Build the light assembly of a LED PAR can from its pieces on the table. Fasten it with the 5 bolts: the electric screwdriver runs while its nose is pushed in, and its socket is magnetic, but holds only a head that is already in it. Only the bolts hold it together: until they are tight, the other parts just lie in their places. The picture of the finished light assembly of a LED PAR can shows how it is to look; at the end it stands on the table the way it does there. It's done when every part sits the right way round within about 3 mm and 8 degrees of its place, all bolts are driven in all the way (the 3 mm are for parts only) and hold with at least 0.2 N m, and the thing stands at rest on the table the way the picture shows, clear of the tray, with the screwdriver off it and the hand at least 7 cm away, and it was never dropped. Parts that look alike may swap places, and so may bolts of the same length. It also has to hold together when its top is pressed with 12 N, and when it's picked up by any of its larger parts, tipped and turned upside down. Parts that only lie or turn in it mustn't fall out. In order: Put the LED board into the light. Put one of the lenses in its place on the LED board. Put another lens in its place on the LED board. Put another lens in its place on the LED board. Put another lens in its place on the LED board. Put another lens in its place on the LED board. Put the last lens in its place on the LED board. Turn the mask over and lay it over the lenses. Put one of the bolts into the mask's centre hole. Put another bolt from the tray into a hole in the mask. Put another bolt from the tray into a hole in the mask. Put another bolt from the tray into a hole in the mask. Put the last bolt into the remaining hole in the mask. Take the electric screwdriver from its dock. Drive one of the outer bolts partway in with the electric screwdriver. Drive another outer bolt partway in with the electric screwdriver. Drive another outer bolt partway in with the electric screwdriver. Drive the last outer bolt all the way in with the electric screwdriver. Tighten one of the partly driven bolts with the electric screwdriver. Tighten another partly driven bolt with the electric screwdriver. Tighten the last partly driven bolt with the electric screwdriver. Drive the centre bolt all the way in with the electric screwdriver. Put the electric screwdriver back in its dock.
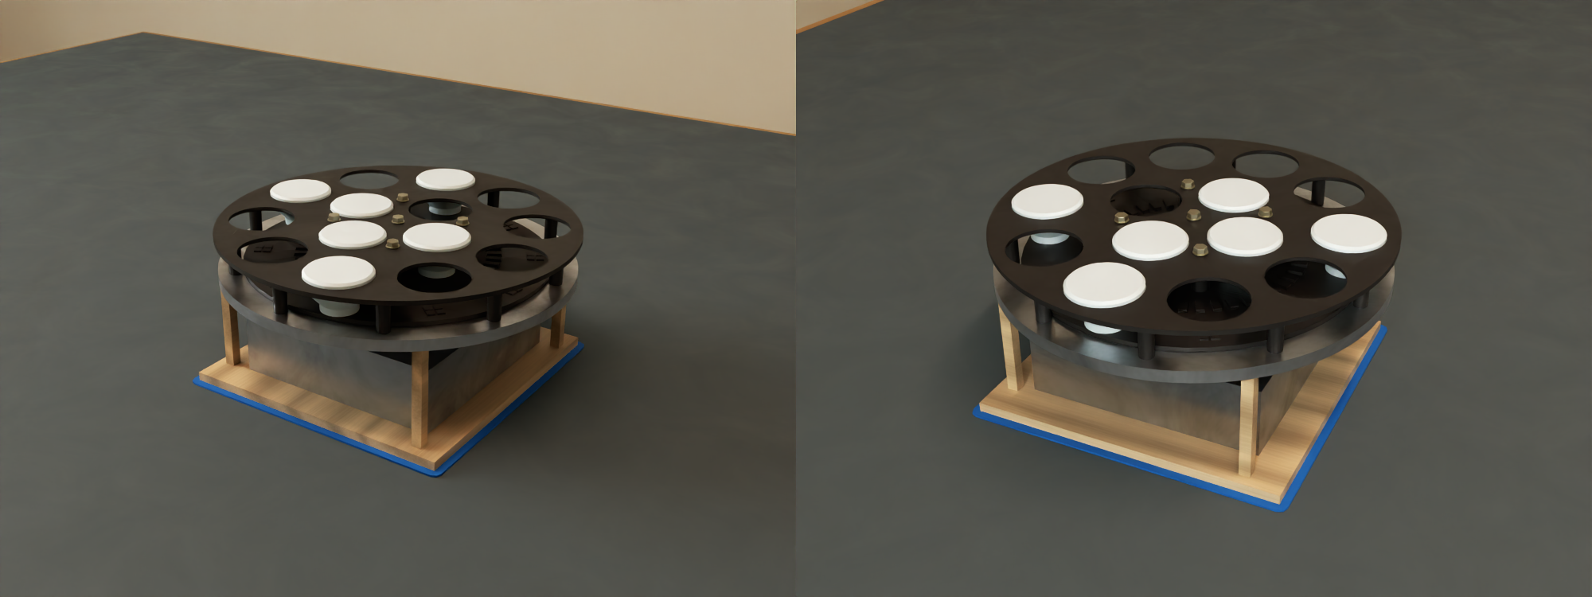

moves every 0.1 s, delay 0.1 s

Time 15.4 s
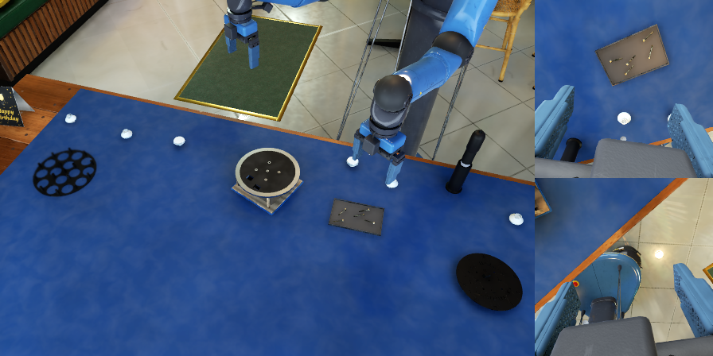C551 R479702531500600500435500576094e540668576 L562709426500600500435500576094e612666486

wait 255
L499498497
L497494492
L495487483
L493479472
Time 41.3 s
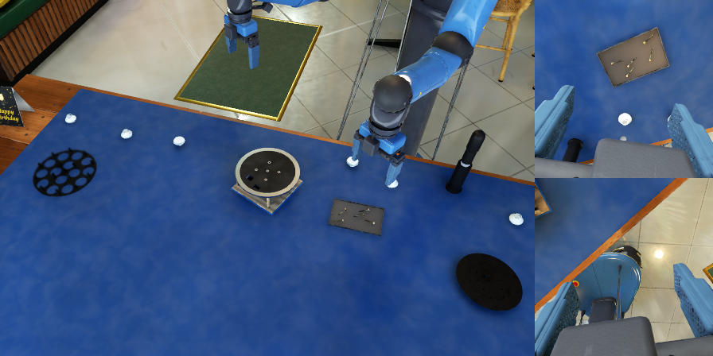C551 R479702531500600500435500576094e540668576 L561707424500600500435500576094e611665485

L493477470
L494483478
L496490488
hold
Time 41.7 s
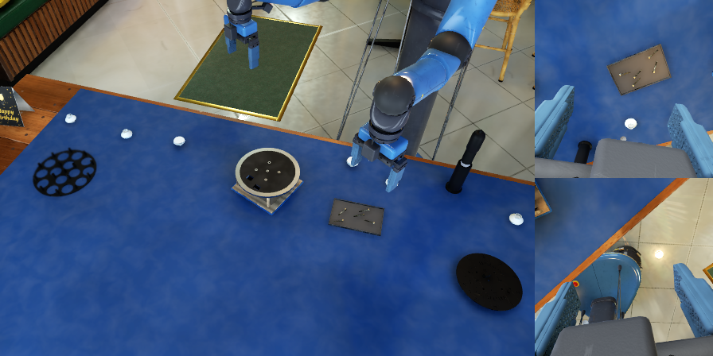C551 R479702530500600500435500576094e540668576 L558699413500600500435500576094e606660475

L500498500
hold
L500500500
B500500501
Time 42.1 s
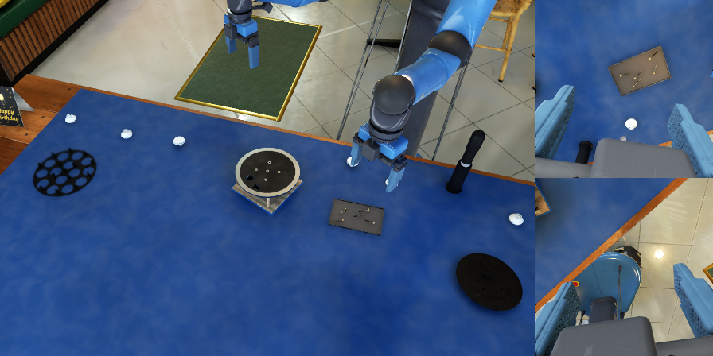C551 R479702531500600500435500576094e540668576 L558699412500600500435500576094e605659474

B501497507
B503493520
B506488534
B508484546
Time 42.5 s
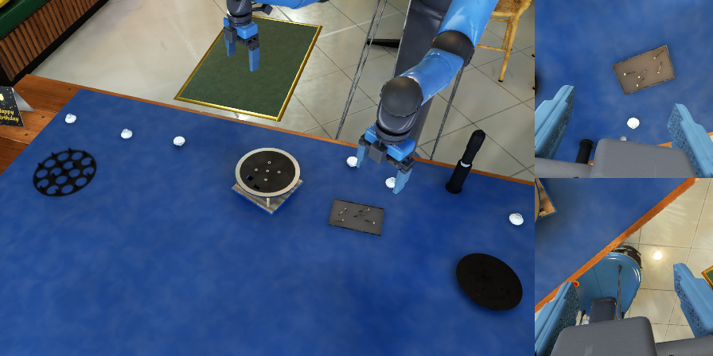C551 R479702526500600500431500573094e538668575 L563699411500600500431500573094e606659475

B510480556
B511478564
B512476570
B512475572
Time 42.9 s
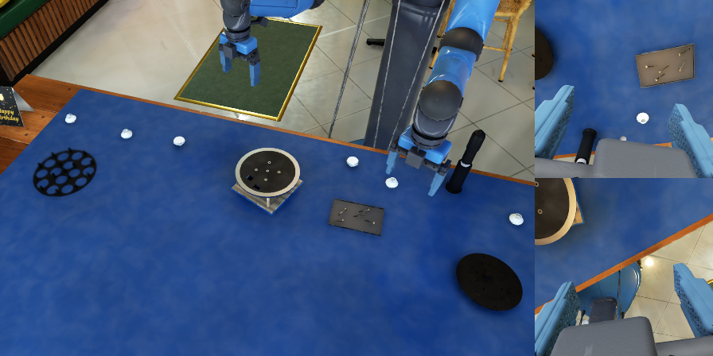C551 R478702506500600500419500559094e529668565 L582699408500600500419500559094e613659478

R501499500 B512475571
B512477568
B511479562
B509482553
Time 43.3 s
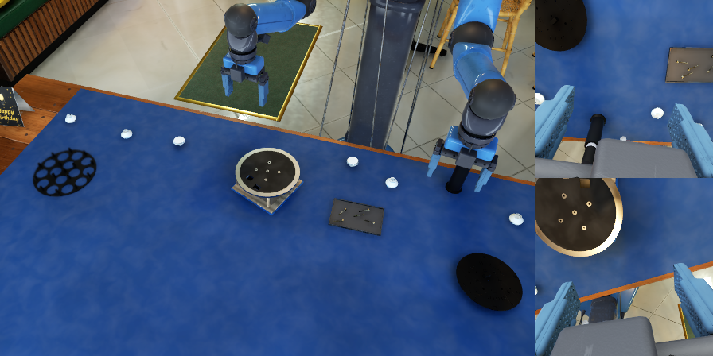C551 R484702480500600500408500539094e519668548 L607699409500600499408500539094e622659485

B507486542
B505490529
B502495515
hold
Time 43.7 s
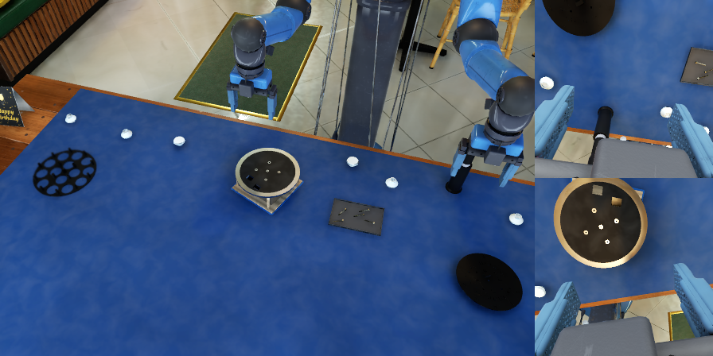C551 R488702470500600500405500530094e516668541 L617699411500600500405500530094e625659488

hold
hold
hold
hold
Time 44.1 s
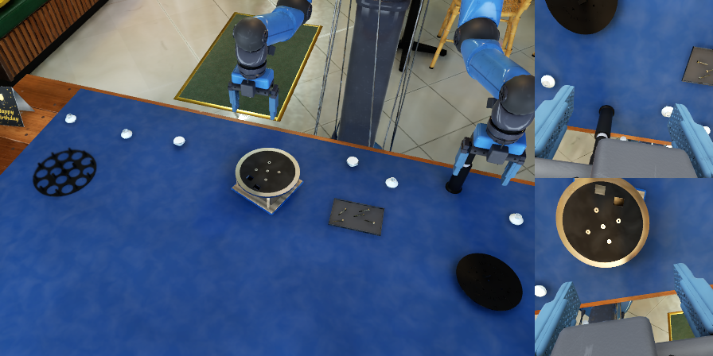C551 R489702470500600500405500530094e516668541 L618699411500600499405500530094e625659488

hold
hold
hold
hold
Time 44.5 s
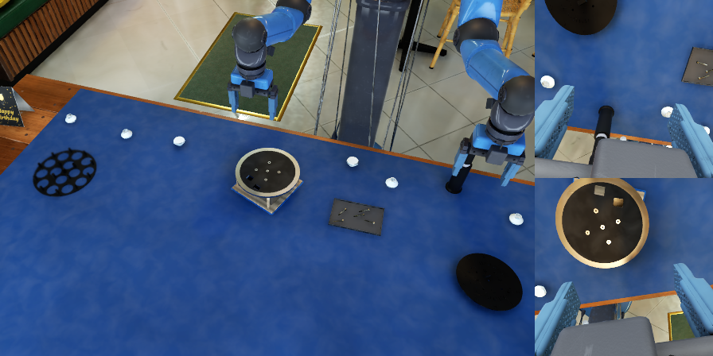C551 R488702470500600500405500530094e516668541 L618699411500600500405500530094e625659488

hold
R500500500 L500500500
R500504500e500504500 L500504500
R500511500e500511500 L500511500e500511500
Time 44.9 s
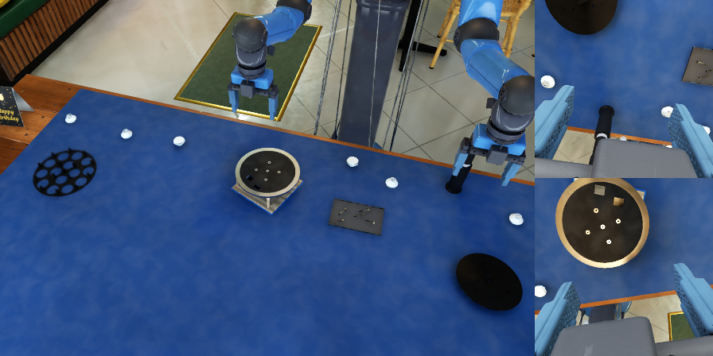C551 R488702470500600500405500530094e516668541 L618700411500600499405500530094e625660488

R500518500e500518500 L500518500e500518500
R500522500e500524500 L500522500e500524500
R500527500e500529500 L500526500e500529500
R500530500e500533499 L500530500e500533500
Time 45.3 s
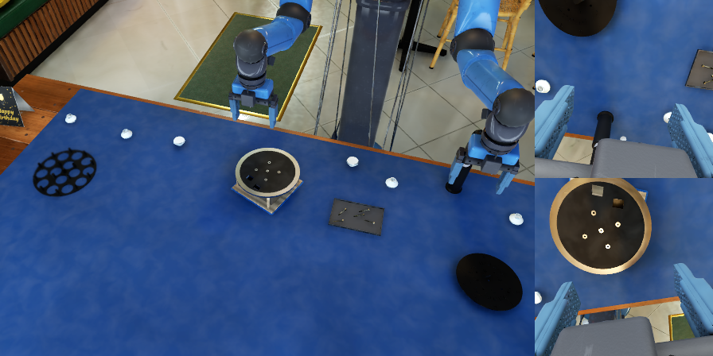C551 R488713470500600500405500530094e516677541 L618710411500600499405500530094e625669489

R500531500e499537499 L500532500e500537499
R500531501e499541498 L500531500e500540498
R500530501e499543497 L500529500e500542497
R500526500e498543496 L500526500e500542496
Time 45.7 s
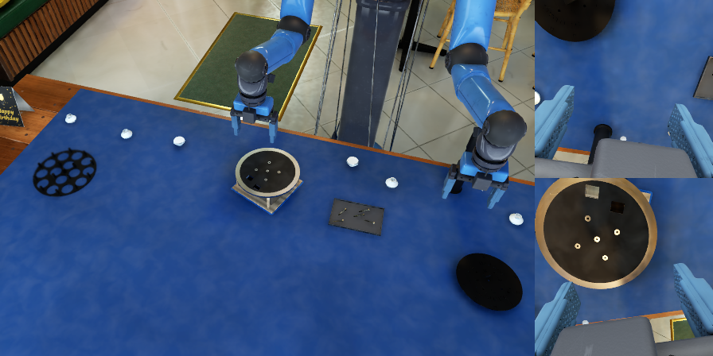C551 R488727470500600500405500530094e517688542 L618724411500600499405500530094e626679490

R500521500e498541495 L500521500e499540495
R500515500e498536494 L500515500e499535495
R500508500e498527495 L500507500e499526495
Re498518496 Le500517496
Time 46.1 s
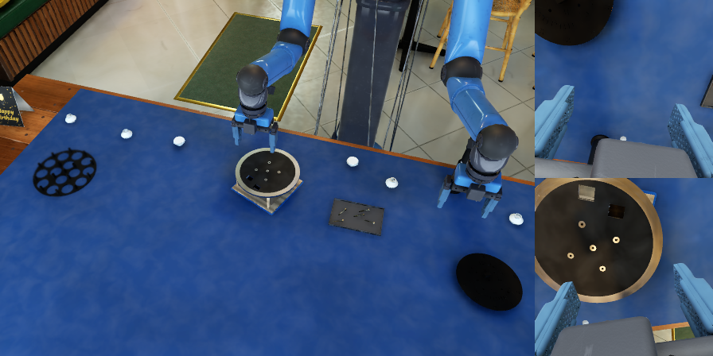C551 R488734470500600500405500530094e517695542 L618731411500600499405500530094e626687490

hold
hold
hold
hold
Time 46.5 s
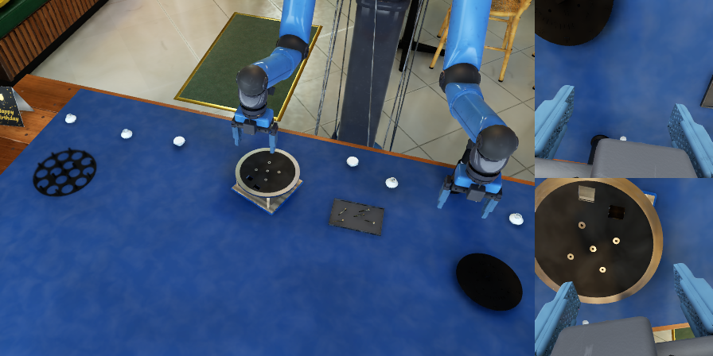C551 R488733470500600500405500530094e516700541 L618730411500600499405500530094e625691488

hold
L500501500
hold
hold
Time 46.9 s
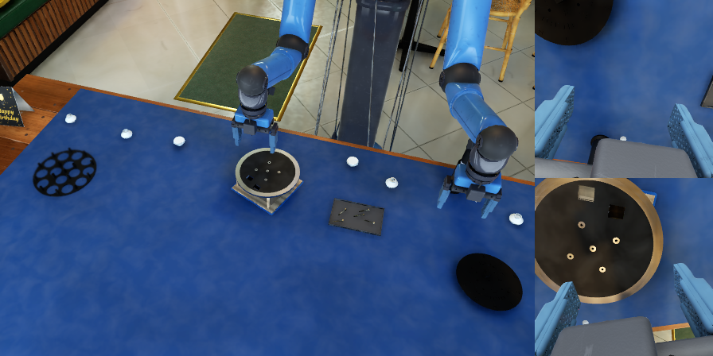C551 R488734470500600500405500530094e516700541 L618731411500600500405500530094e625691488

hold
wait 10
R497502501 L495499501500501500500
R493505503 L487498501500503500500
R486510505 L474496503499507500500
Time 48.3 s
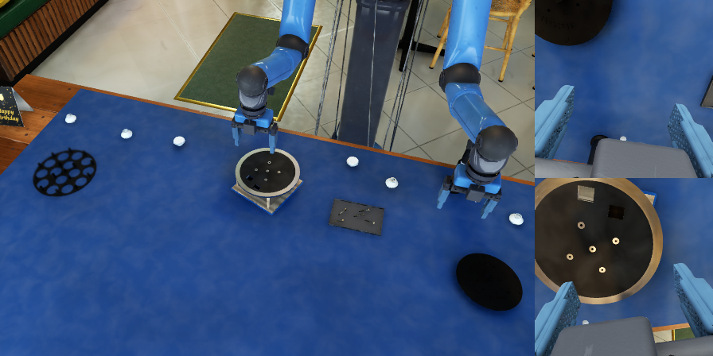C551 R487734470500600500405500530094e516700541 L616731411500600499405500531094e624691488

R480515506 L462495504498510501500
R481515506 L453495507498511501500
R486510505 L449495509498512501500
R493504503 L449494511499513501500
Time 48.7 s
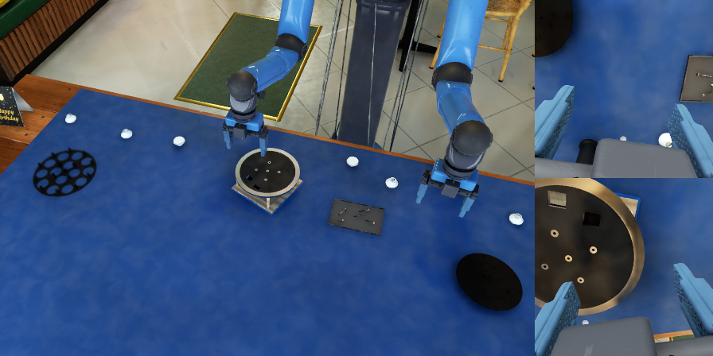C551 R481740472500600500405500530094e514700542 L601729413499600497410500543094e619691489

R498501501 L449493513499513502500
L449493516498513502500
L450494519498512502500
L451494521499512502500
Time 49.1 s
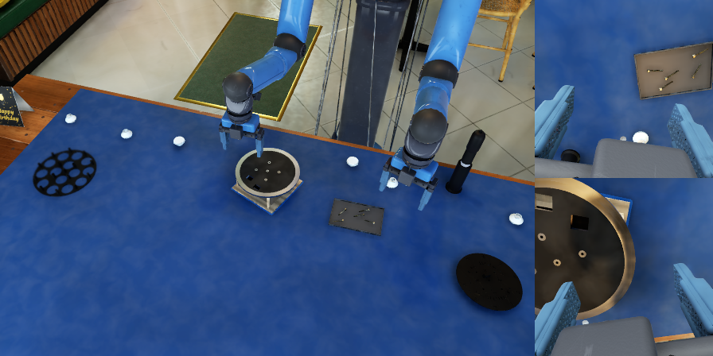C551 R479741473500600500405500530094e514700543 L579726419496600495420500560094e611690492

L453494522499513502500
L454495526499513502500
L455495529499512502500
L457495531499512502500
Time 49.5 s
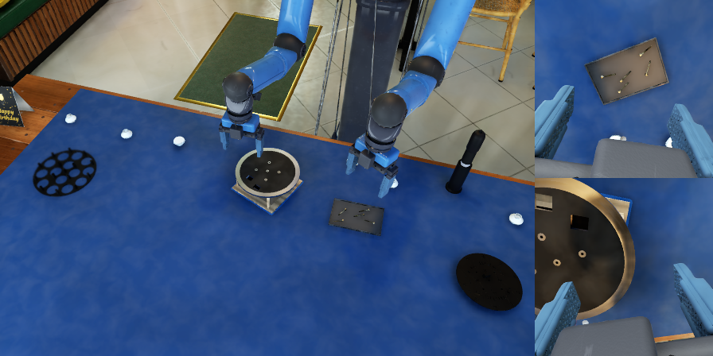C551 R479741473500600500405500530094e514700543 L555723430493600494435500576094e601690497

L460495533499513502500
L461495535499513502500
L461495536499512502500
L462494537499512502500
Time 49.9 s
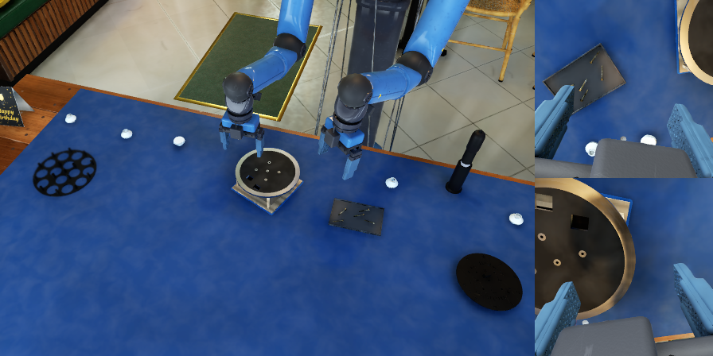C551 R479741473500600500405500530094e514700543 L539721443490599494449500586094e596691501

L464494538499512502500
L467494538499512502500
L470493537500512502500
L477494530500510502500
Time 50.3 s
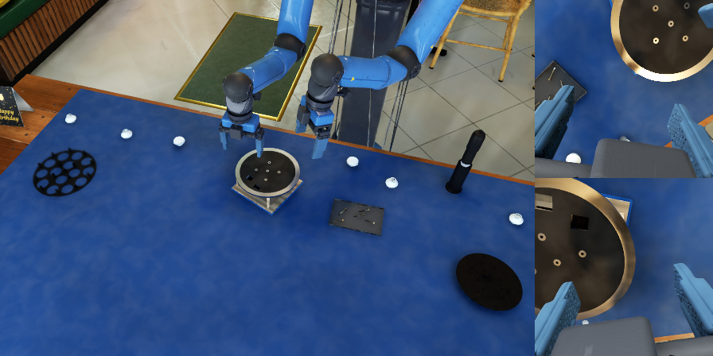C551 R479741473500600500405500530094e514700543 L523719460486599494465501594094e591690507

L486497521500506501500
L494500511500503501500
L499500504
hold
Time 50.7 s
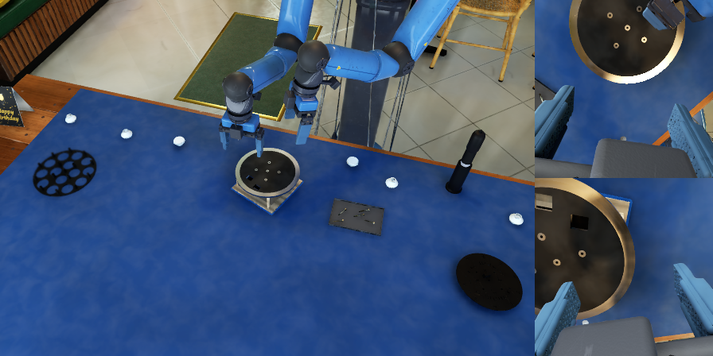C551 R479741473500600500405500530094e514700543 L516718470484599495475500597094e588690511

hold
hold
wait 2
L500500500
hold
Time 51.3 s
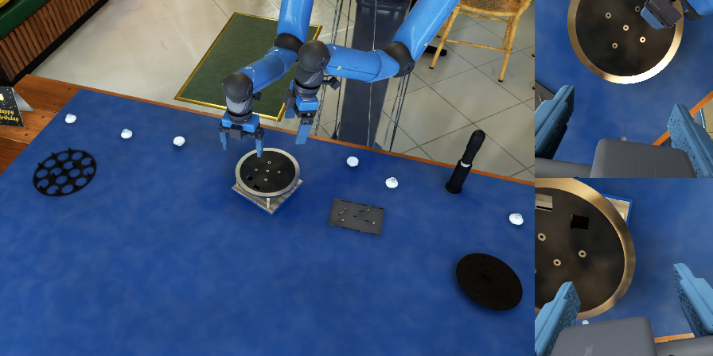C551 R479741473500600500405500530094e514700543 L516718470483599496475500597094e588690511

hold
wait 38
B502504500
B507514500
B514527500
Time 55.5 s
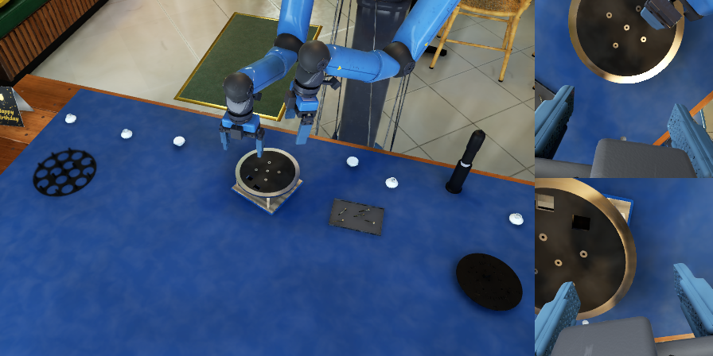C551 R479741473500600500405500530094e514700542 L516718470484599495475500597094e589690511

B519539500
B523546500
B523547500
B521542499
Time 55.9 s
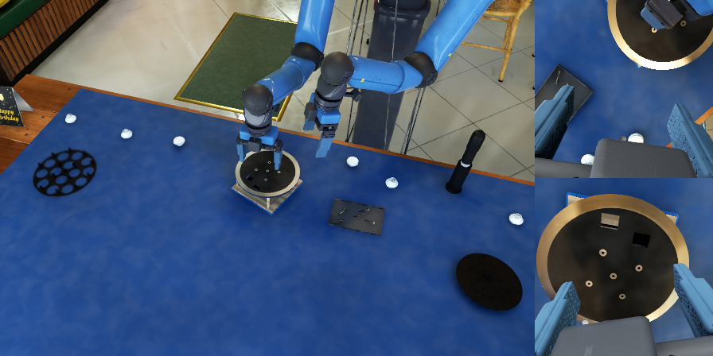C551 R497741456500600500405500530094e531700526 L533718453483598496475500597094e605690494

B516533499
B510520500
hold
hold
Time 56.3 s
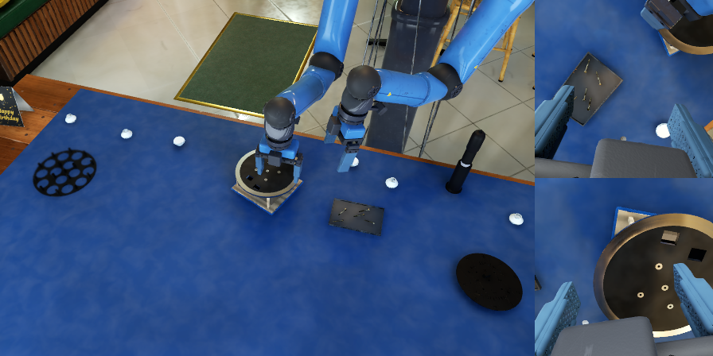C551 R504741449500600501405499530094e539700519 L541718445483598496476500597094e613690487

hold
hold
hold
hold
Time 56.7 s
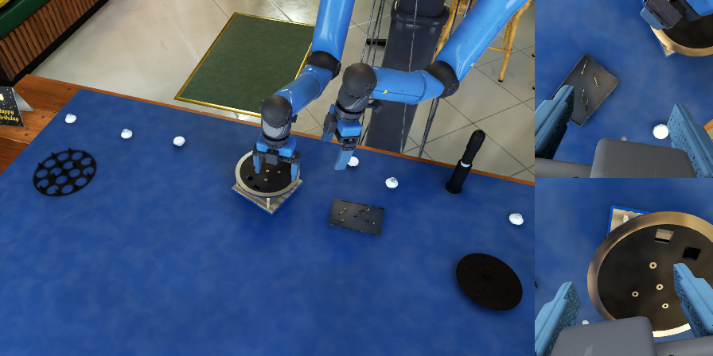C551 R503741450500600500405500530094e539700519 L540718447484599496476500597094e613690487

hold
hold
hold
hold
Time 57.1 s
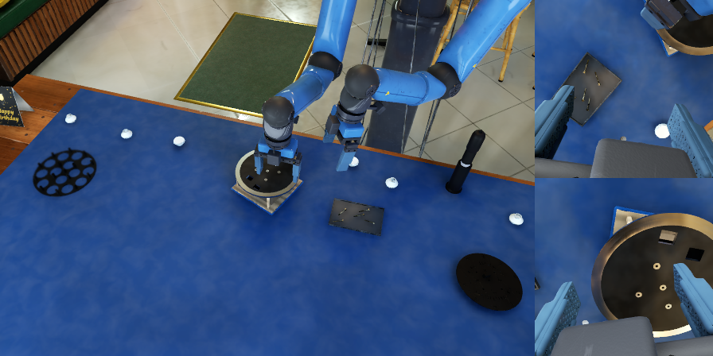C551 R504741449500600500405500530094e539700519 L540718446483599496476500597094e613690487

hold
hold
hold
hold
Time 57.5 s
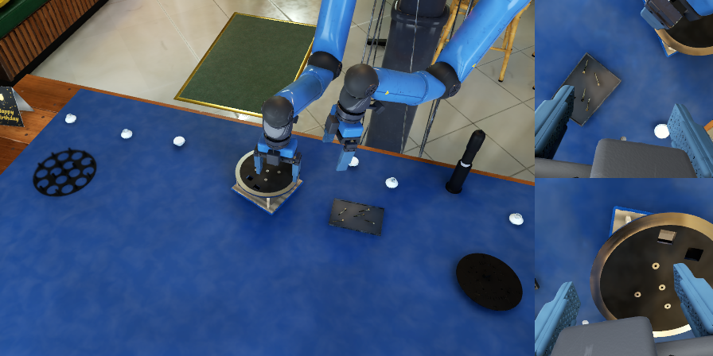C551 R504741449500600500405500530094e539700519 L541718446483599496476500597094e613690487

hold
hold
hold
hold
hold
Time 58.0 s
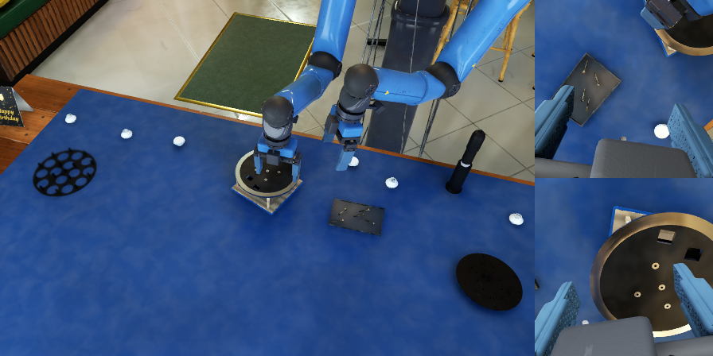C551 R504741449500600500405500530094e539700519 L540718446483599496476500597094e613690487

hold
hold
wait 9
L501500497
L504502491501500499500
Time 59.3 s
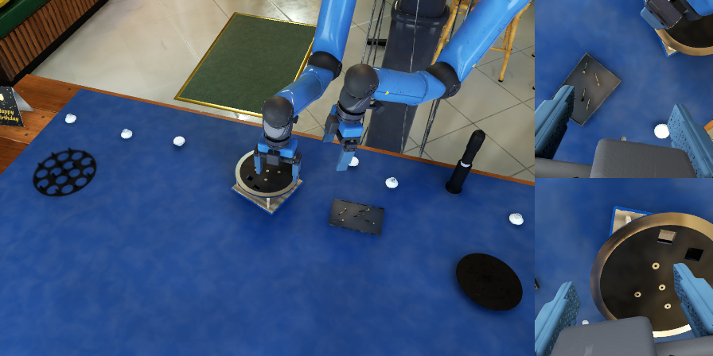C551 R504741449500600500405500530094e539700519 L541718446483599496476500597094e613690487

L508505481502499498500
L514507468503499498500
L519509460503499498500
L524510458504499498500
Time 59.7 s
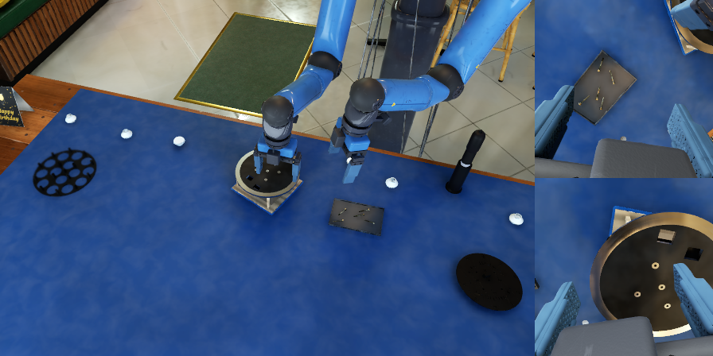C551 R504741449500600500405500530094e539700519 L546721433486599499474497597094e614688480

L527509457504499498500
L529506456504499498500
L531505458505498498500
L534506462505498499500
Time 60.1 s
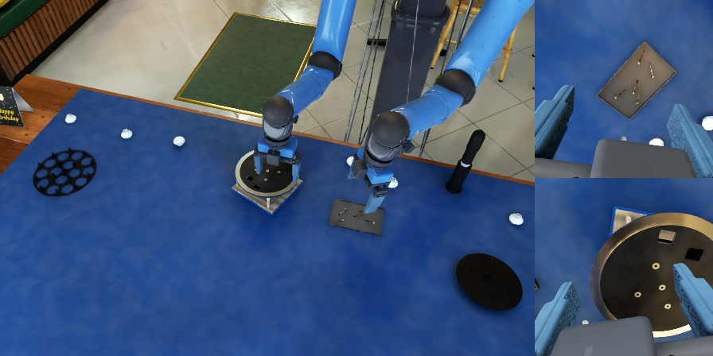C551 R504741449500600500405500530094e539700519 L557724416489599506473492596094e616685472

L536507465505498500500
L538507466504498500500
L539506467504498500500
L540506469505498501500
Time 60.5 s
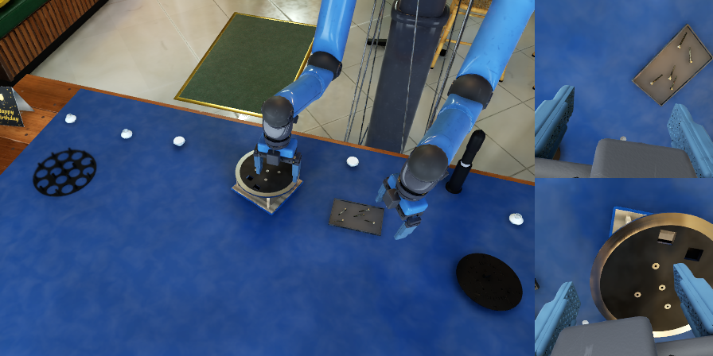C551 R504741449500600500405500530094e539700519 L576728399489598514469483594094e623679458

L541505471505498501500
L542504473505498501500
L543504477504498502500
L545505481503498503500
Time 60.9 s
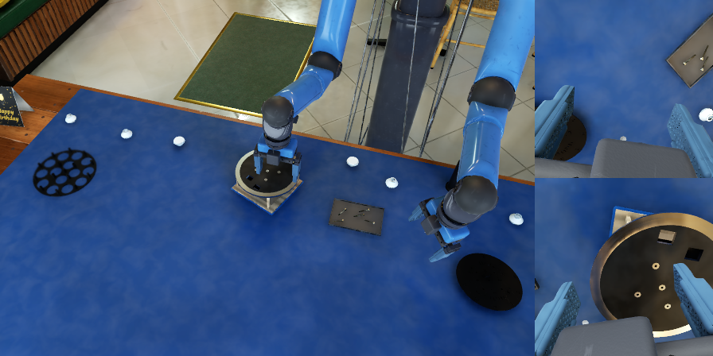C551 R504741449500600500405500530094e539700519 L592730388487597521468476591094e628675451

L546505484502497503500
L548506485500497504500
L549507487498497505500
L549509492496497505500
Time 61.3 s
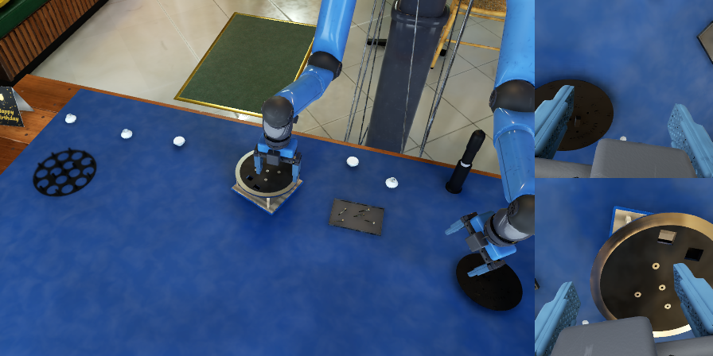C551 R504741449500600500405500530094e539700519 L613732380480595522465472590094e639673446

L549510497494497504500
L550510502492498504500
L549510508490498504500
L547508514488497504500
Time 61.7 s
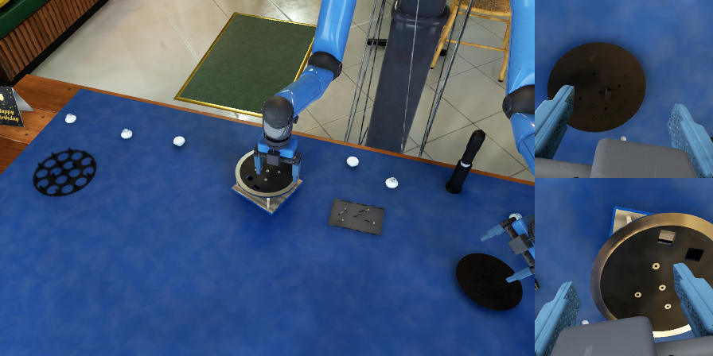C551 R504741449500600500405500530094e539700519 L635737380472595511464479591094e652681451

L544505519487497503500
L541501522487498501500
L534499520489498500500
L523499516492499500500
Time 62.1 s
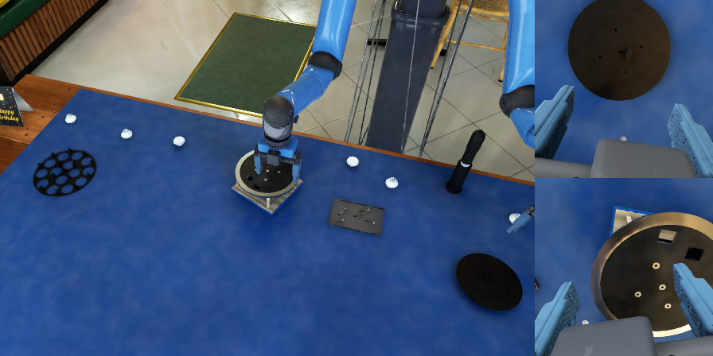C551 R504741449500600500405500530094e539700519 L654738388469595491461495592094e660694469

L512499510496499500500
L504500504
L501500501500500500500
hold
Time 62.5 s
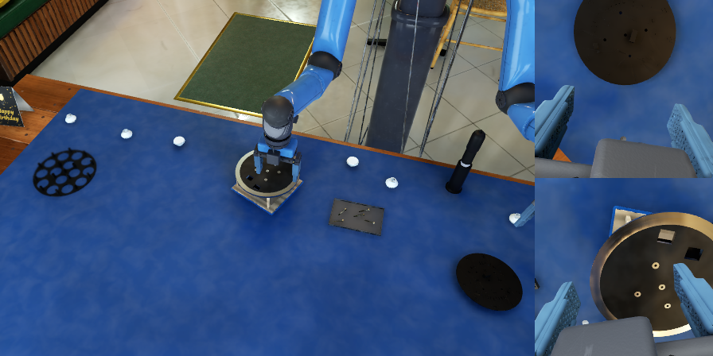C551 R504741449500600500405500530094e539700519 L659738392469594485460501591094e662697477

hold
hold
hold
hold
hold
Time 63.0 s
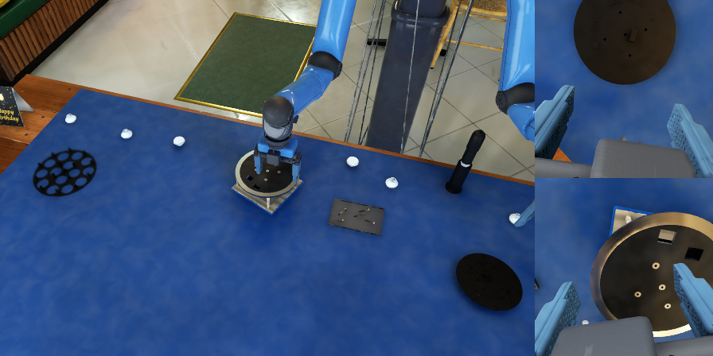C551 R504741449500600500405500530094e539700519 L659738392469594486460501592094e662697477

hold
L500500500
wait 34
R500499500 L500499500
R500494500e500495500 L500494500e500495500
R500486500e500487500 L500486500e500487500
R500480500e500479500 L500480500e500479500
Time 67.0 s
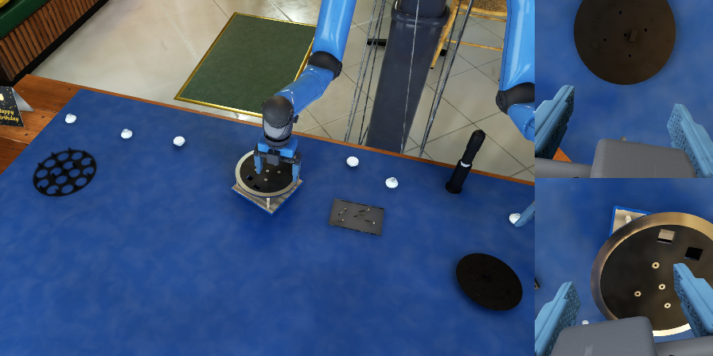C551 R504740449500600500405500530094e539699519 L659737392469594486460501591094e662697477

R500479501e500477500 L500479501e500477500
R500481501e500480501 L500481501e500480501
R500488500 L500488501
R500495500 L500495500
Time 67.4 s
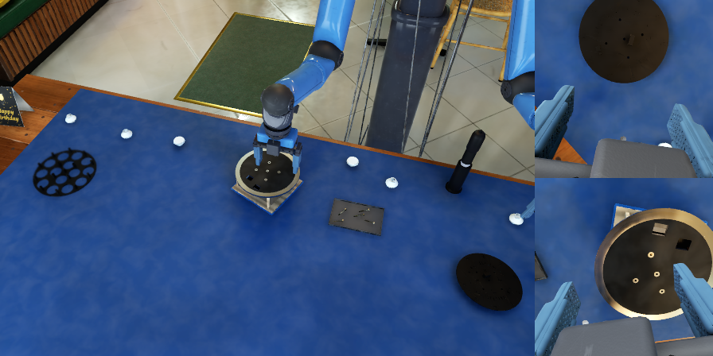C551 R504731449500600500405500530094e539690519 L659728392469594486460501592094e662688477

hold
hold
hold
hold
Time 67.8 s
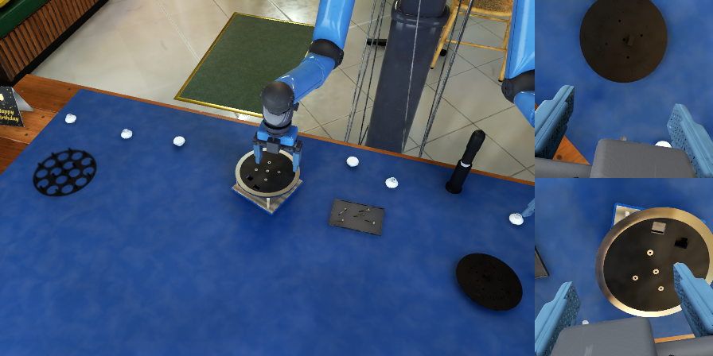C551 R504730449500600500405500530094e539690519 L659727391469594486460501591094e662687477

hold
hold
L500500500
hold
hold
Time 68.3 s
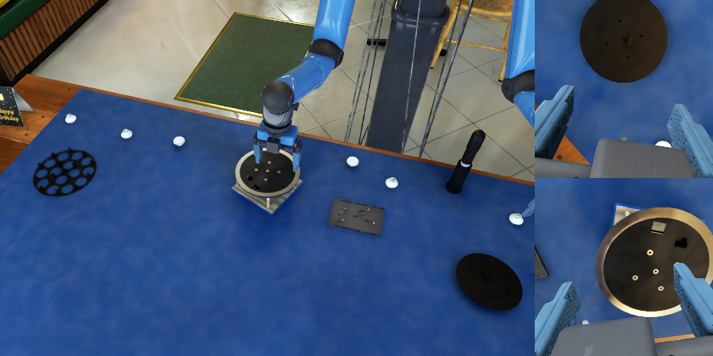C551 R504730449500600500405500530094e539690519 L659727392469594486460501591094e662687477

L499501500501500499500
L496503499502500497500
R500500500 L492506497503500494500
L487511494504501491500
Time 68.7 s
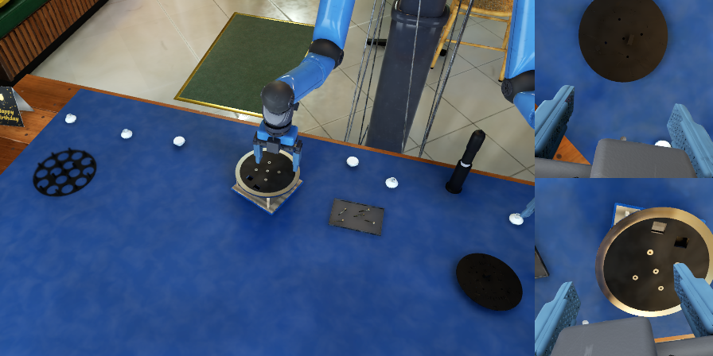C551 R504730449500600500405500530094e539690519 L657729391473596488460500592094e661687475

L485512493505501489500
L484511493505501487500
L487508495504500489500
L490504496503500492500
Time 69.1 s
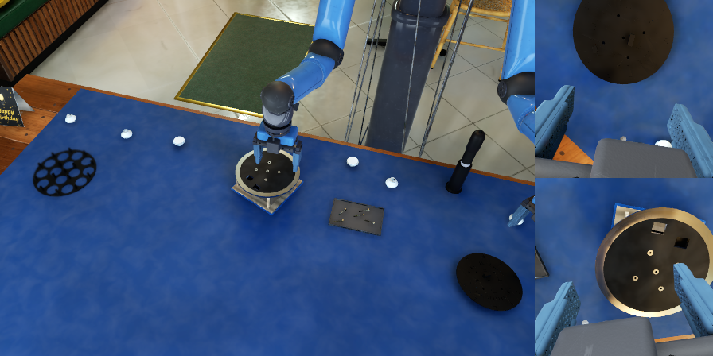C551 R504730449500600500405500530094e539690519 L650734388490599496461500592094e655684470

L494501498
L498499499500501499500
hold
hold
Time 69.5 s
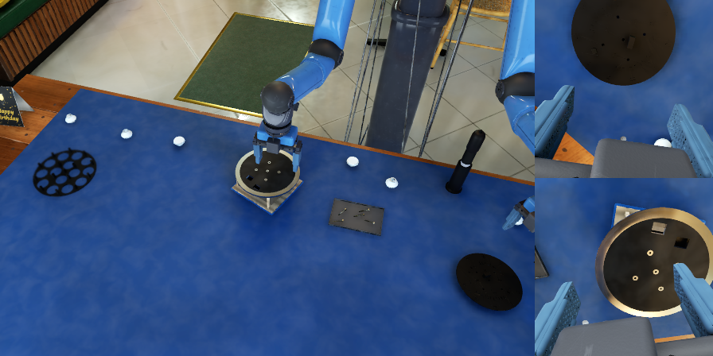C551 R504730449500600500405500530094e539690519 L649734387494600497462500592094e654683468

hold
hold
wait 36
L500501500500500500460
L497506499500500500460
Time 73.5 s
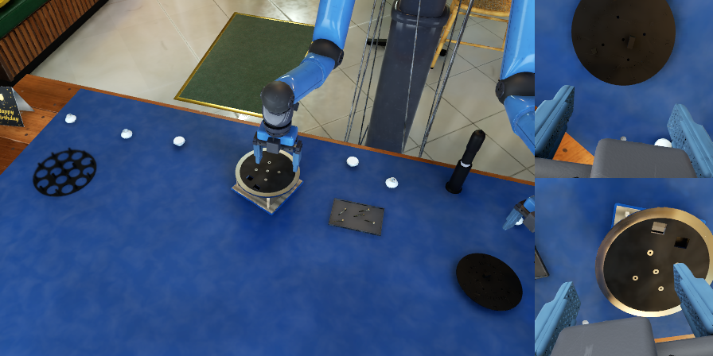C551 R504730449500600500405500530094e539690519 L649734387494600497462500592094e654683468

L493513496500501500460
L488525494499503500460
L483536492499504501460
L480542494499505501467e493491492
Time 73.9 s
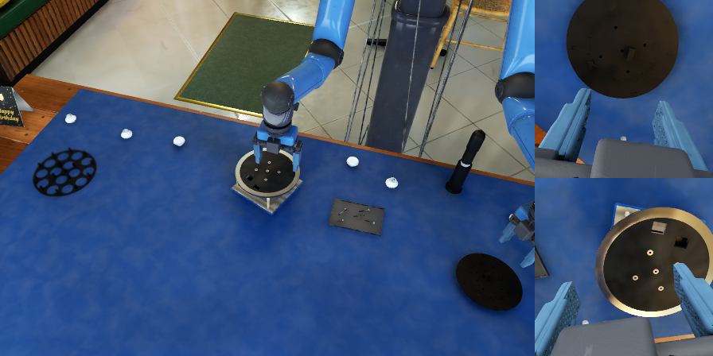C551 R504730449500600500405500530094e539690519 L645743385493600497464501593056e653683467

L481542497498505501500
L486537500
L492529500499502500500
L497521500
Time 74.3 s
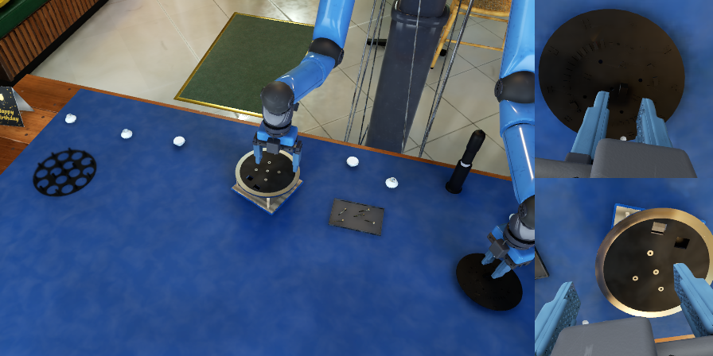C551 R504730449500600500405500530094e539689519 L638760384492600496469501595030e650679463

L498515500
L499511500
L500506500
L500502500
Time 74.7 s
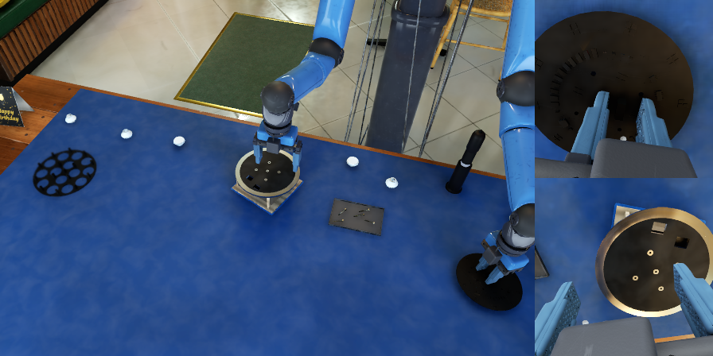C551 R504730449500600500405500530094e539689519 L637766384492600496470502595030e649677460

hold
hold
L500500500500500500470
hold
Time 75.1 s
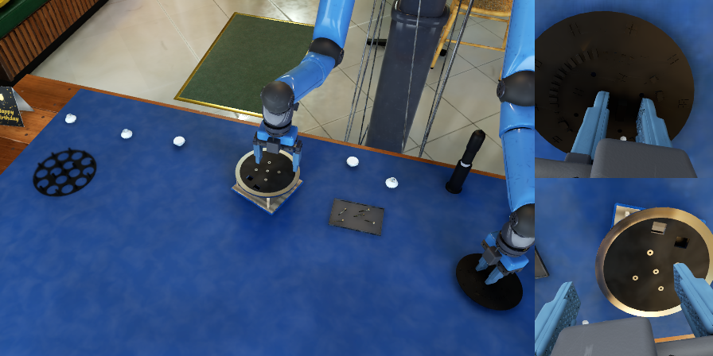C551 R504730449500600500405500530094e539689519 L637767384492600496470502595030e649676459

hold
hold
hold
hold
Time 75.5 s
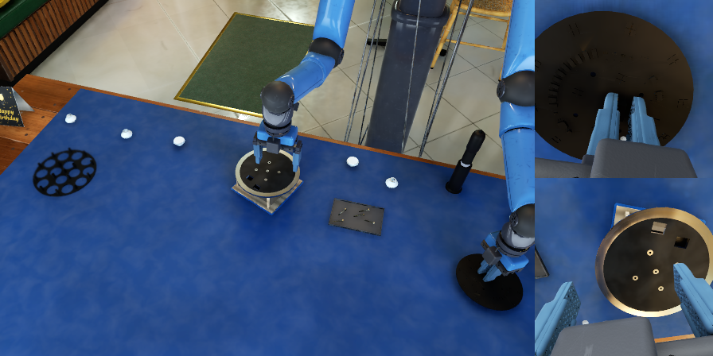C551 R504730449500600500405500530094e539689519 L637767384492600496470502595008e649676459

hold
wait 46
L501496500
L501491501
L501482500
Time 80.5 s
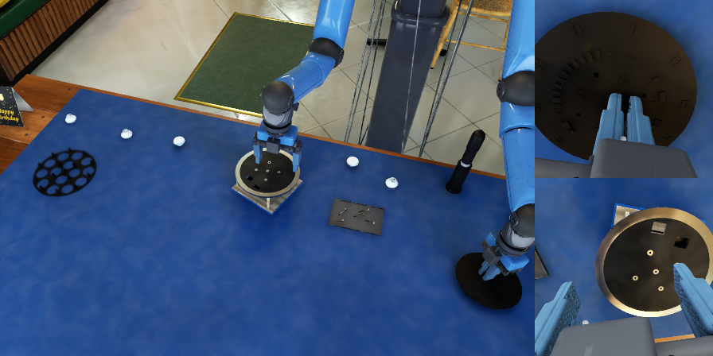C551 R504730449500600500405500530094e539689519 L637766384492600496470502595007e649677460

L501474499
L501471499
L501472499
L501482500
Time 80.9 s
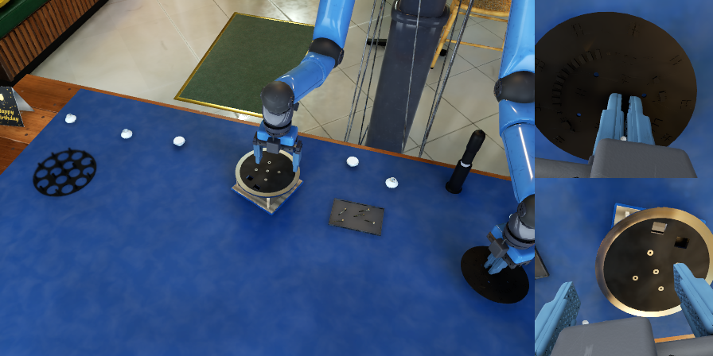C551 R504730449500600500405500530094e539689519 L638756384492600495470502595007e650679464

L500494500
hold
hold
L500499500
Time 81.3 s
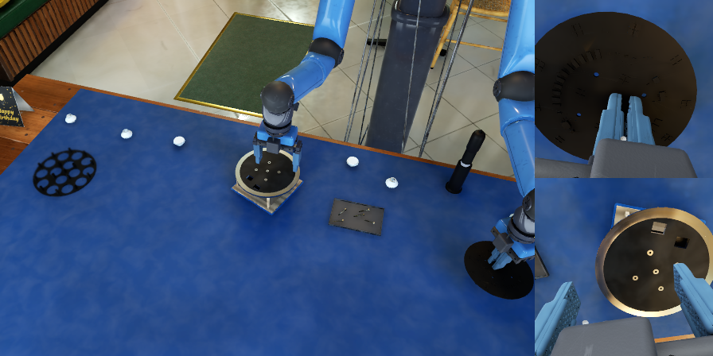C551 R504730449500600500405500530094e539689519 L638752384492600496470502595007e650680465

B500498500
B500491500
B500480500
B500468500
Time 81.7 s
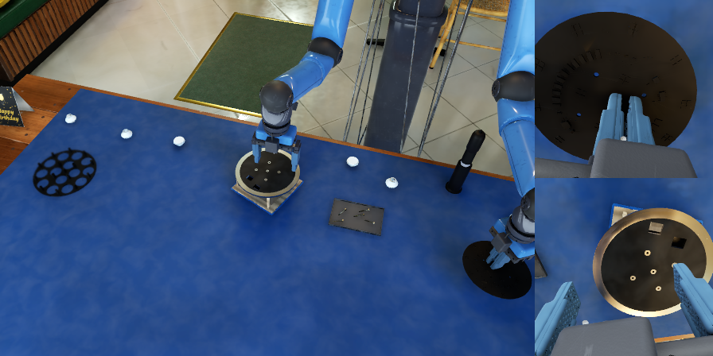C551 R501729450499600500405499530094e535689520 L635752385492600496470501595007e646680466

B501459500
B501452500
B500447500
B500444501
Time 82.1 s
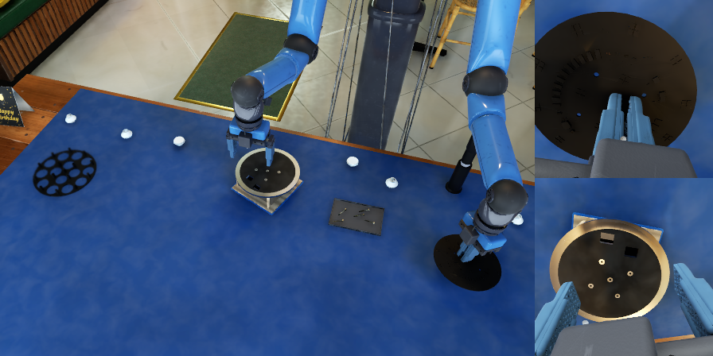C551 R483730456500600500405500530094e521689524 L617752390492600496470502595007e632680470

B500443501
B500445500
B500450500
B501456500
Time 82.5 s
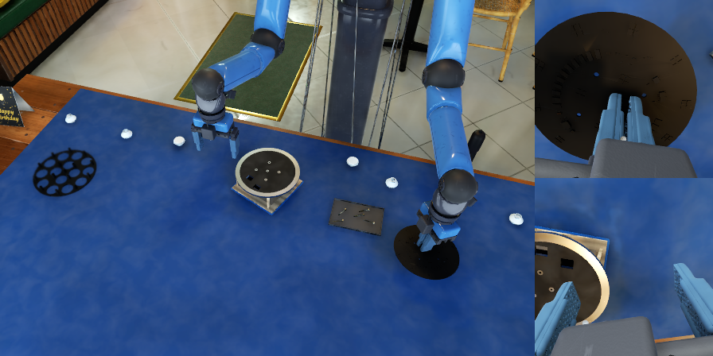C551 R459730463500600500405500530094e497689532 L594751398492600496470502595007e609680477

B501464500
B500474500
B500486500
hold
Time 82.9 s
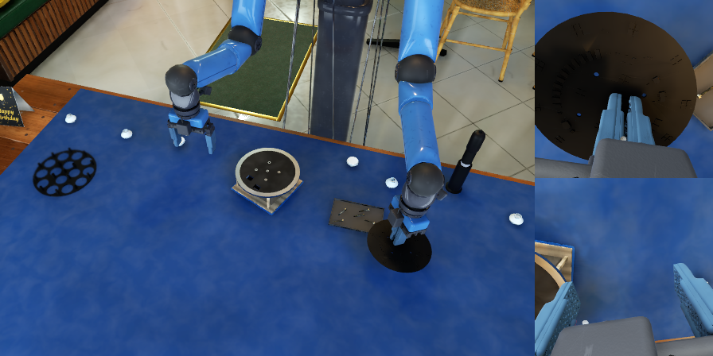C551 R445730467501600500405501530094e482689536 L579751402493600496470502595007e593680482

hold
hold
hold
hold
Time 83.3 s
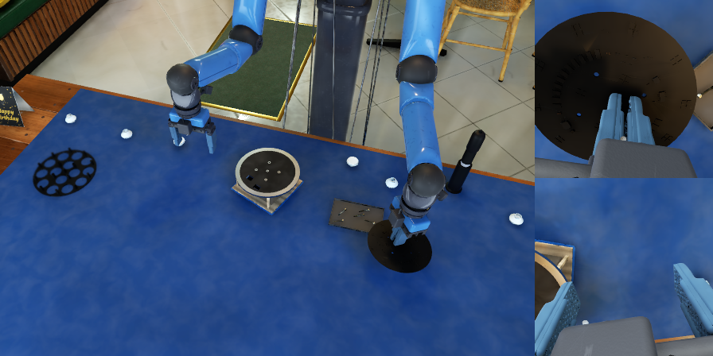C551 R446729467500600500405500530094e481689536 L581752401492600496470502595007e592680482

hold
hold
hold
hold
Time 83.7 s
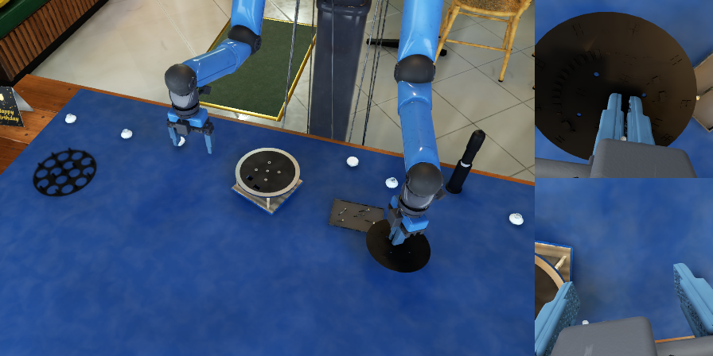C551 R445730467500600500405500530094e481689536 L580751402492600496470502595007e592680482

hold
hold
hold
hold
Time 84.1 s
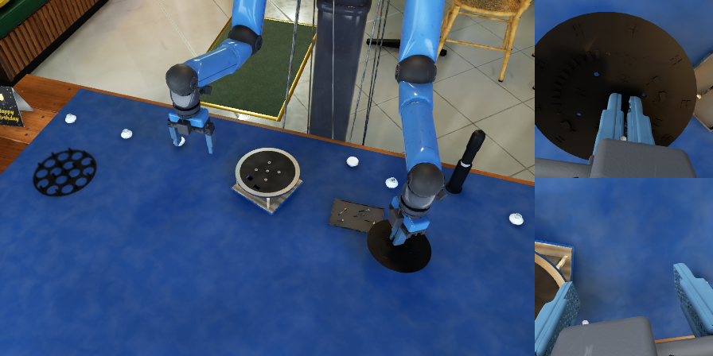C551 R446730467500600500405500530094e481689536 L580752401492600496470502595007e592680482

hold
L496498501
L489496503499498500500
L477494507498496500500
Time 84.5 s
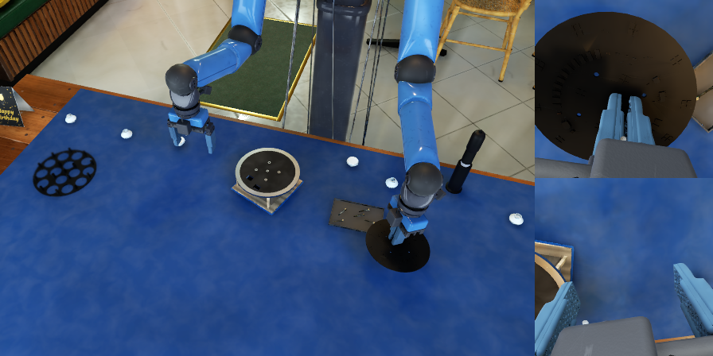C551 R446730467500600500405500530094e481689536 L578751402492600495469502595007e591681483

L465492510498495501500
L457490515498494501500
L454488520497493502500
L455488524497492503500
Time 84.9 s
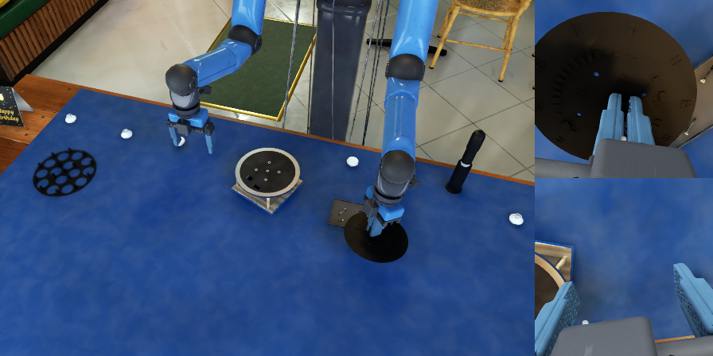C551 R445730467500600500405500530094e481689536 L562747407492599491462505592007e587683488

L456486526498492503500
L457486527499493503500
L458489529499493503500
L459491530500492503500
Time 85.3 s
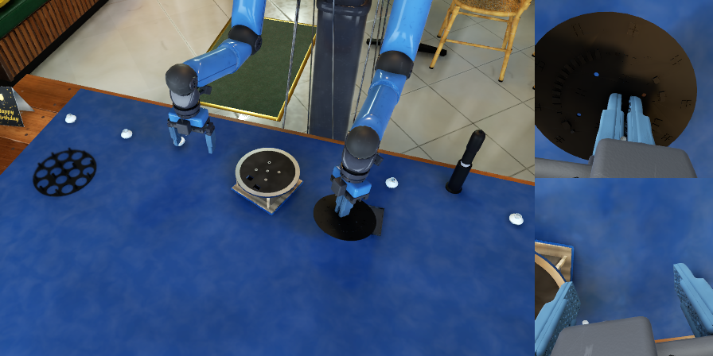C551 R446730467500600500405500530094e481689536 L543741419489599487451506587007e583687498

L459491531502492502500
L459493530504492502500
L458497530504492501500
L458500531505492499500
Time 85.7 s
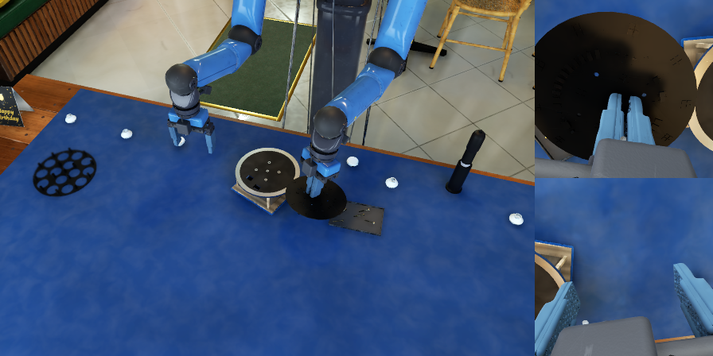C551 R446730467500600500405500530094e481689536 L522738434488599489439502579007e577688504

L458502533505492498500
L461502535505492498500
L465502538506492497500
L467503540506492496500
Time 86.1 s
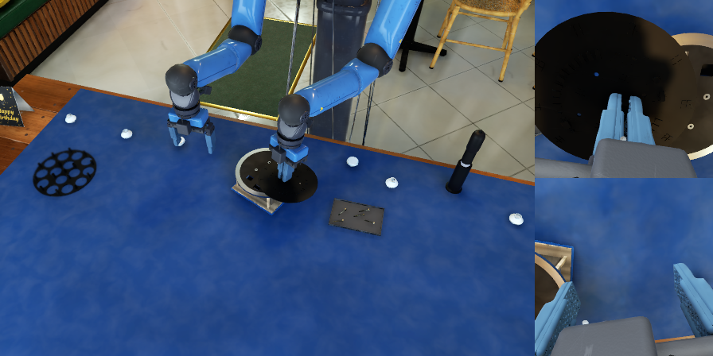C551 R445730467500600500405500530094e481689536 L505740450494600496429498571007e568685505

L467504539504492495500
L474508532503493495500
L485513521502496497500
L495515512501498499500
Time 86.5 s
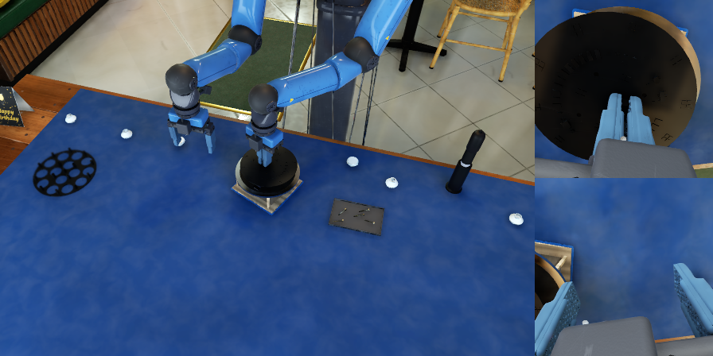C551 R445730467500600500405500530094e481689536 L494743463500600500423500563007e561683507

L501514505
L503509501
L501503499
hold
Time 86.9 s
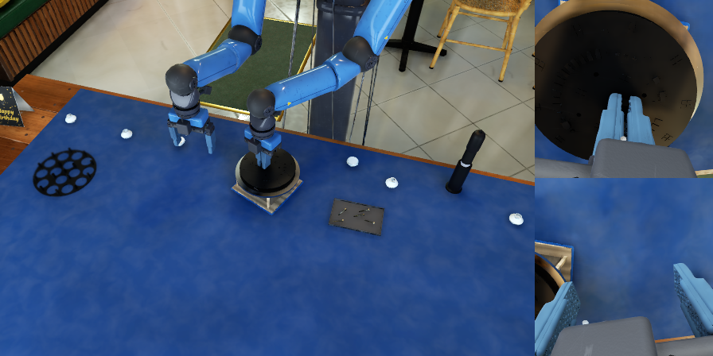C551 R446730467500600500405500530094e481689536 L494748465501600500422500563007e561683507

hold
hold
hold
hold
hold
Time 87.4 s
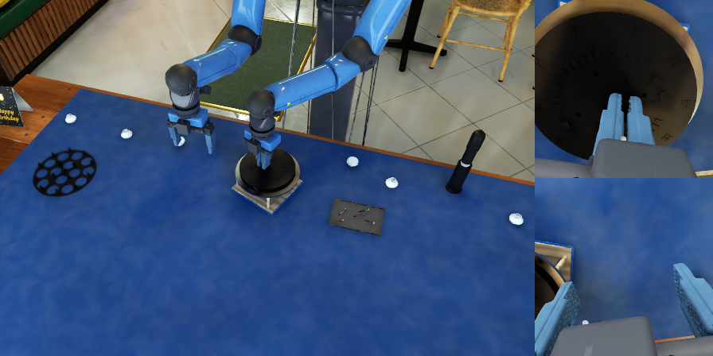C551 R445730467500600500405500530094e481689536 L494748465501600500422500563007e560683507

hold
hold
hold
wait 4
L500502501
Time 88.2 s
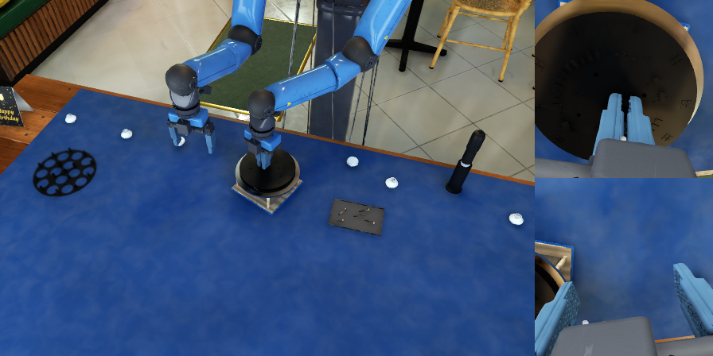C551 R446730467500600500405500530094e481689536 L494748465501600500422500563007e560683507

L500504501501500501500
L501505501
L501505500
L501505500
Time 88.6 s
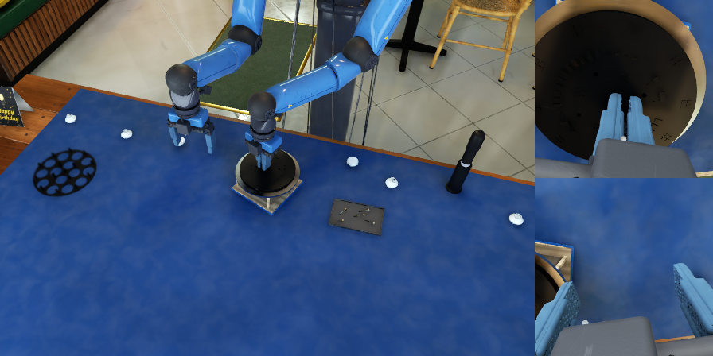C551 R445730467500600500405500530094e481689536 L494750465500600501422499563007e561683507

L500505500
L501505501
L500503501
L500503501
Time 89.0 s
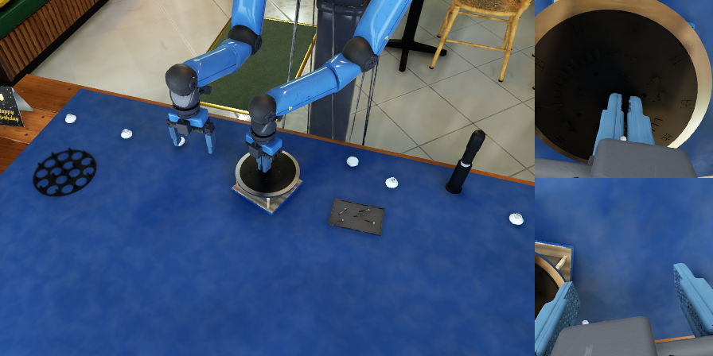C551 R445730467500600500405500530094e481689536 L494752465500600501422499563007e561683507

L500499500
hold
hold
hold
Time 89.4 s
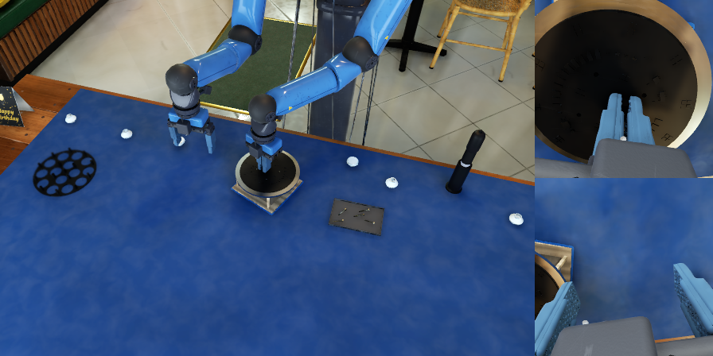C551 R446730467500600500405500530094e481689536 L494752465500600501422499563007e561683507

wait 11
L500500501500500500519
hold
hold
hold
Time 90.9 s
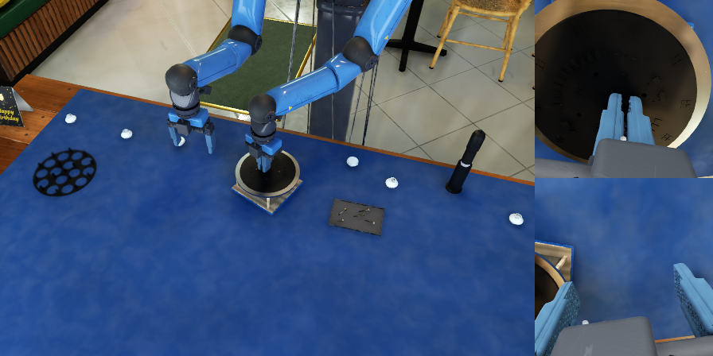C551 R446730467500600500405500530094e481689536 L494752465500600501422499563012e561683507

hold
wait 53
L500499500
L500494500
L500488500
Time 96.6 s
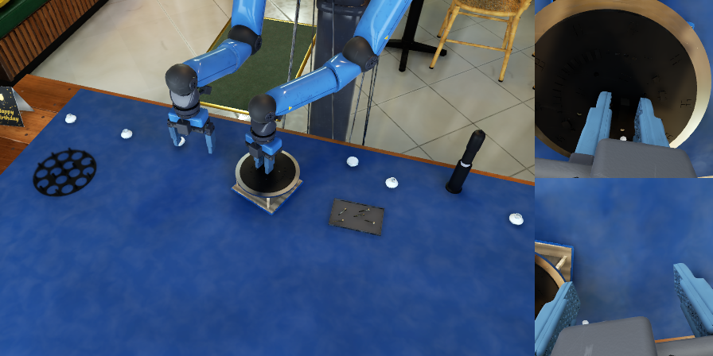C551 R446730467500600500405500530094e481689536 L494752465500600501422499563026e561683507

L502481500
L505476499499501501532
L518478497496504505500
L532483497494507508500
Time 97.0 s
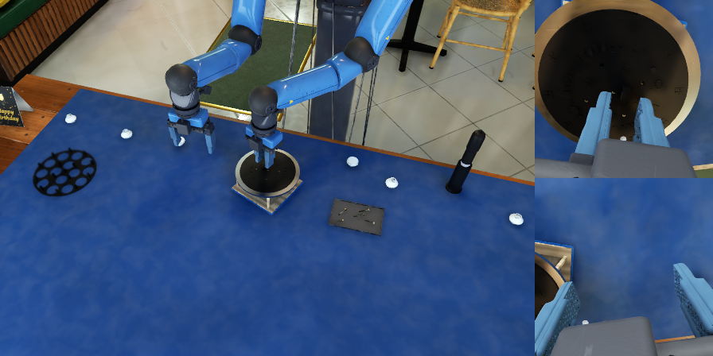C551 R445730467500600500405500530094e481689536 L495744465499600501422499563026e562684508

L540485501492509508500
L543486503492510508500
L545489506493510505500
L544495508494510501500
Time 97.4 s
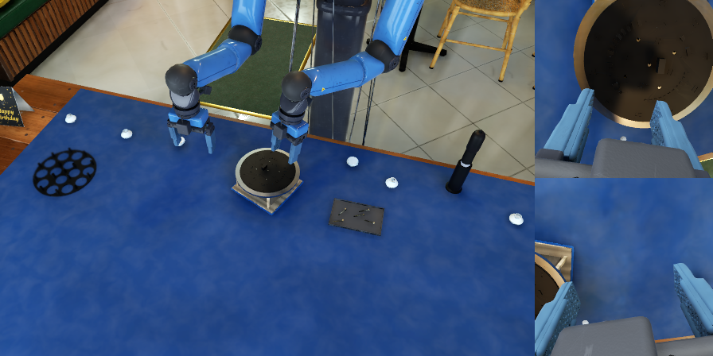C551 R446730467500600500405500530094e481689536 L513736465485598490433497574058e586693522

L543504509497510498500
L543513510499511495500
L544520511501512494500
L544523513502512493500
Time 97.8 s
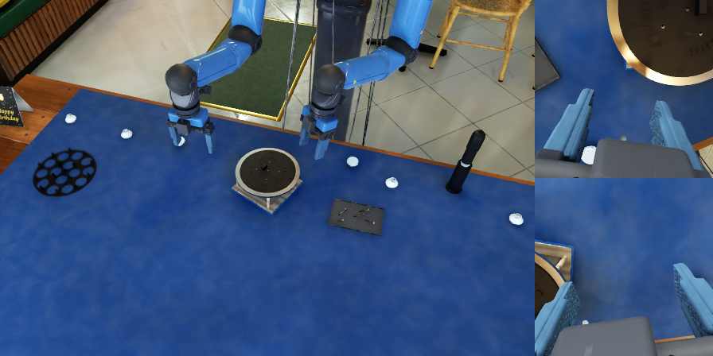C551 R445730467500600500405500530094e481689536 L530738469486598488444502583058e596694530

L544522516503512493500
L543521518504512493500
L542519520504512494500
L539515521504512494500
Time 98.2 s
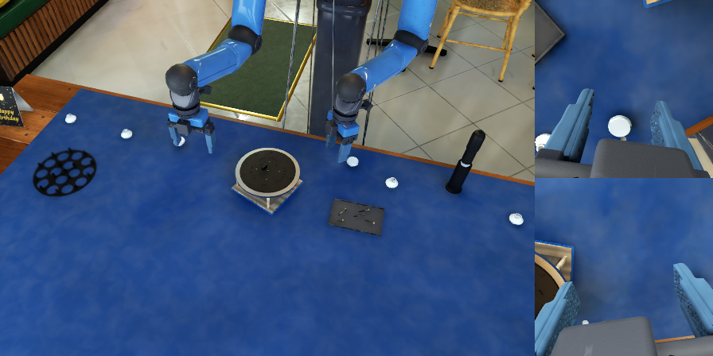C551 R446730467500600500405500530094e481689536 L550747475494600494461503592058e604693540

L529510517503509496500
L518507512502505498500
L508504506
hold
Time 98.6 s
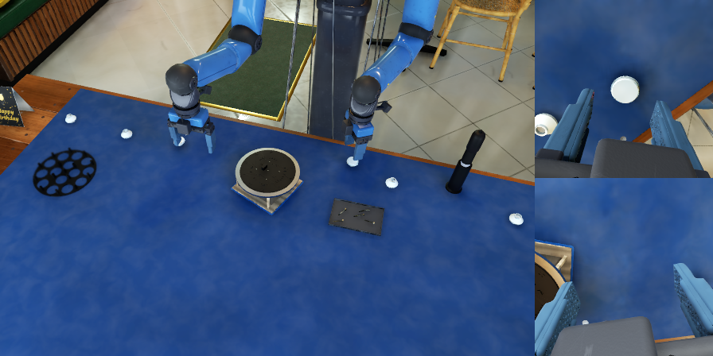C551 R446730467500600500405500530094e481689536 L563753483499600499474501597058e609691548

hold
L500499500
hold
hold
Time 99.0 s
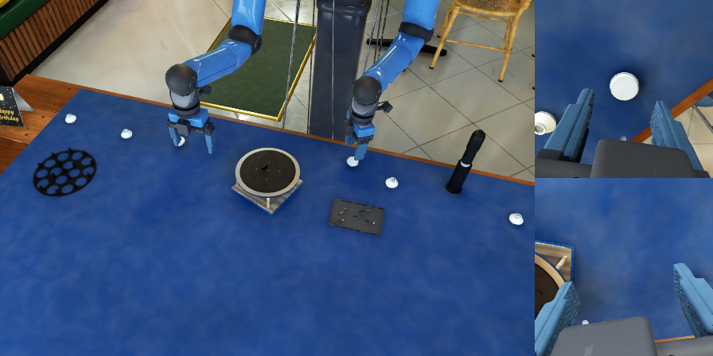C551 R445730467500600500405500530094e481689536 L563753483499600499474500597058e609691548

hold
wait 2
L500501500500500500496
L500507501
L501513501
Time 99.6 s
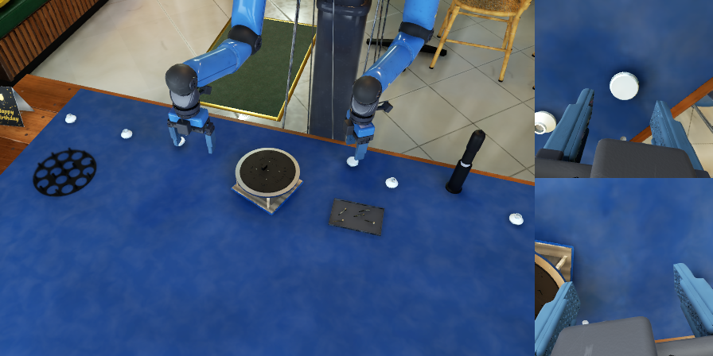C551 R446730467500600500405500530094e481689536 L563753483499600499474500597058e609691548

L501519500500500499506
L501523500
L500521500
L499516500
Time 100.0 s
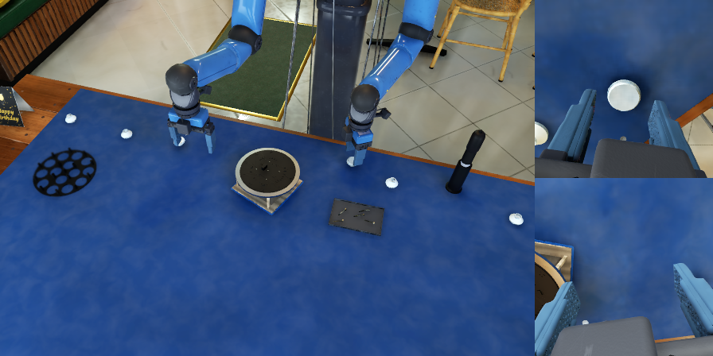C551 R446730467500600500405500530094e481689536 L564761483500600500474500597054e609692548

L499510500
L500505501
L501502501
hold
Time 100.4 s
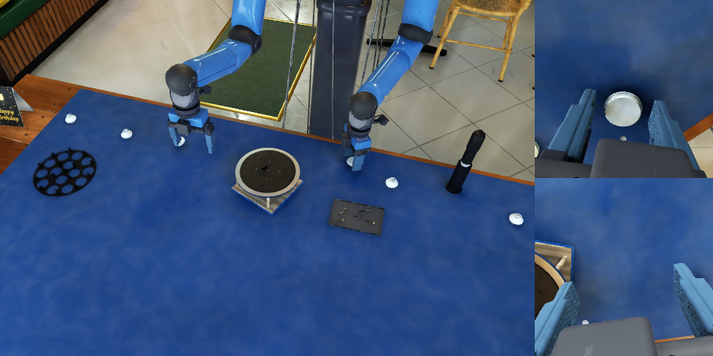C551 R446730467500600500405500530094e481689536 L563766483500600499474501597054e609692547

L500500500
L500500500500501500476
hold
hold
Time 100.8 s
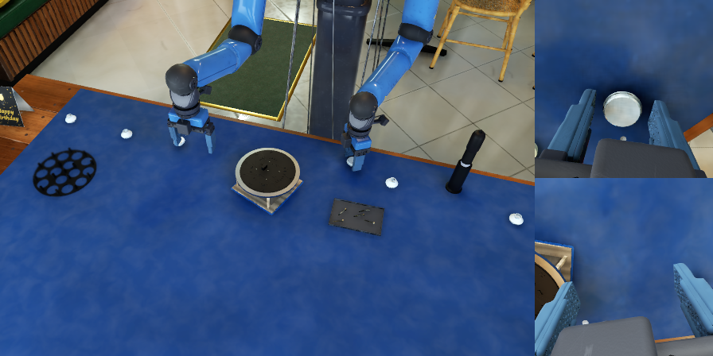C551 R446730467500600500405500530094e481689536 L564767483500600499475501597052e609692547

hold
hold
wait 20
L500498500
L500494501
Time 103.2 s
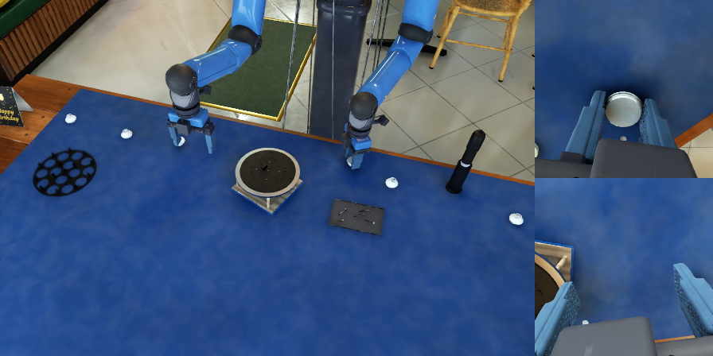C551 R446730467500600500405500530094e481689536 L564767483500600499475501597036e609692547

L500488501
L499479499
L496472496499502501500
L490470491497505503500
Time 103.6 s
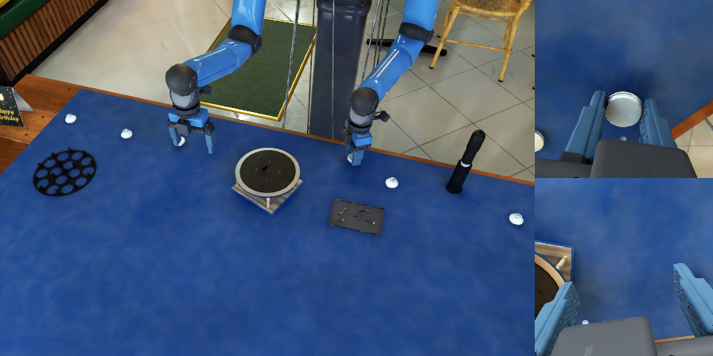C551 R446730467500600500405500530094e481689536 L563759483500600499475501597036e609691548

L483471487495509504500
L476471484493512505500
L472472482492514505500
L470477479492515504500
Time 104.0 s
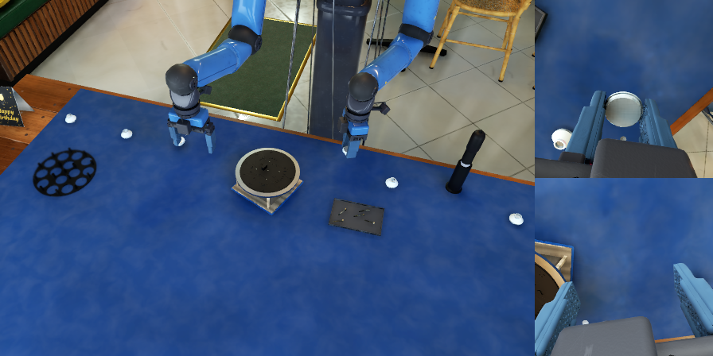C551 R446730467500600500405500530094e481689536 L556748478494600492487507599036e608692546

L467483477493516504500
L462490475494516503500
L458494474495515501500
L456494474496515501500
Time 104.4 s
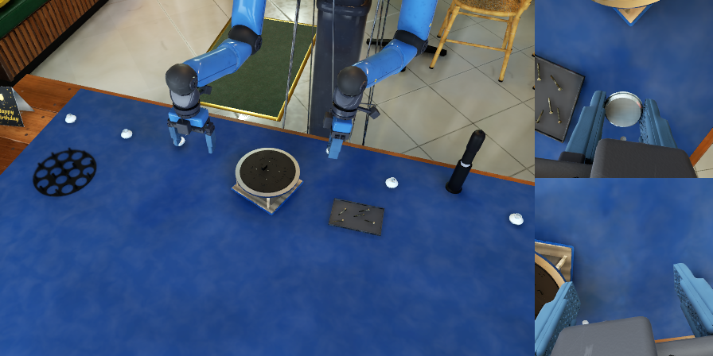C551 R446730467500600500405500530094e481689536 L539740467485598483513519597036e599694533

L454491476496515501500
L452489479496515500500
L451489482497515500500
L451493483499514499500
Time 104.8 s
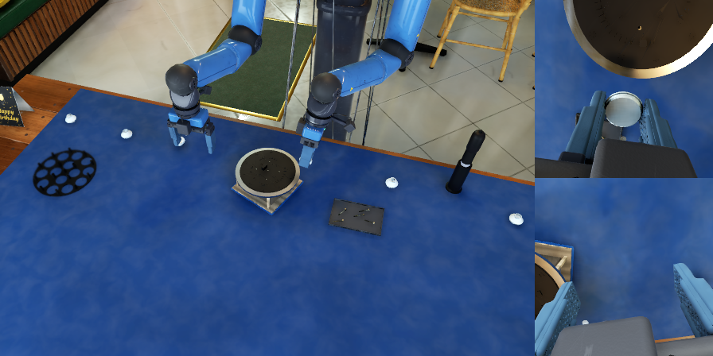C551 R446730467500600500405500530094e481689536 L518736456481597482535524591036e584692519

L454498485500513497500
L457504487502513494500
L460508490504513492500
L464510494506512491500
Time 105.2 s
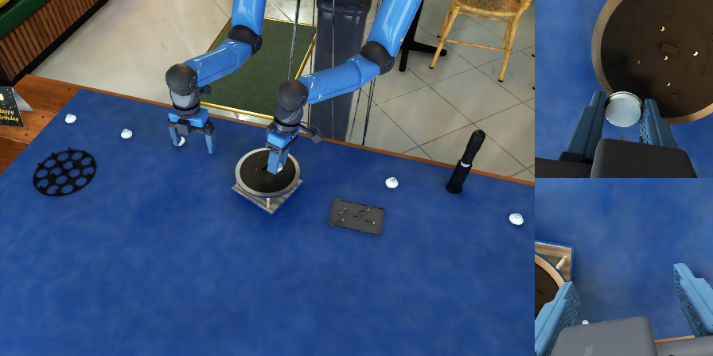C551 R446730467500600500405500530094e481689536 L500736451484598486552521583036e571688509

L469510499507511490500
L476509503506510491500
L482509504505508493500
L492512503503504496500
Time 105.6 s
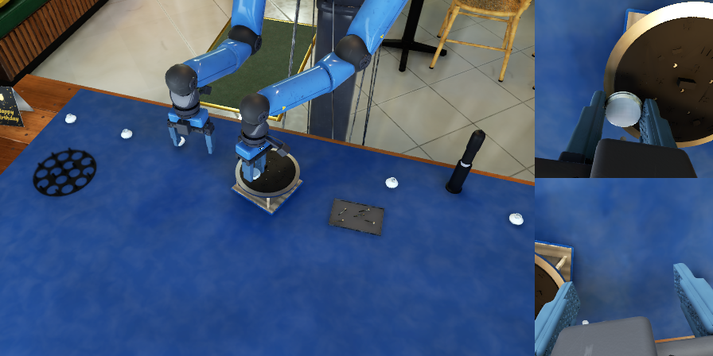C551 R445730467500600500405500530094e481689536 L485742450498600498569503573036e549672496

L498511502
L501507501
hold
hold
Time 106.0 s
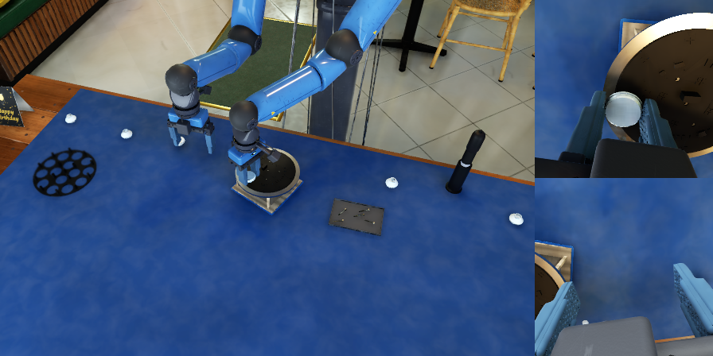C551 R445730467500600500405500530094e481689536 L484745450500600500570500571036e547671496

hold
hold
hold
hold
hold
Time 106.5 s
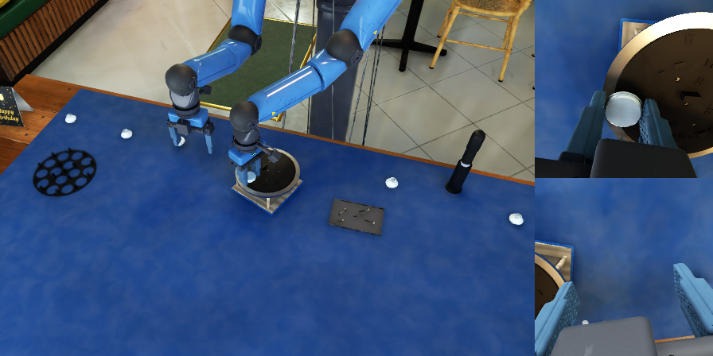C551 R445730467500600500405500530094e481689536 L484745450500600500570500571036e547671496

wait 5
L500501500
L500503500499500501500
L499506500499500502500
L499509501499500502500
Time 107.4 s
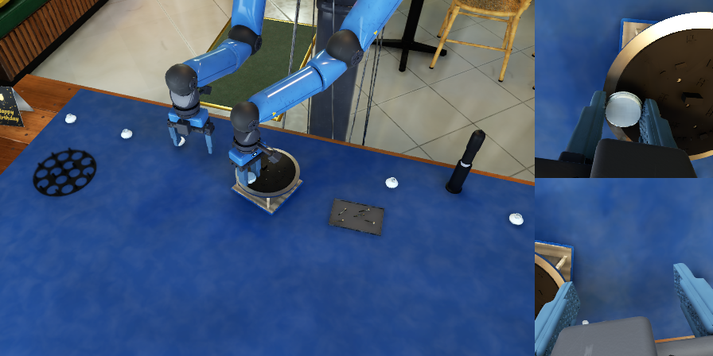C551 R445730467500600500405500530094e481689536 L484746450499600499570501571036e548671496

L499508500499500502500
L500505499
L500503499
L500502500
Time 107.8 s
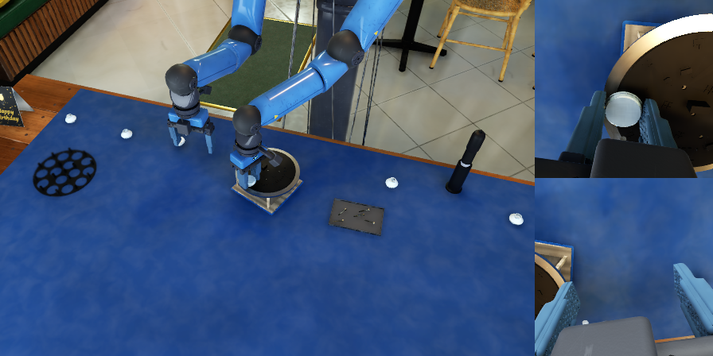C551 R446730467500600500405500530094e481689536 L484749450497600498570503571036e548672496

hold
hold
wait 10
L501501501
L501500501
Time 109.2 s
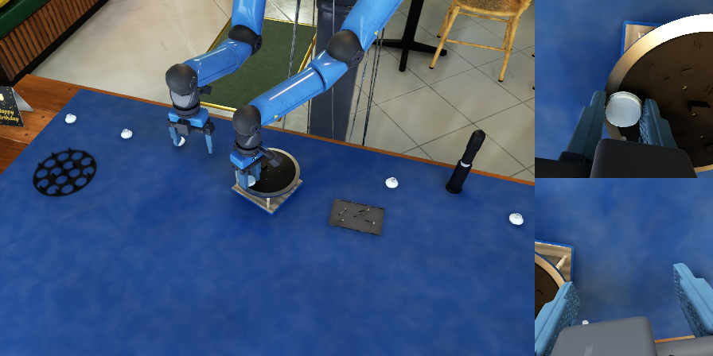C551 R446730467500600500405500530094e481689536 L484749450497600498570503571036e548672496

L501499501
L501498501
L501498501
L501500501
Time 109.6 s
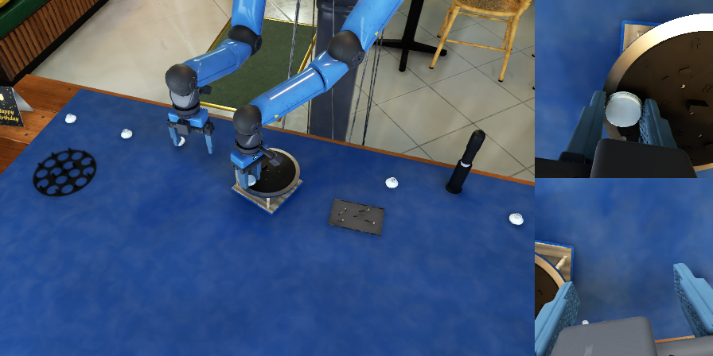C551 R445730467500600500405500530094e481689536 L484749450497600498570503571036e549672496

L501501500500499500500
L501502500500495500500
L500501500500496500500
L499501501500506500500
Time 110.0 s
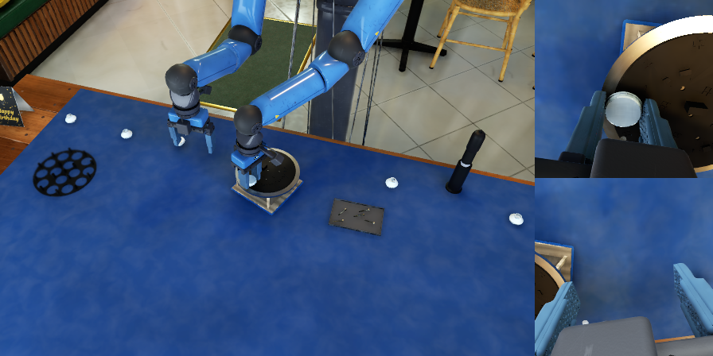C551 R446730467500600500405500530094e481689536 L484750450497600498567503574036e549672496

L499501501500509500500
L499500500500498500500
L500500499500493500500
L500500499500503500500
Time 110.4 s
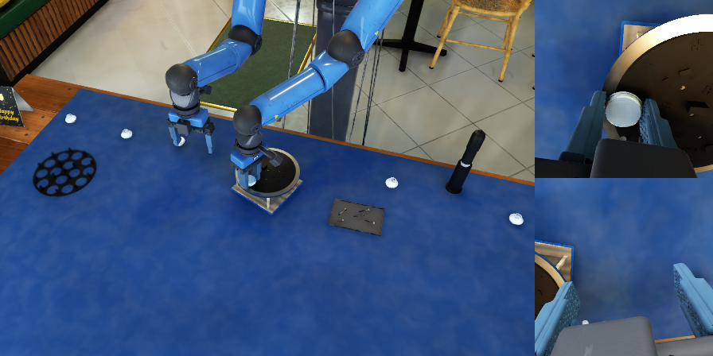C551 R446730467500600500405500530094e481689536 L484750451497600498569503572036e549672496

L501500499500507500500
L501500499500497500500
L501500500499491500500
L500500501499498500500
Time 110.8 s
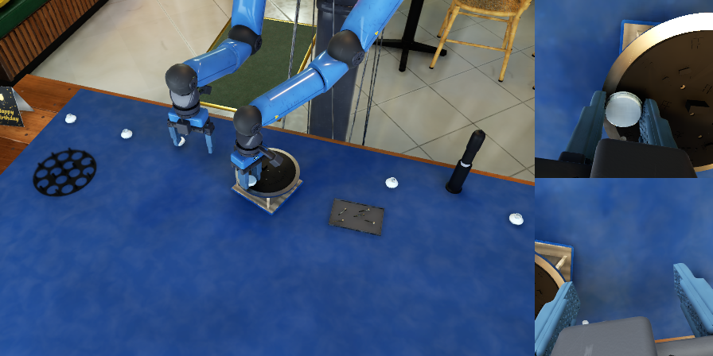C551 R445730467500600500405500530094e481689536 L484750450497600498567503574036e549672496

L500500501500504500500
L500500501
hold
hold
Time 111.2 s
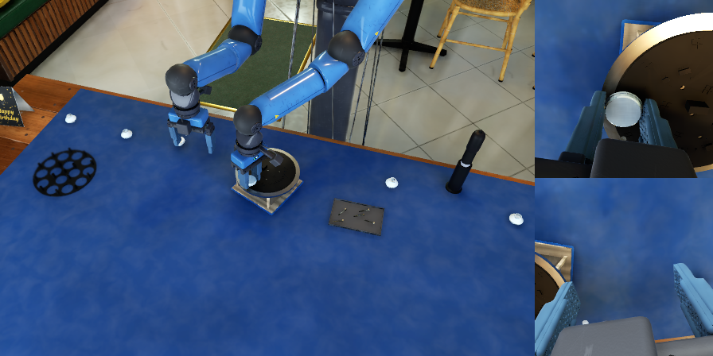C551 R446730467500600500405500530094e481689536 L484750450497600498570503571036e549672497

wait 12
L500500501500501500514
L500500501500501500507
hold
hold
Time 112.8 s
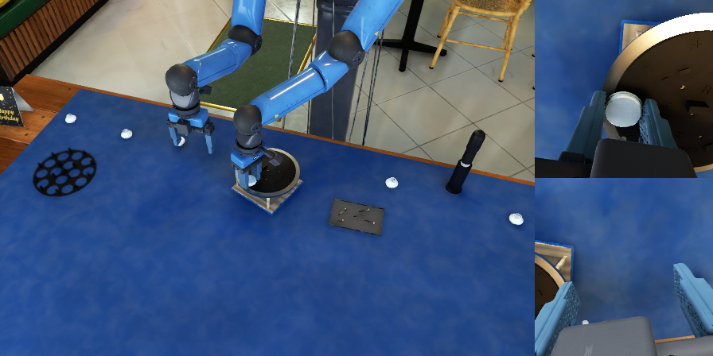C551 R446730467500600500405500530094e481689536 L484750451497600498571503571043e549672497

hold
hold
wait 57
L500497500
L500491500
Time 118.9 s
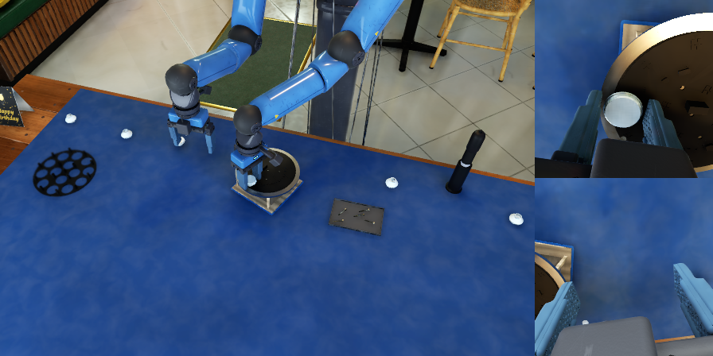C551 R446730467500600500405500530094e481689536 L484750451497600498571503571043e549672497

L501484499500499500515
L504478497500498501500
L514479491498495503500
L530487483496491506500
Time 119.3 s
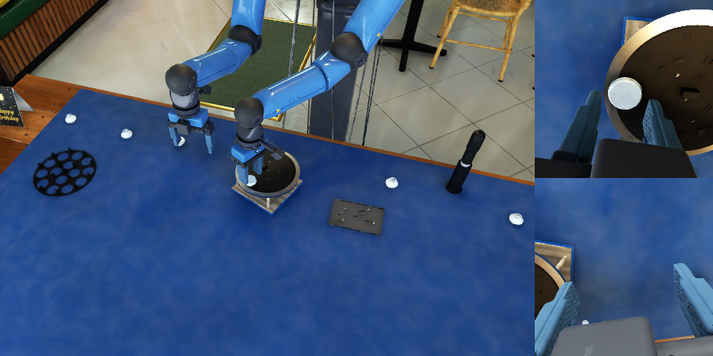C551 R445730467500600500405500530094e481689536 L487741449495600496568506573057e553676498

L543491480494488507500
L548489482494487508500
L549488485494486508500
L550489489495486506500
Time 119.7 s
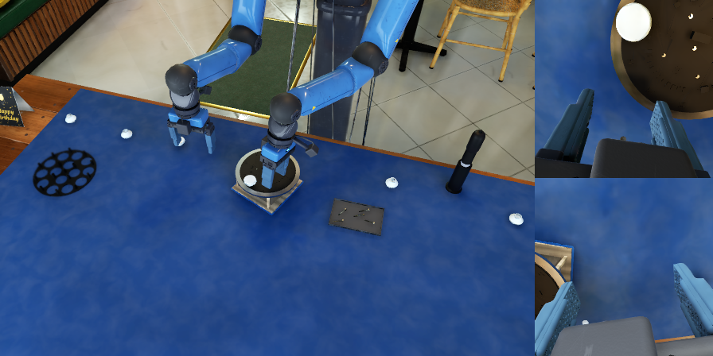C551 R446730467500600500405500530094e481689536 L504737441486598487553518583058e567684503

L550492494496487504500
L549496496498487502500
L548501498500486501500
L548505498501485500500
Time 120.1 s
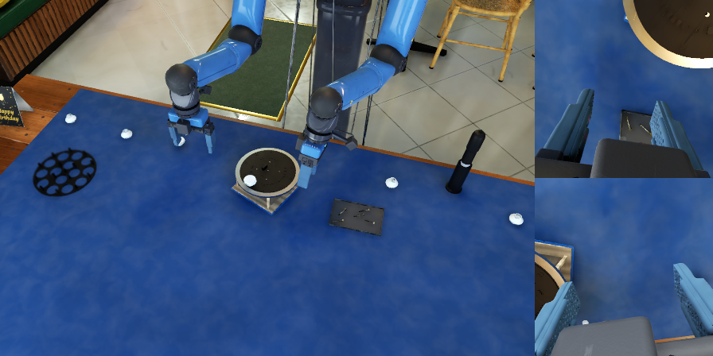C551 R445730467500600500405500530094e481689536 L528734439484597479532525592058e584691514

L549511501503485499500
L550515505504485498500
L550516509505485498500
L550516512506484498500
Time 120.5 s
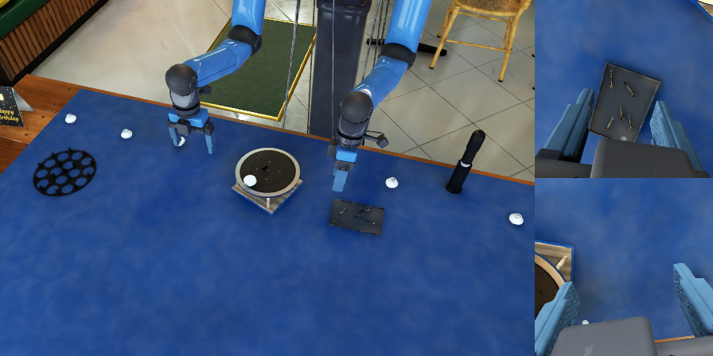C551 R446730467500600500405500530094e481689536 L550740441490598482510519598058e592693521

L549517515506484497500
L547519517506484497500
L545518520506483498500
L544517523506483498500
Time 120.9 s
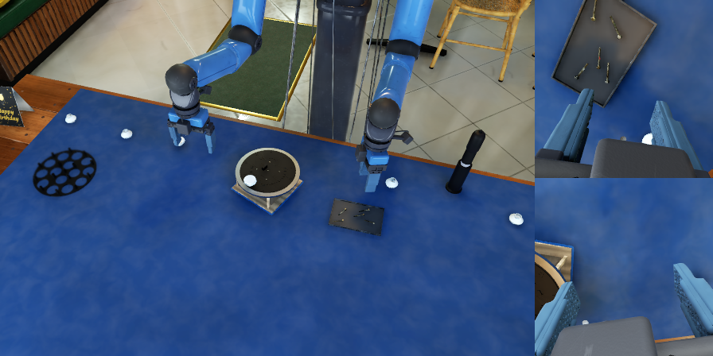C551 R446730467500600500405500530094e481689536 L571748448496599490486510598058e597694530

L542515525506483498500
L538512526506483499500
L530508523505486499500
L520505517503491499500
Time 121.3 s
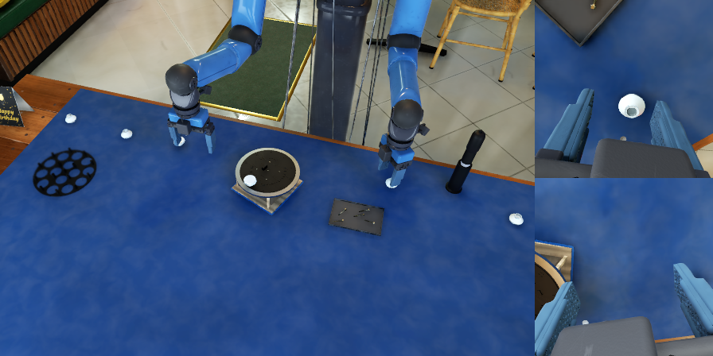C551 R446730467500600500405500530094e481689536 L588753459499600498462502592058e598694539

L511503510502495499500
hold
hold
L500500500
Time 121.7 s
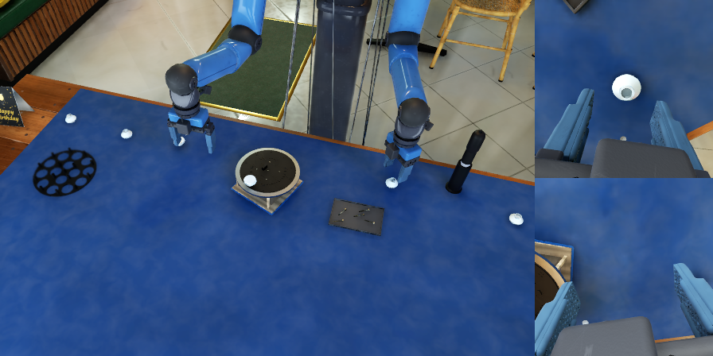C551 R445730467500600500405500530094e481689536 L590754461500600500458500591058e598693541

hold
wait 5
L500500500500500500496
L500505501
L501511502
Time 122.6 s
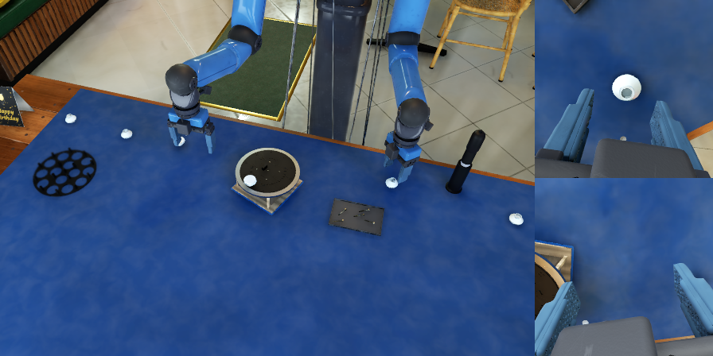C551 R446730467500600500405500530094e481689536 L590754461500600500458500591058e598693541

L502519503500500500506
L502525503
L501524503
L501519501
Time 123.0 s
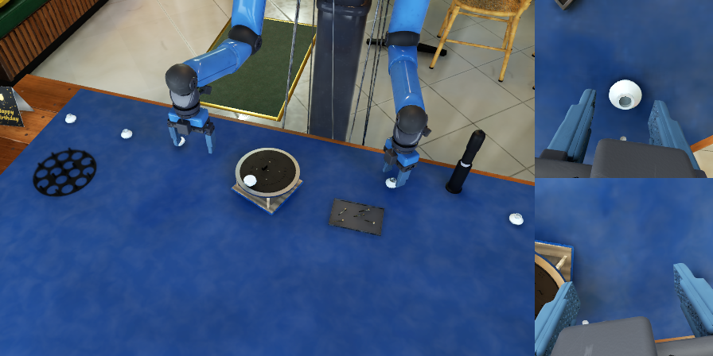C551 R446730467500600500405500530094e481689536 L591762462500600500458500591054e598693541

L501513500
L501508501
L501503501
hold
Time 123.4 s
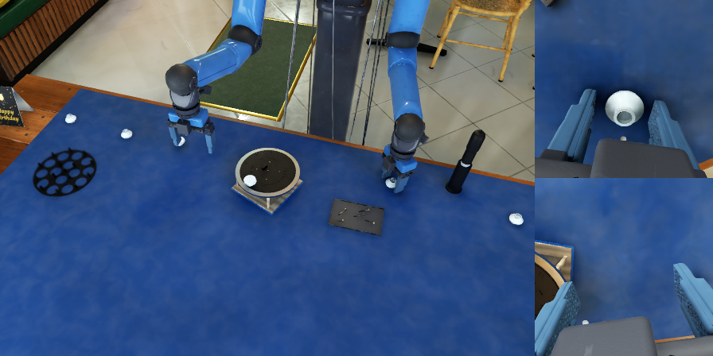C551 R446730467500600500405500530094e481689536 L591769463500600500458500591054e598693541

hold
L500500500500500500476
hold
hold
hold
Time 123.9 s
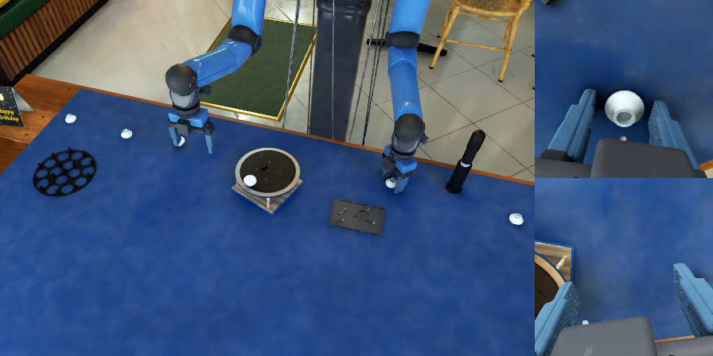C551 R446730467500600500405500530094e481689536 L591769463500600500458500591050e598693541

hold
hold
hold
L500500500500500500494
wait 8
R500500500500500500460
R503501498500500498500 L500496501
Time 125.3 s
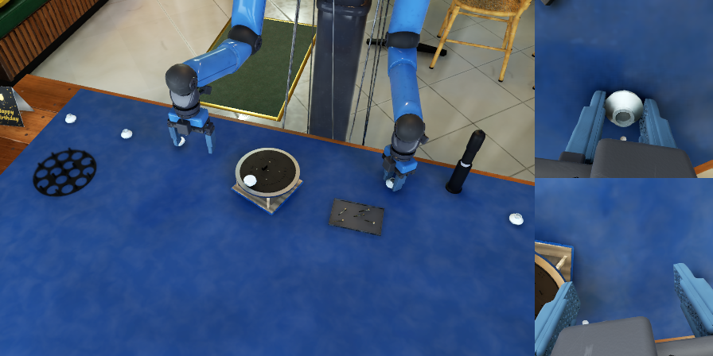C551 R446730467500600500405500530094e481689536 L591769463500600500458500591036e598693541

R507502495499500495500 L500492501
R514505490498501491500 L499486501
R522507484497501487500 L498479501
R527506481497501484500 L492479501501501503500
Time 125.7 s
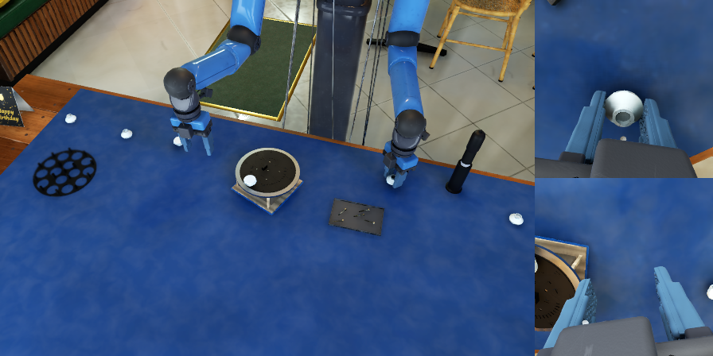C551 R450732463510599498405510531054e480688535 L591764463500600499458500591036e598693542

R529504481497502482500 L484484501501502508500
R528501482497503481500 L473491503502503512500
R527498484497503481500 L464497506502504515500
R525494484498503481500 L460499507502505516500
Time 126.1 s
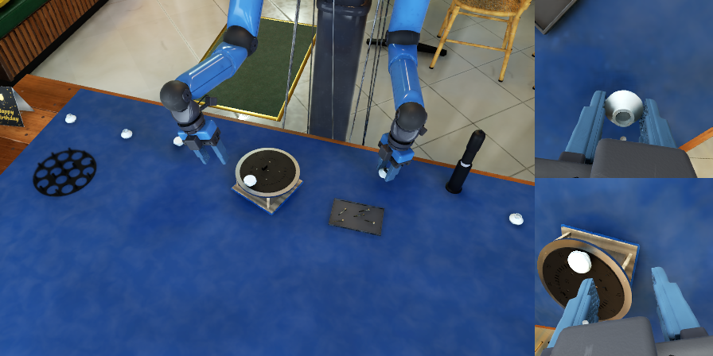C551 R463733455536593493413536533054e478687531 L582758464487599502462493592036e598693542

R524490485498503481500 L460498508503505517500
R523488485498503482500 L461496507503504518500
R523488485499504482500 L462495507503503518500
R522486486500504481500 L463491508503503518500
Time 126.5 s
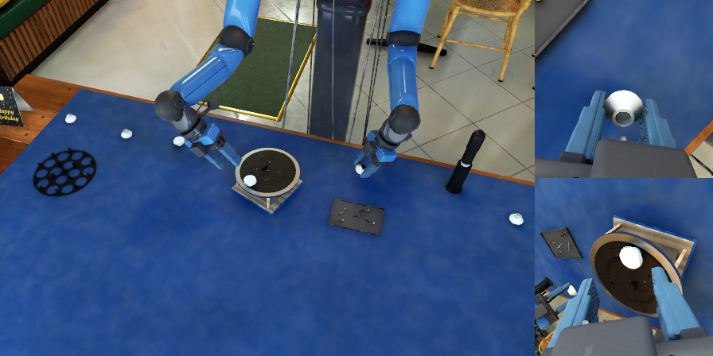C551 R475728448563577489430562536054e475684525 L563757468460591508472479594036e599693541

R520484487500504481500 L463488508503504518500
R517484489500504482500 L463486505504503517500
R516485491500505482500 L464484501504503517500
R516485494501505482500 L465482498504503518500
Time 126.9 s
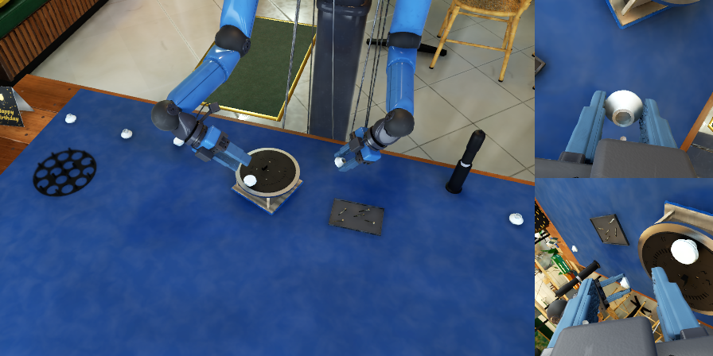C551 R482722443579559485450577539054e473682523 L548752470441580514482470594036e599693540

R517486498501504482500 L467480496504502518500
R518487503501504482500 L469479494504501518500
R518489507501505482500 L468479492504502518500
R518490510501505482500 L467478489504502517500
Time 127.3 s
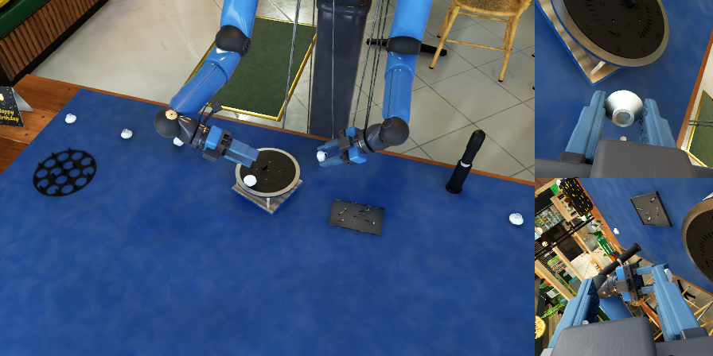C551 R489716443591536480475587543054e473682524 L534743468423560521495461592036e598694533

R517489513502504481500 L468476487505501517500
R515490514502504482500 L470473485505501517500
R513491513502504483500 L471470482505501517500
R509492511502503486500 L472467480505500517500
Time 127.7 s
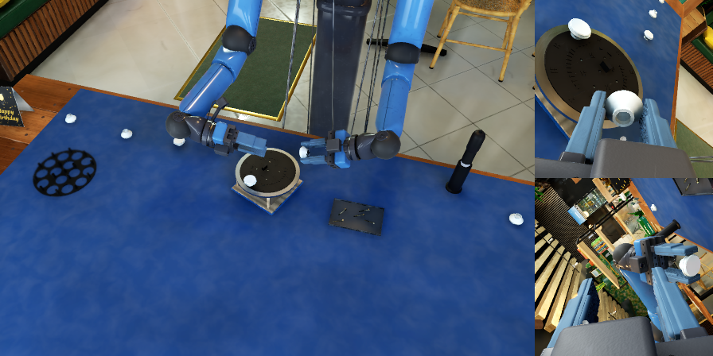C551 R497712449596508473506588547054e478687533 L518730461410533527509454588036e594693520

R505495508501502491500 L474465480505500517500
R502497504500501495500 L476465482506500516500
R501499502 L479467483506499515500
L484474486504499512500
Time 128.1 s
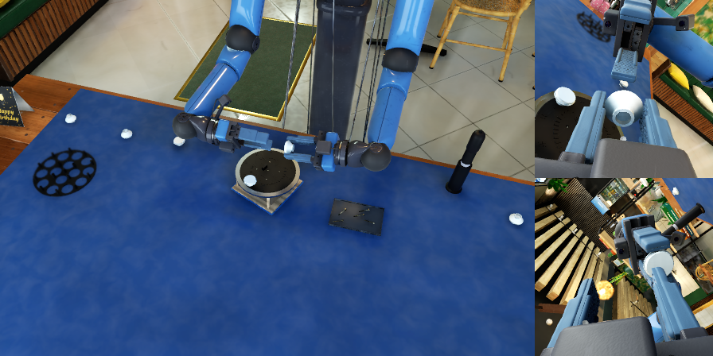C551 R499710451596500472514587548054e479688535 L507715453404508528521450584036e589691509

L490482490503500508500
L496490495
L499496499500499501500
hold
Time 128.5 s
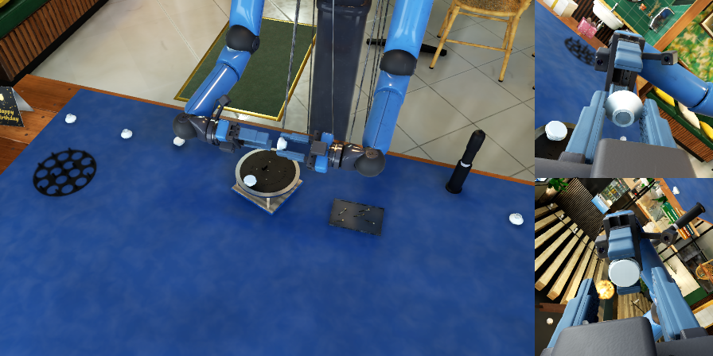C551 R499710451596500472514587548054e479688535 L505710450404501528524450583036e588690505

hold
hold
hold
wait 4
R504499499
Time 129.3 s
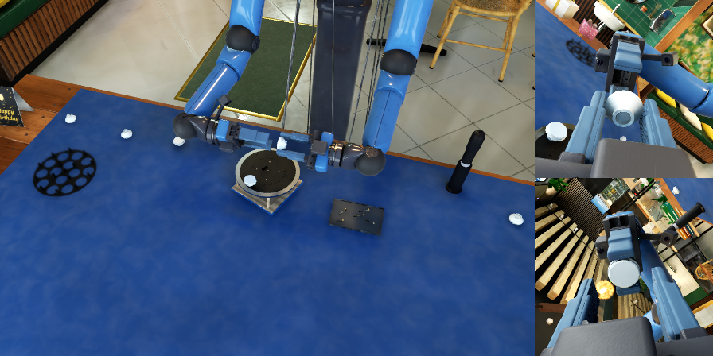C551 R499710451596500472514587548054e479688535 L505710450404500528524450583036e588690506

R510499498
R514499497
R515498495
R513498495
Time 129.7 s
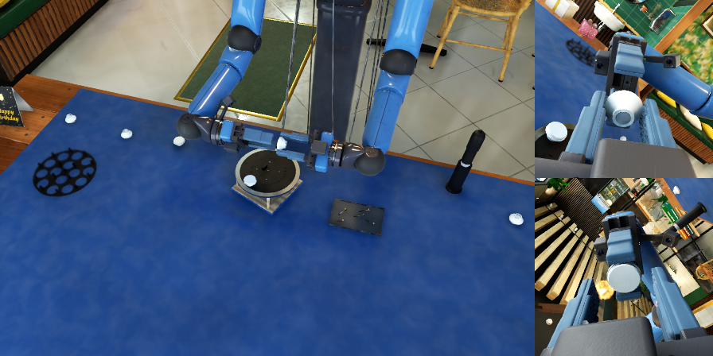C551 R503710450596500472514587548054e481689536 L505710450404500528524450583036e588690506

R509500497
R505500499
R502500500
hold
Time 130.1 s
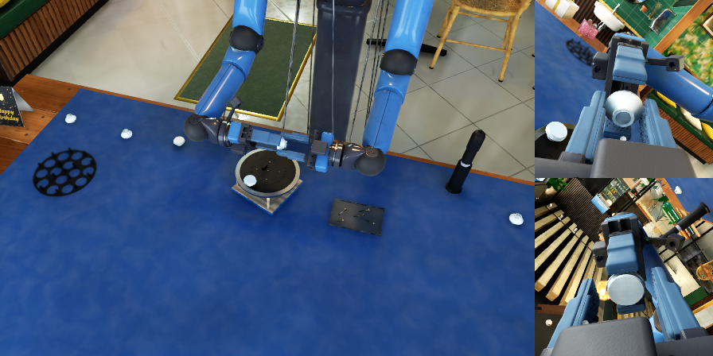C551 R507710449596500472514587548054e482689536 L505710450404500528524450583036e588690506

R500500500500500500476
hold
hold
hold
hold
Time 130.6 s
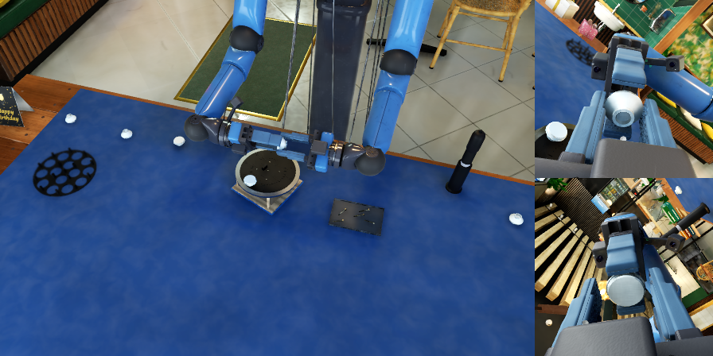C551 R507710449596500472514587548041e482689536 L505710450404500528524450583036e588690506

hold
hold
R500499500500500500494
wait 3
L500500500500501500516
hold
hold
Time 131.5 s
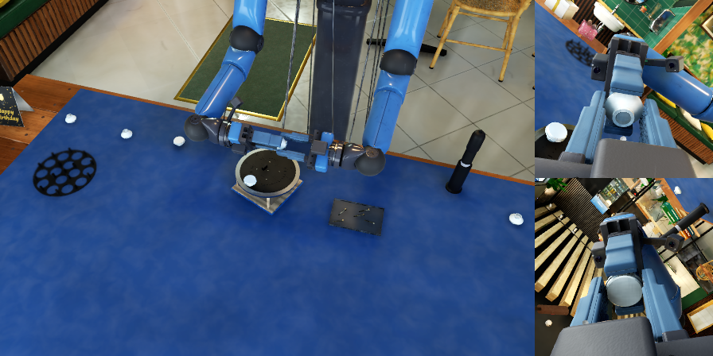C551 R507710449596500472514587548036e482689536 L505710450404500528524450583036e588690506

hold
hold
hold
hold
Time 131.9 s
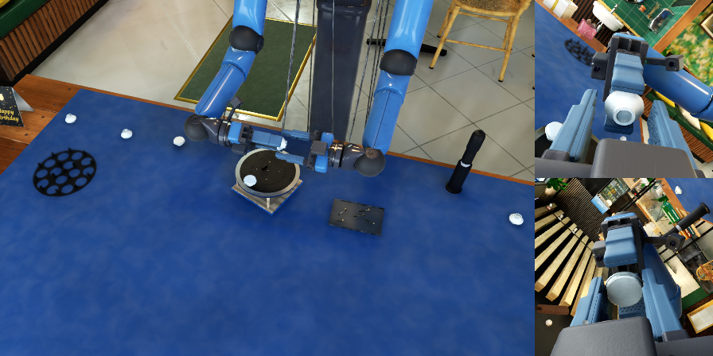C551 R507710449596500472514587548036e482689536 L505710450404500528525450583052e588690506

hold
L500500500
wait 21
R499500501 L502500500
R494500503500500501500 L509500498
R494502505501499503500 L516498494
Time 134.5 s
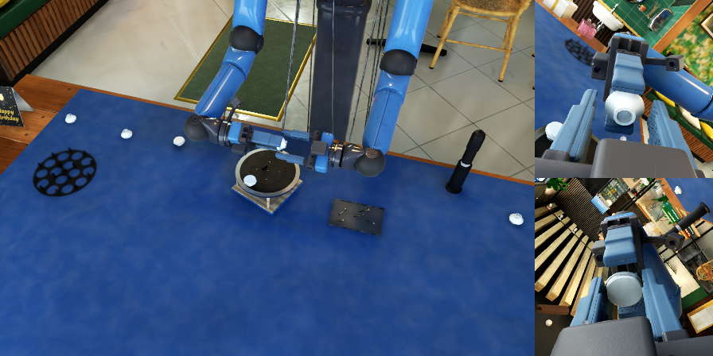C551 R506710449596500472514587548036e482689536 L505710450404500528525450583052e588690506

R504508507502496507500 L523492490
R514514506503493512500 L528486488
R519516504504492515500 L532480488500500501500
R518516503504492516500 L532476489
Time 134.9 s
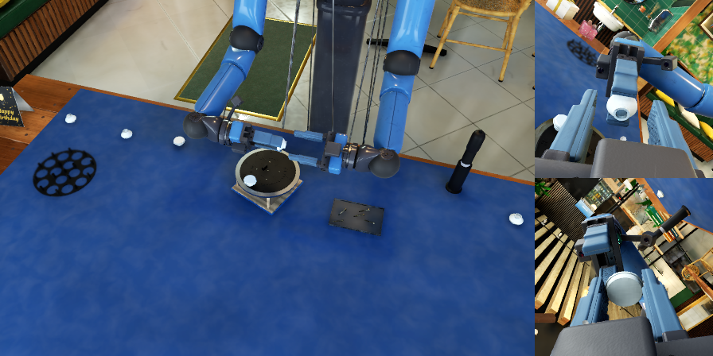C551 R508713451597511477502586551036e482689536 L514707446404500528524450583052e590690505

R516518504503492516500 L529476492500500500500
R514518505503493517500 L524479495
R512517505503494517500 L517487498
R510516504502494517500 L511493500500500500500
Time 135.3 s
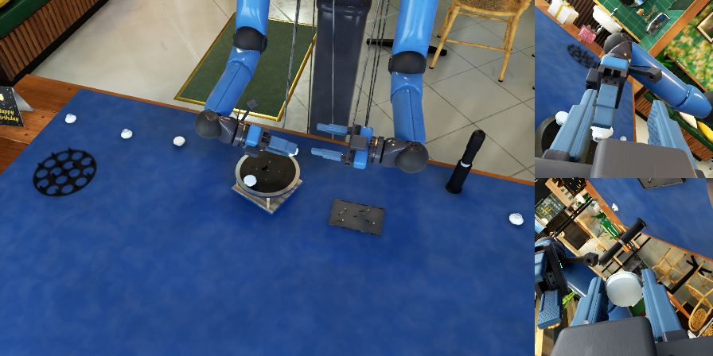C551 R515721453593536490475580554036e485689534 L527697442404500528524450583052e594690504

R508515503501494517500 L505497500
R506514502501495518500
R504513502501495518500
R503511501500496518500
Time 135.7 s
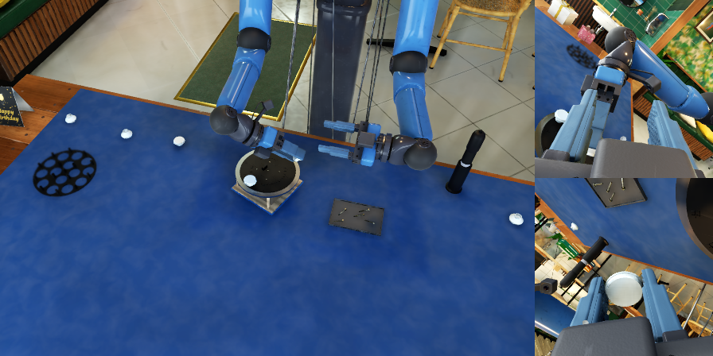C551 R519728454581559498451569553036e488689533 L530695442404500528524450583052e594690505

R501509500499497518500
R499507500499497518500
R498506499499497518500
R497507498499498518500
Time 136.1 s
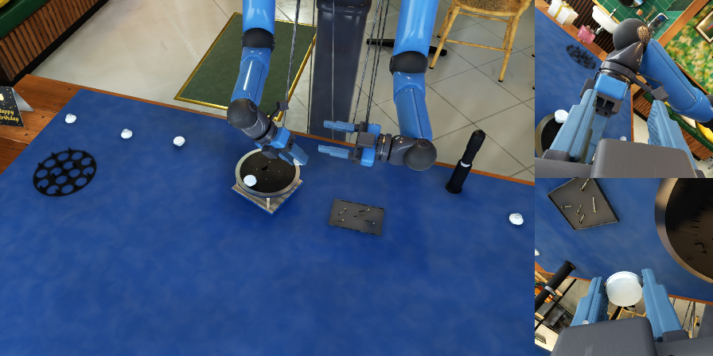C551 R519733454559581502429550549036e492689533 L530695442404500528524450583052e594690504

R496507499499499518500
R495507500499499518500
R495508502499499518500
R495507502499499518500
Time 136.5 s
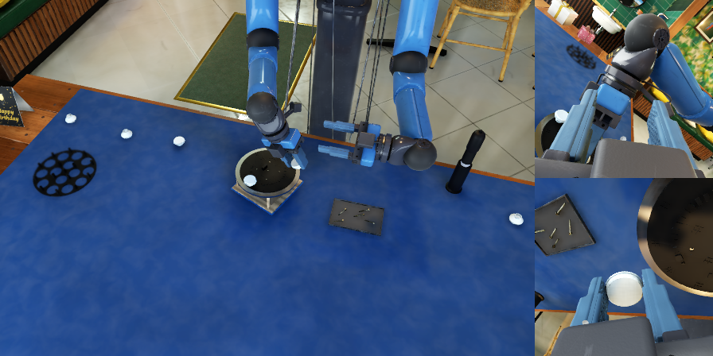C551 R518736454537593502418532547036e494689532 L530695442404500528524450583052e594690504

R494506503499499518500
R493506503499499517500
R494508502499500515500
R495510501499500512500
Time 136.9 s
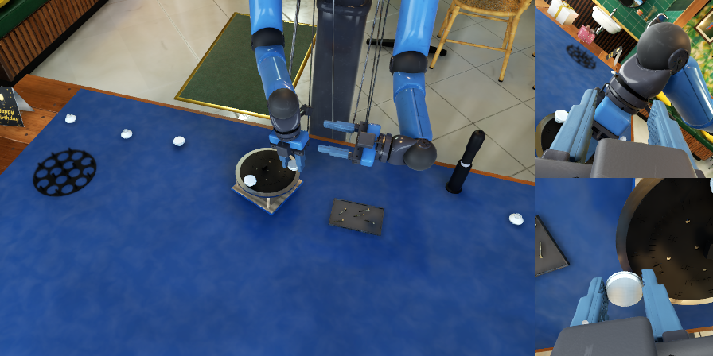C551 R515739455511599501411509545036e498689533 L530695442404500528524450583052e594690504

R497513501500500507500
R499513500500500502500
hold
hold
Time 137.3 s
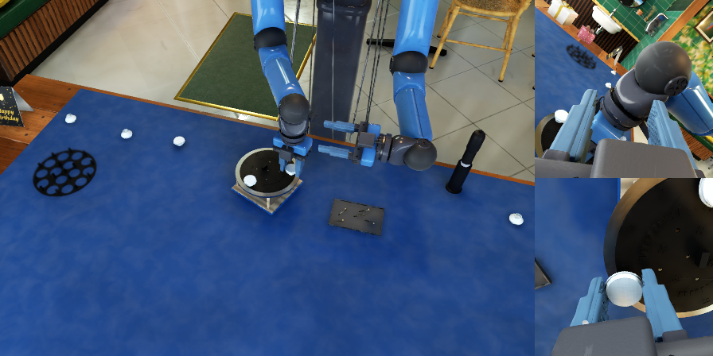C551 R514745455499600500411499545036e499689534 L530695442404500528524450583052e594690504

R500500501
hold
hold
hold
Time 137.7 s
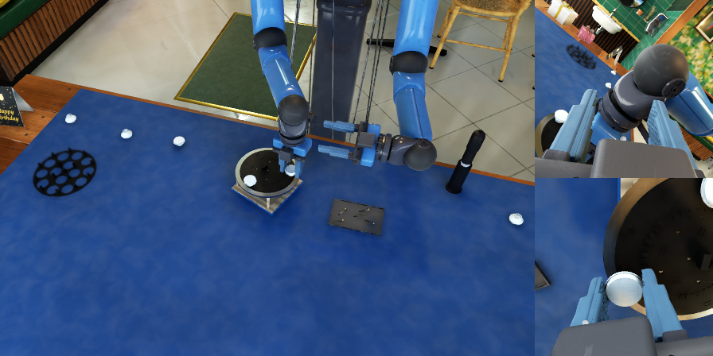C551 R513745455500600500411500545036e499689534 L530695442404500528524450583052e594690504

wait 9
R500500500
R500503499
R500506498499500500500
R500510498
R500511499
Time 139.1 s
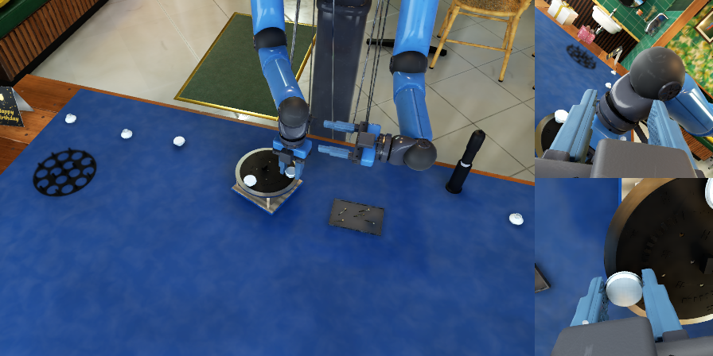C551 R513747455500600500411500545036e499689534 L530695442404500528524450583052e594690504

R500508500
R500504500
R501502500
R501502500
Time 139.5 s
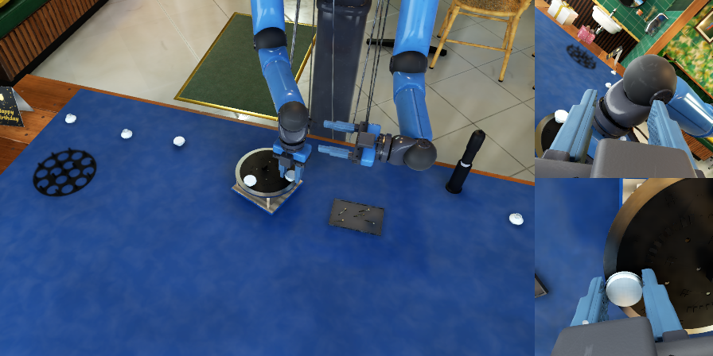C551 R514750454500600499411500545036e499689533 L530695442404500528524450583052e594690504

hold
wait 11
R500501501
R500500501
R500499501
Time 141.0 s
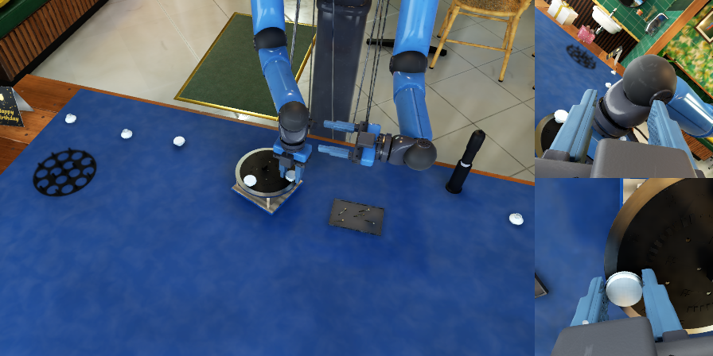C551 R514750454500600499411500545036e499689534 L530695442404500528524450583052e594690504

R499499502
R498500502
R499501501
R499501500500498500500
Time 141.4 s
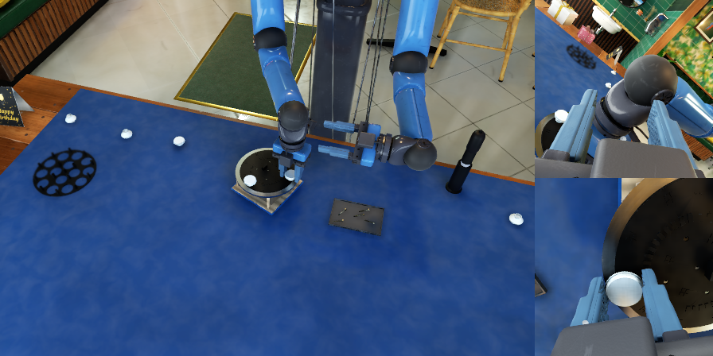C551 R513750455500600499411500545036e499689534 L530695442404500528524450583052e594690504

R499501500500494500500
R499500500500498500500
R499500500500508500500
hold
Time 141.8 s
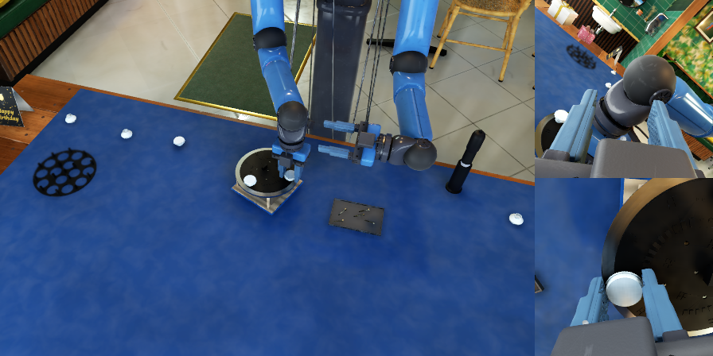C551 R513750455500600499409500542036e499689534 L530695442404500528524450583052e594690504

R500500499500495501500
hold
R501500500500505500500
R501500501
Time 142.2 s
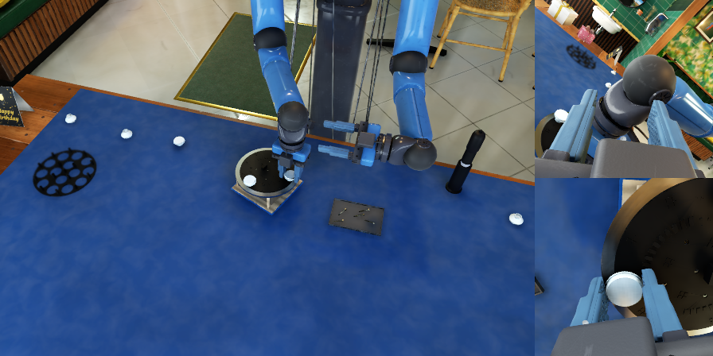C551 R513750455499600500409499542036e499689534 L530695442404500528524450583052e594690504

R501500502500495500500
R500500502500491500500
R499500501500500500500
R499500500500505500500
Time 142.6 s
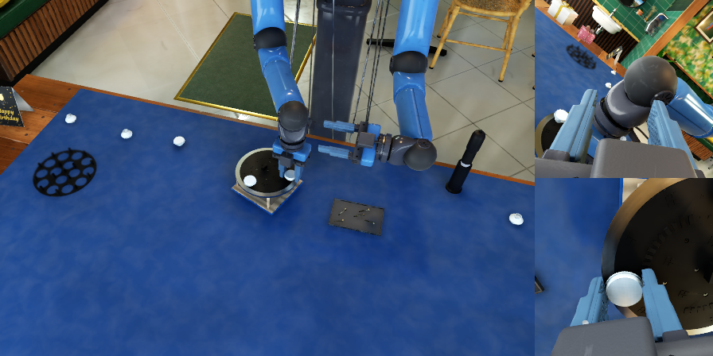C551 R513750455499600499409500542036e499689534 L530695442404500528524450583052e594690504

hold
R500500500
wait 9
R500500500500500500514
R500500500500500500507
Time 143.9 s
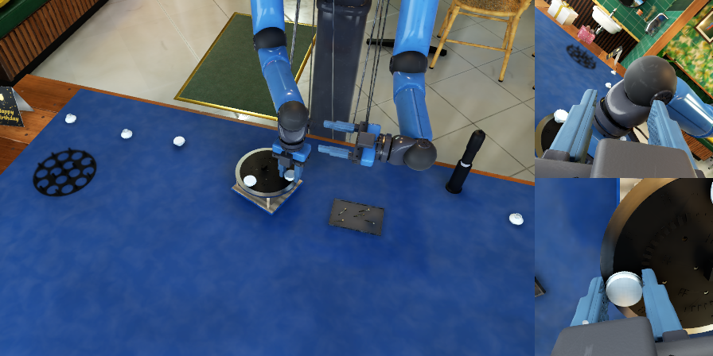C551 R513750455499600499411500545036e499689534 L530695442404500528524450583052e594690504

hold
hold
R500500500
hold
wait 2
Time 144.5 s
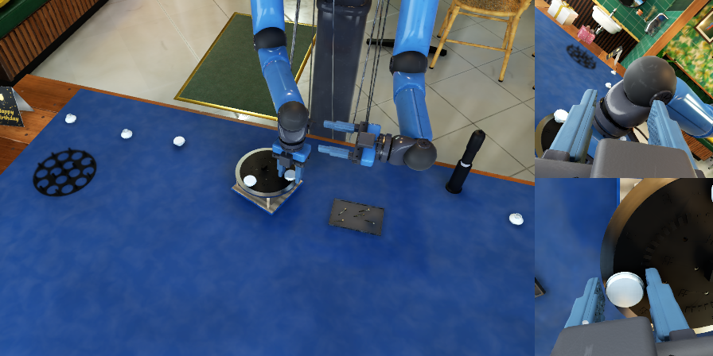C551 R513750455499600499411500545043e499689534 L530695442404500528524450583052e594690504

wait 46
R500495501
R501488501
R501481500
R500476500
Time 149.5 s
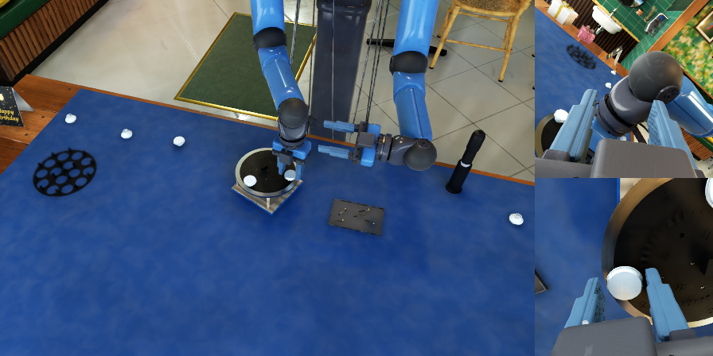C551 R513745455499600499411500545043e499689534 L530695442404500528524450583052e594690504

R500482500
R500493500
hold
hold
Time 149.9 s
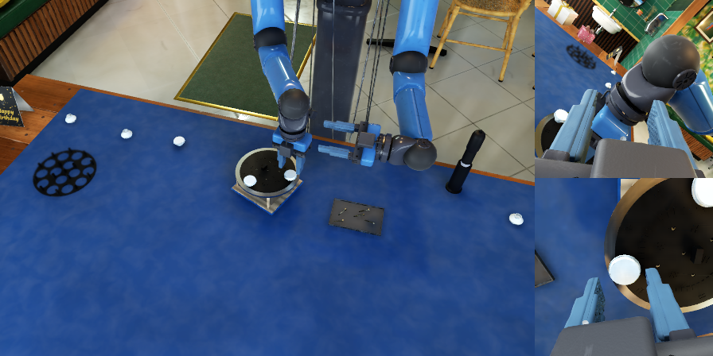C551 R513741455499600499411500545043e499689534 L530695442404500528524450583052e594690504

hold
B498502500
B491509500
L501499501 B483517500
B477524500
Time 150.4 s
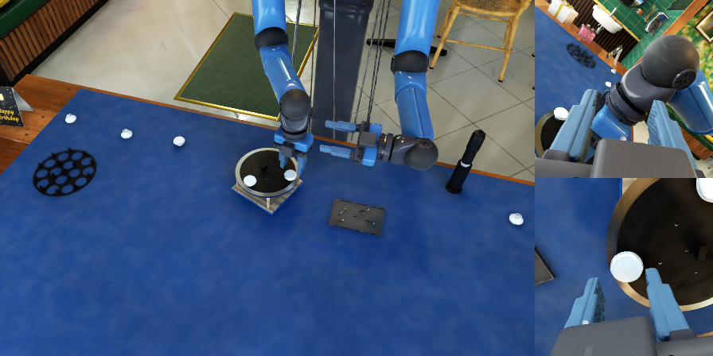C551 R515741456500600500411500545043e501689535 L532696443404500528524450583052e596690506

B474526501
B475525501
B480520500
B488512500
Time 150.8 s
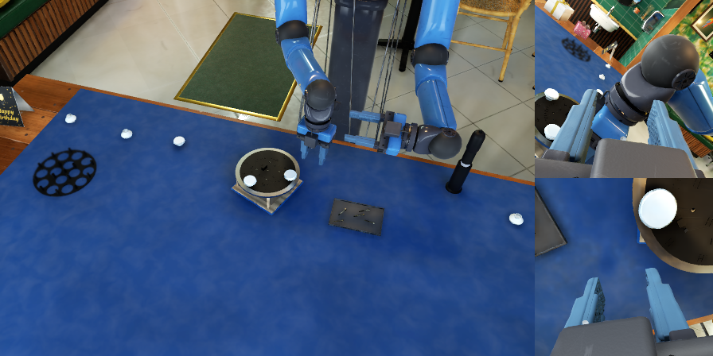C551 R531740464499600499411499545043e515689542 L549695451404499528524450583052e610690513

R495502498
hold
hold
hold
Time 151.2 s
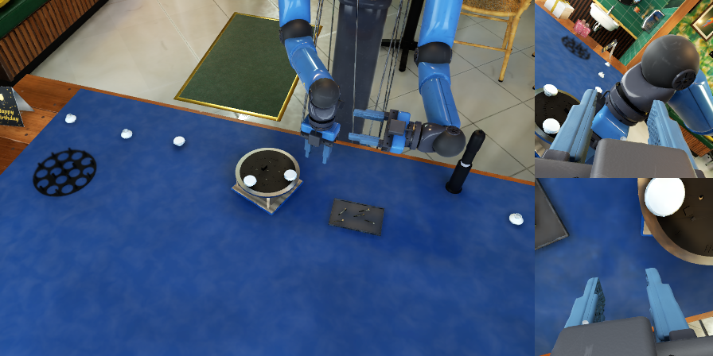C551 R532741465499600499411500545043e518689544 L549695451404500528524450583052e614690515

hold
hold
hold
hold
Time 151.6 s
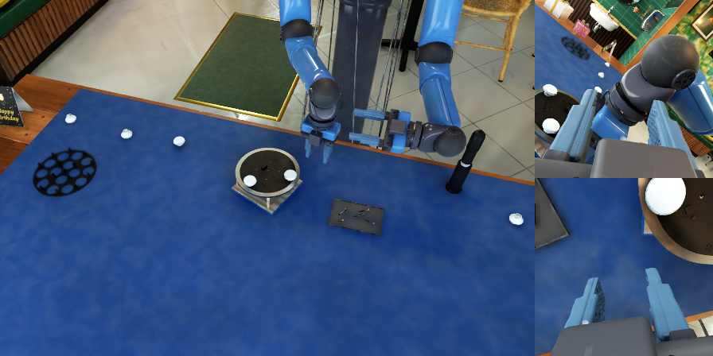C551 R533740465499600499411499545043e518689544 L550695452404500528524450583052e614690515

hold
hold
hold
hold
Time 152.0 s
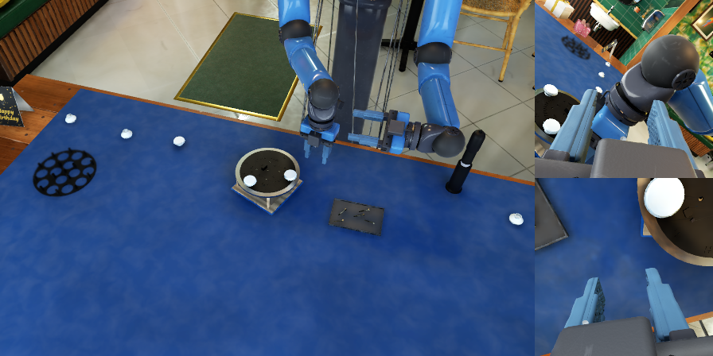C551 R532741465499600499411500545043e518689544 L549695452404500528524450583052e614690515

hold
hold
hold
hold
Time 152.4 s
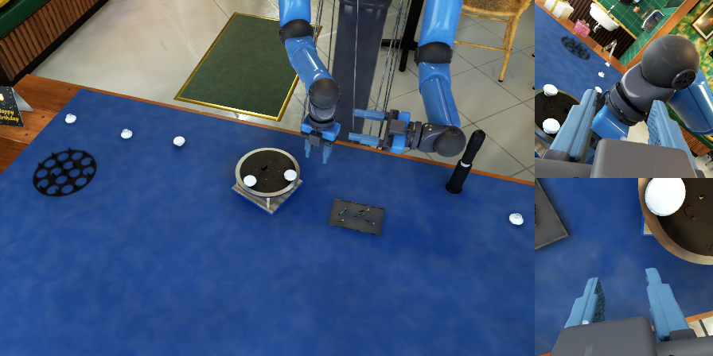C551 R533741465499600499411500545043e518689544 L550695452404500528524450583052e614690515

hold
hold
hold
hold
hold
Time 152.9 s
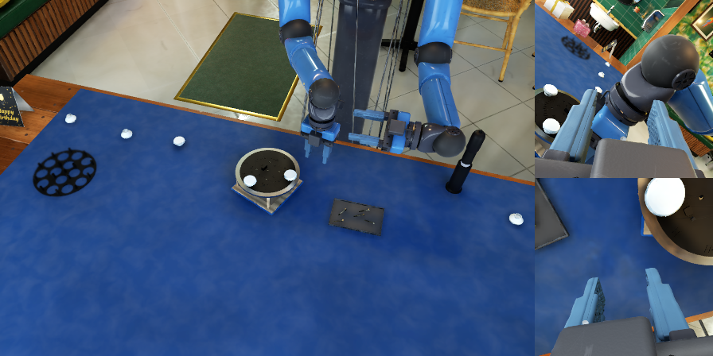C551 R532741465499600499411500545043e518689544 L550695452404500528524450583052e614690515

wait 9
L501501498500500499506
L503503493499499498500
L505507485499497495500
L509514472498495491500
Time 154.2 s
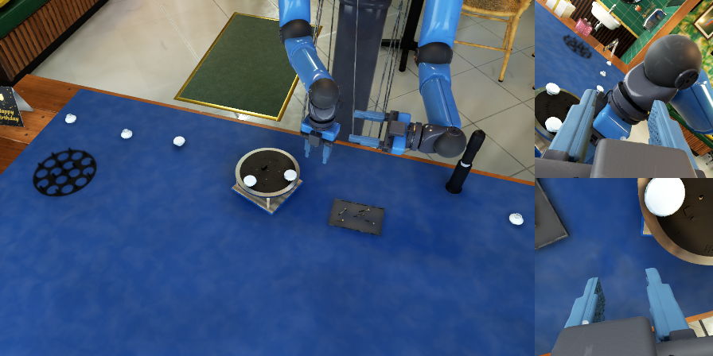C551 R532741465499600499411500545043e518689544 L550696450404501527523450584058e614690514

L514519462497493489500
L518521457496492487500
L522521457496492485500
L527519460497493485500
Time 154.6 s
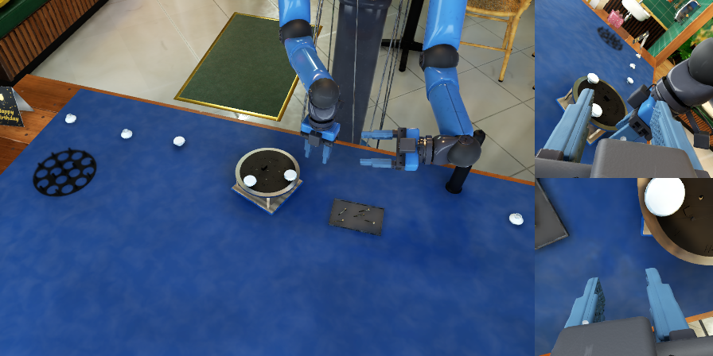C551 R532741465499600499411500545043e518689544 L556704435403518518507451587058e615686504

L532519465497493485500
L535521471497493484500
L536524475498493484500
L539525479498493484500
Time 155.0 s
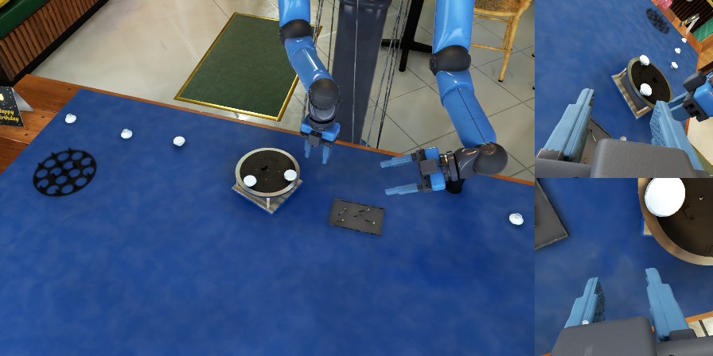C551 R532741465499600499411500545043e518689544 L570713419409540506487456589058e619682495

L542526482497494484500
L542526486498494484500
L543526490499495483500
L546526495499495483500
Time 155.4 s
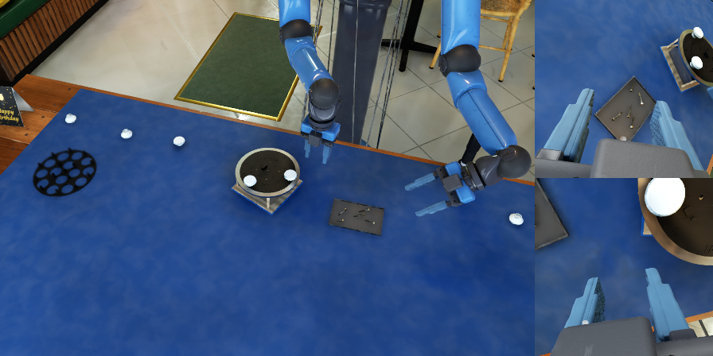C551 R532741465499600499411500545043e518689544 L588724411420560497469464588058e623679491

L549525499499495484500
L550525503500496484500
L550524505500496484500
L550522507500497484500
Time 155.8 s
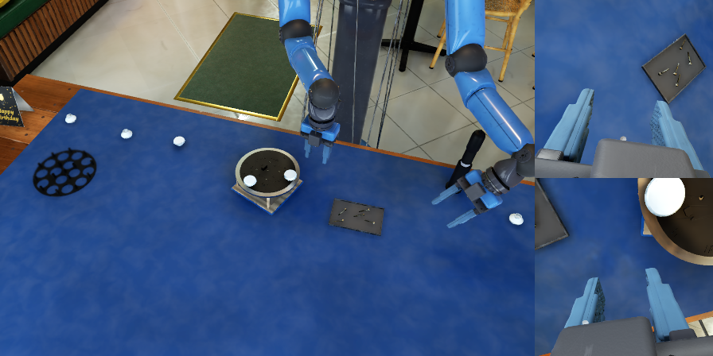C551 R532741465499600499411500545043e518689544 L609736410438578491456474586058e627679492

L549520510501497484500
L548518511502497484500
L548516512502498484500
L550515513502498485500
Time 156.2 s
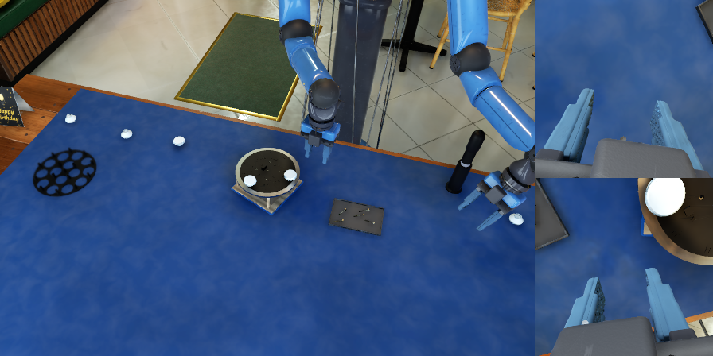C551 R533741465499600499411500545043e518689544 L631745414458590490447485583058e631680495

L551513514503498485500
L550511516504498485500
L548509518504498485500
L546507519504499486500
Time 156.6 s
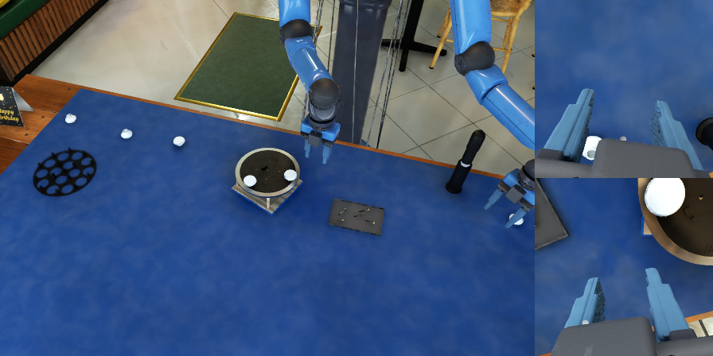C551 R533741465499600499411500545043e518689544 L656752421483598494441495581058e635681497

L541505518504499487500
L529503515503500491500
L517502510502500495500
L508500504501500497500
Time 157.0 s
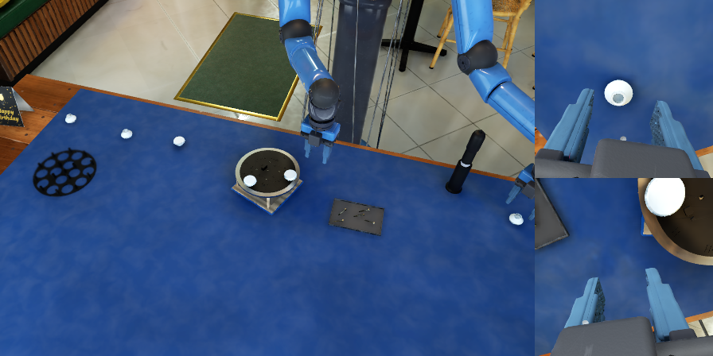C551 R533741465499600499411500545043e518689544 L672754428498600499440500580058e637681499

hold
hold
L499500500
hold
hold
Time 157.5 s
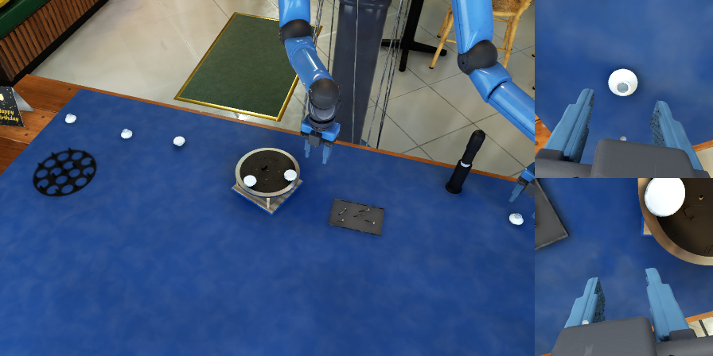C551 R532741465499600499411500545043e518689544 L673754429500600499440501580058e637681499

hold
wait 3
L500503500500500500496
L500510500
L500518500
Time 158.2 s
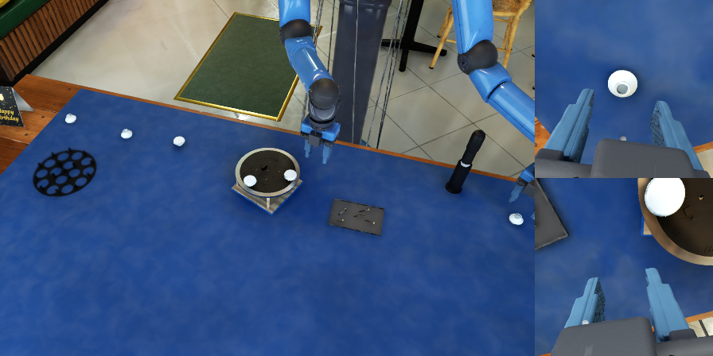C551 R532741465499600499411500545043e518689544 L673755429500600499440501580058e637681499

L500525500500500500506
L500526500
L500521499
L500515500
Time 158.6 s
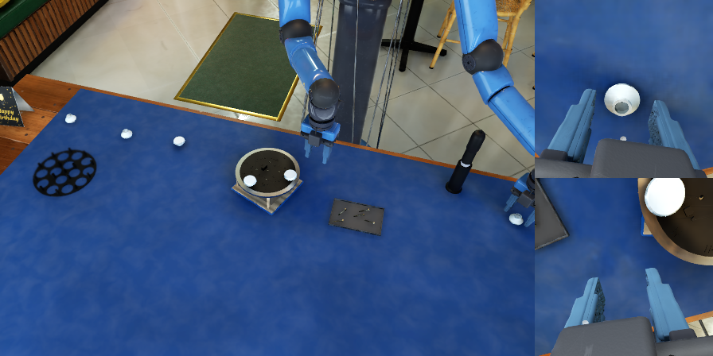C551 R533741465499600499411500545043e518689544 L673766429500600500440500580054e639679496

L500509500
L500505501
hold
hold
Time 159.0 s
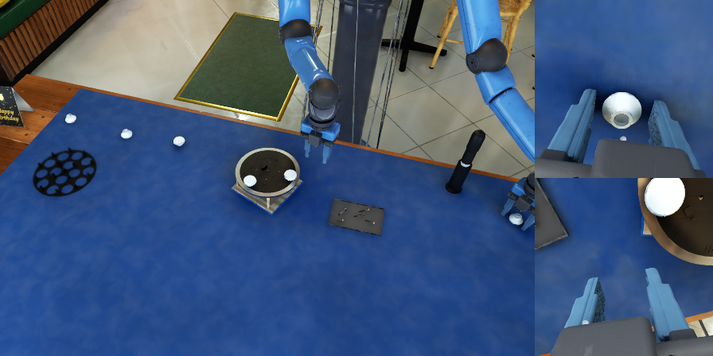C551 R532741465499600499411500545043e518689544 L673769429500600500440501580054e640677494

hold
L500501500500500500476
hold
hold
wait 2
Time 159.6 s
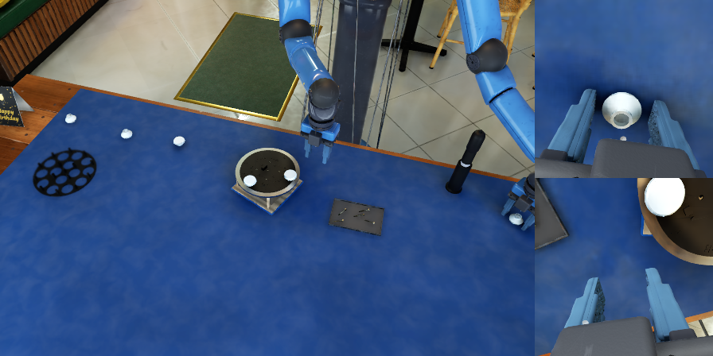C551 R532741465499600499411500545043e518689544 L673769429500600500440500580052e640677493

hold
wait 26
R500500500500500500511
R501500500500500498500 L500498500
R501499500501501496500 L500493500
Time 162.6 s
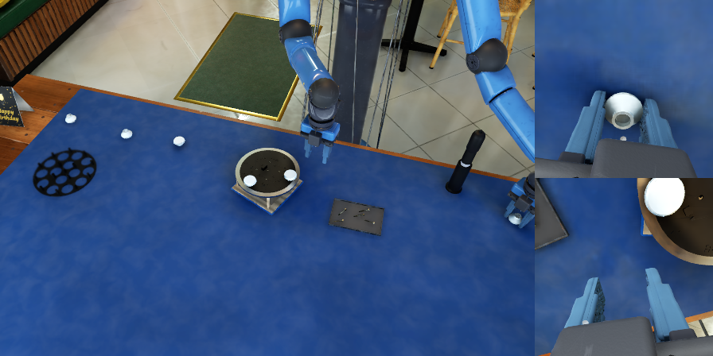C551 R532741465500600499411500545043e518689544 L673769429500600500440500580036e640677494

R501498500502502492500 L500485500
R502497499502503488500 L500478499
R502496499502504485500 L491479494501500503500
R502495499502504483500 L477487489502500508500
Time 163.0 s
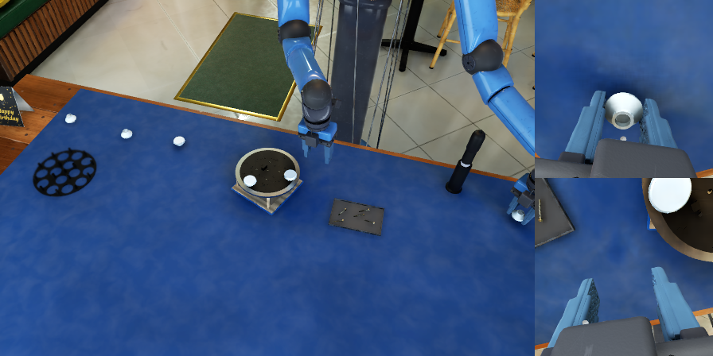C551 R533740465511599501413509548054e517689543 L673763428500600499440501580036e638679497

R502493499502504483500 L464495485503501511500
R502492499503504483500 L454499483504501513500
R501493500503505483500 L449498484504500515500
R500494501503505483500 L448496485505500515500
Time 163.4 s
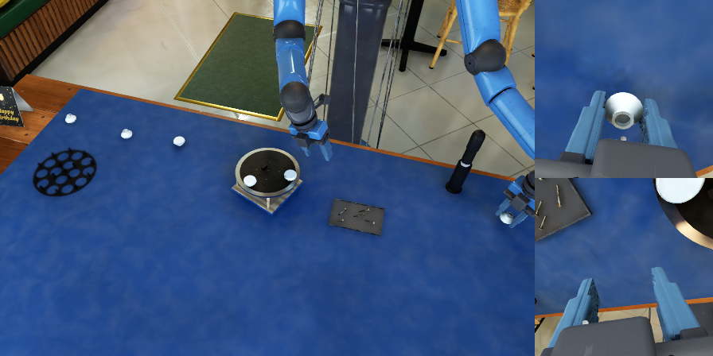C551 R534737465536593503421529554054e513689542 L658760422486599504442488581036e638675489

R499493503503504483500 L446493488505500514500
R498492503503504484500 L446490491504499513500
R497492502503505484500 L447490492503499513500
R497492502503505483500 L449490492503499513500
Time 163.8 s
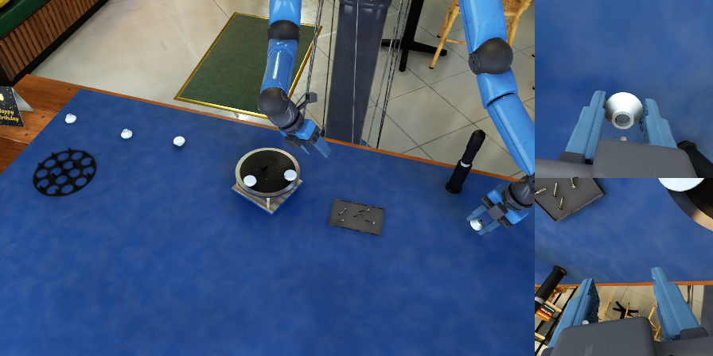C551 R534734465559581504434545561054e509689542 L635757417465593511446471579036e634668480

R496491501502506483500 L448490492502499512500
R495489500502506484500 L446490493501499512500
R493488499502506484500 L446491495500499512500
R491488499501506483500 L447491497499499511500
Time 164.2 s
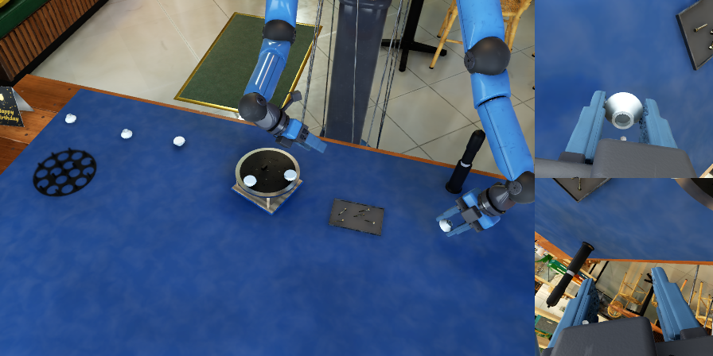C551 R532730466578563501453557567054e506689543 L611753414449585513451459577036e629663474

R489486499500506483500 L448490500499499512500
R488484499500507484500 L448488502499499512500
R487483498500507484500 L448486503499499512500
R486483498499507484500 L447485505500500513500
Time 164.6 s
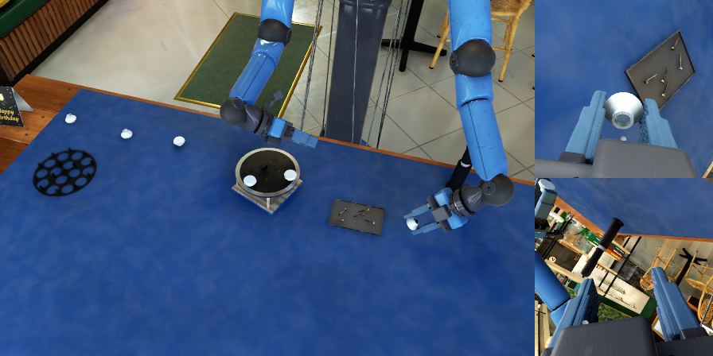C551 R527724465591542493476566571054e502688543 L588749413435575512458452577036e621667476

R483482497498507484500 L449484506501500513500
R481482498498508484500 L452483508501500513500
R480482498498508485500 L454482511501500513500
R480483499498508486500 L454482515502501513500
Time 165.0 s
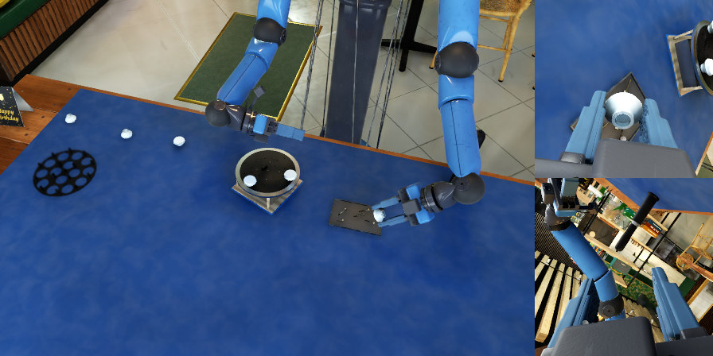C551 R519715464597515480504570571054e498688545 L563741416421560512469443576036e612672482

R483486500498506489500 L455481518502501513500
R489492500498504493500 L456480522502501514500
R495496499 L458479525502502514500
R499498499500501499500 L461480528503502514500
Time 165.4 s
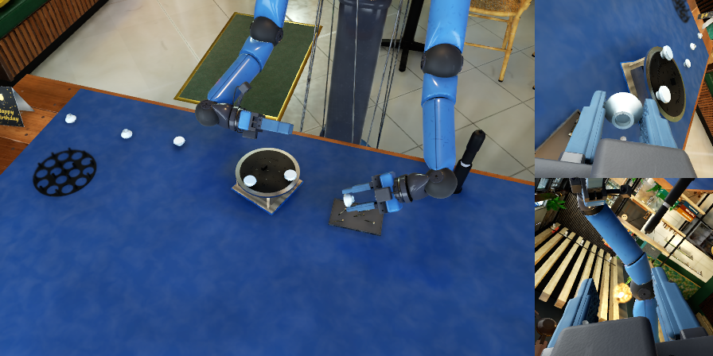C551 R512710463596501472519571568054e496688545 L543733425411542515482436575036e607677489

R500499500 L463480532503502514500
L466479535502503514500
L470478538502504513500
L474478542503504513500
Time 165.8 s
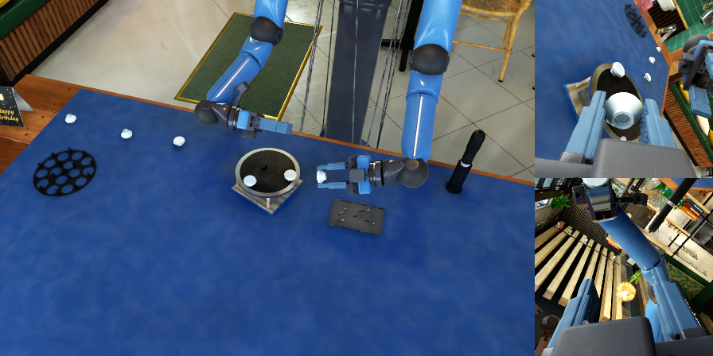C551 R512710463596500471520571568054e496688546 L528725437405525520497431573036e604682498

L480477543503504513500
L486475541503504512500
L491480532502503510500
L495487521502502507500
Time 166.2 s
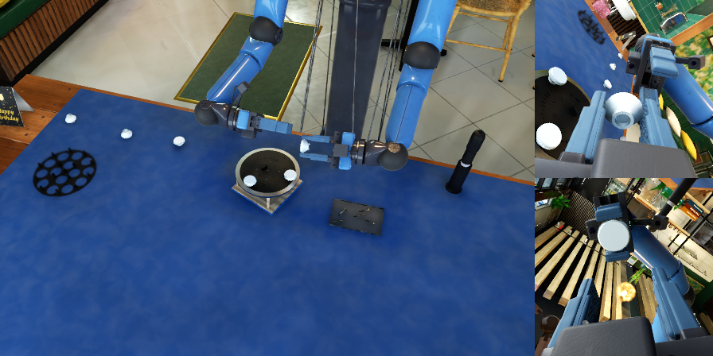C551 R512710463596500471520571568054e496688546 L519714455404507526514429569036e604688511

L498493510
L500498503
hold
hold
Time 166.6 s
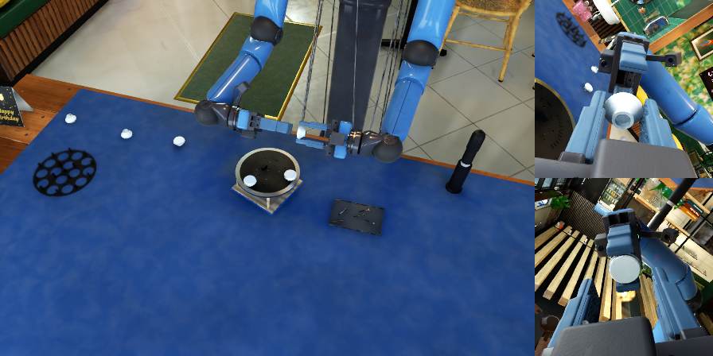C551 R512710463596500471520571568054e496688546 L518711461404500528519429568036e605690515

hold
hold
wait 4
R504501499
R511503497
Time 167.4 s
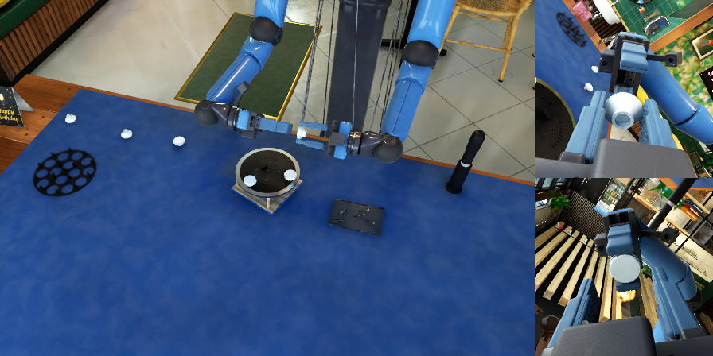C551 R512710463596500471520571568054e496688546 L518711461404500528519429568036e605690515

R514503496500499499500
R514501496
R512500496
R508500497
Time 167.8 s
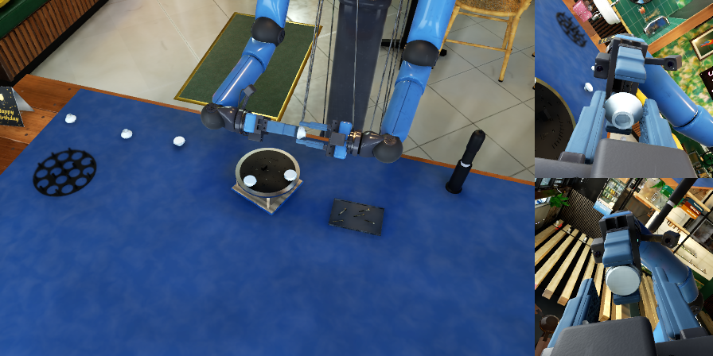C551 R518711461596500472520570568054e498688545 L518711461404500528519429568036e605690515

R504500499
hold
R500499500
R500499500500500500476
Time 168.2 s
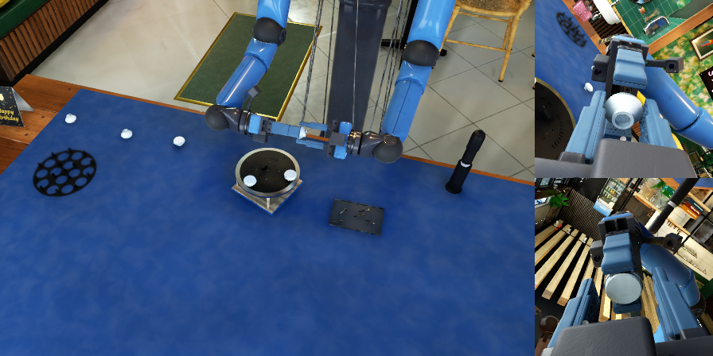C551 R520711461596500472520570568054e499688545 L518711461404501528519429568036e605690515

hold
R500500500
hold
hold
hold
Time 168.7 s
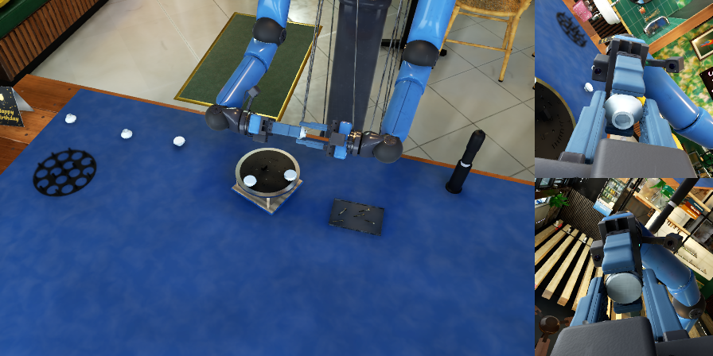C551 R520711461596499472520570568036e499688545 L518711461404501528519429568036e605690515

R500500500500500500493
R500500500500500500504
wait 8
L500499500500501501516
hold
L500500500500500500500
hold
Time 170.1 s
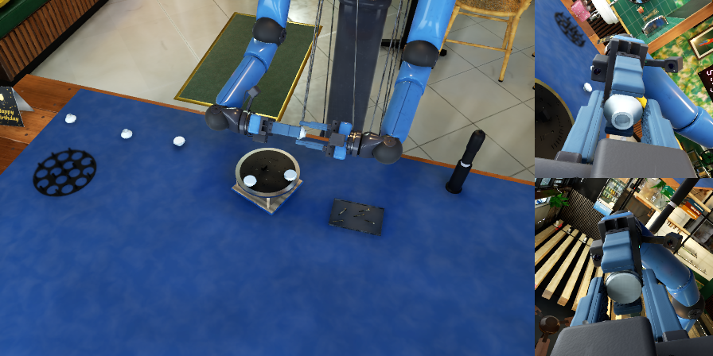C551 R520711461596500472520570568036e499688545 L518711461404500528520429568052e605689515

hold
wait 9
R497500501 L503499500
R492501503500500501500 L508499499
R492506504500499505500 L514499497
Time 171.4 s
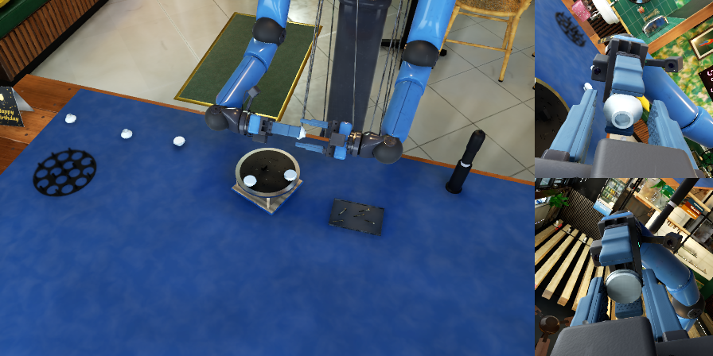C551 R519711461596500472520570568036e498688545 L518711461404500528520429568052e605689515

R497512504500497511500 L518499495
R501515504500496515500 L514499496
R503517504500496517500 L506499498
R502518504500496518500
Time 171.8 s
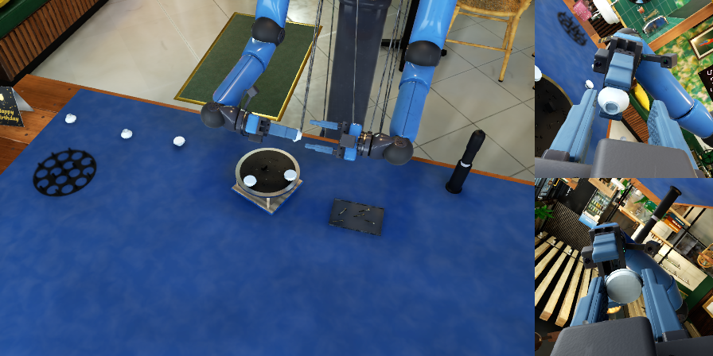C551 R517716462596513476507572569036e498688545 L524711459404500528520429568052e607690515

R499517503500496518500
R496516502500496518500
R494516501500496518500
R492516501500496518500
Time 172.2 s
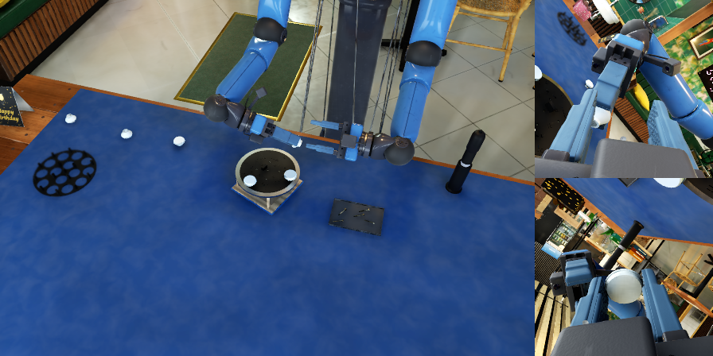C551 R517724464589542482480570568036e500689545 L525711459404500528520429568052e607690515

R490514501500497518500
R488512501500498518500
R486511501500498518500
R484510500500497518500
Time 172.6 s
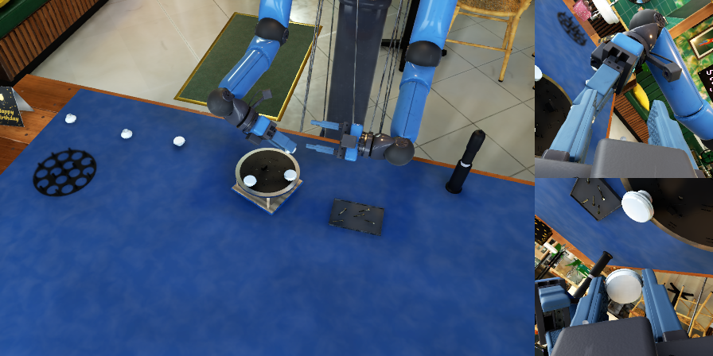C551 R512731464575565486459562567036e501689545 L525711459404500528520429568052e607690515

R482508500500497518500
R480506500500498518500
R479505501500499518500
R478505503501499518500
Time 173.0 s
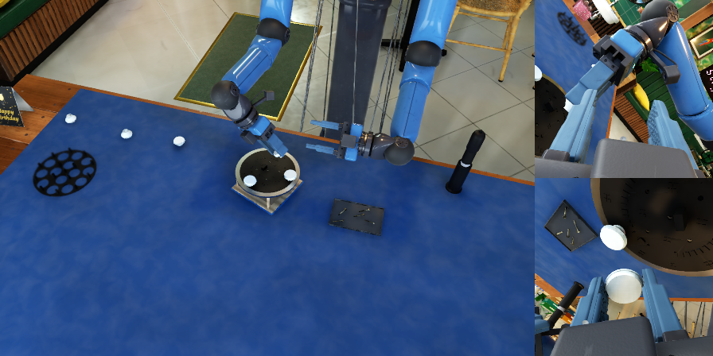C551 R503734464555583488441548565036e502689545 L525711459404500528520429568052e607690515

R477506504502499518500
R476507505503499517500
R476508506503499517500
R476508507504499518500
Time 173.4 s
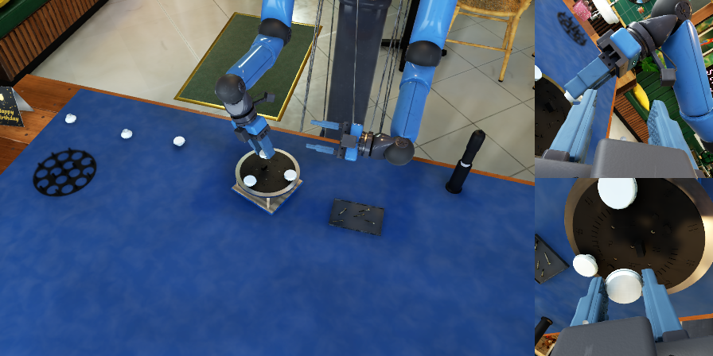C551 R494737466534594491431531565036e503689545 L525711459404500528520429568052e607690515

R476506508505499518500
R478506508505500516500
R481508509504500514500
R486511507503499510500
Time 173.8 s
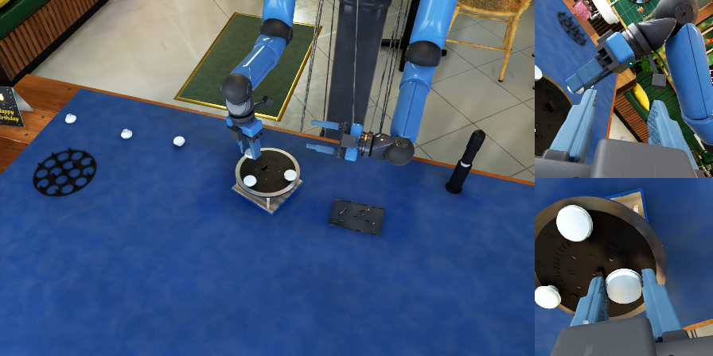C551 R484740469509600498425508566036e504689546 L525711459404500528520429568052e607690515

R494513504
R499511502
R500505501
hold
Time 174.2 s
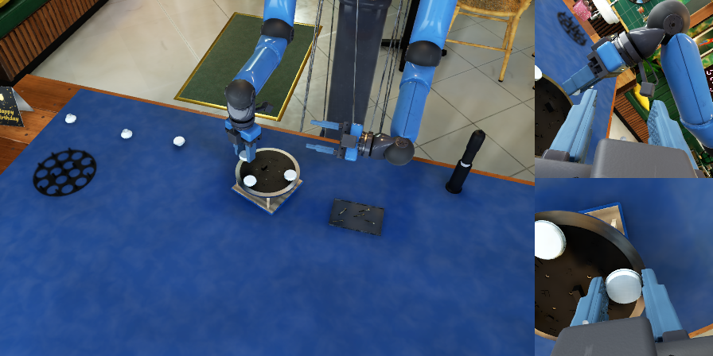C551 R480745471500600501424500565036e505690547 L524711459404500528520429568052e607690515

hold
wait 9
R500501500
R500503500
R501505500
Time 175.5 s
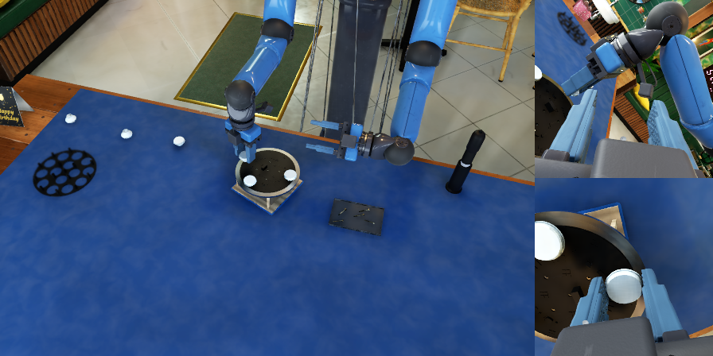C551 R480746471500600500424500565036e505690547 L525711459404500528520429568052e607690515

R502508501
R502509501
R501507500499501500500
R500504500
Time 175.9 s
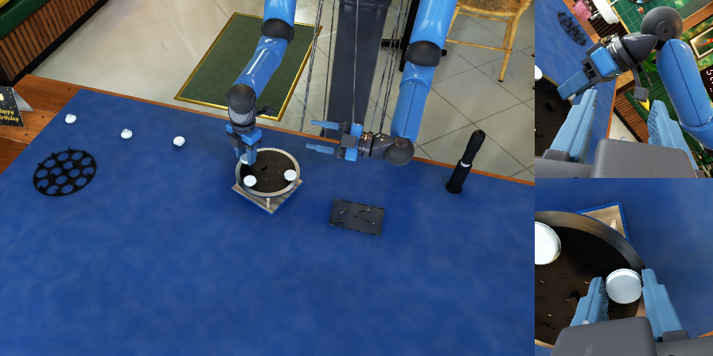C551 R481749471500600500424500565036e505690547 L525711459404500528520429568052e607690515

R500503500500500500500
hold
hold
hold
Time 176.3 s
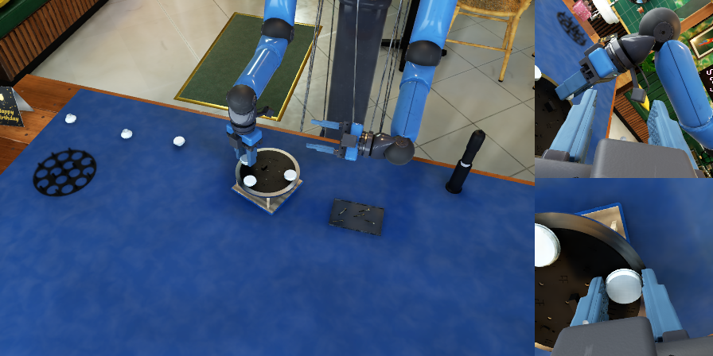C551 R481749471500600500425500566036e505690547 L525710459404500528520429568052e607690515

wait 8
R500502500
R500500500
R500499500
R499499501
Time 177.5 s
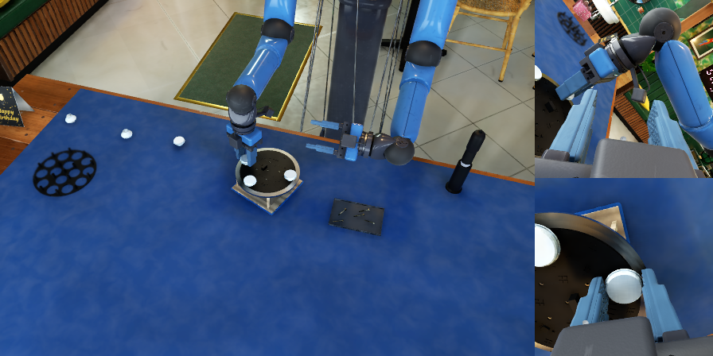C551 R481749471500600500425500566036e505690547 L525711459404500528520429568052e607690515

hold
R500500501
R500500501500498500500
R499500501500494500500
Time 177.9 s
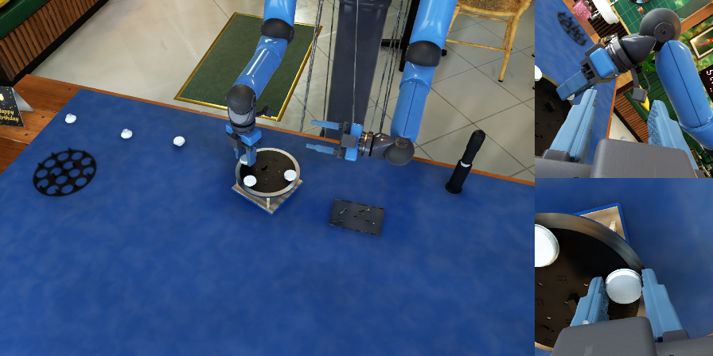C551 R480749471500600500424500566036e505690547 L525710459404500528520429568052e607690515

R499500500500498500500
R499500499500509500500
R500500499500508500500
R501500500500495500500
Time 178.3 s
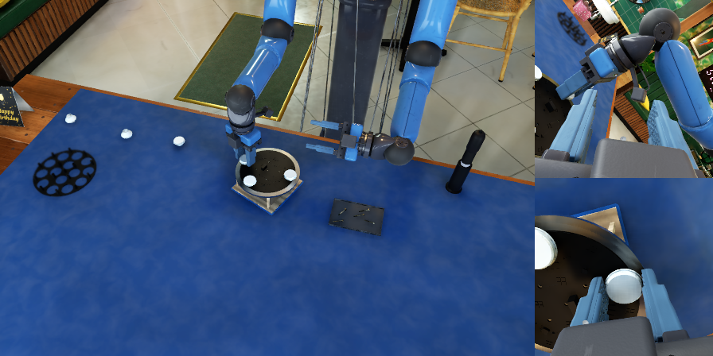C551 R480749471500600500427500568036e505690547 L525711459404500528520429568052e607690515

R502500500
R501500501500505500500
R501500501500506500500
R501500501500495500500
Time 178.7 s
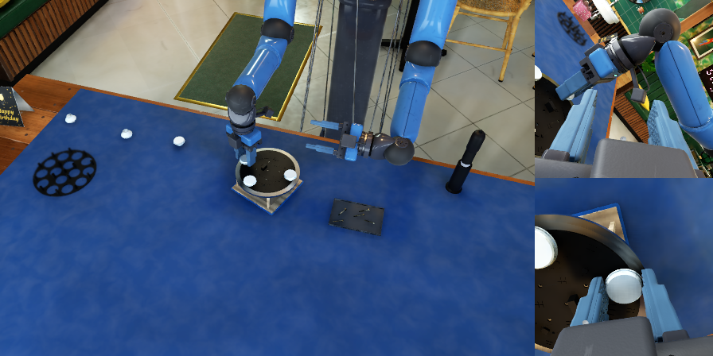C551 R480749471500600500427500568036e505690547 L524711459404500528520429568052e607690515

R500500501500492500500
R500500500500499500500
R500500500500504500500
R500500500500503500500
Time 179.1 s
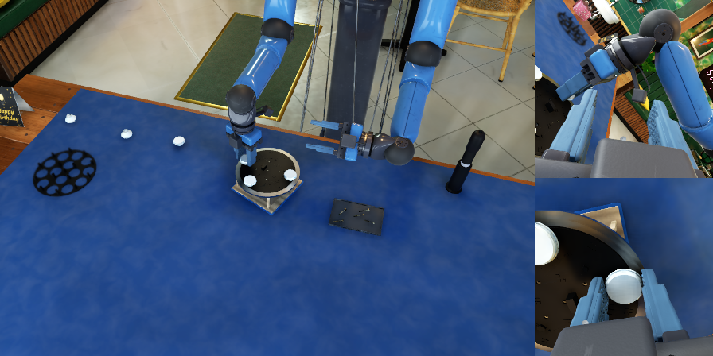C551 R480749471500600500424500565036e505690547 L525711459404500528520429568052e607690515

hold
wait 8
R500500500500500500514
R500500500500500500507
hold
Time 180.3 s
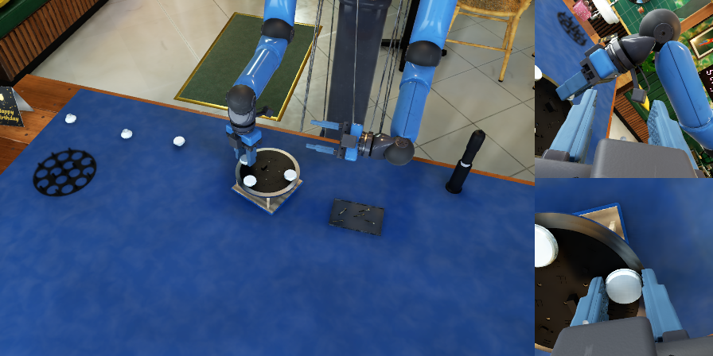C551 R480749471500600500425500566036e505690547 L525711459404500528520429568052e607690515

hold
hold
hold
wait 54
R500496500
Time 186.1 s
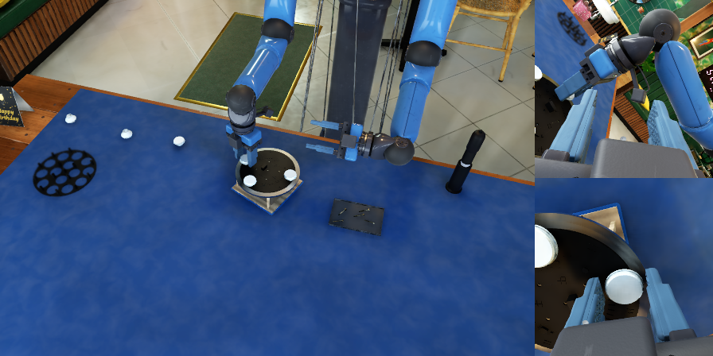C551 R480749471500600500425500566043e505690547 L525711459404500528520429568052e607690515

R500490500500500500515
R499482501500501500500
R496476503
R484479509498504501500
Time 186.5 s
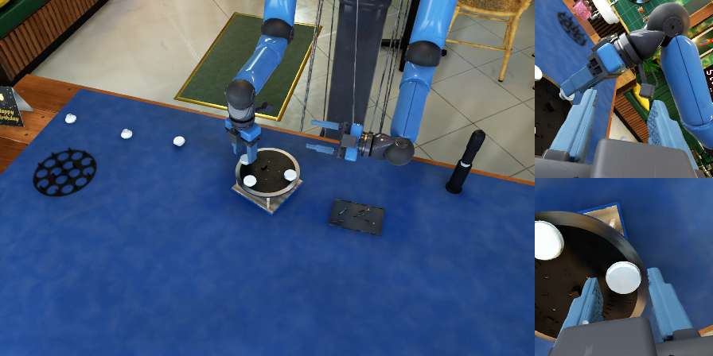C551 R480744472500600500425500566053e505690547 L525711459404500528520429568052e607690515

R469487517495509502500
R461495524494511502500
R459498526495512503500
R459501527496513503500
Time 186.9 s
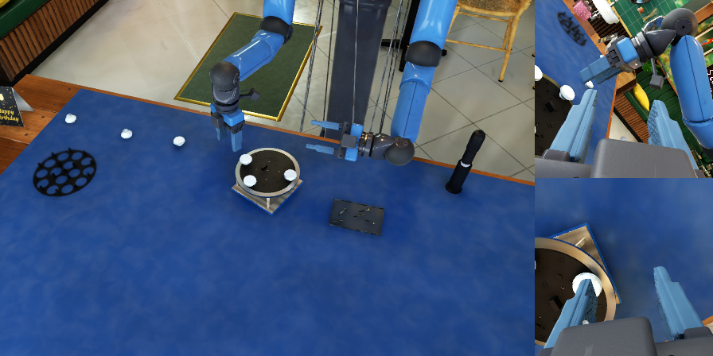C551 R466739480497600493435503576058e504691553 L525711459404500528520429568052e607690515

R460504526497512502500
R459508523499512501500
R458513522502512500500
R457516522503511499500
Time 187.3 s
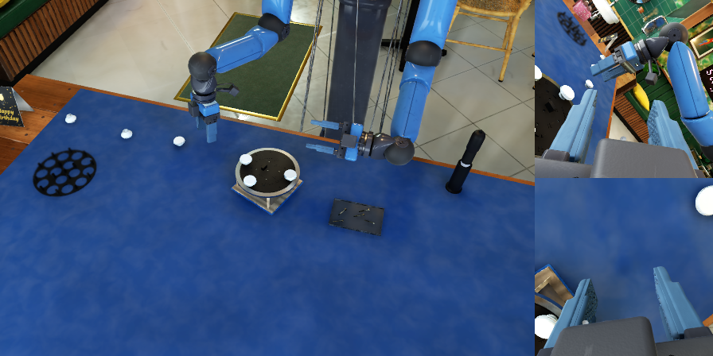C551 R448741491494599491450505587058e502692558 L525710459404500528520429568052e607690515

R458519522504511498500
R461520523504511497500
R465518523504510496500
R473513521503508497500
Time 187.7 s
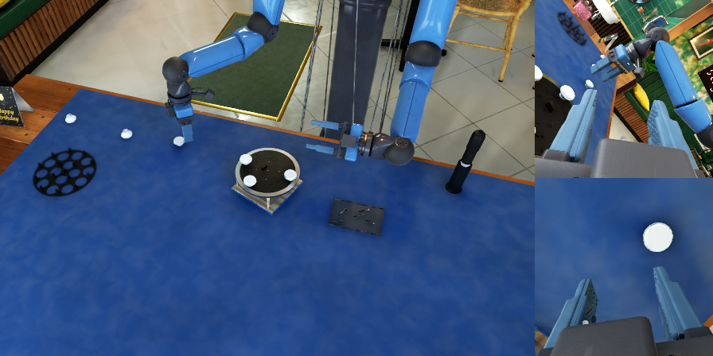C551 R430750501497600497465502594058e494690555 L524711459404500528520429568052e607690515

R482507516502506498500
R491503510
R497501504501501500500
hold
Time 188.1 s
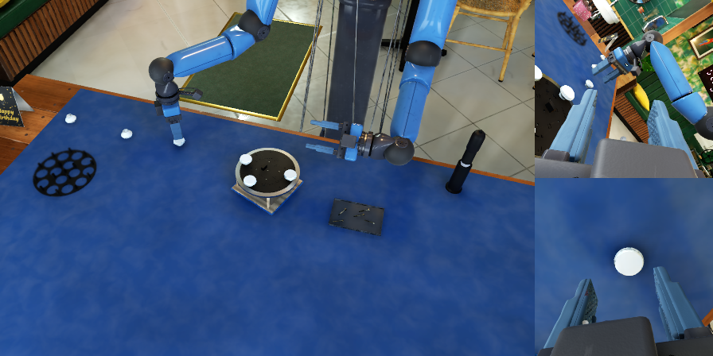C551 R423753507500600500472500596058e487688554 L524711459404500528520429568052e607690515

hold
hold
hold
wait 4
R500501500500500500496
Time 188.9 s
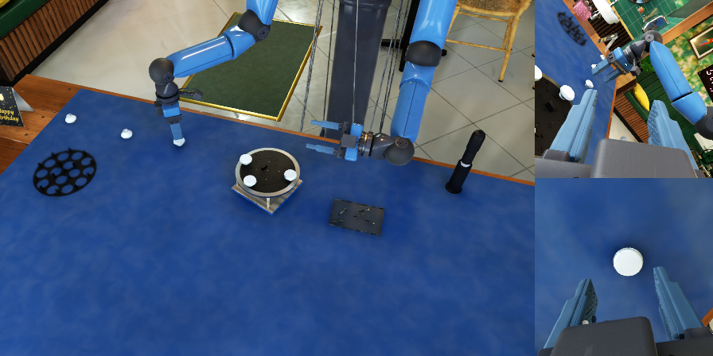C551 R423753507500600500472500596058e487688554 L525711459404500528520429568052e607690515

R500506501
R499513502
R499519503500500500506
R499522503
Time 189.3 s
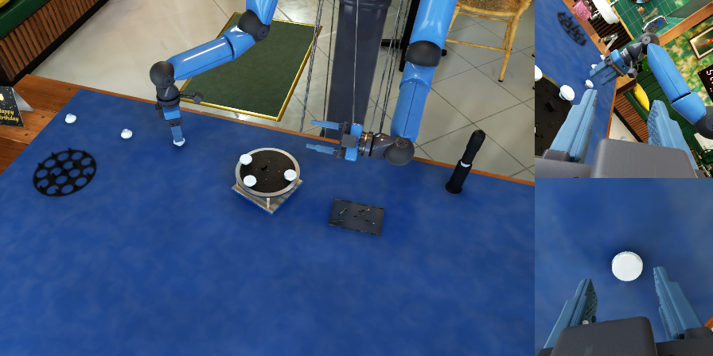C551 R423757507500600500472500596056e487688554 L525711459404500528520429568052e607690515

R499519502
R499515501
R500510500
R500505501
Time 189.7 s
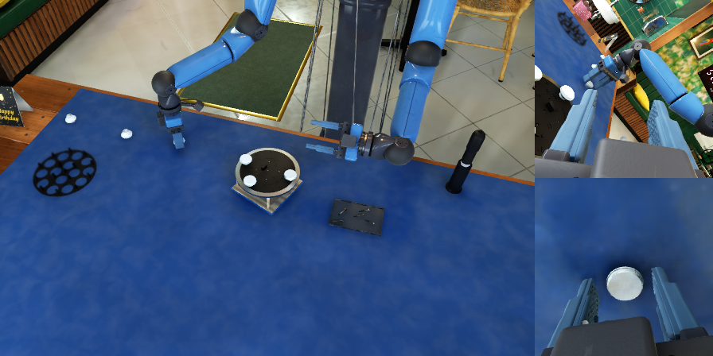C551 R423765508501600500472500596054e486687553 L524711459404500528520429568052e607690515

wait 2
R501500500500500500476
hold
R500500500
hold
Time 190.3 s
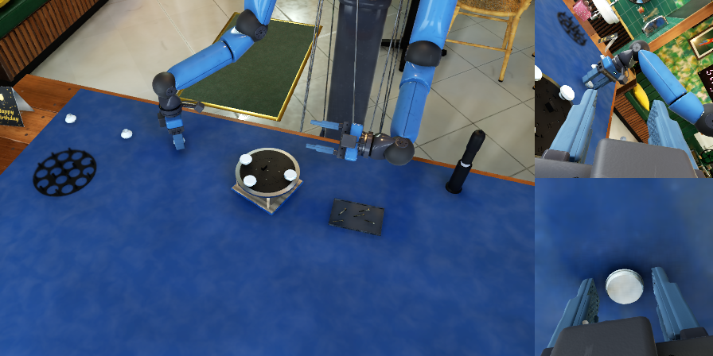C551 R423766508500600500472500596054e486687553 L525711459404500528520429568052e607690515

hold
hold
hold
R500500500500500500494
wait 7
R500497500
R501492500
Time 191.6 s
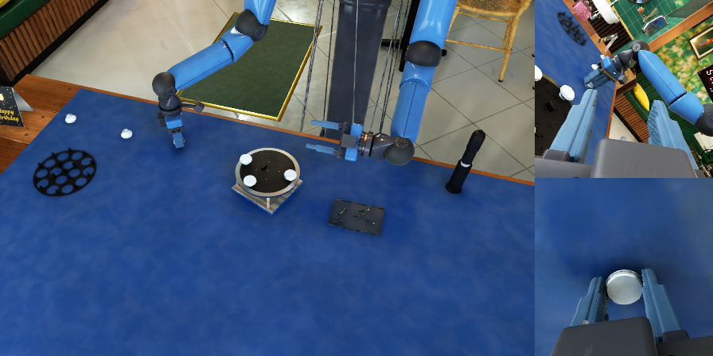C551 R423766508500600500472500596036e485687553 L525711459404500528520429568052e607690515

R501484500
R501475499500499500500
R506472492499497501500
R515474481498494502500
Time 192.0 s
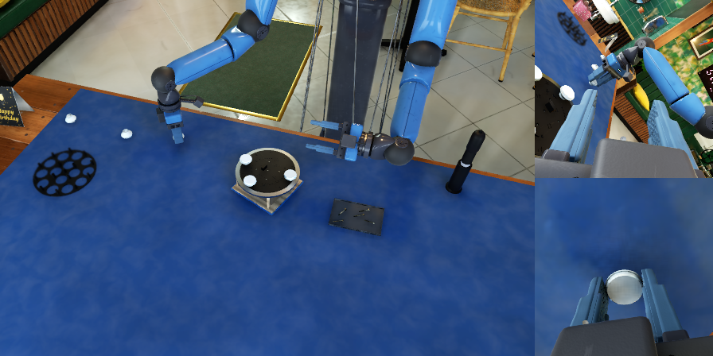C551 R423759508500600500472500596036e487688554 L524711459404500528520429568052e607690515

R524477473498492503500
R531479468497490504500
R537481468496488504500
R539482471496488503500
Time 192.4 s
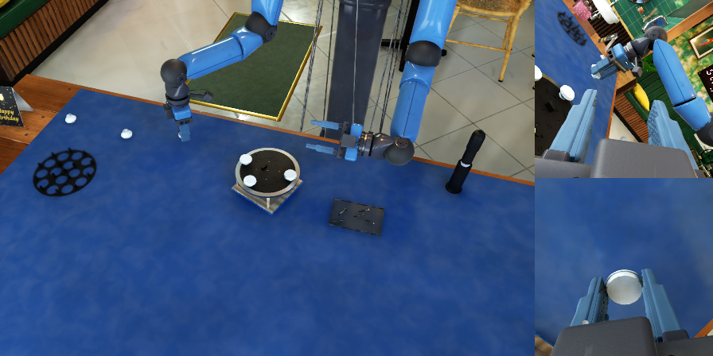C551 R433749497495600496461501592036e494690554 L524711459404500528520429568052e607690515

R540484474496488502500
R540486475497488501500
R541488473499488500500
R541491469500488499500
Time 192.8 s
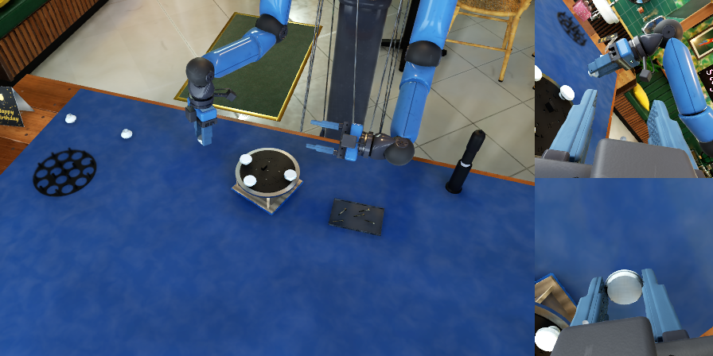C551 R450741485492599490444504583036e501691555 L525711459404500528520429568052e607690515

R542494466501488498500
R542496466503488497500
R541498469505487497500
R541499473505487498500
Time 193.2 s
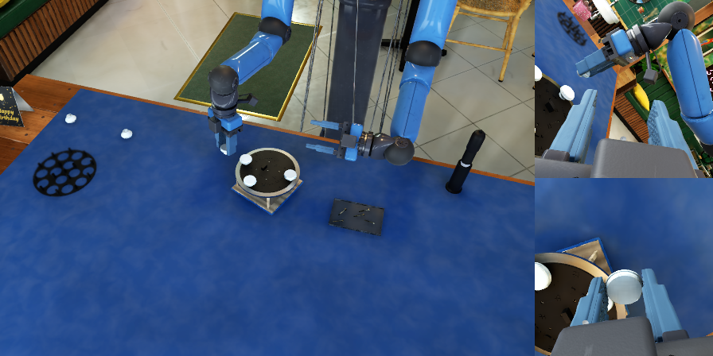C551 R471738469497600492428503570036e503689545 L525711459404500528520429568052e607690515

R540502477505489498500
R538504481504491498500
R528508487503493498500
R513513495
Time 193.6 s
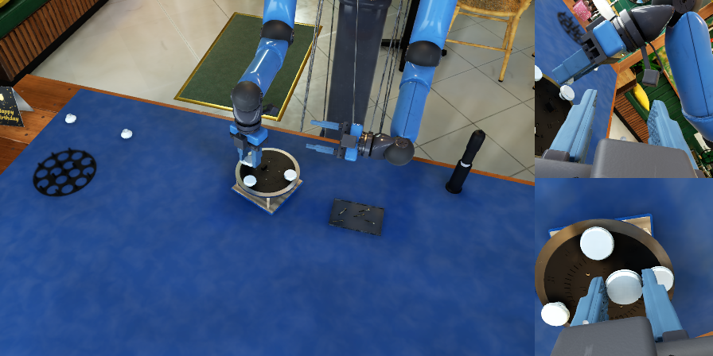C551 R488740459500600499418500557036e506686537 L525711459404500528520429568052e607690515

R503513499
hold
R500501501
hold
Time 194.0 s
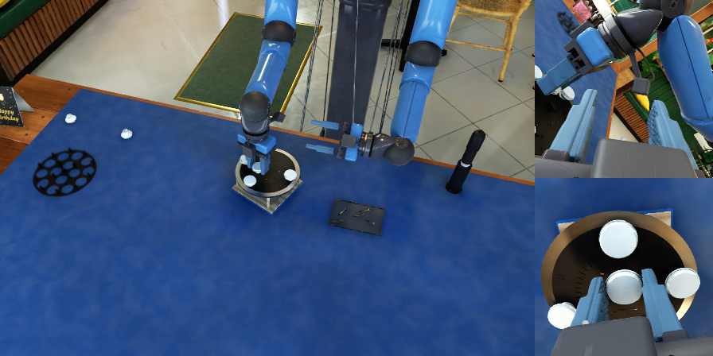C551 R490744458501600500417500556036e506686537 L525711459404500528520429568052e607690515

hold
hold
hold
hold
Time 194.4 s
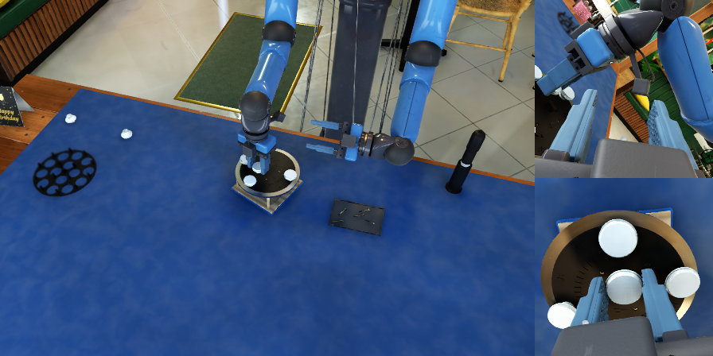C551 R490744459501600500417500556036e506686537 L525711459404500528520429568052e607690515

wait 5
R500500500
R500503500500500501500
R501506500
R502509499500500501500
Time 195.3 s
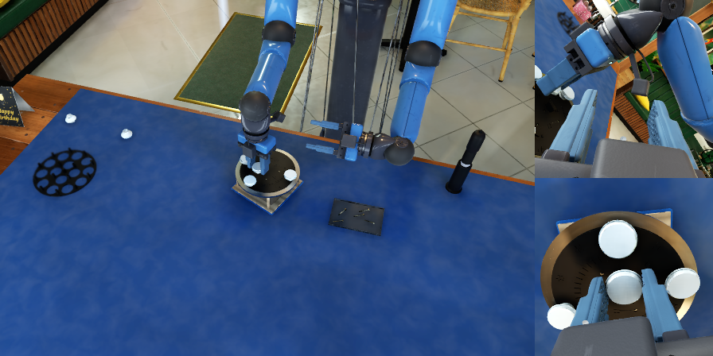C551 R490745458500600500417500556036e506686537 L525711459404500528520429568052e607690515

R501510499
R501507499
R501504500
R500502500
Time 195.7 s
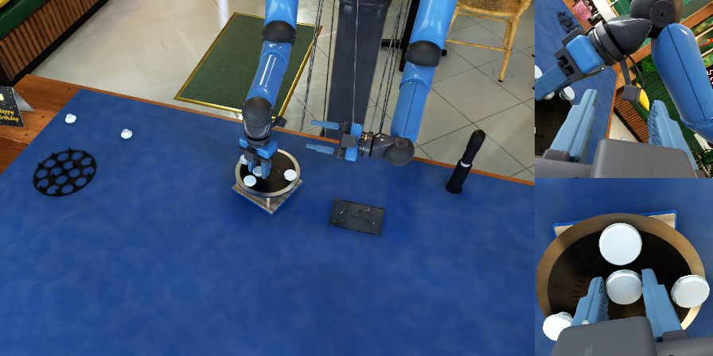C551 R491749458499600500417499556036e506686536 L525711459404500528520429568052e607690515

R500501500
hold
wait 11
R500500500
R500498501
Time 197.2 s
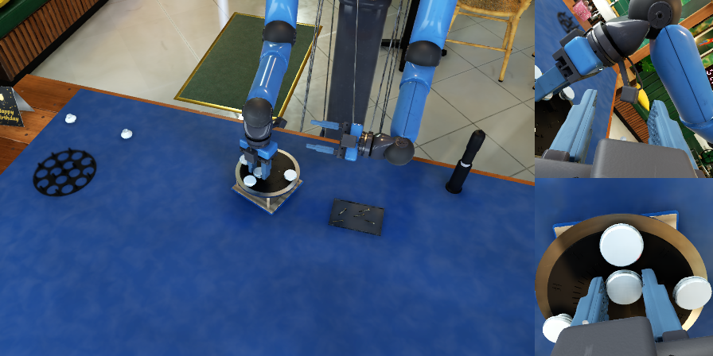C551 R491749458499600500417499556036e506686536 L525711459404500528520429568052e607690515

hold
R500499502
hold
R500501500
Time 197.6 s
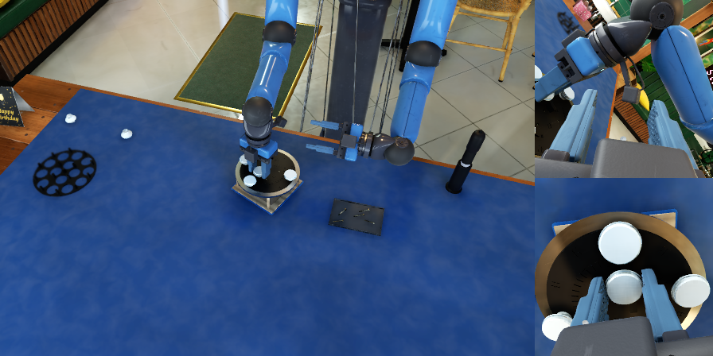C551 R491749459499600500417499556036e506686537 L525711459404500528520429568052e607690515

R500501499500497500500
R500501500500494500500
R500500501500500500500
R499500501500510500500
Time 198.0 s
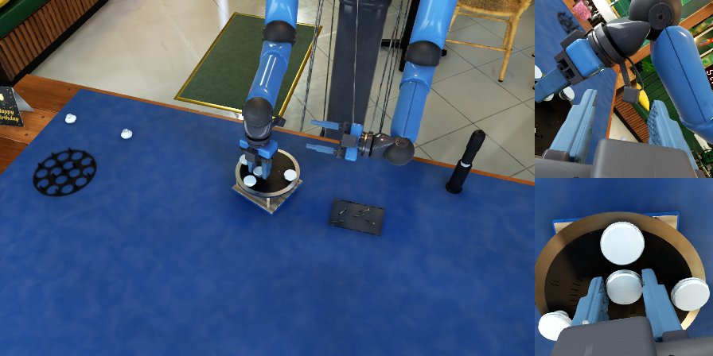C551 R491749458499600500415499552036e506686537 L525711459404500528520429568052e607690515

R500500500500505500500
R501500499500492500500
R501500500500495500500
R501500500500508500500
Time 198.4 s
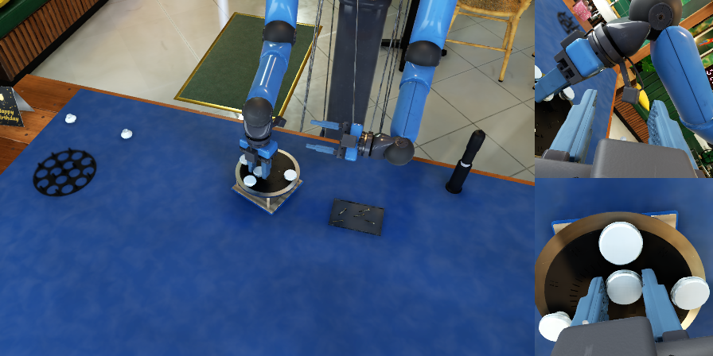C551 R491749459499600500416499554036e506686537 L524711459404500528520429568052e607690515

R501500500500505500500
R501500501500492500500
hold
R500501501500501500500
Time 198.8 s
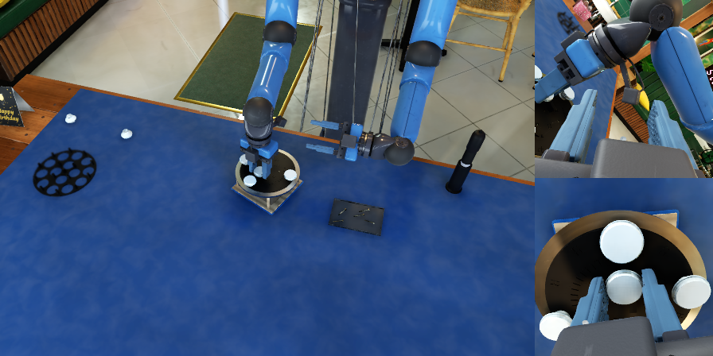C551 R491749459499600500415499553036e506686537 L525711459404500528520429568052e607690515

R499501500500505500500
hold
hold
hold
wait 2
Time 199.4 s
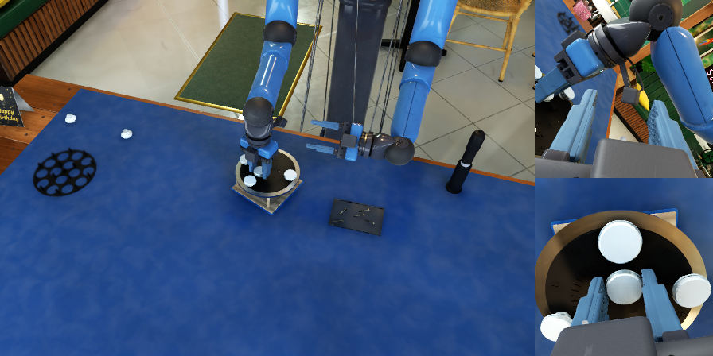C551 R491749459499600500417499556036e506686537 L525711459404500528520429568052e607690515

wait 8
R500499500
R500498500500503500500
R500498500500509500500
R499499500500514500500
R499499500500515500500
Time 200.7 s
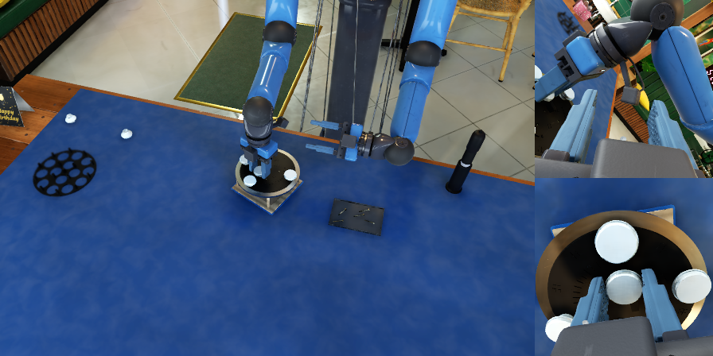C551 R491749459499600500423499563036e506686537 L524711459404500528520429568052e607690515

R500500500500515500500
R500499500500515500500
R499499500500515500500
R499499500500515500500
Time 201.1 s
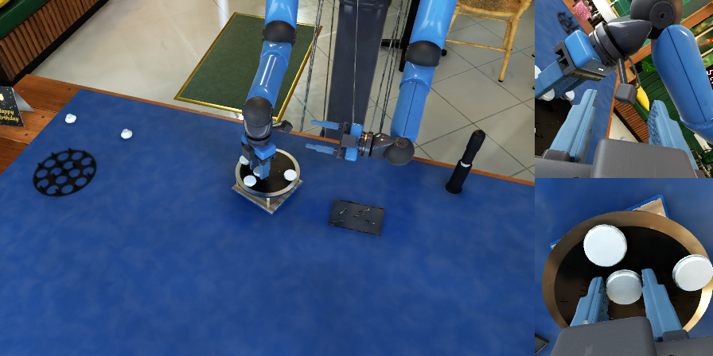C551 R490748458499600501442499581036e506686537 L525711459404500528520429568052e607690515

R499500501500512500500
R500501501500506500500
R500502501500500500500
R500501500500495500500
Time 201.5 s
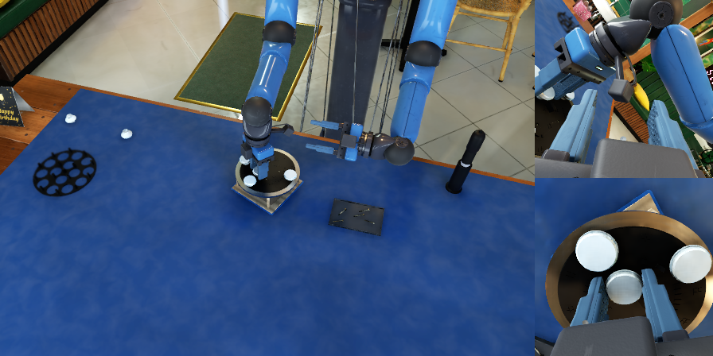C551 R490749459499600501451499587036e506686537 L525711459404500528520429568052e607690515

R499500499500497500500
R499499499500507500500
R500499500500508500500
R501500500500497500500
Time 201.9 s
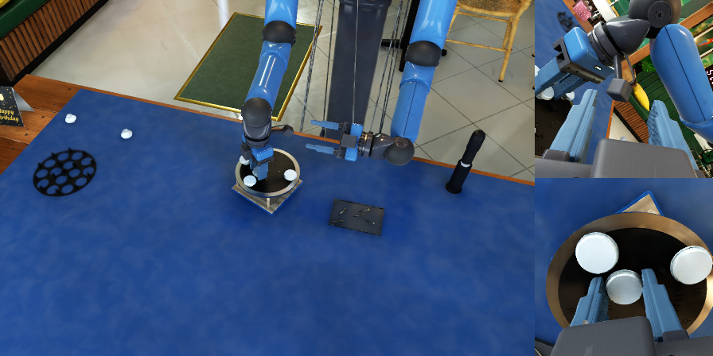C551 R490749458499600501454499589036e506686536 L525711459404500528520429568052e607690515

R501500501500493500500
R501500501500504500500
R500500501
R499500501500496500500
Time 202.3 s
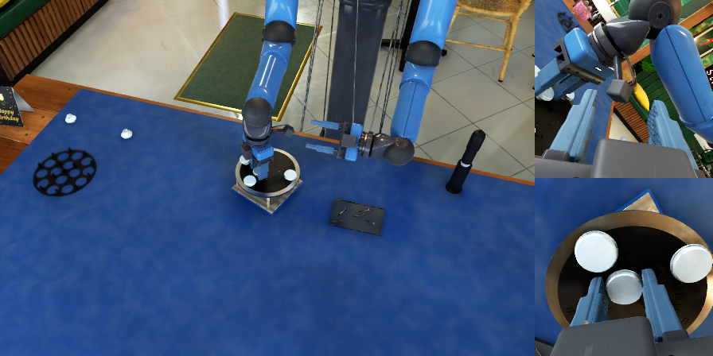C551 R490749459499600501454499589036e506686537 L525711459404500528520429568052e607690515

R499500501500491500500
R499500500500498500500
R500501500500504500500
R500501500500504500500
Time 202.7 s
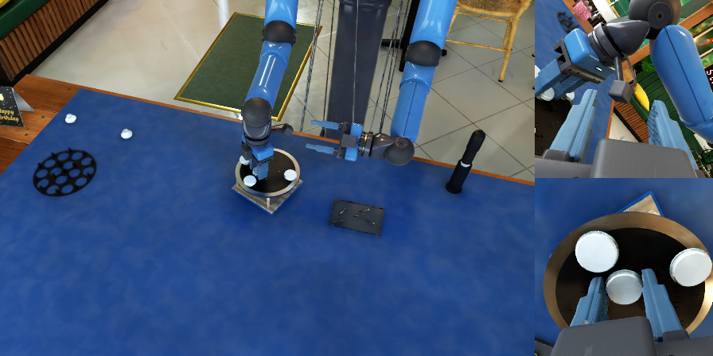C551 R490749459499600501450499586036e506686537 L525711459404500528520429568052e607690515

hold
hold
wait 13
R501499500
R501498500500499500500
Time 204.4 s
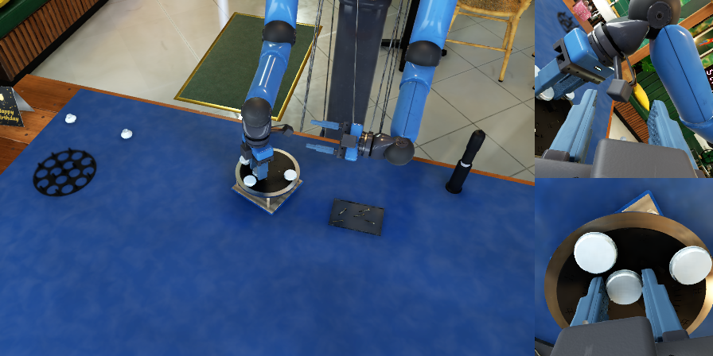C551 R490749459499600501452499587036e506686537 L525711459404500528520429568052e607690515

R501499500500492500500
R500500501500486500500
R500499501500483500500
R500499500500482500500
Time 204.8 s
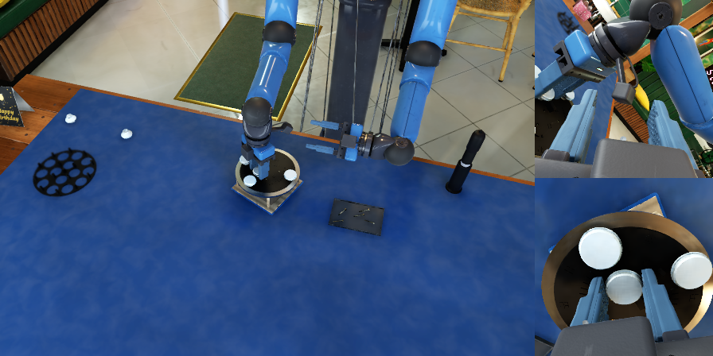C551 R490749459499600501437499577036e506686537 L525711459404500528520429568052e607690515

R501500500500483500500
R501500499500483500500
R501499499500483500500
R500499500500483500500
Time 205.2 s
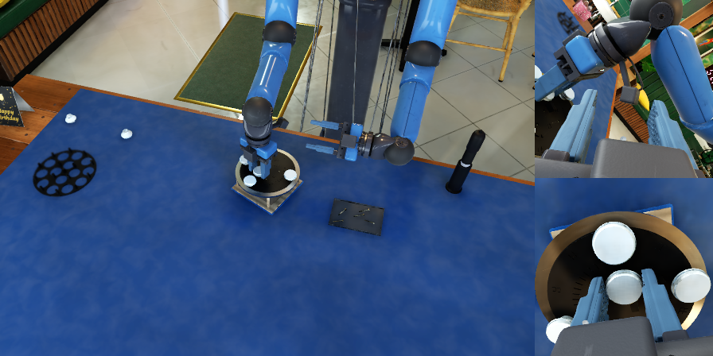C551 R491749459499600501418499558036e506686537 L525711459404500528520429568052e607690515

R500499500500482500500
R500500500500482500500
R500500500500483500500
R500499500500483500500
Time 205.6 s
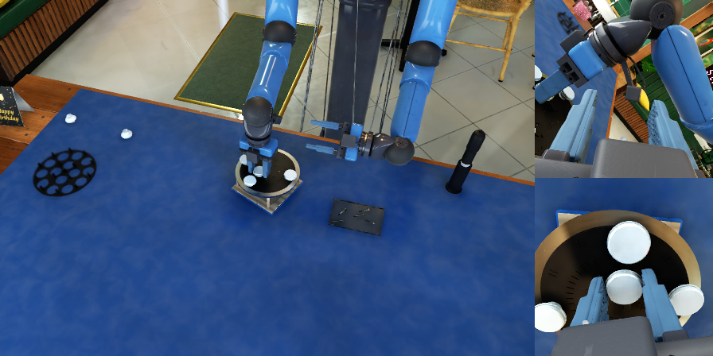C551 R491749459499600500406499534036e506686537 L525711459404500528520429568052e607690515

R501499500499483500500
R501500500500484500500
R501501500500490500500
R500501500500496500500
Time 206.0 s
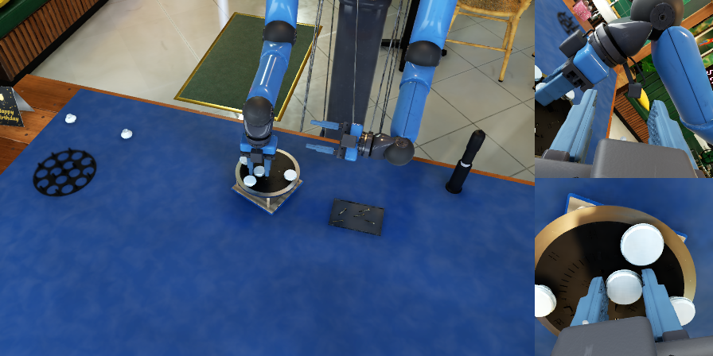C551 R491749458499600500401499513036e506686537 L525711459404500528520429568052e607690515

R500501500500496500500
R501500500500495500500
R501500500500503500500
R500500501500510500500
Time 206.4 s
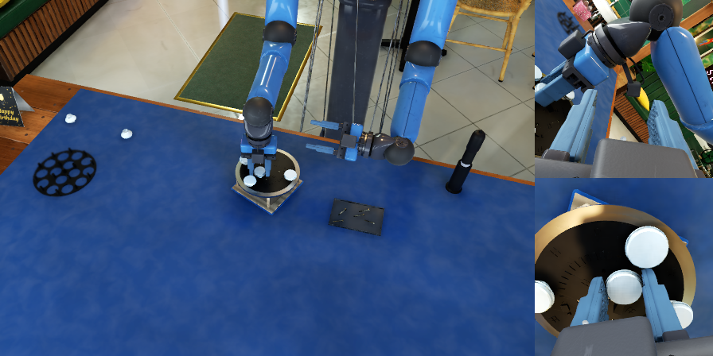C551 R491749458499600500401499511036e506686537 L525711459404500528520429568052e607690515

R499500502500502500500
R499501501500492500500
R499501500500498500500
R499501499500508500500
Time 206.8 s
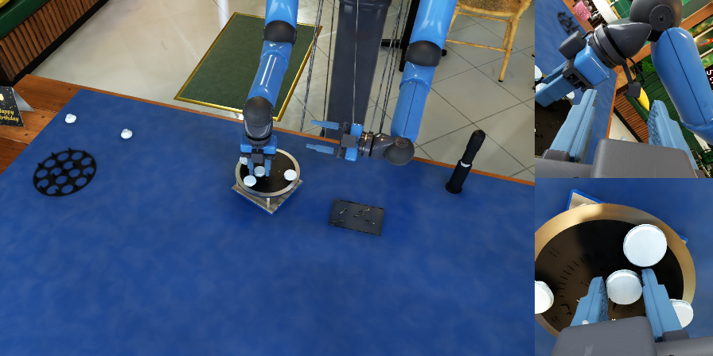C551 R491749459499600500400499509036e506687537 L525710459404500528520429568052e607690515

R500500499500502500500
R501501500500491500500
R501501500500495500500
R500501501500503500500
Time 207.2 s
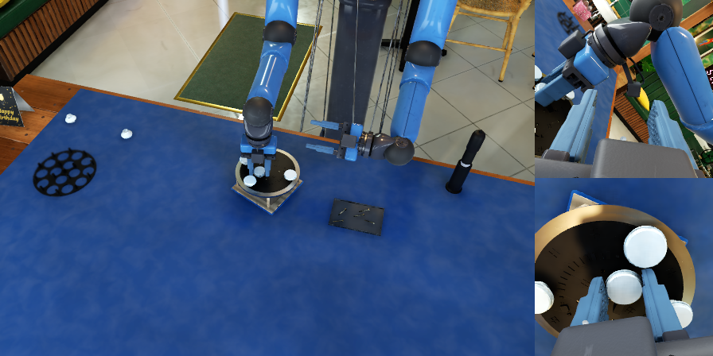C551 R491749458499600500400499508036e506686537 L525711459404500528520429568052e607690515

R500502501500504500500
hold
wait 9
R500502501500501500514
R500502501500501500507
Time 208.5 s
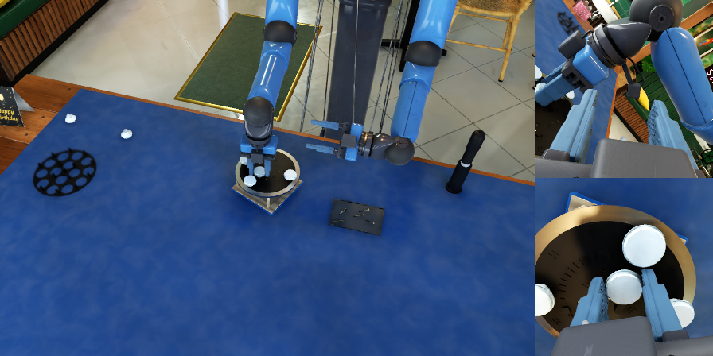C551 R491749459499600500401499512036e506687537 L525711459404500528520429568052e607690515

hold
R500500500
hold
hold
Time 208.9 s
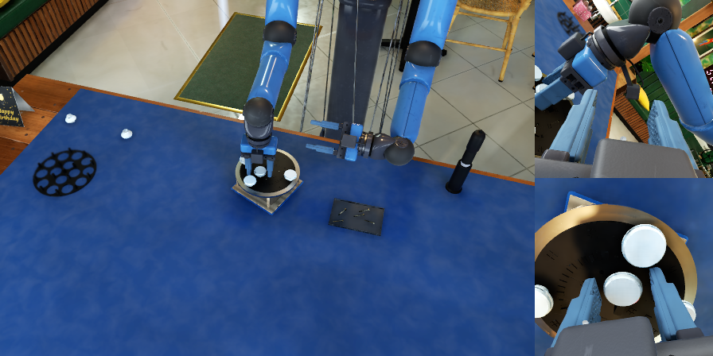C551 R491750459499600500401499513049e506687538 L524711459404500528520429568052e607690515

hold
hold
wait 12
R500500500500502500500
R501500500500506500500
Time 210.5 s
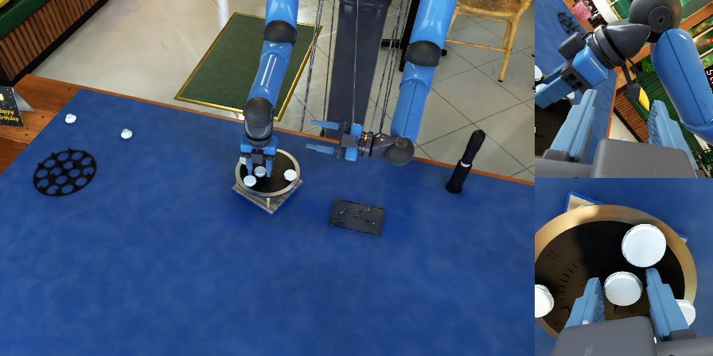C551 R491749459499600500401499513043e506687538 L525711459404500528520429568052e607690515

R501499500500510499500
R500499500500513499500
R500499500500515500500
R500500501500516500500
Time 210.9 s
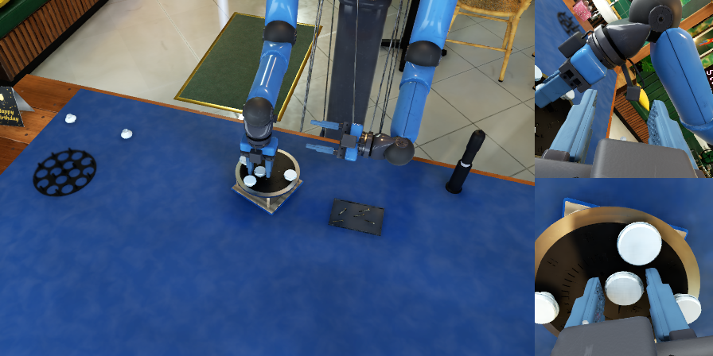C551 R491749459499600500404499526043e506687537 L525711459404500528520429568052e607690515

R501500501500516500500
R501500501500515499500
R501499500500514499500
R501499500500512500500
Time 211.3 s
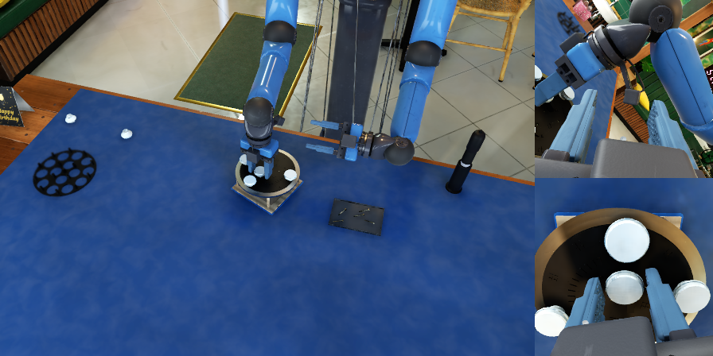C551 R491749459500600500414500551043e506687537 L525711459404500528520429568052e607690515

R500499500500508500500
R500500501500504500500
R500500501500502500500
hold
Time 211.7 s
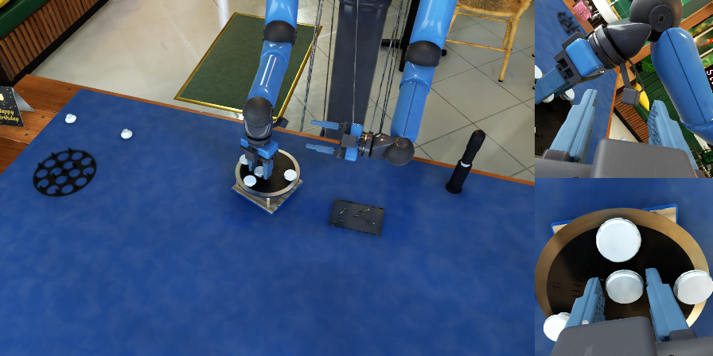C551 R491749459500600500420500560043e506687538 L525711459404500528520429568052e607690515

hold
R500500500500500500487
hold
hold
R500499500
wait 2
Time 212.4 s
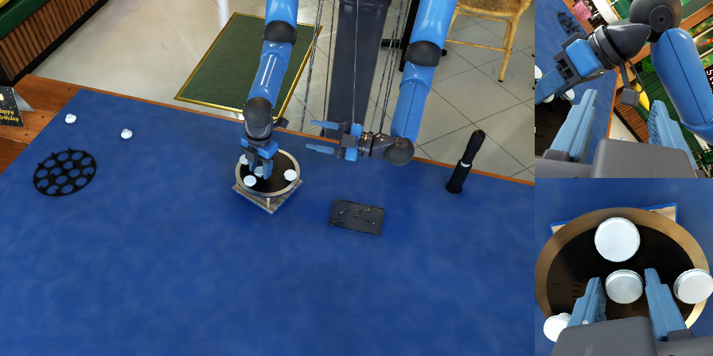C551 R491749459500600500420500560036e506687538 L525711459404500528520429568052e607690515

hold
R500500500500500500494
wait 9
R500498500500497500500
R499496500500493500500
R499497500500489500500
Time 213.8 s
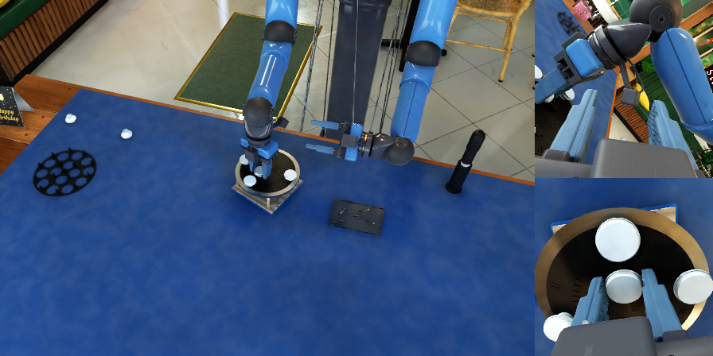C551 R491749459500600500419500559036e506687537 L525711459404500528520429568052e607690515

R499499499500486500500
R499499499500486500500
R499499500500487500500
R499499500500490500500
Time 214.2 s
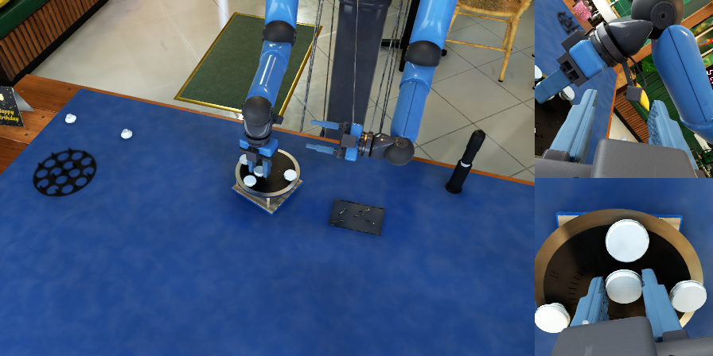C551 R491748459500600500409500542036e506686537 L525711459404500528520429568052e607690515

R499499501500494500500
hold
hold
hold
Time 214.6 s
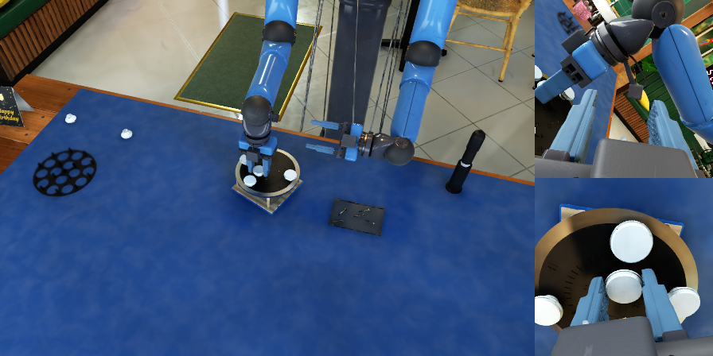C551 R491748459500600500406500533036e506686537 L525711459404500528520429568052e607690515

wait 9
R501501499502500499500
R503502499504499498500
R502503499
R501503499
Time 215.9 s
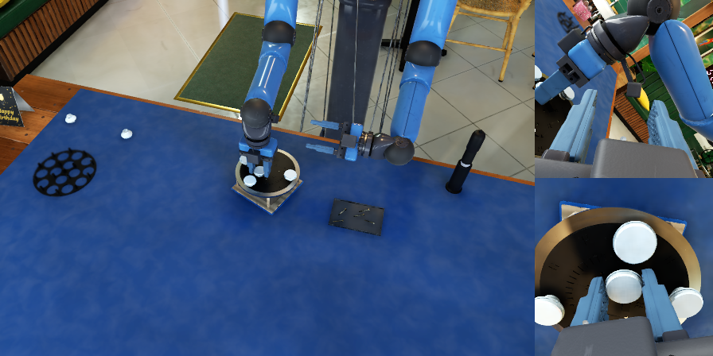C551 R491749458502600504405500532036e506685535 L525711459404500528520429568052e607690515

R500502500
R500502501
hold
hold
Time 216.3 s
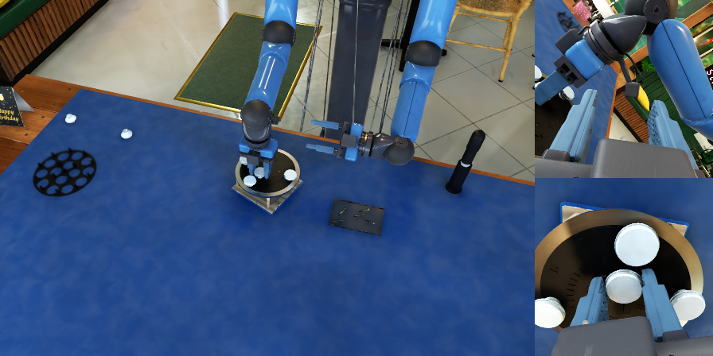C551 R491749458502600503405500532036e506685534 L525711459404500528520429568052e607690515

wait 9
R500501501
R500499501
R500499502
R499499503
R498500502
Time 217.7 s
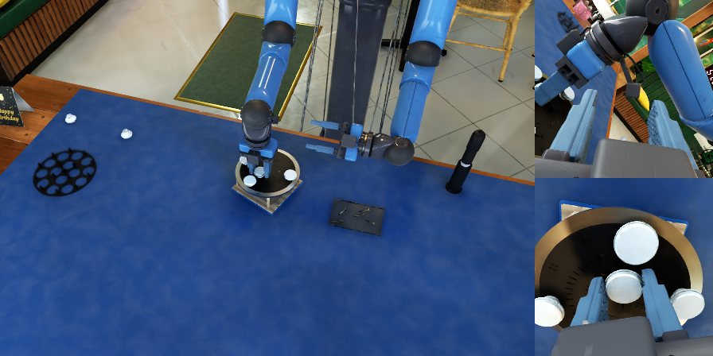C551 R491749459502600504405500532036e506685535 L524711459404500528520429568052e607690515

R498501501
R499500501500498500500
R500500501500494500500
R500500500500500500500
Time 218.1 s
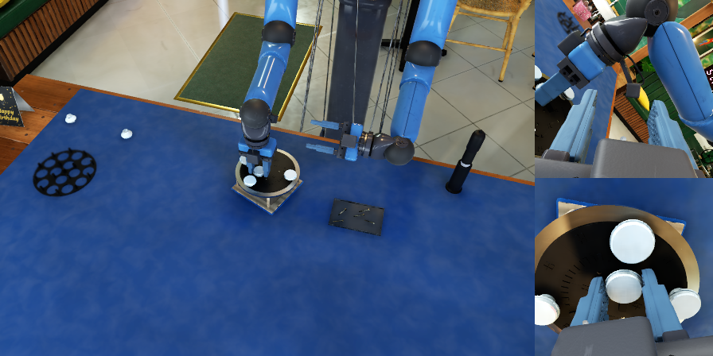C551 R491749459502600504404501528036e506686536 L525711459404500528520429568052e607690515

R500500500500510500500
R500500499500505500500
R500500499500492500500
R501500499500495500500
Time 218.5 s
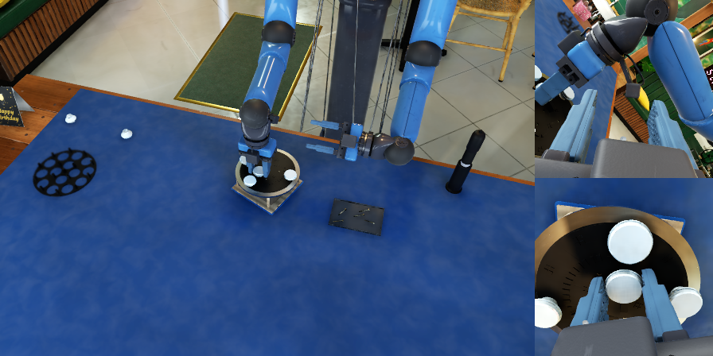C551 R491749459502600504405501530036e505686535 L525711459404500528520429568052e607690515

R502500500500508500500
R501500501500505500500
R500500502500492500500
hold
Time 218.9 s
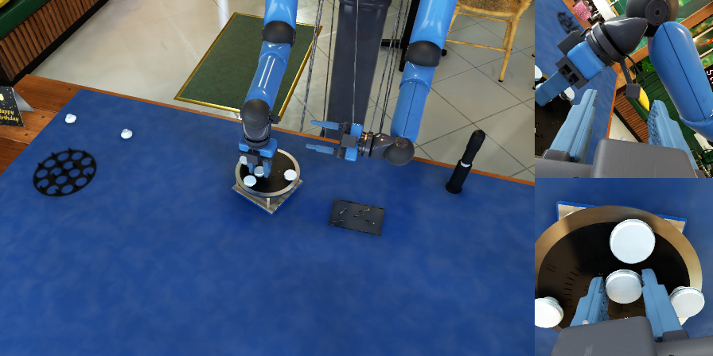C551 R491749459502600504405500533036e506686535 L525711459404500528520429568052e607690515

R500500500500502500500
R500500499500505500500
hold
R500500500
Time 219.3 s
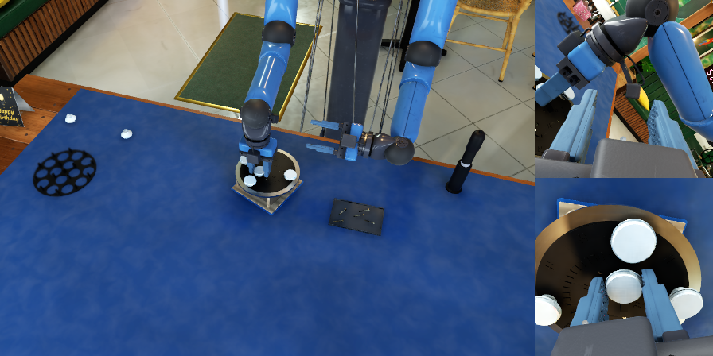C551 R491749459502600504405500532036e506686535 L525711459404500528520429568052e607690515

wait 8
R500498501
R500497501500501500500
R500498499500508500500
R500500499500514500500
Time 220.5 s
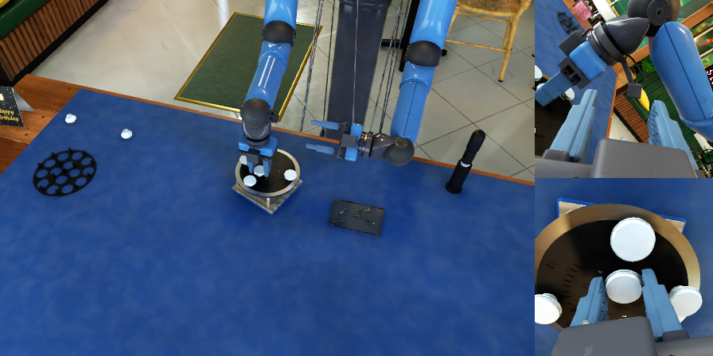C551 R491749459502600504405500533036e506686536 L525711459404500528520429568052e607690515

R499500499500516500500
R499500500500517500500
R500499499500517500500
R500499499500517500500
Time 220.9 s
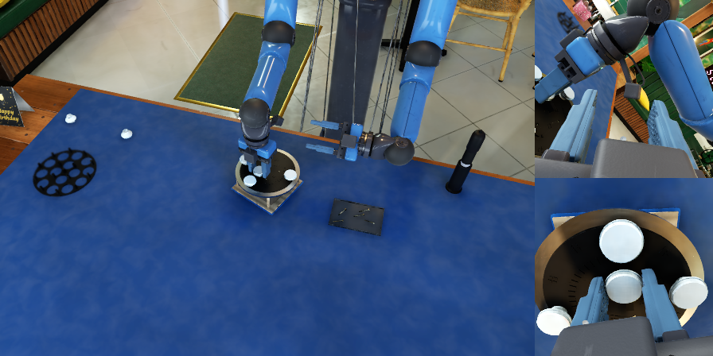C551 R491749459502600503416500554036e505686535 L525711459404500528520429568052e607690515

R500500500500517500500
R500500500500515500500
R500501500500509500500
R499502500
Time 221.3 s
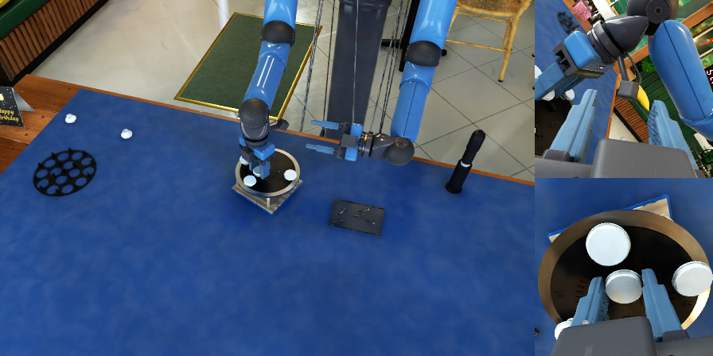C551 R491749459503600503432500573036e505686535 L525711459404500528520429568052e607690515

R499501500500497500500
R499501500500494500500
R500500500500502500500
R501500500500510500500
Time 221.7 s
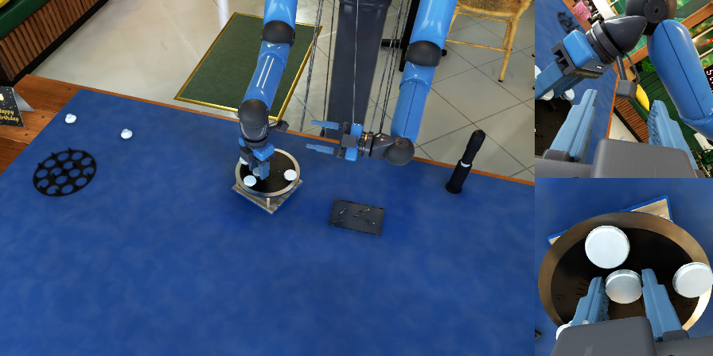C551 R490749459503600503431500572036e505685535 L525711459404500528520429568052e607690515

R501500501500502500500
R501500502500492500500
R500500502500498500500
R500500501500508500500
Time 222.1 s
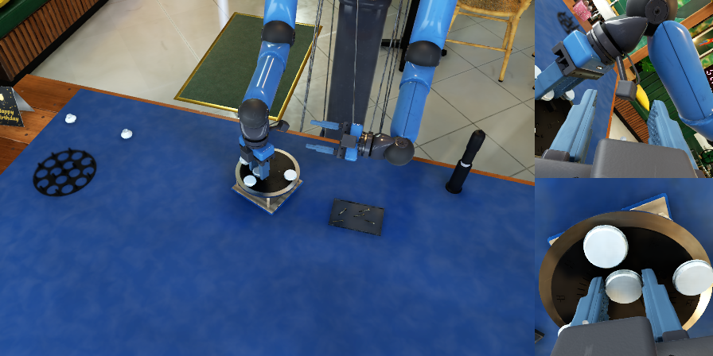C551 R491749459503600503432500573036e505686536 L524711459404500528520429568052e607690515

R499500500500502500500
R499500499500491500500
R499500499500494500500
R500500500500503500500
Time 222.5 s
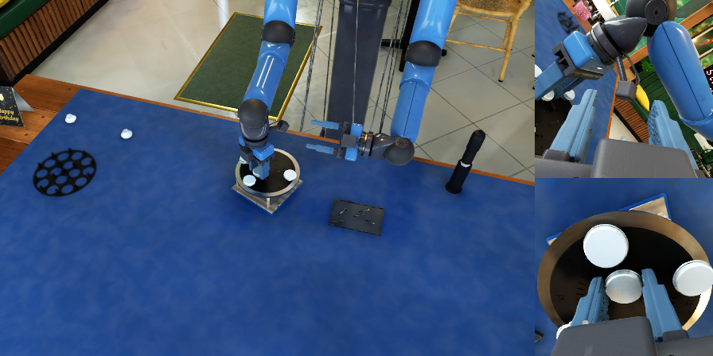C551 R490749459503600503431500572036e505686535 L525711459404500528520429568052e607690515

R501500500500505500500
hold
R500500500
hold
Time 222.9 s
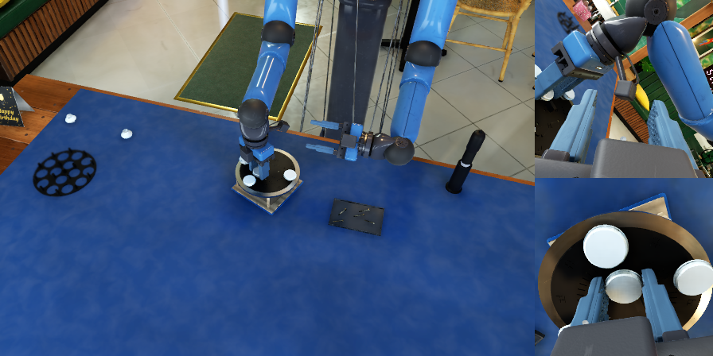C551 R490749459503600503434500575036e505686535 L525711459404500528520429568052e607690515

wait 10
R500500500500500500514
R500500500500500500507
hold
hold
hold
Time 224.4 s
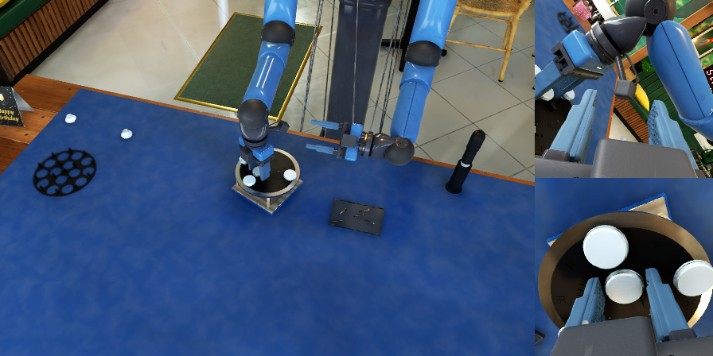C551 R490750459504600503434500575043e505686535 L525711459404500528520429568052e607690515

hold
hold
hold
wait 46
R500495500
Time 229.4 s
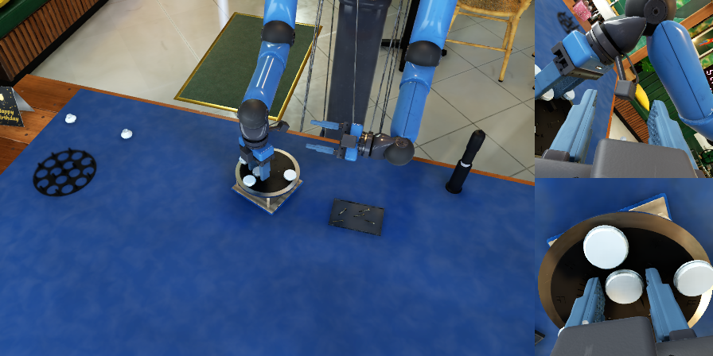C551 R490750459504600503434500575043e505686535 L525711459404500528520429568052e607690515

R500489500
R500481500
R499475501
R499481501
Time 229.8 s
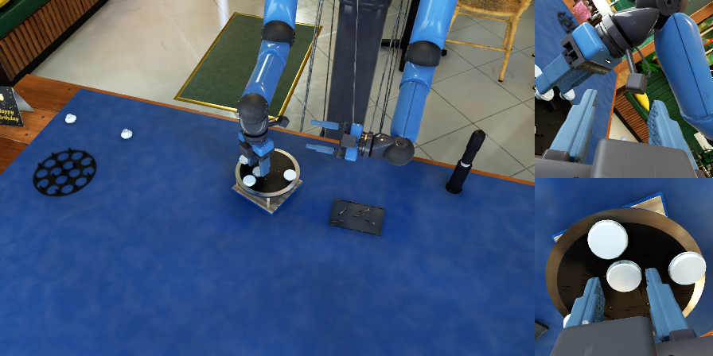C551 R490743459503600503434500575043e505686536 L525711459404500528520429568052e607690515

hold
hold
hold
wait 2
B501494500
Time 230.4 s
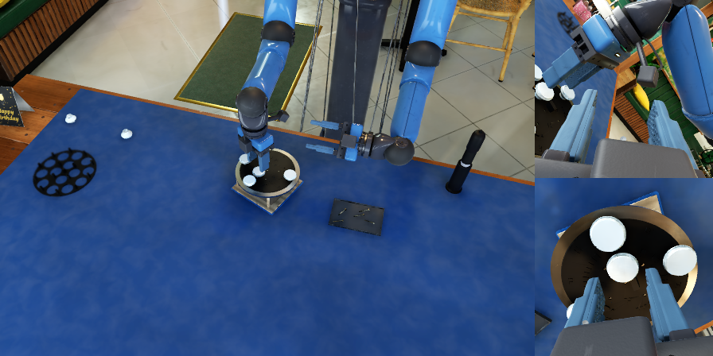C551 R490740459504600503434500575043e505686536 L525711459404500528520429568052e607690515

B503484500
B505473500
B506464500
B508456499
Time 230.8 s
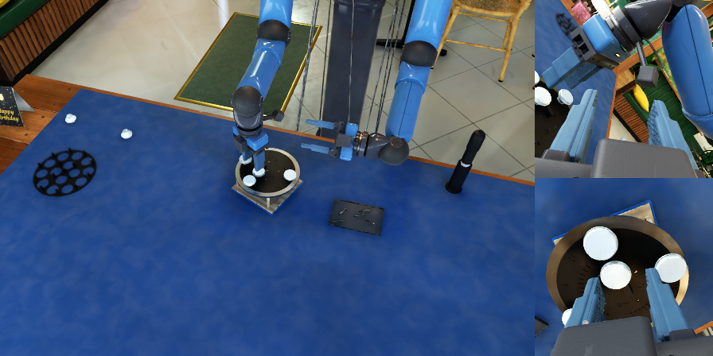C551 R483740460503600503434500575043e494686537 L517710460404500528520429568052e596690516

B510448499
B511442500
B511439500
B511437500
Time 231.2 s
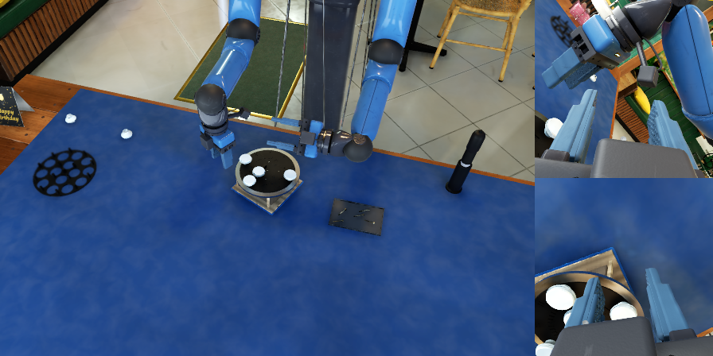C551 R461740463503600503434500575043e476686539 L495711463404500528520429568052e578690518

B512435500
B512436499
B511439499
B510444500
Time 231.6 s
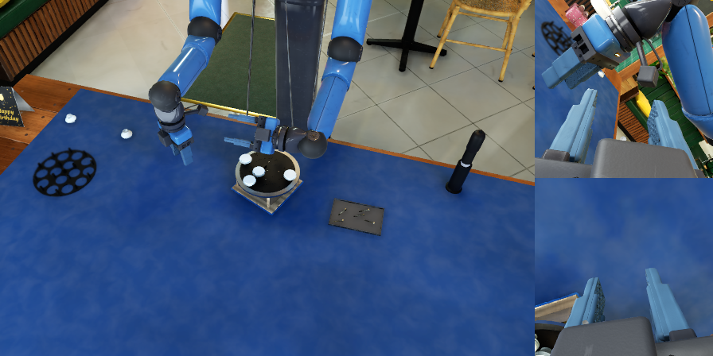C551 R432740466504600503434500575043e447686543 L466711466404500528520429568052e549690522

B509450500
B508457499
B506465499
B505475500
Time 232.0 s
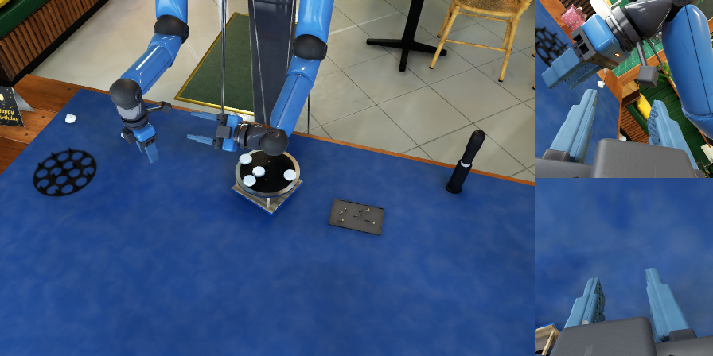C551 R409740469504600503435500576043e424686546 L443711469404500529520429568052e526690525

B503485500
hold
hold
L504499500
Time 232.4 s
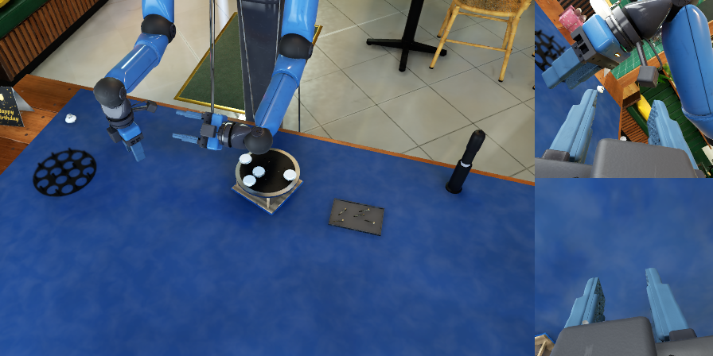C551 R401740470504600503435501576043e417686547 L435711470404500529520429568052e519690526

hold
hold
hold
hold
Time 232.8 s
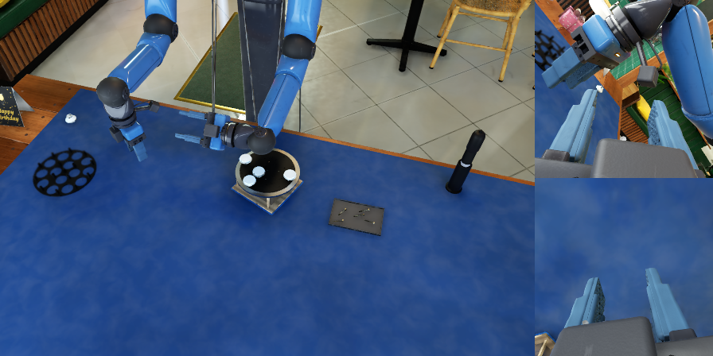C551 R402740470503600503435500576043e417686547 L437710470404500529520429568052e519690526

hold
hold
hold
hold
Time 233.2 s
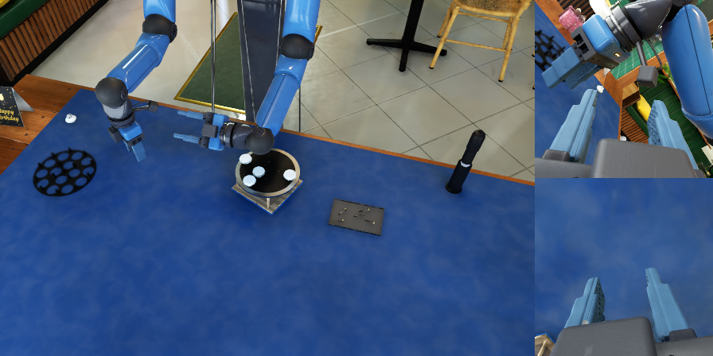C551 R402740470504600503435500576043e417686547 L436711470404500529520429568052e519690526

hold
hold
hold
hold
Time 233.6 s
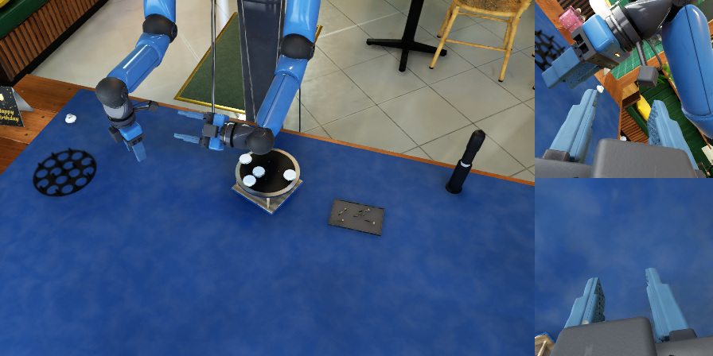C551 R402740470504600503435500576043e417686547 L436711470404500529520429568052e519690526

hold
hold
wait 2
R500500500500500500515
R498501503
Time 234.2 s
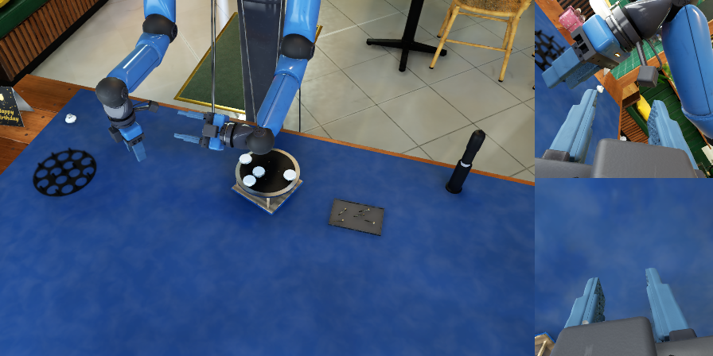C551 R402740470504600503435500576043e417686547 L436711470404500529520429568052e519690526

R494502508
R487506516500501500500
R480511525499502501500
R476513532499503501500
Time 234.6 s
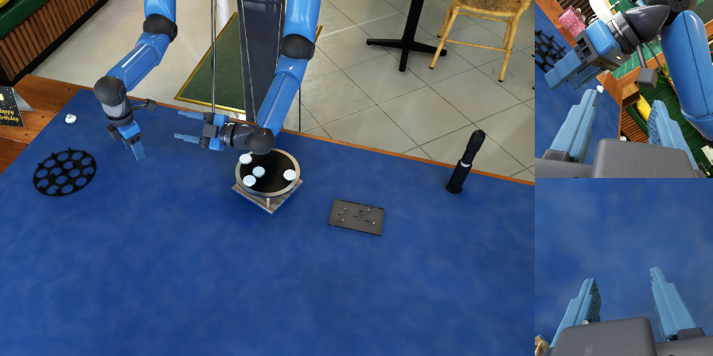C551 R399742474504600503435500576057e416687550 L436711470404500529520429568052e519690526

R475513535
R475512536500502501500
R475511537500503501500
R478510539499503501500
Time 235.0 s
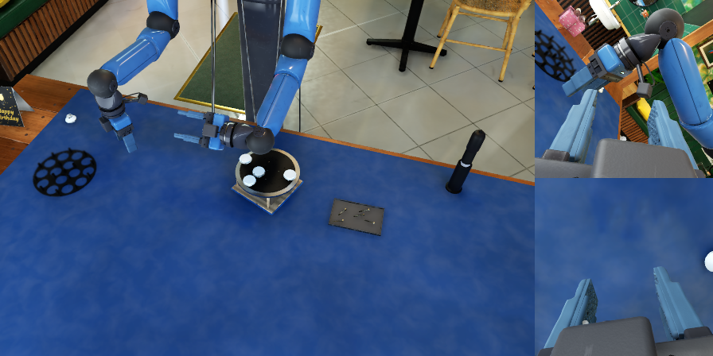C551 R387748491503600501438501579058e417692565 L436711470404500529520429568052e519690526

R482509541499503502500
R486508541500503502500
R488506538500503501500
R491505530500502501500
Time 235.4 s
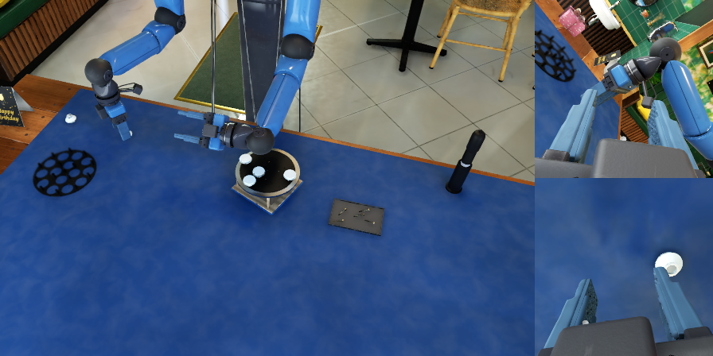C551 R379752508501600500442501581058e421694578 L436711470404500529520429568052e519690526

R496503521
R499502512501501501500
hold
hold
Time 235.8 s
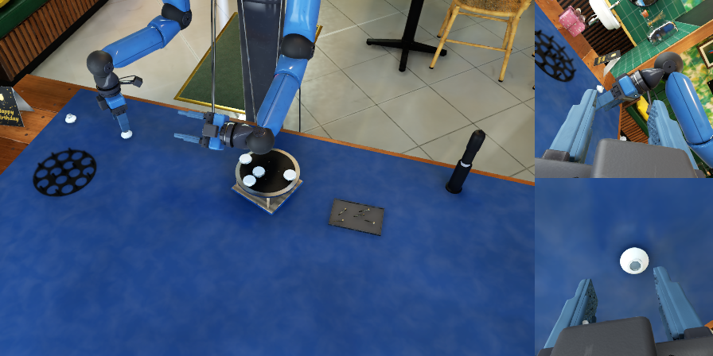C551 R377753516500600500443500582058e424694581 L436710470404500529520429568052e519690526

hold
hold
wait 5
R500500500500500500496
R499502501
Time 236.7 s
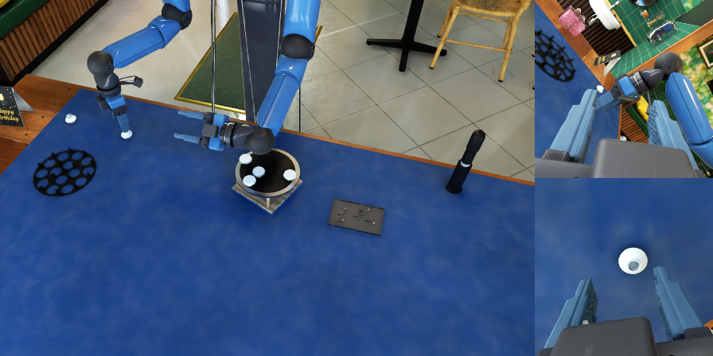C551 R377753516500600500444499583058e424694581 L436711470404500529520429568052e519690526

R499506502
R499513504500500500506
R498521506
R498523507
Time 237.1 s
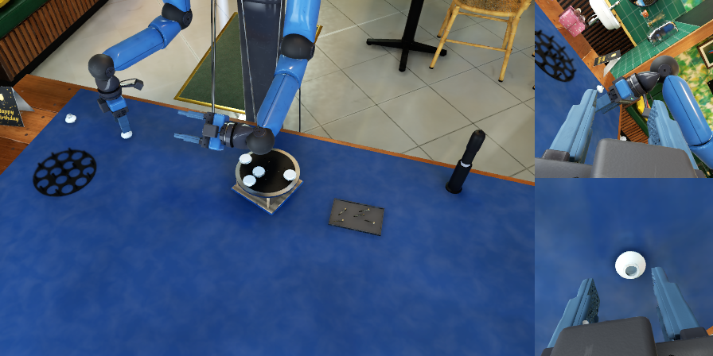C551 R377759518500600501443499582054e424694582 L436711470404500529520429568052e519690526

R498520506
R499517503
R501514501
R501510500
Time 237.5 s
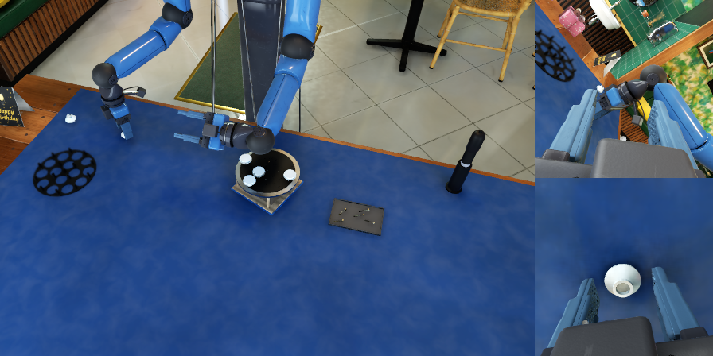C551 R376766520500600501444499583054e424694582 L436711470404500529520429568052e519690526

R501507500
hold
R500501500
R500500500500500500476
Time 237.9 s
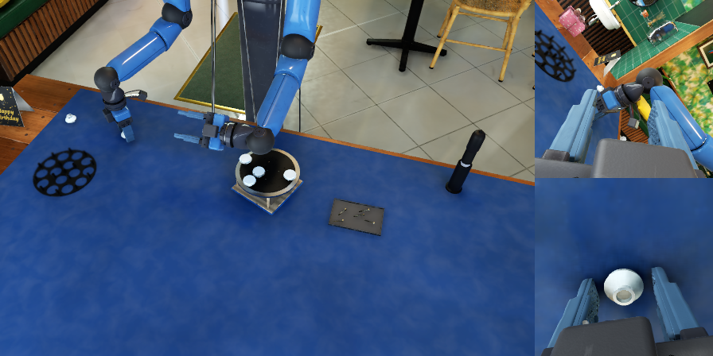C551 R376769519500600501444499583054e424694582 L436711470404500529520429568052e519690526

hold
hold
hold
hold
hold
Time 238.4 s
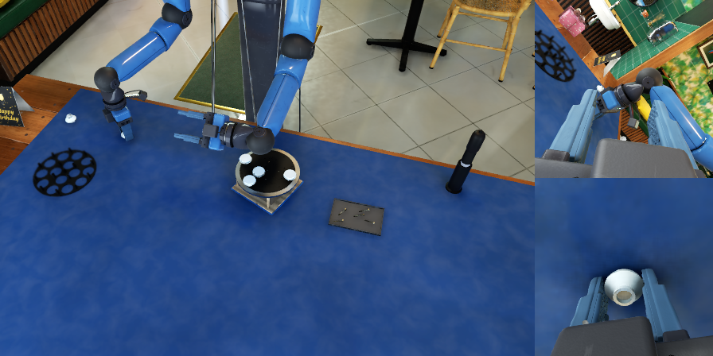C551 R376769519500600501444499583036e424694582 L436711470404500529520429568052e519690526

R500500500500500500494
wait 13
L500500500500500500505
R500497500 L504500498499500500500
R500492500 L510500495498500501500
R500485500 L522499489495500502497
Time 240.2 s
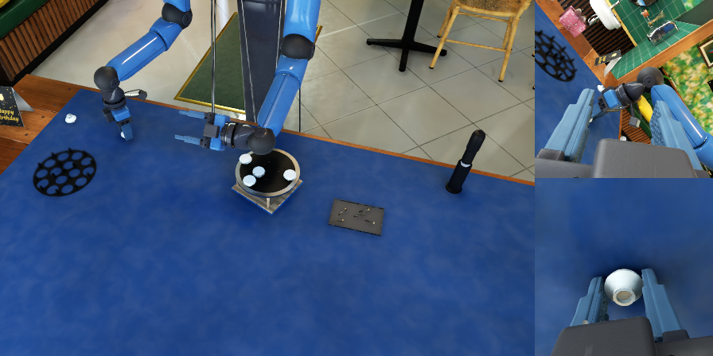C551 R376768519500600500444499583035e424694582 L438711469404500529520430568057e519690526

R501478499499499499500 L535499484493500502500
R507479492498498497500 L543499483491500502500
R516485483496498494500 L545500485491500503500
R526492475493497490500 L546500488491500503500
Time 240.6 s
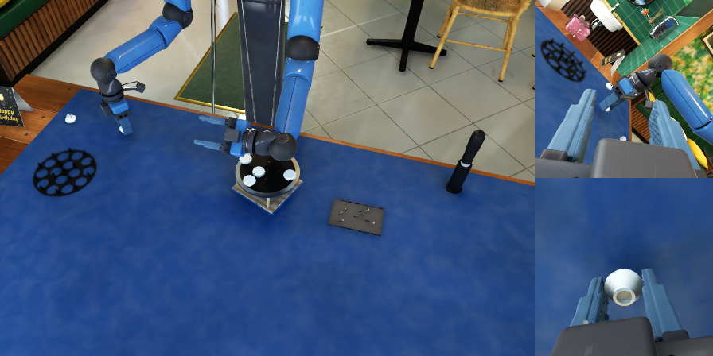C551 R380759516504600497442505581035e424694582 L456710462404500528523440577054e524689521

R534498468491495487500 L546498491491500503500
R538500466491495486500 L537498494493500502500
R538499467491495485500 L525500496496500501500
R539496468491495484500 L514500499
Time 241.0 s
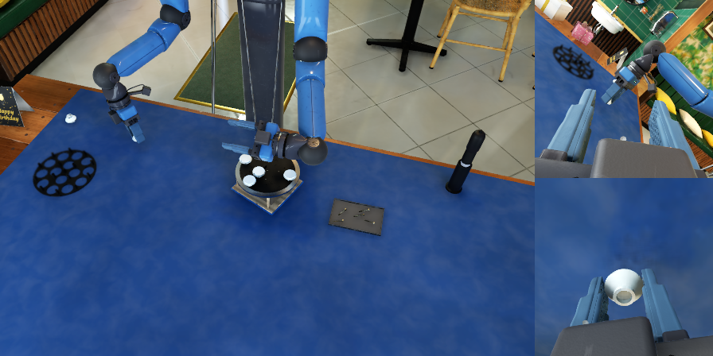C551 R394759503522597487439524576035e423694579 L471710459404500528524449583054e527688520

R541492469491496484500 L505500500
R541489470491496484500
R540487473492496484500
R540484475492497484500
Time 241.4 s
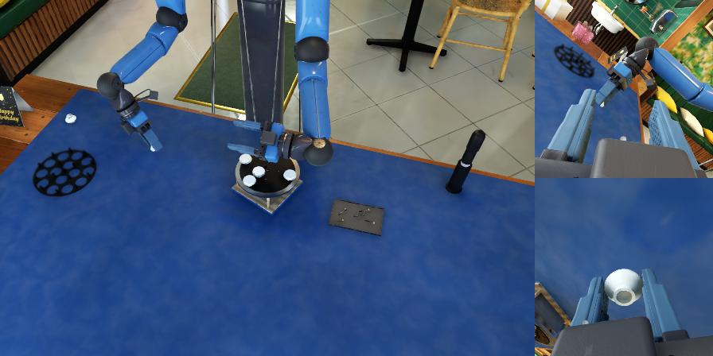C551 R413754488548585477444550566035e420693573 L473710459404500528524449583054e529688519

R540481477493497483500
R540479478494497483500
R540477479494498483500
R540477480494498482500
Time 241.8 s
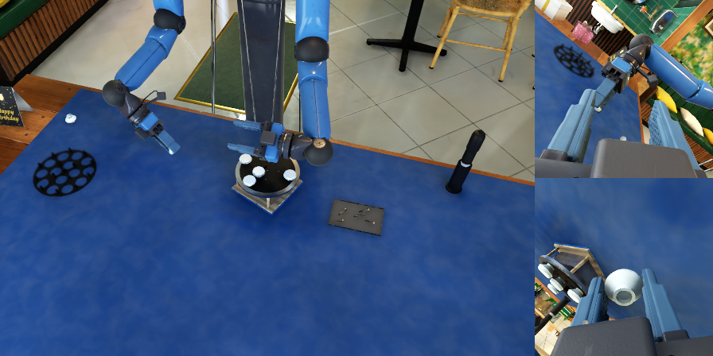C551 R431745479568568472456568558035e420693569 L473710459404500528524449583054e529688519

R539477480494498482500
R537475481495498482500
R534474483496498482500
R531471484497498482500
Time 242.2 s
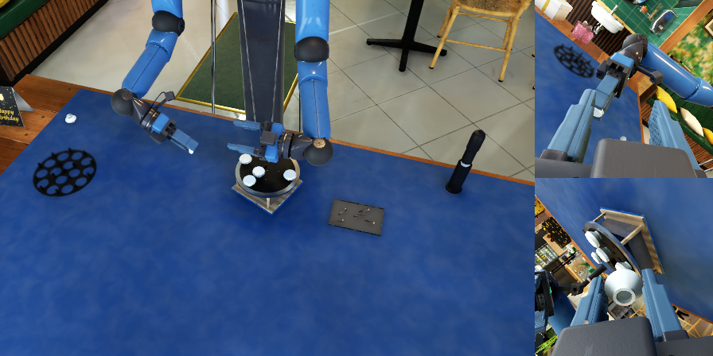C551 R446736471582548470472581552035e419692565 L473710459404500528524449583054e529688519

R530470486497499482500
R529469488498499482500
R527469490498499482500
R524469490499499483500
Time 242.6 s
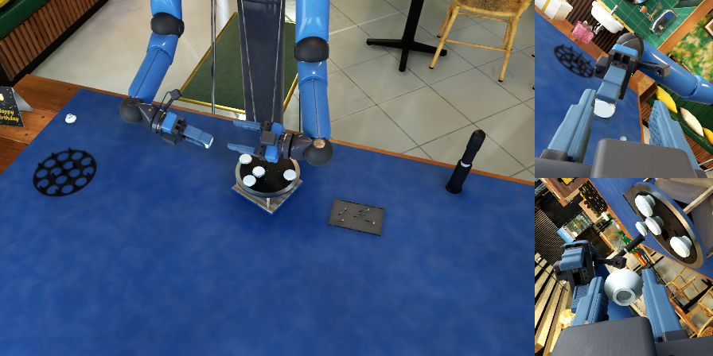C551 R459723465593523471494587549035e420690559 L473710459404500528524449583054e529688519

R521470490499499484500
R516476491500499487500
R510484494500500491500
R504492497
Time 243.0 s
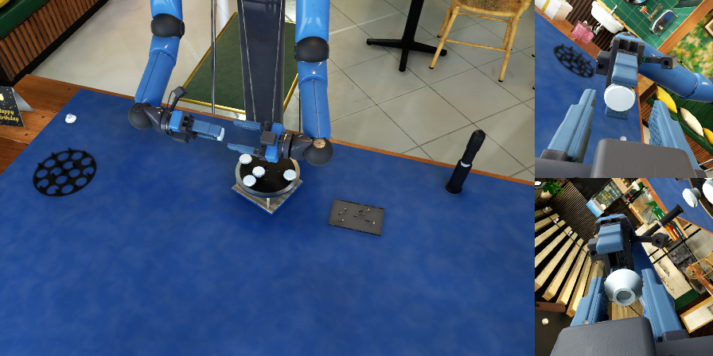C551 R467711461596502472512587548035e421689554 L473710459404500528524449583054e529688519

R501497499500500498500
L500499500499500500500
R500500501500500500500
L500500500
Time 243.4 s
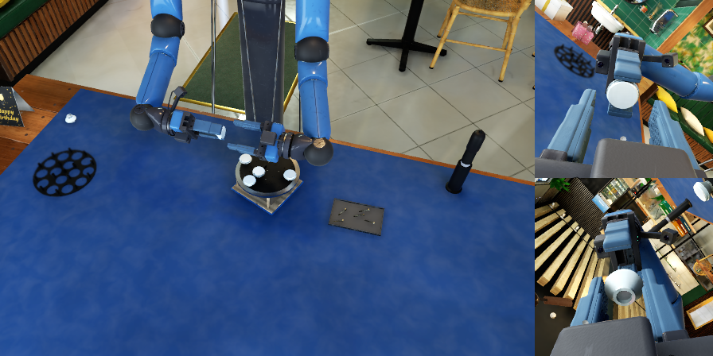C551 R468710461596500472514587548035e421689554 L473710459404500528524450583054e529688519

hold
hold
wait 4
L495500502
L489500505
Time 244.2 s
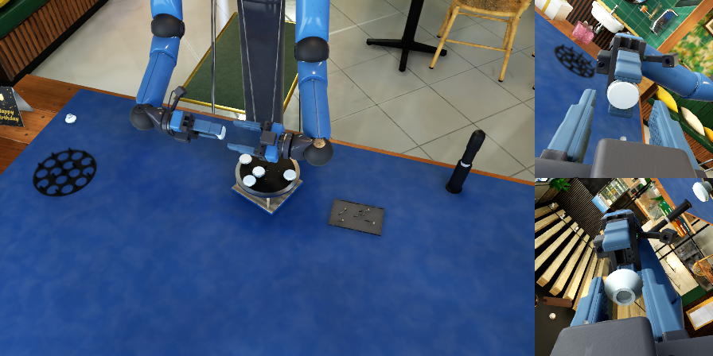C551 R468710461596500472514587548035e421689554 L473710459404500528524450583054e529688519

L486500506
L485500505
L488500504
L493500502
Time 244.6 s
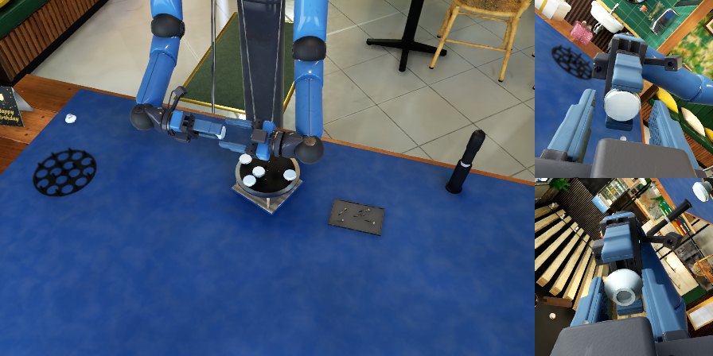C551 R468710461596500472514587548035e421689554 L467710461404500528524450583054e527689521

L497500501
hold
L500500500500500500476
hold
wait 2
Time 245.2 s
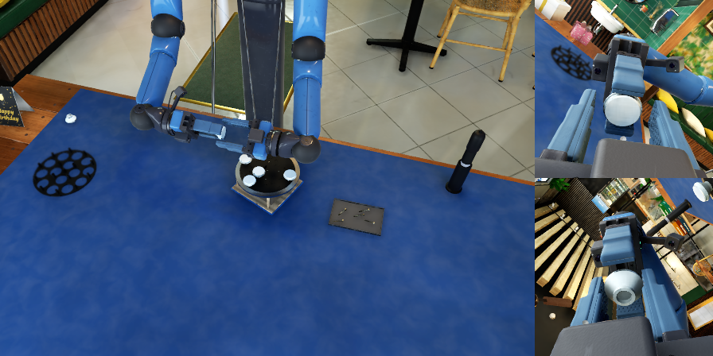C551 R468710461596500472514587548035e421689554 L466710461404500528524450583054e526689522

hold
hold
L501499501
hold
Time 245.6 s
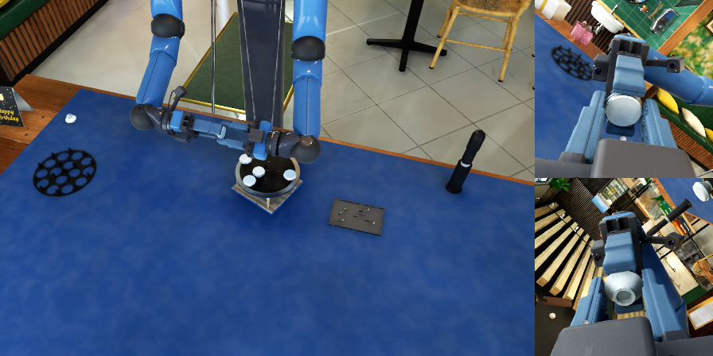C551 R468710461596500472514587548035e421689554 L466710461404500528524450583036e526689522

L500499501500500500493
L500500501500500500504
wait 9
R499500499500500500516
hold
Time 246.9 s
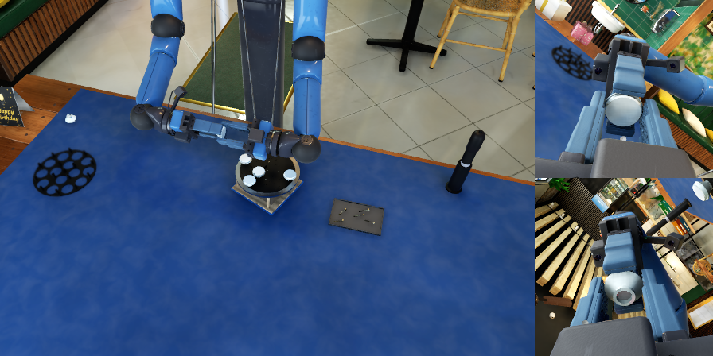C551 R468710461596500472514587548035e421689553 L466711461404500527524450583036e526689522

hold
R500499500
hold
hold
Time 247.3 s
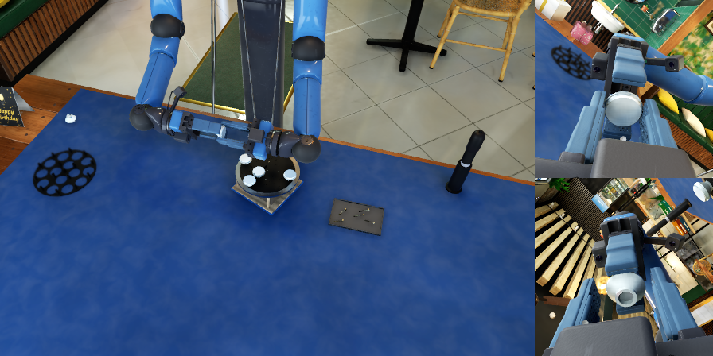C551 R468710460596500472514587548051e421689553 L466710462404500528524450583036e526689522

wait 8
R500500500
hold
hold
hold
hold
hold
hold
R497500501 L502500499
R488500504 L508500498
R478504505501501502506 L510504499499501497500
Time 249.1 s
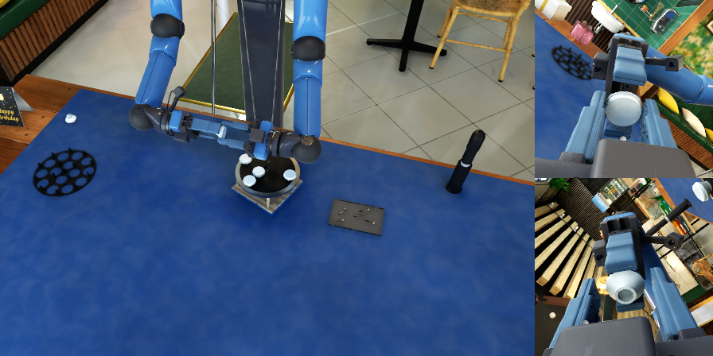C551 R467710461596500472514587548051e421689553 L467711461404500528524450583036e526689522

R469513503504503506500 L505511502495503492500
R462520500506505510500 L500516505492504488500
R458524499508506512500 L498518507492505486500
R456526499509507513500 L498518507492505485500
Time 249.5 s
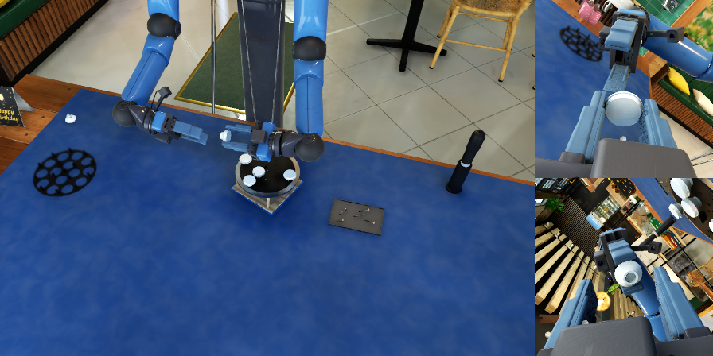C551 R452717462594512467508584553057e418689555 L468716462406515531521454586036e527689521

R454526500509508513500 L501518505491505485500
R453524501510508513500 L504517503490504485500
R452523503511508512500 L505516503490504485500
R451521505511509512500 L506515502491504485500
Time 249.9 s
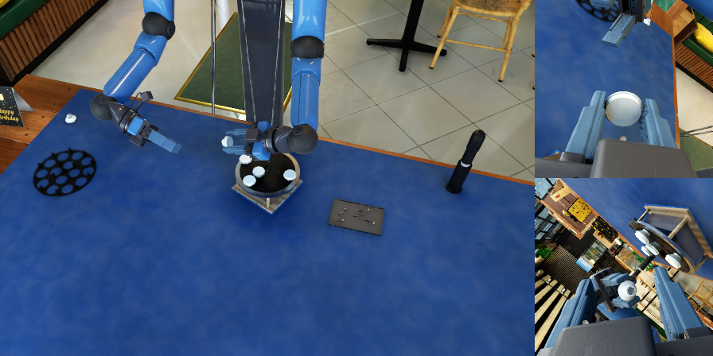C551 R431728462585535460499576565057e414689557 L469724464415541534518462591036e526689523

R451521507510509511500 L507514500491504485500
R451520510510509511500 L509513498490504485500
R452519513511510511500 L511512497490503485500
R454517517511510510500 L512510496490502485500
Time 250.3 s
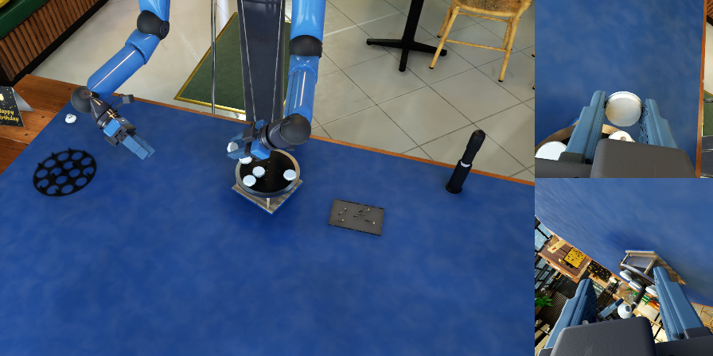C551 R409737466572554456498565576057e409689558 L473730464429563531516472595036e525690525

R454516520511510509500 L513509495490502485500
R453514521511510509500 L514507494490503485500
R454512520511510509500 L516506493490502485500
R454512520512511509500 L517506493491502485500
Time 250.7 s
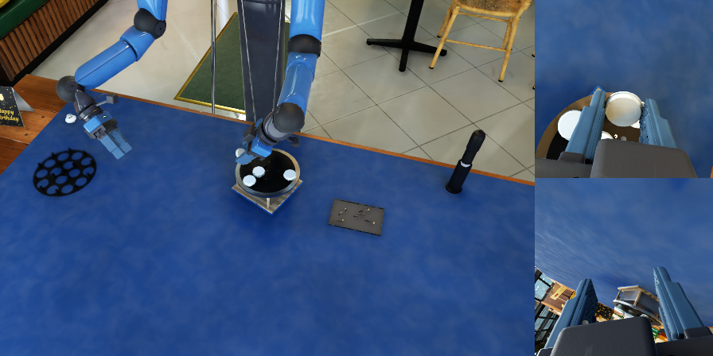C551 R386745476554572457503549587057e406689561 L480734461449584520514485598036e524691528

R455512523512511509500 L519507495492502484500
R456511525511511508500 L520507496492501484500
R457510527511511508500 L522508496493501484500
R459510530511511508500 L523507497493502483500
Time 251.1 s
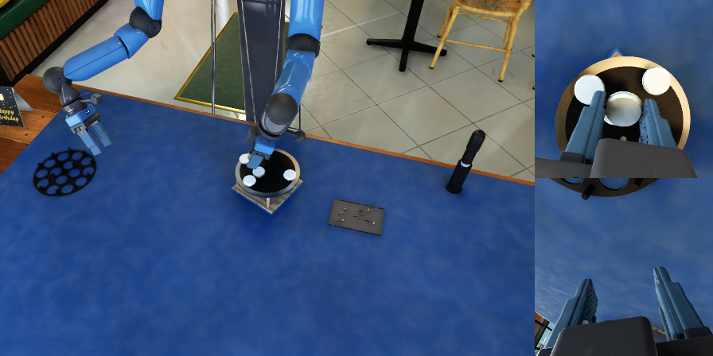C551 R366750487538585463514534593057e402688562 L489738459471595510513493599036e523691530

R461510534511512508500 L524505498494502483500
R462509537511512507500 L524504498495501484500
R461507538511512507500 L523506498495500485500
R462505538512512507500 L517509498496500489500
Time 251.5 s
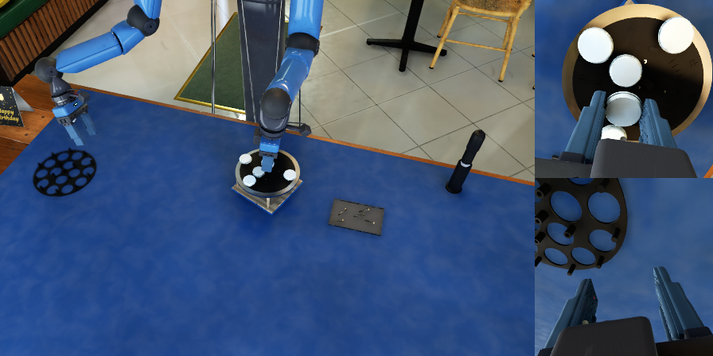C551 R351753500524593471526522594057e401688565 L498740458493600503514498599036e523692532

R464504539512512507500 L508513499498501495500
R467502540511512507500 L503513499
R469499541511512506500 L501507500
R471497542511512506500
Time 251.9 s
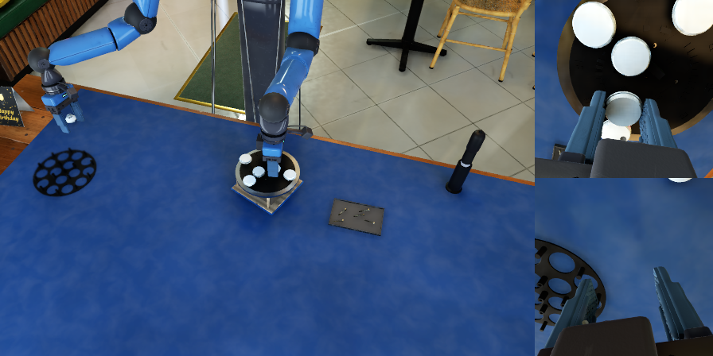C551 R334755520509599486544508589057e397688568 L502745457500600501515499599036e523692534

R473496541511512506500
R478497537509510505500
R485498526507507503500
R492499515504504502500
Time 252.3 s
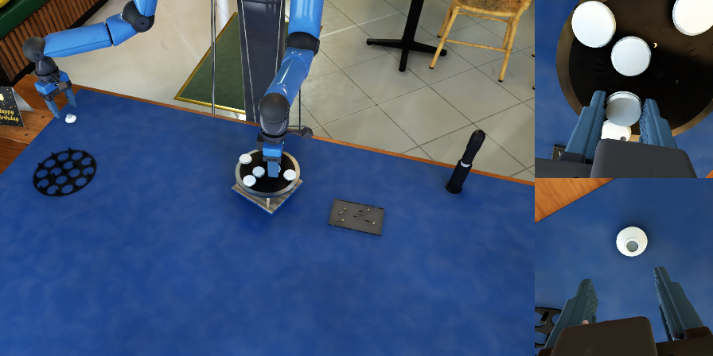C551 R325753535502600497556501583057e396688570 L502745457500600501515500599036e523692534

R497499506502502501500
hold
L500500500
hold
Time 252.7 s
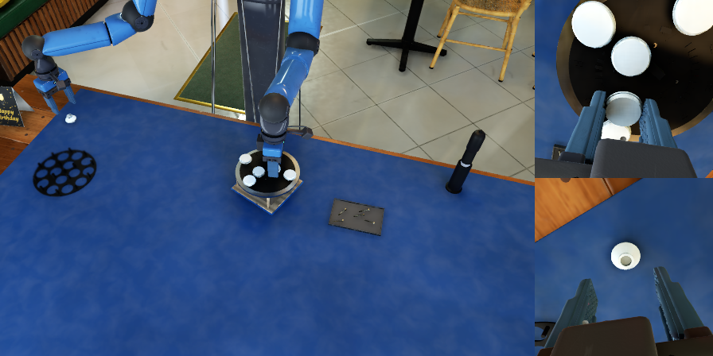C551 R323753538501600500559499581057e395688570 L502745457500600501515499599036e523692534

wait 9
L500500500
L500502500
L499505500
L499509499
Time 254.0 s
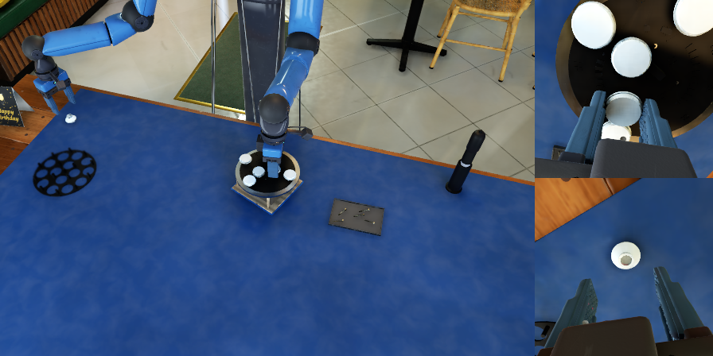C551 R323753538501600500558499581057e395688570 L501746457500600501515499599036e523692534

L499510498501500501500
L500508498
L500504499
L500502500
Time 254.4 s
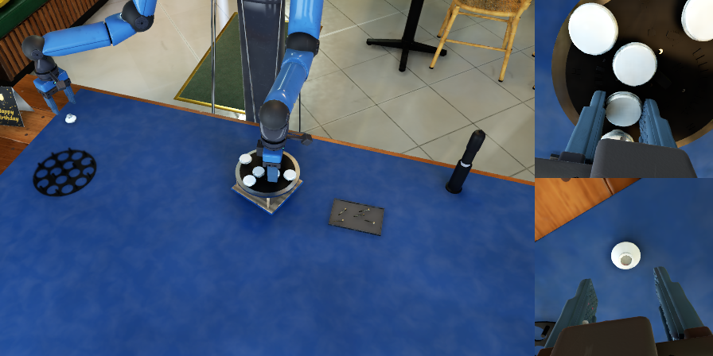C551 R323753538501600500558499581057e395688570 L501749457499600502515498599036e523692533

hold
hold
hold
hold
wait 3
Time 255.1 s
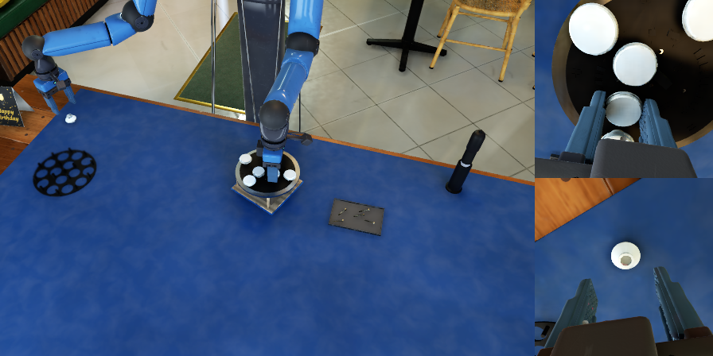C551 R323753538501600500558499581057e395688570 L501749457499600502515499599036e523692533

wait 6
L500501500
L500499500
L500499501
L500499503
hold
L501501502
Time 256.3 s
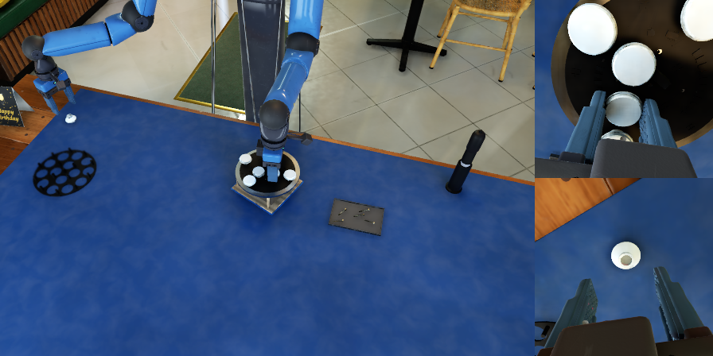C551 R323753537501600500558499581057e395688570 L501749457499600502515498599036e523692533

L501501501500497500500
L500501501500493500500
L499501500500499500500
L499501500500510500500
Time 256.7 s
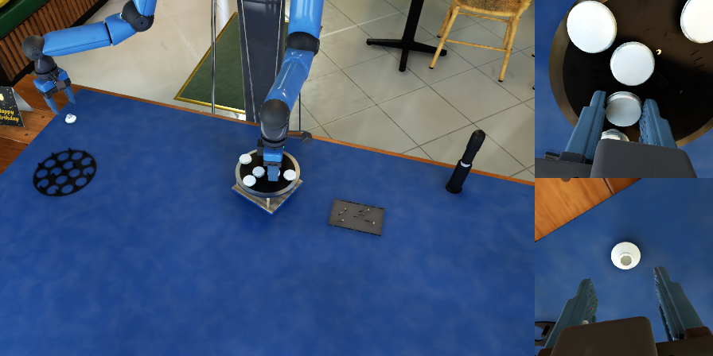C551 R323753538501600500558499581057e395688570 L501749458499600501510499600036e523692534

L499502499500506500500
L499502499500493500500
L499501499500495500500
L500501500500508500500
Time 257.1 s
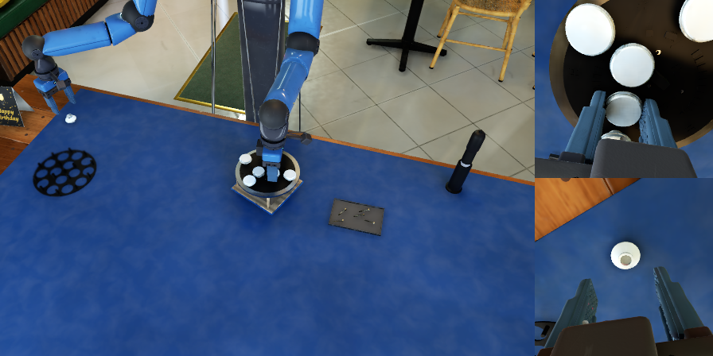C551 R323753538501600500558499581057e395688570 L501750457499600501512499599036e523692533

L500501500500505500500
L501500501501493500500
hold
L499501501500501500500
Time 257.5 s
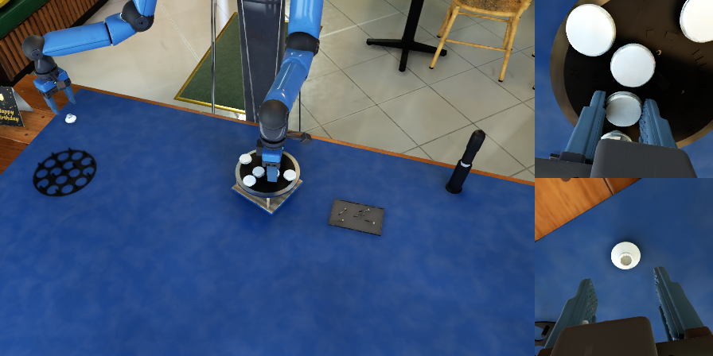C551 R323753538501600500558499581057e395688570 L501750457500600501512499599036e523692533

L499501500500504500500
hold
hold
hold
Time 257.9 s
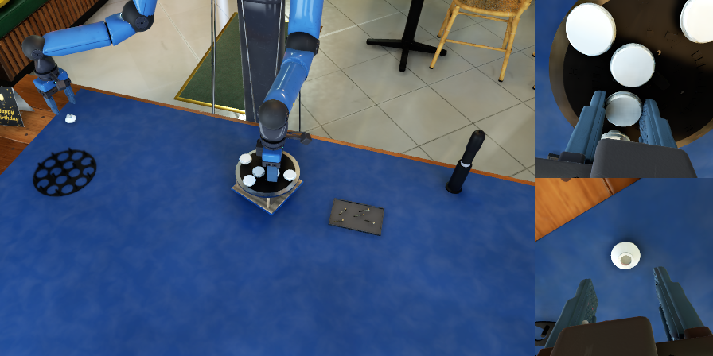C551 R323753538501600500558499581057e395688570 L501750457500600502514498599036e523692533

hold
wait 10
L500501500500501500514
L500501500500501500507
hold
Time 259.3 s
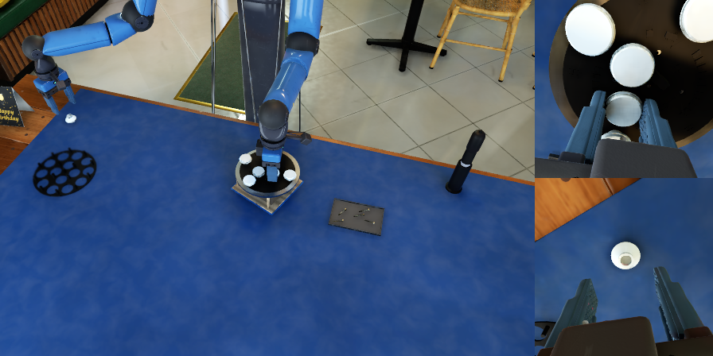C551 R323753538501600500558499581057e395688570 L501750457500600502514498599036e523692533

hold
hold
hold
hold
hold
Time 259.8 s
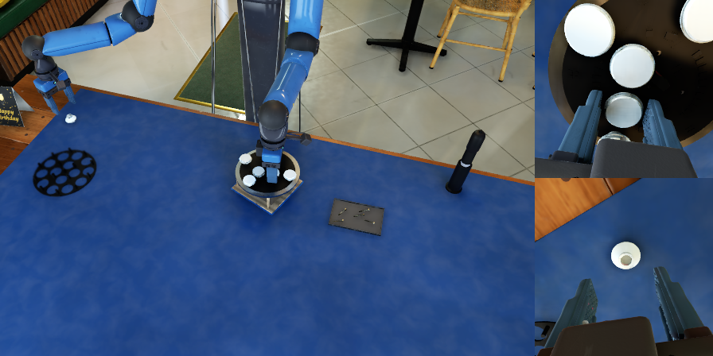C551 R323753538501600500558499581057e395688570 L501750457500600502515498599043e523692533

hold
hold
hold
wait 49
R500501500500500500496
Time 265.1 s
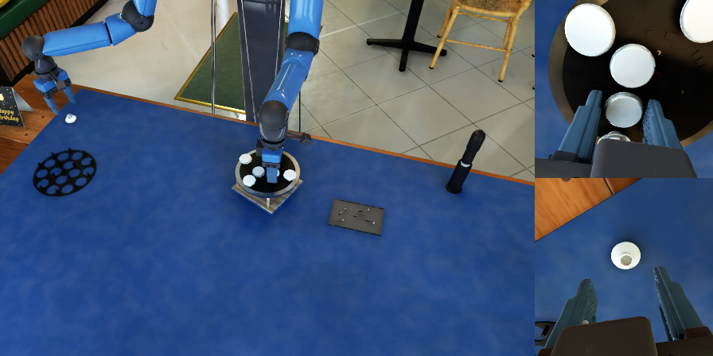C551 R323753538501600500558499581057e395688570 L501750457500600502515498599043e523692533

R501504501
R501509501
R499516503
R497522504
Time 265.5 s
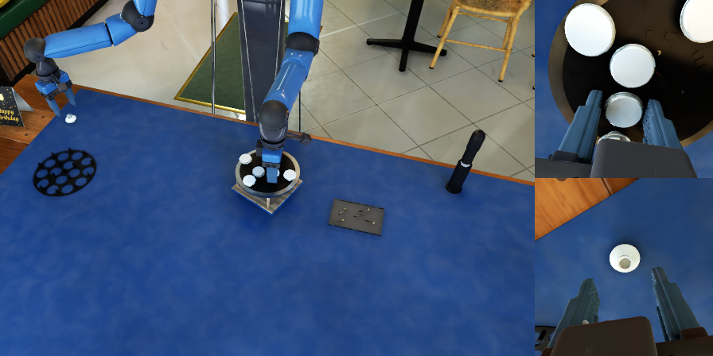C551 R323758538501600500558499581053e395688570 L501750457500600502515498599043e523692533

R498523504
R500520503
R500516502
R500513501
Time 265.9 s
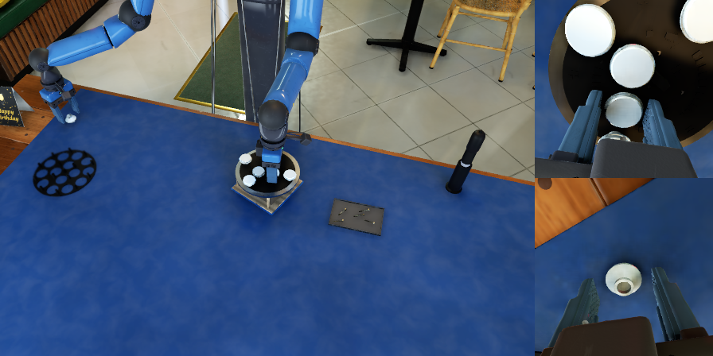C551 R323767539501600500558499581053e393687570 L501750457500600502515498599043e523692533

R500508501
R499504500
R500502500
hold
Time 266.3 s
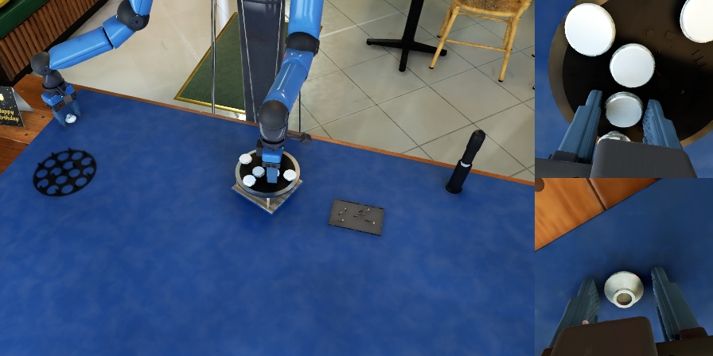C551 R322769540501600500558499581053e392687570 L501750457500600502515498599043e523692533

R500502500500500500500
R500501500500500500476
hold
hold
hold
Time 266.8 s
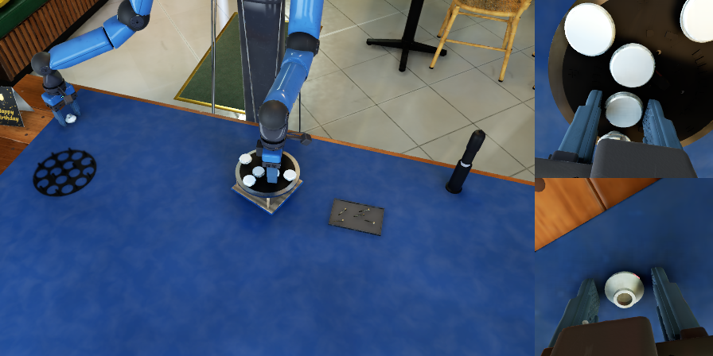C551 R322769539500600500558500581042e392687570 L501750457500600502515498599043e523692533

hold
R501501501
hold
R501501501500500500494
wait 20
R501498500 L499496501
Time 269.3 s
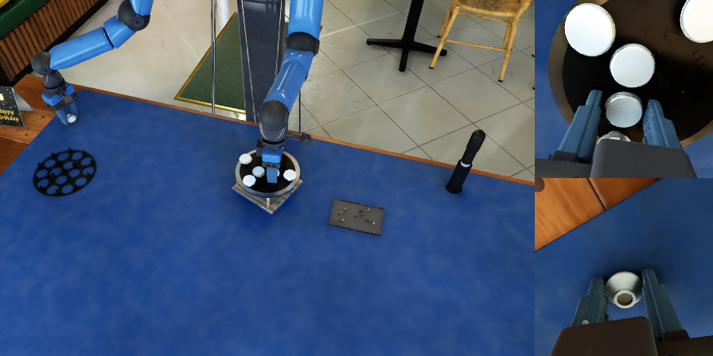C551 R323769540500600500558500581036e393687570 L501750457500600502515498599043e523692533

R501493500 L499491501
R500483499 L498484501500499501500
R502474497 L497476501500498502511
R508476488497499499500 L493479500502496505500
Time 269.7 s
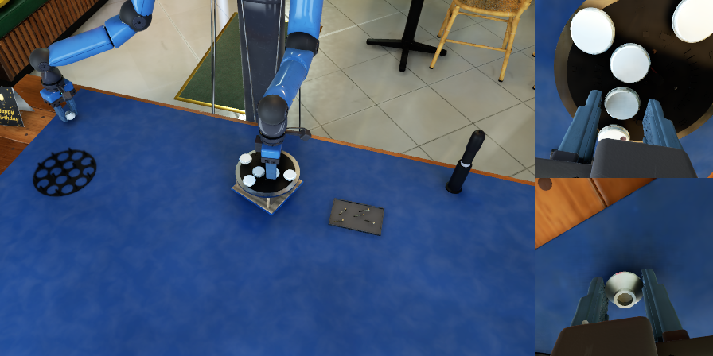C551 R323762539500600500558500581036e395688571 L500743458498600502513499599043e523692533

R516483476493497499500 L489488500504493508500
R523488465491496499500 L485494500505490511500
R529491458489496498500 L482497501506489512500
R534491457487495497500 L482496501507489512500
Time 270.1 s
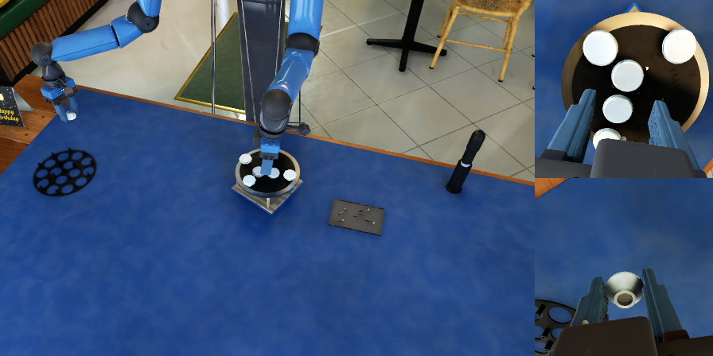C551 R331757527501599490555508583036e399689571 L495739458485599506502494600054e523692531

R537491459487495497500 L484494501507490512500
R538489462487495496500 L485493502508490512500
R538488464487494495500 L485493502508490511500
R539489464488494494500 L486493503509490511500
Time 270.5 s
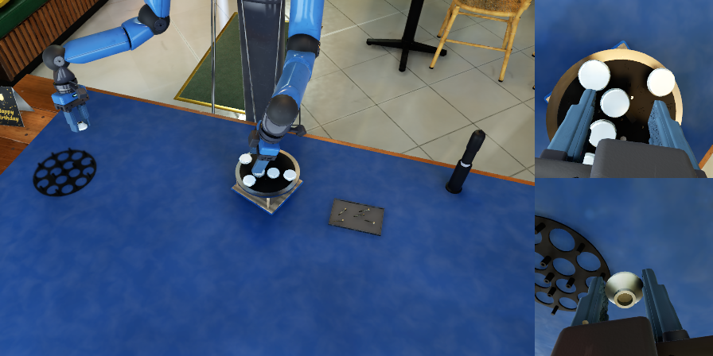C551 R347752510508595471549521584036e407691572 L487737458466593514488481598054e523691528

R541490465489494493500 L486494505510490511500
R543489467489494491500 L487495505511490510500
R545489469489494490500 L488496505511491510500
R546489469490494490500 L489496505512491510500
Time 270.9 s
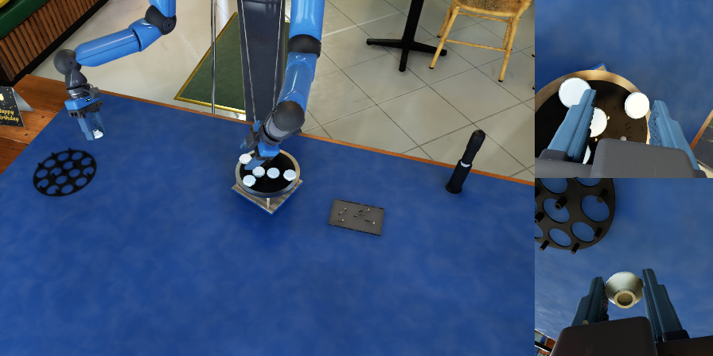C551 R368747493523587456544531584036e413692573 L481734461447582522478461589054e524690526

R545489469491494489500 L490495505512491509500
R545488470492494488500 L490493504512492509500
R545486470492494487500 L491493503513492509500
R546486471493494486500 L492493503514492508500
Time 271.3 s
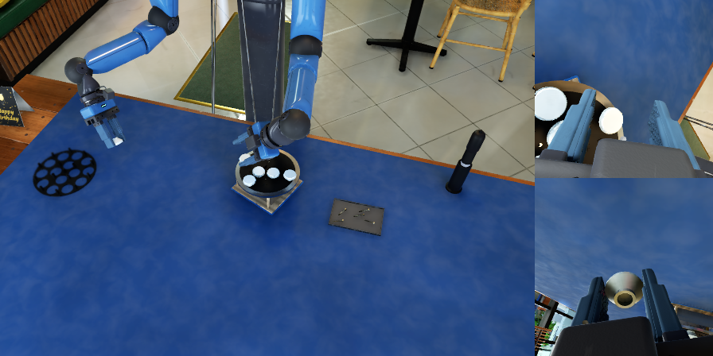C551 R388742480542575449542534584036e415692571 L476732462433569529473442577054e525690525

R548487472494493485500 L493491502513493508500
R550487475495493484500 L494490501513493509500
R550485478496494484500 L494489501514492509500
R550483481497494483500 L495488501514493508500
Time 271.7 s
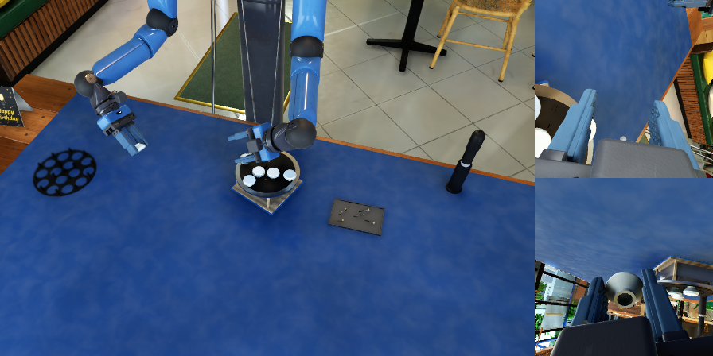C551 R410736468562560450540531586036e415692566 L473728463422553533474424559054e526689523

R550481484497494483500 L497487500513493508500
R550480487498494483500 L498487499514493509500
R550480489499493482500 L498487499514494509500
R549481490500493482500 L499486498514494509500
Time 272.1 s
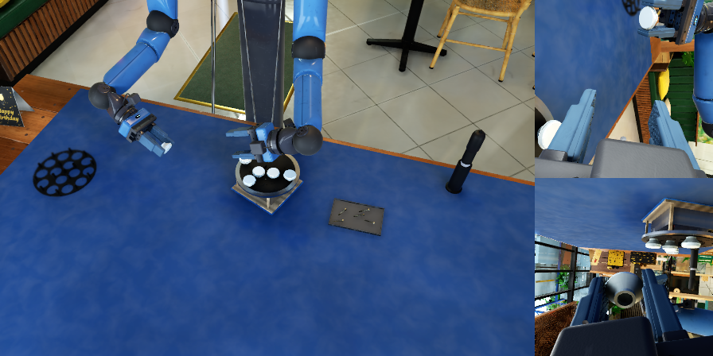C551 R429728463578543454539524589036e416691563 L472723463414537534479411541054e526689522

R547481491500494482500 L500485497514494508500
R547479494501494482500 L501485496514495508500
R547479498502494483500 L502486495514495509500
R544479500503494483500 L504486494514495509500
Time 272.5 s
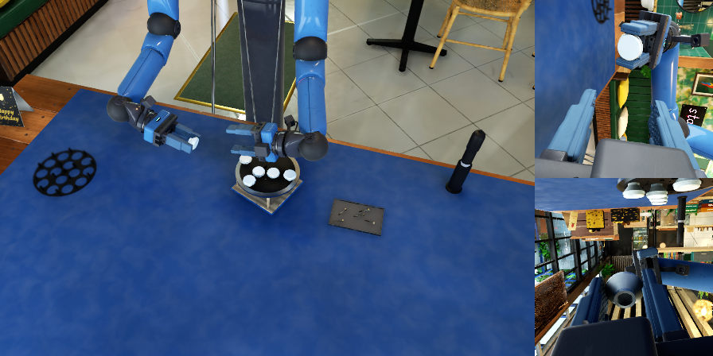C551 R453719460592518464534511593036e418690557 L472716461407515532490402517054e528688520

R540480501504494484500 L505486494513496509500
R531483501503496487500 L505489495510497507500
R520488501502497492500 L503493496507498504500
R510493500501498496500 L501496498503499502500
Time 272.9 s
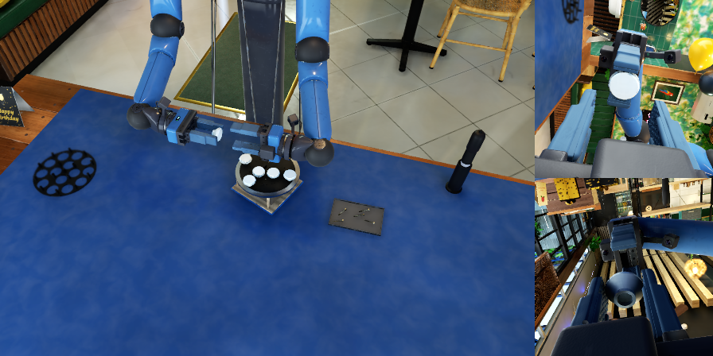C551 R466712460596502471529502596036e421689554 L474711459404501529499400502054e529688518

R503497500 L499498500501499501500
hold
hold
hold
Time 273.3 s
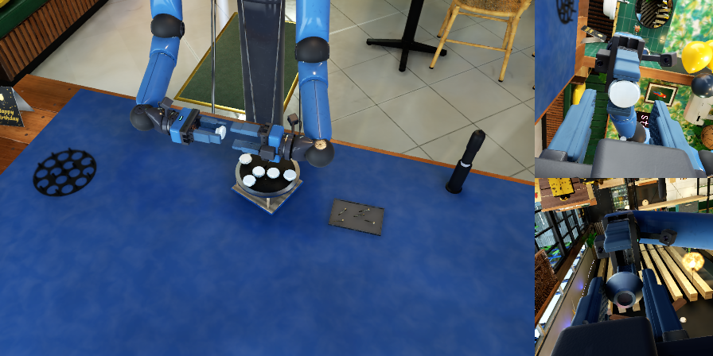C551 R468711460596500472528500596036e421689553 L474710458404500528500400500054e529688518

hold
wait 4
L496500502
L490500505
L486499506
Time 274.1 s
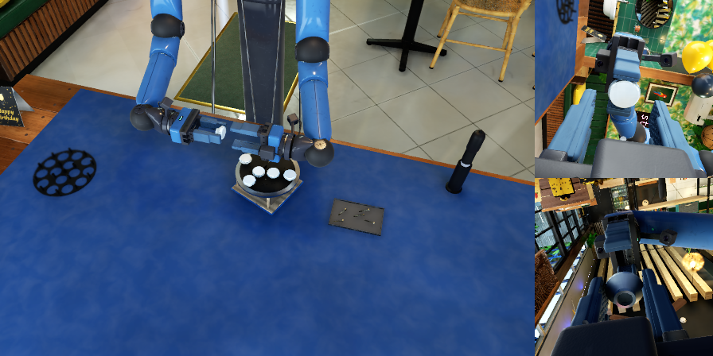C551 R468711460596500472528500596036e421689553 L473711459404500528500400500054e529688519

L484499506499500500500
L487500505
L492500502
hold
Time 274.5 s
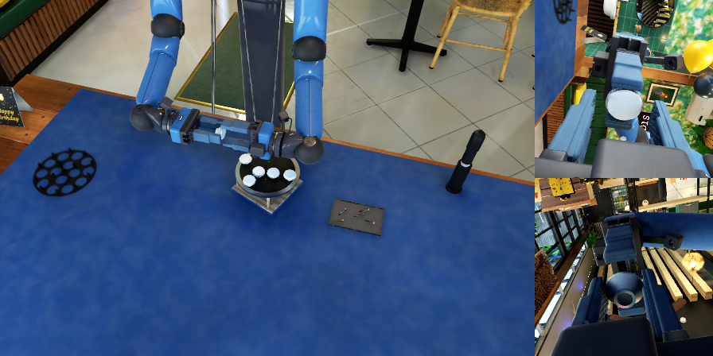C551 R468711460596500472528500596036e421689553 L467710461404500528500400501054e527689521

hold
L500499500500500500476
hold
hold
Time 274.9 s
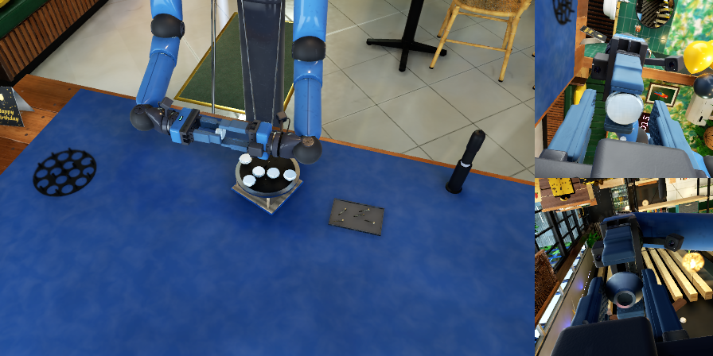C551 R468711460596500472528500596036e421689553 L466710461404500528500400501054e527689521

hold
hold
L500500500
hold
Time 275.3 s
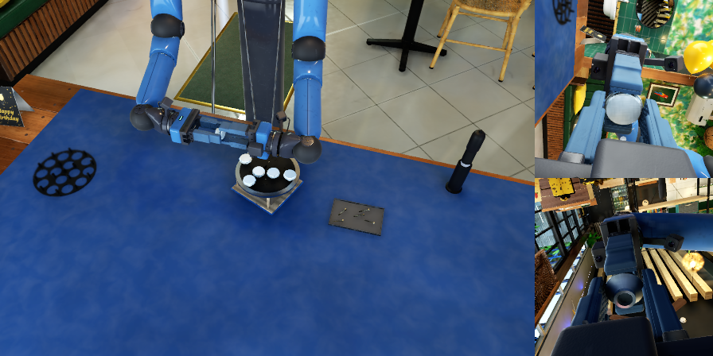C551 R468711460596500472528500596036e421689553 L466710461404500528500400501036e527689521

hold
L500500500500500500493
L500500500500500500504
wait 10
R500499500500500500516
hold
hold
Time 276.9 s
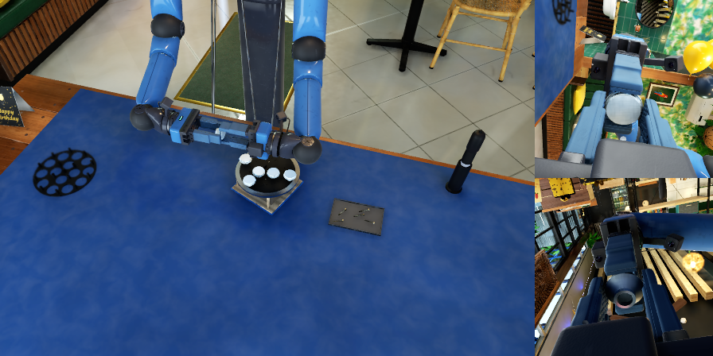C551 R468711460596500472528500596045e421689553 L466710461404500528500400500036e527689521

hold
hold
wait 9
R498500501 L502500500
R494500503 L507501498
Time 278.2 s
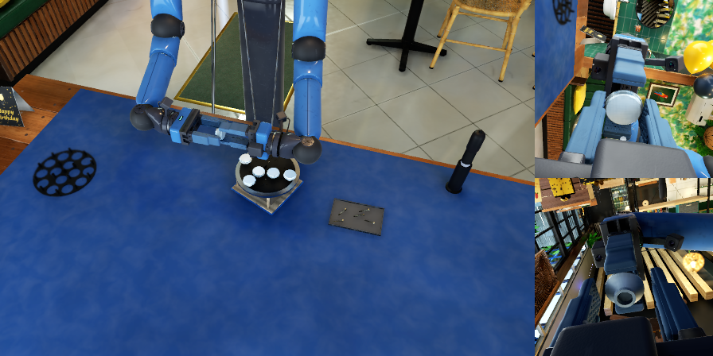C551 R468711460596500472528500596052e421689553 L467711461404500528500400501036e527689521

R489500505 L509504500498501497500
R484499507 L504511505495503491500
R486499507 L499517510493504487500
R492499503 L498519512492505486500
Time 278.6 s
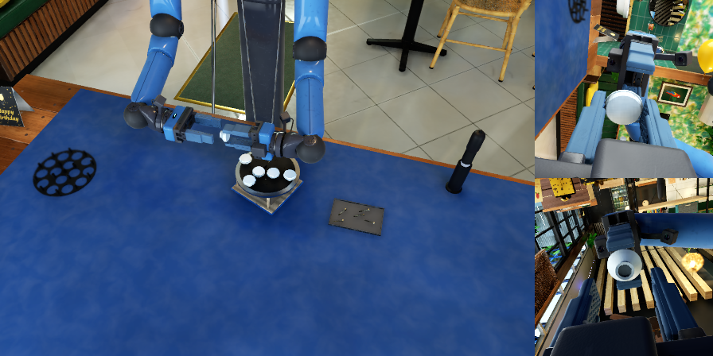C551 R463711463596501472528500596052e420689555 L469714462405510531492401506036e527689521

L499519511492505485500
L501519509492505485500
R501500500 L503518507491505485500
L505516506491504485500
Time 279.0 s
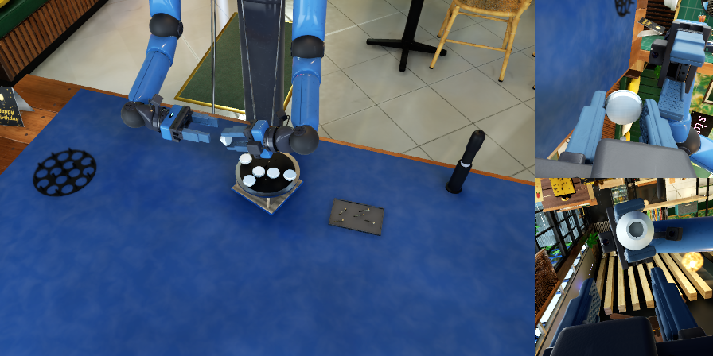C551 R461711463596500472528500596052e420689555 L469724467414538535468408521036e526690525

L506515505491504484500
L508514504491503484500
L509513502491503485500
L511511501491503485500
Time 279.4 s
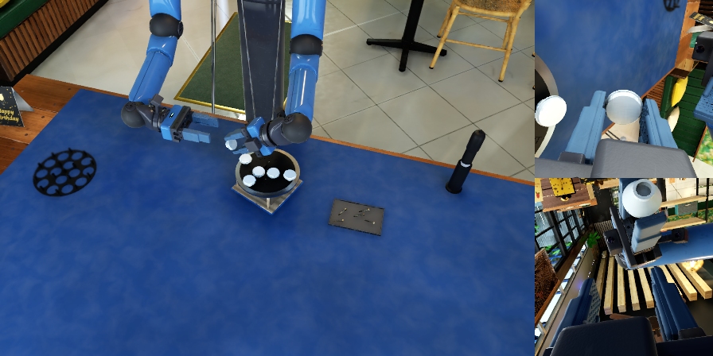C551 R462710463596500472528500596052e420689555 L472729468426559532451420534036e525691528

L513509500490503485500
L513508499490502485500
L515507498490502485500
L517506497490502485500
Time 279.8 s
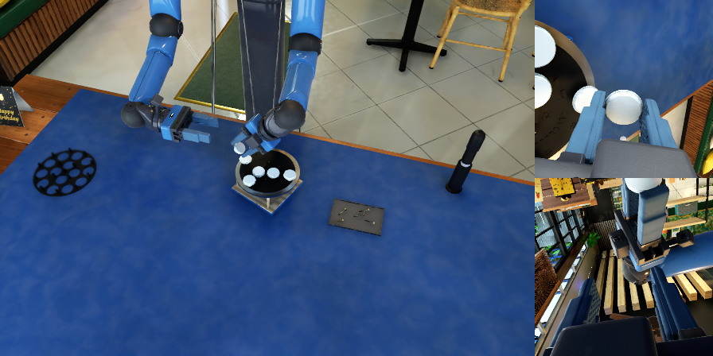C551 R462711463596500472528500596052e420689555 L477734468443578525436439546036e525692532

L518505497491501485500
L520505499492500485500
L522506500493501484500
L523507501493501483500
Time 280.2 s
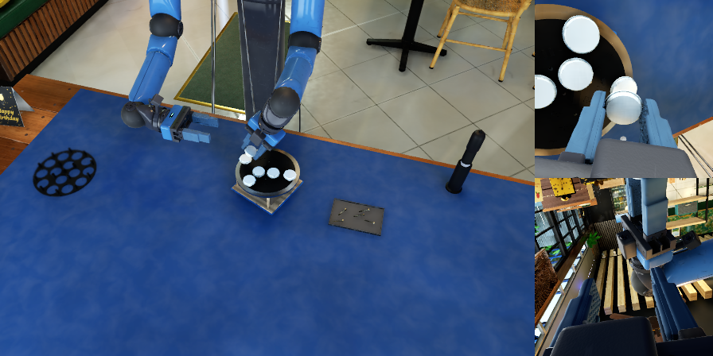C551 R462711463596500472528500596052e420689555 L486736467463592514425462554036e525693536

L525507502494500483500
L526506502494500483500
L525505502494500484500
L521506503495500486500
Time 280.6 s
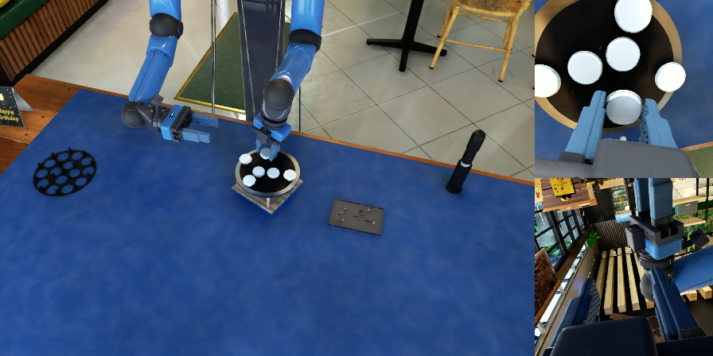C551 R462711463596500472528500596052e420689555 L497739468488599505419487557036e525693540

L515508501497500490500
L508512500499500495500
L502511500
hold
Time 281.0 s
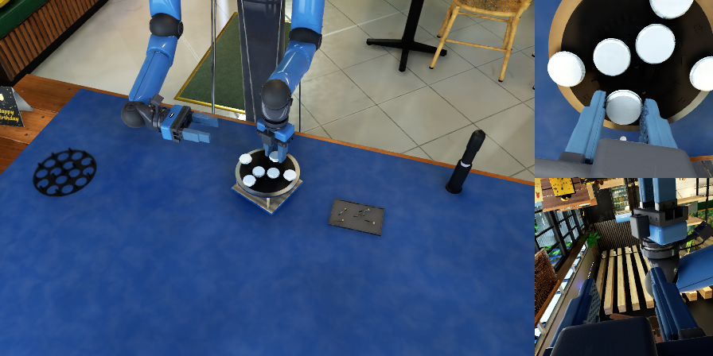C551 R462710463596500472528500596052e420689555 L503743468500600501418499558036e526694543

L500501500
hold
hold
hold
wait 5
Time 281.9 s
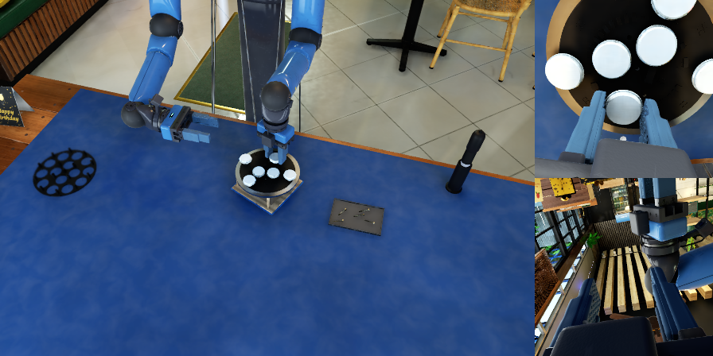C551 R462711463596500472528500596052e420689555 L503744468500600501418499558036e526694543

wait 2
L500501500
L500503501499500500500
L501506501498500500500
L501509501498500500500
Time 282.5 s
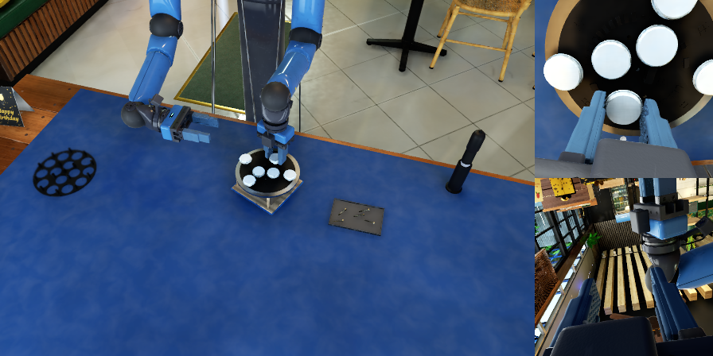C551 R462711463596500472528500596052e420689555 L503745468500600500418500558036e526694544

L501509501498500500500
L500507501
L500504501
L500502500
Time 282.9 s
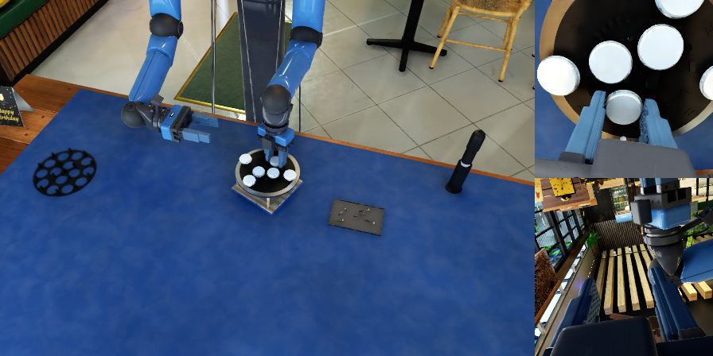C551 R462710463596500472528500596052e420689555 L503749469500600498418501558036e526694546

L500501500
L500501500
hold
R500500500
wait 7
L500500500
L500499500
L499498499
L499498498
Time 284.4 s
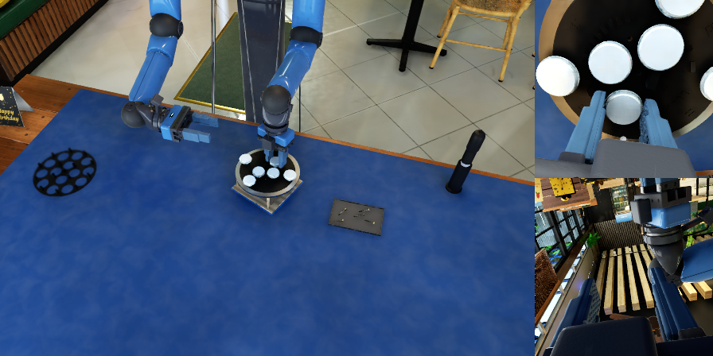C551 R462711463596500472528500596052e420689555 L503749469500600498418501558036e526694546

hold
L500501499
L500502499500498500500
L500501499500494500500
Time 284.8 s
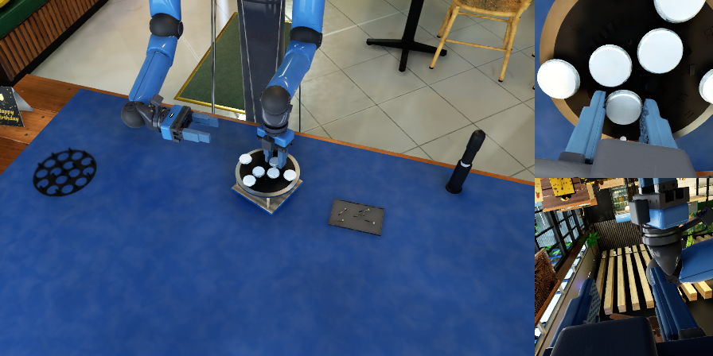C551 R462711463596500472528500596052e420689555 L502749468500600498418501557036e526694545

L501501500500498500500
L501501500500509500500
L501501500500508500500
L501501501500495500500
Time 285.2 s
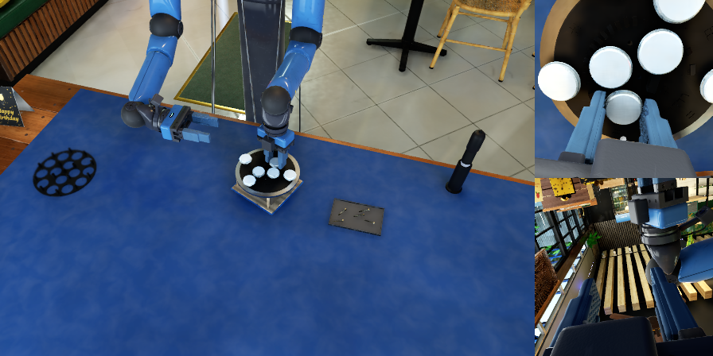C551 R461710463596500472528500596052e420689555 L503749468500600498420501560036e526694545

L500501502
L500501502500505500500
L499501501
L499501500500495500500
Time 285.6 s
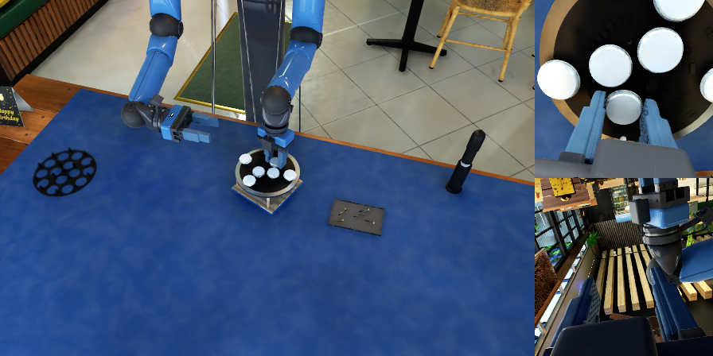C551 R462711463596500472528500596052e420689555 L503749468500600498420501560036e526694545

L500501500500491500500
L500501500500499500500
L500502500500505500500
hold
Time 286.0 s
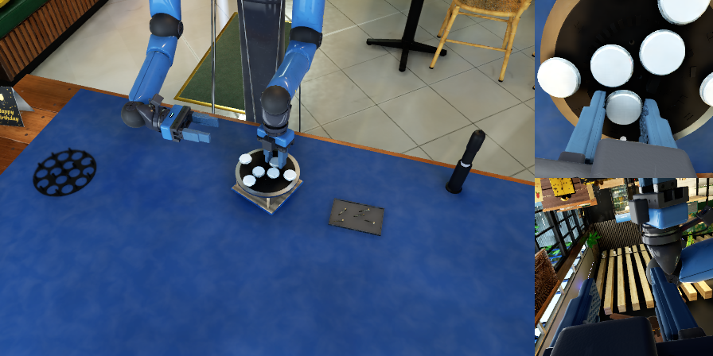C551 R461710463596500472528500596052e420689555 L502749468500600498417501556036e526694545

hold
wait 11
L501500500
L501499500
L500499500500494500500
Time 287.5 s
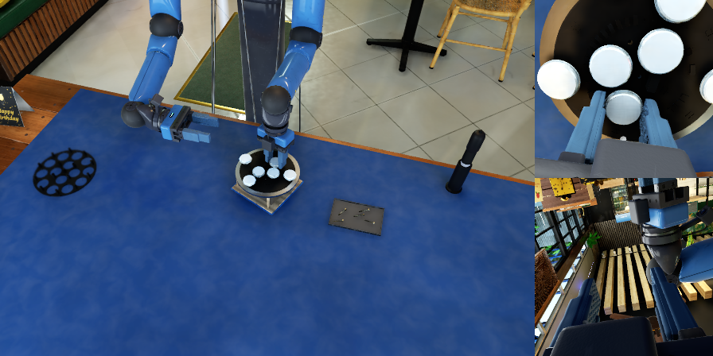C551 R461711463596500472528500596052e420689555 L503749468500600498418501558036e526694545

L500499500500487500500
L500499501500484500500
L500499501500483500500
L500500500500483500500
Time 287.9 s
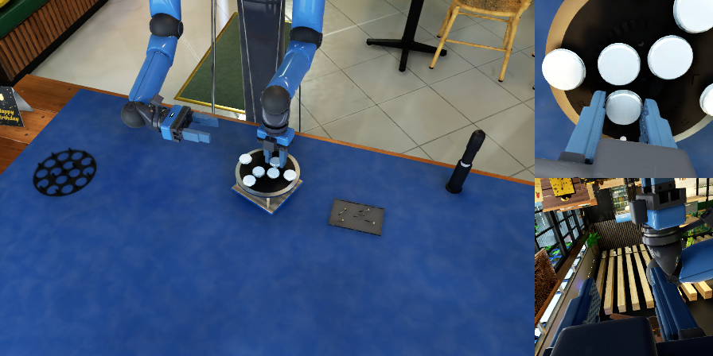C551 R462710463596500472528500596052e420689555 L503748468500600498407501538036e526694545

L500500500500483500500
L500500500500483500500
L500500501500484500500
L500500501500489500500
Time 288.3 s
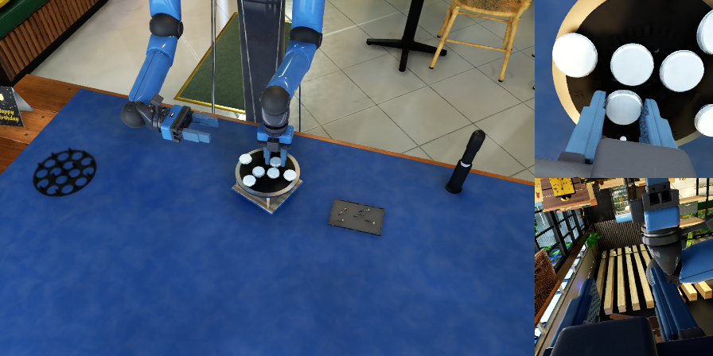C551 R462711463596500472528500596052e420689555 L503749468501600498401501516036e526694545

hold
L500501501500496500500
L500501501500494500500
L500501501500501500500
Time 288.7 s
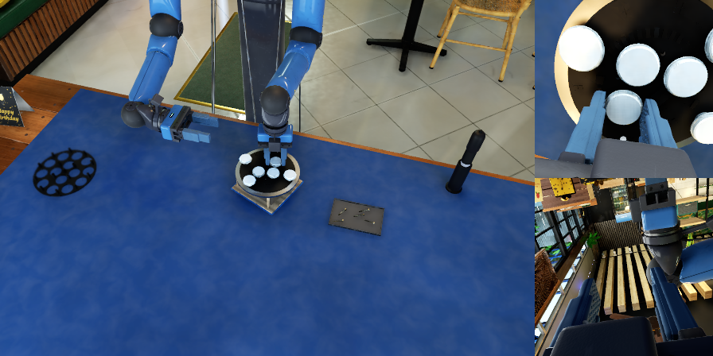C551 R462710463596500472528500596052e420689555 L503749468501600498400501504036e526694545

L500501500500510500500
L499501500500505500500
L500501499500493500500
L500501499500496500500
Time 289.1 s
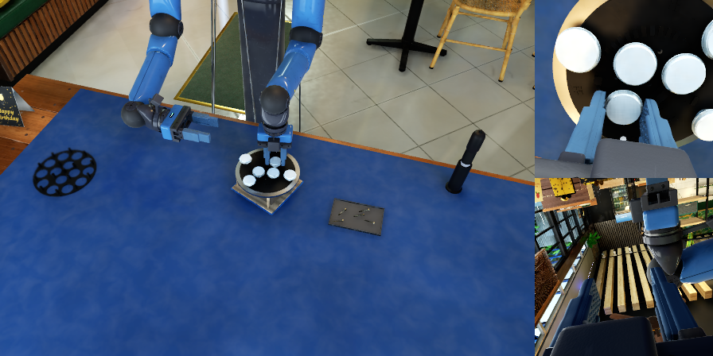C551 R462710463596500472528500596052e420689555 L502749468501600498400501509036e526694545

L501500499500508500500
L501500500500504500500
L501501501500492500500
L501501501500493500500
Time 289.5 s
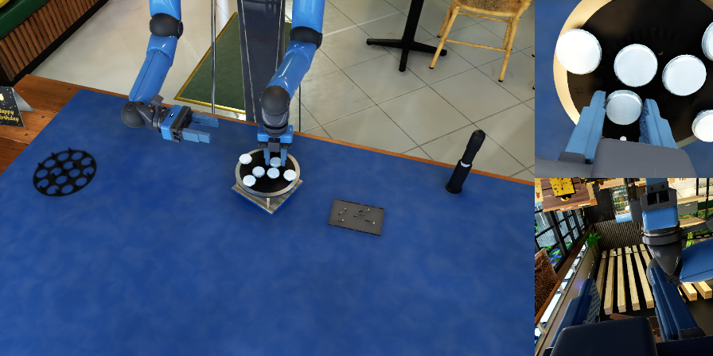C551 R461711463596500472528500596052e420689555 L503749468501600498400501509036e526694545

L500501501500502500500
L500501500500505500500
hold
hold
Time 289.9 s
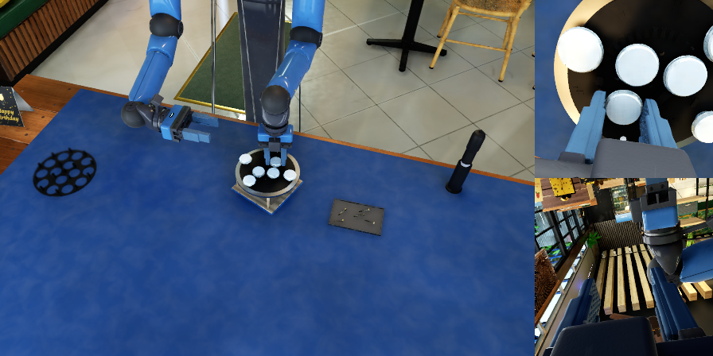C551 R461710463596500472528500596052e420689555 L503749468500600498400500509036e526694545

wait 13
L500500500
L500499500500499500500
L500499500500493500500
L500499500500486500500
L500499500500483500500
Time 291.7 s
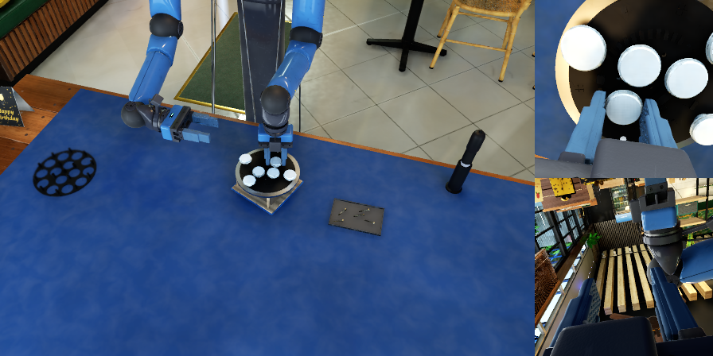C551 R462711463596500472528500596052e420689555 L503749468500600498400500502036e526694545

L500499500500482500500
L499500500500482500500
L499500500500483500500
L500500500500489500500
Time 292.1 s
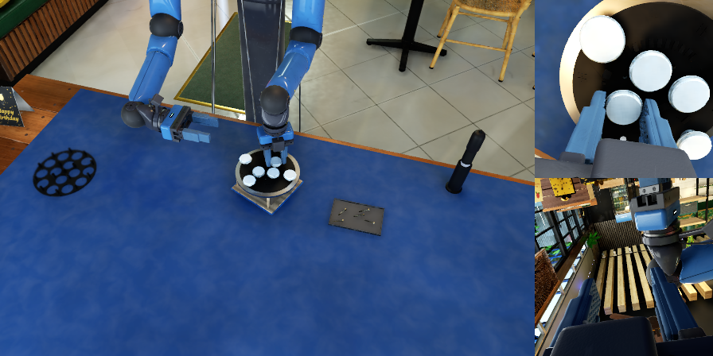C551 R462711463596500472528500596052e420689555 L502749468501600498403500474036e526694545

L501501501500495500500
L500501501500496500500
L499501501500495500500
L499501500500502500500
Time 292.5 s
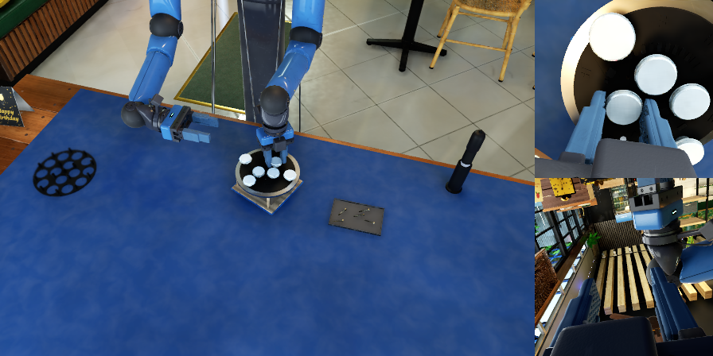C551 R462710463596500472528500596052e420689555 L502749468501600498407500464036e526694545

L500501499500510500500
L500501499501503500500
L501501500501492500500
L501501500500498500500
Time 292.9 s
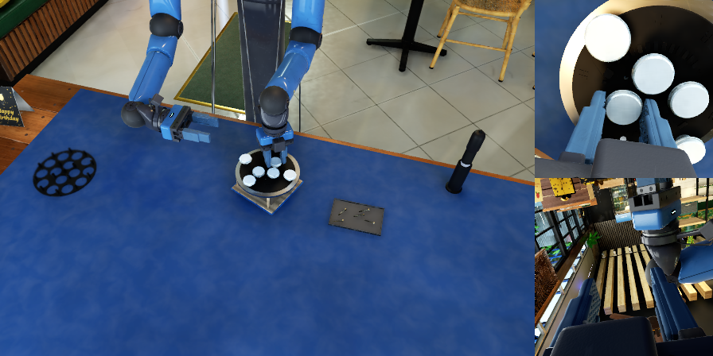C551 R461710463596500472528500596052e420689555 L502749468501600499406501467036e526694545

L500501501500509500500
L499501502500503500500
L499501502500491500500
L500501500500494500500
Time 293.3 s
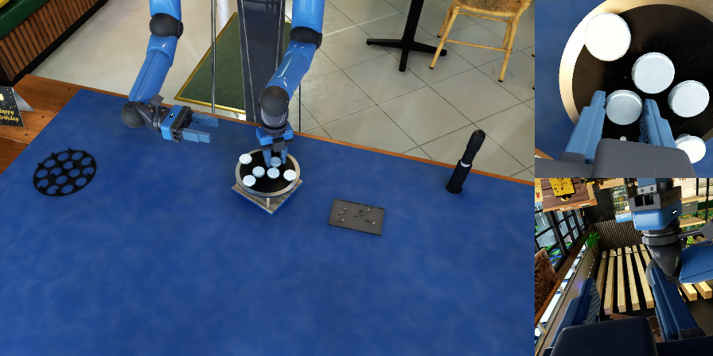C551 R462711463596500472528500596052e420689555 L502749468501600499407501464036e526694545

L500501499500503500500
L500501499500505500500
hold
hold
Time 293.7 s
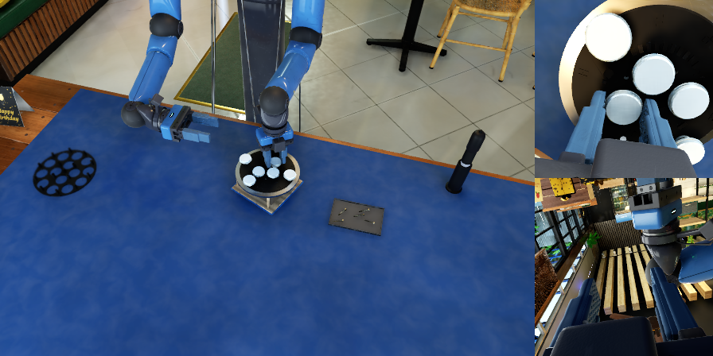C551 R461710463596500472528500596052e420689555 L502749468501600499405500468036e526694545

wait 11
L501501499500500500514
L501501499500500500507
hold
hold
hold
L500500500
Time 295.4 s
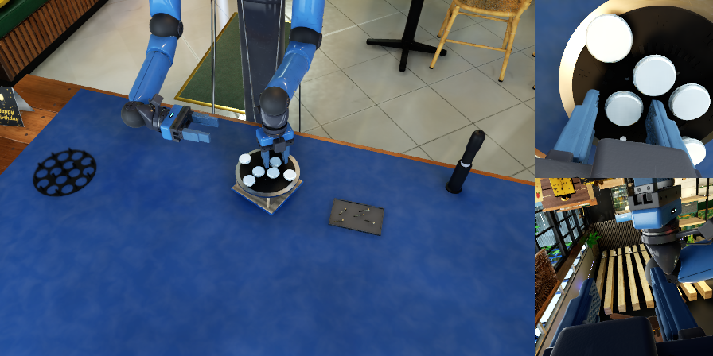C551 R461710463596500472528500596052e420689556 L502749468501600499405500468048e526694545

hold
hold
hold
hold
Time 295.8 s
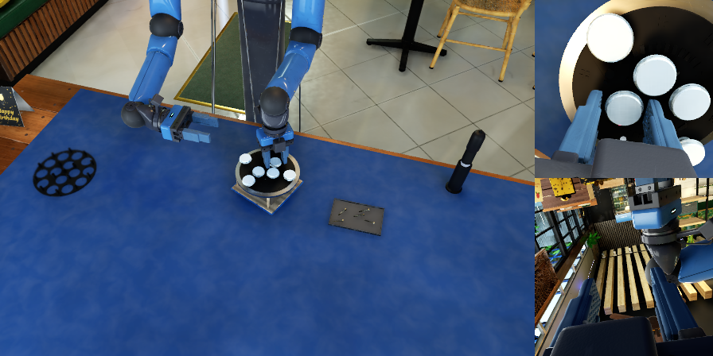C551 R462711463596500472528500596052e420689555 L502749468501600499405500468043e526694545

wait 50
L500498500
L500494501
L501488501
L502481502
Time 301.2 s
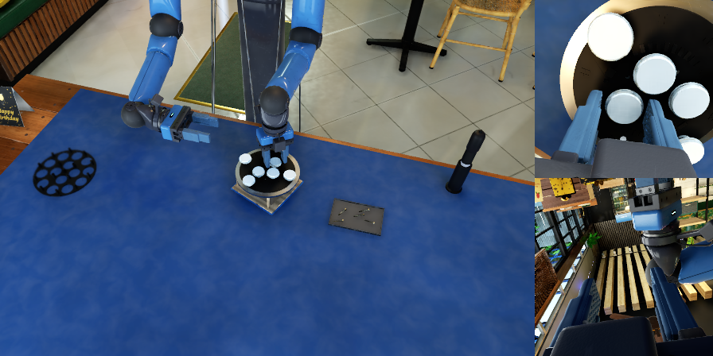C551 R462711463596500472528500596052e420689555 L502748468501600499405500468043e526694545

L505478506499500500500
L513480516497500501500
L520483526496500501500
L524485532496500501500
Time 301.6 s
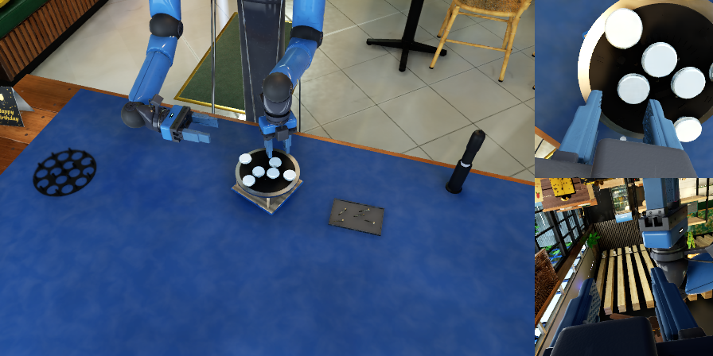C551 R461711463596500472528500596052e420689555 L505740471500600496405499468043e527694549

L526487532497500500500
L528493527
L530502522501500499500
L532512518504500499500
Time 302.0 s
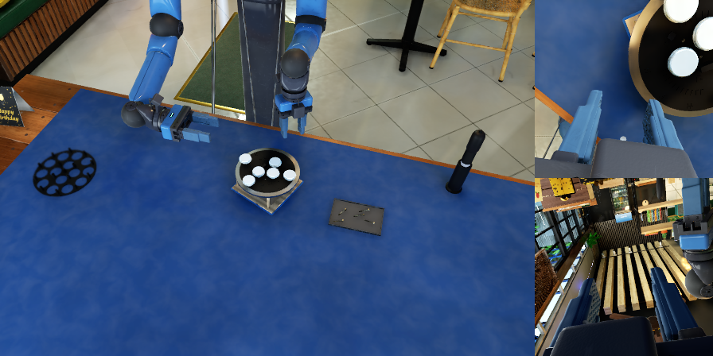C551 R462710463596500472528501596052e420689555 L517734485499600492405497468043e531693566

L529515514505500498500
L521512510504500499500
L513507506
L505502503501500499500
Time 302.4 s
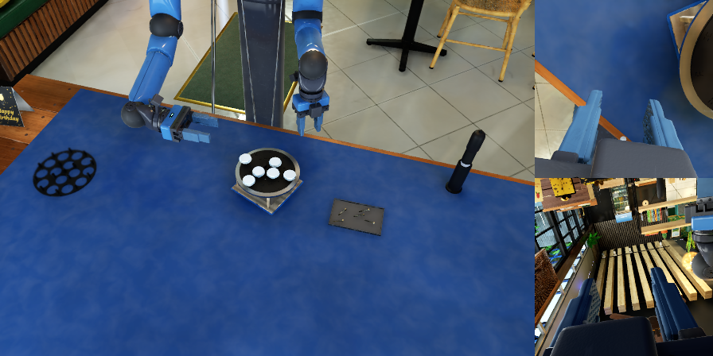C551 R462711463596500472528500596052e420689555 L529740491500600498405500468043e528692572

L501500501
hold
hold
hold
R500503500 L500503500
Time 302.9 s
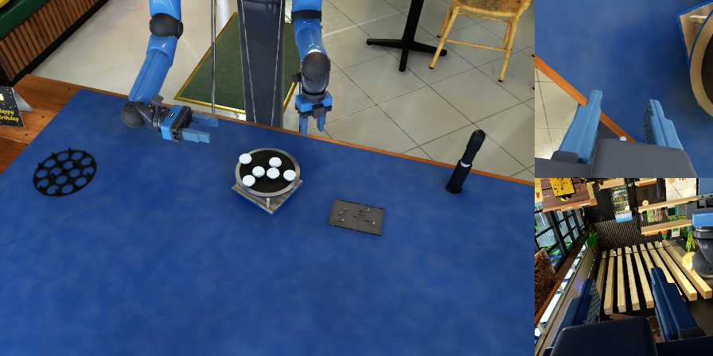C551 R461711463596500472528500596052e420689555 L530740492501600498405501468043e528692572

R500510500e500510500 L500510500e500510499
R500517500e500520501 L500517500e500520499
R500523500e500527501 L500523500e500526499
R500527500e500529501 L500526499e500528499
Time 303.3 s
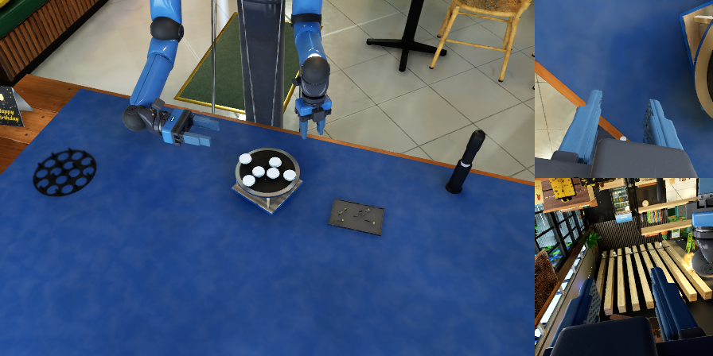C551 R462716463596500472528500596052e420696555 L530746492501600498405501468043e528698572

R500529500e500532501 L500529500e500532499
R500528500e500534501 L500529500e500534500
R500526500e500535501 L500526501e500535500
R500521500e500533501 L500520501e500532500
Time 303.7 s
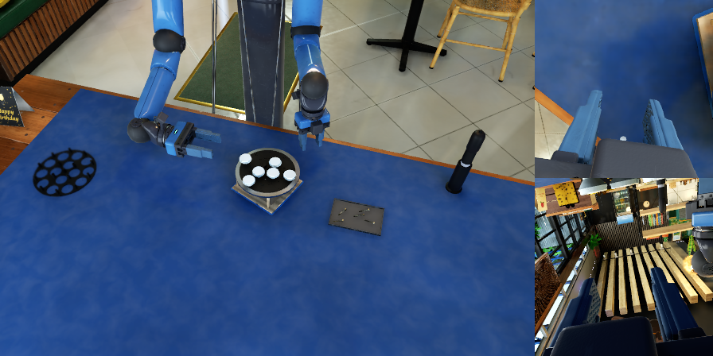C551 R462728463596501471529500596052e420704555 L530757492501600499405501468043e528706572

R500514499e500527502 L500514501e500527499
R500506500e500518502 L500506500e500518499
R500501500
hold
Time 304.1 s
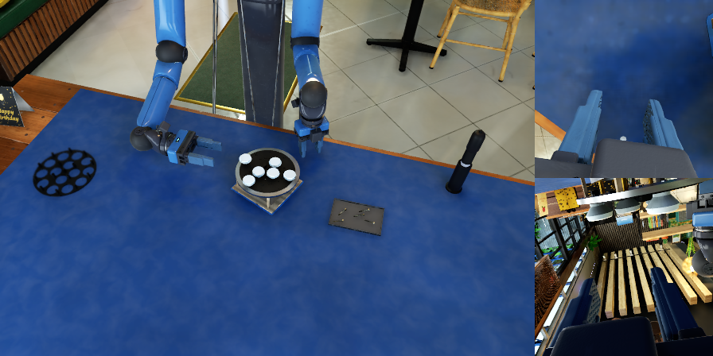C551 R462734463596500472528500596052e420713556 L530764492501600498405501468043e528715572

hold
hold
hold
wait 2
R500500500500500500528
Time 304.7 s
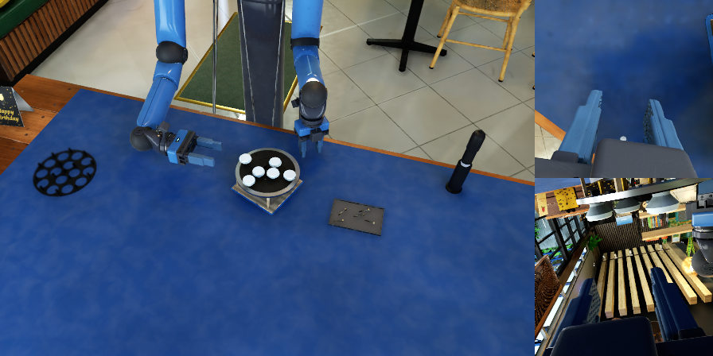C551 R462734463596500472528500596052e420713555 L530764492501600498405501468043e528715572

R498501499499500501500
R496503498499500504500
R489507496498499509500
R482510494497498514500
R477513493497498516500
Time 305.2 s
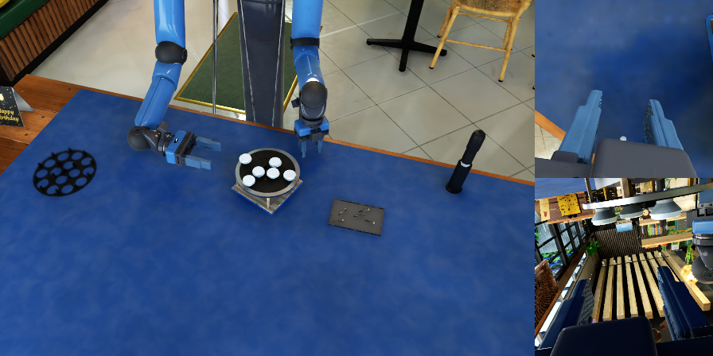C551 R459736462596507472527504596071e419713554 L530764492501600498405501468043e528715572

R475514494497498517500
R473514494497498518500
R471514494498498518500
R468512493499499518500
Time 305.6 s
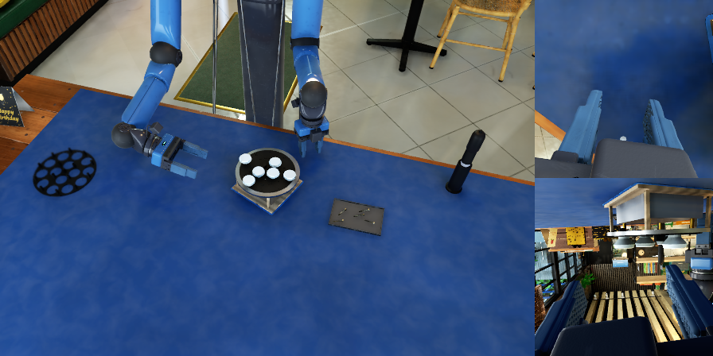C551 R446743459591532474521516596080e415710549 L530764492501600498405501468043e528715572

R463510492499499518500
R460510495500499518500
R458511497501499519500
R457510499501500519500
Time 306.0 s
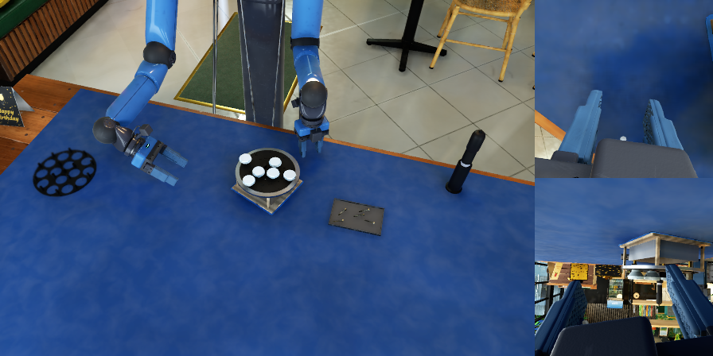C551 R430748456579556476514522597080e410708545 L530764492501600498405501468043e528715572

R455508499502500518500
R453506500503500518500
R449503500503501518500
R448501504504502518500
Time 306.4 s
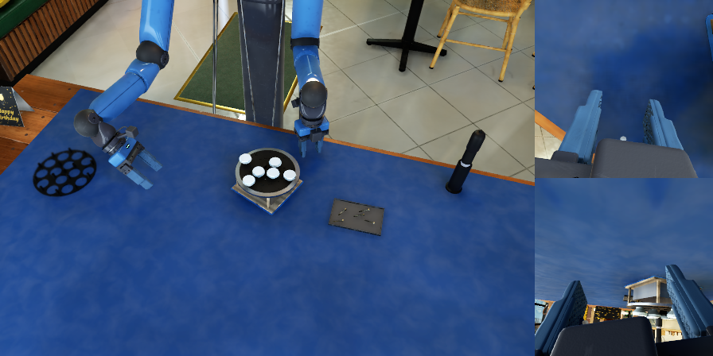C551 R412751456564574477509522597080e407706542 L530764492501600498405501468043e528715572

R447499507505502518500
R446496508505502517500
R447492508506502517500
R448490510507503516500
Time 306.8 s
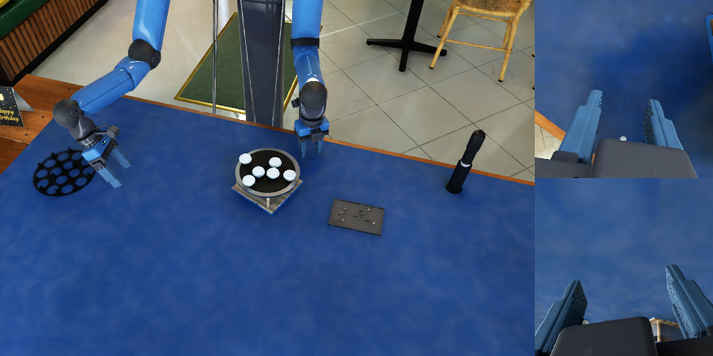C551 R388750458541589481506518598080e402703540 L530764492501600498405501468043e528715572

R449489512507504516500
R449488515507504515500
R450485517507504515500
R453483518507504514500
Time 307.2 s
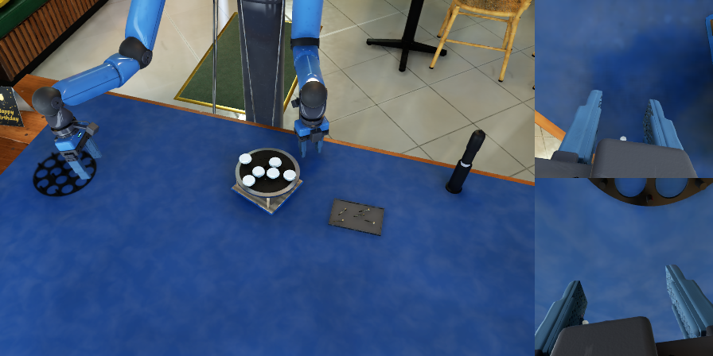C551 R362745465516598491509508599080e395699537 L530764492501600498405501468043e528715572

R459482518507505512500
R469486514506504510500
R479491509504502506500
R489496505502501503500
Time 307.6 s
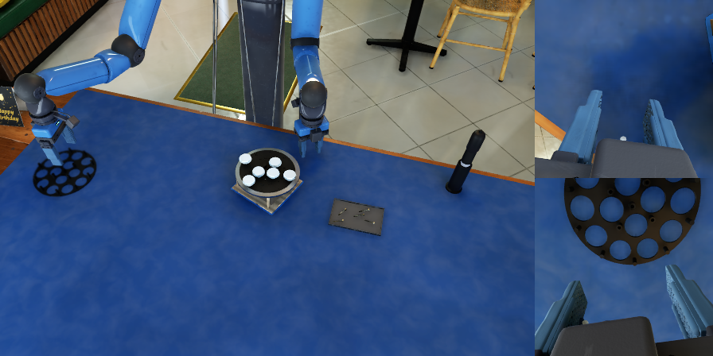C551 R346738472499600499514501599080e391696536 L530764492501600498405501468043e528715572

hold
R500500500
hold
hold
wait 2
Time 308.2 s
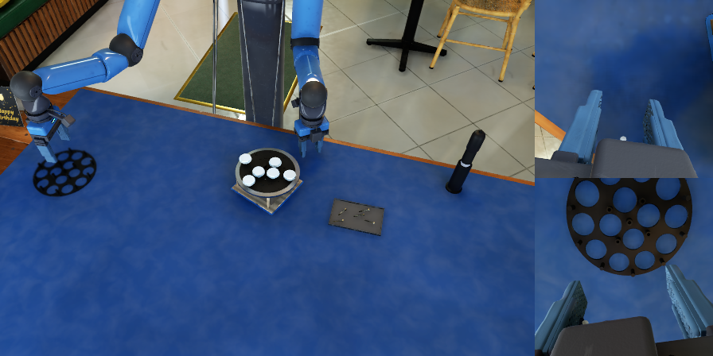C551 R344737472497600500515500599080e391696536 L530764492501600498405501468043e528715572

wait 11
R500500500500500500460
R498506501500500500460
R494513503500499500460
R488524505500498499460
R484533508500498499462
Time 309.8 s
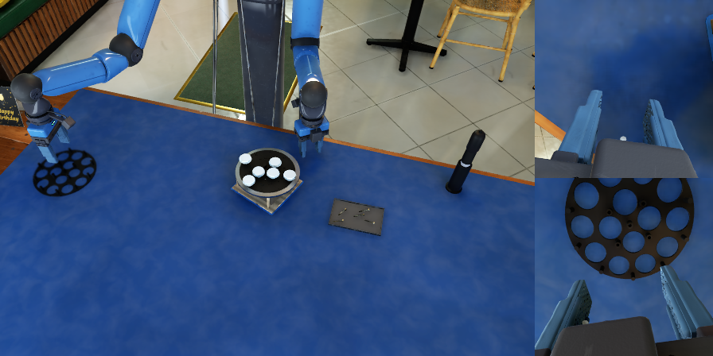C551 R343740473497600501514500599063e391696536 L530764492501600498405501468043e528715572

R484539512500497499500
R487539513499497498500
R492532509
R497524503
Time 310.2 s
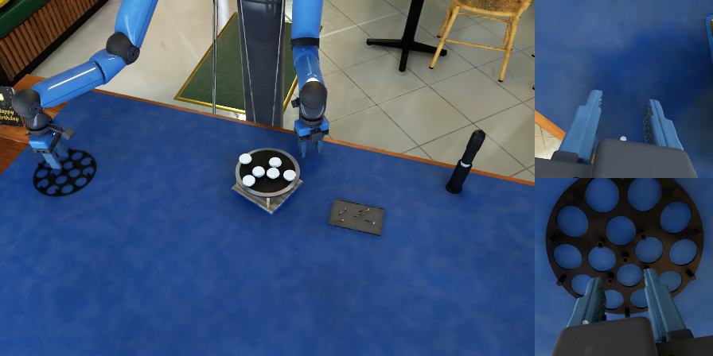C551 R337757477500600500510500599040e388696539 L530764492501600498405501468043e528715572

R499519500
R499516499
R499511499
R499506499
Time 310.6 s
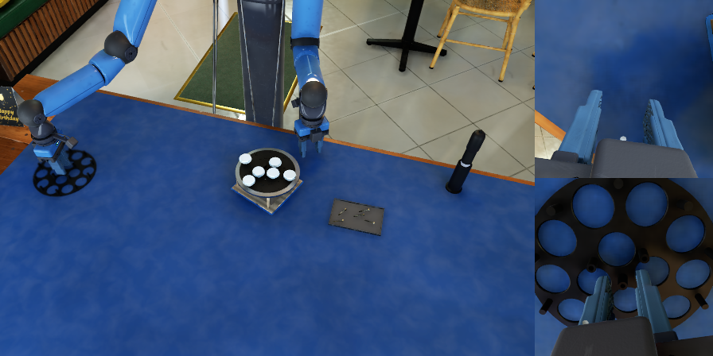C551 R336766478500600500510500599025e387695538 L530764492501600498405501468043e528715572

R500503500
hold
hold
R500499500500500500475
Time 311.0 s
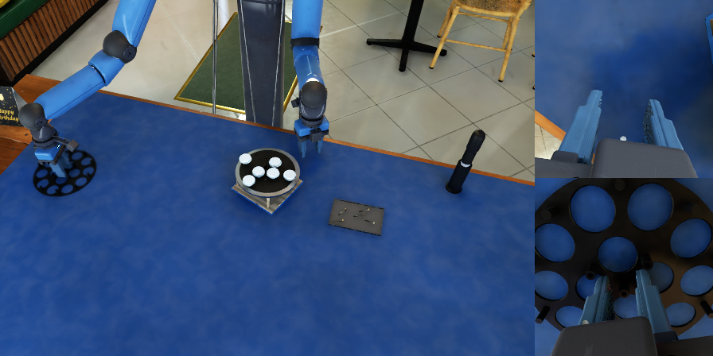C551 R336768478500600500510500599025e386695538 L530764492501600498405501468043e528715572

hold
hold
hold
hold
hold
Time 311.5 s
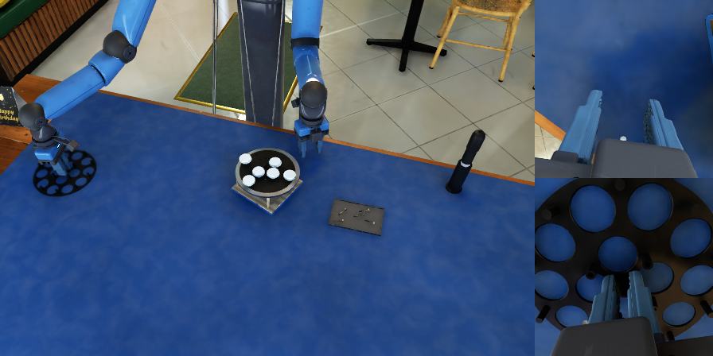C551 R335768478500600500510500599009e386695538 L530764492501600498405501468043e528715572

hold
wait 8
R500498500
R500495500
R500489501
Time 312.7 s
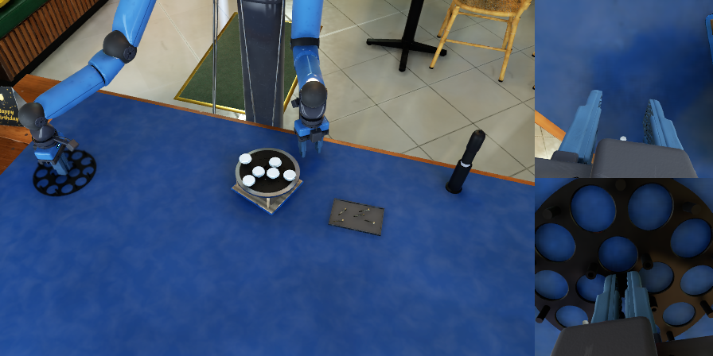C551 R335768478500600500510500599009e386695538 L530764492501600498405501468043e528715572

R500481501
R500476501
R500475502
R500480502
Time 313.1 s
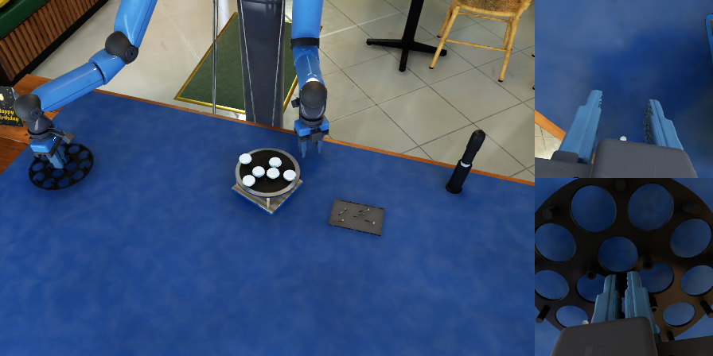C551 R335759478500600500510500599009e387696539 L530764492501600498405501468043e528715572

R500489501
hold
hold
hold
hold
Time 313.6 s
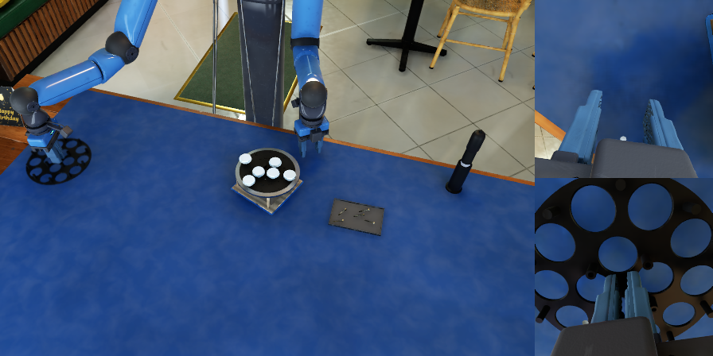C551 R335755478500600500510500599009e387696539 L530764492501600498405501468043e528715572

R500496500 L500496500
R500489500e500489500 L500489500e500489500
R500481500e500479500 L500481500e500479500
R500475501e500473500 L500476501e500472500
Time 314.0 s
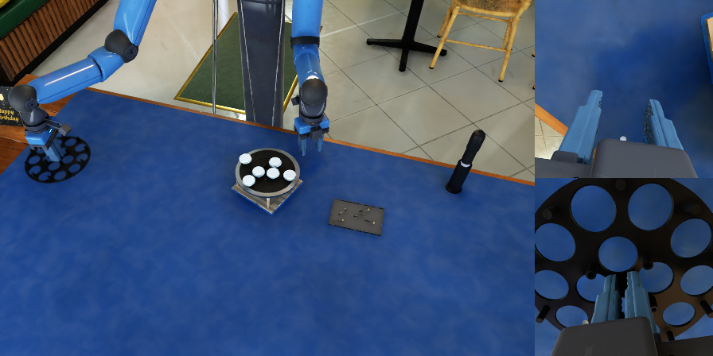C551 R335752478500600500510500599009e387695539 L530760491501600498405501468043e528714572

R501473501e500471500 L500474501e500471500
R500472500e500469500 L500472500e500469500
R500474500e501469500 L500474500e500469500
R500479501e501472501 L500480500e500471500
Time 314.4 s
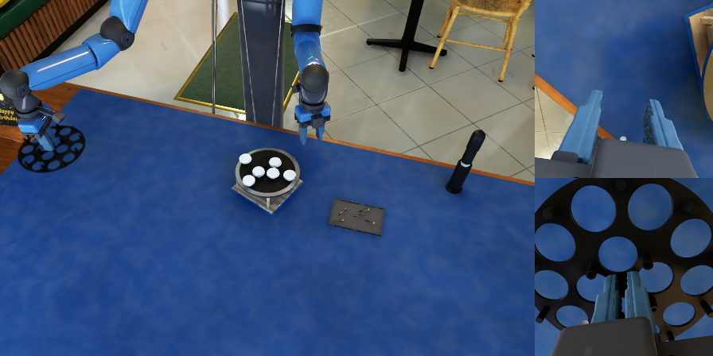C551 R335738478500600500510500599009e387682539 L530747492501600498405501468043e528701572

R501487501e501479501 L500487500e500478500
R501495501
R500499500
hold
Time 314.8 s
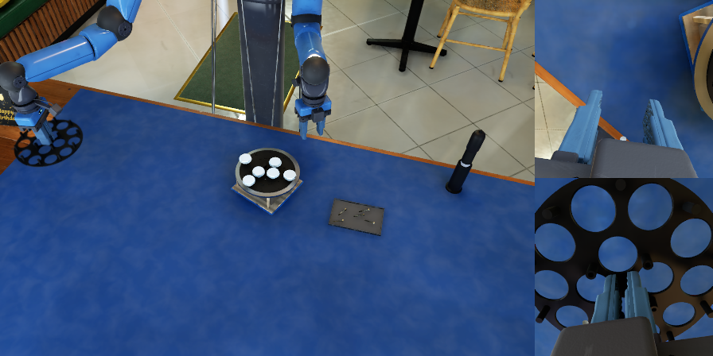C551 R335735479500600500510500599009e387676539 L530744492501600498405501468043e528695572

hold
hold
hold
B500505500
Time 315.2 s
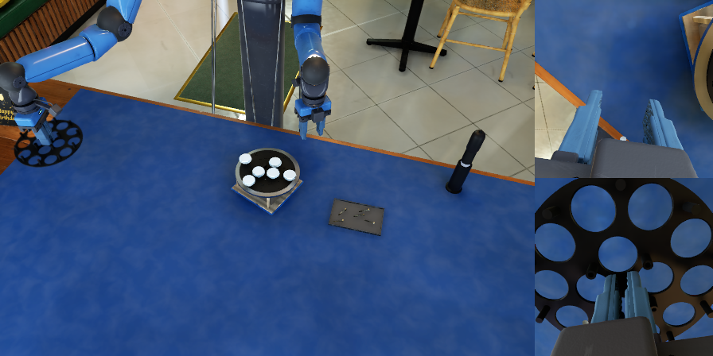C551 R335735479500600500510500599009e387676539 L530744492501600498405501468043e528695572

B500517500
B500528500
B500530500
B500521501
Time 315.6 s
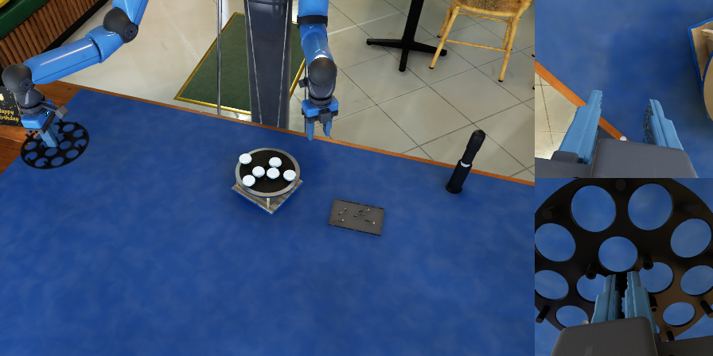C551 R342736476501600500510500599009e393676537 L537743489502600498405501468043e534695570

hold
L495497502
hold
hold
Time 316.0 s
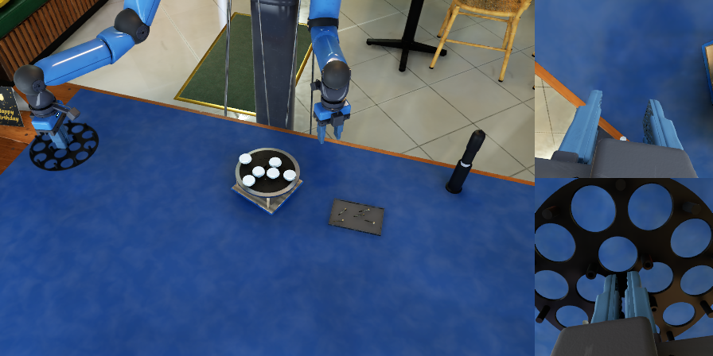C551 R346735475500600500510500599009e399677536 L541743488501600498405501468043e539695568

hold
hold
hold
hold
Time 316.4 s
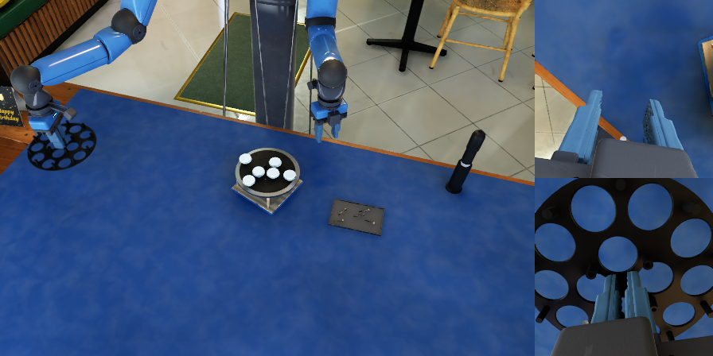C551 R347735475500600500510500599009e398676536 L542744488501600498405501468043e539695568

hold
hold
B500500500
hold
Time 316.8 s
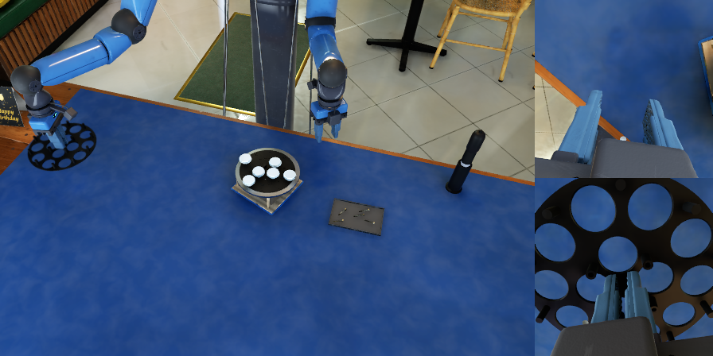C551 R346735475501600500510500599009e399676536 L541743488502600498405501468043e539695568

hold
R502499499 L501500500500500500492
R506501496499499499500 L495501502500500502500
R512503492497499497500 L488502505501499505500
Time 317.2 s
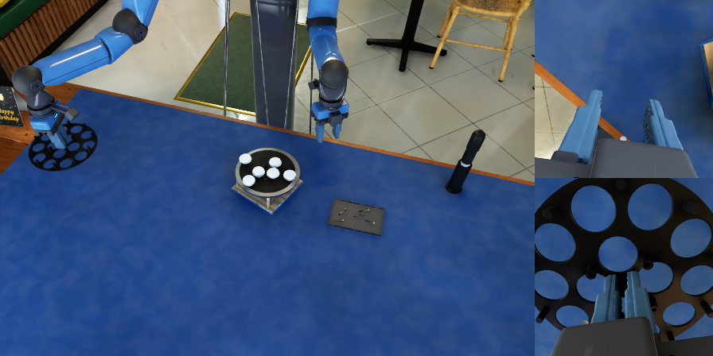C551 R348735474500600500510500600009e399676536 L542744488501600498405500468043e539695568

R525506486495498494500 L480503510503498510500
R537507481493497491500 L473503514504498514500
R545507479492496489500 L469501515504497516500
R549506479491496487500 L467499514505497517500
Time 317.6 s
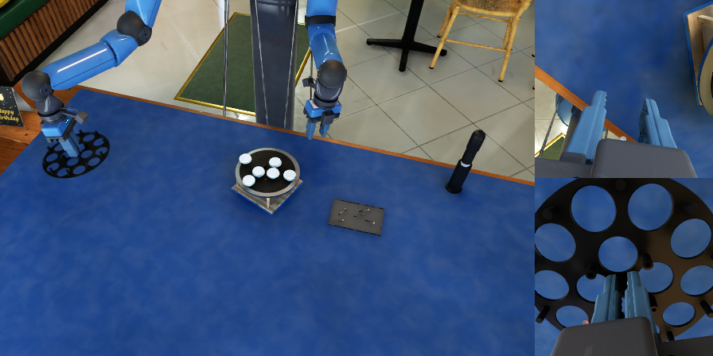C551 R363738466513599490506509599009e403679536 L530745494482598503408484464035e539695571

R551506479491497487500 L467497512506497518500
R551505479492497487500 L467495508506497518500
R553503481492497486500 L467493503506497518500
R554501483492497485500 L468491499506497518500
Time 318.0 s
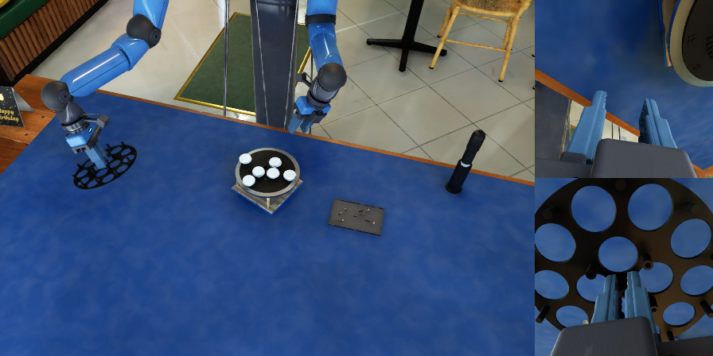C551 R386741457533592480504520598009e409682537 L515743497456589510417464458035e539695571

R554498486492497485500 L471489493506497518500
R554495487493497485500 L473487488505497517500
R555493489493498484500 L474485484506497517500
R555491492494498483500 L475483481506498518500
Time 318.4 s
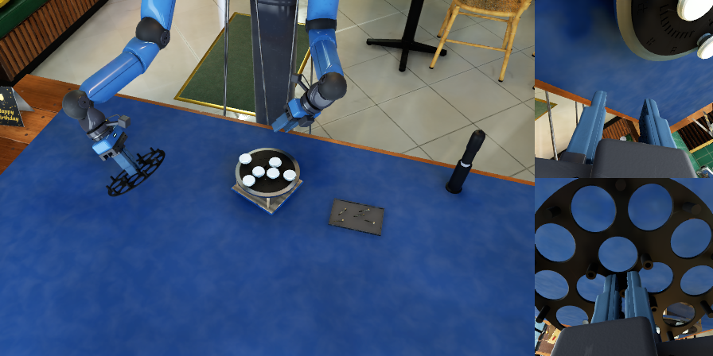C551 R407740452551582473505529596009e413684538 L504739494437576514428450451035e539696566

R553488495494497483500 L477479480506498518500
R549485496494498483500 L479475480506498517500
R547483498495498482500 L482473481507499517500
R547481500496498482500 L485472482507499518500
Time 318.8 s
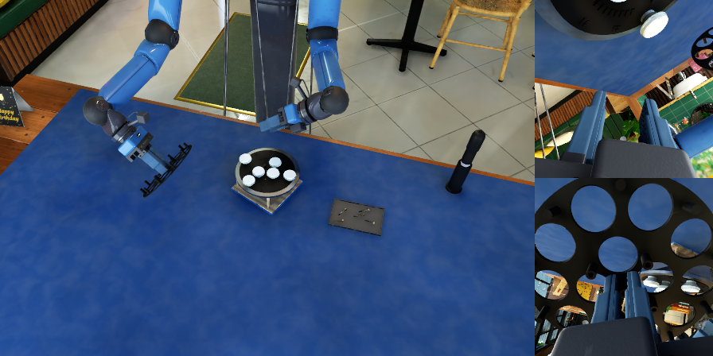C551 R432733450573561468511535593009e420687541 L493727484417553520447438443035e539698552

R547482504497498482500 L488470481507499517500
R546482508497498482500 L489468480507500517500
R543480509497498482500 L492466479507501517500
R540478510498499481500 L496464478507501517500
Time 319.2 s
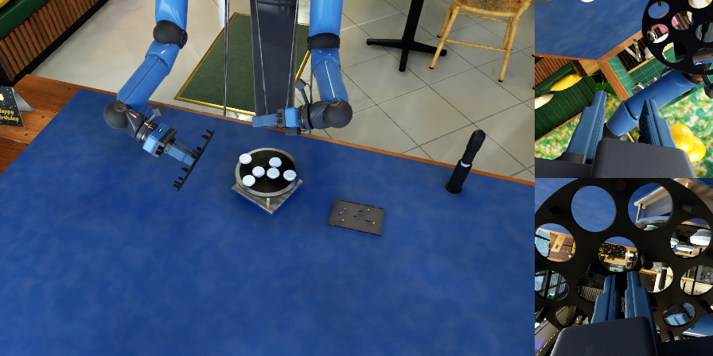C551 R450726452586541469517536592009e424690544 L489715476408530524462433437035e540698544

R537478511499499481500 L500465479507501516500
R534478511499498482500 L502468482507501515500
R530479511500498483500 L502475487505501512500
R525480510501499484500 L501483492503501507500
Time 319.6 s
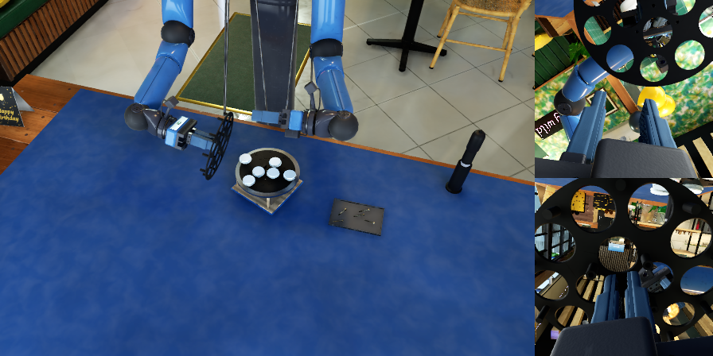C551 R468716457595513470525530592009e430693551 L489700467404503528477433430035e541696531

R517485508501499487500 L500491496501500503500
R511490506500499492500
R505495503500500496500 L500500501500500501500
hold
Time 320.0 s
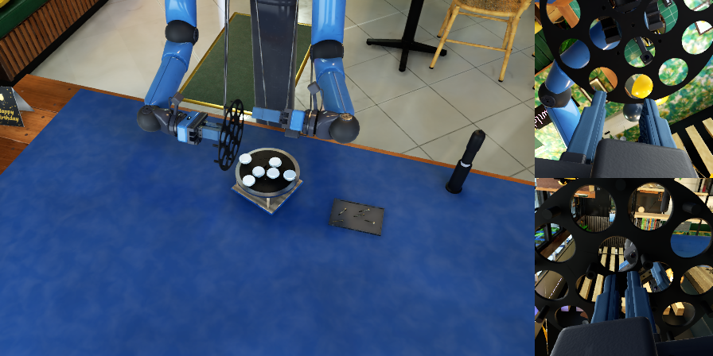C551 R473711459596500471528526593009e431693553 L489697466404500528479433429035e541696529

R500500500 L500500500
hold
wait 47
L498500501
L495500503
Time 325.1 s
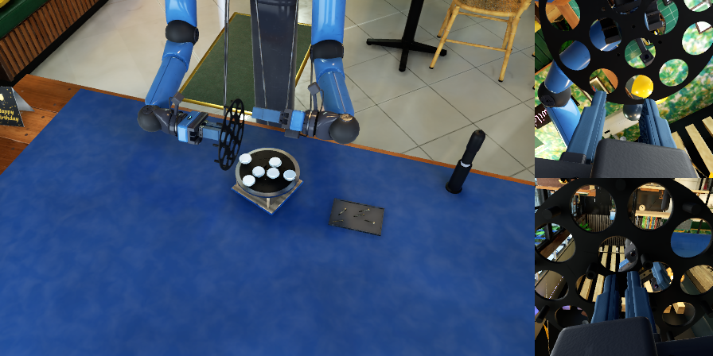C551 R473711459596500471528526593009e432693553 L489698466404500528479433429035e541696529

L491500504
L485500506
L482501506499501500500
L482501506
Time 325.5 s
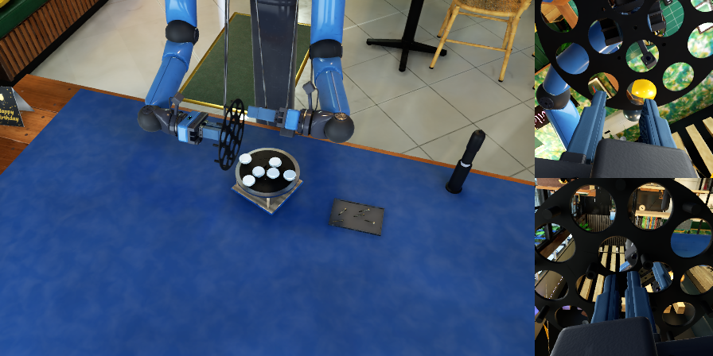C551 R473711459596500471528526593009e432693553 L485698468404500528479433429035e540696531

L485501505
L490500505
L495500503
hold
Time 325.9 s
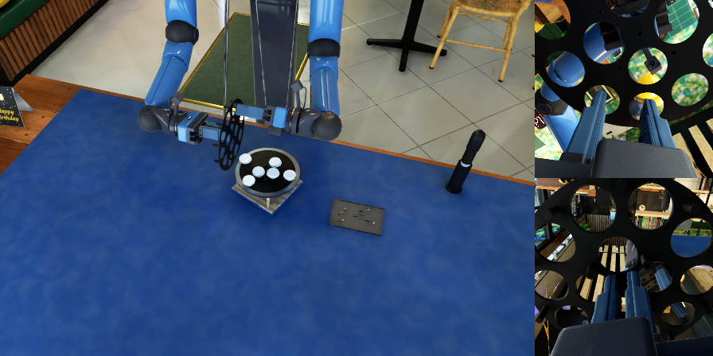C551 R473711459596500471528526593009e432693553 L478698470404500529479432430035e539696533

hold
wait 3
L500499501
hold
hold
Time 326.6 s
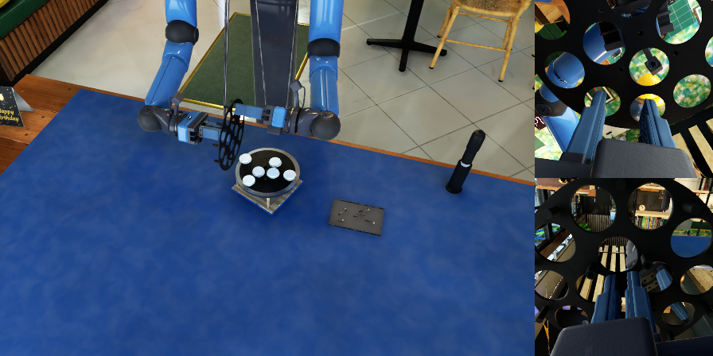C551 R473711459596500471528526593009e432693553 L478698470404500529479432430035e539697533

L499500500500501500500
L497500501
L496499501
L496500501
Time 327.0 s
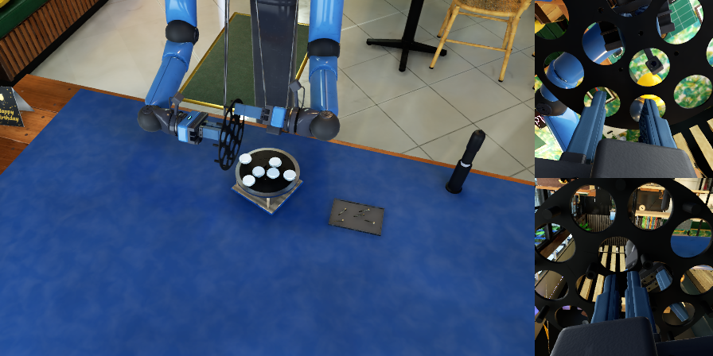C551 R473711459596500471528526592009e432693553 L477698471404500530478432430035e539696533

L497500500
L498500500
hold
hold
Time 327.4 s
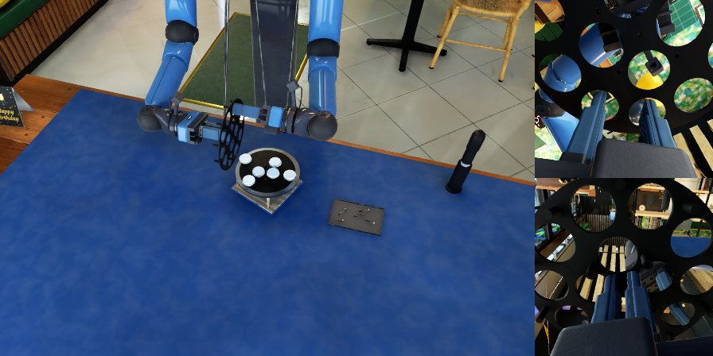C551 R473711459596500471528526593009e432693553 L476698471404500530478432430035e538696533

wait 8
L498500501
L497499502
hold
L499499501
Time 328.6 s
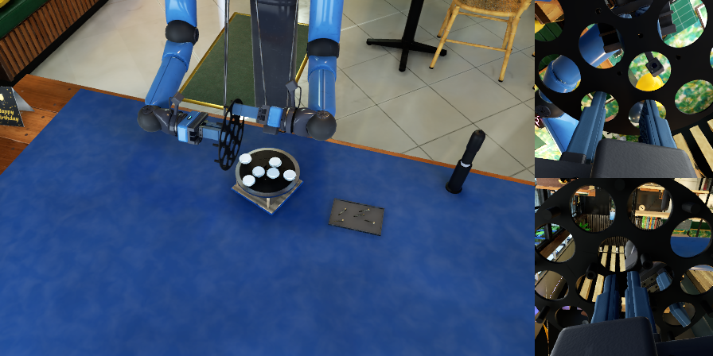C551 R473711459596500471528526592009e432693553 L475698471404500530478432430035e538697533

L499500500500500500465
hold
hold
hold
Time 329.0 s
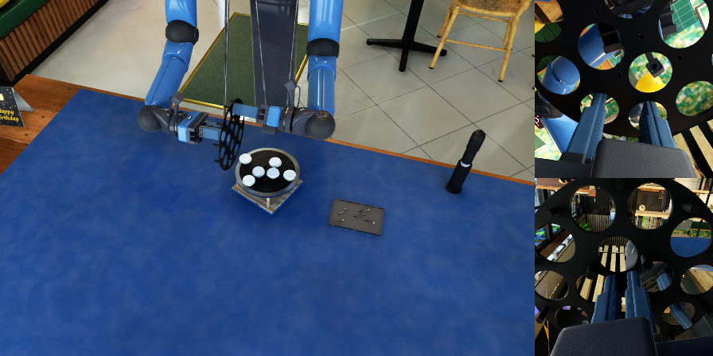C551 R473711459596500471528526592009e432693553 L475698471404500530478432430035e538697533

hold
L500499500
hold
hold
hold
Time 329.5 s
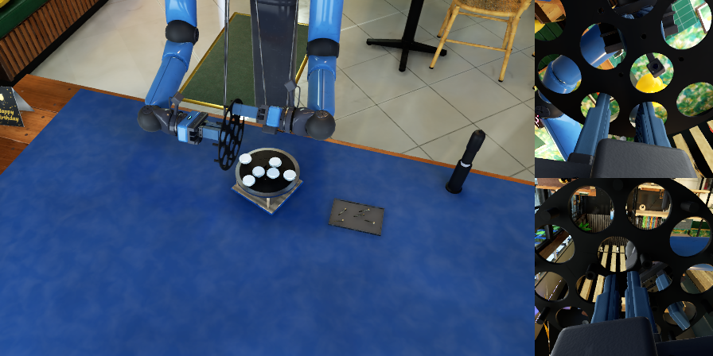C551 R473711459596500471528525592009e432693553 L475698471405500530478433430027e538697533

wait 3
R501500501500499500517
hold
hold
L500499500
R500500501
hold
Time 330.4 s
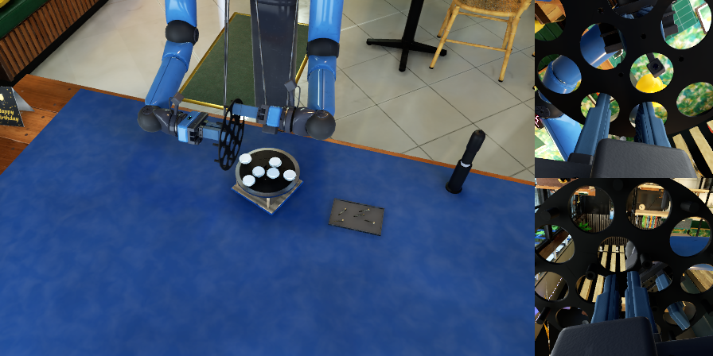C551 R473711459596499471528525593009e432693553 L475698471404500530478433429027e538697533

hold
hold
hold
hold
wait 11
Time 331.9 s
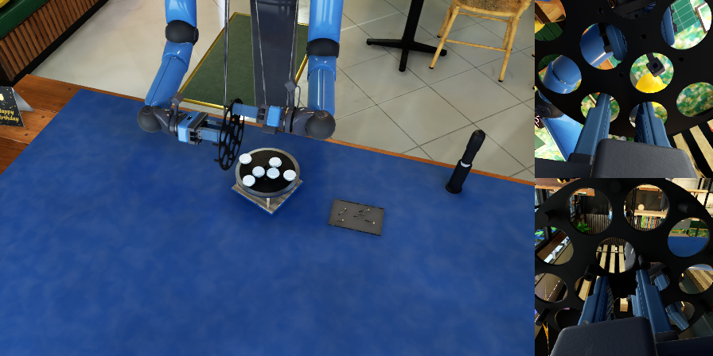C551 R473711459596500472528525593026e431693553 L475698471404500530478432430027e538697533

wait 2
R496500501 L504500499499500500500
R491500503 L508500498
R481500505 L505502499497501496500
R471501507 L498505502493503491500
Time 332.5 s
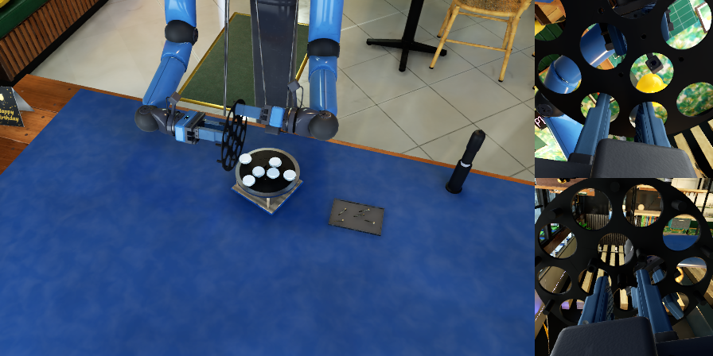C551 R470711460596500472528525593026e431693553 L477698470404501530478432431027e538696533

R465501509 L493507504490504488500
R465501510 L491507505489504487500
R477500508 L492506504488503487500
R492499504 L493506503488503488500
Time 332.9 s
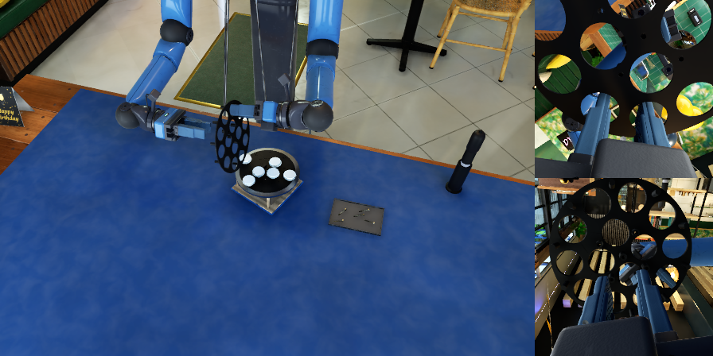C551 R455711464596499471528525593026e427693554 L473702472409526533459427445027e537696532

L495506502488503488500
R501500500 L497506501488502488500
L497505500488501488500
L497505499488501487500
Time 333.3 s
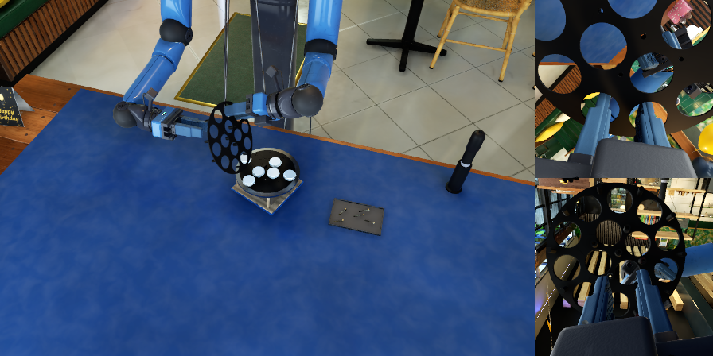C551 R455711464596500472528525593026e427693554 L472704473416546530446427458027e536696531

L498506499488501487500
L499508499489501487500
L502512500490500487500
L504514501491500487500
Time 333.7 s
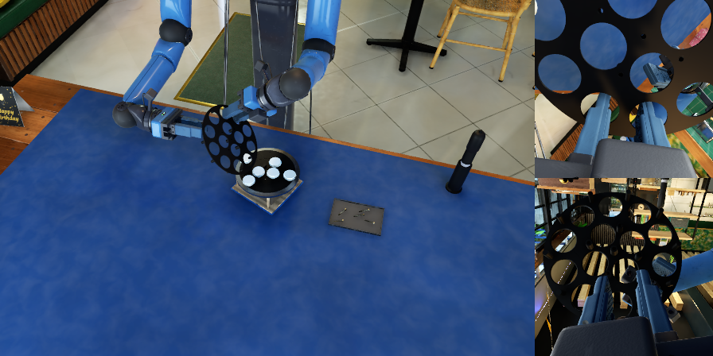C551 R455711465596500472528525593026e427693554 L471708472428566521431434471027e535696532

L505516501492500486500
L507518502493500485500
L510520504494501485500
L512523506495501484500
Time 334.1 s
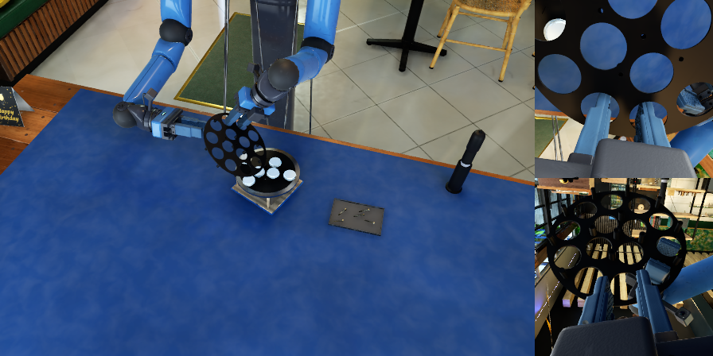C551 R455711464596500472527525593026e427693554 L474717473447584512416450479027e534697535

L515524507496500483500
L518524509497500483500
L520524510497501483500
L520524509497501483500
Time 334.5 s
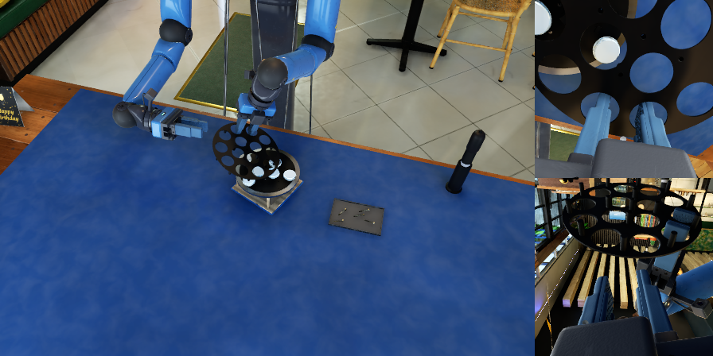C551 R455711464596500472527525593026e427693554 L481726476467594508407469482027e535697538

L521523508496501483500
L522521507496501483500
L519520505497501485500
L515520504497502489500
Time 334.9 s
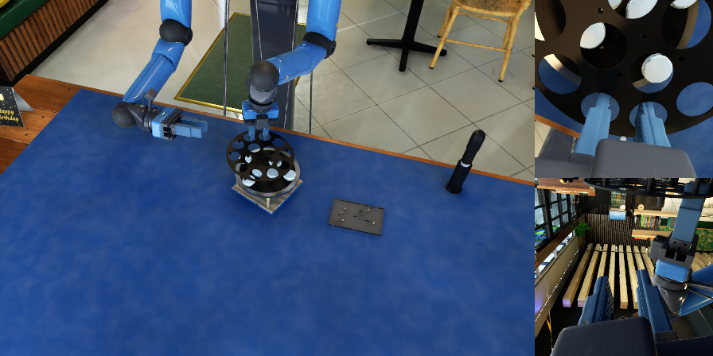C551 R455711465596500472527525593026e427693554 L491738480495600502401495484027e537698543

L509519503498501494500
L503515501
L500509500
L500503500500500500500
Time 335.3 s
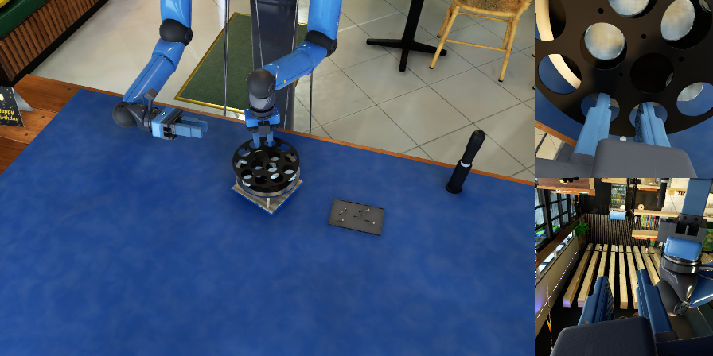C551 R455711465596500472527525593026e427693554 L493744480500600501401501485027e538698545

hold
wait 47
L500500500
L500501500500499500500
L500503500
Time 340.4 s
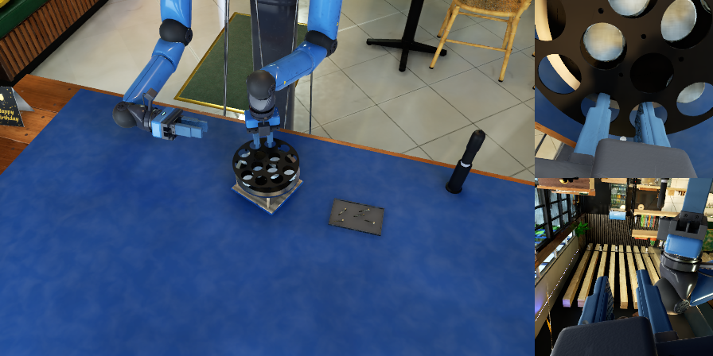C551 R455711464596500472527525593026e427693554 L493745480500600501401501485027e538698545

L501504500
L501506501
L500507501
L500507500
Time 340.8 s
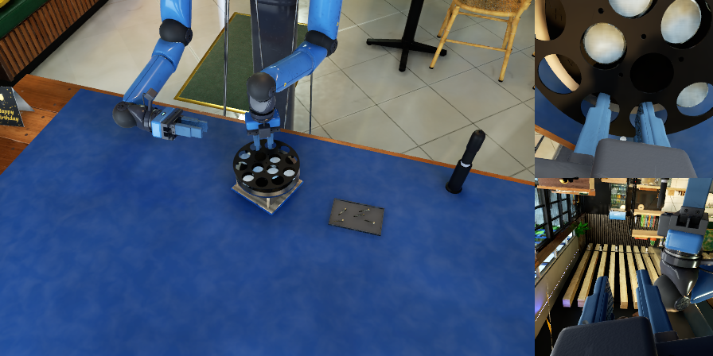C551 R455711464596500472528525593026e427693554 L494747481500600501401501484027e538698545

L500505500
L500504500500499501500
L500504500
L500503501
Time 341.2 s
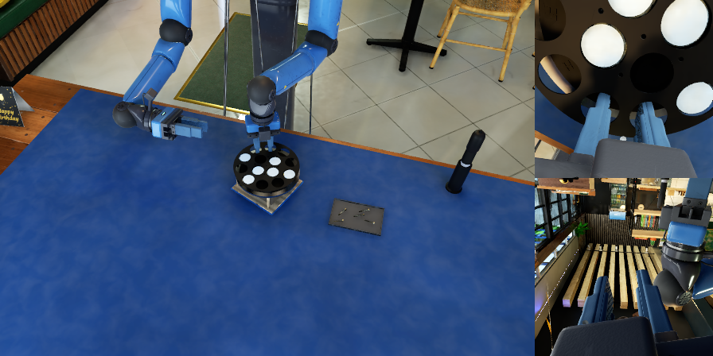C551 R455711464596500472527525593026e427693554 L494749480500600501401500484027e538698546

hold
hold
hold
hold
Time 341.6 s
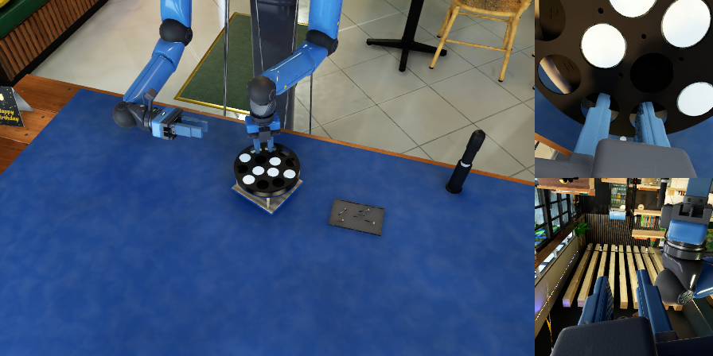C551 R455711465596500472527525593026e427693554 L494750481500600500401500483027e538698546

hold
hold
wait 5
L499499501
L499497501
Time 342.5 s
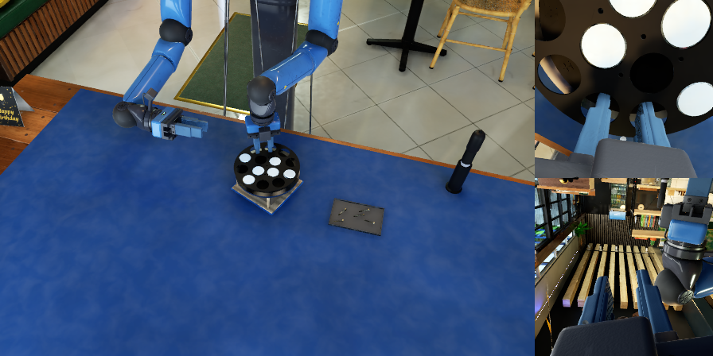C551 R455711465596500472527525593026e427693554 L494750481500600500401500483027e538698546

L499497500
L500499500
L500501500500500500500
L500501499
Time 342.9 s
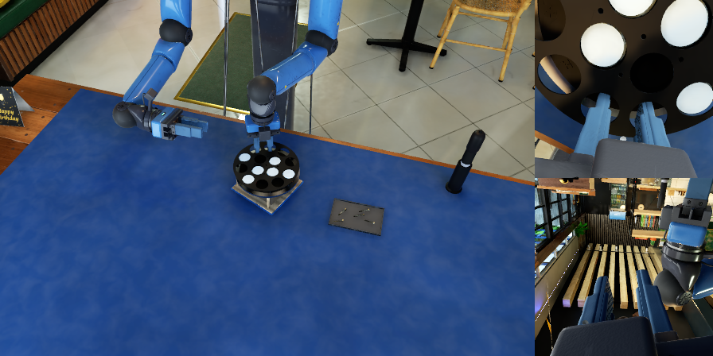C551 R455711464596500472528525593026e427693554 L493749481500600501401500484027e538698546

hold
hold
L501500500
L501500501
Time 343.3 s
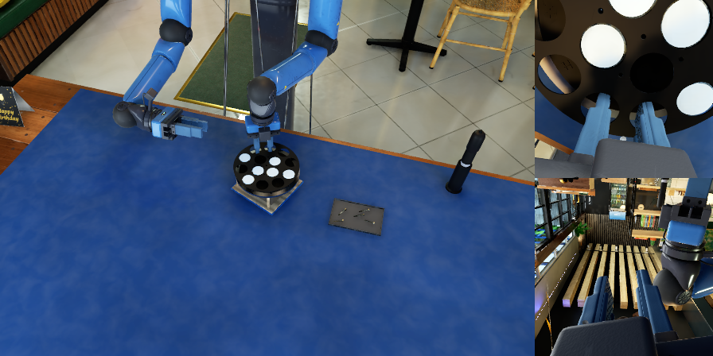C551 R455711465596500472527525593026e427693554 L493749481500600501401500483027e538698545

L500499502
hold
L499499500
hold
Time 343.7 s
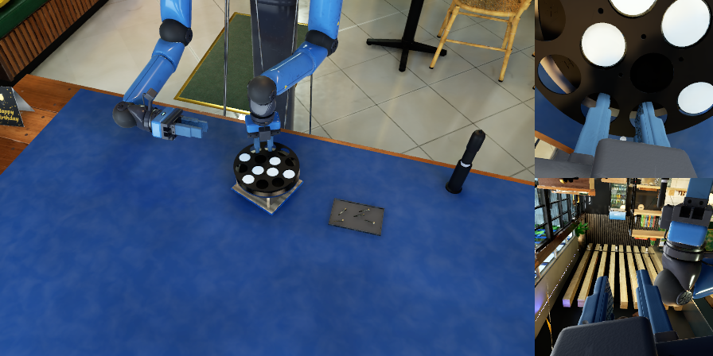C551 R455711464596500472527525593026e427693554 L493749481500600501401500484027e538698546

hold
L501500500
L501501500
L500502500
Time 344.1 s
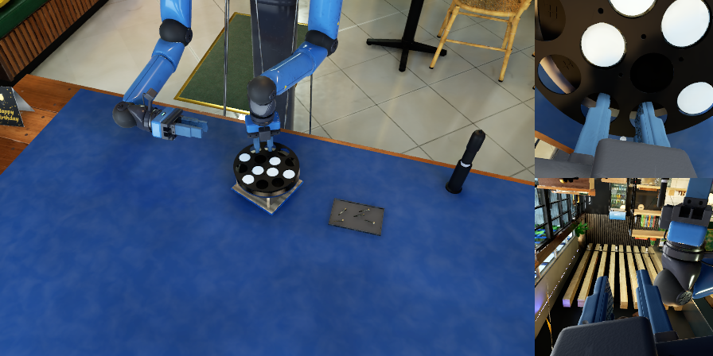C551 R455711464596500472528525593026e427693554 L493750481499600501401500484027e538698546

L500502500
hold
hold
hold
hold
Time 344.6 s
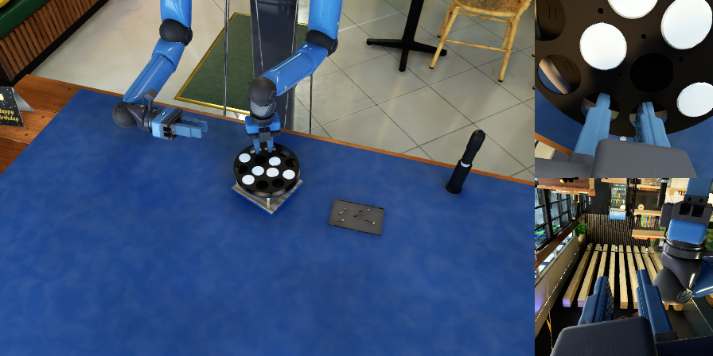C551 R455711465596500472527525593026e427693554 L493750481500600501401500484027e538698546

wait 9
L500500500
hold
L501500500
hold
L501500500
L501500500
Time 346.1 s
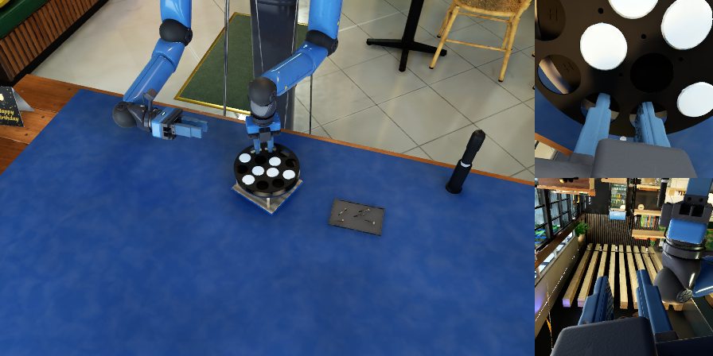C551 R455711465596500472528525593026e427693554 L494750481499600501401500484027e538698546

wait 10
L500500500
hold
hold
hold
L501500500
L501500500501499500500
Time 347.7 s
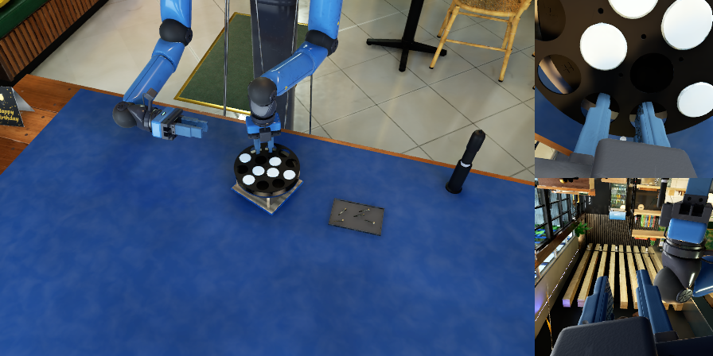C551 R455711465596500472528525593026e427693554 L494750481500600501401500484027e538698546

hold
hold
L500500501
hold
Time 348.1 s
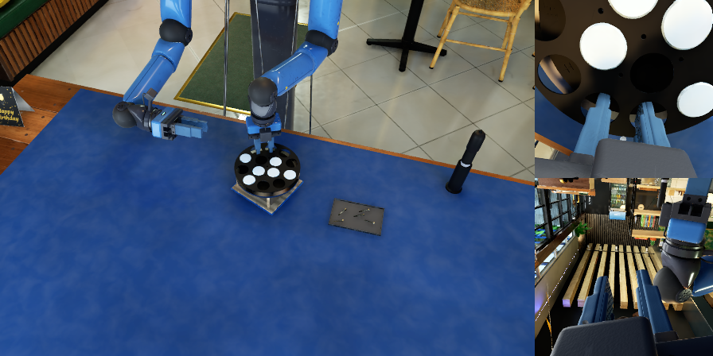C551 R455711464596500472527525593026e427693554 L494750481499600501401500483027e538698546

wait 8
L500500501500500500515
L500500501500500500505
hold
hold
hold
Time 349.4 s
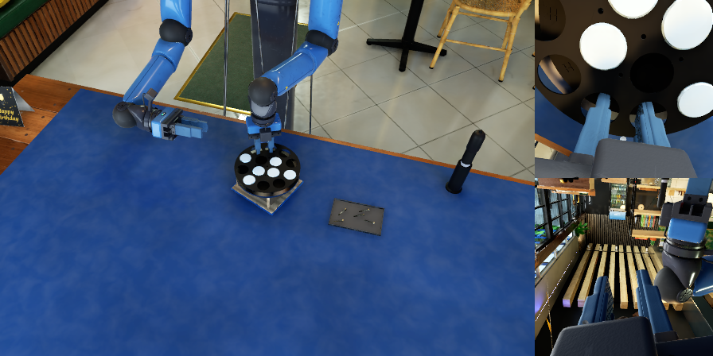C551 R455712464596500472527525593026e427693554 L494750481499600501401500483027e538698546

hold
hold
hold
hold
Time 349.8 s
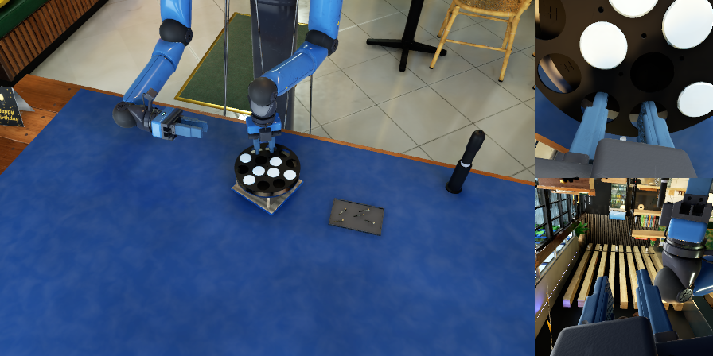C551 R455711465596500472527525593026e427693554 L494750481499600501401500483032e538698546

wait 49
L500498500
L500494500
L500488499
L501481500
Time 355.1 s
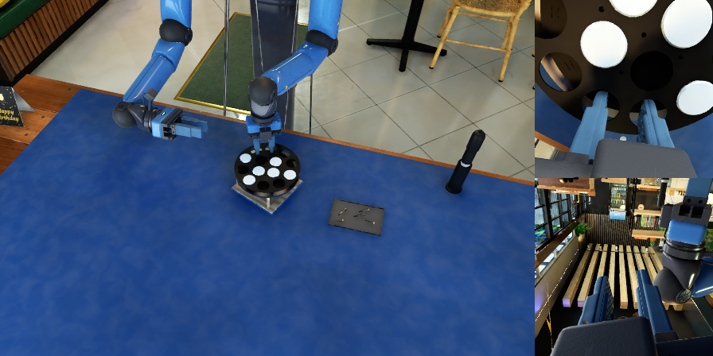C551 R455711465596500472527525593026e427693554 L494749481499600501401500483032e538698546

L505477498500500500540
L516480489498500501540
L528484480497500502540
L537487476496500501540
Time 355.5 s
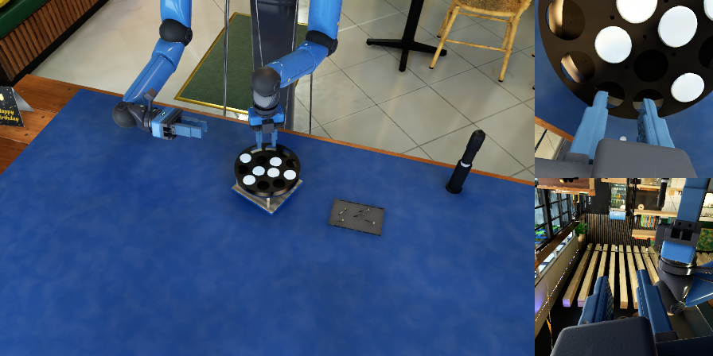C551 R455711465596499472528525593026e427693554 L497740478499600500401499483032e538698545

L540490475496500500540
L540494477496499500540
L539498477497499499528
L539501476
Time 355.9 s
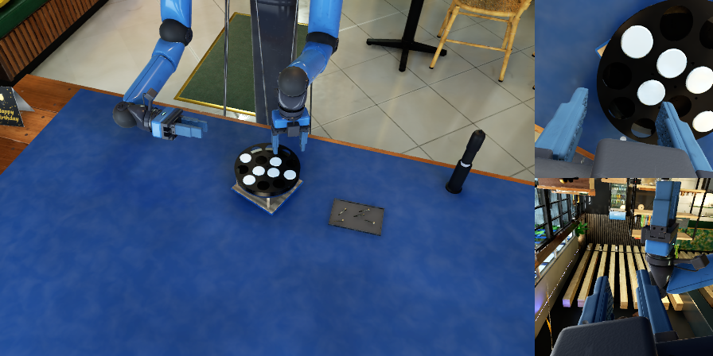C551 R455711464596500472528525593026e427693554 L514736468497600494402496483076e539698545

L538503474501500498500
L538505472503500498500
L538507471504500498500
L540508472504500499500
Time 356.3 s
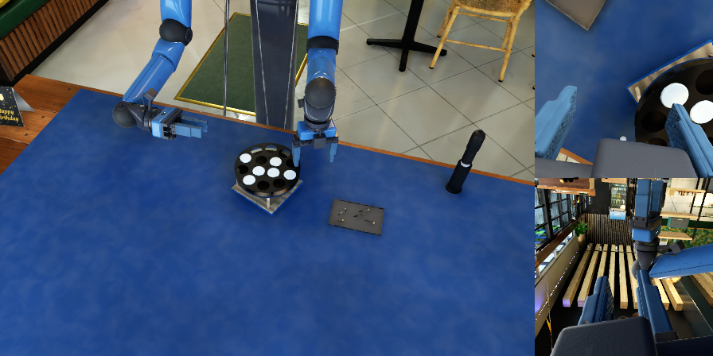C551 R455711465596500472528525593026e427693554 L533738455499600497402498482090e539696533

L541508475504500499500
L540508480504500499500
L535506485504500500500
L524504491503500500500
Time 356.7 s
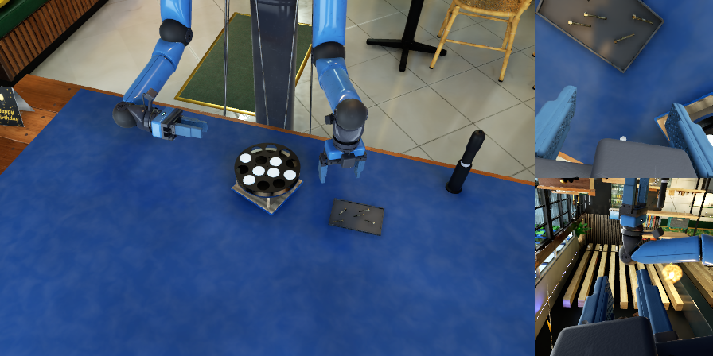C551 R455711464596500472528525593026e427693554 L551741445499600503402500482090e543693520

L514502495
hold
L501499500500499500500
hold
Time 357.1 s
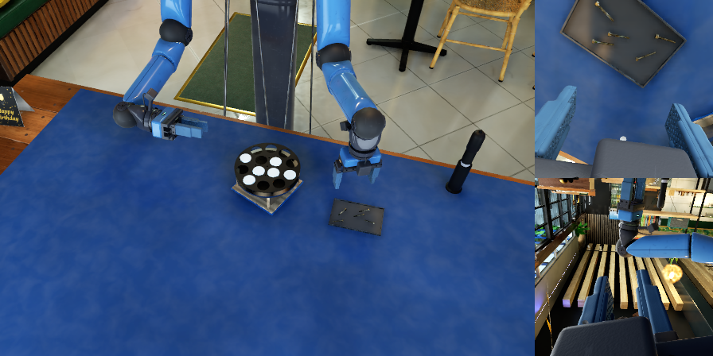C551 R455711464596500472528525593026e427693554 L556742443499600505402500482090e544693518

L500500500500500500500
hold
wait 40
L500500500500500500460
L501500499500502500460
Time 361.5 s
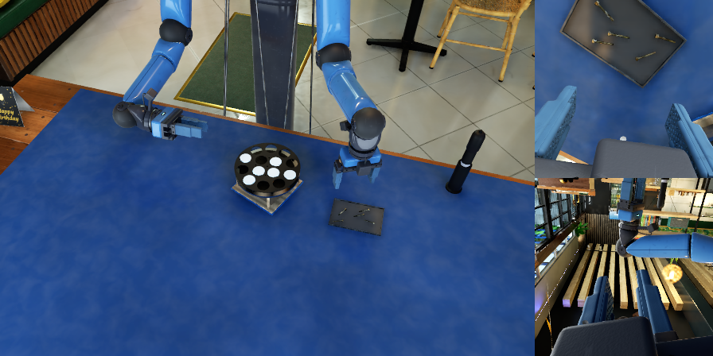C551 R455711464596500472527525593026e427693554 L556742443499600505402500482090e544693518

L501501499500505500460
L501503498499510500460
L500504497499515501460
L501505496499517501467
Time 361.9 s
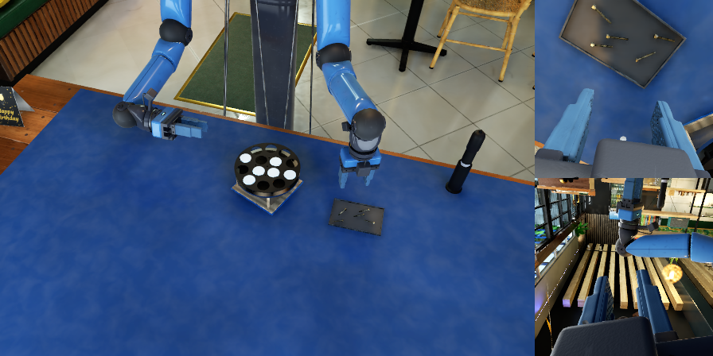C551 R455711464596500472527525593026e427693554 L556743442499600505400500493049e544692518

L502505495499517501500
L501506495499518501500
L500506496499518501500
L501507497499518500500
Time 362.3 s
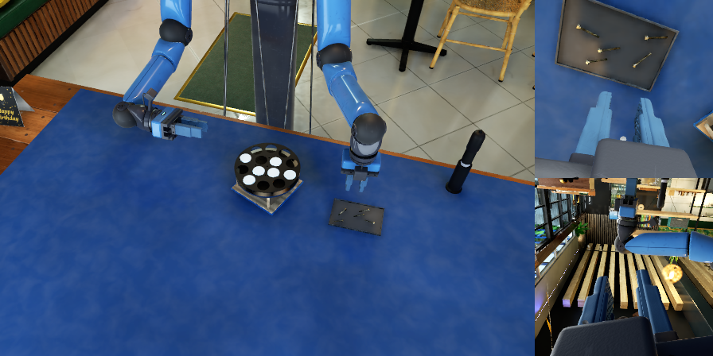C551 R455711464596500472528525593026e427693554 L557745440499600504401498517019e545692517

L501507496499518500500
L501505496499518501500
L501505497499518501500
L501505497499518500500
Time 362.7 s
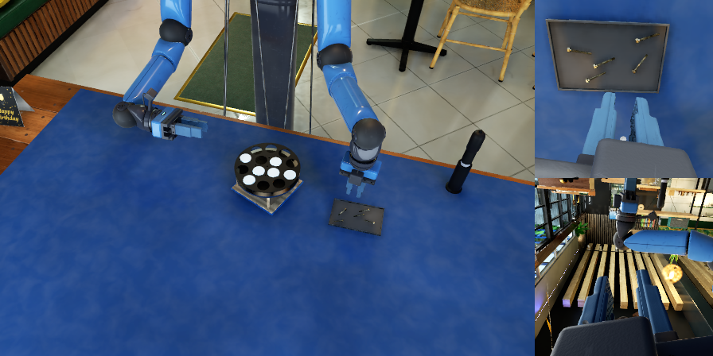C551 R455711465596500472528525593026e427693554 L557749438499600503412498547018e545692515

L501504496499518500500
L501504496499518500500
L501505496499518500500
L501506496499518500500
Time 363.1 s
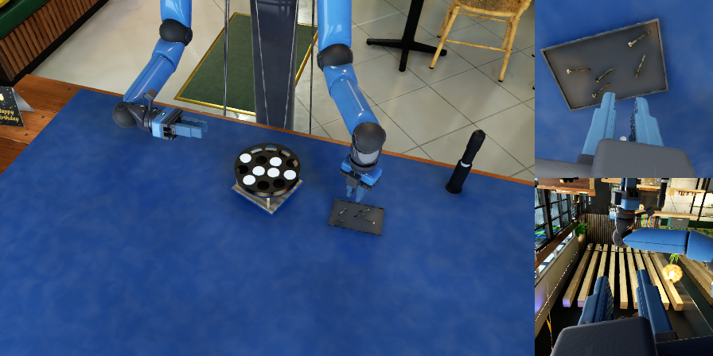C551 R455711464596500472528525593026e427693554 L558751437500600502428499570018e545691514

L501506496499518500500
L501505497500518500500
L501505498499518500500
L500505498499518500500
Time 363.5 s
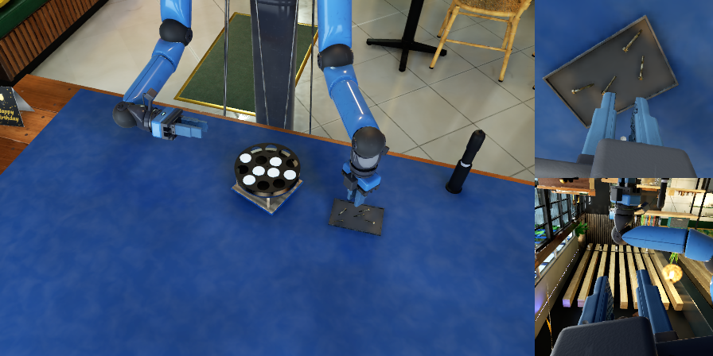C551 R455711464596500472528525593026e427693554 L558753435500600501450499587018e545691513

L500506498499517500500
L501506497499517500500
L501505498500516500500
L501504499500512500500
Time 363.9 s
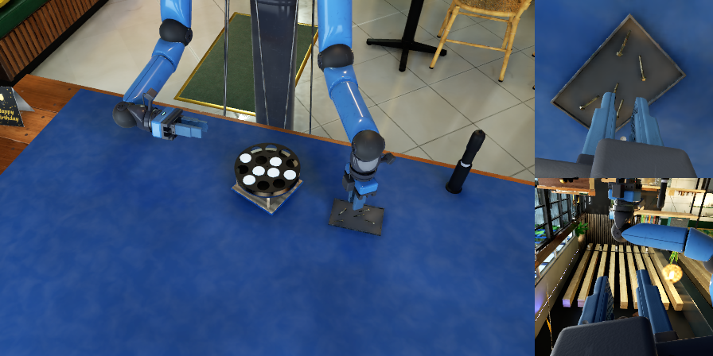C551 R455711465596500472528525593026e427693554 L558756434500600500475500597018e545690512

L500503499499508500500
hold
L500500500500501500500
hold
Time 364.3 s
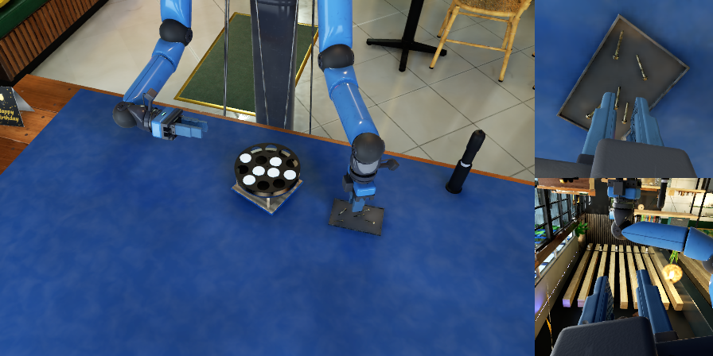C551 R455711464596500472527525593026e427693554 L558757434500600499485501599018e545690513

hold
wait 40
L500501500500500500496
L500504500
L500508499
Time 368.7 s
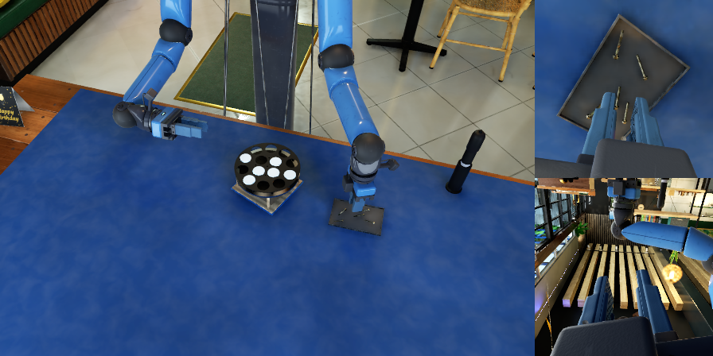C551 R455711465596500472527525593026e427693554 L558758434500600499485501599018e545690512

L500516497
L501521496500499500500
L500517498
L499511499
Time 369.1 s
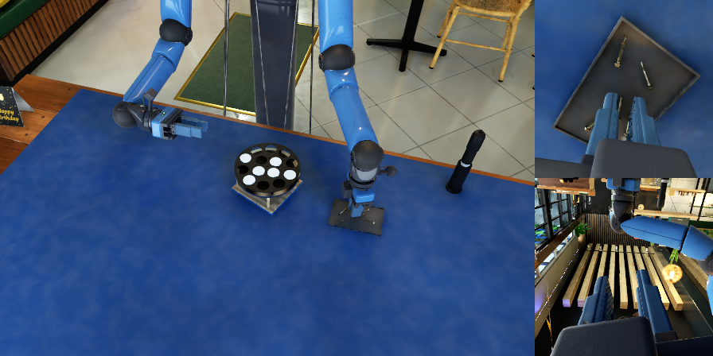C551 R455711465596500472528525593026e427693554 L558764432500600499485501599014e546689510

hold
L500501500
hold
hold
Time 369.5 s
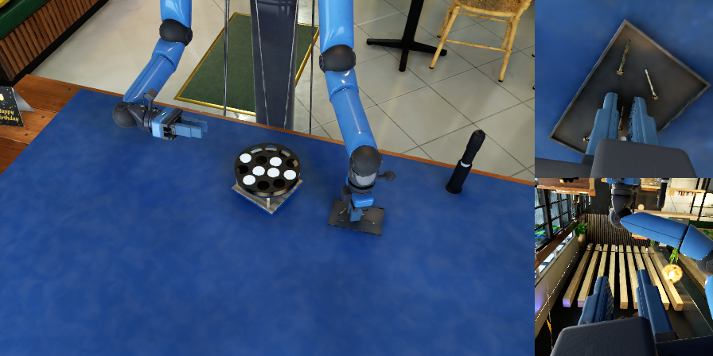C551 R455711465596500472528525593026e427693554 L558767432500600499484501599014e546689509

hold
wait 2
L500501500
L500502500
L500502500
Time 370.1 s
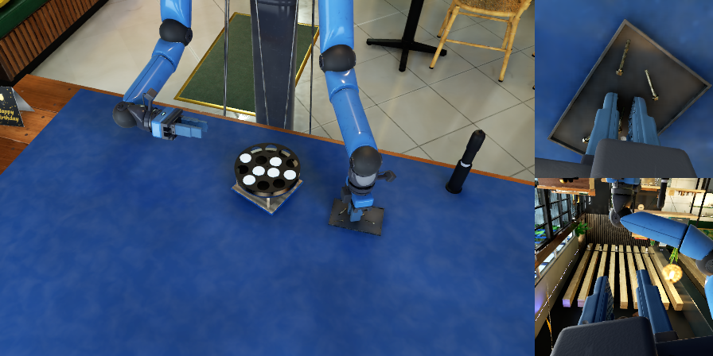C551 R455711465596500472527525593026e427693554 L558768432500600499484501599014e546689509

L500503501
L500503501
L499504501
L500500500
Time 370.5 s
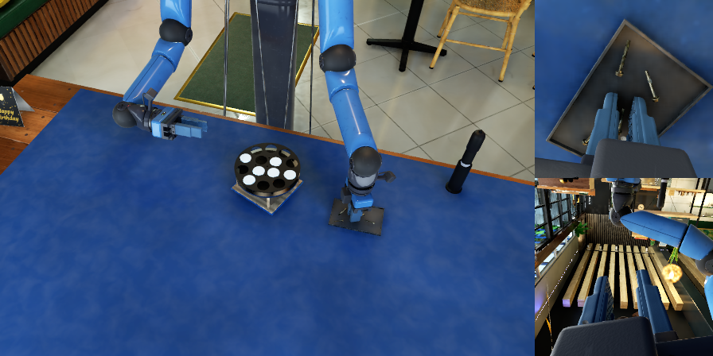C551 R455711465596500472528526593026e427693554 L558768432500600499484501599014e546689509

hold
hold
hold
hold
hold
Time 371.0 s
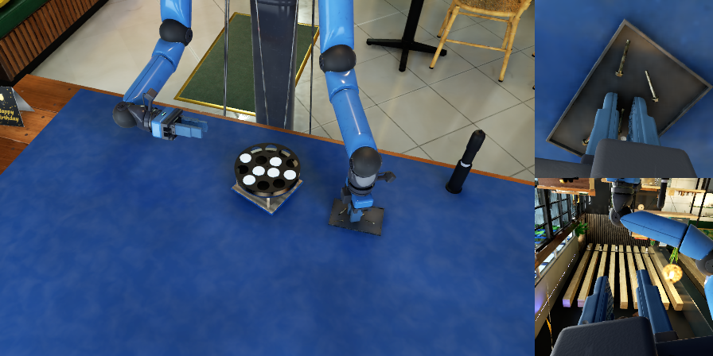C551 R455711464596500472527525593026e427693554 L558768432500600499484501599014e546689509

hold
hold
L499500500
L499501500500500500486
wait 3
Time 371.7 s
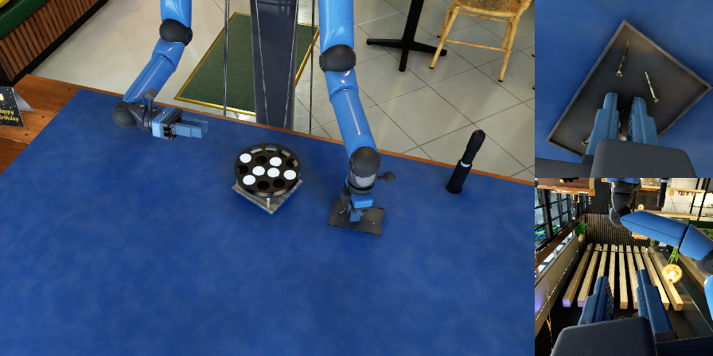C551 R455711465596500472527526593026e427693554 L558768432500600499485501599002e546689508

hold
hold
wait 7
R500500500500500500494
R503502499499500501500 L501496500
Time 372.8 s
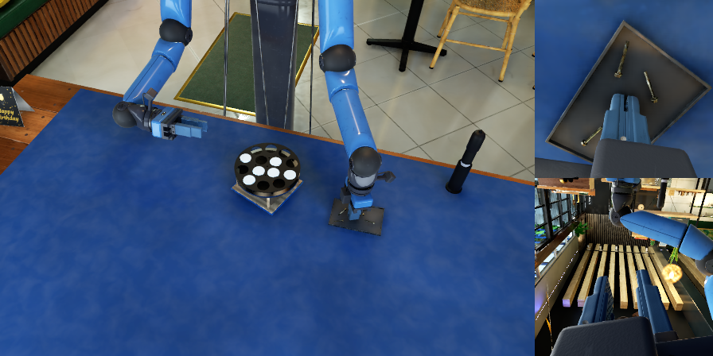C551 R455711465596500472528525593026e427693554 L558768432500600500485500599002e546689508

R507504497498499503500 L500489500
R514506494497497507504 L498486501500496501500
R520509492495496511500 L496488501501491503500
R523511491493496513500 L494492501501487504500
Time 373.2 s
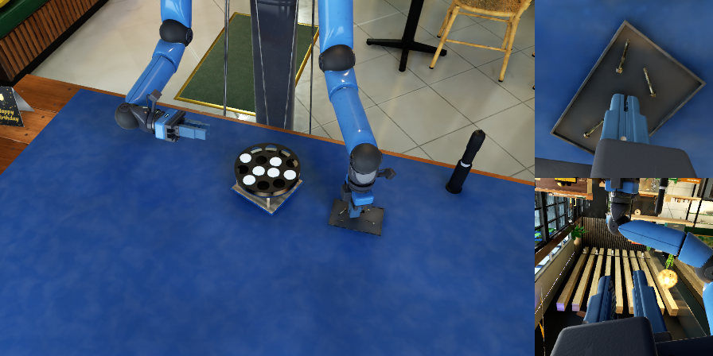C551 R459714463597506474523531592020e428693551 L557764432499600499480500598002e546689510

R522512490491495514500 L492495502502484504500
R523513490490495514500 L491496503502483504500
R524513490491495514500 L491496502502483504500
R523511491491494514500 L491496502502482504500
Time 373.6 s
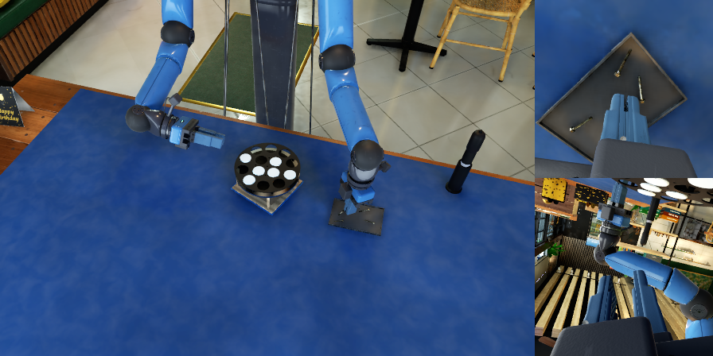C551 R468719459596520479510545589020e429692548 L554762433494600501460497592002e546689510

R523509491490494513500 L491496502503482504500
R523509492490494512500 L491496503503483505500
R522508493489494512500 L491496502503483505500
R521508494489494512500 L491496502504483504500
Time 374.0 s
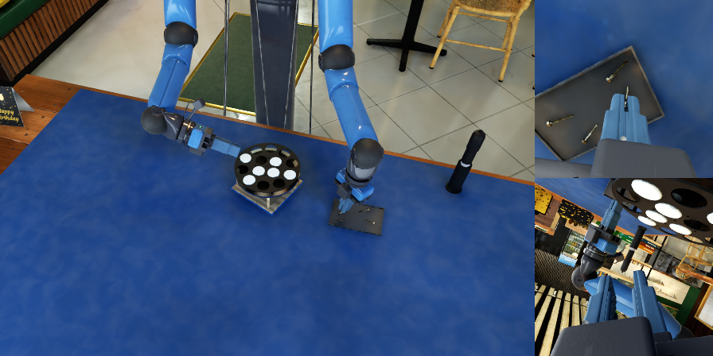C551 R479723455592536484491558581020e433690543 L550760434487599502437490577002e546690511

R521507494489493512500 L491496503504483504500
R521506494489493511500 L492496503504483504500
R521506494489493511500 L492496503505483504500
R521505494489493511500 L491495502505483504500
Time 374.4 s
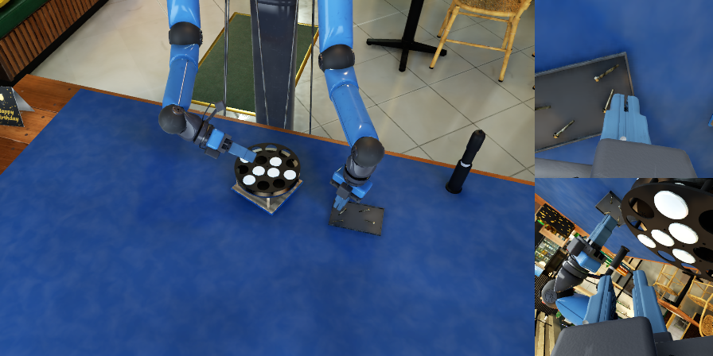C551 R488727452586550486472568568020e437688540 L547759435480598503420482557002e546690511

R521503494488493510500 L491494502505483503500
R520502495488493510500 L491494502506483503500
R520500495488492510500 L490495502506484504500
R520500494488492509500 L490494502506484504500
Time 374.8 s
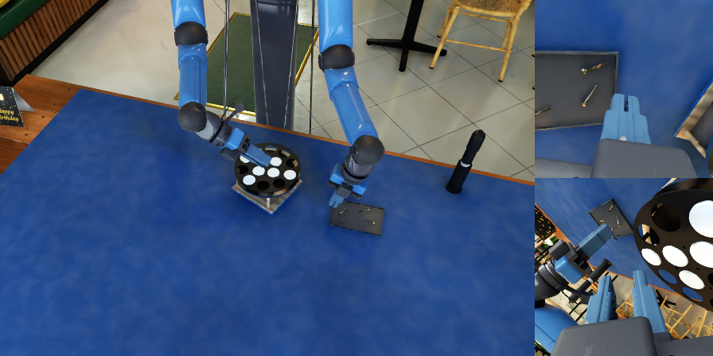C551 R498729449578560485454572552020e442687537 L543756436474596505409473533002e545690511

R519501494488492509500 L491494503506483503500
R519500494488493509500 L491494504507483503500
R519497494489493508500 L491495504507484504500
R515497496491494506500 L491494503507484504500
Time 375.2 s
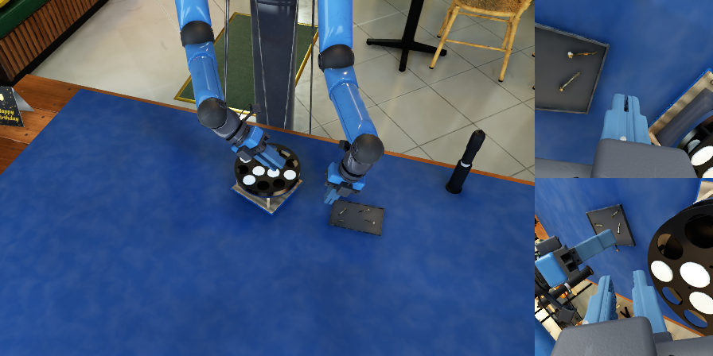C551 R507729446571568482439573532020e447685535 L538754437467594507406467505002e545690512

R509498498494496504500 L491493503508484503500
R505498498497498502500 L491493503508484503500
L491493503508485503500
L492493503509485503500
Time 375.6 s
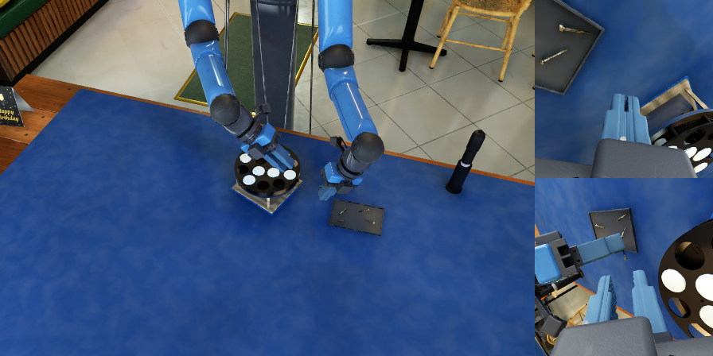C551 R511728445568571480432571520020e450684533 L534751439459591509411462475002e545690512

L492493503509484503500
L492493503509484502500
L492492503509485502500
L492492503510486503500
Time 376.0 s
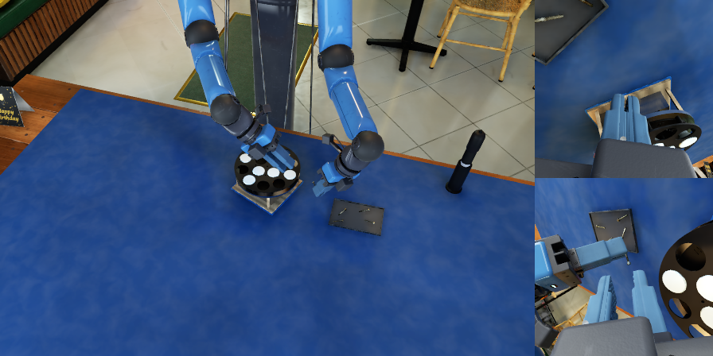C551 R511728445568571480432571520020e450684534 L531748440454588511420464452002e545690512

L491492503510485503500
L492492503510485502500
L492492504511486502500
L492492503511486502500
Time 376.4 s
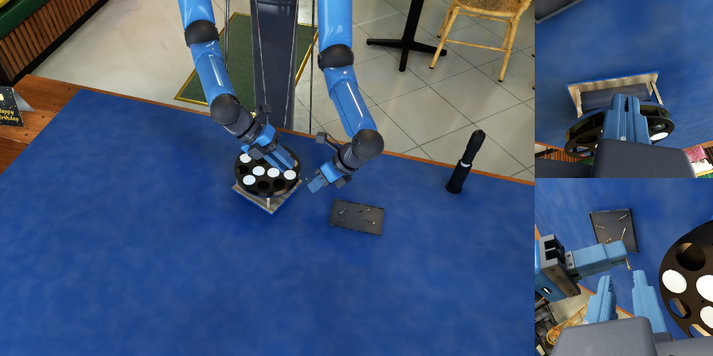C551 R511728445568571480432571520020e450684534 L527745441448585513435470430002e545690512

L493492502511486502500
L493492503512486502500
L493492504512487502500
L493492505511487502500
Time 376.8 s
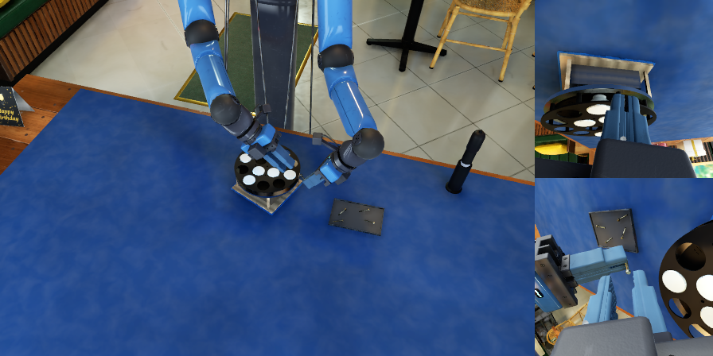C551 R511728445568571480432571520020e450684534 L524741442443581515452483414002e545690512

L493492504511488501500
L495494503509491501500
L497496502506494501500
L499498501503497500500
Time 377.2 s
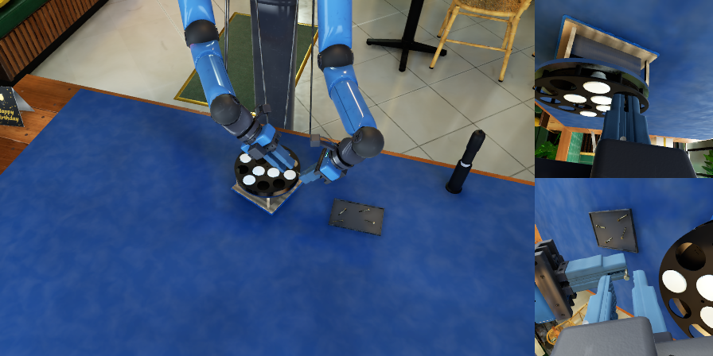C551 R511728445568571480432571520020e450684534 L521738444438577518469497405002e545690512

L500499500501499500500
hold
hold
hold
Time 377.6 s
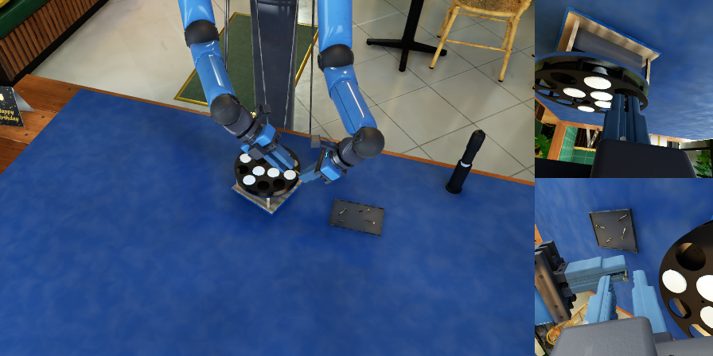C551 R511728445568571480432571520020e450684534 L521738444437576518471499404002e545690512

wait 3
R502502500
R505507499
R508510498
R508511497
R507509498
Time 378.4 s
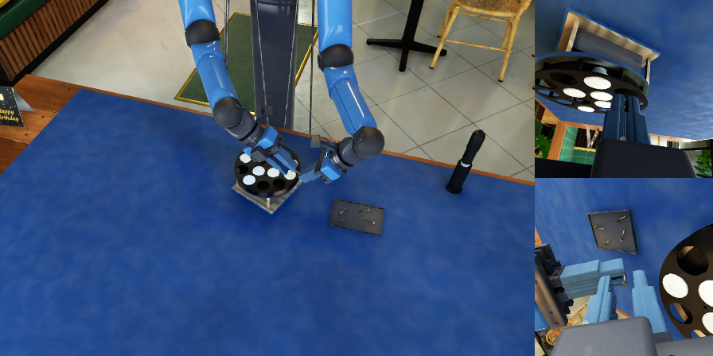C551 R514731444568571480432571520020e451682532 L521738444437576518471499404002e545690512

R505505499
R503502500
R501501500
hold
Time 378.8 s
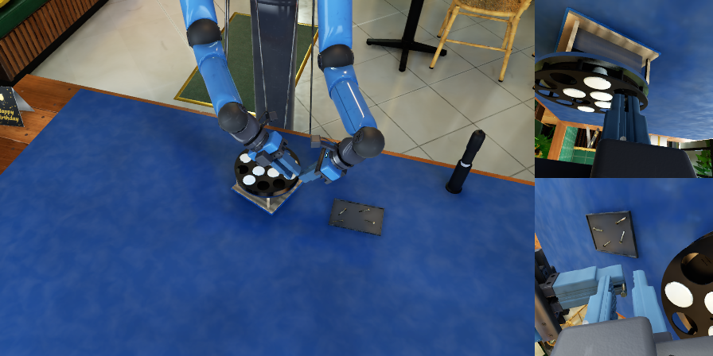C551 R516733443568571480432571520020e452682531 L521738444437576518471499404002e545690512

hold
R500500500500500501480
hold
hold
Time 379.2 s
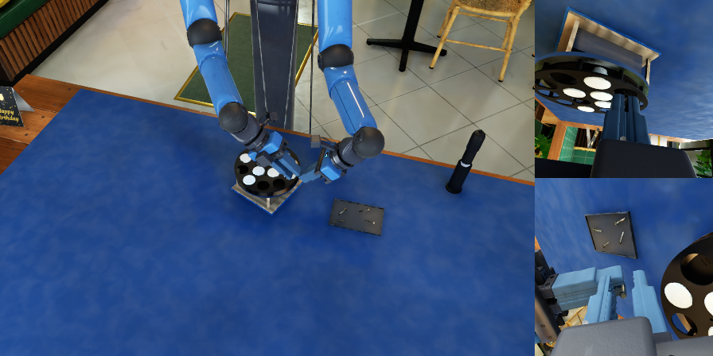C551 R516734443567571480432570520020e452682531 L521738444437576518471499404002e545690512

hold
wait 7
L500499500500500500515
L500499500500500500512
hold
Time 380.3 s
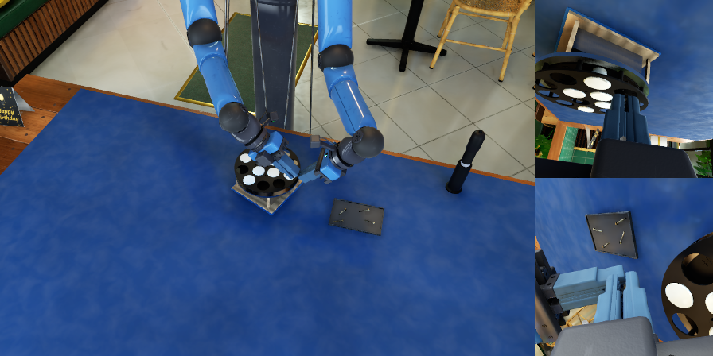C551 R516733443568571480432570520006e452682531 L520738444438576518471499404002e545690512

hold
hold
hold
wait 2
R500499500
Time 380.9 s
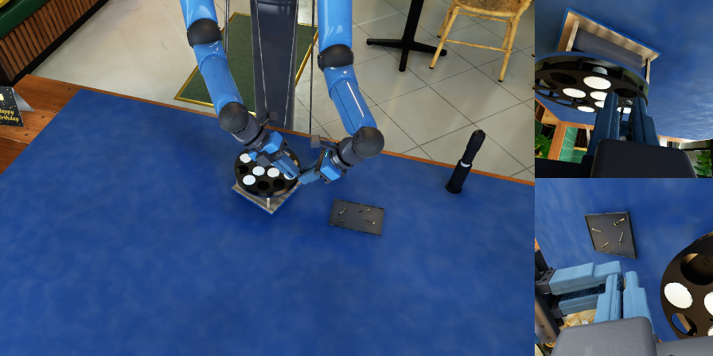C551 R516733443567571480432570520006e452682531 L521738444438576518471499404014e545690512

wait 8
L500499500500500500504
R497496501 L506497499500499499500
R494492503 L514494496499499497500
R494493502501498504500 L523502490497499493500
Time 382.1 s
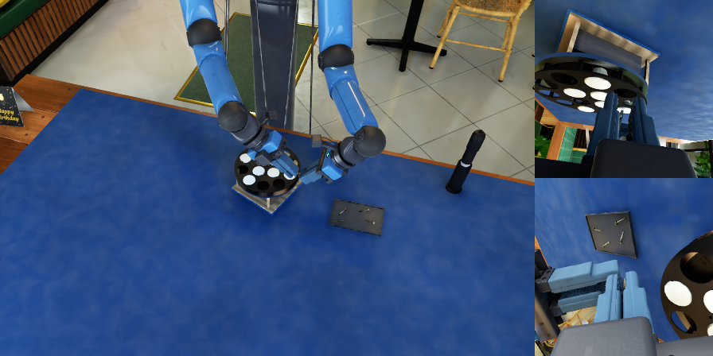C551 R514732444567571480432570520006e451683532 L523737443439577517472499404014e546690512

R497498499503494509500 L529517485495499488500
R500501497504492513500 L533525483494500484500
R500502498504492515500 L535525484493501483500
R499500499504492515500 L535522486493501483500
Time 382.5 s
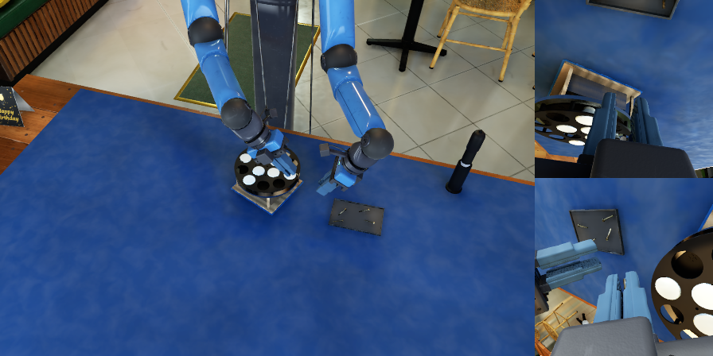C551 R514732443558581489421559516006e454679527 L535744437454588511472497404018e547689509

R497498501504492515500 L535518488494502483500
R493498506503492516500 L536516489494504483500
R490501511502492516500 L537516488494505483500
R487504515501492516500 L536514489495505484500
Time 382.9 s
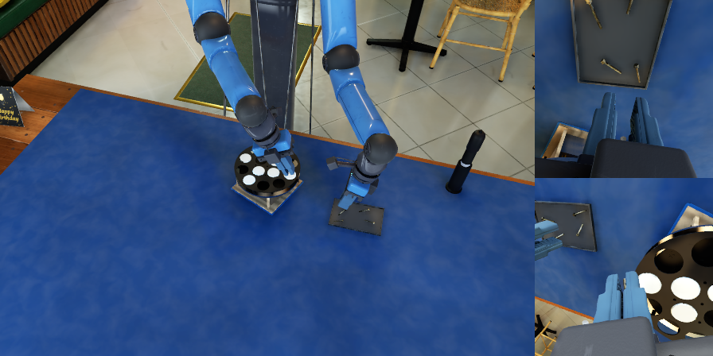C551 R511732446535594500407535507006e461671520 L553753431481598503466496406018e548687507

R484507519500493516500 L534510491496505485500
R479509524499494516500 L526506494497504487500
R475508527499494517500 L516503497498503491500
R476508526499495515500 L507501499499502495500
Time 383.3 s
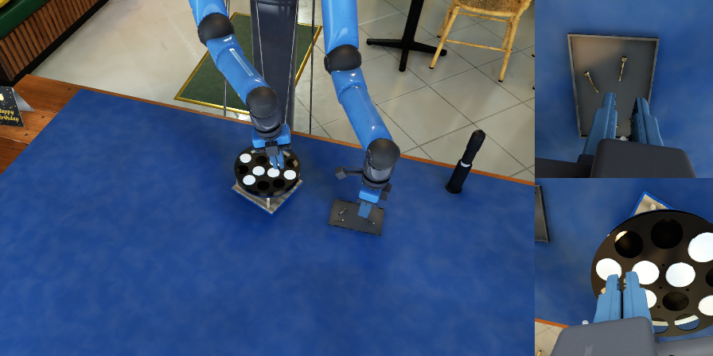C551 R502735455511599501401511497006e461677527 L565757428499600499460499409018e549687505

R480510520498497511500 L502500500
R488512512499499506500
R495512504
R499508500
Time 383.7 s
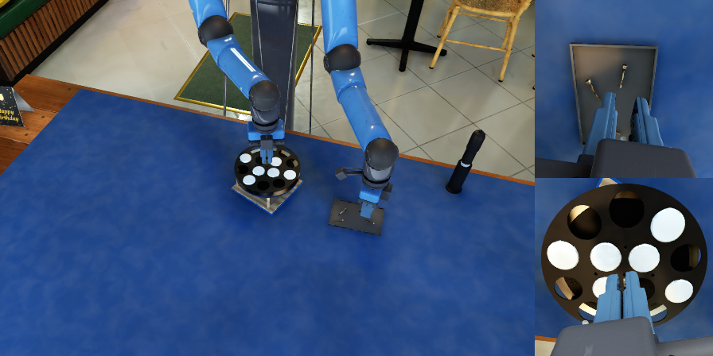C551 R496739461500600500400500494006e460681533 L565757428500600499459499409018e549687505

R500503500500500500500
R500500500
hold
hold
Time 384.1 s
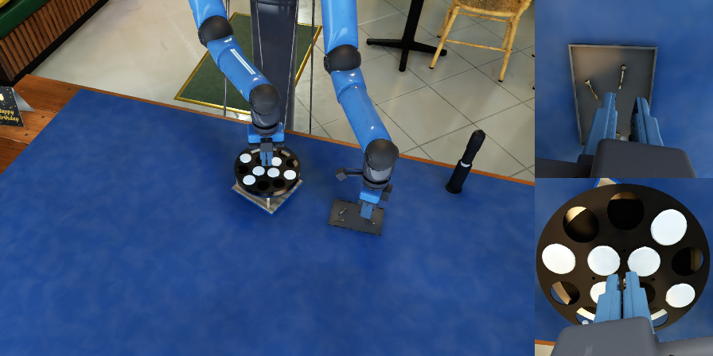C551 R496741461500600500400500494006e460681533 L565757428500600499459499409018e549687505

hold
hold
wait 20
R501500500500500501500
R501502500500500503500
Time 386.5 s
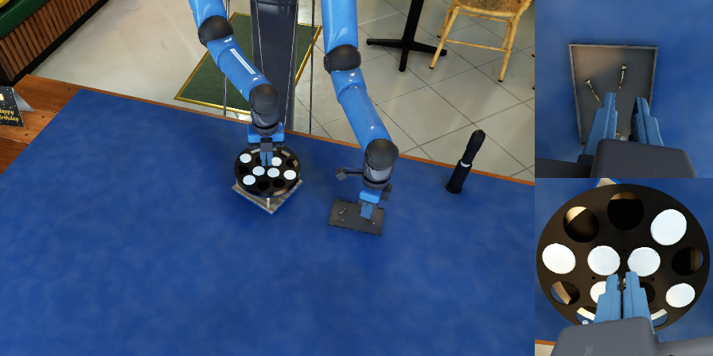C551 R496741461500600500400500494006e460681533 L565757428500600499459499409018e549687505

R501502500
R501501500
R501501501
R500502501
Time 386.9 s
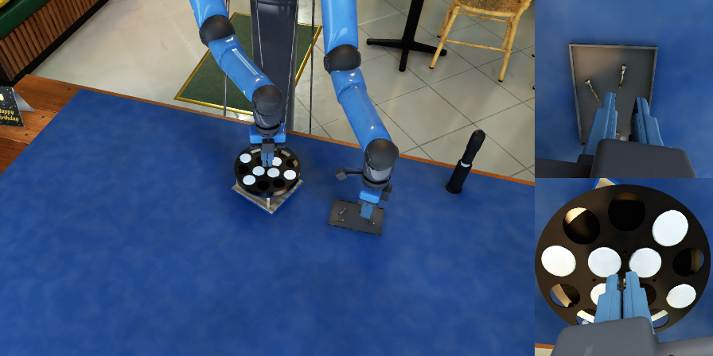C551 R496742461497600500400497494006e461680532 L565757428500600499459499409018e549687505

hold
R500503501
R500505501
R500500500
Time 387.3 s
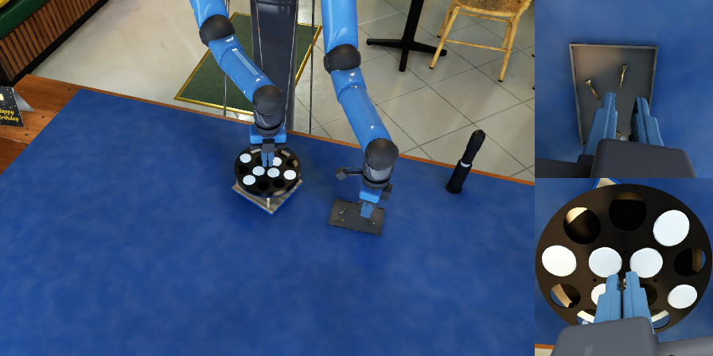C551 R497742461497600500400497494006e462680532 L565757428500600499459499409018e549687505

hold
hold
hold
hold
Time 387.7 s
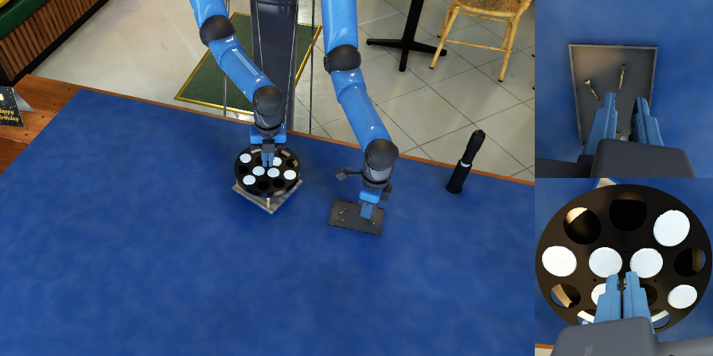C551 R497742461497600500400497494006e461680532 L565757428500600499459499409018e549687505

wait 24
R500500501
hold
R500501501
R499501501
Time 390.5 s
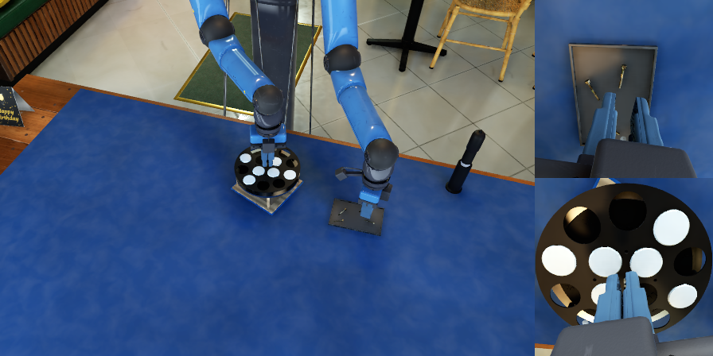C551 R497742461497600500400497494006e461680532 L565757428500600499459499409018e549687505

R499501502
R500501502
R500500501
R499500500
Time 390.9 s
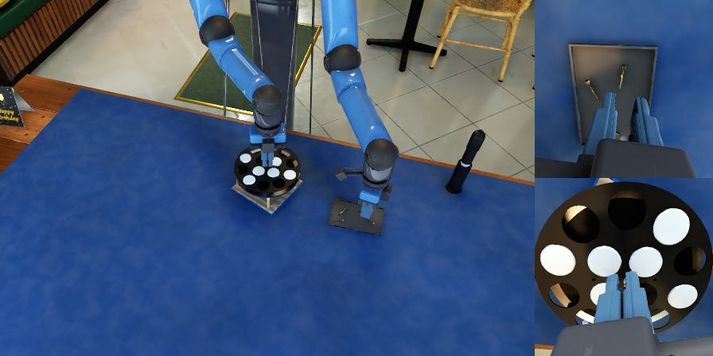C551 R497742461497600500400497494006e461681533 L565757428500600499459499409018e549687505

hold
R500499500
hold
R501499500
hold
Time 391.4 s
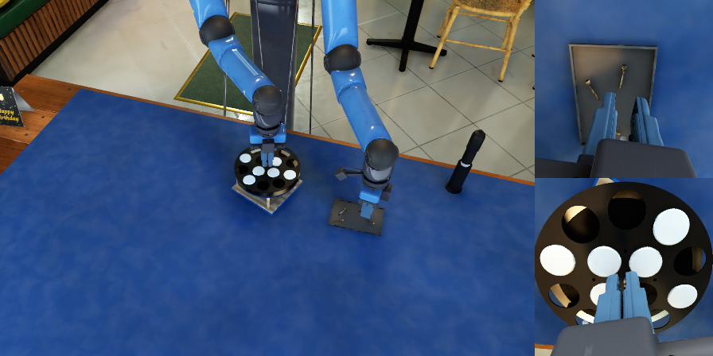C551 R496742461497600500400497494006e461680532 L565757428500600499459499409018e549687505

R501500501
hold
R500500501
hold
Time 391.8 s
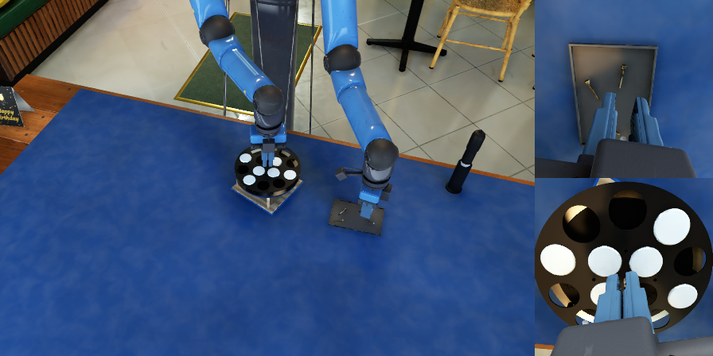C551 R497742461497600500400497494006e461680533 L565757428500600499459499409018e549687505

R500501501
R500502501
R499503501
R499503501
R500504501
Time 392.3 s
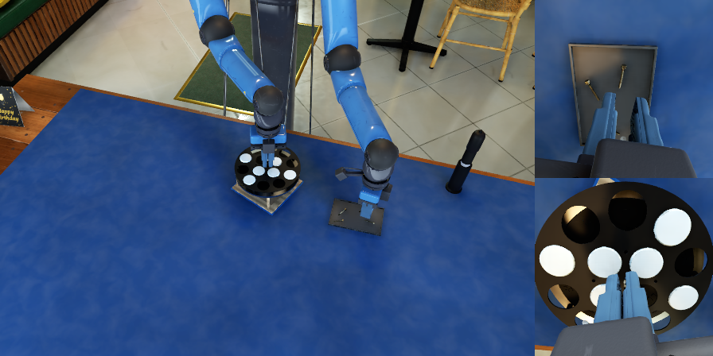C551 R497743461497600500400497494006e461681533 L565757428500600499459499409018e549687505

R500505501
R500505501
R500505502
R500505502
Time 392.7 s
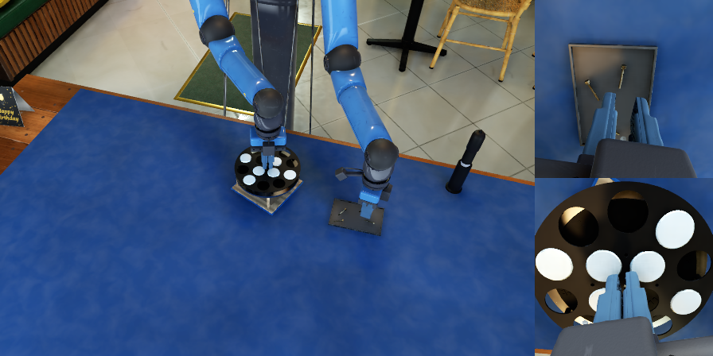C551 R497745461497600500400497494006e461680533 L565757428500600499459499409018e549687505

hold
hold
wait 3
R500500502501500500514
R500500502501500500510
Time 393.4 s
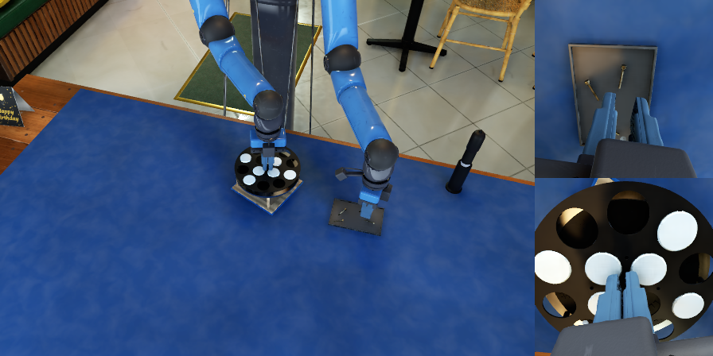C551 R497746461497600500400497494006e461680533 L565757428500600499459499409018e549687505

hold
hold
hold
hold
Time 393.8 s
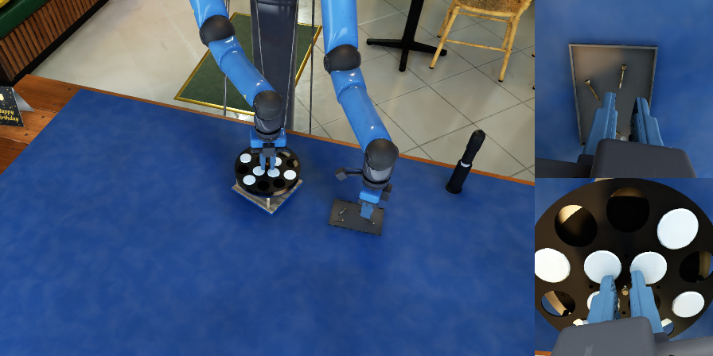C551 R497746462497600500400497494016e461680533 L565757428500600499459499409018e549687506

R500500499
hold
hold
hold
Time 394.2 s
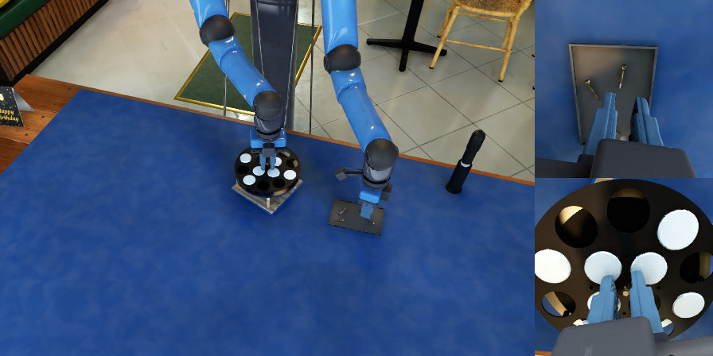C551 R497747462497600500400497494016e461680532 L565757428500600499459499409018e549687506

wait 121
L500500500500500500496
L501504501
L501509502
L501517502
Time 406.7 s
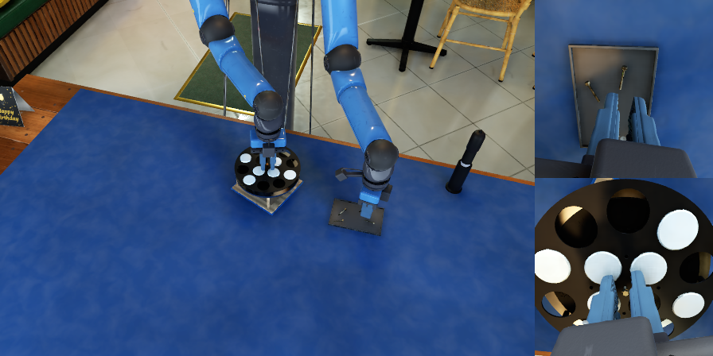C551 R497747462497600500400497494016e461680532 L566758428500600499459499409014e549687505

L501523503
L501520502
L500513500
L500507499
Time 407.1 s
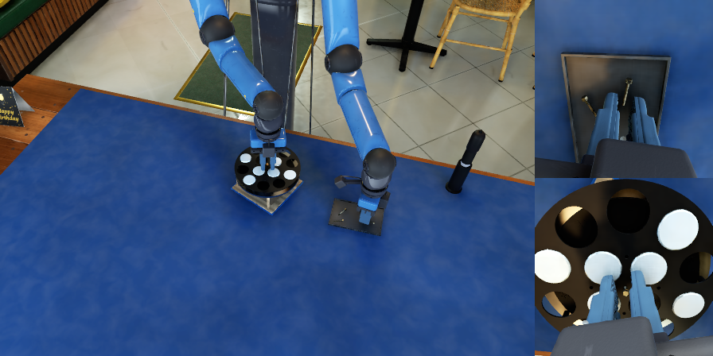C551 R497747462497600500400497494016e461680532 L566767429500600499459500409014e549686504

L500503500
hold
L500500500
L500500500500499500486
hold
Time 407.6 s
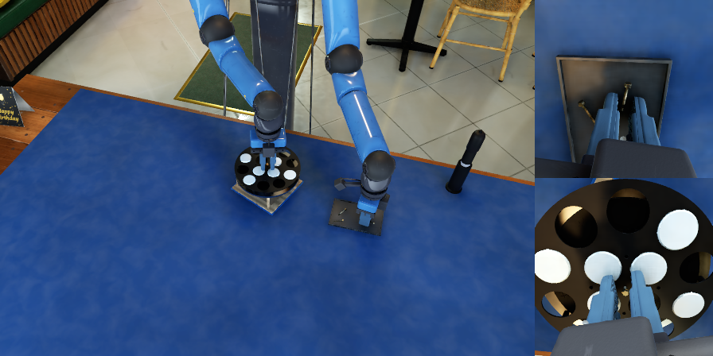C551 R497747462497600500400497494016e461680532 L566768428500600499460499408014e549685503

hold
hold
hold
hold
hold
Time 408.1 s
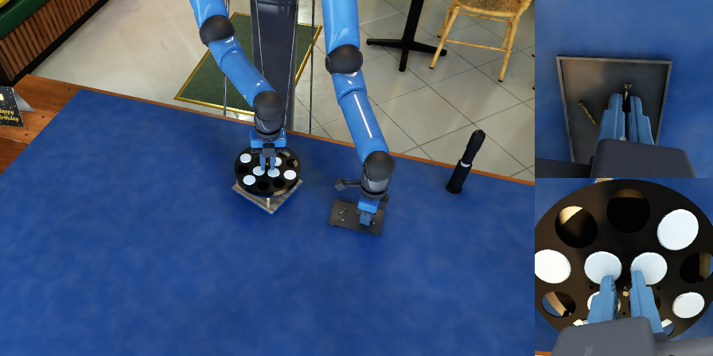C551 R497747462497600500400497494016e461680532 L566768428500600499460500408002e549685503

hold
hold
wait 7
R500495500 L500496500
R501487499 L500490500
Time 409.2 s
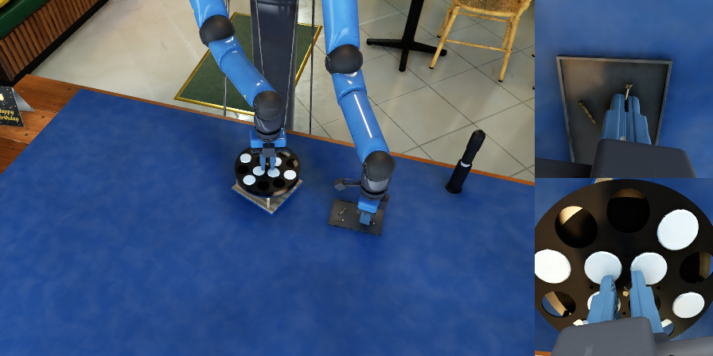C551 R497746462497600500400497494016e461680532 L566768428500600499460500408002e549685503

R504482496498500497504 L498487501500503501500
R510482491496501491500 L494487502500508502500
R513482487495503487500 L491490502500513503500
R514482485495504486500 L490494501500516504500
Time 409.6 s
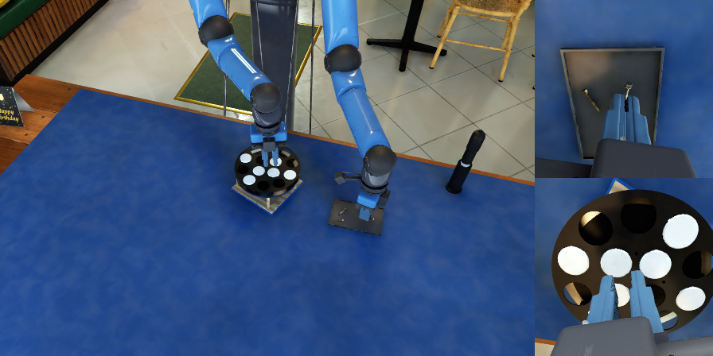C551 R501738458509599495400509496016e460681533 L564762429498600499450498414002e549687506

R513484486496504485500 L489496502500517505500
R512487487496504484500 L488497502500517505500
R511491489497504484500 L489497503500518505500
R511495492499504485500 L489495503499518505500
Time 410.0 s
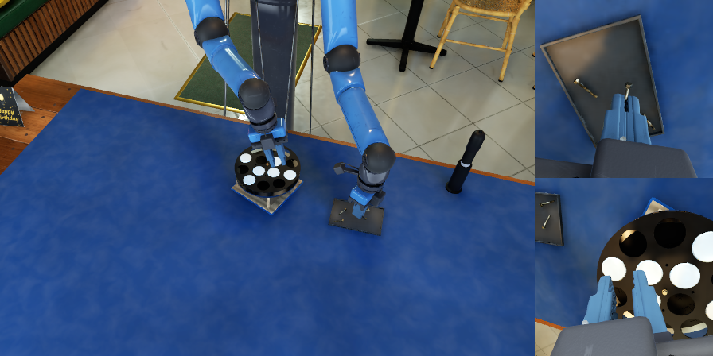C551 R505733453528595489404529501020e458682533 L559761429491600500431494427002e548687506

R510497493500505485500 L489495503499517505500
R508497493501506484500 L489496503499517505500
R506496493501507484500 L489495503498517505500
R504494492501507485500 L489496503498517505500
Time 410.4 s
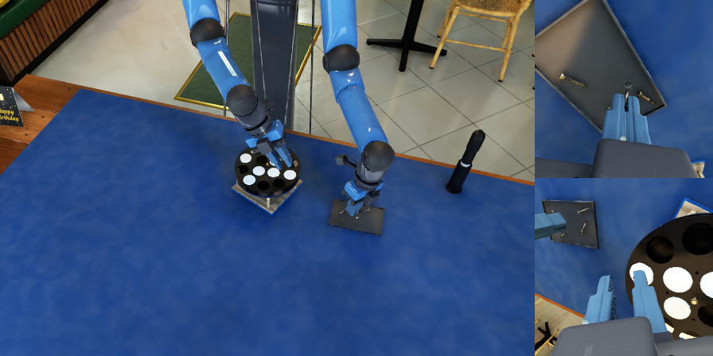C551 R510731449551585486416553510020e453683533 L554759431483599502414486452002e548688507

R503494492501507486500 L489496503498517505500
R502494493501507486500 L490496503497517505500
R502494494501506489500 L490496503497517505500
R501495495500504493500 L490495503497517505500
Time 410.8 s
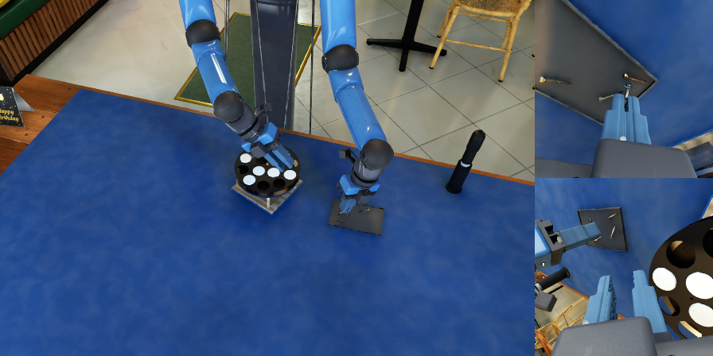C551 R511729446564574482428567518020e451684534 L550758432478597503406479473002e548688508

R501497497500502496500 L490495503496517505500
L490495503496517505500
R500499500 L489495503496517505500
L490495503496517505500
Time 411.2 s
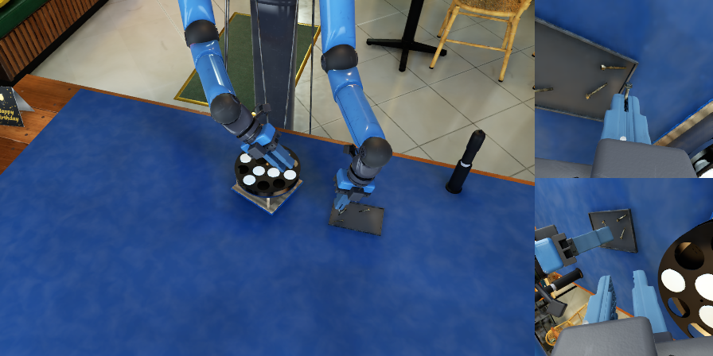C551 R511728445567571480432570520020e450684534 L545755433471596504404471500002e547689509

L490495503496517506500
L490495503496517506500
L490494503495516505500
L490494503495516505500
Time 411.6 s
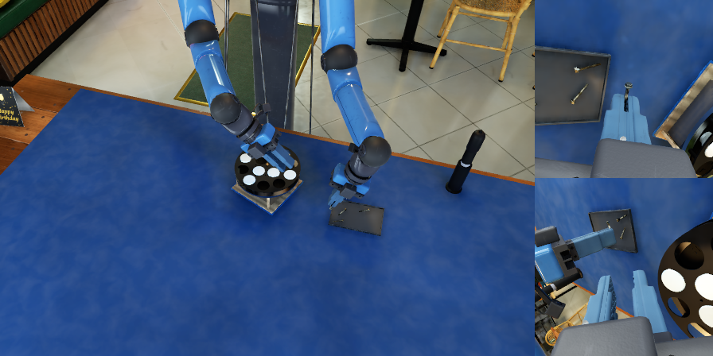C551 R511728445567571480432570520020e450684534 L540753435464593506412464530002e547689509

L490494503495517506500
L491494503494516506500
L491495504494516505500
L491495504494516505500
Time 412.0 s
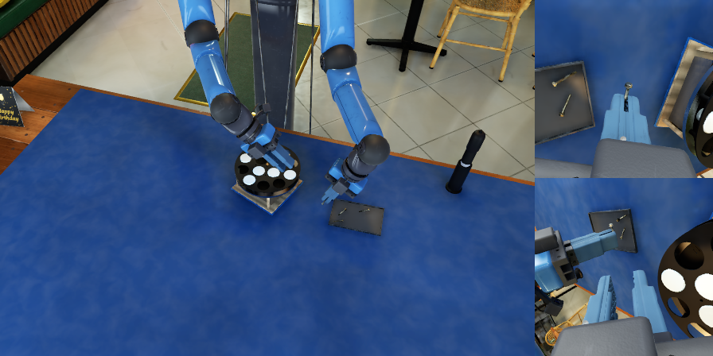C551 R511728445567571480432570520020e450684534 L537751436459591507423461551002e547689509

L491493503494516506500
L491493503493516506500
L491493503493516506500
L491493504493516506500
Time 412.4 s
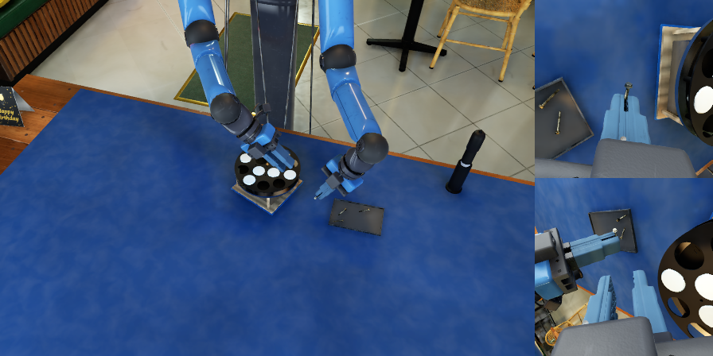C551 R511728445567571480432570520020e450684534 L532748437453588510445462574002e546689510

L491492504493515506500
L492493504493515506500
L492493504493515506500
L492493505492515506500
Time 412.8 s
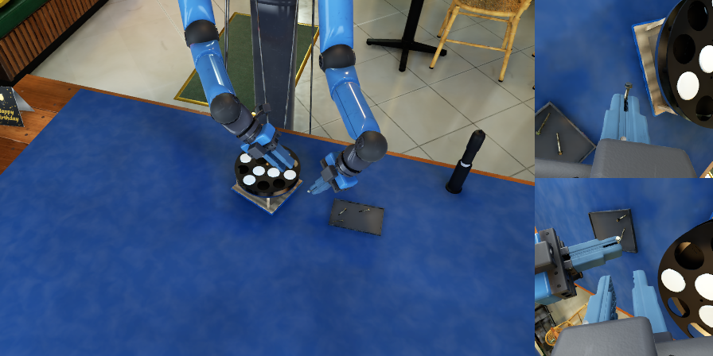C551 R511727445567571480432570520020e450684534 L529745439448585512465466587002e546690511

L492493505492515506500
L492492505492515506500
L493492505492515506500
L493494506492515506500
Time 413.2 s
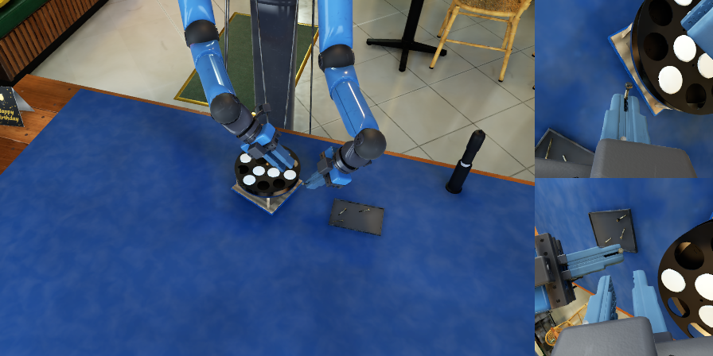C551 R511727445567571480432570520020e450684534 L525742441444582514489476596002e545690511

L493494505491515506500
L493492505491515506500
L493492505492514506500
L494493505492513507500
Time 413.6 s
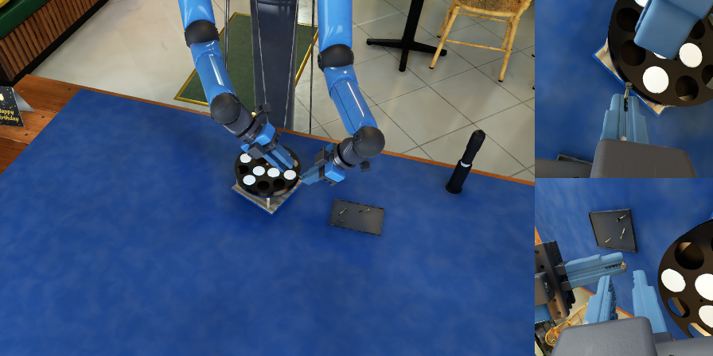C551 R511728445567571480432570520020e450684534 L522739443440578516513489599002e545690512

L495495503493511506500
L496496502495507504500
L498497501497504502500
hold
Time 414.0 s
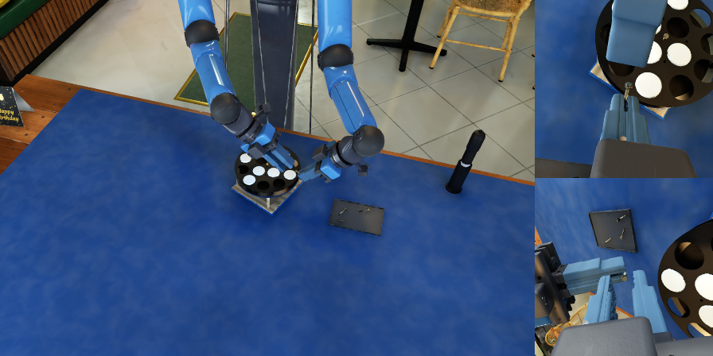C551 R511728445567571480432570520020e450684534 L520737445437575518527500596002e545691513

hold
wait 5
R503502499
R507506498
R510509499500500499500
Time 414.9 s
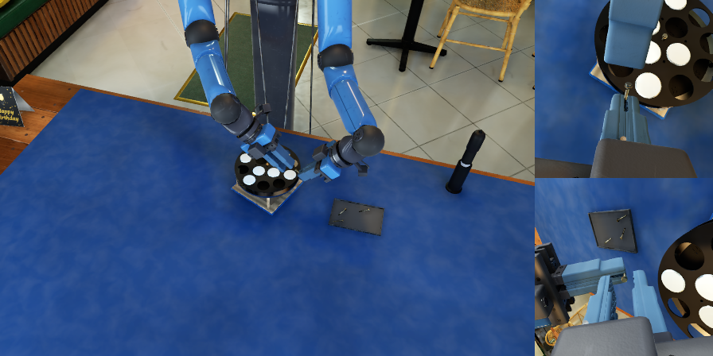C551 R512728445567571480432570520020e450683533 L520737445437575518528500596002e545691513

R511510499
R509509499
R506505499
R503502499
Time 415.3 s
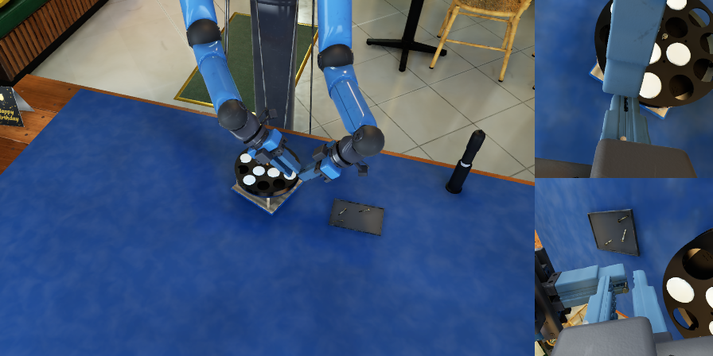C551 R516733444568571480432571520020e452682531 L520737444437575518528500596002e545691513

hold
hold
R500500501500500500480
hold
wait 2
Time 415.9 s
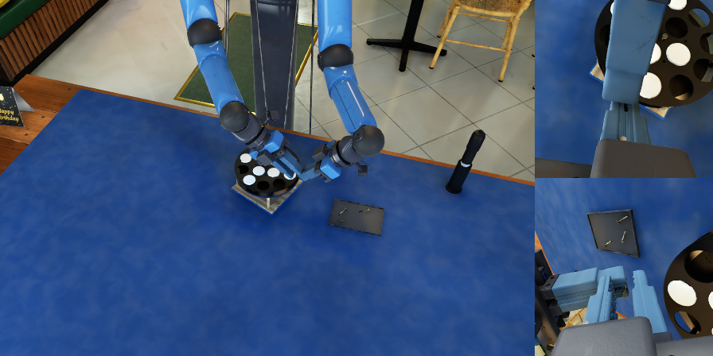C551 R517733444568571480432571520020e452682531 L520737445437575518528500596002e545691513

hold
hold
hold
hold
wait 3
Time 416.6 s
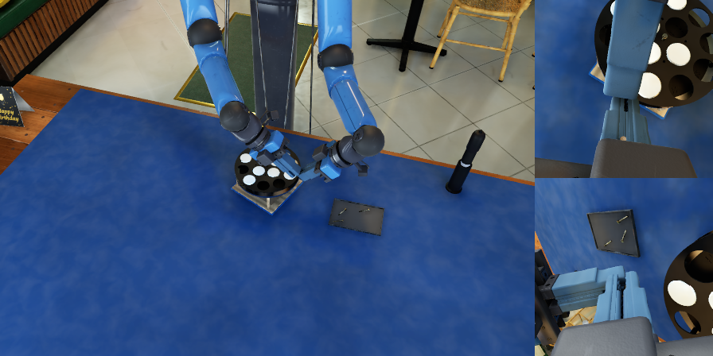C551 R517733444568571480432571520006e452682531 L520737445437575518528500596002e545691513

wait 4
L500500500500500499514
L500500500500500499512
hold
hold
hold
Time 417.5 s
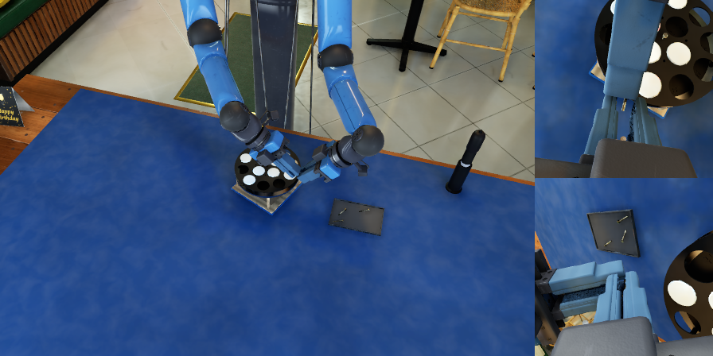C551 R517733444568571480432571520006e452682531 L520737444437576518528500596014e545691513

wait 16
R498498500 L502498500500500500504
R495494501500500501500 L508493498500499499500
R494492502500499503500 L514494496500498497500
R497495503502496507500 L519506494500494492500
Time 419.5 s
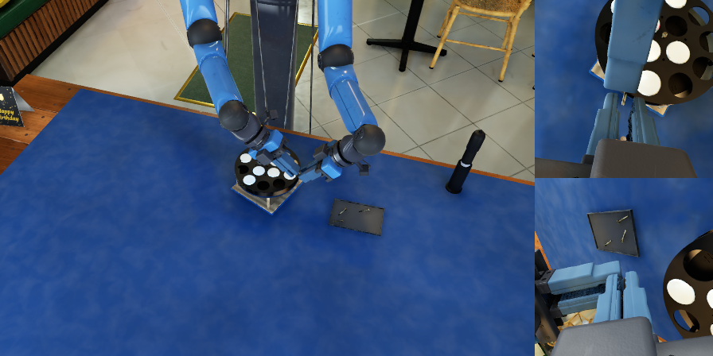C551 R516732444568571480432570520006e452682532 L522735444438576518527500596014e545690512

R500499503503492511500 L522518493501491487500
R502501503503491513500 L523522494501491486500
R502501503503491514500 L524520495500491486500
R500499505504491515500 L526519496500491485500
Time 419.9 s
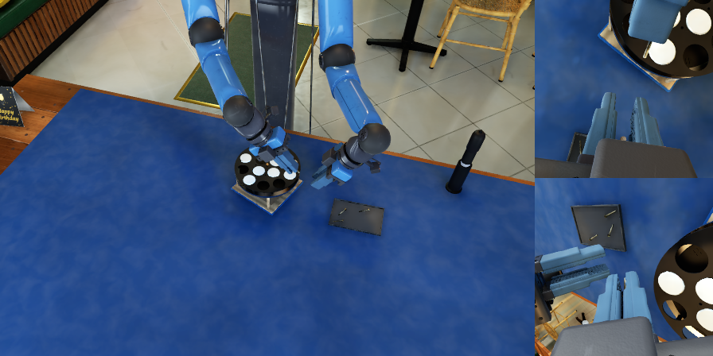C551 R515731446556582490419557514006e456677526 L532742441451586512515495599018e546691513

R496499508504492516500 L528518496499491485500
R493501514502493516500 L529516497499491485500
R489504520501493516500 L531514498499492485500
R485507525501493516500 L532513498499492484500
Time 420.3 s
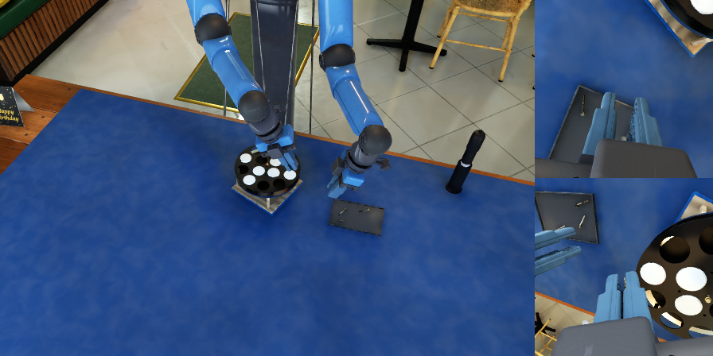C551 R514731449539592499408539507006e460674524 L543749439468594506501494600018e546691514

R481509530500493516500 L532512497498492484500
R475510534499494517500 L530510497498493485500
R472510535499496516500 L527508498498495487500
R476511528499497513500 L519505499498497490500
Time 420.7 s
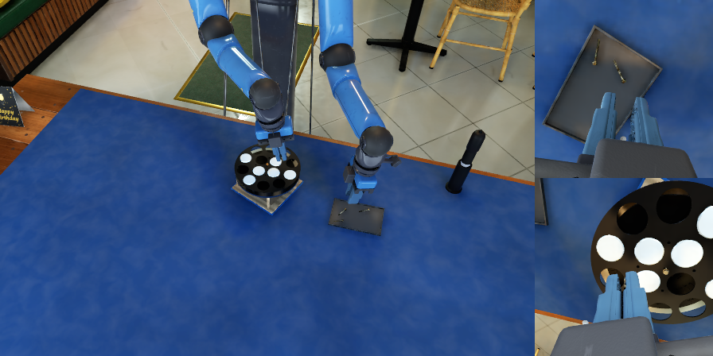C551 R504735463512599501401512496006e460683536 L559755438492600501488498599018e547692515

R484512519500498509500 L511503500499498494500
R493511509500499505500 L505501500
R498509502
hold
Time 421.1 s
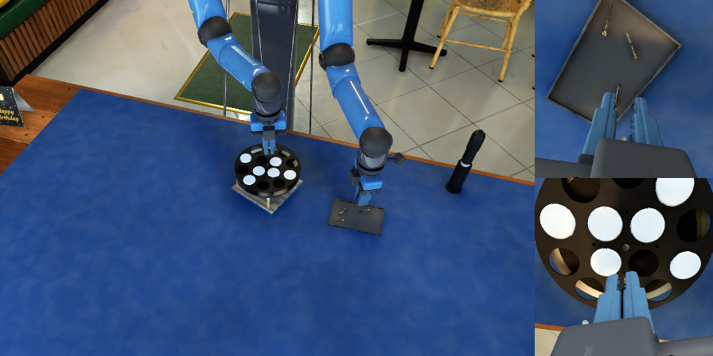C551 R498739470500600500400500494006e459685540 L563756438500600500485500599018e546692516

R501501500
hold
hold
R500500500
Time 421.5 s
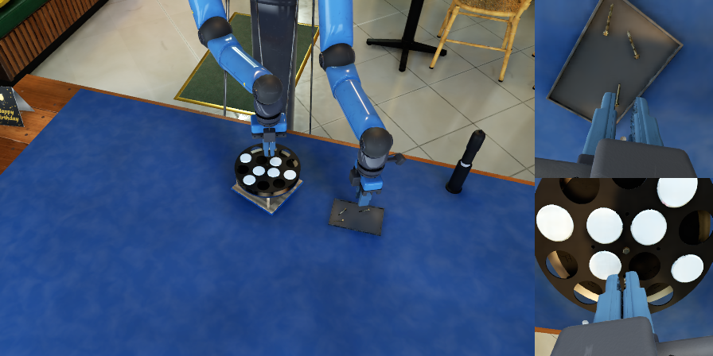C551 R498741470500600500400500494006e459685540 L563757438500600500485500599018e546692516

hold
hold
hold
hold
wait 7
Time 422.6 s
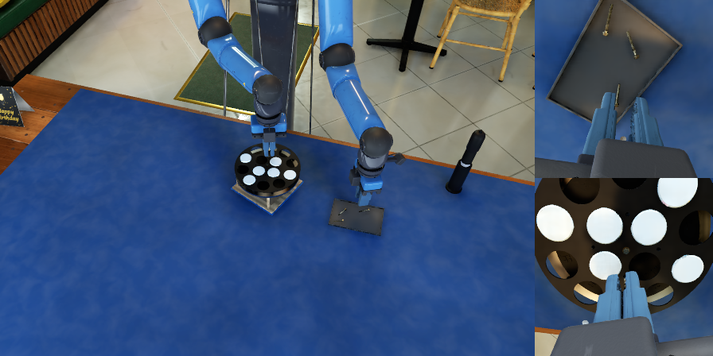C551 R498741470500600500400500494006e459685540 L563757438500600500485500599018e546692516

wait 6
R500501500
R501502500
hold
R501501501
R500501501
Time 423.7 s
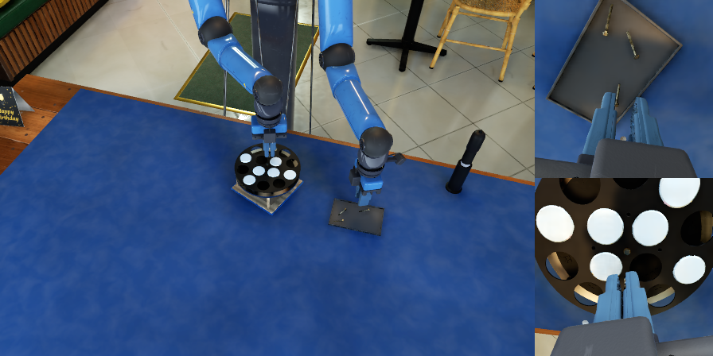C551 R498741470500600500400500494006e459685540 L563757438500600500485500599018e546692516

R500502501
R500502500
R500504500
R500506500
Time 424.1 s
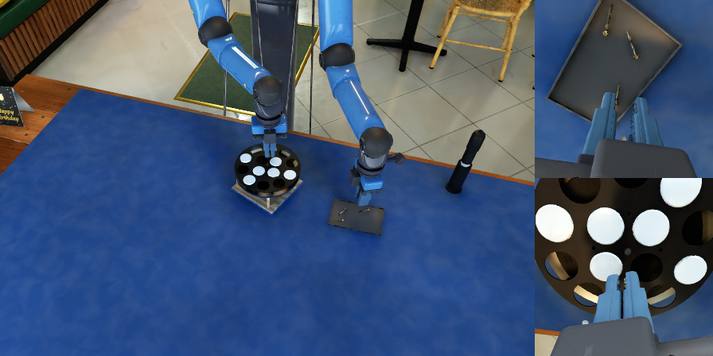C551 R498742470500600500400500494006e459685540 L563756438500600500485500599018e546692516

R500500500
hold
hold
hold
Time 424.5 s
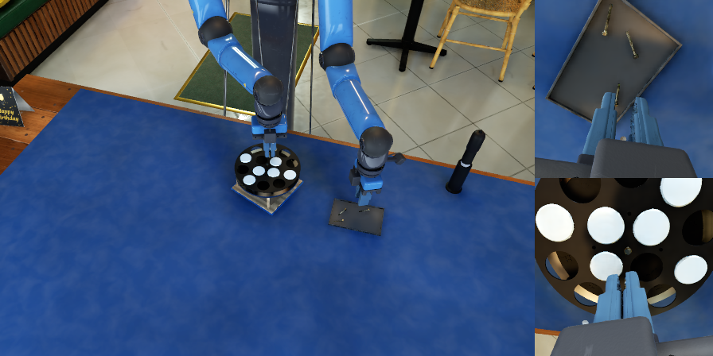C551 R498742470500600500400500494006e459685540 L563757438500600500485500599018e546692516

hold
hold
hold
hold
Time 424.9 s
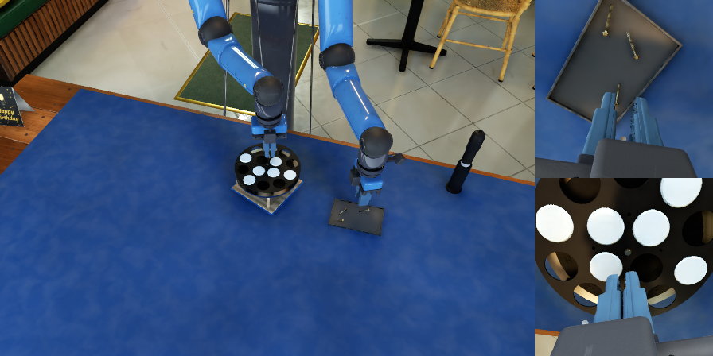C551 R498742470500600500400500494006e459685540 L563756438500600500485500599018e546692516

hold
hold
hold
hold
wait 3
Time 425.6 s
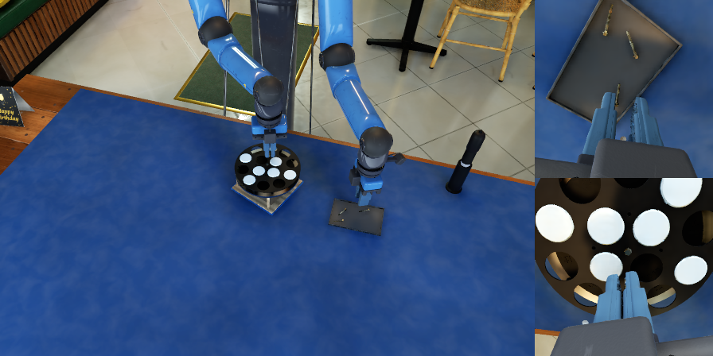C551 R498742470500600500400500494006e459685540 L563757438500600500485500599018e546692516

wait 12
R500500501
R501501501
hold
R501501500
R500501500
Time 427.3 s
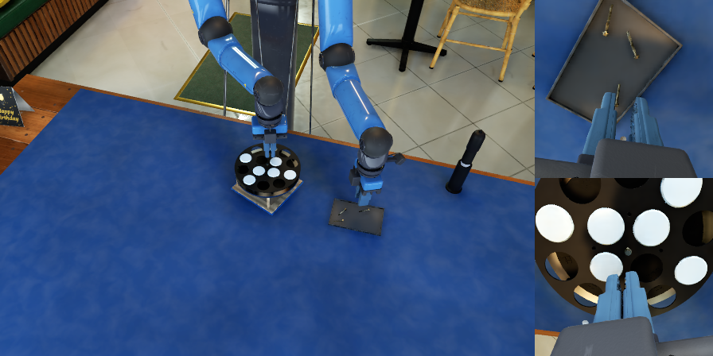C551 R498742470500600500400500494006e459685540 L563757438500600500485500599018e546692516

R500500499
hold
R500499500
R500499502
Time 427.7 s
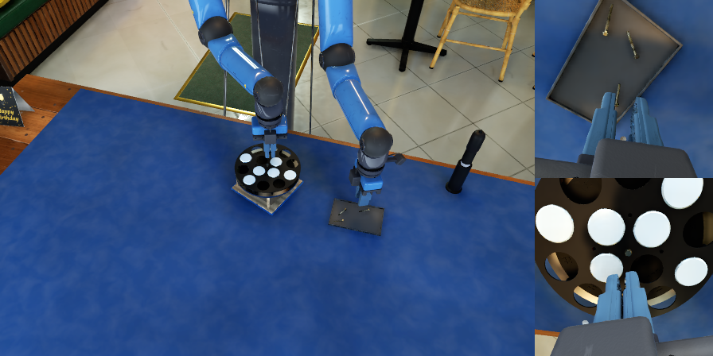C551 R499742470500600500400500494006e459685540 L563757438500600500485500599018e546692516

R500500502
hold
hold
R499500500
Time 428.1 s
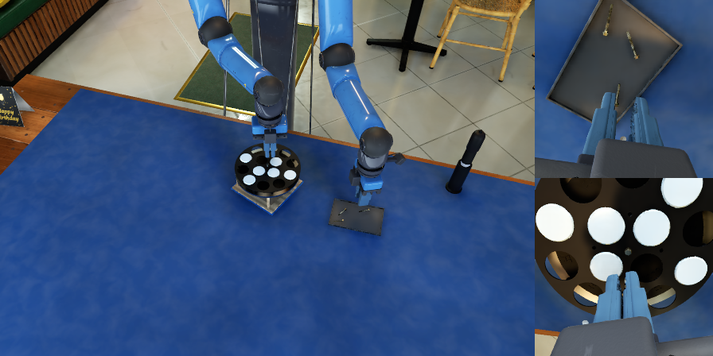C551 R498742470500600500400500494006e459685540 L563757438500600500485500599018e546692516

hold
hold
R500500500
R500501500
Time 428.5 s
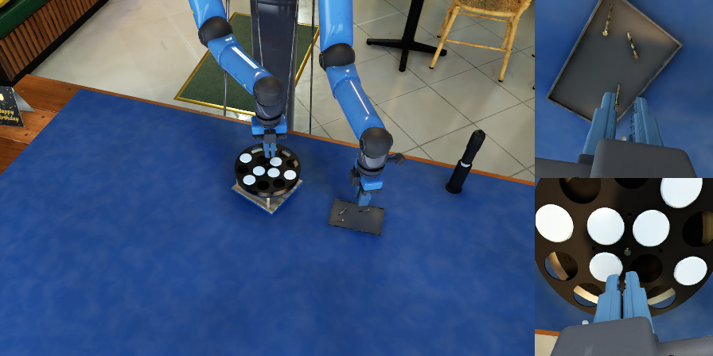C551 R498742470500600500400500494006e459685540 L563757438500600500485500599018e546692516

R500502500
R500503500
R500503500
R499503500
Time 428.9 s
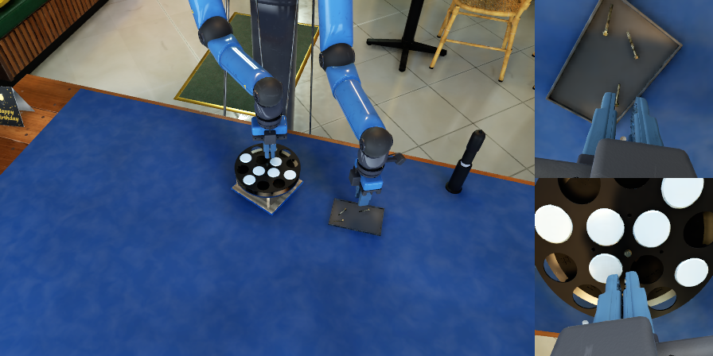C551 R498743470500600500400500494006e459685540 L563757438500600500485500599018e546692516

R499504500
R499505500
R500505500
R500504501
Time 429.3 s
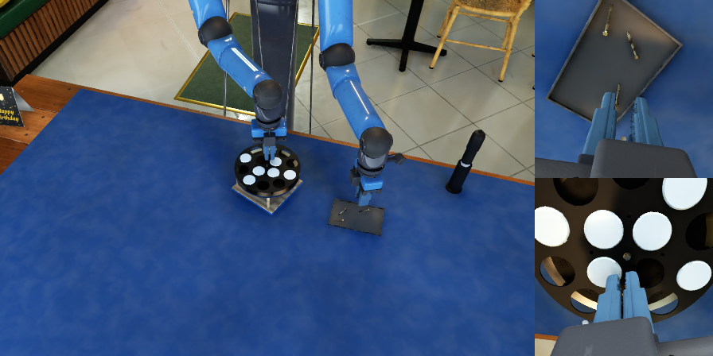C551 R498745470500600500400500494006e459685540 L563757438500600500485500599018e546692516

R500503501
hold
hold
hold
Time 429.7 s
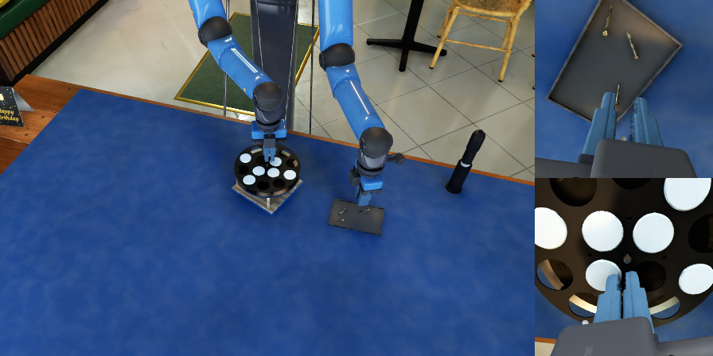C551 R498747470500600500400500494006e459685540 L563757438500600500485500599018e546692516

hold
R500500500500500499515
R500500500500500499510
hold
hold
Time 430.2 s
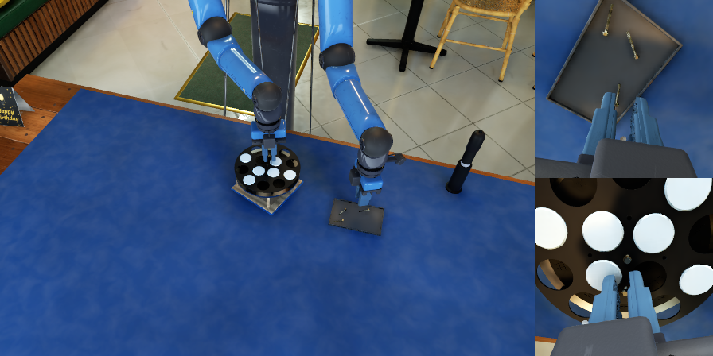C551 R498747470501600500400501494016e459686540 L563757438500600500485500599018e546692516

hold
hold
hold
hold
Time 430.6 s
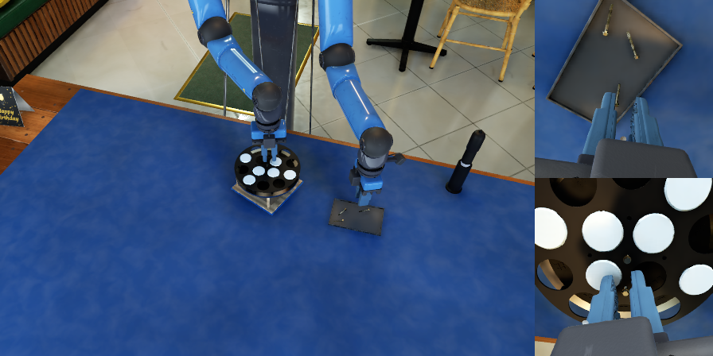C551 R498747470501600500400501494016e459686540 L563757438500600500485500599018e546692516

hold
hold
hold
hold
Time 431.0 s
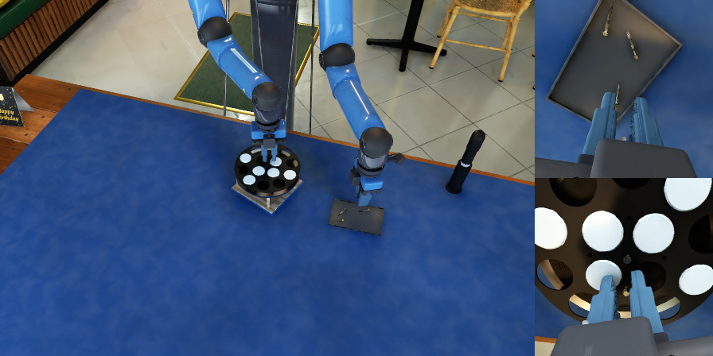C551 R498747470501600500400501494016e459686540 L563757438500600500485500599018e546692516

hold
hold
hold
hold
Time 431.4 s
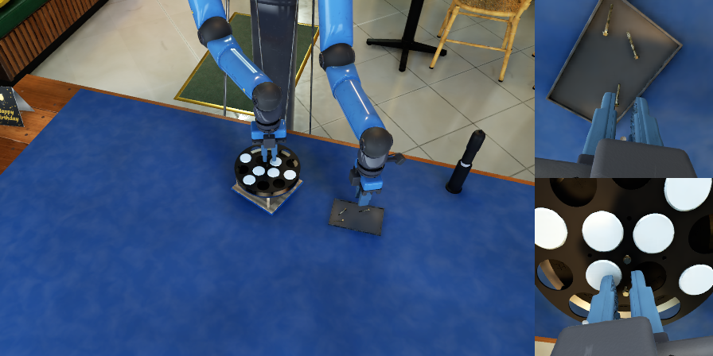C551 R498747470501600500400501494016e459686540 L563757438500600500485500599018e546692516

hold
hold
hold
hold
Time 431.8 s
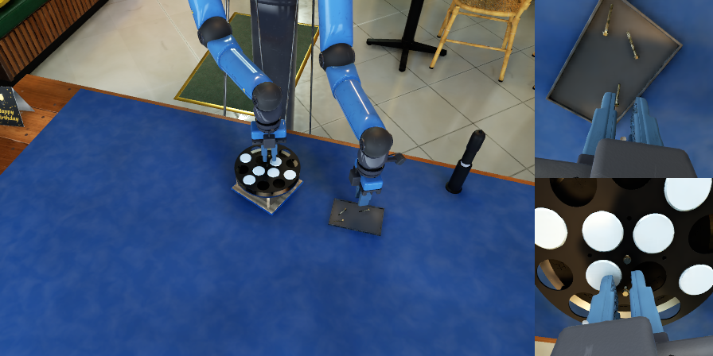C551 R498747470501600500400501494016e459686540 L563757438500600500485500599018e546692516

hold
hold
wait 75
L500501500500500500496
L500505500500499500500
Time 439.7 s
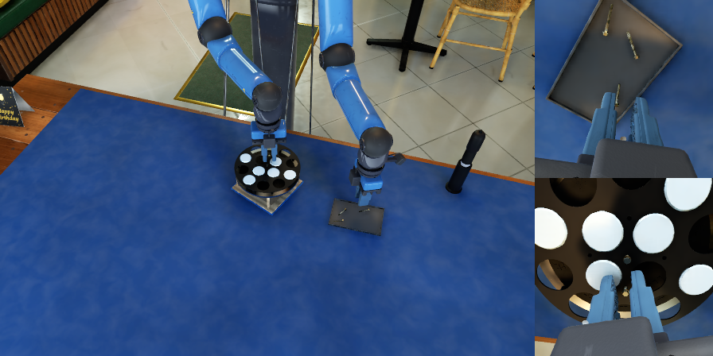C551 R498747470501600500400501494016e459686540 L563757438500600500485500599018e546692516

L500511499500498500500
L500518497500497500500
L499522497500496500500
L499518498
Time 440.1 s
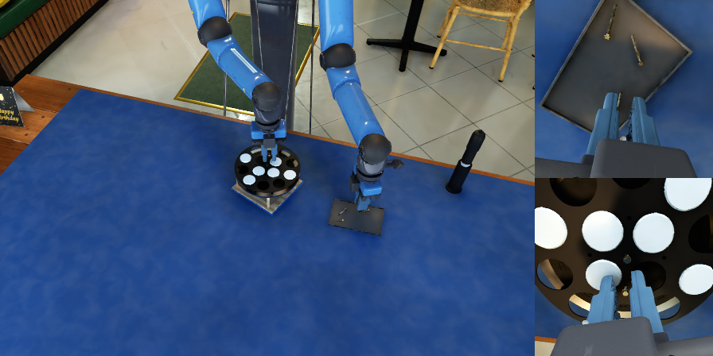C551 R498747470501600500400501494016e459686540 L563763437499600500481500598014e547691514

L500512499
L501507500
L501504500
hold
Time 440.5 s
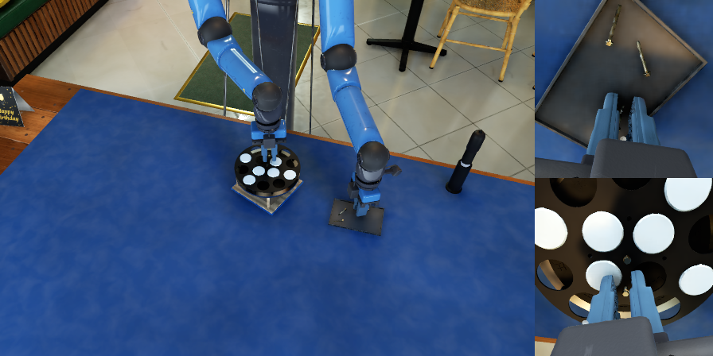C551 R498747470501600500400501494016e459686540 L563768437499600500480500598014e547690512

hold
L500500500500500500486
hold
hold
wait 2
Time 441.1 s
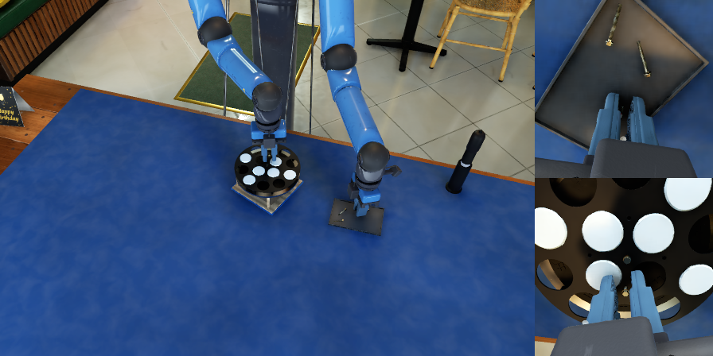C551 R498747470501600500400501494016e459686540 L563768437499600500480500598002e547690512

hold
hold
hold
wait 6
R500495500 L500497500
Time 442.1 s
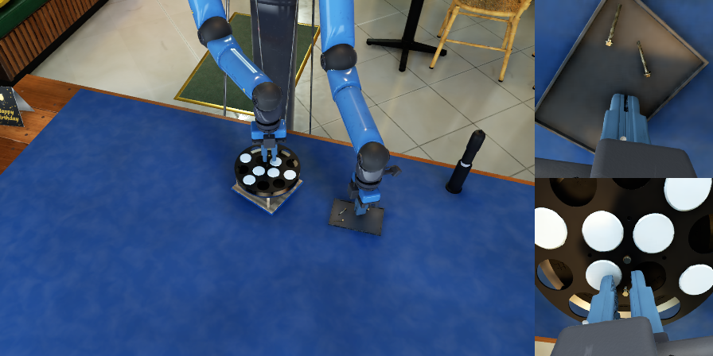C551 R498747470501600500400501494016e459686540 L563768437500600500480500598002e547690512

R501487501 L500491500
R504485499500501496504 L499486500500498500500
R509490493500503490500 L496486501500493502500
R513495488499504486500 L493489501501488503500
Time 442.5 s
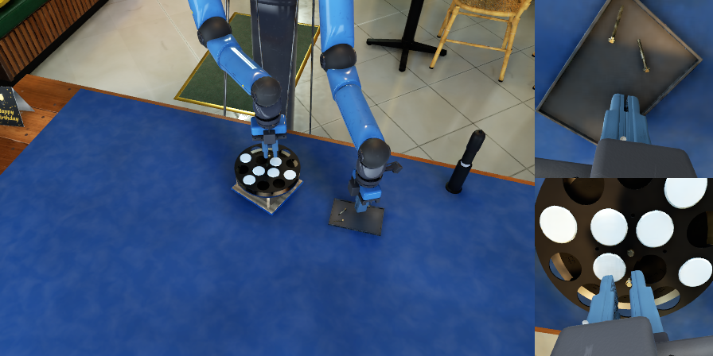C551 R499742470506600500400505495016e458686540 L563764437499600500477500597002e547691513

R515495485499505484500 L490494501501485504500
R515494483499506483500 L489496501501483504500
R514493482498506483500 L490497502502483504500
R513492482498506483500 L490497501503483505500
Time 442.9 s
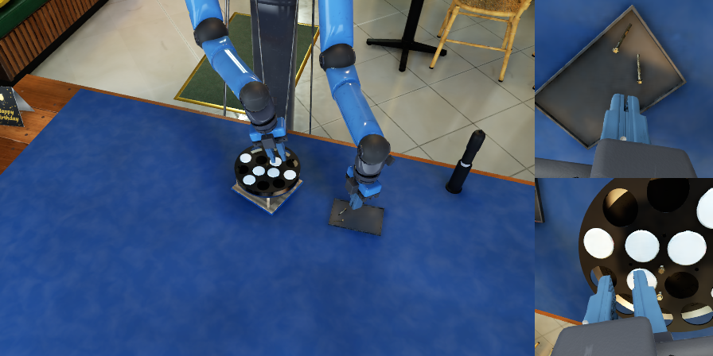C551 R506740463529596497404529503020e456685538 L559761437493600500455497589002e547691514

R510489482498507483500 L490496500503483505500
R508487481498508483500 L490495501503483504500
R507485481498508484500 L489495502503483504500
R504483480498508484500 L489495502503483504500
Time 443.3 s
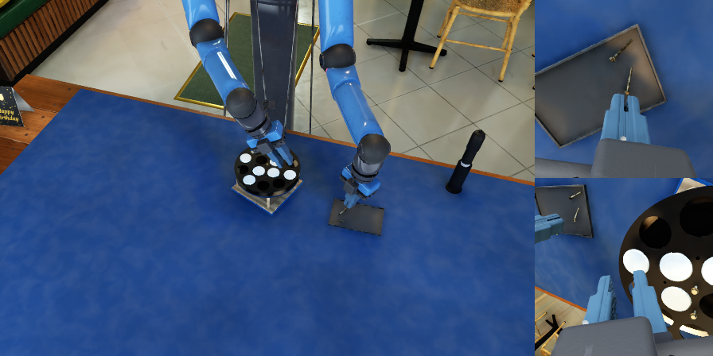C551 R510735454552585490416553512020e453685536 L554760437486599502434489574002e546691514

R502484480498509485500 L490495501504483504500
R501486483499508488500 L490495501504483504500
R500489488499505491500 L490495501504483504500
R500493493499503495500 L490495502505483504500
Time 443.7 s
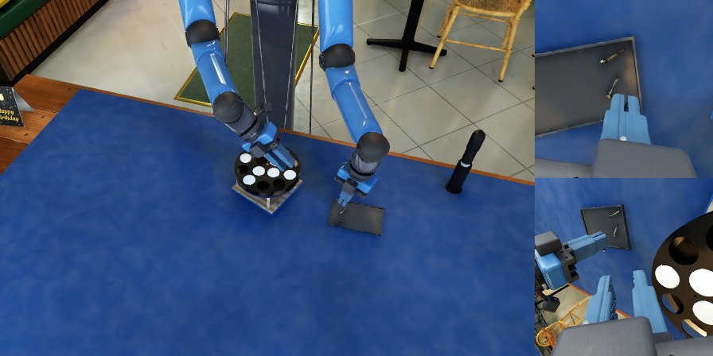C551 R511728446567572481431570520020e450684534 L549757438479598503416480551002e546691514

L490494502505483504500
L490494501505484504500
R500500500 L490495502505484504500
L489495502506484504500
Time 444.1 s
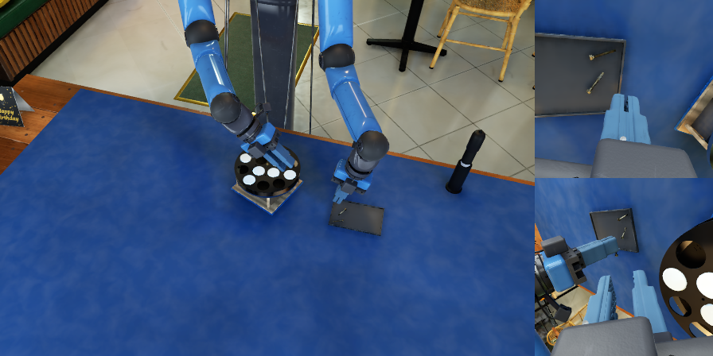C551 R511727445568571480432571520020e450684534 L544755439472596504408471526002e546691514

L489495501507484504500
L490495500507484504500
L491495501507484503500
L490494501507484503500
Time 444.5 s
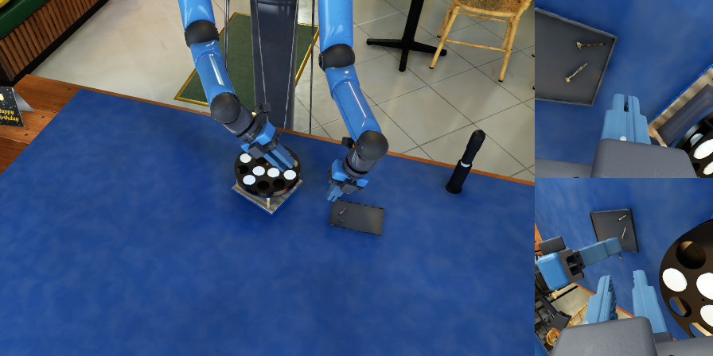C551 R511727445568571480432571520020e450684534 L540753439465593507406465499002e546691513

L490494501507484503500
L490493501508484503500
L490492502508485503500
L491492502508485503500
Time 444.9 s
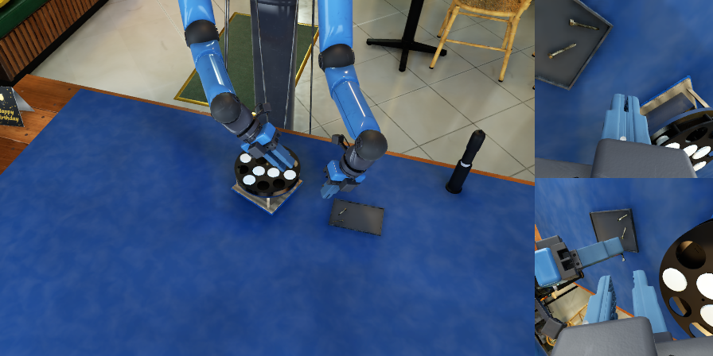C551 R511727445568571480432571520020e450684534 L535750440459591508411463472002e546691513

L491493503509485503500
L490493503509485503500
L489492503509485503500
L490492503510485503500
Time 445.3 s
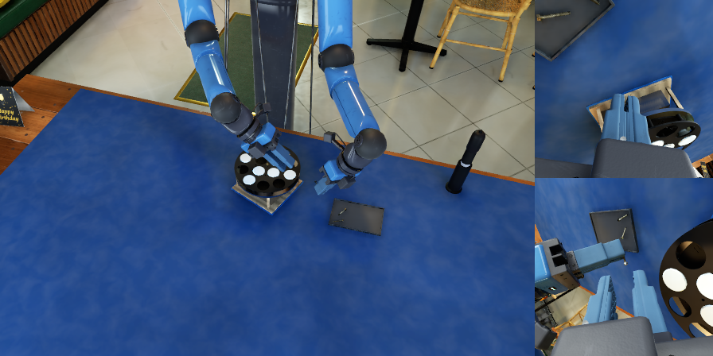C551 R511727445568571480432571520020e450684534 L532747441454588510421464450002e545691513

L490492503510485503500
L491492502510486502500
L491492502510486502500
L491492503511486503500
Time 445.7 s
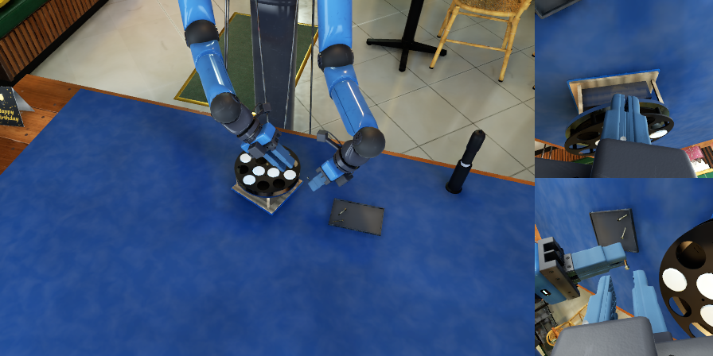C551 R511727445568571480432571520020e450684534 L527743442447584512438472427002e545691513

L491492503511486503500
L491492503511487502500
L492492504512487501500
L492491504512487501500
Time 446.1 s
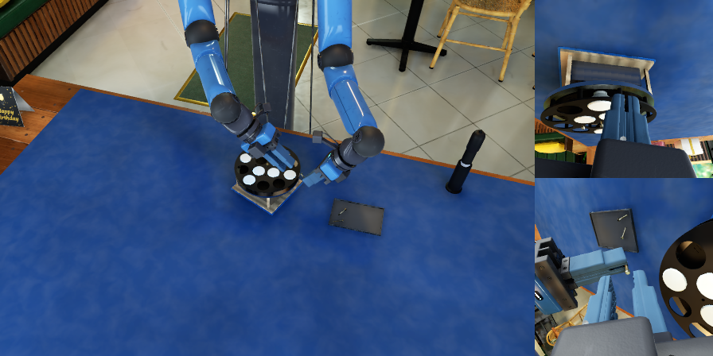C551 R511727445568571480432571520020e450684534 L523740443442580515454483413002e545691513

L492491504512488502500
L494493504510490502500
L496495502507493501500
L498497501504496500500
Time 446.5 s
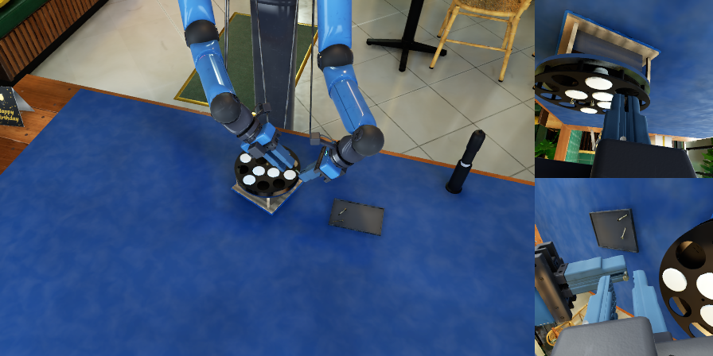C551 R511727445568571480432571520020e450684534 L520737444437576518470498404002e545691513

hold
hold
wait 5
R502502499
R508508498
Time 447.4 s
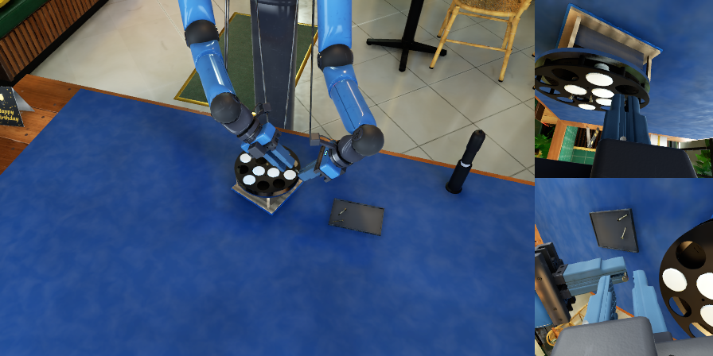C551 R511727445568571480432571520020e450684534 L520737445437576518472499404002e545691513

R512512497
R511511497
R508507498
hold
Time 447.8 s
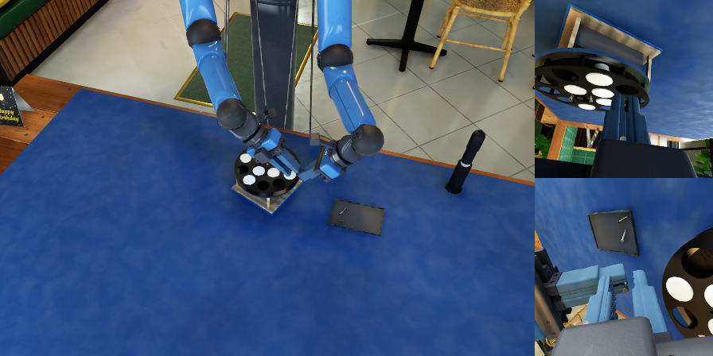C551 R515732444568571480432571520020e452682532 L520737445437576518472499404002e545691513

R500500500
R499500500500500500480
hold
hold
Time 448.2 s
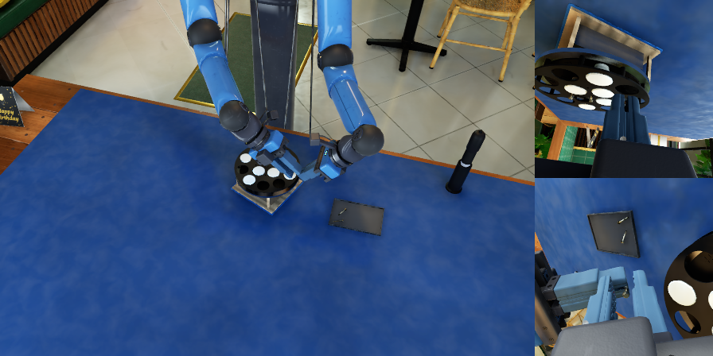C551 R516732444568571480432571520020e452682531 L520737445437576518472499404002e545691513

hold
hold
hold
hold
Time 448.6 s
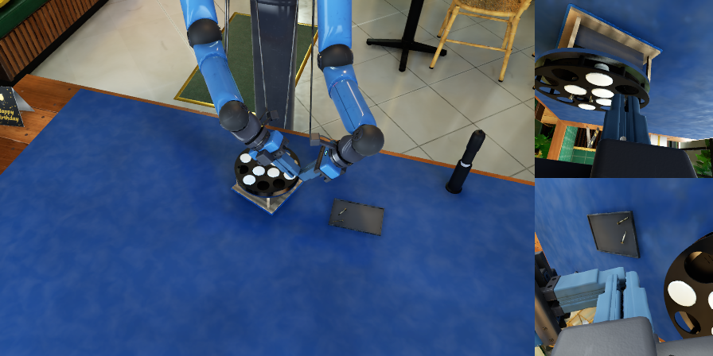C551 R516732443568571480432571520006e452682531 L520737445437576518472499404002e545691513

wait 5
L499499500500500500515
L499499500500500500512
hold
hold
hold
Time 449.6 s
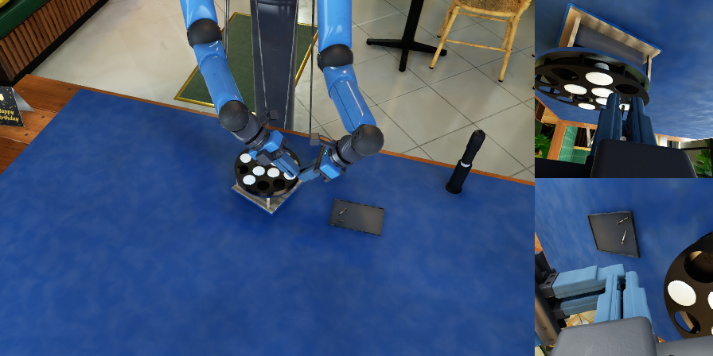C551 R516732443568571480432571520006e452682531 L520736444437576518472499404014e545691513

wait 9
L500500501500500500504
R497497502 L505496499499501500500
R493494503 L511491497498502500500
R492494502501497504500 L512493496495505499500
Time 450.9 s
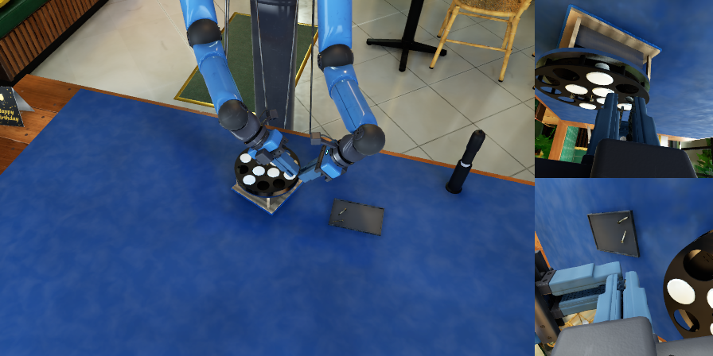C551 R515731444568571480432571520006e451683532 L522735444438576518470498405018e546690512

R494497500502494509500 L508501497491509498500
R495500498502492512500 L505507497489512497500
R495502498503492514500 L504510497488514497500
R493500498503492515500 L504510497489514498500
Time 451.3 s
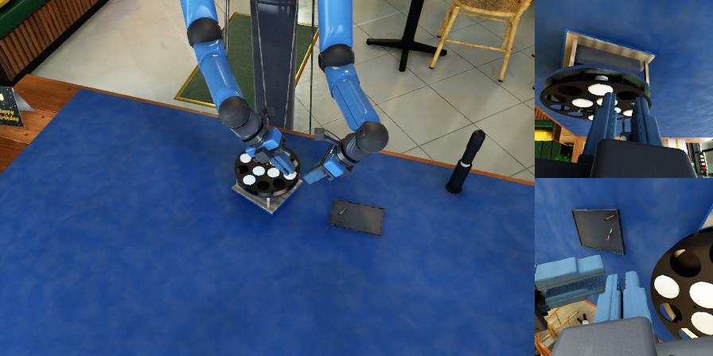C551 R512731444559580487422560515006e453680528 L525736443443580516457487411018e546690512

R491498500503492516500 L505509497489514497500
R488499505503492516500 L505508497489514497500
R484501509502492516500 L505509499490514497500
R480504515502493516500 L506509499490514497500
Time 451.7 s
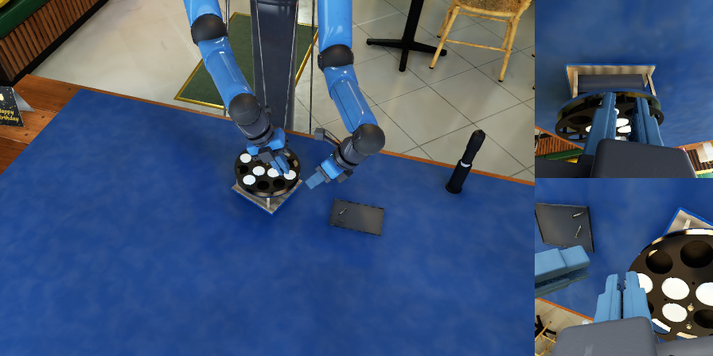C551 R508731445539592497408539507006e457673522 L527741441449585514438475426018e545690512

R477507521501493516500 L506508498490514497500
R473509527500494516500 L506507498491515496500
R469509531499495517500 L506507498491515496500
R472509528499496515500 L506506498491515497500
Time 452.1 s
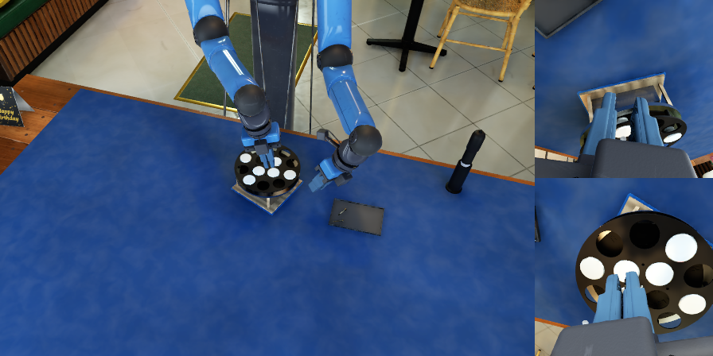C551 R497734454516599500401516498006e458678527 L530744440457589512422469446018e544691513

R478510523500497512500 L506507499492515497500
R486510514501498507500 L507507499492515496500
R495511505 L508508499492515496500
R499508501500500501500 L507508498493516496500
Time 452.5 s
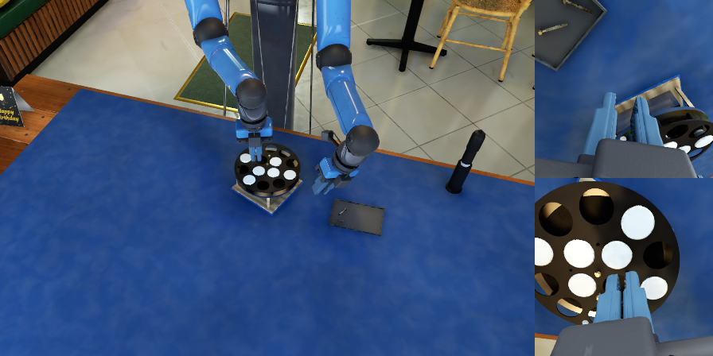C551 R488738463501600501400501494006e456684535 L533747440464593509410468470018e544691513

L507507497493516496500
L507506497493516496500
L507506499494516496500
L507505499494516496500
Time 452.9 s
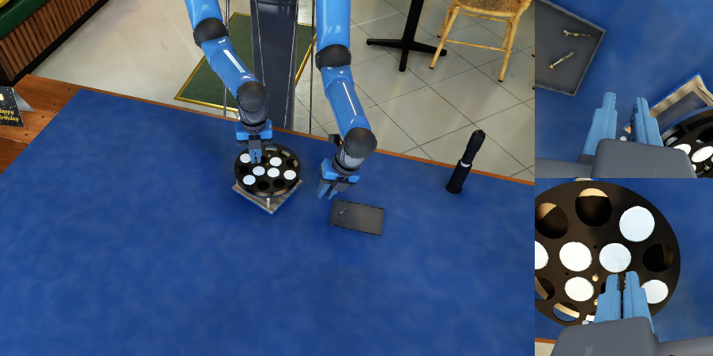C551 R488740463500600501400500494006e456684536 L536751439472596507404472497018e543691514

L508505498494516495500
L508505498495516495500
L508504498495516496500
L508503498495516496500
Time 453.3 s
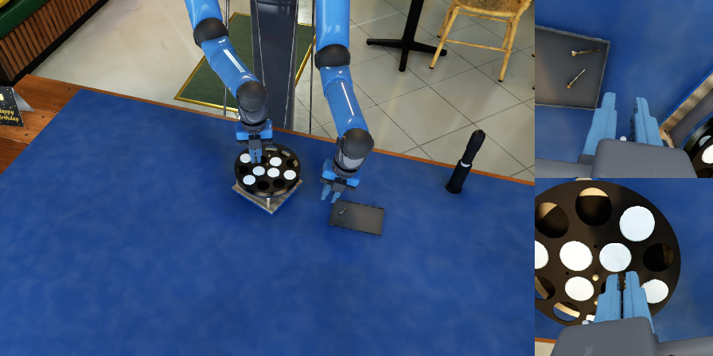C551 R488740463500600500400500494006e456684536 L539753438480598505405480523018e543691514

L508503499496517495500
L508504499496517495500
L508504498496516495500
L508504498497516495500
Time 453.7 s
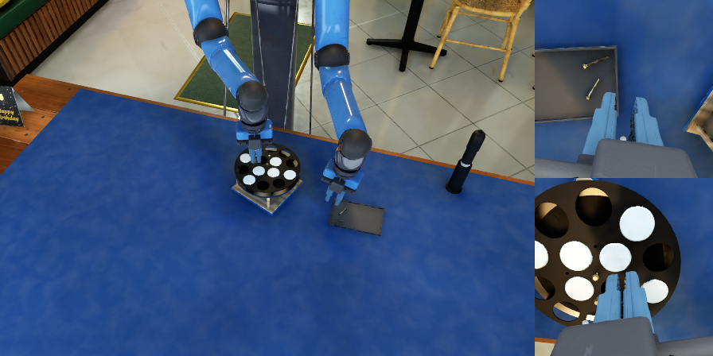C551 R488740463500600500400500494006e456684536 L543755437488599503413488548018e543691515

L507503499497517495500
L507502499497517495500
L507502498498516495500
L506502498498512496500
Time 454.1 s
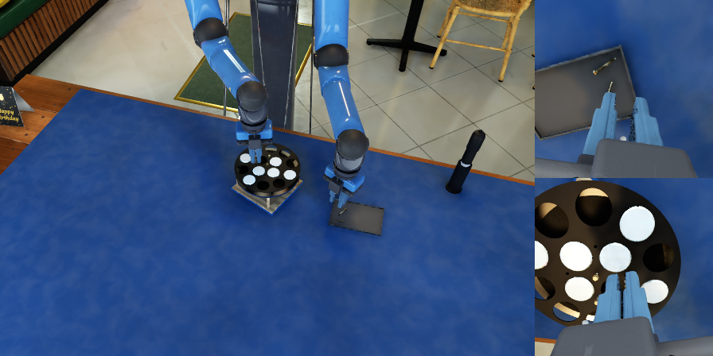C551 R488740463500600501400500494006e456684536 L546756436496600500427497569018e542692515

L504501499499508498500
L503500500500505499500
hold
L500500500
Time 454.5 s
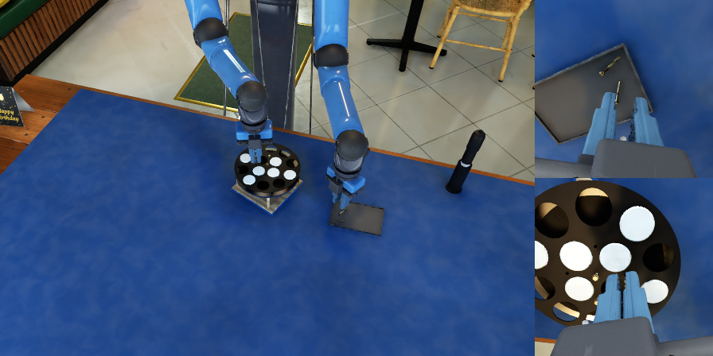C551 R488740463500600501400500494006e456684536 L548757436499600500436500577018e542692515

hold
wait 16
R500501500
R500502499
R499503499
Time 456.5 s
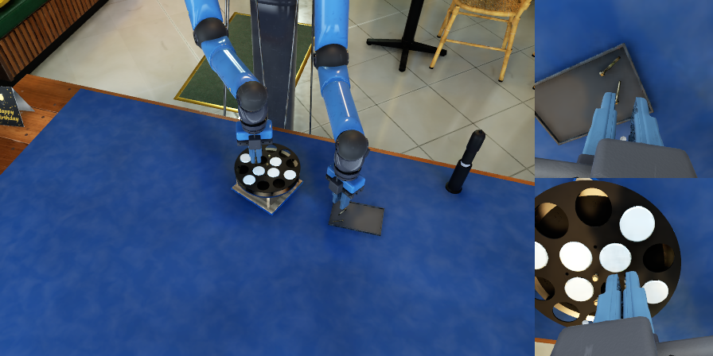C551 R488740463500600501400500494006e456684536 L548757436499600500436500576018e542692515

R499503499
R499503500
R500502500
R500502500
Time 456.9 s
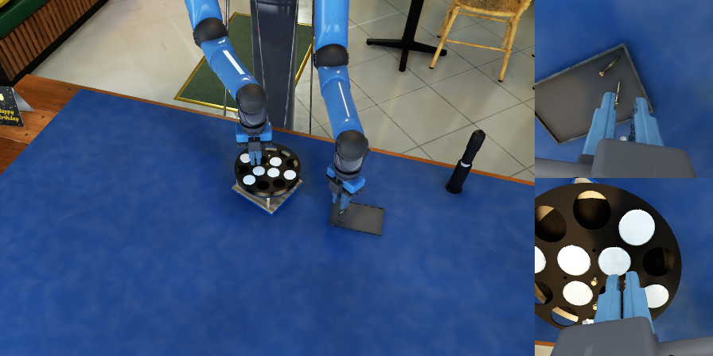C551 R488741462500600501400500494006e456684535 L548757436499600500436500576018e542692515

R500502500
R500503500
R500504500
R500504500
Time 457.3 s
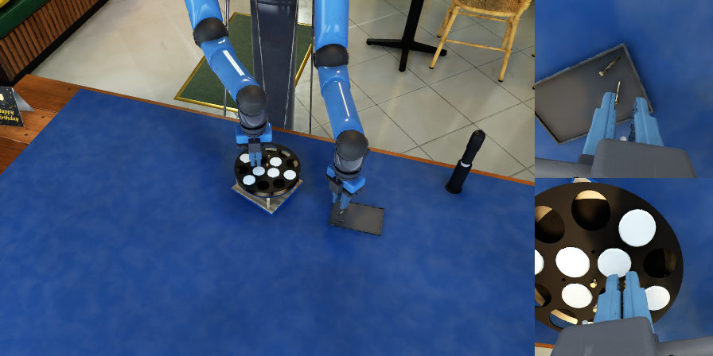C551 R488743462500600501400500494006e456684535 L548757436499600500436500576018e542692515

R500505500
R501506501
R501506501
R500505501
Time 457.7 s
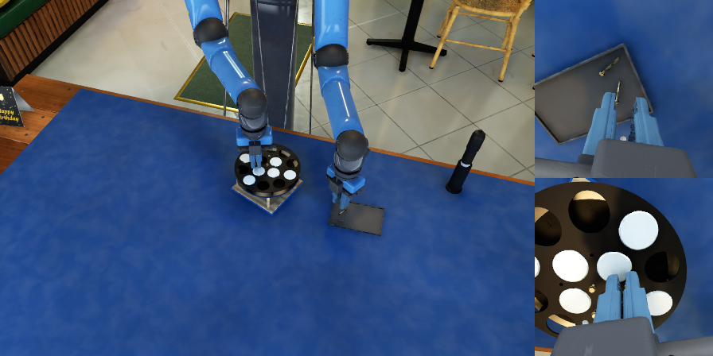C551 R488745462500600500400500494006e456684535 L548757436499600500436500576018e542692515

R500504500
R500503500
R500502500
hold
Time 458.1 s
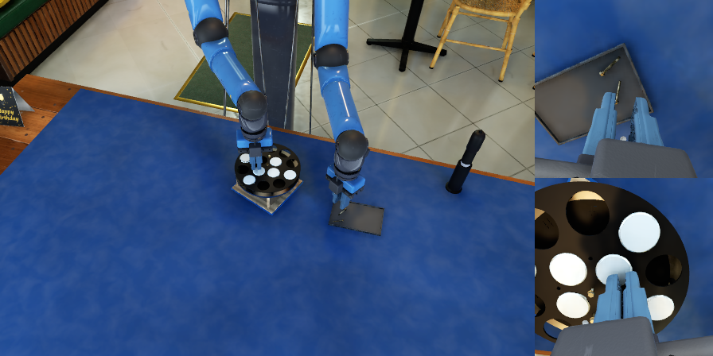C551 R488747462500600501400500494006e456684535 L548757436499600500436500576018e542692515

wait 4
R500502501500500500514
R500502501500500500510
hold
hold
hold
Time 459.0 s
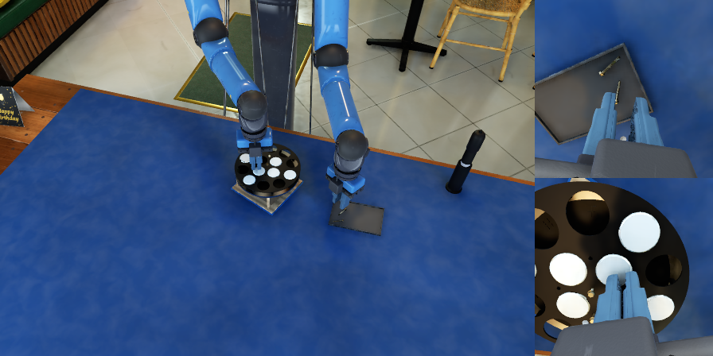C551 R488747463500600501400500494015e456684535 L548757436499600500436500576018e542692515

hold
hold
hold
hold
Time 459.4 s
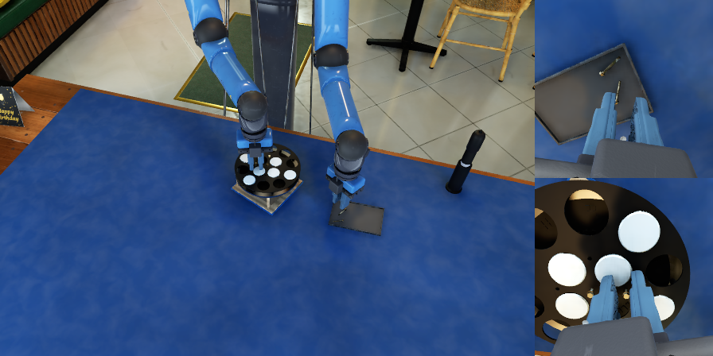C551 R488747463500600501400500494016e456684535 L548757436499600500436500576018e542692515

hold
hold
hold
hold
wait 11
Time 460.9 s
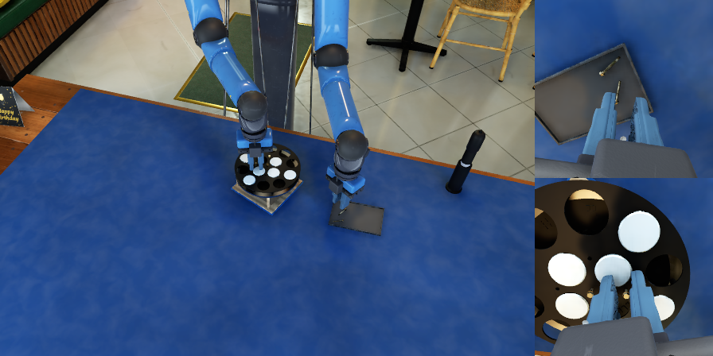C551 R488747463500600501400500494016e456684536 L548757436499600500436500576018e542692515

hold
hold
hold
hold
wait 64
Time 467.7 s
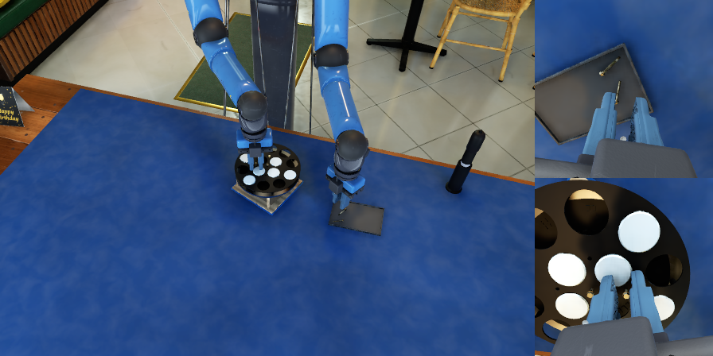C551 R488747463500600501400500494016e456684535 L548757436499600500436500576018e542692515

hold
hold
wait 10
L500502500500500500492
L500506499
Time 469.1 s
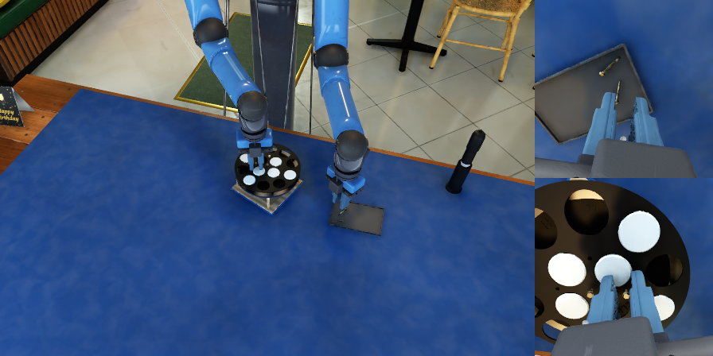C551 R488747463500600501400500494016e456684535 L548757436499600500436500576018e542692515

L500513498
L501520497
L501522497499499499500
L500516499
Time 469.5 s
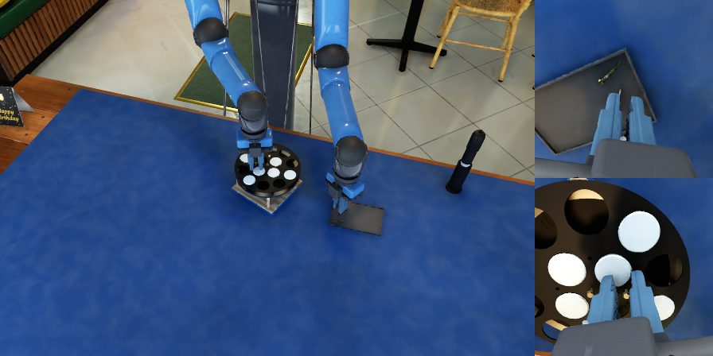C551 R488747463500600501400500494016e456684536 L548764435500600500435500576009e542691513

L500509500500500500500
L500505500
L500503500
hold
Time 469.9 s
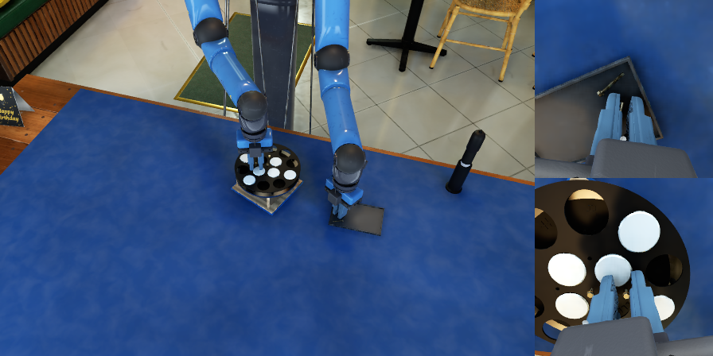C551 R488747463500600501400500494016e456684536 L548768435500600500435500576009e542690512

hold
L500500500500500500490
hold
hold
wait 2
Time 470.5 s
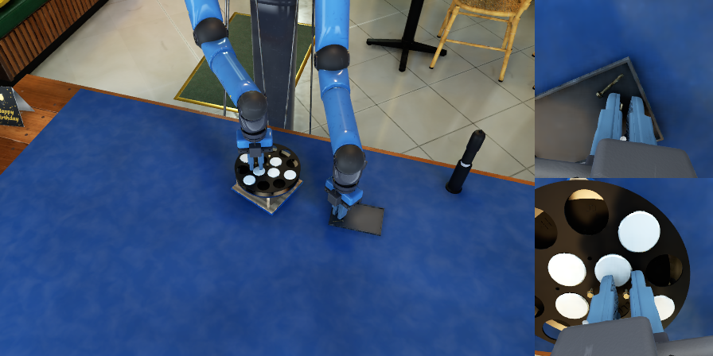C551 R488747463500600501400500494016e456684535 L548768435500600500435500576004e542690512

hold
hold
hold
hold
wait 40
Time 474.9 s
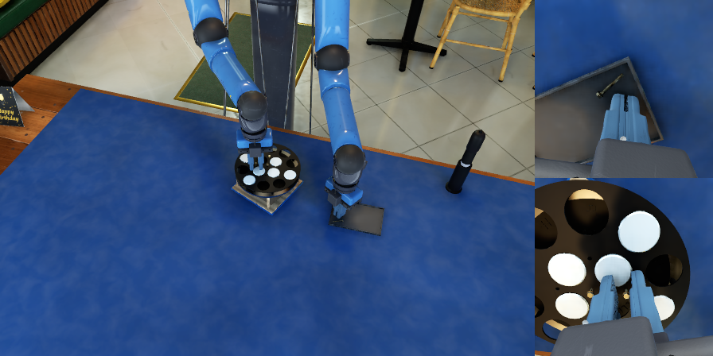C551 R488747463500600501400500494016e456684535 L548768435500600500435500576002e542690512

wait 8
R500497500 L500498500
R501489499 L500491500
R506483495500501497504 L499486500500498501500
R517483485500503491500 L497486501500494502500
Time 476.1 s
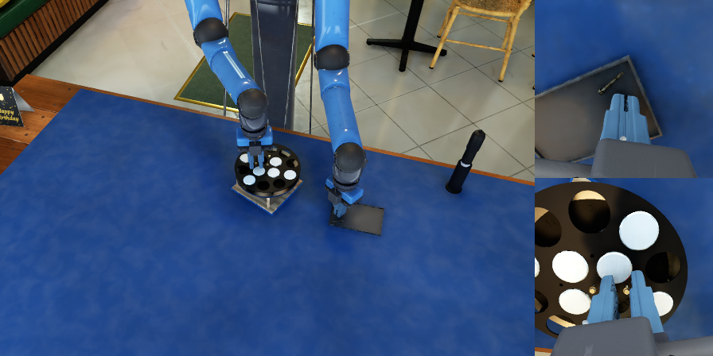C551 R489744462501600501400501494016e456684535 L548766434500600500435500576002e542691512

R526484475501505487500 L495489503501489503500
R529482470501506484500 L493493503502485504500
R528481471500506483500 L492496502503483505500
R524484475499507483500 L491496502503483505500
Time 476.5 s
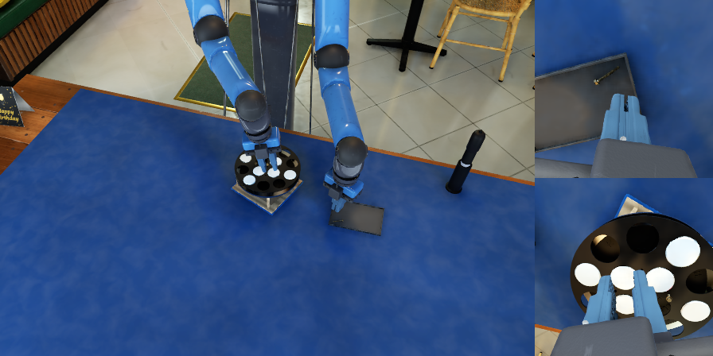C551 R500737451521598501402521502020e458677527 L546762435494600501422495562002e542691514

R519487480499508483500 L491495503503483505500
R515491488498508484500 L491495504503482505500
R513493494497508484500 L491494503504482505500
R509494499496508483500 L491494503504483505500
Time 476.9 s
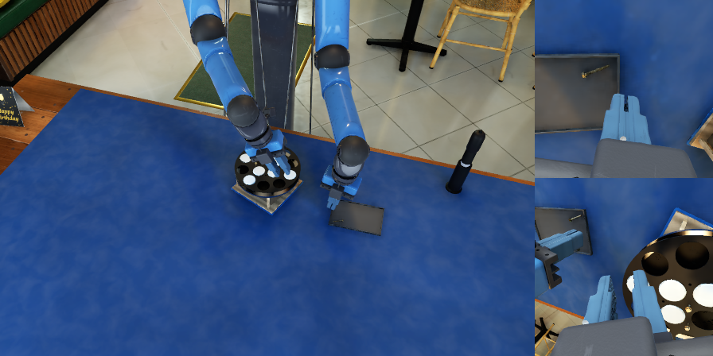C551 R509731443547588494413547513020e456675523 L541759437485599503408485535002e543691513

R507494502496508484500 L491494502504483505500
R505494504496508485500 L491494503505483505500
R503493504497507486500 L492493503506483505500
R501494504498505490500 L491493502506484505500
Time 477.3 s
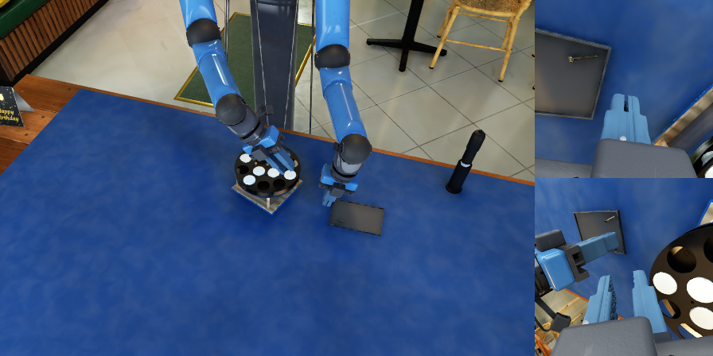C551 R511729444563576484426565519020e452681530 L538757438478597505403477512002e543691513

R501495502499503494500 L491494501506484504500
L492494502506483504500
L492493503506483505500
L492492503507484505500
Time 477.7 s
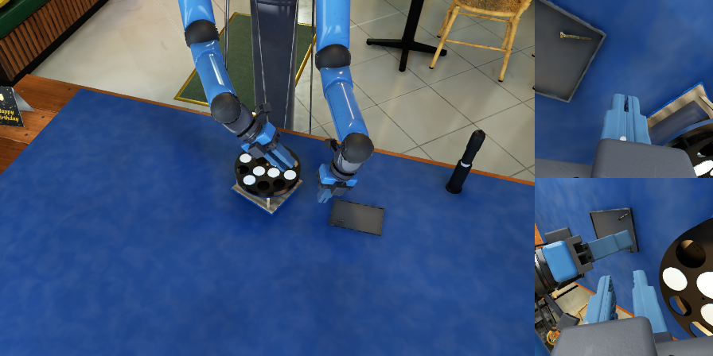C551 R511727445568571480432571521020e450684534 L534754438469595507406471485002e543691513

L492492504508484504500
L492492503508484504500
L492491503508484504500
L492491503508485504500
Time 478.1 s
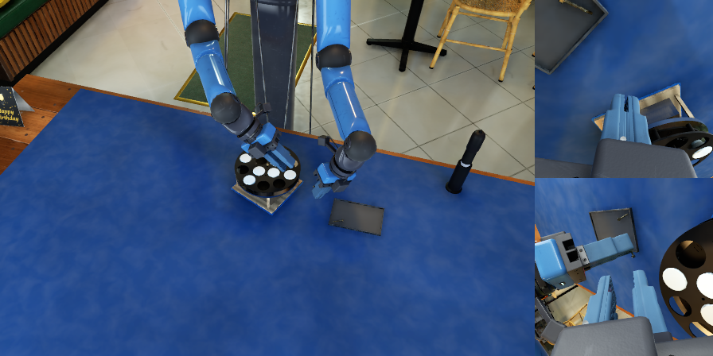C551 R511727445568571480432571521020e450684534 L530751440461592510415468459002e544691513

L492491503509485504500
L492491503510485504500
L492490502510485503500
L492490503510485503500
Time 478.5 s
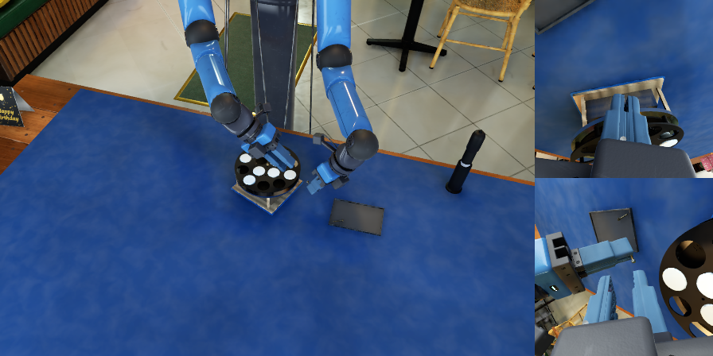C551 R511727445568571480432570521020e450684534 L527747441453588513429471436002e544691513

L493490503510485503500
L494490503510486503500
L494490504511486503500
L493489504511486503500
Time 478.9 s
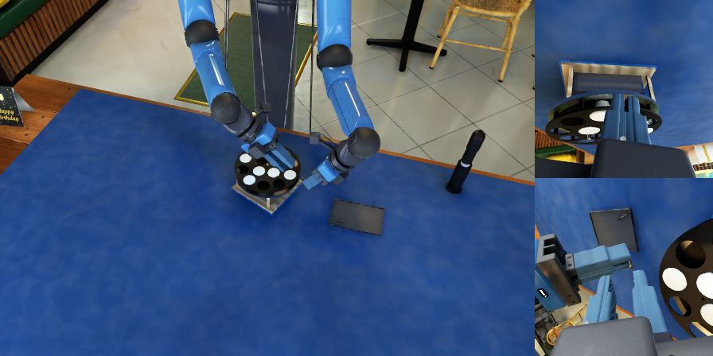C551 R511727445568571480432571521020e450684534 L524742442446583515447480418002e544691513

L493489504512487503500
L494489504512487503500
L495490504510489503500
L496493503507492502500
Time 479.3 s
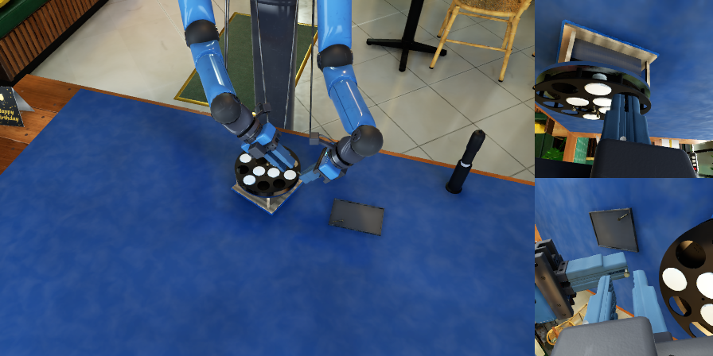C551 R511727445568571480432570521020e450684534 L521738444440578517466494406002e545691513

L497496502505495501500
hold
hold
L500499500
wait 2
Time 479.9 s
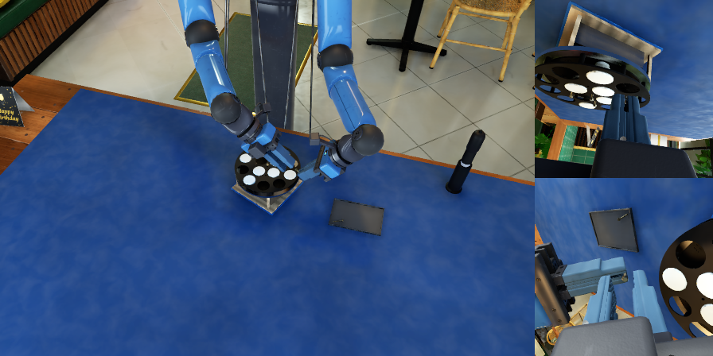C551 R511727445568571480432570521020e450684534 L520736445437576518472499404002e545691513

hold
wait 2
R504503499
R509507497499500500500
R511509497
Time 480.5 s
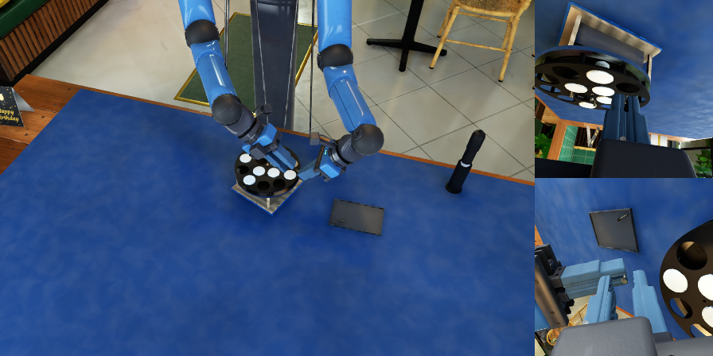C551 R513728445568571480432571521020e450684533 L520736445437576518471499404002e545691513

R509509498
R506507499
R503504499
hold
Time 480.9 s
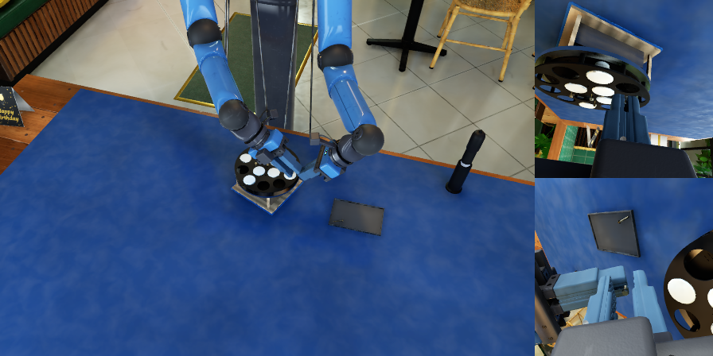C551 R516732444568571480432571520020e452682532 L520736445437576518471499404002e545691513

R500500500
R500500501500500500480
hold
hold
hold
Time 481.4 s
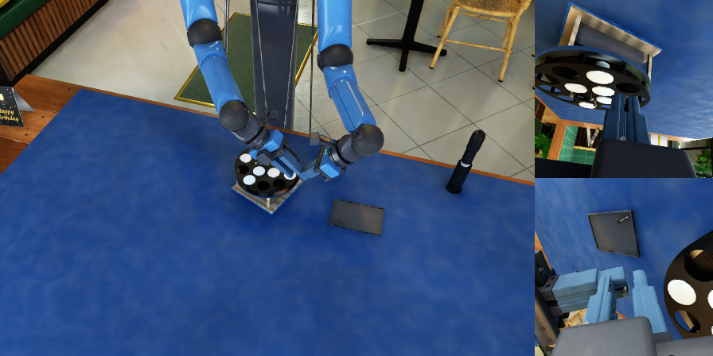C551 R516732444568571480432571520016e452682532 L520736445437576518471499404002e545691513

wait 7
L500500500500500500515
L500500500500500500512
hold
hold
hold
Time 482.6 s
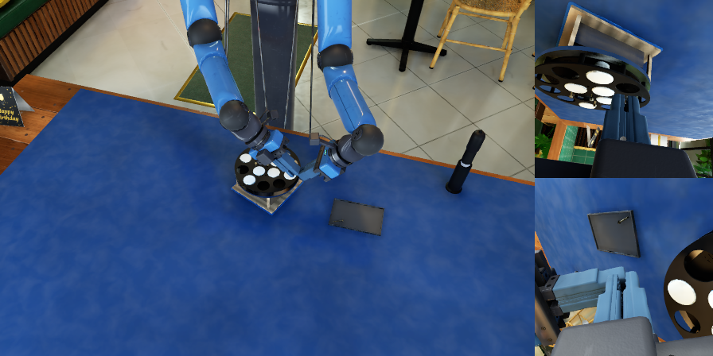C551 R516732444568571480432571520006e452682532 L520736445437576518471499404004e545691513

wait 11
R499499500 L501499500500500500504
R496495501 L506494498500499499500
R492492503500499501500 L512492495500498497500
R492494504499496506500 L515503491501495493500
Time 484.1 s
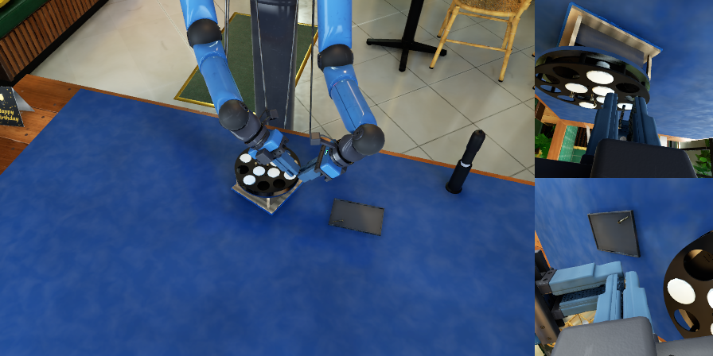C551 R516731444568571480432571520006e452682532 L521735444438576518472500404018e545690513

R493498504499494511500 L515516489501492488500
R494500503498492515500 L516522488501492486500
R493500502498492516500 L518522488501492486500
R492499502499492516500 L519520488500492485500
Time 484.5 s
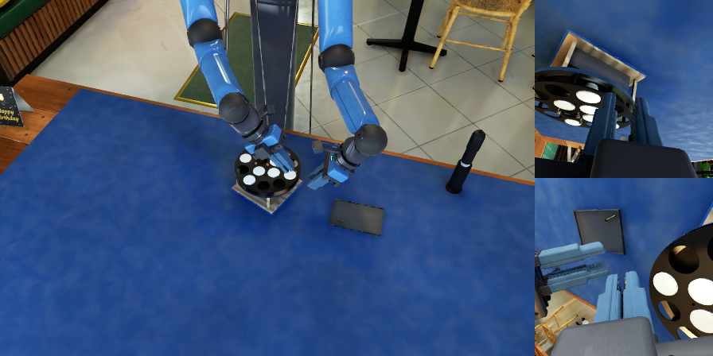C551 R512730445558580483421560512006e453682531 L528740440449585514482505402018e545690511

R490498502499493516500 L519518489499492485500
R488498502499494517500 L520516490498492485500
R486500503500494517500 L521516491498493484500
R484503504502495517500 L523515491498494484500
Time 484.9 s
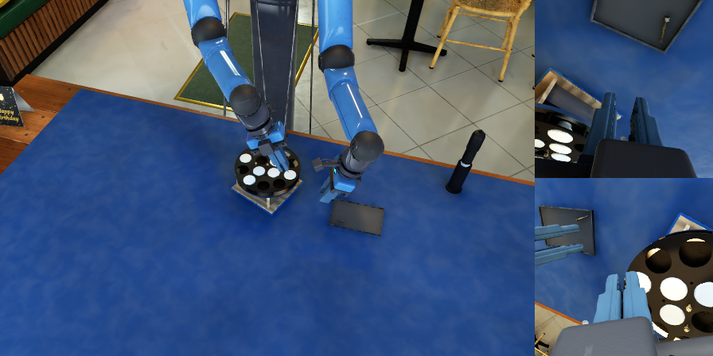C551 R507730446535593487407536501006e457678528 L538750434470595507497506400018e545689509

R483507507504496517500 L525513489497494485500
R483511511505496516500 L524511489496494485500
R482514513506496515500 L521510491497496486500
R485515512506497513500 L516507494498497490500
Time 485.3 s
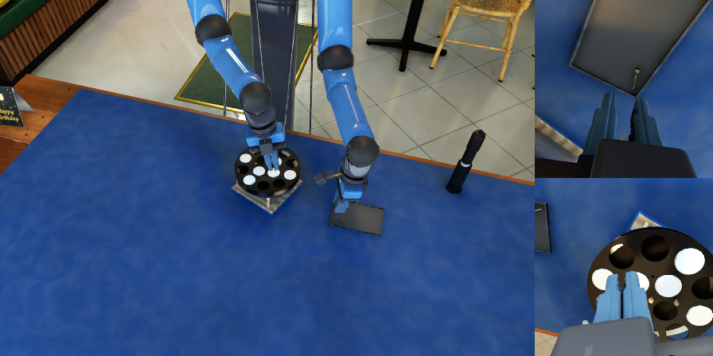C551 R499733450512599495401512496006e460676526 L548756430492600502507502400018e544688507

R489514509504498510500 L510503496498498494500
R494512504
R498510501
R499505500
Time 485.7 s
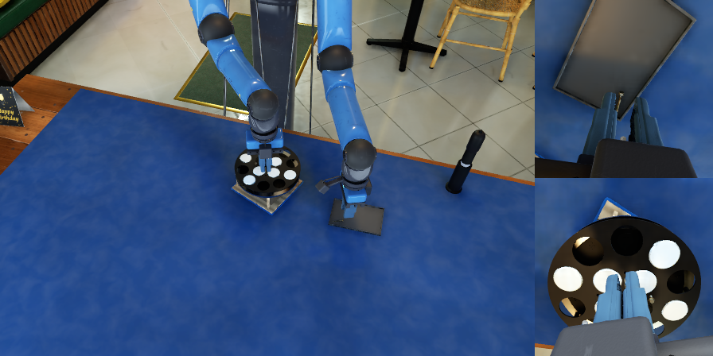C551 R495739453500600500400500494006e462675526 L552757428500600500509500400018e544688507

L500500500
hold
hold
R500500500500500501500 L500499500
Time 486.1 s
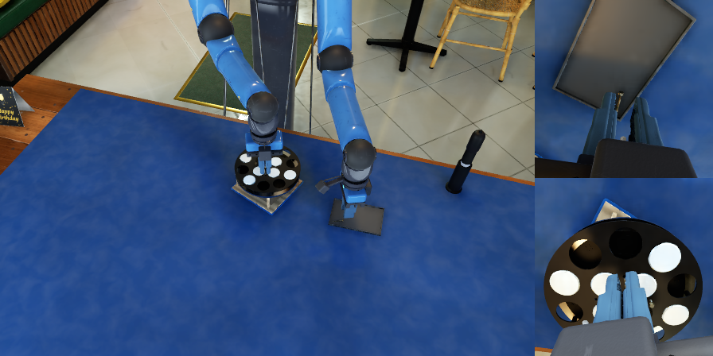C551 R495740453501600500400501494006e462675526 L552757428500600499509500400018e544688507

hold
hold
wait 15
R501500501
R501501501
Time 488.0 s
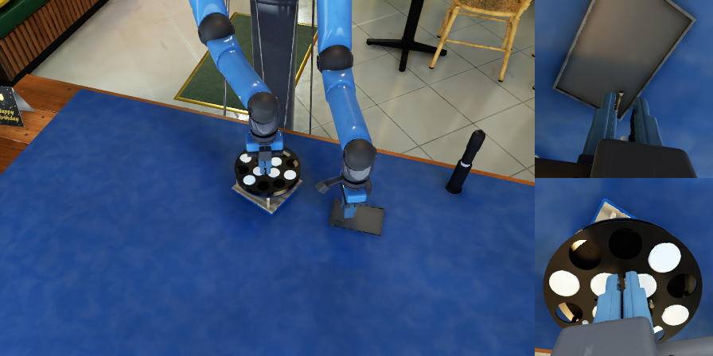C551 R495740453500600500400500494006e462675525 L552757428500600500509500400018e544688507

R501502501501501500500
R500502500
R500502499500500500500
R500502500
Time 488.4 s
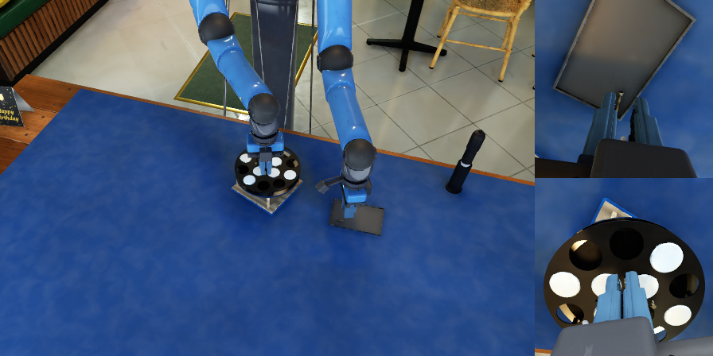C551 R495742453500600501400500495006e462674525 L552757428500600499509500400018e544688507

R500502500
hold
R500502500
R500503500
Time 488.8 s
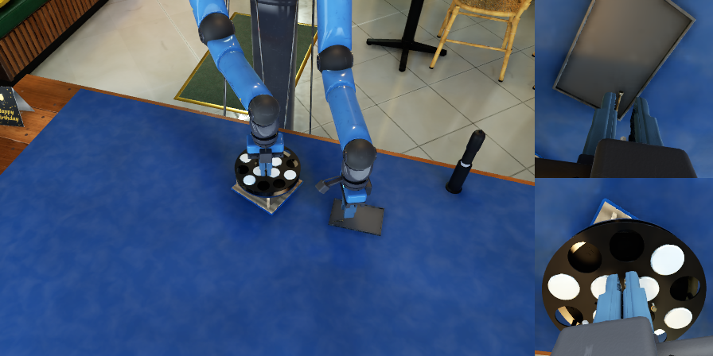C551 R495742453500600501400500494006e462674525 L552757428500600499509500400018e544688507

R500504500
R500504500
R500504500
R501505500
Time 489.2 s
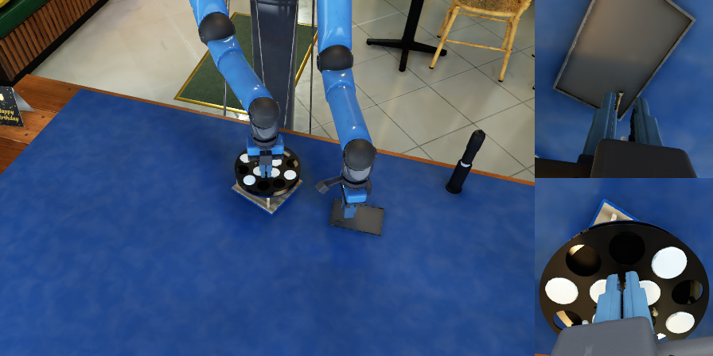C551 R495744453500600501400500494006e462674524 L552757428500600500509500400018e544688507

R500505500
R500504500
R500503500
R500502500
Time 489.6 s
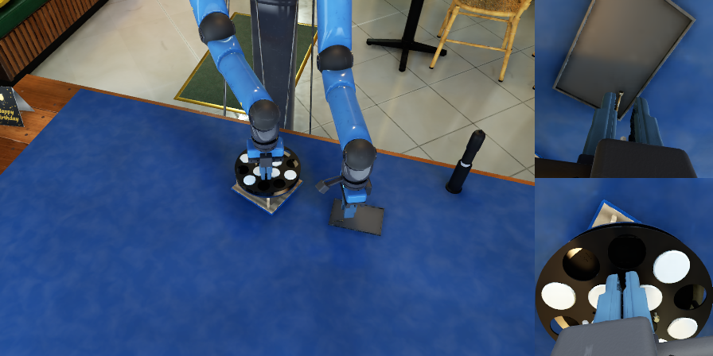C551 R496746453500600501400500494006e463674524 L552757428500600499509500400018e544688507

R500501500
R500501500
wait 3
R500501500500500500514
R500501500500500500510
hold
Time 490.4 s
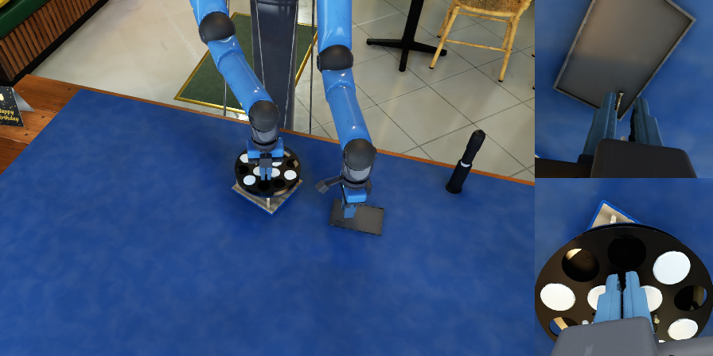C551 R495747453500600501400500494006e463673524 L552757428500600499509499400018e544688507

hold
hold
hold
hold
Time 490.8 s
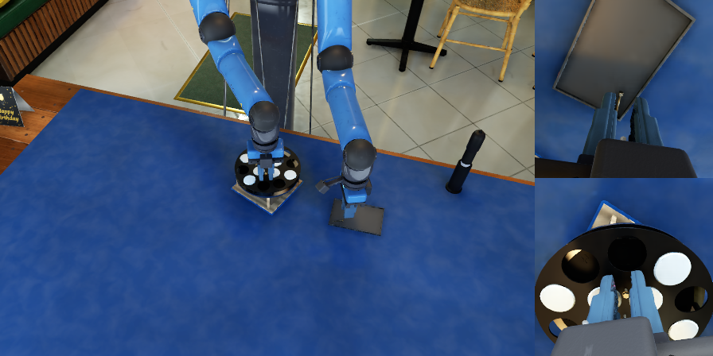C551 R495747453500600501400500494016e463673524 L552757428500600500509500400018e544688507

hold
hold
hold
hold
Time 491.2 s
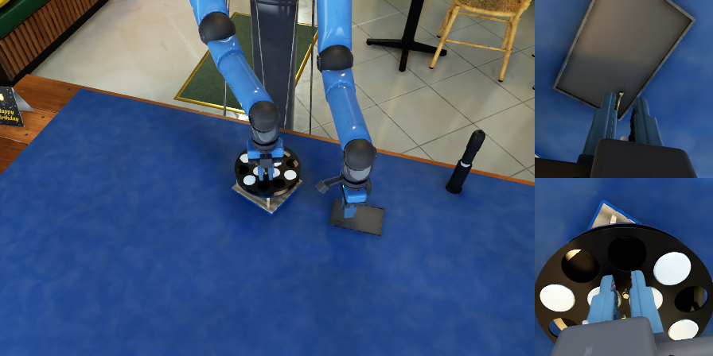C551 R495747453500600501400500494016e463673524 L552757428500600499509500400018e544688507

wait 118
L500500500500500500494
L500504501
L500510502500501500500
L500518502500502500504
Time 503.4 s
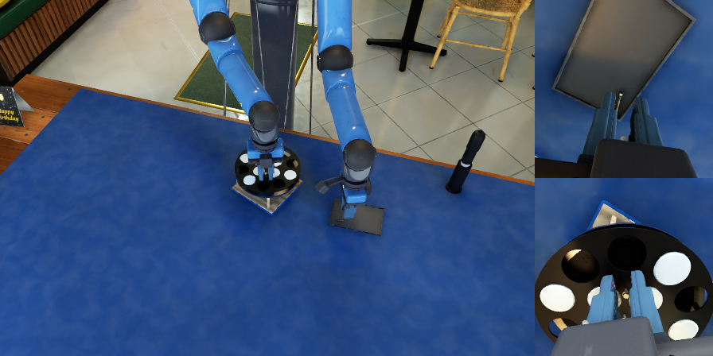C551 R495747453500600501400500494016e463673524 L552758428500600499509499400018e544688507

L500523501
L500520501
L500513501
L500506500
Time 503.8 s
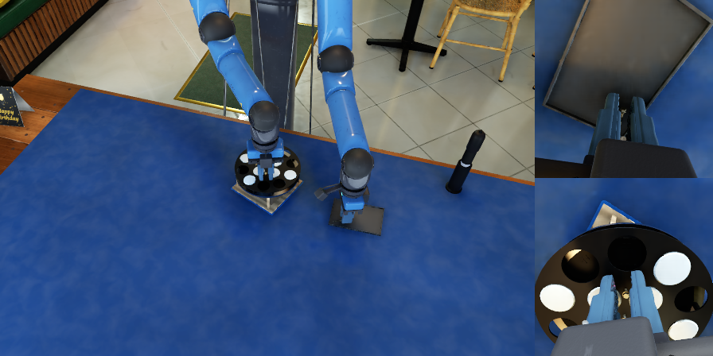C551 R495747453500600501400500494016e463673524 L552766429500600500507500400012e544687506

L501503500
hold
L500500500500501500488
hold
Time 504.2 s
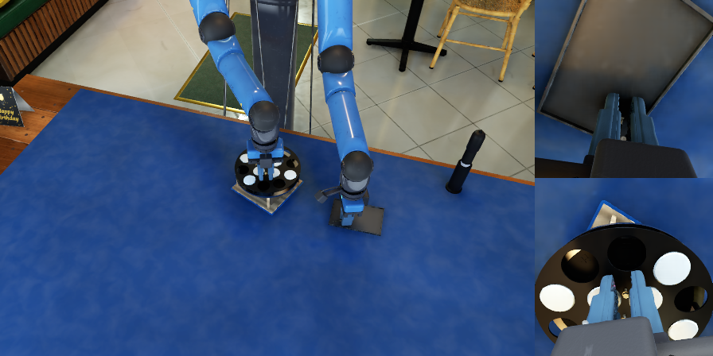C551 R495747453500600501400500494016e463673524 L552768429500600499507499400012e544687505

hold
L500500500
hold
hold
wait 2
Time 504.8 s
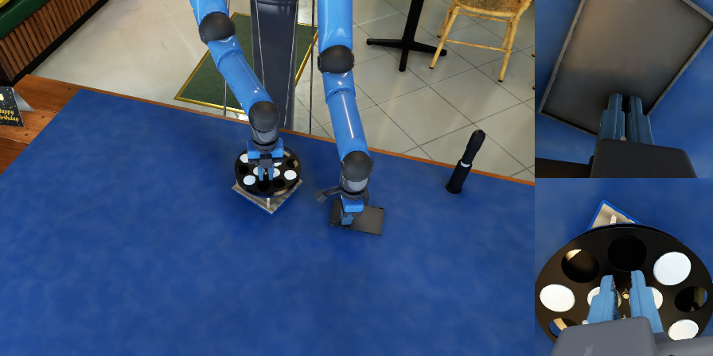C551 R495747453500600501400500494016e463673524 L552768429500600500506500400006e544687505

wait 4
L501499500500504500500
L502498499500508500500
L502498499500512500500
L502499499500515500500
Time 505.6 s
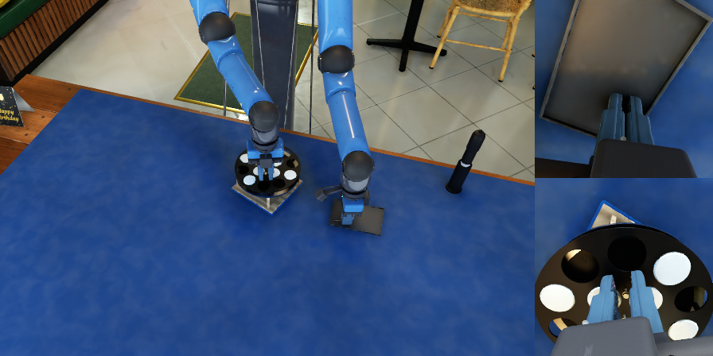C551 R495747453500600501400500494016e463673524 L553768428500600500498500400006e544687505

L503499499500516500500
L503499498499514500500
L502501499500510500500
L501502501500507500515
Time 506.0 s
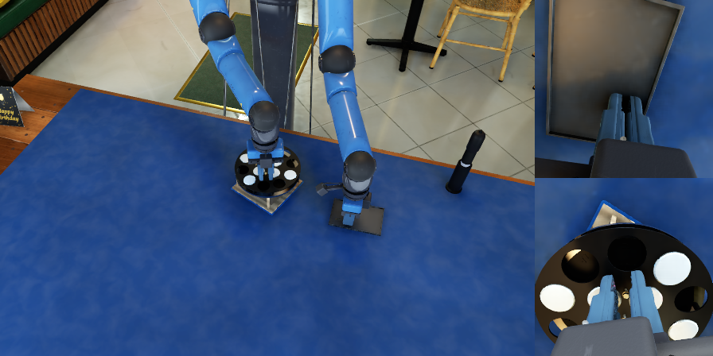C551 R495747453500600501400500494016e463673524 L554768428500600499475499403006e545686504

L501501501500503500507
hold
hold
L500500500
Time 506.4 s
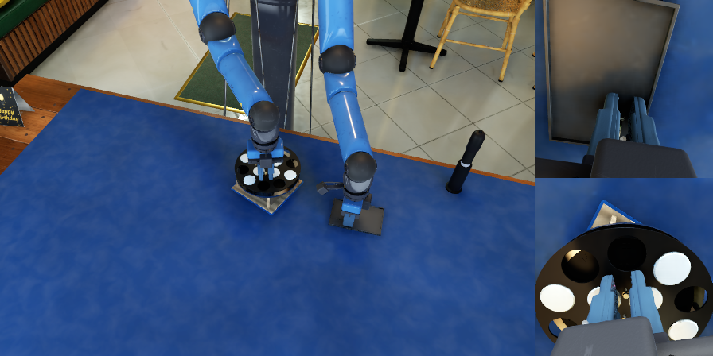C551 R495747453500600501400500494016e463673524 L554768428500600499472499404013e545686504

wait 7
L499500501
L497498501
L492498503
L487498504
L485499504
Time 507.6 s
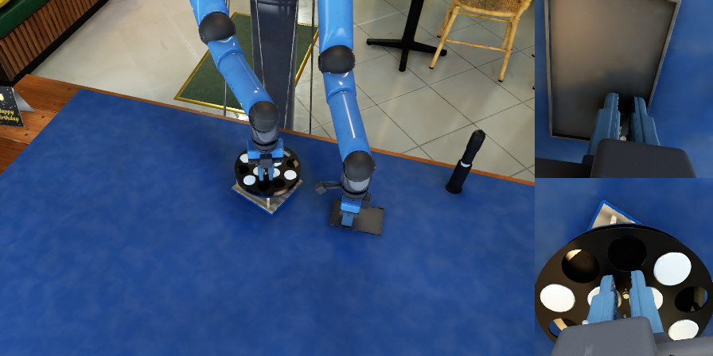C551 R496747453500600501400500494016e463673524 L552768429500600500472500404013e544687506

L486501504
L489501503
L494501502
L497501502
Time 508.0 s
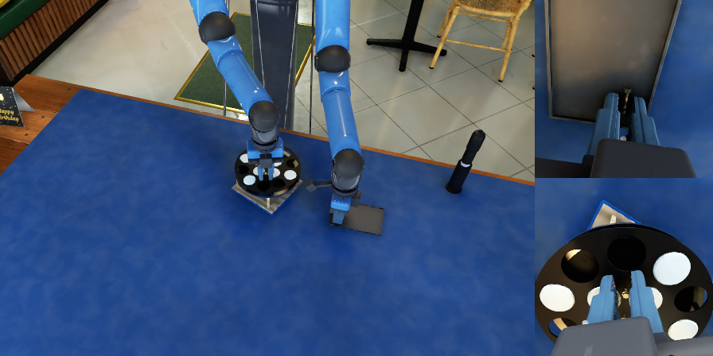C551 R495747453500600501400500494016e463673524 L546768430500600499472499404013e542688508

L499501501
hold
L500500500500500500487
hold
hold
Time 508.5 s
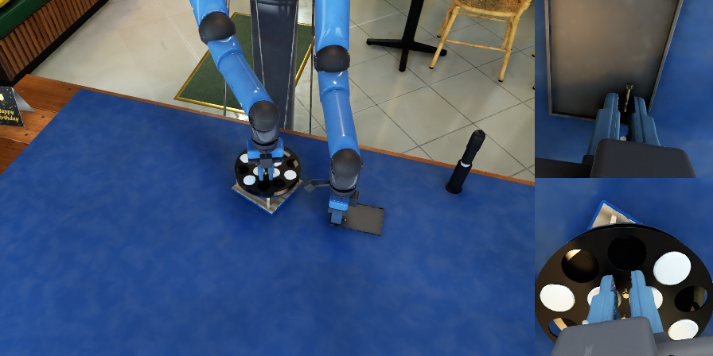C551 R495747453500600501400500494016e463673524 L546768431500600499472499404013e542688508

hold
hold
hold
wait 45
R500495500500500499500 L500496500
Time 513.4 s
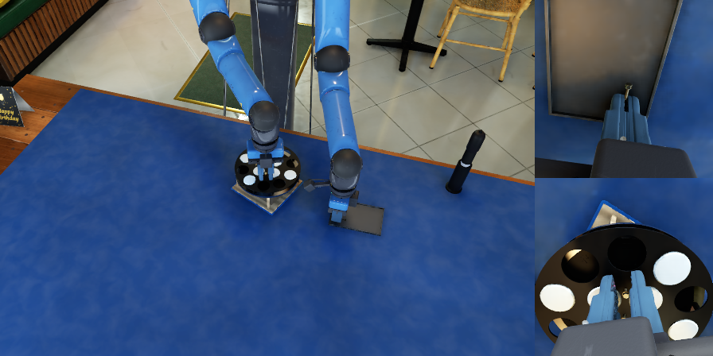C551 R495747453500600501400500494016e463673524 L546768431500600499472499404002e542688508

R501486500499500499500 L500489500
R505481497498501496504 L499486501500503500500
R511481492496503490500 L497487502500508502500
R515482488494504486500 L496490502501513503500
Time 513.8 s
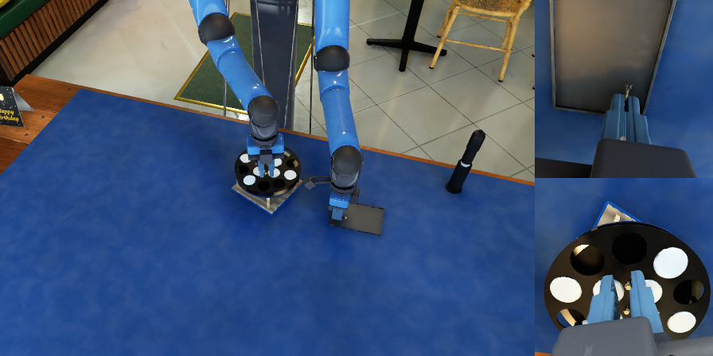C551 R497741451505600498400505496018e461675525 L546764431499600499469499405002e542689509

R516482488493504484500 L495494502501516504500
R516484489495505483500 L495496502500517504500
R514488492497505483500 L495497503500517504500
R513491495498506483500 L494496503500518505500
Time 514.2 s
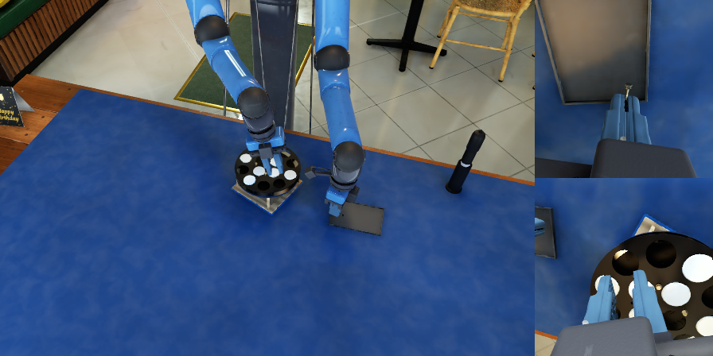C551 R504734446528595489404529501020e457678528 L543761432494600501447497415002e542689510

R511495499500506483500 L493496503500518505500
R509496500501507483500 L494496503500517505500
R508495500501507483500 L494496503499517505500
R507494499501507483500 L494496503499517505500
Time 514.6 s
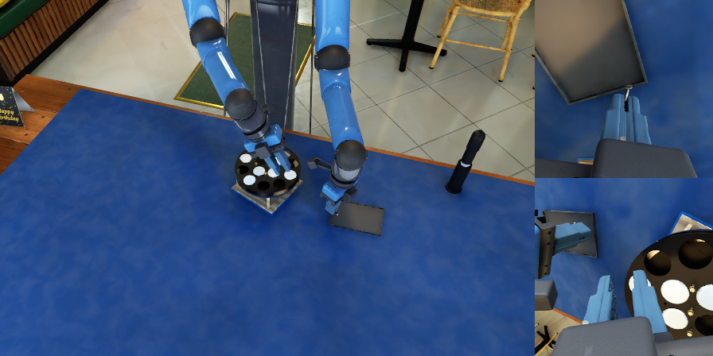C551 R509731446550585485415552511020e453682531 L541760433487599503426492433002e542689510

R507493499501507484500 L494497503499517505500
R505493499501506487500 L494497503498517505500
R503495499501504491500 L494496503497517505500
R501497500501502495500 L494496503497517505500
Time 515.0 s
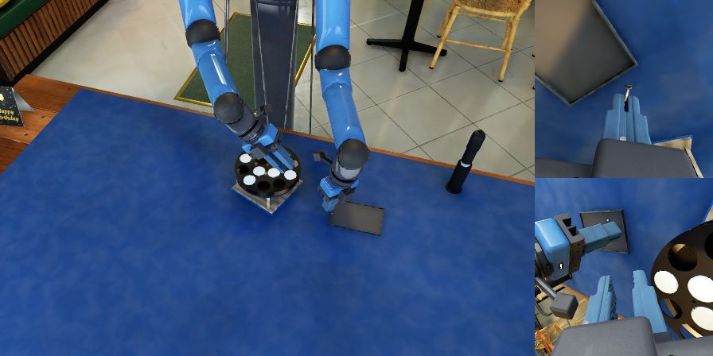C551 R511729445565574481428567518020e451683533 L538759434481598505414486452002e543689510

L494496503498518505500
L494495503498517505500
L494495503497517505500
L494495503496517505500
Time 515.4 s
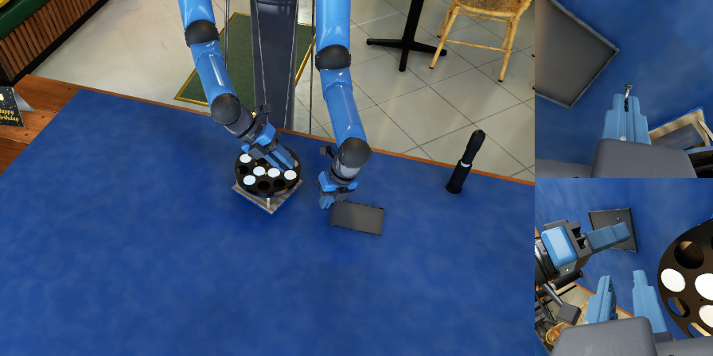C551 R511728445568571480432570520020e450684534 L535756435475597507405476480002e543690510

L494494503496517506500
L494494503496517506500
L494494503496516506500
L495495503496516505500
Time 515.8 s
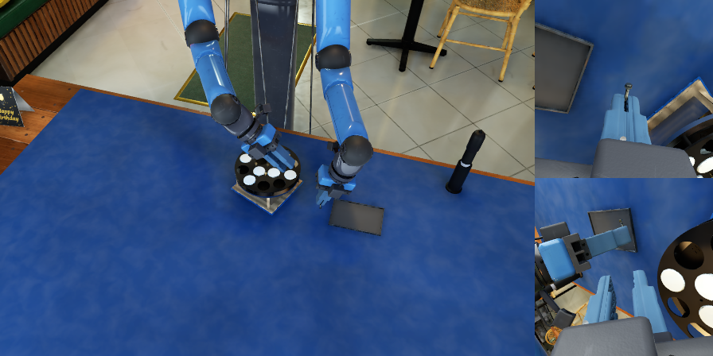C551 R511728445568571481432570520020e450684534 L533754436469595508405469504002e543690511

L495495502495517505500
L495494502495517506500
L495494503495516506500
L495495502494516506500
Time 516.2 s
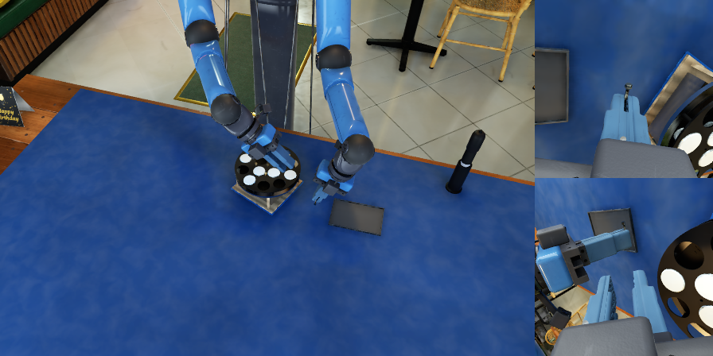C551 R511728445568571481432570520020e450684534 L530752438463592510414462533002e544690511

L495495503494516506500
L495494503494516506500
L495494503494516506500
L495493503494516506500
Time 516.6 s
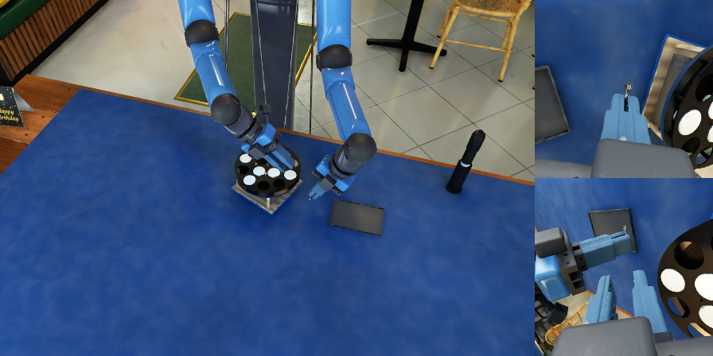C551 R511728445568571481432570520020e450684534 L528750439458590511426459554002e544690511

L495493503493515506500
L495494502493515506500
L496495502493515506500
L496494502493515506500
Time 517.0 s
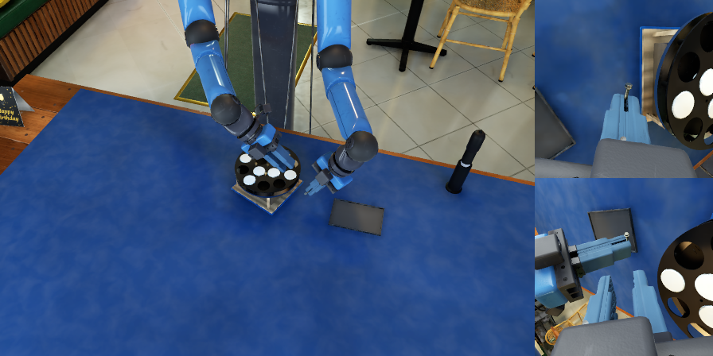C551 R511728445568571481432570520020e450684534 L526747440452587513448460576002e544690511

L496494503492515506500
L496493503492515506500
L496494504492515506500
L496493503492515506500
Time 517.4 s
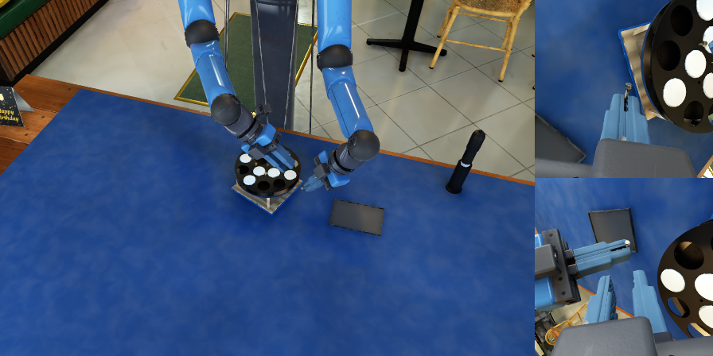C551 R511728445568571481432570520020e450684534 L524744441448584514468466588002e544690512

L496493503492515506500
L496492503491515507500
L496492503491515507500
L496493503491514506500
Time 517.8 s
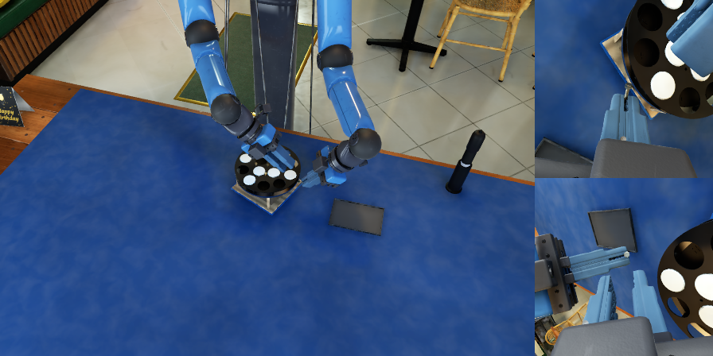C551 R511728445568571481432570520020e450684534 L523741442444581516493476597002e545690512

L496493503491514506500
L497493503491514507500
L497492503491513507500
L497493503493510505500
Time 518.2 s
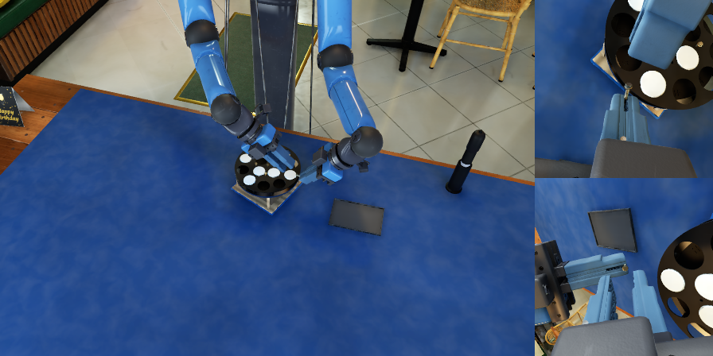C551 R511728445568571481432570520020e450684534 L521738443439578517516491598002e545690512

L498496502495507503500
L499498501497504502500
L500499501499502501500
L500500501
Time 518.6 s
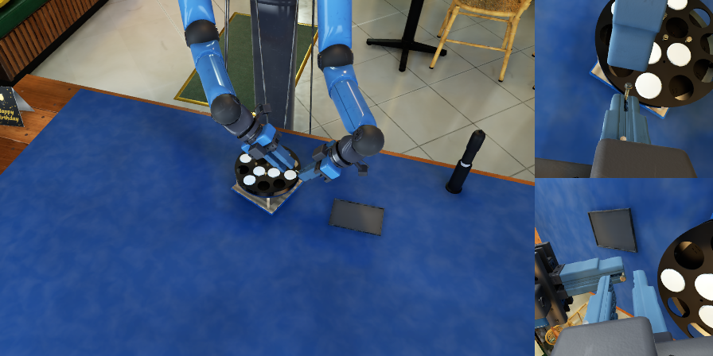C551 R511728445568571481432570520020e450684534 L520736444437576518528500596002e545690513

hold
hold
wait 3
R505504499
R511509497500501500500
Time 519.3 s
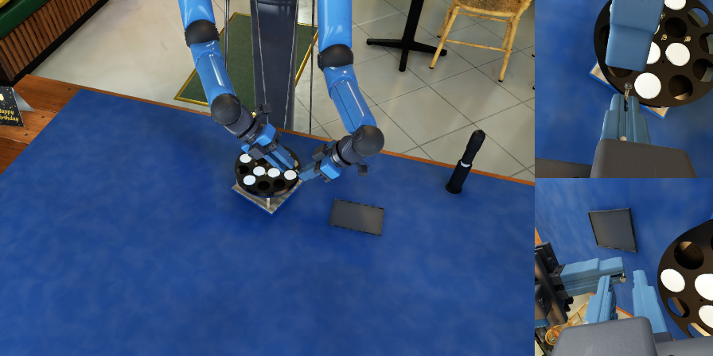C551 R512729445568571480432570520020e450684533 L520736444437576518528500596002e545690513

R512510496
R509508498
R504504499
R501501500
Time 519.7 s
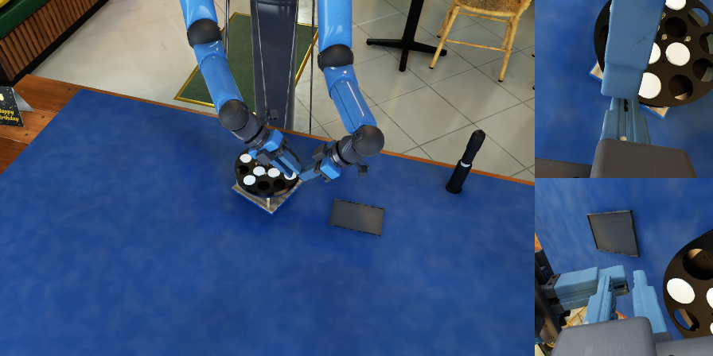C551 R516732444567571480432570521020e452682531 L520737444437576518528500596002e545690513

hold
R500500500500500499480
R500500500
R500499500500500500500
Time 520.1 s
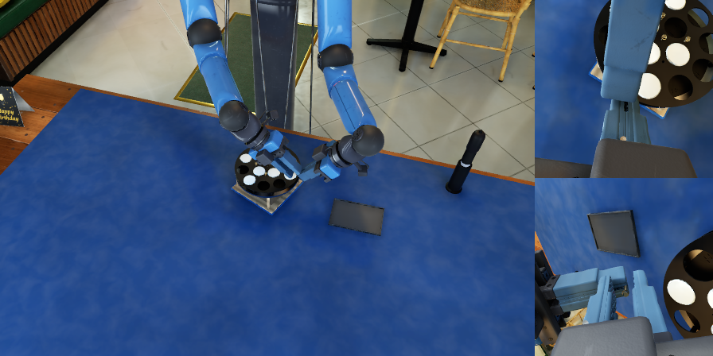C551 R516732444568571480433571521020e452682531 L520736444437576518528500596002e545690513

hold
hold
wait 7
L500500500500500500514
L500500500500500500512
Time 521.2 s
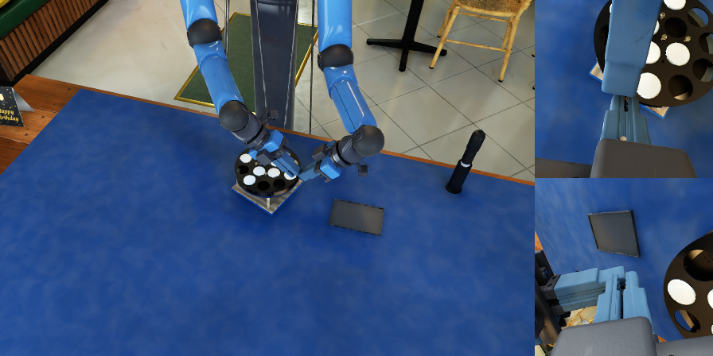C551 R516732444568571480432571521006e452682531 L520736444437576518528500596002e545690513

hold
hold
hold
hold
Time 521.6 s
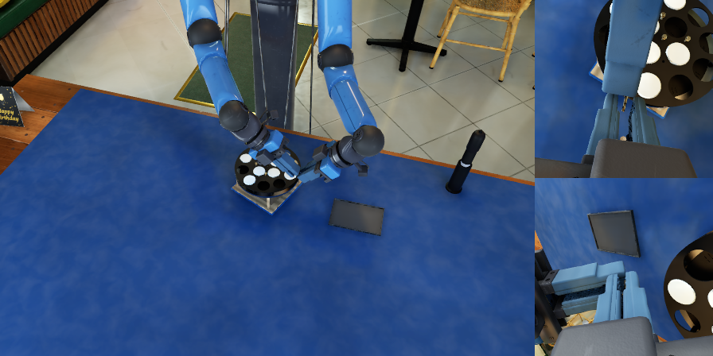C551 R516732444568571480432571521006e452682531 L520737444437576518528500596014e545690512

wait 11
L500499500
R497496502 L505495498
R493492503500499501500 L511490496
R495494505499496505500 L509491497
R499497508499494510500
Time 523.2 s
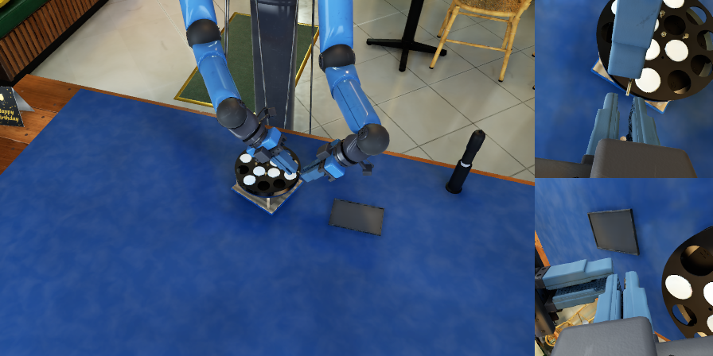C551 R514730445566573481430569518006e452683532 L523734443437576518528500596014e546690511

R501499509499492514500
R501499509499491515500
R500499508499492516500
R498499508499493517500
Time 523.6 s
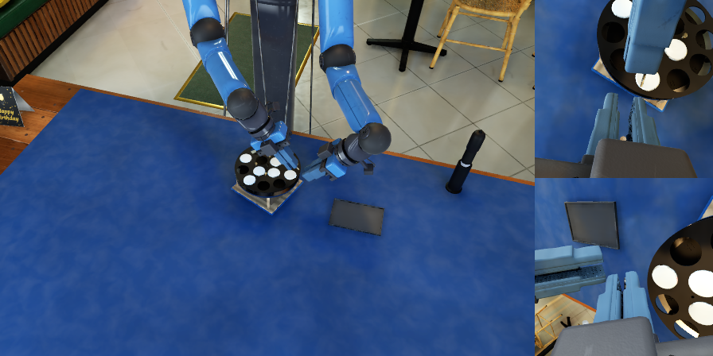C551 R514730449550585487415551508006e456681531 L523734443437576518528500596014e546690511

R496498507499493517500
R494498507500494516500
R492502509502495516500
R490506511503495517500
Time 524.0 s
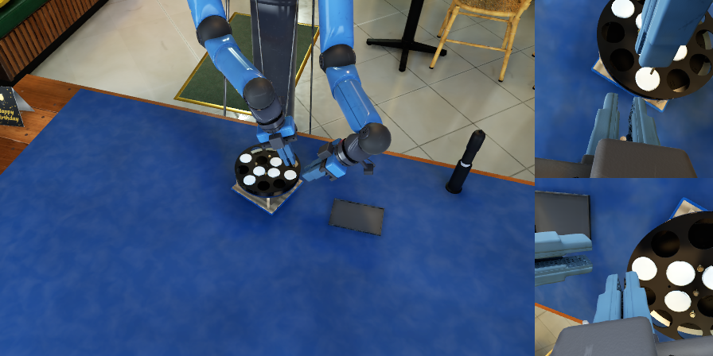C551 R512730452528595491404529500006e461679530 L523734443437576518528500596014e546690511

R489510514504496517500
R488514516505497516500
R489515514505497514500
R491515510504498511500
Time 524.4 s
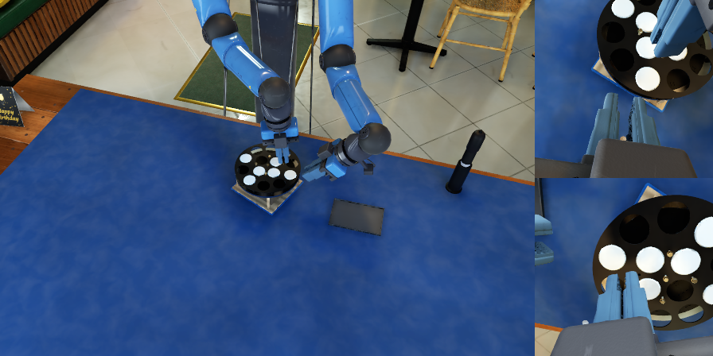C551 R507735458508600498400507496006e464677529 L523734443437576518528500596014e546690511

R495513505502499506500 L500499500
R498511502
R499506500
hold
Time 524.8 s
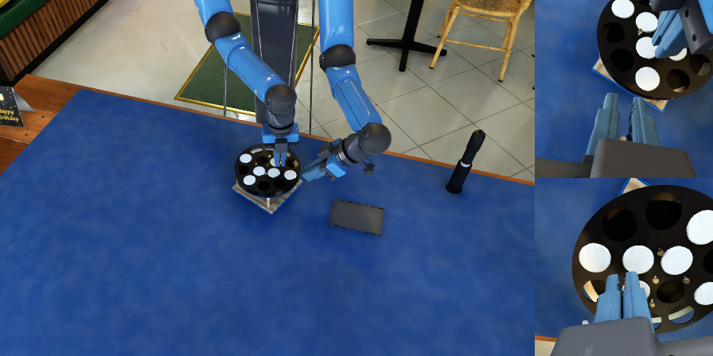C551 R505740459500600501400500494006e466676529 L523733443437576518528500596014e546690511

R500500500
hold
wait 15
R500501501
R500502501
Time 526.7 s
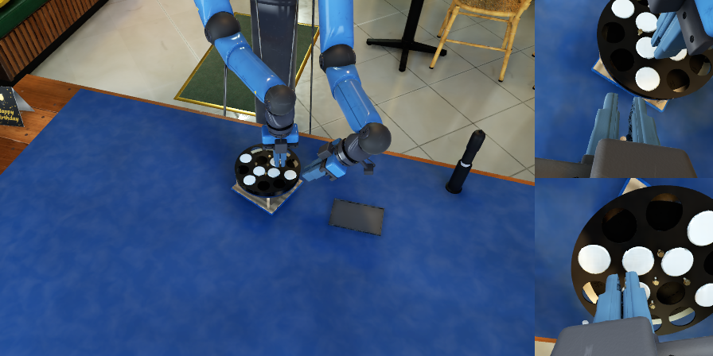C551 R505740459500600500400500494006e466676529 L523733443437576518528500596014e546690511

R499502501
R499501501500500499500
R500501501
R500502501
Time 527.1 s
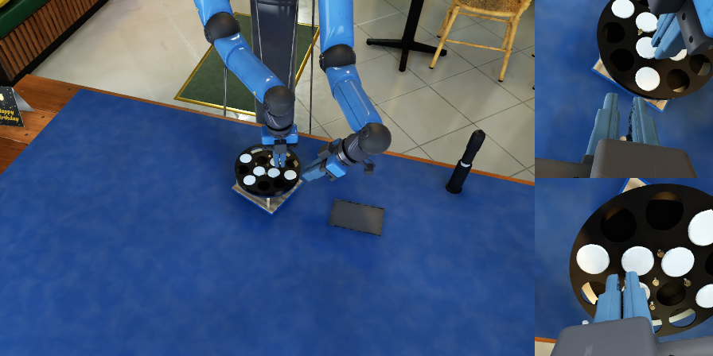C551 R505741460501600501400501494006e466676529 L523733443437576518528500596014e546690511

R500502500
R500502500
R500503500
R499504500
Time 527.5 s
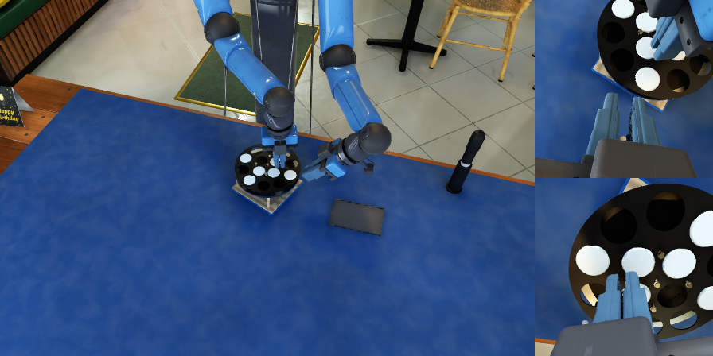C551 R505743460501600501400501494006e466676529 L523733443437576518528500596014e546690511

R499504501
R500505501
R500505500
R500504499
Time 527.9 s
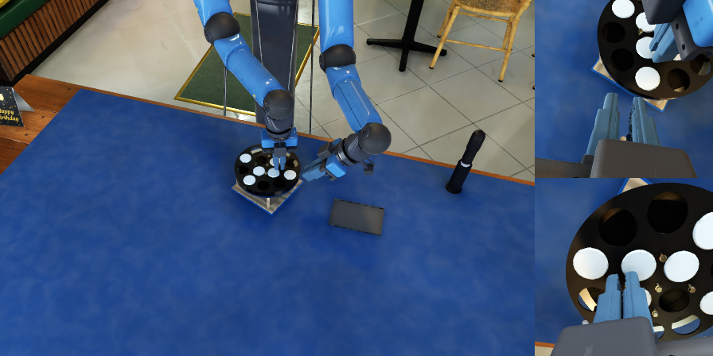C551 R505745460501600501400501494006e466676529 L523733443437576518528500596014e546690511

R500504500
R500504500
hold
hold
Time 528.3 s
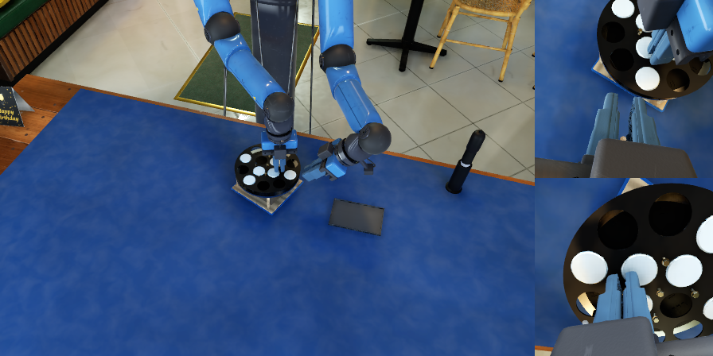C551 R505746460501600501400501494006e466676528 L523733443437576518528500596014e546690511

R499500500
hold
hold
hold
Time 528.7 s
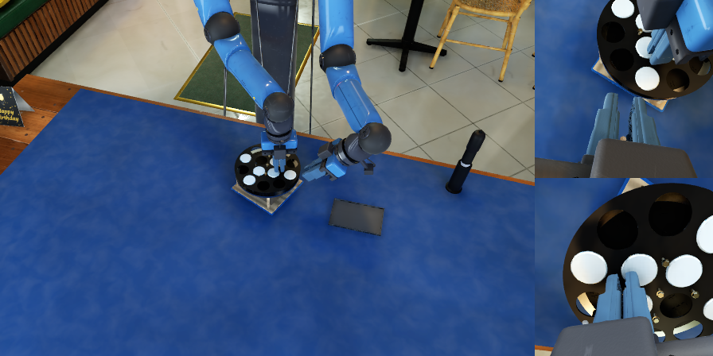C551 R505746460501600501400501494006e466676529 L523733443437576518528500596014e546690511

R500500500500500501514
R500500500500500501510
R500500500500500500500
hold
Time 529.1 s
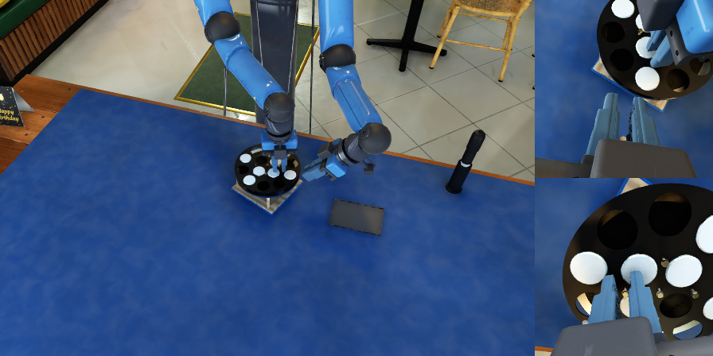C551 R505746460500600501400500494020e466676528 L523733443437576518528500596014e546690511

hold
hold
R500500500
hold
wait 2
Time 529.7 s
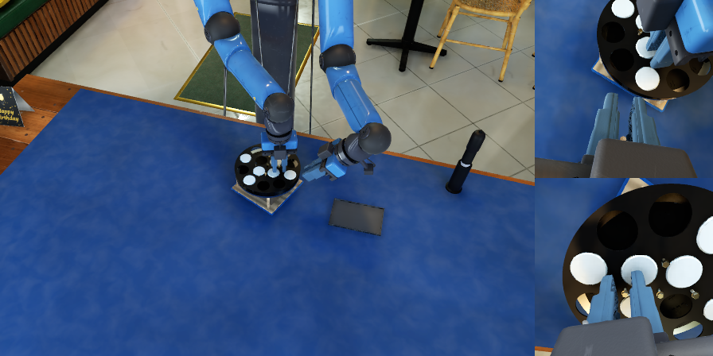C551 R505747460501600501400501494016e466676528 L523733443437576518528500596014e546690511

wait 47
R500499500
R500496500
R500492499
R500489500
R500487500
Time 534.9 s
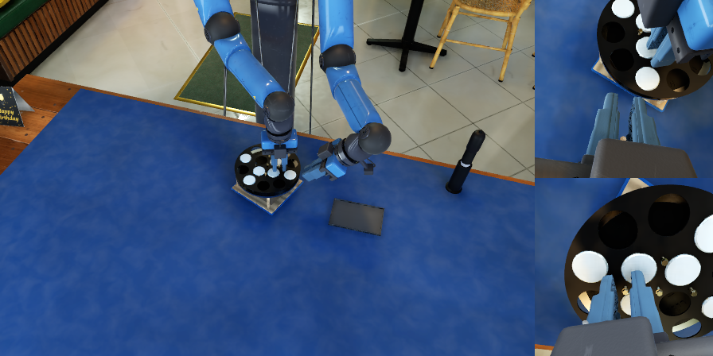C551 R505744459501600501400501494016e466676528 L523733443437576518528500596014e546690511

R500491501
hold
hold
hold
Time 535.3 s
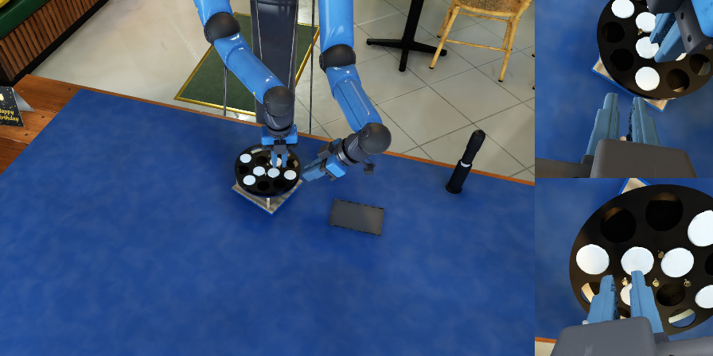C551 R505741460501600501400501494016e466676529 L523733443437576518528500596014e546690511

hold
R500497500 L500497501
R500491500e500491499 L500491501e500492501
R500484500e500481499 L500484500e500482500
R500477500e500475499 L500477500e500475500
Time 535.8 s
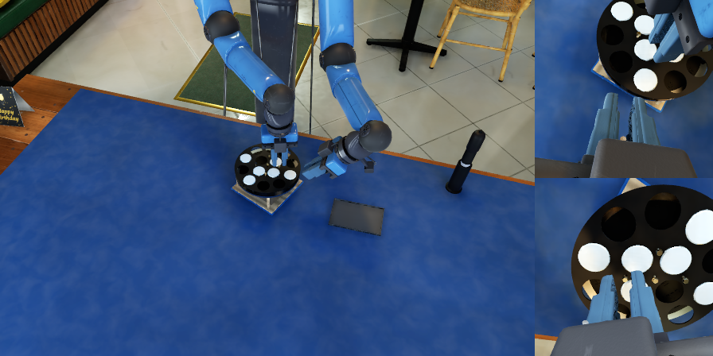C551 R505738459501600501400501494016e466675529 L523731443437575518528500596014e546689511

R500473501e500472500 L500473501e500472500
R500470501e500469500 L500471500e500469500
R500470500e500466500 L500470500e500466500
R500473500e500465500 L500472500e500465501
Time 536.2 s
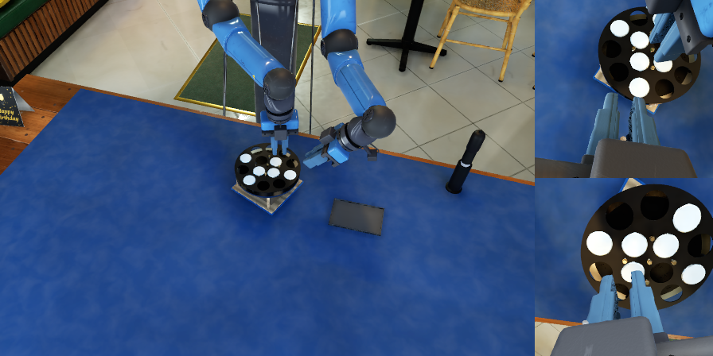C551 R505726459500600501400500494016e466664529 L523718443437576519528500596014e546678511

R500478501e499468501 L500478501e500467501
R500484501e499473502 L500484501e500472502
R499492501e499482501 L500492501e500481502
hold
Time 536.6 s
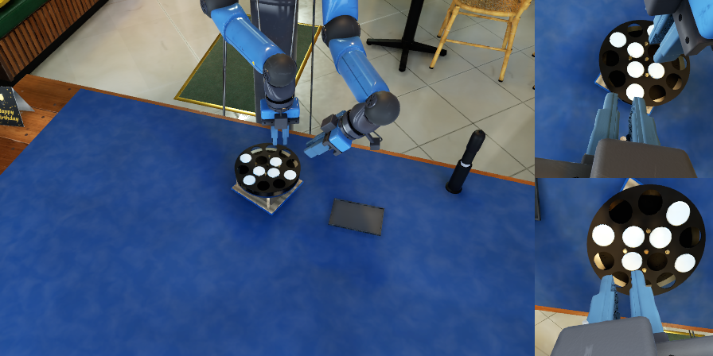C551 R505717459501600501400501494016e466652528 L523710443437575519528500596014e546666511

hold
hold
hold
hold
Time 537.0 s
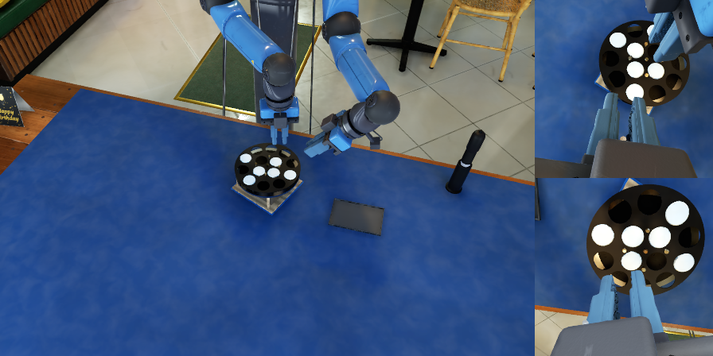C551 R505718459501600501400501494016e466652529 L523710443437576518528500596014e546666511

B499501500
B492504500
B481508500
B471513500
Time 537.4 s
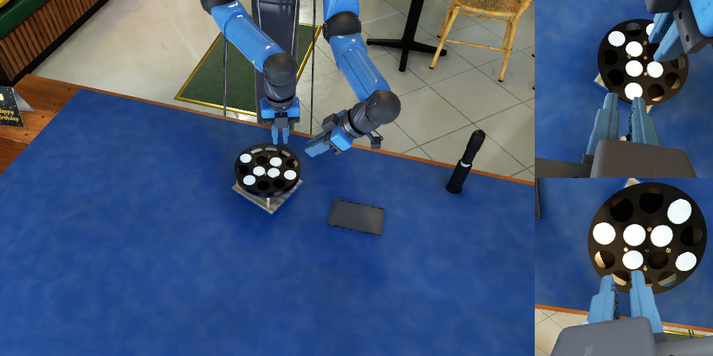C551 R507718462501600501400501494016e468652532 L525710445437576519528500596014e549666514

B464518500
B459520500
B458519500
B462518500
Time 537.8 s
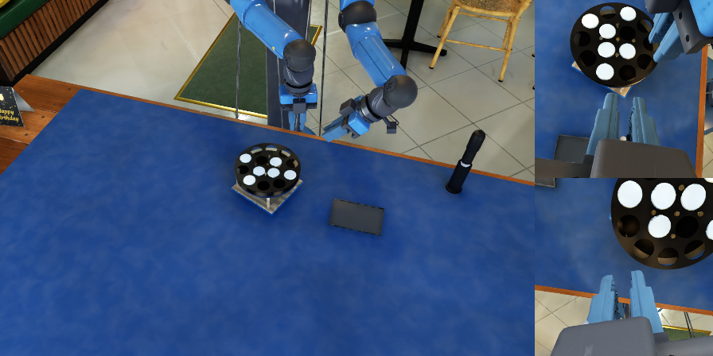C551 R522717477500600501400500494016e481652546 L540709461437575518528500596014e562666528

L497500498 B470515500
B479510500
B489505500
hold
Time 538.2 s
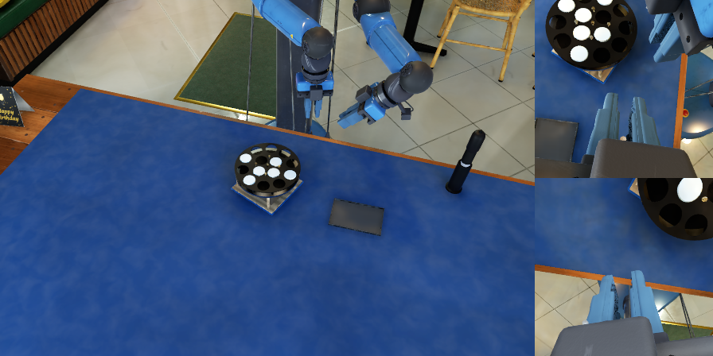C551 R529717485500600500400500494016e489652554 L547709469437575518528501596014e570666536

hold
hold
hold
hold
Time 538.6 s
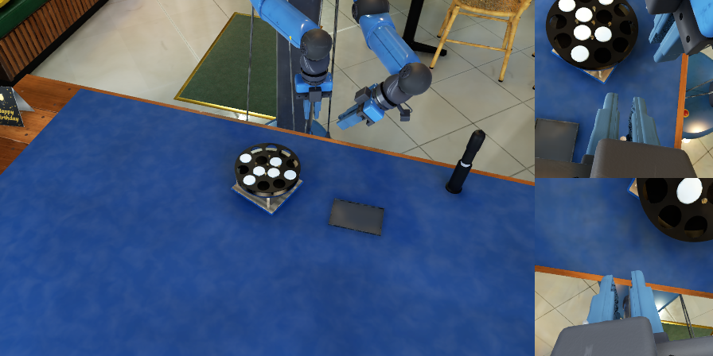C551 R528718484501600501400501494016e489652554 L546710468437576519528500596014e569666536

hold
hold
hold
hold
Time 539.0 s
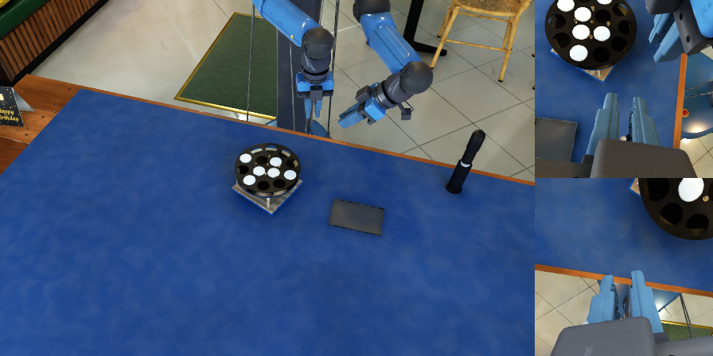C551 R529717485500600501400501494016e489652554 L547709469437575518528500596014e570666536

hold
hold
hold
L502499500500499499540
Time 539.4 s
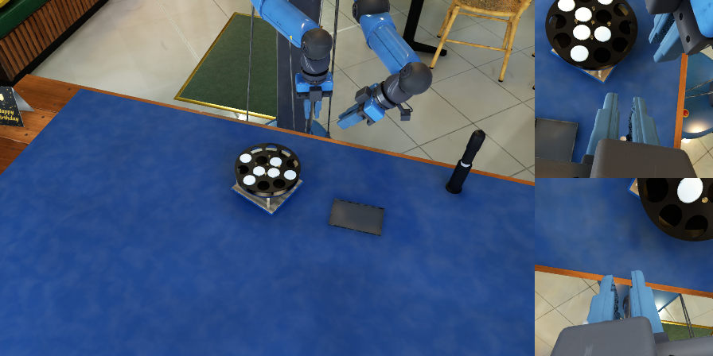C551 R528718485501600501400501494016e489652554 L547710468437576518528500596014e569666536

L506499497500498498540
L513499492500495496540
L524499485500491493540
L534498480499489491532
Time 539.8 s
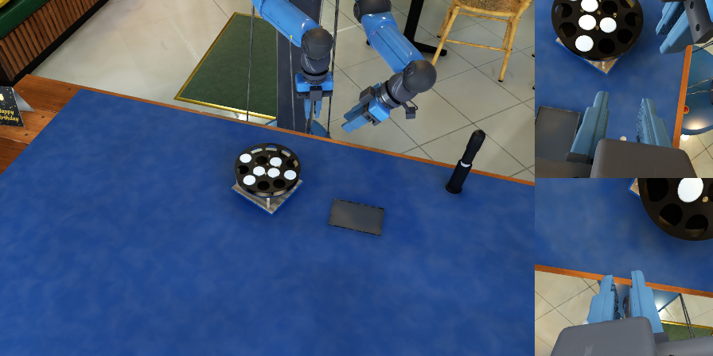C551 R528717485501600501400501494016e489652554 L551709466440578515523499597038e570666536

L539497479499488490500
L541497480500486489500
L541496482500486489500
L542495485500486489500
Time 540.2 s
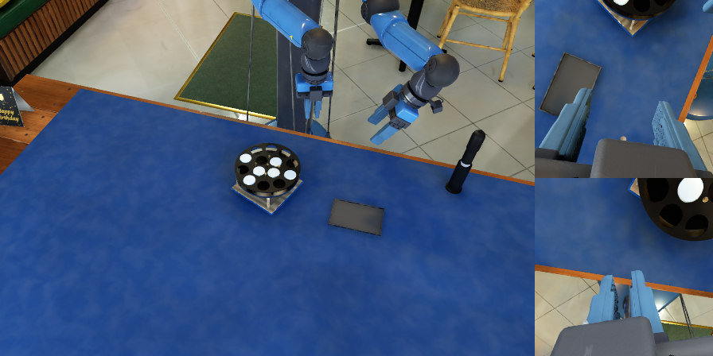C551 R529717485501600501400501494016e489652554 L571708456452588503500497600062e576663531

L543494487500486490500
L543494490501486490500
L544495493501485490500
L544497496502485490500
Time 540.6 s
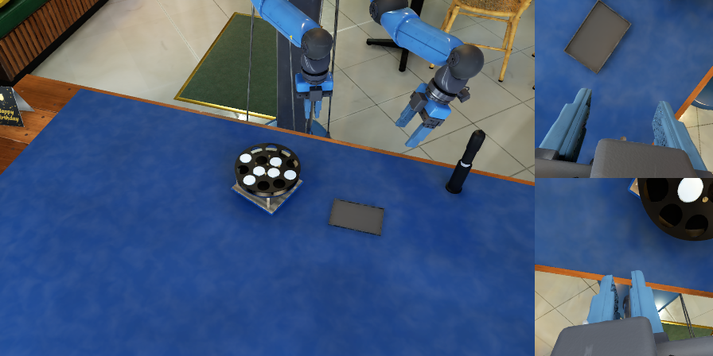C551 R528717485501600501400501494016e489652554 L588706451465593495481497598062e579661528

L545499498502486490500
L546499501503486491500
L547500505504486491500
L547499507504486491500
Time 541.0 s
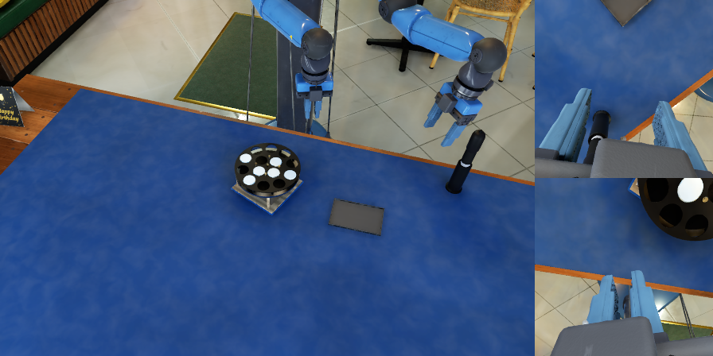C551 R528717485501600501400501494016e489652554 L611705452481598493457498590062e586658526

L546500510504485491500
L545501511504485491500
L542501512504487492500
L535501511504489493500
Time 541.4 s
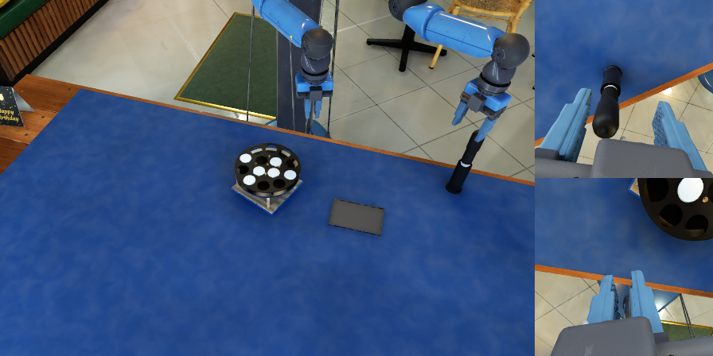C551 R529717485501600501400501494016e489652554 L631706456494600497438499578062e592655526

L524500508503492495500
L513499505501495497500
L505499502500498498500
hold
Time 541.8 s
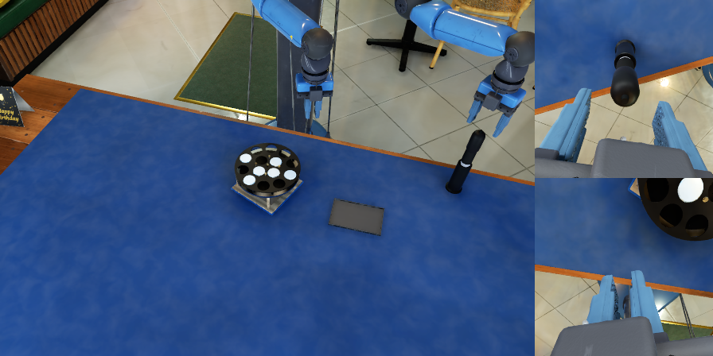C551 R529717485501600501400501494016e489652554 L638706459500600499431501573062e594654526

L499500500
hold
hold
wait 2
L500501500500500500492
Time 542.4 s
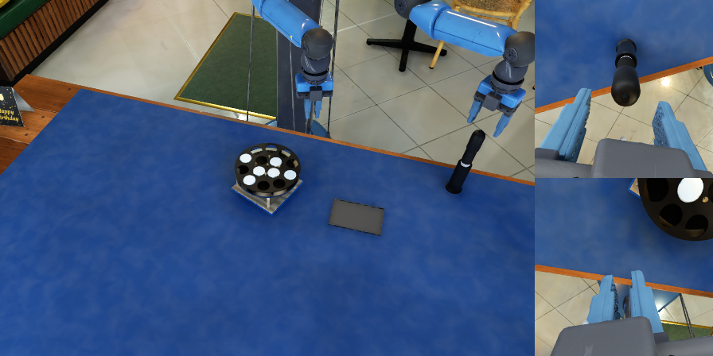C551 R529717485501600501400501494016e489652554 L638706458500600499432501573062e594654526

L498507500
L498515499
L498522499
L500526500
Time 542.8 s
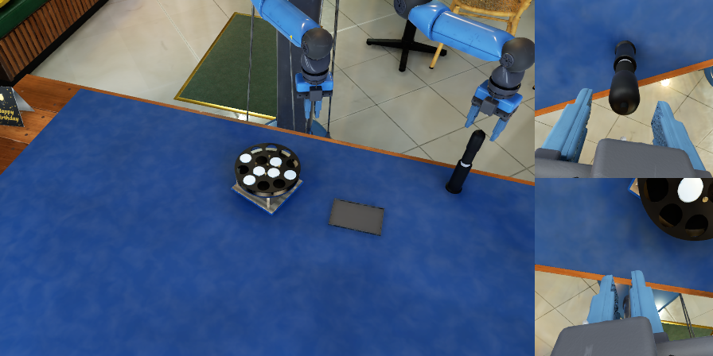C551 R528717485501600501400501494016e489652554 L637711458500600499432500573054e594654526

L500528500
L500527500
L499525500
L499521500
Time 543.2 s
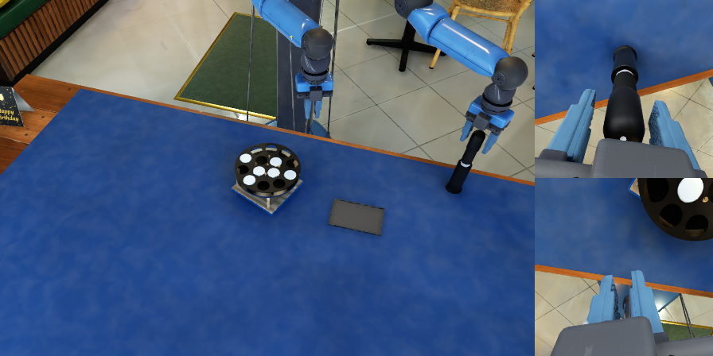C551 R529717485501600501400501494016e489652554 L637723458500600499432500573054e594654525

L499515499
L500509499
L500505499
L500503500
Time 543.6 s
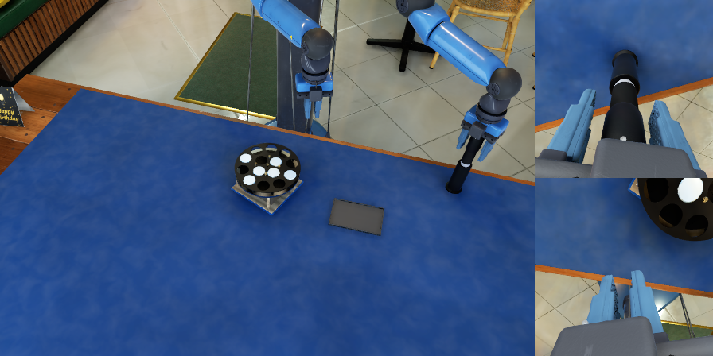C551 R528717485501600501400501494016e489652554 L637730458500600499432500573054e595652524

hold
L500500500
L500500500501500500460
L500499500501500500460
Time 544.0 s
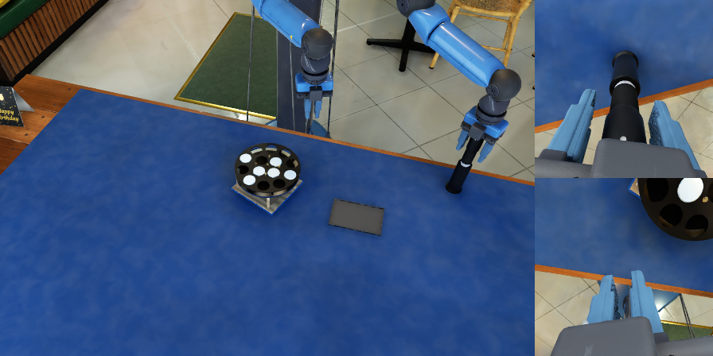C551 R529717485501600501400501494016e489652554 L637730458500600500432500573054e595652523

L500499500500500500460
hold
L500500500500500500460
hold
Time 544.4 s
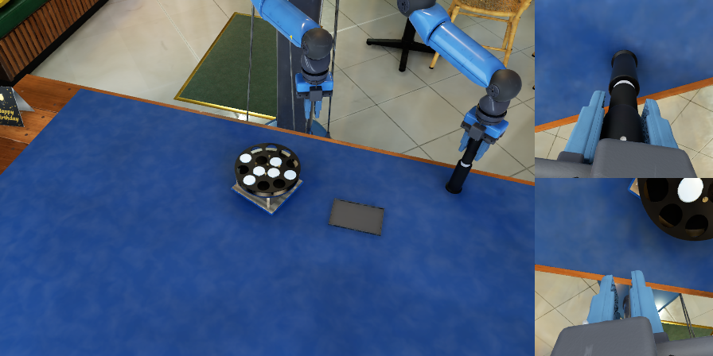C551 R528717485501600501400501494016e489652554 L637730458500600500431500573037e595652523

hold
L500499499
hold
hold
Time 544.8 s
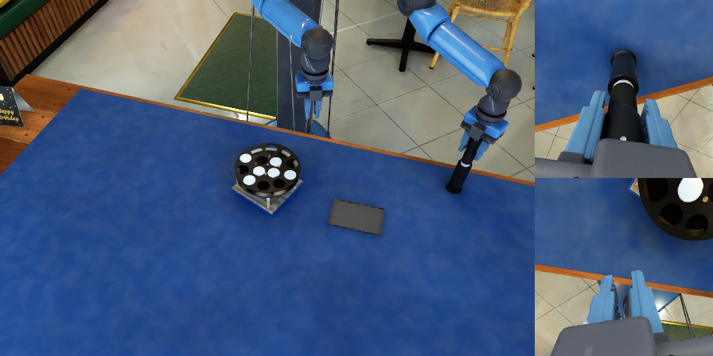C551 R529717485501600501400501494016e489652554 L637730458500600501431499573036e595652523

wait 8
R499500500500500500540 L501498499
R497502499500498499540 L500494499
R493505497499496497540 L500488499
R487510495497492493540 L499478500
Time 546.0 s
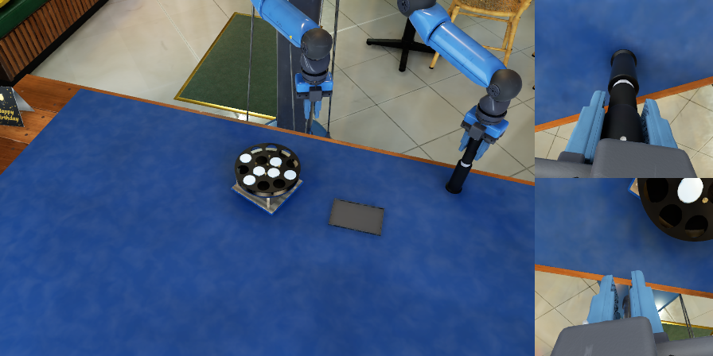C551 R528718484501600501400501493016e489652554 L637729458500600500432499573036e595652523

R482514494496489491540 L498470501
R479515494495488490540 L498463501
R477513494493487489540 L499461502
R475511494491487490533 L500461502500500500500
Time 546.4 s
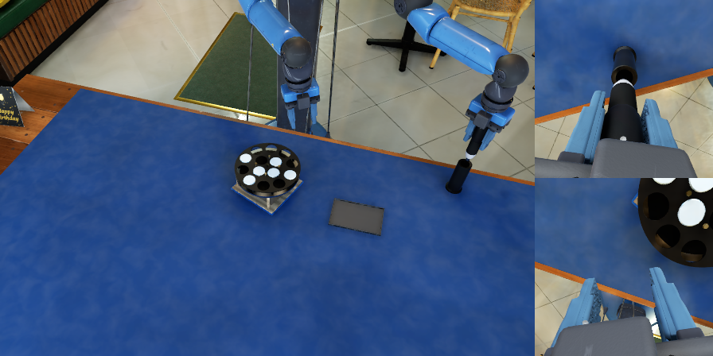C551 R521723482514599497403513478057e481657557 L636717457500600500432500573036e593654525

R474510494490488491500 L498463500
R475510495489488491500 L485474492
R475509496487489492500 L468487485
R474506495486490494500 L457496482
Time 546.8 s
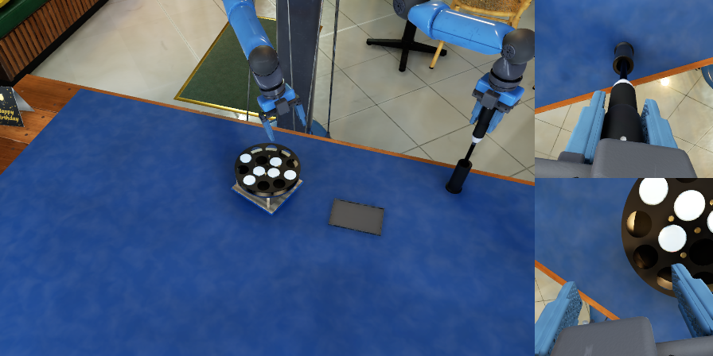C551 R510728479530595487412522457090e472663564 L634703457500600499431500573036e592654525

R472504495485491495500 L453499481
R470502496484492496500 L451499483
R469501498483492497500 L451498486
R470500499483493498500 L452498489
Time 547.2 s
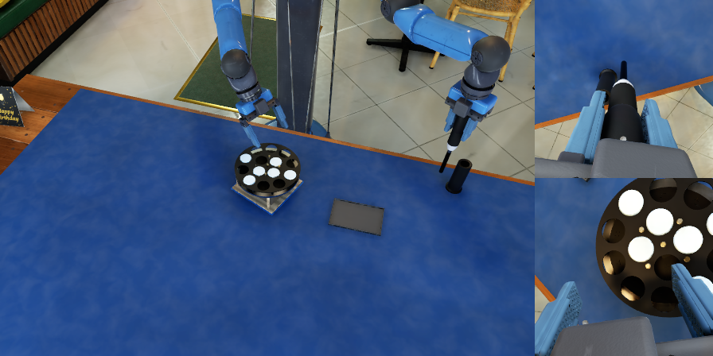C551 R496730477541586469422515439090e463669575 L611702448500600500432500573036e581656521

R471499499484495500500 L452498491
R478498500488497501500 L451500493
R486498500492498501500 L451501493
R493499500 L450501495
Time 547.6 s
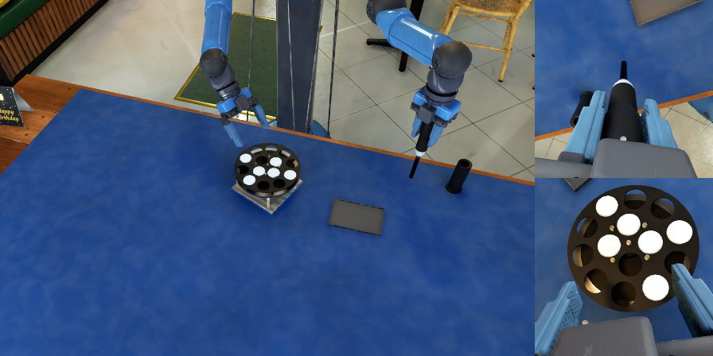C551 R486730476544578456427503432090e460671581 L592702444500600500432500573036e575657521

R497500500499500500500 L449502498
L449501501
L450498503
L450498505
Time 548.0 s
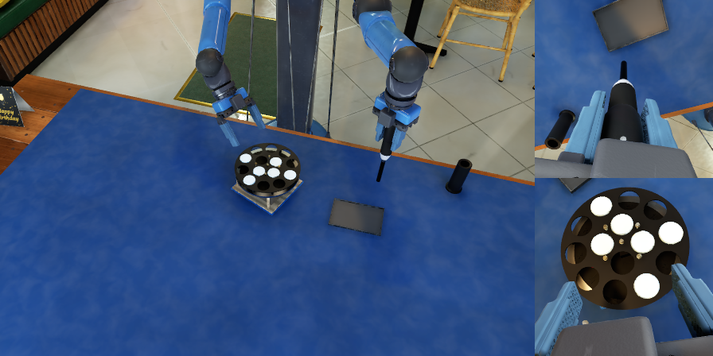C551 R484730476545576453427500431090e460671582 L569703443500600500431500573036e565658522

L450500507
L450501511501500500500
L450500515
L450499517
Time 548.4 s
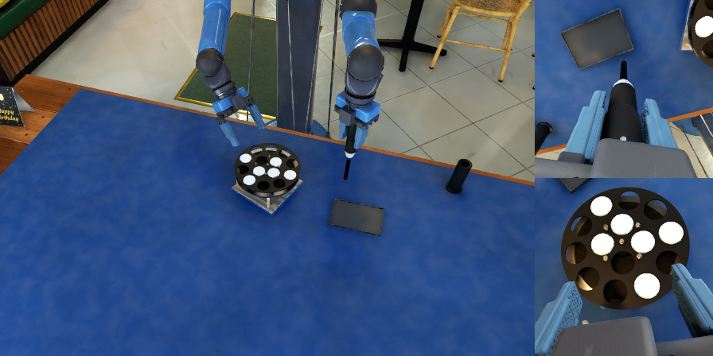C551 R484730476545576453427500431090e460671582 L547704446500600500431500573036e557659524

R500499501 L450498518
L451497520
L453497522
L454498524500500500500
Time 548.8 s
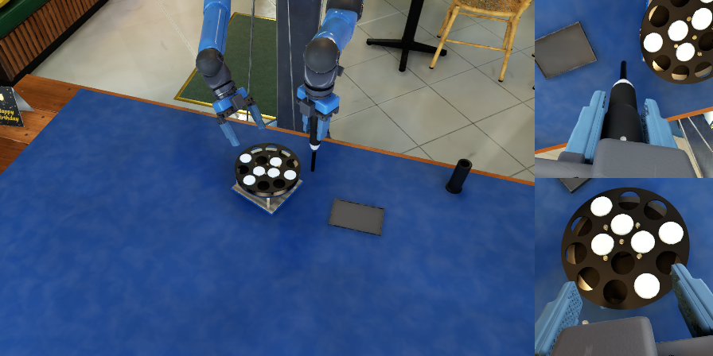C551 R484730476545576453427500431090e460671583 L525703454500600500431500573036e549661528

L456498525
L457498528
L460497529
L472502521
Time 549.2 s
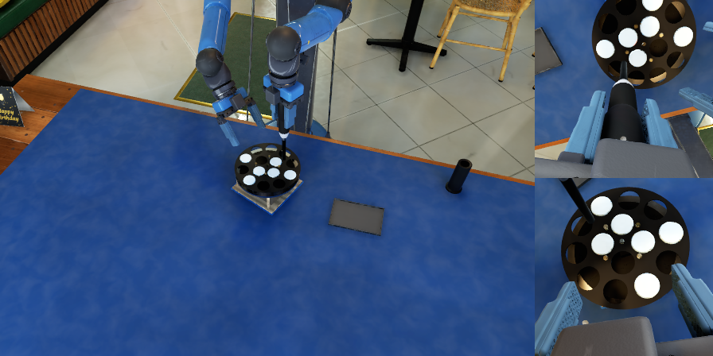C551 R484730476545576453427500431090e460671583 L505703465500600500431500573036e542662533

L487507510
L497506503
hold
hold
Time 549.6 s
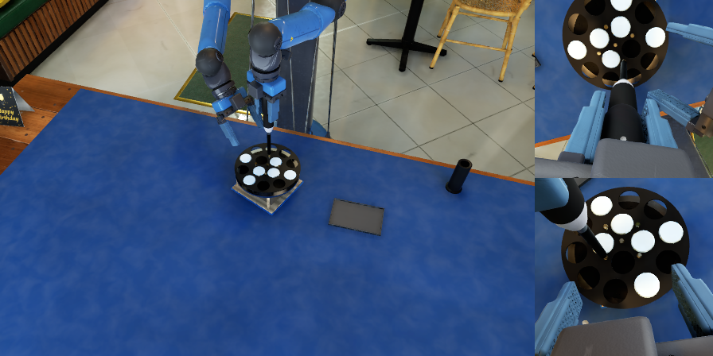C551 R484730476545576453427500431090e460671583 L497705471500600500431500573036e539663536

L500498500
hold
hold
hold
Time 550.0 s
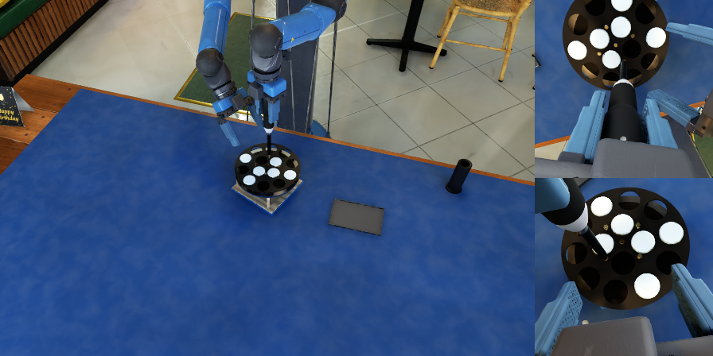C551 R484730476545576453427500431090e460671582 L497705471500600500431500573036e539663536

hold
hold
hold
hold
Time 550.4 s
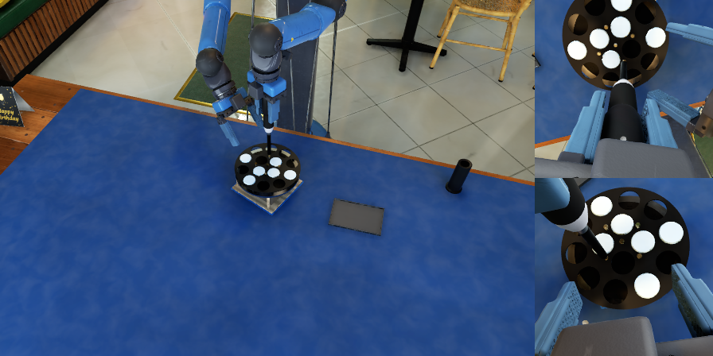C551 R484730476545576453427500431090e460671583 L497705471500600500431500573036e539663536

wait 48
L500499500
L499500500
L499501499
L500501500
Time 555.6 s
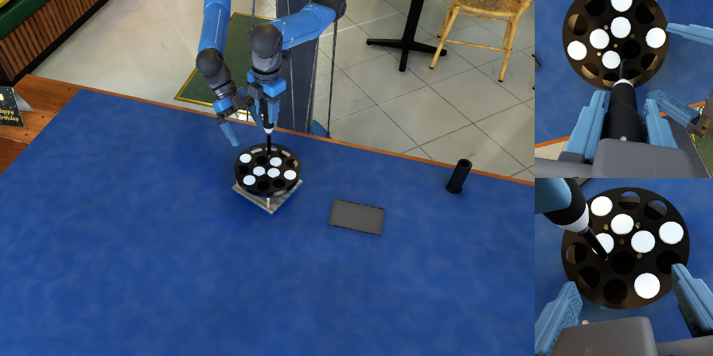C551 R484730476545576453427500431090e460671583 L497706471500600500431500573036e539663536

L500501500
L500501501
L500501501
L500501501
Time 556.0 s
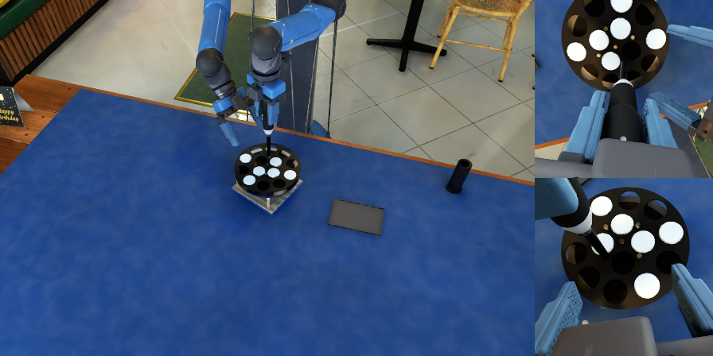C551 R484730476545576453427500431090e460671583 L497707470500600500431500573036e539663536

L500501500
hold
hold
L500499501
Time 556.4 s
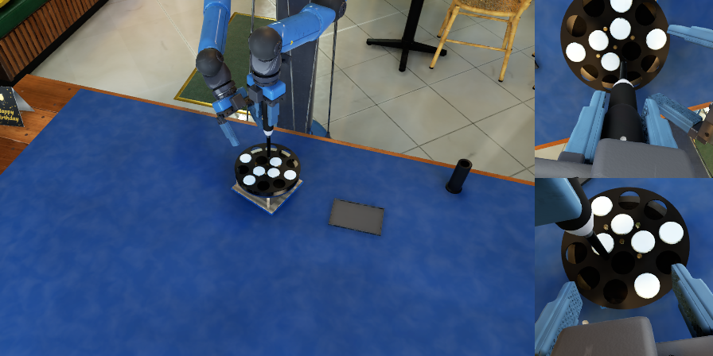C551 R484730476545576453427500431090e460671583 L497708470500600500431500573036e539663536

hold
hold
hold
L500500500
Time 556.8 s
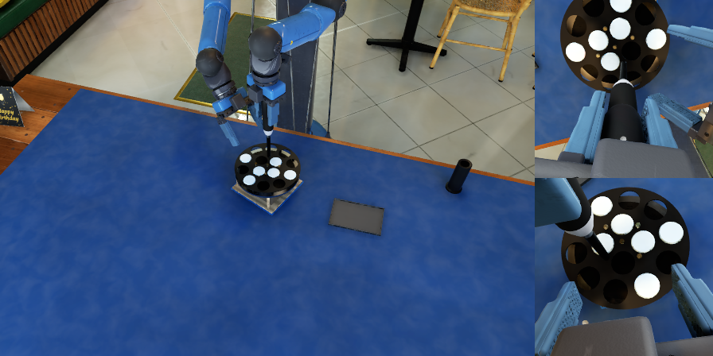C551 R484730476545576453427500431090e460671583 L497708470500600500431500573036e539663536

L500502500
L501503500
L501504500
hold
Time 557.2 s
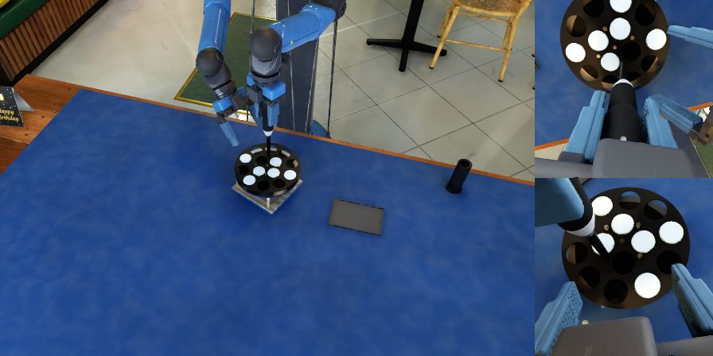C551 R484730476545576453427500431090e460671583 L497708470500600500431500573036e539663536

L500504500
hold
L501504500
hold
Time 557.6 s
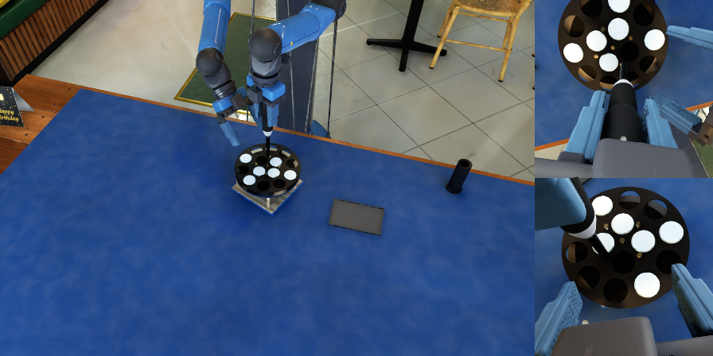C551 R484730476545576453427500431090e460671583 L496708471500600501432499573036e539663536

hold
hold
hold
hold
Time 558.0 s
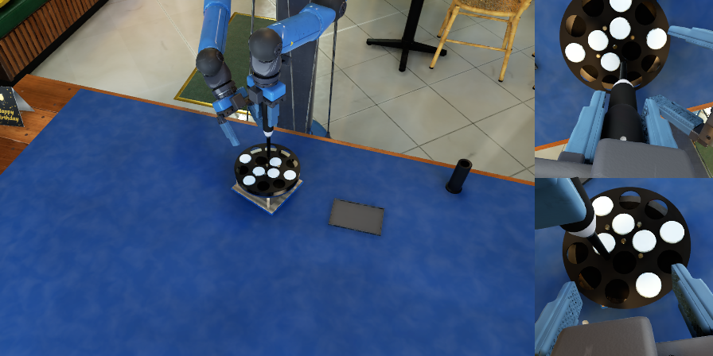C551 R484730476545576453427500431090e460671582 L497708470500600501431500573036e539663536

L500504501
L500504500
L500505500
hold
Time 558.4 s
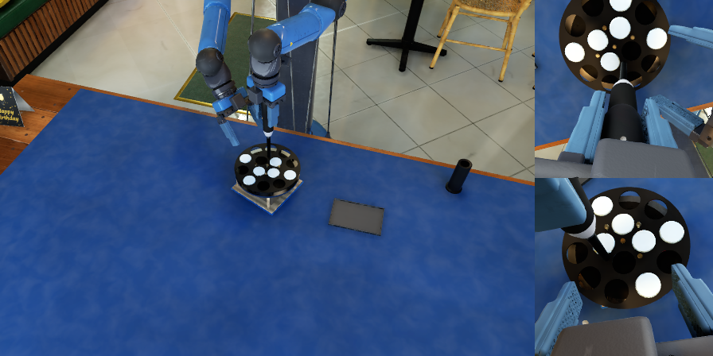C551 R484730476545576453427500431090e460671582 L497709470500600501431500573036e539663536

hold
hold
hold
hold
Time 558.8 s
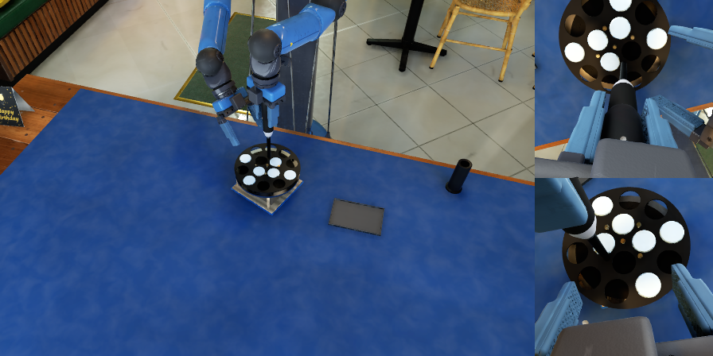C551 R484730476545576453427500431090e460671583 L497709470500600501431500573036e539663536

hold
hold
L501504500
hold
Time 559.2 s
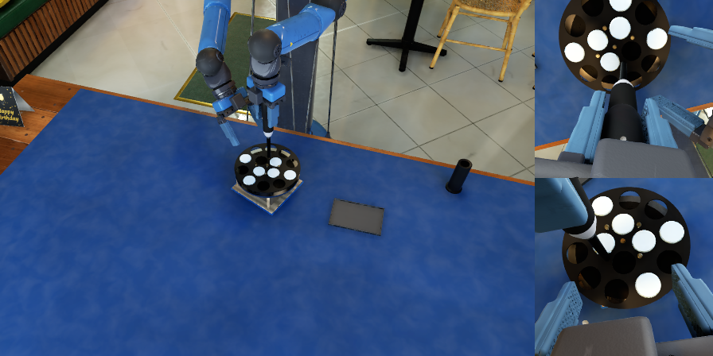C551 R484730476545576453427500431090e460671583 L497709471500600501431500573036e539663536

L500504500
L500505500
hold
hold
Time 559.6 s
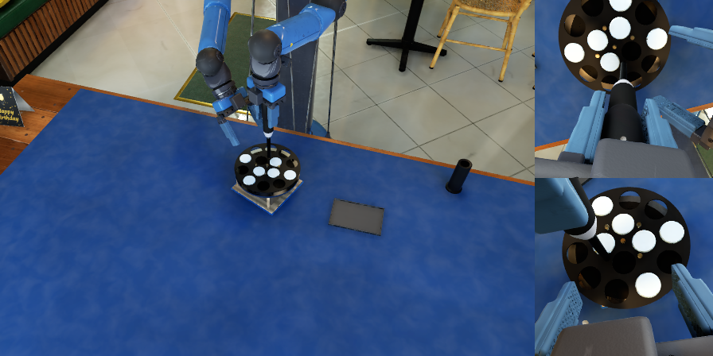C551 R484730476545576453427500431090e460671583 L497710471500600501431500573036e539663536

hold
L500505500
hold
L500505500
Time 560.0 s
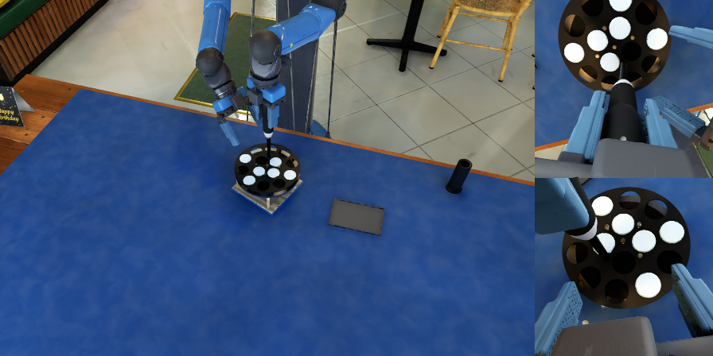C551 R484730476545576453427500431090e460671583 L497710471500600501431500573036e539663536

hold
hold
hold
hold
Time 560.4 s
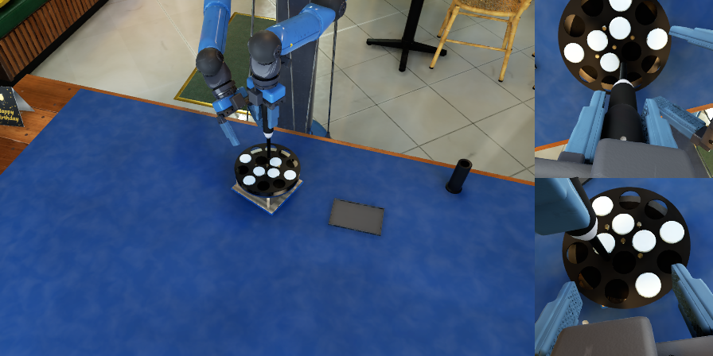C551 R484730477545576453427500431090e460671583 L497710471500600501431500573036e539663536

hold
hold
hold
L500502500
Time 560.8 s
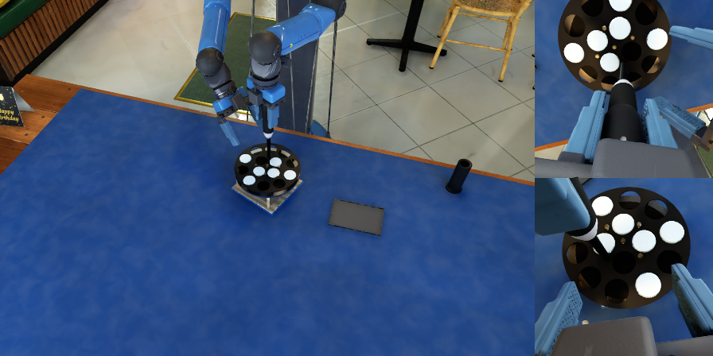C551 R484730477545576453427500431090e460671583 L497710471500600501431500573036e539663536

L500499500
L500497500
L500492500
L499486499
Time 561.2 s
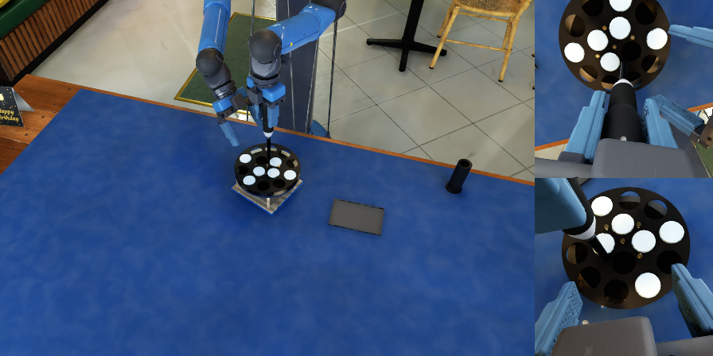C551 R484730476545576453427500431090e460671583 L497709470500600501431500573036e539663536

L499487493
L499494486
L499498481499500501500
L499498478
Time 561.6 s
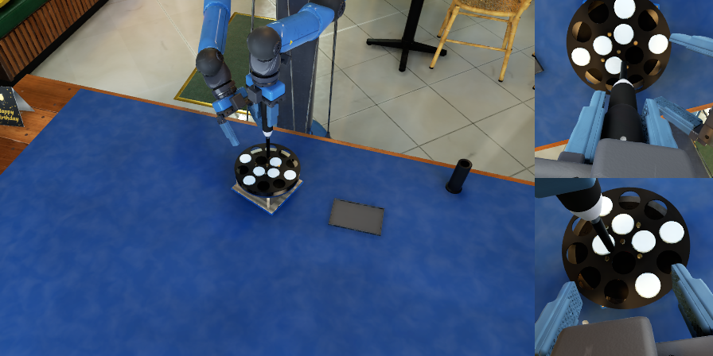C551 R484730476545576453427500431090e460671583 L496705465500600500432500573036e538660532

L499499477499500501500
L497499478
L497500483499500501500
L499502489
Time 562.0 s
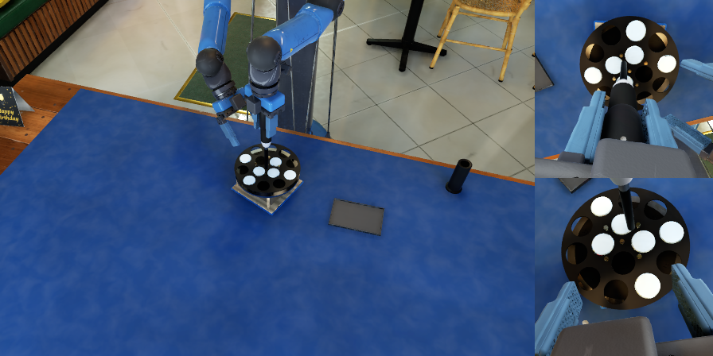C551 R484730476545576453427500431090e460671583 L495706456499600499432500573036e536656526

L500503495
L500500498
hold
hold
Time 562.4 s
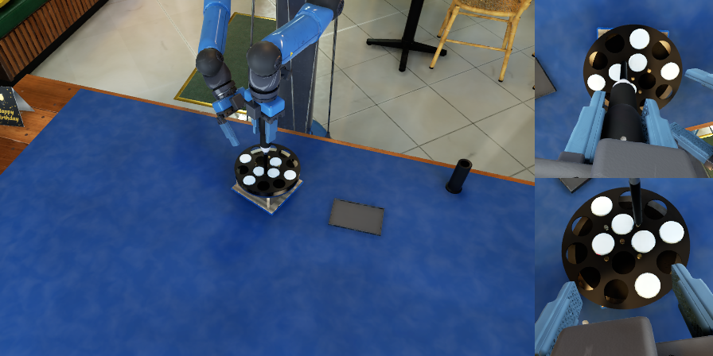C551 R484730476545576453427500431090e460671583 L495707454498600499432500573036e535654524

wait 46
L499499501
L499500502
L500501502
L500502501
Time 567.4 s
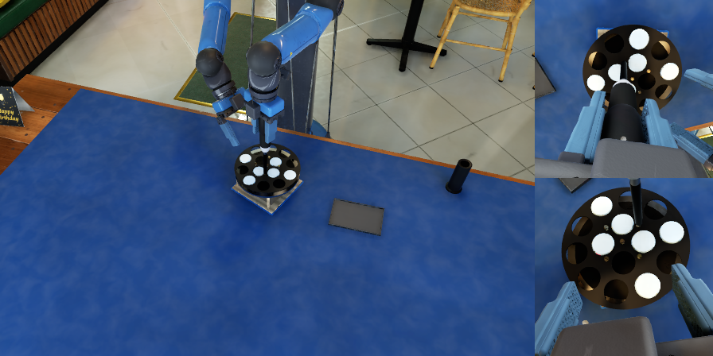C551 R484730476545576453427500431090e460671583 L495707454498600499432500573036e535655524

L500502500
L500502500
L500501500
L500502501
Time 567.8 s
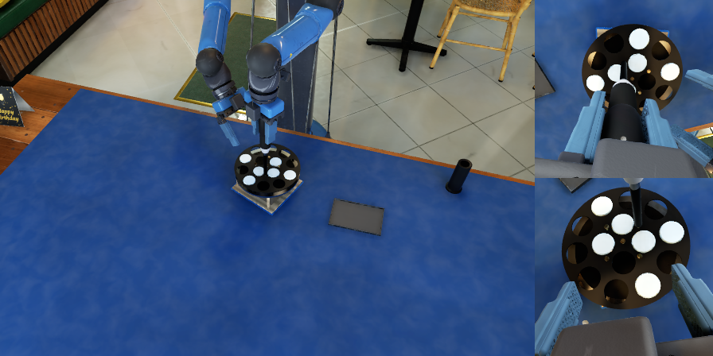C551 R484730476545576453427500431090e460671583 L495708454498600499432500573036e535654524

hold
hold
hold
hold
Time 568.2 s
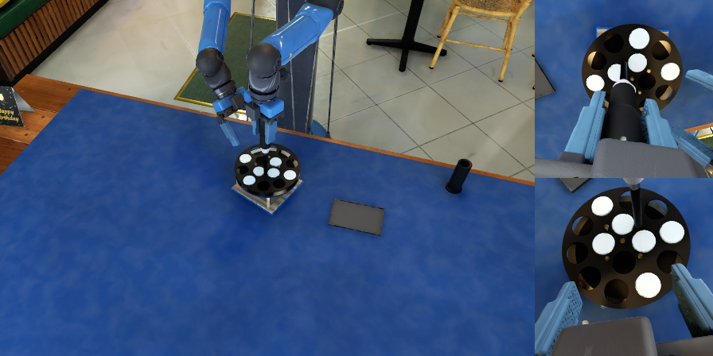C551 R484730476545576453427500431090e460671583 L495708454498600499432500573036e535655524

hold
L500502500
L500504500
L500505500
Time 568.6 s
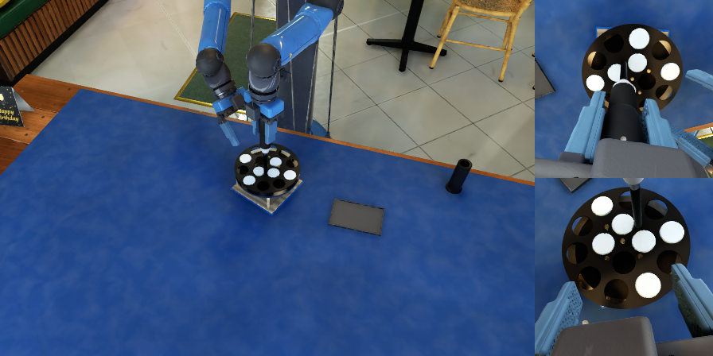C551 R484730476545576453427500431090e460671582 L495708454498600499432500573036e535654524

hold
L500504500
L500505500
hold
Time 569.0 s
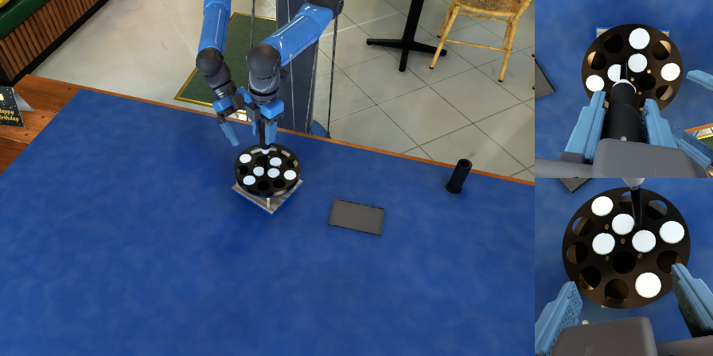C551 R484730477545576453427500431090e460671583 L495709454498600499432500573036e535654524

hold
hold
hold
hold
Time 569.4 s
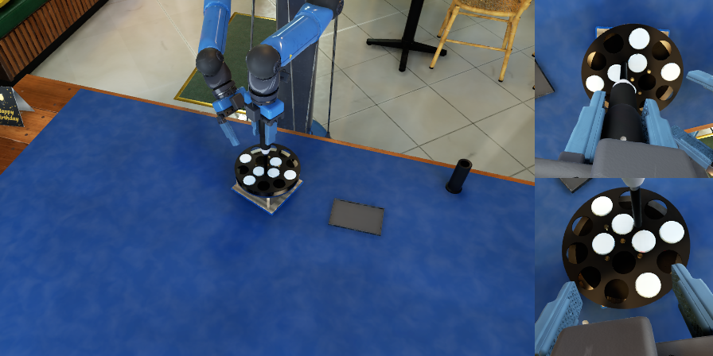C551 R484730477545576453427500431090e460671583 L495709454499600499432500573036e535654524

hold
L500504500
L500505500
hold
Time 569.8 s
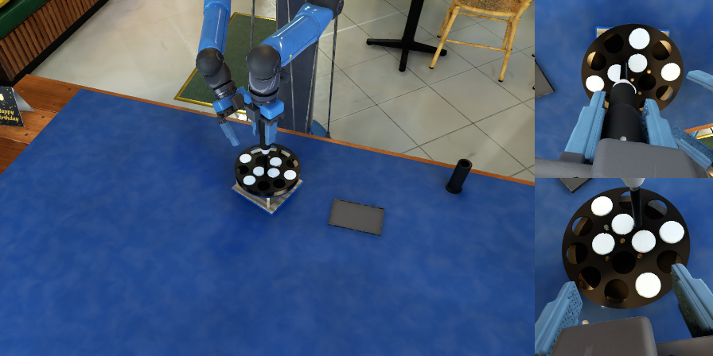C551 R484730476545576453427500431090e460671583 L495709454499600499432500573036e535654524

hold
hold
L500505500
hold
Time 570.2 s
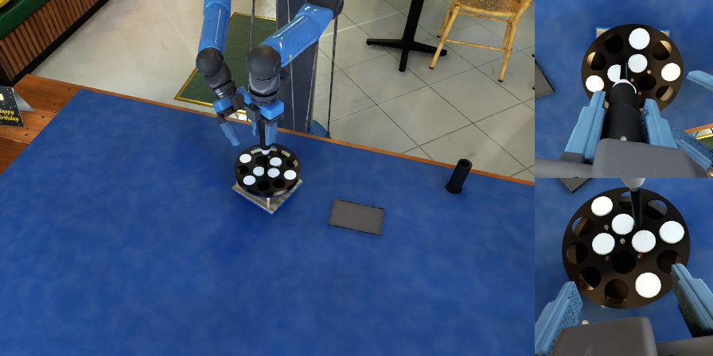C551 R484730477545576453427500431090e460671583 L495709454499600499432500573036e535654524

hold
hold
hold
hold
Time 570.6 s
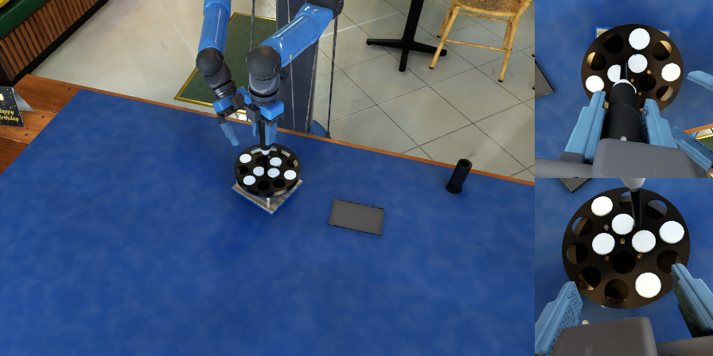C551 R484730477545576453427500431090e460671583 L495710454499600499432500573036e535654524

hold
L500502500
L500499500
L500497499
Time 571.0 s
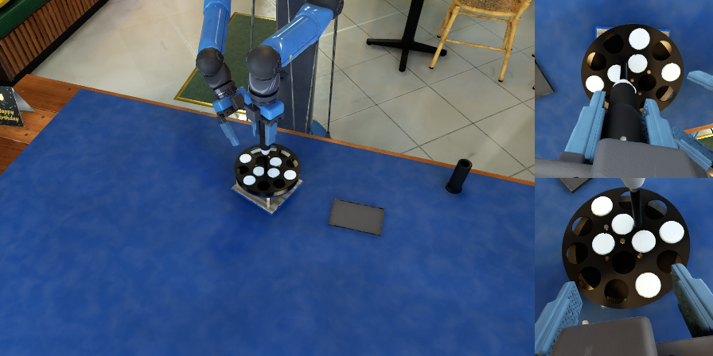C551 R484730476545576453427500431090e460671583 L495709454499600499432500573036e535654524

L500493499
L499488500
L496487505
L492493513
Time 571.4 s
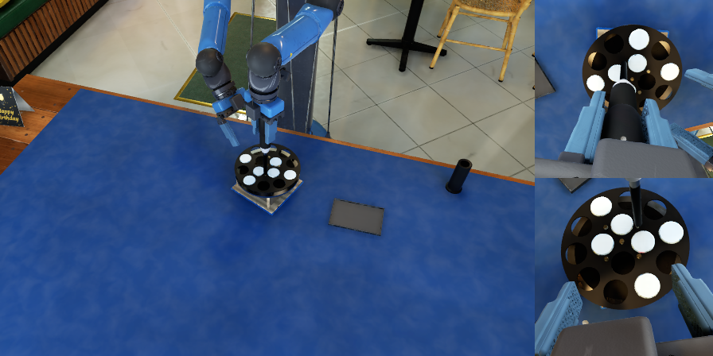C551 R484730476545576453427500431090e460671582 L495706454498600499432500573036e535655525

L488497517
L487498518
L488500516
L492502511
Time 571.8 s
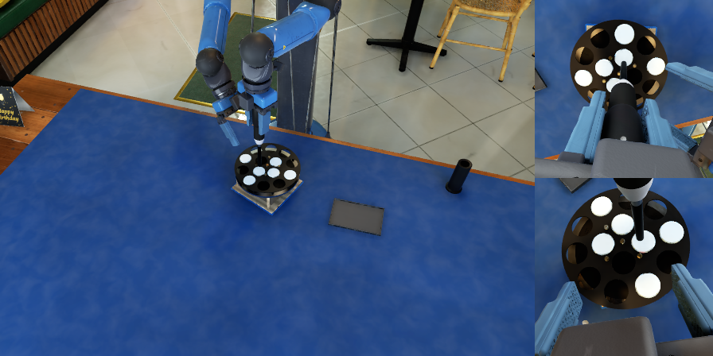C551 R484730476545576453427500431090e460671583 L490705460498600498432500573036e534656528

L495502506
hold
hold
hold
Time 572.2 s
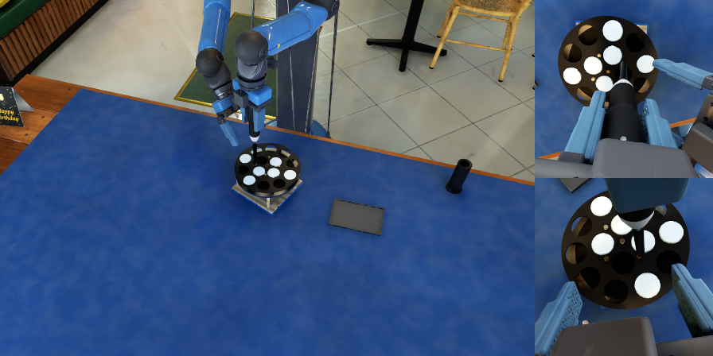C551 R484730476545576453427500431090e460671583 L488706464498600499432500573036e533657530

hold
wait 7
L500500501
L501500501
L501501501
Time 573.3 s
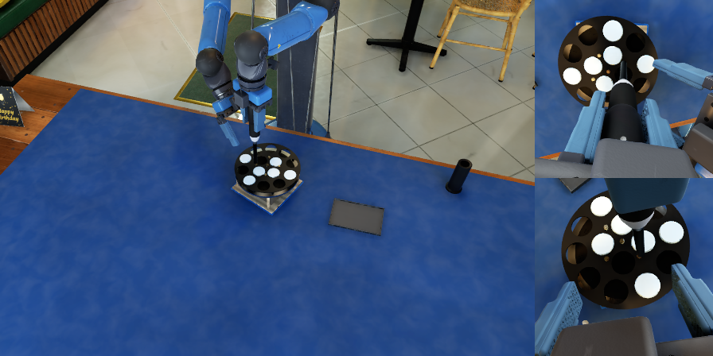C551 R484730476545576453427500431090e460671583 L488707464498600499432500573036e534658530

hold
L500501501
L500501501
L500501501
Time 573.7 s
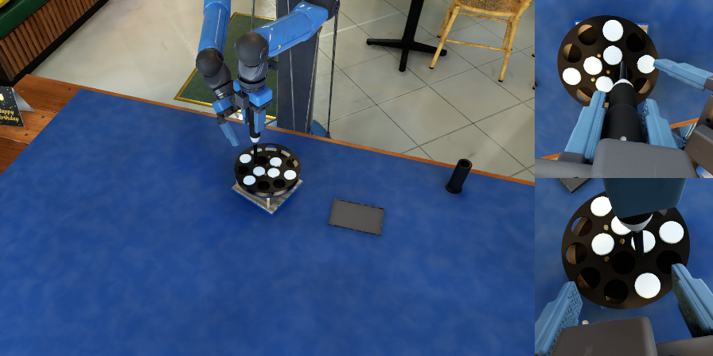C551 R484730476545576453427500431090e460671583 L488708464498600499432500573036e534658530

L500501500
hold
L501502500
hold
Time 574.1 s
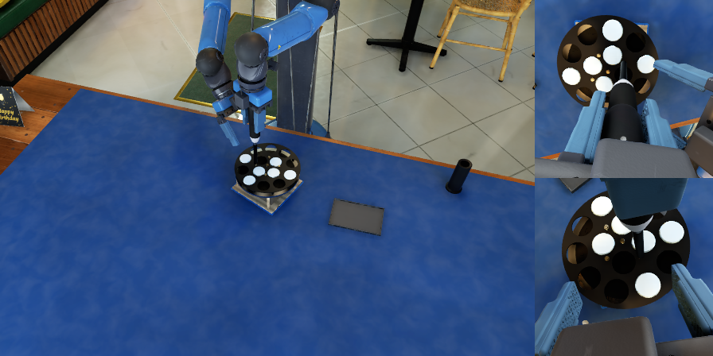C551 R484730476545576453427500431090e460671583 L488708464498600499432500573036e534657530

hold
hold
L500501501
L499501502
hold
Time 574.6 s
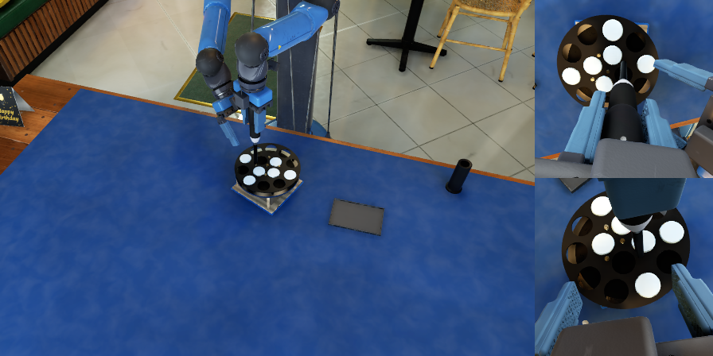C551 R484730476545576453427500431090e460671582 L488708464498600499432500573036e534658530

L499501500
L499501499
L500501499
L501501499
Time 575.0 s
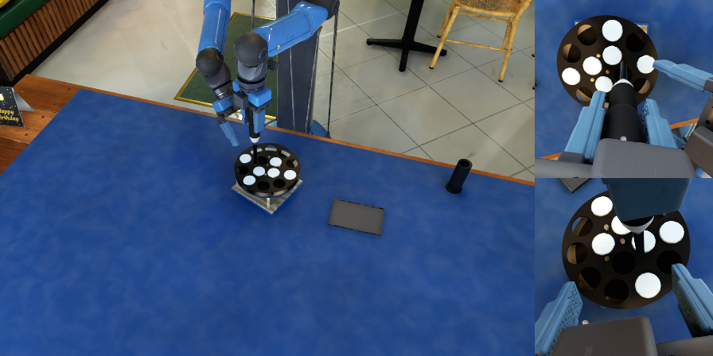C551 R484730476545576453427500431090e460671582 L488708464498600499432500573036e533657530

L502501500
L502501501
L501502502
L500501502
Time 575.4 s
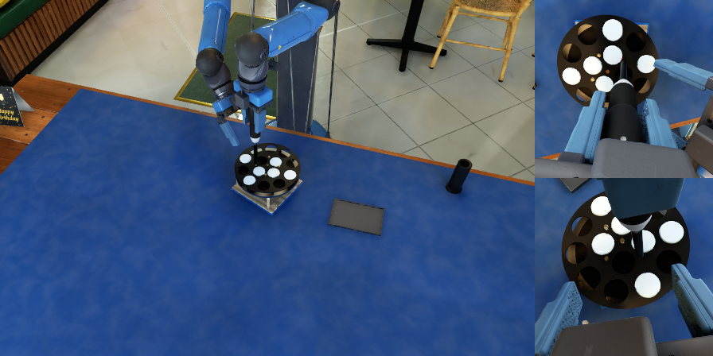C551 R484730476545576453427500431090e460671583 L488708464498600499432499573036e534658530

hold
L499501500
hold
hold
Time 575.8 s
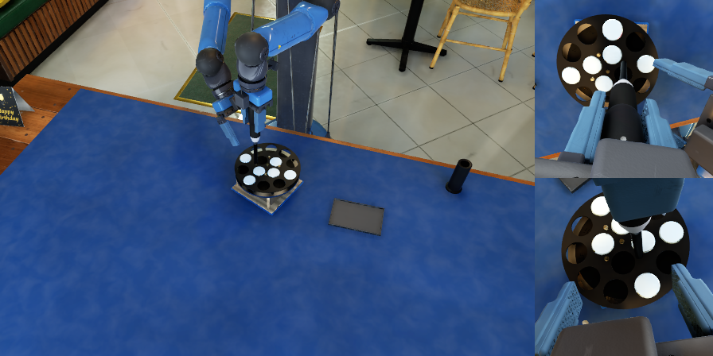C551 R484730476545576453427500431090e460671583 L488708464498600499432500573036e534658530

hold
hold
hold
L500503500
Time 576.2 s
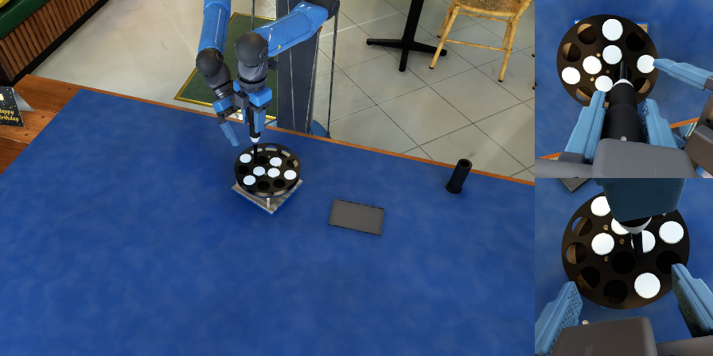C551 R484730476545576453427500431090e460671583 L488708464498600499432500573036e534658530

L500504500
L500504500
L500504500
L500504500
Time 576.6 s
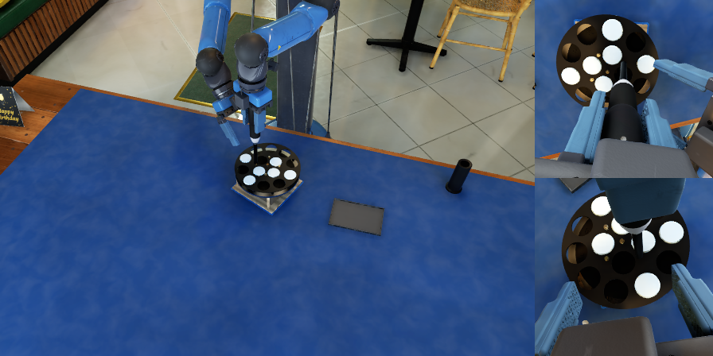C551 R484730476545576453427500431090e460671583 L488708464498600499432500573036e534658530

hold
L500504499
hold
hold
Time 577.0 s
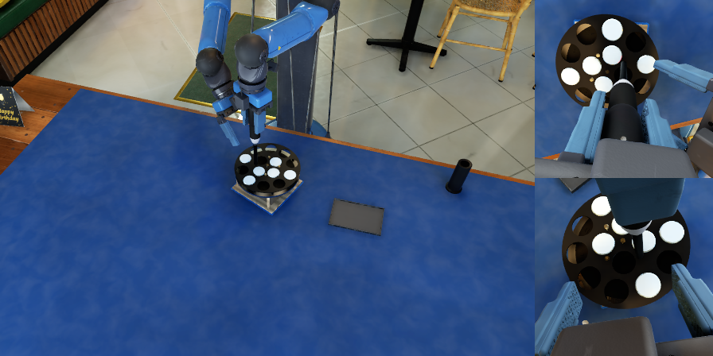C551 R484730476545576453427500431090e460671583 L488709464498600499432500573036e534658530

hold
hold
L500503500
L500504500
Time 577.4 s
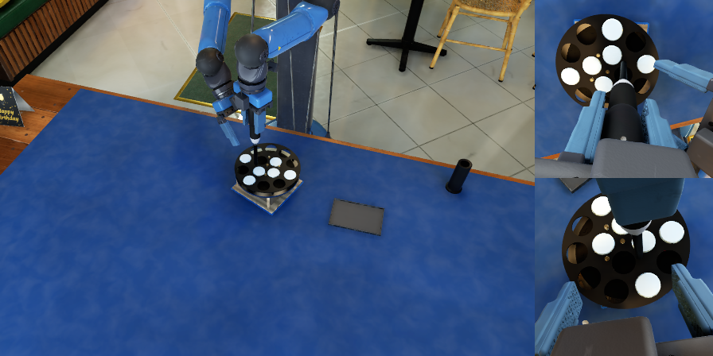C551 R484730476545576453427500431090e460671583 L488709464498600499432500573036e534658530

L500505500
hold
L500504500
L500505500
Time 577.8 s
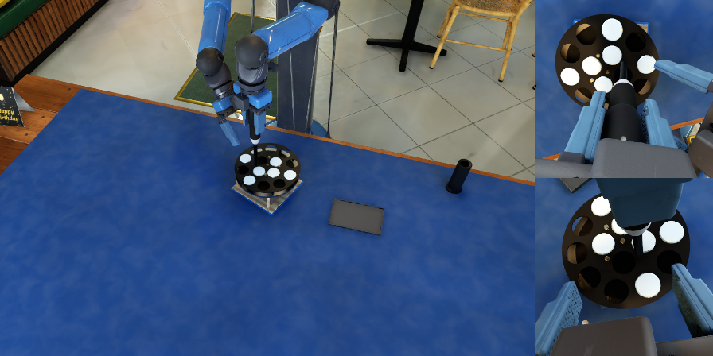C551 R484730476545576453427500431090e460671583 L488709464498600499432500573036e534658530

hold
hold
L500505500
hold
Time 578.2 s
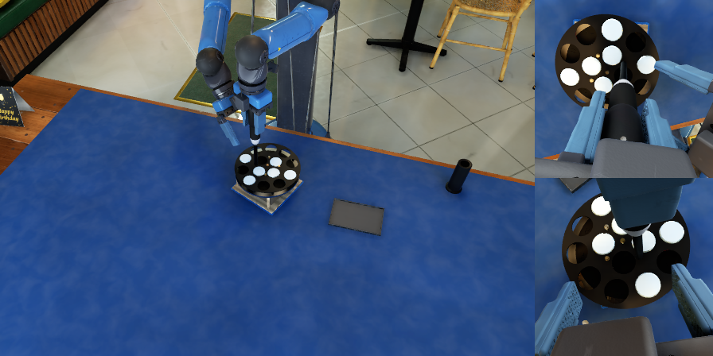C551 R484730477545576453427500431090e460671583 L488710464498600499432500573036e534658530

hold
L500505500
hold
L500506500
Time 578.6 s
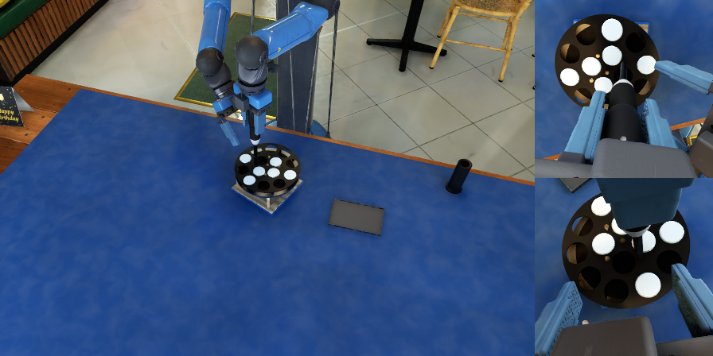C551 R484730477545576453427500431090e460671583 L488710464498600499431500573036e534658530

hold
hold
hold
hold
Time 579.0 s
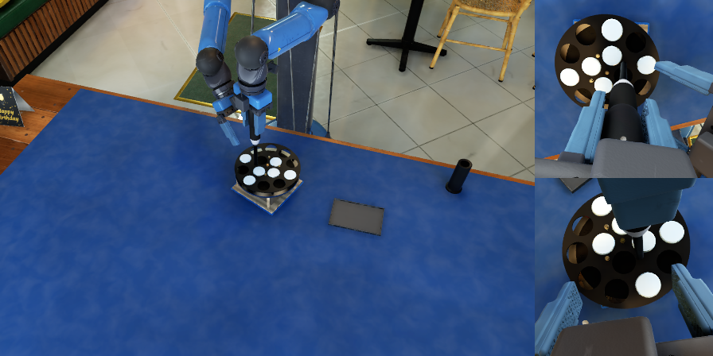C551 R484730477545576453427500431090e460671583 L488710464498600499431500573036e534658530

L500506500
hold
hold
hold
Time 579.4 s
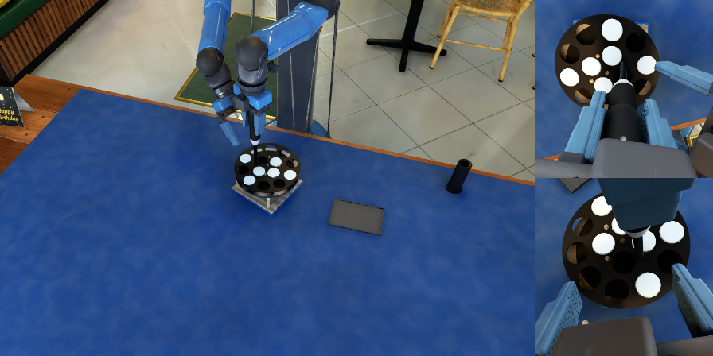C551 R484730477545576453427500431090e460671583 L488710464498600499431500573036e534658530

hold
hold
hold
hold
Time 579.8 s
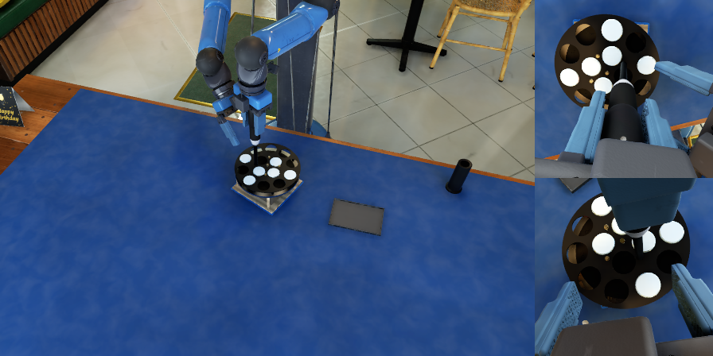C551 R484730477545576453427500431090e460671583 L488710464498600499431500573036e534658530

L500504500
L500502499
L500499500
L500495500
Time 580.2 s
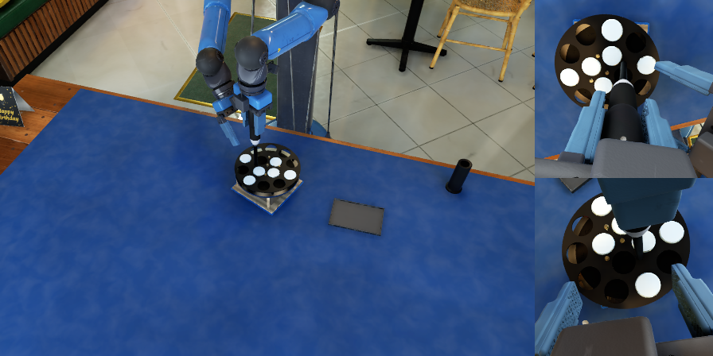C551 R484730476545576453427500431090e460671583 L488710464498600499432500573036e534658530

L500490500
L503485499
L511488499
L518495499
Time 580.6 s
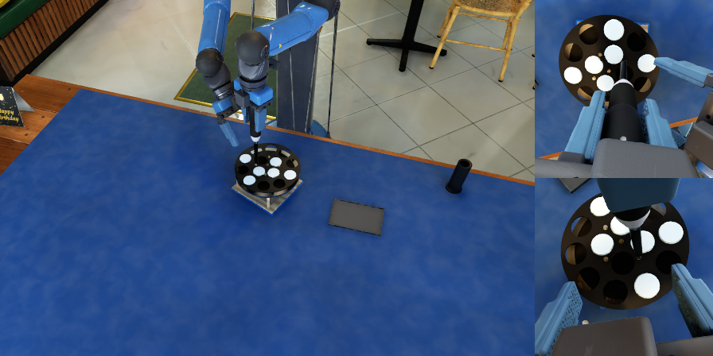C551 R484730476545576453427500431090e460671582 L490706464498600499432500573036e535658530

L521498498
L522499497
L523500496
L521500497
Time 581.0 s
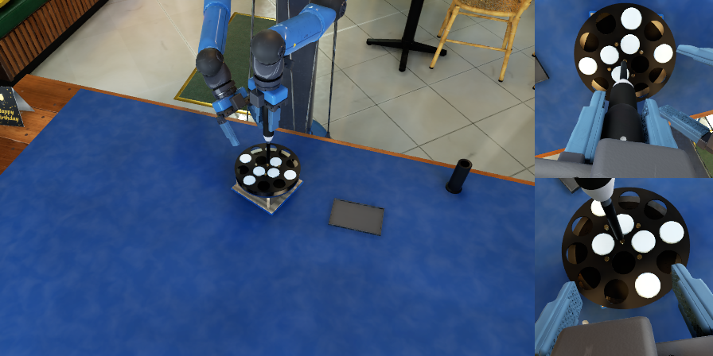C551 R484730476545576453427500431090e460671583 L500706462498600499432499573036e540660531

L517501498
L511502499
L505501500
hold
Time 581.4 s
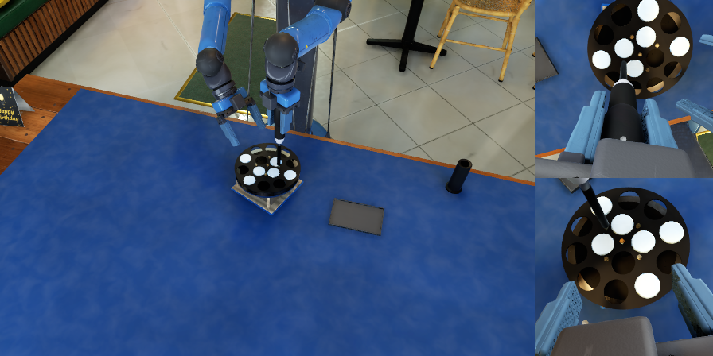C551 R484730476545576453427500431090e460671583 L505707461498600499432500573036e542662532

hold
hold
hold
hold
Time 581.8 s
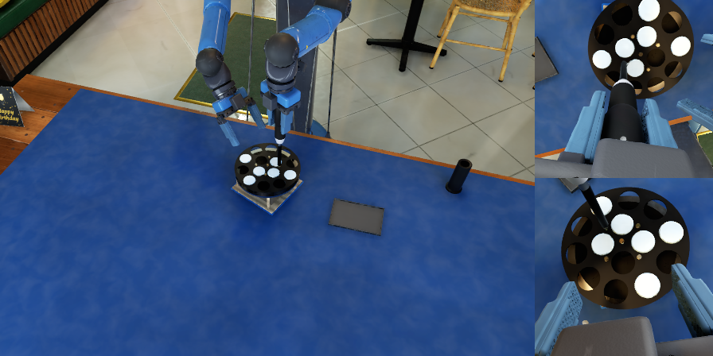C551 R484730476545576453427500431090e460671583 L505707461498600499432500573036e542662532

hold
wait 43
L500500501
L500501501
L500501501
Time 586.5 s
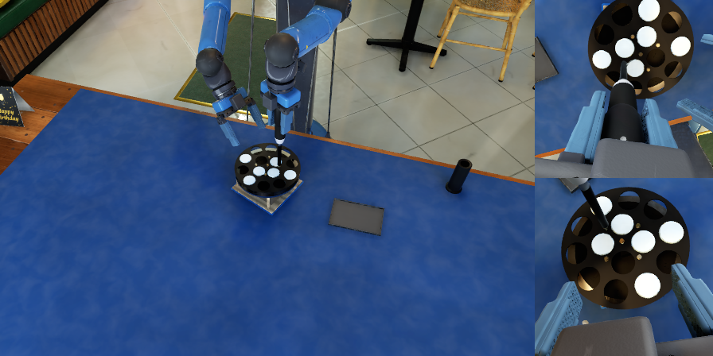C551 R484730476545576453427500431090e460671583 L505707461498600499432500573036e542662532

L500501501
L500501500
L500501500
L500501500
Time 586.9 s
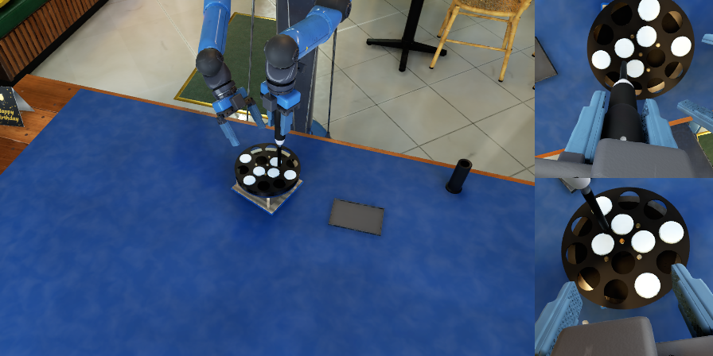C551 R484730476545576453427500431090e460671583 L505708462498600499432500573036e542662532

hold
hold
hold
hold
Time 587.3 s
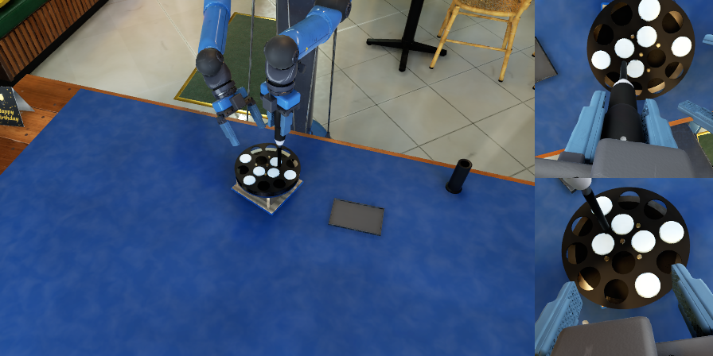C551 R484730476545576453427500431090e460671583 L505708462498600499432500573036e542662532

hold
hold
L500501500
L500502500
L500504500
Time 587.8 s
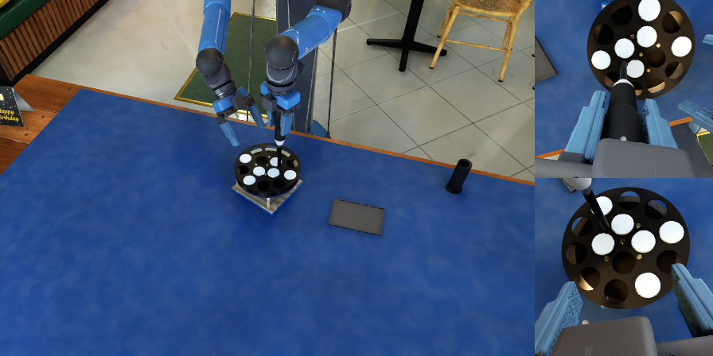C551 R484730476545576453427500431090e460671582 L505708462498600499432500573036e542662532

hold
L500503500
L500504500
L500505500
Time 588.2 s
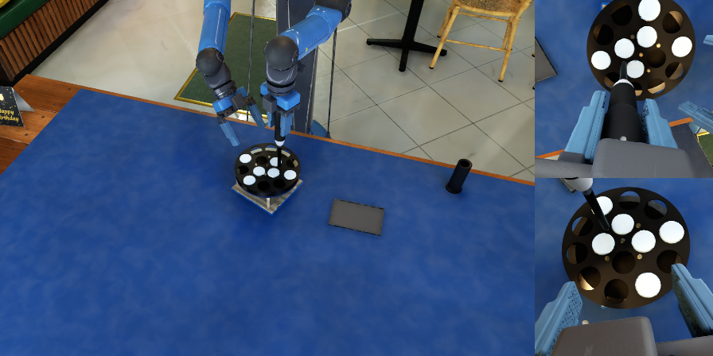C551 R484730476545576453427500431090e460671583 L505709462498600499432500573036e542662532

hold
L500504500
L500505500
hold
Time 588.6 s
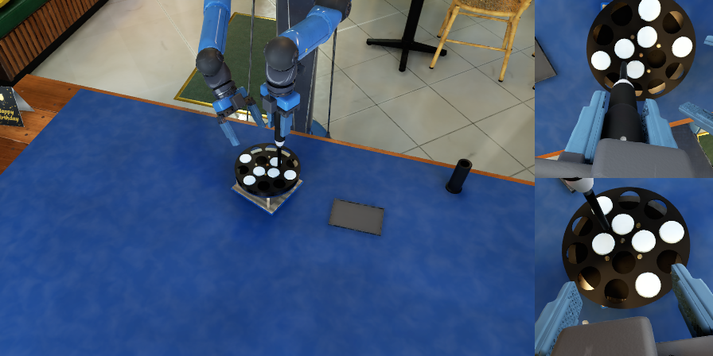C551 R484730477545576453427500431090e460671582 L505709462498600499432500573036e542662532

hold
L500505500
hold
hold
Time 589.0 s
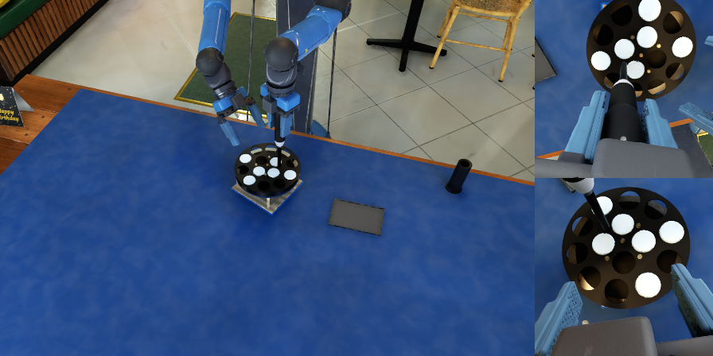C551 R484730477545576453427500431090e460671582 L505710462498600499432500573036e542662532

hold
hold
L500505500
hold
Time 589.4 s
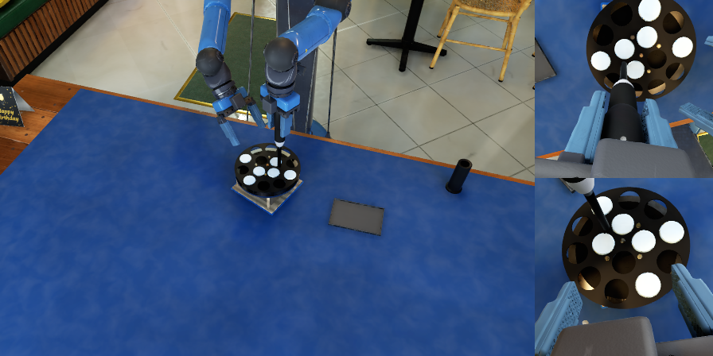C551 R484730477545576453427500431090e460671583 L505710462498600499432500573036e542662532

hold
hold
L500505500
hold
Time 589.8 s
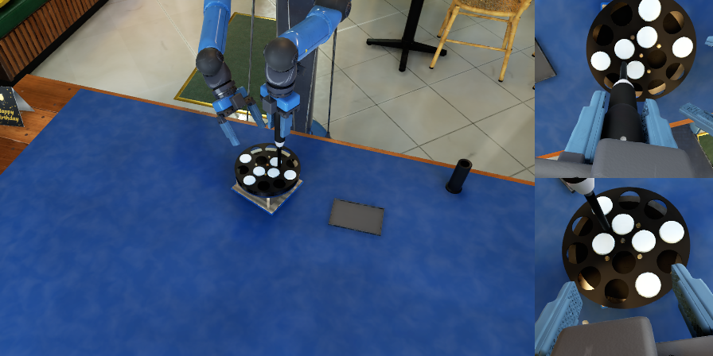C551 R484730477545576453427500431090e460671583 L505710462498600499432500573036e542662532

hold
hold
L500505500
hold
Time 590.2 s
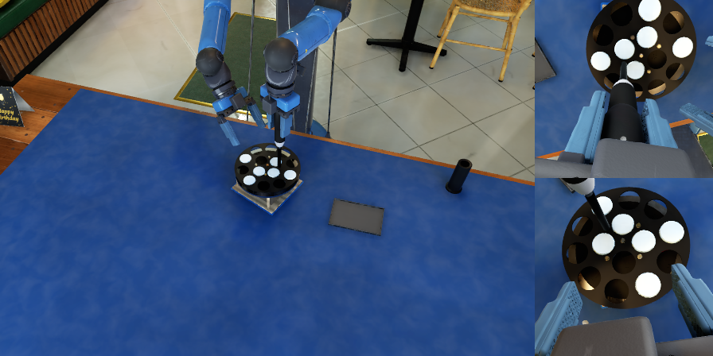C551 R484730477545576453427500431090e460671583 L505710462498600499432500573036e542662532

hold
L500505500
hold
hold
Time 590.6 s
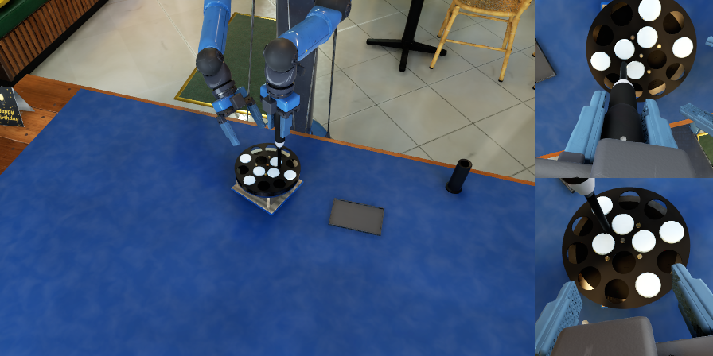C551 R484730477545576453427500431090e460671583 L505710462498600499431500573036e542662532

hold
L500505500
hold
hold
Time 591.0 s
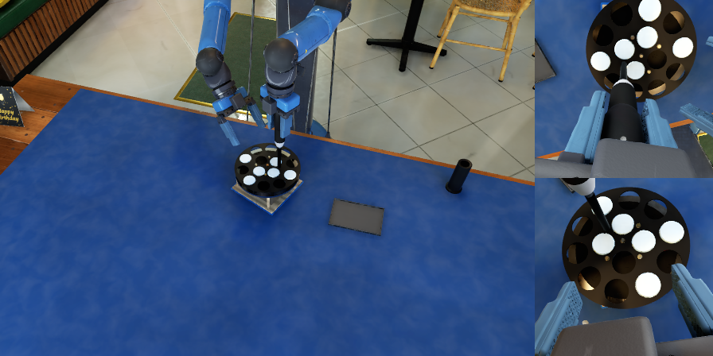C551 R484730477545576453427500431090e460671583 L505710462498600499431500573036e542662532

L500505500
hold
hold
L500505500
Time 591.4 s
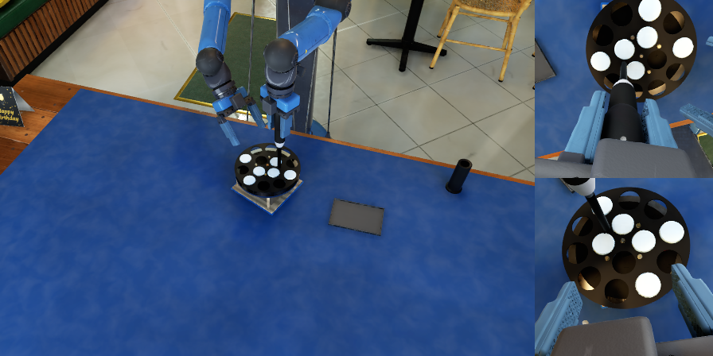C551 R484730477545576453427500431090e460671583 L505710462498600499431500573036e542662532

hold
hold
hold
L500505500
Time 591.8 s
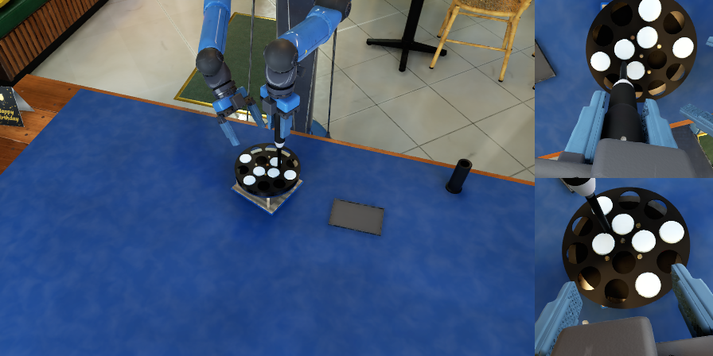C551 R484730477545576453427500431090e460671583 L505711462498600499432500573036e542662532

hold
hold
hold
L500505500
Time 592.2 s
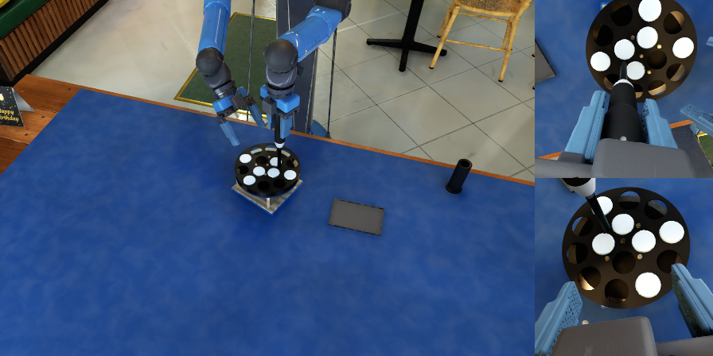C551 R484730477545576453427500431090e460671583 L505711462498600499432500573036e542662532

hold
hold
L501505501
hold
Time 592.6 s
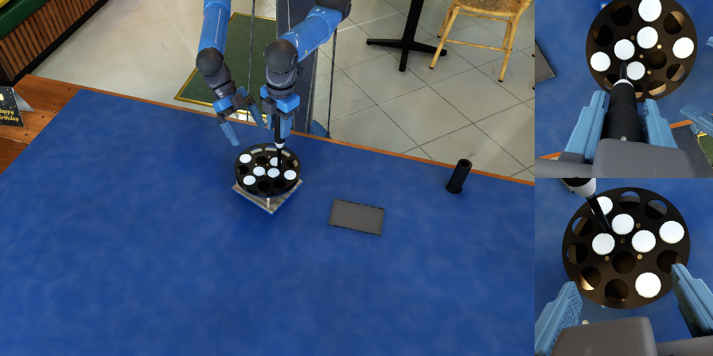C551 R484730477545576453427500431090e460671583 L505711462498600499432500573036e542662533

L500505500
L500505500
hold
hold
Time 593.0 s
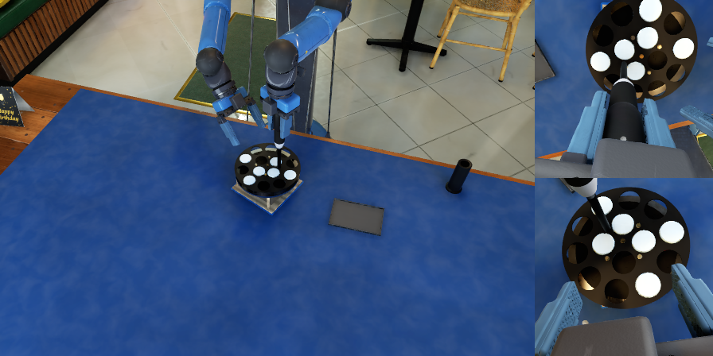C551 R484730477545576453427500431090e460671583 L505711462498600499431500572034e542662532

hold
hold
hold
hold
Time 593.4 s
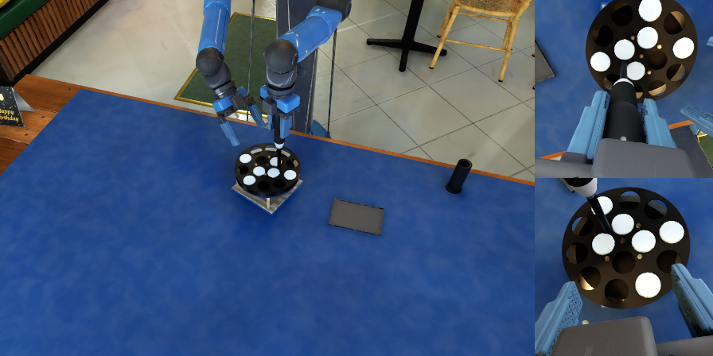C551 R484730477545576453427500431090e460671583 L505711462498600499431500573034e542662533

hold
hold
hold
hold
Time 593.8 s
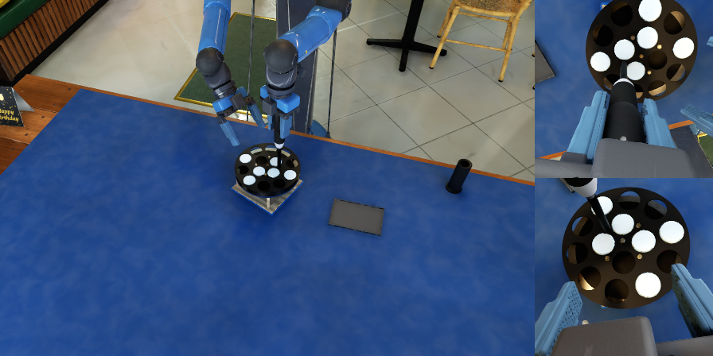C551 R484730477545576453427500431090e460671583 L505711462498600499431500573034e542662533

hold
L500503500
L500500500
L500497500
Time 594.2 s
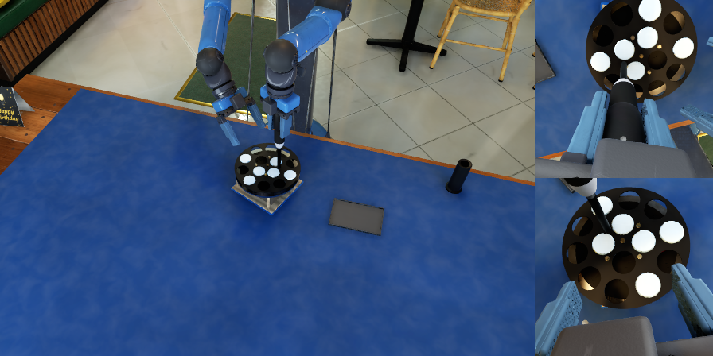C551 R484730476545576453427500431090e460671583 L505710462498600499431500573034e542662532

L500493500
L500488501
L495485502
L489489503
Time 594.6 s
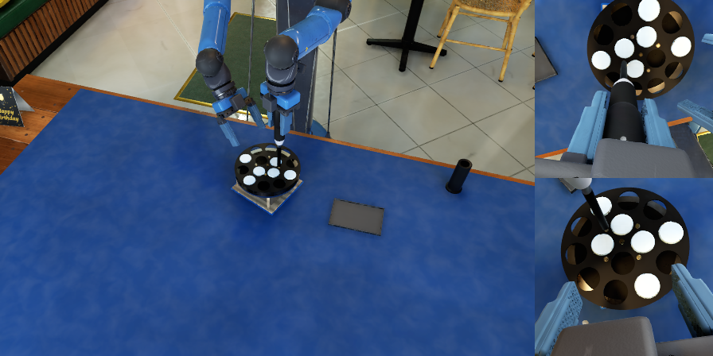C551 R484730476545576453427500431090e460671583 L505707462498600499432500573034e542662533

L483494503
L479498502
L477500503
L477500504
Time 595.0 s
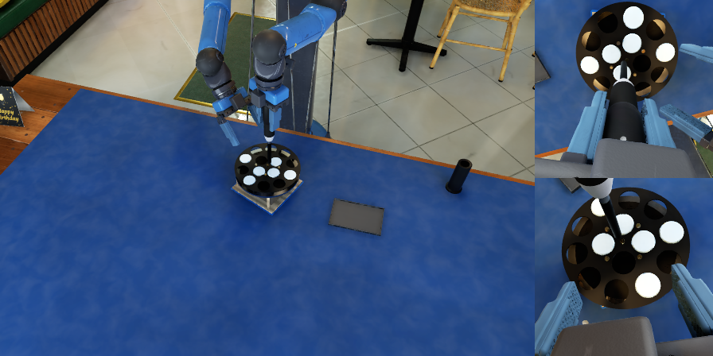C551 R484730476545576453427500431090e460671583 L497706463498600499432500573034e539660531

L479500504
L481502504
L488503503
L496503501
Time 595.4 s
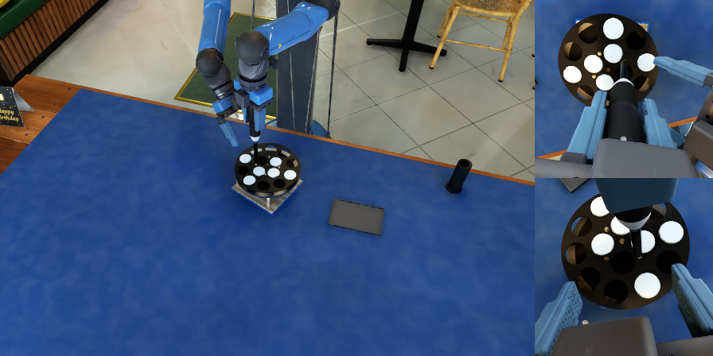C551 R484730476545576453427500431090e460671583 L487707464498600499432500573034e533658530

L500502501
hold
hold
L500499500
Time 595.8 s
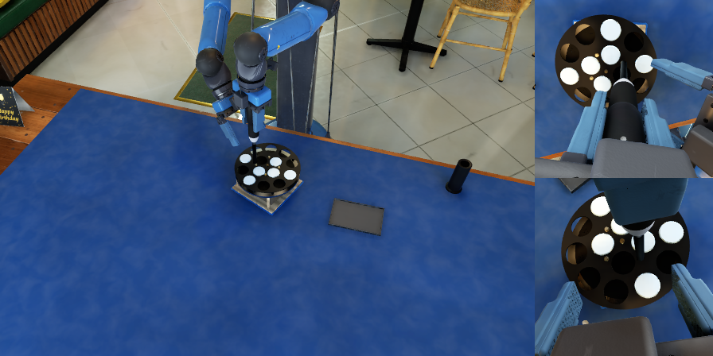C551 R484730476545576453427500431090e460671583 L487708464498600499432500573034e534658530

hold
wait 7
L501499500
L502500500
L502501500
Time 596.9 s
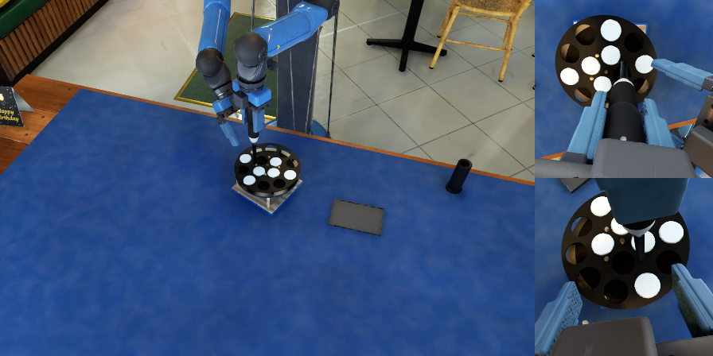C551 R484730476545576453427500431090e460671583 L487708464498600499432500573034e534658530

L501502500
L501502500
L500502501
L500502501
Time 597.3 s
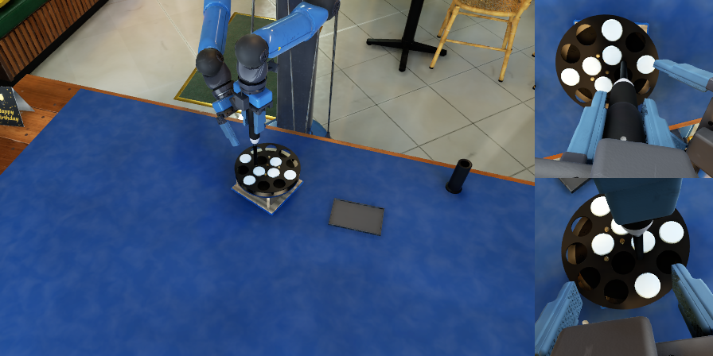C551 R484730476545576453427500431090e460671583 L488709464498600499432500573034e534658530

L500502501
L500501500
hold
hold
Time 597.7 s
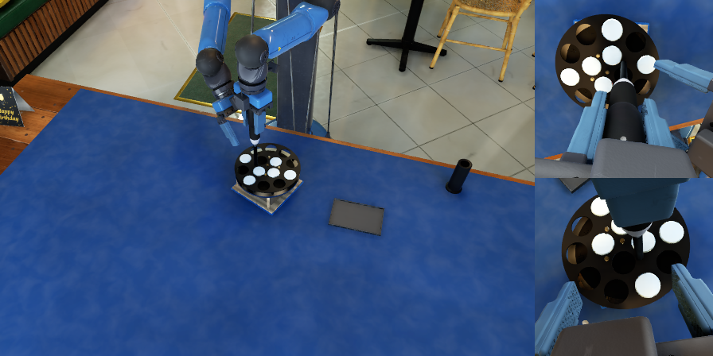C551 R484730476545576453427500431090e460671583 L488710464498600499432500573034e534658531

hold
hold
hold
L500503500
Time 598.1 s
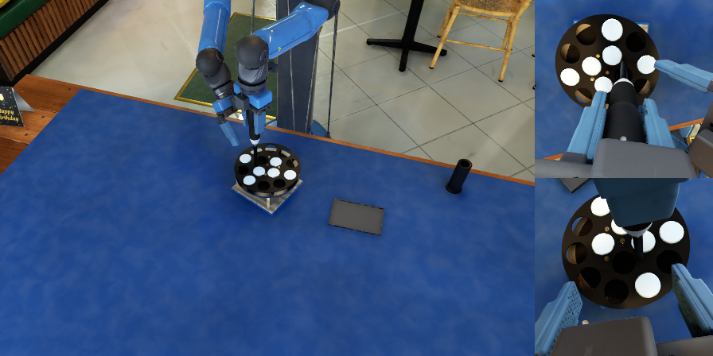C551 R484730476545576453427500431090e460671583 L488710464498600499432500573034e534658530

L500504500
hold
L500504500
hold
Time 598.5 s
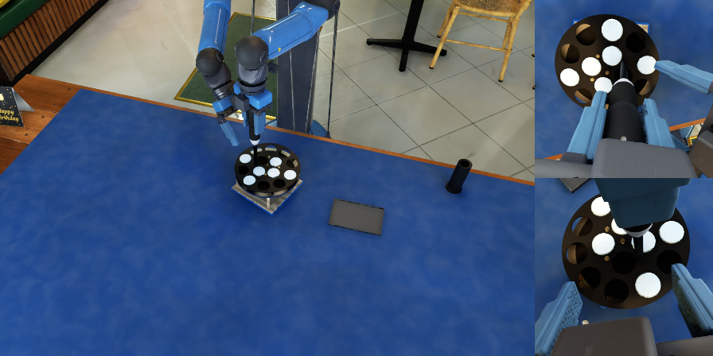C551 R484730476545576453427500431090e460671583 L488710464498600499432500573034e534658530

L500504500
hold
L500505501
hold
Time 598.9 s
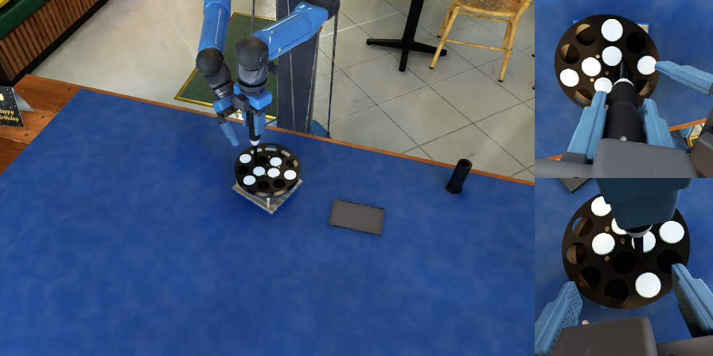C551 R484730476545576453427500431090e460671583 L488710464498600499432500573034e534658530

hold
L500505500
hold
L500505500
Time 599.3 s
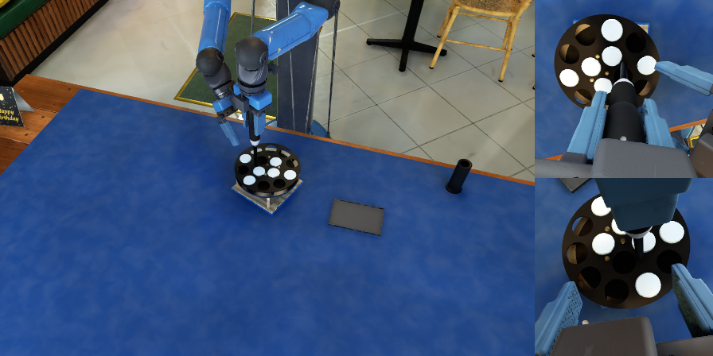C551 R484730477545576453427500431090e460671582 L488711464498600499431500573034e534658530

hold
hold
L500506501
hold
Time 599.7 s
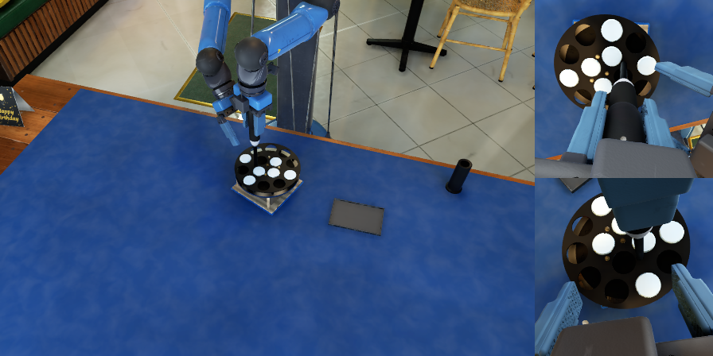C551 R484730477545576453427500431090e460671583 L488711464498600499431500573034e534658530

hold
hold
hold
hold
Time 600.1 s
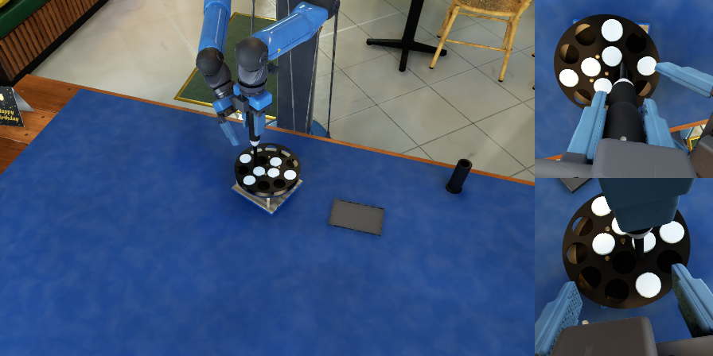C551 R484730477545576453427500431090e460671582 L488711464498600498431500573034e534658530

hold
hold
hold
hold
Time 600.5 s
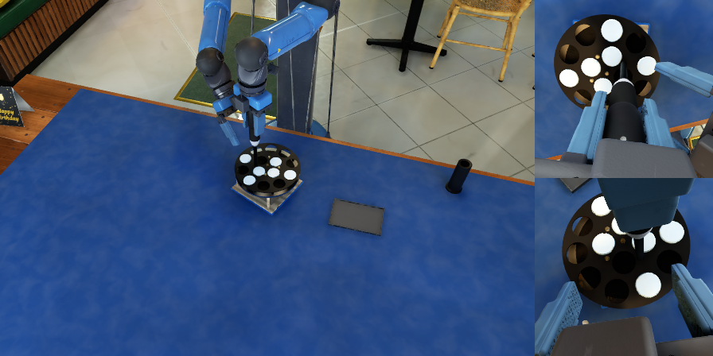C551 R484730477545576453427500431090e460671582 L488711464498600498431500573034e534658530

hold
hold
hold
L500504500
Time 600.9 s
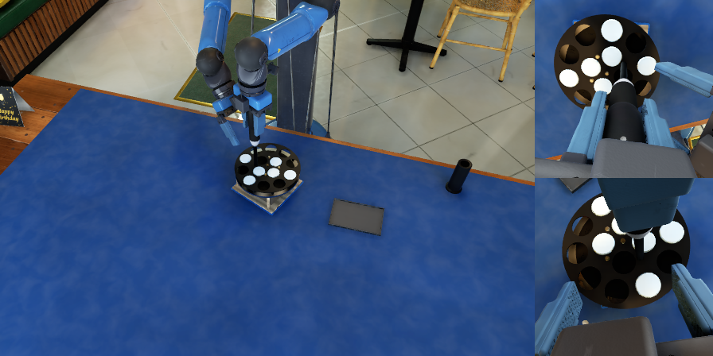C551 R484730477545576453427500431090e460671583 L488711464498600498431500573034e534658530

L500502500
L500499501
L500495501
L500490501
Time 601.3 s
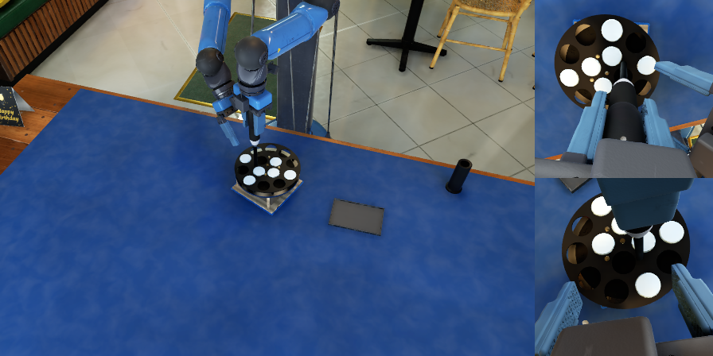C551 R484730476545576453427500431090e460671583 L488710464498600499431500573034e534658531

L503486503
L507486506
L512492510
L516498511
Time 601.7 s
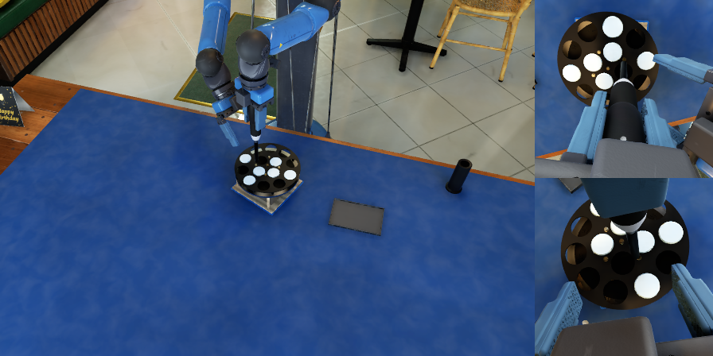C551 R484730476545576453427500431090e460671582 L489706465498600499432500573034e535659532

L517501511
L516501511501500499500
L511502508
L504504504
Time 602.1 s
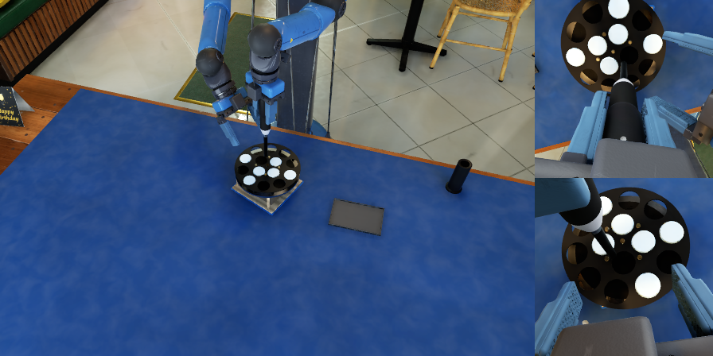C551 R484730476545576453427500431090e460671583 L497706471499600499432500573034e540663537

L500503501
hold
hold
hold
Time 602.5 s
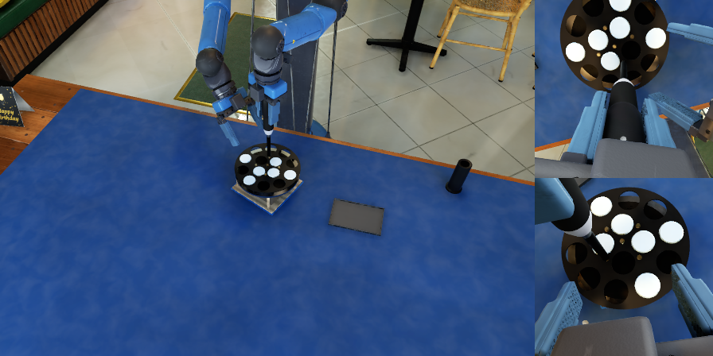C551 R484730476545576453427500431090e460671583 L497708471499600499432500573034e540664537

hold
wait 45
L501499501
L501500501
L500502500
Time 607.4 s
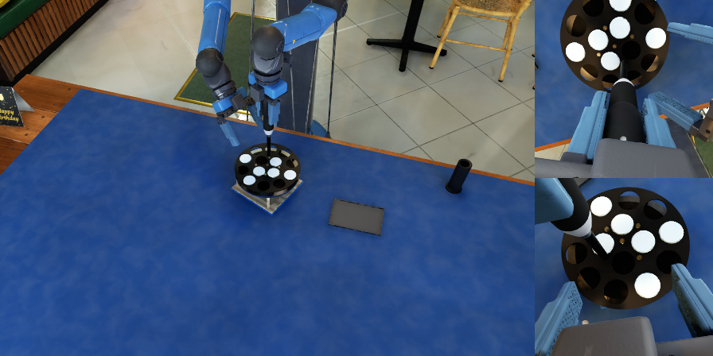C551 R484730476545576453427500431090e460671583 L497708471499600499432500573034e540664538

L500502500
L500501500
L500501501
L500501501
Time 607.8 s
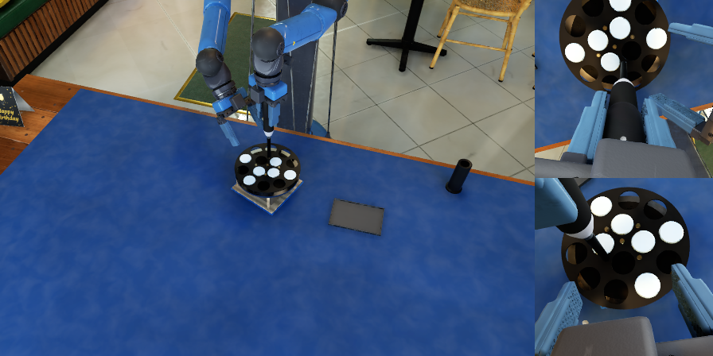C551 R484730476545576453427500431090e460671583 L497709471499600499432500573034e540664538

hold
hold
hold
hold
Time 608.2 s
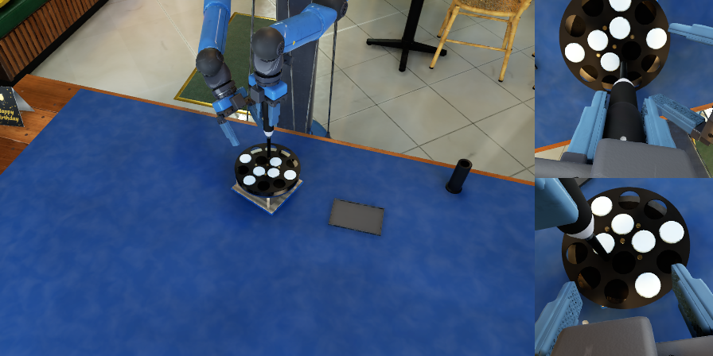C551 R484730476545576453427500431090e460671583 L497709471499600499432500573034e540664538

hold
hold
hold
L500501499
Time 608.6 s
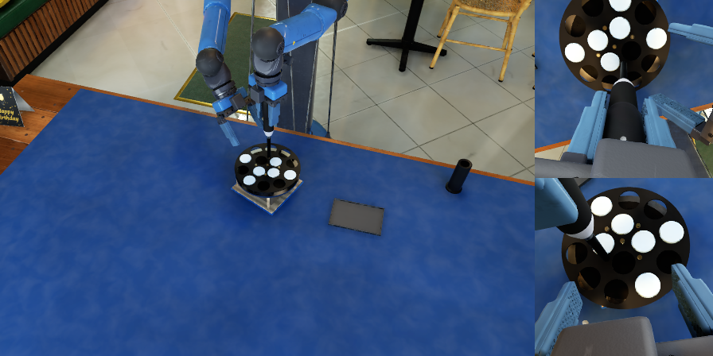C551 R484730476545576453427500431090e460671582 L497709471499600499432500573034e540664538

L500501498
L501500499
L502501500
L501501501499500500500
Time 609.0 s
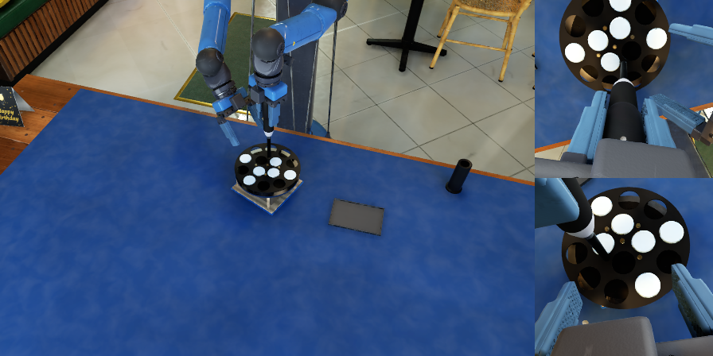C551 R484730476545576453427500431090e460671583 L498709471499600500432499573034e540663537

L501501502
L500501502
L499501501
L498501499
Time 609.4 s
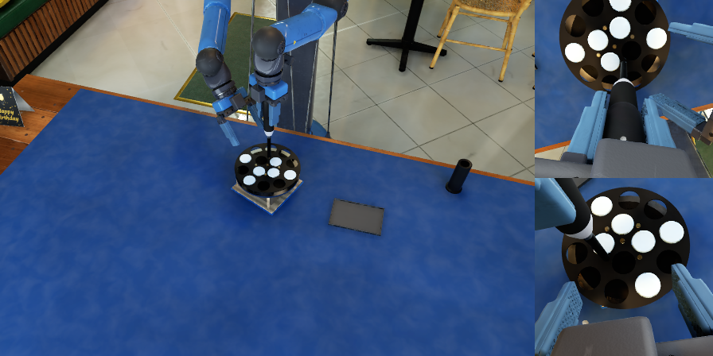C551 R484730476545576453427500431090e460671583 L498709471498600499432500573034e541664538

hold
L499501499
L501501500
L501501500
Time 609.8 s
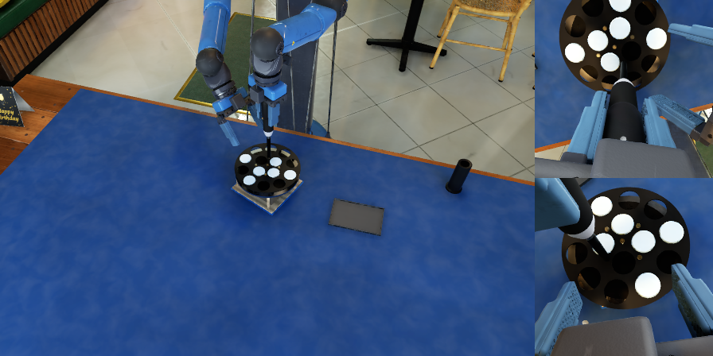C551 R484730476545576453427500431090e460671583 L497709471499600499432500573034e540664538

hold
hold
hold
hold
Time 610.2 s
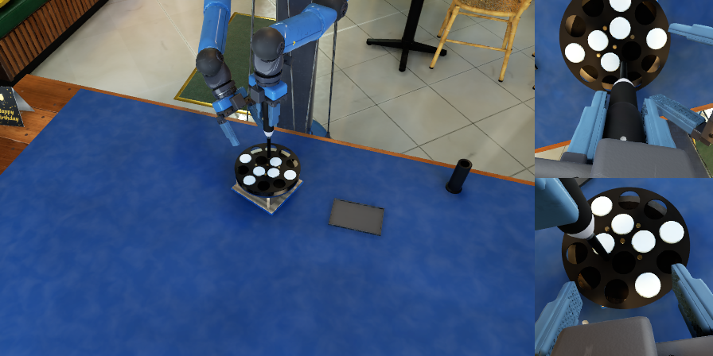C551 R484730476545576453427500431090e460671583 L497709471499600499432500573034e540664538

L500502500
L500502500
L500504500
hold
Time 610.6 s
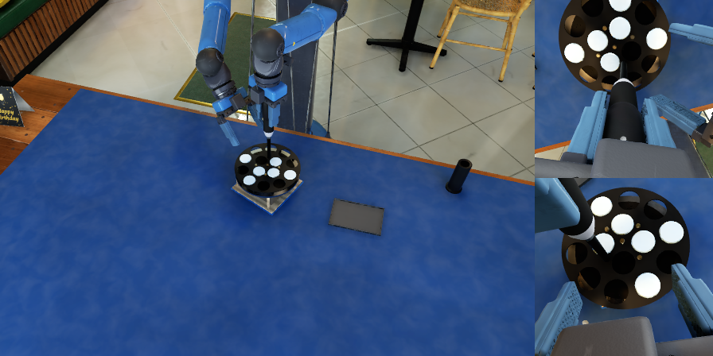C551 R484730476545576453427500431090e460671582 L497710471499600499432500573034e540664538

L500503500
L500504499
hold
L500504500
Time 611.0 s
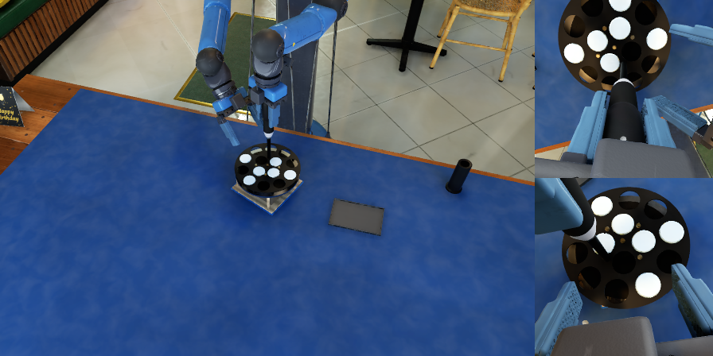C551 R484730476545576453427500431090e460671583 L497710471499600499432500573034e540664538

hold
L500504500
L500505500
hold
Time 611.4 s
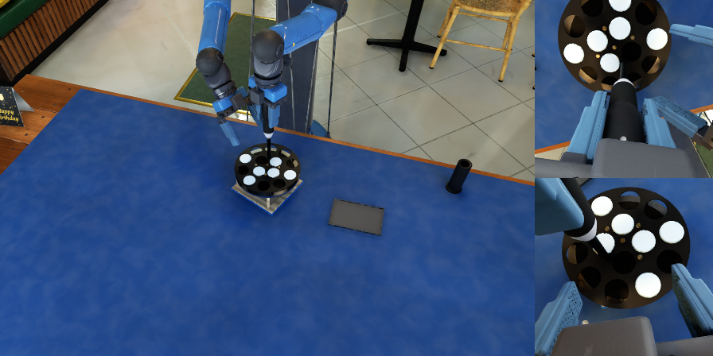C551 R484730477545576453427500431090e460671582 L497710471499600499432500573034e540664538

hold
hold
L500505499
hold
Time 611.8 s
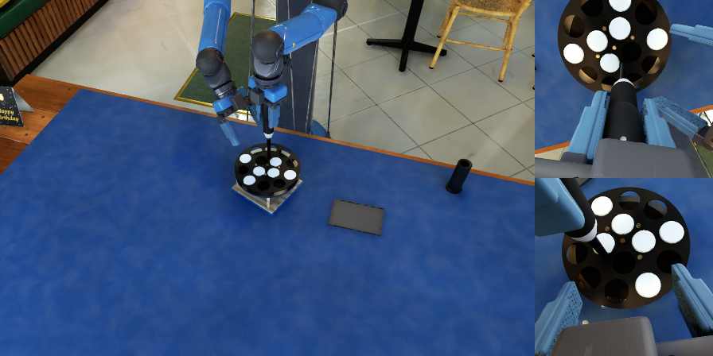C551 R484730477545576453427500431090e460671582 L497711471499600499432500573034e540664538

hold
hold
hold
hold
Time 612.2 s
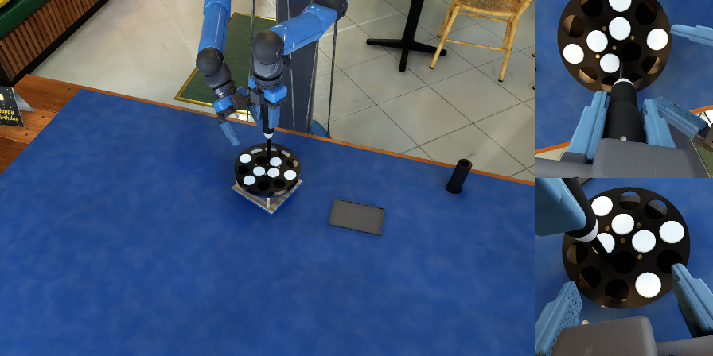C551 R484730477545576453427500431090e460671583 L497711471499600499432500573034e540664538

L500505500
hold
hold
hold
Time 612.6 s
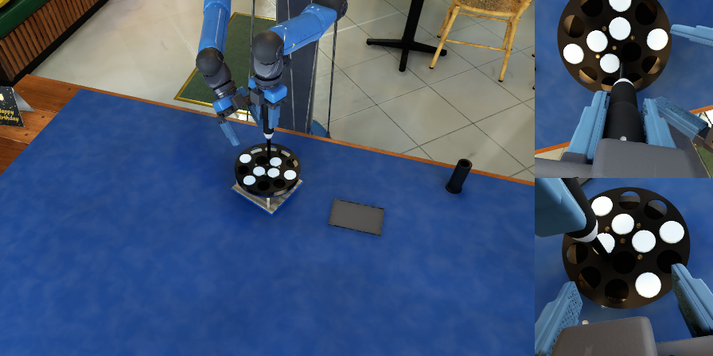C551 R484730477545576453427500431090e460671583 L497711471499600499432500573034e540664538

hold
hold
hold
hold
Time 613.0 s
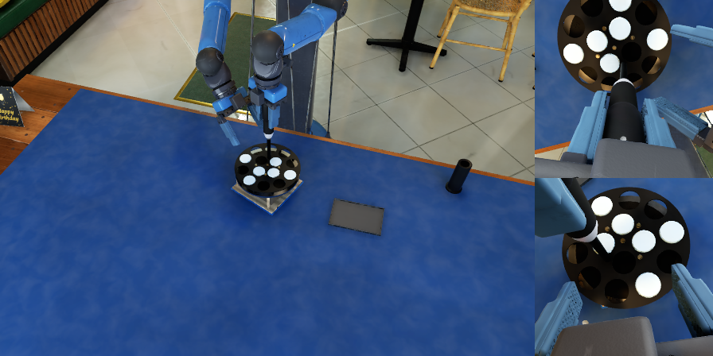C551 R484730477545576453427500431090e460671583 L497711471499600499431500573034e540664538

hold
hold
hold
hold
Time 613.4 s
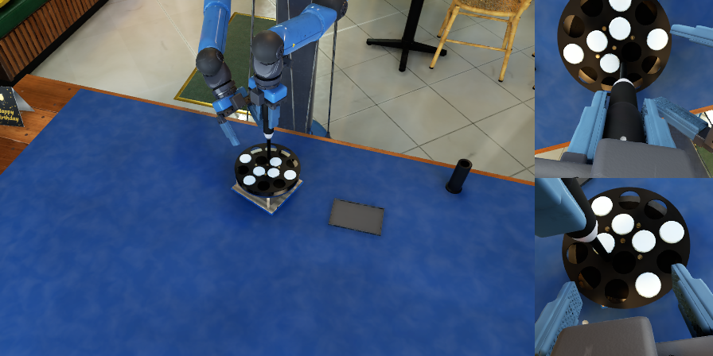C551 R484730477545576453427500431090e460671583 L497711471499600499432500573034e540664538

L500503500
L500501500
L500499500
L500496500
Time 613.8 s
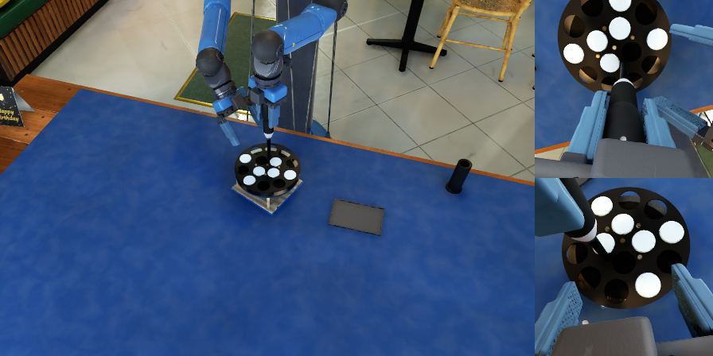C551 R484730476545576453427500431090e460671583 L497710471499600499432500573034e540664538

L500491500
L500485499
L499484495
L498489491
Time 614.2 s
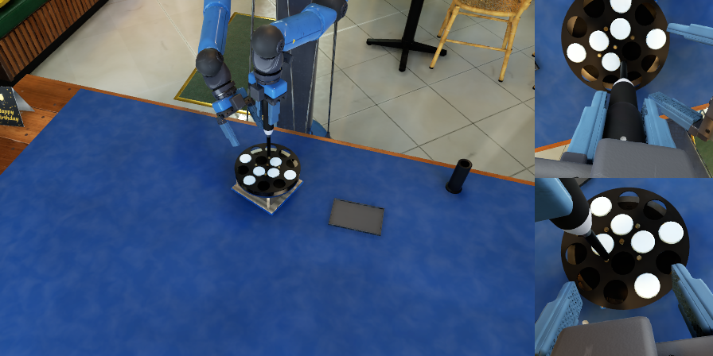C551 R484730476545576453427500431090e460671582 L497706470499600499432500573034e540664538

L497493484
L497497479
L497499478
L497500479
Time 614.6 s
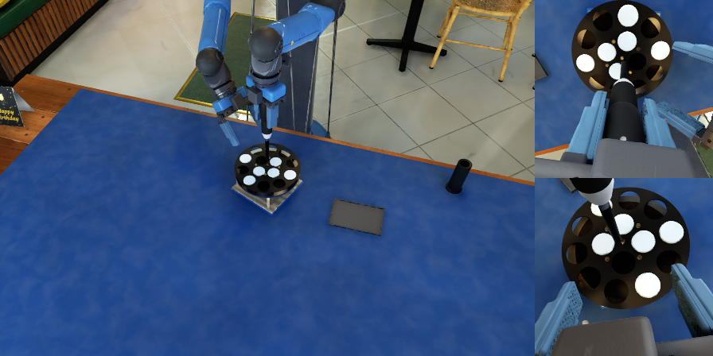C551 R484730476545576453427500431090e460671583 L496705462499600499432500573034e537659530

L497500480499500501500
L498500483
L499502490
L500504496
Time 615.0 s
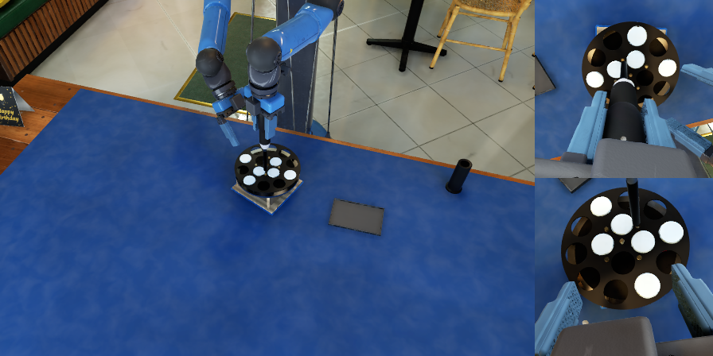C551 R484730476545576453427500431090e460671583 L495705455498600499432500573034e536655525

L501503499
hold
hold
hold
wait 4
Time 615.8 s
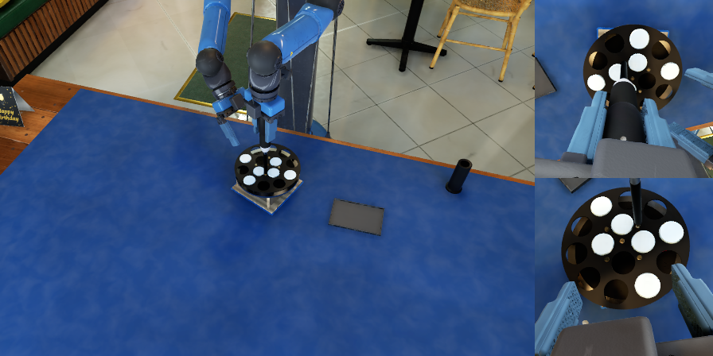C551 R484730476545576453427500431090e460671583 L495707454498600498432500573034e535655524

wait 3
L500499501
L500500502
L500501502
L500502501
L500502500
L500501500
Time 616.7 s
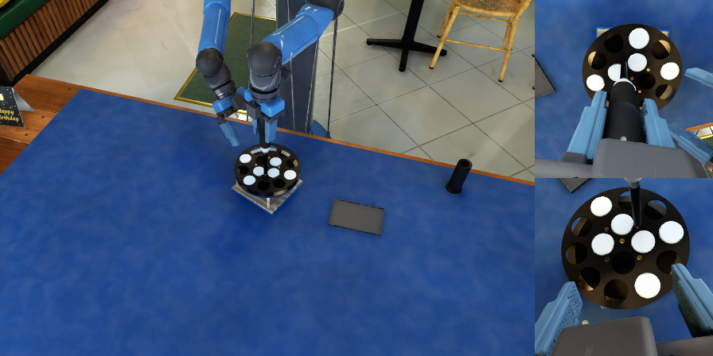C551 R484730476545576453427500431090e460671583 L495708455498600498432500573034e536655525

L500501500
L500501501
L500502501
L500501501
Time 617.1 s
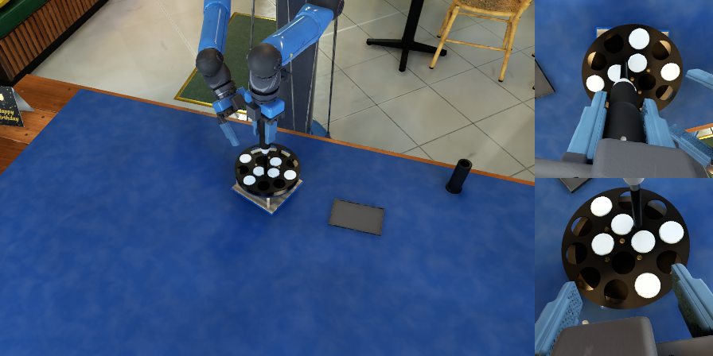C551 R484730476545576453427500431090e460671583 L495709454498600498432500573034e536655525

hold
L500501500
hold
hold
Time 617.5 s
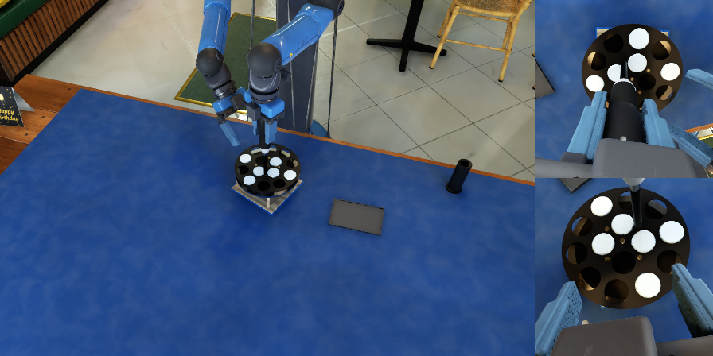C551 R484730476545576453427500431090e460671583 L495709455498600498432500573034e536655525

hold
hold
L500501499
hold
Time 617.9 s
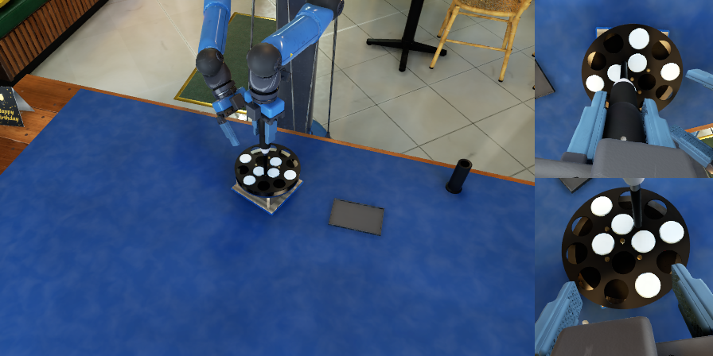C551 R484730476545576453427500431090e460671583 L495709455498600498432500573034e535655525

L500500499
L501500500
L501499501
L501499502
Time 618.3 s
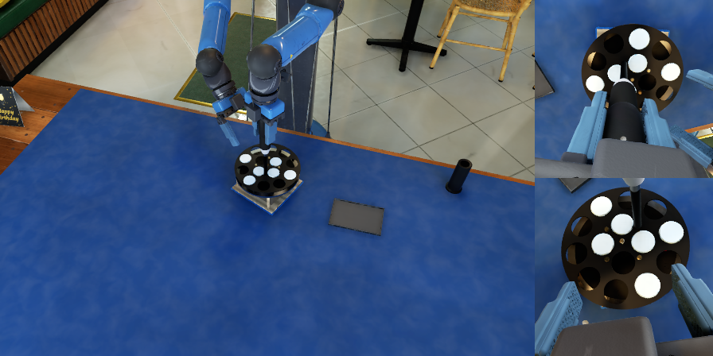C551 R484730476545576453427500431090e460671583 L495709454498600499432499573034e536655524

L500500502
L499500502
L498500501
L498501499
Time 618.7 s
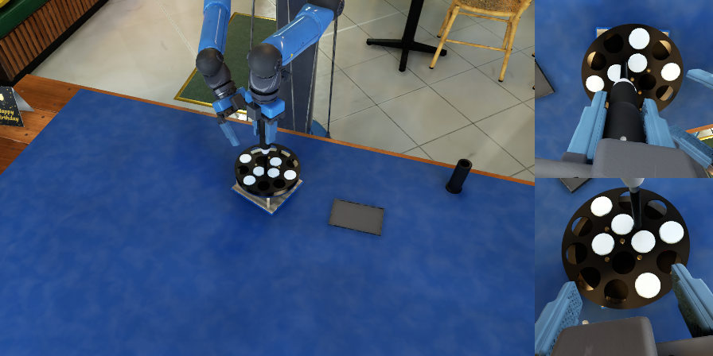C551 R484730476545576453427500431090e460671583 L495709455498600498432500573034e536655525

L499501499
L501500500
hold
hold
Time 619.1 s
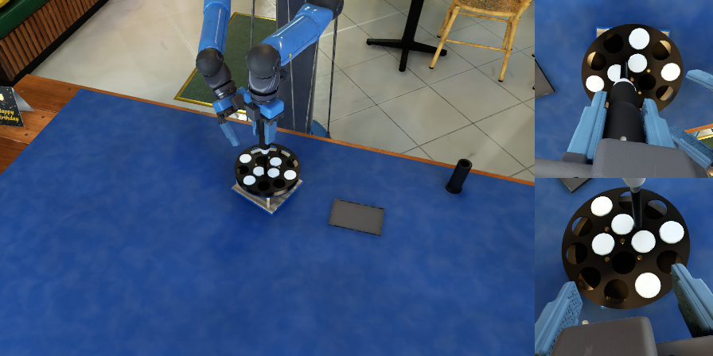C551 R484730476545576453427500431090e460671583 L495709455498600498432500573034e535655525

hold
hold
hold
L500501500
L500503500
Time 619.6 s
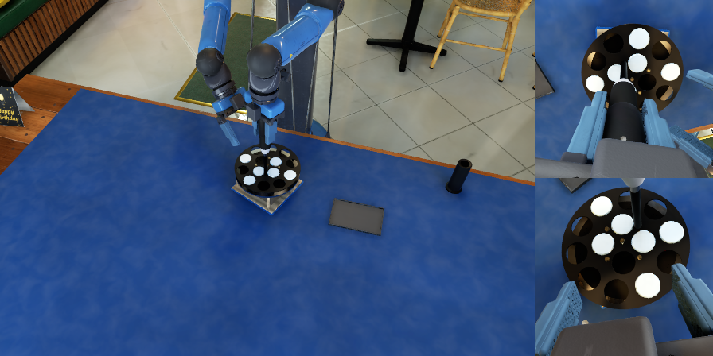C551 R484730476545576453427500431090e460671583 L495709455498600498432500573034e536655525

L500504500
hold
L500503500
L500504500
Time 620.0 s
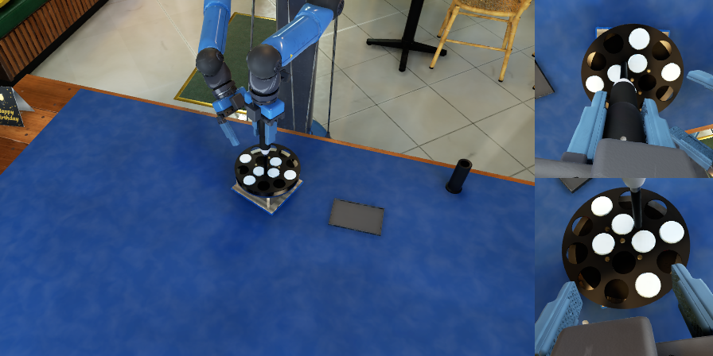C551 R484730476545576453427500431090e460671583 L495710455498600498432500573034e535655525

L500504500
L500504500
L500504500
L500504500
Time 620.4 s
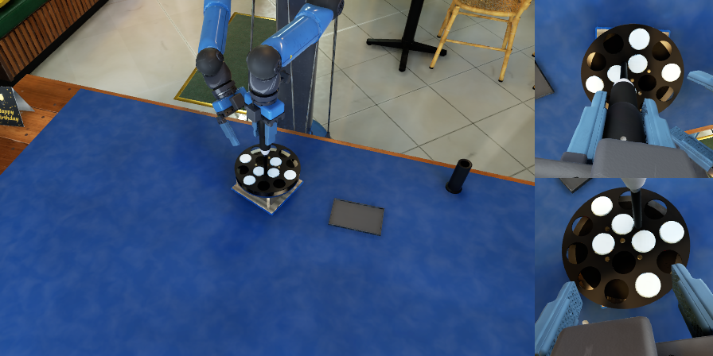C551 R484730477545576453427500431090e460671583 L495710455498600498432500573034e535655525

L500504500
L500505500
hold
hold
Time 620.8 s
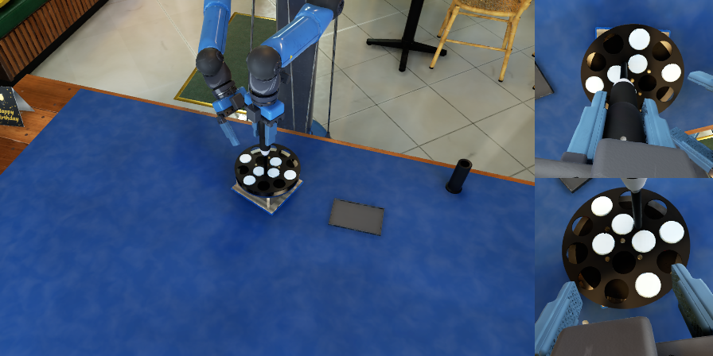C551 R484730477545576453427500431090e460671583 L495710455498600498432500573034e535655524

hold
hold
L500505500
hold
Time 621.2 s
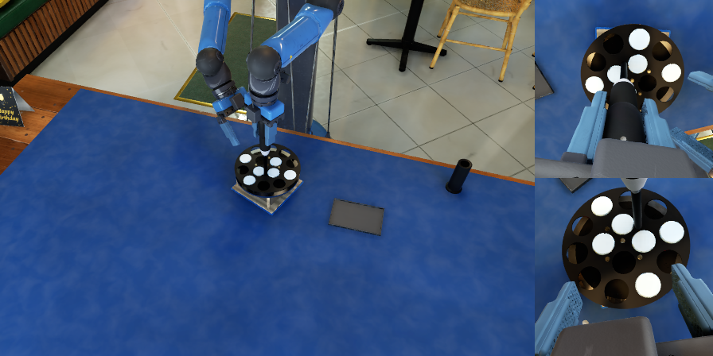C551 R484730477545576453427500431090e460671583 L495710455498600498432500573034e535655524

hold
hold
hold
L500505500
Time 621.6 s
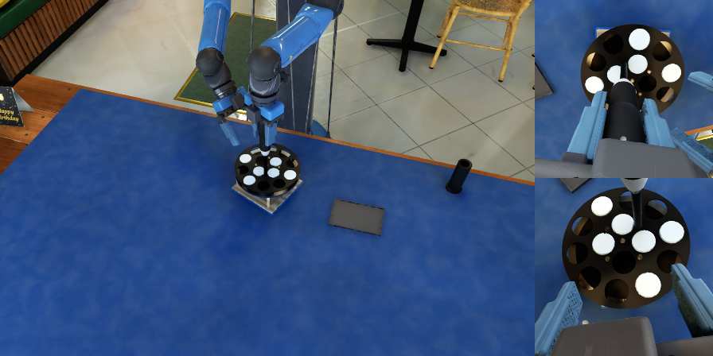C551 R484730477545576453427500431090e460671583 L495711455498600498432500573034e535655524

hold
hold
hold
hold
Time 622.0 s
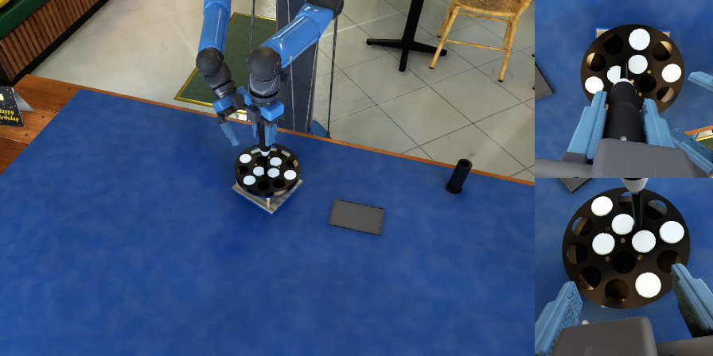C551 R484730477545576453427500431090e460671583 L495711455498600498432500573034e535655524

hold
hold
hold
hold
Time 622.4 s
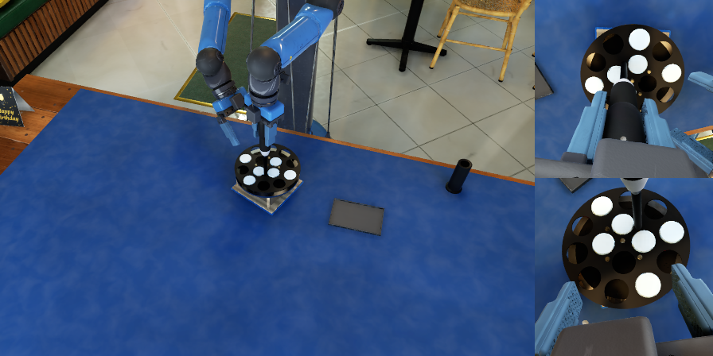C551 R484730477545576453427500431090e460671583 L495711455498600499432500573034e535655524

hold
hold
hold
hold
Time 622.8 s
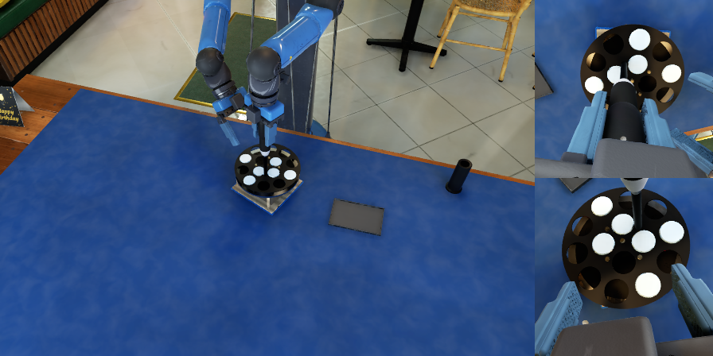C551 R484730477545576453427500431090e460671583 L495711455498600499431500573034e535655524

L500505500
hold
hold
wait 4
L501504500
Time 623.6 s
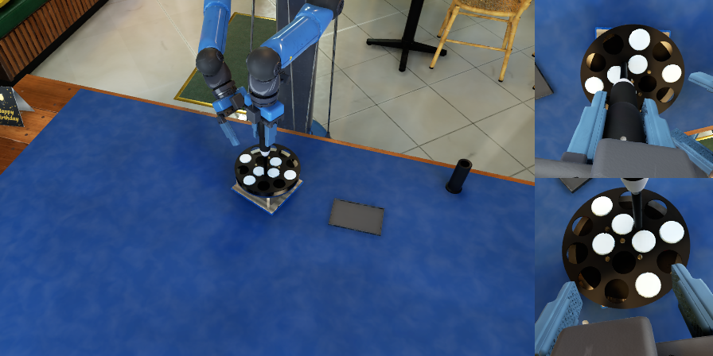C551 R484730477545576453427500431090e460671583 L495711455498600499432500573034e535655524

L501503500
L500501500
L500498500
L500495500
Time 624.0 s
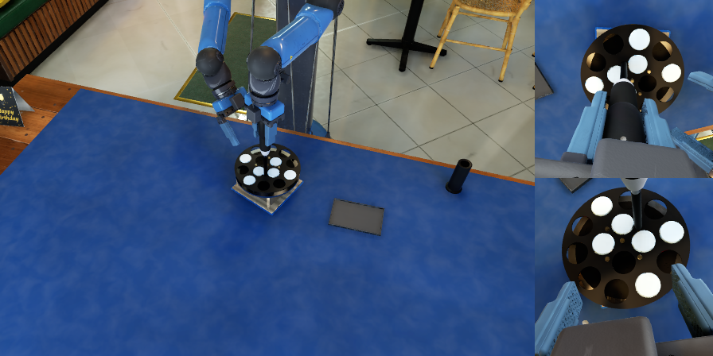C551 R484730476545576453427500431090e460671583 L495710454498600499432500573034e535655524

L500492500
L500487502
L500486507
L500490513
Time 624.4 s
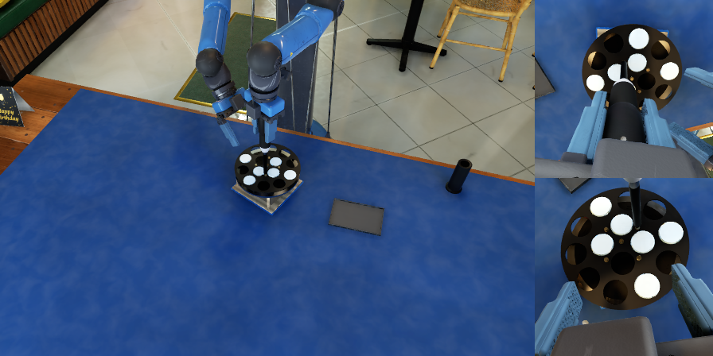C551 R484730476545576453427500431090e460671582 L495706456498600498432500573034e536656526

L502495518
L503500517501500500500
L502503512
L500503506
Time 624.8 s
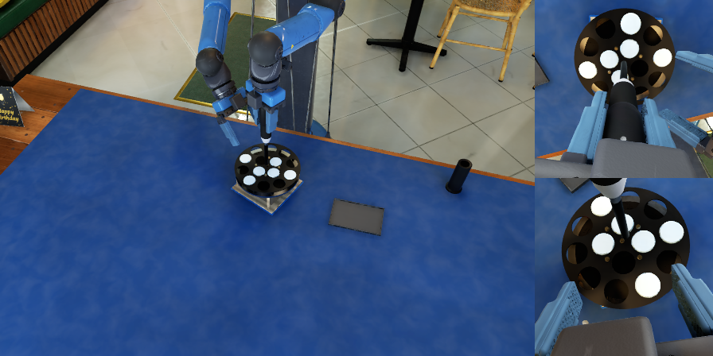C551 R484730476545576453427500431090e460671583 L496706462498600499432499573034e537659530

L500502503
hold
hold
hold
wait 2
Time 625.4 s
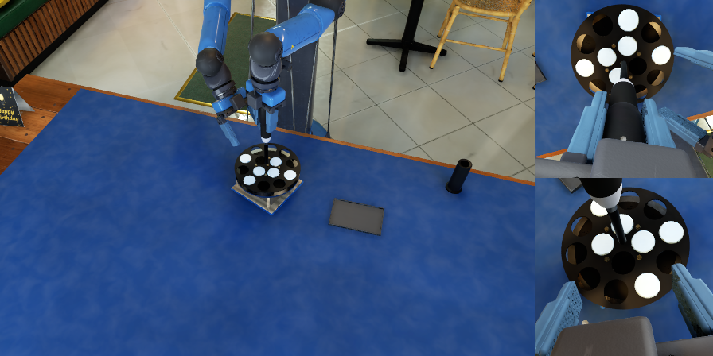C551 R484730476545576453427500431090e460671583 L496707463498600499432499573034e538660531

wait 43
L501499500
L501501500
L501502501
L501502501
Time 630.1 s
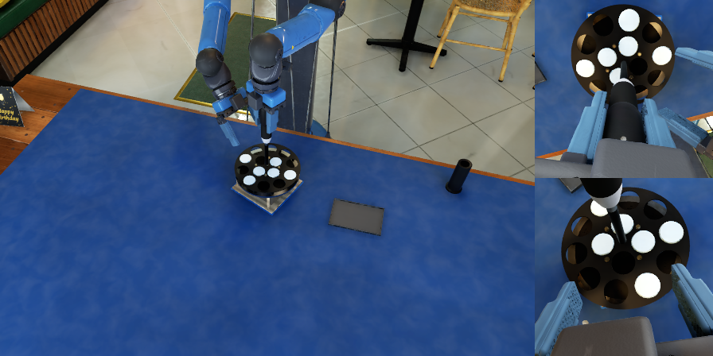C551 R484730476545576453427500431090e460671583 L496707463498600499432499573034e538660531

L501502500
L500503500
hold
hold
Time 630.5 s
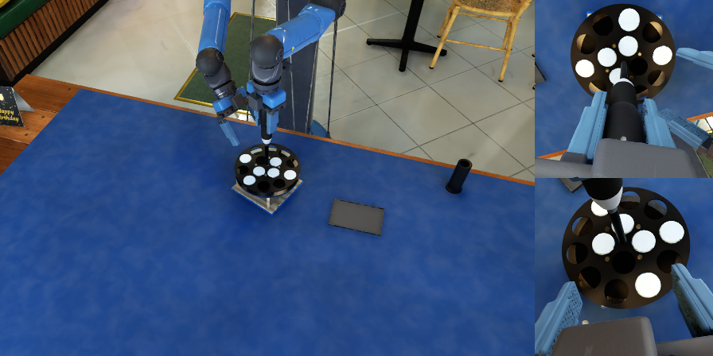C551 R484730477545576453427500431090e460671583 L496708463498600499432499573034e538660531

hold
hold
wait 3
L501502500
L502502499
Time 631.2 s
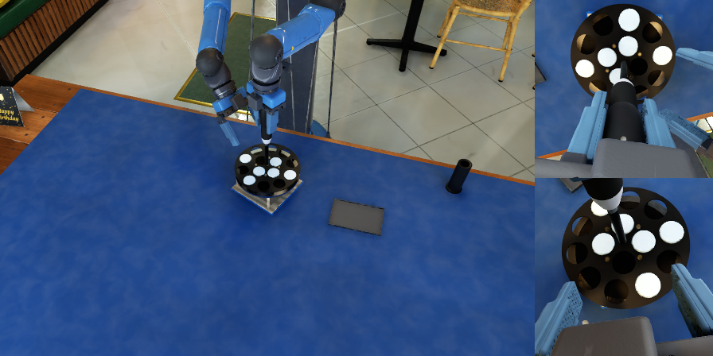C551 R484730476545576453427500431090e460671583 L496708463498600499432499573034e538660531

L503502499
L502502501
L501502502
L500501502500500499500
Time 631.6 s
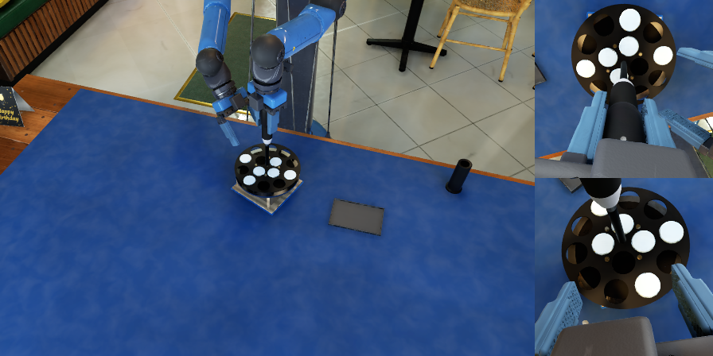C551 R484730476545576453427500431090e460671582 L497708463498600499432499573034e538660531

L499501501
L499502500
L499502499
L500501499
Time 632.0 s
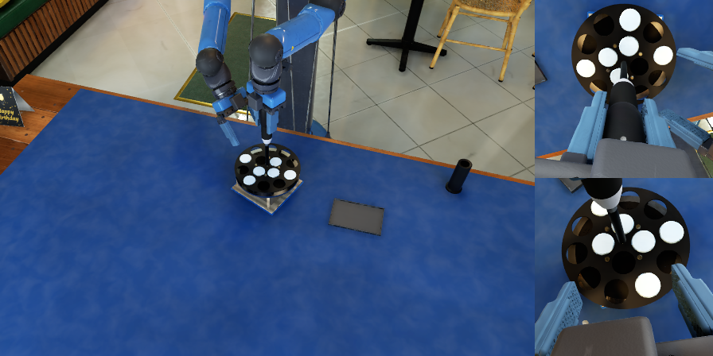C551 R484730476545576453427500431090e460671582 L496708463499600499432500573034e538659531

L501501499
L502502501
hold
hold
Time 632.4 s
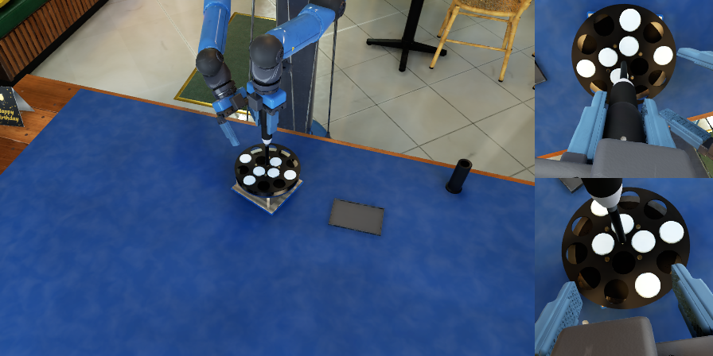C551 R484730476545576453427500431090e460671583 L496708462498600499432499573034e538659531

hold
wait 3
L500503501
L500505501
hold
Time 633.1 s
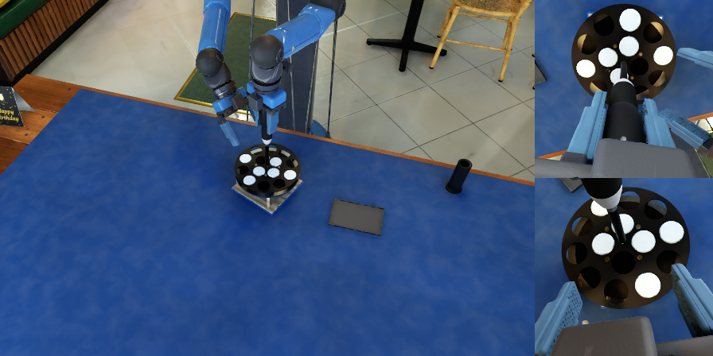C551 R484730476545576453427500431090e460671582 L496708463498600499432499573034e538660531

L501504500
L501505500
hold
L500505500
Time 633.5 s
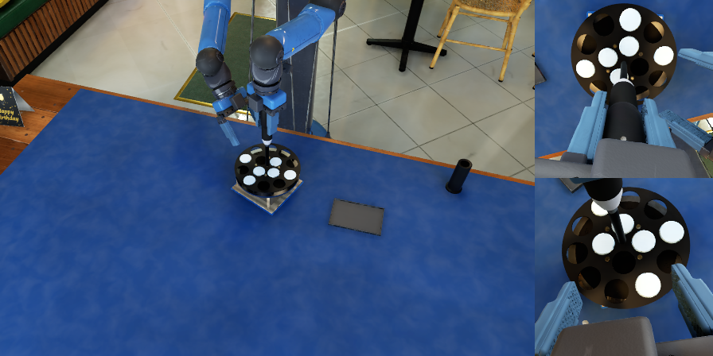C551 R484730476545576453427500431090e460671583 L496709463498600499432499573034e538660531

hold
L501505501
hold
hold
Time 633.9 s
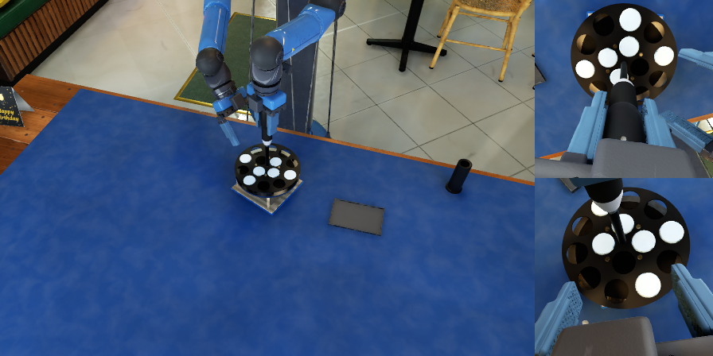C551 R484730477545576453427500431090e460671583 L496709463498600499432499573034e538660531

L500505500
hold
L500505500
hold
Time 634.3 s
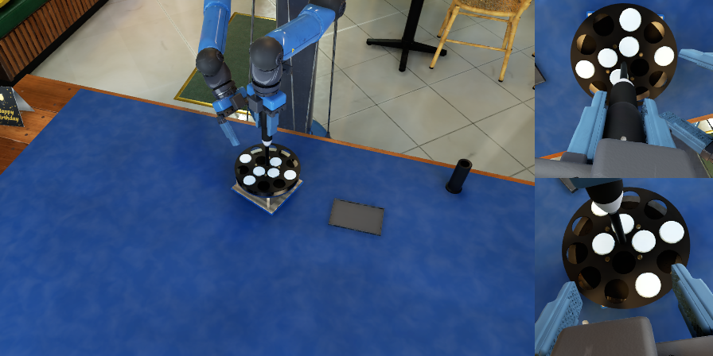C551 R484730476545576453427500431090e460671583 L496710463498600499432499573034e538660531

L501505500
hold
L501506500
hold
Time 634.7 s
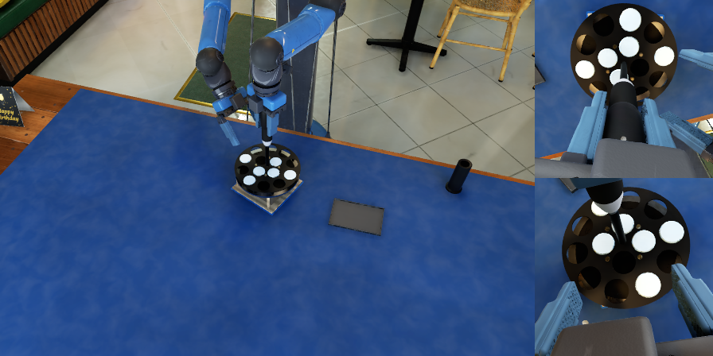C551 R484730477545576453427500431090e460671583 L496710463498600499432499573034e538660531

hold
hold
L500506500
hold
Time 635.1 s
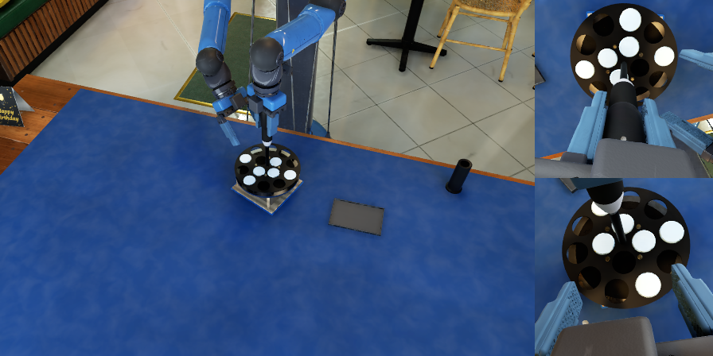C551 R484730477545576453427500431090e460671583 L496710463498600499432499573034e538660531

hold
L501506501
hold
L501506500
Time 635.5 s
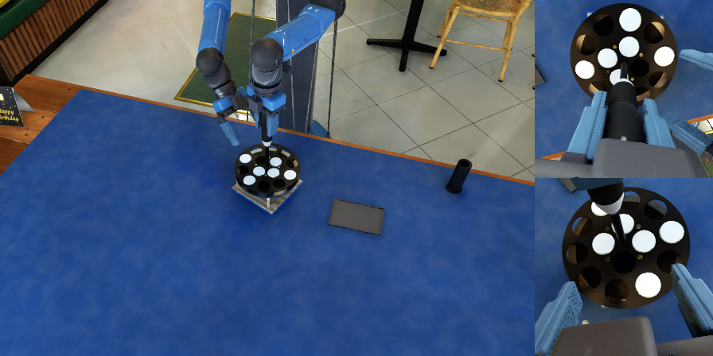C551 R484730477545576453427500431090e460671583 L496710463498600499432499573034e538660531

hold
hold
hold
hold
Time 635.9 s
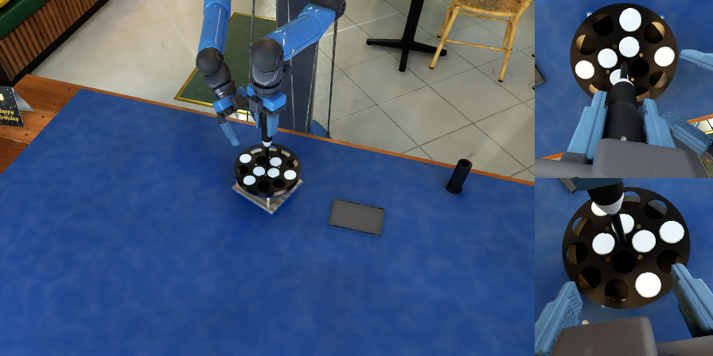C551 R484730477545576453427500431090e460671583 L496710463498600499432499573034e538660531

hold
hold
hold
L500506501
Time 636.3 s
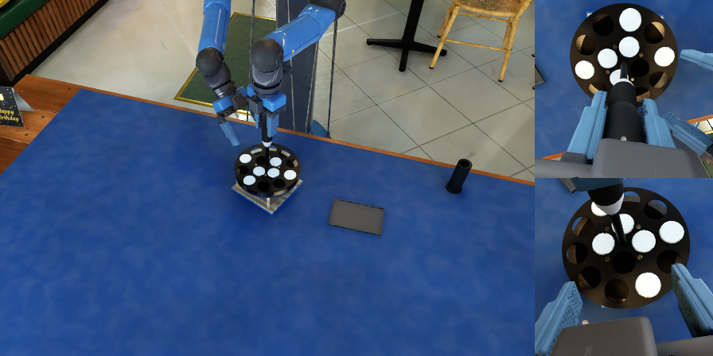C551 R484730477545576453427500431090e460671583 L496710463498600499432499573034e538660531

hold
hold
L501506500
hold
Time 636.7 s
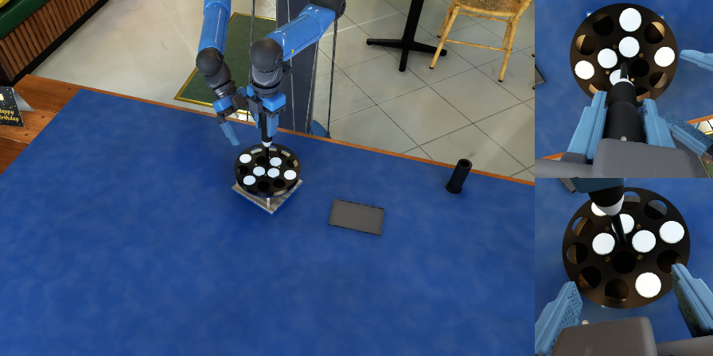C551 R484730477545576453427500431090e460671583 L496710463498600499432500573034e538660531

hold
hold
hold
hold
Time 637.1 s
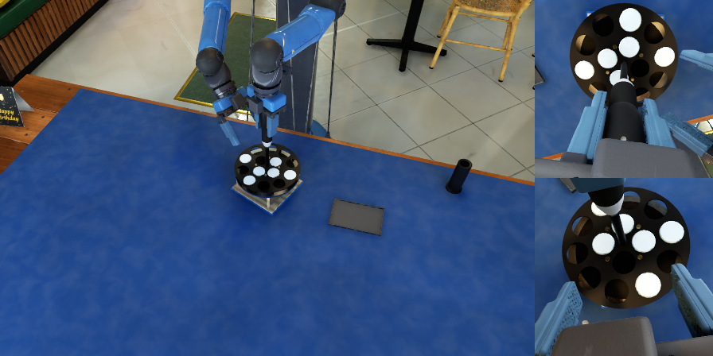C551 R484730477545576453427500431090e460671583 L496711463498600499432499573034e538660531

L501506500
hold
hold
hold
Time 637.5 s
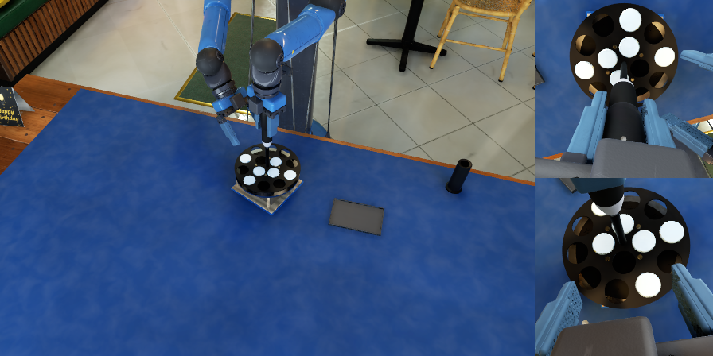C551 R484730477545576453427500431090e460671583 L496711463498600499432499573034e538660531

hold
hold
L500506501
hold
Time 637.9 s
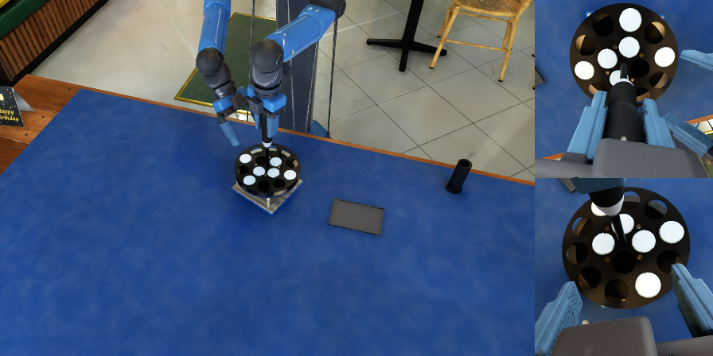C551 R484730477545576453427500431090e460671583 L496711463498600499432499573034e538660531

hold
L501506500
hold
hold
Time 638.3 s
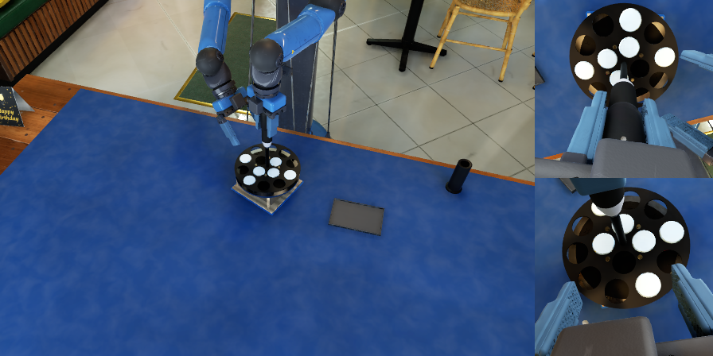C551 R484730477545576453427500431090e460671583 L496711463498600499431499573034e538660531

hold
hold
hold
hold
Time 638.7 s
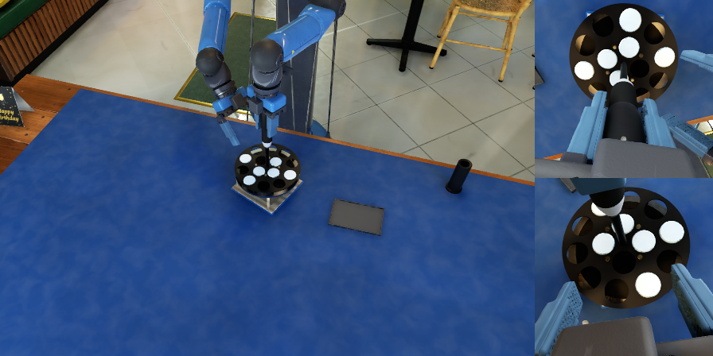C551 R484730477545576453427500431090e460671583 L496711463498600499432499573034e538660531

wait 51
R497499501 L501505500
R491497504 L501503501
R480492509 L501500501
R469487514 L501497501500499500500
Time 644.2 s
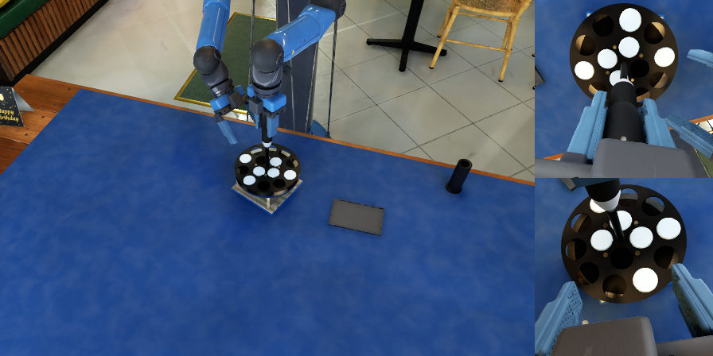C551 R480728479544576453427500431090e459672585 L496710463498600499432499573034e538660531

R464487517 L500491501
R465488517 L500486501
R477492513 L511484494
R491497505 L528489485
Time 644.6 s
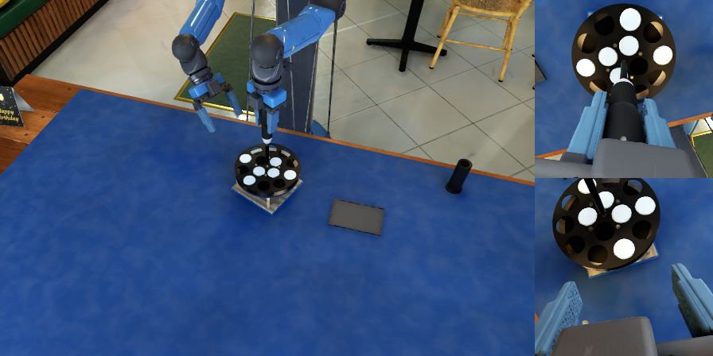C551 R466723485545576453427500431090e457673591 L498706462498600499431499573034e539660531

R500500501500500500500 L540495479
L545498476
L546499477
L546498479
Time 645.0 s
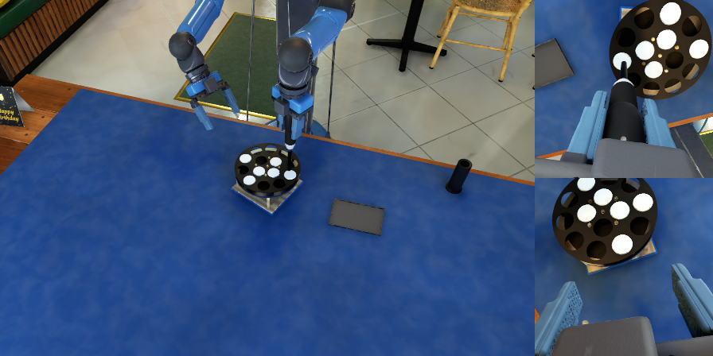C551 R466723485545576453427500431090e457673591 L514705453498600499431499572034e544659527

L546498482
L547498483
L548498486
L550498490
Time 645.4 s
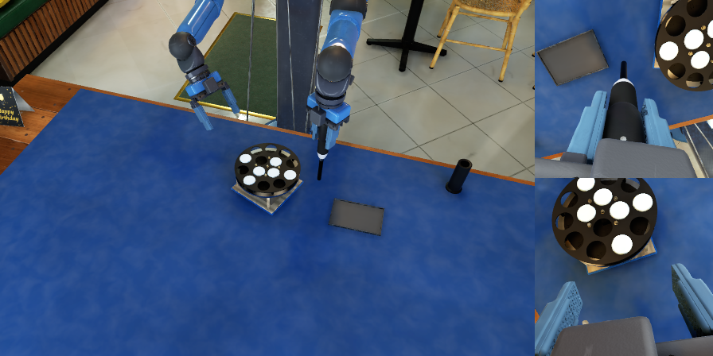C551 R465723486545576453427500431090e457673591 L535704445498600499431499572034e551658523

L550498492
R500500500 L550498492
L550499494
L549499497
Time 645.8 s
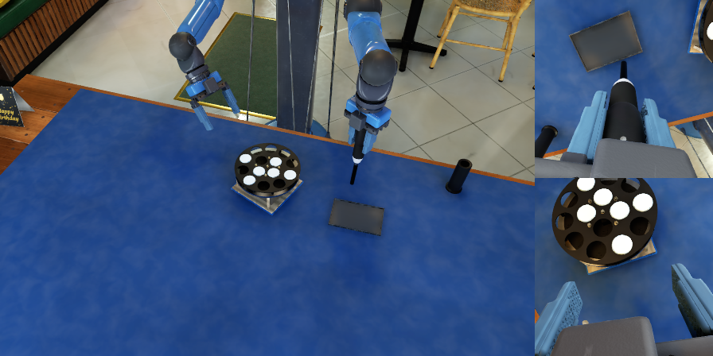C551 R466723485545576453427500431090e457673591 L558704441498600499431499572034e560657520

L549498499
L550496501
L550495504
L549496506499501500500
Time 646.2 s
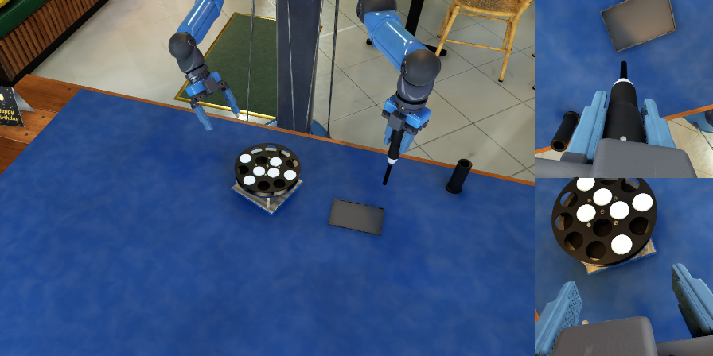C551 R466723485545576453427500431090e457673591 L580704440498600499431499572034e569656519

L549497508
L550497510
L550497512
L550497514
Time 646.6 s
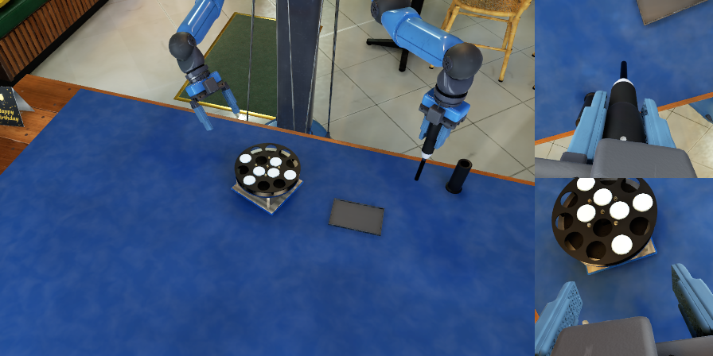C551 R466723485545576453427500431090e457673591 L605703445498600498432500573034e581655521

L549497517
L548497520
L545497521
L542497521
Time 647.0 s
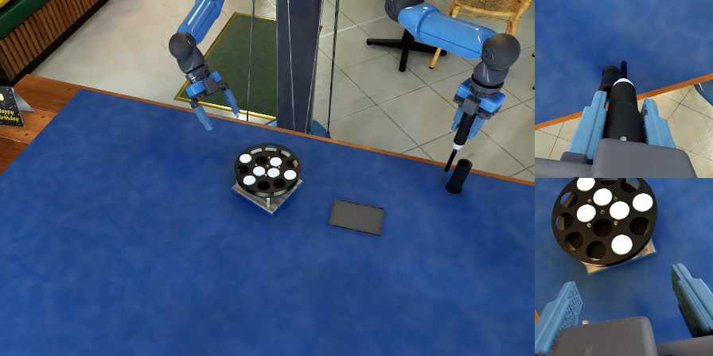C551 R466723485545576453427500431090e457673591 L624702452498600498432500573034e587655523

L532498517
L520498511
L509498505500500499500
L503498502
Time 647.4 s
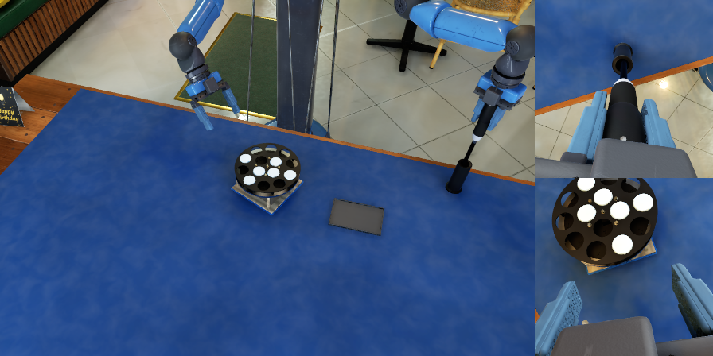C551 R466723485545576453427500431090e457673591 L636702458498600498432500573034e594654525

hold
hold
hold
hold
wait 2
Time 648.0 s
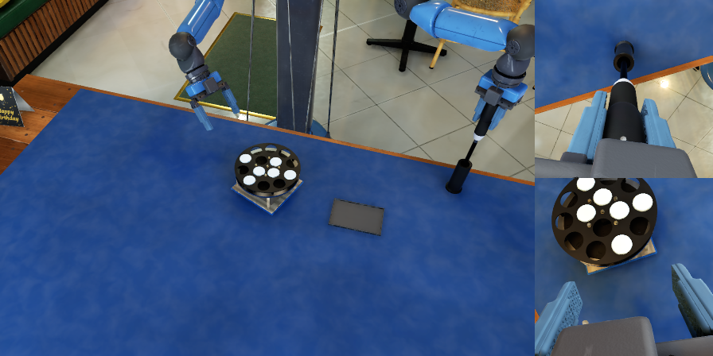C551 R466723485545576453427500431090e457673591 L637702458499600498432500573034e594654526

L499500500
L499503500
L500506501
L500509502
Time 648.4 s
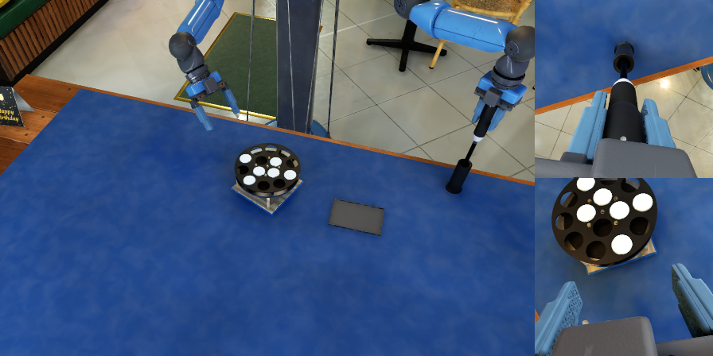C551 R466723485545576453427500431090e457673591 L636703458499600498432500573034e594654526

L501510501
L501511500499500500500
L500515500
L499519501
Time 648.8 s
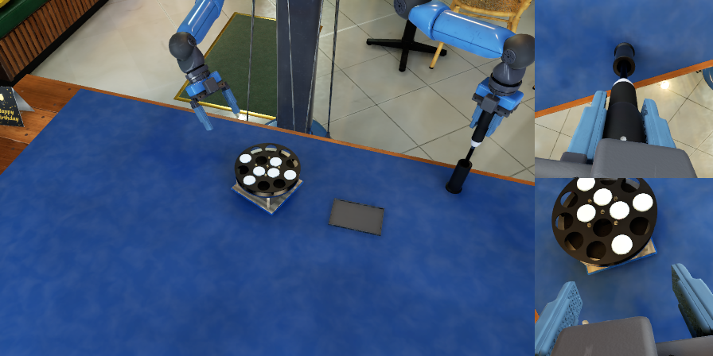C551 R466723485545576453427500431090e457673591 L637710458498600498432501573034e594655526

L500522501
L500524501
L500524501
L500522501
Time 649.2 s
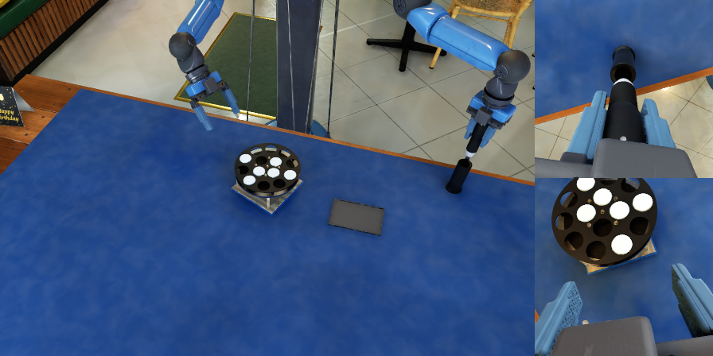C551 R466723485545576453427500431090e457673591 L637721459498600498432501573034e594655526

L500516501
L500509501
L500504501
hold
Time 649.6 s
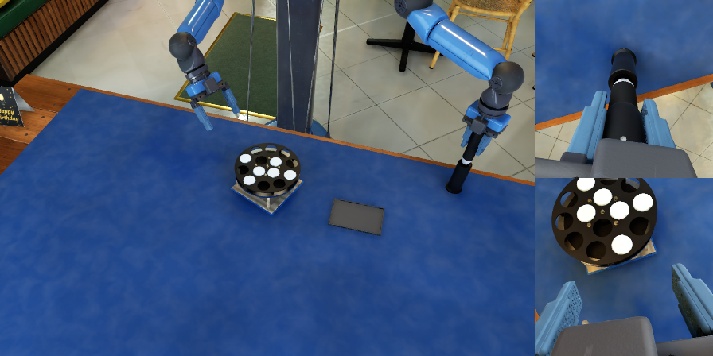C551 R466723485545576453427500431090e457673591 L637727459498600498432501573034e594654526

L499498500
hold
hold
hold
L500500500
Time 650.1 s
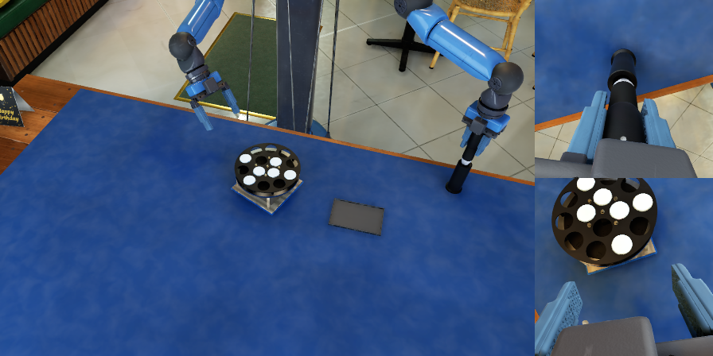C551 R466723485545576453427500431090e457673591 L637727459499600498432501573034e594654526

L500501500
L500502500
L499503500
L499504500
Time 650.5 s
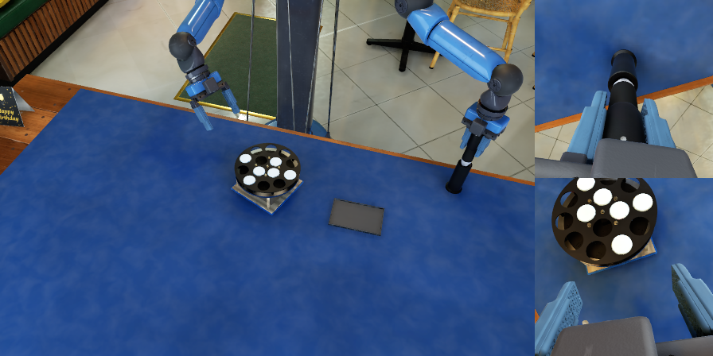C551 R466723485545576453427500431090e457673591 L637728459499600498432501573034e594654526

L500503500
L500503500
L500503500
L500502500
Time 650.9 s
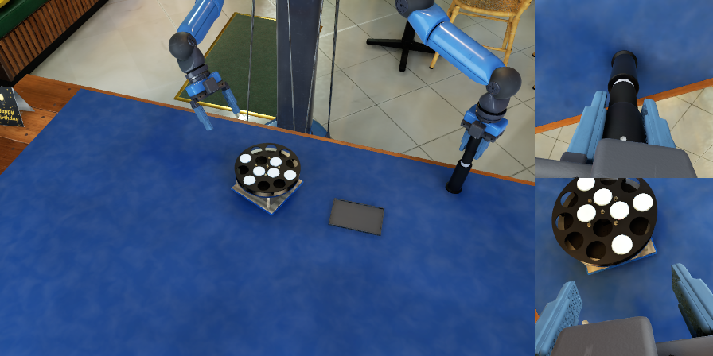C551 R466723485545576453427500431090e457673591 L637730459499600498432501573034e594654525

L500502500
hold
L500500500
hold
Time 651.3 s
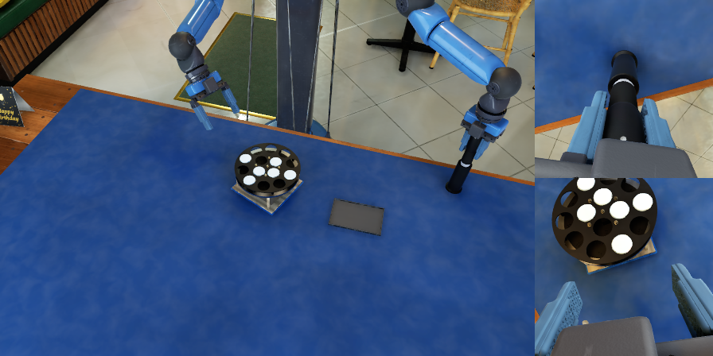C551 R465723486545576453427500431090e457673591 L637730459499600498432501573034e595653525

hold
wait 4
L499500500500500500521
hold
hold
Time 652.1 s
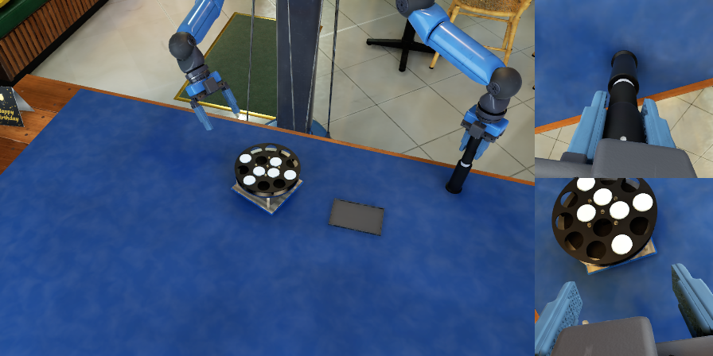C551 R466723485545576453427500431090e457673591 L637730459499600498432501573034e595653525

hold
hold
hold
hold
hold
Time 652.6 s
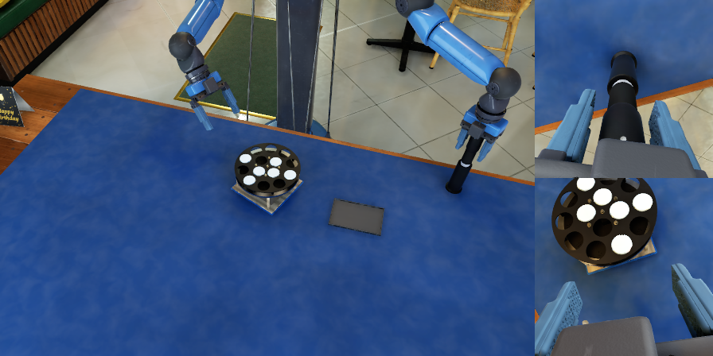C551 R466723485545576453427500431090e457673591 L637730459499600498432501573055e595653525

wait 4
L500499500
L500495500
L500489500
L500480500
L500473501
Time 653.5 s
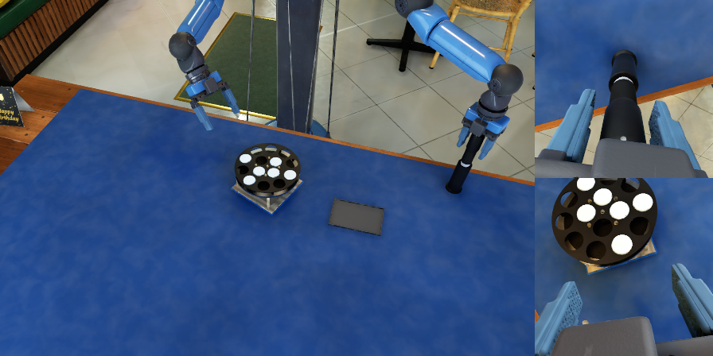C551 R466723485545576453427500431090e457673591 L637725458499600498432501573055e594654526

L499468500
L499466499
L500468499
L501473500
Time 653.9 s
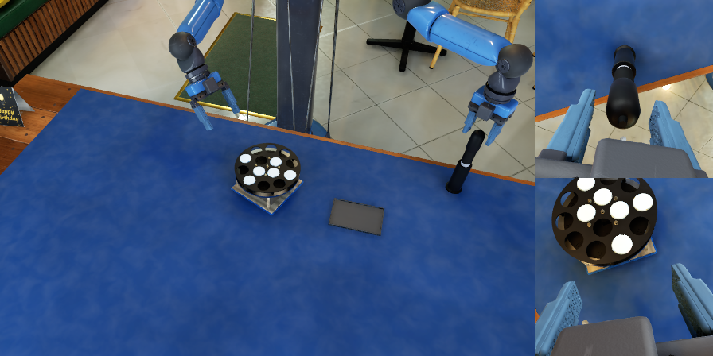C551 R466723485545576453427500431090e457673591 L637713458499600497432501573055e593655527

L501481500
L500489500
hold
hold
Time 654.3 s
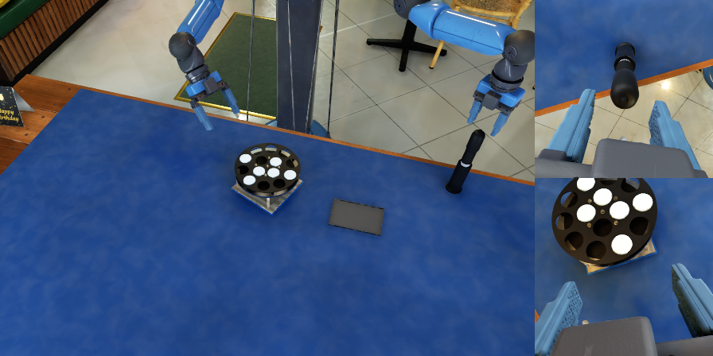C551 R466723485545576453427500431090e457673591 L637705458499600498432501573055e594655526

hold
hold
hold
hold
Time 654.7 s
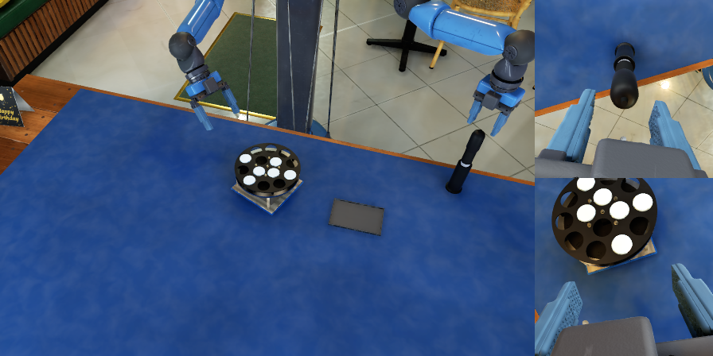C551 R466723485545576453427500431090e457673591 L637705458499600498432501573055e594655526

hold
hold
hold
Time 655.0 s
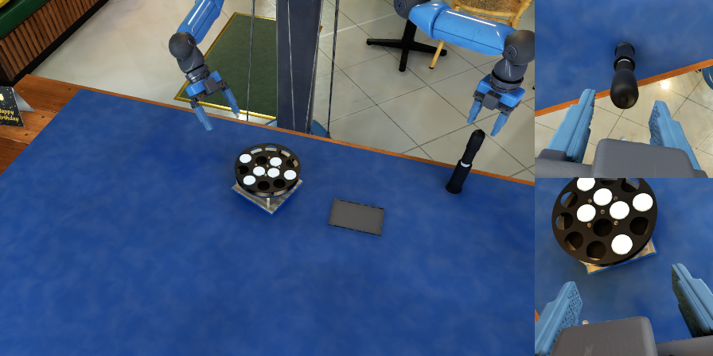C551 R466723485545576453427500431090e457673591 L637706458499600498432501573055e594655526

hold
hold
hold
hold
hold
L500499500
done
